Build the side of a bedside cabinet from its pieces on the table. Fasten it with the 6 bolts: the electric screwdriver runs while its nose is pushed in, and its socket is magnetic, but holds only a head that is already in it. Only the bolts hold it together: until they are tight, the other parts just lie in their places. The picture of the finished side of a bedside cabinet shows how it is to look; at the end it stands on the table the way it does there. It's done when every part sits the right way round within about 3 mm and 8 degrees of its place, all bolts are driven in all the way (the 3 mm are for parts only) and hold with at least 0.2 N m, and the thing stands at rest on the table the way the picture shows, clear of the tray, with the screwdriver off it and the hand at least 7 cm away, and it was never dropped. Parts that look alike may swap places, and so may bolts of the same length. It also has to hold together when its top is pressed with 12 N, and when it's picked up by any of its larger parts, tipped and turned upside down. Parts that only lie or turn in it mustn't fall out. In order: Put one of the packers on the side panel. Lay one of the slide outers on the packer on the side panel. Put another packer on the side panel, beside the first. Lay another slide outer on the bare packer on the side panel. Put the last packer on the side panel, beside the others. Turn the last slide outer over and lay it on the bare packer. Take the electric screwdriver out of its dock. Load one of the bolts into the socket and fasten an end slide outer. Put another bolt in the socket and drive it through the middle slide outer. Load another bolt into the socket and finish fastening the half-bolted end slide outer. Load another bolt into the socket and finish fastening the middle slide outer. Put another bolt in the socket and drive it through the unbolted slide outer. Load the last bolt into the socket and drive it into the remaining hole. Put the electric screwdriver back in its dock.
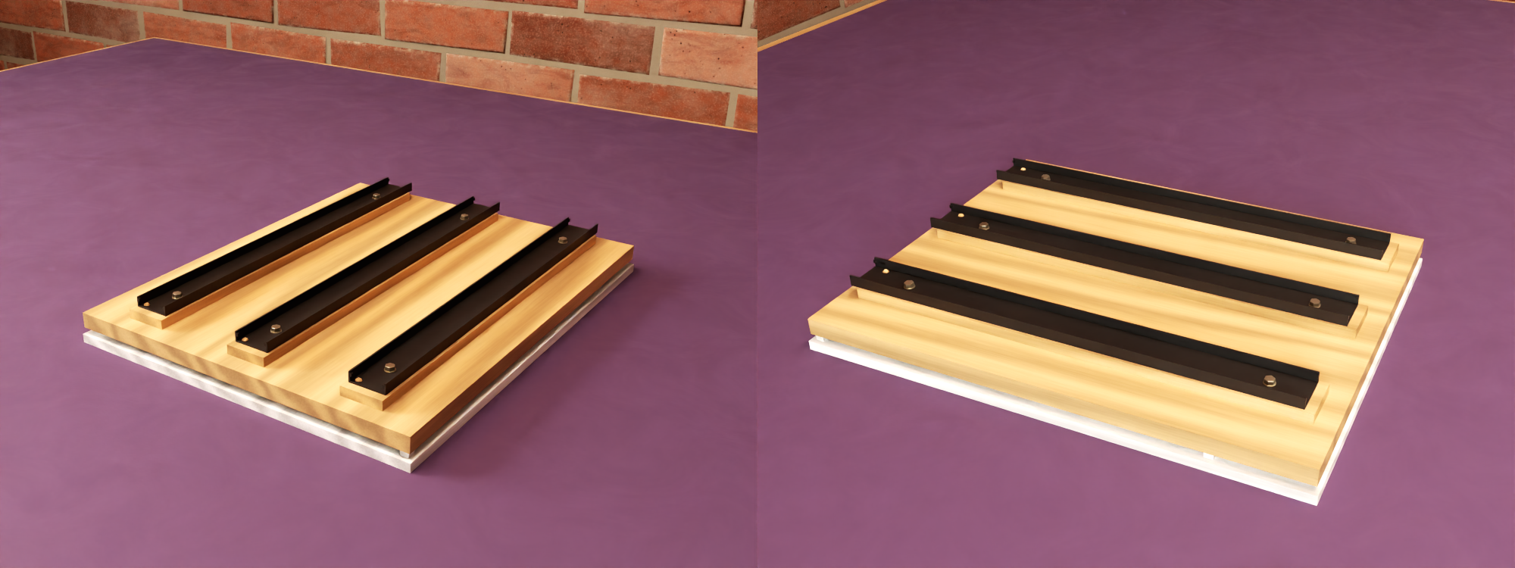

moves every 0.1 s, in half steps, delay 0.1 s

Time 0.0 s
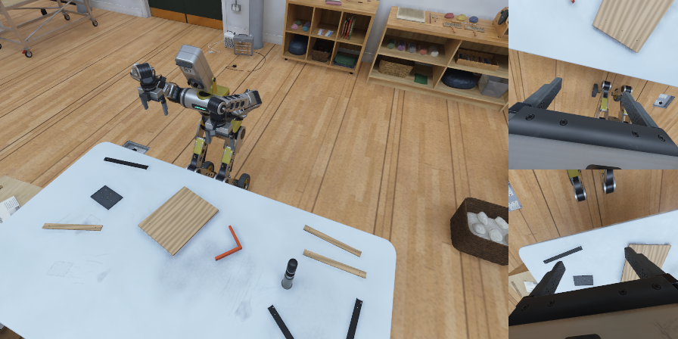C548 R381710536500600500592500461110e351688592 L465718483500600500408500540110e501693539

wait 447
R500496500 L500496500
R500486500e500486500 L500486500e500486500
R500472500e498470500 L500472500e502470500
R500458500e498456500 L500458500e502456500
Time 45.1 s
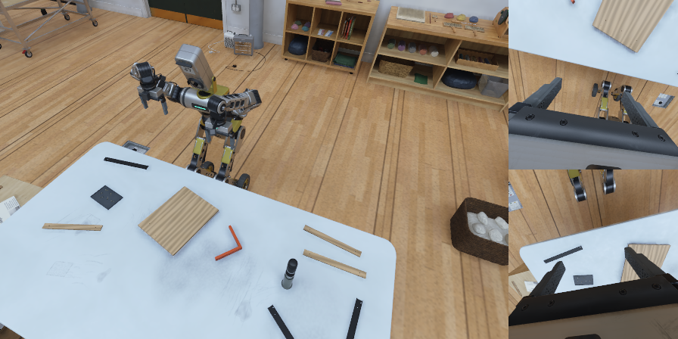C548 R381707536500600500592500461110e351688592 L465716483500600500408500540110e501692539

R500448500e498448500 L500450500e502448500
R500440500e498438500 L500442500e502438500
R500436500e496432501 L500434500e504432499
R502434500e492426500 L500432500e505426497
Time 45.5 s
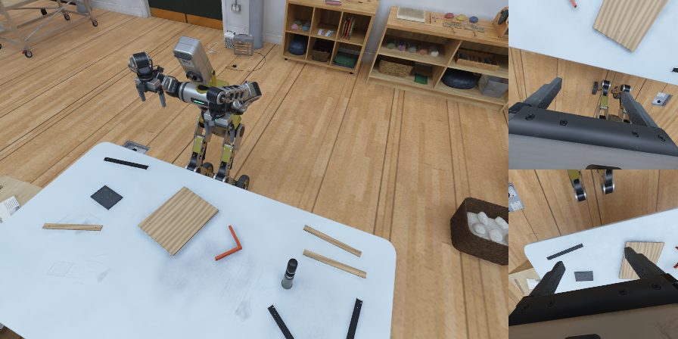C548 R381694536500600500592500461110e353674592 L465702484500600499408500540110e500679539

R502436500e487424497 L500436500e509422496
R500442498e480426494 L500444498e512420497
R500452498e475434491 L497452497e512424497
R500466498e473446490 L497464497e512432497
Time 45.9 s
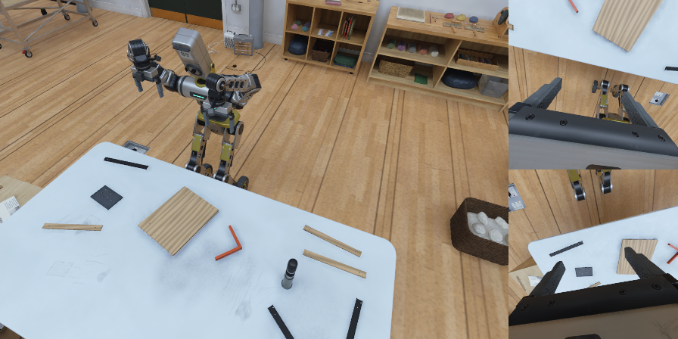C548 R381683536501600499592499461110e355666593 L466691484499600499408500540110e500671539

R500480498e473460490 L499480496e512448497
Re480476494 Le512468497
hold
R502500500
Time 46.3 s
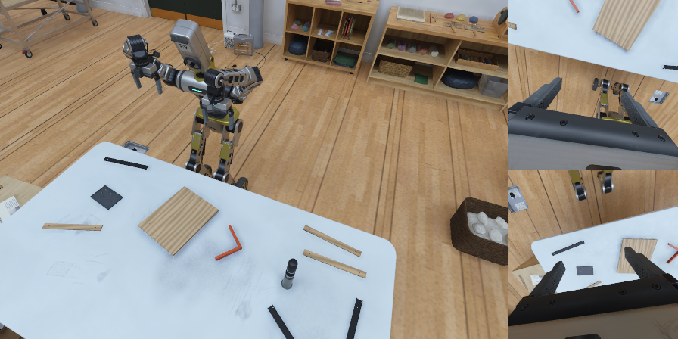C548 R381679536500600500592500461110e351658592 L465688483500600500408500540110e501663539

hold
hold
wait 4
L500498498498500500500
L503496495494502499500
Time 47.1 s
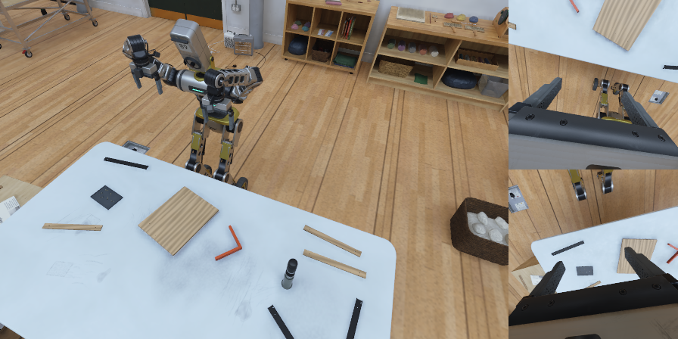C548 R381679536500600500592500461110e351658592 L465688483500600500408500540110e501663539

L506494492489502498500
L510492490487502499500
L513490485484504500500e512488518
L516486482479506499500
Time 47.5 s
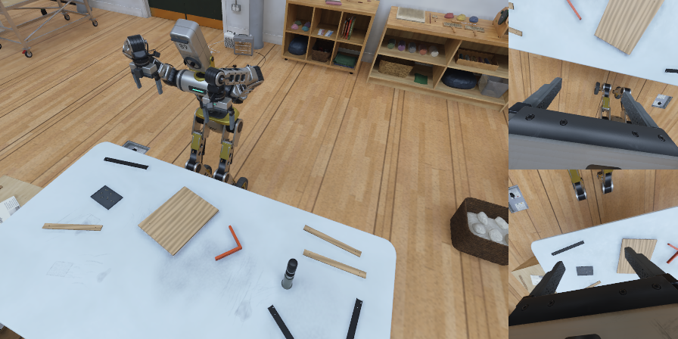C548 R381679536500600500592500461110e351658592 L466687482501600493409503541110e503662540

L518482480475506497500
L521480477472506496500e521488528
L525476474468510495500
L527470473464512494500e527486537
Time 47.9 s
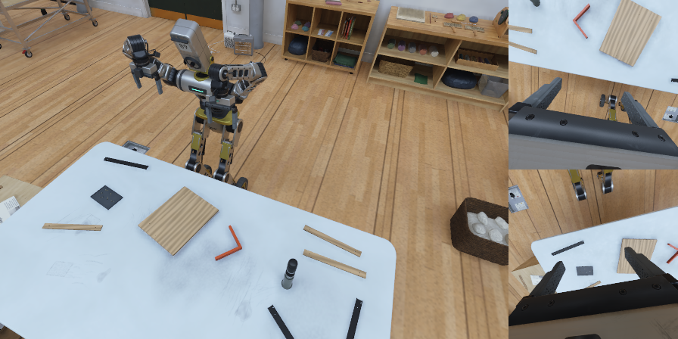C548 R381679536500600500592500461110e351658592 L470683477502597476411512543110e507660545

L531466473464512494500e530488540
L533462472461514492500e531490544
L535458474459518489500e535494547
L536454478456520487500e540496548
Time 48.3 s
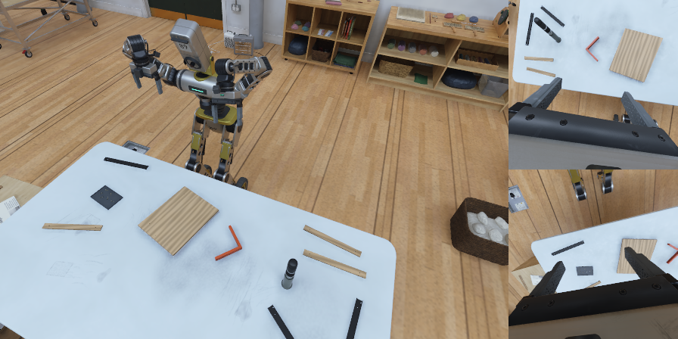C548 R381679536500600500592500461110e351658592 L478675471503585447417532546110e515657556

L537450481454520486500e542500552
L535450484453522482500e543506554
L535448490452524480500e545512553
L534446496452526476500e549518553
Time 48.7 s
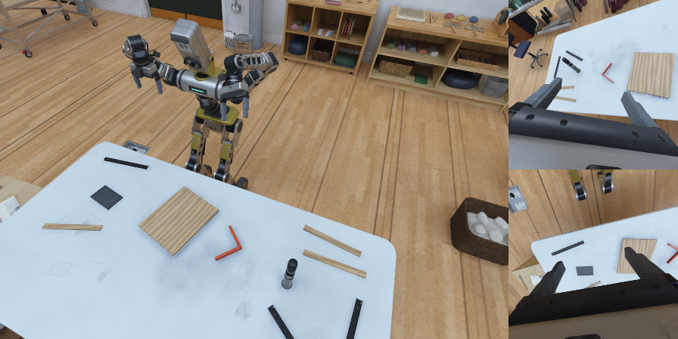C548 R381679536500600500592500461110e351658592 L485665467501562422430556544110e524658567

L531446503449526475500e551524552
L525450511448528471500e551532552
L517452519447528467500e552540548
L506454527445530465500e552548541
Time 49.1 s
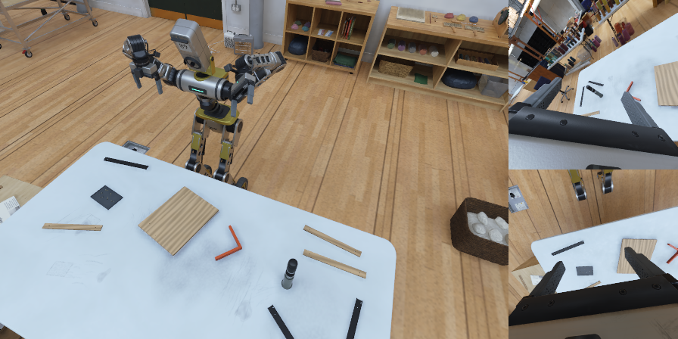C548 R381679536500600500592500461110e351658592 L491655468494534406449580532110e532662575

L492456537445532463500
L478462548442532460500e547562528
L468464557440532460500e542564523
L459468563438534463500e540568514
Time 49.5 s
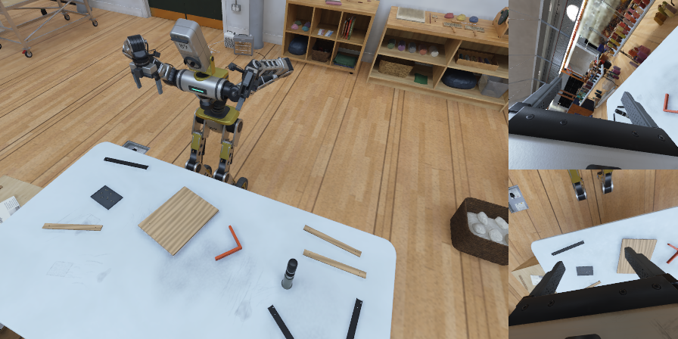C548 R381679536500600500592500461110e351658592 L490646475476497403478598503110e543674583

L457476563440534469500e535568502
L460486560445534474500
L463498553451532474500
L467510546457530475500
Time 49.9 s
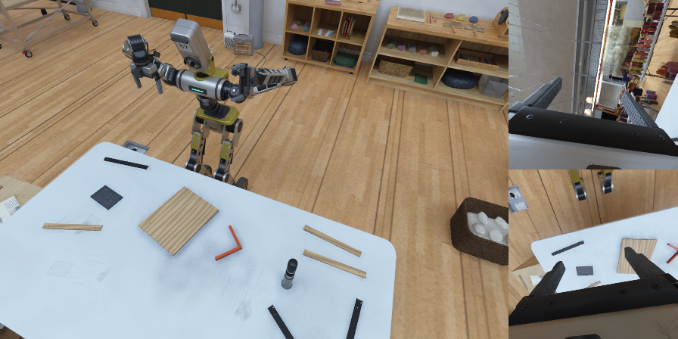C548 R381679536500600500592500461110e351658592 L481641489449467421497593463110e551689584

L468526538465530473500e511546483
L466542532473530471500e509546475
L463560525478528468500e506544470
L461572519481526463500e503538469
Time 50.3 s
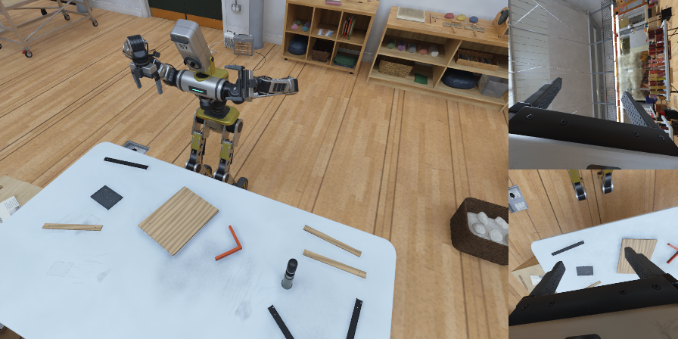C548 R381679536500600500592500461110e351658592 L474646497427461445503579439110e553700579

L462586513486524458500e501534467
Re500502500 L462596506492522455500e496530466
L464606502496520454500e494528464
L469614497499518451500e494526462
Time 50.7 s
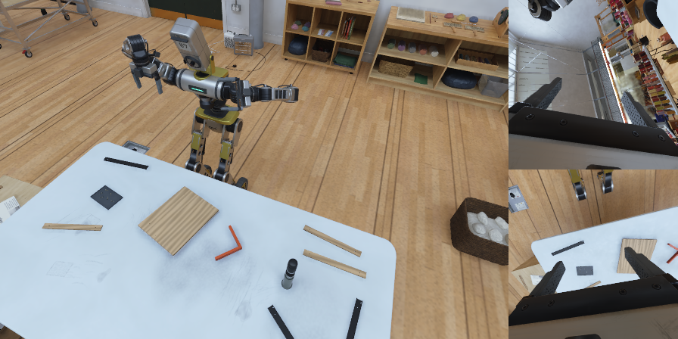C548 R381679536500600500592500461110e351657592 L466663501409480463513570430110e554707573

L476614493499514449500e492520463
L484614491500512447500
L493614487504508446500e490512465
Re496494501 L502610481504504446500
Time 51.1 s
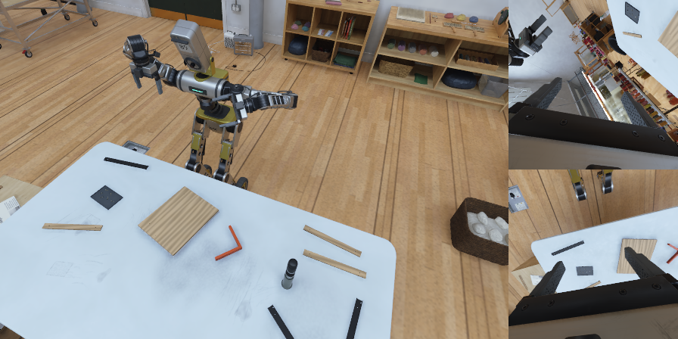C548 R381679536500600500592500461110e352659592 L461688499405515474530561427110e552712565

L512604479505500448500e488510466
Re494496501 L519596477503498450500
L527586473503494450500e487510468
Re496494501 L531574475504492452500
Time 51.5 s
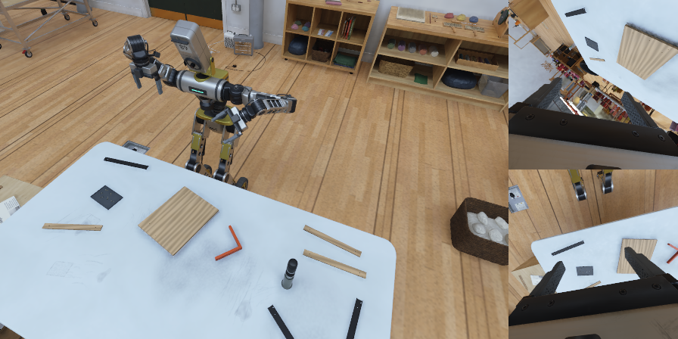C548 R381679536500600500592500461110e352659592 L463710495417550476550548428110e550713559

L535566474502490454500
L537554473501490459500
L540548477501488461500e489498480
Re500500500 L540538477500488465500
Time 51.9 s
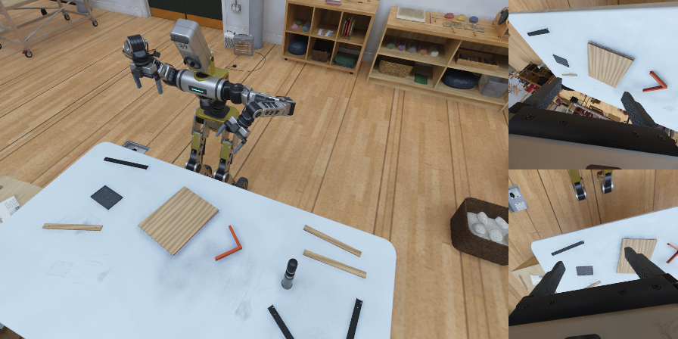C548 R381679536500600500592500461110e351658592 L470724489440575472568530433110e547713553

L536528479499488467500e491492486
Re504504499 L535522482500488471500
L531514485499490476500e494488491
Re506508499 L527514486498492480500
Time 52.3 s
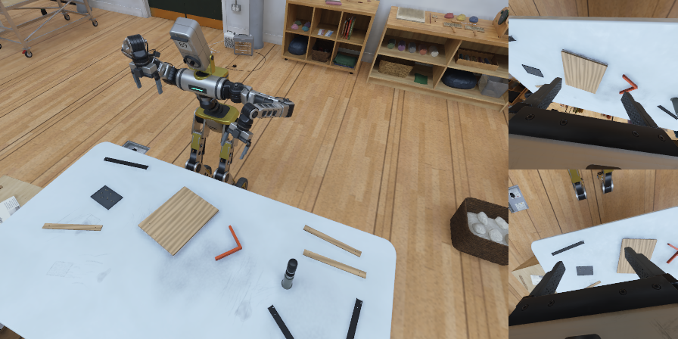C548 R381680536500600500592500461110e350657592 L479732485464587467580511440110e545713549

L522506489496492484500e498484498
Re506510499 L517508492499494488500
L511498493498496492500e498486500
Re506510499 L506504499
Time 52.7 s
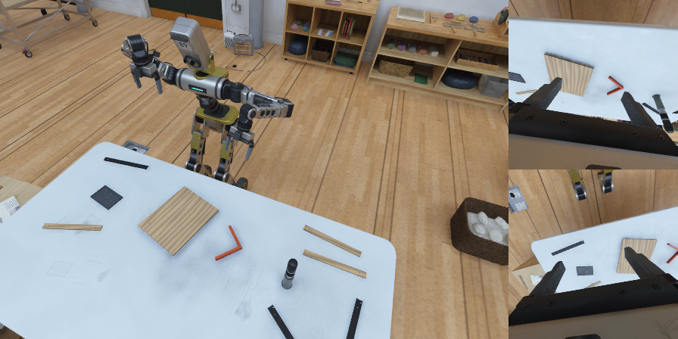C548 R381679536500600500592500460110e350657592 L483732482474590464583501444110e544712548

L502498500e501488504
Re506510499 L500504502502500500500
Le500488502
Re506508499 L500502500
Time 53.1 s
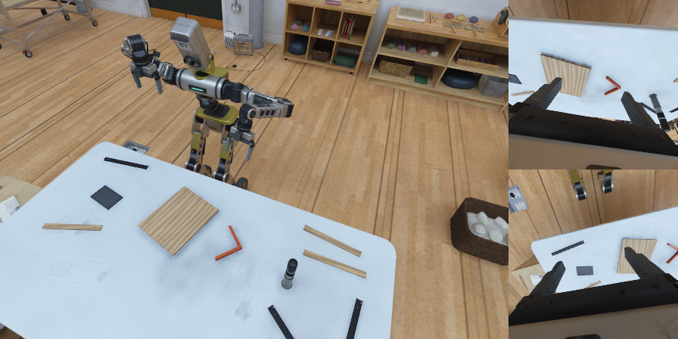C548 R381679536500600500592500461110e350657592 L484733482476590464583500445110e544712548

Le501490504
Re506510499
hold
hold
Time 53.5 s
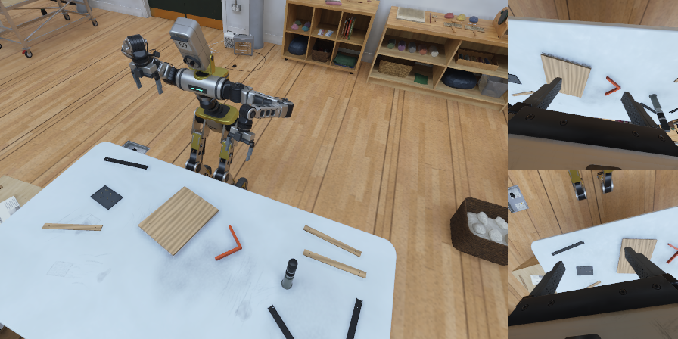C548 R381680536500600500592500461110e351658592 L484733482477591465583500445110e544713547

hold
hold
hold
hold
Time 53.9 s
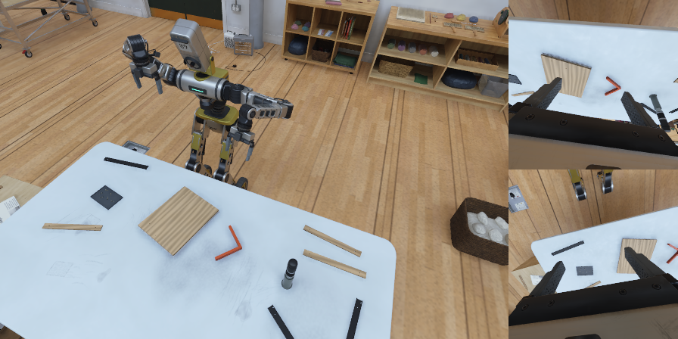C548 R381679536500600500592500461110e351658592 L484733482477591465583500445110e544713547

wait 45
B500500502
R503500497500498500500 L507500503500498500500 B500500508
R511500493500496500500 L516500507500496500500 B500500515
R515500493 L520500508500496500500 B500500514
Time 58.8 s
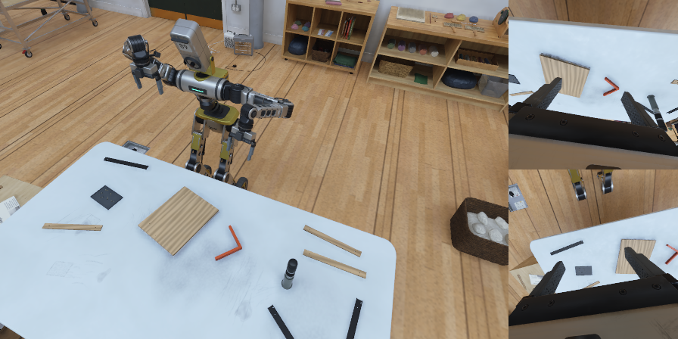C548 R382679534500600500593500463110e351658591 L487733483478591464585500447110e545713549

R505500497 L509500502 B503500506
R491500504500502500500 L489500496500502500500 B513500500
R485502505500504500500 L477500491500504500500 B528500499
R487502499 L483504489 B542500499
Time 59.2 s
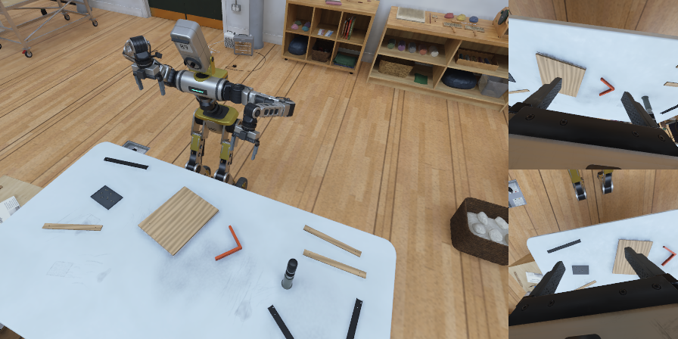C548 R383679531500600500593500464110e352658586 L488733482478590463586500449110e546713551

R495502495 B553500500
B559500500
B561500500
B559500499
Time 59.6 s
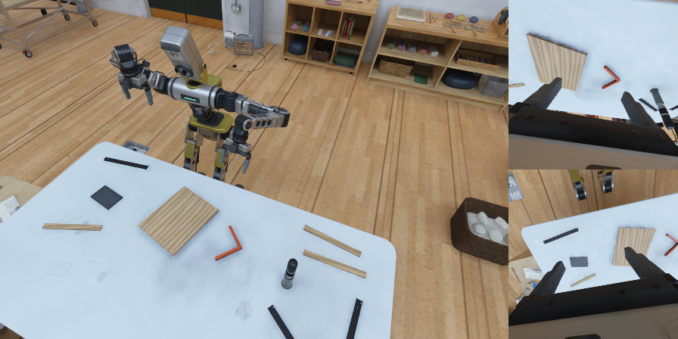C548 R374679510500600500593500464110e344658568 L479733459478590464585500448110e538713530

B553500500
B543500500
B530500500
B515500500
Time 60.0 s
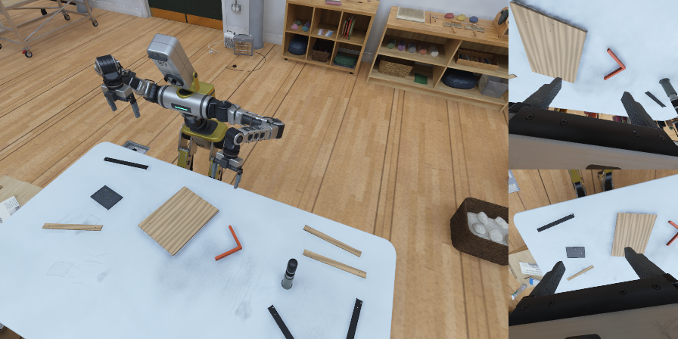C548 R366680489500600500593500464110e335658546 L471733439478591464585500448110e529713508

R503498505 L503496503 B503500503
R509498502500498500500 L510496506 B498500510
R515500495500496500500 L523498511500496500500 B499500521
R523502485500494500500 L536502514500492500500 B500500532
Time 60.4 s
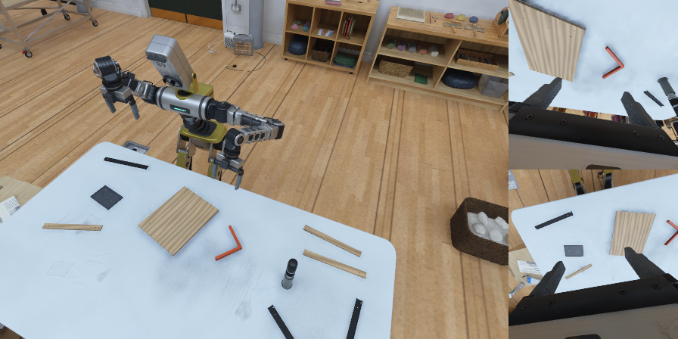C548 R368679487500600500594500466110e335658542 L474733440479590463587500450110e529713507

R529500483500492500500 L543502517500490500500 B501500543
R532498489500490500500e531496491 L542500523500490500500 B501500552
R530500489500490500500 L540500524500492500500 B501500559
R526500490498492500500 L534500523500492500500 B500500566
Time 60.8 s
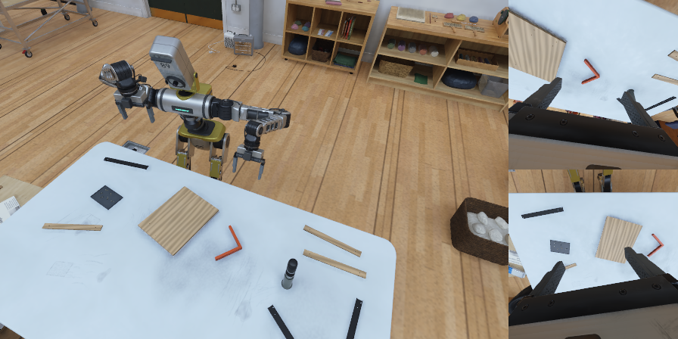C548 R389679478500600500599500488110e349658526 L503733456488590459596500472110e542713536

R523500495500492500500 L530500522500494500500 B500500572
R522500497500494500500 L523500521500494500500 B500500577
R518500498500496500500 L519500518500494500500 B500500580
R514500499500496500500e513496505 L513500513 B500500581
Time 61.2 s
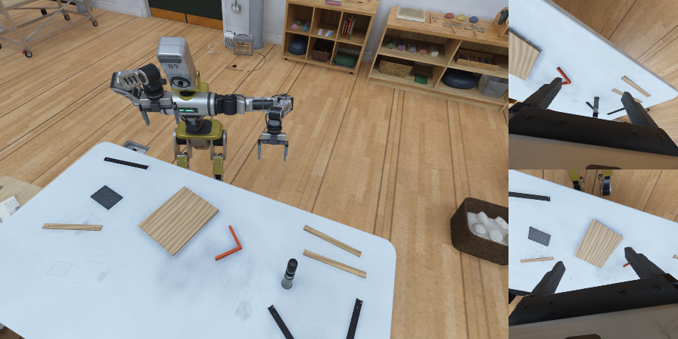C548 R413679474500600500599500512110e361659515 L529733479498590457600500495110e547713562

R508500500 L507500511 B500500581
B500500579
R498500498 L500500498 B500500576
R494500499500502498500 L496500491 B500500572
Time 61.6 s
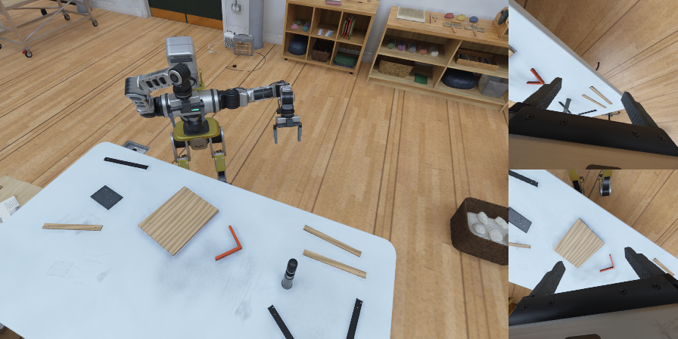C548 R439679476499600500593500537110e379658505 L549733511508590458598500519110e545713596

R489500498 L493500485502502500500 B500500566
R485500495500504500500 L491500479502504500500 B500500559
R480500492500506500500 L489500472500506500500 B500500551
R477500491500508500500 L491500467500506500500 B500500542
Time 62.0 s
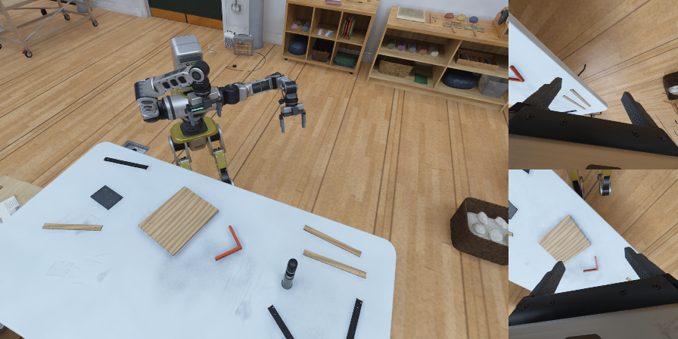C548 R454679481500600500586500552110e392658498 L558733533515591461593500536110e540713618

R473500490500508500500 L487500462500508500500 B500500532
R471500488500508500500 L488500458500510500500 B500500521
R468500487500510500500e472504486 L487500454500510500500 B500500510
R468500487500510500500 L487498452500508500500
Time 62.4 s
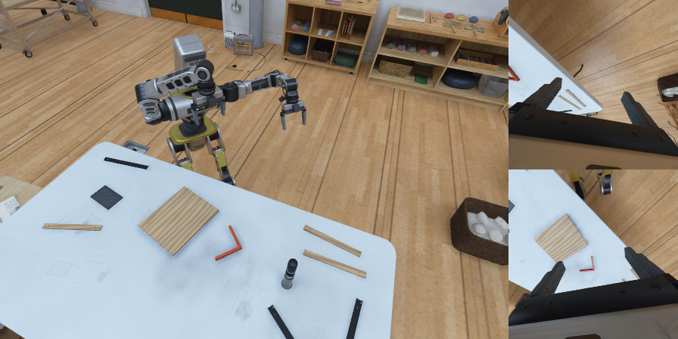C548 R457679482500600500584500554110e394657493 L559733537516591461593500538110e538713624

R473500488500508500500 L487498460500508500500
R482500494 L492500473
R491500498500502500500 L497500488
L499500496
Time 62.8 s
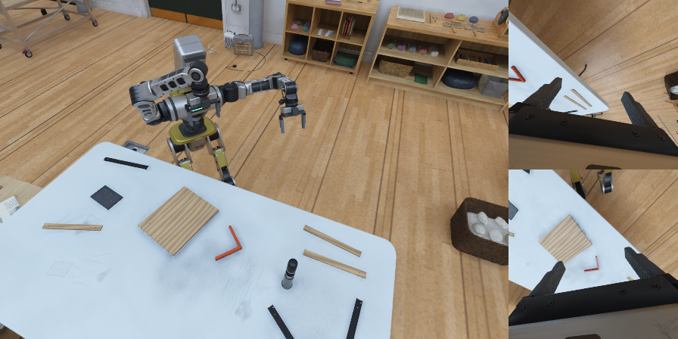C548 R452679480500600500587500550110e389658491 L557733530514591460594500534110e541713617

L500500498
L500500500500502498500
L500500500
L500500500500500500500
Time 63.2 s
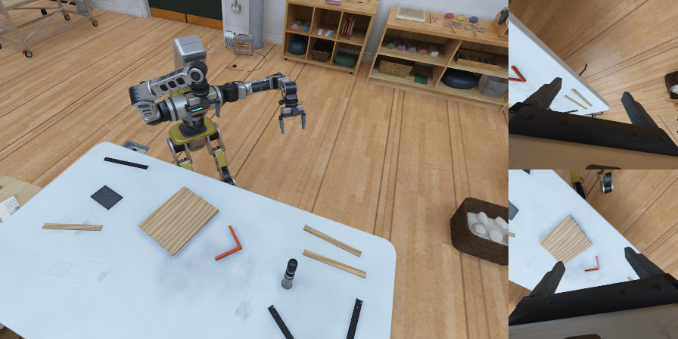C548 R452679480500600500587500549110e389658491 L557733529514591460594500533110e541713616

hold
L500500500500500500500
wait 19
R498502498500502500500
R487510495500506500500e480496501
R471520488500510500500
R451532482500518500494
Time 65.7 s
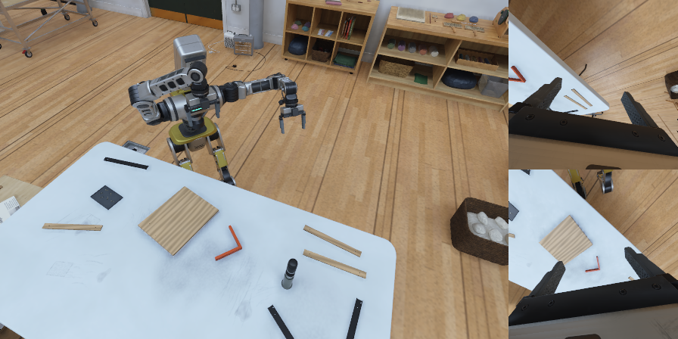C548 R450681479500600500588500547110e385658490 L557733529514591460594500533110e541713616

R433546474500526500500
R420554471500530500496
R415556470500532500500e406522484
R415556470500534500495
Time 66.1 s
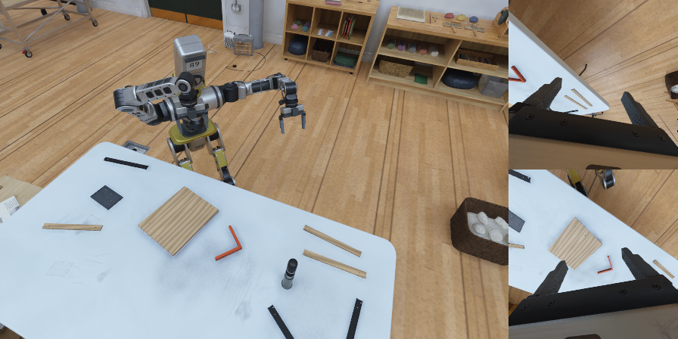C548 R437689475500600500595500532100e371661486 L557733529514591460594500533110e541713616

R415556470500534500500
R415558468500534500496
R415558468500534500500e418540500
R413556468500534502496
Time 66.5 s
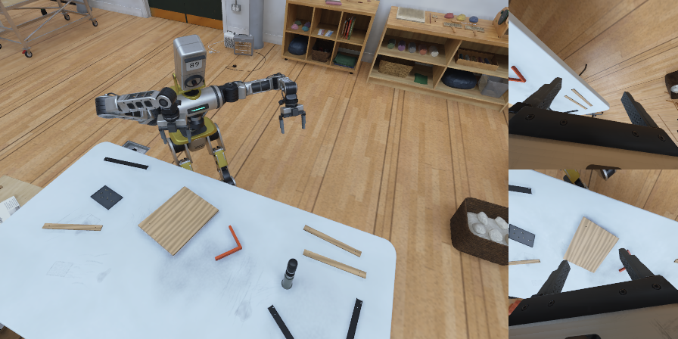C548 R419702468500600499600500508091e352668484 L557733529514591460594500533110e541713616

R413556468500534502500
R414558466500532500496
R414558466500532500500e431556513
R415558468500534500495
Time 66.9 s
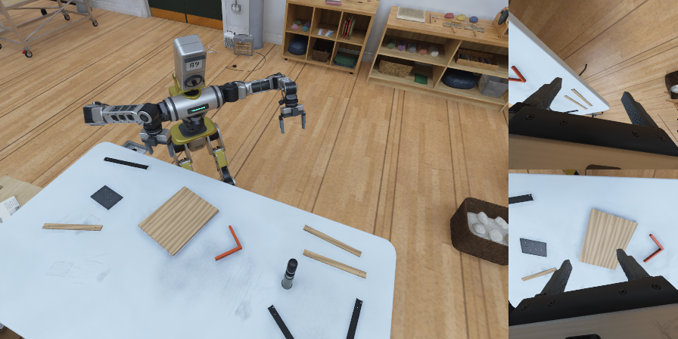C548 R399716460500600500598500480083e332682485 L557733529514591460594500533110e541713617

R417556468500534500500
R414558466500534502496
R415560468500534502500
R415560470500532502496
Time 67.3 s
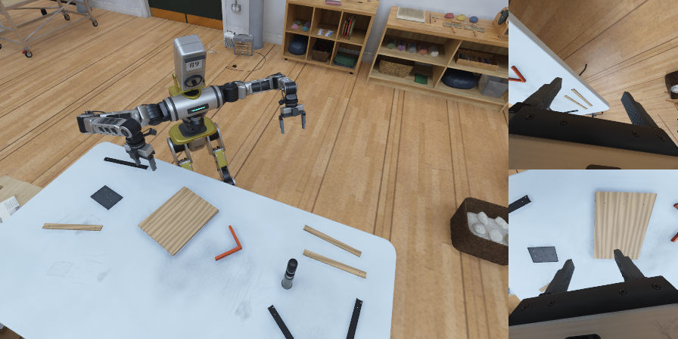C548 R383727454500600500591500459074e322693488 L557733529514591460594500533110e541713617

R413558468500532500500
R413558468500534500495
R415558470500534502500
R415558470498534502497
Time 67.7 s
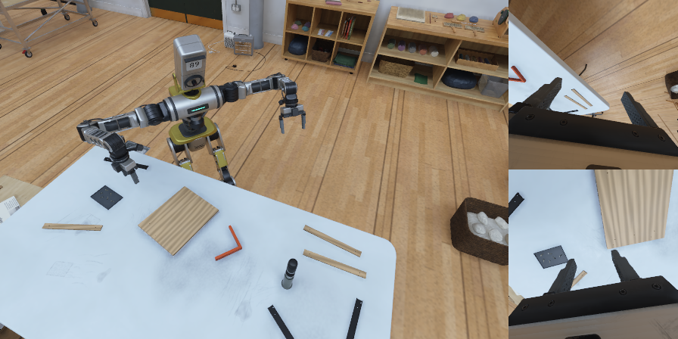C548 R364739447501600500578500438065e314709494 L557733529514591460594500533110e541713617

R413558468498534502500
R413558468500534500500
R415558468500532500500e487520523
R417558468498532500500
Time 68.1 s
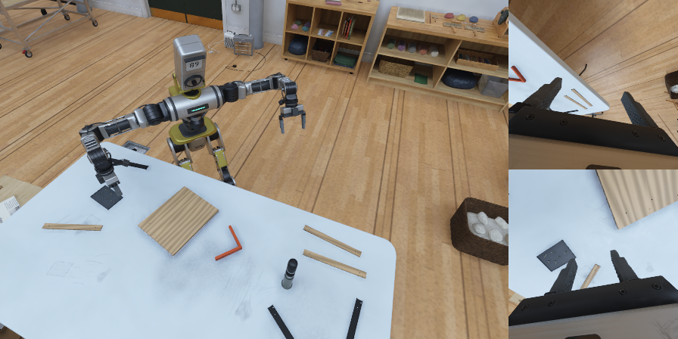C548 R346752441500600501560500420062e310719499 L557733529514591460594500533110e541713617

R414558466498534502500
R414556466498534502500
R414558466500534500500
R416558466500534500500
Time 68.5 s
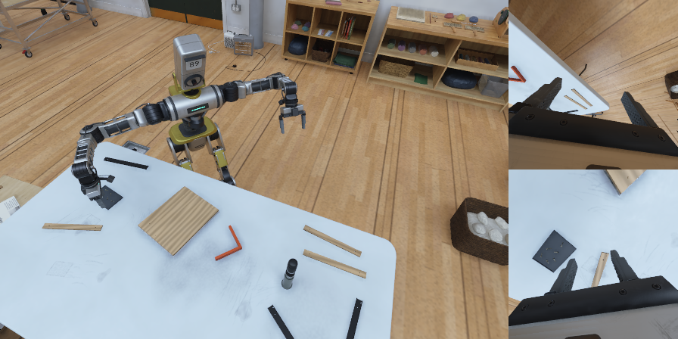C548 R328764434500600500538501408062e309721502 L557733529514591460594500533110e541712617

R416558466498532500500
R416558466498532500500
R419558467498532500500
R430556471498528502500e529484455
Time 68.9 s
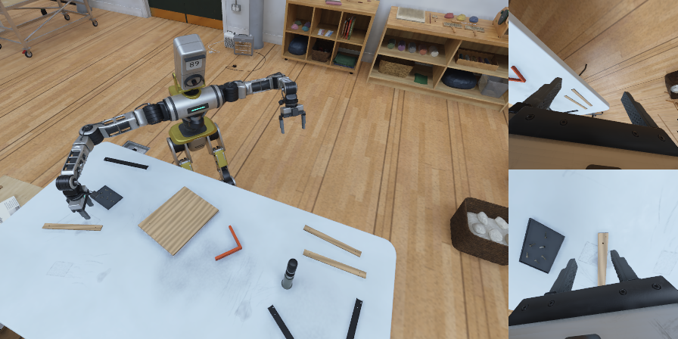C548 R309777427500600501515501401062e310718499 L557733529514591460594500533110e541712617

R448554477498520500500
R467552483498514500500e529506463
R483548489 Le498494502
R493542495e513516485
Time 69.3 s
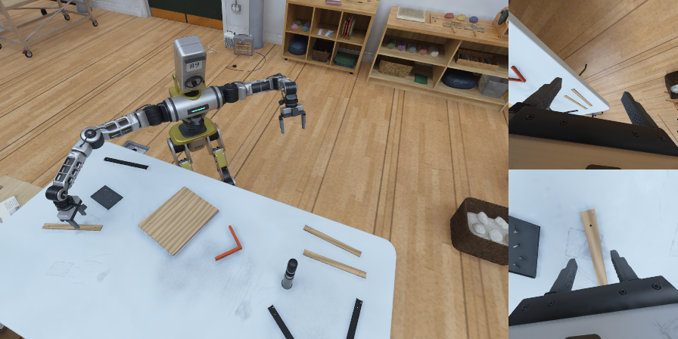C548 R298789423500600501498501400062e317716490 L557733529514591460594500533110e542714616

R500532498498500500500 Le499492504
R500524500e502514498
R503508497 Le499490504
R500506500e498510502
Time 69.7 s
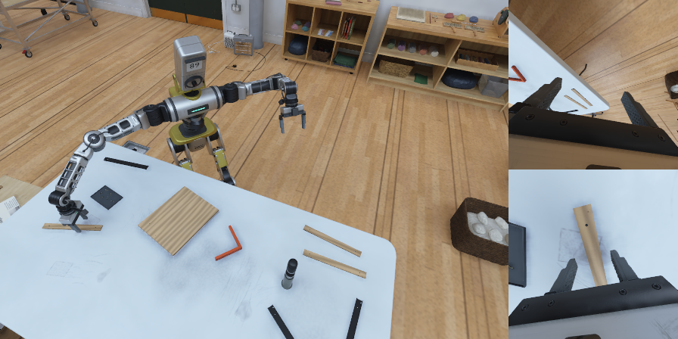C548 R297796422500600500497500400062e319717487 L557733529514590460594500533110e542714616

Le499492504
Re497508503
Le499492504
Re497508505
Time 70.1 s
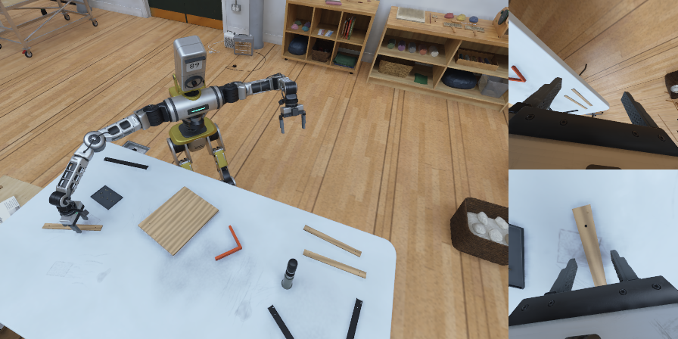C548 R297797422500600500498500400062e319717486 L557733529514590460594500533110e542714616

Le499492504
Re497506503
Le498494502
Re498506502
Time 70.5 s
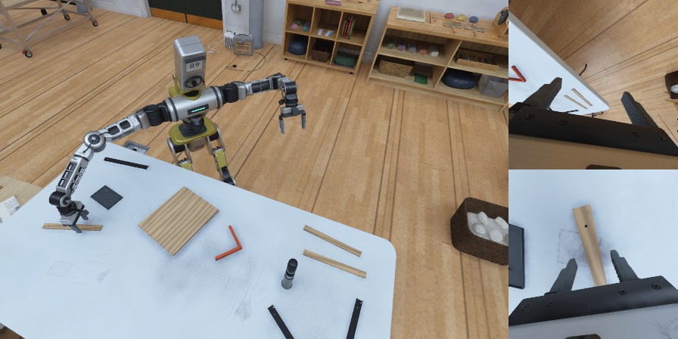C548 R297797422500600500497500400062e319717486 L557733529514590460594500533110e542713616

hold
hold
hold
hold
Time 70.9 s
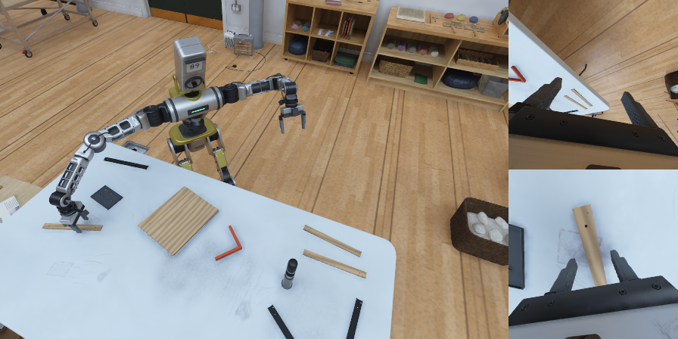C548 R297797422500600500497500400062e319718487 L557733529514591460594500533110e542714616

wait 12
R500504500
R500508500
R500514498
R502518498
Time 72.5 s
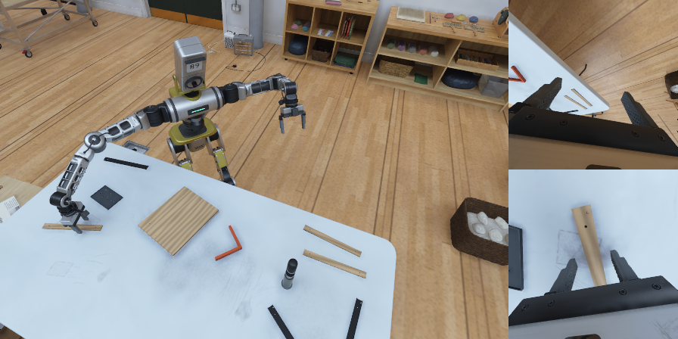C548 R297798422500600500497500400062e319718486 L557733529514591460594500533110e542714616

R502516500
R500508500
hold
hold
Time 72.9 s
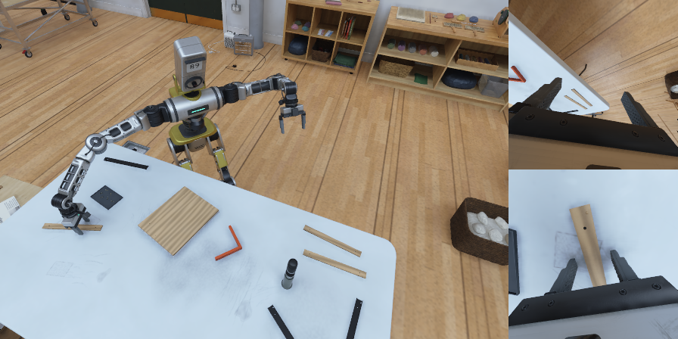C548 R297801422500600500497500400062e321720485 L557733529514591460594500533110e542714616

hold
R500500500500500500460
R500500500500500500460
R500500500500500500460
R500500500500500500482
hold
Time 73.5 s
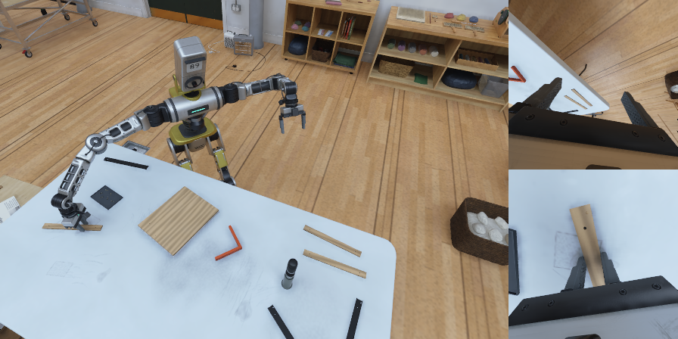C548 R297801422500600500497500400028e321720485 L557733529514591460594500533110e542714616

hold
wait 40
Re497506503
R500498500
R500490500
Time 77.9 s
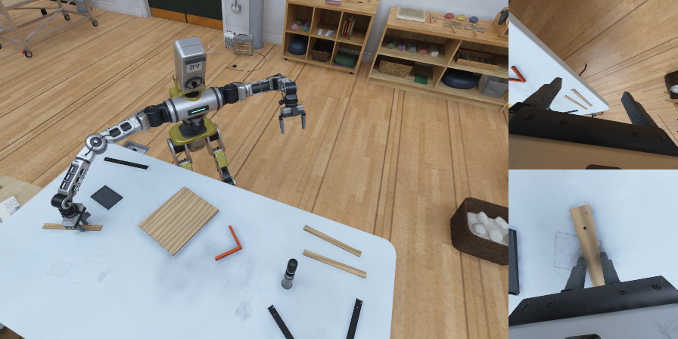C548 R297801422500600500497500400028e321720485 L557733529514591460594500533110e542714616

R502476500
R508464500
R516456500500498500500
R535458502500492500500
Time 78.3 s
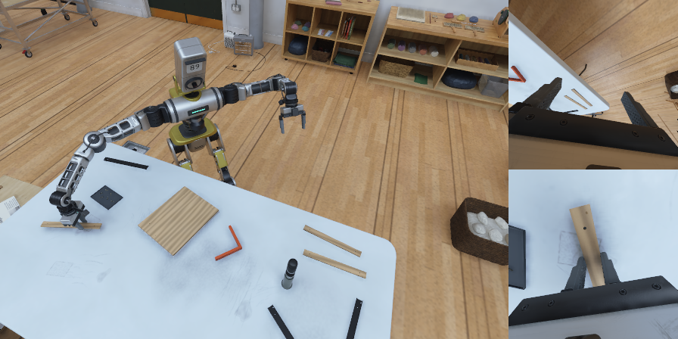C548 R299794422500600500498500400028e317718489 L557733529514591460594500533110e542714616

R561470507500488500500
R582482508502484500500
R594490509502482500500
R603494510500480500500
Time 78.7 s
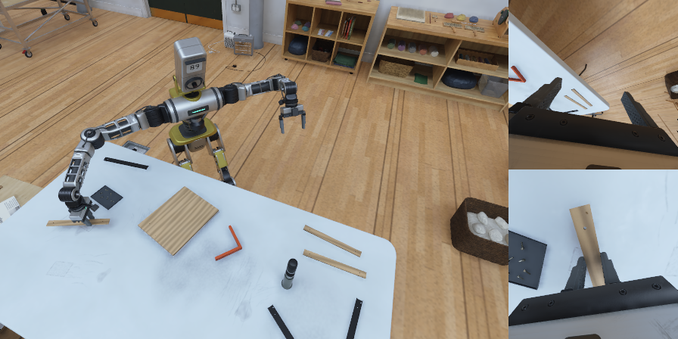C548 R312789423500600500507500400028e314718493 L557733529514591460594500533110e542715616

R607494511500478500500
R609496510502478500500
R609496510502480498500
R607496511500480498500
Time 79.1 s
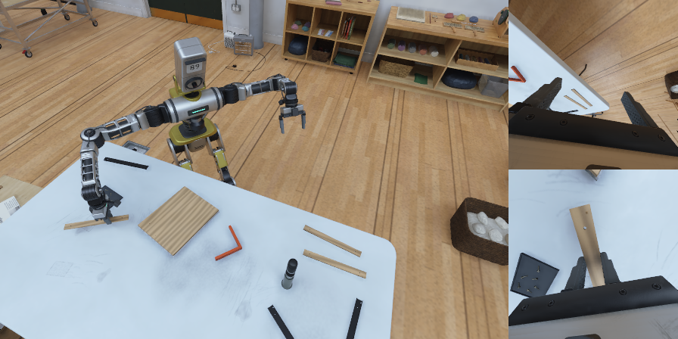C548 R335788425499600500523501403028e314718493 L557733529514591460594500533110e542715616

R607494509500478498500
R607494509500478500500
R607496509500480500500
R607496509500480500500
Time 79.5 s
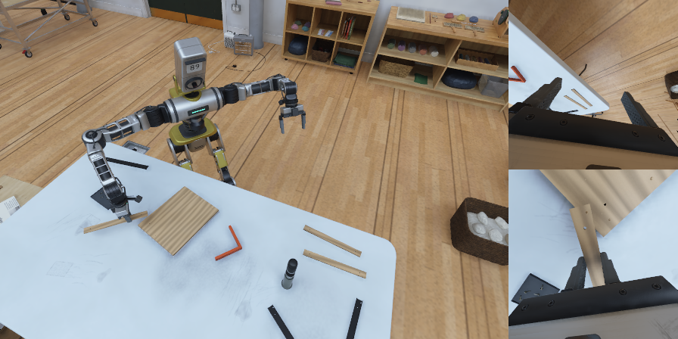C548 R357787427499600500538500407028e318716487 L557733529514591460594500533110e542714616

R607496509502478500500
R607496509500478498500
R607496511500480498500
R607496511500480500500
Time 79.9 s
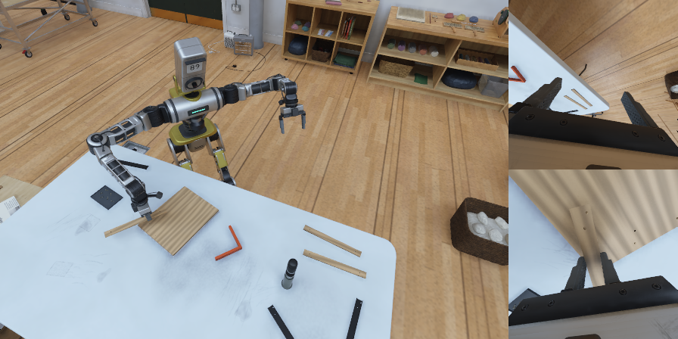C548 R380786429500600500552500414028e328713478 L557733529514591460594500533110e542714616

R607496509500478500500
R607496509500478500500
R605494509500480498500
R605494509500480498500
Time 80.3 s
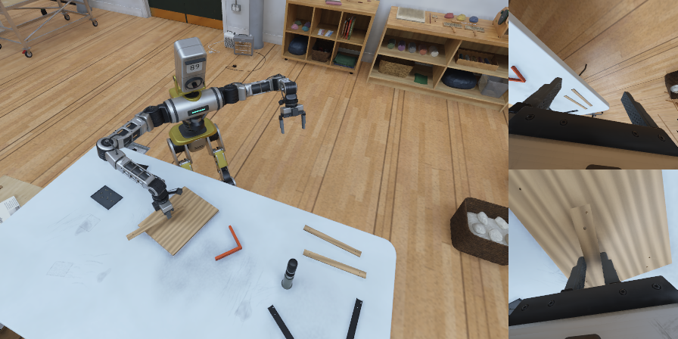C548 R403786432499600500564501424028e342712470 L557733529514591460594500533110e542715616

R607494509500480500500e586492472
R605496509500480500500
R596500509500480500500
R577506507500484498500
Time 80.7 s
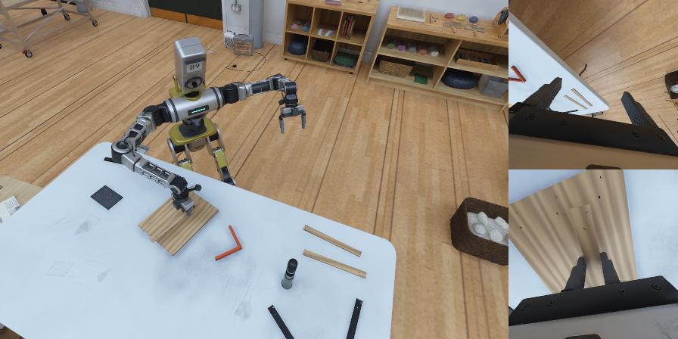C548 R425785434499600500575501434028e360711464 L557733529514591460594500533110e542714616

R557514506500488498500
R533522503
R516528500
R504528501
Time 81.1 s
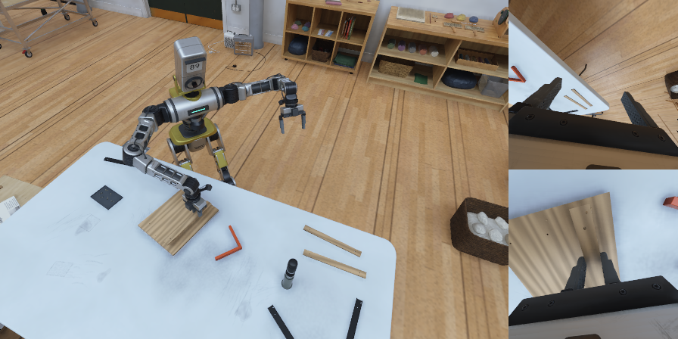C548 R436788435500600500580500439028e372713462 L557733529514591460594500533110e542714616

R500522500
R500514500498498500500
R500508500
R500502500500500500500
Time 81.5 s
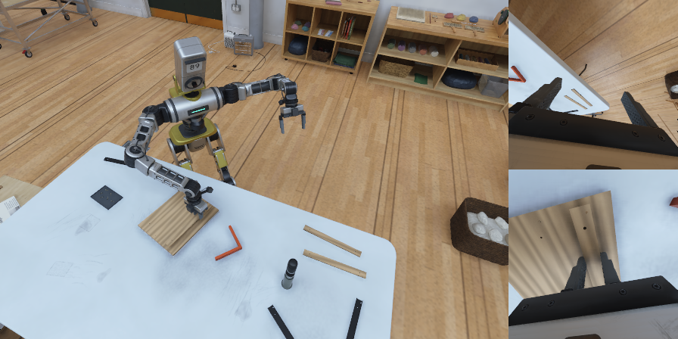C548 R436792435500600500580500440028e373716462 L557733529514591460594500533110e542714616

R500500500
hold
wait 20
R500502498
R502506498
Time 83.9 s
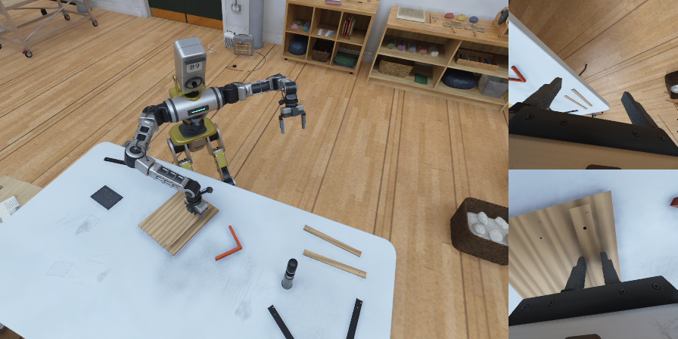C548 R436793435500600500580500440028e373716462 L557733529514591460594500533110e542714616

R502508498
R502506498
R500506500
R500508500
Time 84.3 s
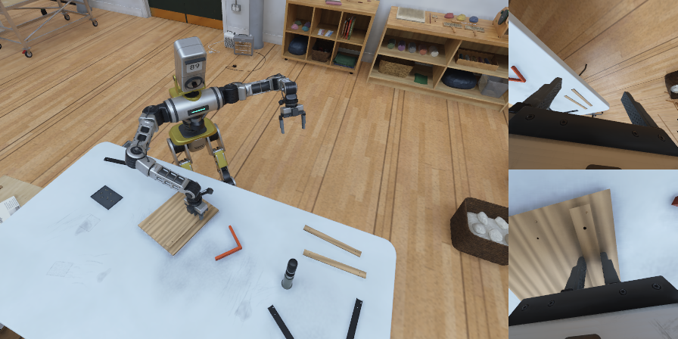C548 R437794434500600500580500440028e374717462 L557733529514591460594500533110e542714616

R498508500
R498506500
hold
R500502498
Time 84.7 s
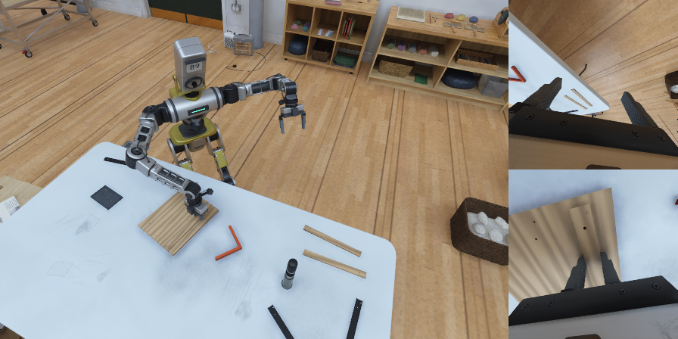C548 R436795434500600500580500440028e374717462 L557733529514591460594500533110e542714616

R502504498
hold
R502504500
R500506502
hold
R498506500
hold
R500506500
hold
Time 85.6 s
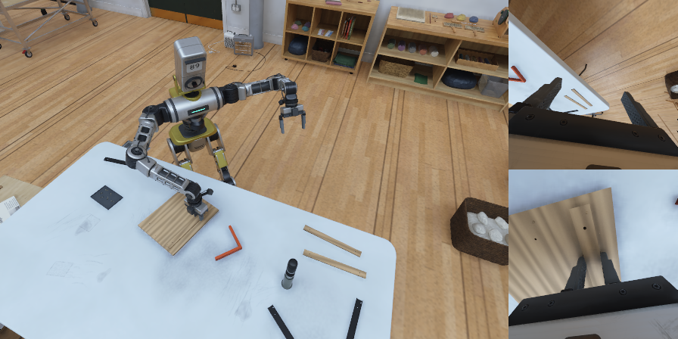C548 R436795434500600500580500440028e374717462 L557733529514591460594500533110e542714616

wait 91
R500502500500500500523
hold
hold
hold
hold
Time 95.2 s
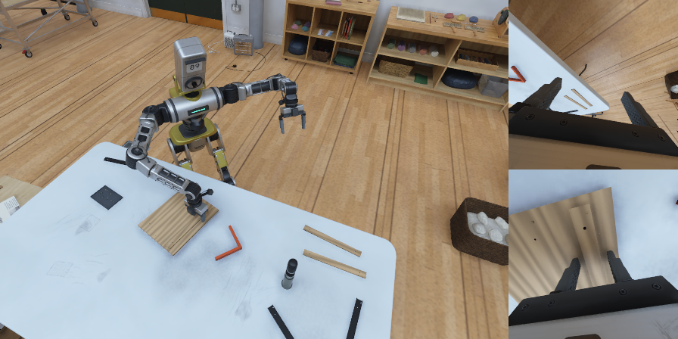C548 R436796434500600500580500440051e374718462 L557733529514591460594500533110e542714616

R500498500
R500496500
R500486500
R500474500
R494462499
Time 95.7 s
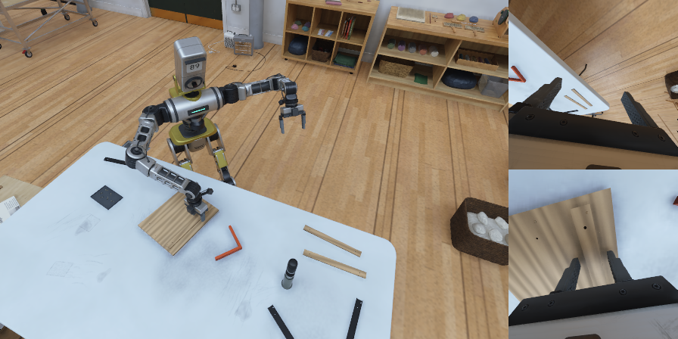C548 R436794434500600500580500440051e374717462 L557733529514591460594500533110e542714616

R482452500500502500506e478470503
R459454499500504500500 Le498498502
R434464497500506502500
R412476493500508500500
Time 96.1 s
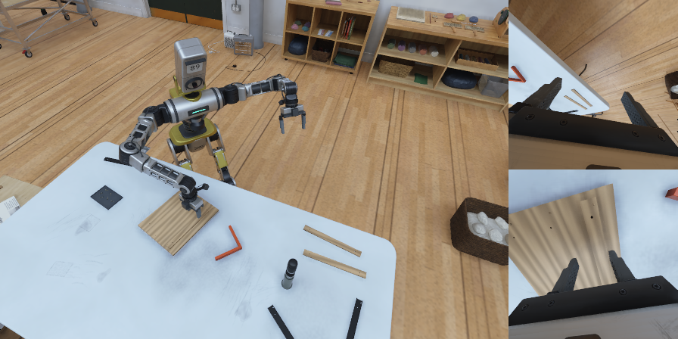C548 R430784434500600499579500438057e368711463 L557733529514591460594500533110e542715616

R400486494502508500500
R394486493502508500500
R392486496500508502505
R392488496500510502500
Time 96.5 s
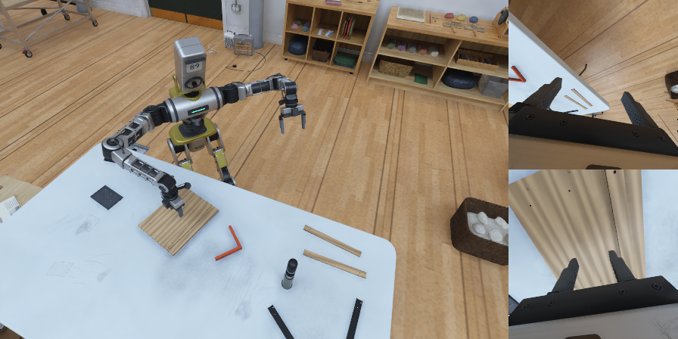C548 R406780432500600500574500433060e345709468 L557733529514591460594500533110e542714616

R394486493500510500500
R392488494500510500500
R392488496500508500500
R394488495500508502500
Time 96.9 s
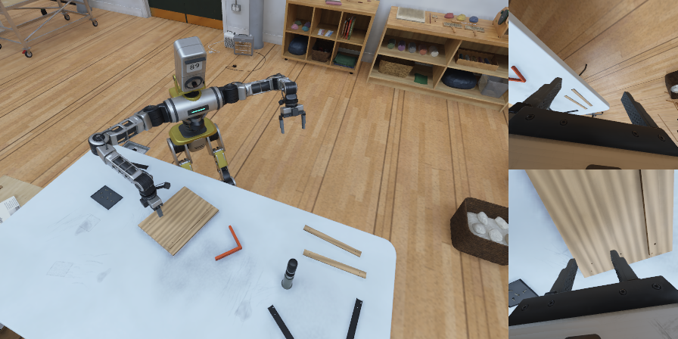C548 R386778431500600500570500428062e332711475 L557733529514591460594500533110e542714616

R398488492500508502500
R412490493500508502500
R431492495500506500500
R456494498500504500500
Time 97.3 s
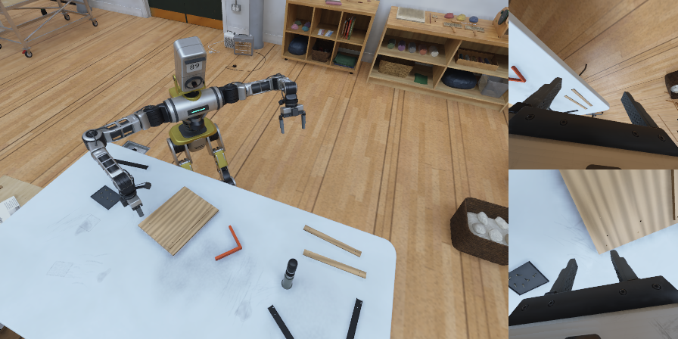C548 R366776430500600500566500425062e321714485 L557733529514591460594500533110e542714616

R477498499
R492498500
hold
R500500500
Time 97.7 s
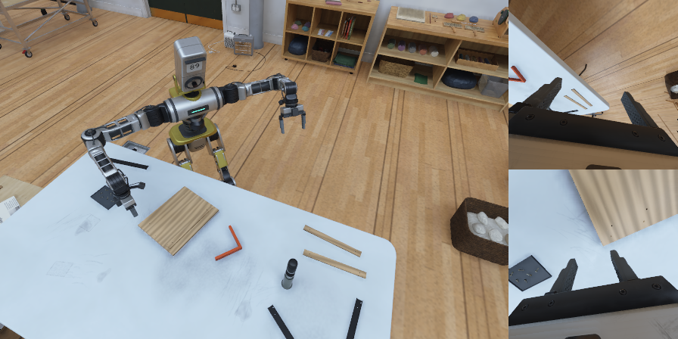C548 R361775430500600500565500424062e318715488 L557733529514591460594500533110e542714616

hold
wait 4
R504500499 L501500504 B500500506
R517500494500498500500 L505500515500498500500 B500500517
R536500488500494500500 L512500534500494500500 B500500530
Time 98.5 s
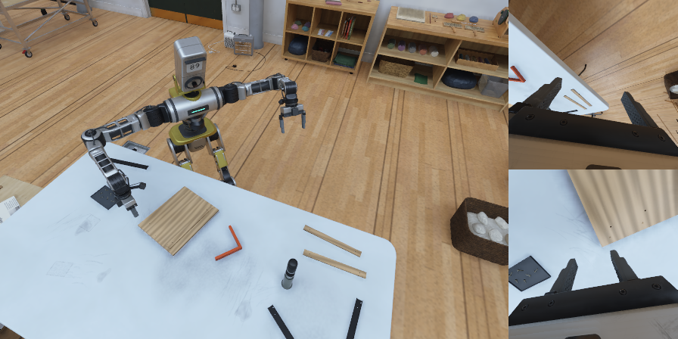C548 R364775429500600500566500425062e319715487 L557733531515591460594500534110e541714617

R550498485500490500500 L515500548500490500500 B500500543
R556500483500490500500e540482466 L512500555500488500500 B500500554
R557500487500490500500 L508500554500490500500 B500500563
R550500493498490500500 L505500548500490500500 B500500569
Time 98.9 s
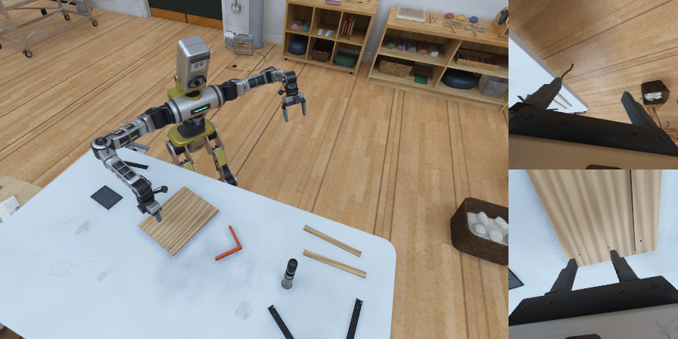C548 R395775421500600500579500439062e337712471 L563733561523591464585499553110e532715638

R540500497500492500500 L501502541500492500500 B500500574
R533500499500494500500 L499500531500494500500 B500500577
R523500501 L499500521 B500500578
R511500502 B500500575
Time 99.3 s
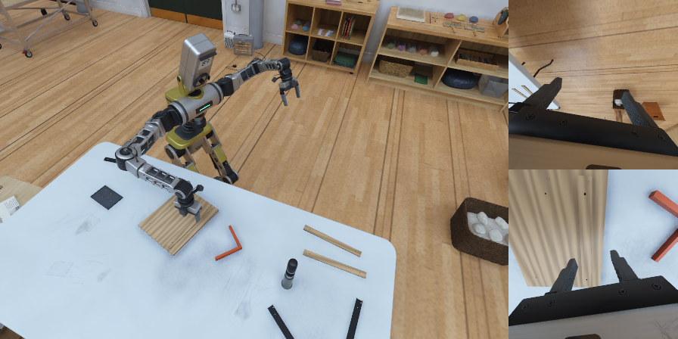C548 R437775421500600500593500464062e369710453 L561733602532590472567499574110e509716667

R498498498 L500500498 B500500570
R487500495 L503500487 B500500564
R476500493500504500500 L507500478500504500500 B500500555
R465500489500508500500 L511500469500508500500 B500500544
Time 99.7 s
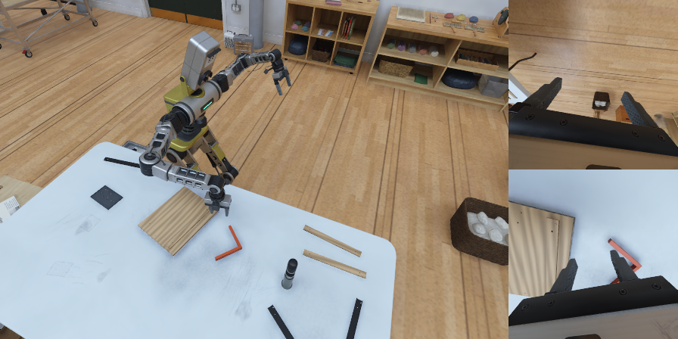C548 R467775428500600500599500483062e395710446 L553733629537590478551500586110e488716684

R456500485500510500500 L515500460500510500500 B500500532
R449500483500510500500 L520500450500510500500 B500500520
R444500480500510500500 L521500446500510500500
R444500480500510500500 L521498448500510500500
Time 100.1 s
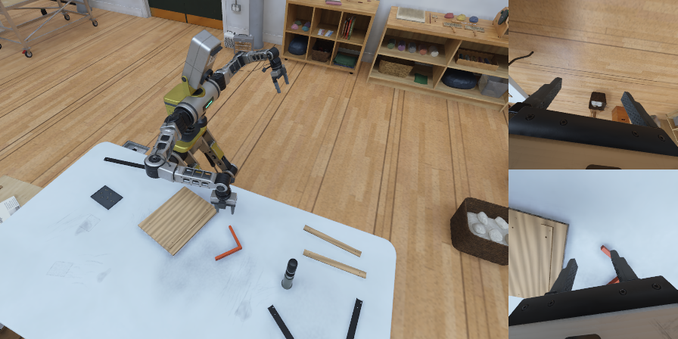C548 R468775428500600500599500483062e398713445 L553733630537590478551500586110e485714687

R456502485500508500500 L515498460500508500500
R474500492500504500500 L509500477
R489500496500502500500 L504502491500502500500
hold
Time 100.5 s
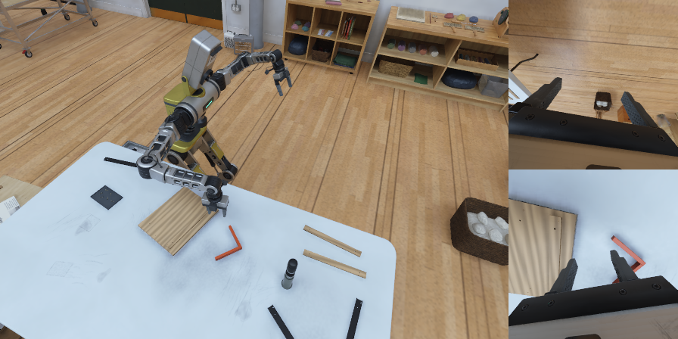C548 R461775426500600500598500479062e392714445 L555733624536591477554500584110e490714684

hold
L500500500
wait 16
B501500500
B505500500
B512500500
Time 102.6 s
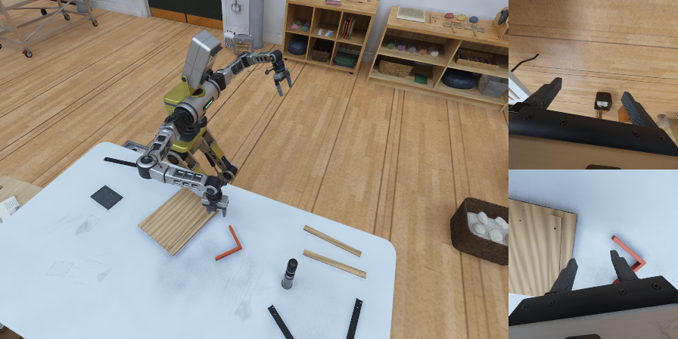C548 R461775426500600500598500479062e392714445 L555733624536591477555500584110e490714684

B519500500
B525500500
B530500499
B535500499
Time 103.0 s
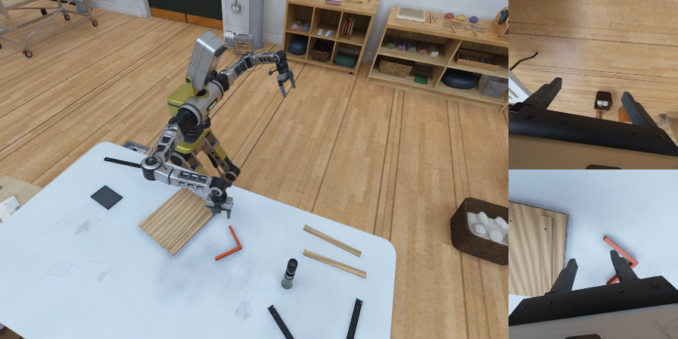C548 R468775423500600500598500479062e399714443 L562733621536590477555500584110e497714681

B541500500
B547500500
B551500499
L502500498 B555500499
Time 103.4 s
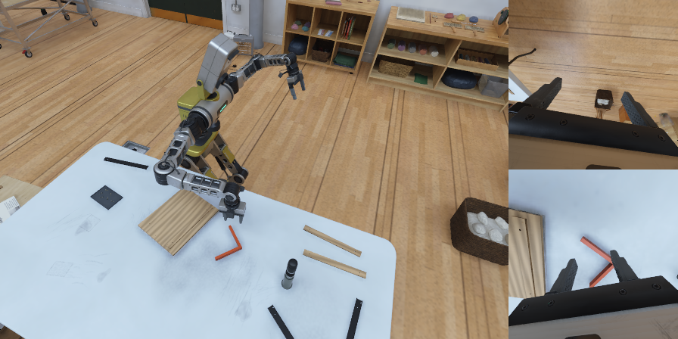C548 R483775417500600500598500479062e414714436 L578733615536590477555500584110e513714674

R498500500 B559500500
R500500500 B563500500
L500502502 B567500499
R500500498 L500502500 B569500499
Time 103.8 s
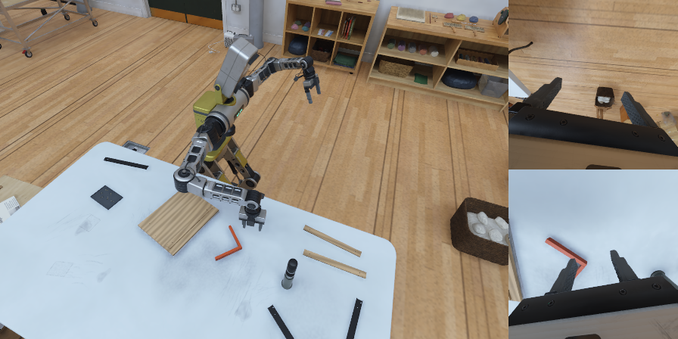C548 R506775407500600500598500479062e437714426 L601733604536591477555500584110e536714664

L502502498 B571500499
B573500499
B575500499
L500500500 B575500499
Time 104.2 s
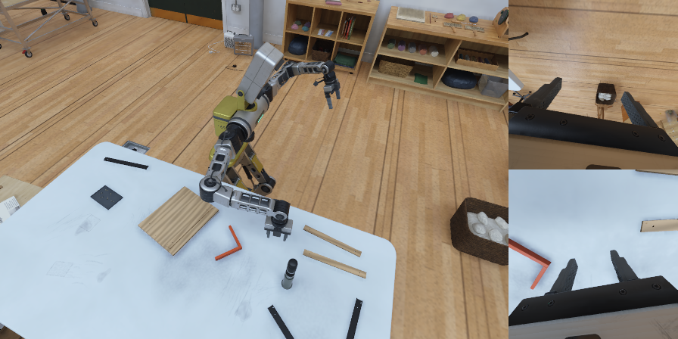C548 R533775394500600500598500478062e464714414 L629733592536591477555500583110e564714652

B575500499
B574500499
R502500502 L500500502 B574500500
B572500500
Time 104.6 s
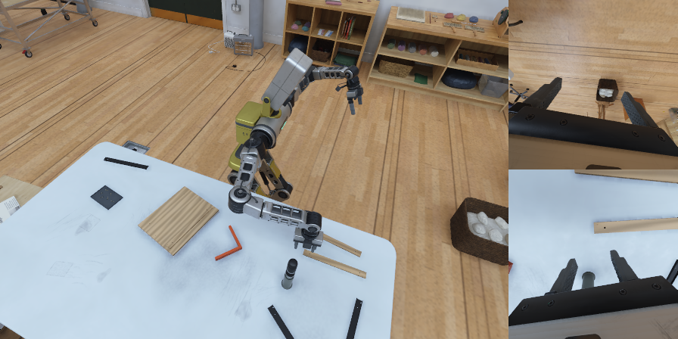C548 R562775382500600500598500478062e493714402 L658733579535591477555500583110e594714639

B570500499
R498500498 L500500498 B568500499
B565500499
L500500500 B562500499
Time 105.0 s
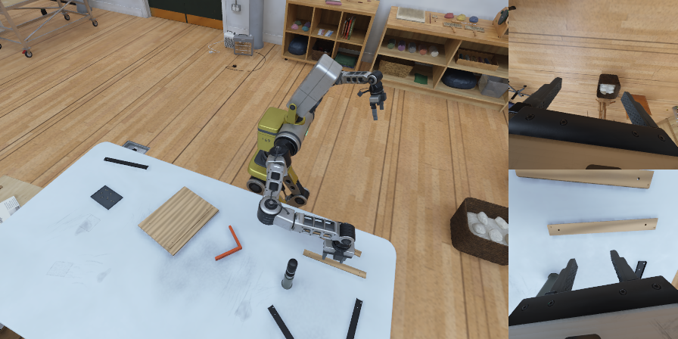C548 R590775370500600500598500478062e521714390 L686733566535591477556500583110e622714627

B558500499
R500500502 L498498502 B553500500
B548500500
B544500500
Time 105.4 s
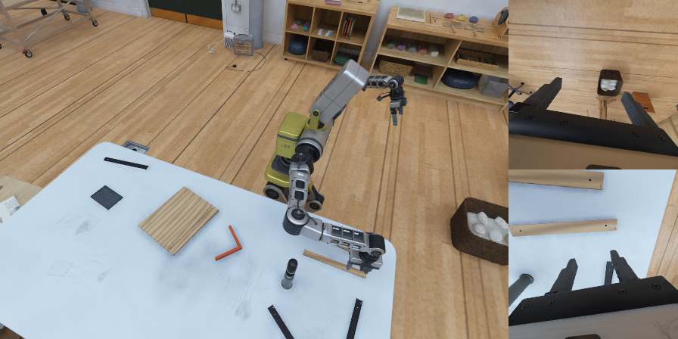C548 R613775359500600500597500478062e544714380 L709733556535591477556500583110e645714617

B539500499
B533500499
B527500500
B521500500
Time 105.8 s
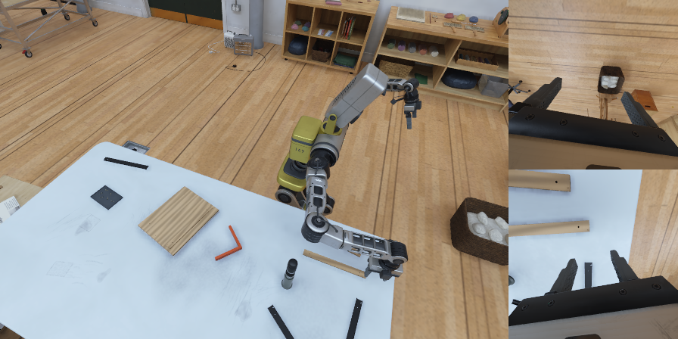C548 R628775353500600500597500478062e559714373 L725733549535591476556500583110e661714610

B515500500
B509500500
B504500498
R489500496500502500500 L502500491500502500500 B501500487
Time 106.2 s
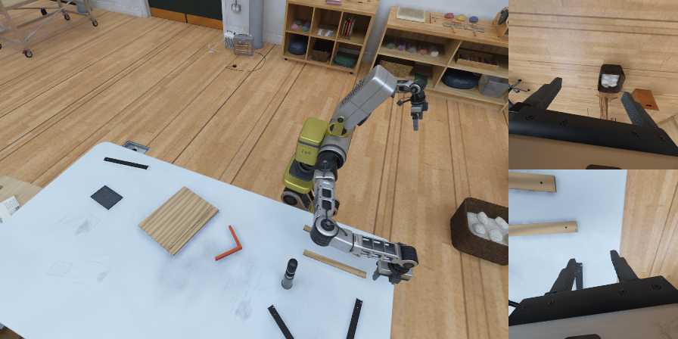C548 R635775350500600500597500478062e565714370 L731733546535591476556500583110e667714607

R467500491500506500500 L509500469500506500500 B500500469
R441500485500512500500 L516500443500512500500 B500500452
R429500485500514500500 L515500431500514500500 B500500442
R439500491500512500500 L510500442500510500500 B500500440
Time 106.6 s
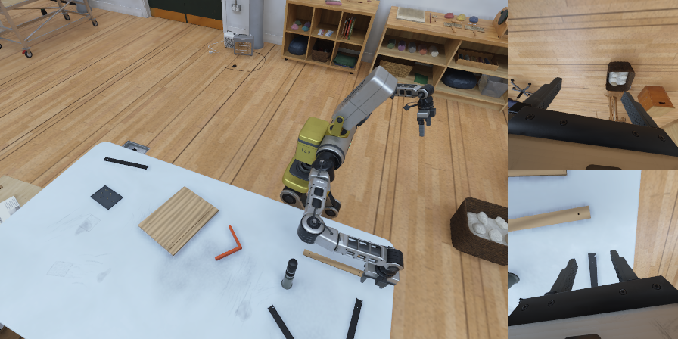C548 R616775346499600500594500466062e550716374 L736733529532591472566500575110e680713597

R465500500 L503500469500506500500 B500500445
R500500500500500500500 L500500500500500500500 B500500458
R535500500500494500500 L499500533500494498500 B500500476
R563500498500488500500 L500500562500488498500
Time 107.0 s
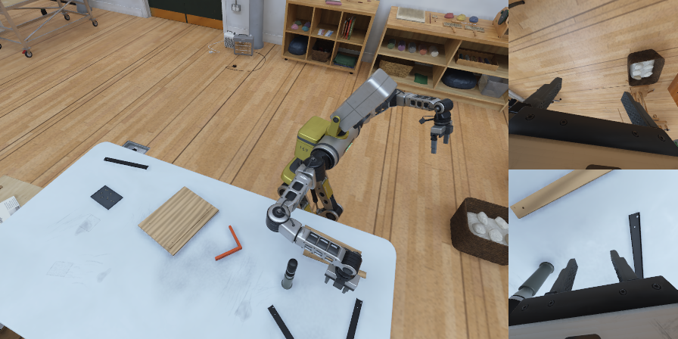C548 R583775344500600500585500447062e525718387 L739733498525591466580500560110e698713576

R571498498500486500500 L499500570500486500500
R557500499500490500500 L498500554500490502500
R533500501500494500500 L498500529500494500500
R515500501 L499500513500498500500
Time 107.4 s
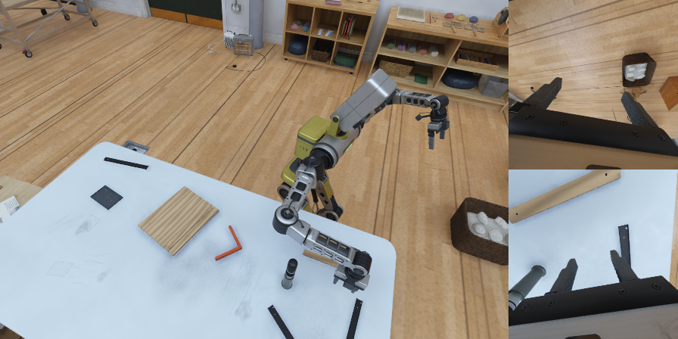C548 R594775344500600500588500453062e533715382 L739733509528591468575500566110e693714583

hold
hold
hold
hold
hold
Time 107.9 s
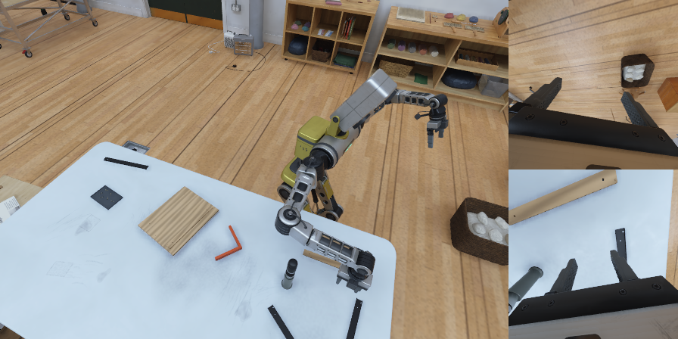C548 R596775344500600500589500454062e534715381 L739733510528591468575500566110e692714585

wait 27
R500500498
R501502496
R505506485
R509514469
R515522447
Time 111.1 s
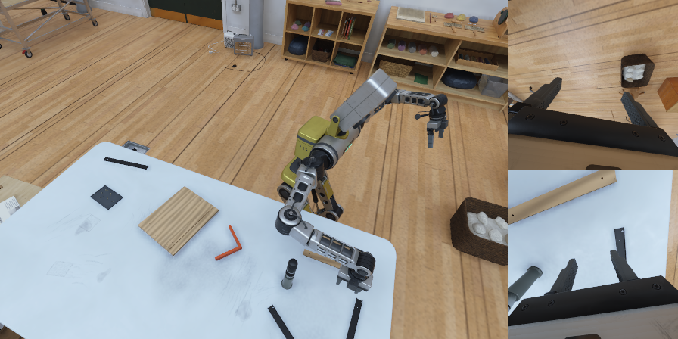C548 R596776342500600500589500454062e535714380 L739733510528591468575500566110e692714585

R518528426
R522534415
R523538413
R520540426
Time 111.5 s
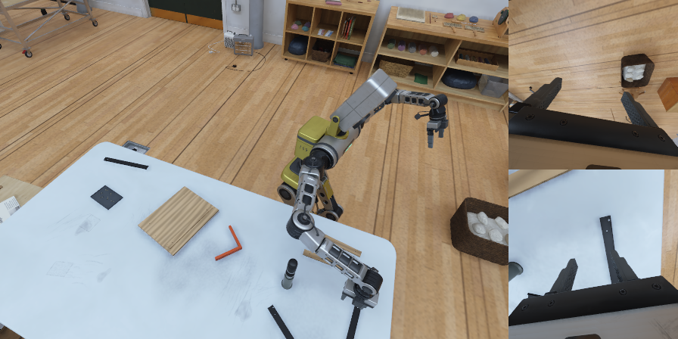C548 R601782326500600501589500454062e552715375 L739733510528591468575500566110e692714585

R514542444
R509544465
R504544483
R503540493
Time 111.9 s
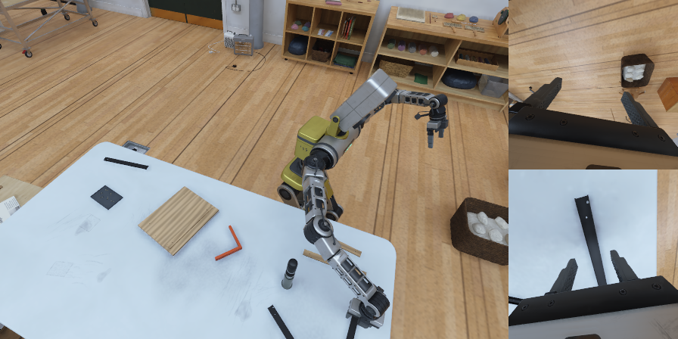C548 R603790316500600501589500454062e563719373 L739733510528591468575500566110e692714585

R500532498
R500520502
R500508500
R500502500
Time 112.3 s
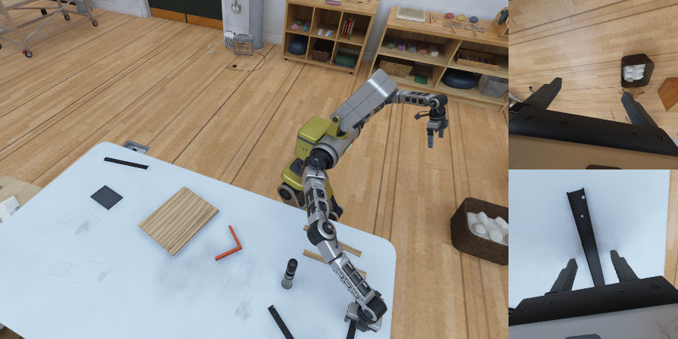C548 R604797315500600500589500454062e565722373 L739733510528591468575500566110e692714585

hold
hold
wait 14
R500502500
R498506500
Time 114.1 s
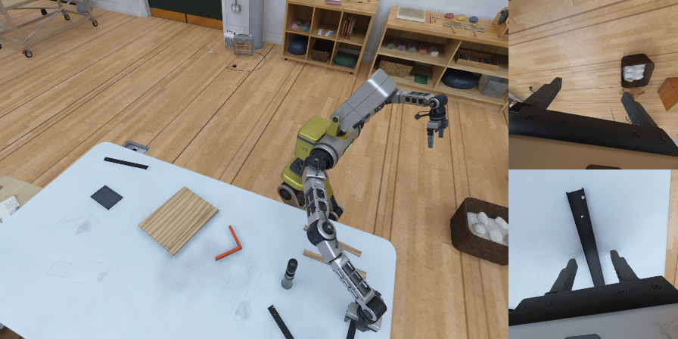C548 R604797315500600500589500454062e565722373 L739733510528591468575500566110e692714585

R498510500
R496516499
R498520500
R500516500
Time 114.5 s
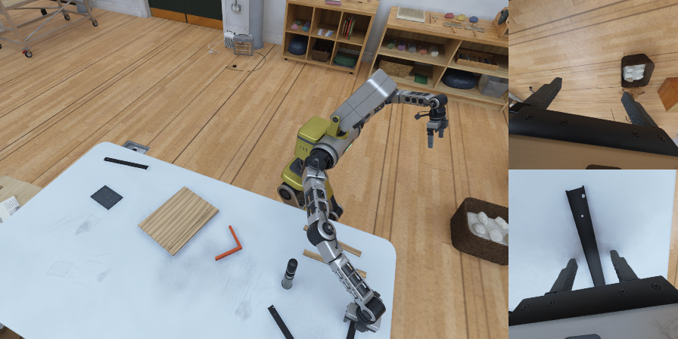C548 R603799315500600500589500454062e565723373 L739733510528591468575500566110e692714585

hold
hold
R500502500500500500460
R500502500500500500460
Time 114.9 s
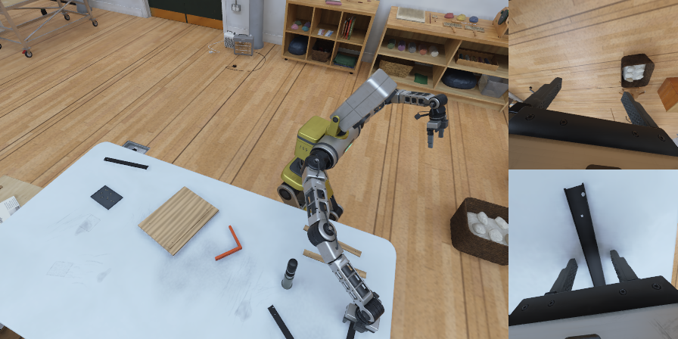C548 R603801315500600500589500454062e566724373 L739733510528591468575500566110e692714585

R500502500500500500460
R500502498500500500485
hold
hold
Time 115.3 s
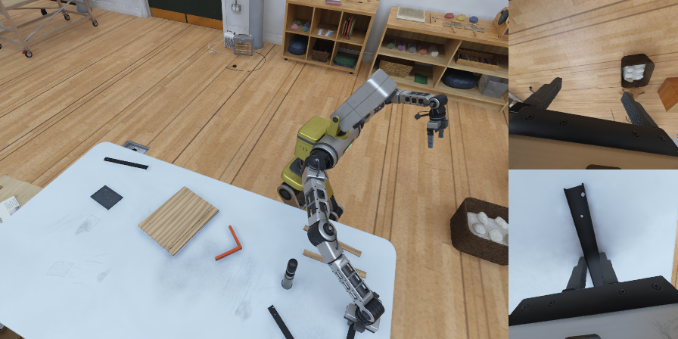C548 R603801315500600500589500454025e566724373 L739733510528591468575500566110e692714585

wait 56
R498500500
R498492500
R500474500
R502450500
R502422500
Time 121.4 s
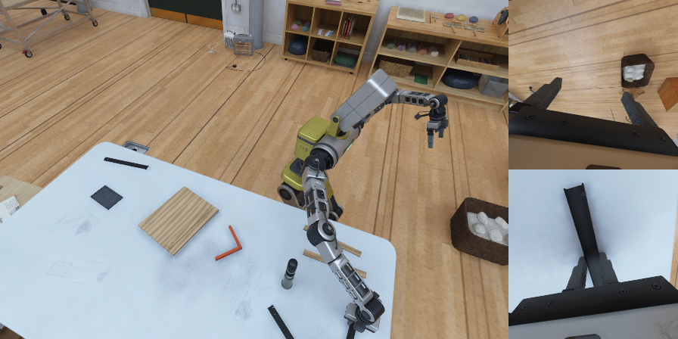C548 R603798315500600500589500454025e564722373 L739733510528591469575500566110e692714585

R500404500
R498394500e484452502
R498394500
R498394500
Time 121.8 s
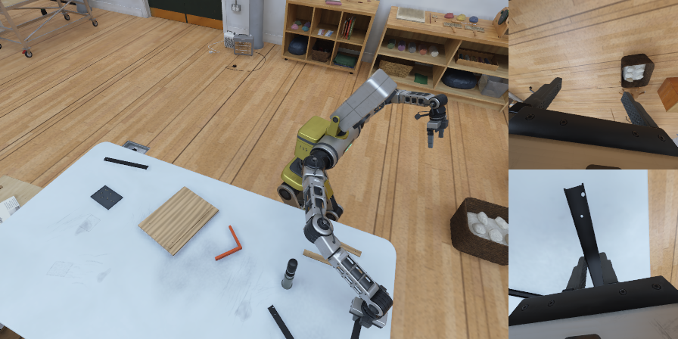C548 R603780315500600500589500454025e561715373 L739733510528591468575500566110e692714585

R500394500
R500394500
R500396502
R500400500
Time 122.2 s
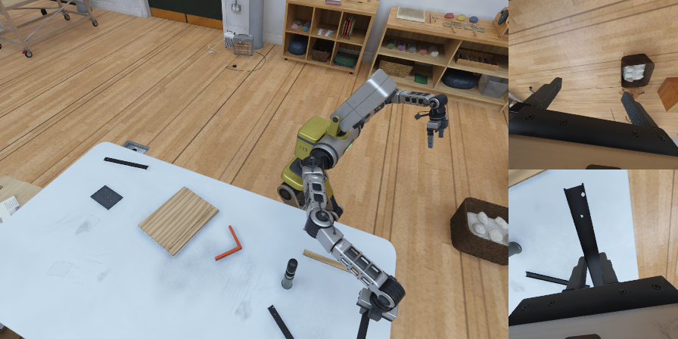C548 R603755315500600500589500454025e561705374 L739733510528591468575500566110e692714585

R502408500
R502426500
R502446500
R502470500
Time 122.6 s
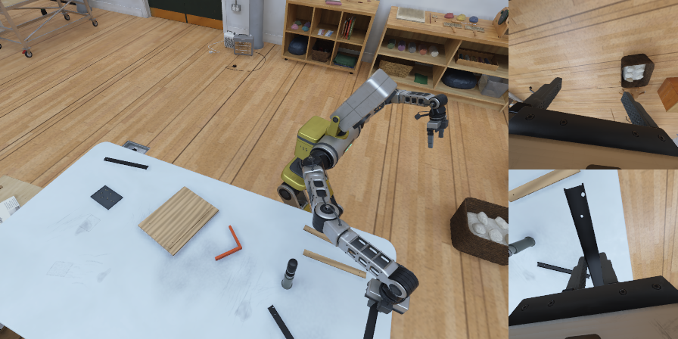C548 R603738315500600500589500454025e565699375 L739733510528591468575500566110e692714585

R502488500
hold
hold
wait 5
B500500498
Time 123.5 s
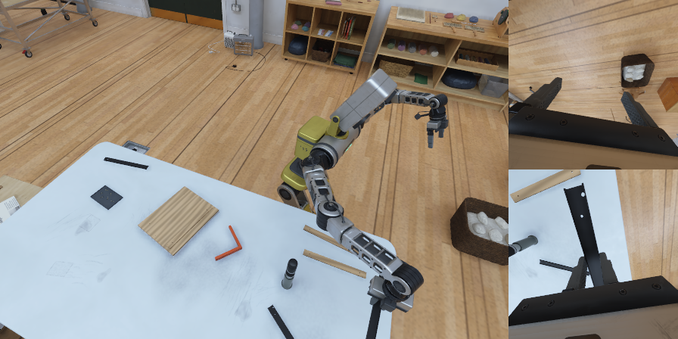C548 R603734315500600500589500454025e568698375 L739733510528591468575500566110e692714585

R490498500500502500500 L501500494500502500500 B500500492
R475498499500504500500 L502500481500504500500 B500500482
R456500498500506500500 L500500465500506500500 B500500471
R444500498500508500500 L500500455500508500500 B500500460
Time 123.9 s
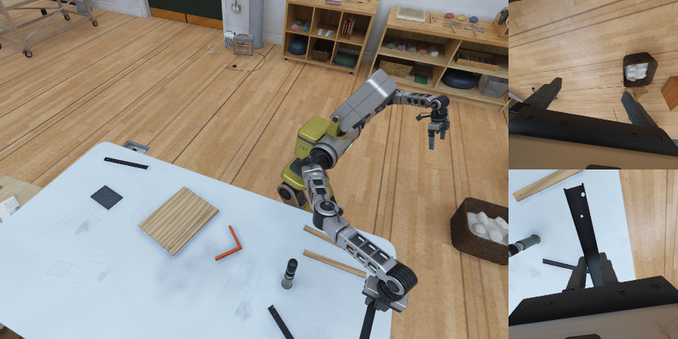C548 R596734315500600500587500450025e562698376 L739733505527591467577500563110e695714581

R441500501500510500500 L498500453500510500500 B500500451
R442500505500510500500 L496500454500510500500 B500500443
R448500508500508500500 L495500458500508500500 B500500436
R455500510500506500500 L494498464500506500500 B500500430
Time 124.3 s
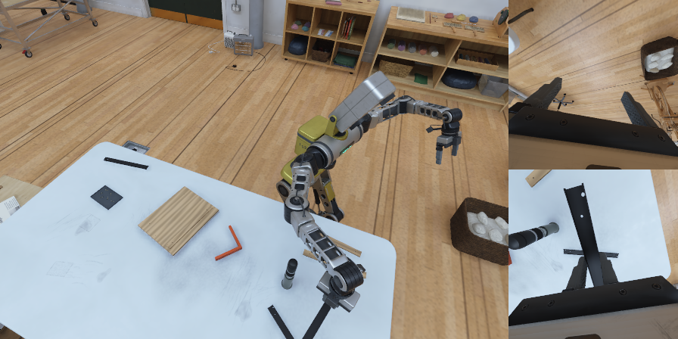C548 R559734318500600500575500434025e536699384 L737733475519591463589500546110e709713559

R461498511500506500500 L491498469500506498500 B500500425
R468498511500506500500 L490500474500506498500 B500500422
R474500510 L492500481500504500500 B500500420
R483500508500502502500 L495500487 B500500419
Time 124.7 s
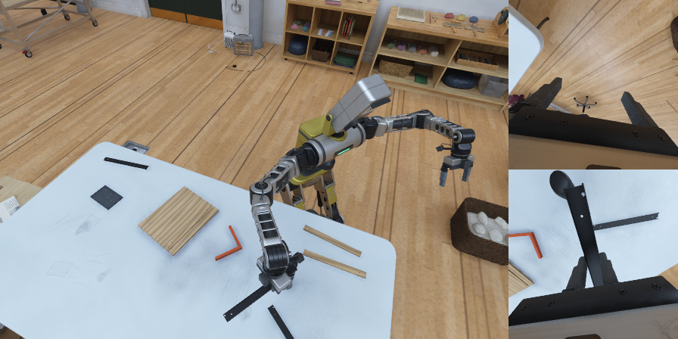C548 R512734333500600500555500416025e507701402 L726733437509591459598500521110e720713526

R489498507 L496500493500502500500 B500500419
R497498503500502500500 B500500421
R504500499500500500500 L500500502 B500500424
R510500492 L508500508498498500500 B500500429
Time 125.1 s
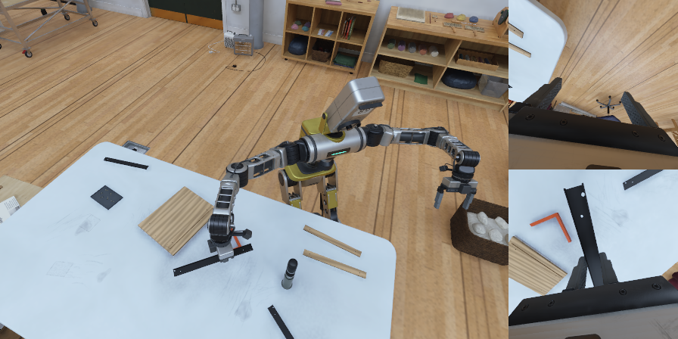C548 R473734359500600500532500405025e485701427 L706733405498591458600500496110e723713492

R517498484500496500500 L513500513498496500500 B500500435
R524498478500494500500 L519500518500494500500 B500500442
R527500473500494500500 L521500522500494500500 B500500450
R529500467500494502500 L526500523500494500500 B500500460
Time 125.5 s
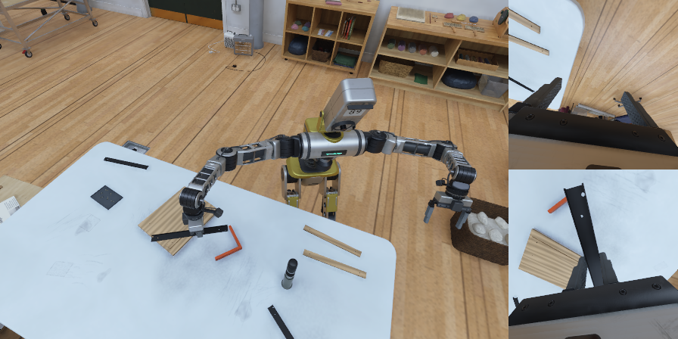C548 R451734382500600500515500401025e474700446 L688733387491591459598500479110e720713470

R532498460500492502500 L532500525500492500500 B500500469
R535498455500490500500 L535500527500490500500 B500500479
R537498455500490500500 L537500529500490500500 B500500490
R537498455500492500500e527486463 L538500530500492500500
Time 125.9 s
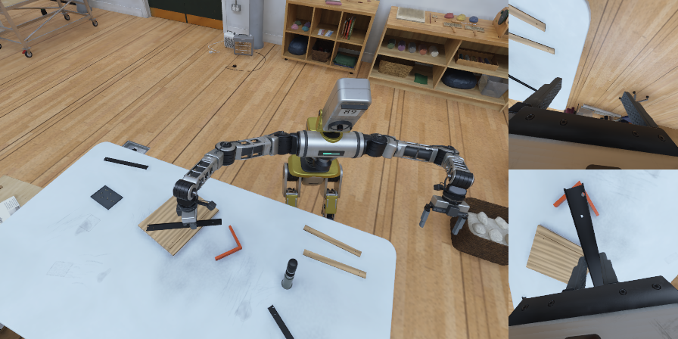C548 R446734388500600500511500401025e474699451 L683733383490591459597500475110e719714464

R532498460498492500500 L533502527500492500500
R521500473 L520500518
R508502488500498500500 L508500508
R503500495
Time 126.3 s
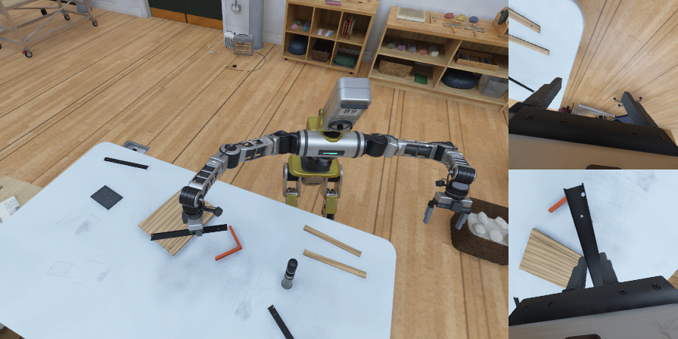C548 R452734380500600500516500401025e478697445 L689733388492590458598500480110e721714471

L502500502
hold
L500500500500498500500
L500500500
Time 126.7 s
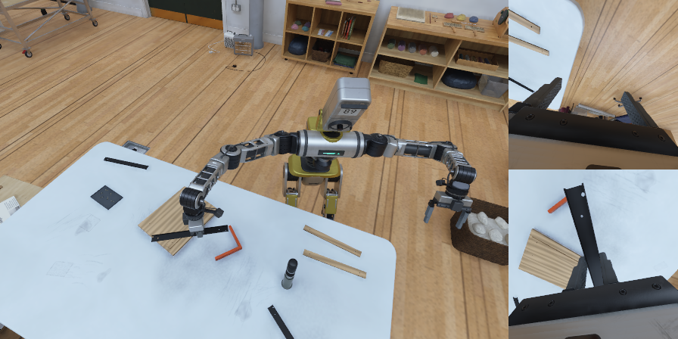C548 R453734379500600500517500401025e479697444 L690733389492591458598500480110e721714471

hold
hold
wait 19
R500500500500502500500
R498504502500506500500
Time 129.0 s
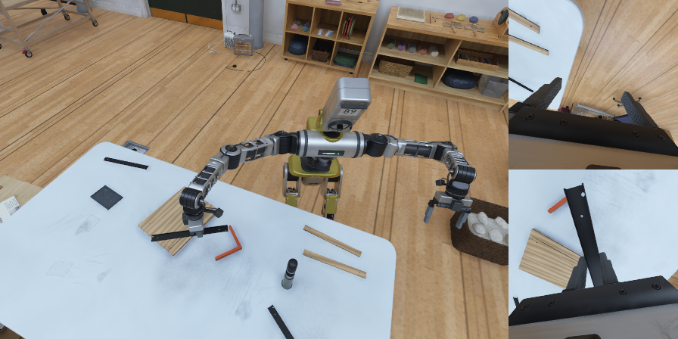C548 R452734380500600500516500401025e479697444 L690733389492591458598500481110e721714471

R494512508500516500500
R487520515500528500500
R481530523500542500500
R474538529500554500500
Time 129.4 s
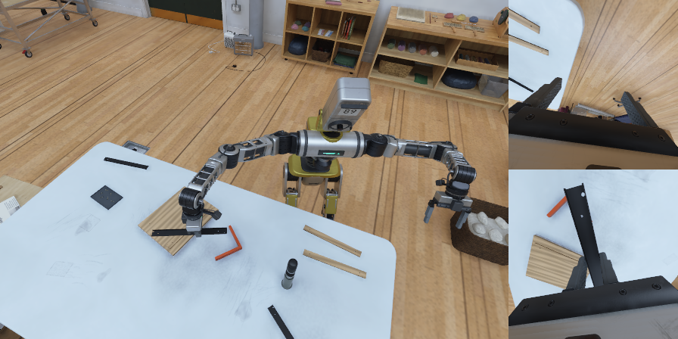C548 R451737382500600500501500400025e477698446 L690733389492591458598500481110e721714471

R471544533500562500500
R471544533500566500500
R471546535500566500500
R471546533500564500500
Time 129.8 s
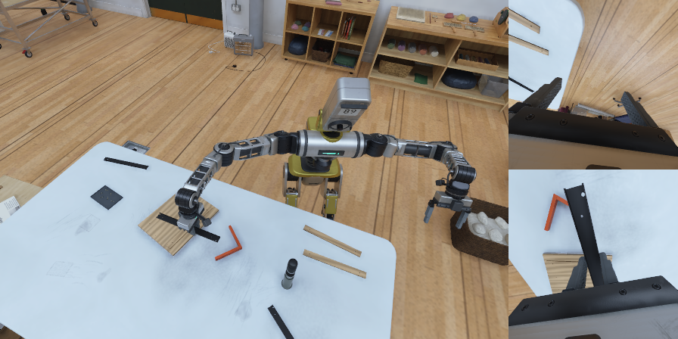C548 R444748389500600500451500413025e470704456 L690733389492591458598500481110e721714471

R471546533500564500500
R471544533500566500500
R471544533500566500500
R471546533500566500500
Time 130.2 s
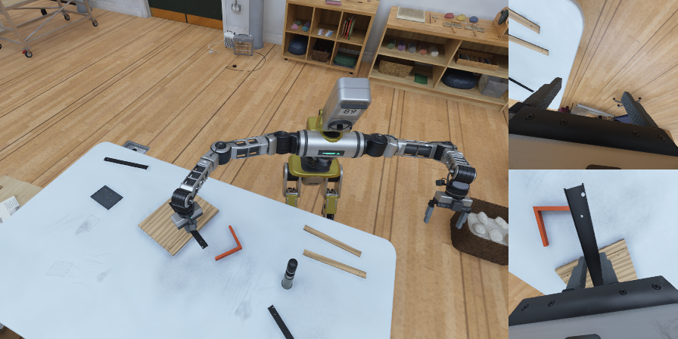C548 R438757396501600500419501441025e467708461 L690733389492591458598500481110e721714471

R471546533500566502500
R471546535500566502500
R471546533500564500500
R471546533500564500500
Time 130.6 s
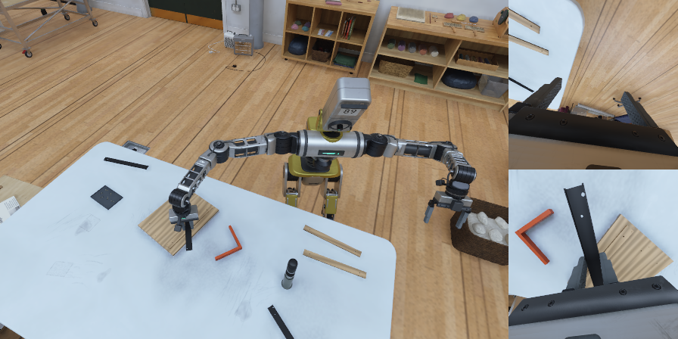C548 R432767403500600500401500486025e465712467 L690733389492591458598500481110e721714471

R471546533500566500500
R471546533500566500500
R473546533500562500500
R476544528500556500500
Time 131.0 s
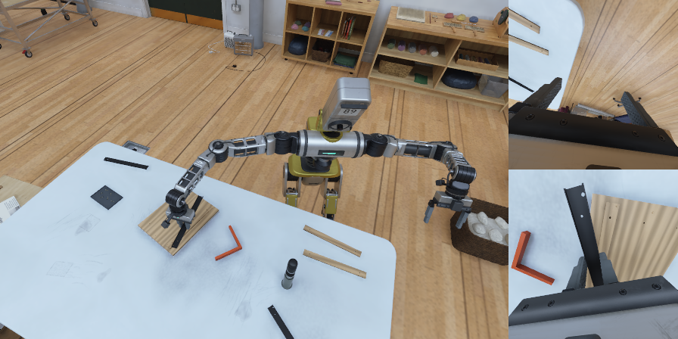C548 R425778411500600500408500538025e464715471 L690733389492591458598500481110e721714471

R481542523500544500500
R486540518500532500500
R492536510500518500500e501500494
R498532502 Le500500500
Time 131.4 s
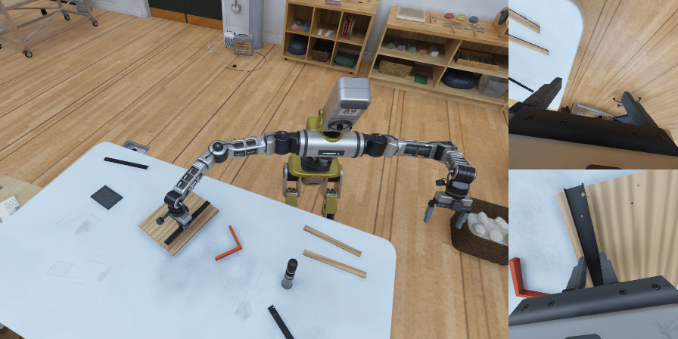C548 R422786415501600500420501560025e464717472 L690733389492591458598500481110e721714471

R500526500
R500520500
R500510498
hold
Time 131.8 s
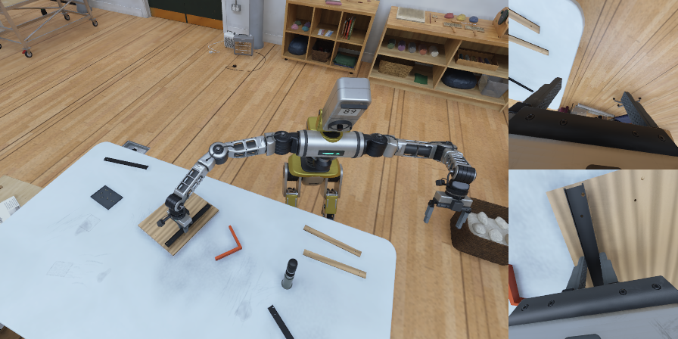C548 R421791415501600500420501561025e464718470 L690733389492591458598500481110e721714471

hold
hold
hold
hold
hold
hold
R500500500
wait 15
R500500500
R500504498
R498506498
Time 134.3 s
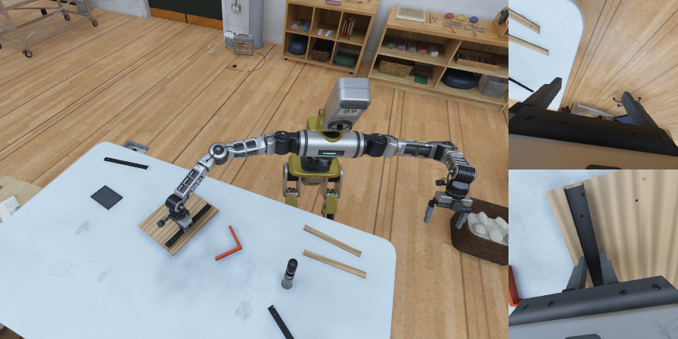C548 R421792414501600500420501560025e464718470 L690733389492591458598500481110e721714471

R498506498
R498504498e502494491
R500506500
R500506500
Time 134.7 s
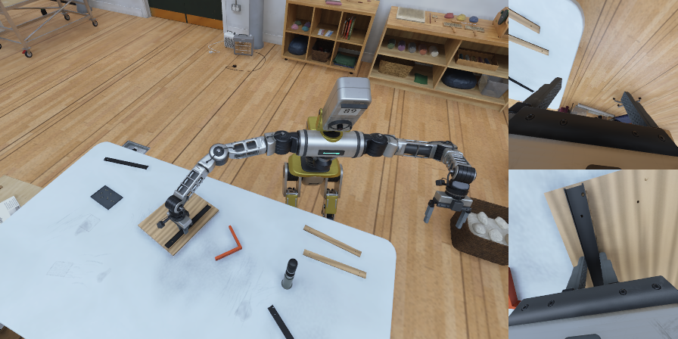C548 R421793414501600500420501560025e464718468 L690733389492591458598500481110e721713471

R498506502
R500502500
R500502498
R502502498
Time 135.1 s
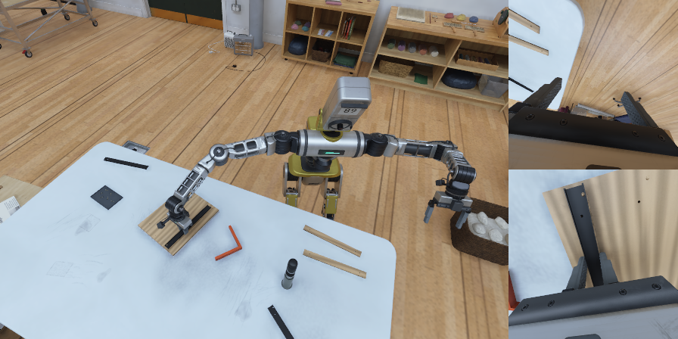C548 R421794414501600500420501560025e465718468 L690733389492591458598500481110e721713472

R502502500
hold
R502502502
R500504502
R498504502
hold
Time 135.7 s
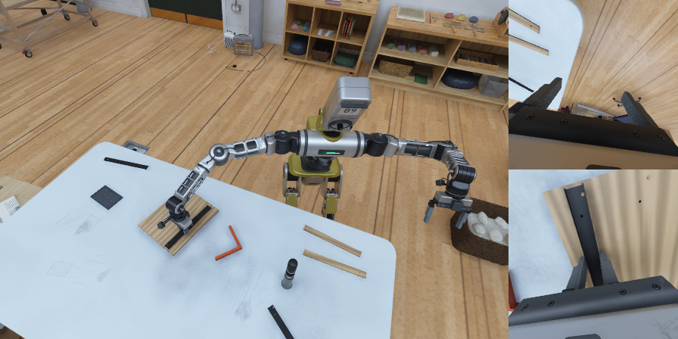C548 R421794414500600500420500560025e465718468 L690733389492591458598500481110e721713472

hold
hold
R500504500
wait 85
R500502502
R500502502500500500526
hold
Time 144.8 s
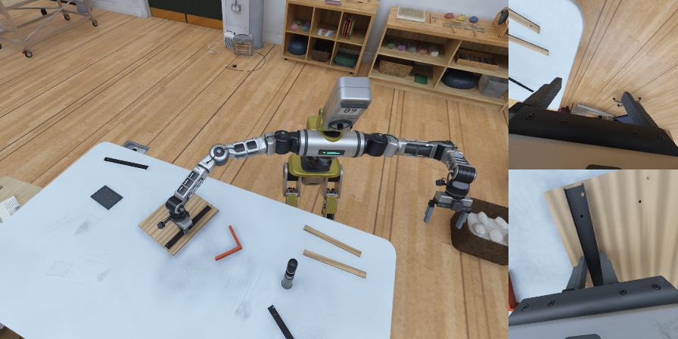C548 R421794414500600500420500560025e465718468 L690733389492591458598500481110e721713472

hold
hold
hold
R500498498
R500494498
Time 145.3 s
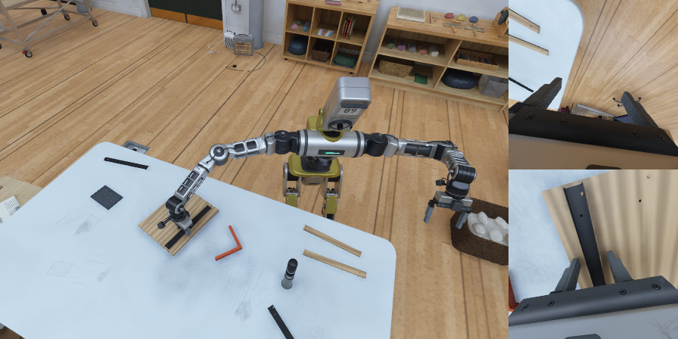C548 R421794414500600500420500561051e464718468 L690733389492591458598500481110e721713472

R500482500
R500470502
R510458500500498500500
R526456498500494500500
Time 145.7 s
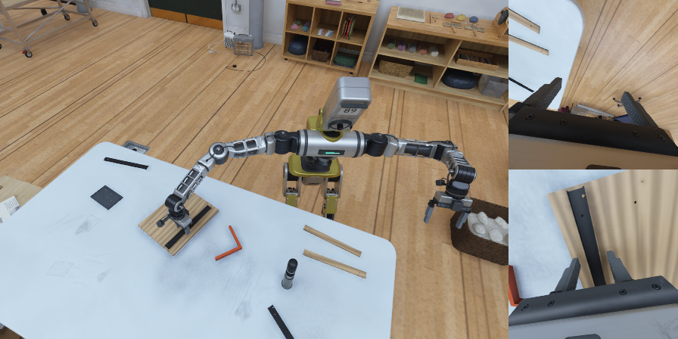C548 R421790414500600500420500560051e464717469 L690733389492591458598500481110e721713472

R553466498500486500500
R575480497502480500505
R593492495502474500500
R603498495500472500500
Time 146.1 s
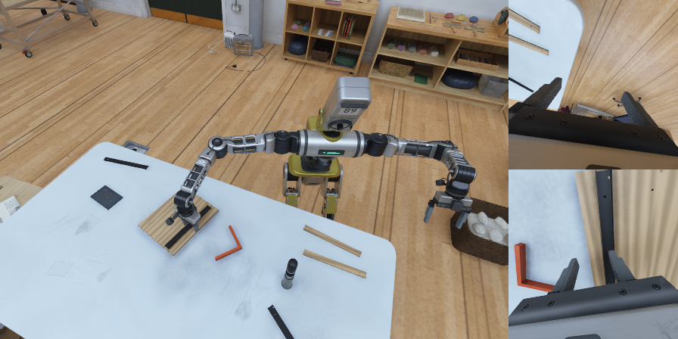C548 R434784414500600500414500551056e463716478 L690733389492591458598500481110e721713472

R608502496500470498500
R608504496500470498500
R608506496500470498500
R610504496500470498500
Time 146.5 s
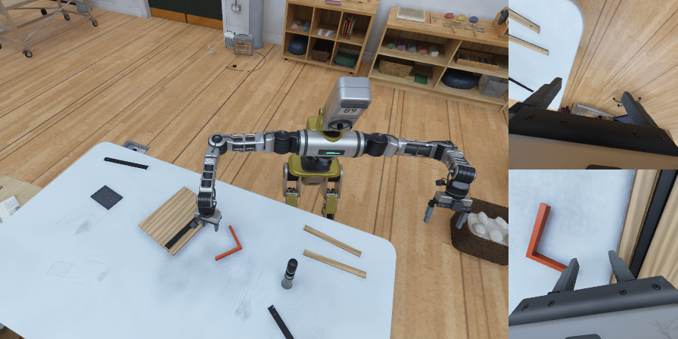C548 R459784413500600500404500528056e462716484 L690733389492591458598500481110e721713472

R609504494502470500500
R609504494502470500505
R610504496500470498500
R610502496500472498500
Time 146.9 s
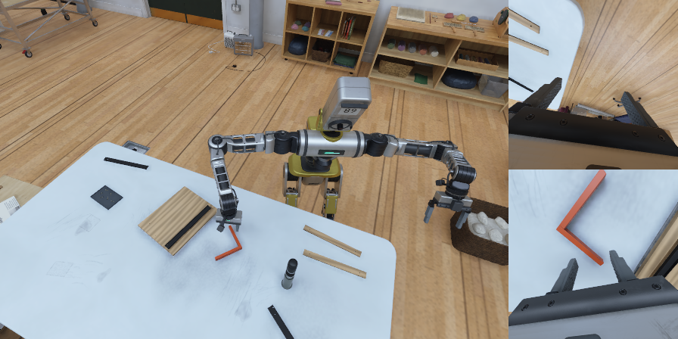C548 R480785412499600500400499509061e462716481 L690733389492591458598500481110e721713472

R610502496502472500500e507490449
R607502494502470500500 Le500504498
R607502492500470498500e516484435
R605500493500470498500 Le499508496
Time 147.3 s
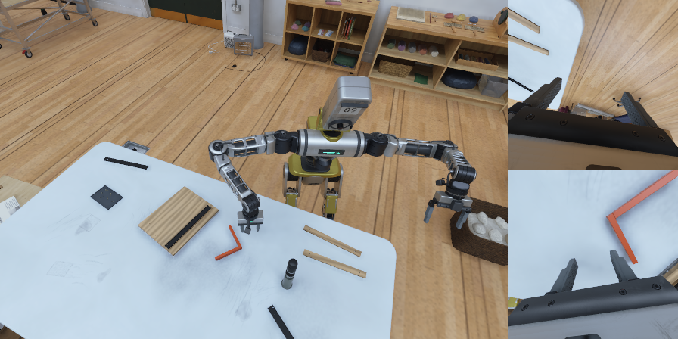C548 R503785411499600501401500487061e464716471 L690733389492591458598500481110e721713472

R607498494500470498500e529478422
R608504498500470500504 Le499510496
R609498494500472500500e546478412
R608504496502472500497
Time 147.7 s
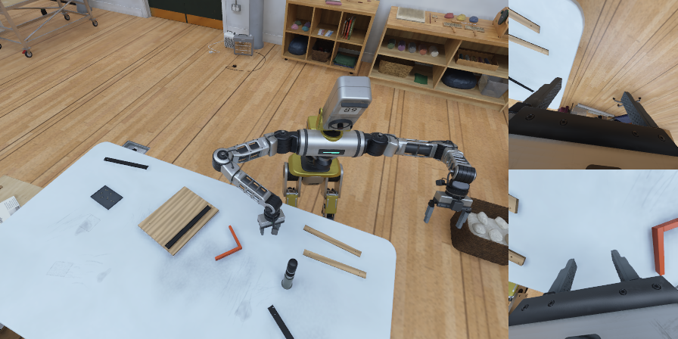C548 R526786410499600500406499466065e470712455 L690733389492591458598499481110e721713472

R607500494500470498500
R606504497500470498500
R605502495500470498500e575494424
R608502496500470500500
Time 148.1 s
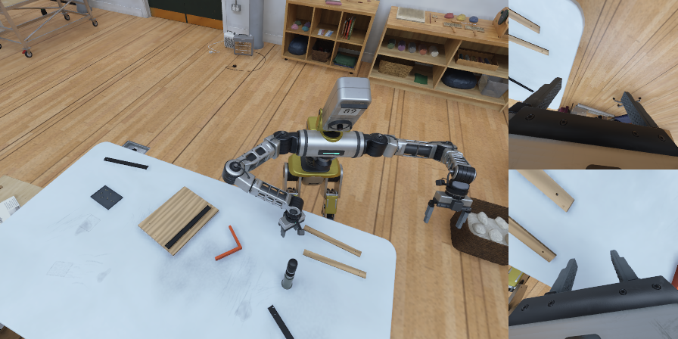C548 R549786408500600500416500446062e482711436 L690733389492591458598499481110e721714471

R608502496500472500500
R608502496500472498500
R609502494500470498500
R607502494500470500500
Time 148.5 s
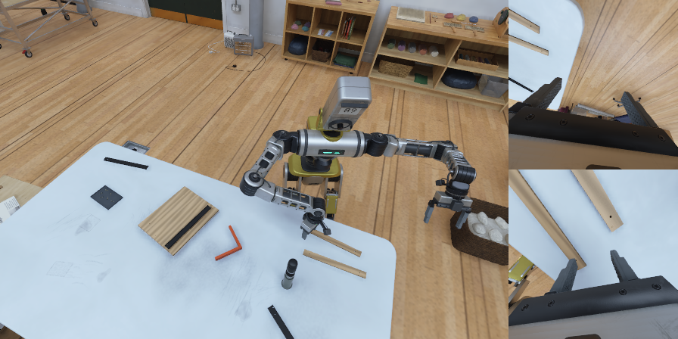C548 R575786407499600500431500427062e507712419 L690733389492591458598499481110e721713472

R605504493500472500500e597504468
R595508493500474498500 Le500506498
R577516495500478498500
R555524498500484498500
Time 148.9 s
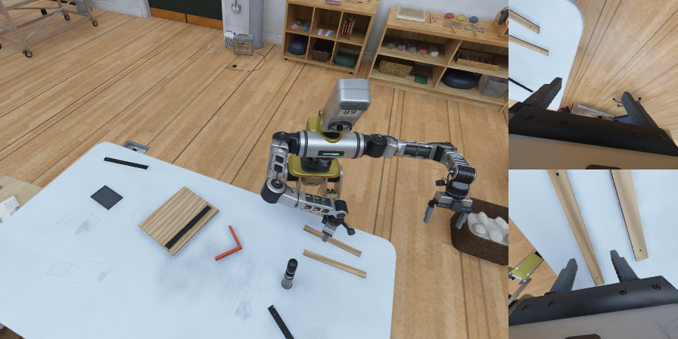C548 R593787406499600501445500416062e522713414 L690733389492591458598500481110e721715471

R529538502
R512540499
R504536501
R502526500498498500500
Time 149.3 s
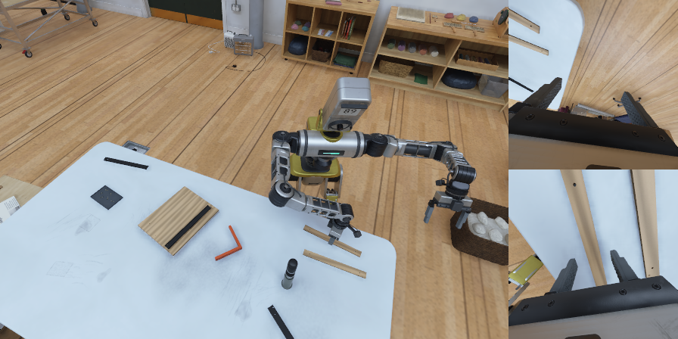C548 R599795406500600501449500414062e531717413 L690733389492591458598500481110e721714471

R500516500
R498508500
hold
hold
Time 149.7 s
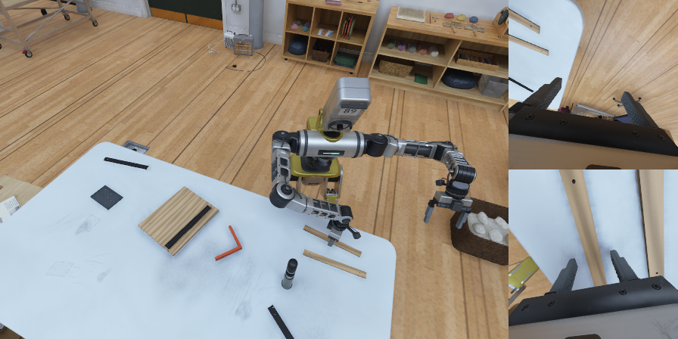C548 R599798406499600500450500413062e532719413 L690733389492591458598500481110e721714471

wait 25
R500502500
R500508500
R500514500
R500516500
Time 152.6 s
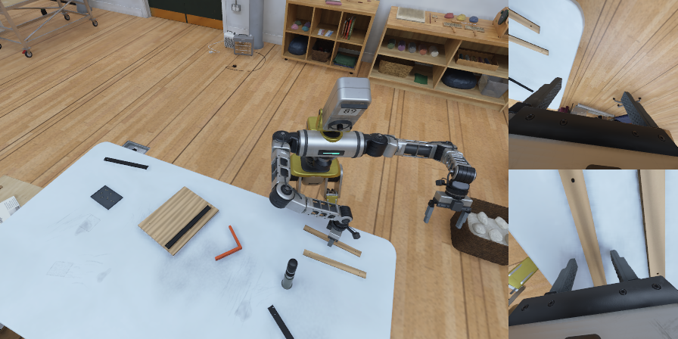C548 R599799406499600500450500413062e532720413 L690733389492591458598500481110e721714471

R500512500
hold
hold
R500500500500500498460
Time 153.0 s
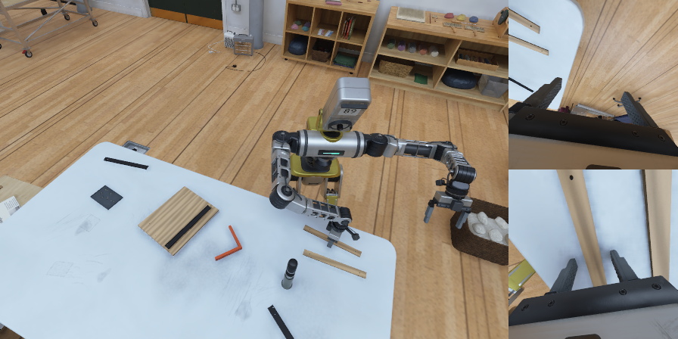C548 R599801406499600500450500413062e532721413 L690733389492591458598500481110e721714471

R500500500500500498460
R500500500500500500461
R500500500
hold
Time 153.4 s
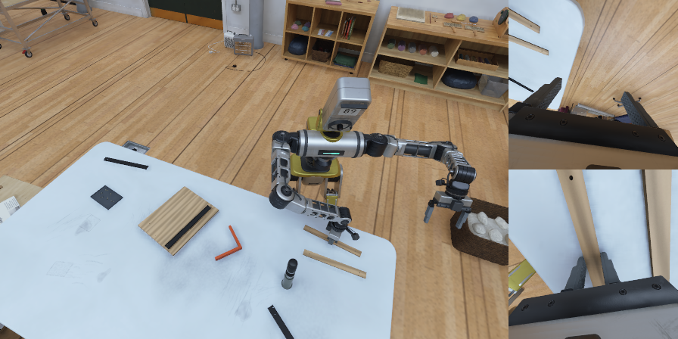C548 R599801406500600500450500413028e532721413 L690733389492591458598500481110e721714471

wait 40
R500498500
R500496500
R500484500
R498470500500502500500
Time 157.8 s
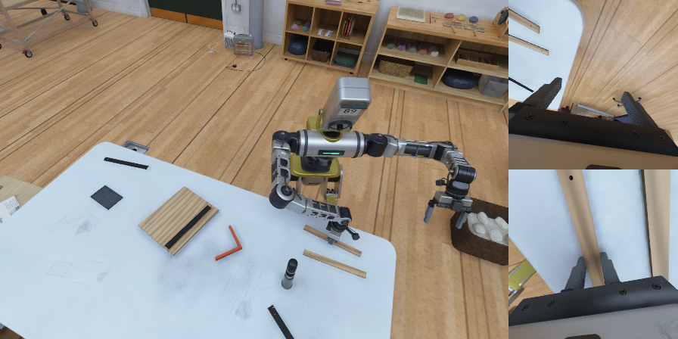C548 R599800406500600500450500413028e531720413 L690733389492591458598500481110e721714471

R488458503500504500500
R475456506502506500500
R448464508500512500500
R426476510500520500500
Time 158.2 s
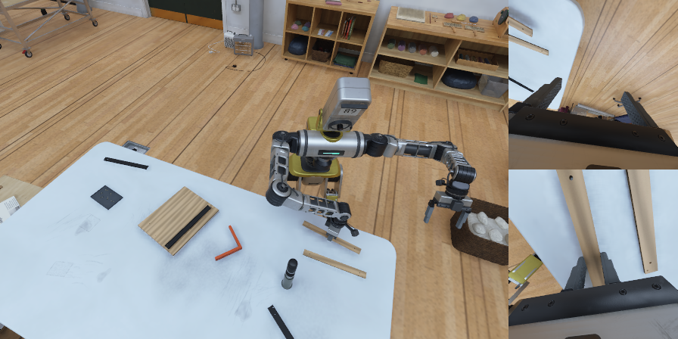C548 R593791407500600500446500416028e524715414 L690733389492591458598500481110e721714471

R407486515500524500500
R397494517502526502500
R393498516502528502500
R392498514500528502500
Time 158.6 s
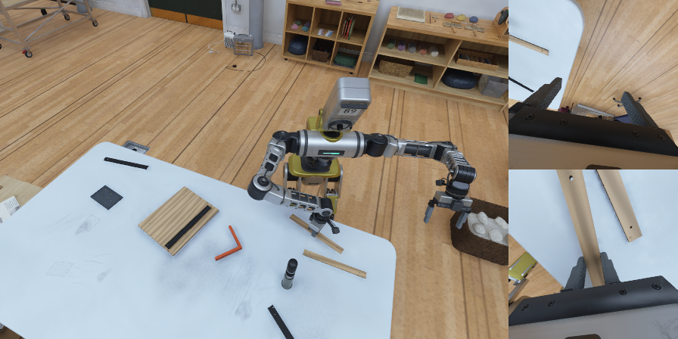C548 R575789410500600500433500426028e509713418 L690733389492591458598500481110e721714471

R393498516500528500500
R393498518500528500500
R393498518500528500500e415492577
R393496516500528502500
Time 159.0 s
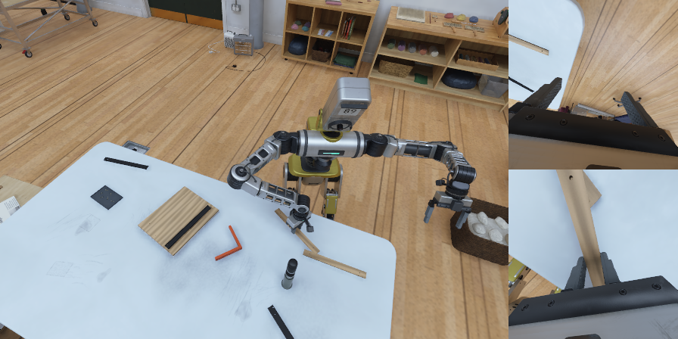C548 R552789414501600500419500442028e488712431 L690733389492591458598500481110e721714471

R393496516502528502500
R393496516502526502500
R393496516500526502500
R393496518500528502500
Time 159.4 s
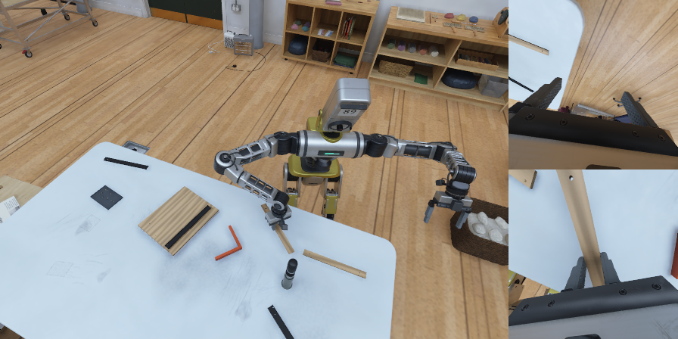C548 R529788417500600501409501460028e472712451 L690733389492591458598500481110e721714471

R393496518500528500500
R391498516500528500500
R393496516500528502500
R393496516500528502500
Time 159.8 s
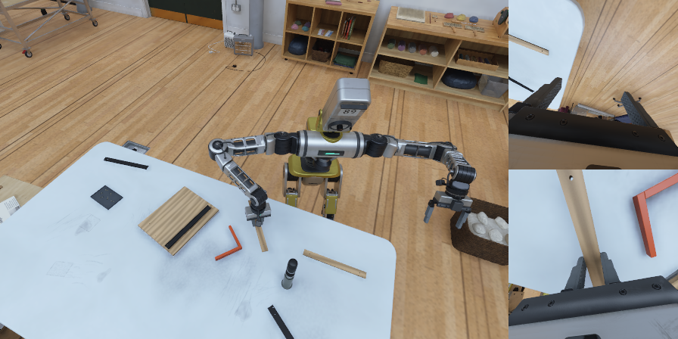C548 R506787421501600500402501479028e463716474 L690733389492591458598500481110e721714471

R393496516500528500500
R389498519500528500500
R391498518500528502500
R393496518500528502500
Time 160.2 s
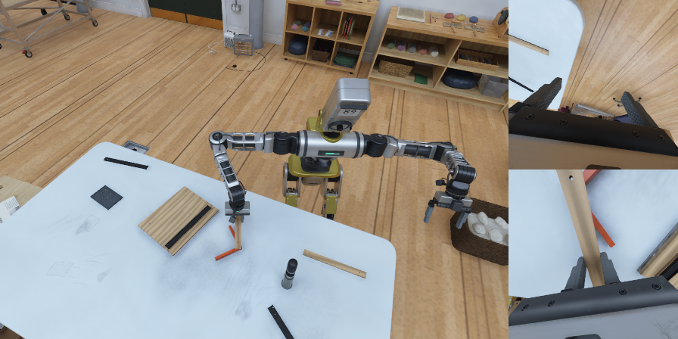C548 R483787424501600500400501500028e462719491 L690733389492591458598500481110e721714471

R393496518500528502500e504512538
R391496516500528502500 Le500496502
R391496514500528502500e504508516
R391496514500528500500
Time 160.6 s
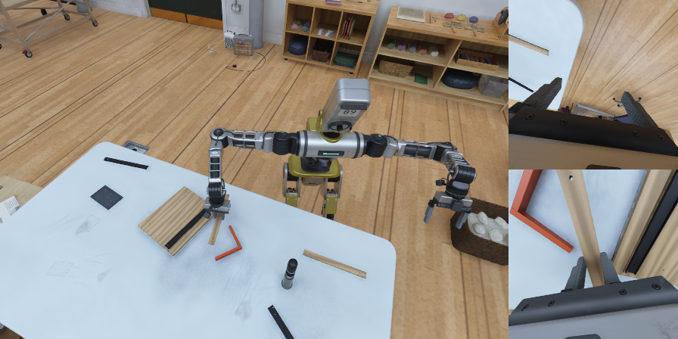C548 R460785428500600500402500521028e463721499 L690733389492591458598500481110e721714471

R393500516500528500500
R394498514498528502500
R393498516500526502500
R393496518500526502500
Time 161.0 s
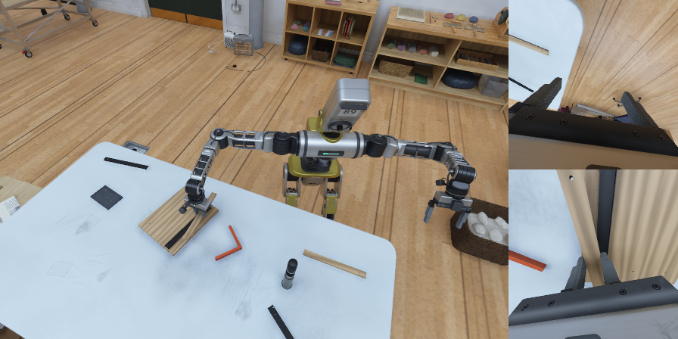C548 R437785432501600500409501541028e463721499 L690733389492591458598500481110e721714471

R399498515500526502500
R407504513500526502500
R426512509500520502500
R448520506500512502500
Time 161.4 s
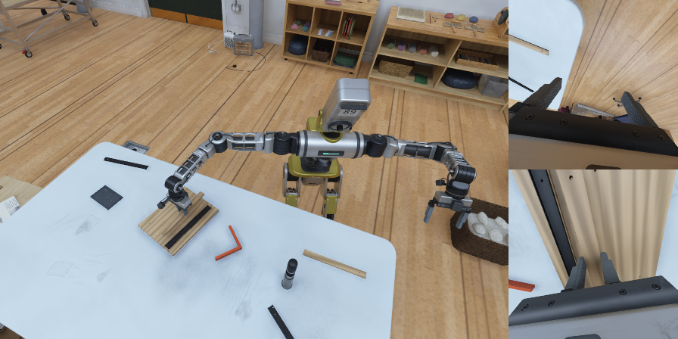C548 R416785435501600500418501557028e462719491 L690733389492591458598500481110e721714471

R472526502500506502500
R490528500
R498526500
R500522500e500494490
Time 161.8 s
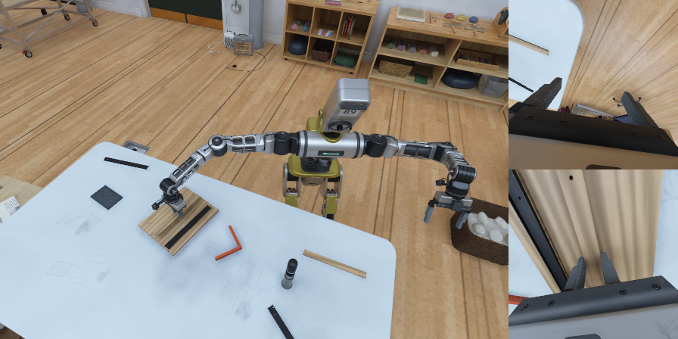C548 R411791436500600500421500561028e462719484 L690733389492591458598500481110e721714471

R500514500
R500506498
hold
hold
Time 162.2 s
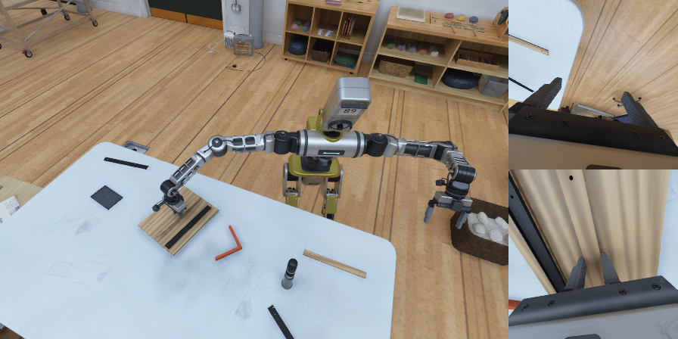C548 R411793436500600500420500561028e462718482 L690733389492591458598500481110e721713471

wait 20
R500502500
R500506498
R500506498
R500506500
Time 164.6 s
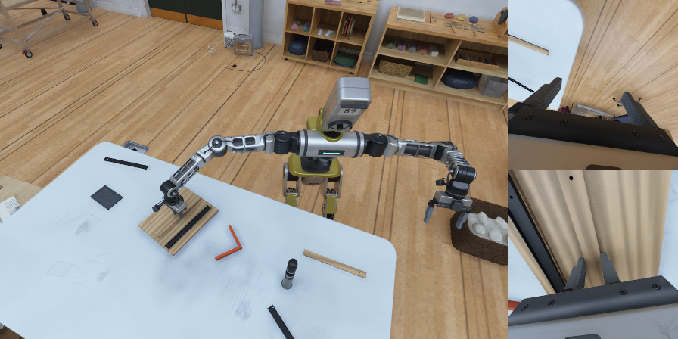C548 R411794435500600500420500561028e462718482 L690733389492591458598500481110e721713471

R500506500
R500506500
R498506500
R498504502
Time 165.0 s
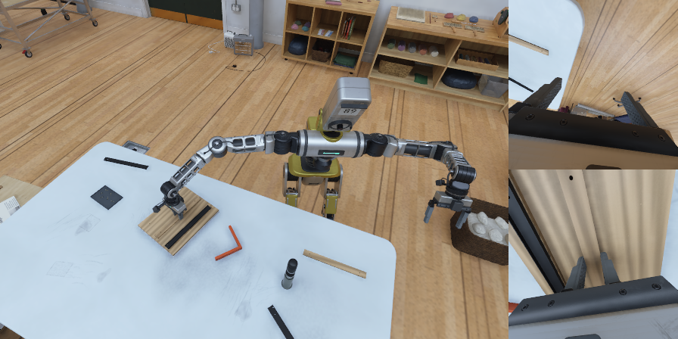C548 R411796435500600500420500561028e462718481 L690733389492591458598500481110e721713471

R500504500
hold
R502504500
R502506500
R502506502
R500506502
R500508502
R498508502
hold
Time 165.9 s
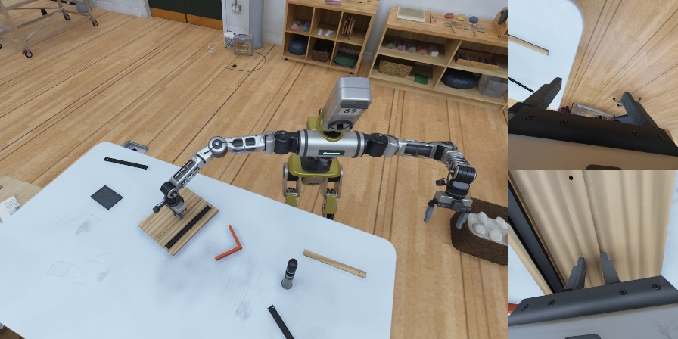C548 R411796435500600500420500561028e462718480 L690733389492591458598500481110e721713471

R500508500
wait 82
R500506500
R500504500500500500523
R500502500
hold
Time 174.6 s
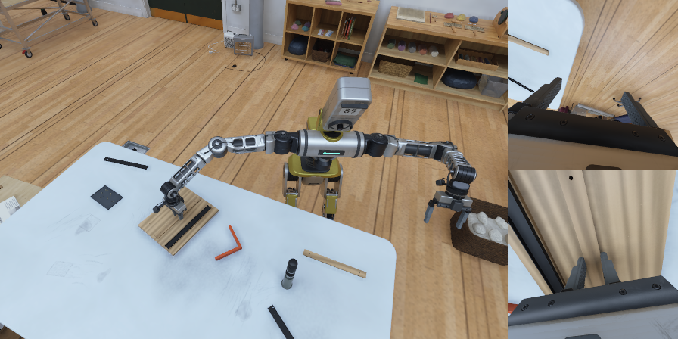C548 R411796435500600500420500561029e462718480 L690733389492591458598500481110e721713471

hold
hold
R500498500
R500494500
R500482500
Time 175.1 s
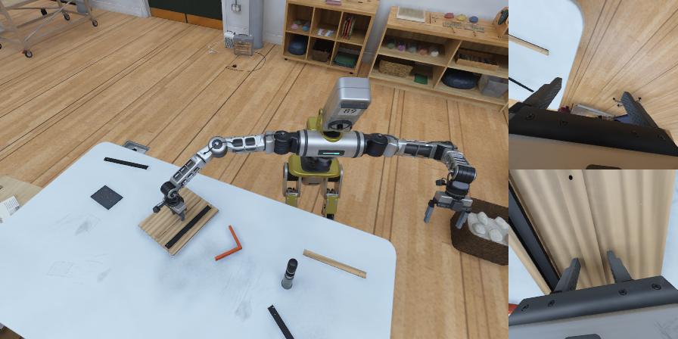C548 R411796435500600500420500561051e462718481 L690733389492591458598500481110e721713471

R502468500
R511452493498498498500
R524442486496494499500
R544438476494488499500
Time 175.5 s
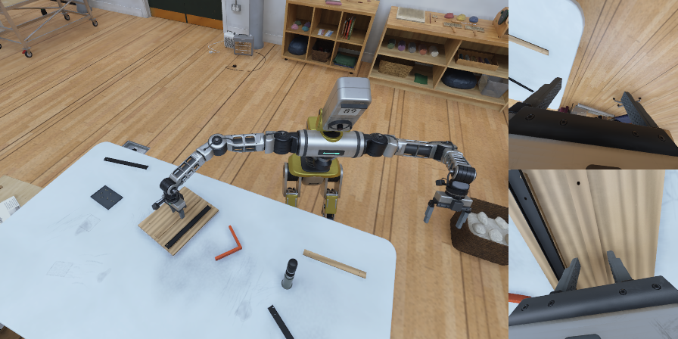C548 R412788434501600499420501560051e462718484 L690733389492591458598500481110e721713471

R562438466492482500500
R575442459487478499500e503512538
R584444456487476499500
R588444455487474499500
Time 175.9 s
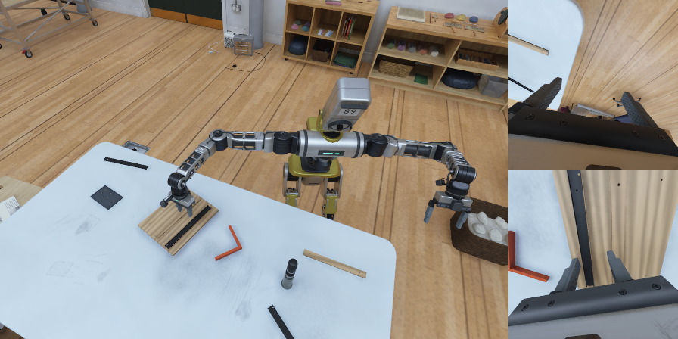C548 R426775427501600491412505548051e462718493 L690733389492591458598500481110e721714471

R588444453486474501500
R588446453486476501500
R588446453486476501500
R588446453486474501500
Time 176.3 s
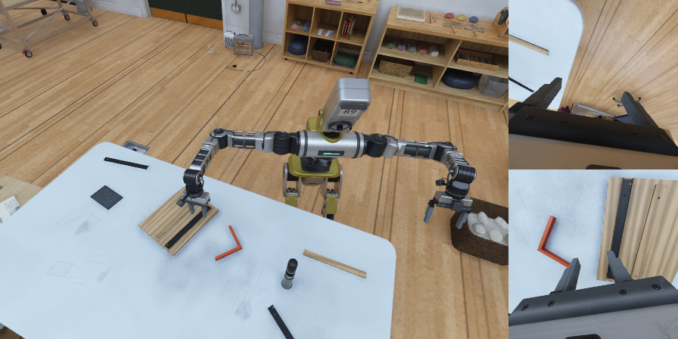C548 R445763417502598482405507530051e462719496 L690733389492591458598500481110e721714471

R588444453486474501500
R588442453486476501500
R588442453486476503500
R588444453485476505500
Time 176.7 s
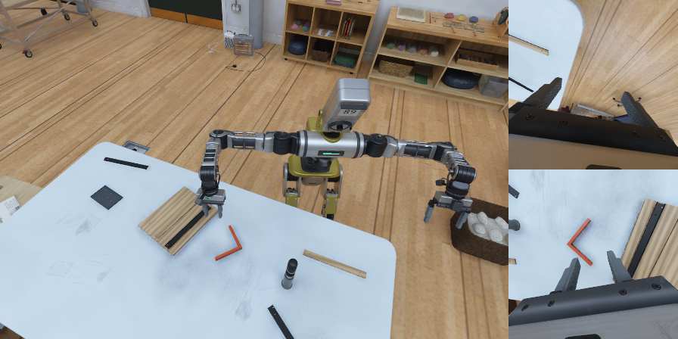C548 R463750407504596472401508512051e462718493 L690733389492591458598500481110e721714471

R586444454485476505500
R582446455487476505500
R578448456487478505500e502476454
R566458465489482505500
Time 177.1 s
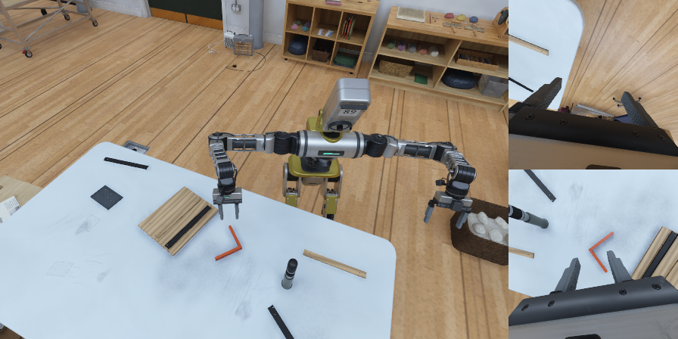C548 R481739398505593463400503493051e462715484 L690733389492591458598500481110e721714471

R550470474491486504500
R527484486
R513492493496498501500
hold
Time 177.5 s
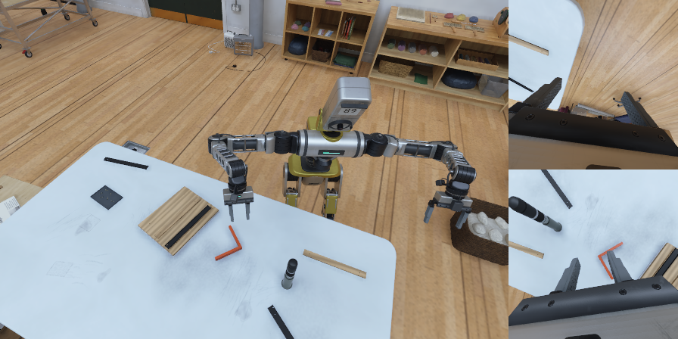C548 R490733393506591459401500485051e463712478 L690733389492591458598500481110e721713472

hold
hold
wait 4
B500500498
R495500503 L495500495500502500500 B500500491
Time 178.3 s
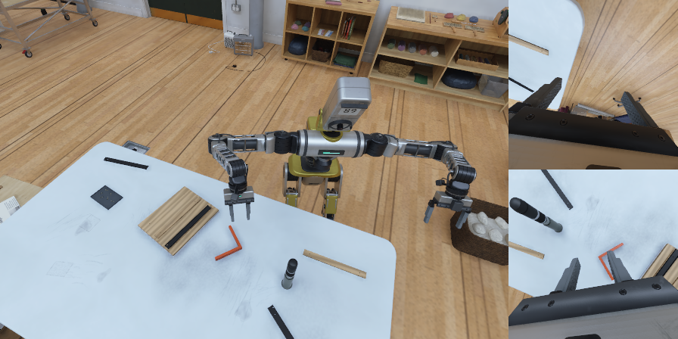C548 R491733393506591458401500485051e463712478 L690733389492591458598500481110e721713472

R483500516500504500500 L482500484500504500500 B500500478
R470500531500508500500 L465500473500508500500 B500500463
R460500542500512500500 L453500465500512500500 B500500449
R459500546500512500500 L449500466500512500500 B500500439
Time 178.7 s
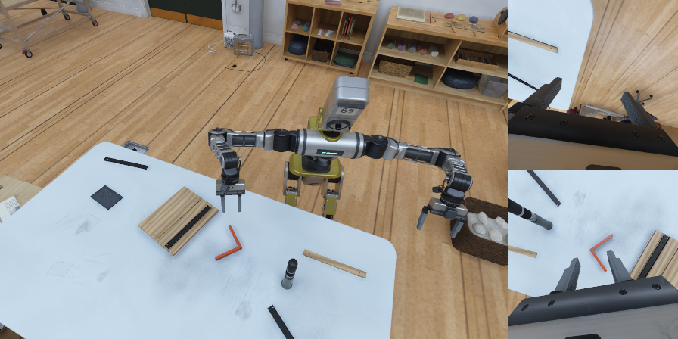C548 R479733406501591458400500497051e461713489 L675733378487591460595500469110e718713460

R467500544500510500500 L453500472500510500500 B500500432
R478500538500508500500 L461500480500508500500 B500500427
R484500530500506500500 L470500486500506500500 B500500425
R492500518502504500500 L480500494498504500500 B500500426
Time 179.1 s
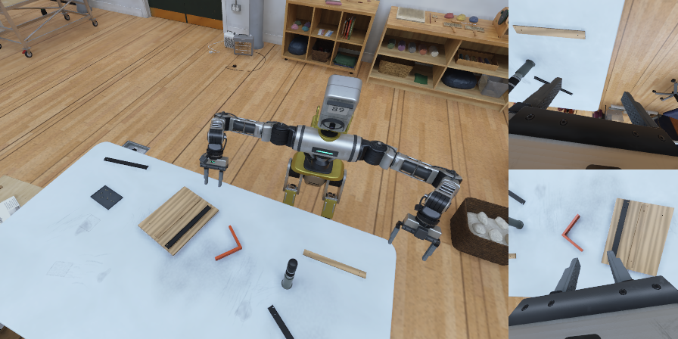C548 R455733445488590459404500528051e466716532 L634733358475591466581500441110e697713420

L494500499 B500500430
R504500491500498500500 L511500502 B500500437
R507500478500496500500 L523498503500496500500 B500500447
R508500463500494500500 L536498504500492500500 B500500459
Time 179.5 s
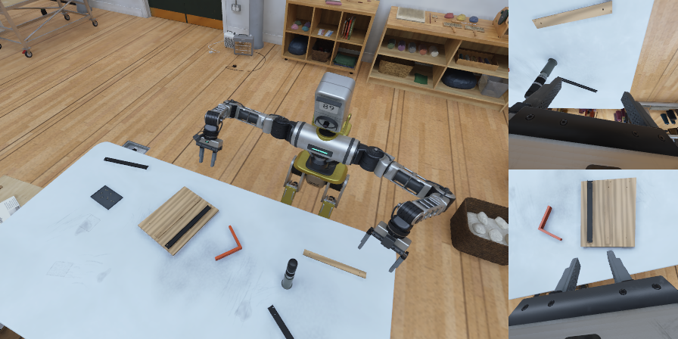C548 R448733469482591462410500543051e473716551 L610733353469590470569500428110e684713405

R510500453500490500500 L548500505500490500500 B500500473
R512500444500488500500 L559502507500488500500 B500500488
R513500440500488500500 L563500506500488500500 B504500497
R512500446500490500500 L553500507500490500500 B510500501
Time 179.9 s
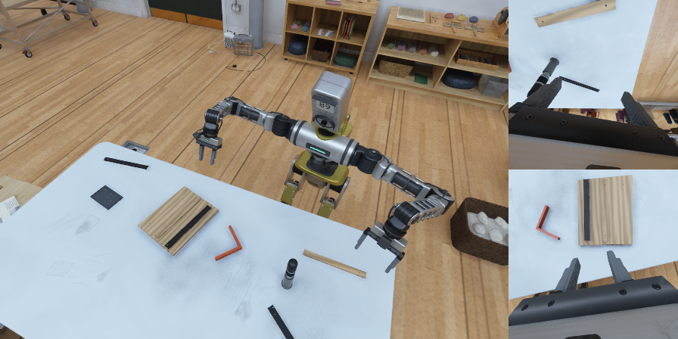C548 R448733469482591462410500543051e474713555 L610733353470590470570499429110e682713403

R506502464500494500500 L533502503 B512500500
R502502483 L515502501502498500500 B508500499
R500498502 L502498502 B502500493
R499498515500502500500 L488498501500502500500 B499500484
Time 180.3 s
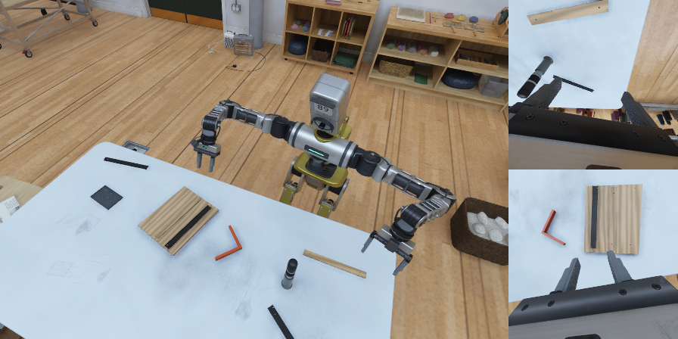C548 R448733459483591461408500540051e469712546 L614733350471591469573500431110e685713404

R493500530500506500500 L469500499498506500500 B499500473
R491500541500508500500 L456500496500508500500 B500500463
R492500547500508500500 L452500496500508498500 B500500453
R494500546500508500500 L452500498500508498500 B500500444
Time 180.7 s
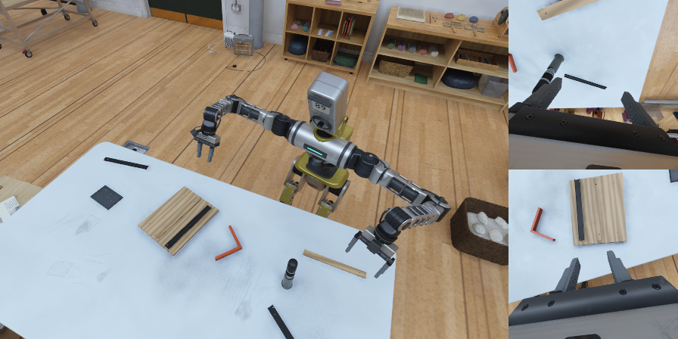C548 R444733479478591464414500551051e475713558 L595733349467591473563500422110e675713395

R496500546500510500500 L455500502500508500500 B500500436
R499500541500508500500 L460500503500508502500 B500500430
R502500534500506500500 L466500504500508500500 B500500425
R504500528500506500500 L473500506500506500500 B500500421
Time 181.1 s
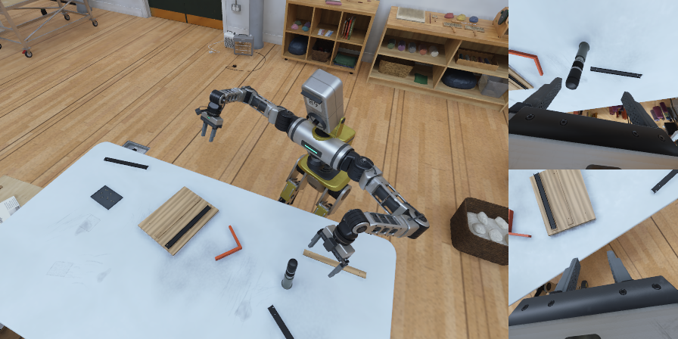C548 R446733522469591471432500574051e500715590 L553733354461591484538500407110e638713374

R505500521 L479500507498504500500e487492497 B500500419
R504500516500504500500 L487500505 B500500419
R504500507 L495498503500502500500 B500500420
R500500500 L500500500 B500500423
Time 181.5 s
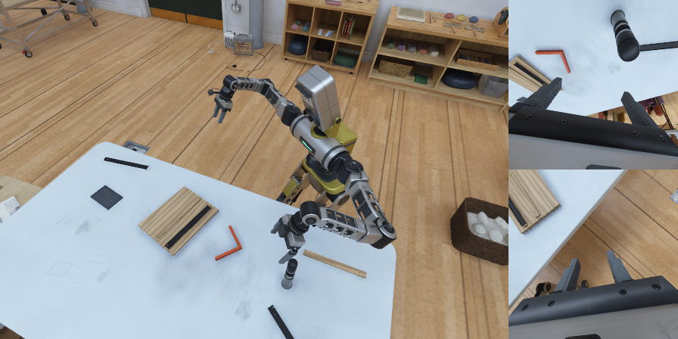C548 R456733555463591479452500588051e521716606 L521733366458591493516499401110e613712367

R496500493500498500500 L505500497500498500500 B500500427
R493500487500496500500 L512500491 B500500432
R490500482 L518500488500496502500 B500500439
R486500476500494500500 L521500483500494502500 B500500447
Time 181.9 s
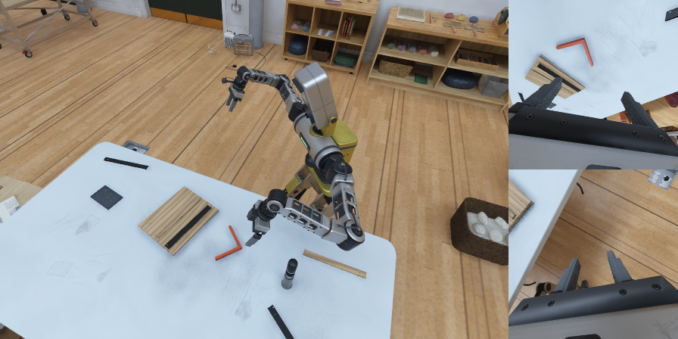C548 R471733582459591488472500596051e551715620 L494733384458591502494500400110e581713365

R481500471500492500500 L526500478500494500500 B500500456
R476500468500492500500 L529500473500492500500 B500500466
R472500465500492500500 L532500470500492500500 B500500477
R471500463500492500500 L536500467500490500500 B500500488
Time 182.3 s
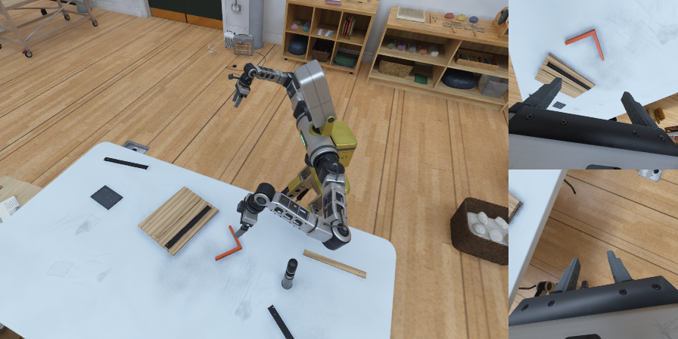C548 R476733588459591490476500597051e558714623 L489733390458590504489499401110e574713365

R471500461500490500500 L536500467500490500500
R474500465500492500500 L532500470500492500500
R482500475500494500500 L522500479500494500500
R491500488 L512500489
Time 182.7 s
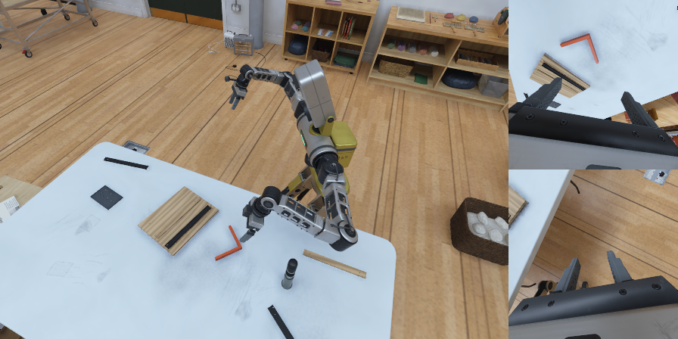C548 R472733582460591488472500596051e552712621 L494733384457590502494499400110e580713365

hold
R498498498 L502500500
hold
hold
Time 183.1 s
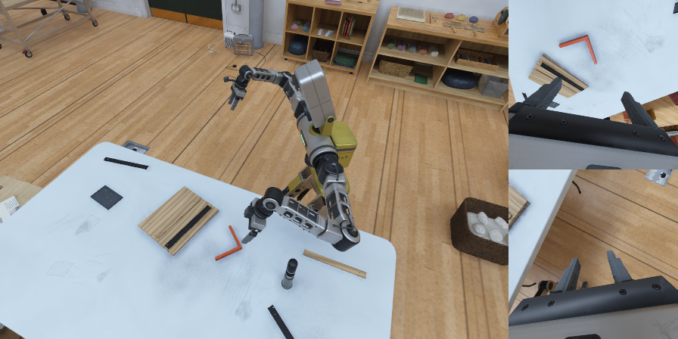C548 R471733581460591487471500596051e551712621 L495733384457590502495499400110e582713365

R500500500 L502500500
hold
L500500500
L498500500
hold
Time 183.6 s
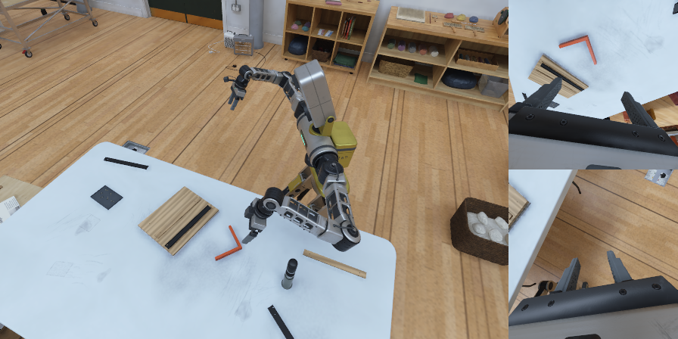C548 R471733581459591487471500596051e551712621 L495733384457590502495499400110e582713365

hold
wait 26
L502502498502498500500
L506504488503492497495
L514510472507482496500
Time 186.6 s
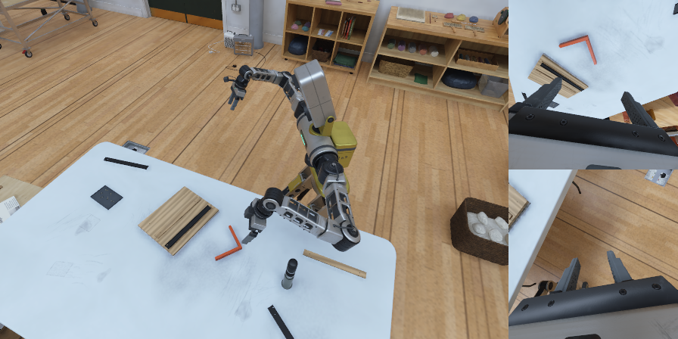C548 R471733581460591487471500596051e551712621 L495733383458591502496500400110e582713365

L525518455513470493493
L535526437518456490500
L542534423522446487492
L545540418521440485500
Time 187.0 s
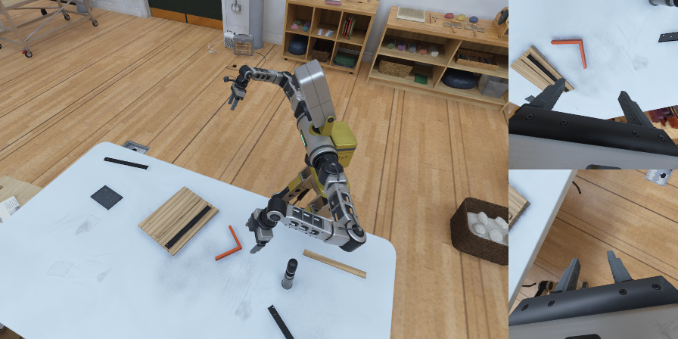C548 R471733581460591487471500596051e551712621 L501738372463593501522510403090e587714365

L545546418519438485492
L543548418519438485500
L544552420517438486492
L542556421515438486500
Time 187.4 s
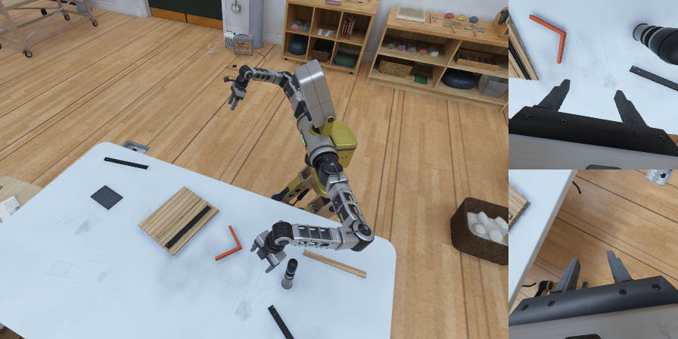C548 R471733581459591487471500596051e551712621 L511747355472596501564519425074e594714365

L542556421513436487492
L544556422513436487500
L542554423511436485496
L540556423509436486500
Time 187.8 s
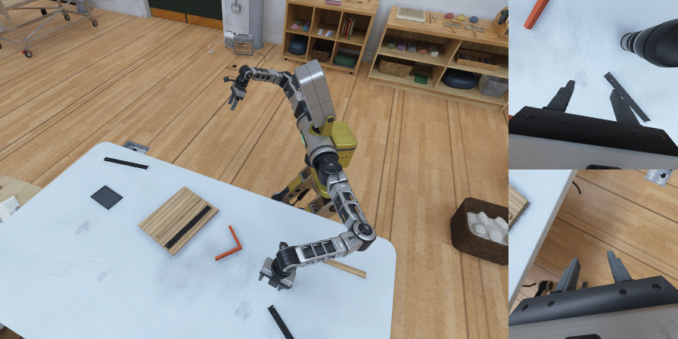C548 R471733581459591487471500596051e551712621 L520759338482598501592518465062e596714365

L539558426507436486500
L539562430505436487500
L536566432503436487500
L536568434503438487500
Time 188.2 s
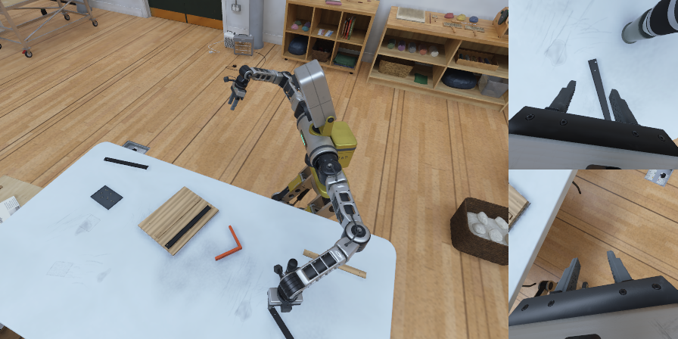C548 R471733581459591487471500596051e551712621 L529772323492600500599508512062e592715365

L531566440502444489500
L526564453500454490500
L517560467498468492500
L508554482499484496500
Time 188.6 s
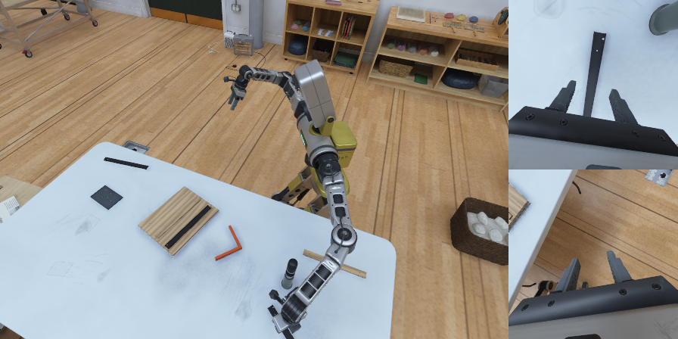C548 R471733581459591487471500596051e551712621 L535786311500600501587500549062e583719365

L502548491498494498500
L502538498498498500500
L500526500
L500514500
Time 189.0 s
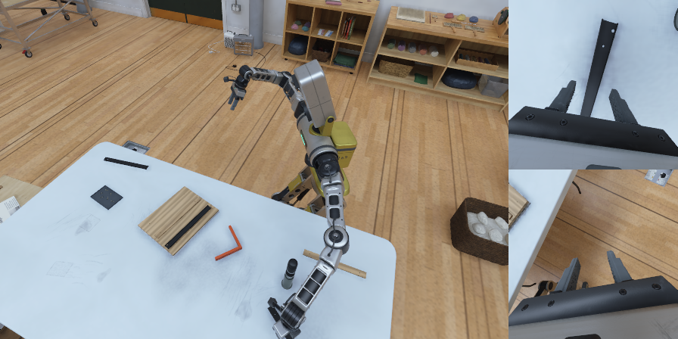C548 R471733581460591487471500596051e551712621 L536796310501600500585500553062e578723365

hold
hold
L500500500
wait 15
L500504500
L500510500
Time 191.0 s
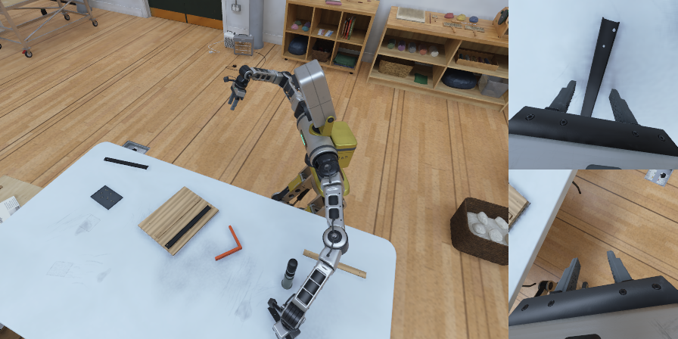C548 R471733581459591487471500596051e551712621 L536797310500600500585500553062e577724365

L500516500
L502518500
L502514500500502500500
L500508500
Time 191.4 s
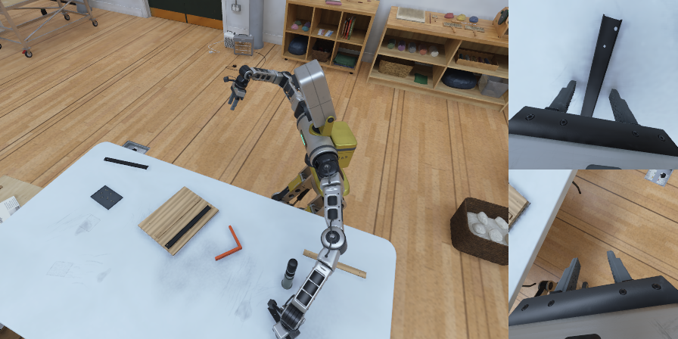C548 R471733581460591487471500596051e551712621 L536801310500600500585500553062e576725366

hold
hold
L500500500500500500460
L500500500500500500460
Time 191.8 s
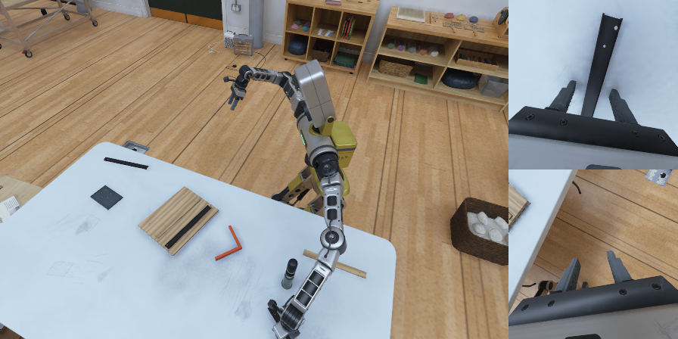C548 R471733581459591487471500596051e551712621 L536801310500600500585500552058e576725366

L500500500500500500469
hold
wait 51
L500498500
L500492500
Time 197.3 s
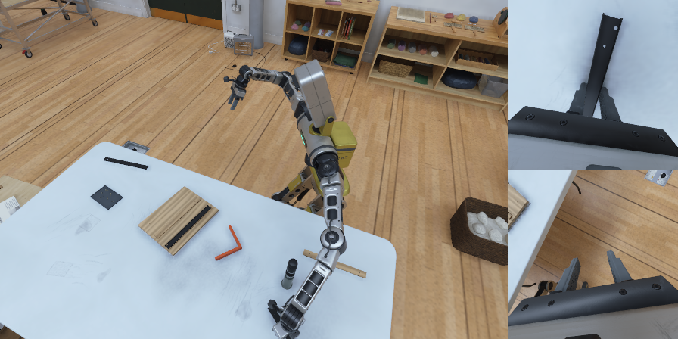C548 R471733581460591487471500596051e551712621 L536801310500600500585500552024e576725366

L500480498
L500466500500502500500
L495456507500508500500
L487452515500518500500
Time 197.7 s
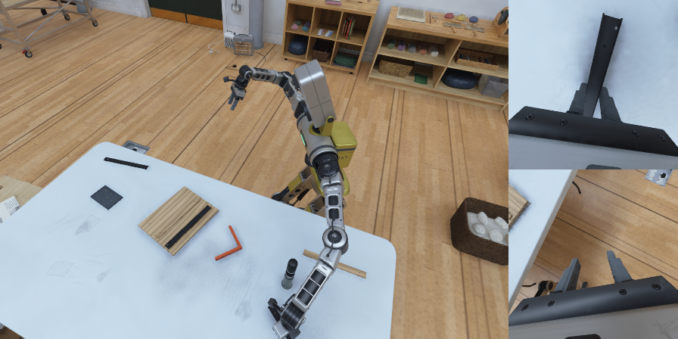C548 R471733581460591487471500596051e551712621 L536796310501600500586500551024e577724365

L476456528500532500500
L464466539500546500500
L456476549500556500500
L451480554500562500500
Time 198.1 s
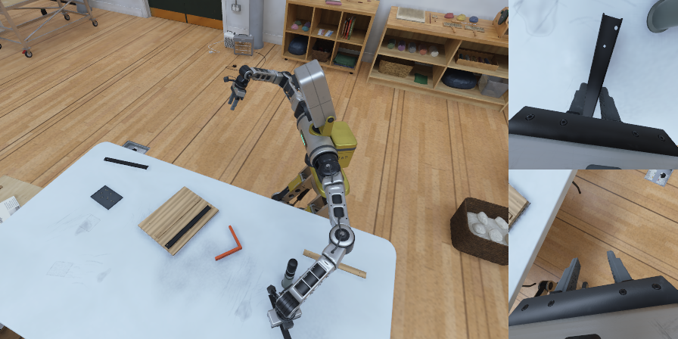C548 R471733581459591487471500596051e551712621 L530788316500600499596500527024e581720365

L449482557500564500500
L449482557502564500500
L450482559502564500500
L449482557500564500500
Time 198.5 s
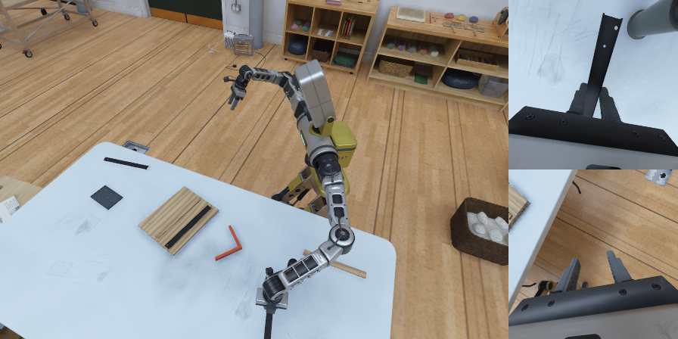C548 R471733581460591487471500596051e551712621 L519784328500600500598500480024e580720365

L452482558500562500500
L454482558500562500500
L457484563500564500500
L464490568500564500500
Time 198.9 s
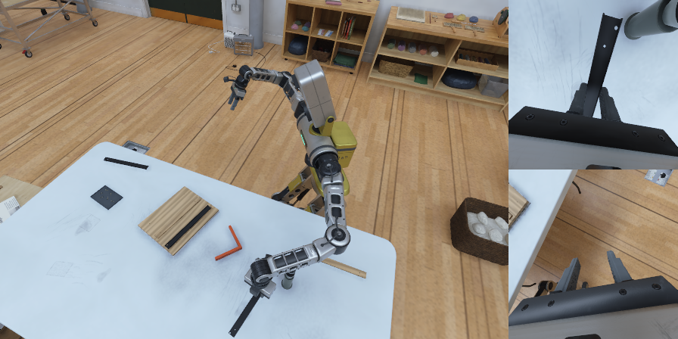C548 R471733581460591487471500596051e551712621 L508780341500600499578499437024e577720365

L471492572500564500500
L476492573502564500500
L476492575502564500500
L476494575500562502500
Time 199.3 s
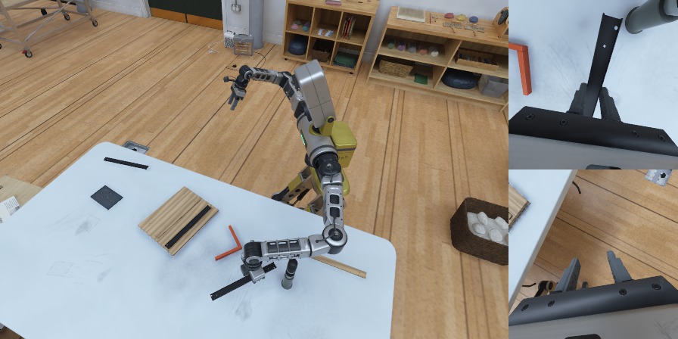C548 R471733581460591487471500596051e551712621 L502778356500600499540499408024e574721365

L476492573500562502500e482496502
L477492571500564500500
L476492573500564500500
L476494573500564500500
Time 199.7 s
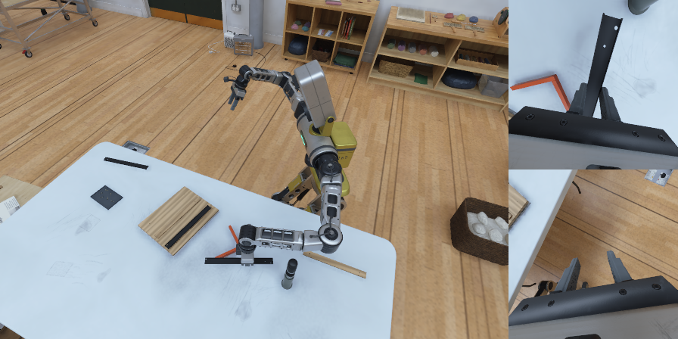C548 R471733581460591487471500596051e550712621 L497777372500600499493499400024e570721366

L476492573502564500500
L476492573502564500500
L476494573500562500500
L476494573500562500500
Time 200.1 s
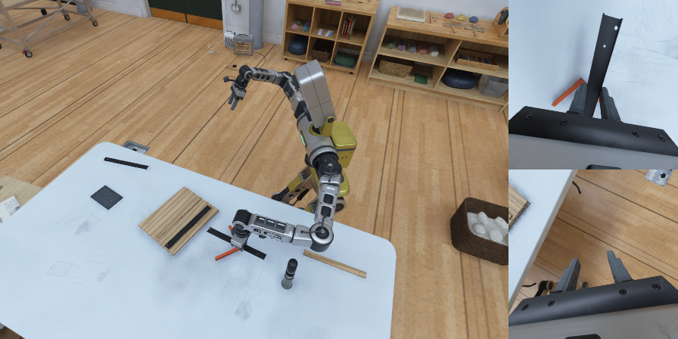C548 R471733581459591487471500596051e550712621 L491775389500600500443500418024e560722369

L476492573500564500500
L476492573500564502500
L476494573500564502500
L476494573502564500500
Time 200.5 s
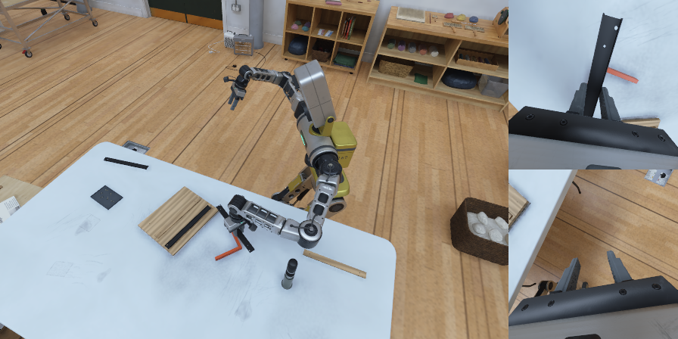C548 R471733581460591487471500596051e550712621 L487774403499600500415499448024e553723372

L477494573502564500500
L480494574500562500500e453496529
L484496575500562500500
L489498576500564500500
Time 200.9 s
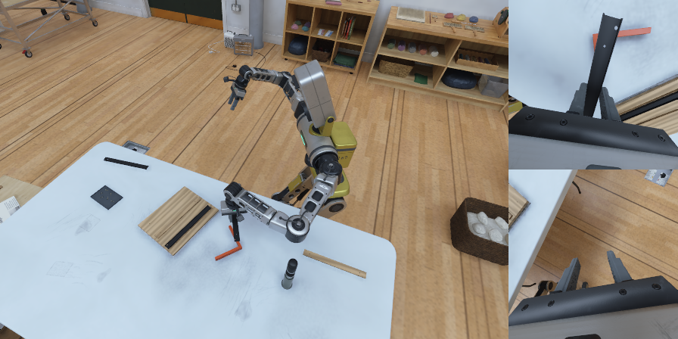C548 R471733581459591488471500596051e550712621 L482773421500600500400500498024e541723379

L494502575500564500500
L499502576500564502500
L499504578502564502500
L502504580502564500500
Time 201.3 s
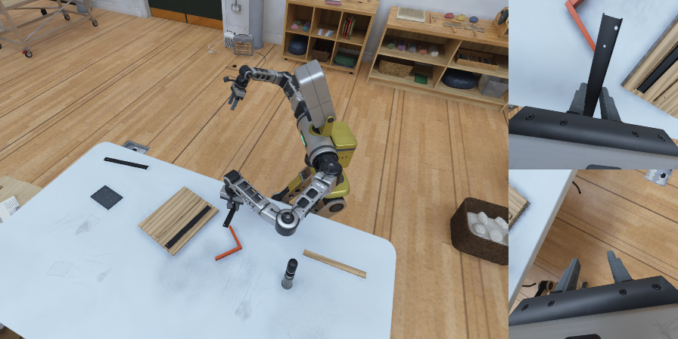C548 R471733581460591488471500596051e550712621 L481773435499600500408499539024e534724385

L501504578500564500500
L503502577500564500500
L503502577500564500500
L505502577500562500500
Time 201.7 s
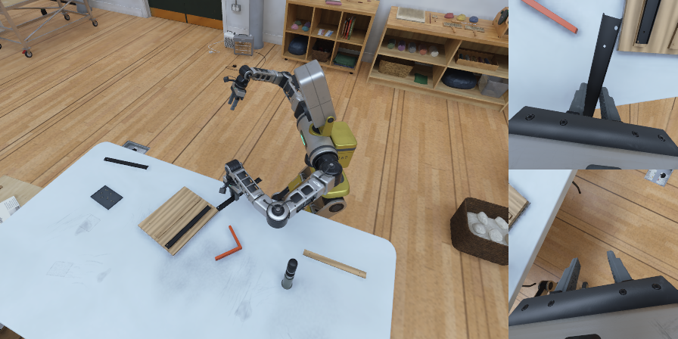C548 R471733581460591488471500596051e550712621 L481774452500600500436500577024e526725393

L503504575500560500500
L501504569502556500500
L502502555502546500500
L503500538500532500500
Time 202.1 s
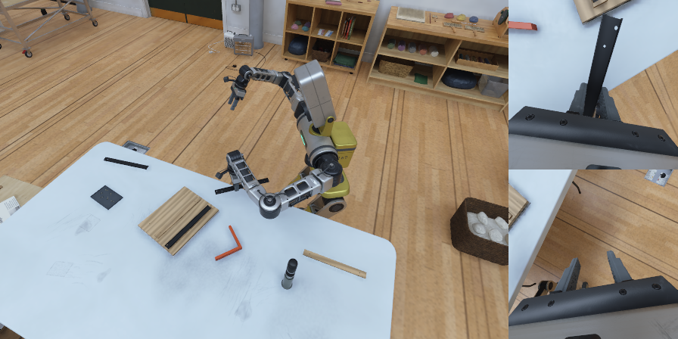C548 R471733581460591488471500596051e550712621 L482775467500600501475499597024e520725404

L501500520500518500500
L500500508
hold
L500500502500500500500
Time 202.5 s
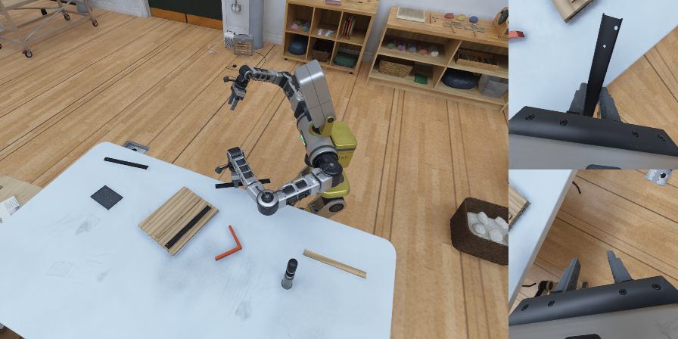C548 R471733581460591487471500596051e550712621 L482775471500600501486499599024e517725408

hold
hold
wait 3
R500500502 B500500496
R507500511500502500500 L498498509500502500500 B500500486
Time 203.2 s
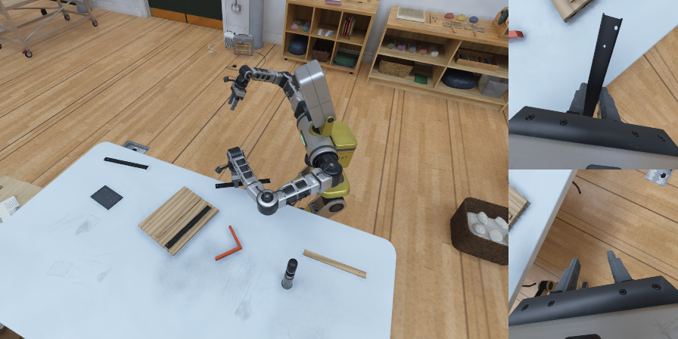C548 R471733581460591487471500596051e550712621 L482775472500600501486499599024e517725408

R520500526500506500500 L495498524500506500500 B500500471
R532500540500510500500 L494498538500510500500 B500500457
R539500547500512500500 L496500546500512500500 B500500445
R543500544500512500500 L496500546500512500500 B500500436
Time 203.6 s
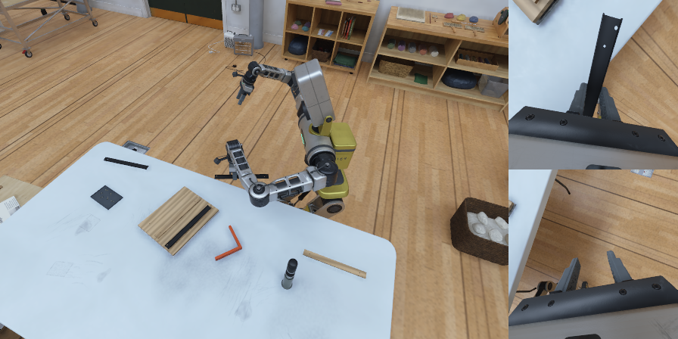C548 R485733598458591494486500599051e565713625 L480775488500600501501499600024e510725418

R539500536500510500500 L499498539500510500500 B500500429
R532500525500508500500 L503498530500508500500 B500500425
R522500516 L504500520500506500500 B500500425
R512500506500502500500 L502500510 B500500428
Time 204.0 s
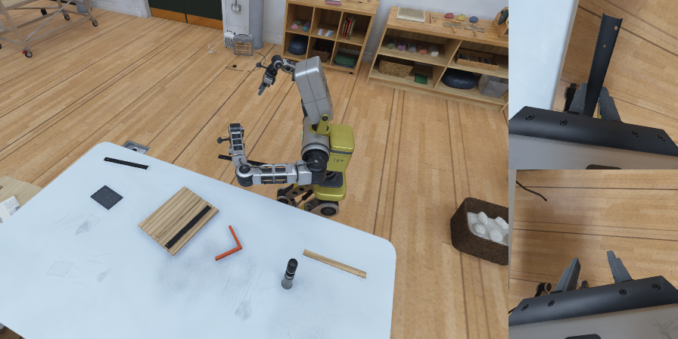C548 R517733624458590506514500599051e601715626 L482775519501600500529500596024e495725444

R500500498 L500500500 B500500433
R486500493500498500500 L495500489500498500500 B500500441
R473500488500494498500 L493500479500494500500 B500500453
R460500485500492498500 L489500470500490500500 B500500466
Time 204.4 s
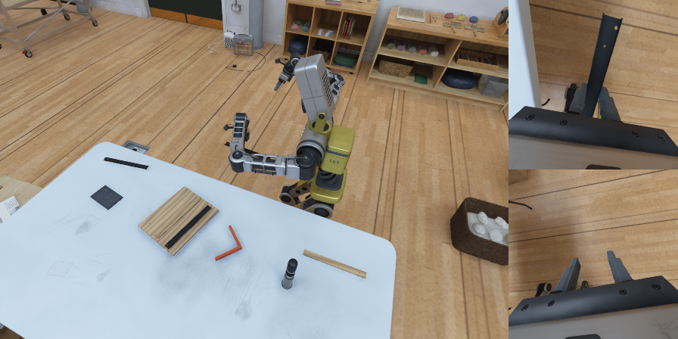C548 R542733635459590513532500595051e627715621 L488775538500600500546500589024e487725465

R449500481500490500500 L483500461500488500500 B500500480
R442500478500488500500 L482498457500488500500
R444500478500488500500 L484498458500490500500
R457500483500492500500 L489500468500492498500
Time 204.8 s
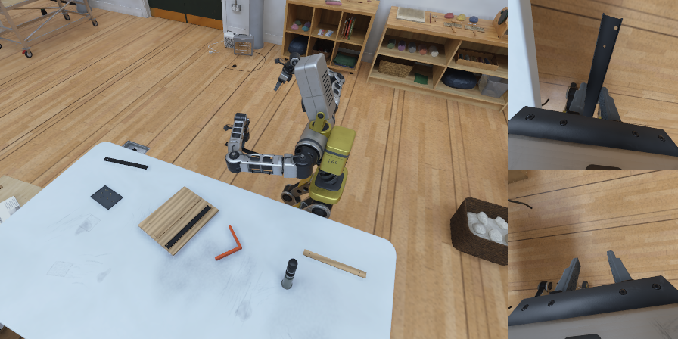C548 R538733633460591512529500596051e627713622 L487775535500600500543500590024e483725464

R477500491500496500500 L494500481500494498500
R491500498
hold
R498500498 L500500498
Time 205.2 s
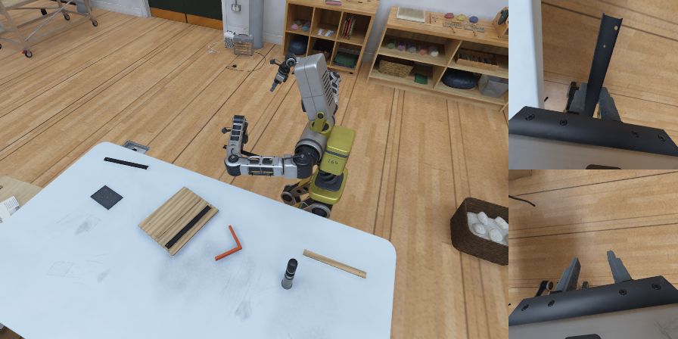C548 R533733631459591510526501597051e622712623 L485775532501600500540500592024e482725460

R498500498500498500500
hold
hold
hold
hold
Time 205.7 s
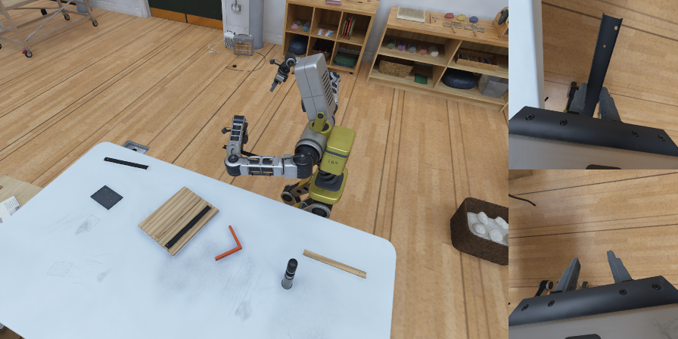C548 R533733631459591510525501597051e621712623 L485775531501600500540500592024e482725459

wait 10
B501500500
B505500500
B514500500
B524500500
B534500499
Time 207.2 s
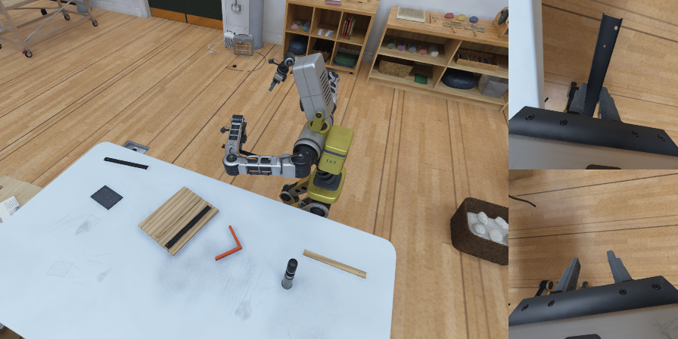C548 R530733632459591510525500597051e619712624 L482775533500600500540500592024e480725460

B542500499
B550500499
B556500499
B561500499
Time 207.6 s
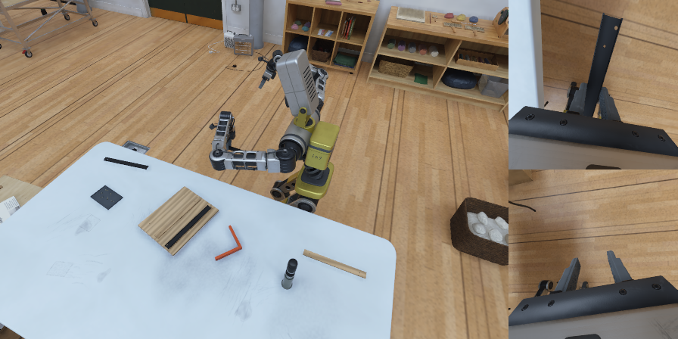C548 R513733641459591510525500597051e604712631 L465775541501600500541500591024e465725468

B565500499
B569500499
B570500499
B570500499
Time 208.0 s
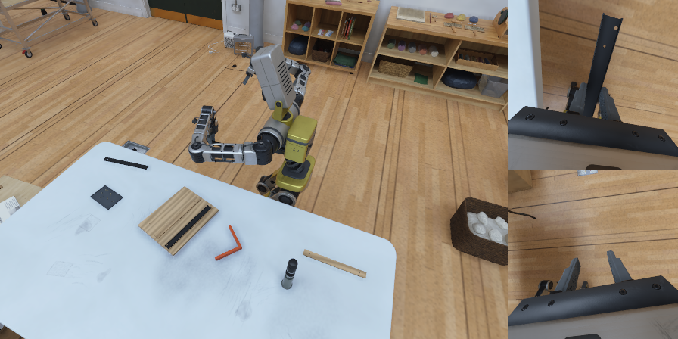C548 R487733653459591510526500597051e579712643 L439775553501600500541500591024e439725479

R502500500 B569500499
B567500499
B563500499
B558500499
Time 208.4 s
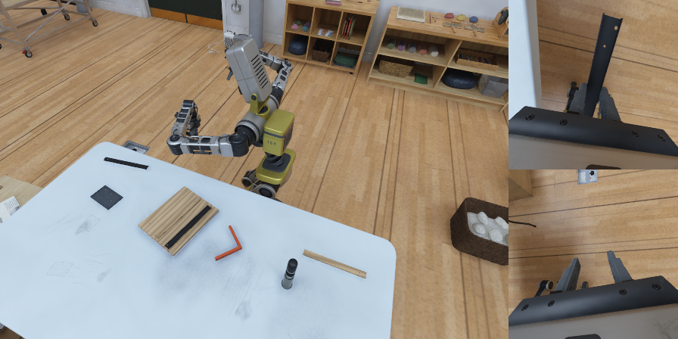C548 R461733665459591510526501597051e553712655 L413775566501600500541500591024e412725492

B551500499
R500500500 B544500500
B536500500
B527500500
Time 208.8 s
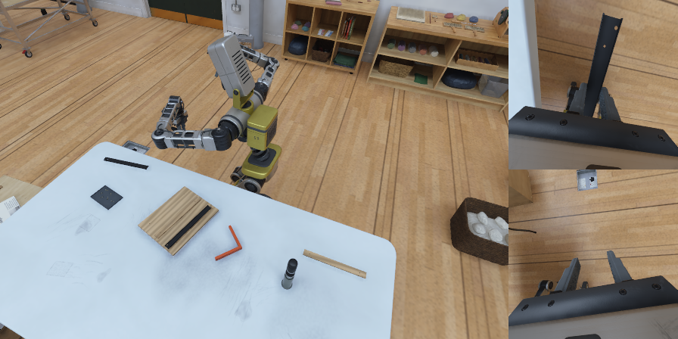C548 R442733674459591510526501597051e533712665 L394775575501600500541500591024e392725502

B518500499
hold
R500498498 B502500503
R495498495500498500500 L501498494500498500500 B499500510
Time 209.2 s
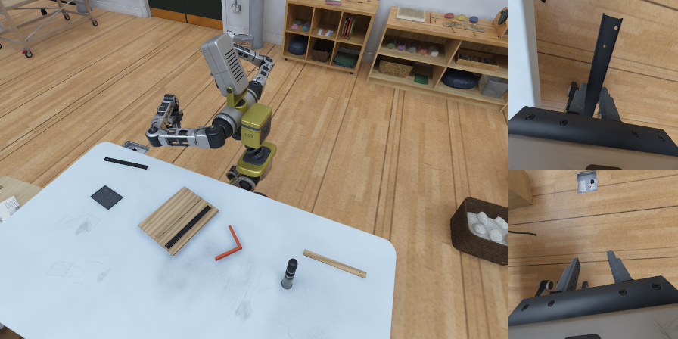C548 R437733677460591510526501597051e525712668 L388775578501600500541500591024e384725506

R482498492500496500500 L495500485500496500500 B500500518
R473500488500494500500 L491500477500494500500 B500500525
R468500485500494500500 L492500475500494500500 B501500533
R468500485500494500500 L494500475500494500500 B500500540
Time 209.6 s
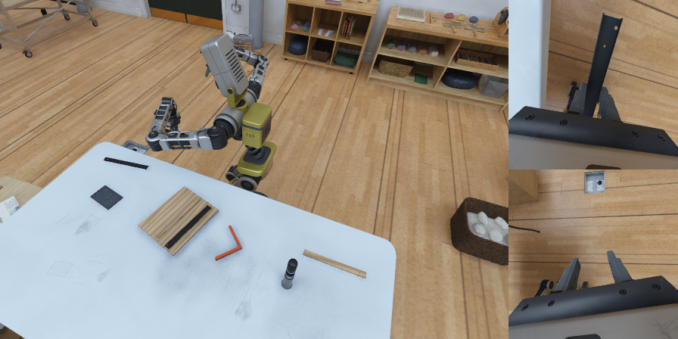C548 R425733671459591507517501598051e516712670 L385775568500600500533500594024e386725498

R467500483500492500500 L494500475500492498500 B500500547
R471500480500492500500 L496500474500492498500 B500500554
R475500479500494500500 L498500474500494500500 B501500560
R475500481500494500500 L499500476500494500500 B500500565
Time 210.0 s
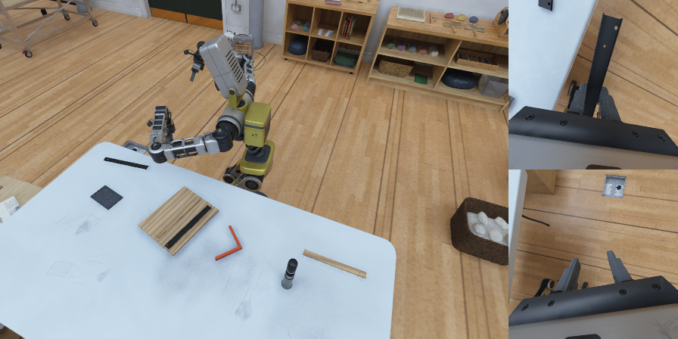C548 R401733655458591498497501600051e492711672 L382775547501600500514500599024e394725478

R480500482 L499498478500494500500 B500500570
R483500481500496502500 L502498481500496500500 B500500575
R486498483500496502500 L502500483500496500500 B500500578
R486500485500496500500 L503500485500496498500 B500500580
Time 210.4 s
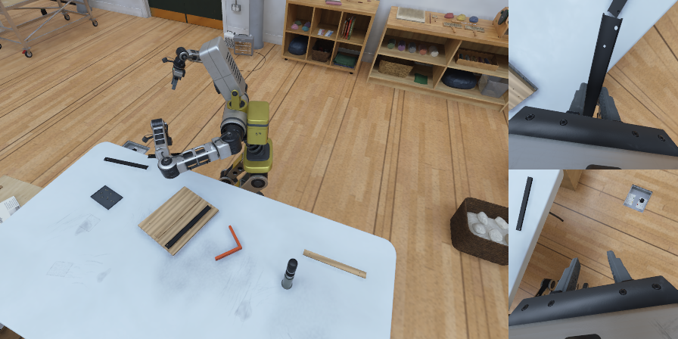C548 R375733628460591488473501596051e460711668 L384775519500600501489499599024e410725455

R491500488500496500500 L504500489 B500500583
R493500489 L502500491500498500500 B500500585
R496500491500498500500 L503500493 B500500585
L503498495500498500500 B500500584
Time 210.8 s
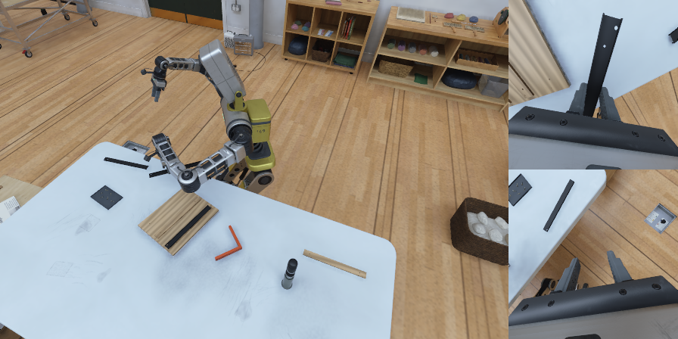C548 R355733594465591478448501586051e428710654 L394775490501600501463500593024e435725436

B500500583
R502498502 L498500502 B500500582
R503498505 B500500580
R502500508500502502500 L497500505500502500500 B500500577
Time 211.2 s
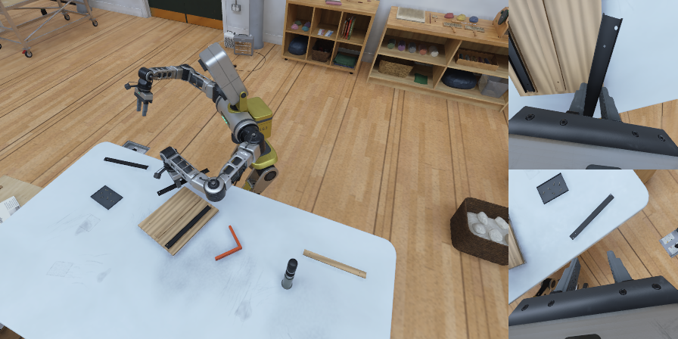C548 R347733558471591470429501570051e401710634 L409775468500600501441499580024e463725424

R501500512 L494498508 B500500573
R500500516500504500500 L490498508500504500500 B500500568
R499500523 L488498511500504500500 B500500562
R499500525500504500500 L488500511500504500500 B500500557
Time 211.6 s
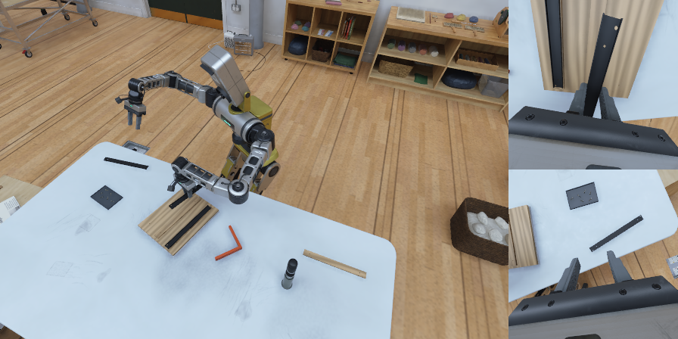C548 R346733530477591465417500555051e384711614 L425775453500600501426499568024e488725421

R499500525500506500500 L486500511500506500500 B500500551
R498500527500506500500 L482500512500506500500 B500500544
R494500530500506500500 L480500513500506500500 B500500537
R493500532500506500500 L479498515500506500500 B500500530
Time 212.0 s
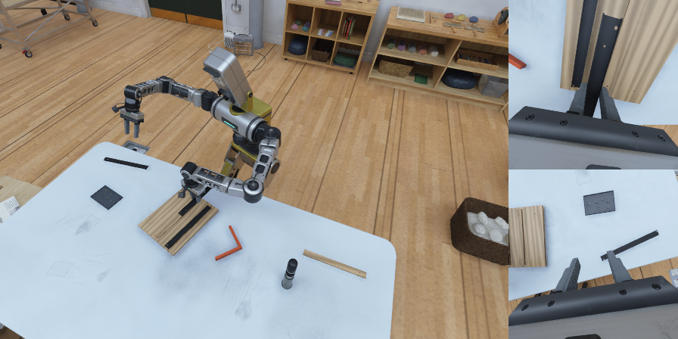C548 R348733515481591463411500546051e376711600 L435775446500600501420499559024e502725423

R495500534500506500500 L479498515500506500500 B500500522
R494500536500506500500 L477500515500508500500 B500500514
R492500537500508500500 L476500514500508500500
R493500534500508500500 L476500514500506500500 B508500501
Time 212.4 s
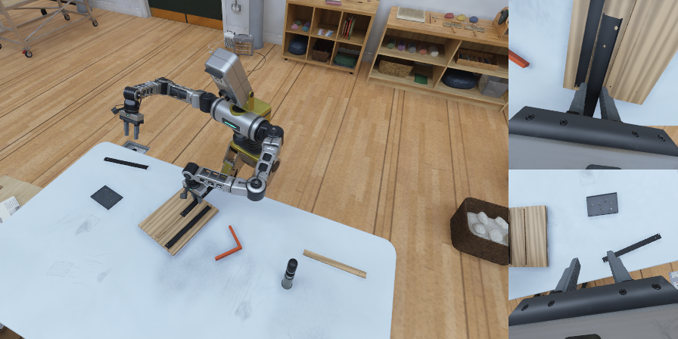C548 R348733513481591463411500545051e374712598 L436775446500600501419499559024e506725426

R496500530500506500500 L482500512500504500500 B521500500
R495502515 L487500505500504500500 B532500500
B531500500
R499500504500502500500 L498500502 B518500500
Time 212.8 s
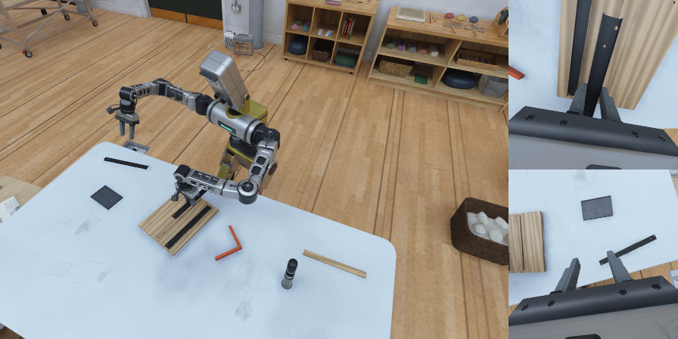C548 R341733511480591463412500548051e372713596 L426775440500600501421499562024e497725421

L501498504
hold
hold
hold
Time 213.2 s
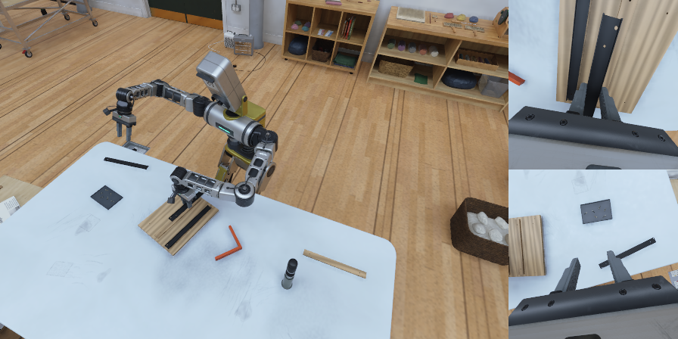C548 R340733510480591463413500549051e369713593 L425775439500600501421499562024e494725418

hold
R500500500
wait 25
L498500498
L493502495
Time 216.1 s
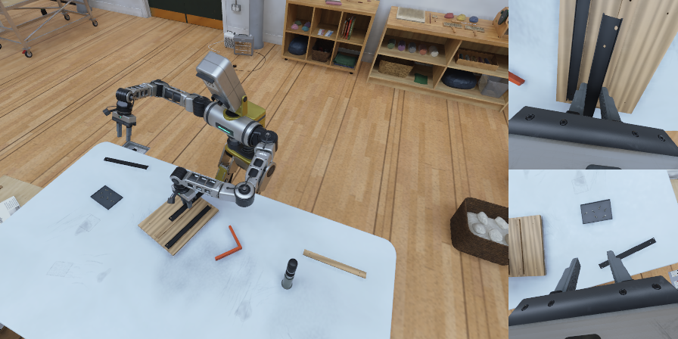C548 R340733510480591463413500549051e369713593 L425775439500600501421499562024e494725418

L476510485
L457516475
L438524463500498500500
L427530457
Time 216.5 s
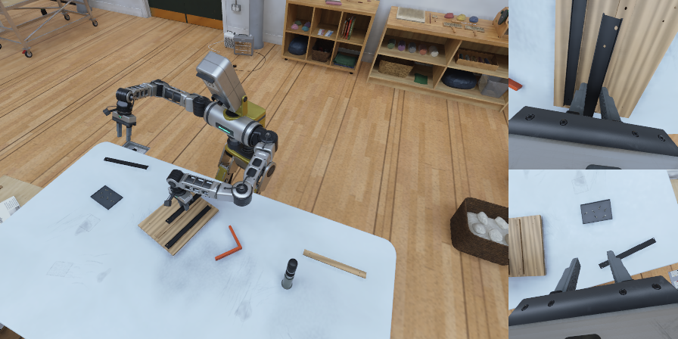C548 R340733510480591463413500549051e369713593 L420777436500600501421499562024e490725420

L434534462
L449536473
L470538484
L486536493
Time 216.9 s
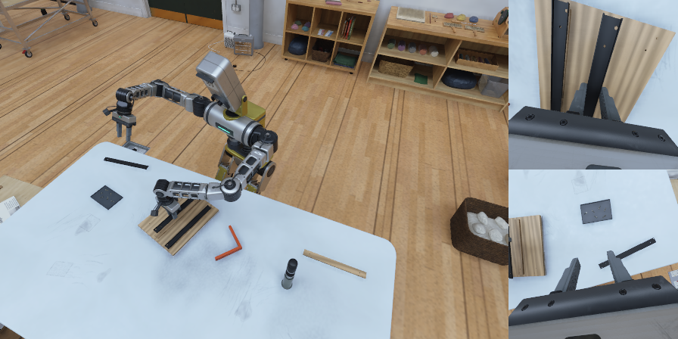C548 R340733510480591463413500549051e369713593 L406784428500600501421499561024e478727426

L497530497
L500522500
L500514500
L500506500
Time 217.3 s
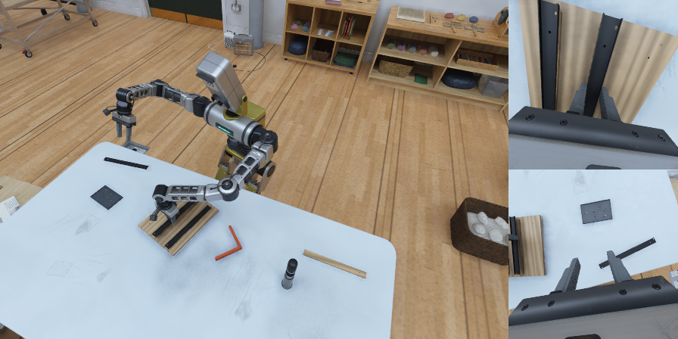C548 R340733510480591463413500549051e369713593 L405791427500600501421499561024e477730428

hold
hold
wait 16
L500502502
L500504502
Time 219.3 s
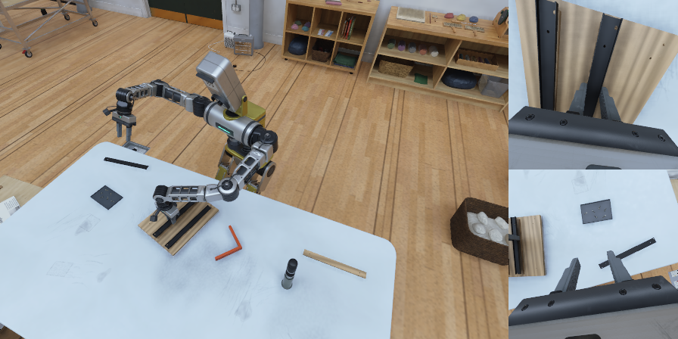C548 R340733510480591463413500549051e369713593 L405791427500600501421499561024e477731428

L500506500
L500506500
L500508500
L500508500
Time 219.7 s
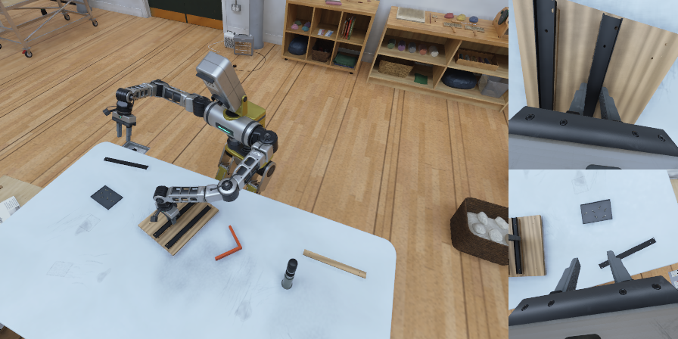C548 R340733510480591463413500549051e369713593 L405793427500600501421499561024e477731429

L498506500
L498504502
L500504500
hold
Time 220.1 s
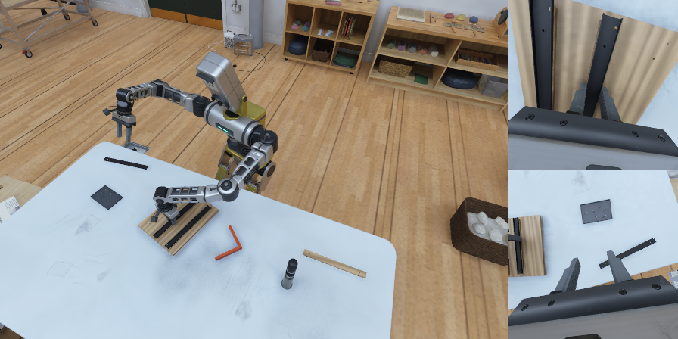C548 R340733510480591463413500549051e369713593 L404794427500600501421499561024e476732429

L502504498
hold
L502504500
L502506502
hold
L500506500
hold
L502506500
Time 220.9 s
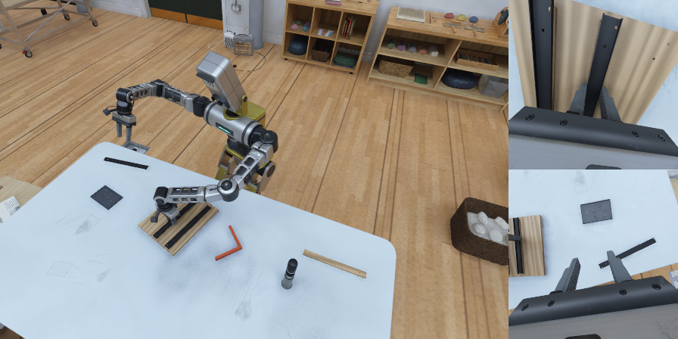C548 R340733510480591463413500549051e369713593 L404794427500600501421499561024e476732429

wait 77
L502504500
L502502500500500500526
hold
hold
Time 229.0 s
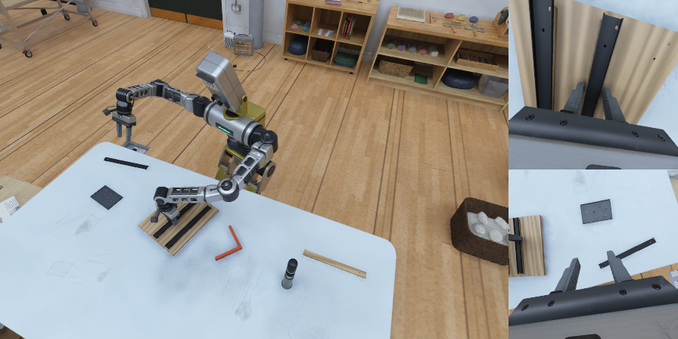C548 R340733510480591463413500549051e369713593 L405794427500600501421499561049e477732429

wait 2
L500498498
L500492498
L500480500
L502466500500496500500
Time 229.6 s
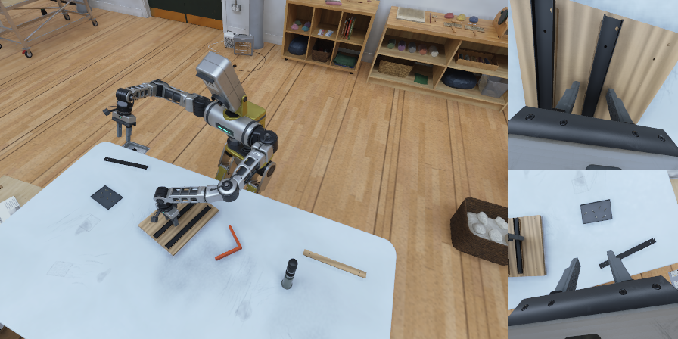C548 R340733510480591463413500549051e369713593 L405793427500600501421499561050e477732429

L512454497500490500500
L525448494500480500500
L546454487500466500500
L564462484500452500504
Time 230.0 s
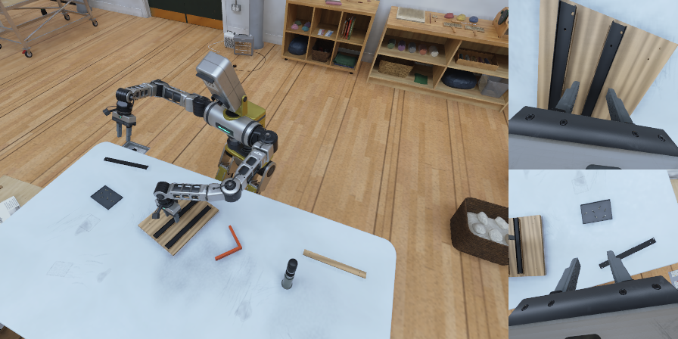C548 R340733510480591463413500549051e369713593 L408783426499600500415499552050e480728426

L578468480502442500500
L583472479502436498500
L583476477502434498500
L583478477500434500500
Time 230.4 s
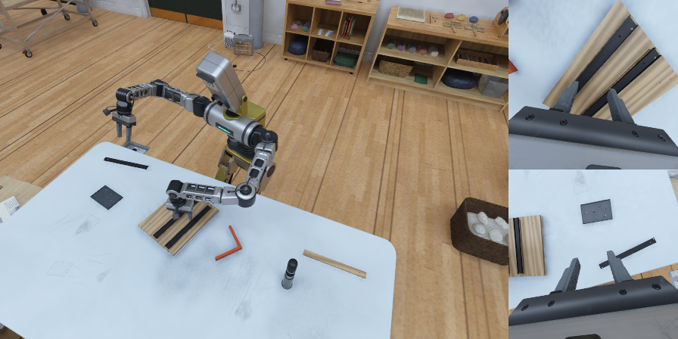C548 R340733510480591463413500549051e369713593 L425777422499600500401499511054e495725417

L587476478500436500500
L587476478502436498500
L587478478502434498500
L587482476502434500504
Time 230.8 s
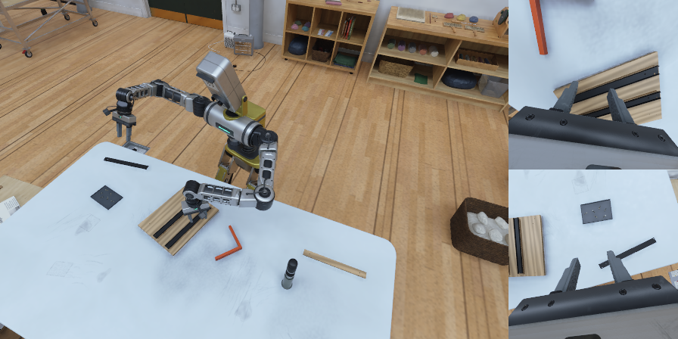C548 R340733510480591463413500549051e369713593 L443772417499600500407499464054e513724413

L587488478500434500500
L587494478500434500500
L589498478502434498500
L591500475502436498500
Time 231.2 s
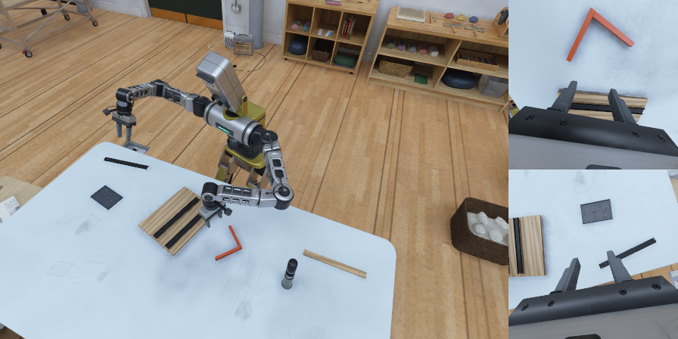C548 R340733510480591463413500549051e369713593 L462769412499600500434499424058e532723414

L589500476500436500500
L587502476500434500500
L589502476500434500500
L589502478500436500500
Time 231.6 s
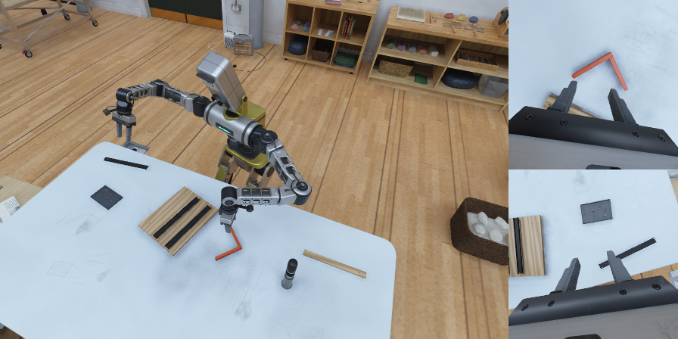C548 R340733510480591463413500549051e369713593 L481769407499600500477499403058e550722419

L589502478502436500500
L589504476502434498504
L591502477500434498500
L591500477500436500500
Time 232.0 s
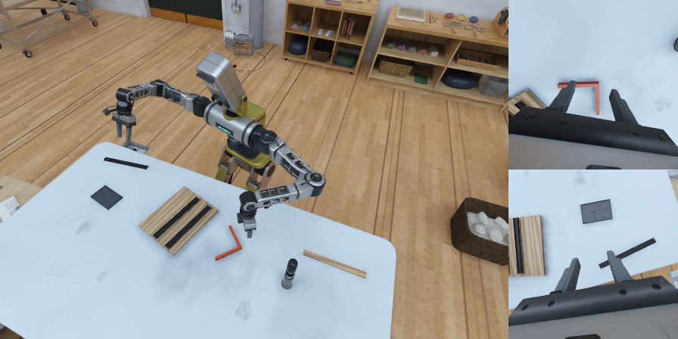C548 R340733510480591463413500549051e369713593 L500770402500600500526500403062e566719428

L589500478500436500500
L589502476500436498500
L589502476500436500500
L589502478500434500503
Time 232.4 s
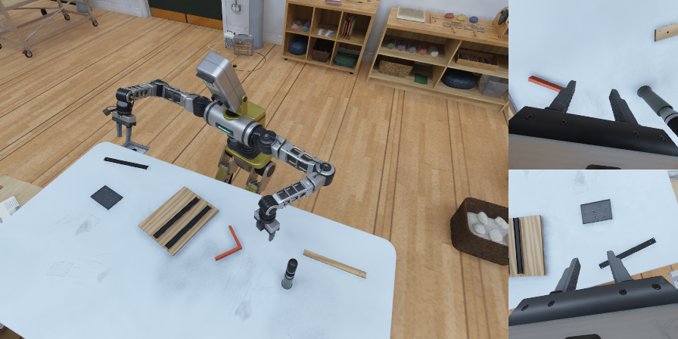C548 R340733510480591463413500549051e369713593 L520770397500600499567500426062e577715438

L589502478500434500500
L589502476500436498496
L589504476500436498500e520496532
L589506478500436500500
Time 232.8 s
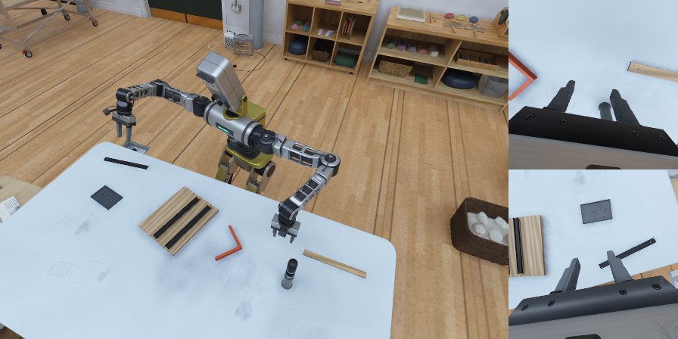C548 R340733510480591463413500549051e369713593 L539770392500600499594500466061e584711447

L587512478500436500500
L585518479500436500500
L583524479500434498500
L585526479500434498500
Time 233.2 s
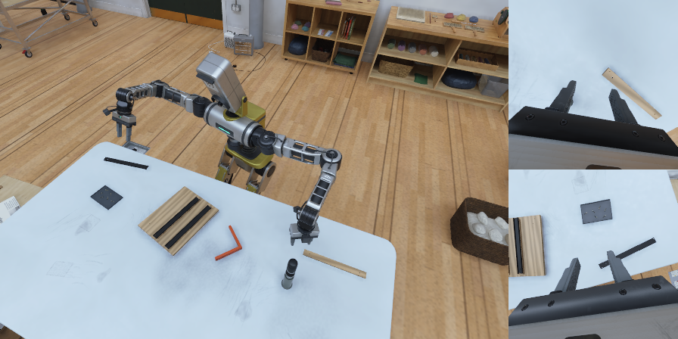C548 R340733510480591463413500549051e369713593 L557774388500600500599500514061e587710453

L585528479500436500500
L585528479500436500500e500508498
L585528477500436498500
L583528475500436498500
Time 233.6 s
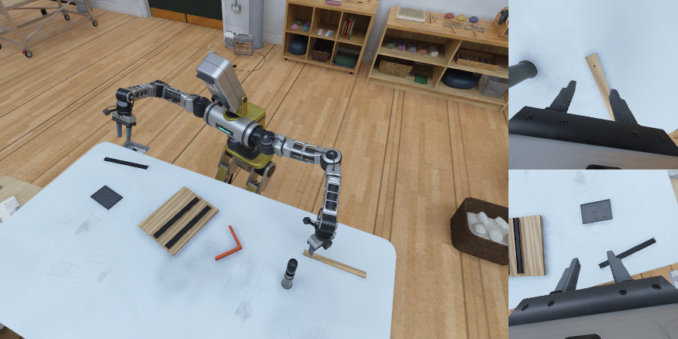C548 R340733510480591463413500549051e369713593 L576780383500600500581500558061e587710453

L581528478500438498500
L574530481500444500500
L558534485498456500500
L541538489500468498500
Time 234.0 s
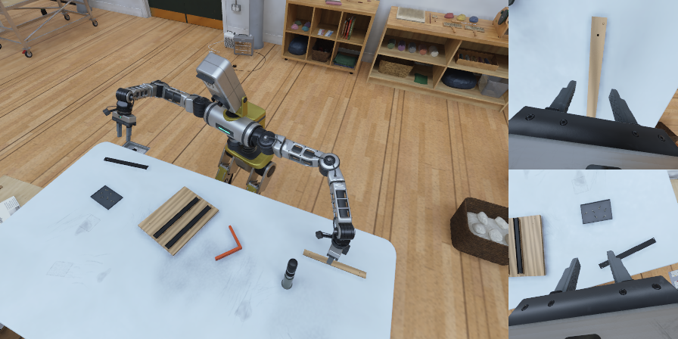C548 R340733510480591463413500549051e369714593 L592786379500600501549500587061e584712448

L523542493500482498500
L510542498
L502534500
L500524500
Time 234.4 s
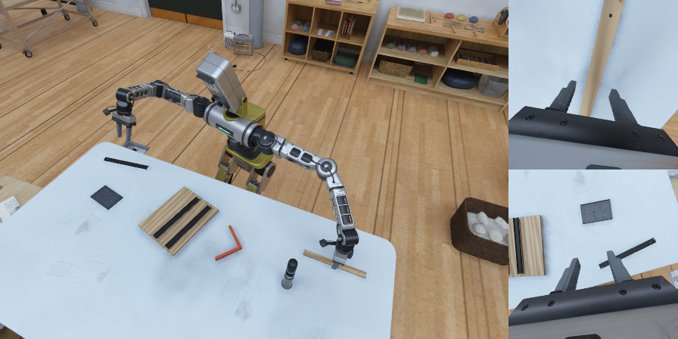C548 R340733510480591463413500549051e369714593 L597795378500600500538499592061e581715444

L500516500500500500500
L500508500
hold
hold
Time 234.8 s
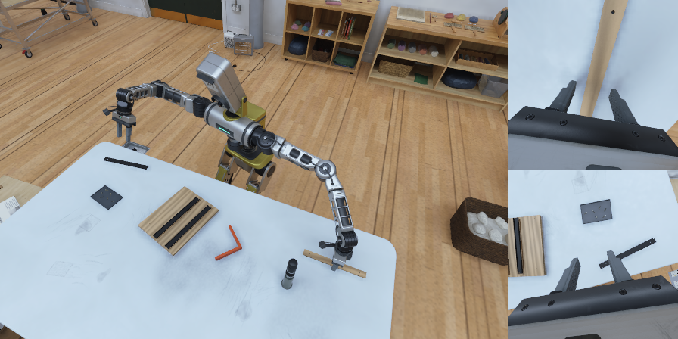C548 R340733510480591463413500549051e369714593 L596797378500600500538500592061e581716443

hold
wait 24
L500504500
L500508500
L500514500
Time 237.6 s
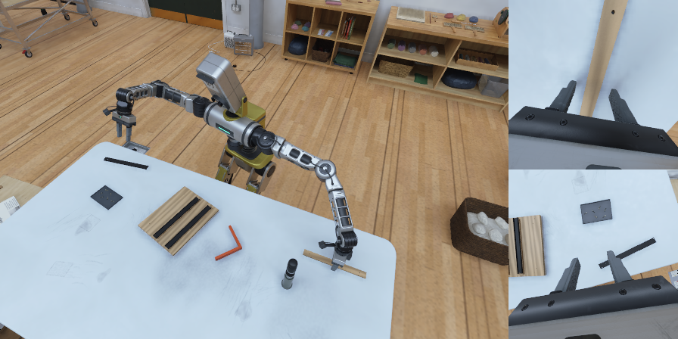C548 R340733510480591463413500549051e369714593 L596798378501600500538500592061e581716443

L500516500
L500512500
L500506500
hold
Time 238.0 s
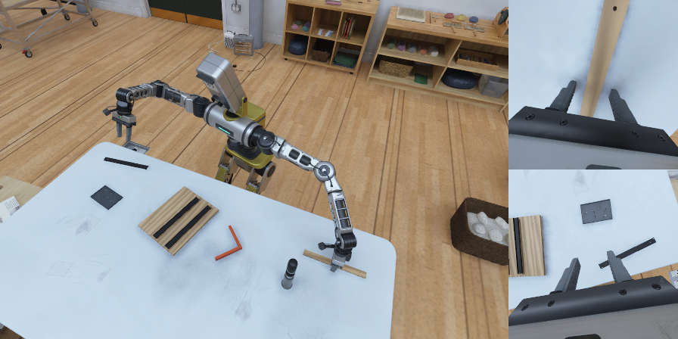C548 R340733510480591463413500549051e369714593 L596801378500600500539500592061e580717442

hold
L500500500500500500460
L500500500500500500460
L500500500500500500460
L500500502500500500490
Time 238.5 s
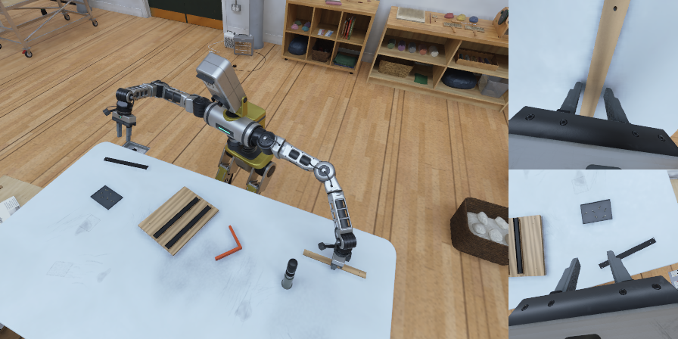C548 R340733510480591463413500549051e369714593 L596801378500600500539500592027e580717441

L500500500500500500490
L500500500500500500490
hold
hold
hold
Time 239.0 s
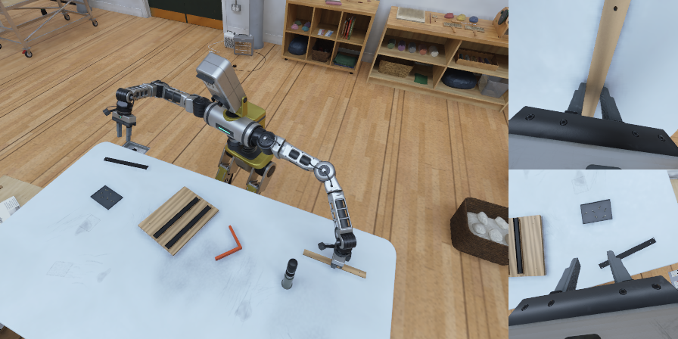C548 R340733510480591463413500549051e369714593 L596801378500600500539500592027e580717441

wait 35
L500498500
L500496500
L500484500
L498470500
L489460505500504500500
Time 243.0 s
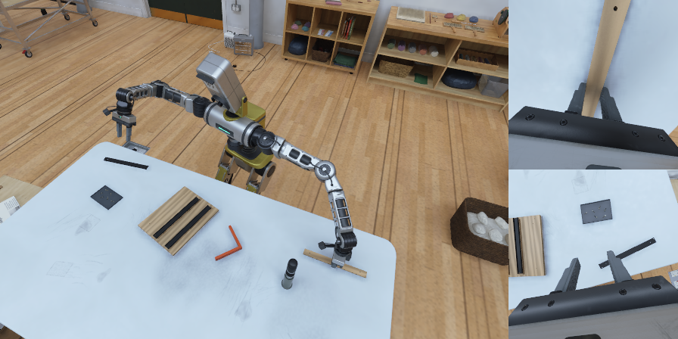C548 R340733510480591463413500549051e369714593 L596797378501600500539500592027e581716443

L476454510500508500500
L453462517500512500500
L430474526500518500500
L411486532500522500500
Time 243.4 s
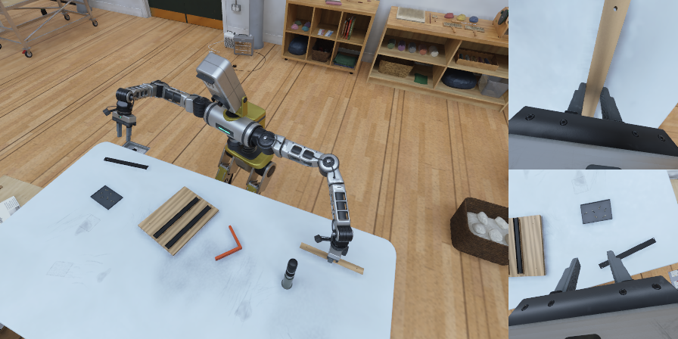C548 R340733510480591463413500549051e369714593 L589790381501600500545500589027e584712448

L401494535500524502500
L397498534500526502500e507496513
L395498534502528502500
L395498534502528502500
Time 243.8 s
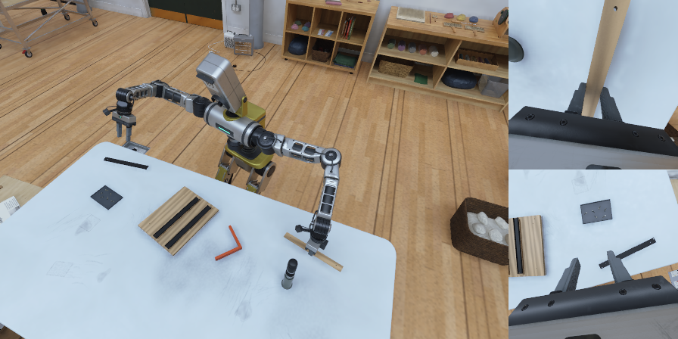C548 R340733510480591463413500549051e369713593 L568789388501600499561500580027e586709453

L397498536500526500500
L397496536500526500500
L397496536500528502500
L397498536502528502500
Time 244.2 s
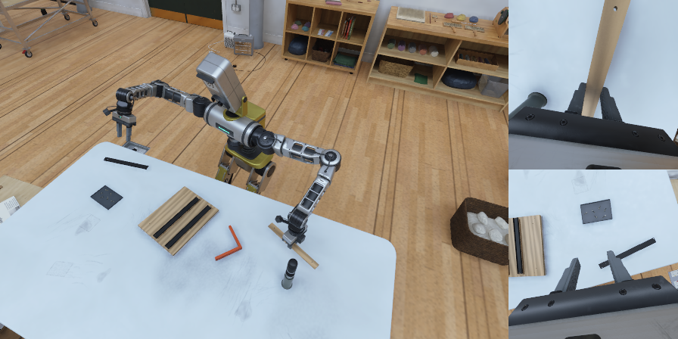C548 R340733510480591463413500549051e369713593 L546788395501600499575500566027e586709451

L397500536500526500500
L397498536500526500500
L398498537500526502500
L398498537500526502500
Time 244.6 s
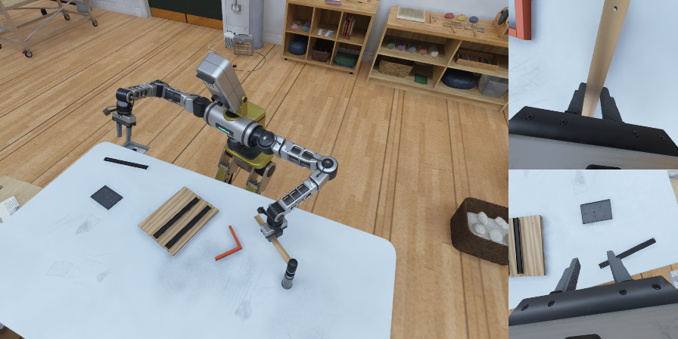C548 R340733510480591463413500549051e369713593 L524787403501600499587500550027e581713444

L397498536500526500500
L397496536500528500500
L397496536500528500500
L398498537500526500500e426534443
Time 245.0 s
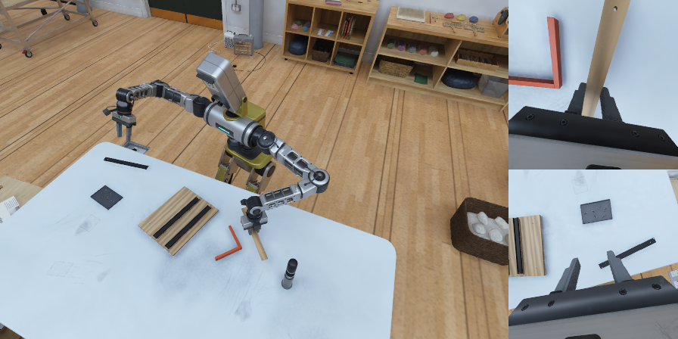C548 R340733510480591463413500549051e369713593 L499787411501600499596500529027e568723430

L395498536500526500500
L397496536500526502500
L397498536502526502500
L397498536500528500500
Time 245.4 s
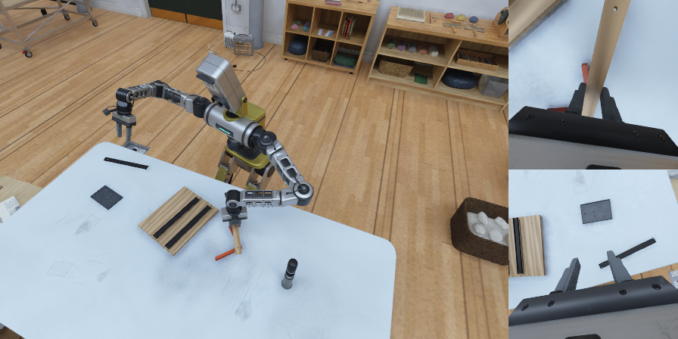C548 R340733510480591463413500549051e369714593 L480786418500600500599500512027e554728421

L395498536500528500500
L397498536500526500500
L397500536500526502500
L397498536500526502500
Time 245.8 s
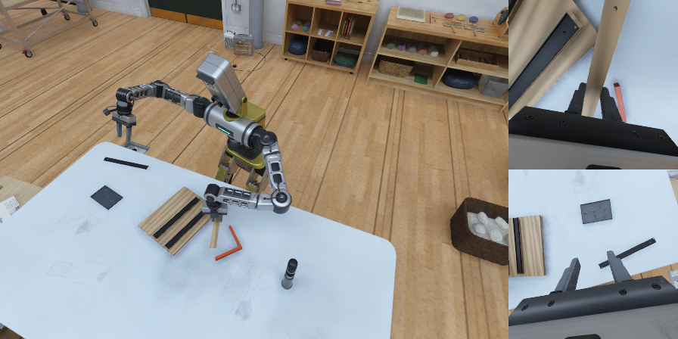C548 R340733510480591463413500549051e369714593 L455786427500600500599500490027e526734414

L399496533500526502500
L399496535498526500500e394496510
L398498537498528500500
L396496538500528502500
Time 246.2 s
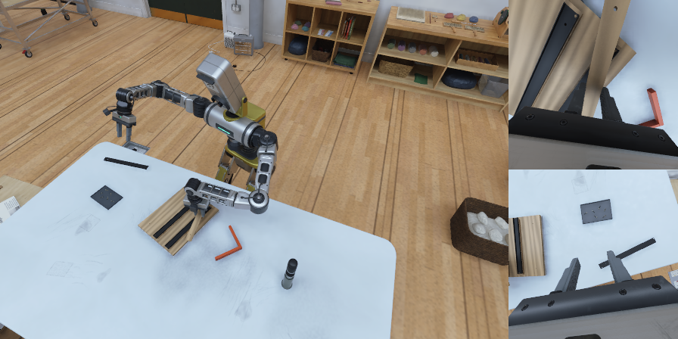C548 R340733510480591463413500549051e369714593 L436786433501600499596499473027e509734415

L398496537500526502500
L399496535500526502500
L399496535500526502500
L401498533498526502500
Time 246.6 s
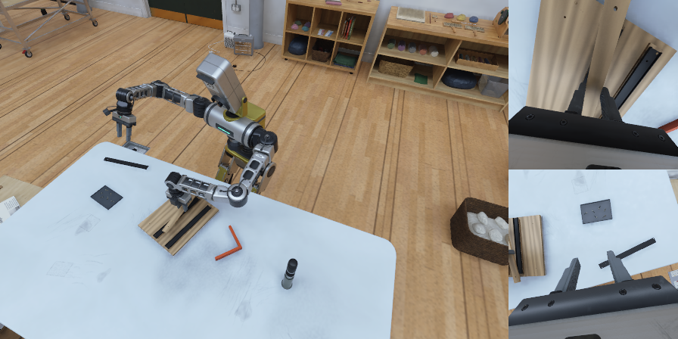C548 R340733510480591463413500549051e369714593 L414785441500600500589500454027e487733423

L409500531498524502500
L428510525500518500500
L450518515500512500500
L473526506498506502500
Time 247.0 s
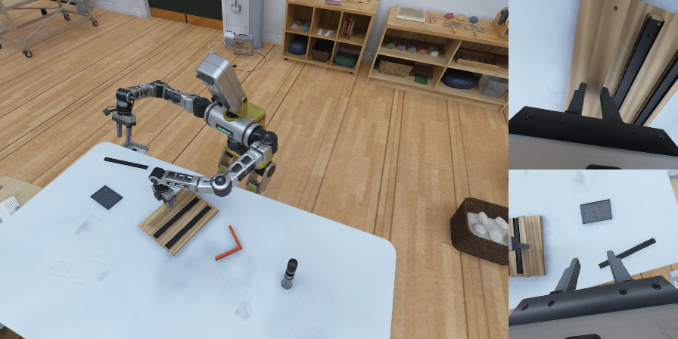C548 R340733510480591463413500549051e369714593 L397786447501600500581499441027e469731435

L490530502
L498528500
L500522500
L500512500
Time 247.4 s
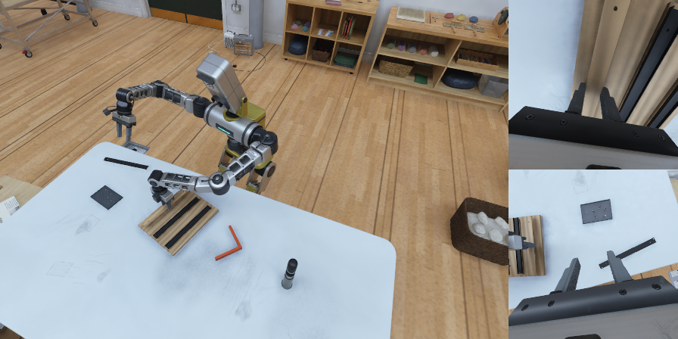C548 R340733510480591463413500549051e369714593 L394792448500600499580500439027e466733439

L500506500
hold
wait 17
L500500500500502500500
L500502500
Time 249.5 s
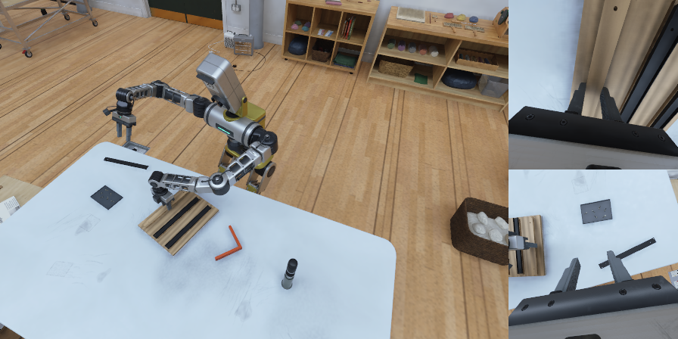C548 R340733510480591463413500549051e369714593 L394793448500600499580500440027e466734439

L500506500
L500506500
L500506500
L500506500
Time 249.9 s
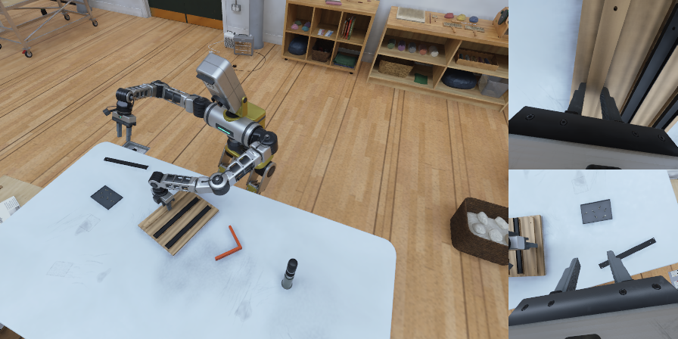C548 R340733510480591463413500549051e369714593 L394794448500600499579500439027e466734439

L500508500
L498506500
L498504500
L500504500500502500500
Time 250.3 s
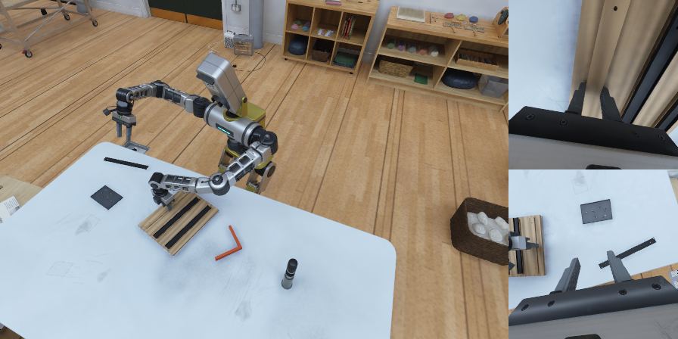C548 R340733510480591463413500549051e369714593 L394795448500600499579500439027e466735440

hold
L502506500
hold
L502506502
L500508502
hold
hold
L500508500
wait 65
R498504500500502498500 L500504500
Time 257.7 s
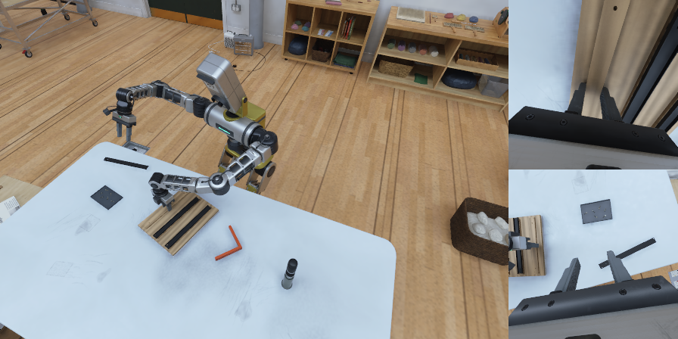C548 R340733510480591463413500549051e369714593 L394795448500600499579500439027e466735440

R493510504501506496504 L500502500500500500523
R484524510502514491500
R475540518503526487500
R461562527504540481500 L502498500
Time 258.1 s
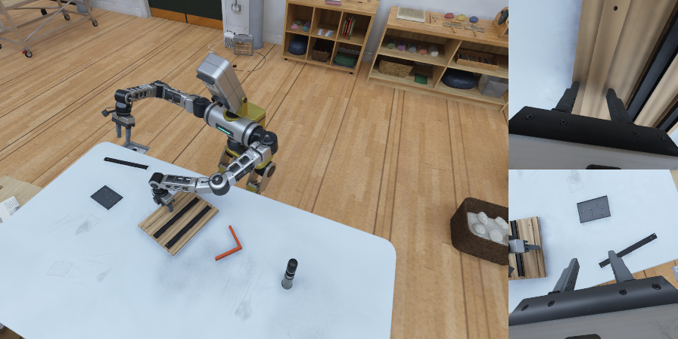C548 R338736511481592465417504555055e369714593 L394796448500600499579500439050e466735440

R452576533507550476503 L502492500
R447584537508554474500 L500480500
R445586537509556475503 L502468500
R445586537509558477500 L509454494500502500500
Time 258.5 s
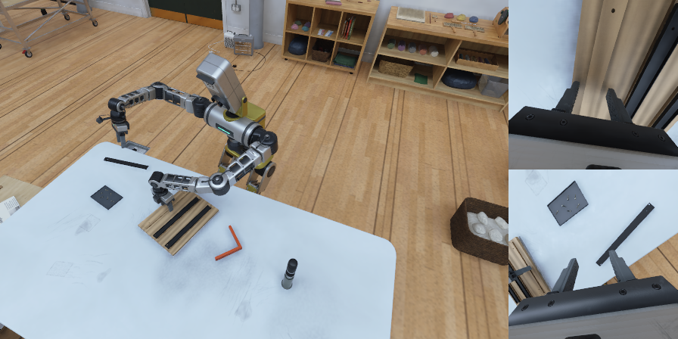C548 R327752518487596476443513581061e369716593 L394793448500600499579500439050e466734439

R447584537512560481500 L521446485498502500500
R447584537513560483500 L541446474497502503500
R447584537513560485500 L559450462495502505500
R449582536513558487500e482510459 L571456453495504507500
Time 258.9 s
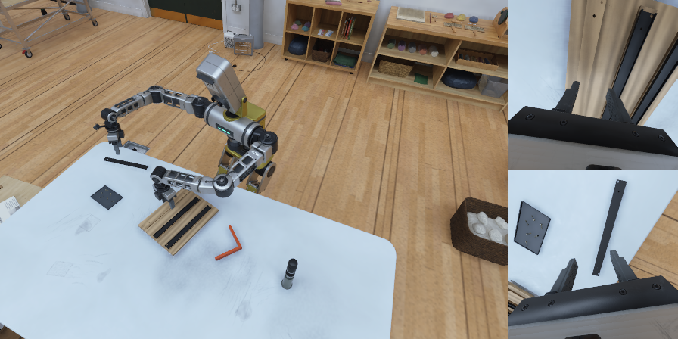C548 R316771526494599489486511598061e366718588 L401782444498600497578500438050e471730433

R454580531514552489505 L579458449495504505500
R465572524511540493500 L583460449493504506500
R477564515507526496497 L583462449493504506500
R487554507504514499500 L581458449494506508500
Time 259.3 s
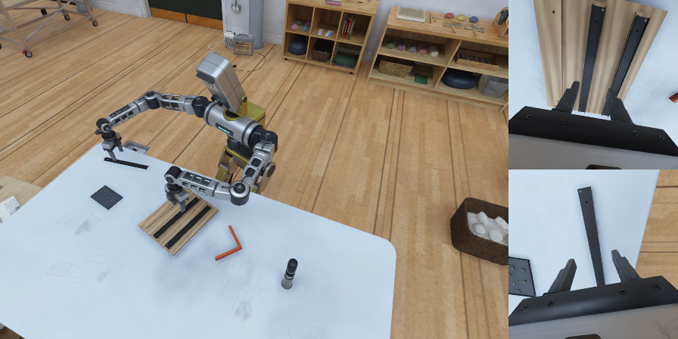C548 R307787532500600499521501598064e363722579 L417773433492599492576501435050e489726420

R494546501502506500500 L581458449494506508500
R498536500 L583458449493504506500
R498524500 L582458447493504506500
R498514500 L582456447493504506500
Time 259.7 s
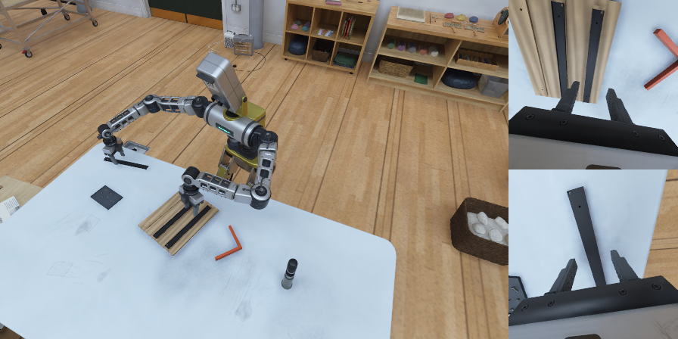C548 R306796533501600500525500597063e362725575 L435764422486598488574502433050e509722413

R500506498 L583458449493504506500
L583460449493504506500
L583460449493504506500
L583460449493504506500
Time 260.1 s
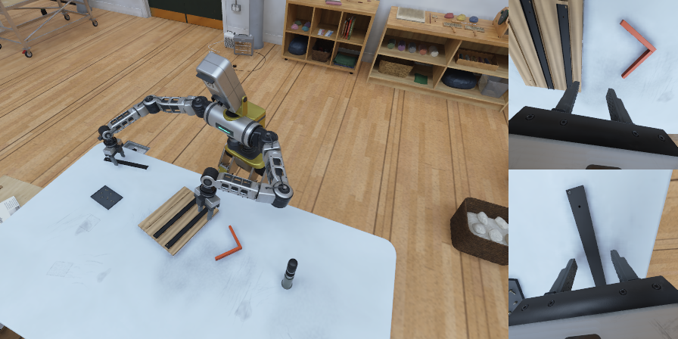C548 R306798533500600500525500597063e362726574 L453755411481597483571502430050e530719413

L583458449493504506500
L583458449493504506500
L583460449493504506500
L583460450491504506500
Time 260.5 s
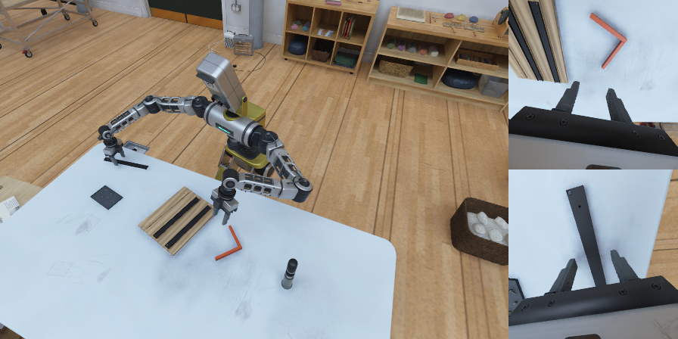C548 R306798533500600500525500597063e362726574 L470746400475595479569502428050e550717418

L581458449491504506500
L577458452493504506500
L572462455493504506500
L557470462
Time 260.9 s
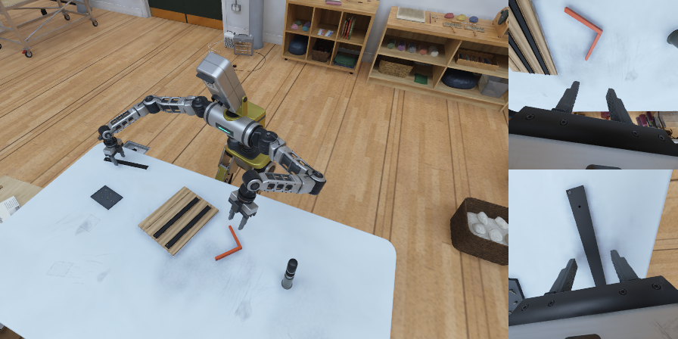C548 R306798533500600500525500597063e362726574 L487737390470592474567501425050e564715427

L541480474497502503500
L521488485
L509496494498500500500
L502500498
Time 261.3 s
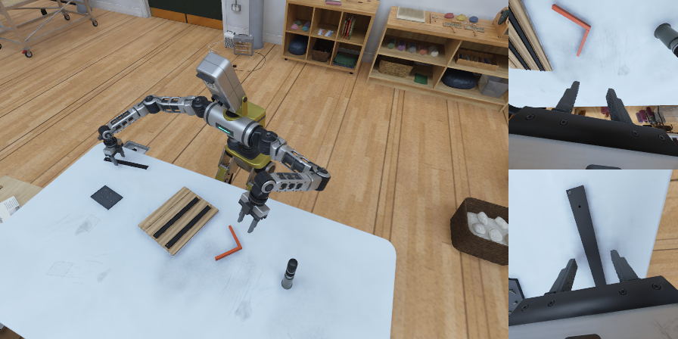C548 R306797533500600500525500597063e362726574 L495733385468591472566500424050e570715431

hold
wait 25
R500498502
hold
R500498502
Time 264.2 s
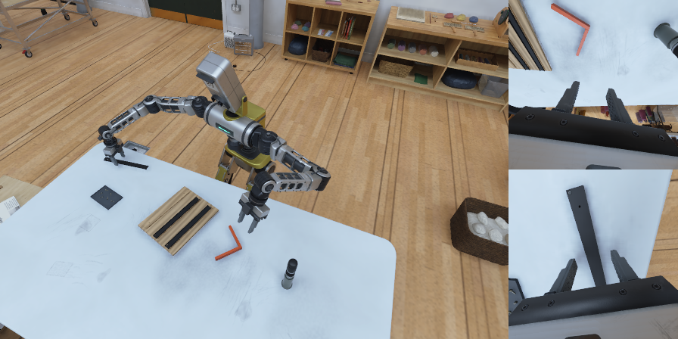C548 R306797533500600500525500597063e362726575 L495733385468591472566500425050e570715431

R500500502
R500502502
R500504502500498500460
R500502500500498500460
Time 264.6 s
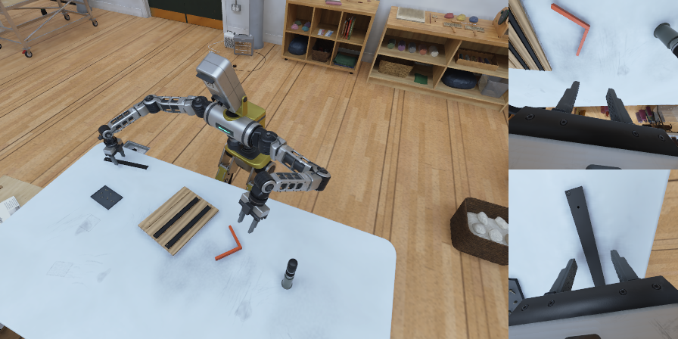C548 R306797533500600500525500597063e362726575 L495733385468591472566500425050e570715431

R500500500500500500469
hold
hold
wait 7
R500502500500500500540
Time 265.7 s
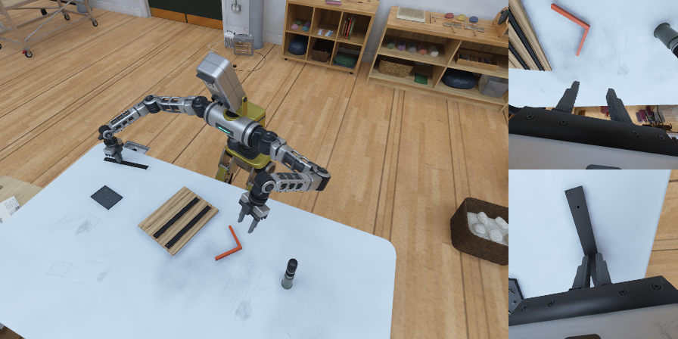C548 R306798533500600500525500597011e362726575 L495733385468591472566500425050e570715431

R500502500500500500540
R500500500500500500540
R500500500500500500518
hold
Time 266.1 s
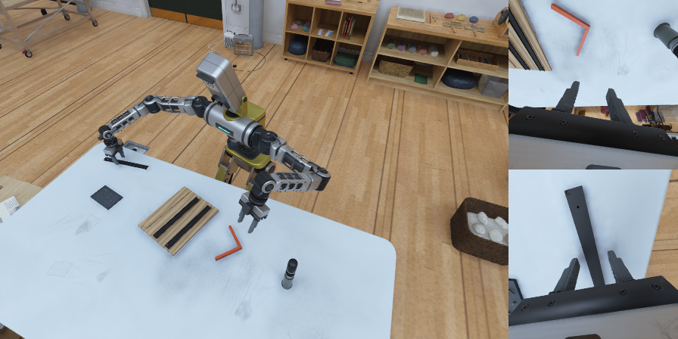C548 R306798534500600500525500597062e362726575 L495733385468591472566500425050e570715431

hold
R500498500
R500490500
R500484500
R500482500
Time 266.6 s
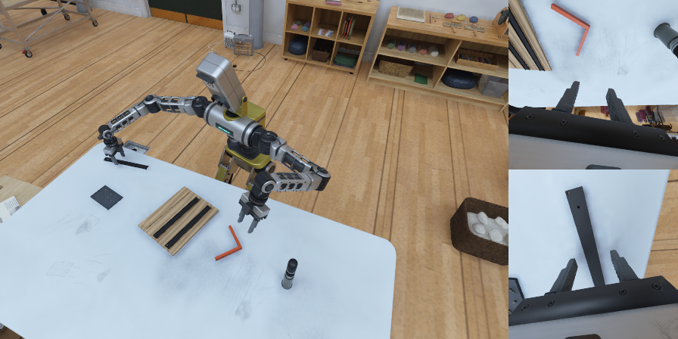C548 R306796533500600500525500597062e362725575 L495733385468591472566500425050e570715431

R500484500
R500490500
hold
hold
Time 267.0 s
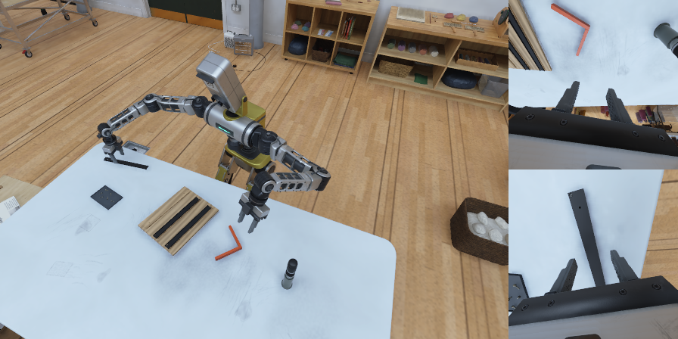C548 R306794533500600500525500597062e362724576 L495733385468591472566500425050e570715431

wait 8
R500498500
hold
R500498500
R500504500
R500512498
R502516498
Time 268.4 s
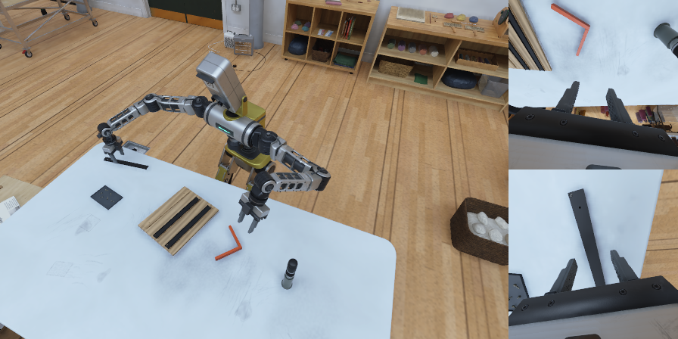C548 R306794533500600500525500597062e362724576 L495733385468591472566500425050e570715431

R500516500
R500510500
R500506500
hold
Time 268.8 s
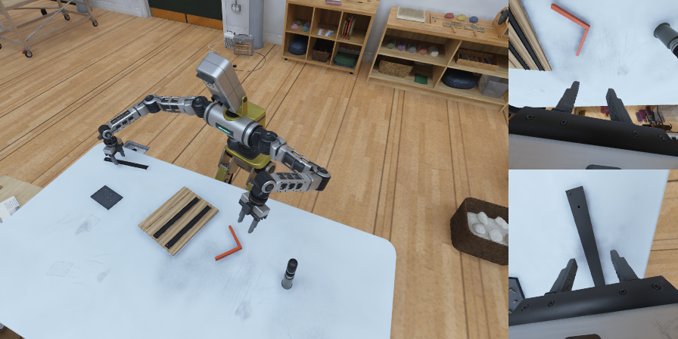C548 R306797533500600500525500597062e362725575 L495733385468591472566500425050e570715431

hold
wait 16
R500498502
hold
R500502502
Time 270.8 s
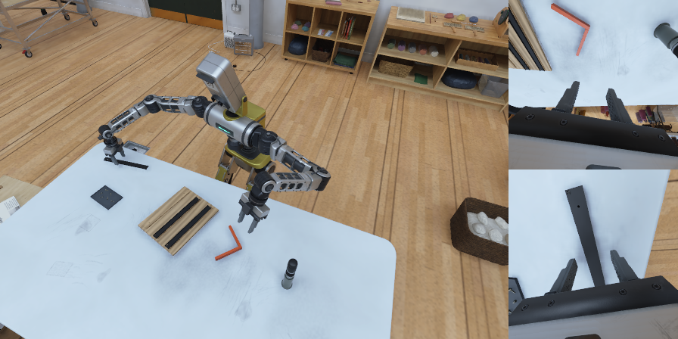C548 R306797533500600500525500597062e362726575 L495733385468591472566500425050e570715431

R500504500
R500504500
hold
R500502500500500500460
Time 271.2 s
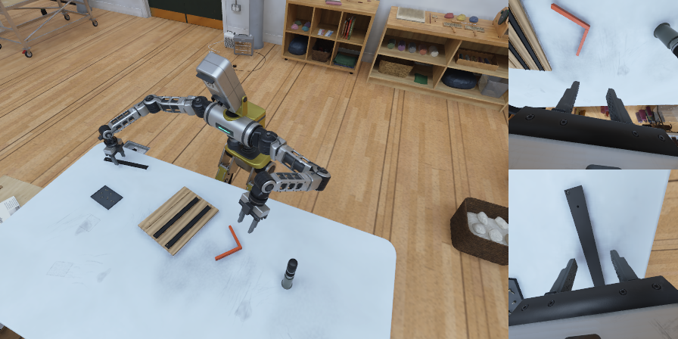C548 R306798534500600500525500597062e362726575 L495733385468591472566500425050e570715431

R500502500500500500460
R500500500500500500463
hold
hold
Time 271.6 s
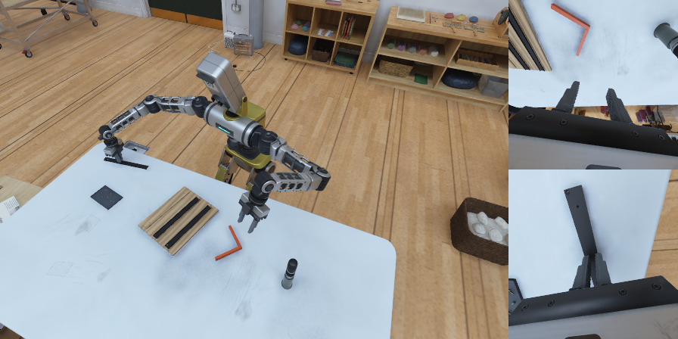C548 R306798534500600500525500597011e362726575 L495733385468591472566500425050e570715431

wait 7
R500500500500500500540
R500500500500500500540
R500500500500500500540
R500500500500500500513
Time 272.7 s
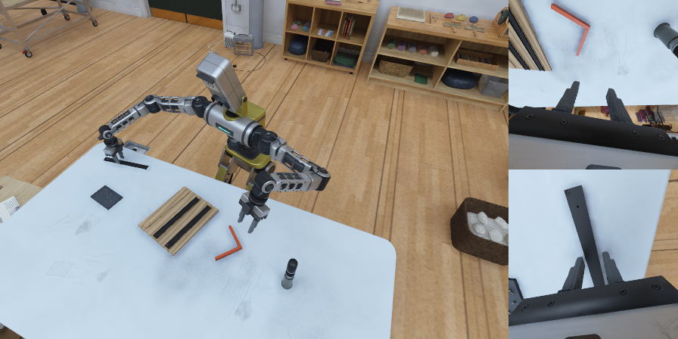C548 R306798534500600500525500597049e362726575 L495733385468591472566500425050e570715431

hold
hold
hold
R500494500
R500486500
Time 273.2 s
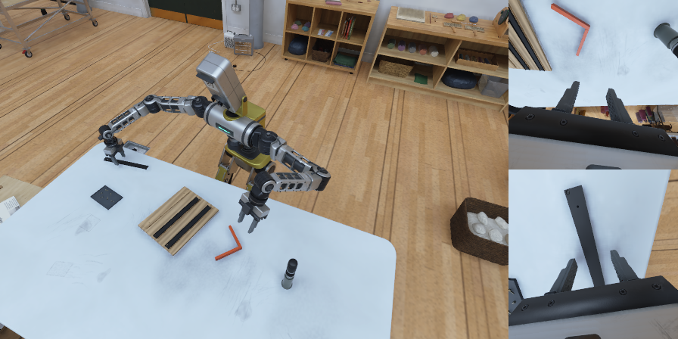C548 R306797534500600500525500597062e362726575 L495733385468591472566500425050e570715431

R500482502
R500484502
R500490500
hold
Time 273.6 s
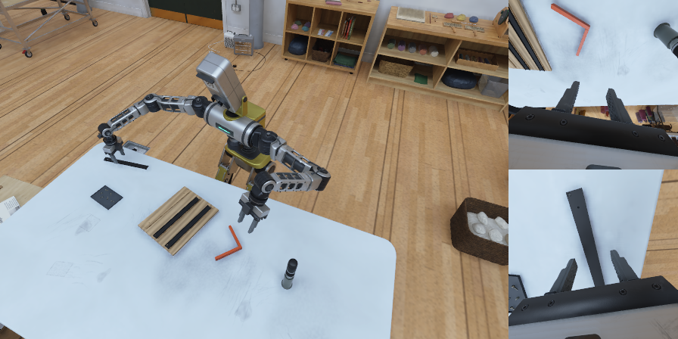C548 R306794534500600500525500597062e363725576 L495733385468591472566500425050e570715431

hold
hold
R500500500
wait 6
R500498500
hold
R500496500
hold
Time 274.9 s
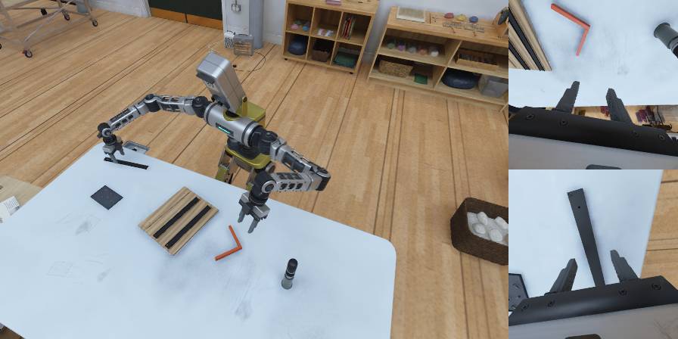C548 R306794534500600500525500597062e363724576 L495733385468591472566500425050e570715431

R500504498
R500512498
R502516498
R500514500
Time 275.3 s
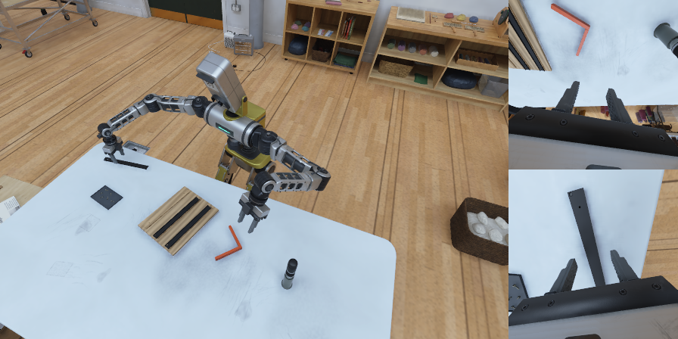C548 R306795533500600500525500597062e362725576 L495733385468591472566500425050e570715431

R500508500
hold
hold
hold
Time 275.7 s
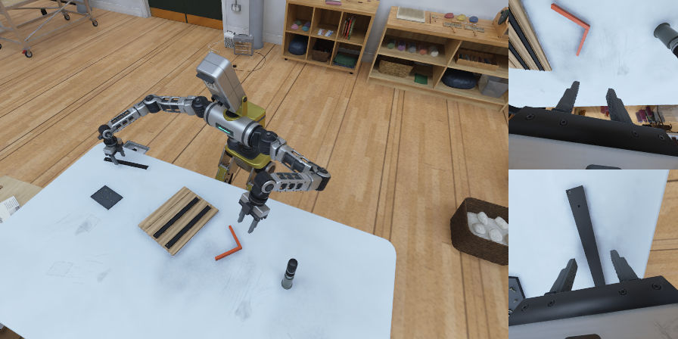C548 R306796533500600500525500597062e362725575 L495733385468591472566500425050e570715431

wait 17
R500504502
R500506502
R500506502
R500504500
hold
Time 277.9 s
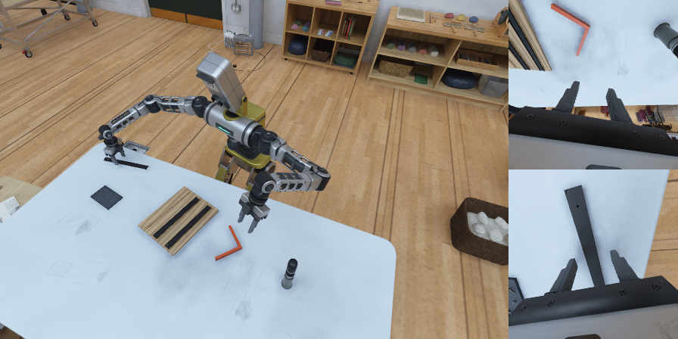C548 R306797534500600500525500597062e363726576 L495733385468591472566500425050e570715431

hold
R500500500500500500460
R500500500500500500460
R500500500500500500463
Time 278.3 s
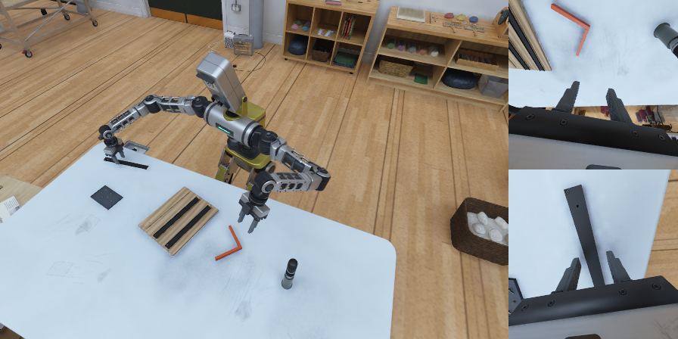C548 R306798534500600500525500597033e363726575 L495733385468591472566500425050e570715431

hold
hold
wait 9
R500500500500500500540
R500500500500500500540
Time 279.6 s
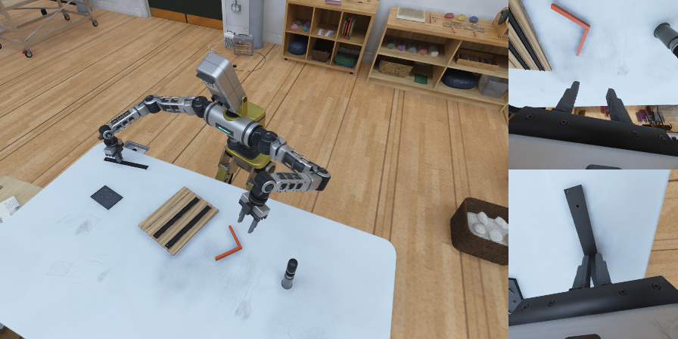C548 R306798534500600500525500597011e363726575 L495733385468591472566500425050e570715431

R500500500500500500540
R500500500500500500516
hold
hold
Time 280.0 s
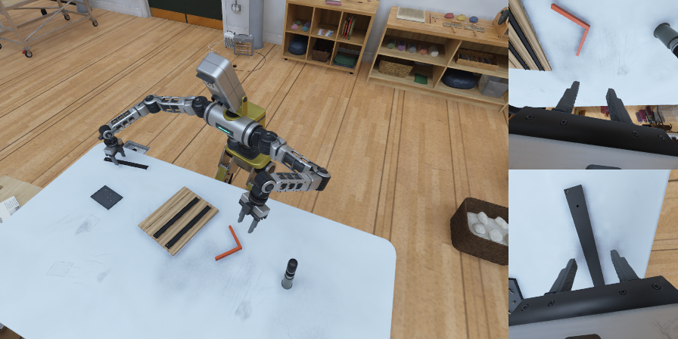C548 R306798534500600500525500597062e363726575 L495733385468591472566500425050e570715431

R500498500
R498490500
R498484500
R500482500
R502486500
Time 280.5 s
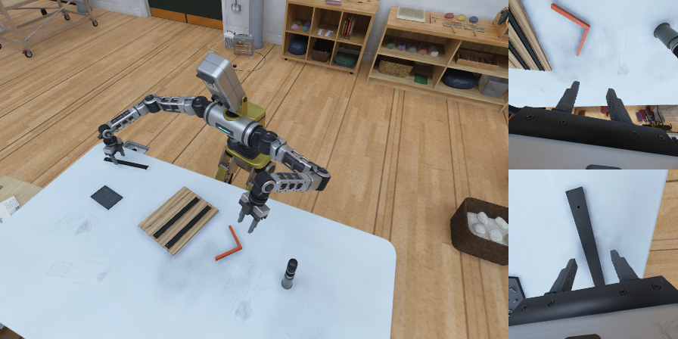C548 R306796534500600500525500597062e362725576 L495733385468591472566500425050e570715431

R500492500
hold
hold
hold
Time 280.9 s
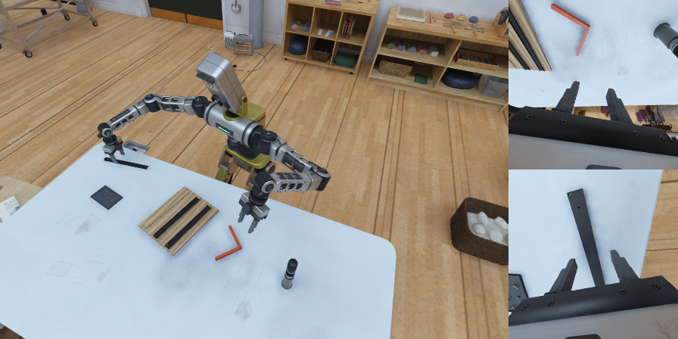C548 R306794534500600500525500597062e363725576 L495733385468591472566500425050e570715431

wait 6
R500498500
hold
R500496500
R500496500
R500502498
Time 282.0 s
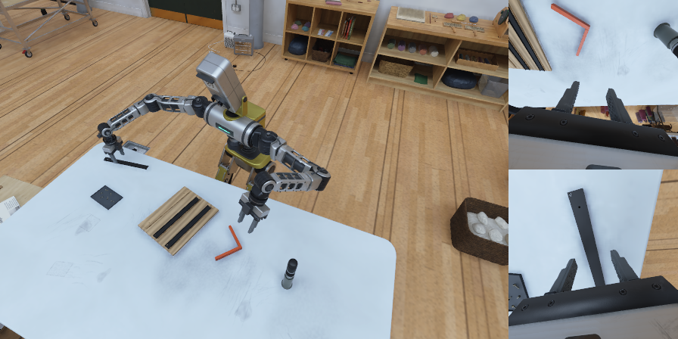C548 R306793534500600500525500597062e363724576 L495733385468591472566500425050e570715431

R500508498
R502514500
R500514500
R500510500
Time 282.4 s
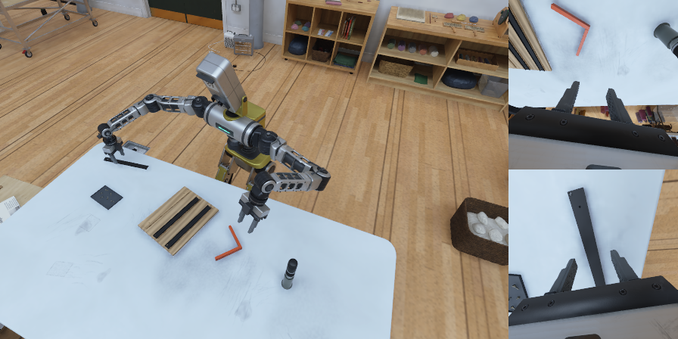C548 R306795533500600500525500597062e362725576 L495733385468591472566500425050e570715431

hold
R500502500
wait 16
R500500502
hold
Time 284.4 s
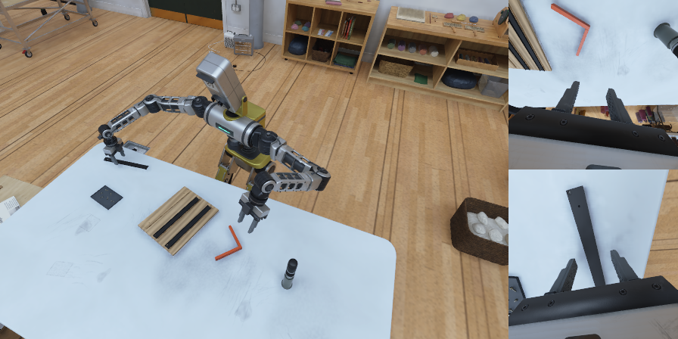C548 R306796533500600500525500597062e362725576 L495733385468591472566500425050e570715431

R500506502
R500508500
R500508500
hold
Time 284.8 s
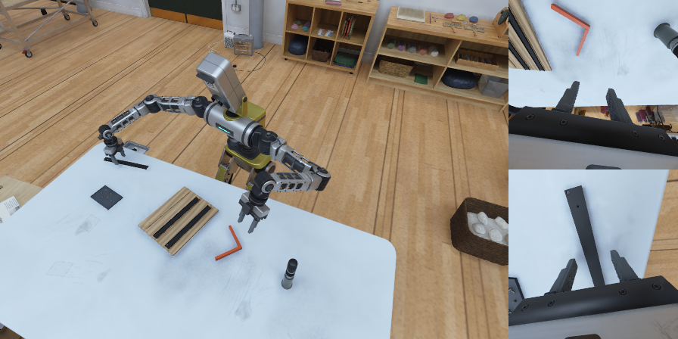C548 R306797534500600500525500597062e363726576 L495733385468591472566500425050e570715431

hold
R500500500502500500460
R500500500502500500460
R500500500500500500469
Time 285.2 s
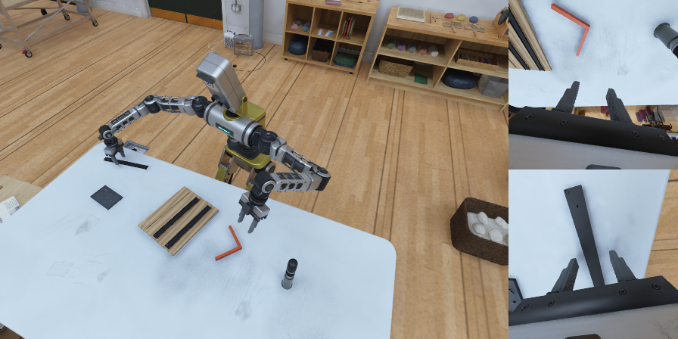C548 R306798534500600500525500597042e362726575 L495733385468591472566500425050e570715431

hold
hold
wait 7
R500500500500500500540
R500500500500500500540
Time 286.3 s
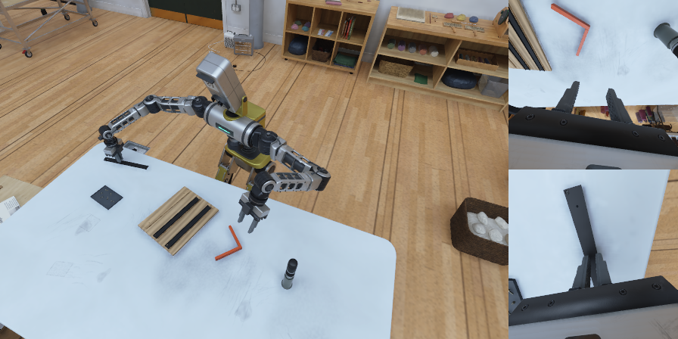C548 R306798534500600500525500597011e362726575 L495733385468591472566500425050e570715431

R500500500500500500540
hold
hold
hold
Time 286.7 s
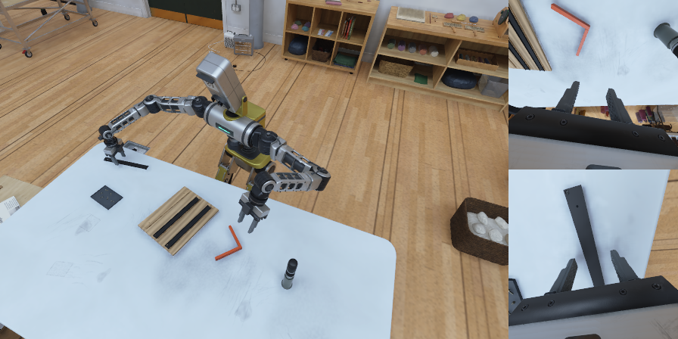C548 R306798534500600500525500597062e362726575 L495733385468591472566500425050e570715431

R502496500
R502488500
R500482500
R498482500
R498488498
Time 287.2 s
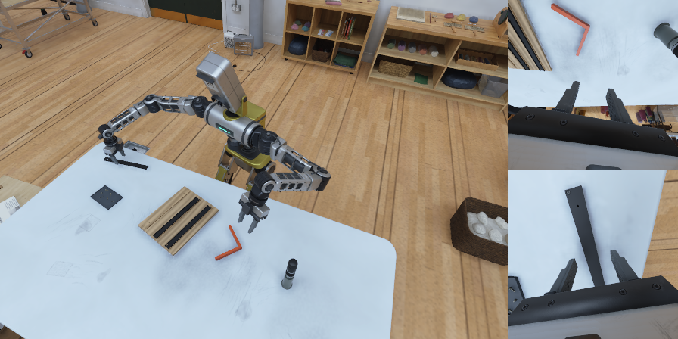C548 R306795534500600500525500597062e363725576 L495733385468591472566500425050e570715431

R500494498
hold
hold
hold
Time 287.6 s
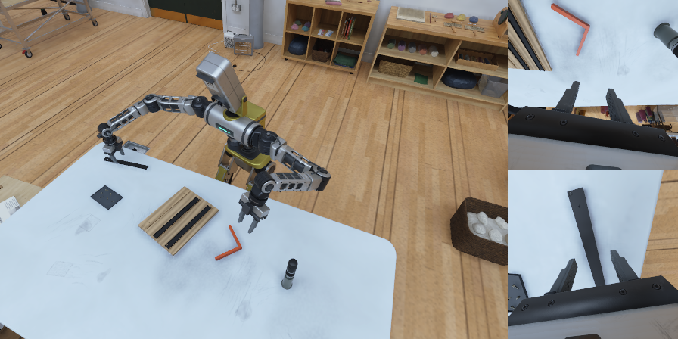C548 R306794533500600500525500597062e362725576 L495733385468591472566500425050e570715431

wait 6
R500498500
hold
R500496500
R500496500
R500502500
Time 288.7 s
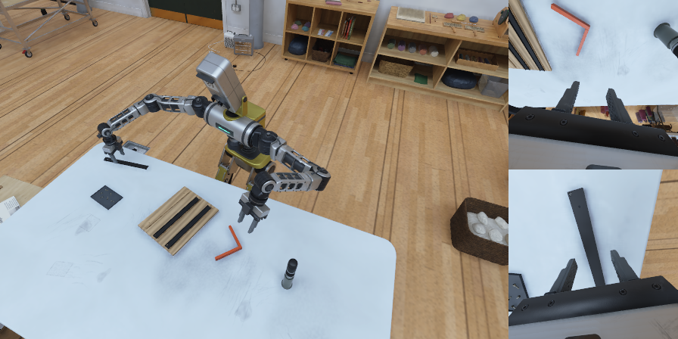C548 R306793533500600500525500597062e362725576 L495733385468591472566500425050e570715431

R500508500
R500512500
R500512500
R500510500
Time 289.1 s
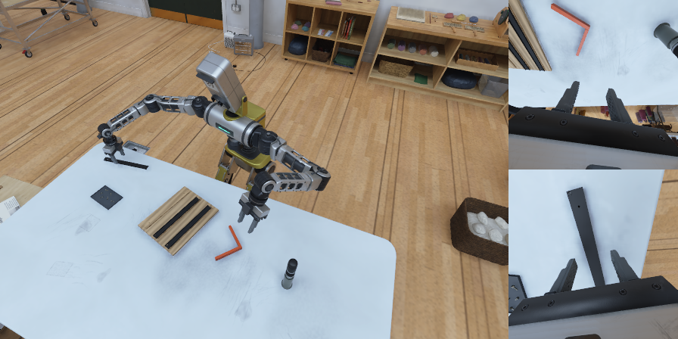C548 R306795533500600500525500597062e362725576 L495733385468591472566500425050e570715431

R500506500
hold
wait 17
R500502500
R500506500
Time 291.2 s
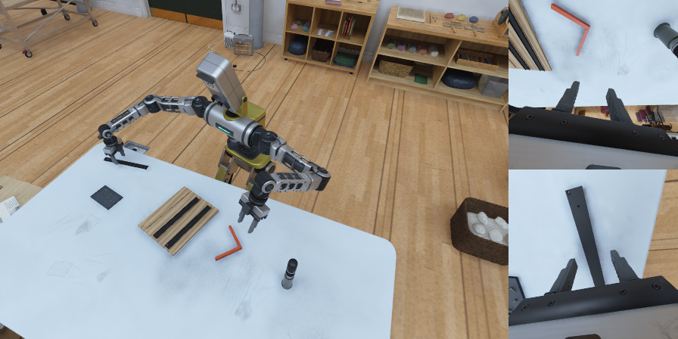C548 R306796533500600500525500597062e362725576 L495733385468591472566500425050e570715431

R500510500
R500508500
hold
hold
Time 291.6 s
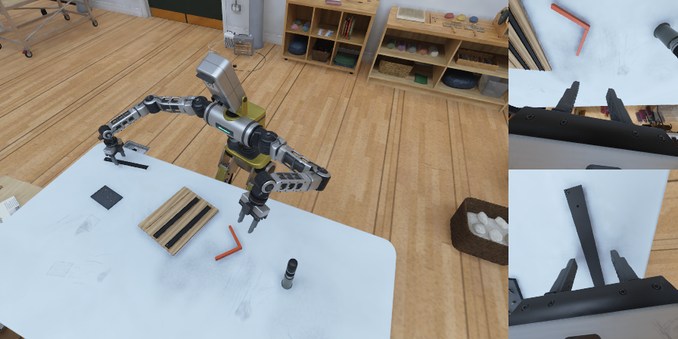C548 R306798534500600500525500597062e362726575 L495733385468591472566500425050e570715431

R500500500500498500460
R500500500500498500460
R500500500500500500460
hold
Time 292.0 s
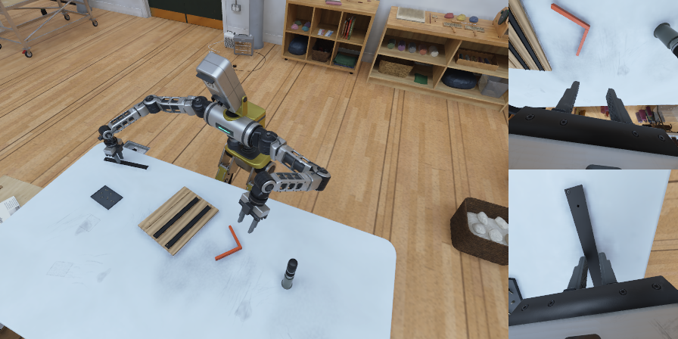C548 R306798534500600500524500597011e362726575 L495733385468591472566500425050e570715431

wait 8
R500500500500500500540
R500500500500500500540
R500500500500500500540
R500500500500500500522
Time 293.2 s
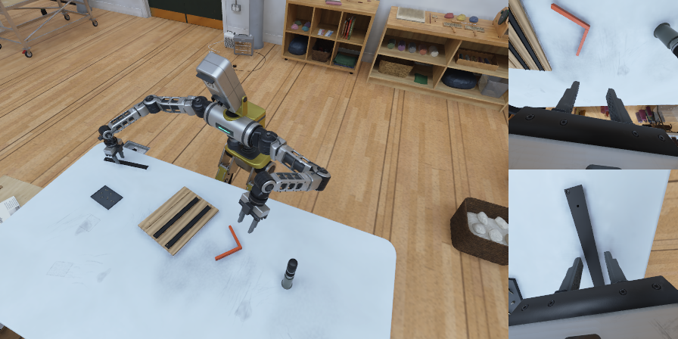C548 R306798533500600500524500597051e362726575 L495733385468591472566500425050e570715431

hold
hold
R500496500
R500490500
R500484500
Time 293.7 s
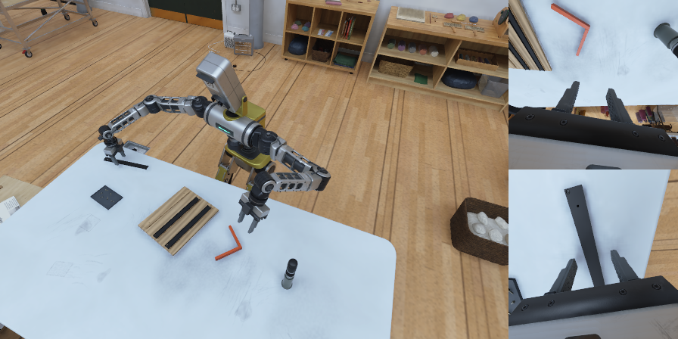C548 R306797533500600500524500597063e362726575 L495733385468591472566500425050e570715431

R500482500
R500486500
hold
hold
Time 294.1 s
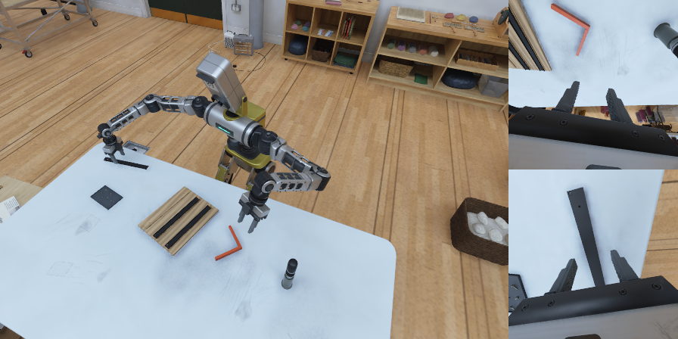C548 R306794533500600500524500597063e363725576 L495733385468591472566500425050e570715431

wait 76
R500504498
R500516498
R500528498
R500530498
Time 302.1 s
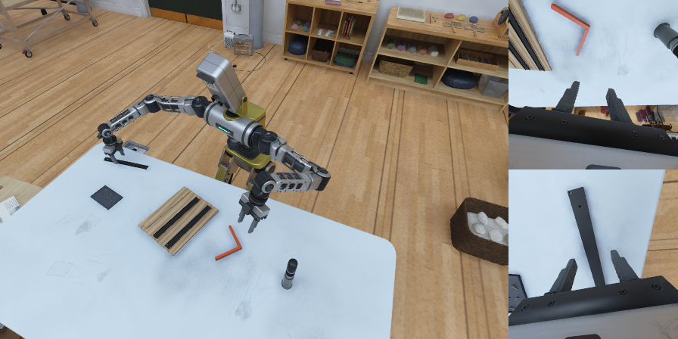C548 R306795533500600500524500597063e362725575 L495733385468591472566500425050e570715431

R499526496
R500516498
R500508500
hold
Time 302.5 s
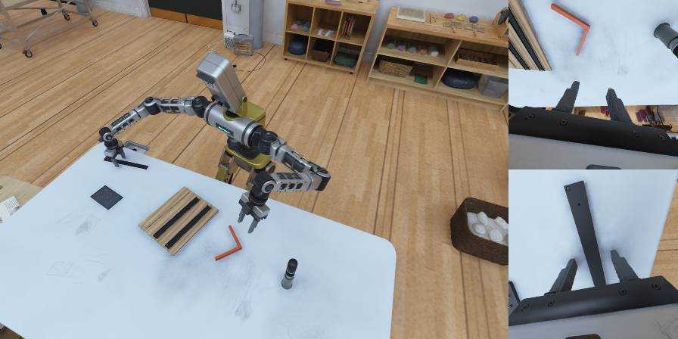C548 R306801533501600500524500597063e362727574 L495733385468591472566500425050e570715431

hold
R500500500500500500460
R500500500500500500460
R500500500500500500460
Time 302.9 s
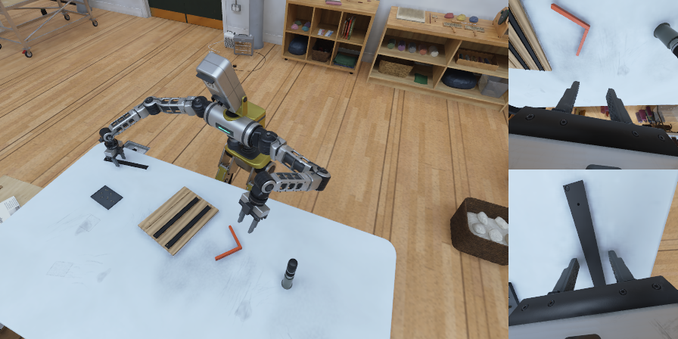C548 R306801533500600500524500597039e362727574 L495733385468591472566500425050e570715431

R500500500500500500490
R500500500500500500490
R500500500500500500490
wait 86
L498500500
R500496500 L495502503503502503500
R500486500 L479506515508506510500
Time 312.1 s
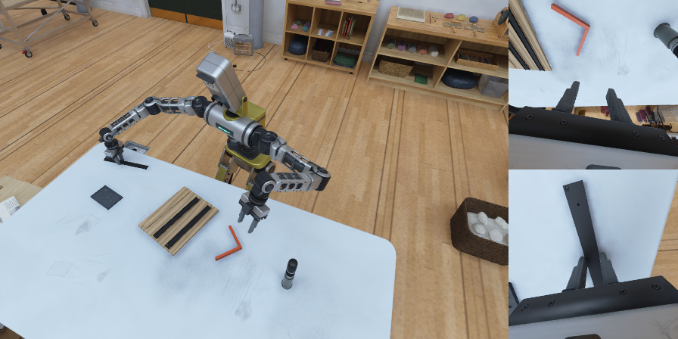C548 R306801533500600500524500597025e362727574 L495733385468591472566500425050e570715431

R498472500 L460512530515510519504
R498456500 L437522547523514528500
R500442498 L420528561531520536503
R503432497e501472512 L409530568536524543500
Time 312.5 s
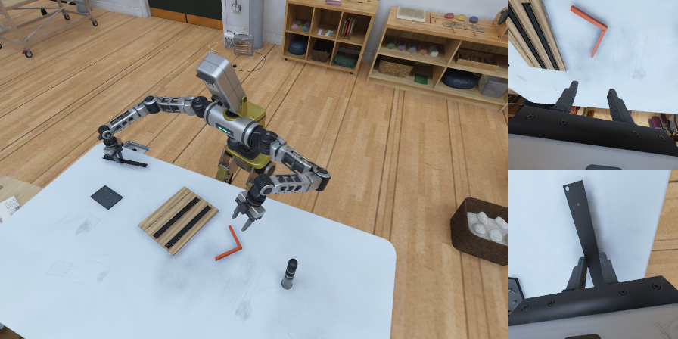C548 R306795533500600500524500597025e362726575 L487736391455588484559516421054e570715431

R507432496498502498500 L405528571539524547500
R520440487494508493500 L403526571539524547500
R537452473491514488500 L404526573539524545500
R560466458487520480500 L406526573539526545505
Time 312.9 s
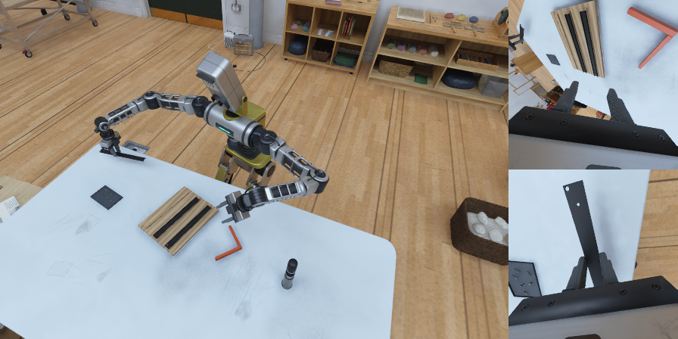C548 R308782532502600498527501596025e363721578 L467742406430569516535553423053e568718430

R578478445484526475500 L410522572539526547500
R586484437485530469500 L412520571539524547500e444550470
R592486434484532467500e502500508 L411520569537524545497
R593486432486532464500 L416518564534522540500
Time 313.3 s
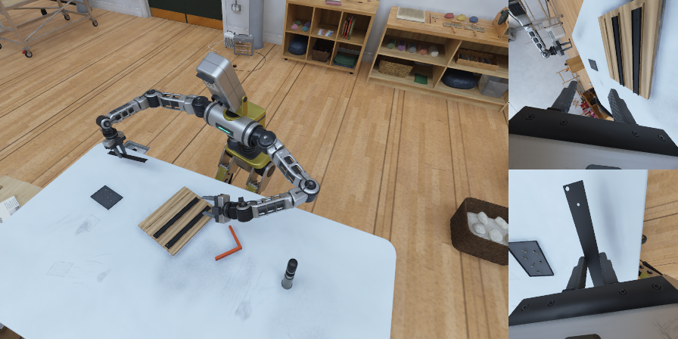C548 R325776519520597485547504588025e364720581 L445747423418530549495581442058e555730422

R593484432486532464500 L425516560530520532500
R593484432487530462500 L438512553519514522500
R594482434489530461500 L449506544511508514500
R594480434491528459500 L457502536
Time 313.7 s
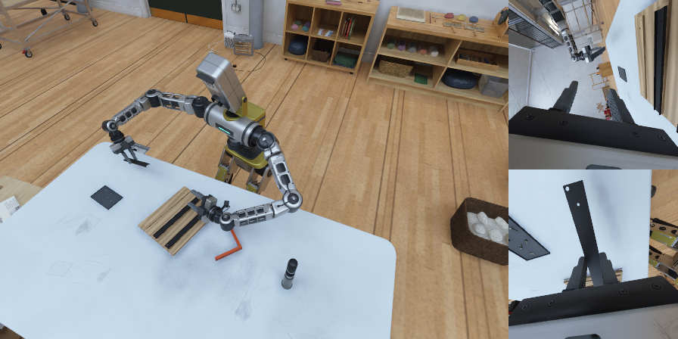C548 R343773507536589471564499577025e364721582 L431750434421504562472586458055e543741420

R594480434491528459500 L460500532
R594482434492526457500 L467500526
R592482436494524456500 L476500520
R592482434496522456500 L486500511
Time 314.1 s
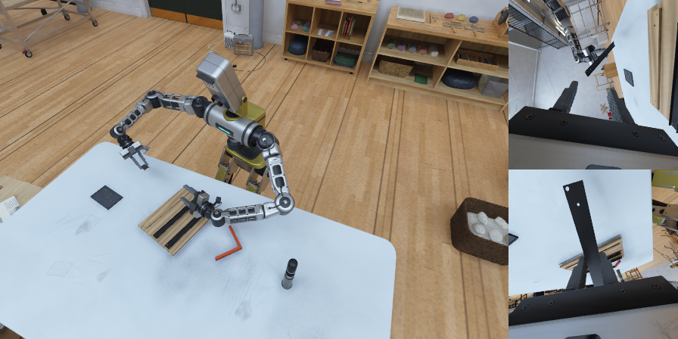C548 R362769493553573458576482563025e364723581 L423751440422500563469587461055e536745420

R592480436498522455500 L493500506
R592480436498520455500e495512479
R590478437500518453500
R590480437500516453500
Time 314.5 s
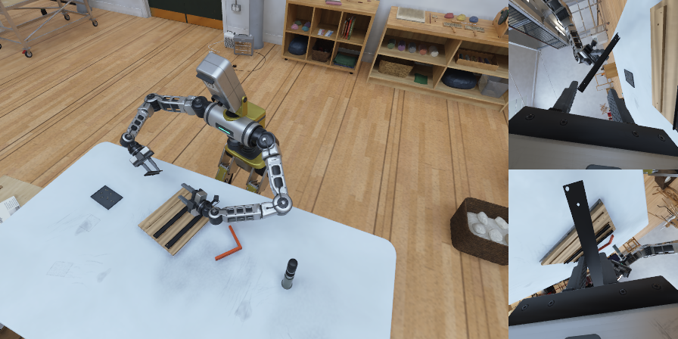C548 R382765479566553447575458551025e363726578 L421751442422501563469586460055e534745420

R590480435502514452500
R588480435502512452500
R588478435502510452500
R584480438502508452500
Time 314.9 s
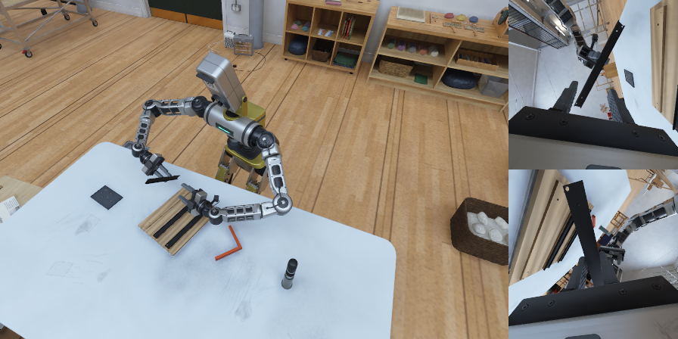C548 R401760466575529441560433544025e362731569 L421751442422501562469587461055e534745420

R581482443502506454500
R567484452502504463500
R551488464502502473500
R530492479500502484500
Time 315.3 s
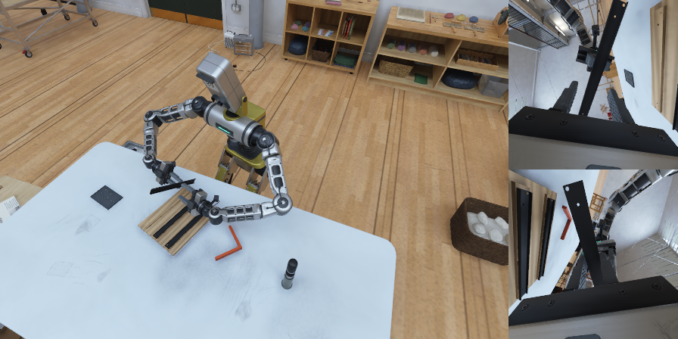C548 R418756454578506438538416540025e364741559 L421751442422501562469587461055e534745420

R512496489500502492500
R503498497
hold
hold
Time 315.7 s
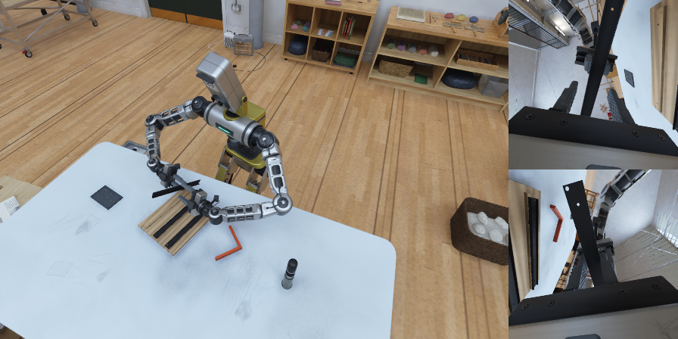C548 R422755451578500437531413539025e365744555 L421751442422501562469587460055e534745420

hold
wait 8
L498500500500500502500
L497500503
L493500506
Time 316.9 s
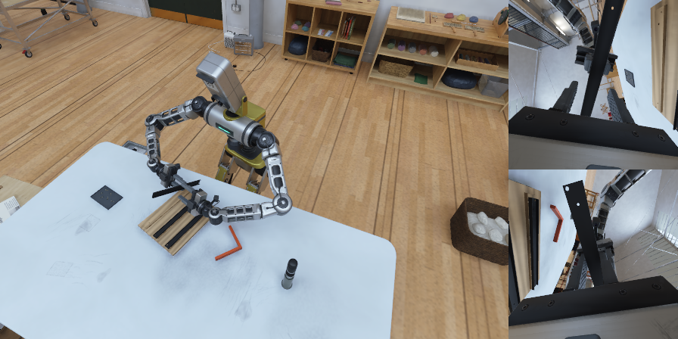C548 R422755451578500437532413539025e365744556 L420751442422500562468586461055e534746420

L488500511500498500500
L485502514
L485502514
L488500511
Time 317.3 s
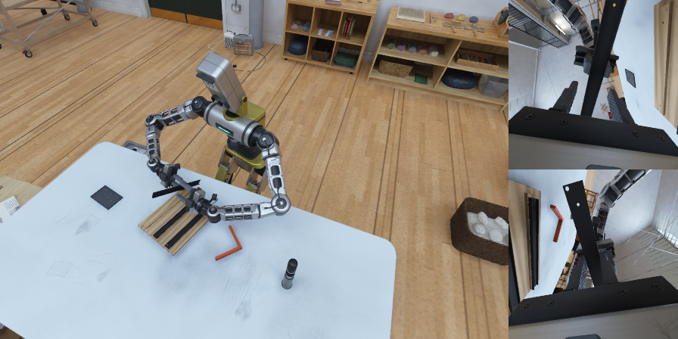C548 R422755451578500437532413539025e365744556 L417751445421500562469586461055e532747420

L493500506
hold
hold
L500500500502500502460
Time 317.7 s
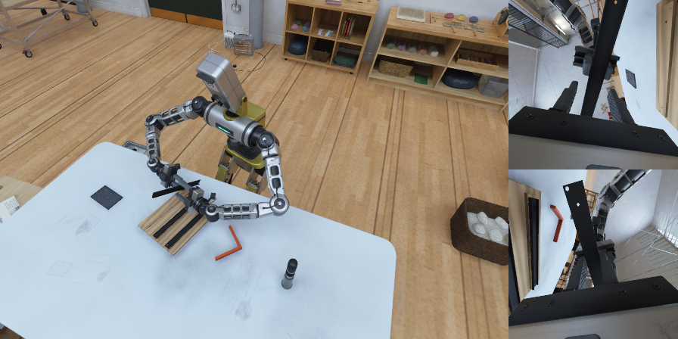C548 R422755451578500437532413539025e365744556 L416751446421500562469586461055e531747420

L500500500502500502460
L500500500500500500473
hold
hold
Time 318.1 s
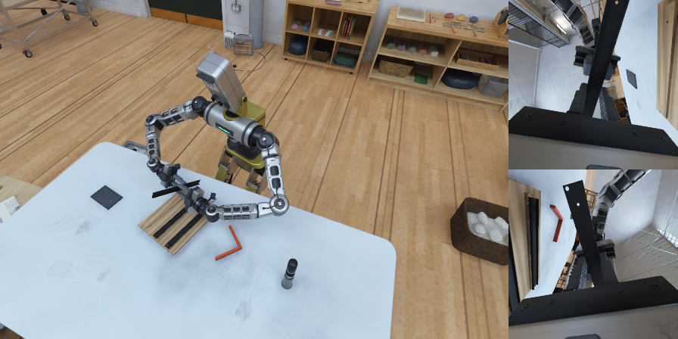C548 R422755451578500437531414539025e365744556 L416751446421499562468587461024e531747420

hold
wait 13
R500500500500500500531
hold
hold
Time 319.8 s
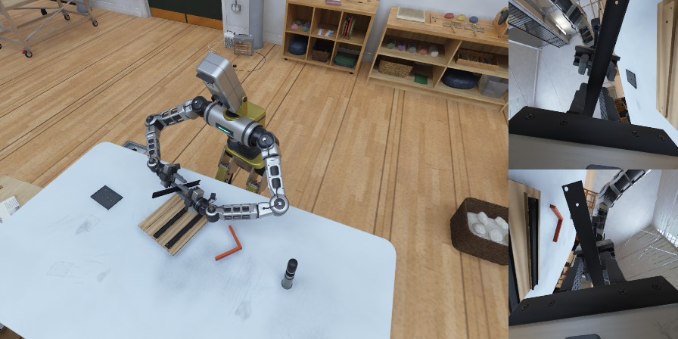C548 R422755451578500437531413539053e365744556 L416751445421499562469587461024e531747420

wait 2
R498500500
R491500506
R483500514
R470500523
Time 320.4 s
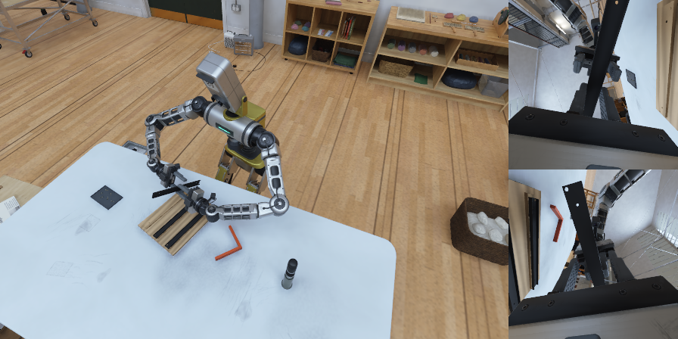C548 R421755452578500437532414539056e365744556 L416751445421499562469586461024e531747420

R460500534498500502500 L498502500500500498500
R451498538496502509500 L494508501496500491500
R451496538490502519500 L489516505493500479500
R453492535484504530500 L480524504489498468500
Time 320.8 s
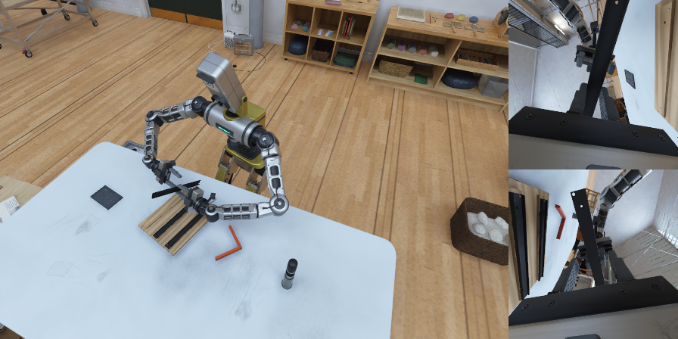C548 R413755458577501436534415540056e364741564 L416752446421502562471587460024e531746419

R456490532479504542500 L470534505484496455500
R457490528475504551500 L466542506479496445500
R457490528474502555500 L464546504476492440500
R457488528476500557500 L466546502476490438500
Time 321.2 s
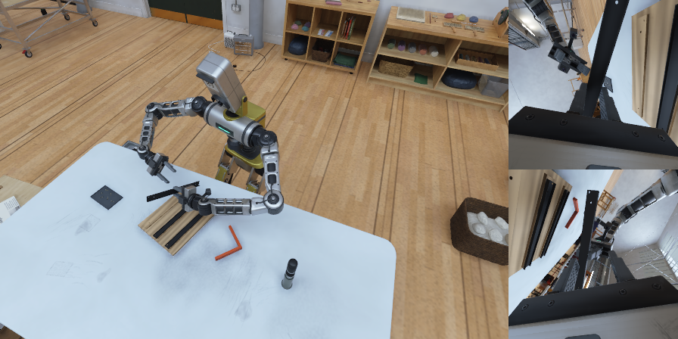C548 R402753466572516433561439551056e364733575 L409760447428538557504586448024e518726413

R458488530476498559500 L469544501474488440500
R458488530477496561500 L471544498474486440500e391388527
R457488528479492560500 L471542498472482441500
R457488528481490560500 L471540498471482443500
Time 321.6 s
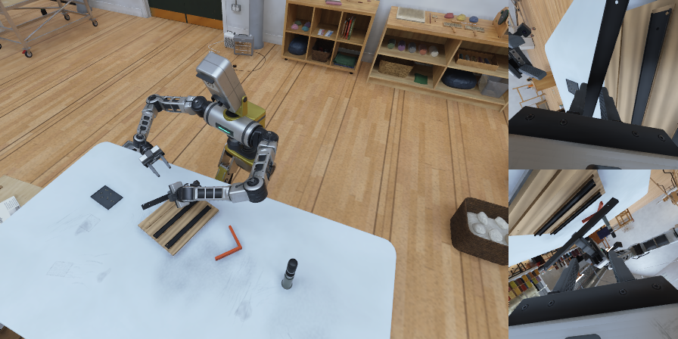C548 R394751471564531430577475559056e365727581 L403769447445571544539568438024e502708415

R457488528483488559500 L471540498469480445500
R458488530485486559500 L473538498468480448500
R458488530487482558500 L475536497466482450500
R458486530487480558500 L477534499470484458500e409526580
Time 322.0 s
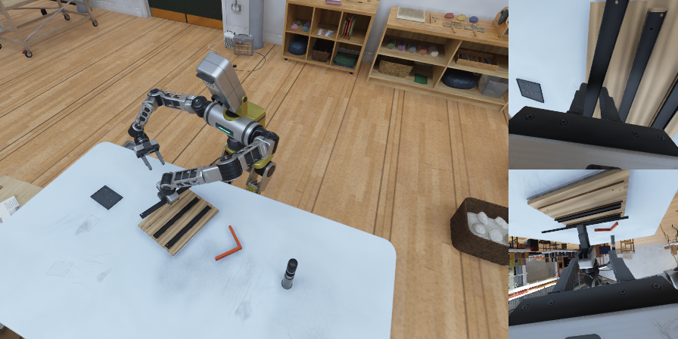C548 R385748477553548430573517566056e366722587 L397777447476595519569531434024e477696430

R456486531488480558500 L484534502479486470500e437546557
R456486531491478559500e508488517 L490536502486492483500e462548531
R456486531495476559500 L496536501492496492500
R456486531496474556500 L498532500e494536499
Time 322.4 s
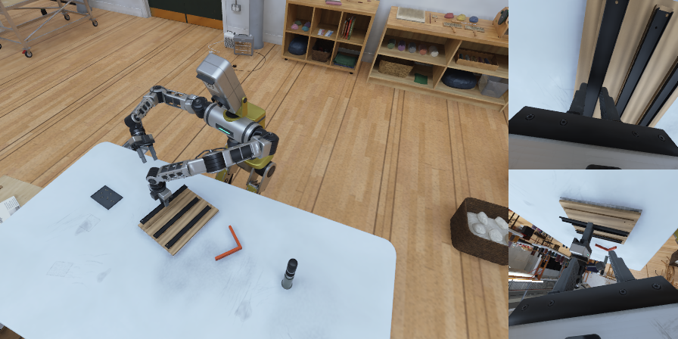C548 R376745484539562432547550573056e368720592 L394785446499600501579502439024e462704443

R456488531498472556500 L500528500
R456486531500470555500 L500516500
R456484531502468555500 L500508500
R456486532504466554500
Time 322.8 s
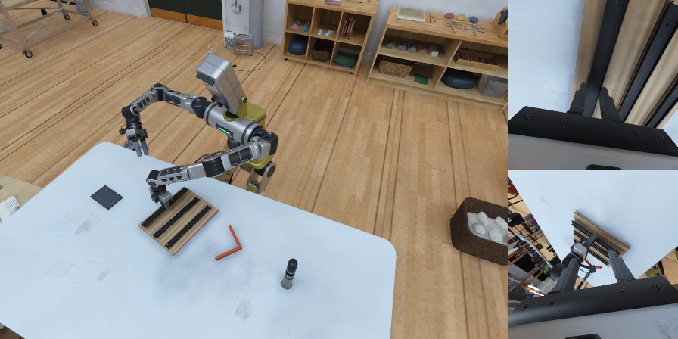C548 R365742491522575438501563577056e369718593 L393790446500600500579500439024e461710443

R456486531506466552500
R456486532510464551500
R454486533511464551500
R454486533513462550500e500490498
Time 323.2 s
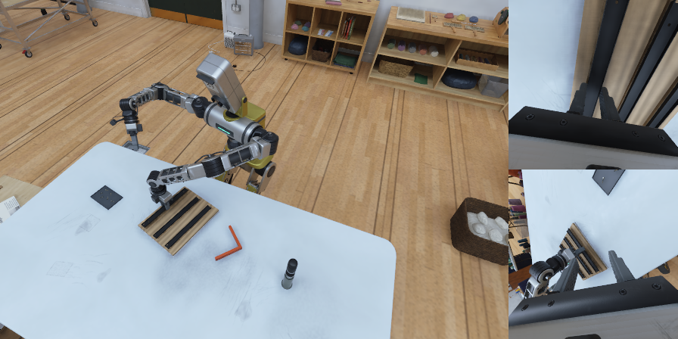C548 R357739497508583445463554576056e369717594 L393791446500600500579500439024e461710443

R456484532517462547500 Le502506498
R458484532518462545500e497494495
R458486532520462543500
R461484529519466537500 L498496500500500500500
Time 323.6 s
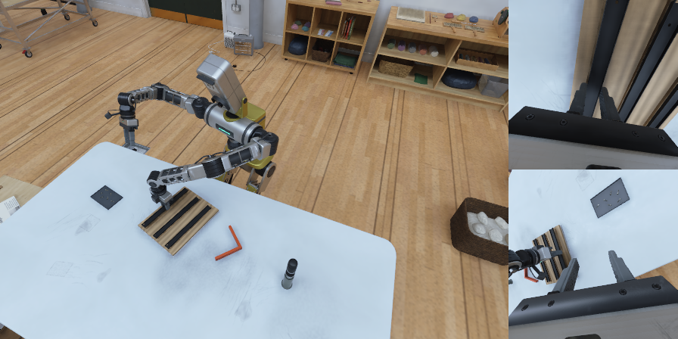C548 R347736504492589455428526565056e369717593 L394791446500600500579500439024e461710443

R470490523517474529500
R478492513513482520500 L500500500
R489496507507490511500
R497498503
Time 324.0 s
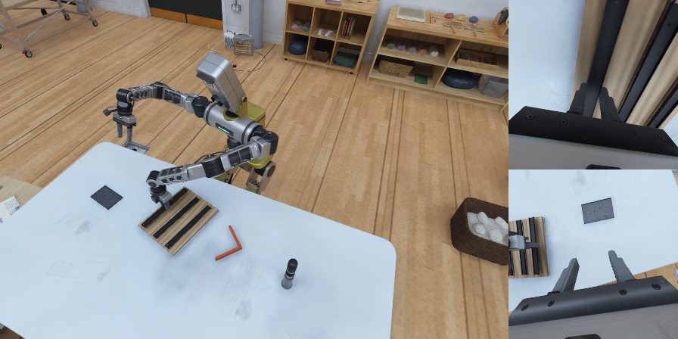C548 R340733509480591463413502550056e368716592 L393791447500600500579500439024e461710443

hold
R500500500500500500500
hold
hold
hold
R500500500
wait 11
L500500500
L500504500
L498508500
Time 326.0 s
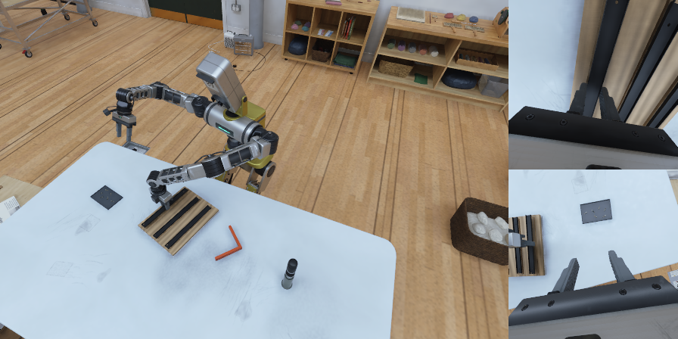C548 R340733510480591463412500548056e368716592 L393791446500600500579500439024e461710443

L498508498
L500508498
L500508500
L500506500
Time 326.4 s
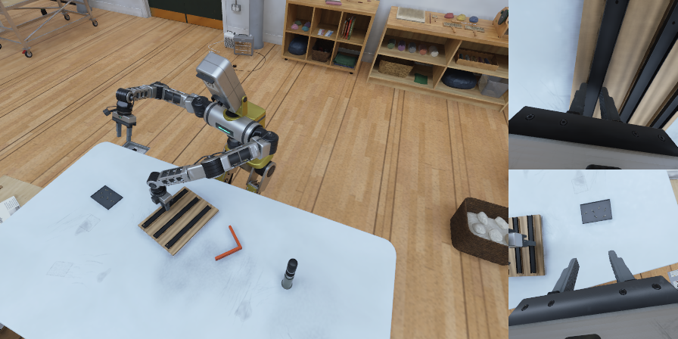C548 R340733510480591463412500548056e368716592 L393793446500600500579500439024e460711443

L498504500e502512498
L498504500
L500504500
L500504498e503512495
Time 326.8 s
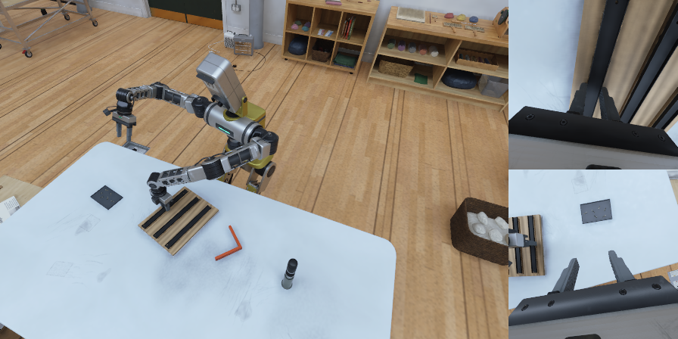C548 R340733510480591463412500548056e368716592 L393794446500600499580500439024e460713443

L502504498
L502504500
L502504502
hold
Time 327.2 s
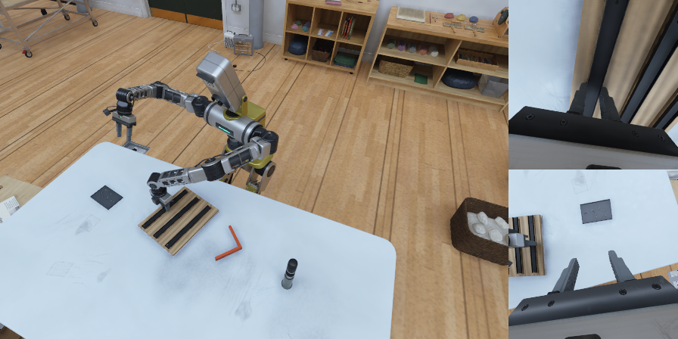C548 R340733510480591463412500548056e369715592 L393794446499600499579500439024e461714442

L500504502
hold
hold
L500506500
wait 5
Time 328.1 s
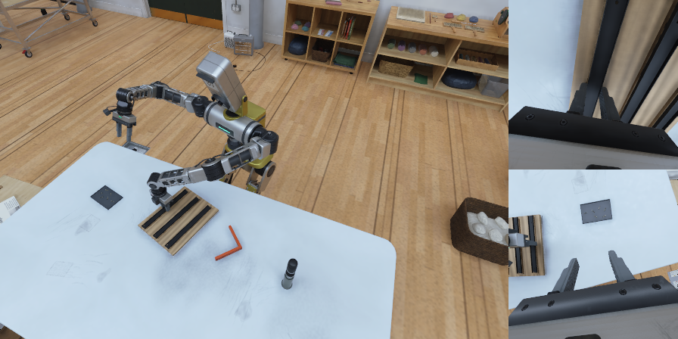C548 R340733510480591463412500548056e369715592 L393794446500600500579500439024e461715442

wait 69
L500504500
L500502500500500500526
hold
hold
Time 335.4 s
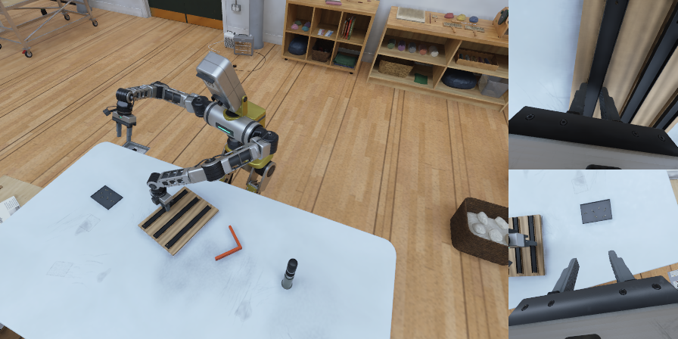C548 R340733510480591463412500548056e369715592 L393794446500600500579500439032e461715442

hold
hold
L500498500
L500492500
L500480500
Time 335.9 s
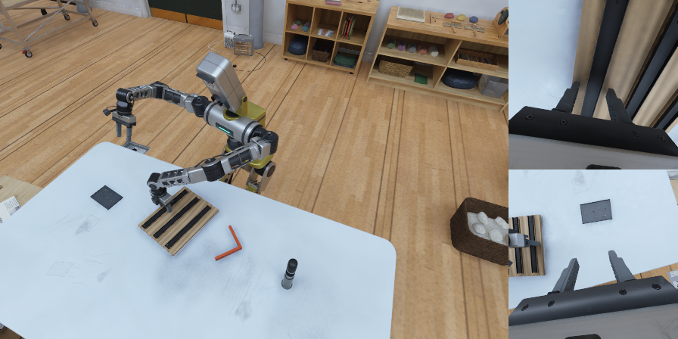C548 R340733510480591463412500548056e369715592 L393794446500600500579500439050e461715442

L503466497500502500500
L511454493500504500500
L524450486500508500505
L545454473500514500500
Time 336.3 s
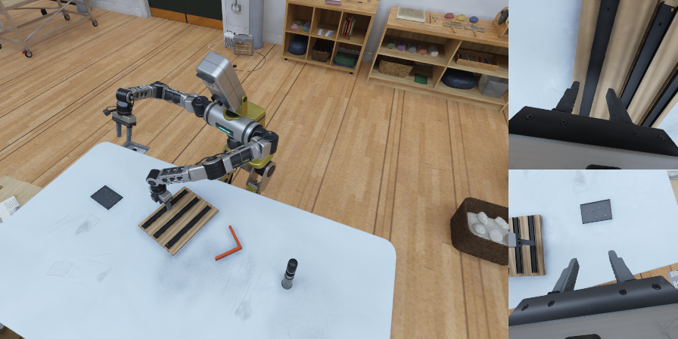C548 R340733510480591463412500548056e369715592 L396785445500600500577500437054e464708439

L563460459500520500500
L577466450500526500500
L585470448502528498500
L586472446502530498500
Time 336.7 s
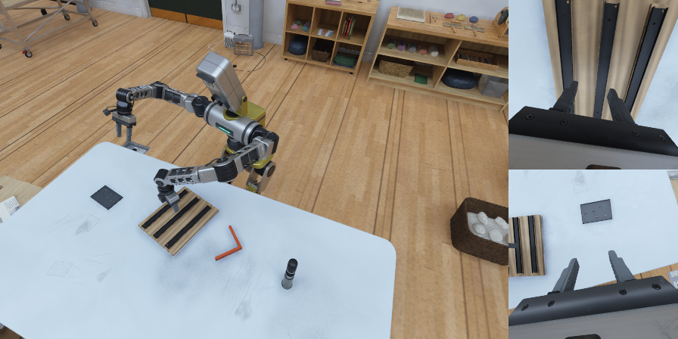C548 R340733510480591463412500548056e369715592 L409778437499600500567500426055e475701430

L586474444500530500500
L588474445500530500506
L588474445500530498504
L586474446500528498500e588484480
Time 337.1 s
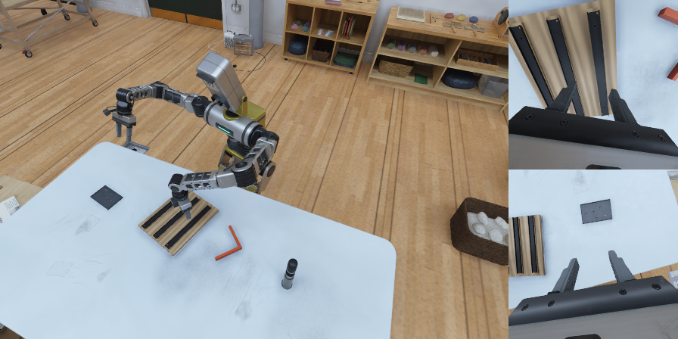C548 R340733510480591463412500548056e369715592 L427772425499600500549500413061e494696420

Re500500500 L588476445500528498500
L588474445502530498500
L586472446502530500504
L586474446500530500500
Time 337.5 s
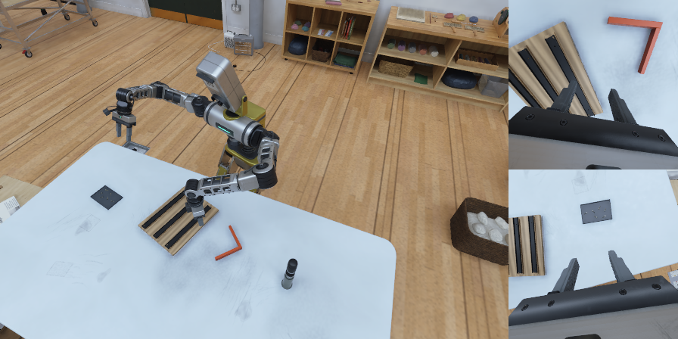C548 R340733510480591463412500548056e369715592 L446766413499600500529500404059e513693416

L586472446500528498505
L588472445500528498500
L588474445500530500500
L588474445500530500500
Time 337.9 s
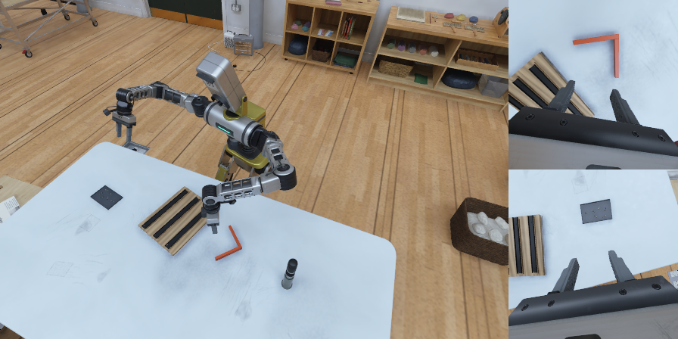C548 R340733510480591463412500548056e369715592 L464760402499600500508500400065e532695416

L587474448500530498504
L585472448500530498500
L586472446500530498500
L588472443500530498500e548508520
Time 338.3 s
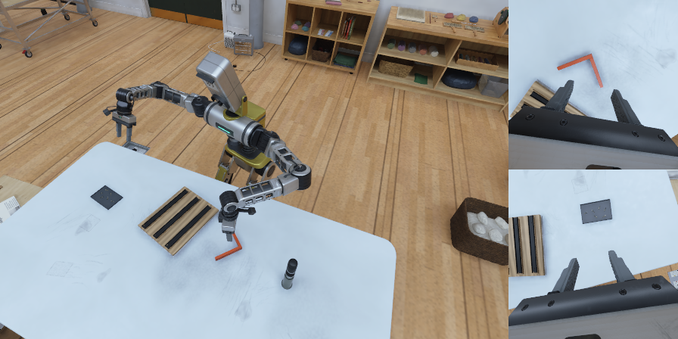C548 R340733510480591463412500548056e369715592 L483755391499600500486500401069e548698420

L588472445500530500500
L588472445500530500500
L590474445500530498500
L588474445500530498500
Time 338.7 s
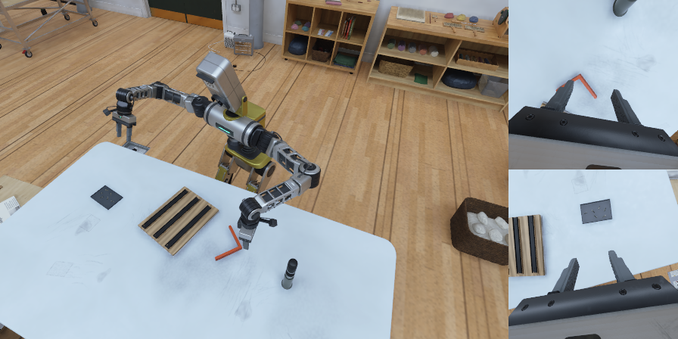C548 R340733510480591463412500548056e369715592 L504748377499600500462500408069e559702424

L586472446500530498500
L586474446500528498500
L586474446500528500500
L586474446498530500500e494488499
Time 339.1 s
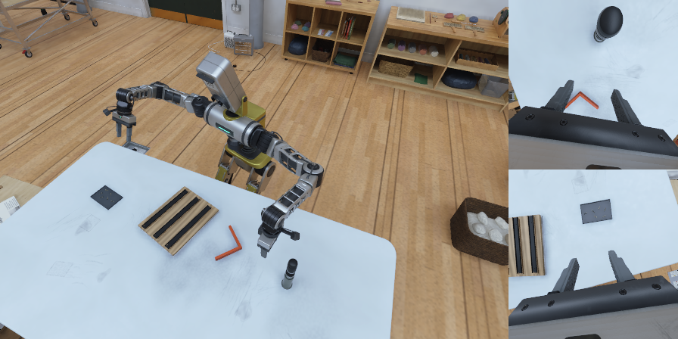C548 R340733510480591463412500548056e368715592 L521743367500600501446500416069e560703425

Re500500500 L581478449498530498500
L570484455498524498500
L556494465500518498500
L534506476500512498500
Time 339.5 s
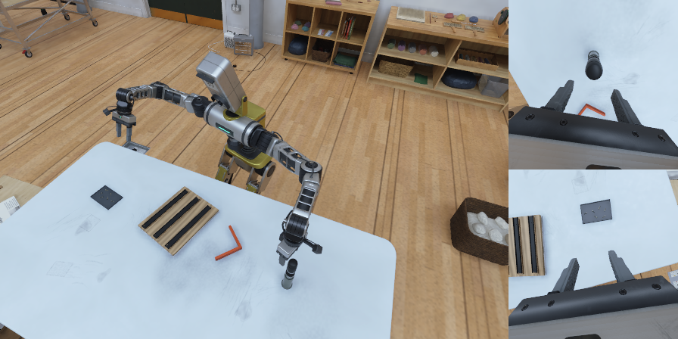C548 R340733510480591463412500548056e368715592 L537739358499600500431500428069e559700425

L515508486500506498500
L505506495
hold
L498502500
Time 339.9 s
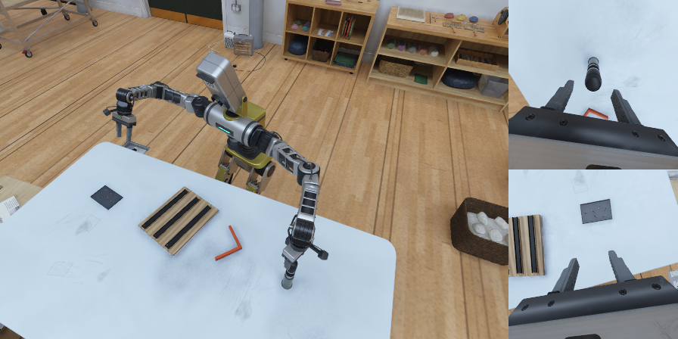C548 R340733510480591463412500548056e368715592 L540740355500600501428500431069e556700424

hold
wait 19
L500502500
L500504500
L500512500
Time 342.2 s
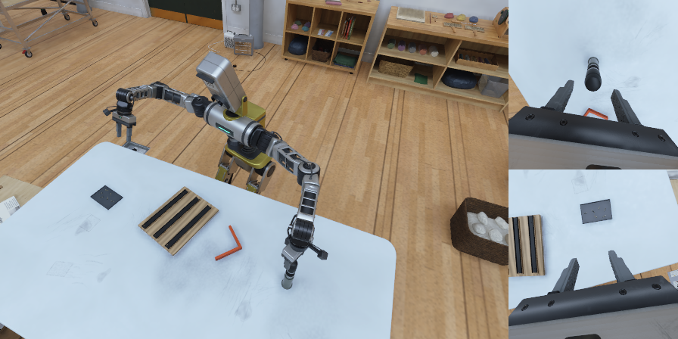C548 R340733510480591463412500548056e368715592 L540741355500600500428500431069e557700424

L498526502
L498542502
L500554502
L500560500
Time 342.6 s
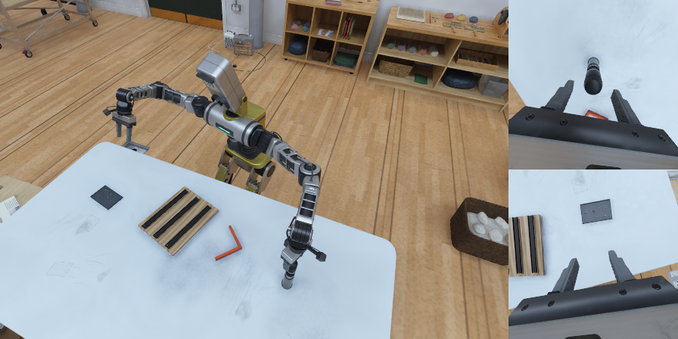C548 R340733510480591463412500548056e368715592 L540746355500600500428500431069e558702424

L500562500
L500558500
L500550500
L500538500
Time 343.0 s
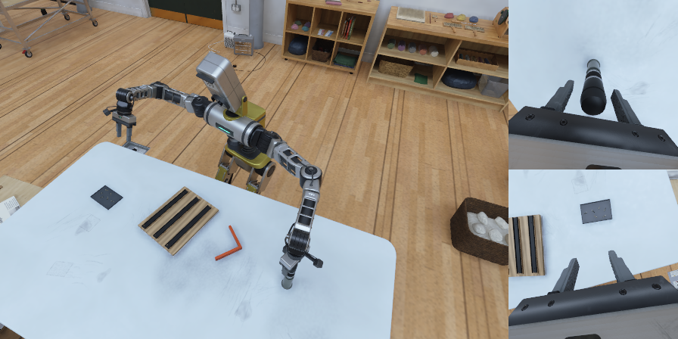C548 R340733510480591463412500548056e368715592 L540759355500600500428501431069e560706424

L500522500
L500508500
hold
L500500500500502500460
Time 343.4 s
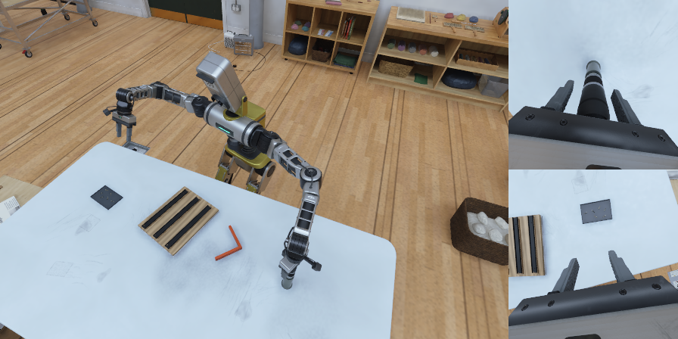C548 R340733510480591463412500548056e368715592 L540764355500600500428500431069e560708424

L500500500500502500460
L500500500500500500460
L500500500500500500478
hold
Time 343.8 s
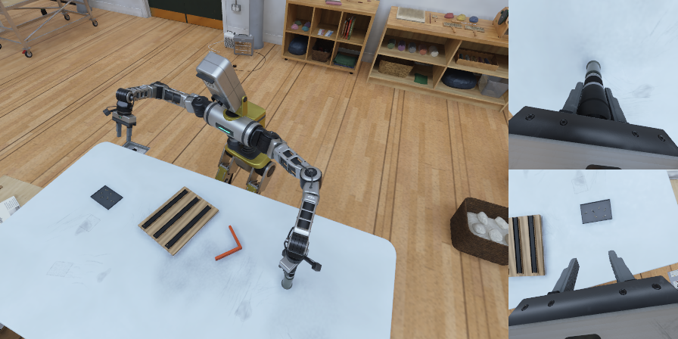C548 R340733510480591463412500548056e368715592 L540764355500600500427500431037e560708424

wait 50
L500498500
L500496500
L500488500
L498474500
L498454500
L498436500
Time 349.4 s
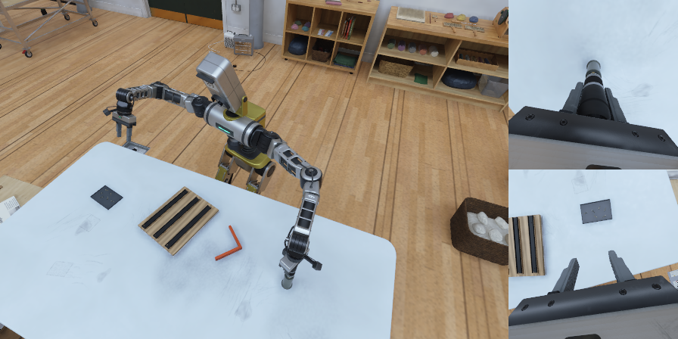C548 R340733510480591463412500548056e368715592 L540761356500600501427501431037e560707424

L500426498
L500426500
L497428503
L491432506
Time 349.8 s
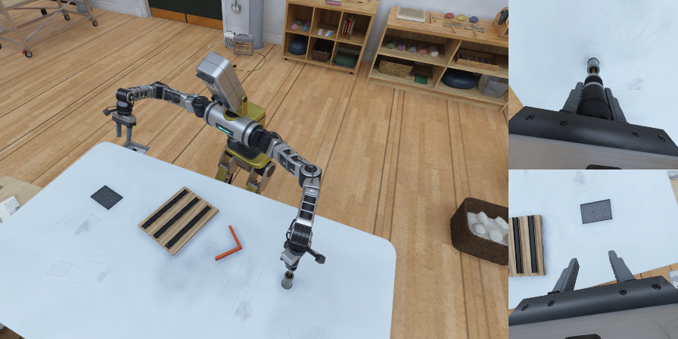C548 R340733510480591463412500548056e368715592 L540746355500600500427500431037e559704424

L477442517500504500500
L460456534498510500500
L444474550500514500500e522496516
L430488561500516500500
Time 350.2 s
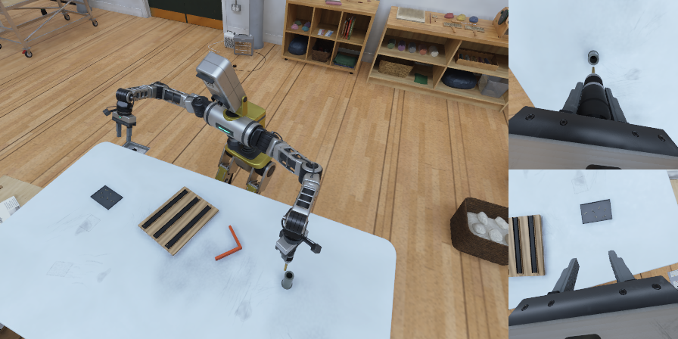C548 R340733510480591463412500548056e368715592 L534736360500600500424500435037e559700425

L421494569500518500500
L418496572502520502500
L417496570502520502500
L417496570500518502500e494490499
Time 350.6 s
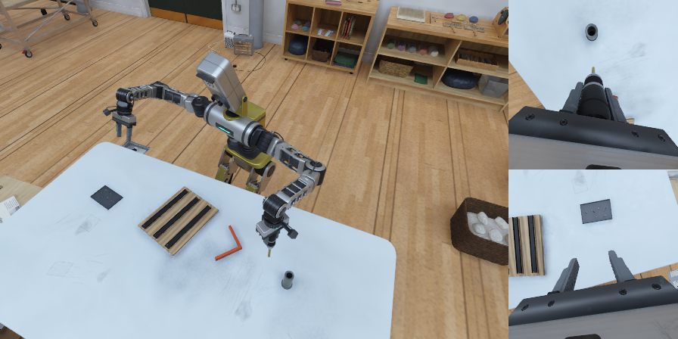C548 R340733510480591463412500548056e368715592 L515735376500600500415500447037e562701427

L417496570500518500500
L418494572502520500500
L415496570502520502500
L415498570500518502500
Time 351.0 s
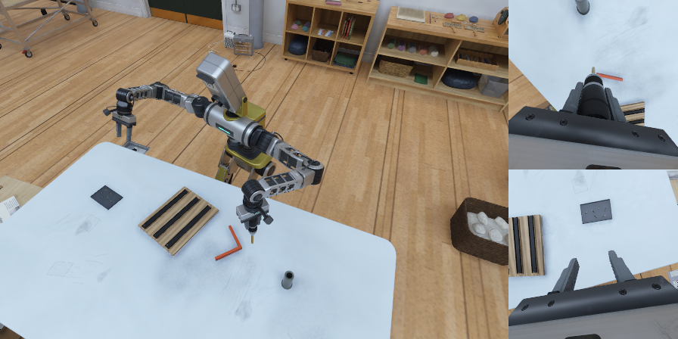C548 R340733510480591463412500548056e368716592 L500734389501600500409501458037e560699426

L416496572500518500500e463470490
Re500496502 L414494573500520500500
L416494572500520502500
L416496572502520502500
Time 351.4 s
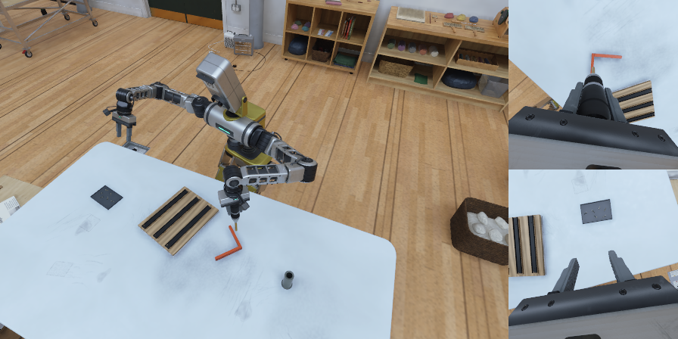C548 R340733510480591463412500548056e368716592 L482733404501600499404500471037e552693424

L418500572502518502500
L415498570500518500500
L417498570500520500500e426468498
Re500500500 L417498570500520502500
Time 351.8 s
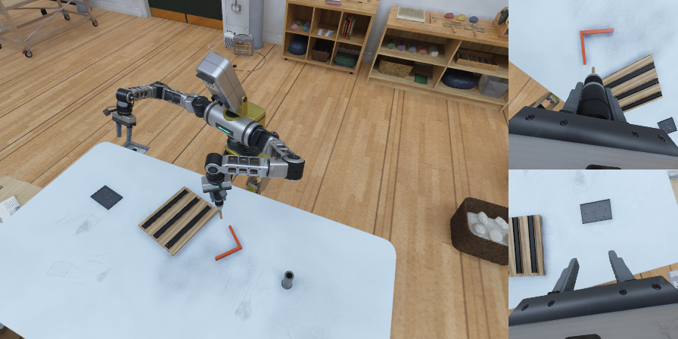C548 R340733510479591463412500548056e368715592 L465733419501600500401501485037e539687421

L417496570500518502500
L417494570502518502500
L417496570502520500500
L417496570500520500500e408482521
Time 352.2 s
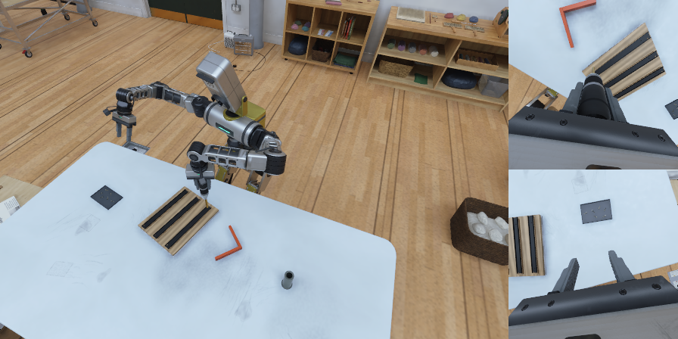C548 R340733510480591463412500548056e368715592 L445733436500600500400500501037e516680422

L417496570500518502500
L419494568500518502500
L420494565500518500500
L422496565500518500500e417494541
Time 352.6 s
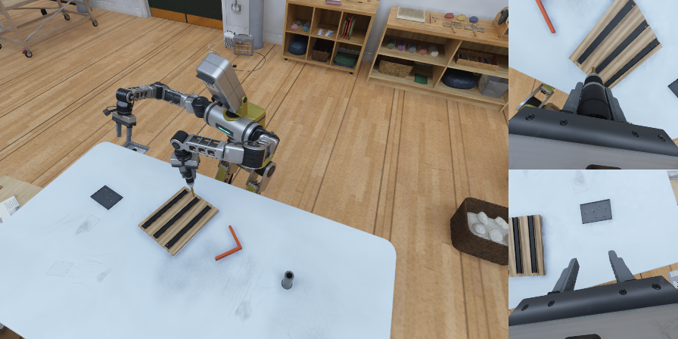C548 R340733510480591463412500548056e368716592 L430733449500600500401500513037e501678426

Re500496502 L433496556500516502500
L450496544500512502500
L469496527500508502500
L485498514
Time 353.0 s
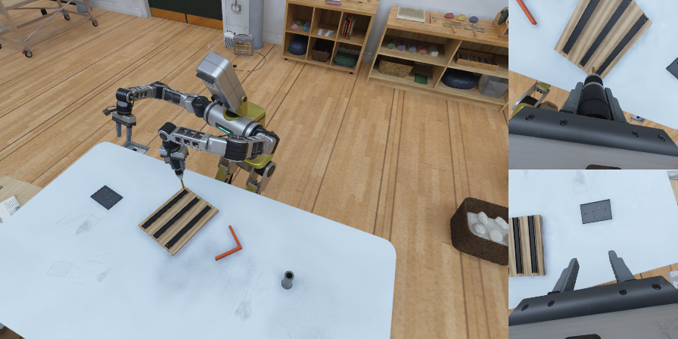C548 R340733510480591463412500548056e368715592 L417732460500600501403500523037e486677434

hold
hold
L500498500
hold
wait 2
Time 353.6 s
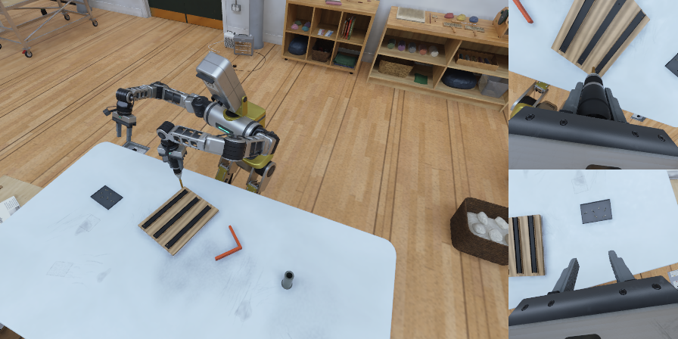C548 R340733510480591463412500548056e368715592 L416732461500600501403500524037e484677435

hold
B499500500
B492500500
B479500500
B469500500
B470500500
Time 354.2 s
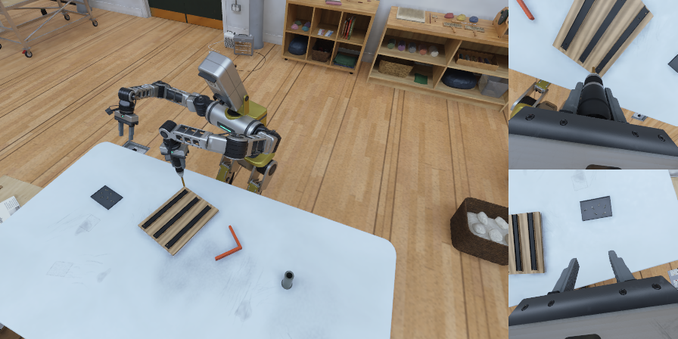C548 R343733514480591464412500548056e371715595 L419733465500600501403500524037e486677438

B483500500
R498502498 B496500497
R495504505 L494500499500502500500 B502500491
R496502519500504500500 L490498508500504500500 B502500482
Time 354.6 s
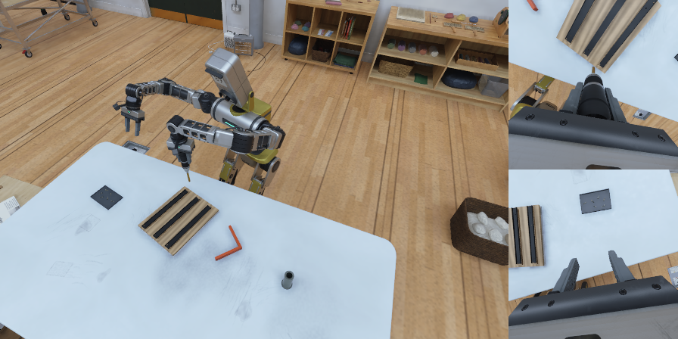C548 R347733520479591464413500549056e376715602 L423732470500600501403500524037e491677445

R497498533500506500500 L486496520500506500500 B500500474
R498498537500508500500 L484496520500508500500 B500500466
R498500537500508500500 L484498520498508500500 B500500459
R500500537500506500500 L486498520498508500500 B500500452
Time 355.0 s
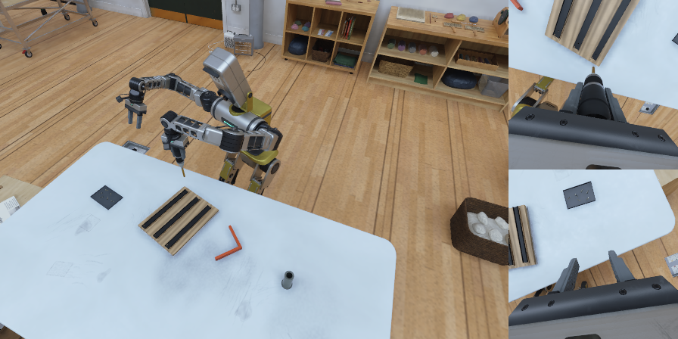C548 R346733539475591467420500560056e384715614 L414732480500600501407500537037e481677447

R500500535500506500500e519502522 L486498520500506500500 B499500445
R504500534500506500500 L488496519500506500500 B500500439
R505500532500506498500 L490496519500506500500 B500500433
R506500527500506500500 L492496518500506500500 B500500429
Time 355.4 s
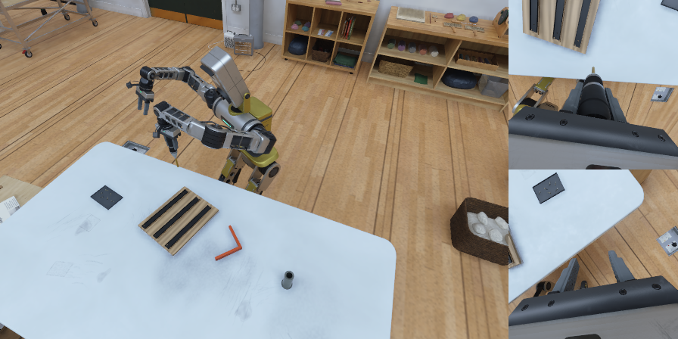C548 R349733571468591473434500575056e402714635 L403732498500600500417500556037e463679454

R506500525500506500500 L493498516500504500500 B500500425
R507500521500504500500 L497498515500504500500 B500500421
R506500519500504500500e513504505 L497498513500504502500 B500500418
R507500515 L498498511500504502500e498496509 B500500416
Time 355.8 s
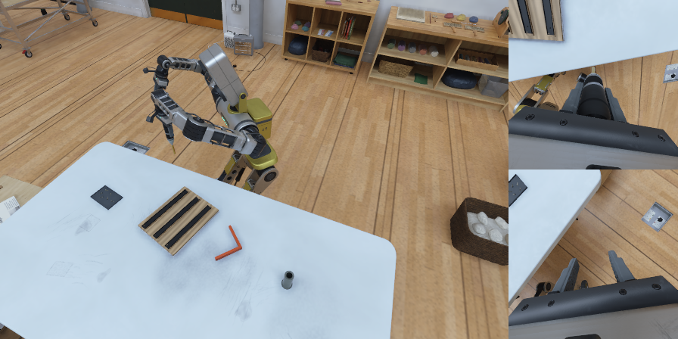C548 R361733607462591482456500590056e430713655 L395732523500600500435500576037e443679466

R507500511500502500500e507504503 L499496506 B500500416
R505498505 L501496504 B500500415
B500500416
L500496502500500500500 B500500417
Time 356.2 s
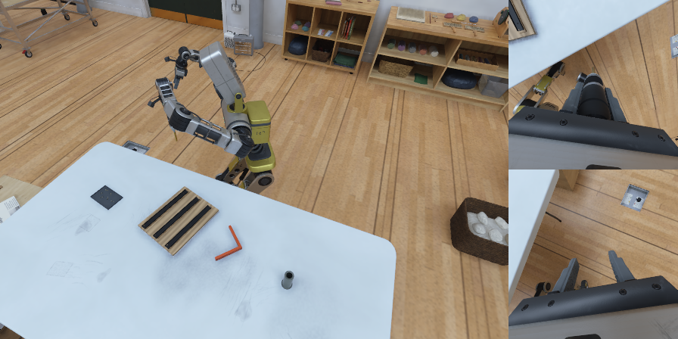C548 R384733639458591492482500598056e463714667 L394732550500600500457500590037e427680482

R500500498 L500498498 B500500419
R497502497 L499498494 B500500422
R492500494500498500500 L498498492500498500500 B500500425
R488500490 L498498490500496500500 B500500430
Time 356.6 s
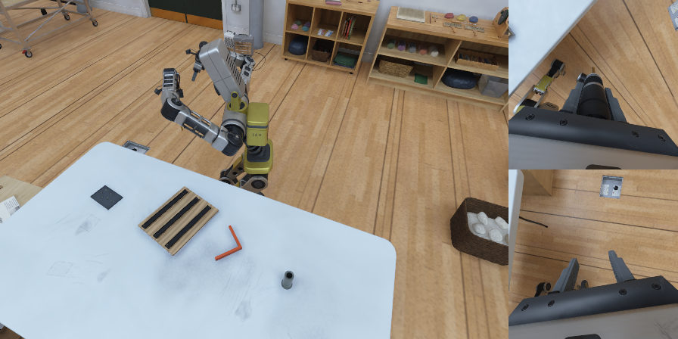C548 R409733662458591502505500600056e494714670 L399732572500600500480500598037e414680499

R485500489500496498500 L497498488500496500500 B500500435
R481500488500496498500 L495496485500496500500e496490484 B500500441
R477500489500494500500 L492496483500496500500 B500500447
R477500487 L492496483500494500500 B500500453
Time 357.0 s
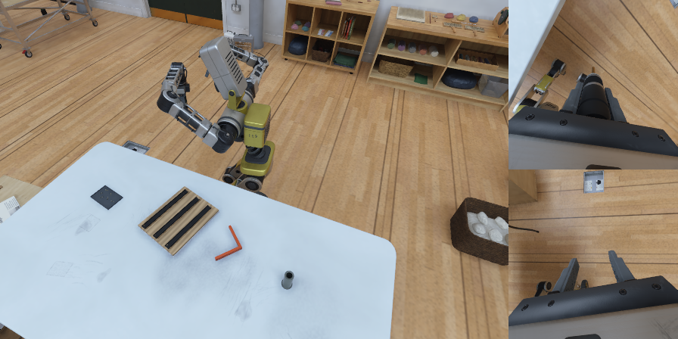C548 R430733674459591509521500598056e516714669 L405732587500600500495500600037e407679513

R475500487500494500500 L492500481500494500500 B500500460
R470498486500494500500 L489498480500494500500 B500500468
R468500485502494500500 L487498478500494500500 B500500476
R466500485502492500500 L487496478500492500500 B500500484
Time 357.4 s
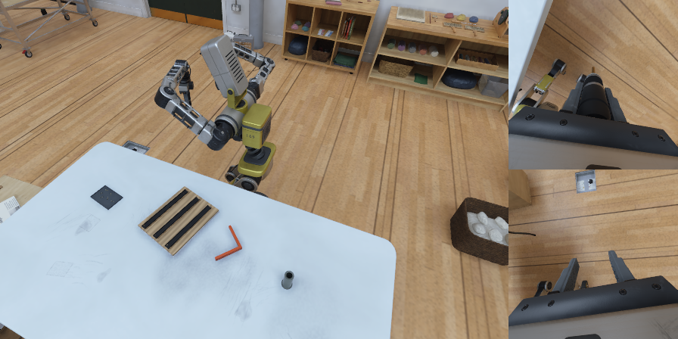C548 R439733677460591511528500596056e526714667 L408732592500600500502500600037e403678520

R464500486500492500500 L487496478500492500500 B500500492
R466498487500492500500 L487498478500492500500 B505500498
R471498488500494500500 L489498480500494500500 B516500501
R478500493 L491498488 B530500500
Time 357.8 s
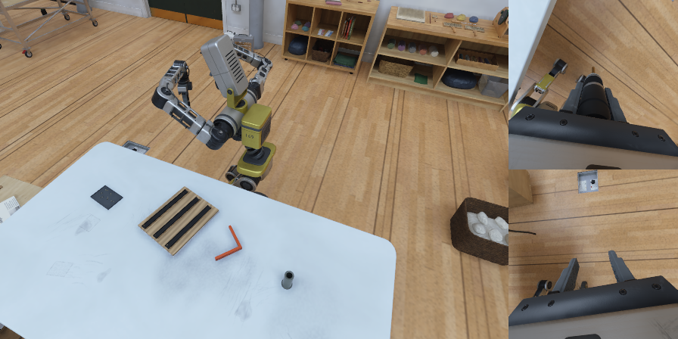C548 R434733676459591510524500597056e522716669 L406732590500600500498500600037e400678518

R487504497 L493500497500498498500 B543500500
B553500499
R498502498500498500500 L498498498 B560500500
B562500500
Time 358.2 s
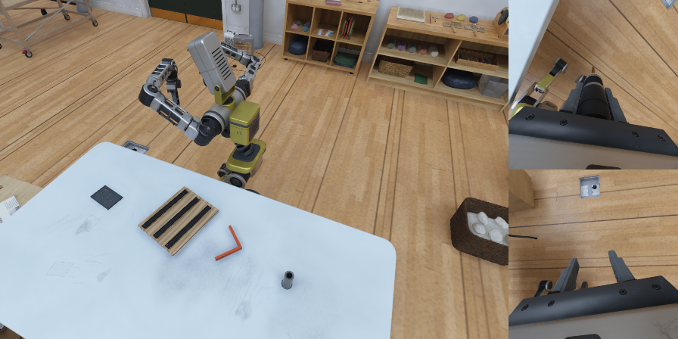C548 R414733683459591510523500597056e504716676 L387732597500600500497500600037e384678523

R498500500 B561500500
B555500499
R502498502 L502496502 B546500499
B534500500
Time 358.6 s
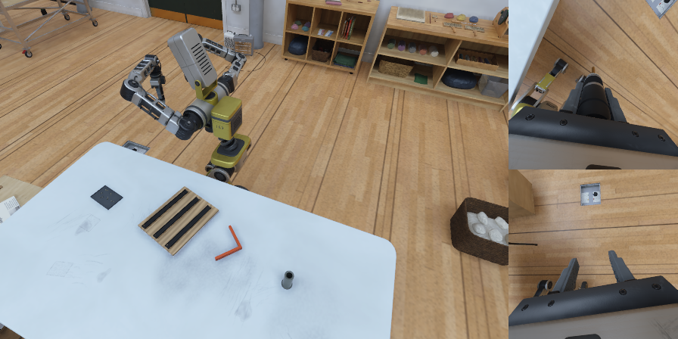C548 R391733693460591510523500597056e480716686 L364732607501600500497500600037e360678533

R503498497 L504496499 B521500500
L503496497500500502500 B508500501
R500498498 L503496495 B500500504
R493498495500498500500 L500496492500498502500 B498500511
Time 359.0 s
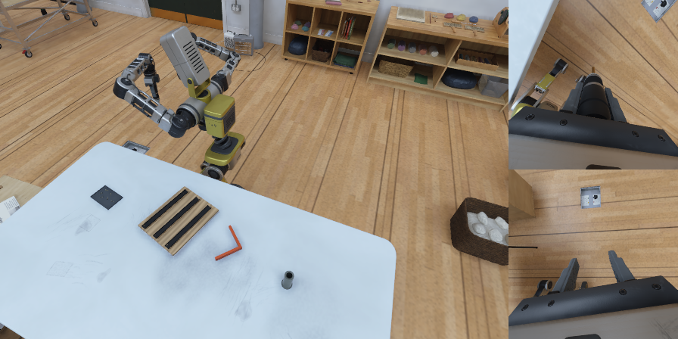C548 R383733696459591510523500597056e470716690 L357732609500600500497500600037e350678538

R482500492500496500500e484494504 L493498487500496500500 B500500518
R473500488500494500500 L488498484500494500500 B501500525
R472500484500494500500 L490498482500494500500 B501500532
R474500483500494500500 L493498479500494500500 B500500538
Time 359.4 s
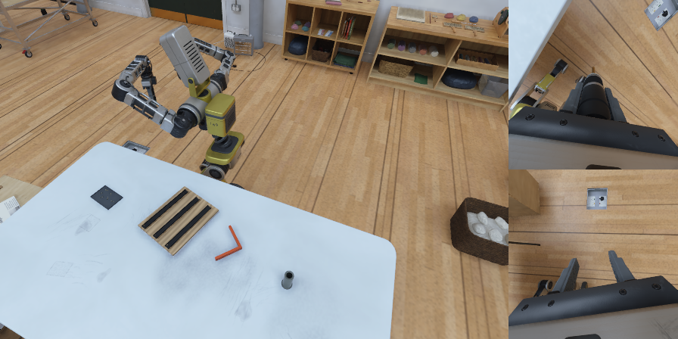C548 R369733688459591505512500599056e456716692 L353732600500600500486500599037e352677527

R474498483500494500500 L491496479500494500500 B500500544
R474500483500494500500 L494498481500494500500 B500500550
R475500481500494500500 L494498481500494500500 B500500556
R479500480500494500500 L496498480500494500500 B500500561
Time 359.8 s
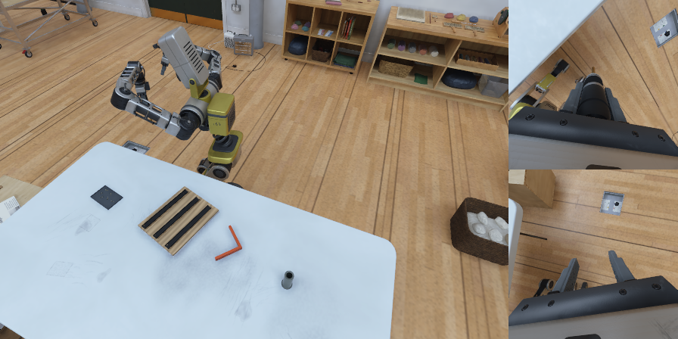C548 R350733675458591498495500600056e438716693 L348732584500600500470500596037e356677515

R481500482e481496496 L498496480500494500500 B500500566
R484500483500496502500 L498496484500496500500e507498486 B500500571
R486500483500496502500e485496495 L499498486500496500500 B500500574
R488500484500496500500 L501498485500496500500e508504490 B500500577
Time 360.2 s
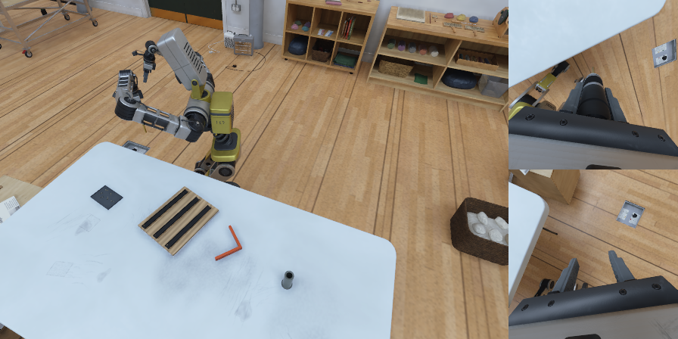C548 R323734645460591487469500595056e400717685 L345733557500600500446500584037e371676490

R491496486500496500500e488490494 L502494489500496500500 B500500580
R493500487500496500500 L502498489e505506493 B500500583
R493496487e495490497 L502494491500498500500 B500500585
R498502490500498500500 L505500493500498500500e505506495 B500500586
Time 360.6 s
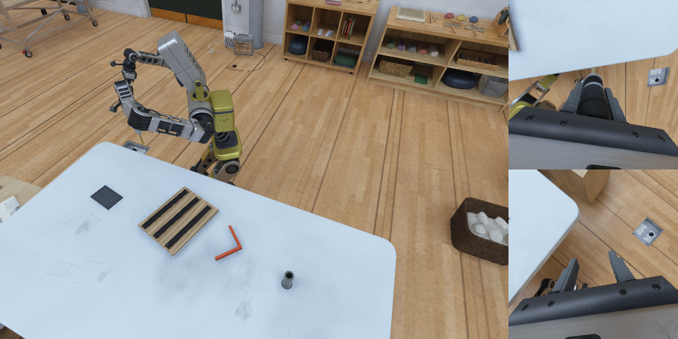C548 R307733615464591478448500585056e376717674 L349732535500600500428500569037e386675477

R498496492e498492498 L501496496 B500500586
B500500586
B500500586
B500500585
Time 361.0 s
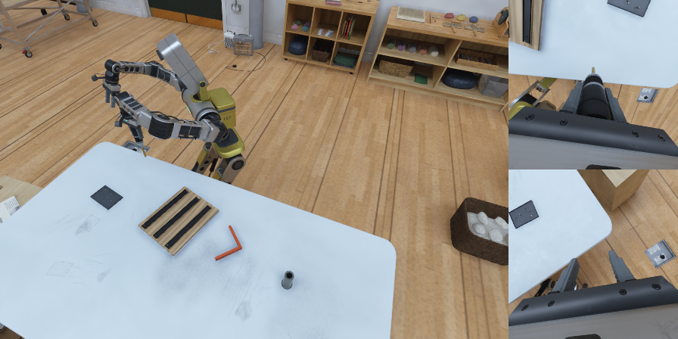C548 R298733577471591469427500569056e349716652 L359732511500600500412500548037e410675464

R500500502 L500496502 B500500583
R501500506 L499496504 B500500580
R500500510500502500500 L497496505 B500500577
R499500513 L494498508500502500500 B500500574
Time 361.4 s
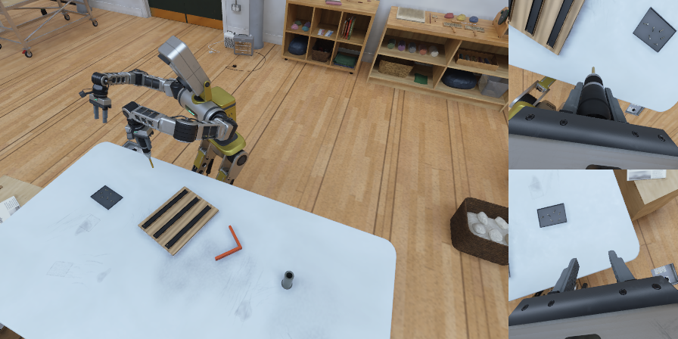C548 R298733542480591464413500549056e330716626 L374732492500600500403500525037e435676459

R499500515500502500500 L494498508500504500500 B500500571
R498500517500504502500 L492498508500504500500 B500500566
R496498519 L492496508500504500500 B500500561
R492498520500504500500 L488496509500504500500 B500500556
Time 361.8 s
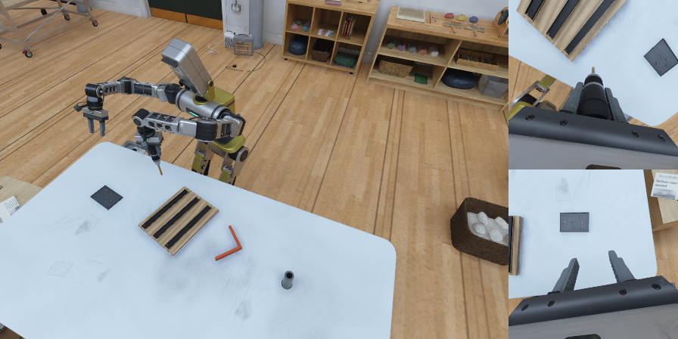C548 R304733515486591461405499533056e320716603 L388732480500600501400500507037e455676460

R493500522500504498500 L488496509500504500500 B500500551
R491500525500506500500 L486498509500504500500 B500500545
R489500525498506500500 L484498510500506500500 B500500539
R488500527500506500500 L482498510498506500500 B500500532
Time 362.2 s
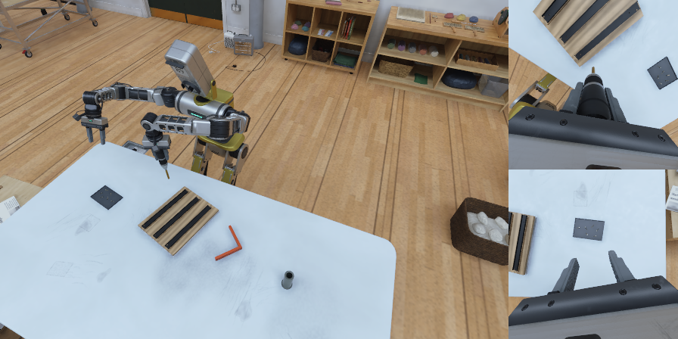C548 R310733500490591459402500522056e315716588 L397732474500600501400500496037e468676464

R488500529500506500500 L482498510498506500500 B500500525
R488500529500506500500 L482496510500506500500 B500500518
R486500530500506500500 L482496510500506500500 B500500512
R484500530500506500500 L480498511500506500500 B501500505
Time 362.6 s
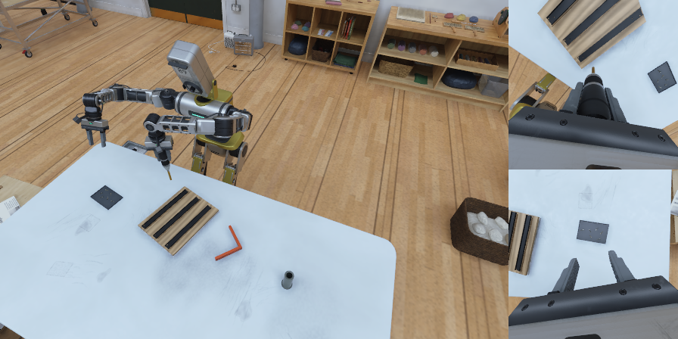C548 R312733497492591459402500519056e314715584 L399732473500600500400500494037e471676467

R486500528500506500500 L482498510500506500500 B510500501
R489500523 L486498509500506500500 B524500499
R494502510500502500500 L490500500 B535500500
R496502501e500506502 L493500497 B536500500
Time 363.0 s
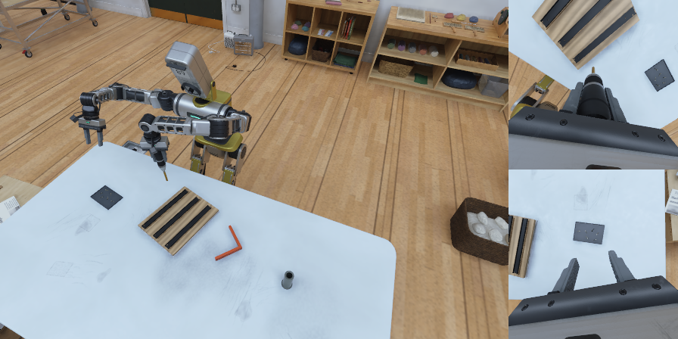C548 R307733496490591459403500522056e314714585 L394732470500600500400500498037e467677464

R498500502500502500500 B525500500
R501498504 L501494504
hold
R503498503500500500500
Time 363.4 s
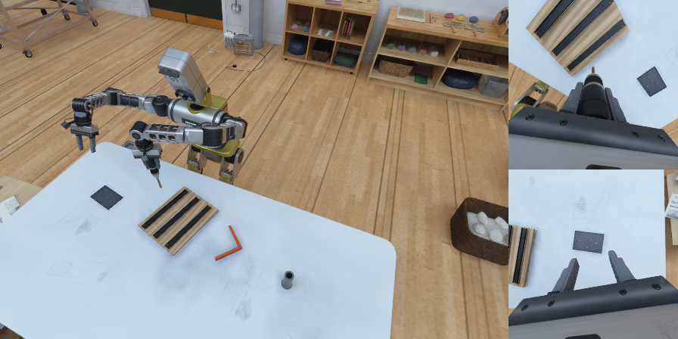C548 R303733488490591459403500523056e309715575 L390732461500600500400500497037e462678454

R500500500
hold
hold
hold
hold
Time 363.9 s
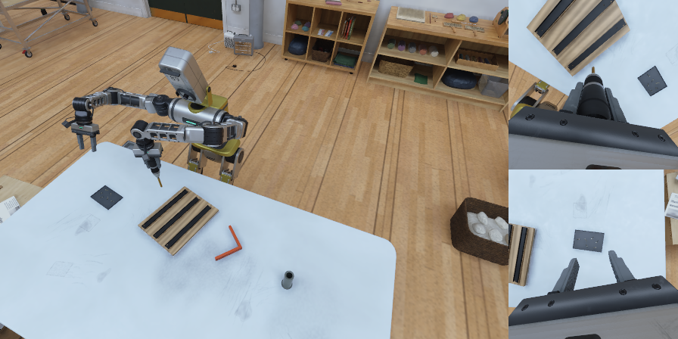C548 R304733489490591459403500523056e310715576 L390732462500600500400500497037e462677455

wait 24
R500498502
R501494504500498500503
R501488506500496502500
R501490506503490505491
R500504502508476508500
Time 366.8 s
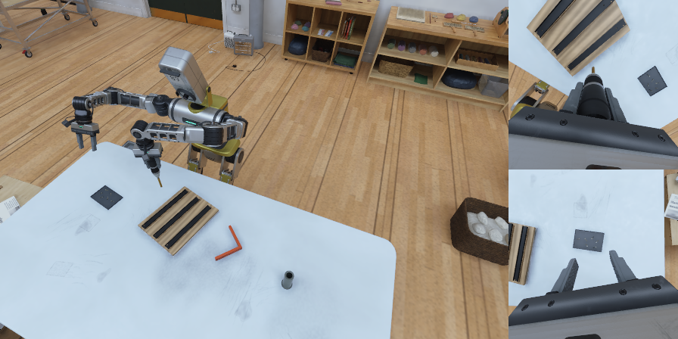C548 R304732489490591459402499522059e310715576 L390732462500600500400500497037e462677455

R497524497513462513483
R493548489517446519500
R490564484519436520491
R492572481519430520500
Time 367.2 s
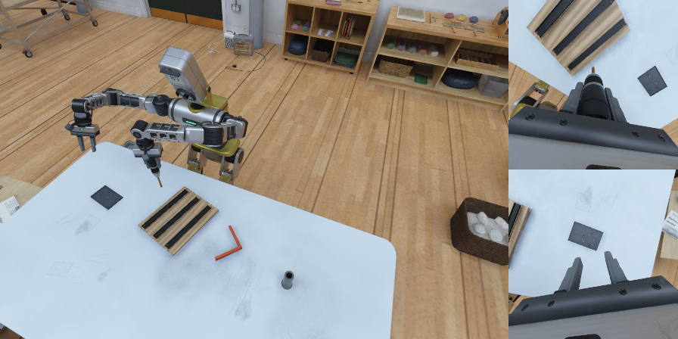C548 R303736488491593465401489495042e309716573 L390732462500600500400500497037e462677455

R493574479519428520492
R491574479519428518500
R489576480518428516491
R491576479518426514500
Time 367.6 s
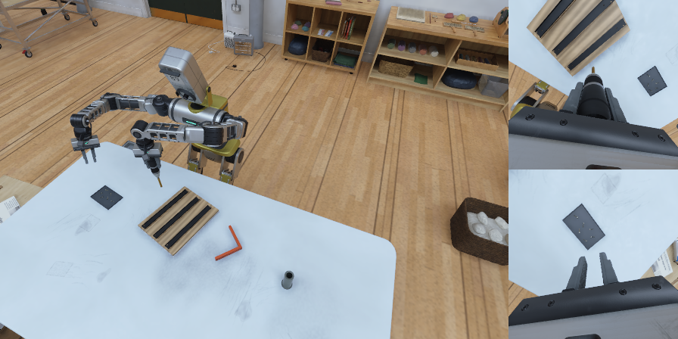C548 R301752484494597475419480444025e308719567 L390732462500600500400500497037e462677455

R493574477519426512495
R491572477519426510500
R491574479516424509500
R492574481515424505500e503516460
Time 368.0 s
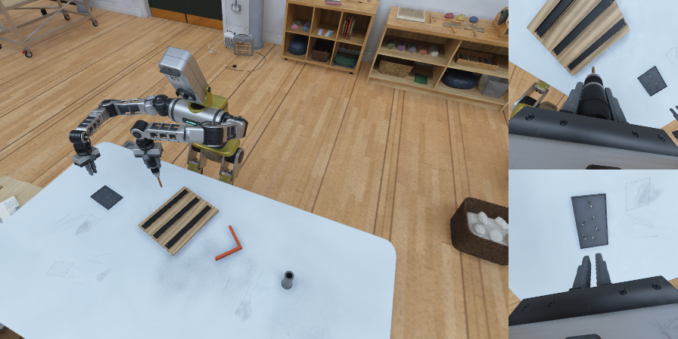C548 R299768479496599486462485409011e308724559 L390732462500600500400500497037e462677455

R492572481515426503500
R491570479513430503500
R494568483511440502500
R493562489508454500500
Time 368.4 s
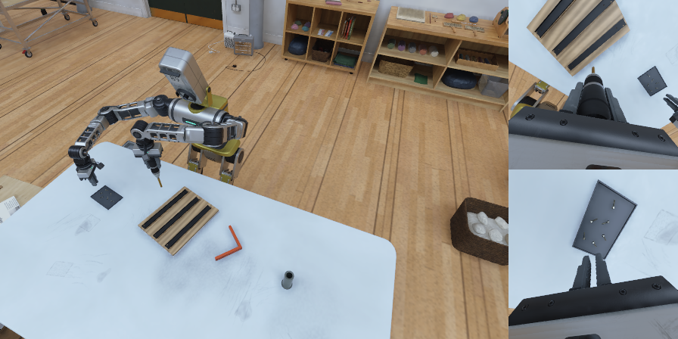C548 R298784475499600495515496401011e309728549 L390732462500600500400500497037e462678455

R494550493506470499500
R497536497502486500500
R500522498500496500500
R500512500
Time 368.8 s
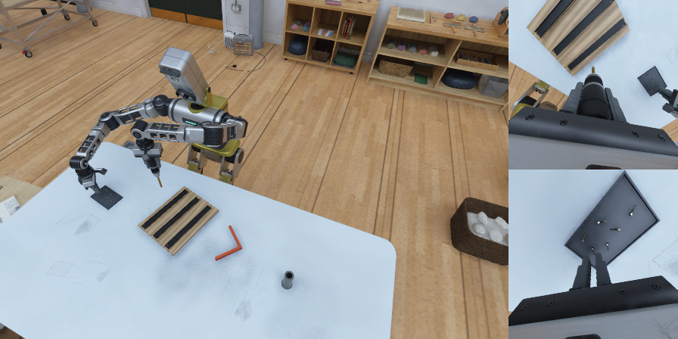C548 R297795473500600500538500408011e311732544 L390732462500600500400500497037e462678455

hold
hold
hold
hold
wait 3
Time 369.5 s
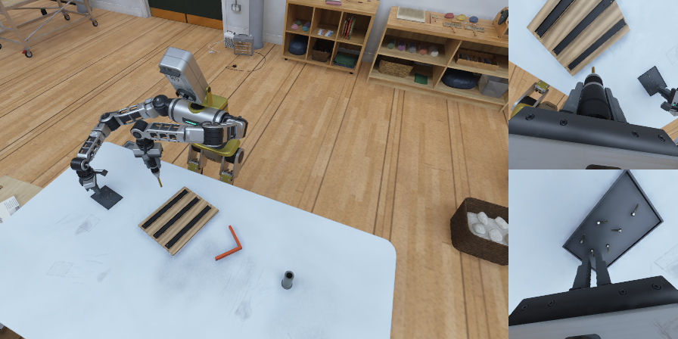C548 R297797473500600500538500408011e311733544 L390732462500600500400500497037e462678455

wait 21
R500502500500498500500
R500506500
R500510498500496500500
R500512498
R502512498
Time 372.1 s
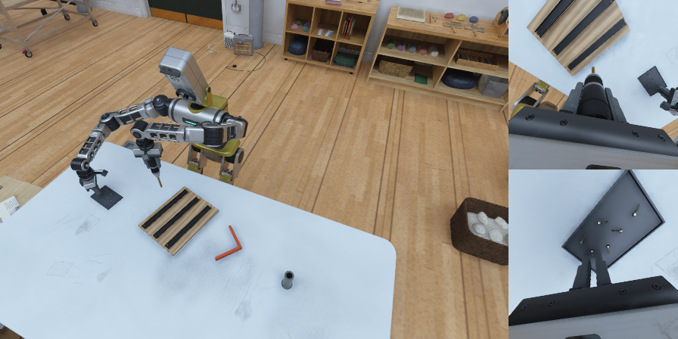C548 R297798473500600500540500408011e311733543 L390732462500600500400500497037e462678455

R502510500
R500506500
hold
hold
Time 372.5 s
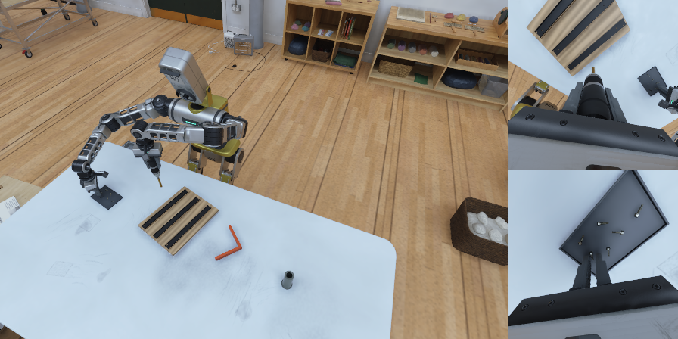C548 R297800473500600500540500408011e311734543 L390732462500600500400500497037e462678455

R500500500500500500497
hold
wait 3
R502500502
R505500503
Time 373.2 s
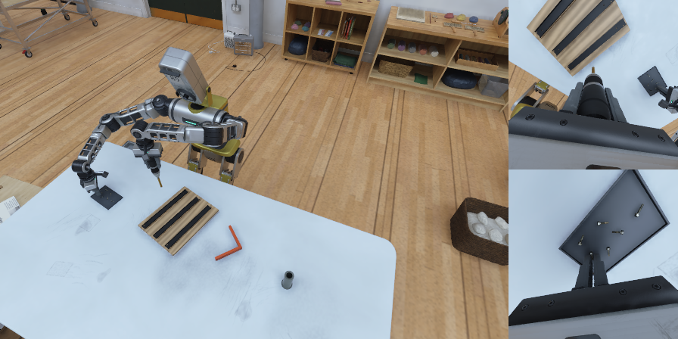C548 R297800473500600500540500409005e311734543 L390732462500600500400500497037e462678455

R507500505
hold
R502504502
R500508500500500500497
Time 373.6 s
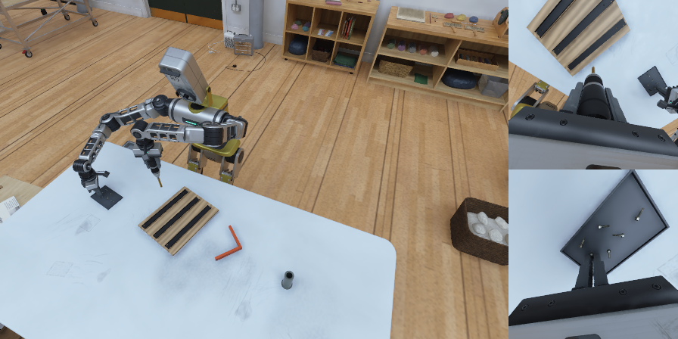C548 R298800473500600500540500409005e311734544 L390732462500600500400500497037e462678455

R500508500
hold
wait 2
R500506500500500500507
hold
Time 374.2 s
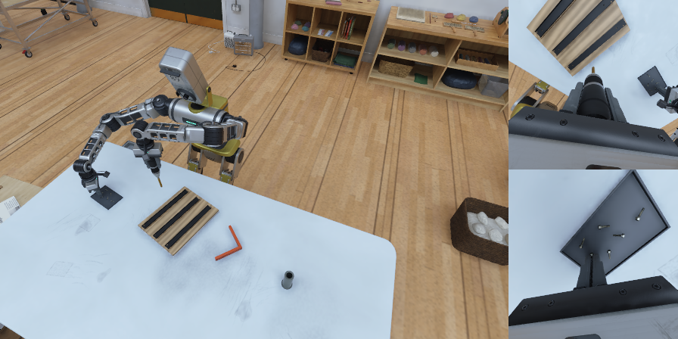C548 R298801473500600500540500409002e311734543 L390732462500600500400500497037e462678455

hold
hold
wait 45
R500504502 L498496498
R502498502 L490494494
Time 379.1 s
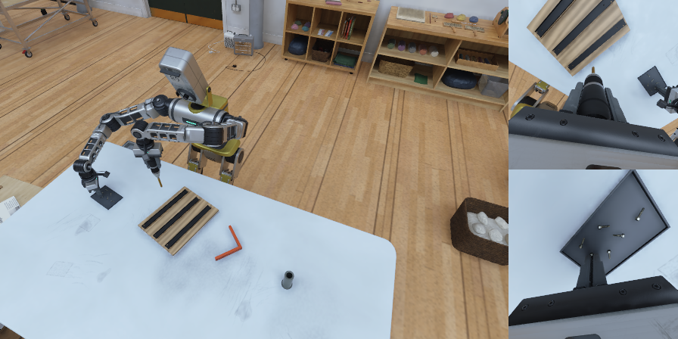C548 R298801473500600500540500408002e311734544 L390732462500600500400500497037e462678455

R504486501500502498500 L479490490
R516474496498504492500 L472490486
R534464494496508484500 L470494484
R559464491496512472500 L477500487
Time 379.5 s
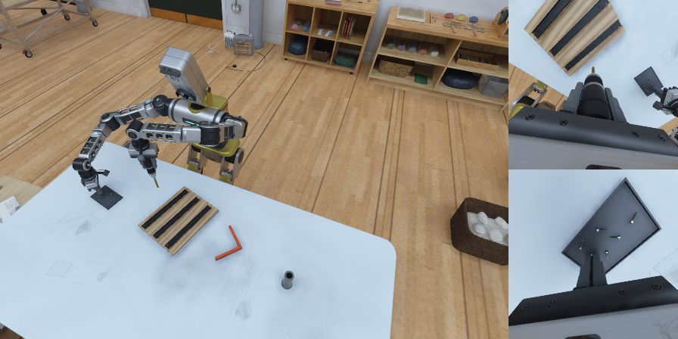C548 R300797473504600499538497408002e311734544 L385731459500600500400500497037e458678456

R585470487495518458500 L486506493
R605476482495522450500 L493506497
R613476481494522444500 L498504498
R614476480495522442500
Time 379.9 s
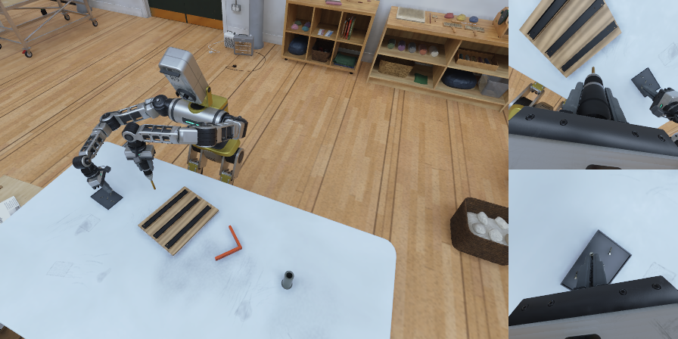C548 R319791470533594493522485404002e311734545 L383732458500600500400500497037e455680456

R614476480499522441500
R614476480503520440500
R613474481503518440500
R613474481505518439500
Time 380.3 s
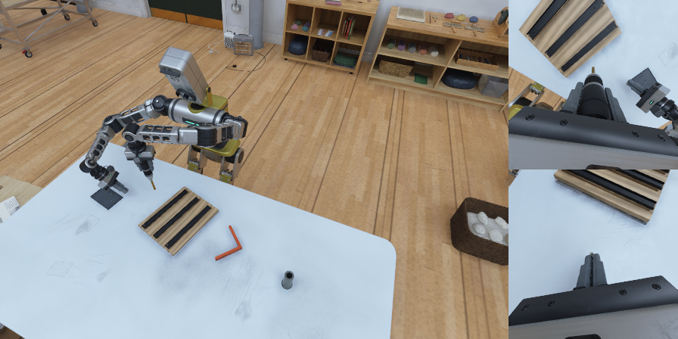C548 R343785466568572485499480402002e312740546 L383732458500600500400500497037e455680456

R613472483507516439500
R609472484507512439500e520540496
R603472485508510443500
R593476485509508449500
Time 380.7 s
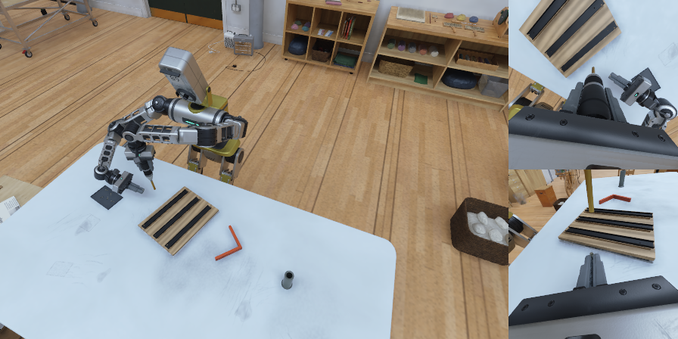C548 R367779462590537479481489402002e316748546 L383732458500600500400500497037e455680456

R579482488507504459500
R559488489504502472500
R539494491501502485500
R521500495
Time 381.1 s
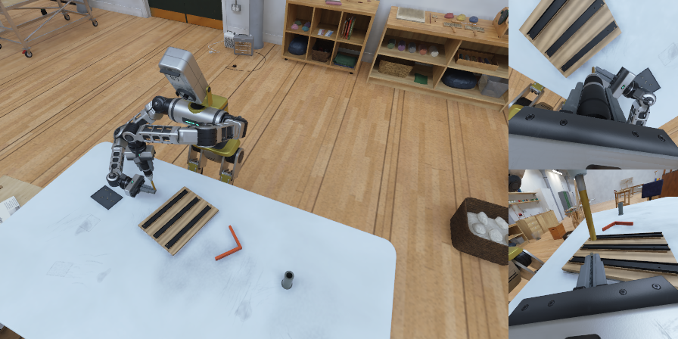C548 R382776459596513477477500403002e321757543 L383732458500600500400500497037e455680456

hold
R502502500
R500500500
hold
hold
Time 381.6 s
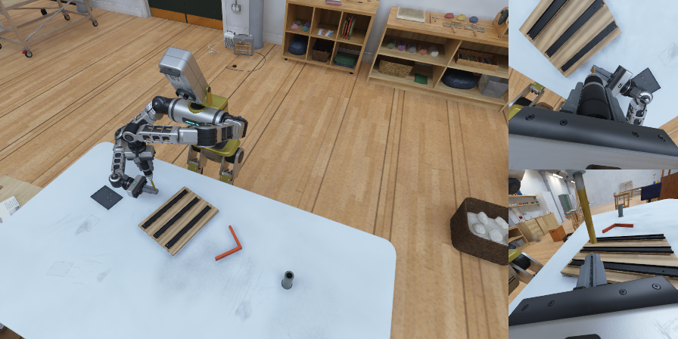C548 R384776459596513477477500403002e322758543 L383732458500600500400500497037e455680456

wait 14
L501502506
L503508514
L503512514
L501514506
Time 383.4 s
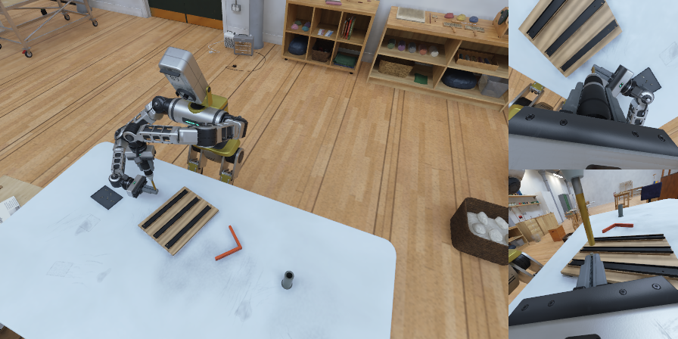C548 R384776459596513477477499403002e322758543 L383733459500600500400500497037e455680456

L500512500
L500508500
L500506500
L500506500
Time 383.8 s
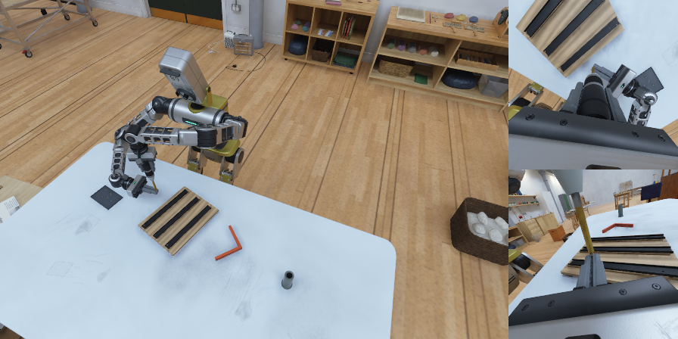C548 R384776459596513477477499403002e322758543 L383737460500600500400500497037e455681455

L500506500
R500498500 L500506500
L500508500
R500494500500500498500 L500508500
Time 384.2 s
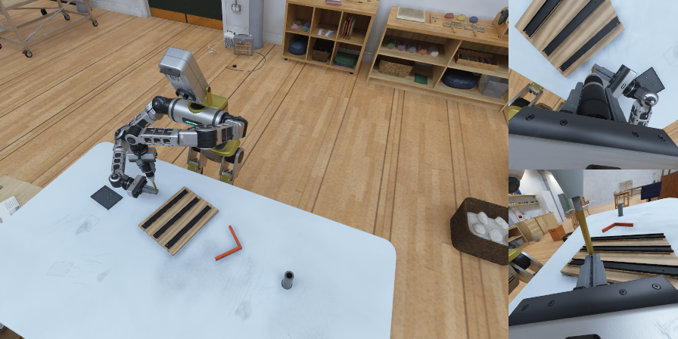C548 R384777459596513477477500403002e322758543 L383738460500600500400500497037e455682455

L500508500
hold
L500502500
R502494500 L500496500
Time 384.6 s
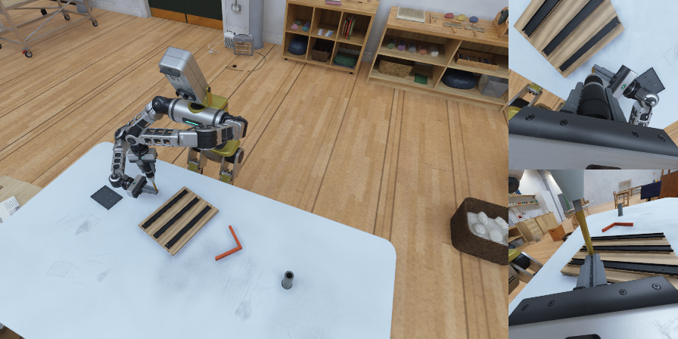C548 R383777459596513477476500403003e322758543 L383738460500600500400500497037e455682455

L500496500
hold
hold
hold
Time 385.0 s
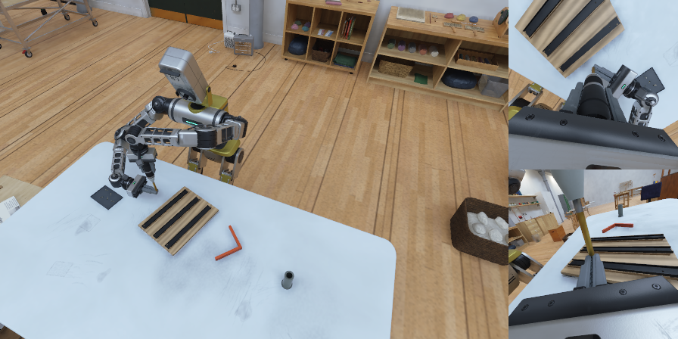C548 R384776459596513477476500403002e322758543 L383738460500600500400500497037e455682455

hold
hold
hold
hold
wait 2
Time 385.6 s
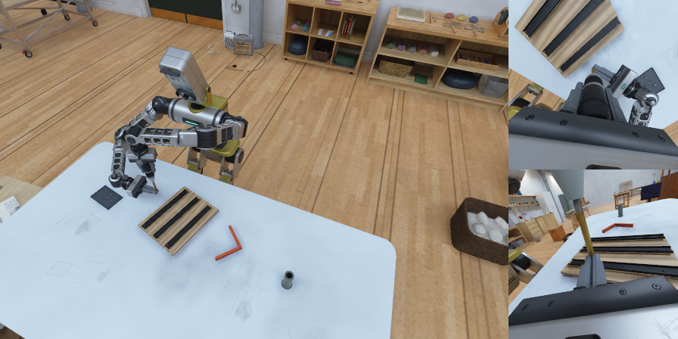C548 R384776459596513477476500403002e322758543 L383738460500600500400500497037e455682455

hold
R500500500500500500514
R500500500500500500508 L500498500
hold
L500494500
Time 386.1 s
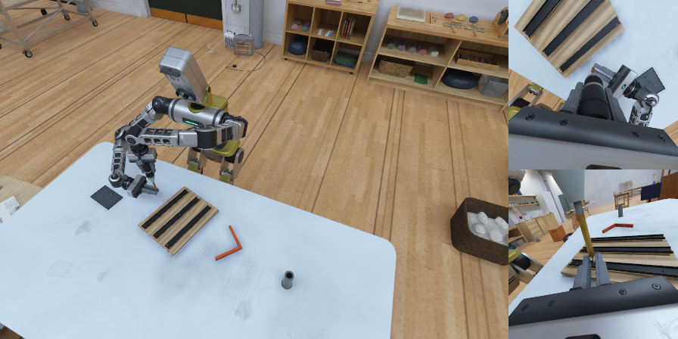C548 R384776459596513477477500403010e322758543 L383738460500600500400500497037e455682455

hold
L500494500
L500494502
L500490502
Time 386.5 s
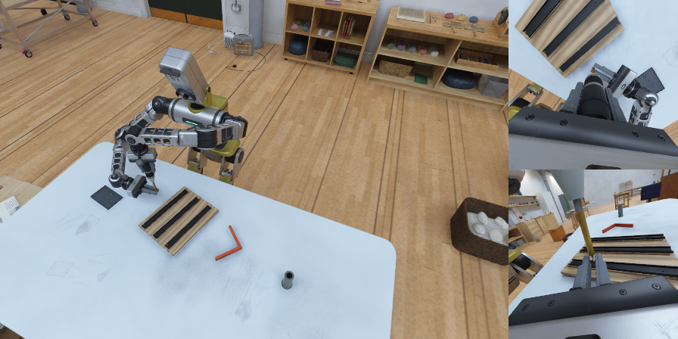C548 R384776459596513477477500403010e322758543 L383738460500600500400500497037e455682455

L500484502
L500480500
L500480500
L500482500
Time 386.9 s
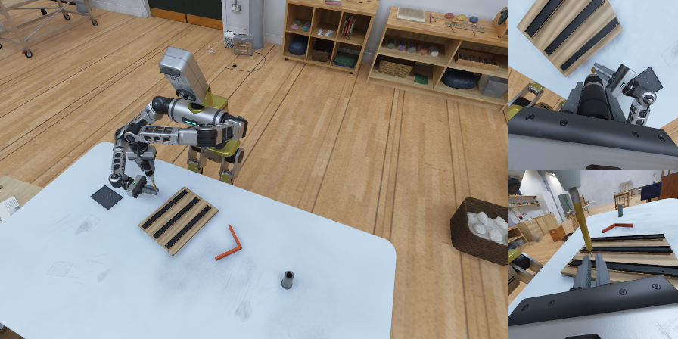C548 R384776459596513477476500403010e322758543 L383735460500600500400500497037e455681456

L500484500
hold
hold
hold
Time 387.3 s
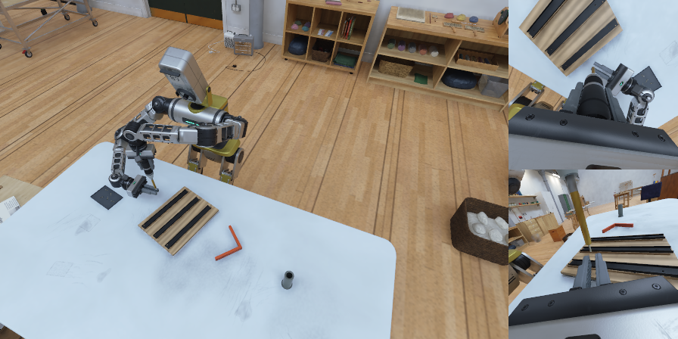C548 R384776459596513477476500403010e322758543 L383732460500600500400500497037e455680456

hold
hold
hold
hold
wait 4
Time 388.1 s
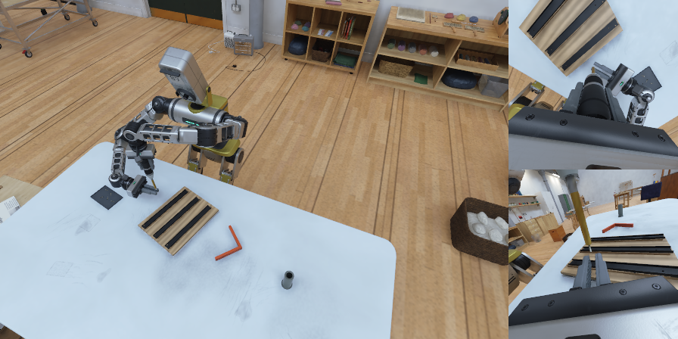C548 R384776459596513477476500403010e322758543 L383733460500600500400500497037e455680456

hold
hold
hold
hold
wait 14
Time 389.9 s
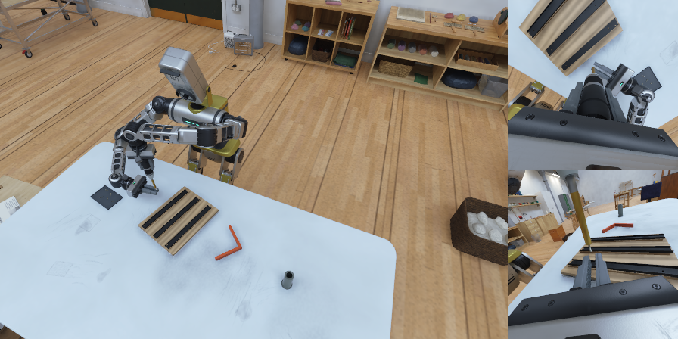C548 R384776459596513477476500403010e322758543 L383733460500600500400500497037e455680456

hold
hold
hold
hold
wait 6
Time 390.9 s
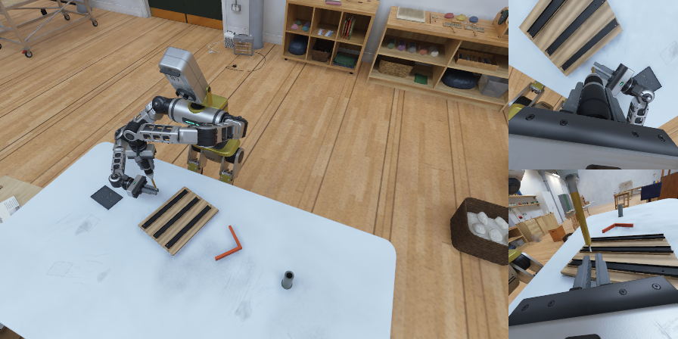C548 R384776459596513477476500403010e322758543 L383733460500600500400500497037e455680456

hold
hold
hold
hold
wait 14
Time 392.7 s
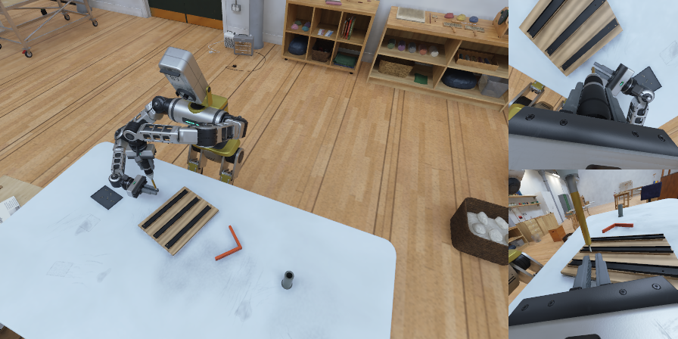C548 R384776459596513477476500403010e322758543 L383733460500600500400500497037e455680456

hold
hold
R498500500 L500498498
R494498501 L501500494
R480498504500500502500 L498506480
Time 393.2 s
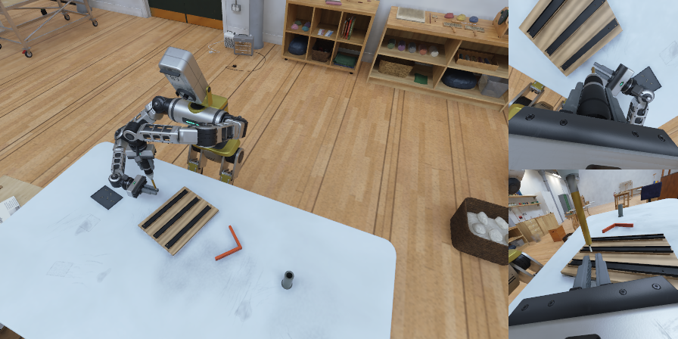C548 R383776459596513477476500403010e322758543 L383733459500600500400500498037e455680456

R464500506498498509500 L494512464
R438506508497498523500 L489520441
R418512510494496536500 L487526423e482526494
R400520510493494551500 L484532411
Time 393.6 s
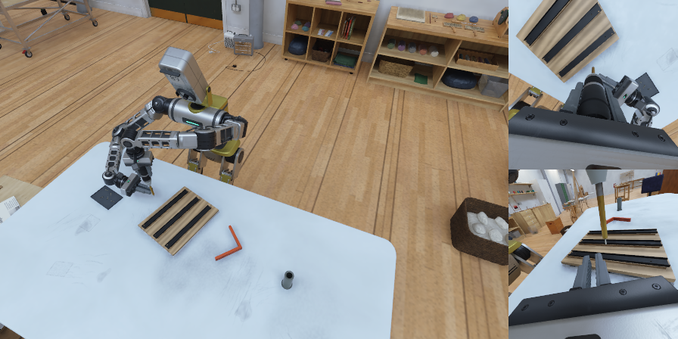C548 R373777460595523477478496403010e320755544 L381736450500600500400500497037e454683455

R389526509493490561500 L484534409
R383528508495488567500 L485536415
R383528510495486569500 L486534427
R381524510497482568500 L490532447
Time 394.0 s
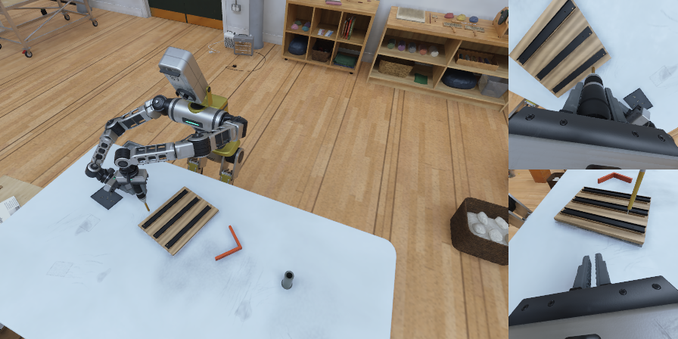C548 R347783463573566482493482402010e314741544 L378745430500600501400500497037e445694455

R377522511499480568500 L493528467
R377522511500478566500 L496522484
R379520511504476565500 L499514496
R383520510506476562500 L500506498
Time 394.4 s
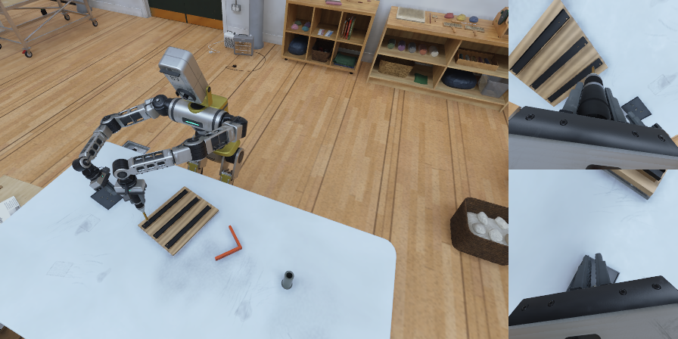C548 R324787465541591490514483402010e312736542 L377750425500600500400500497037e442698455

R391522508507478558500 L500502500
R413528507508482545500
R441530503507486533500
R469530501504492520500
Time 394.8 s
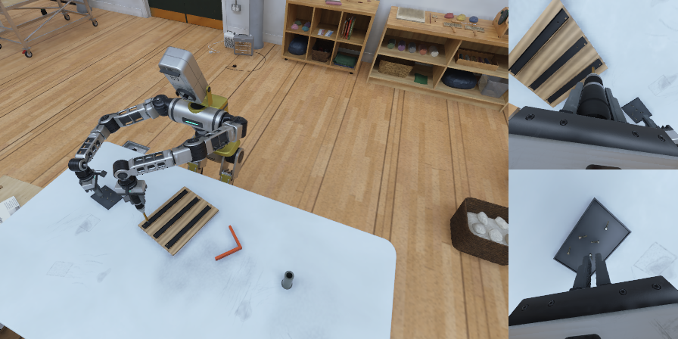C548 R303792467506600499532497405010e312732538 L377751425500600500400500497037e443699455

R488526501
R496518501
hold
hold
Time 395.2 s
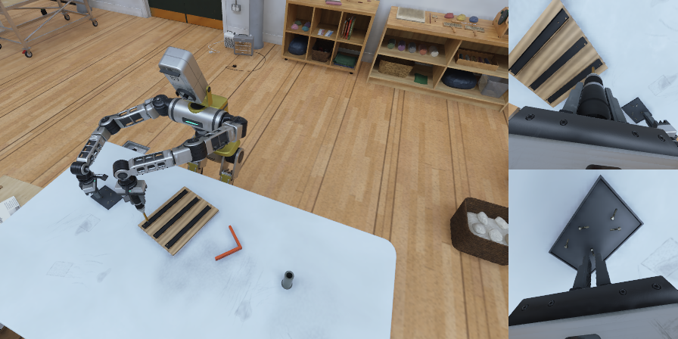C548 R300797467500600501534500406010e313734537 L377751425500600500400500497037e443699455

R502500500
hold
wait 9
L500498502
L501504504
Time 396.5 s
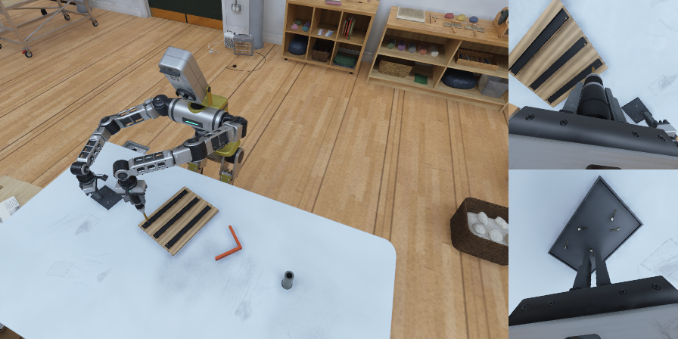C548 R300797466500600501534500406010e313734537 L377751425500600500400500497037e443699455

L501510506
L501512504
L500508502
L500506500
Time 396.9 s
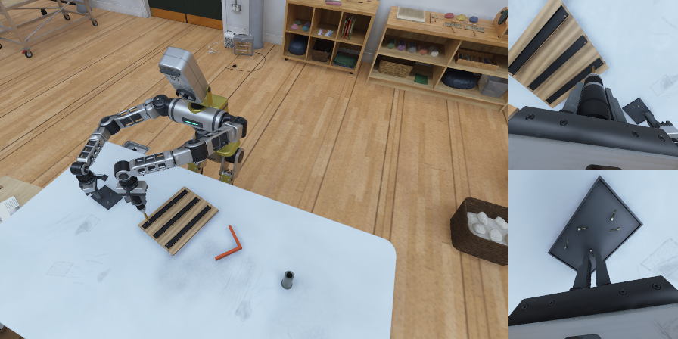C548 R300797466500600501534500406010e313734537 L377754426500600500400500497037e443699454

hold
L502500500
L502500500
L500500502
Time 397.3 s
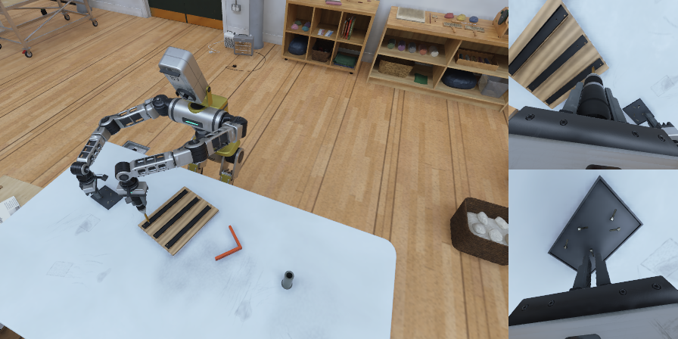C548 R300797466500600500534500406010e313734537 L377755426500600500400500497037e444700454

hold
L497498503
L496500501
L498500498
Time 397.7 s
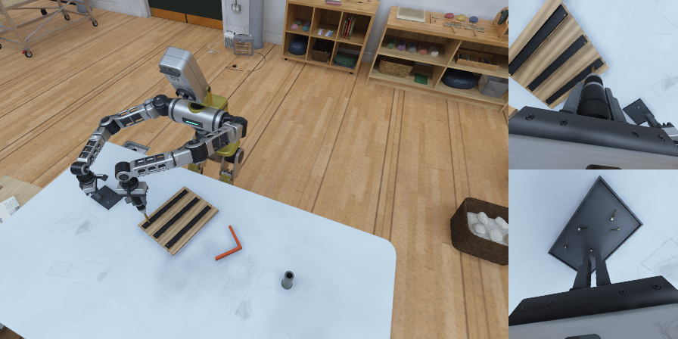C548 R300797466500600500534500406010e313734537 L377755426500600500400500497037e443700454

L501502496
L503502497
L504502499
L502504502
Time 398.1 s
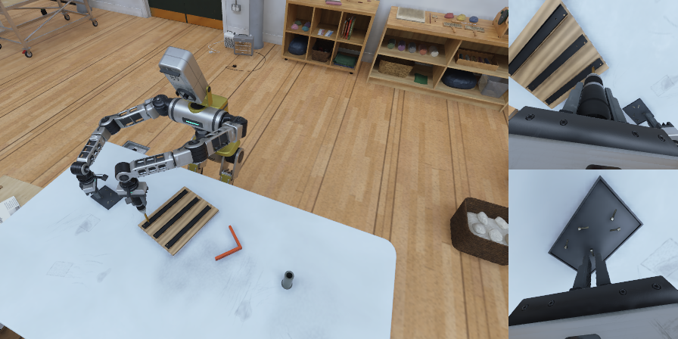C548 R300797467500600500534500406010e313734537 L377755426499600501400499497037e443700454

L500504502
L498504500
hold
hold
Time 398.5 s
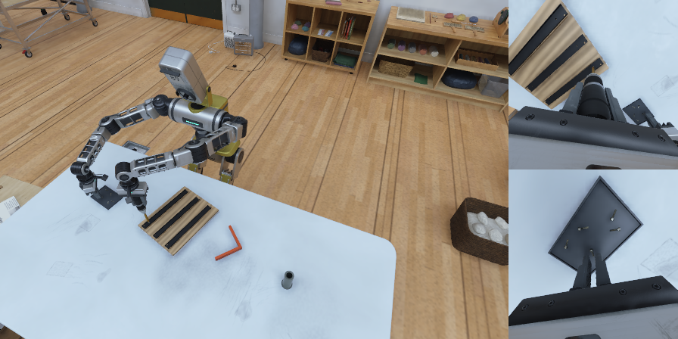C548 R300797467500600500534500406010e313734537 L377755426500600500400500497037e444700454

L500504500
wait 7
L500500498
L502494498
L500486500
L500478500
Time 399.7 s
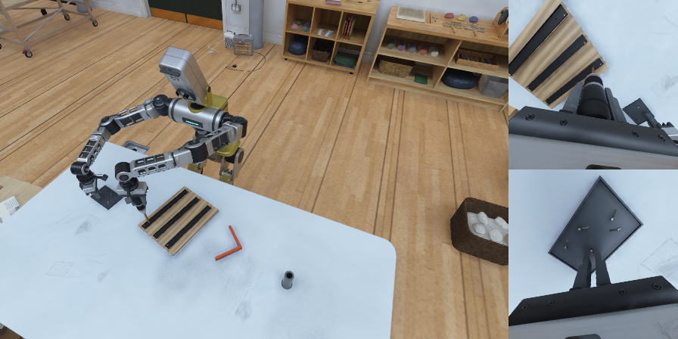C548 R300797466500600501534500406010e313734537 L377755426500600500400500497037e443700454

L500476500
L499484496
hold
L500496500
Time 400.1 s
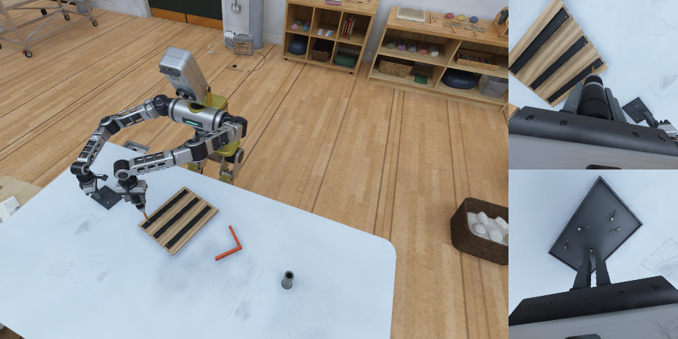C548 R300797466500600500534500406010e313734537 L377751425500600500400500497037e443699455

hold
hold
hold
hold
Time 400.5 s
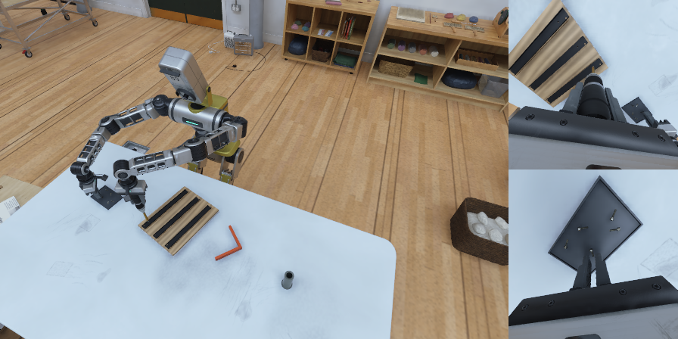C548 R300797466500600500534500406010e313734537 L377751425500600500400500497037e443699455

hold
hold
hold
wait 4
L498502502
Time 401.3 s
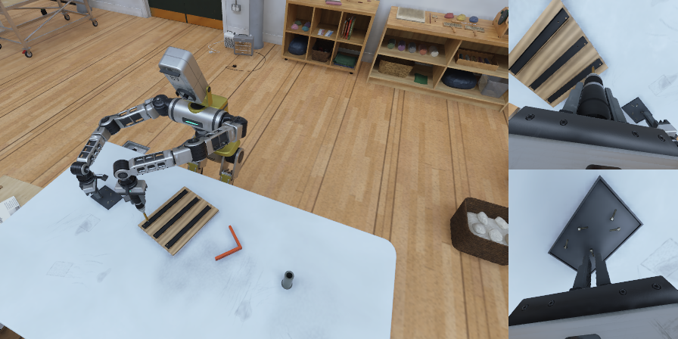C548 R300797466500600501534500406010e313734537 L377751425500600500400500497037e443699455

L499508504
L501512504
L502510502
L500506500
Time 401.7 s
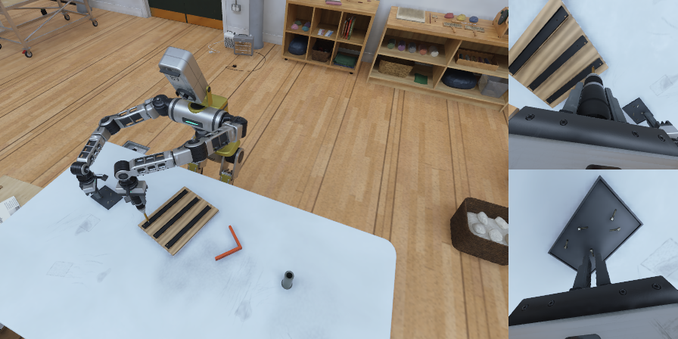C548 R300797466500600501534500406010e313734537 L377753426500600500400500497037e443699454

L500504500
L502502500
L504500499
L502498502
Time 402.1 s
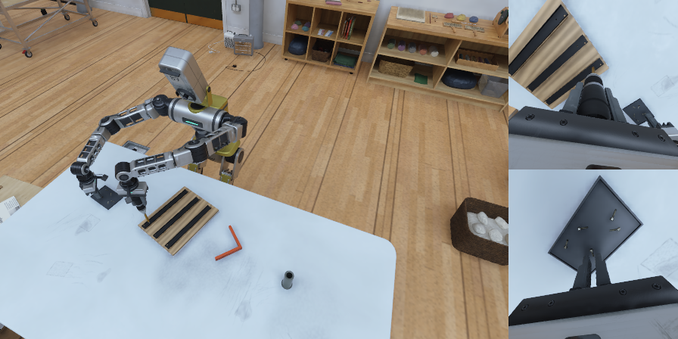C548 R300797466500600500534500406010e313734537 L377755426500600500400500497037e444700454

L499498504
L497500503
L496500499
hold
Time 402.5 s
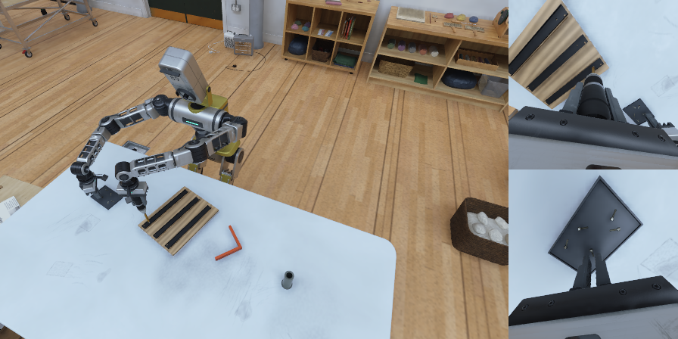C548 R300797466500600500534500406010e313734537 L377755426500600500400500497037e444700454

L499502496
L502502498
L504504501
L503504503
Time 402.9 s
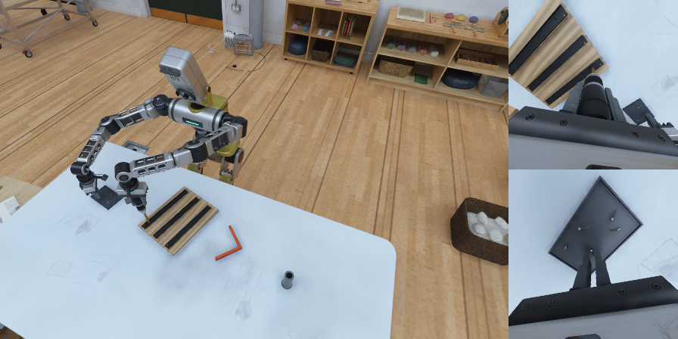C548 R300797467500600500534500406010e313734537 L377755426500600500400500497037e444700454

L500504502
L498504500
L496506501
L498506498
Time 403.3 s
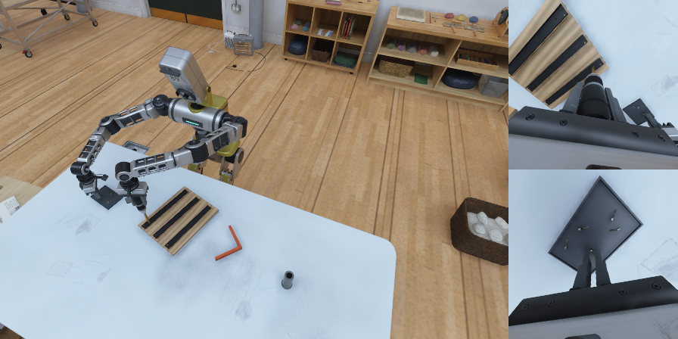C548 R300797467500600500534500406010e313734537 L377755426500600500400500497037e444700454

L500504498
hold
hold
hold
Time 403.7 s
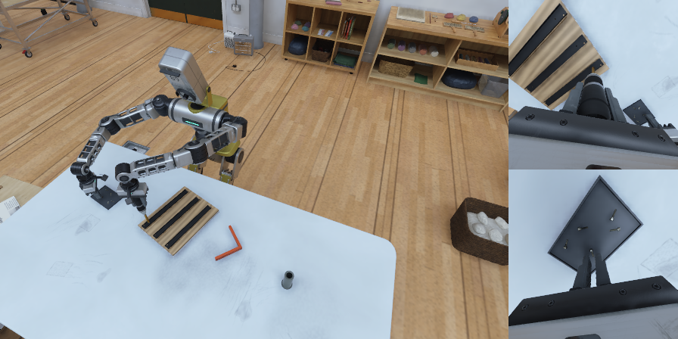C548 R300797466500600501534500406010e313734537 L377756426500600500400500497037e443701454

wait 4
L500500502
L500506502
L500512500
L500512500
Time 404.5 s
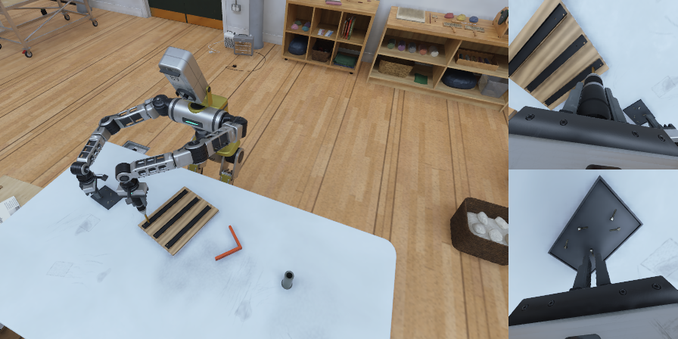C548 R300797466500600500534500406010e313734537 L377757426500600500400500497037e444701454

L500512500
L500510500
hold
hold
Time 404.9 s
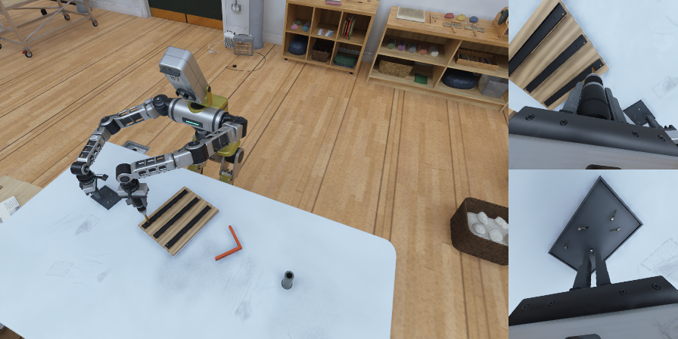C548 R300797467500600500534500406010e313734537 L377758426500600500400500497037e444701454

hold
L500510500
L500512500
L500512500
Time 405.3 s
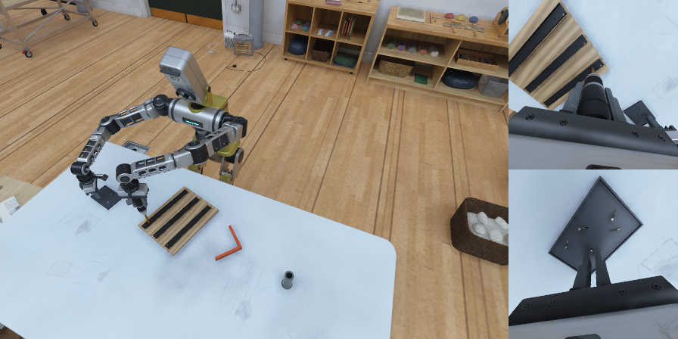C548 R300797467500600500534500406010e313734537 L377758426500600500400500497037e444701454

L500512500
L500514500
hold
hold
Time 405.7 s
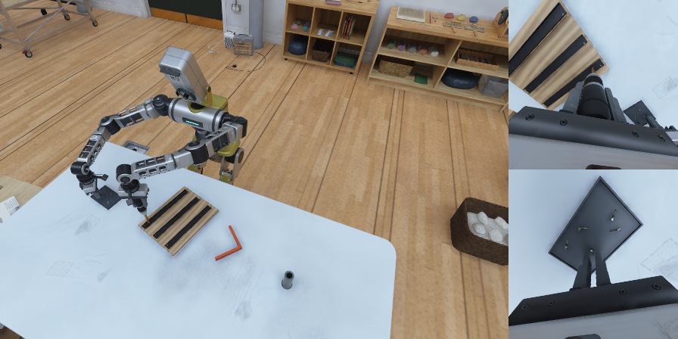C548 R300797467500600500534500406010e313734537 L377758426500600500400500497037e444702453

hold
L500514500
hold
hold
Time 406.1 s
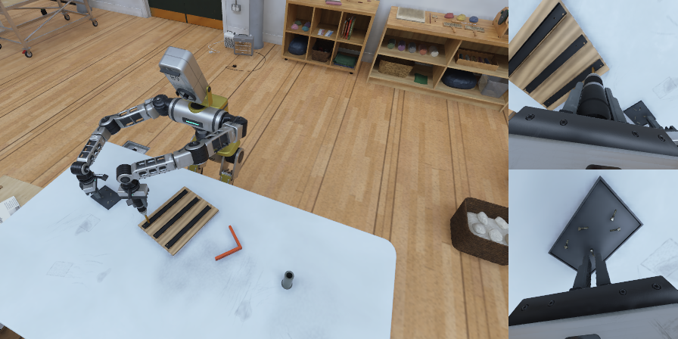C548 R300797467500600500534500406010e313734537 L377758426500600500400500497037e444702453

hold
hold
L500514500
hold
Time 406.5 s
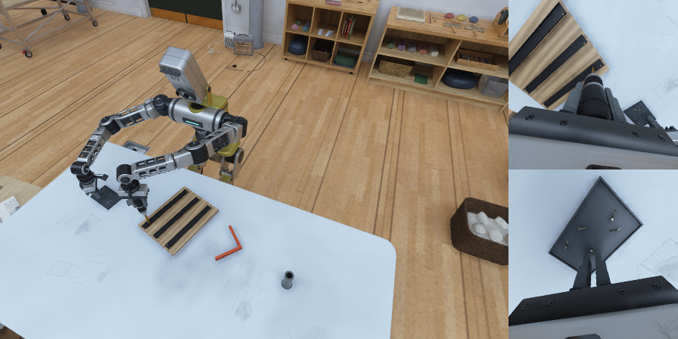C548 R300797467500600500534500406010e313734537 L377758426500600500400500497037e444702453

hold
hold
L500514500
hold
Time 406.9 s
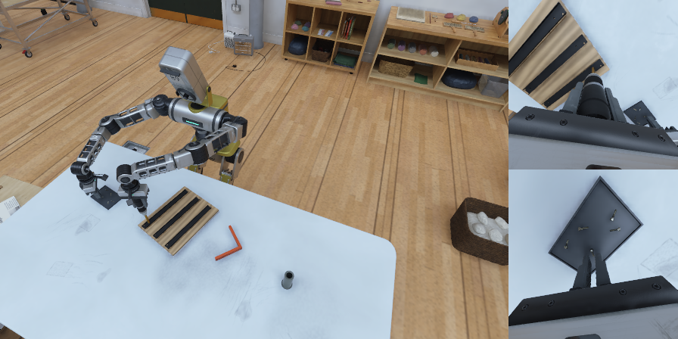C548 R300797467500600500534500406010e313734537 L377759426500600500400500497037e444702453

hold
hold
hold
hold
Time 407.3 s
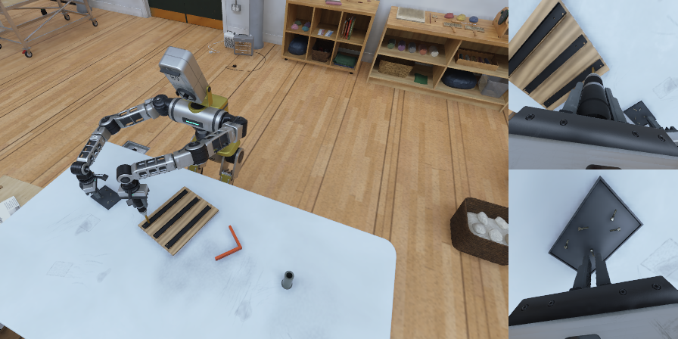C548 R300797467500600500534500406010e313734537 L377759426500600500400500497037e444702453

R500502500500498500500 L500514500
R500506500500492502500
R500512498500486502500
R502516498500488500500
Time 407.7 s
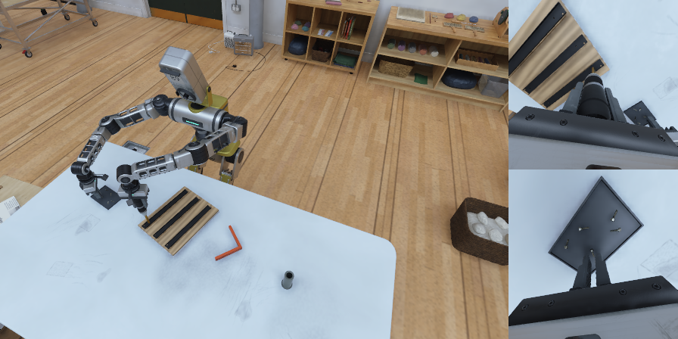C548 R300797467500600500536500407010e313734537 L377759426500600500400500497037e444702453

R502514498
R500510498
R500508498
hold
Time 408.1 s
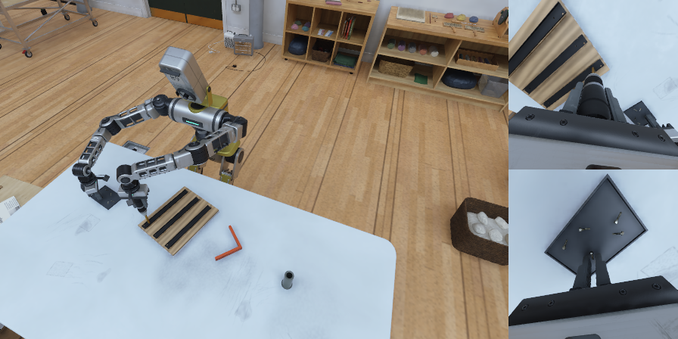C548 R300799466500600500541500409010e313735536 L377759426500600500400500497037e444702453

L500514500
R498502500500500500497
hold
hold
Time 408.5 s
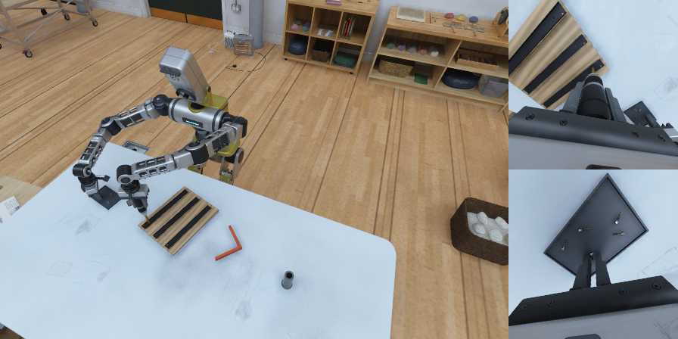C548 R300800466500600500541500409003e313735536 L377759426500600500400500497037e444702453

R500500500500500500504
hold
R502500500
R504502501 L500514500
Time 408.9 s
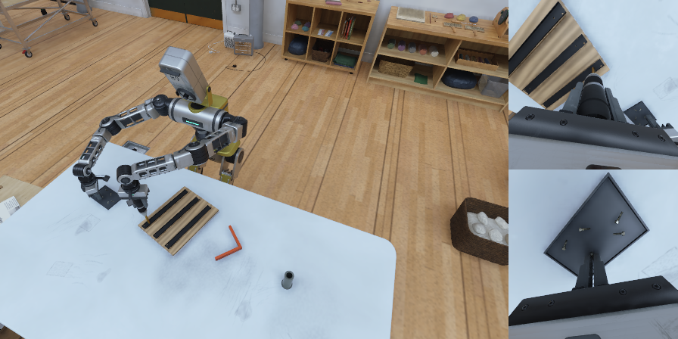C548 R300800466500600500541500409005e313735537 L377759426500600500400500497037e444702453

R504504501
R502506502
hold
L500514500
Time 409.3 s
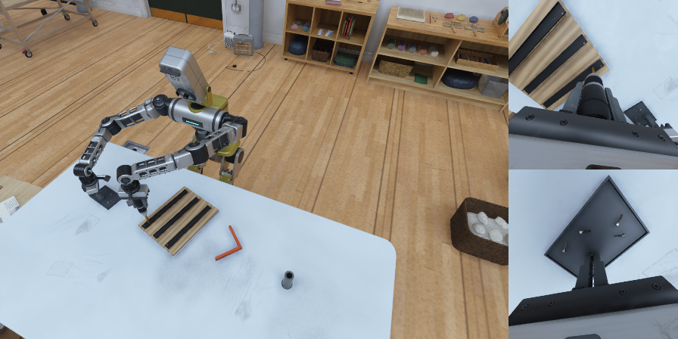C548 R301801467500600500541500409005e313735537 L377759426500600500400500497037e444702453

R500502500500500500497
hold
hold
hold
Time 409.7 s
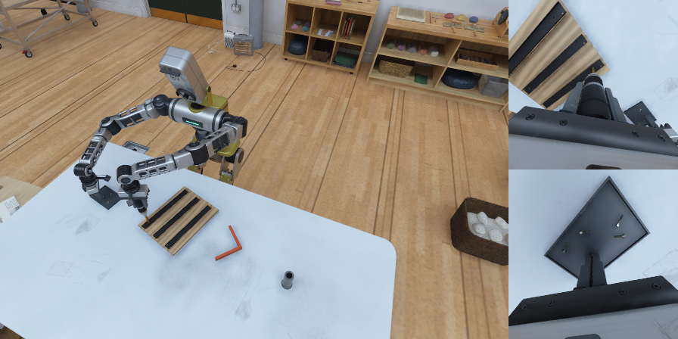C548 R301800467500600500541500409002e313735537 L377759426500600500400500497037e444702453

hold
R500502498502500500507
hold
R500502498500500500500
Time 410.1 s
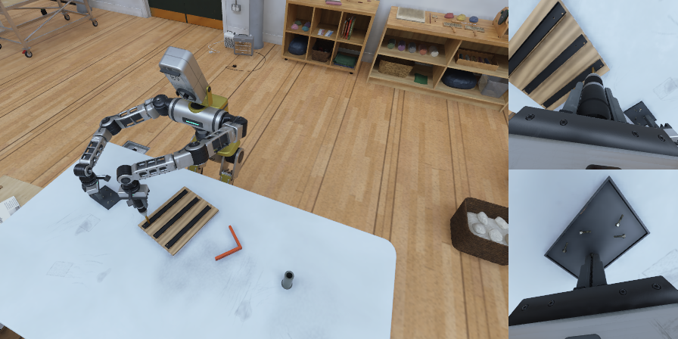C548 R301801467500600500541500409002e313735537 L377759426500600500400500497037e444702453

hold
hold
hold
hold
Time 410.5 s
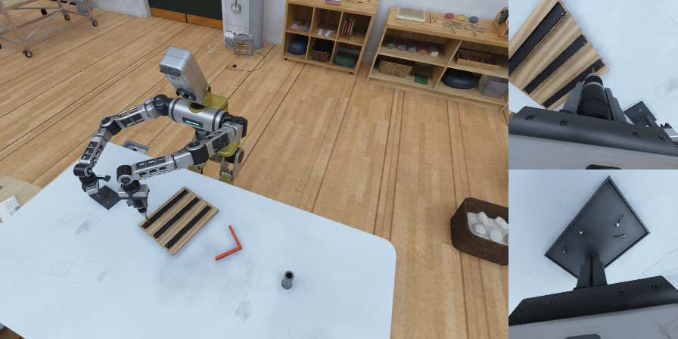C548 R301801467500600500541500409002e313735537 L377759426500600500400500497037e444702453

hold
hold
hold
hold
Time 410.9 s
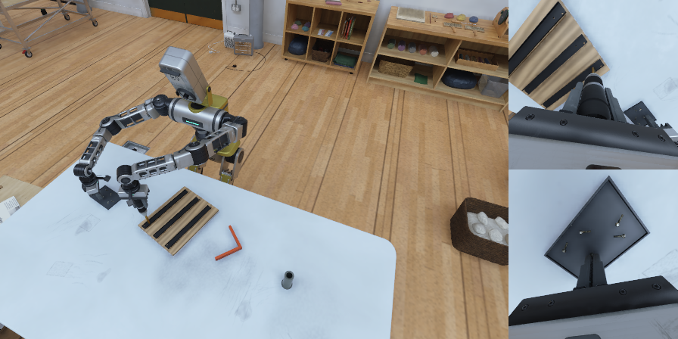C548 R301801467500600500541500409002e313735537 L377759426500600500400500497037e444702453

hold
hold
hold
hold
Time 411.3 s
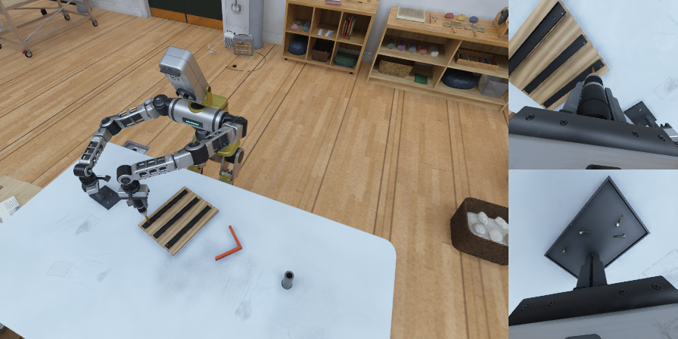C548 R301801467500600500541500409002e313735537 L377759426500600500400500497037e444702453

hold
hold
hold
hold
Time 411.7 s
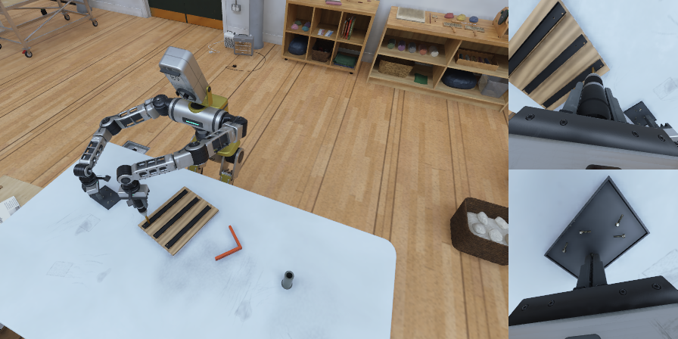C548 R301801467500600500541500409002e313735537 L377759426500600500400500497037e444702453

hold
hold
hold
hold
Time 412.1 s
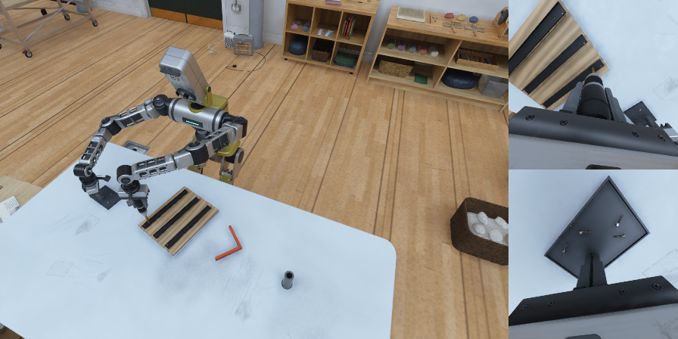C548 R301801467500600500541500409002e313735537 L377759426500600500400500497037e444702453

hold
hold
hold
hold
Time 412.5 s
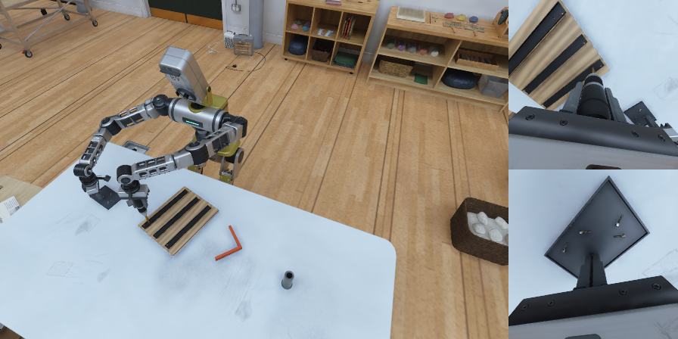C548 R301801467500600500541500409002e313735537 L377759426500600500400500497037e444702453

hold
hold
hold
hold
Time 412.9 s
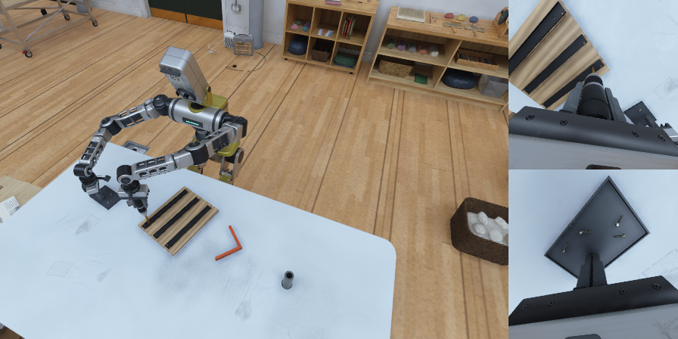C548 R301801467500600500541500409002e313735537 L377759426500600500400500497037e444702453

hold
hold
hold
hold
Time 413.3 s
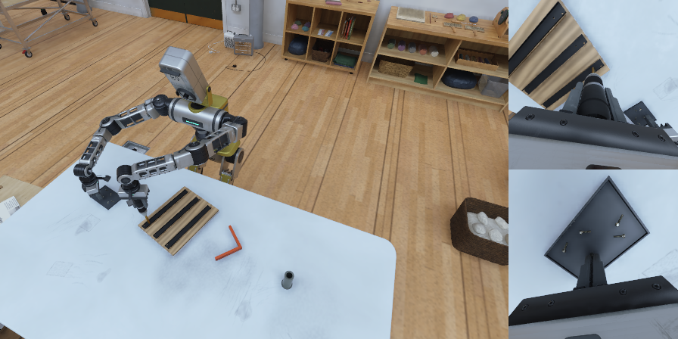C548 R301801467500600500541500409002e313735537 L377759426500600500400500497037e444702453

hold
hold
hold
hold
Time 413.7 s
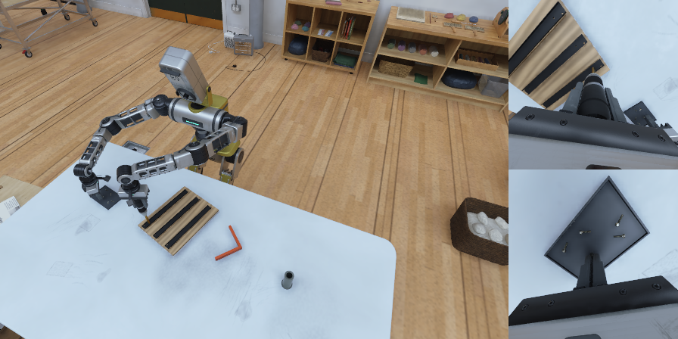C548 R301801467500600500541500409002e313735537 L377759426500600500400500497037e444702453

hold
hold
hold
hold
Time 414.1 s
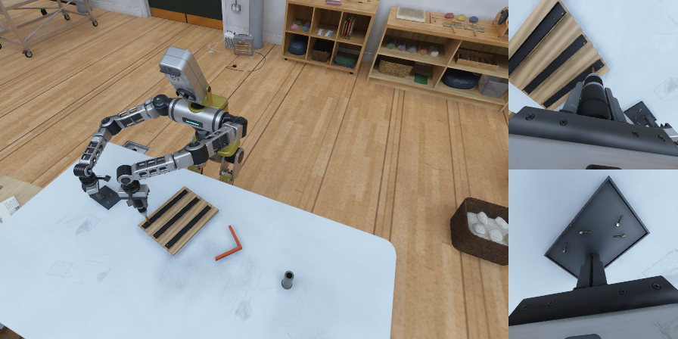C548 R301801467500600500541500409002e313735537 L377759426500600500400500497037e444702453

hold
hold
hold
hold
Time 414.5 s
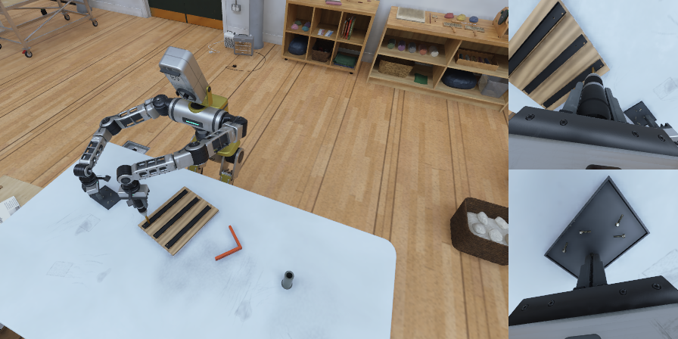C548 R301801467500600500541500409002e313735537 L377759426500600500400500497037e444702453

hold
hold
hold
hold
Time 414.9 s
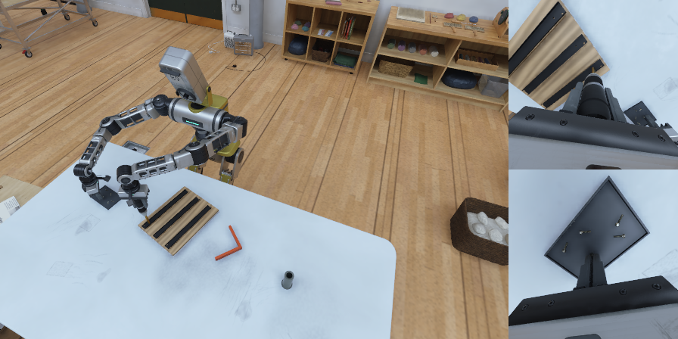C548 R301801467500600500541500409002e313735537 L377759426500600500400500497037e444702453

hold
R500500500 L498512500
R500496500 L498508500
R502484500500502498500 L500496502
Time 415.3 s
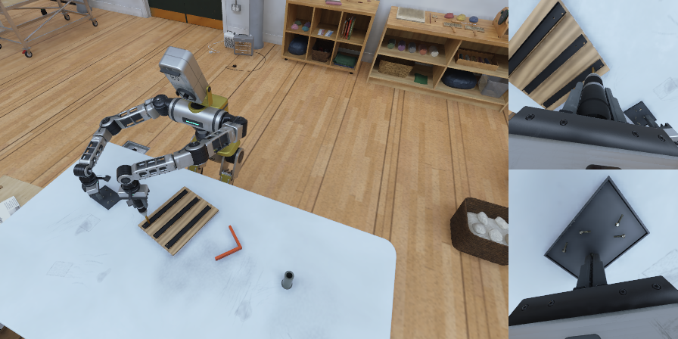C548 R301800467500600500541500409002e313735537 L377759426500600500400500497037e444702453

R512472497499504494500 L501480504
R534464496496508482500 L502462510
R560462495495514470500 L505440521
R588466492494520456500e497498513 L507434541
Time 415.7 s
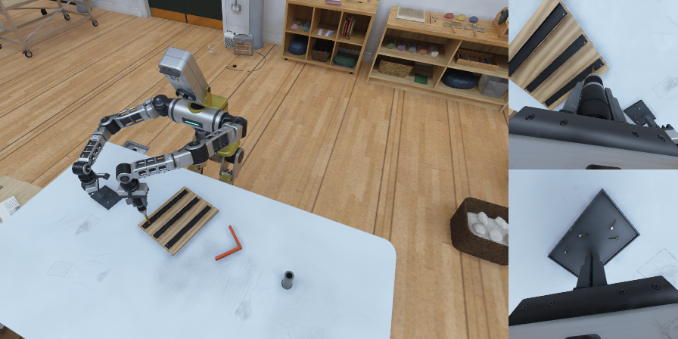C548 R304796466506600499538497408002e313734538 L377756427500600500400500498037e444700453

R610474489494524444500 L511436559
R619476490494526438500 L515438575
R623476489496526435500 L517438584
R623474489499524433500 L517442586
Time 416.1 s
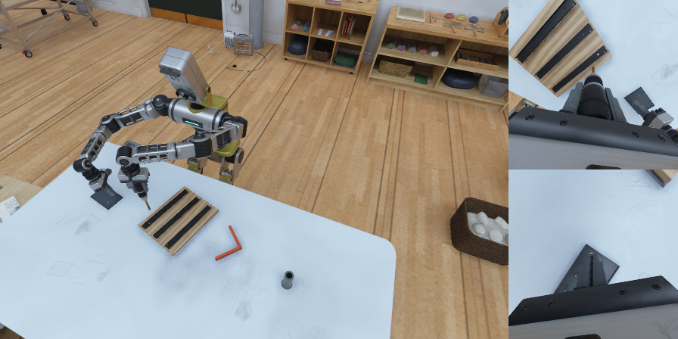C548 R329788464546588489515481403002e312737542 L380741440500600500400500497037e452688454

R623474489503522432500 L516448580
R621472489505520431500 L513464565
R621470491507518431500 L509480547
R617470490509514432500 L504494528
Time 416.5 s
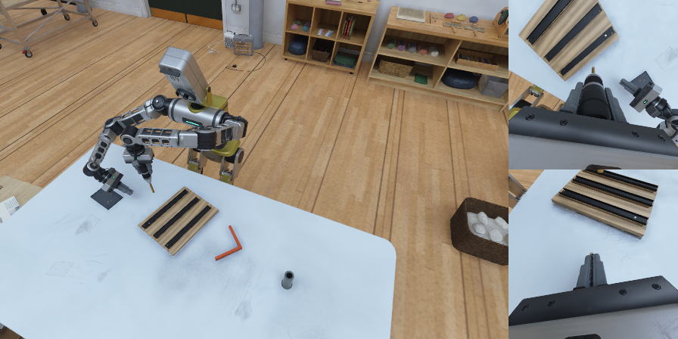C548 R352783462576562482493481402002e314743544 L382732455500600500400500498037e455682455

R613472491510510436500 L501504514
R598476490508508447500e526544496
R580482492507506459500 L500502500
R554490494504502474500
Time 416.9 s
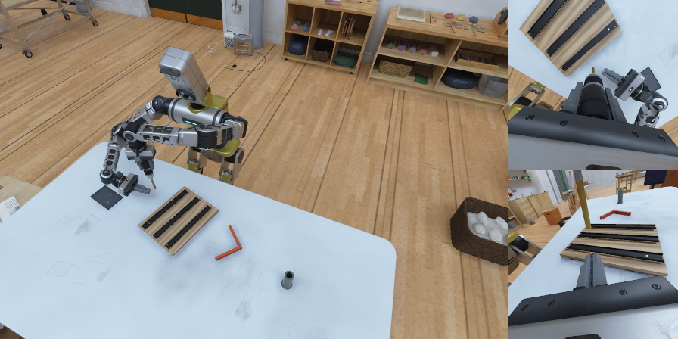C548 R375777460595524478479495402002e319754544 L383732459500600500400500497037e455682455

R532496495501500487500
R516500496
hold
R502500502500500500500
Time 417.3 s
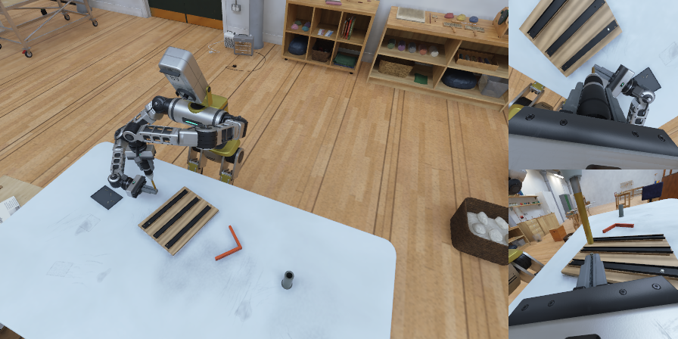C548 R383776459597512477477500403002e322758542 L383732458500600500400500497037e455682455

hold
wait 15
L500500502
L501506506
L500510508
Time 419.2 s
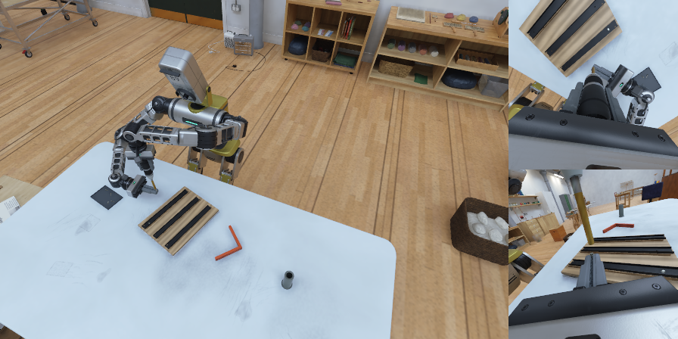C548 R383776459597512477477500403002e322758542 L383733459500600500400500497037e455682455

L499512504
L500512502
L500510500e500498502
L500506500
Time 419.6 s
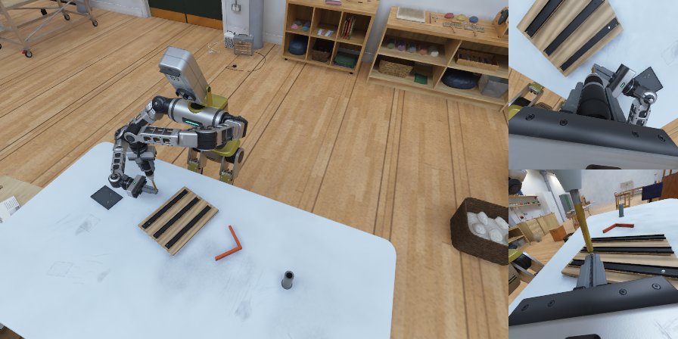C548 R383776459597512477477500403002e322758542 L383736460500600500400500497037e455683455

L500504500
L500506500
L500508500
L500510502
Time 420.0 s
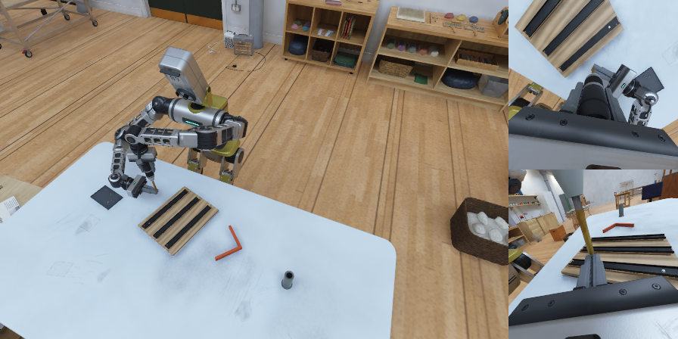C548 R383776459597513477477500403002e322758542 L383737460500600500400500497037e455683455

L500510502
L500508500
hold
L500504500
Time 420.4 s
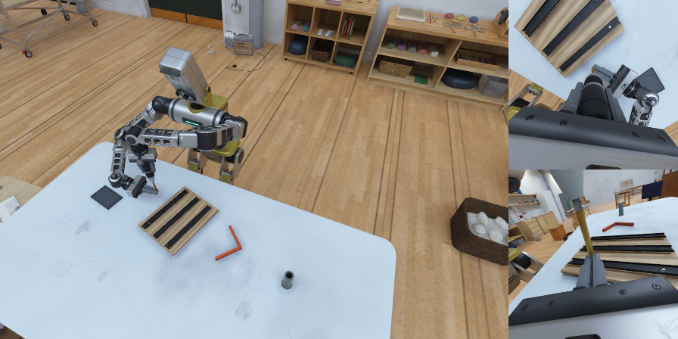C548 R383776459596514477477500403003e322758542 L383738460500600500400500497037e455683454

L500500500
L500496500
hold
hold
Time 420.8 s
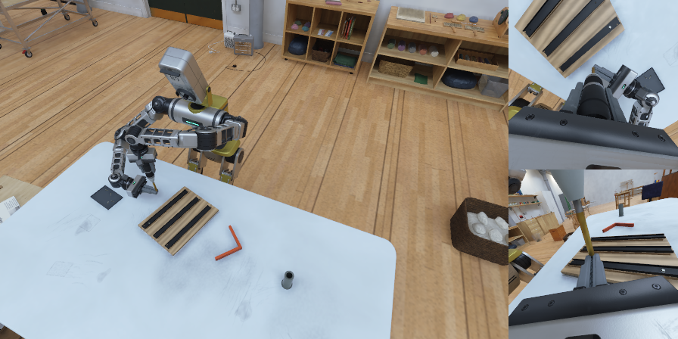C548 R383776459597513477477500403002e322758542 L383738460500600500400500497037e455683454

hold
hold
hold
hold
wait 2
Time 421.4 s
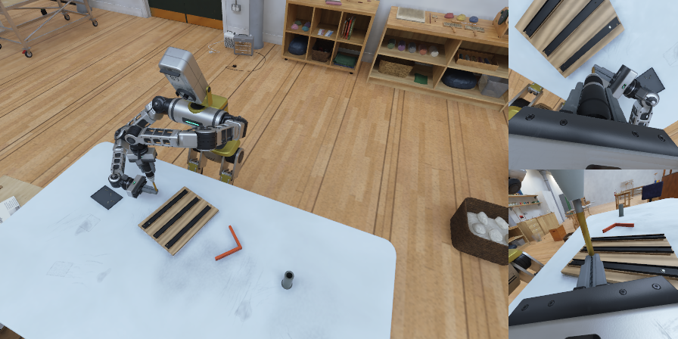C548 R383776459597513477477500403002e322758542 L383738460500600500400500497037e455683455

hold
hold
hold
R500498500500500498514 L500500500
R500498500500500498508 L500498500
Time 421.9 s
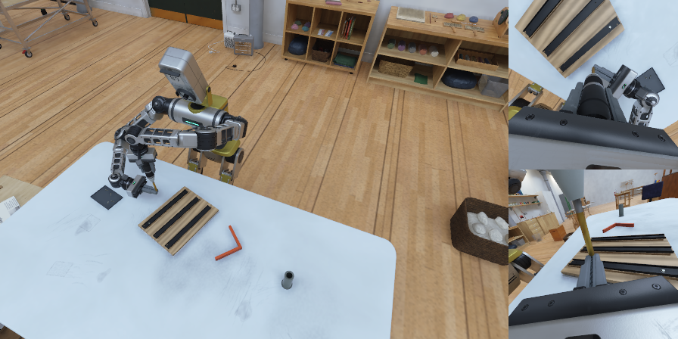C548 R383776459597513477477500403002e322758542 L383738460500600500400500497037e455683455

hold
L500494500
L500492500
hold
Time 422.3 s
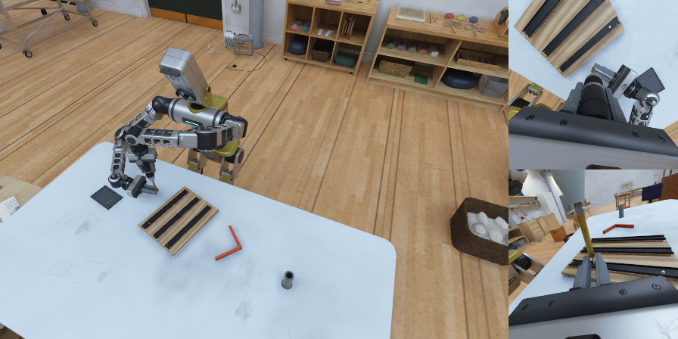C548 R383776459597512477477500403010e322758542 L383738460500600500400500497037e455683454

L500492502
L500488502
L500484502
L500482500
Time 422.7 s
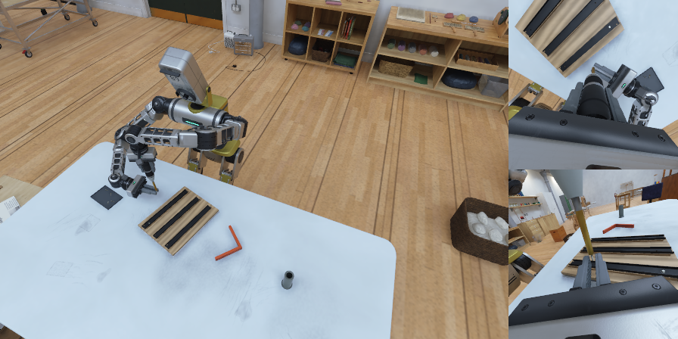C548 R383776459597512477477500403010e322758542 L383737460500600500400500497037e455682455

L500480500
L500480500
L500484500
hold
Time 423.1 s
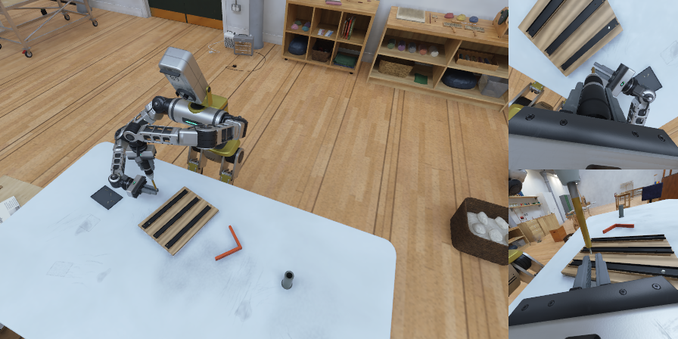C548 R383776459597512477477500403010e322758542 L383733460500600500400500497037e455681455

hold
hold
hold
hold
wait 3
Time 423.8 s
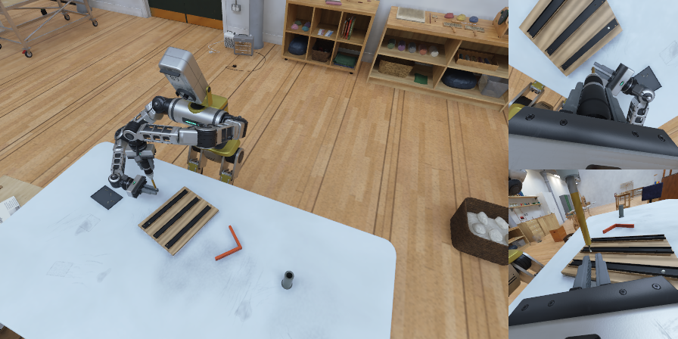C548 R383776459597512477477500403010e322758542 L383732460500600500400500497037e455681455

hold
hold
hold
hold
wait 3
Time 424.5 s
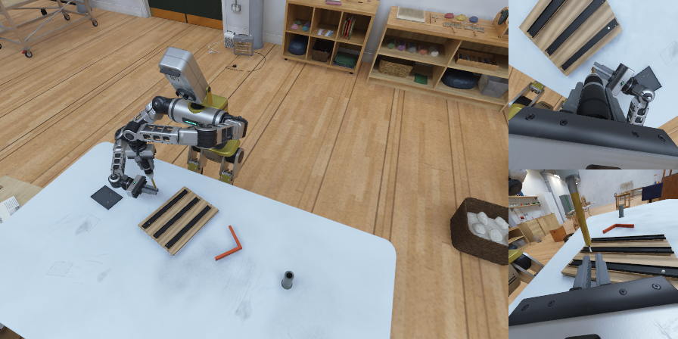C548 R383776459597512477477500403010e322758542 L383732460500600500400500497037e455681455

hold
hold
hold
hold
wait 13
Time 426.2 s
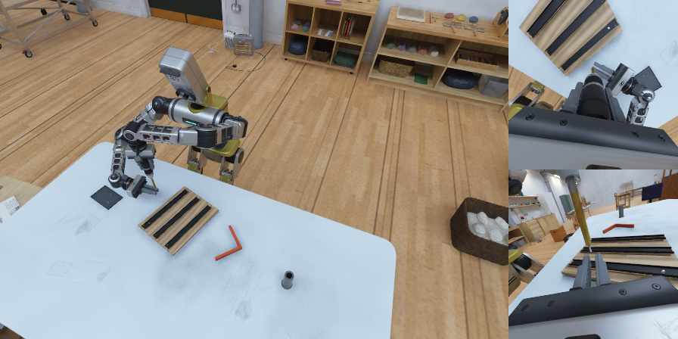C548 R383776459597512477477500403010e322758542 L383732460500600500400500497037e455681455

hold
hold
hold
hold
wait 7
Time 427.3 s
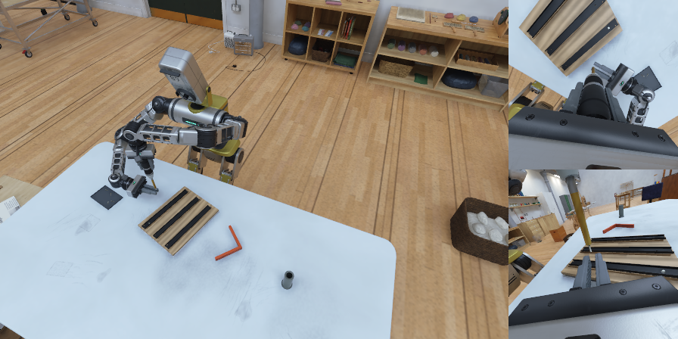C548 R383776459597512477477500403010e322758542 L383732460500600500400500497037e455681455

hold
hold
hold
hold
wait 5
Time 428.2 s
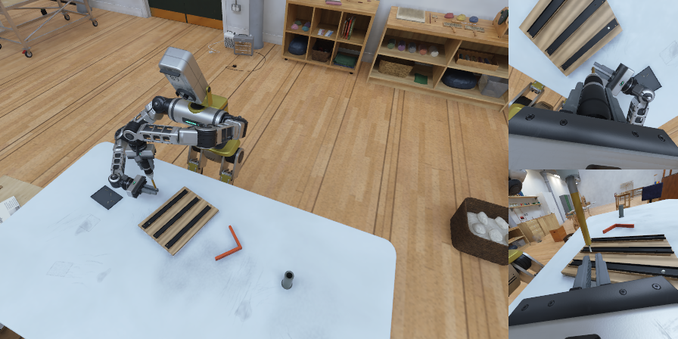C548 R383776459597512477477500403010e322758542 L383732460500600500400500497037e455681455

hold
hold
hold
hold
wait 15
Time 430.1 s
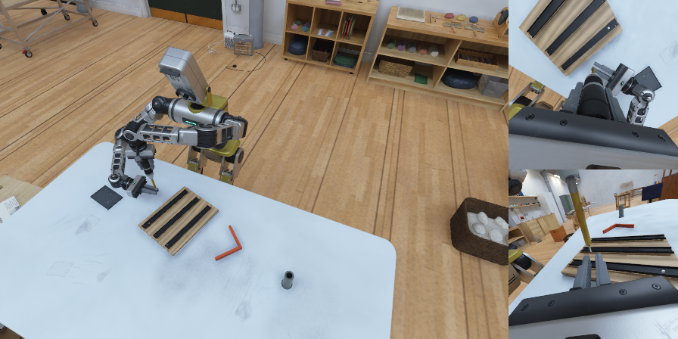C548 R383776459597512477477500403010e322758542 L383732460500600500400500497037e455681455

hold
hold
hold
hold
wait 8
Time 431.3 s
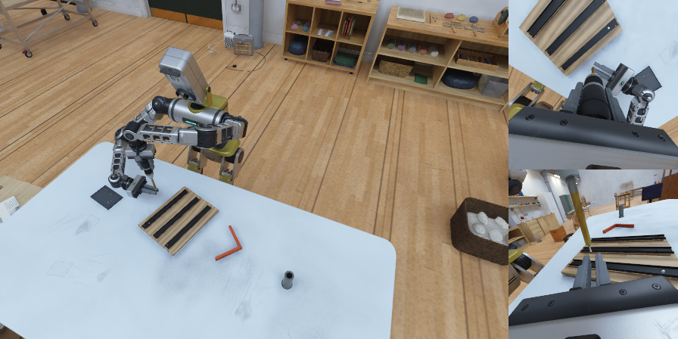C548 R383776459597512477477500403010e322758542 L383732460500600500400500497037e455681455

hold
hold
hold
hold
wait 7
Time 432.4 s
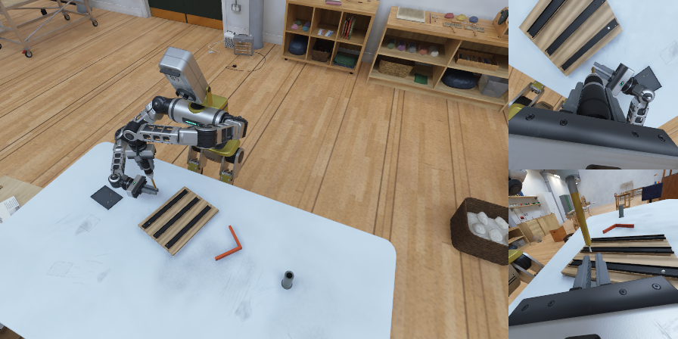C548 R383776459597512477477500403010e322758542 L383732460500600500400500497037e455681455

hold
hold
hold
hold
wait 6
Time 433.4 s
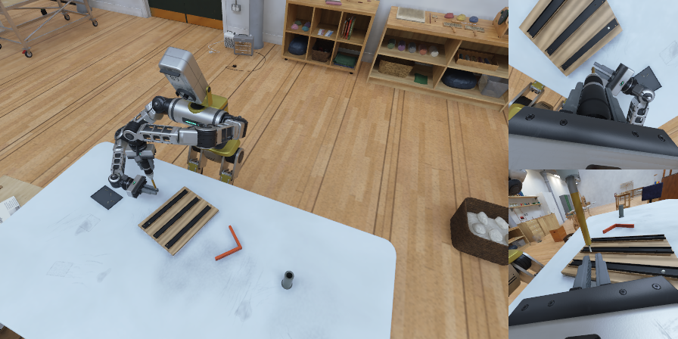C548 R383776459597512477477500403010e322758542 L383732460500600500400500497037e455681455

hold
hold
hold
hold
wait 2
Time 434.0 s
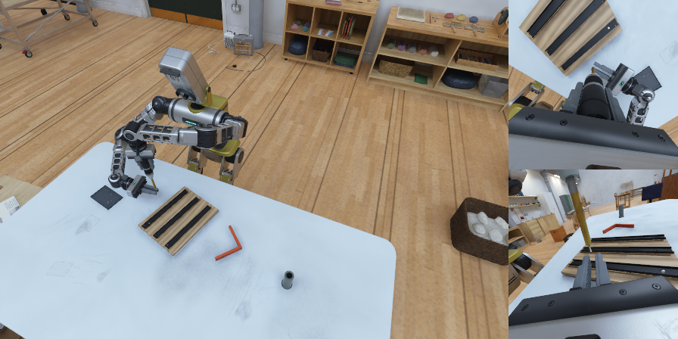C548 R383776459597512477477500403010e322758542 L383732460500600500400500497037e455681455

hold
hold
hold
hold
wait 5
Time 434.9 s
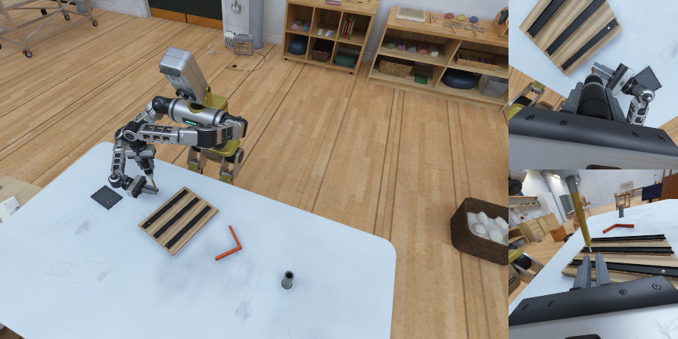C548 R383776459597512477477500403010e322758542 L383732460500600500400500497037e455681455

hold
hold
hold
hold
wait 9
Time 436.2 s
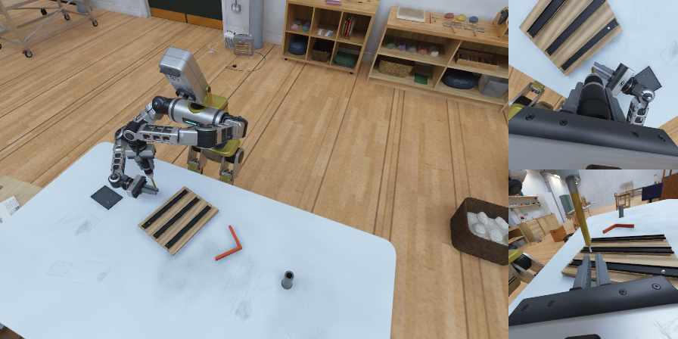C548 R383776459597512477477500403010e322758542 L383732460500600500400500497037e455681455

hold
hold
hold
hold
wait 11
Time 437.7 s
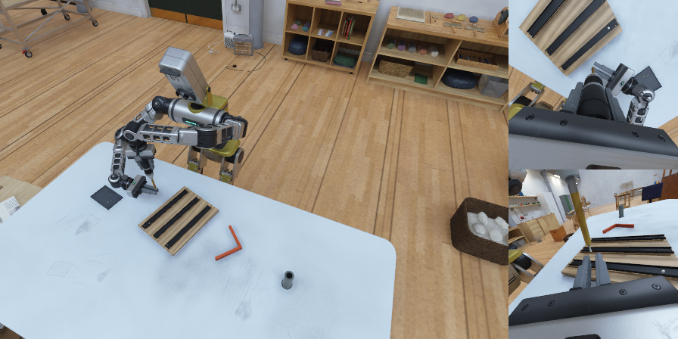C548 R383776459597512477477500403010e322758542 L383732460500600500400500497037e455681455

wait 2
R498500500 L502498498
R492498502502500502500 L502500489
R480498504504502501500 L506506474
R471500507513502501500 L510512455
R461502507530504504500 L515516431
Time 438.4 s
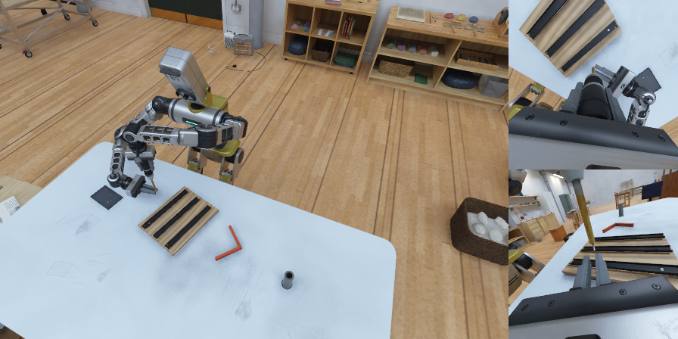C548 R382776459597513477477501403010e322757543 L383733457500600500400500497037e456682455

R459504507544508506500 L517520414
R459508507559512507500 L522524407
R462510506569516507500 L522526407
R462510506574520508500 L522526405
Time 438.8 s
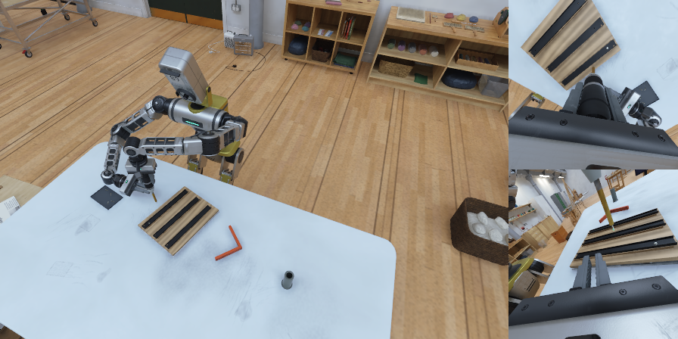C548 R373777461595523477471529409010e318751544 L387738440500600500400500497037e459687451

R461512507574524510500 L520528405
R461512507574528510500 L519528414
R462512506572532508500 L517528429
R462512506570534509500 L511526450
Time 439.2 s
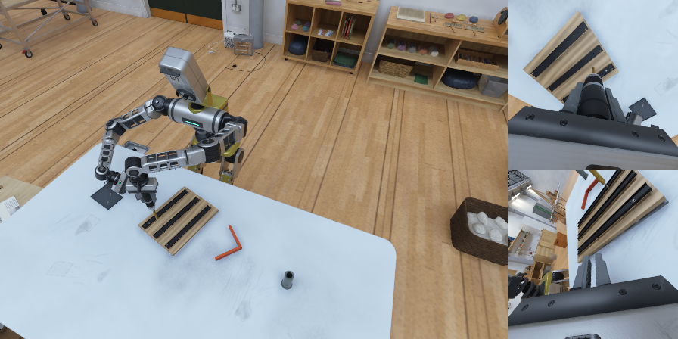C548 R365779462589541479455569443010e314743545 L392744420500600501400500497037e458694448

R461510507568538511500 L506524470
R461510507566540512500e489460498 L501520487
R461510507564544510500 L499512496
R459512507564546510500 L500504500
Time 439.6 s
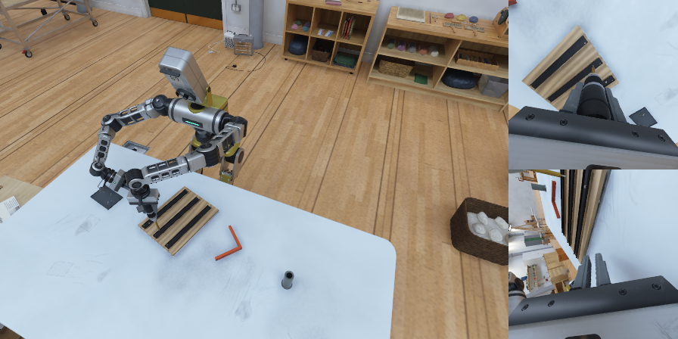C548 R357782464579558481441580496010e311736545 L393750413500600500400500498037e457698447

R459512507562548513500
R461508507558552513500 L500498500
R461508507555554514500
R461510507553556515500
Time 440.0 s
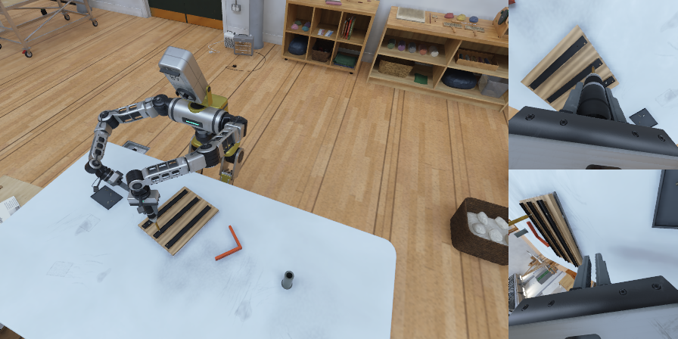C548 R347784465566574485445561557010e310728545 L393751412500600500400500497037e457699447

R459510507551560515500
R459510507549562516500
R459508507544564515500
R459508507540564515500
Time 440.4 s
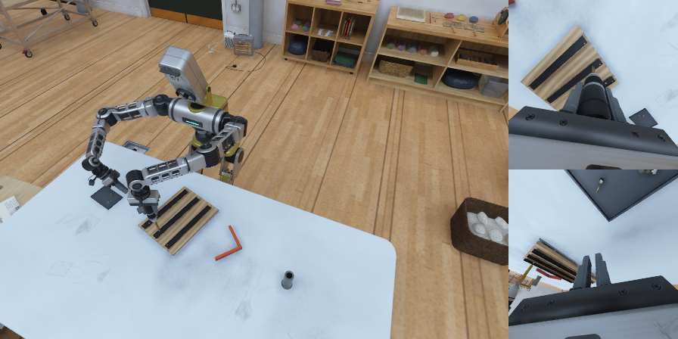C548 R338786467551585488474528592010e309724544 L393751413500600500400500497037e457699447

R459508509539566518500
R459508509535568519500
R461506507531570520500
R459506507529570520500e500480492
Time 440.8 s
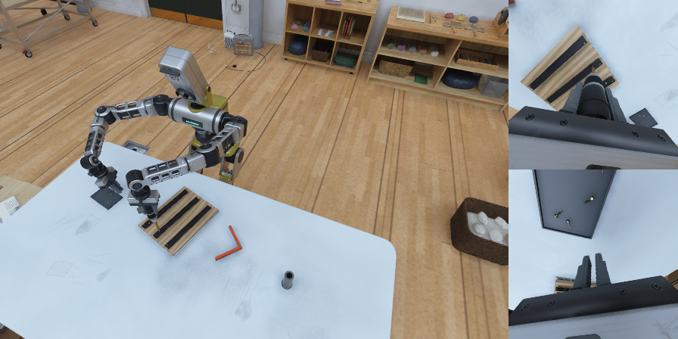C548 R329788469534594492520501598010e309721544 L393751413500600500400500497037e457699447

R459508507527572521500
R458506505521574522500
R461508507517572521500
R462508506515568521500
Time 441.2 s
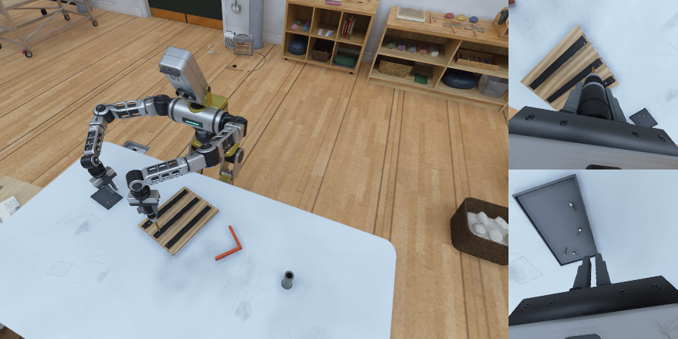C548 R321789470518598495563492577010e309719542 L393751413500600500400500497037e457699447

R464514506511560520500
R474522504505546515500
R482526504504532509500
R490524502503516505500
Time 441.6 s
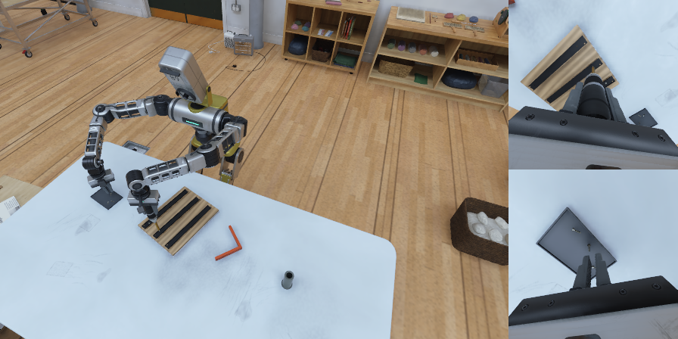C548 R314793471502600499591499541010e310719540 L393751413500600500400500497037e457699447

R496520501500506502500
R500512500
hold
hold
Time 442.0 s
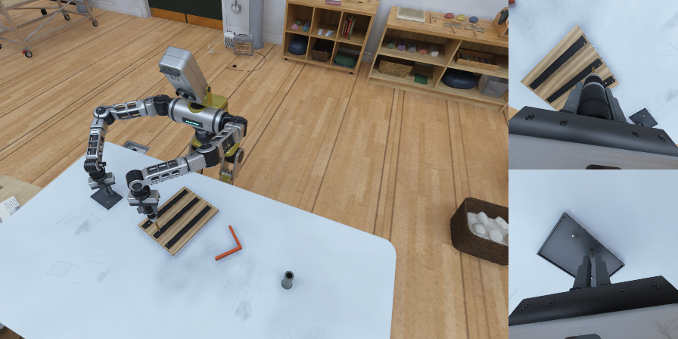C548 R313797471500600500593500536010e310720540 L393751413500600500400500497037e457699447

hold
hold
hold
hold
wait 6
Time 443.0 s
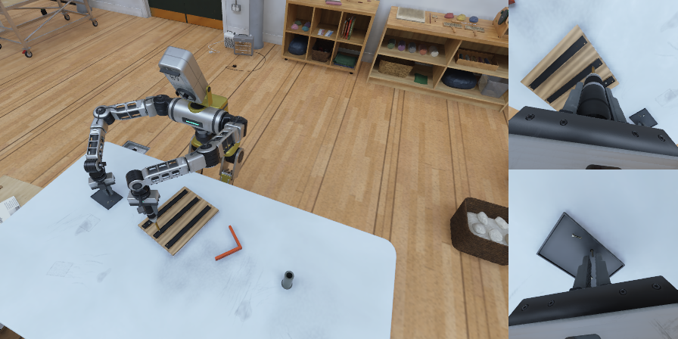C548 R313797471501600500593500536010e310720540 L393751413500600500400500497037e457699447

hold
L500502502
L501508504
L501510504
L500510502
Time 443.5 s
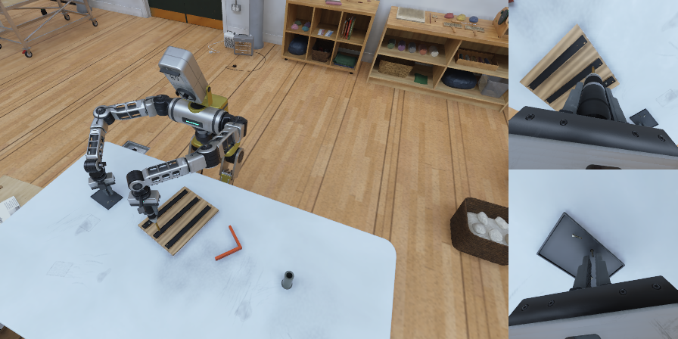C548 R313797471501600500593500536010e310720540 L393753413500600500400500497037e457699447

L500508502
L500504500
L502502500
hold
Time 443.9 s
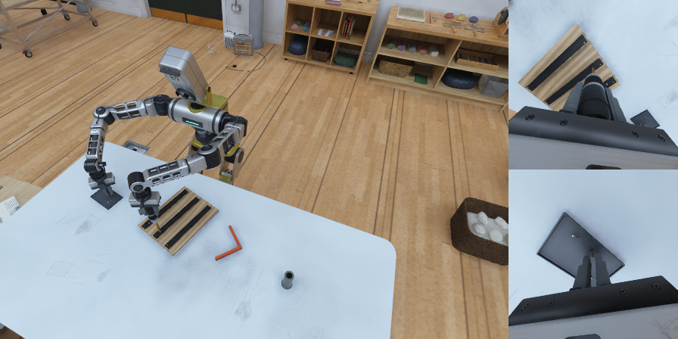C548 R313797471501600500593500536010e310720540 L393755413500600500400500497037e457700447

L502500502
L501500504
L498500502
hold
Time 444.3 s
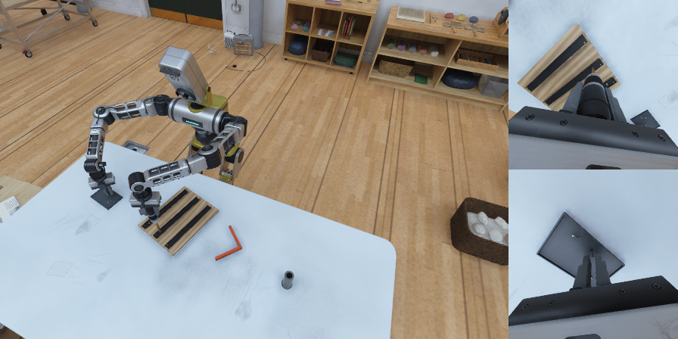C548 R313797471501600500593500536010e310720540 L393755413500600500400500497037e458700446

L498498498
L500498498
L502500500
hold
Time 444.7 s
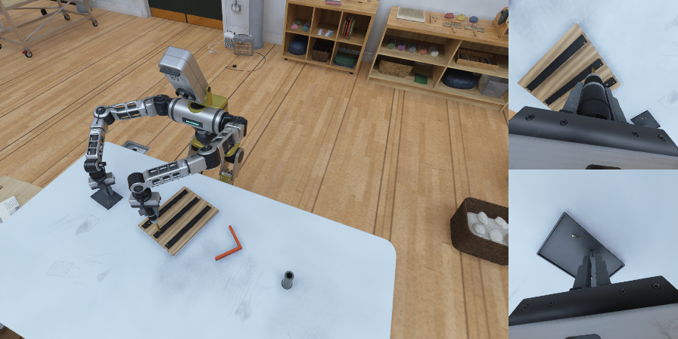C548 R313797471501600500593500536010e310720540 L393756413500600500400500497037e457700447

L502498502
L501498504
L498498502
L498500500
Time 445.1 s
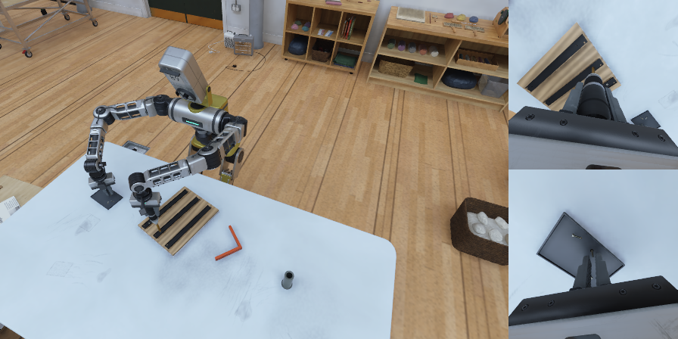C548 R313797471501600500593500536010e310720540 L393756413500600500400500497037e458700446

L498500500502500500500
L500498500
hold
hold
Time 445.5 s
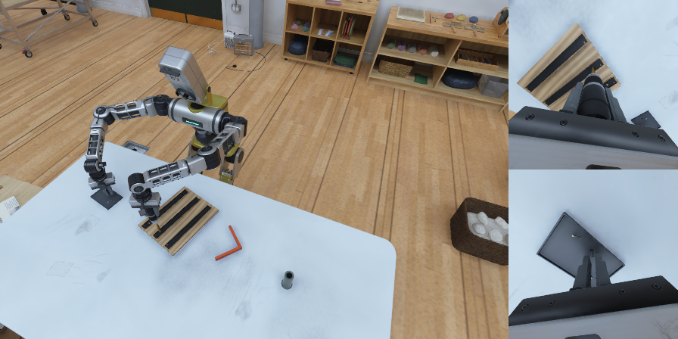C548 R313797471501600500593500536010e310720540 L393756413500600500400500497037e457701446

hold
L500498500
hold
hold
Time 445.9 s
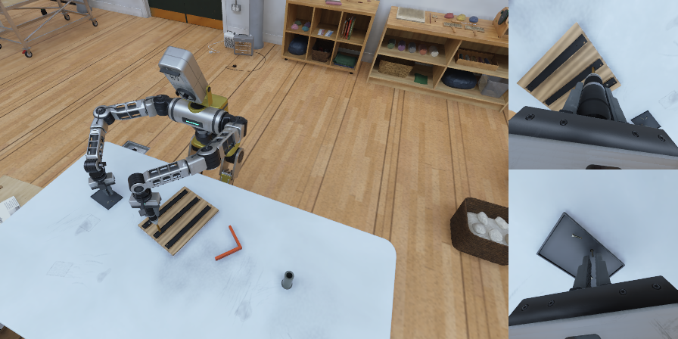C548 R313797471501600500593500536010e310720540 L393756413500600501400500497037e457701446

hold
hold
L500504500
L500510500
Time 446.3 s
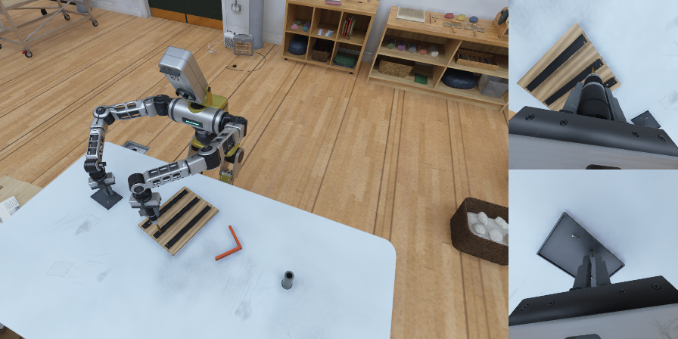C548 R313797471501600500593500536010e310720540 L393757413500600501400500497037e457701446

L500512502
L500514502
R500502500
hold
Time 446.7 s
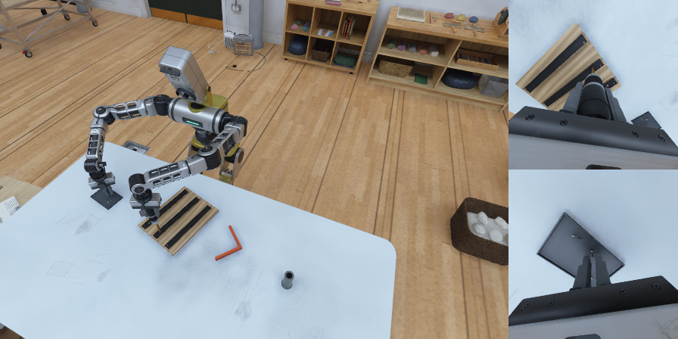C548 R313797471500600500593500536010e310720540 L393758413500600500400500497037e457701446

L502508500
hold
L502510500
L500512500
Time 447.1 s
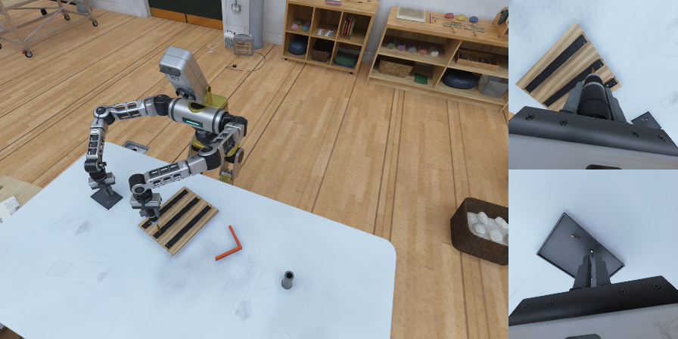C548 R313797471500600500593500536010e310720540 L393758413500600500400500497037e458701446

L500514502
hold
L500512500
L500514500
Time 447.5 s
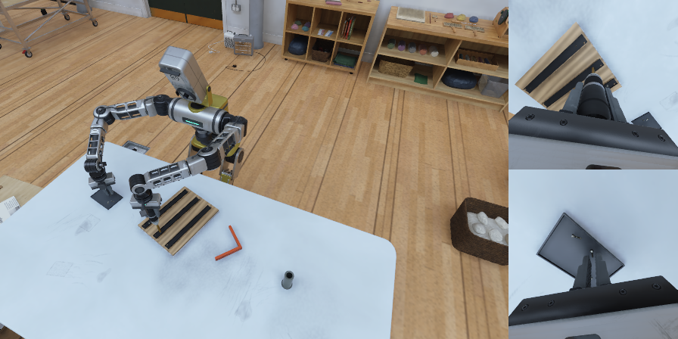C548 R313797471500600500593500536010e310720540 L393758413500600500400500497037e458702446

hold
hold
hold
hold
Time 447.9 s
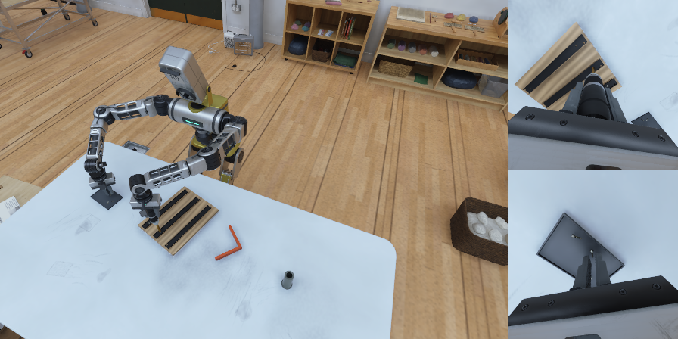C548 R313797471500600500593500536010e310720540 L393758413500600500400500497037e457702446

L500514500
hold
hold
hold
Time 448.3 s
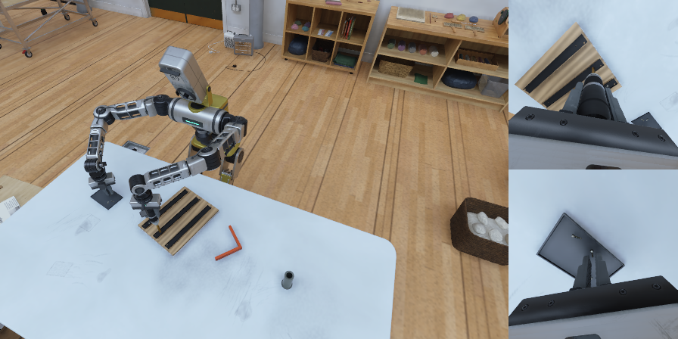C548 R313797471500600500593500536010e310720540 L393758413500600500400500497037e457702446

hold
L500514502
hold
hold
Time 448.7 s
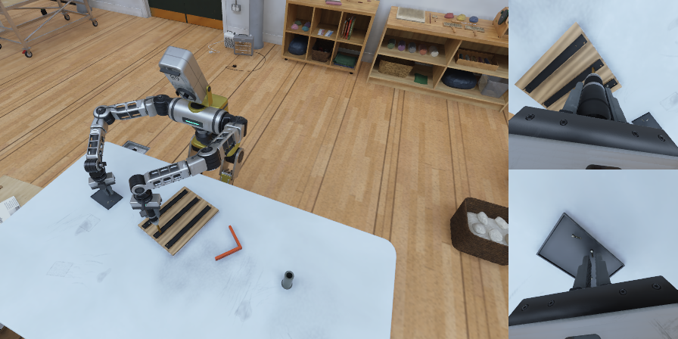C548 R313797471500600500593500536010e310720540 L393759413500600500400500497037e457702446

R500504498500494500500
R502510498500484500500 L500514500
R501514496500482500500
R500514498 L500516500
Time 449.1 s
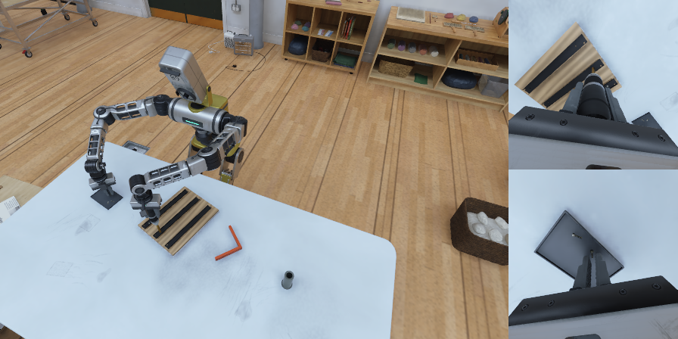C548 R313798471501600500590500543010e310720539 L393759413500600500400500497037e458702446

R498510498500496502500
R498508500
R500506498500500500500
hold
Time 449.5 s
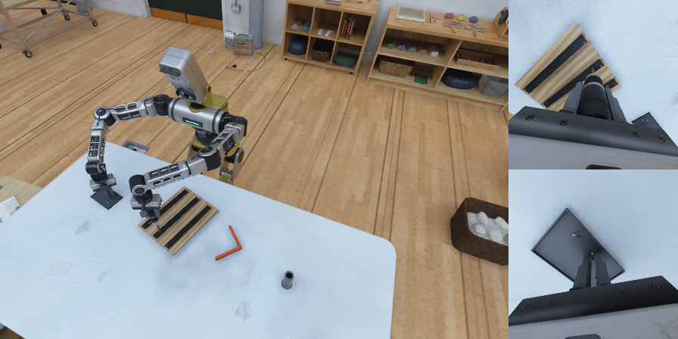C548 R313800471500600500589500546010e310721539 L393759413500600500400500497037e457702446

L500516502
R500500500500500500497
hold
R498502500500500500504
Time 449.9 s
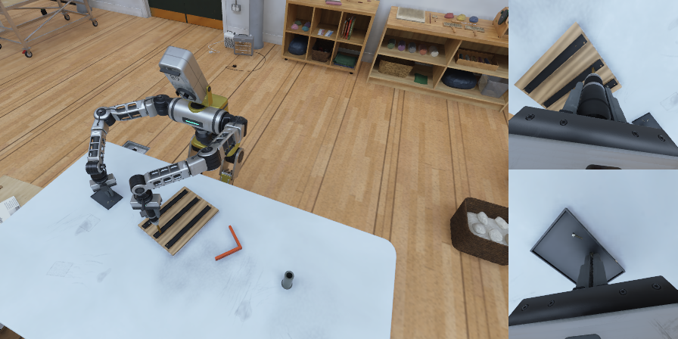C548 R313800471500600500589500545003e310721539 L393759413500600500400500497037e458702446

hold
hold
R500500502 L500516500
R499500504
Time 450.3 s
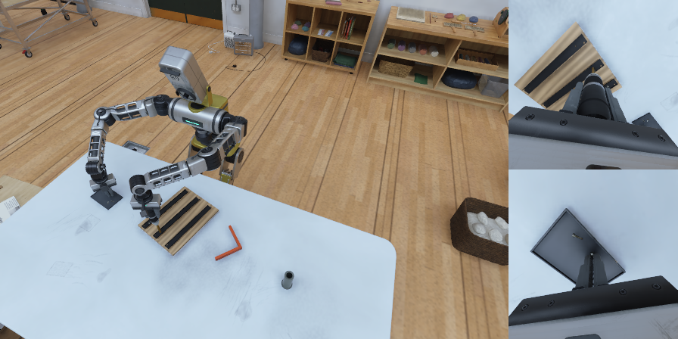C548 R313800471500600500589500545004e310721539 L393759413500600500400500497037e458702446

R499502504
R500506500
L500516502
L500518502
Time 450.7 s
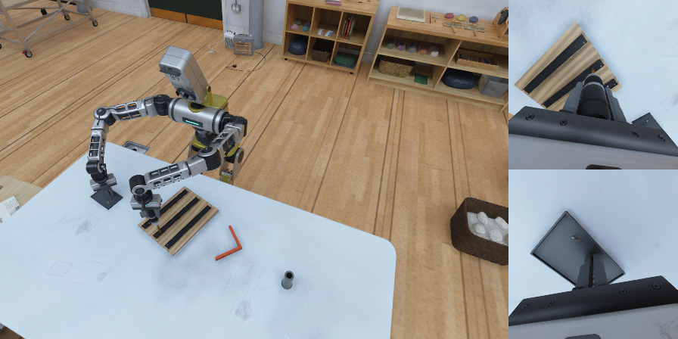C548 R313800472500600500589500545004e310721540 L393759413500600500400500497037e457702446

R500502500500500500497
L500518500
hold
hold
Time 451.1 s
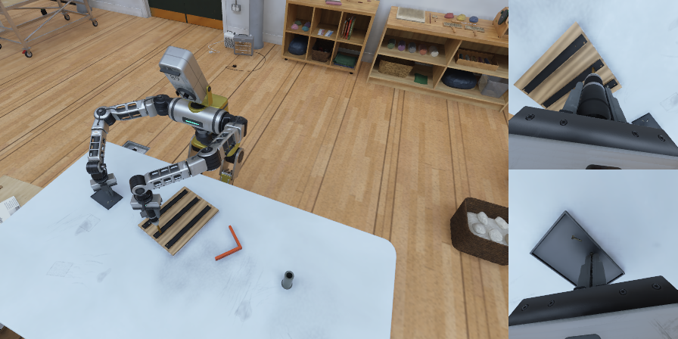C548 R313800472500600499589500545002e310721540 L393759413500600500400500497037e458702446

hold
R500502498502500500507
hold
hold
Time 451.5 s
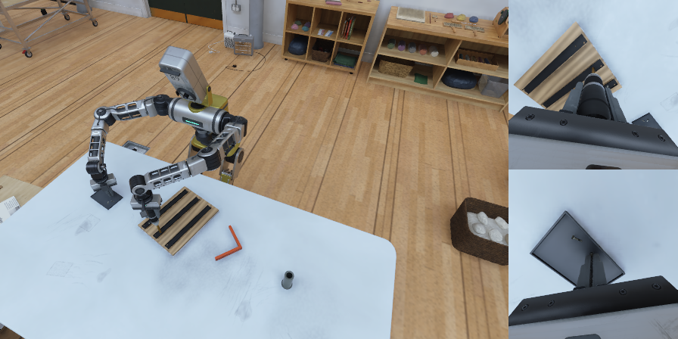C548 R313800472500600500589500545002e310721539 L393759413500600500400500497037e457702446

L500516500
hold
hold
hold
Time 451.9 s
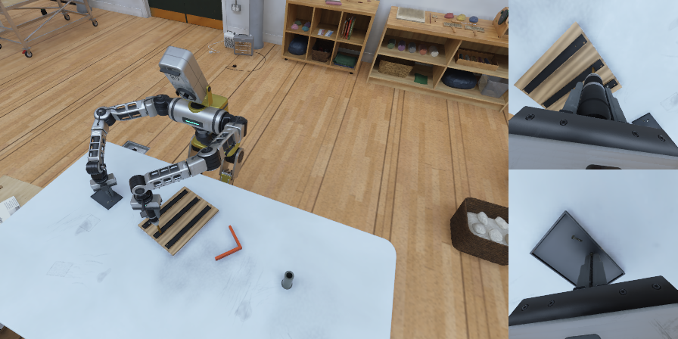C548 R313800472500600500589500545002e310721539 L393759413500600500400500497037e457702446

hold
hold
hold
hold
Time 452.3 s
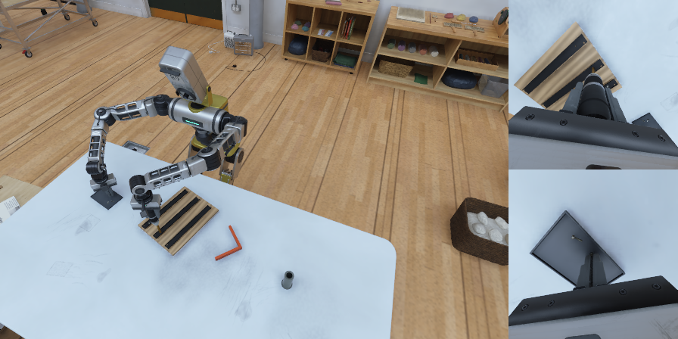C548 R313800472500600500589500545002e310721539 L393759413500600500400500497037e457702446

hold
hold
hold
hold
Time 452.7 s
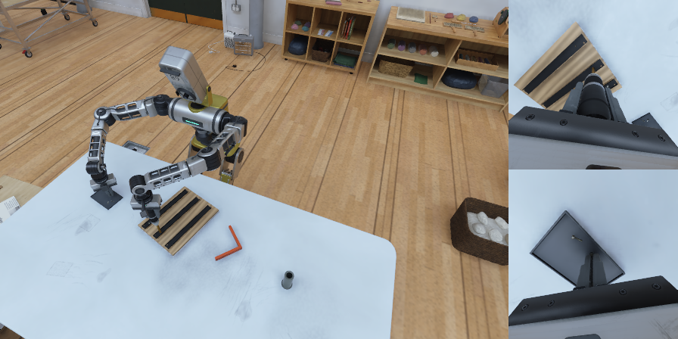C548 R313800472500600500589500545002e310721539 L393759413500600500400500497037e457702446

hold
hold
hold
hold
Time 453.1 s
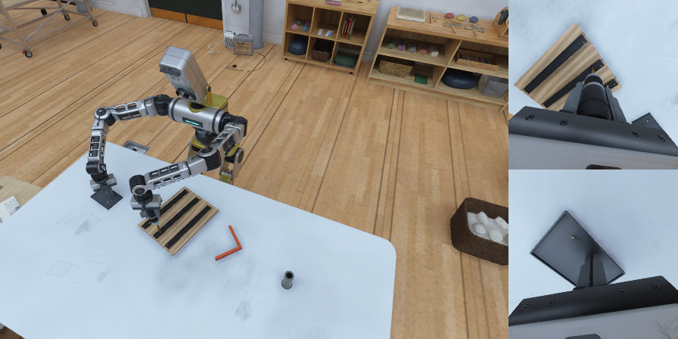C548 R313800472500600500589500545002e310721539 L393759413500600500400500497037e457702446

hold
hold
hold
hold
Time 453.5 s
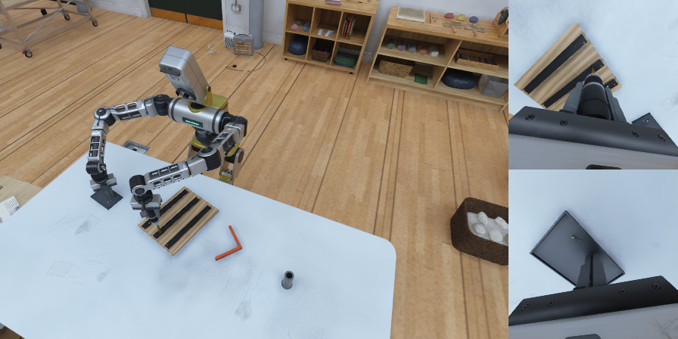C548 R313800472500600500589500545002e310721539 L393759413500600500400500497037e457702446

hold
hold
hold
hold
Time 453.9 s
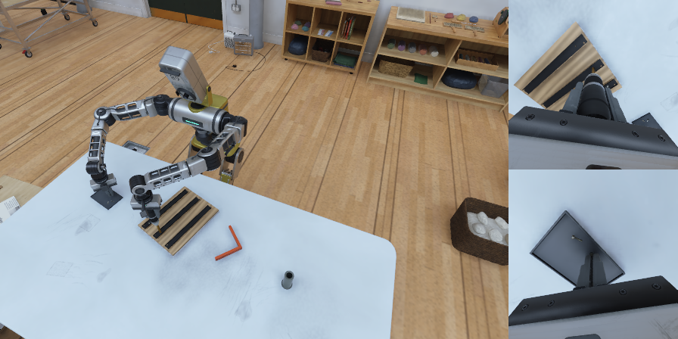C548 R313800472500600500589500545002e310721539 L393759413500600500400500497037e457702446

hold
hold
hold
hold
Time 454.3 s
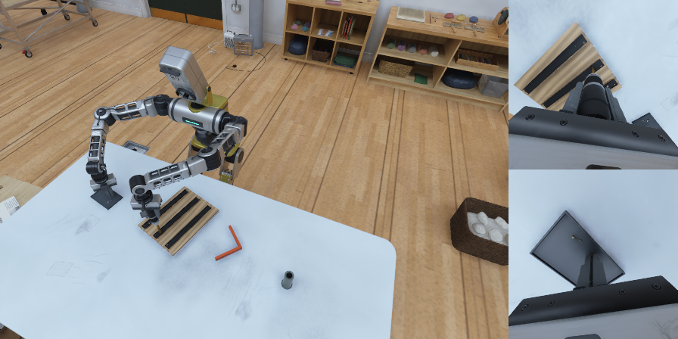C548 R313800472500600500589500545002e310721539 L393759413500600500400500497037e457702446

hold
hold
hold
hold
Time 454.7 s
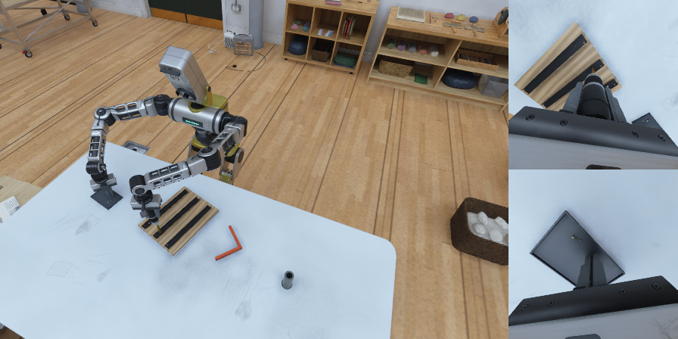C548 R313800472500600500589500545002e310721539 L393759413500600500400500497037e457702446

hold
hold
hold
hold
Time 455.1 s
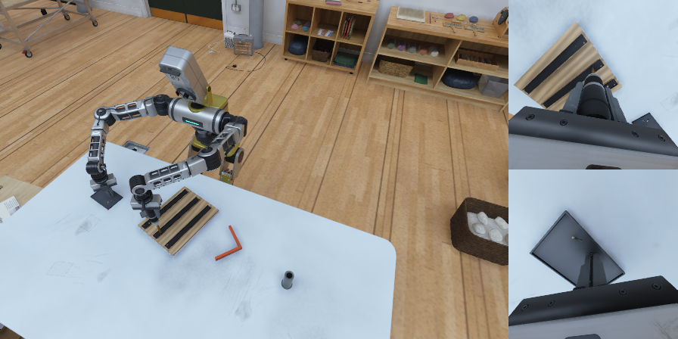C548 R313800472500600500589500545002e310721539 L393759413500600500400500497037e457702446

hold
hold
hold
hold
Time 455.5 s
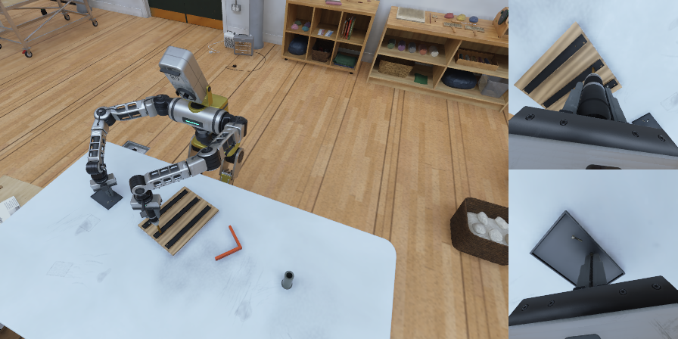C548 R313800472500600500589500545002e310721539 L393759413500600500400500497037e457702446

hold
hold
hold
hold
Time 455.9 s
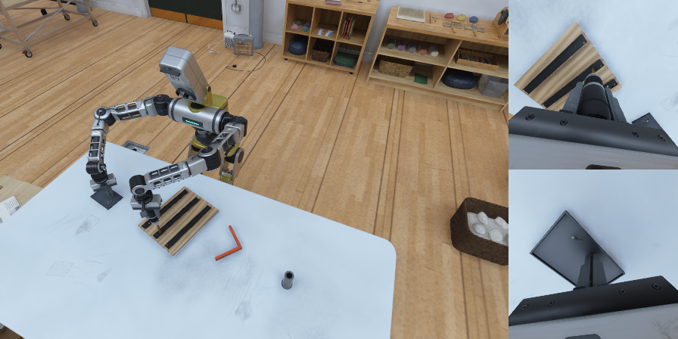C548 R313800472500600500589500545002e310721539 L393759413500600500400500497037e457702446

hold
hold
hold
hold
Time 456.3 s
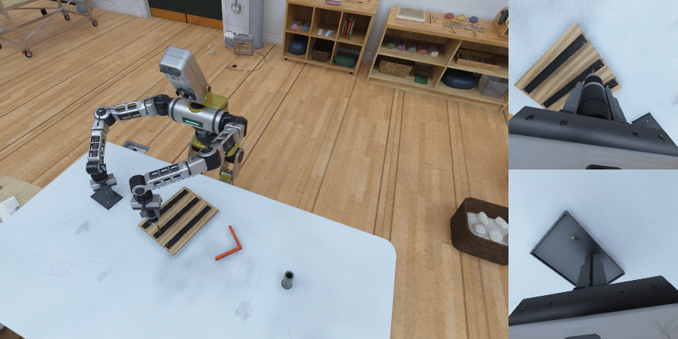C548 R313800472500600500589500545002e310721539 L393759413500600500400500497037e457702446

hold
hold
R500500500 L500514502
R500494500 L500508502
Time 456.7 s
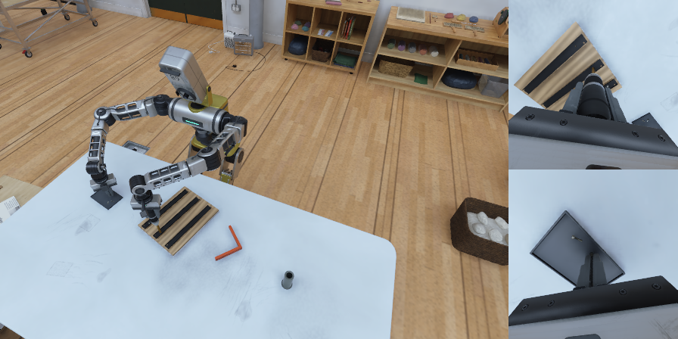C548 R313800472500600500589500545002e310721539 L393759413500600500400500497037e457702446

R500484500500498498500 L500496502
R506474499499492496500e497484505 L499480504
R514470497496478493500 L499466513
R521468495495464489500 L496446526
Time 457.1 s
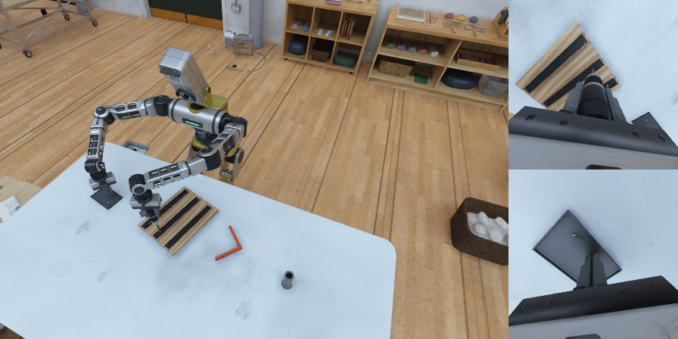C548 R314797471502600500587499549002e310720540 L393758413500600500400500497037e458702446

R530474495492450483500 L491440541
R538486496489438480500 L486446556
R544492494485432479500 L484452573
R545490492481430478500 L483452586e506458509
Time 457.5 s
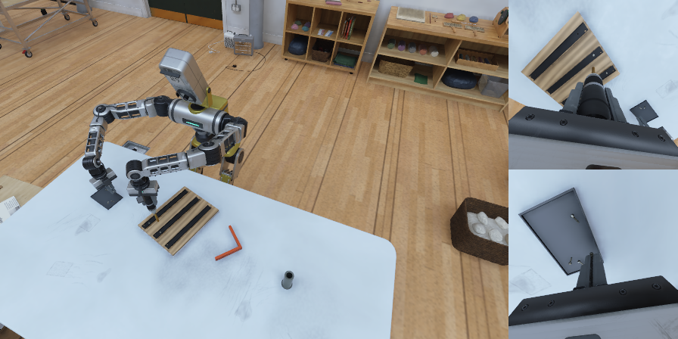C548 R320792470515599496561494579002e309719542 L391746423500600500400500497037e459696448

R543490492477430479500 L481454588
R543492492473430479500 L479456589
R544494494469432480500 L479460587
R545490492467432481500 L482460582
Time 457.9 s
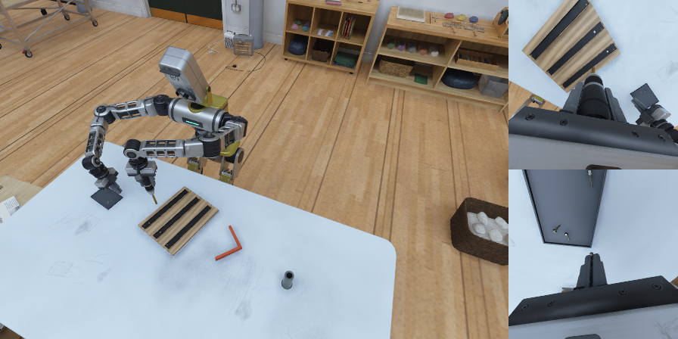C548 R330790469534594492513504599002e309721543 L387737442500600500400500497037e459688450

R543490492463434482500 L483470571
R543490492461436482500 L488482556
R543490492457438483500 L490494539
R543490492453438484500 L495500522
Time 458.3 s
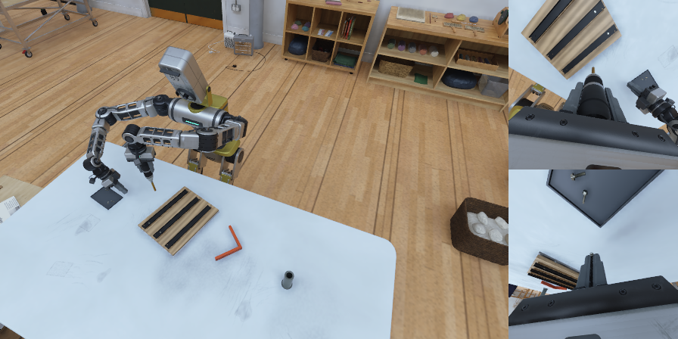C548 R339788467551585487469532590002e309725544 L384732456500600501400500497037e456684454

R543490492452440486500 L496502511
R543488492450444487500 L499502504
R543488492445446486500 L500502502
R542488495444448486500 L500500500
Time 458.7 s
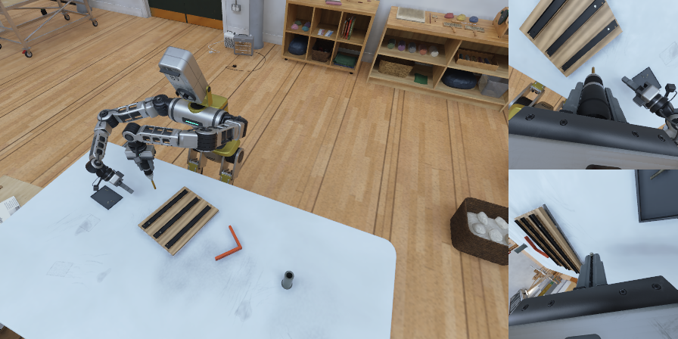C548 R349786465566574484443563552002e310729545 L383733458500600501400500497037e455683454

R542488495442450488500
R543488492440452489500
R543488492436456488500
R541488493434460488500
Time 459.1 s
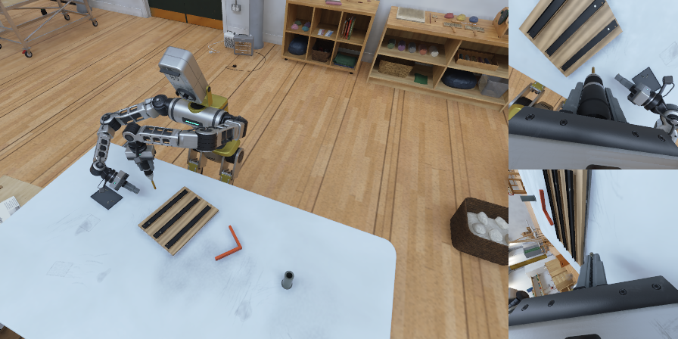C548 R358783464578559481440580498002e311735545 L383733458500600501400500497037e455684454

R539486493434462490500 L500498500
R541486493432464491500
R539486493430468489500e512530497
R540488495428472490500
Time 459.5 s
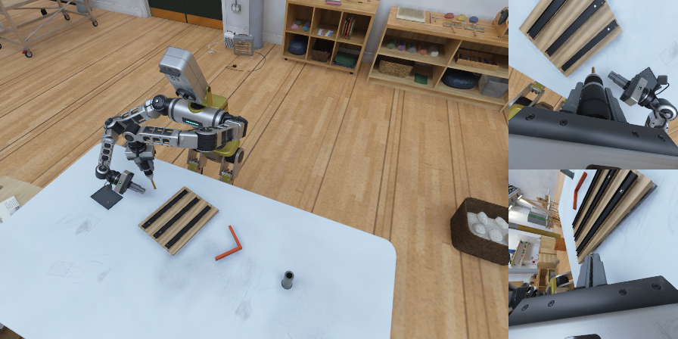C548 R366780462588542479453570445002e314742545 L383733458500600501400500497037e455684454

R538488494428476492500
R540488495431478493500
R538488494433482493500
R536490494439486493500
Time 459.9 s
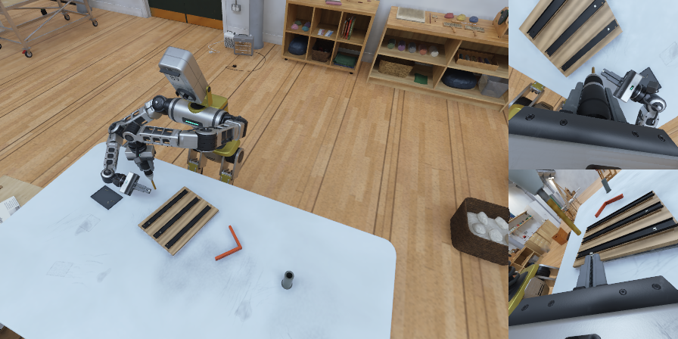C548 R375777461594525477469534411002e317749544 L383733458500600501400500497037e455684454

R534492494450490495500
R532494495460494497500
R527498494477496497500
R520500496489498498500
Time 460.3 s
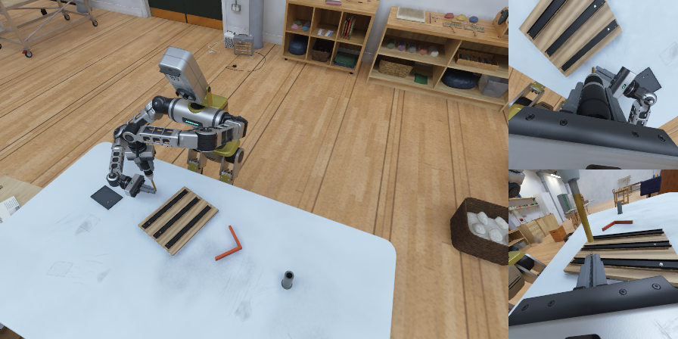C548 R382776460596513477476502403002e321756543 L383733458500600501400500497037e455684454

R510500498
R504500499
hold
hold
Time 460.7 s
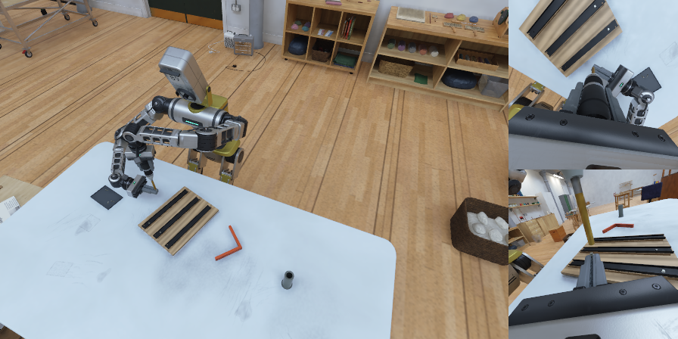C548 R384776459597512477477500403002e322758542 L383733458500600501400500497037e455684454

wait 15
L500498502
L501504506
L500508508
L501512506e500498502
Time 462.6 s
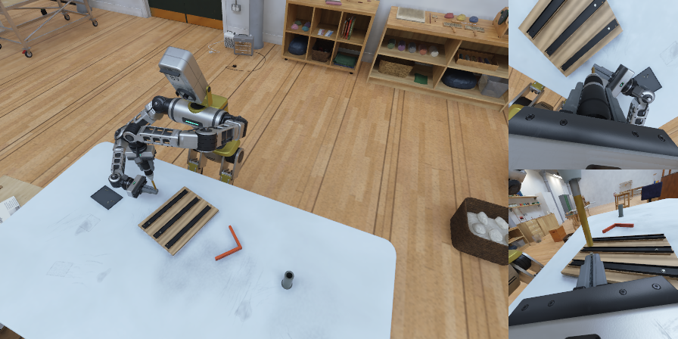C548 R384776459597512477477500403002e322758542 L383734459500600501400500497037e455684454

L500510502
R500498500 L500508500
L500506500
L500506500
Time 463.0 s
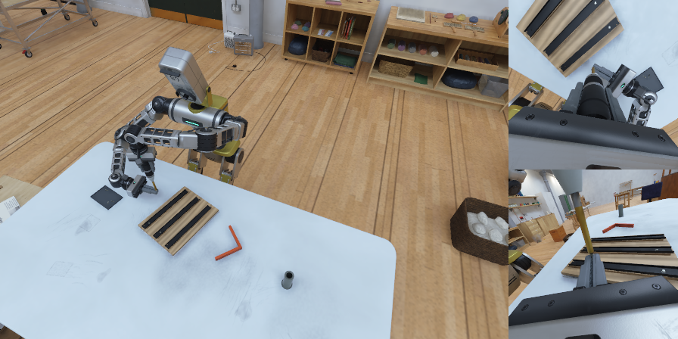C548 R384776459597512477477500403002e322758542 L383736459500600501400500497037e455684454

L500506500
L500508502
L500510502
L500510500
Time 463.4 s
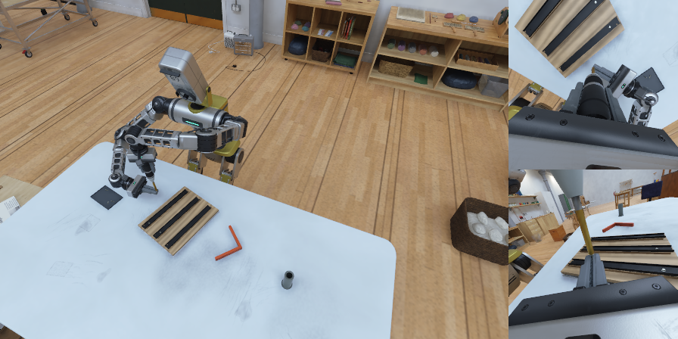C548 R384776459596513477477500403002e322758542 L383738459500600501400500497037e455685454

R500494500 L500510500
hold
hold
L500500500
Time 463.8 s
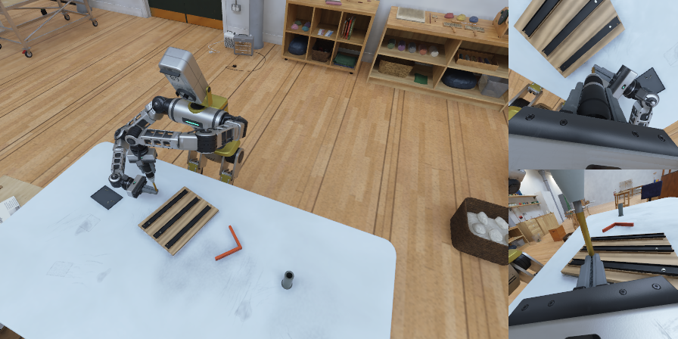C548 R383776459596513477477500403002e322758543 L383738459500600501400500497037e455685453

L500496500
R500496500498500498507
R500498500500500498507
R500498500500500500500
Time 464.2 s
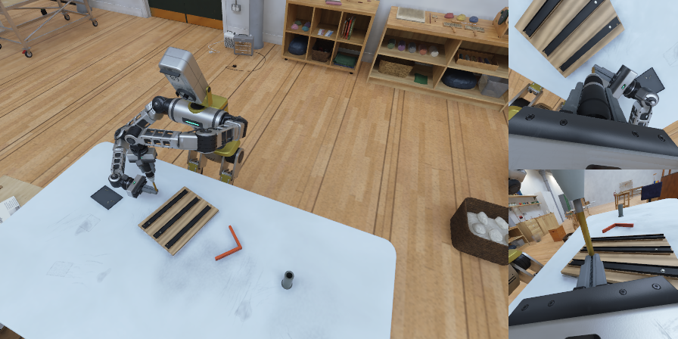C548 R383776459596513477477500403002e322758543 L383738459500600501400500497037e455685453

hold
hold
hold
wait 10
R502498500500500498514
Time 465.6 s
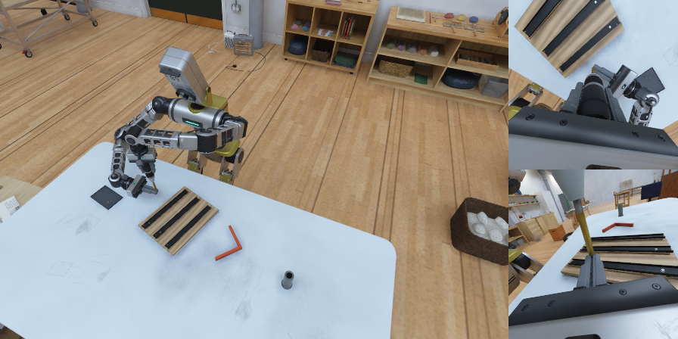C548 R383776459596513477477500403002e322758543 L383738459500600501400500497037e455685453

R502498500500500498508 L500498500
hold
L500494500
hold
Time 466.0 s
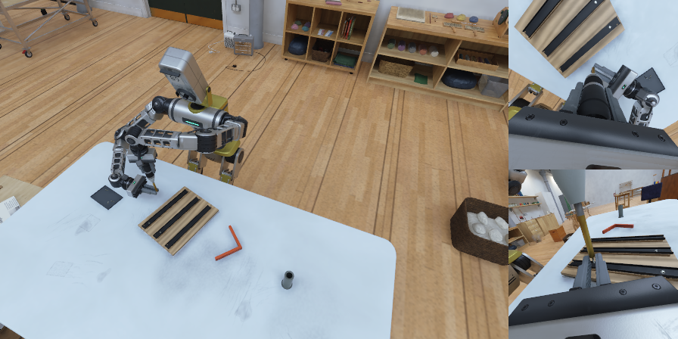C548 R384775459597512477477500403010e322758542 L383738459500600500400500497037e455685453

hold
L500494500
L500490500
L500486500
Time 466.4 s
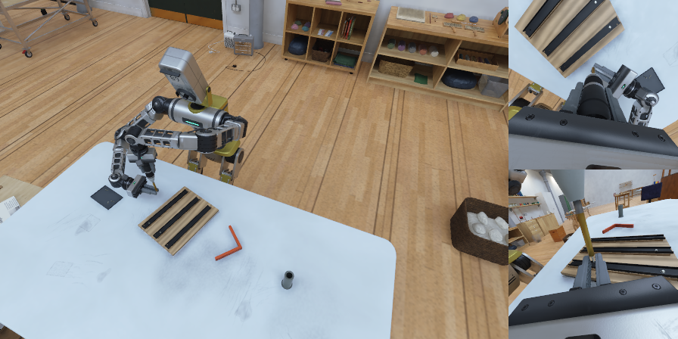C548 R384776459597512477477500403010e322758542 L383737459500600501400500497037e455685453

L500482502
L500480502
L500480500
L500482500
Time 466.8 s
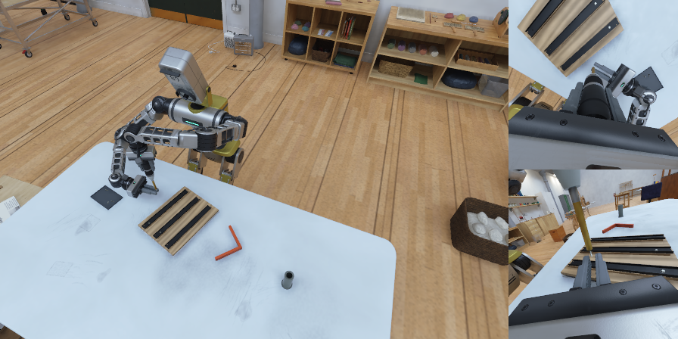C548 R384776459597512477477500403010e322758542 L383734459500600501400500498037e455683454

L500488500
hold
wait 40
R498500502 L500498502
R497500503 L504498501
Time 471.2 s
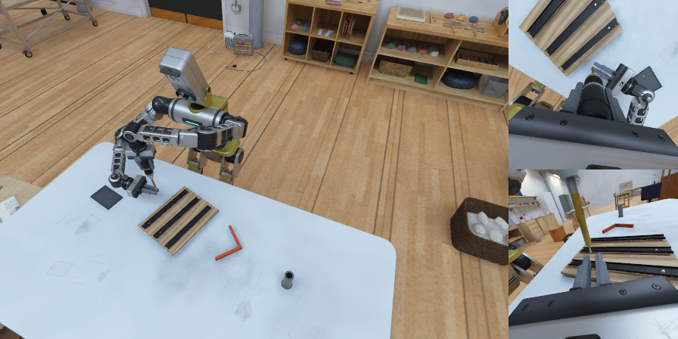C548 R384776459597512477477500403010e322758542 L383733459500600501400500497037e455683454

R488500503502500500500 L516504507
R476500503506500501500 L534512513
R464500506519502502500 L554524523
R456502506534506505500 L574534528
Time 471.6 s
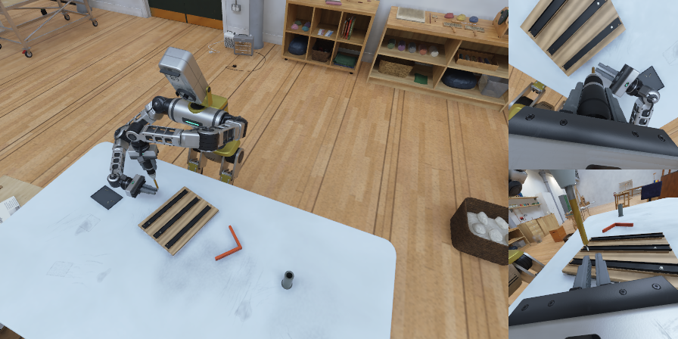C548 R380776460596513477476503403010e321756543 L388735461500600500400500497037e461683452

R454506504550510505500 L585540532e573498479
R453510500565514508500 L587540532
R455512500574518508500 L574538528
R455512500576522508500 L556538522
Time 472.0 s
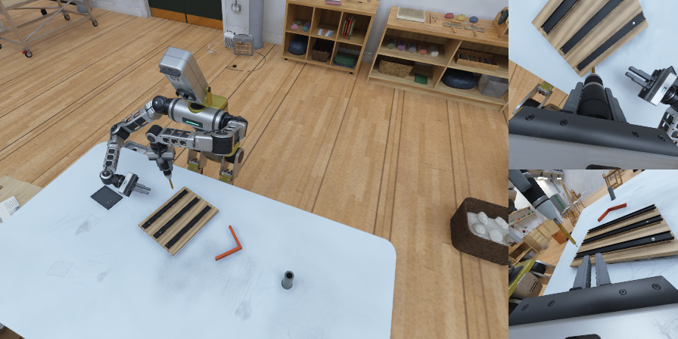C548 R371777460594525477470534411010e318750544 L403743467499600500400499498037e473683449

R453514500576526508500 L534532515
R453512500576530508500e484458491 L516524507
R453512500574532510500 L504514501
R452512498572536510500 L500506500
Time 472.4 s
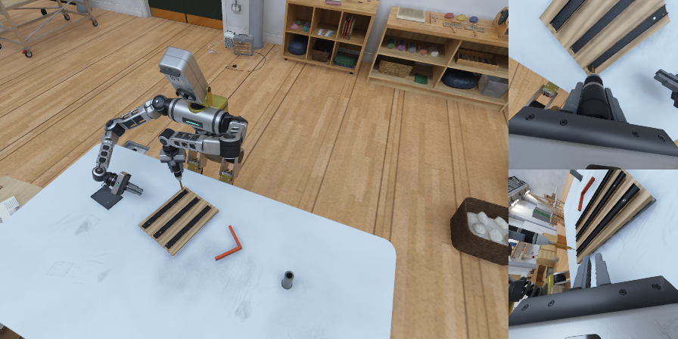C548 R361780460588542479453572449010e314742543 L411750471500600501400500497037e479686447

R452512498570540511500
R453512500568544511500
R453512500566546512500 L500498500
R453512500564548510500
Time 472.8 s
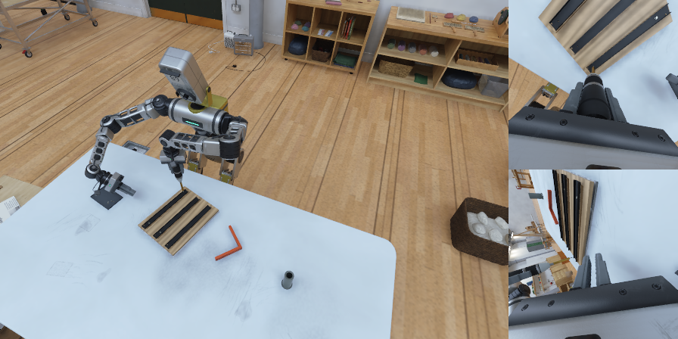C548 R351783460578559481441580505010e312735541 L412751471500600501400500497037e479686446

R453512500560552511500
R451514501558554513500
R451512501556556514500
R452512498553558515500
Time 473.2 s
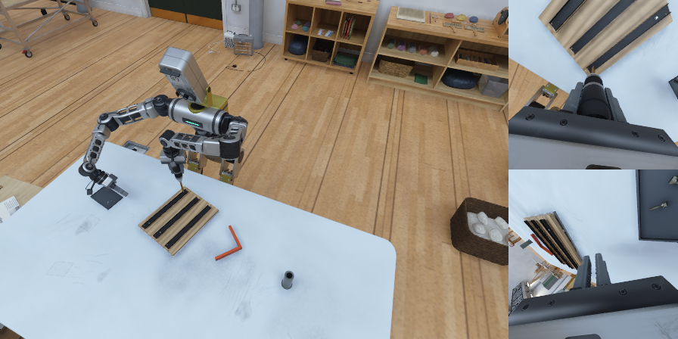C548 R339786460564575485450556566010e311729539 L412751471500600501400500497037e479686446

R451512501551562515500
R449512501547564516500
R451512501543564517500
R453512500538564516500e503476485
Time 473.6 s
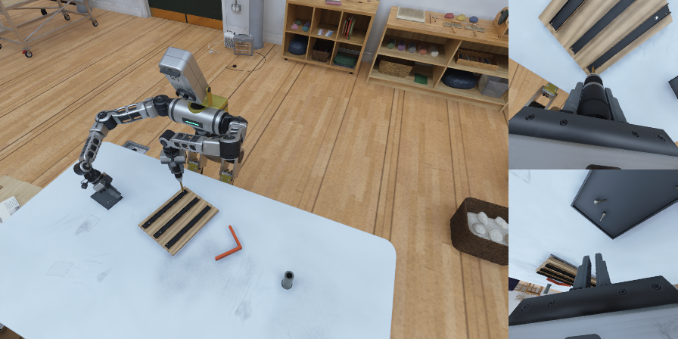C548 R330788460551585488478527594010e311725537 L412751471500600501400500497037e479686446

R461516501532556513500
R471524500523542511500
R482530500514526509500
R490526500507514505500
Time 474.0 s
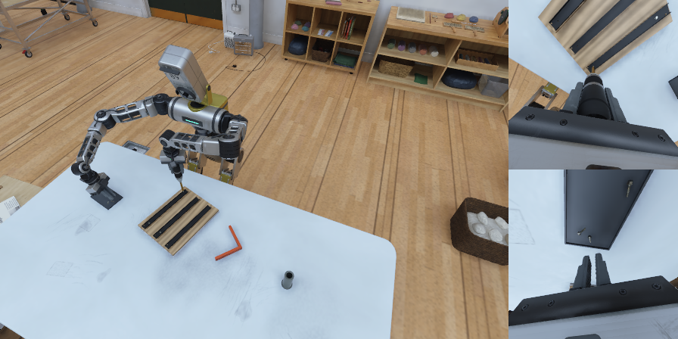C548 R322792461538592491516503599010e312722534 L412751471500600501400500497037e479685446

R498518500
R500512500
hold
hold
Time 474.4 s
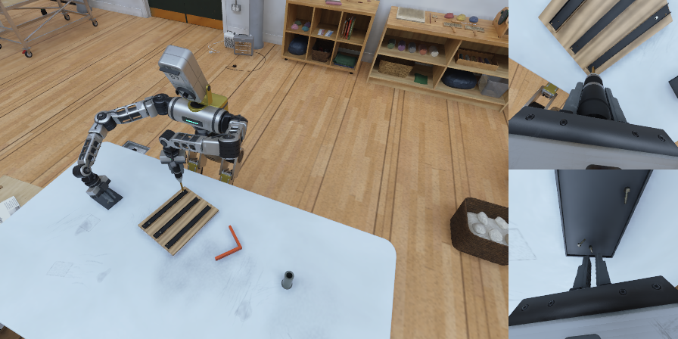C548 R321796460535593492522500597010e313724533 L412751471500600501400500497037e479685446

hold
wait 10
L500504502
L501510504
L501512504
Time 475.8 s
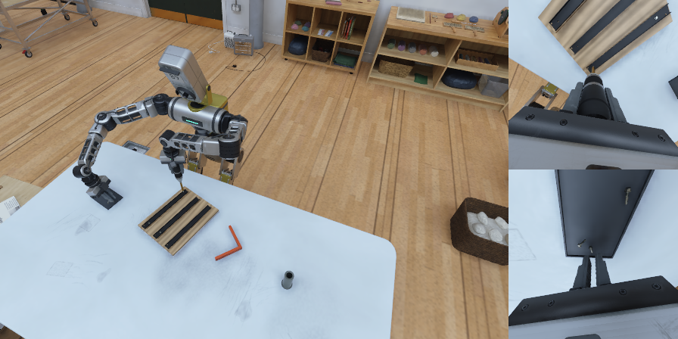C548 R321796460535593492522500598010e313724533 L412752471500600501400500497037e479685446

L500510502
L500506500
L500504500
L500502500
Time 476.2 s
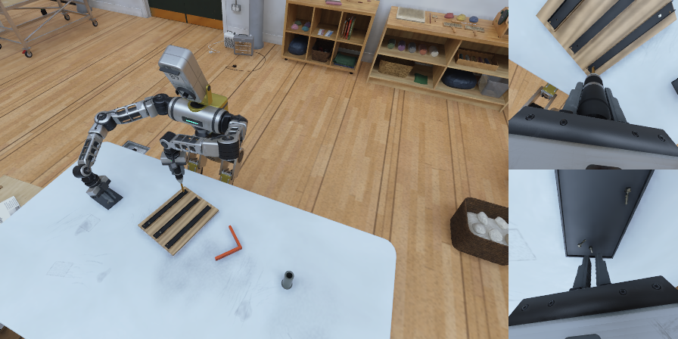C548 R321796460535593492522500598010e313724533 L412754471500600501400500497037e478687446

L502500500
L500500502
hold
L498502502
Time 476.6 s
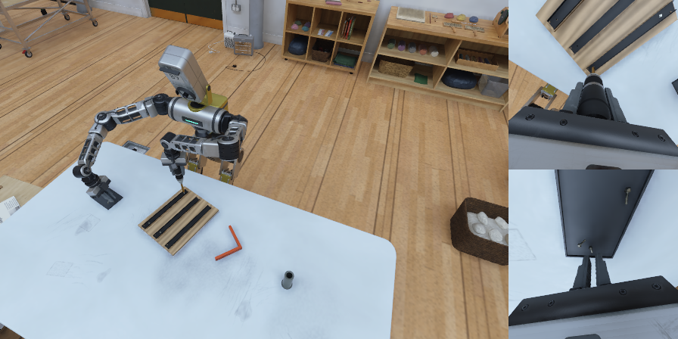C548 R321796460535593492522500598010e313724533 L412755471500600500400500497037e478687445

L496502499
L497502497
L499504496
L503504497
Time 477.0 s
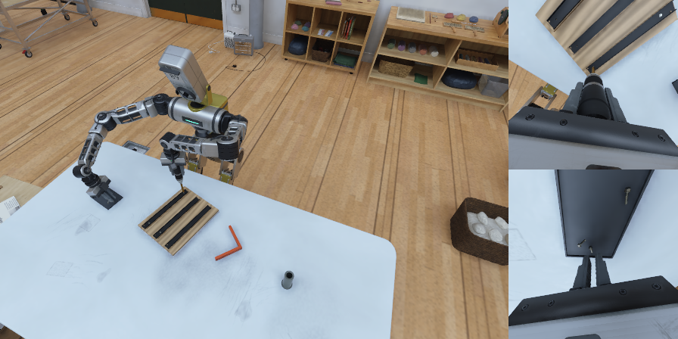C548 R321796460535593492522500598010e313724533 L411755471500600501400500497037e478687445

L504500501
L503498503
L499498504
L497498503
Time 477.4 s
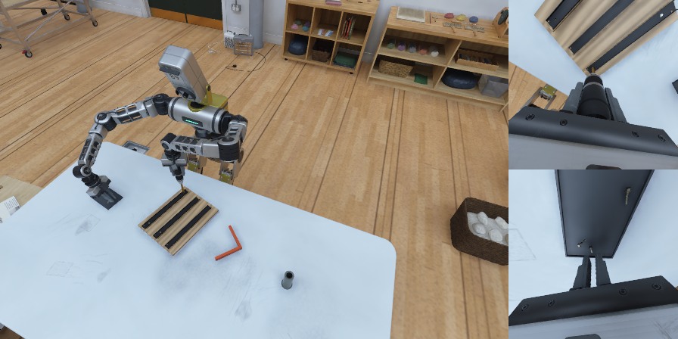C548 R321796460535593492522500598010e313724533 L412756471499600501400499497037e478687445

L496498501
L500498498
hold
hold
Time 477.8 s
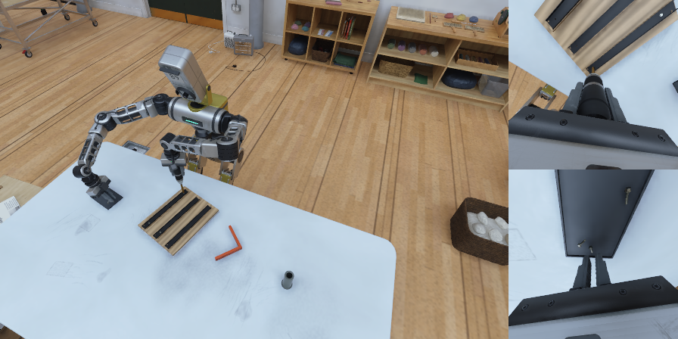C548 R321796460535593492522500598010e313724533 L411756471500600500400500498037e477687445

hold
hold
hold
hold
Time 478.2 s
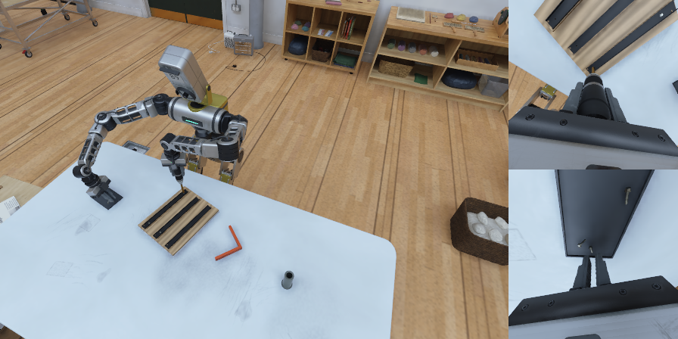C548 R321796460535593492522500598010e313724533 L411756471500600501400500497037e478688445

hold
hold
L500500500
L500506500
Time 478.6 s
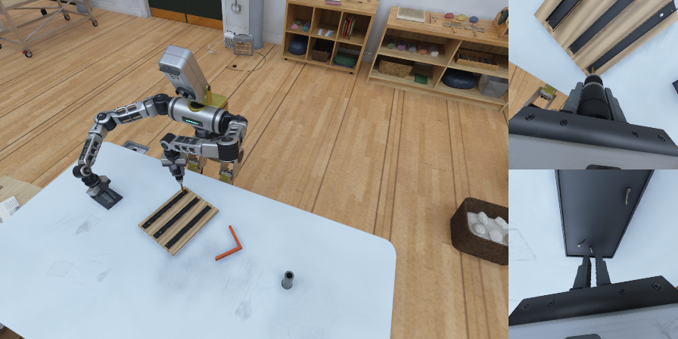C548 R321796460535593492522500598010e313724533 L411756471500600501400500497037e478688445

L500512502
L500512502
L500514500
hold
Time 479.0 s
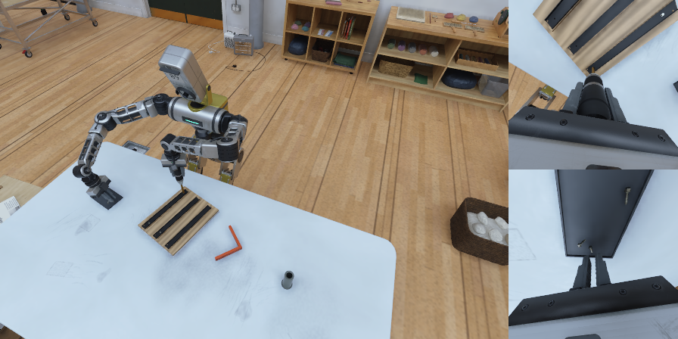C548 R321796460535593492522500598010e313724533 L411758471500600500400500497037e477688445

hold
hold
hold
L500510502e502522491
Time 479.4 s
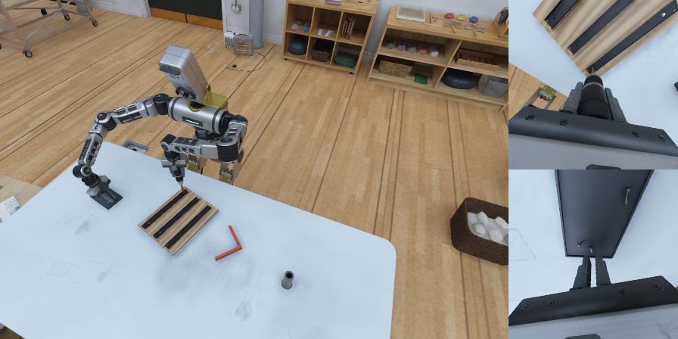C548 R321796460535593492522500598010e313724533 L411758471500600500400500497037e477688445

hold
L502510500
hold
hold
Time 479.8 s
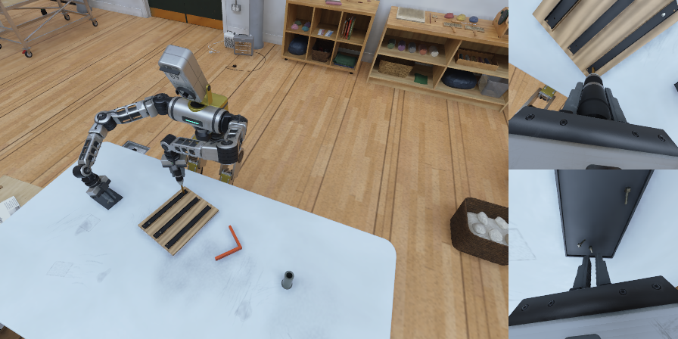C548 R321796460535593492522500598010e313724533 L411758471500600500400500497037e477691444

hold
hold
hold
hold
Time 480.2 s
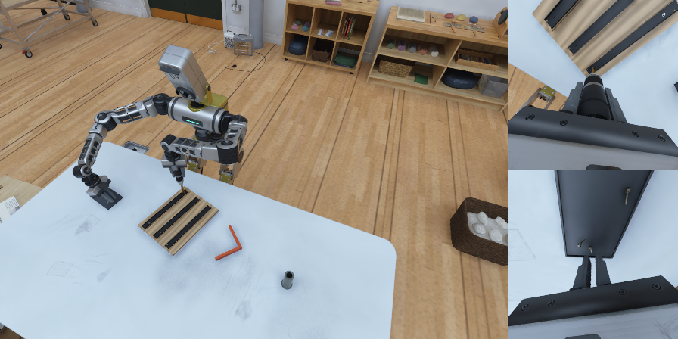C548 R321796460535593492522500598010e313724533 L411758471500600500400500497037e477691444

hold
L500510500500500500500
hold
hold
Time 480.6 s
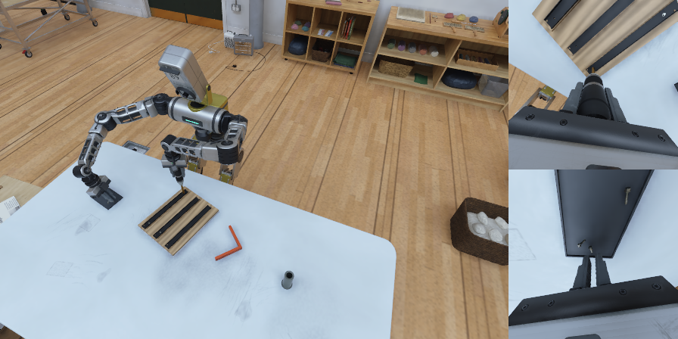C548 R321796460535593492522500598010e313724533 L411759471500600500400500497037e477691444

hold
hold
hold
L500510500
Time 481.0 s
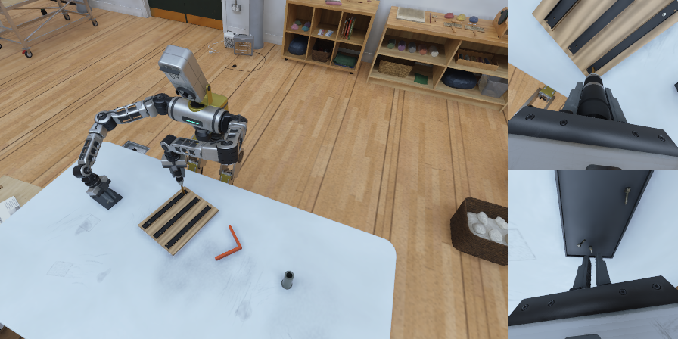C548 R321796460535593492522500598010e313724533 L411759471500600500400500497037e477691444

hold
hold
hold
R498506498500506500500 L500510500
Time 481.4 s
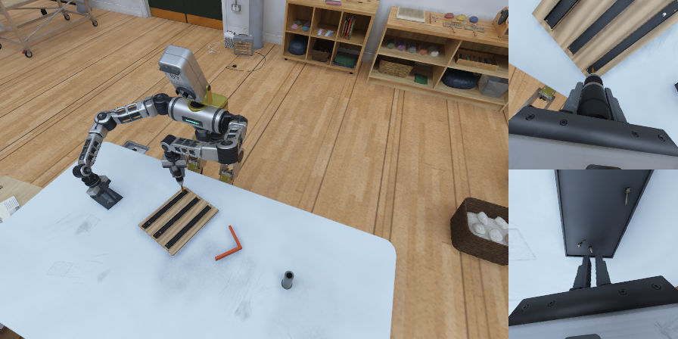C548 R321796460535593492522500598010e313724533 L411759471500600500400500497037e477691444

R496512499500512500500
R496514501 L500510500
R498512500 L500512500
R500510500
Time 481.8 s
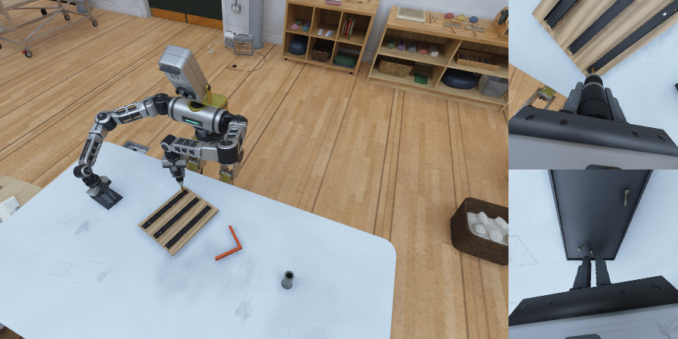C548 R320798460535593490527500596010e313724534 L411759471500600500400500497037e477691444

R502508500
hold
R500502498
R500500498500500500497
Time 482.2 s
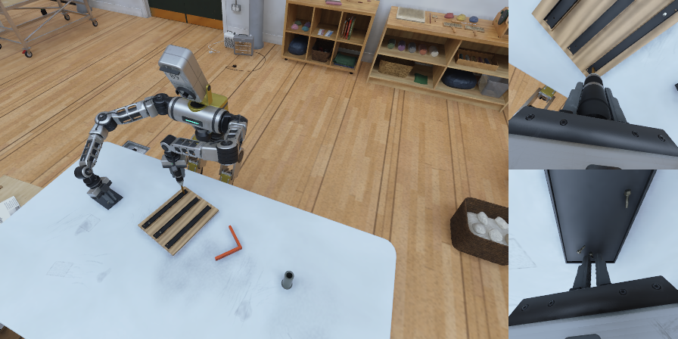C548 R320799461535593490527500596010e313725533 L411759471500600500400500497037e477691444

hold
hold
hold
hold
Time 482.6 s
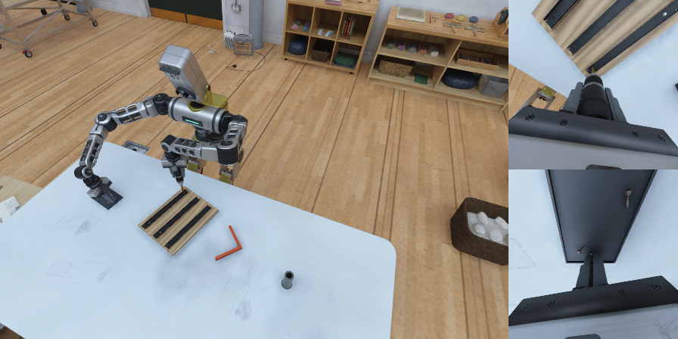C548 R320799460535593490527500596004e313725533 L411759471500600500400500497037e477691444

R498500500 L500510500
R496502501 L500512500
hold
R496502499500500502500
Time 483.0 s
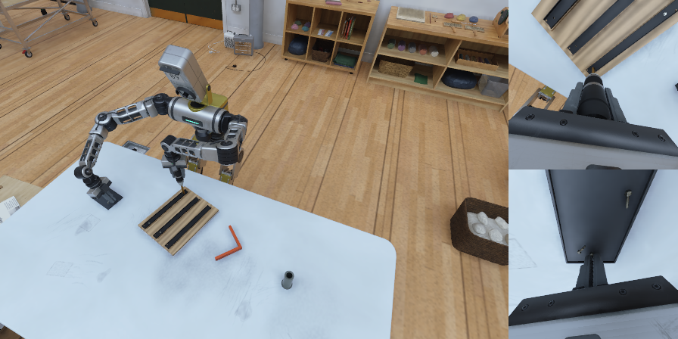C548 R320799460535593490527500596004e313725533 L411759471500600500400500497037e477691444

R496502499505500511500
R496502499508500525500
R498502500509500531500
R496502501509500531500
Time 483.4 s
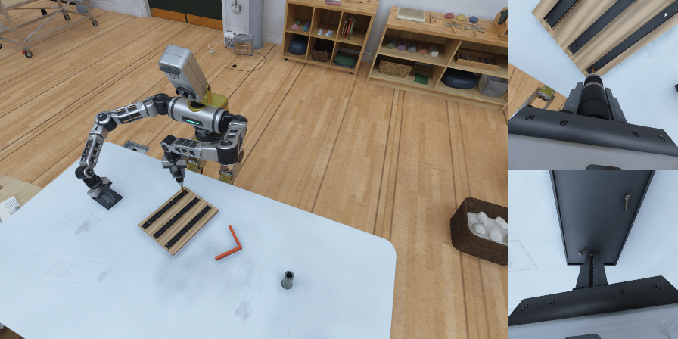C548 R319800461526596492527500596004e313724532 L411759471500600500400500497037e477691444

R496504501509500531500
R498504500509500531500
R498504500507500521500
R498506500
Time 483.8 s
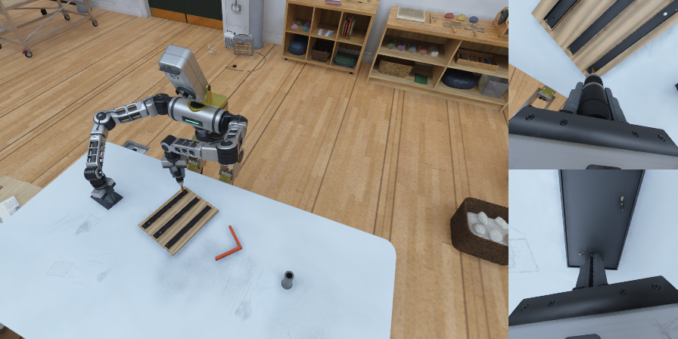C548 R319800461502600499527500596004e314720528 L411759471500600500400500497037e477691444

hold
hold
R500502498500500500497 L500512500
hold
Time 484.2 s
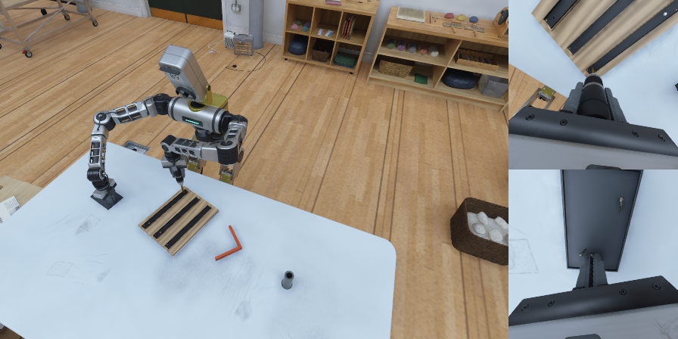C548 R318801461500600500527500596004e314720528 L411759471500600500400500497037e477691444

hold
R500502500
hold
hold
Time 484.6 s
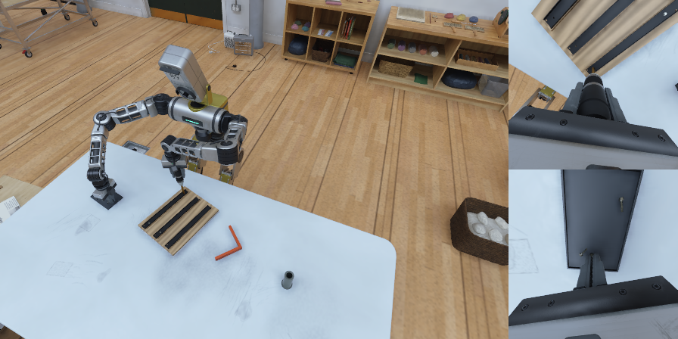C548 R318801461500600500527500596002e314720528 L411759471500600500400500497037e477691444

R500502500500500500507
hold
hold
hold
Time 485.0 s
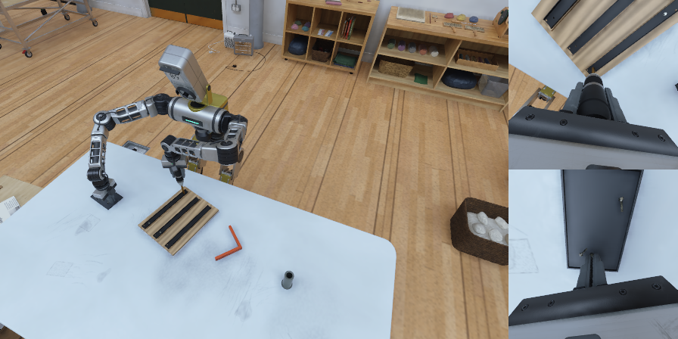C548 R318800461500600500527500596002e314720528 L411759471500600500400500497037e477691444

hold
hold
hold
hold
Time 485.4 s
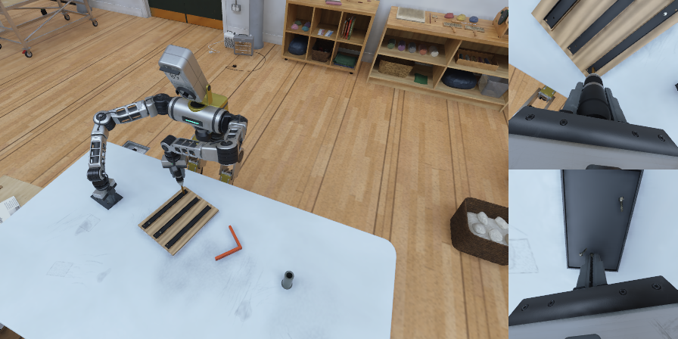C548 R318801461500600500527500596002e314720528 L411759471500600500400500497037e477691444

hold
hold
hold
hold
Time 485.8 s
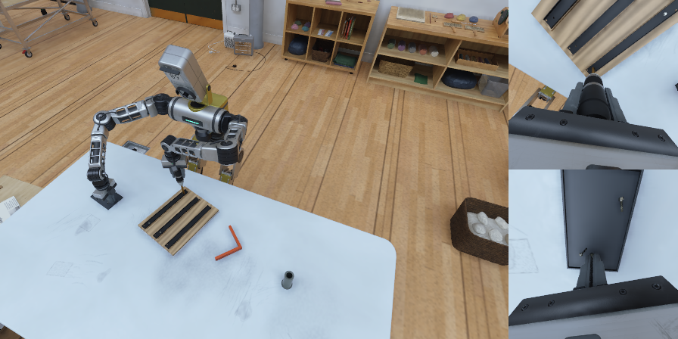C548 R318801461500600500527500596002e314720528 L411759471500600500400500497037e477691444

hold
hold
hold
hold
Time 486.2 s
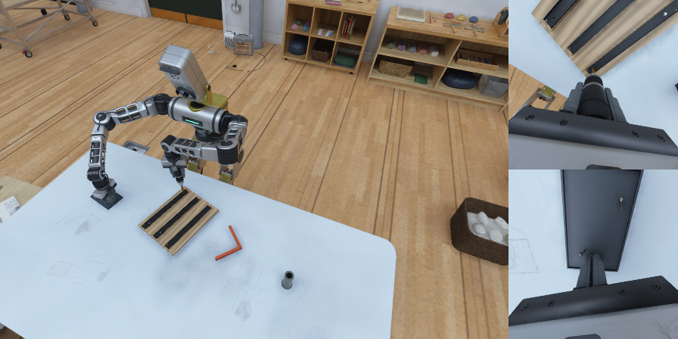C548 R318801461500600500527500596002e314720528 L411759471500600500400500497037e477691444

hold
hold
hold
hold
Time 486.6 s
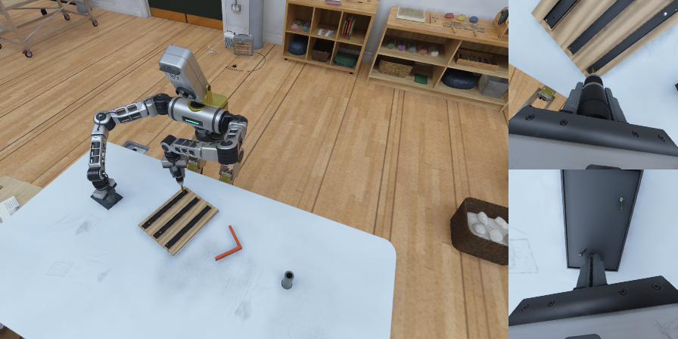C548 R318801461500600500527500596002e314720528 L411759471500600500400500497037e477691444

hold
hold
hold
hold
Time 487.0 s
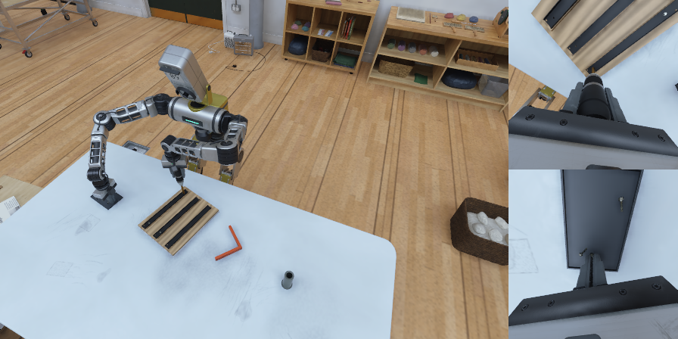C548 R318801461500600500527500596002e314720528 L411759471500600500400500497037e477691444

hold
hold
hold
hold
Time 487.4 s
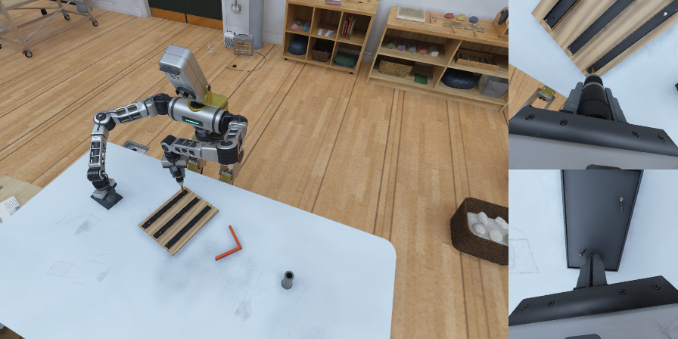C548 R318801461500600500527500596002e314720528 L411759471500600500400500497037e477691444

hold
hold
hold
hold
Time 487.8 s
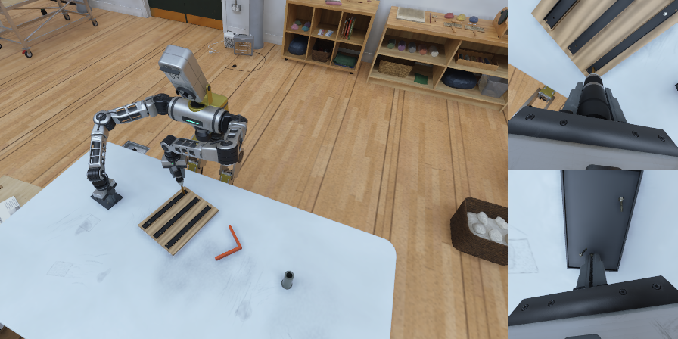C548 R318801461500600500527500596002e314720528 L411759471500600500400500497037e477691444

hold
hold
hold
hold
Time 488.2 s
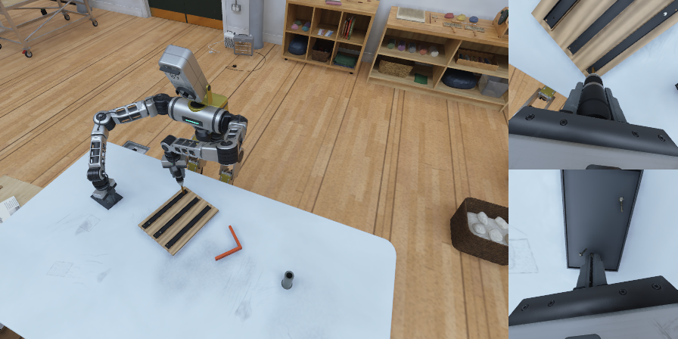C548 R318801461500600500527500596002e314720528 L411759471500600500400500497037e477691444

hold
hold
hold
hold
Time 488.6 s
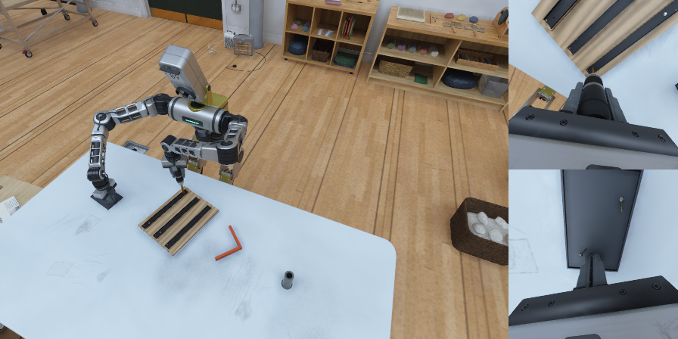C548 R318801461500600500527500596002e314720528 L411759471500600500400500497037e477691444

hold
hold
hold
hold
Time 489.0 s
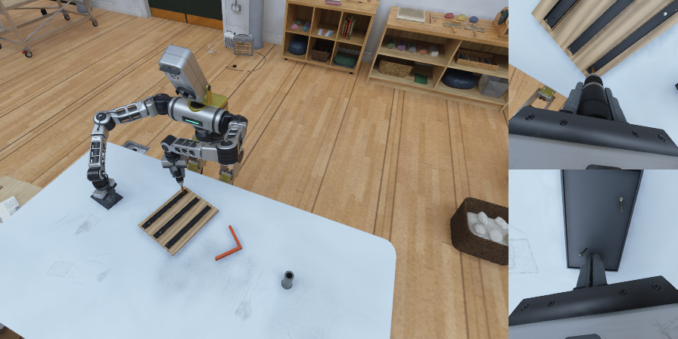C548 R318801461500600500527500596002e314720528 L411759471500600500400500497037e477691444

hold
hold
hold
hold
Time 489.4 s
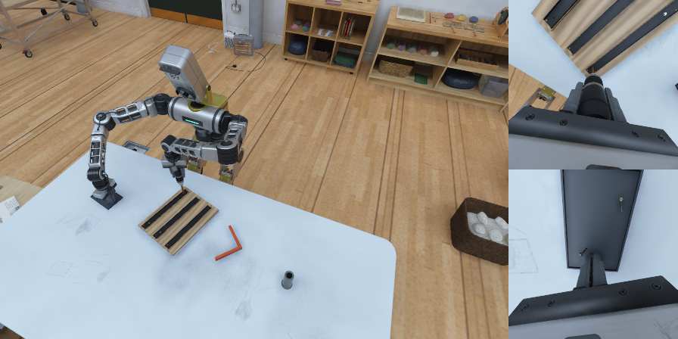C548 R318801461500600500527500596002e314720528 L411759471500600500400500497037e477691444

hold
hold
hold
R500500500 L500510500
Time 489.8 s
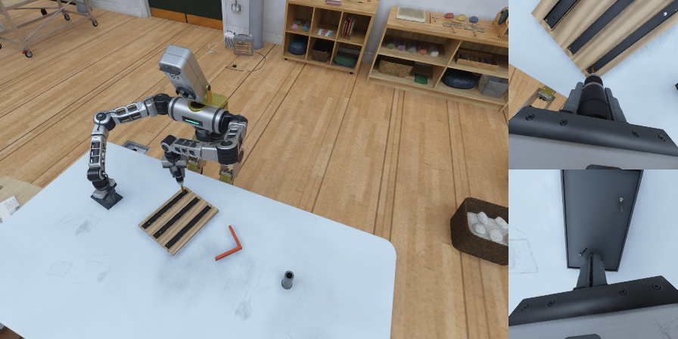C548 R318801461500600500527500596002e314720528 L411759471500600500400500497037e477691444

R500494500 L500504500
R502482498500498498500 L502490500
R506470499499492496500 L498474498
R516466500498478490500 L491456496
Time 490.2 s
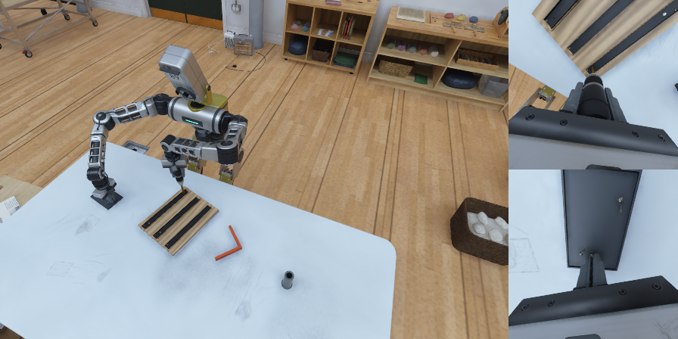C548 R318799461501600500527500596002e314719529 L411758471500600500400500497037e477691444

R527468500495462485500 L478440493
R537476500489448478500 L459436483
R545484498484438473500 L441436474
R549490499481432471500 L429436469
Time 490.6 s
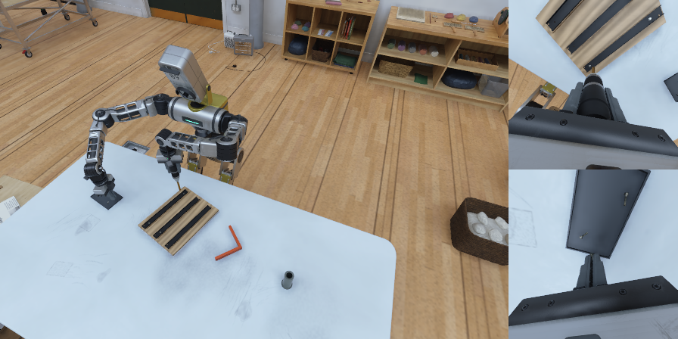C548 R324792461511599497501503600002e313718532 L407748469500600501400500497037e475687446

R549490499475432473500 L425438468
R549490499471432474500 L425444468
R549490499468432475500 L432454472
R549488499464434475500 L446470477
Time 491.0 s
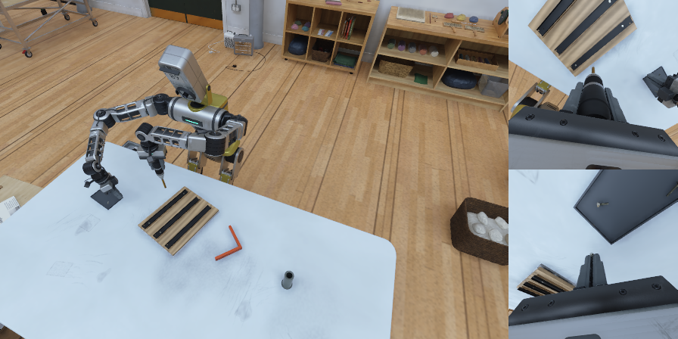C548 R334790460534594492456524587002e312721535 L391735462501600501400501497037e462684450

R549488499460436476500 L463486484
R551488499456438477500 L481498490
R549488499452442478500 L493504495
R549486499448444479500e500520510 L498504498
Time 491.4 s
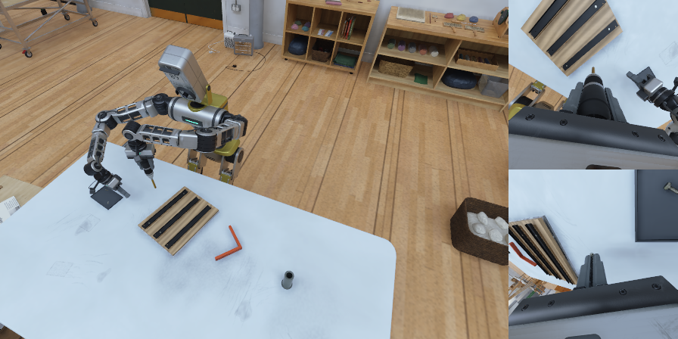C548 R346787460557581487429557541002e312728538 L383731458500600501400500497037e455684453

R549484499446446479500 L500502500e502496502
R549486499442450480500
R547486500440452481500
R547486500436456482500
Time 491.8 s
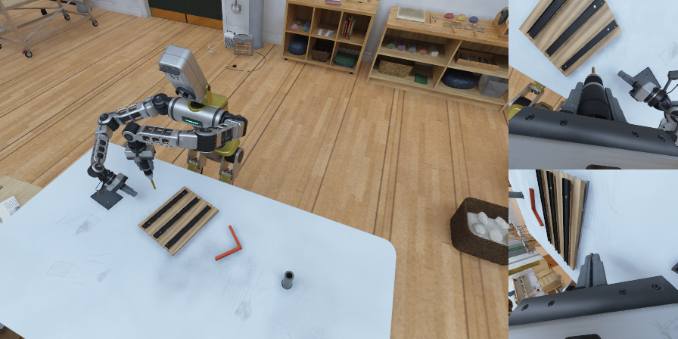C548 R355784460572567483432573493002e312732540 L383732458500600500400500497037e455684453

R547484500434460482500
R547484500433462484500
R547484500431466485500
R545484500429470483500
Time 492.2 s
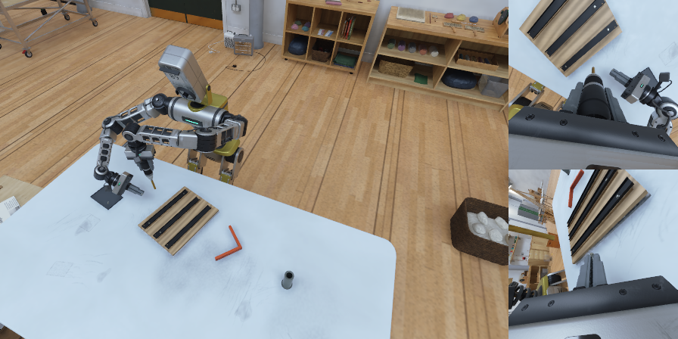C548 R365781460586547480451564441002e314739541 L383732458500600500400500497037e455684453

R545484500427474484500
R545484500427480486500
R543486500433484486500
R541490499446490490500
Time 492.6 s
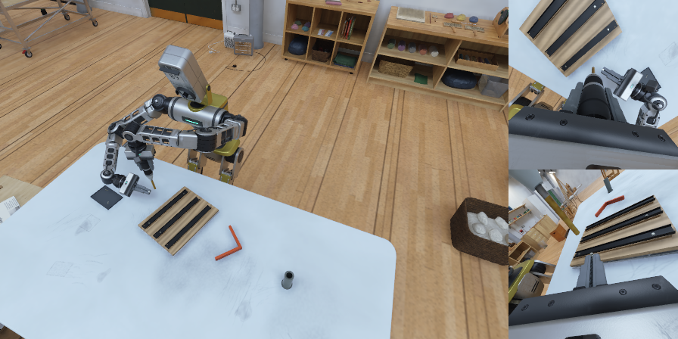C548 R375777460594525478471528409002e318749543 L383732458500600500400500497037e455684453

R534494496463494492500
R528496496478496495500
R518500498
R510500500498500500500
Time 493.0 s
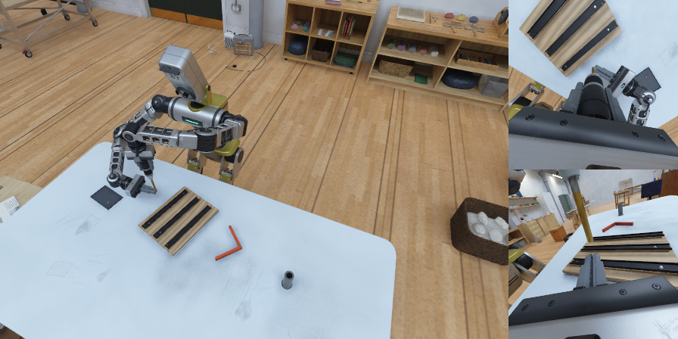C548 R382776459597512477477501403002e322755542 L383732458500600500400500497037e455684453

R504500499
hold
hold
hold
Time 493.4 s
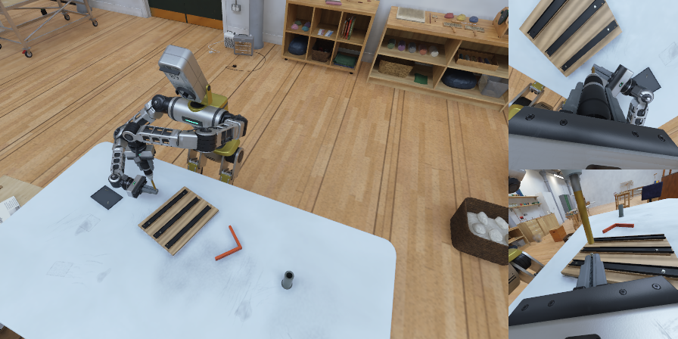C548 R384776459597512477477500403002e322755542 L383732458500600500400500497037e455684453

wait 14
L501504504
L502512508
L502514508
L500512502
L500510500
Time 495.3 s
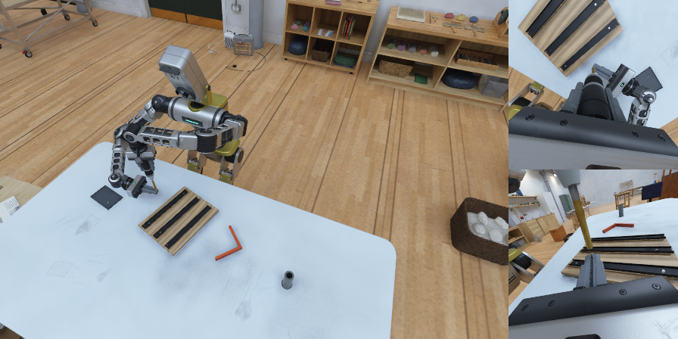C548 R384776459597512477477500403002e322755542 L383735460500600500400500497037e455685453

L500508500
L500506500
L500506500
L500506500
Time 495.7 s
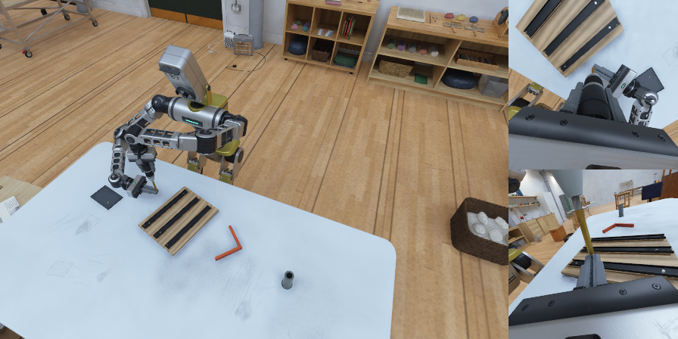C548 R384776459597512477477500403002e322755542 L383737459500600500400500497037e455685452

L500506502
L500508502
L500508500
R500494500
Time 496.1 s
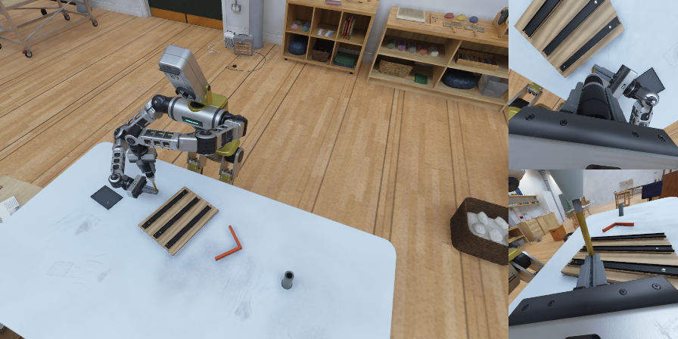C548 R384777459597513477477500403002e322755542 L383738460500600500400500497037e455686452

hold
L502500500
L502498500
L500498500
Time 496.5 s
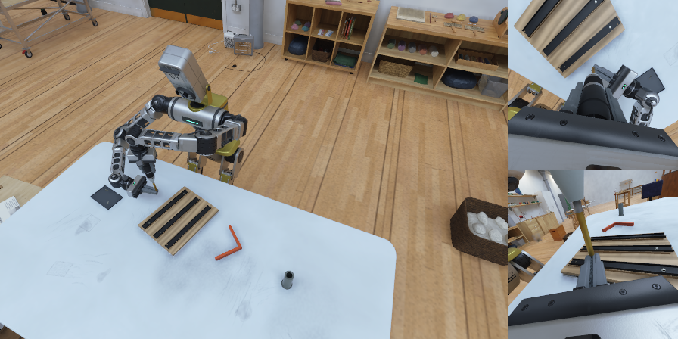C548 R383776459596513477477500403002e322755542 L383738459500600501400500497037e455686452

hold
hold
hold
hold
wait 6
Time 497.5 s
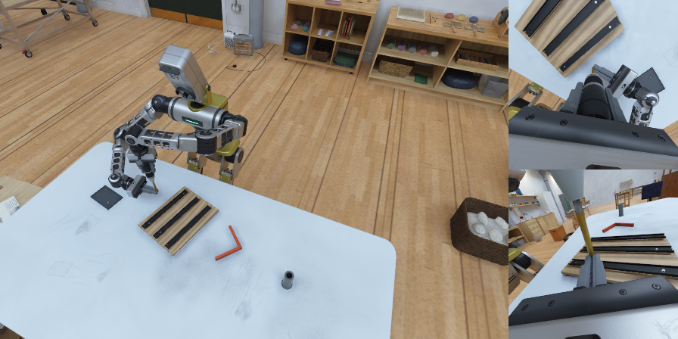C548 R384776459597513477477500403002e322755542 L383738459500600501400500497037e455686452

hold
R500498500500500498514 L500500500
R500498500500500498508 L500498500
hold
L500496502
hold
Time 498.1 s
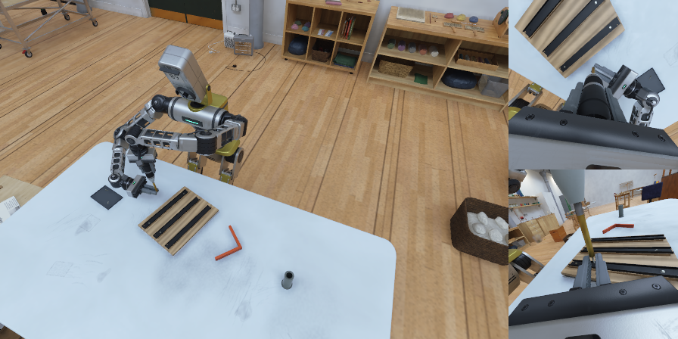C548 R384776459597512477477500403010e322755542 L383738459500600500400500497037e455686452

L500494500
L500492500
L500486500
L500482500
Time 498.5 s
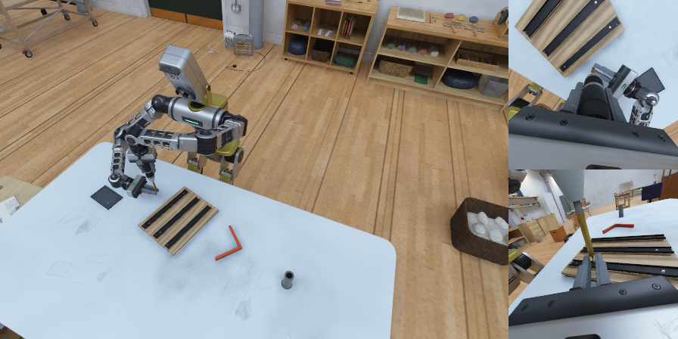C548 R384776459597512477477500403010e322756542 L383738459500600500400500497037e455686452

L500478500
L500480502
L500482502
L500488500
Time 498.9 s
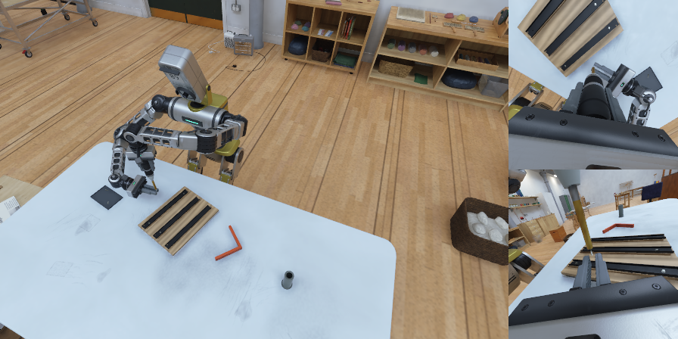C548 R383776459597512477477500403010e322756542 L383734459500600500400500497037e455684453

L500492500
hold
hold
hold
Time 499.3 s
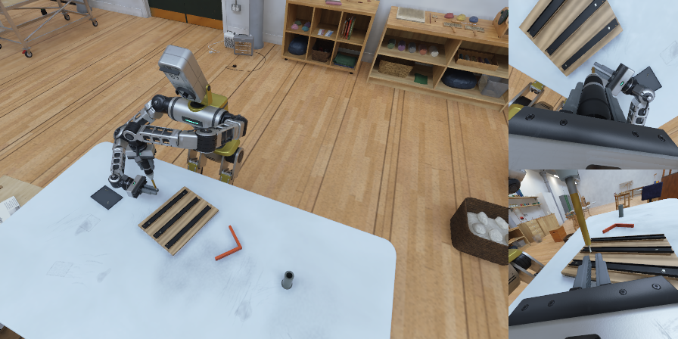C548 R384776459597512477477500403010e322756542 L383733460500600500400500497037e455684453

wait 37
L502498500
R496500501 L504500499
R486500503500500502500 L520504499
R472500504503500505500 L543510499
R454502506515502513500 L567516497
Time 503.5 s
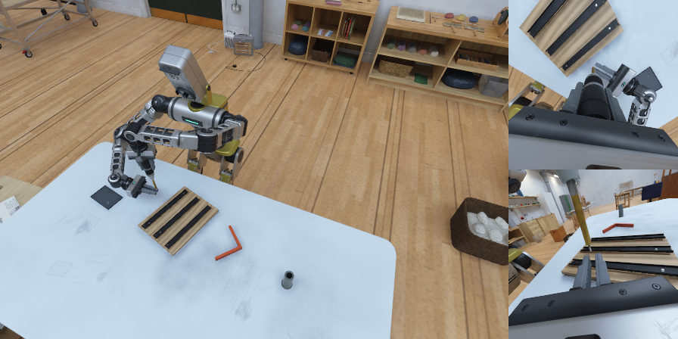C548 R382776459597512477477500403010e322755542 L385733460500600500400500497037e456684452

R436510506528506524500 L589524496e586502474
R419516504539510536500 L602528497
R410522502549514544500 L608530496
R406526501552520550500 L606530497
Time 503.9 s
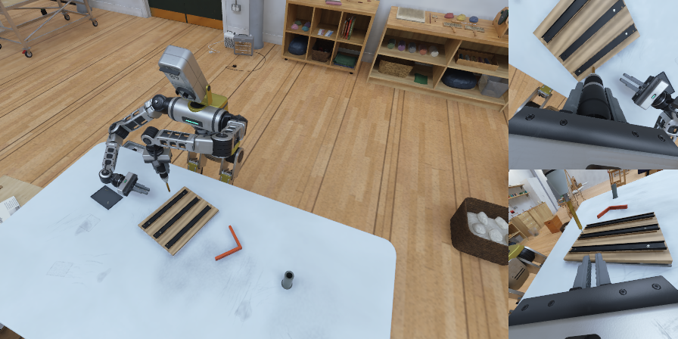C548 R369778460592532478472514405010e317747544 L402739459499600500400499497037e474685447

R404528503553524552500e480436486 L602532496e600516496
R402526502551530554500 L585532497
R398524501548534557500 L563530498
R398524501541538556500 L537528500
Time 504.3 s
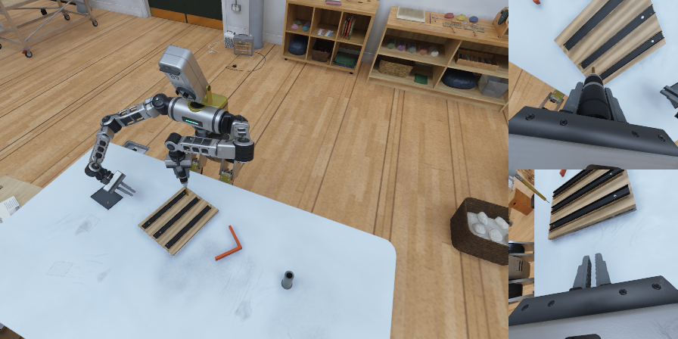C548 R346784460564575485443533425010e312732540 L425747458499600500400499497037e497690445

R396524501538540557500 L516522500500500500500
R398524503532542558500 L504512499
R402522502527542555500 L502504500
R418524502519536547500 L500500500
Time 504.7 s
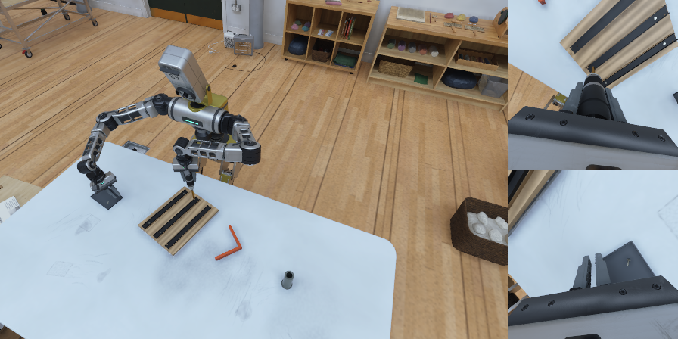C548 R327789461529595493416522450010e312727536 L428751458499600500400499497037e500692445

R439528502512526536500
R465530500507516523500
R484528500503508512500 L500498500
R496520501
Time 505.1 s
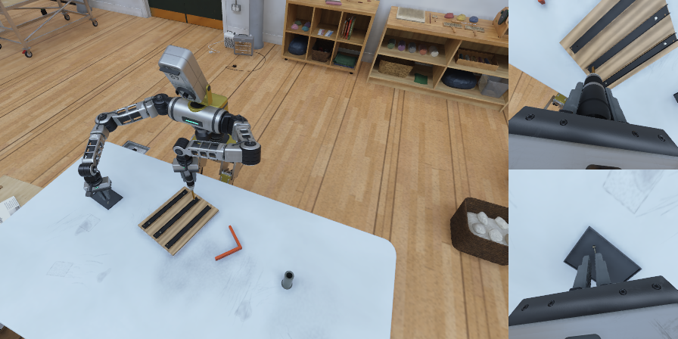C548 R313794461502600500404502471010e313726532 L428751458500600500400500497037e500692445

R502510500
hold
hold
R500500500
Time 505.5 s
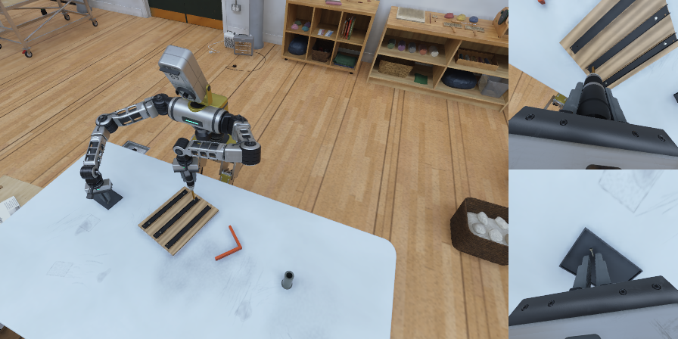C548 R312797461500600500404500472010e314727532 L428751458499600500400500497037e500692445

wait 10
L500502502
L501508506
L501512506
L500510502
L500508500
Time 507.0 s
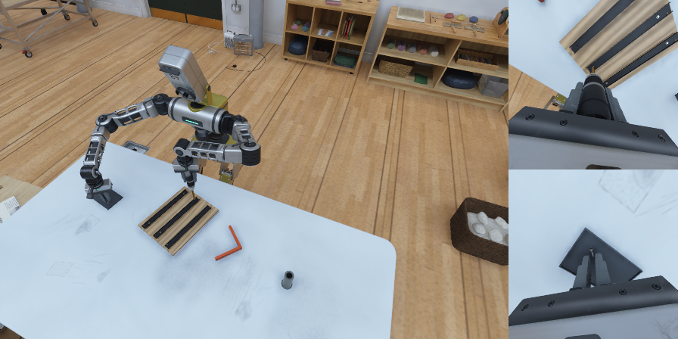C548 R312797461500600500404500472010e314727532 L428754459500600500400500497037e499693445

L500504500
L500502500
hold
L500500500
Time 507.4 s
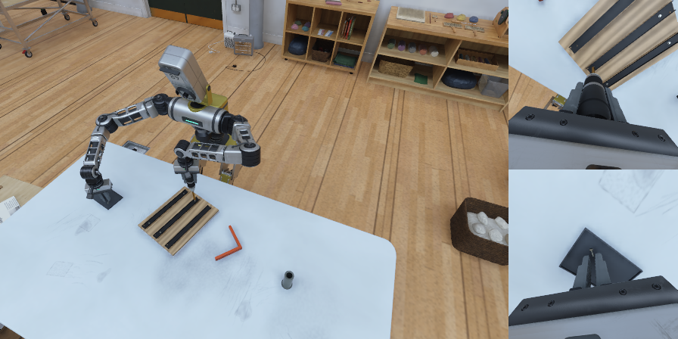C548 R312797461500600500404500472010e314727532 L428755459500600500400500497037e499694444

L500500502
L498502502
L496502501
L498502498
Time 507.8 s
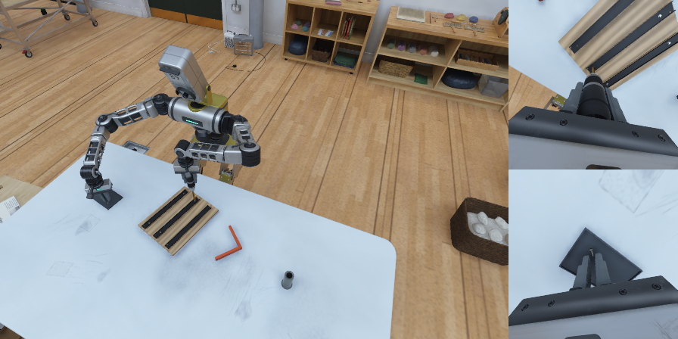C548 R312797461500600500404500472010e314727532 L428755459500600500400500497037e499694444

L499502496
L502500498
L504498499
L502498502
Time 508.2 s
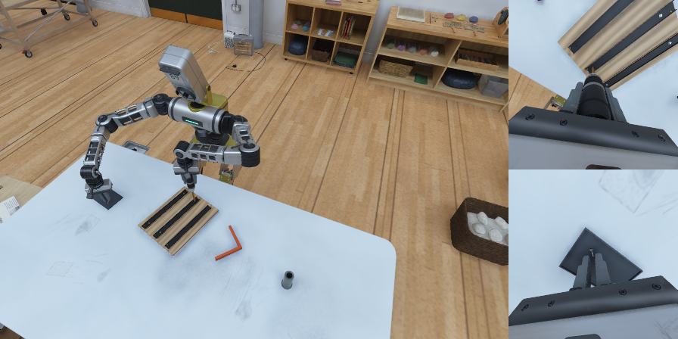C548 R312797461500600500404500472010e314727532 L428756458500600501400500497037e499694444

L501498504
L499500504
L496500501
hold
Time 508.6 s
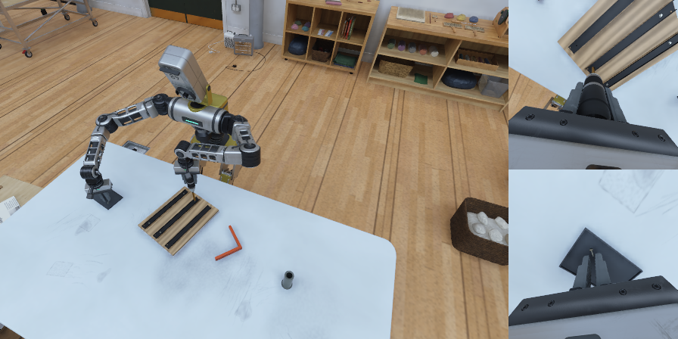C548 R312797461500600500404500472010e314727532 L428756459499600500400499497037e499694444

L500500500
L502498500
L502498500
hold
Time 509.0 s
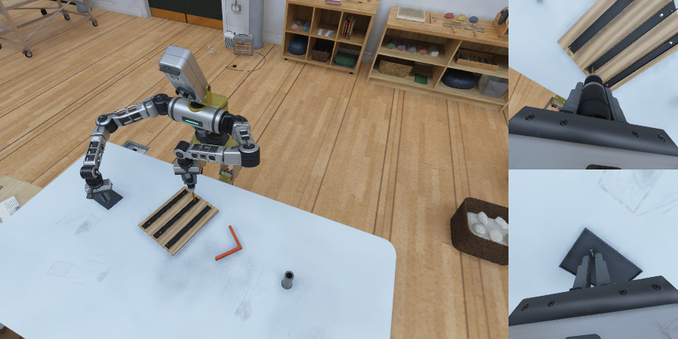C548 R312797461500600500404500472010e314727532 L428757459500600500400500497037e499695444

hold
hold
hold
hold
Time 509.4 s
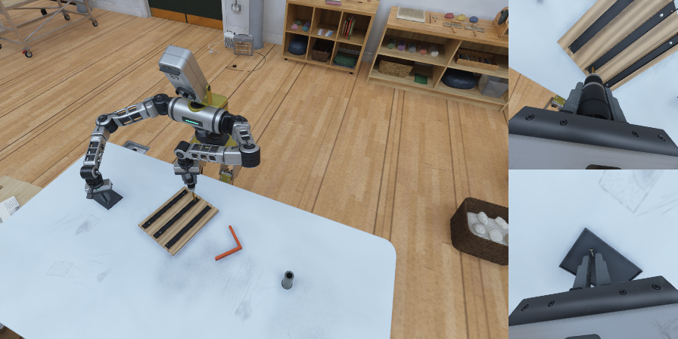C548 R312797461500600500404500472010e314727532 L428757459499600500400499497037e499695444

hold
L500502500
L500508500
L500512500
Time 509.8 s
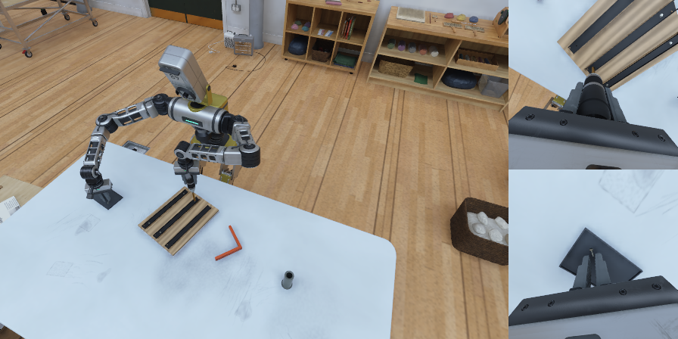C548 R312797461500600500404500472010e314727532 L428757458499600500400499497037e499695444

L500514500
L500512500
hold
hold
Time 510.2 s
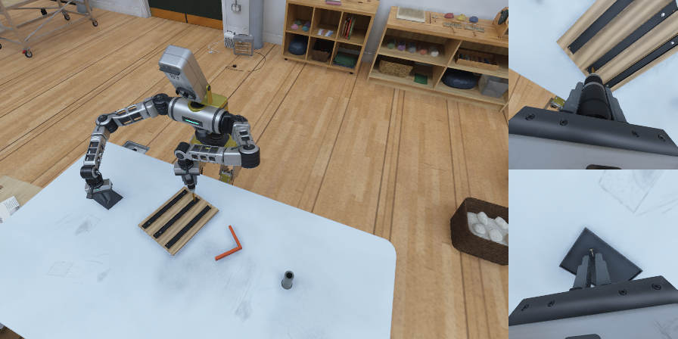C548 R312797461500600500404500472010e314727532 L428758459500600500400500497037e499695444

hold
Le503520495
L502510500
L502512500
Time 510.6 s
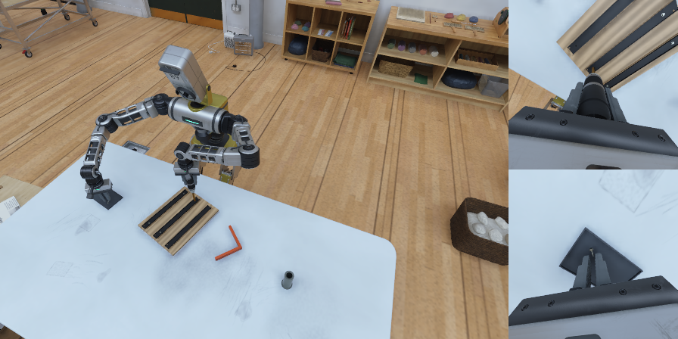C548 R312797461500600500404500472010e314727532 L428758459500600500400500497037e499697444

hold
hold
hold
hold
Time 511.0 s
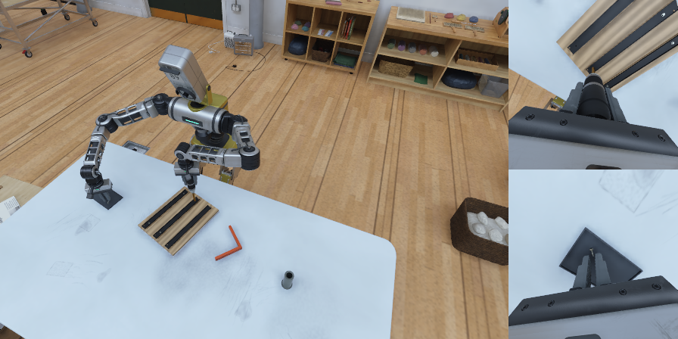C548 R312797461500600500404500472010e314727531 L428758459500600500400500497037e499698443

hold
hold
L500510500
hold
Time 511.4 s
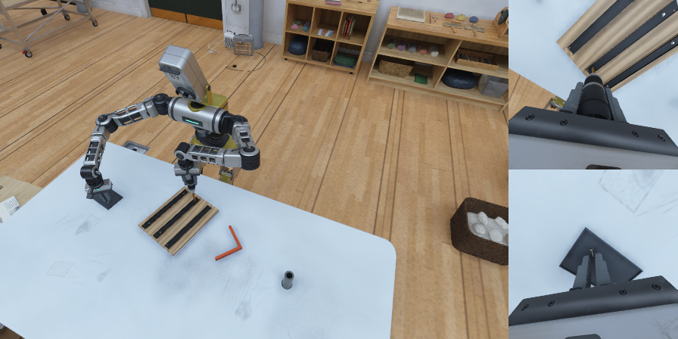C548 R312797461500600500404500471010e314727531 L428758459500600500400500497037e499698443

hold
L500510500
R500506498
R502512498 L500512500
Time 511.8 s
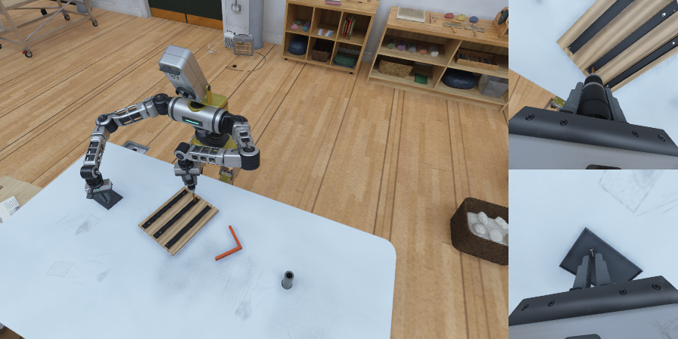C548 R312797461500600500404500471010e314727531 L428759458500600500400500497037e499698443

R502514498
R500514498
R500512500
R500508500
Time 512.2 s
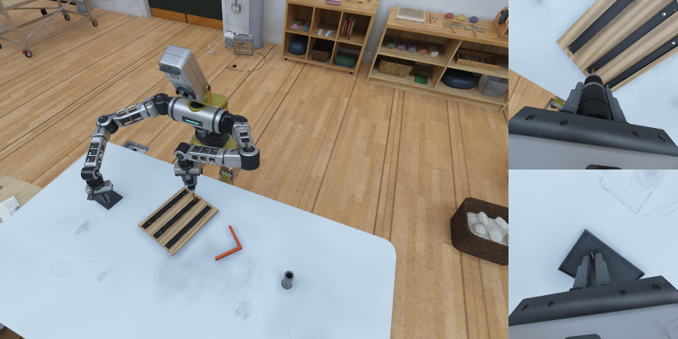C548 R313799460500600500404500472010e314728531 L428759458500600500400500497037e499698443

hold
R500502498
R500502500500500500497 L500512500
hold
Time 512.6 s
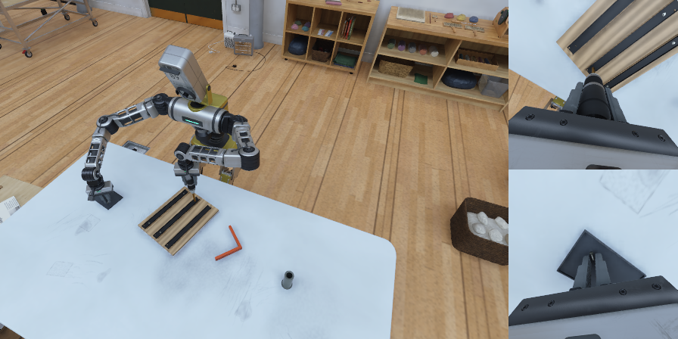C548 R313800460500600500404500472010e314728531 L428759458500600500400500497037e499698443

R500500500500500500504
R501500496
R501500494
R501500494 L502512500
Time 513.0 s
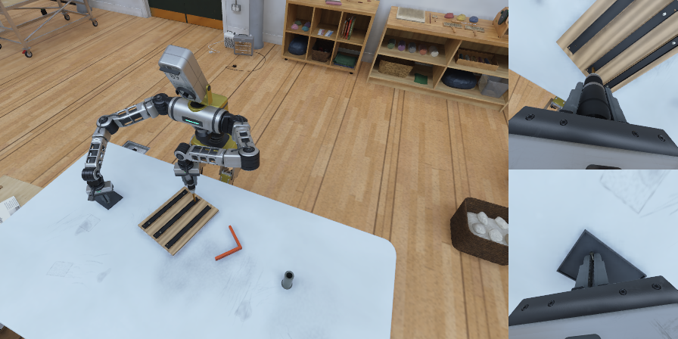C548 R313800460500600500404500472006e314728531 L428759458500600500400500497037e499698443

R502502498
L500512500
R500504500502500500497 L500512500
hold
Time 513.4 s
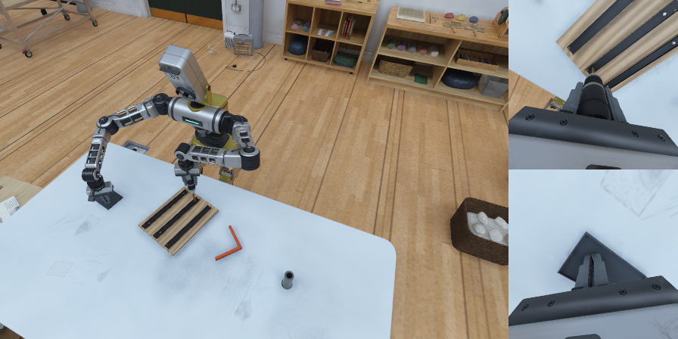C548 R313800460500600500404500471006e315728530 L428759458500600500400500497037e499698443

hold
L500512500
hold
R500502500500500500507
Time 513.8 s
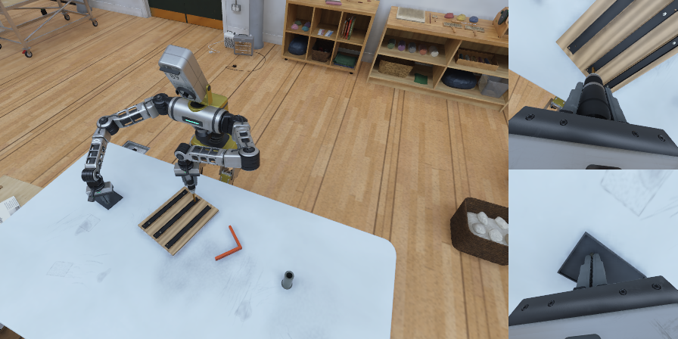C548 R313800460500600501404501472002e315729530 L428759458500600500400500497037e499698443

hold
L500512500
hold
hold
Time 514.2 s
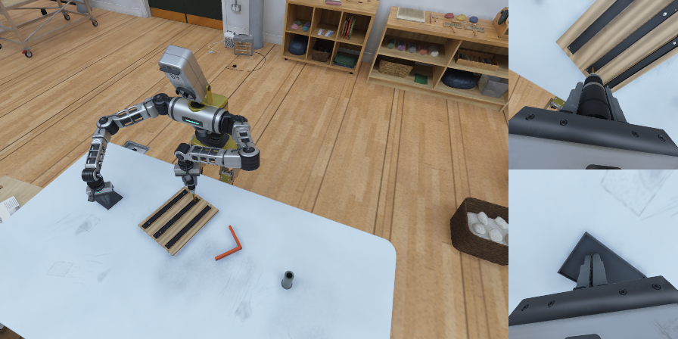C548 R313800460500600500404500471002e315729530 L428759458500600500400500497037e499698443

hold
hold
hold
hold
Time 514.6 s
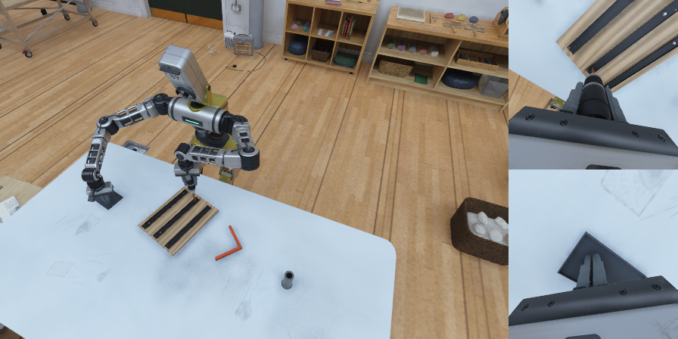C548 R313800460500600500404501472002e315729530 L428759459500600500400500497037e499698443

hold
hold
hold
hold
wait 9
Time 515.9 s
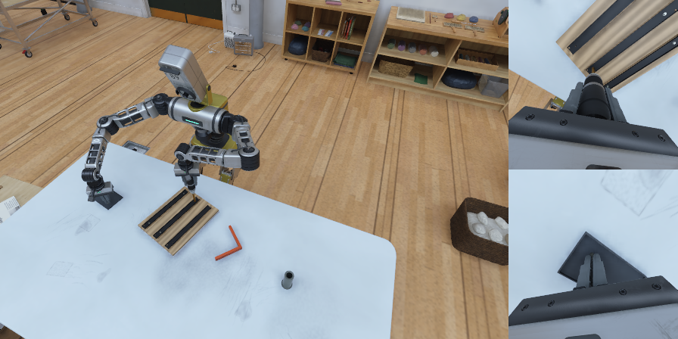C548 R313800460500600500404501472002e315729530 L428759459500600500400500497037e499698443

hold
hold
hold
hold
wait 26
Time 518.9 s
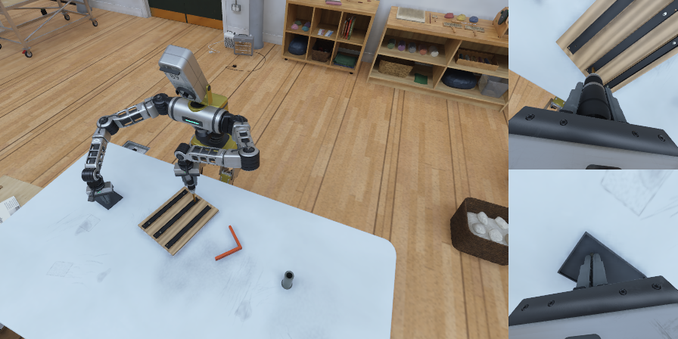C548 R313800460500600500404500472002e315729530 L428759459500600500400500497037e498698443

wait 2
R500500498 L502510500
R502492498500498500500 L500502500
R504478499500498498500 L500488500
R516466500496492491500 L494470501
R537462500493484477500 L486452501
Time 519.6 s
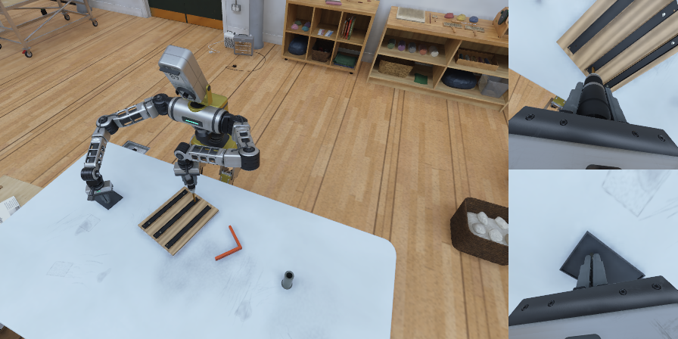C548 R313798460501600500405501470002e315728530 L428758458500600500400500497037e499698443

R564464500488474464500 L467440501
R586474499481464453500 L449442499
R598480498476460446500 L428448500
R604478499468458442500 L414450499e415468507
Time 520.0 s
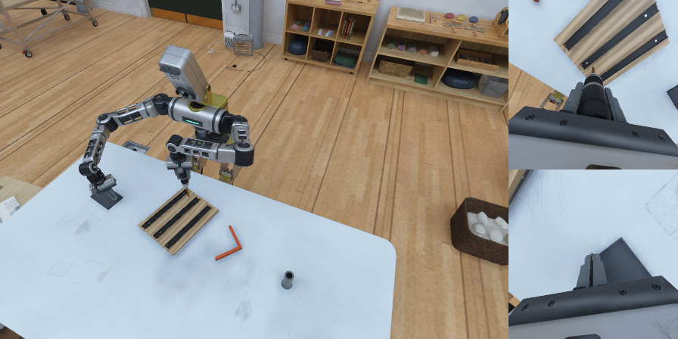C548 R328791460530595493417522449002e313728535 L420746458500600500400500497037e493693444

R607476500462458441500 L407454498
R605474501458462442500 L406454501
R604472499455466445500 L408456500
R604470499451470446500 L410458502
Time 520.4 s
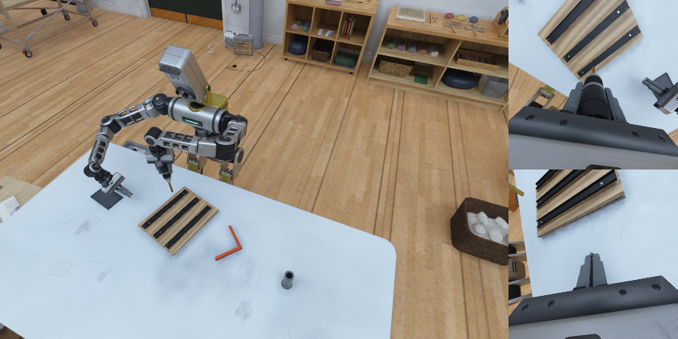C548 R351785459569571484448532421002e313735540 L400737458500600501400500497037e474687446

R602468499447476446500e515552513 L422468501
R598468500445480449500 L438482500
R588472501451486454500 L458494497
R576480499459490464500 L479502499
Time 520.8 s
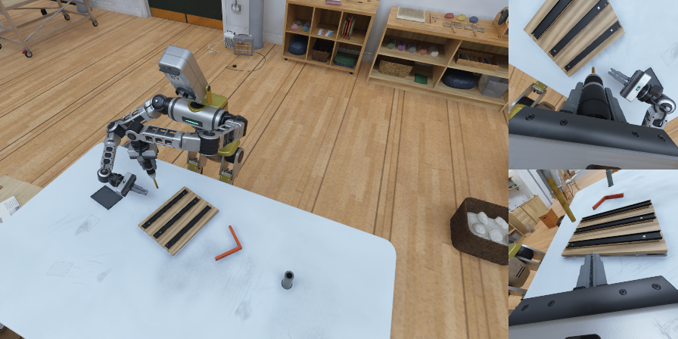C548 R372778459592532478473513405002e316746542 L385731458500600501400500497037e458686451

R557488499472496476500 L494506499
R538492497485498487500 L500504500
R522498499 L500502500
hold
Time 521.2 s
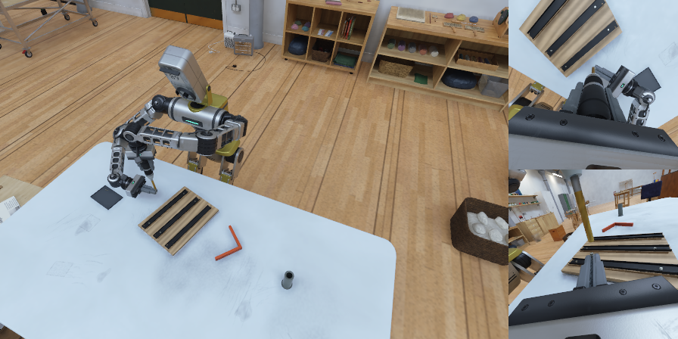C548 R383776459596513477477500403002e321755542 L383732458500600500400500497037e455686452

R504502499500500500500
L500496500
R500500500
hold
hold
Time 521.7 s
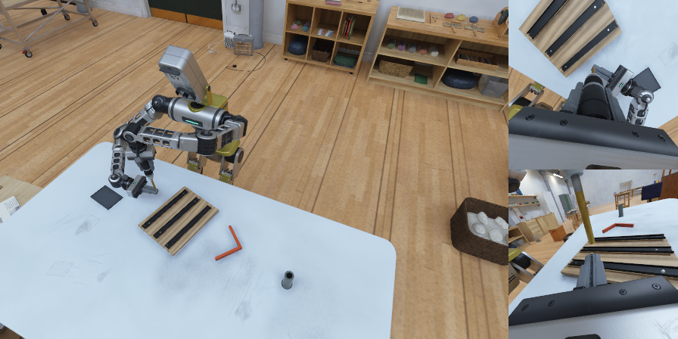C548 R383776459597513477477500403002e322755542 L383733458500600500400500497037e455686452

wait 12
L500498502
L499504506
L500512510
L500514508
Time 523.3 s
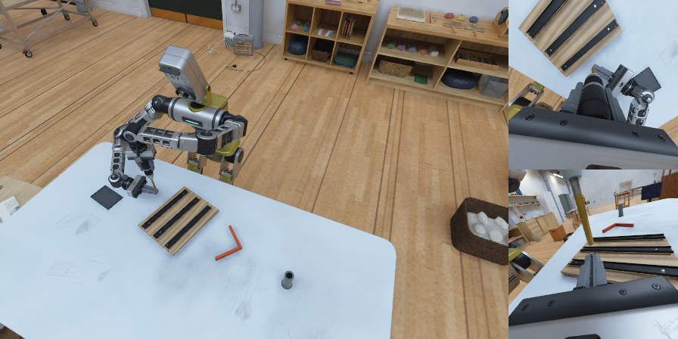C548 R383776459597513477477500403002e322755542 L383733459500600500400500497037e455686452

L499512504
L500508500
L500508500e500496500
L500506500
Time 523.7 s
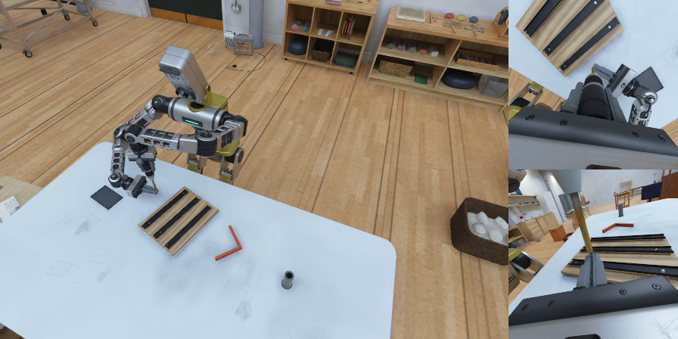C548 R383776459597513477477500403002e322755542 L383736460500600500400500497037e455688451

L500506500
L500508500
L500508500
R500494500 L500508500
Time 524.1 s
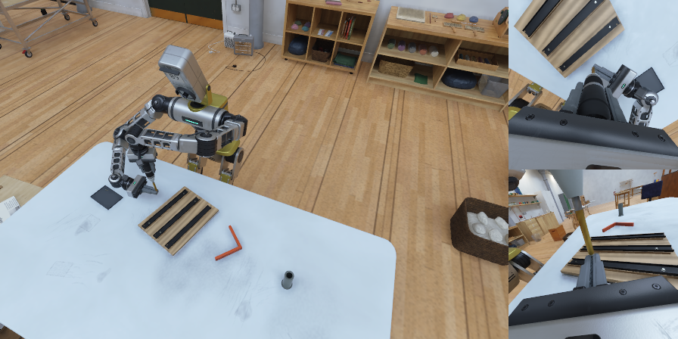C548 R383777459596513477477500403002e322755542 L383738460500600500400500497037e455687451

L500508500
hold
hold
L500500502
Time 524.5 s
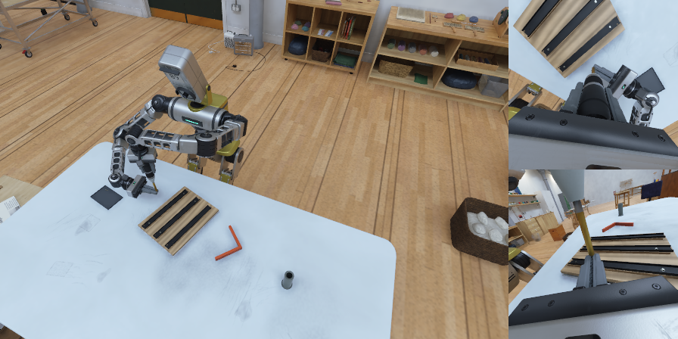C548 R383776459596513477477500403002e322755542 L383738460500600500400500497037e455688451

L500496502
hold
L500500500
hold
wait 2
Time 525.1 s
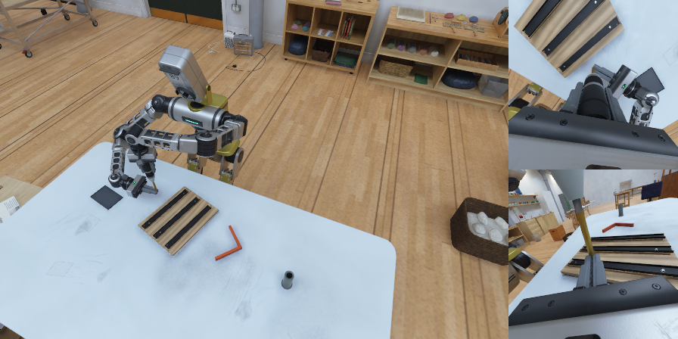C548 R383776459596513477477500403002e322755542 L383738460500600500400500497037e455688451

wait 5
R500498500500500498514
R500498500500500498508 L500500500
L500498500
hold
hold
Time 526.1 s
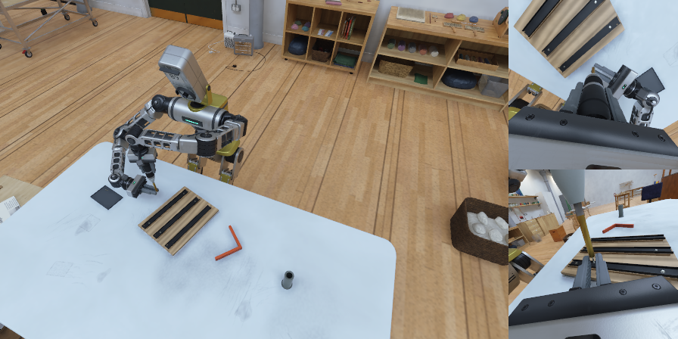C548 R383776459597512477477500403011e322755542 L383738460500600500400500497037e455688451

L500494500
L500494500
L500490500
L500486500
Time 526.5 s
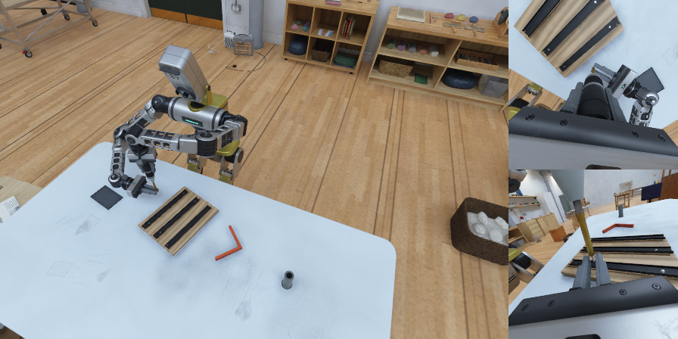C548 R383776459597512477477500403010e322755542 L383738460500600500400500497037e455688451

L500482502
L500480502
L500480500
L500482500
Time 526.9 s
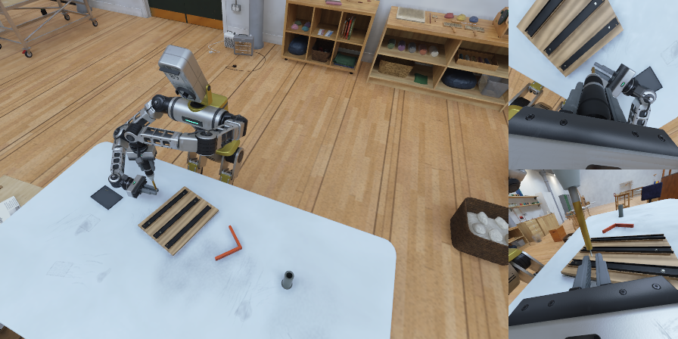C548 R383776459597512477477500403010e322755542 L383734460499600500400499497037e455686452

L500488500
hold
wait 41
R498500500 L501498496
R487500505502500502500 L506500482
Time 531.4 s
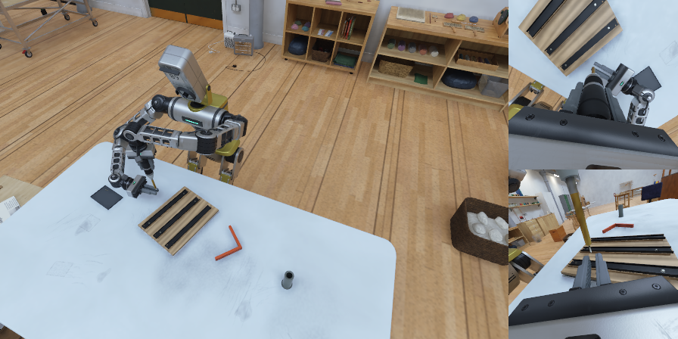C548 R383776459597512477477500403010e322755542 L383733460500600500400500497037e455685452

R473498508506500501500 L516506463
R459500509521500501500 L528512442
R449504511537502502500 L536516422
R440508516554504504500 L541518409
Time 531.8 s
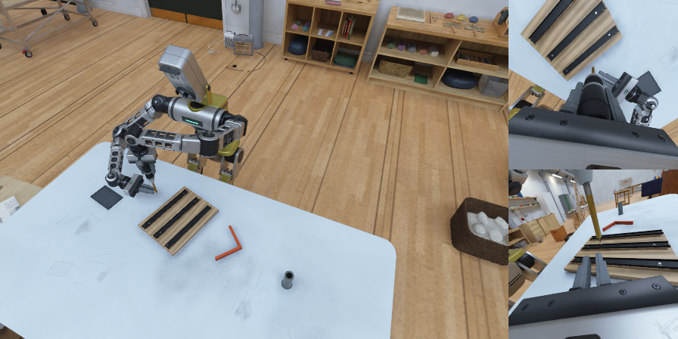C548 R378776460596514478477506403010e320753543 L386734453499600500400499497037e458687450

R437510518567506505500 L542518404
R435510519576510508500 L544518404
R437512518578514509500 L543518402
R437514518578516511500 L543518402
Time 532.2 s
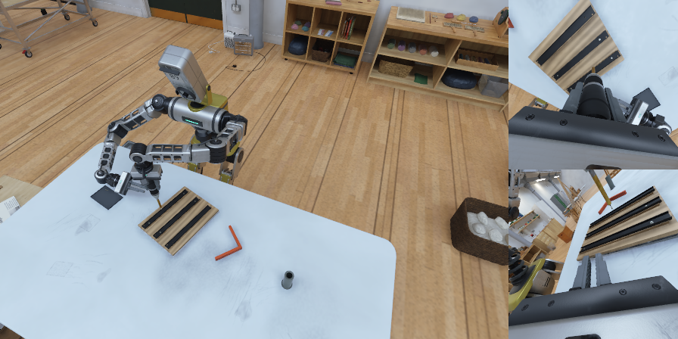C548 R365778464595527483471548417010e316746543 L395739432499600501400499497037e466692446

R437514518579520513503 L544518404
R436512516577524513500 L543520408
R434512517575526514497 L540522413
R434512517573528516500 L531524429
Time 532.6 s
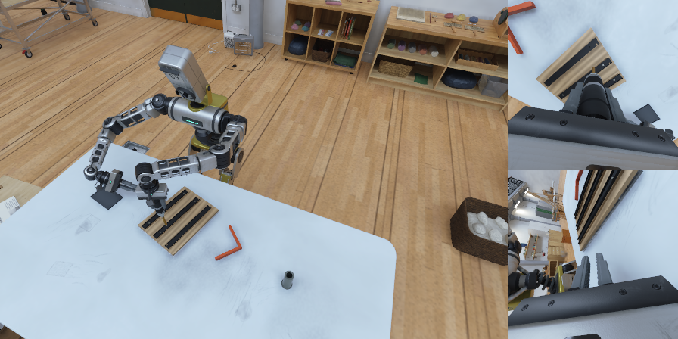C548 R351781467590543490456581461013e314739542 L404743412499600501400499497037e469696444

R434512517572530519500 L522526450
R436512516570534519500 L510524473
R436514516568538519500e496470484 L504518489
R436514516566540522500 L502512498
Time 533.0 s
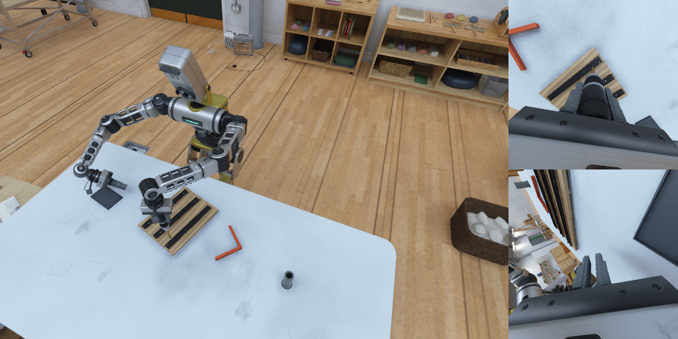C548 R337783471582558498444581517010e313733539 L410749400499600501400500497037e468701443

R434512517565540524503
R434514517563542525500
R434514517561546527497 L498496502
R436514516556548528500
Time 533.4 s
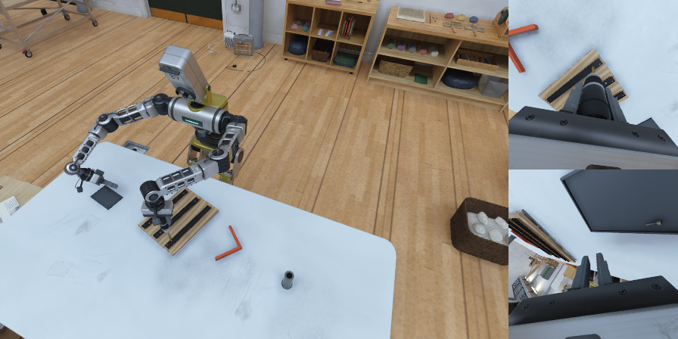C548 R323786475571570505446550567013e313728535 L410751400500600500400500497037e468702443

R438514516551548527500
R446518514542540523500
R459526509531530518500 L500498500
R475528508519520512500
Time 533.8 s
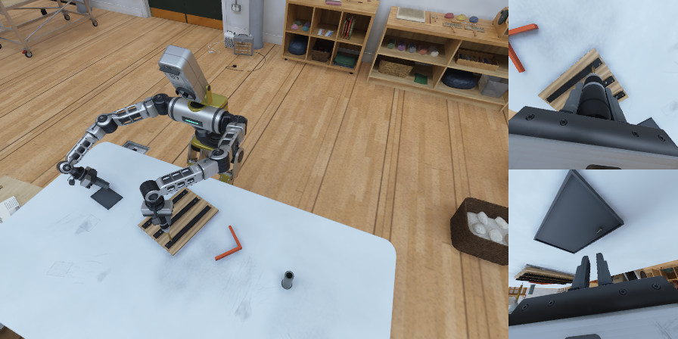C548 R310790478560579511468511594013e314726531 L410751400500600500400500497037e468701443

R489528505510510506500
R497520503503502503500
R500510500
R500504500
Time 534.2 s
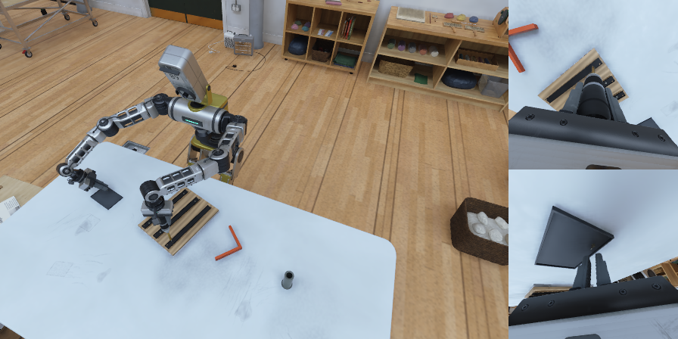C548 R307795479556582514476500597011e316728528 L410751400500600500400500497037e468702443

R500502500500500500503
hold
R500498500500500500497
hold
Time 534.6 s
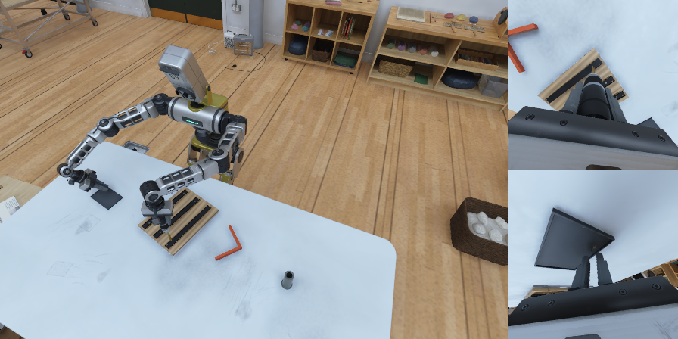C548 R306796479556582514476500597014e316729527 L410751400500600500400500497037e468702443

hold
hold
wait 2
R500500502500500500503
hold
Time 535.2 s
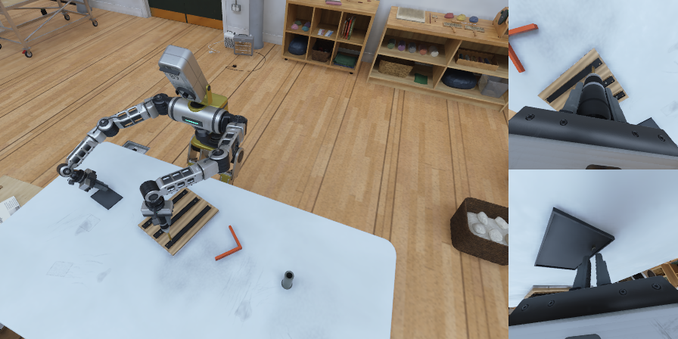C548 R306795479556582514476500597013e316729527 L410751400500600500400500497037e468702443

R500500500500500500497
hold
R500500500500500500497
hold
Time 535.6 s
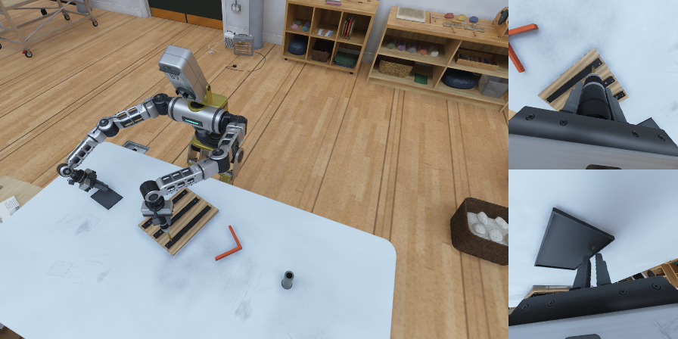C548 R306795479556582514476500597009e316729527 L410751400500600500400500497037e468702443

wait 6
L500498502
L503504503
L503510503
L502510502
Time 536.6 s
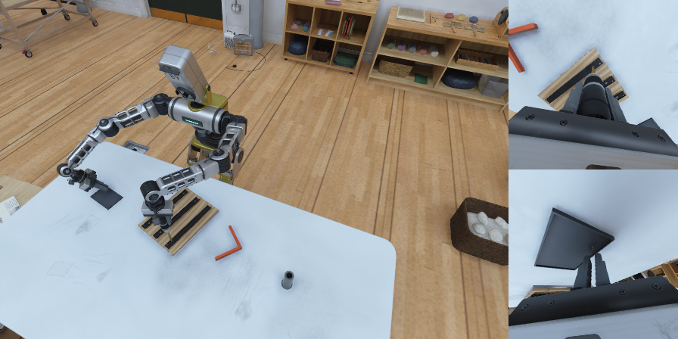C548 R306795479556582514476500597009e316729527 L410752400500600500400500497037e469702443

L502508500
L500506500
L500504500
L502500500
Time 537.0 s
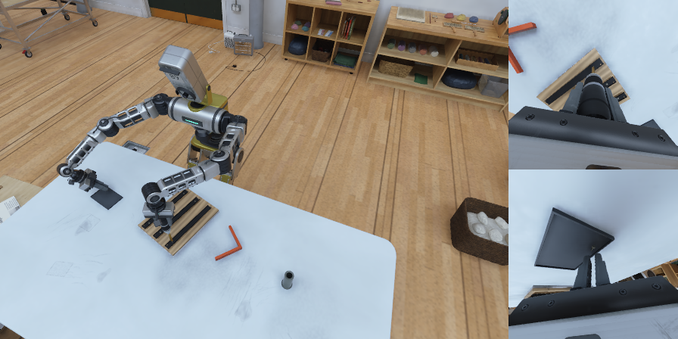C548 R306795479556582514476500597009e316729527 L410755400499600500400499497037e469703442

L502500502
hold
L499500504
L497500503
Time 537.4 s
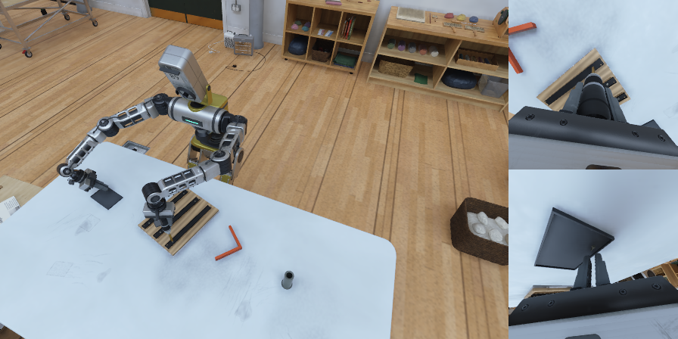C548 R306795479556582514476500597009e316729527 L410755400500600500400500497037e470703442

L496502501
L498502498
L499502496
L502504498
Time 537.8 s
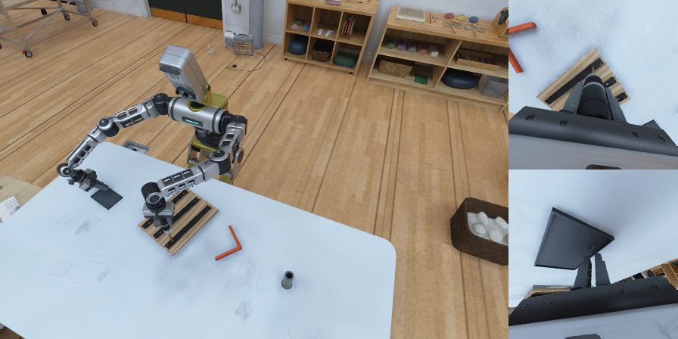C548 R306795479556582514476500597009e316729527 L410755400500600500400500497037e469703442

L502504500
L502504502
L500504502
L498504500
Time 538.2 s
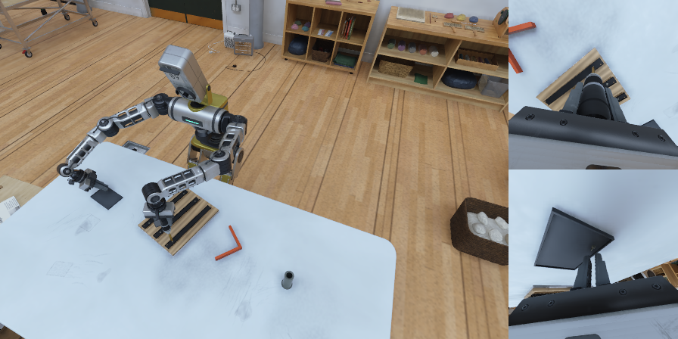C548 R306795479556582514476500597009e316729527 L410755401499600500400499497037e469703442

hold
hold
L500506500
hold
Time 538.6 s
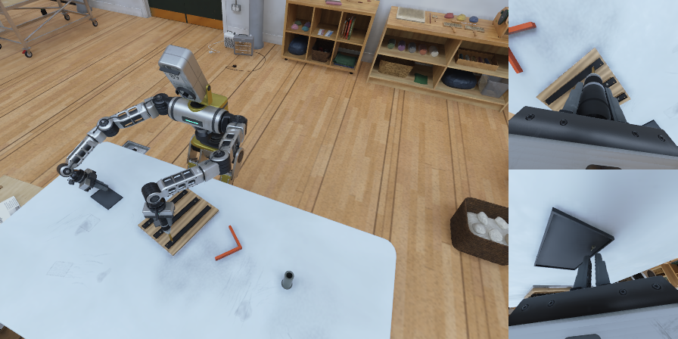C548 R306795479556582514476500597009e316729527 L410755401500600500400500497037e469703442

hold
hold
hold
hold
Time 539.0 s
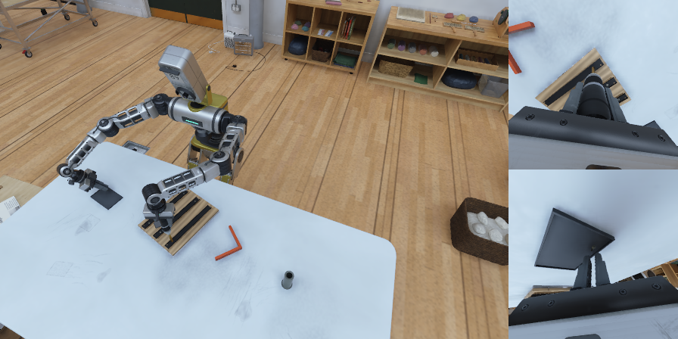C548 R306796479556582514476500597009e316729527 L410757400500600500400500497037e469704442

hold
hold
L500500500
L500506500
L500512500
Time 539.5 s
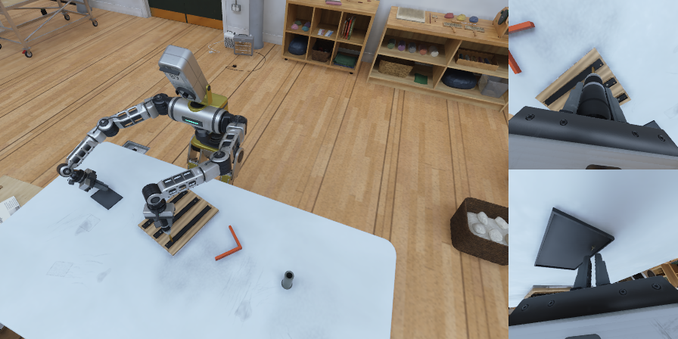C548 R306795479556582514476500597009e316729527 L410757401499600500400499497037e469704442

L500514500
hold
hold
L502510500
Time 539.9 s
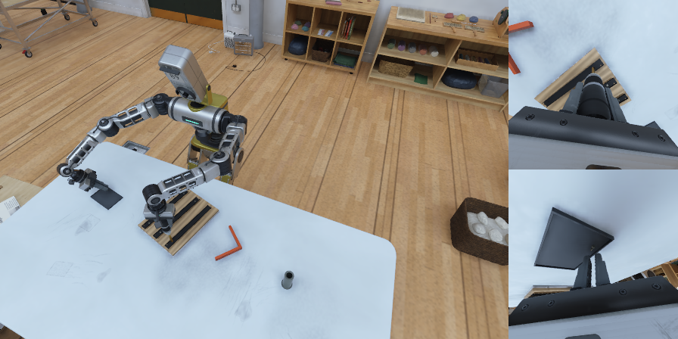C548 R306795479556582514476500597009e316728527 L410758401499600500400499497037e469704442

hold
hold
L500512500
L500514500
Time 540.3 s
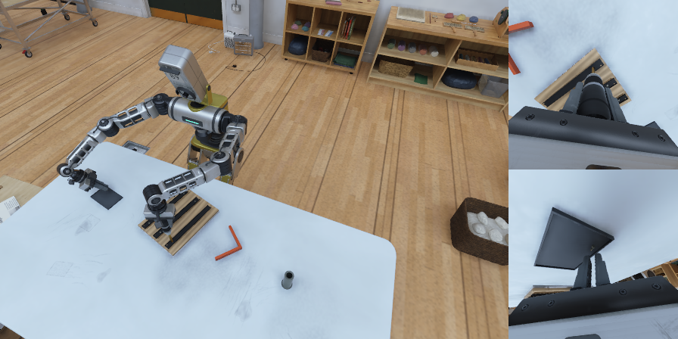C548 R306795479556582514476500597009e316729527 L410758400499600500400499497037e470705442

L500514500
hold
L500514500
hold
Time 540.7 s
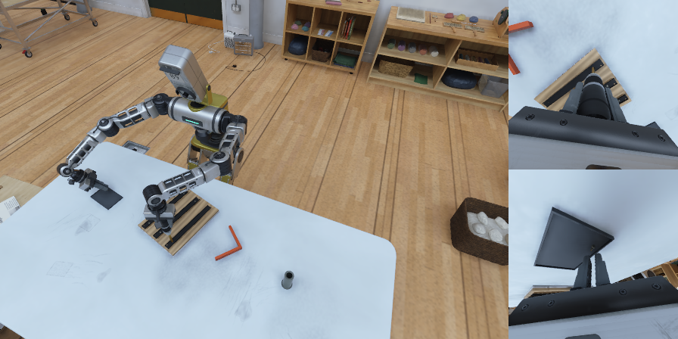C548 R306795479556582514476500597009e316729527 L410758400499600500400499497037e469705442

hold
hold
hold
L500514500
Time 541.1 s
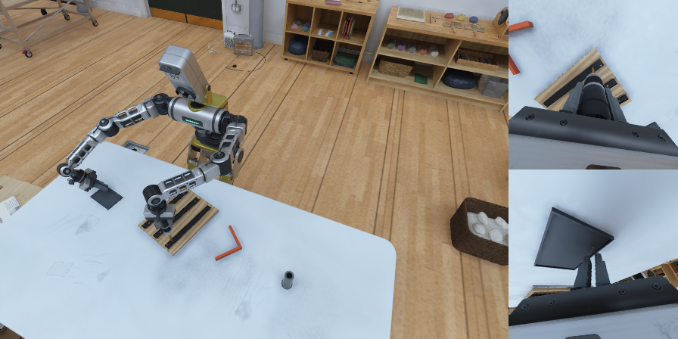C548 R306795479556582514476500597009e316729527 L410758400499600500400499497037e469705442

hold
L500514500
L500516500
hold
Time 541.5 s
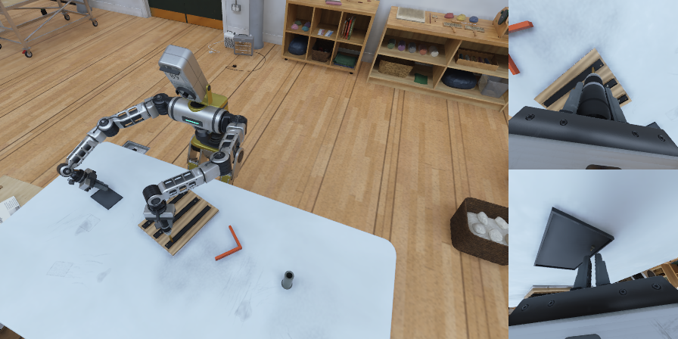C548 R306795479556582514476500597009e316729527 L410758400500600500400500497037e469705442

hold
hold
hold
hold
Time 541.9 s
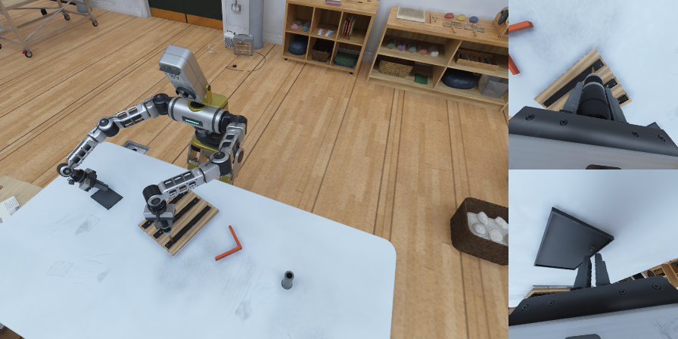C548 R306795479556582514476500597009e316729527 L410759400500600500400500497037e469705442

hold
R500506500
R500512500
R500516500
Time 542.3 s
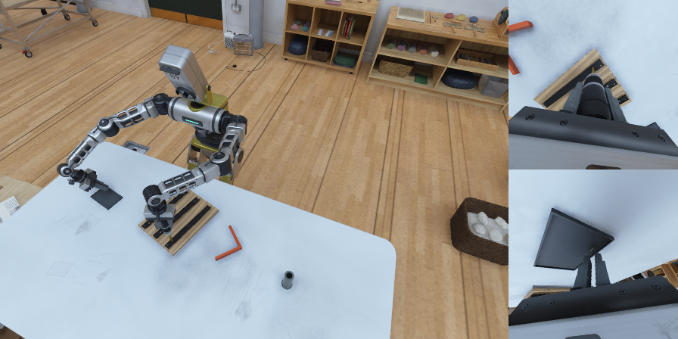C548 R306796479556582514476500597009e316729527 L410759400500600500400500497037e469705442

R500514500 L500516500
R500510500
R500506500 L500514500
hold
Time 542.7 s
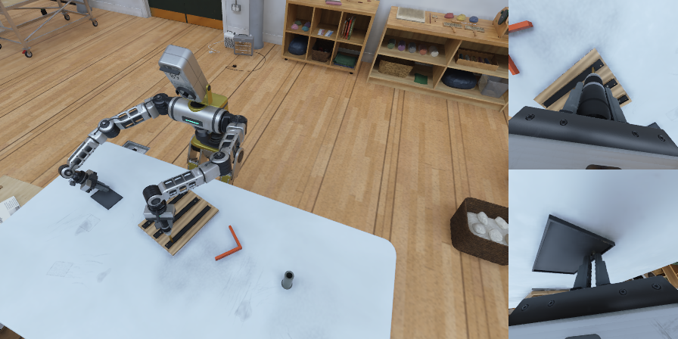C548 R306798480556582514476500597009e317730527 L410759400500600500400500497037e469705442

hold
R500500498500500500497
L500514500
R500502498500500500505
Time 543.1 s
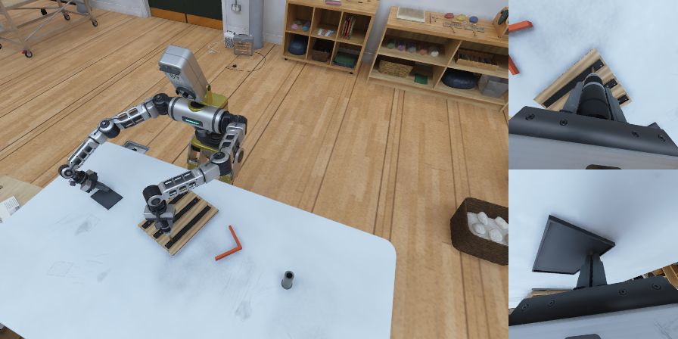C548 R306798480556582514476500597002e317730527 L410759400500600500400500497037e469705442

R499502496
R498502492 L500514500
R495500489
R496500491 L500516500
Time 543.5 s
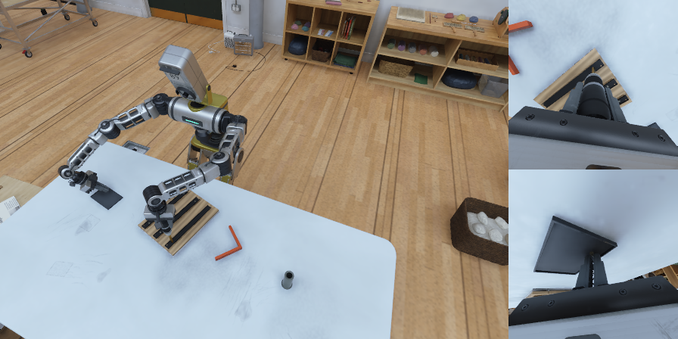C548 R306799479556582514476500597004e318731525 L410759400500600500400500497037e469705442

R496502493498500511500
R496504499495500524500
R494504501493500530500
R498504500491500533500
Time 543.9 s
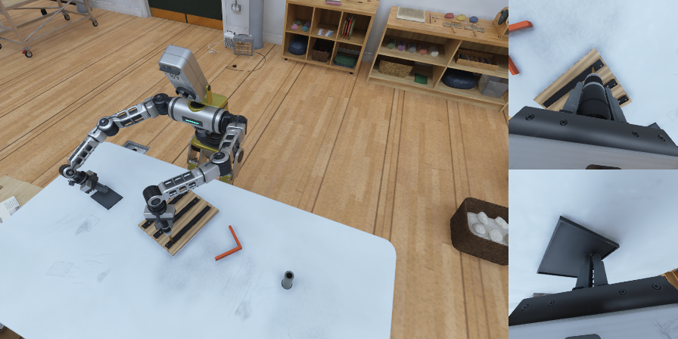C548 R305799478547588512476500597004e316728528 L410759400500600500400500497037e469705442

R498504498491500533500
R498502500493500530500 L502516500
R496502501493500530500
R496502501493500532500
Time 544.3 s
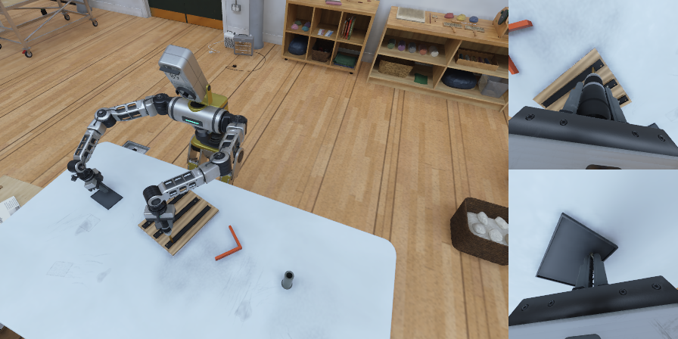C548 R305800478525597506476500597004e311723539 L410759400499600500400499496037e469705442

R496504501493500532500
R498504498493500530500 L500516500
R498504498494500520500
R500504498498500509500
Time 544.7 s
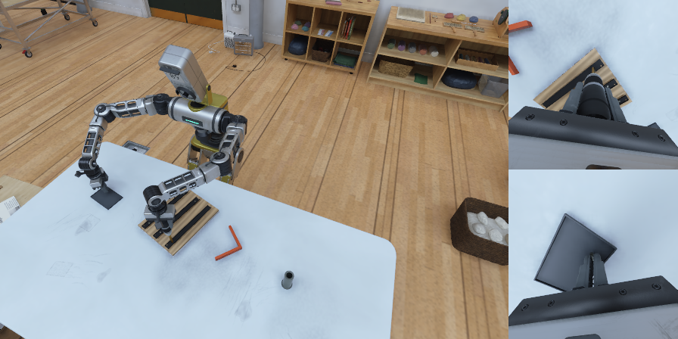C548 R304800478502600500476500597004e309720544 L410759400499600500400499497037e469705442

R500506498
hold
R500502500
R500502500500500500497 L500518500
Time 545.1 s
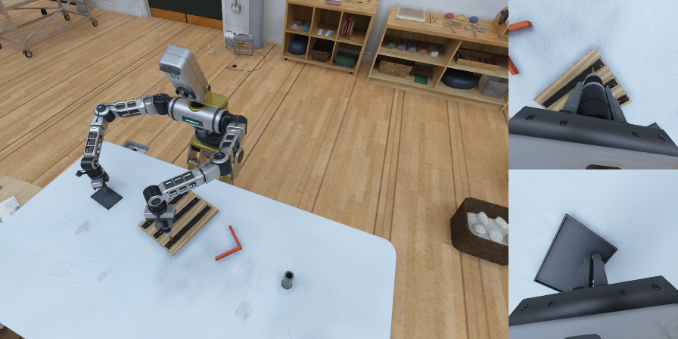C548 R304801478500600500476500597004e309720545 L410759400499600500400499497037e469705442

hold
hold
hold
hold
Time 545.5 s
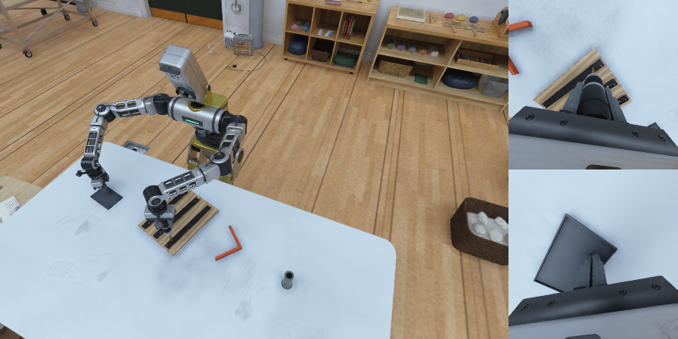C548 R304800478500600500476500597002e309720545 L410759400500600500400500497037e469705442

R500502500500500500507
hold
hold
hold
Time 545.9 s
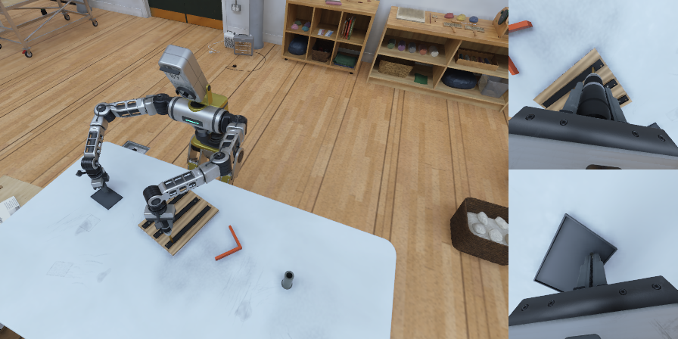C548 R304800478500600500476500597002e309720545 L410759400500600500400500497037e469705442

hold
hold
R500502498
hold
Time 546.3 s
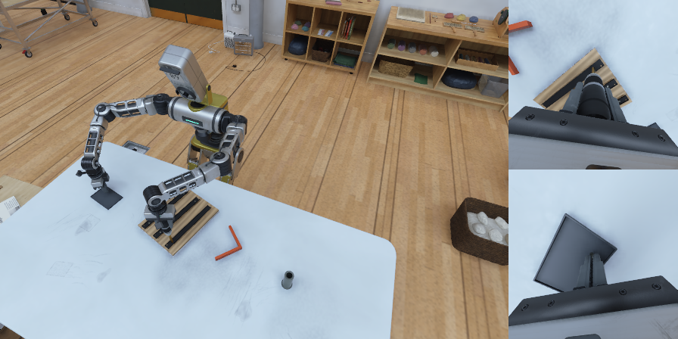C548 R304800478500600500476500597002e309720545 L410759400500600500400500497037e469705442

hold
hold
hold
hold
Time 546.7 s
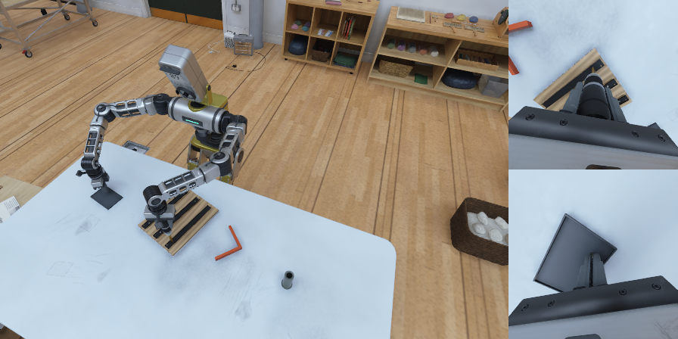C548 R304800478500600500476500597002e309720545 L410759400500600500400500497037e469705442

hold
hold
hold
hold
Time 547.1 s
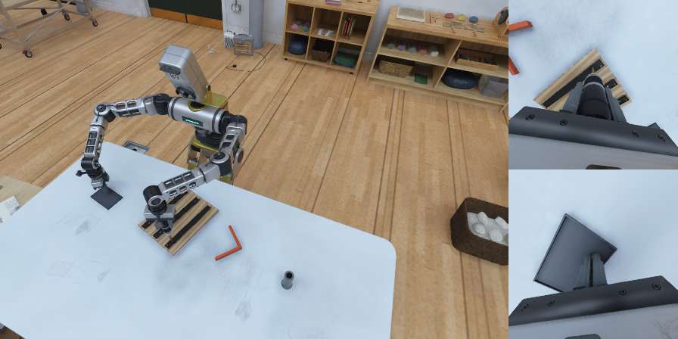C548 R304800478500600500476500597002e309720545 L410759400500600500400500497037e469705442

hold
hold
hold
hold
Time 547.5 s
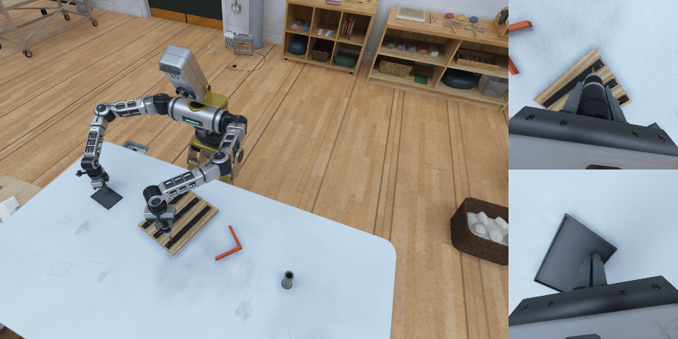C548 R304800478500600500476500597002e309720545 L410759400500600500400500497037e469705442

hold
hold
hold
hold
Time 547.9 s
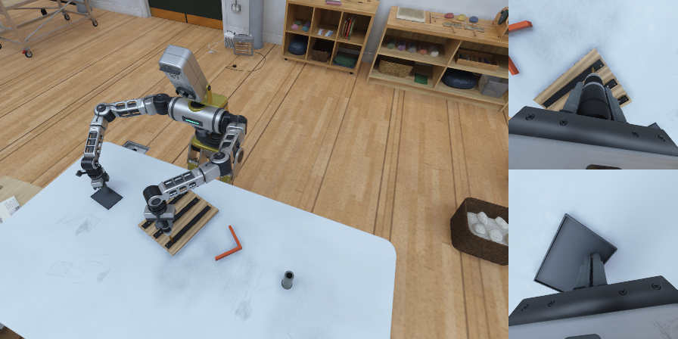C548 R304800478500600500476500597002e309720545 L410759400500600500400500497037e469705442

hold
hold
hold
hold
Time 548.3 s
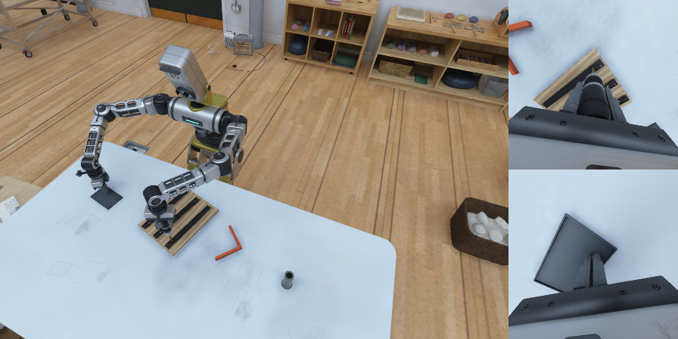C548 R304800478500600500476500597002e309720545 L410759400500600500400500497037e469705442

hold
hold
hold
hold
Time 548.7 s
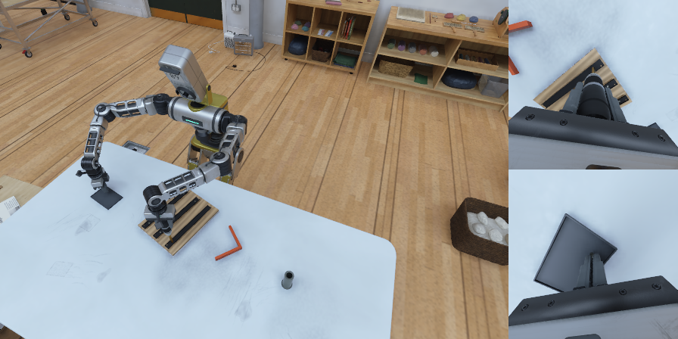C548 R304800478500600500476500597002e309720545 L410759400500600500400500497037e469705442

hold
hold
hold
hold
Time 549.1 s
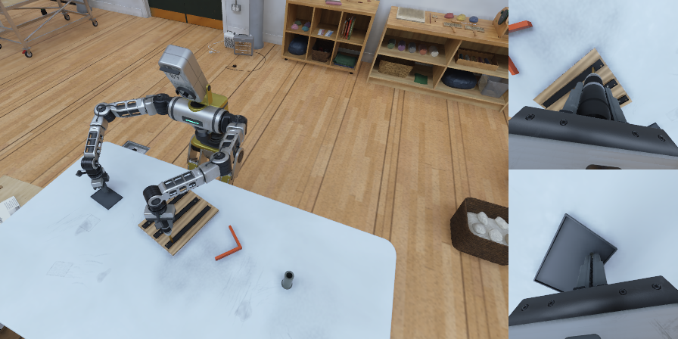C548 R304800478500600500476500597002e309720545 L410759400500600500400500497037e469705442

hold
hold
hold
hold
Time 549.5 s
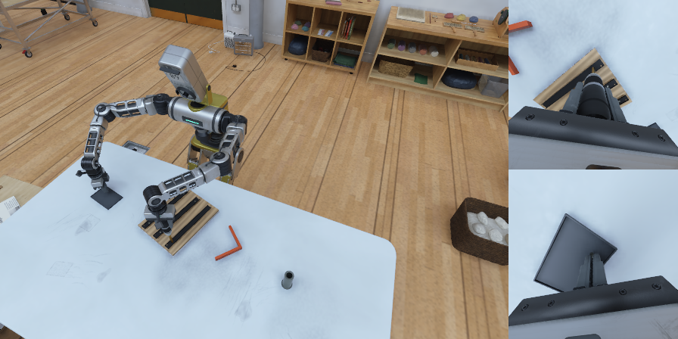C548 R304800478500600500476500597002e309720545 L410759400500600500400500497037e469705442

hold
hold
hold
hold
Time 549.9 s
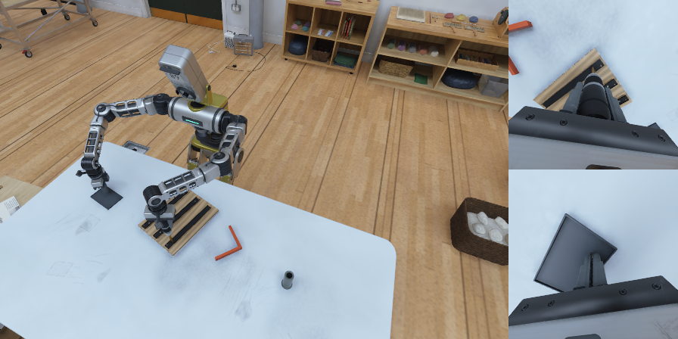C548 R304800478500600500476500597002e309720545 L410759400500600500400500497037e469705442

hold
hold
hold
hold
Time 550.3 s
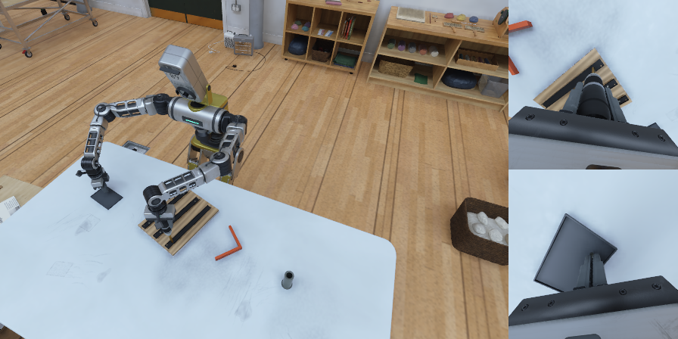C548 R304800478500600500476500597002e309720545 L410759400500600500400500497037e469705442

hold
hold
hold
hold
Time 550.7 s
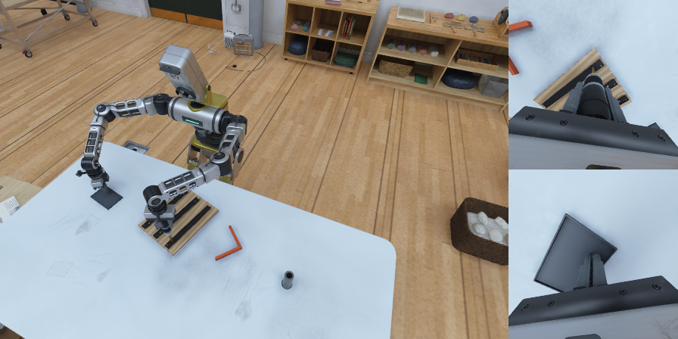C548 R304800478500600500476500597002e309720545 L410759400500600500400500497037e469705442

hold
L500516500
R500498500 L500512500
R502488500500498498500 L500500500
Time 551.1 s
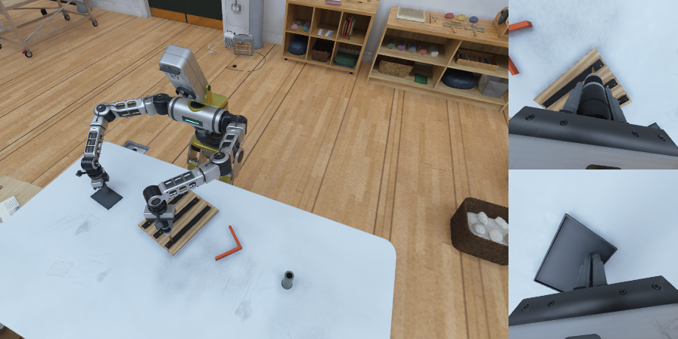C548 R304800478500600500476500597002e309720545 L410759400500600500400500497037e469705442

R503474497499494496500 L500484502
R515466495498484490500 L496466511
R531464493496470484500 L491446523
R549470491491454477500e499490504 L478440546
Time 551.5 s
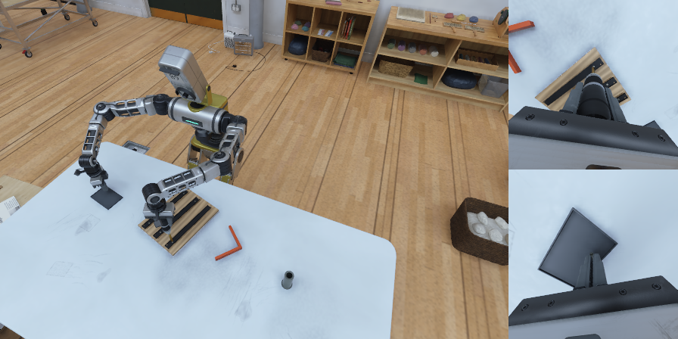C548 R307795477505600499468503595002e309718547 L410755402499600500400499497037e470704442

R562480486485442471500 L468450567
R570486482478434466500 L461458583
R572488484472432467500 L457460592
R572486484466434469500 L456462596
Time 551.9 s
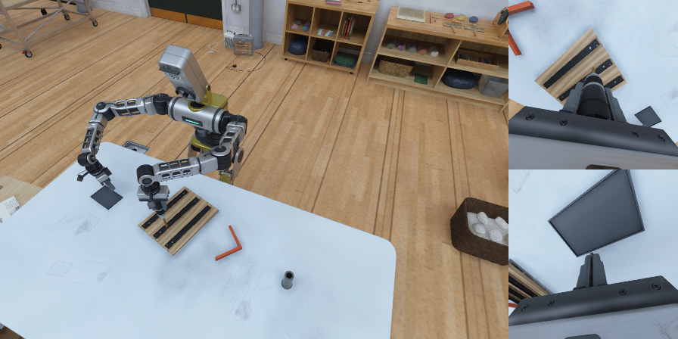C548 R322790474531595493430528566002e309719547 L401744419500600500400500497037e469696444

R572486484464434469500 L456462596
R570486484458436470500 L456464596
R570486484455438471500 L456464594
R570486484451442472500 L456466594
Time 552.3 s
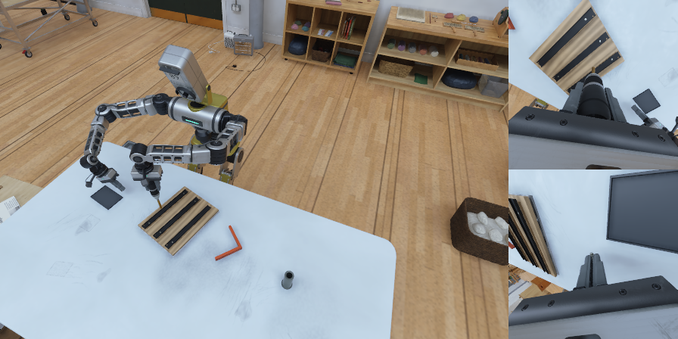C548 R335788471553584487419554524002e309722547 L393737437500600500400500497037e465692446

R572484482447446473500 L459468591e461472525
R570484482443450474500 L466476577
R570482484439452475500e506528492 L473486561
R570482482435456476500 L482498539
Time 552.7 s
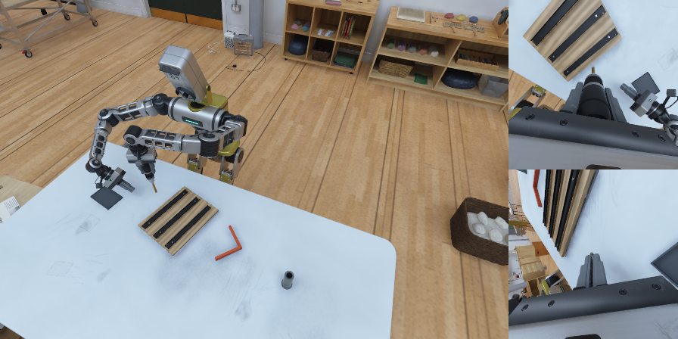C548 R350784467574565482433567469002e310729547 L385732455500600500400500497037e457687450

R568482483433460476500 L490508519
R566482483431464477500 L497508505
R568480483430468479500 L500504502
R566480485428474479500 L500500500
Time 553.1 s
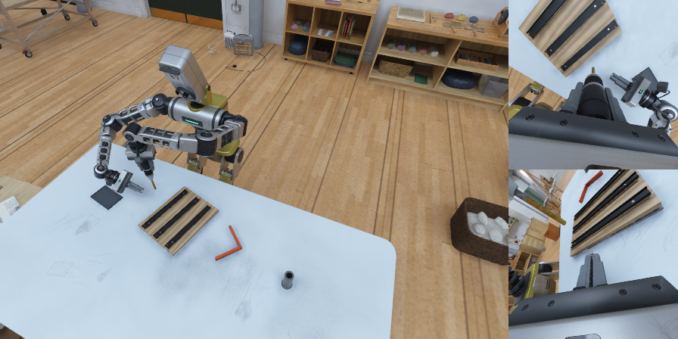C548 R365780463589541479459549423002e312736545 L383733459500600500400500497037e455687452

R564480485428480479500
R559486487436486482500
R553490488450490487500
R541494491468494493500
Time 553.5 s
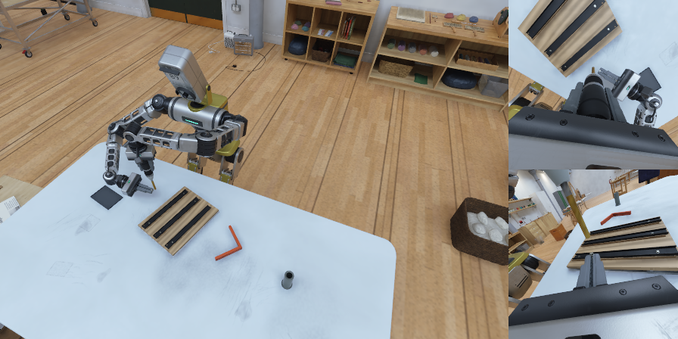C548 R378776460596518477475510404002e317747543 L383733458500600500400500497037e455687452

R529496493485498495500
R516500496
R506500499498500500500
hold
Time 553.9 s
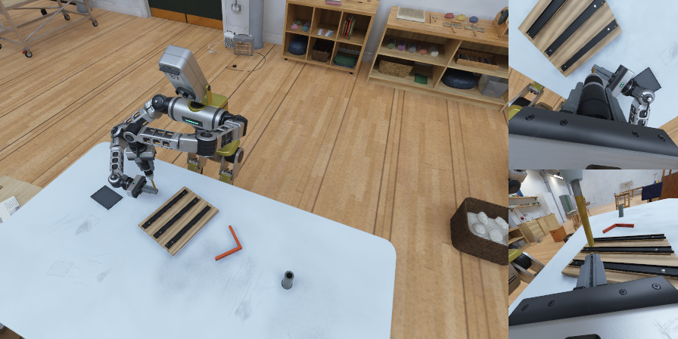C548 R383776459597512477477500403002e320752541 L383733458500600500400500497037e455687452

hold
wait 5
B497500500
B486500500
B472500500
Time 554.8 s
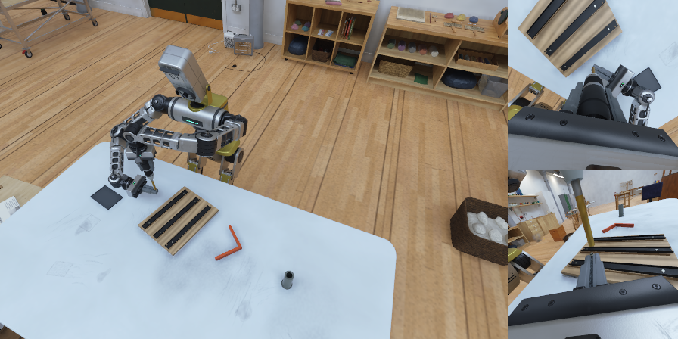C548 R383776459597513477477500403002e320752541 L383733459500600500400500497037e455687452

B463500500
B465500499
B478500499
R498502498 B493500498
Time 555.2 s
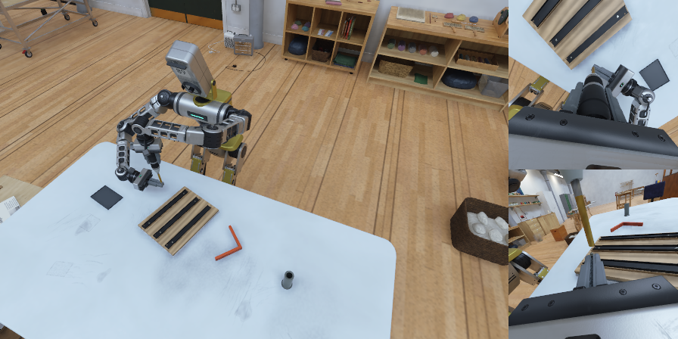C548 R389776472597513477477500403002e325752553 L388733471499600500400499497037e460687464

R496502499 L495500497 B501500494
R493502504500502500500 L492498502502502500500 B502500488
R486498509500506500500 L486496511500506500500 B501500480
R483498514500506500500 L483496514498506500500 B500500473
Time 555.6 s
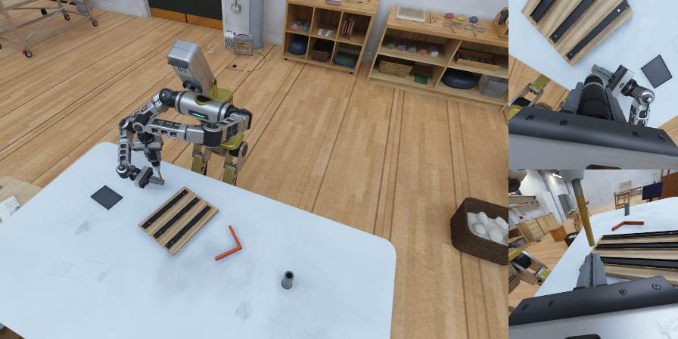C548 R387776474596513475475500403002e326751558 L387733474500600501400500500037e458687466

R481500515500506498500 L481498515500506500500 B500500466
R483500514500506498500 L481498515500506500500 B499500460
R483500514500506500500 L481498517500506500500 B499500453
R483500516500506500500 L483496516500506500500 B500500447
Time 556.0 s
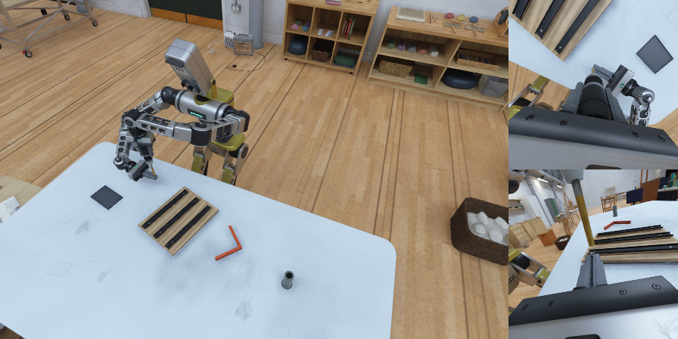C548 R375776483591512461461500408002e325750575 L375733483500600501401500514037e445688467

R485500516500506500500 L485496516500506500500 B500500442
R489500515500504500500 L487498515500506500500 B500500437
R489500515500504500500e496488517 L491498514 B500500433
R491500514500504500500 L491498514500504500500 B500500428
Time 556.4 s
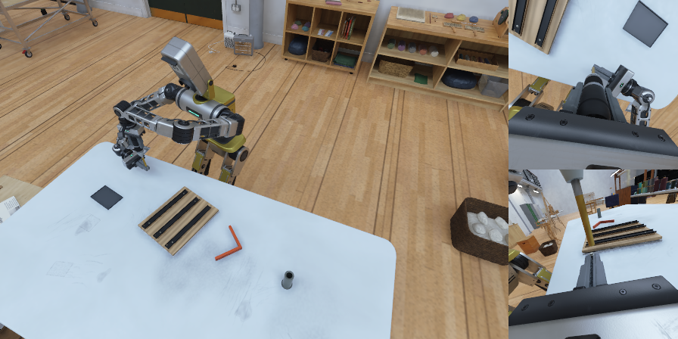C548 R359776502580512441440500420002e330748606 L358733502500600501407500537037e421688473

R492500512500504500500 L492498512500506500500 B500500425
R492500512500504500500 L495496513 B500500421
R494500512500504500500 L494496512498502502500 B500500419
R496500511 L496496511500502502500 B500500417
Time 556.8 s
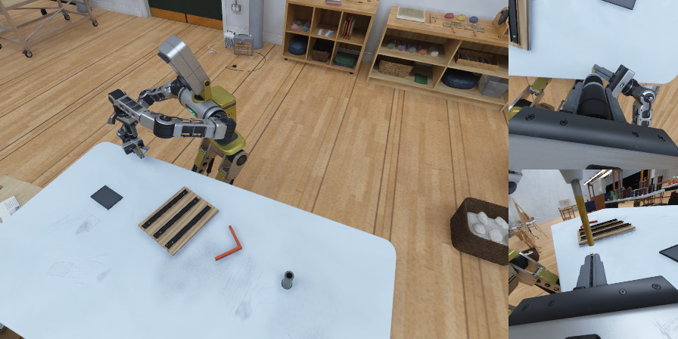C548 R347776523564512424424500435002e340747627 L347733523501600501418500557037e405688481

R500500508500502500500 L498498509500504500500 B500500415
R499500506 L499498506 B500500414
R499500504500502500500 L499498506 B500500413
B500500414
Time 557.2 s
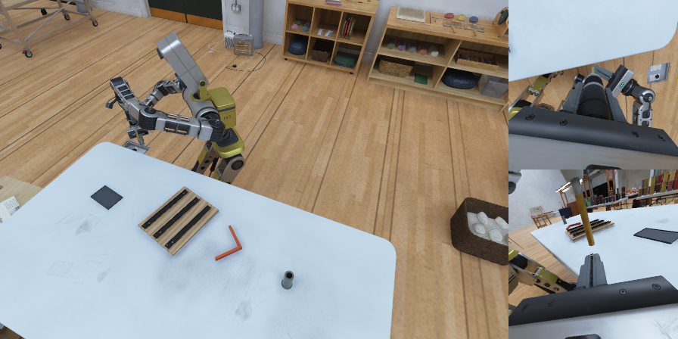C548 R340776550542513410409500458002e361746653 L340733550500600500436500577037e385688495

B500500415
L501498496 B500500416
R502500498 B500500418
R501500494500498500500 L499498494 B500500421
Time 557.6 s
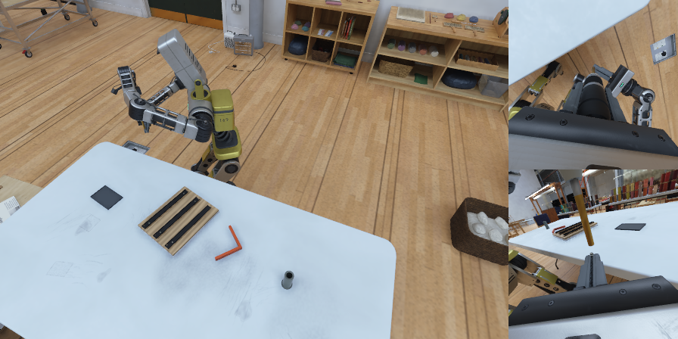C548 R341776580514513402401500486002e393746675 L341733580500600500461500592037e368688517

R500500492 L498496492500498500500 B500500424
R498498490500496500500 L498496490500496500500 B500500427
R497498488 L498498490 B500500431
R495500487500496500500 L497498488500498500500 B500500436
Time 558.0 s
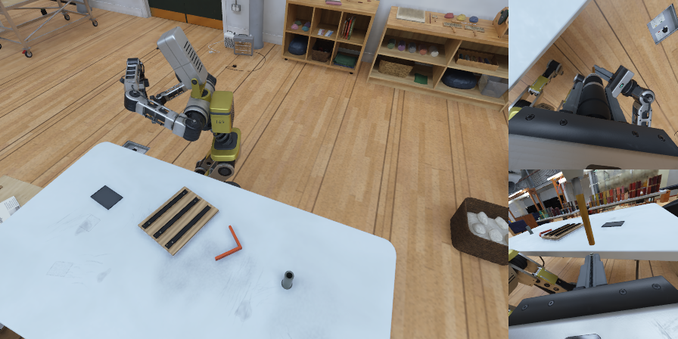C548 R346776599496513401400500504002e412747681 L346733599500600500478500598037e361688529

R495502487500496500500 L495498485500496500500 B500500441
R493500485500496500500 L493496485502494500500 B500500446
R493500485500496500500 L493498485500494500500 B500500452
R492498483500496500500 L492498483500496500500 B500500458
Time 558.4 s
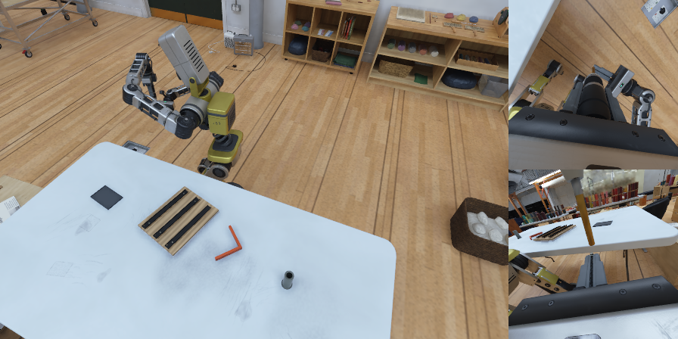C548 R353776613481513403402500519002e430748684 L352733614500600500493500600037e355688542

R490500482500494500500 L490498482500496500500 B500500465
R488500482500494500500 L489496480500494500500 B500500471
R488500482500494500500 L487496480500492500500 B500500478
R489500480500494500500 L489496480500494500500 B500500485
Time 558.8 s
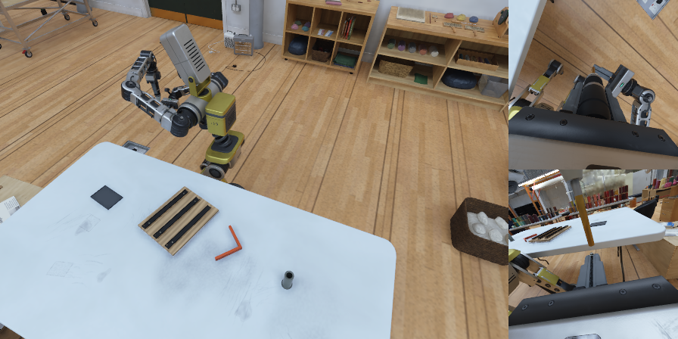C548 R357776619474512404403500526002e440750683 L356733620500600500500500600037e351688548

R487500480500494500500 L487498480500494500500 B500500492
R487500480500494500500 L487498480500494500500
R490498482500494500500 L490498482500494500500
R493500487 L493498487
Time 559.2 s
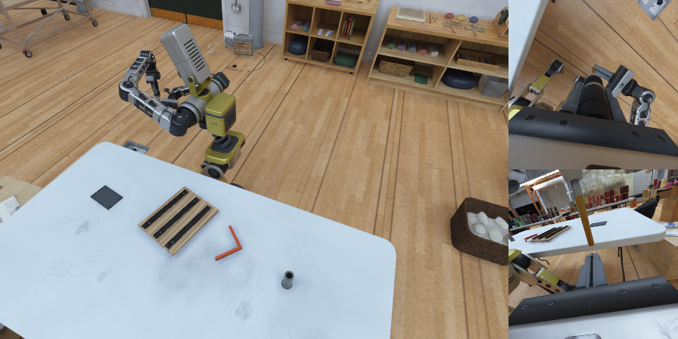C548 R356776618476512404403500524002e438751681 L355733618500600500498500600037e349688547

R496500493 L497496495500498500500
L500496498
hold
R500500500500498500500
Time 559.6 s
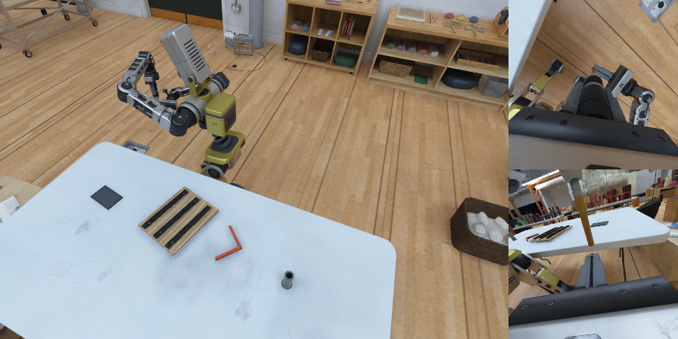C548 R355776616477512403403500523002e436752680 L354733617500600500496500600037e348688545

L500498500
hold
hold
hold
hold
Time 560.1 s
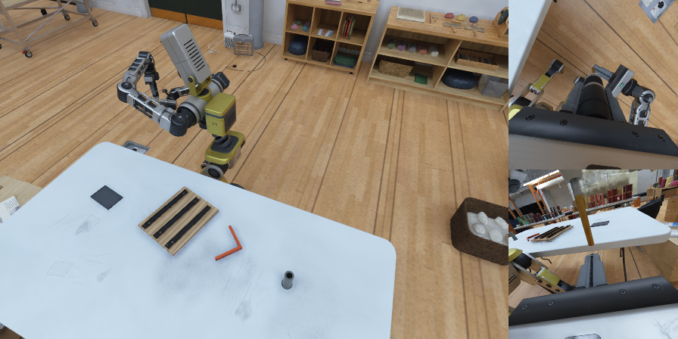C548 R355776616478512403402500522002e436752680 L354733616500600500496500600037e348688545

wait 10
B494500500
B484500500
B472500500
B461500501
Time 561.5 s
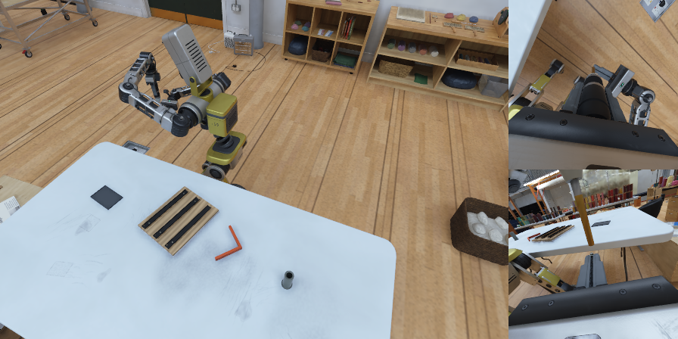C548 R358776615478512403402500522002e438752679 L358733615501600500496500600037e350688544

B451500501
L502496498 B444500501
B438500500
B434500501
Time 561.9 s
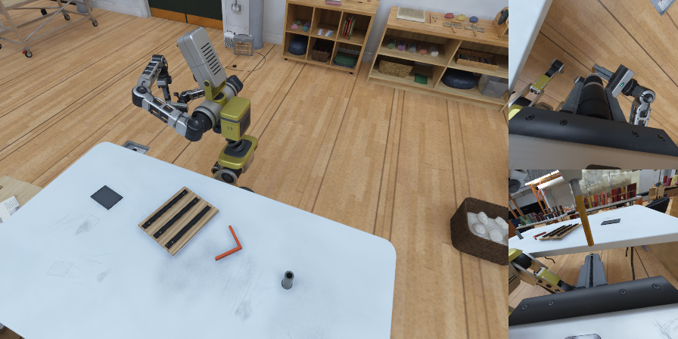C548 R378776606479512403402500522002e456752671 L378733606501600500496500600037e368688536

B433500501
B433500501
B436500501
B440500501
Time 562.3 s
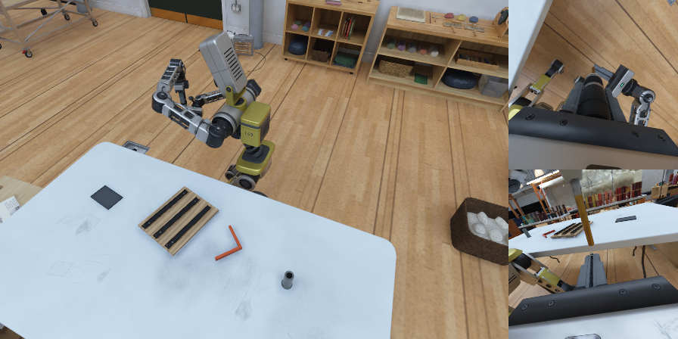C548 R404776594479512403402500522002e482752660 L404733595500600500496500600037e395688525

B447500500
L500498502 B455500500
B464500500
B475500501
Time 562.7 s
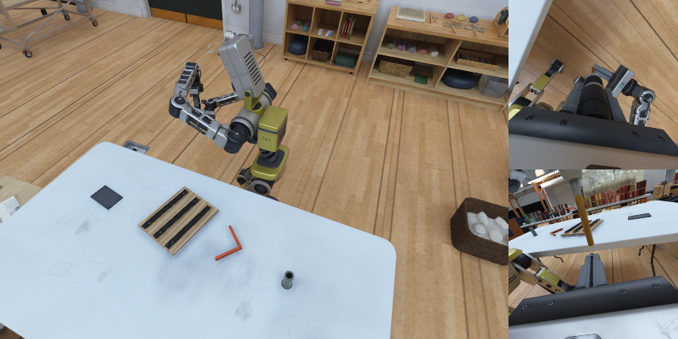C548 R425776586479512403402500521002e504752651 L424733586500600500496500600037e416688516

L498498500 B487500501
B497500502
R497502497500498500500 L495498497 B501500507
R494500491500496500500 L494498491500496500500 B501500515
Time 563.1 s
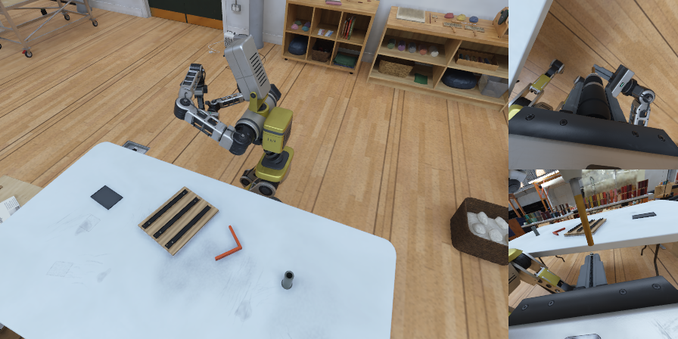C548 R429776584479512403402500521002e510752649 L428733584500600500495500600037e423688513

R490498482500494500500 L490498482500494500500 B499500523
R489500478500494500500 L488498476500494500500 B499500531
R490502476500494500500 L488498476500494500500 B499500539
R490500476500494500500 L488496476500492500500 B500500546
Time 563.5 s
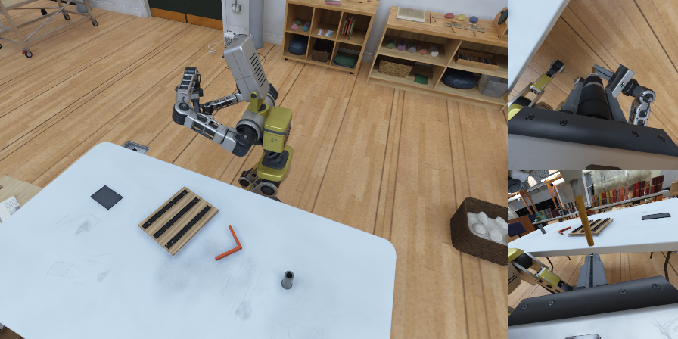C548 R423776573491512401400500509002e498752646 L423733573500600500484500599037e423688503

R490498476500492500500 L490496476500492500500 B500500553
R493500477502494500500 L492496475500494500500 B500500559
R495500477502494500500 L495498479500494500500 B500500565
R496500480500494500500 L498498480500494500500 B500500569
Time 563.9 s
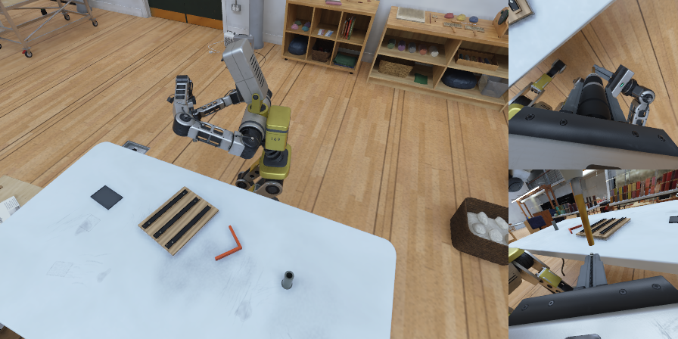C548 R416776552512513402401500488002e477753638 L416733552500600500463500593037e427688484

R496500482 L498498482500494500500 B500500574
R498500484500496500500 L498496482 B500500578
R500500484 L501496485500496500500 B500500581
R501500487500496500500 L501496487 B500500582
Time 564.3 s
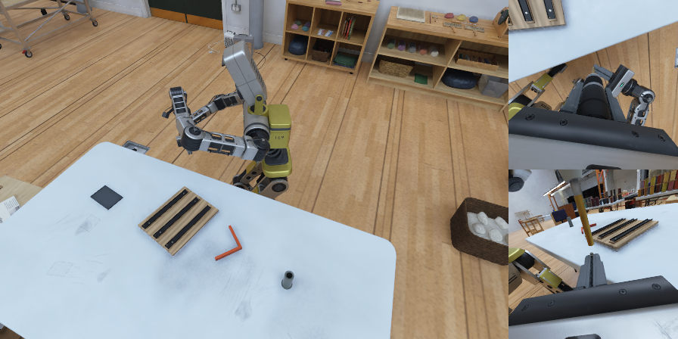C548 R414776525537512408407500463002e452754622 L414733525500600501441500580037e440688461

R502500491 L502498491 B500500584
R503498493 L501498494500498500500 B500500585
L501498496 B500500585
B500500583
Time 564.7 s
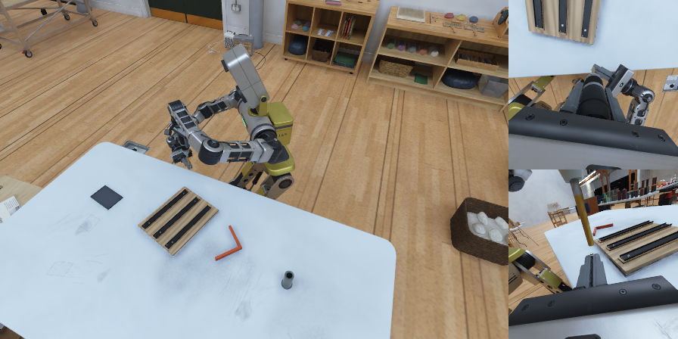C548 R420776497560512421420500440002e431754600 L419733497500600501421500562037e461688442

R498500502 L500496502 B500500581
R499500504 L499496504 B500500579
R497500505 L497496507498502500500 B500500576
R495500507500502500500 L496498509498504500500 B500500572
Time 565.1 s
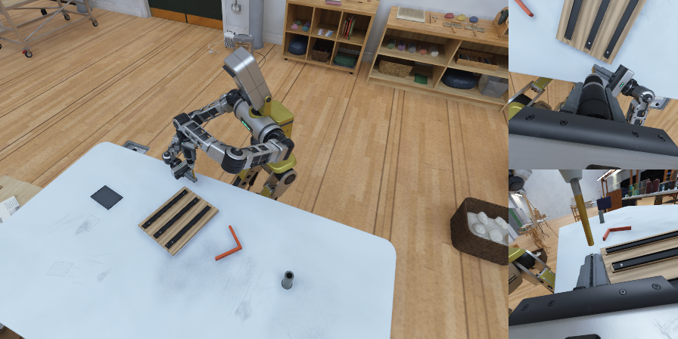C548 R431776475577512437437501422002e417754577 L430733475500600501409500541037e484688431

R492500510500504500500 L494498512500504500500 B500500567
R490500512500506500500 L490498512500504500500 B500500561
R491500514 L489496515500504500500 B500500555
R489500517500504500500 L489496515500506500500 B500500549
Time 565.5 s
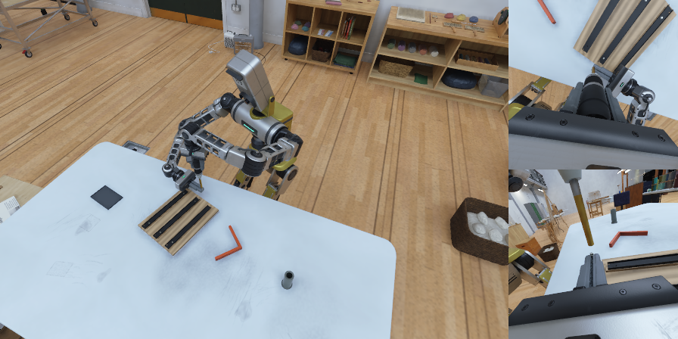C548 R441776461586512451450501413002e409754558 L441733460500600500403500526037e503688427

R487500515500506500500 L487498515500506500500 B500500542
R485498516500506500500 L485498516500506500500 B500500535
R481500517500506500500 L484498518500506500500 B500500527
R482500519498508500500 L482496519500506500500 B500500519
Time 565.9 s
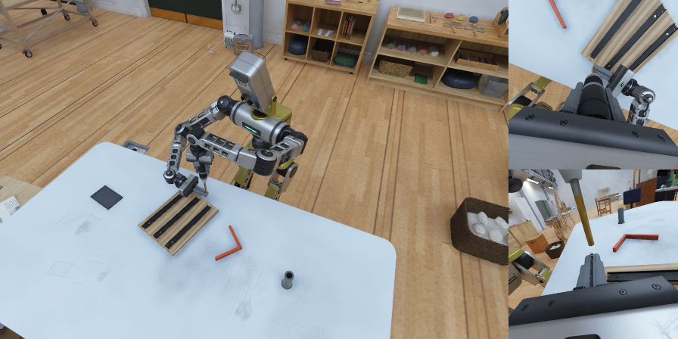C548 R447776455590512458458501409002e405753548 L447733454500600500402500518037e514688429

R482500519498508500500 L480498519500508500500 B500500511
R482500520500506500500 L480498521500508500500
R484500518500506500500 L484498518500506500500
R487498513500506500500 L489496513500504500500
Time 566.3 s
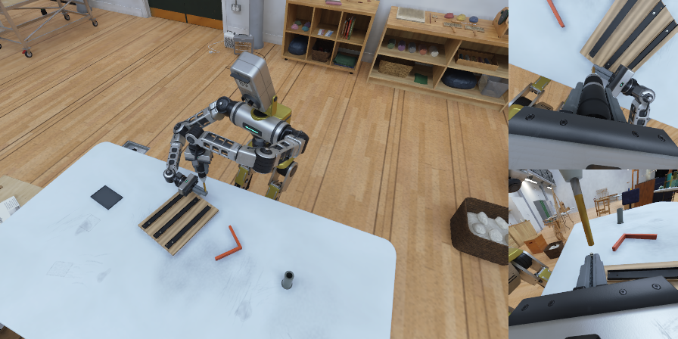C548 R445776457589512456455500410002e404753550 L444733457500600501402500521037e512688431

R494498508 L494498508
R497500503
L498498500
hold
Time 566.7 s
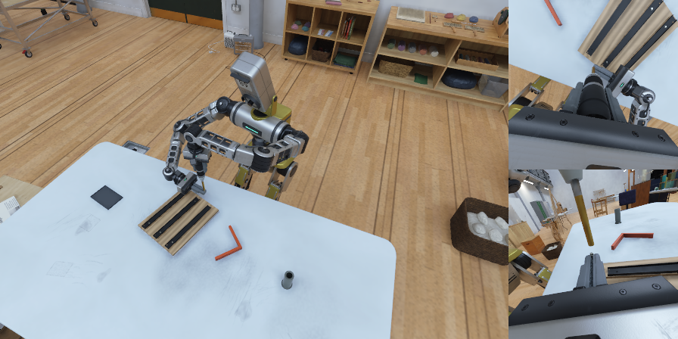C548 R443776458588512454453500411002e403752554 L443733458500600501402500522037e510688433

hold
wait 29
L500500502
L501504506
L501508506
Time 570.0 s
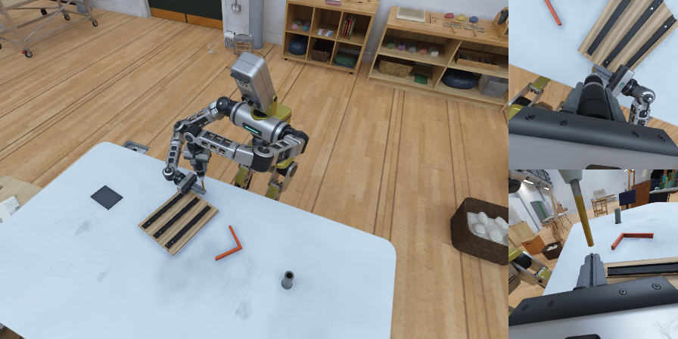C548 R443776458588512454454500411002e403752553 L443734458500600501402500522037e510688433

L499508504
R500498500 L500510502
L500508500
L500506500
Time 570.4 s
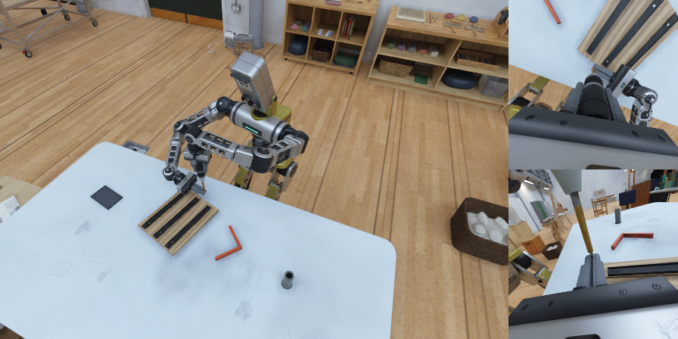C548 R443776458588512454454500411002e403752553 L443736459500600501403500522037e510689433

L500506500
L500508502
L500508500
L500510500
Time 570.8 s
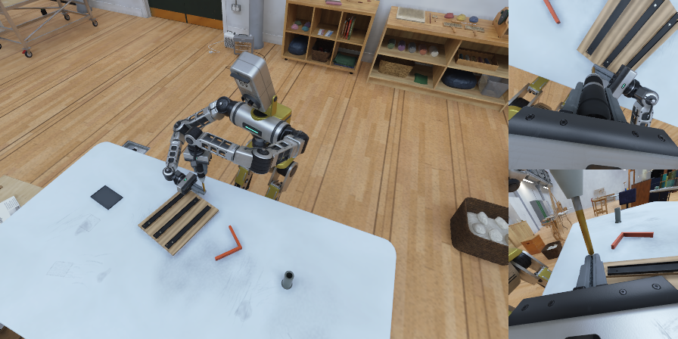C548 R443776458588513454454500411002e403752553 L443737459500600500402500522037e510690432

L500510500
L500510500
hold
L500504500
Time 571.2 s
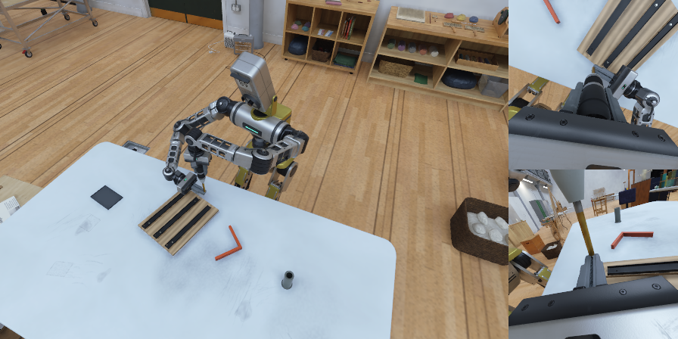C548 R443776458588513454453500412002e403752554 L443738459500600500402500522037e509691432

L500498500
L500496500
hold
hold
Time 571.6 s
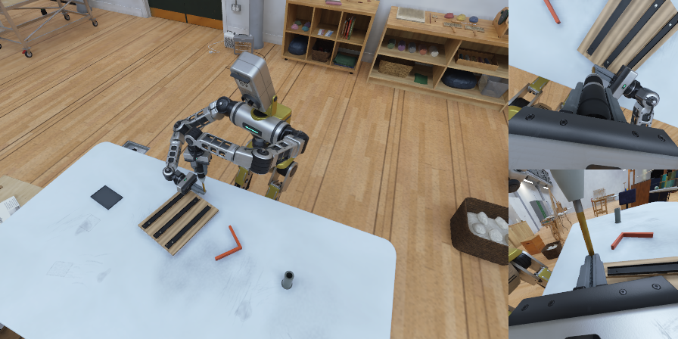C548 R443776458588513454454500411002e403752554 L443738459501600500402500522037e510690432

hold
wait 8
R500498500500500498514
R500498500500500498508 L500500500
R500502502500500500497 L500496500
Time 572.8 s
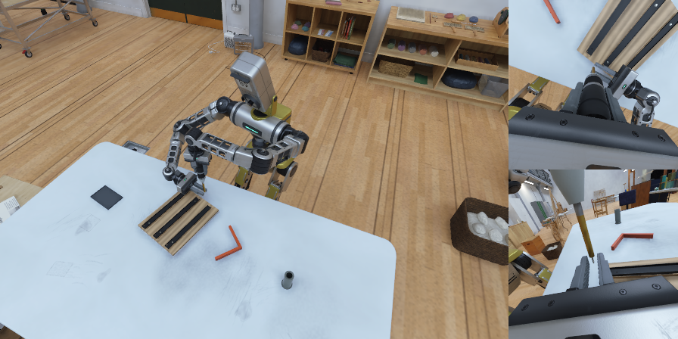C548 R443775458588512454454500411016e403752553 L443738459501600501403500522037e509691432

R500504502
R500504502500500500497
R500502500 L500494500
L500492500
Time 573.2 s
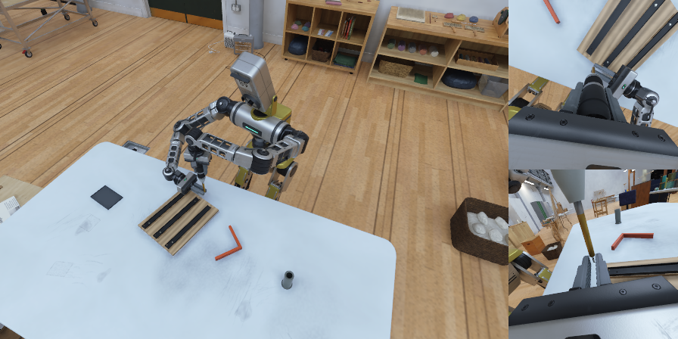C548 R443776458588512454454500411011e403752553 L443738459500600501402500522037e510691432

L500488500
L500486502
L502482500
L502478500
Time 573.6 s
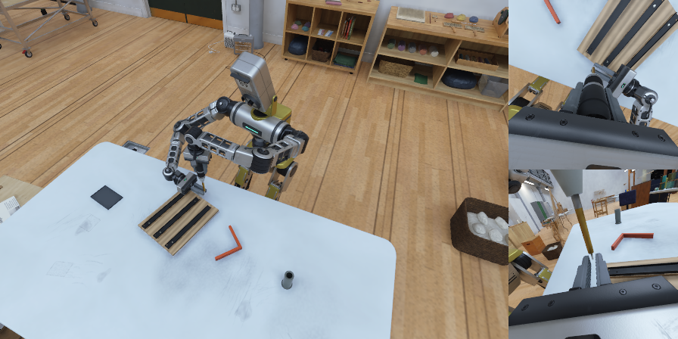C548 R443776458588512454454500411011e403752553 L443736459500600501402500522037e510690433

L500480500
L498484502
hold
hold
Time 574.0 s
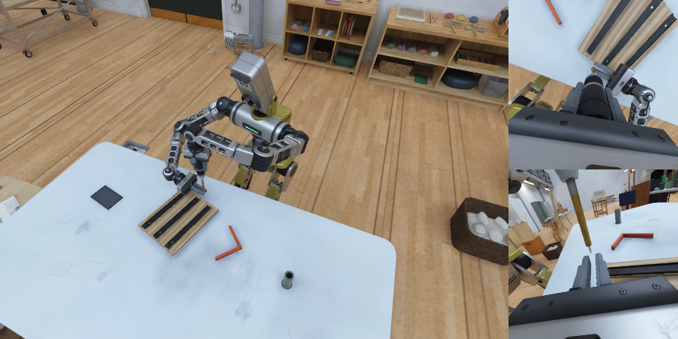C548 R443776458588512454454500411011e403752553 L443733459500600501402500522037e510688433

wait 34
L502498498
R498500502 L501500496
R491498506 L501510487
R478496511 L503522475
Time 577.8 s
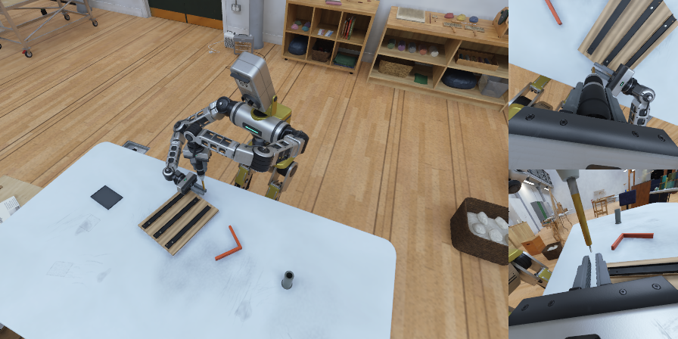C548 R443776458588512454454500411011e403752553 L443733459500600501402500522037e510688433

R465494516500500502500 L505538460
R452492525502502502500 L507550447
R443486531509504504503 L507556451
R439480536518510506500 L506552462
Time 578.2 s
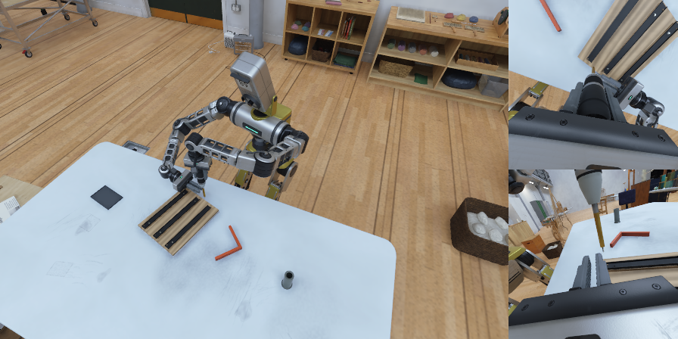C548 R436775462588513454453500412011e402750556 L444741451500600501402500522037e512693429

R437470541529516512505 L503540477
R438462543540524515500 L502526489
R438458545545530518506 L499512496
R437456547547534518500 L500506500
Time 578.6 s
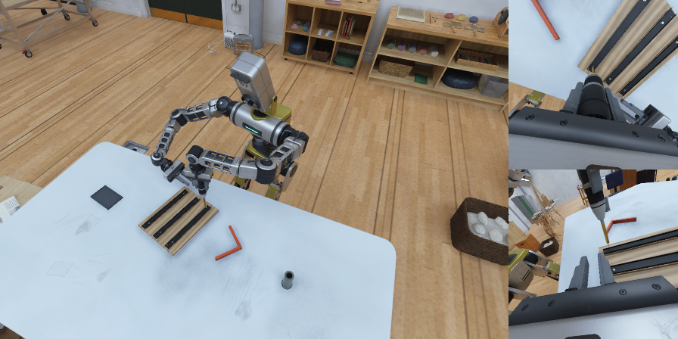C548 R423769470580530448443514419019e398739567 L445750445500600501402500522037e514698426

R435454548547538518505
R435454549545542517500
R435454549541546517506
R433454548539548518500
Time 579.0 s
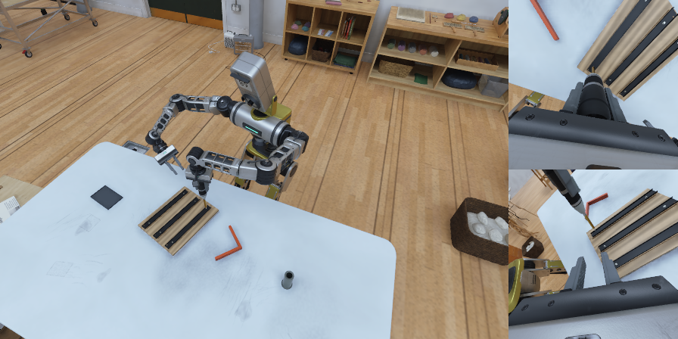C548 R409759480559558444421528446030e398724581 L445752445500600501402500522037e514699426

R433452548537548516505
R433452548533550517500
R431452550531554520500
R432450552527556521500
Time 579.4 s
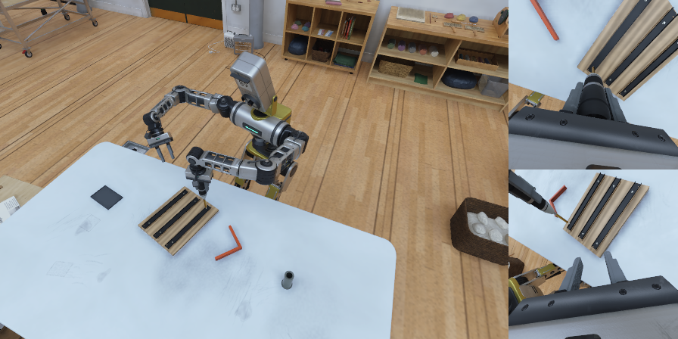C548 R395749491530579446404526485041e401717589 L445751445500600501402500522037e514699426

R434450552523554519500
R437450549519554520500
R444456541514548517500
R456466532509536514500
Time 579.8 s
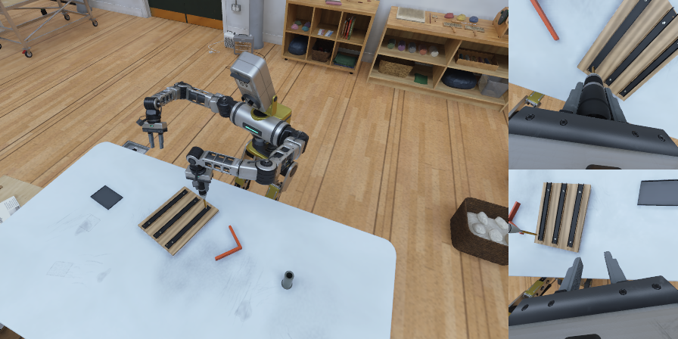C548 R381739502496590456405510528041e402714591 L445751445500600501402500522037e514699426

R472478523507524511500
R486488511503512505500
R495496503502504502500
hold
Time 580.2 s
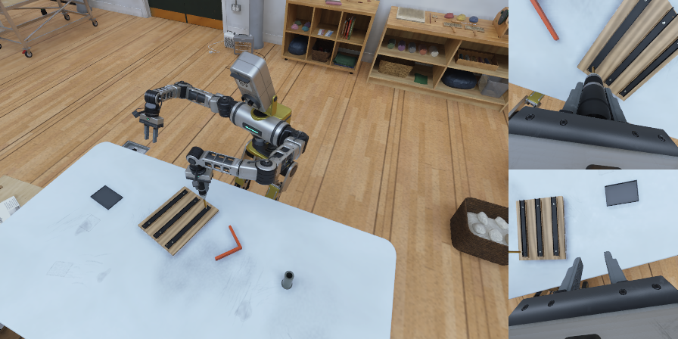C548 R374733507481591462411501547041e402713591 L445751445500600501402500522037e514699426

hold
hold
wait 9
L501504504
L501510506
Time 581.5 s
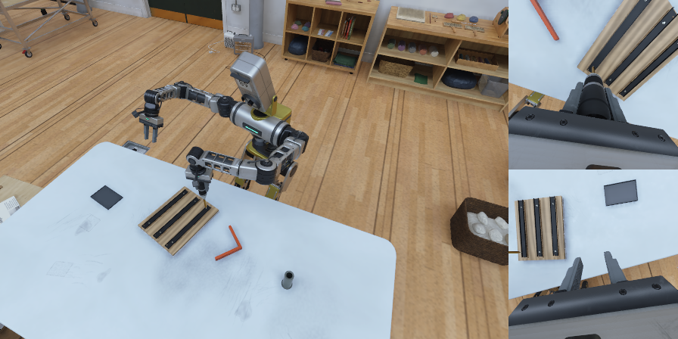C548 R374733507481591463412501547041e402713591 L445751445500600501402500522037e514699426

L501512504
L502508500
L502506500
L500504500
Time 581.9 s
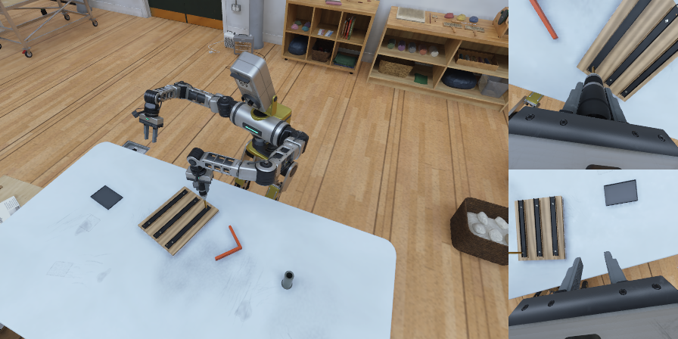C548 R374733507481591463412501547041e402713591 L445754446500600501403500522037e514700426

L502502500
L502500500
L502500502
L498500502
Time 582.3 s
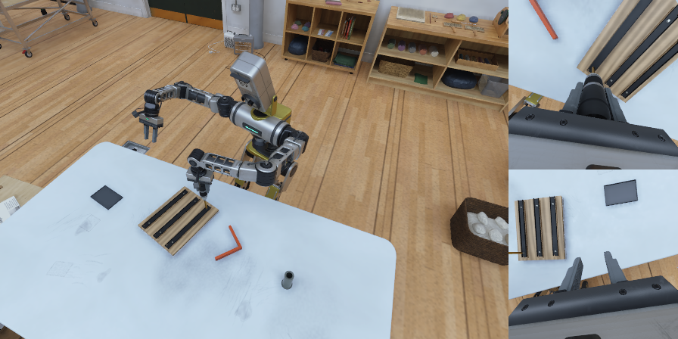C548 R374733507481591463412501547041e402713591 L445755446500600501402500522037e514700425

hold
L496502501
L498502498
L501502496
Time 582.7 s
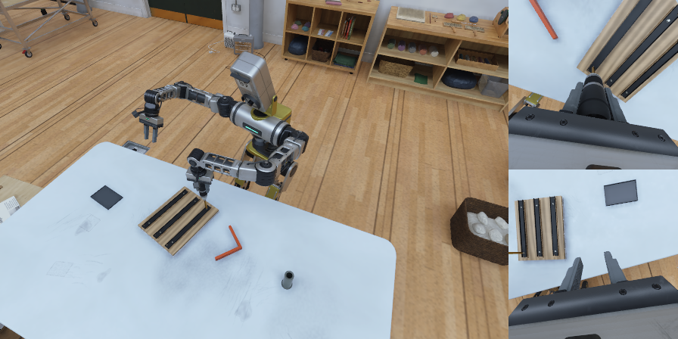C548 R374733507481591463412501547041e402713591 L445755446500600500402500522037e514700426

L503498497
L504498501
L501498504
L499498504
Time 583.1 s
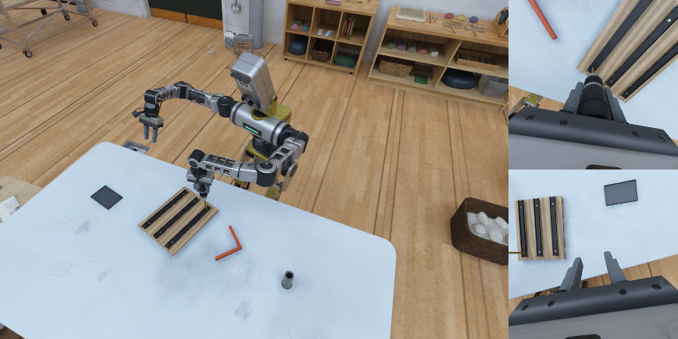C548 R374733507481591463412501547041e402713591 L445756445500600501402500522037e515701425

L497500503
L498500498
hold
L502498500
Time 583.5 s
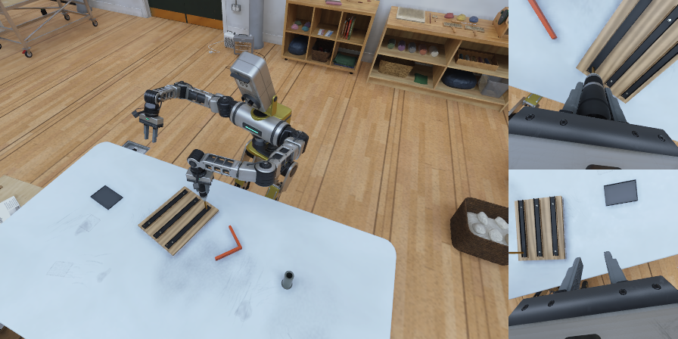C548 R374733507481591463412501547041e402713591 L445756446500600500402500522037e514701426

hold
hold
hold
hold
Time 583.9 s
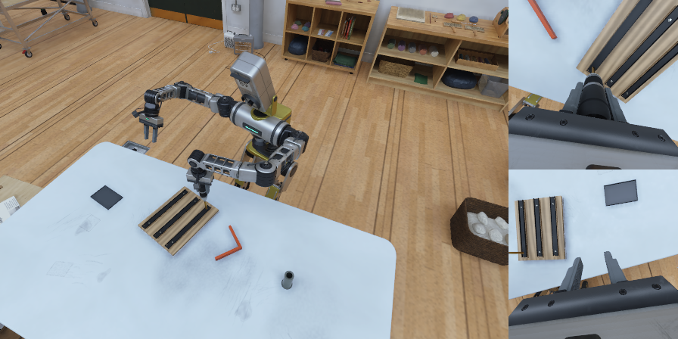C548 R374733507481591463412501547041e402713591 L445756446500600501402500522037e514701425

hold
hold
hold
L500498500
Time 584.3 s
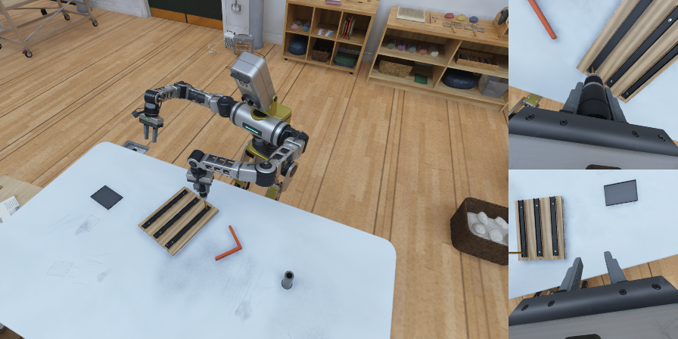C548 R374733507481591463412501547041e402713591 L445756446500600501402500522037e514701425

L500504500
L500510500
L500512500
L500514500
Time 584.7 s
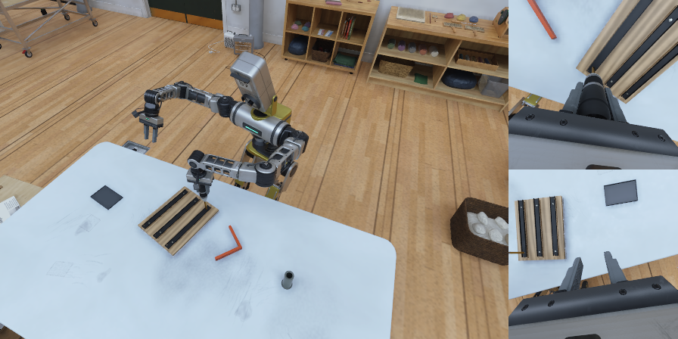C548 R374733507481591463412501547041e402713591 L445757446500600501402500522037e514702425

hold
hold
hold
hold
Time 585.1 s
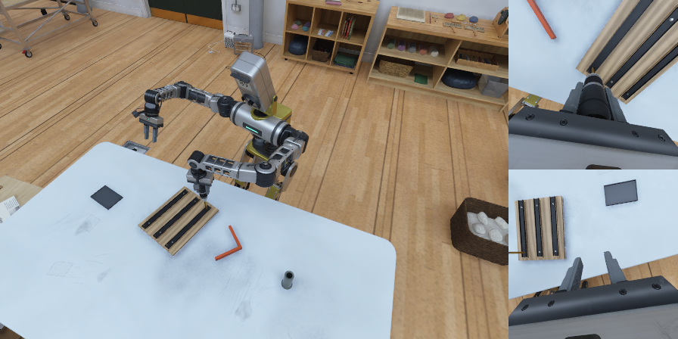C548 R374733507481591463412501547041e402713591 L445758446500600501402500522037e514702425

L500510500
L500512500
hold
L500512500
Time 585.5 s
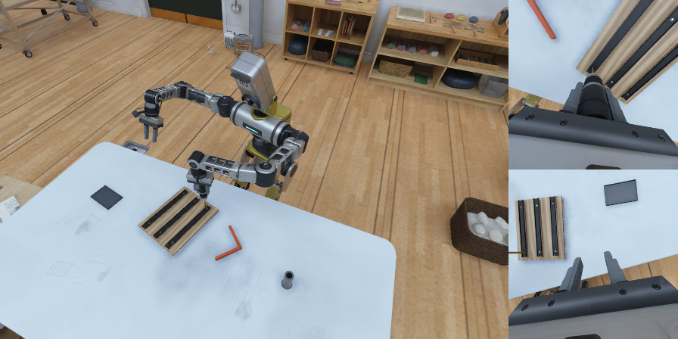C548 R374733507481591463412501547041e402713591 L445758446500600500402500522037e514702425

hold
hold
hold
hold
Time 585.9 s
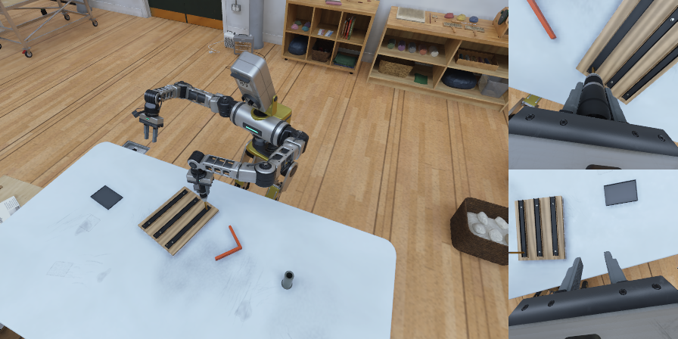C548 R374733507481591463412501547041e402713591 L445758446501600500402500522037e514702426

L500512500
hold
hold
hold
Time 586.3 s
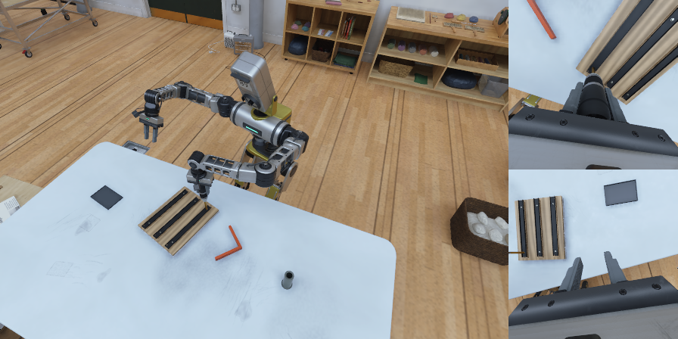C548 R374733507481591463412501547041e402713591 L445758446500600500402500522037e514702426

hold
L500512500
hold
hold
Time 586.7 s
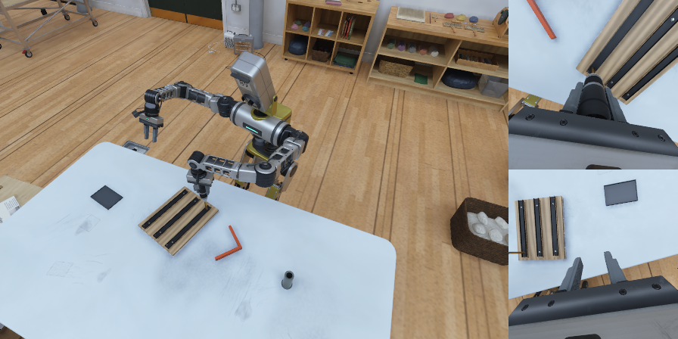C548 R374733507481591463412501547041e402713591 L445759446500600500402500522037e514702426

hold
L500512500
hold
L500514500
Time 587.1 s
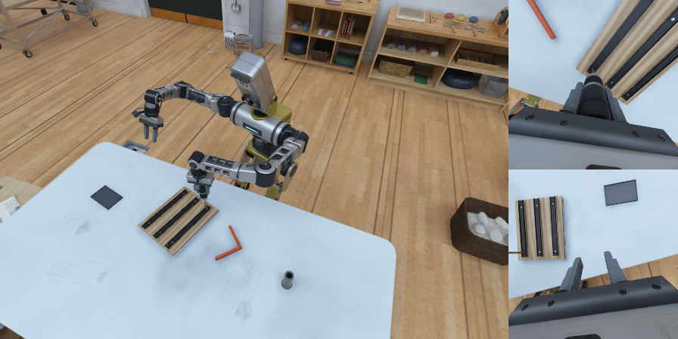C548 R374733507481591463412501547041e402713591 L445759446500600500402500522037e514702426

hold
hold
hold
hold
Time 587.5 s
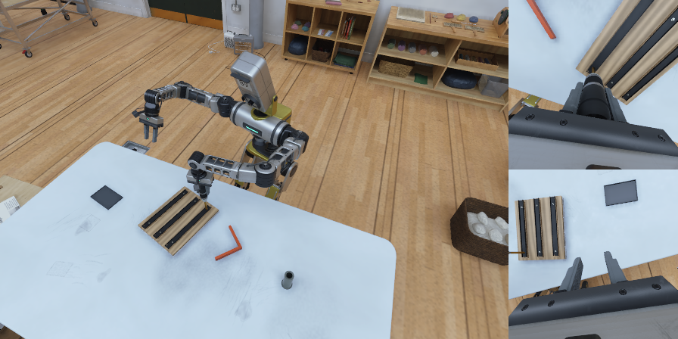C548 R374733507481591463412501547041e402713591 L445759446500600500402500522037e514702426

hold
L500514500
hold
hold
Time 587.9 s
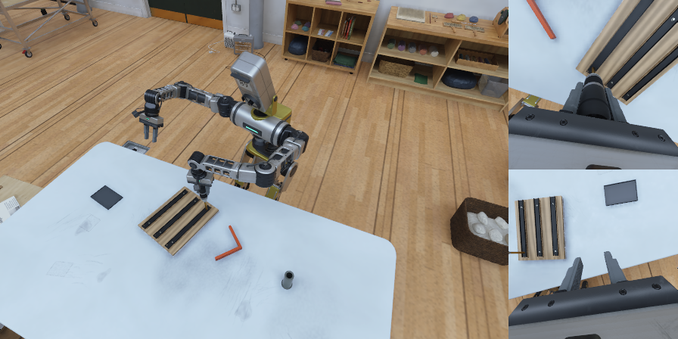C548 R374733507481591463412501547041e402713591 L445759446500600500402500522037e514702426

hold
hold
L500514500
hold
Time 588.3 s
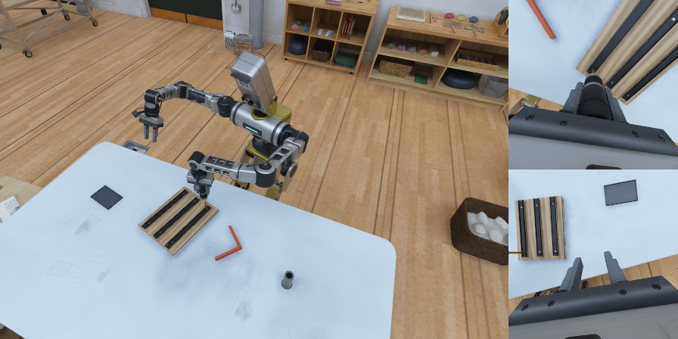C548 R374733507481591463412501547041e402713591 L445759446500600500402500522037e514703425

hold
hold
hold
hold
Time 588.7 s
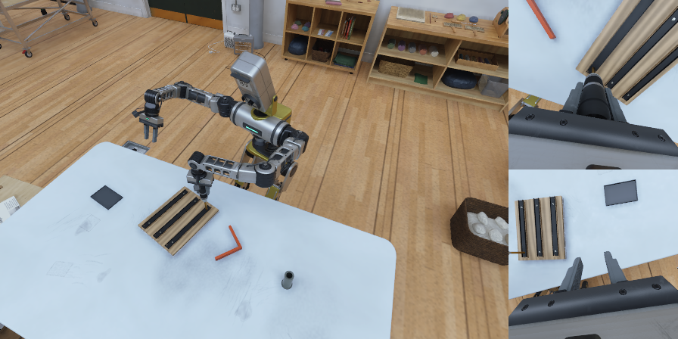C548 R374733507481591463412501547041e402713591 L445759446500600500402500522037e514703425

L500514500
hold
hold
hold
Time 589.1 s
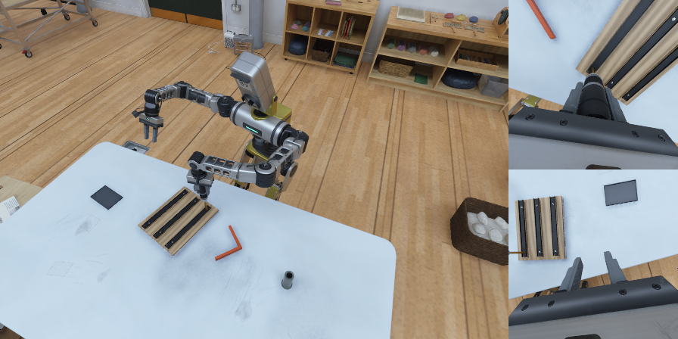C548 R374733507481591463412501547041e402713591 L445759446500600500402500522037e514703425

hold
hold
hold
hold
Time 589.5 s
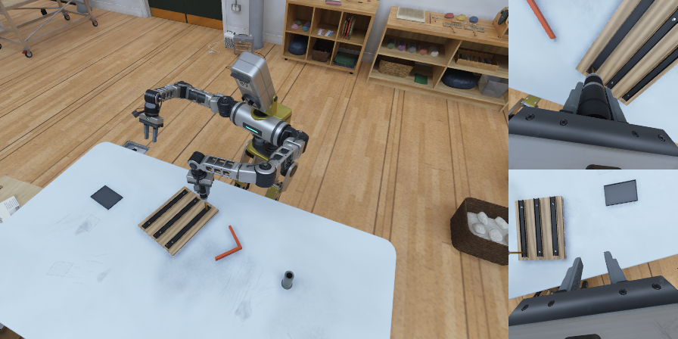C548 R374733507481591463412501547041e402713591 L445759446500600500402500522037e514703425

hold
hold
hold
hold
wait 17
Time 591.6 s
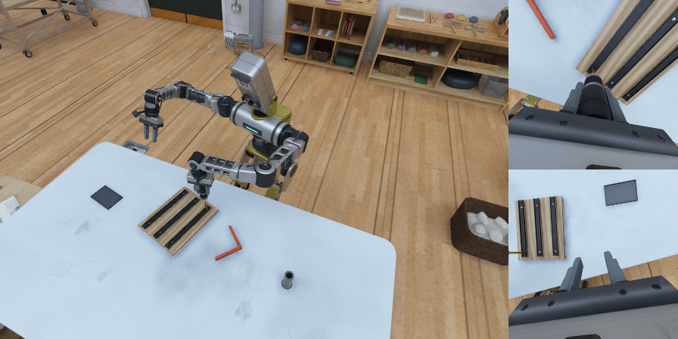C548 R374733507481591463412501547041e402713591 L445759446500600500402500522037e514703425

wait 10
L500514500
hold
hold
hold
hold
hold
hold
hold
hold
hold
L500512500
L500506500
L500494498
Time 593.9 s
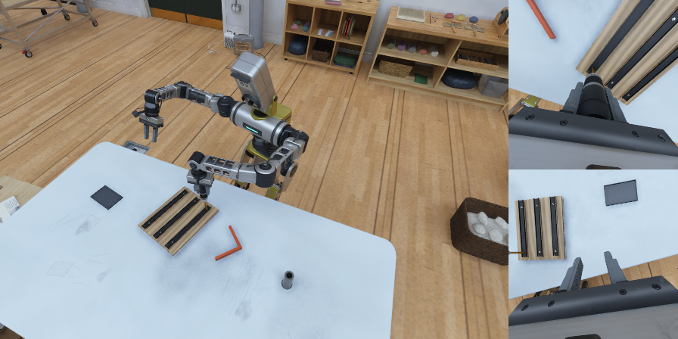C548 R374733507481591463412501547041e402713591 L445759446500600500402500522037e514703425

L503480497
L510464492
L522448481500496500500
L538454467500492500500
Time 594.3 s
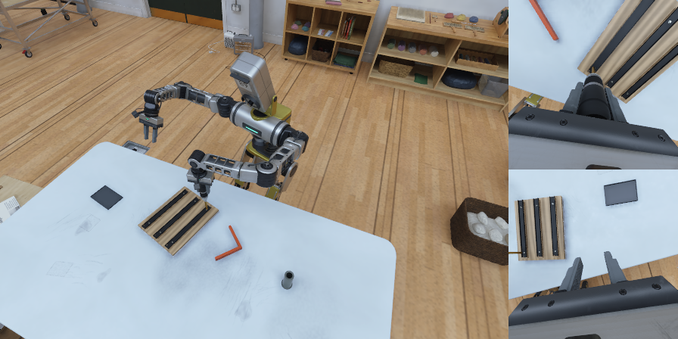C548 R374733507481591463412501547041e402713591 L446754444500600501402500522037e515701425

L552468449500488500500
L566476438500484500500
L573480432500484500500
L576482427500484500500
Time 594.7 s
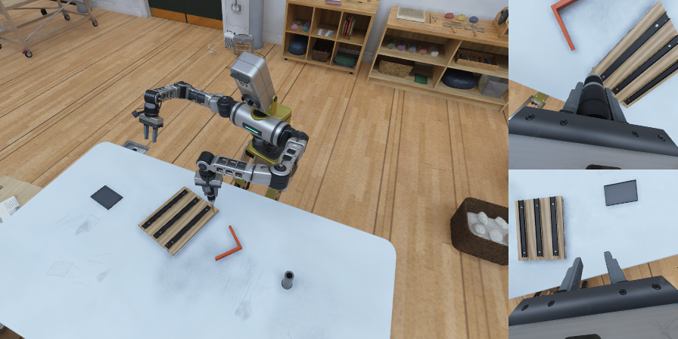C548 R374733507481591463412501547041e402713591 L458748433500600501401500512037e527698420

L575482426500484498500
L578482427500482498500
L576484429500482500500
L578484427500484500500
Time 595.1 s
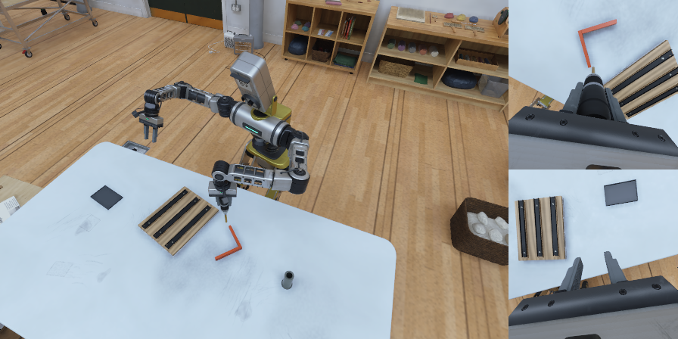C548 R374733507481591463412501547041e402713591 L474744418500600501400500500037e544698415

L576484429500484500500e571498498
L576484429500484498500
L577484431500484498500
L574484430500482500500
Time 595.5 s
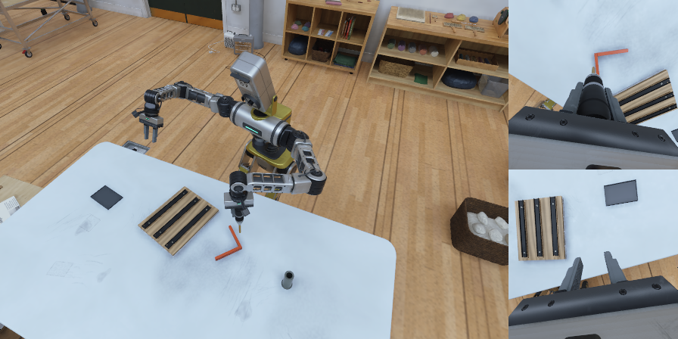C548 R374733507481591463412501547041e402713591 L493741401500600501401500486037e563699414

L574482428498482500500
L576482427498484500500
L576484429500484500500
L575484432500484500500
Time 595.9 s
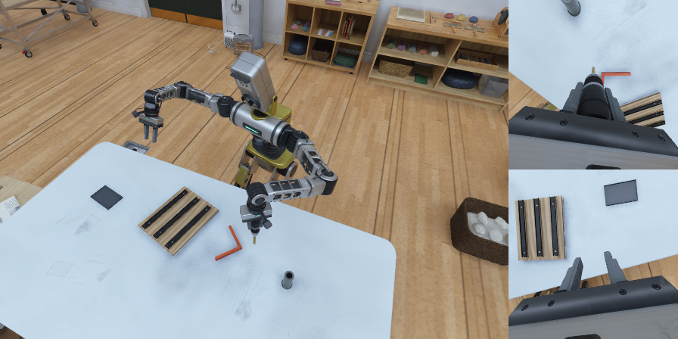C548 R374733507481591463412501547041e402713591 L507738387499600501403500476037e571700415

L575484432500484498500e526494508
L574484430500482498500
L574484428500482500500
L574484428498484500500
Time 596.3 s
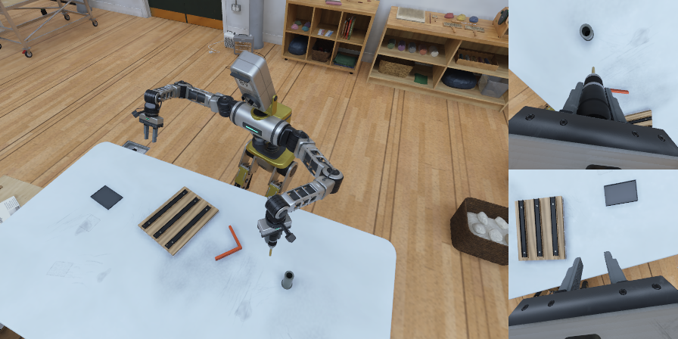C548 R374733507481591463412501547041e402713591 L523736372500600501407500463037e576700417

L571486433498486500500
L561494443498486498500
L546502457500490498500
L527508473500494498500
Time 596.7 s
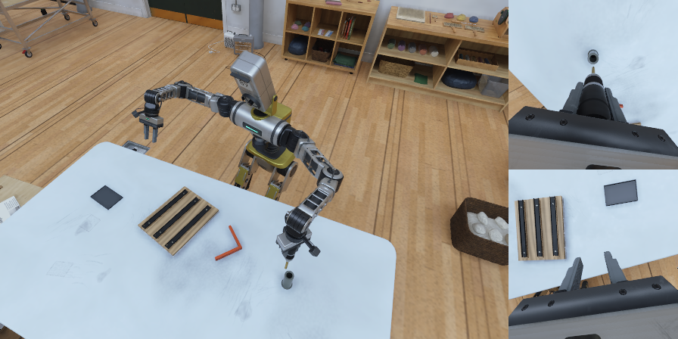C548 R374733507481591463412501547041e402713591 L538734359499600501411500453037e576699417

L513510487
L505506495
hold
hold
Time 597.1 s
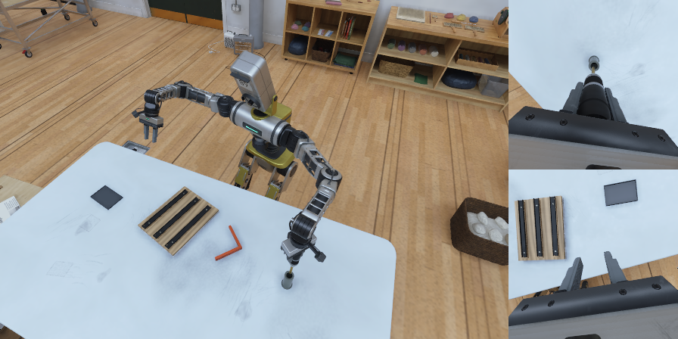C548 R374733507481591463412501547041e402713591 L540736356500600501412500452037e575700416

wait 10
L500498500
hold
L500502500
L498510500
L498522500
L500536500
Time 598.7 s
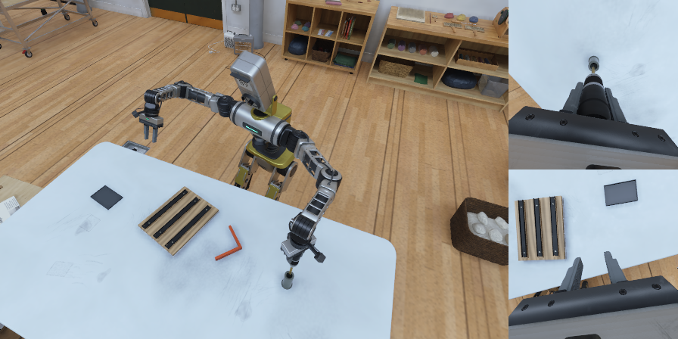C548 R374733507481591463412501547041e402713591 L540738356500600501412500452037e575701416

L500546500
L500552500
L500554500
L500554500
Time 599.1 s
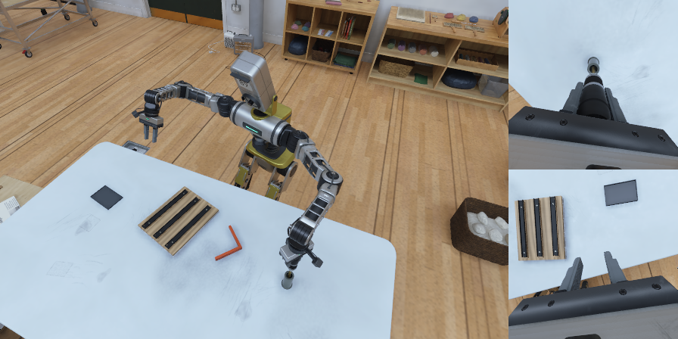C548 R374733507481591463412501547041e402713591 L540747356500600501412500452037e577704416

L500550500
L500542500
L500534502
L500526502
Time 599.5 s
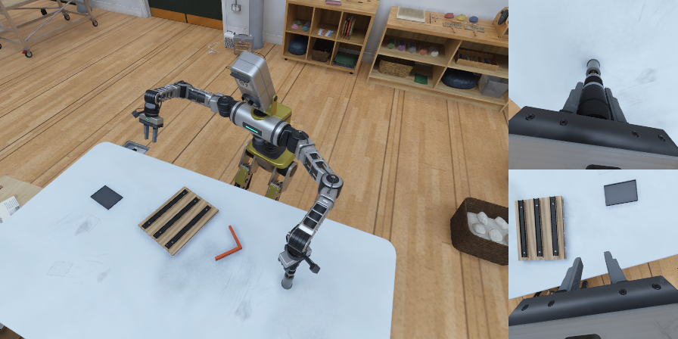C548 R374733507481591463412501547041e402713591 L540759356500600501412500452037e578709416

L500518502
L500512500
L500508500
hold
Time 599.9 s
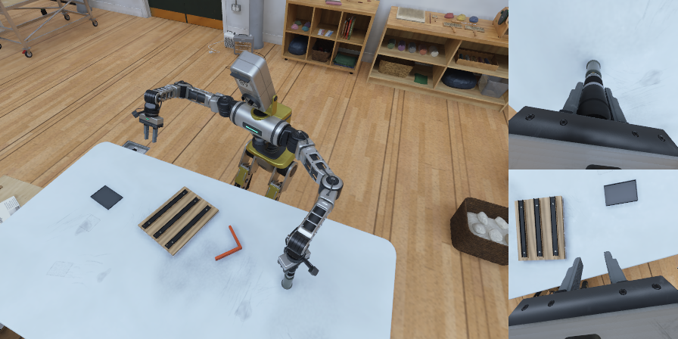C548 R374733507481591463412501547041e402713591 L540764356500600501412500452037e579710416

L498500500500500502500
hold
hold
hold
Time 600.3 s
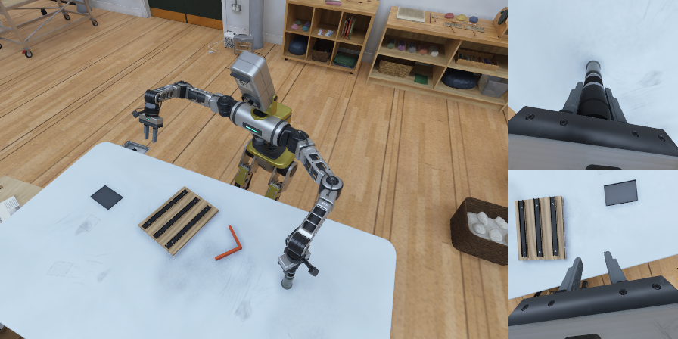C548 R374733507481591463412501547041e402713591 L540764356500600501412500452037e579711416

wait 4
L498502502500500500533
hold
hold
hold
L502500500
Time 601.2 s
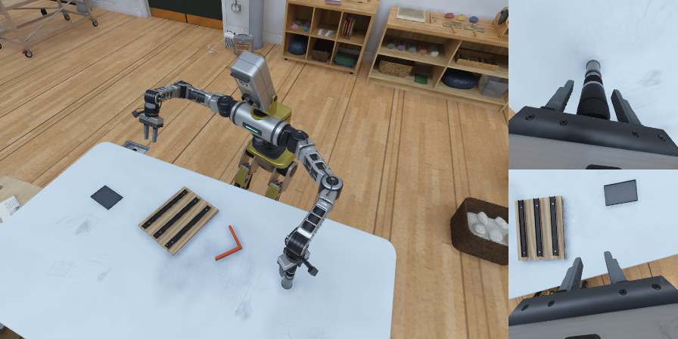C548 R374733507481591463412501547041e402713591 L540764356500600500412500452070e579711416

L502498500
L500490500
L500474500
L500454500
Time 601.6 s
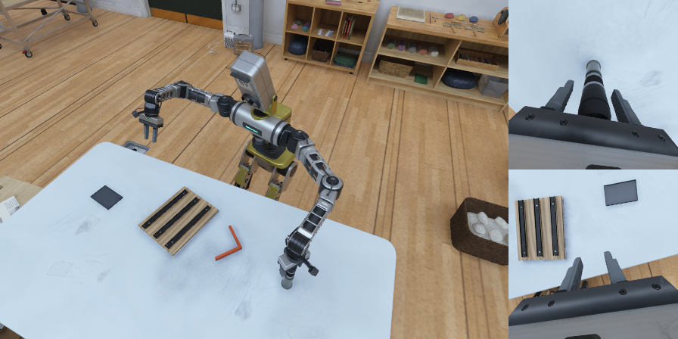C548 R374733507481591463412501547041e402713591 L540764356500600501412500452070e579710416

L500432500e494470501
L498418500
L498414500
L498422500
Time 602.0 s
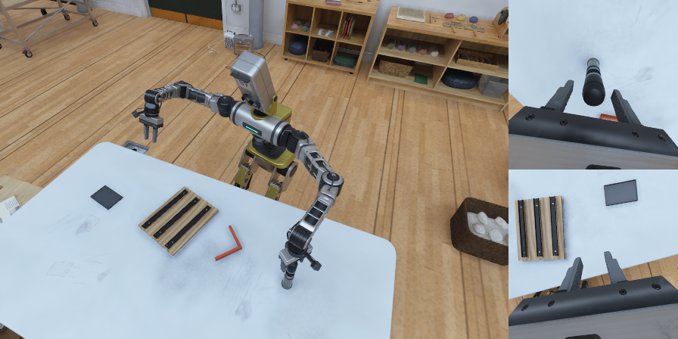C548 R374733507481591463412501547041e402713591 L540750356500600500412500452070e578705416

L500436500
L502456500
L502478500
L500494500
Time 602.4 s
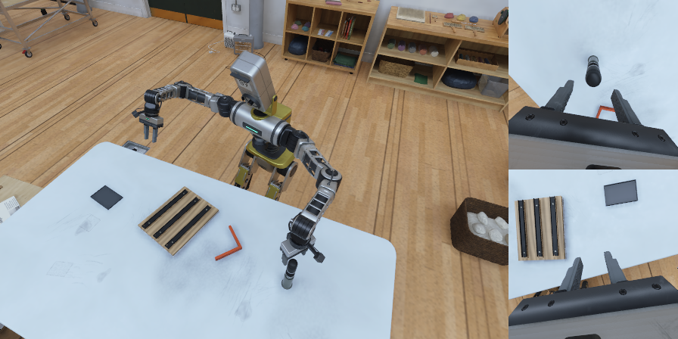C548 R374733507481591463412501547041e402713591 L540737356500600500412500452070e575700416

hold
hold
L500500500
hold
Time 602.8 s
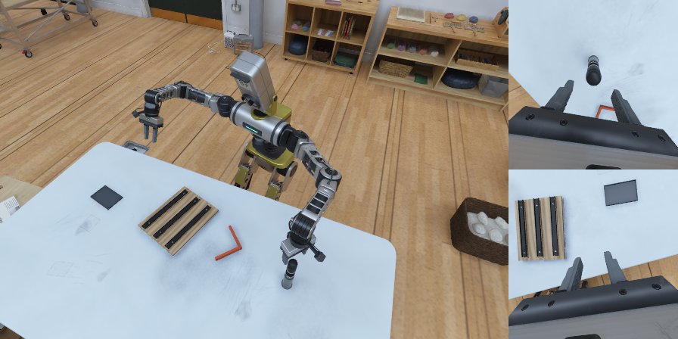C548 R374733507481591463412501547041e402713591 L540736356500600501412500452070e574700416

hold
hold
hold
hold
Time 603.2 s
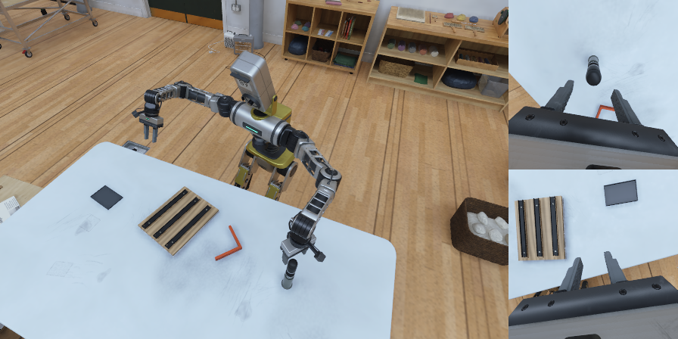C548 R374733507481591463412501547041e402713591 L540736356500600501412500452070e574700416

done
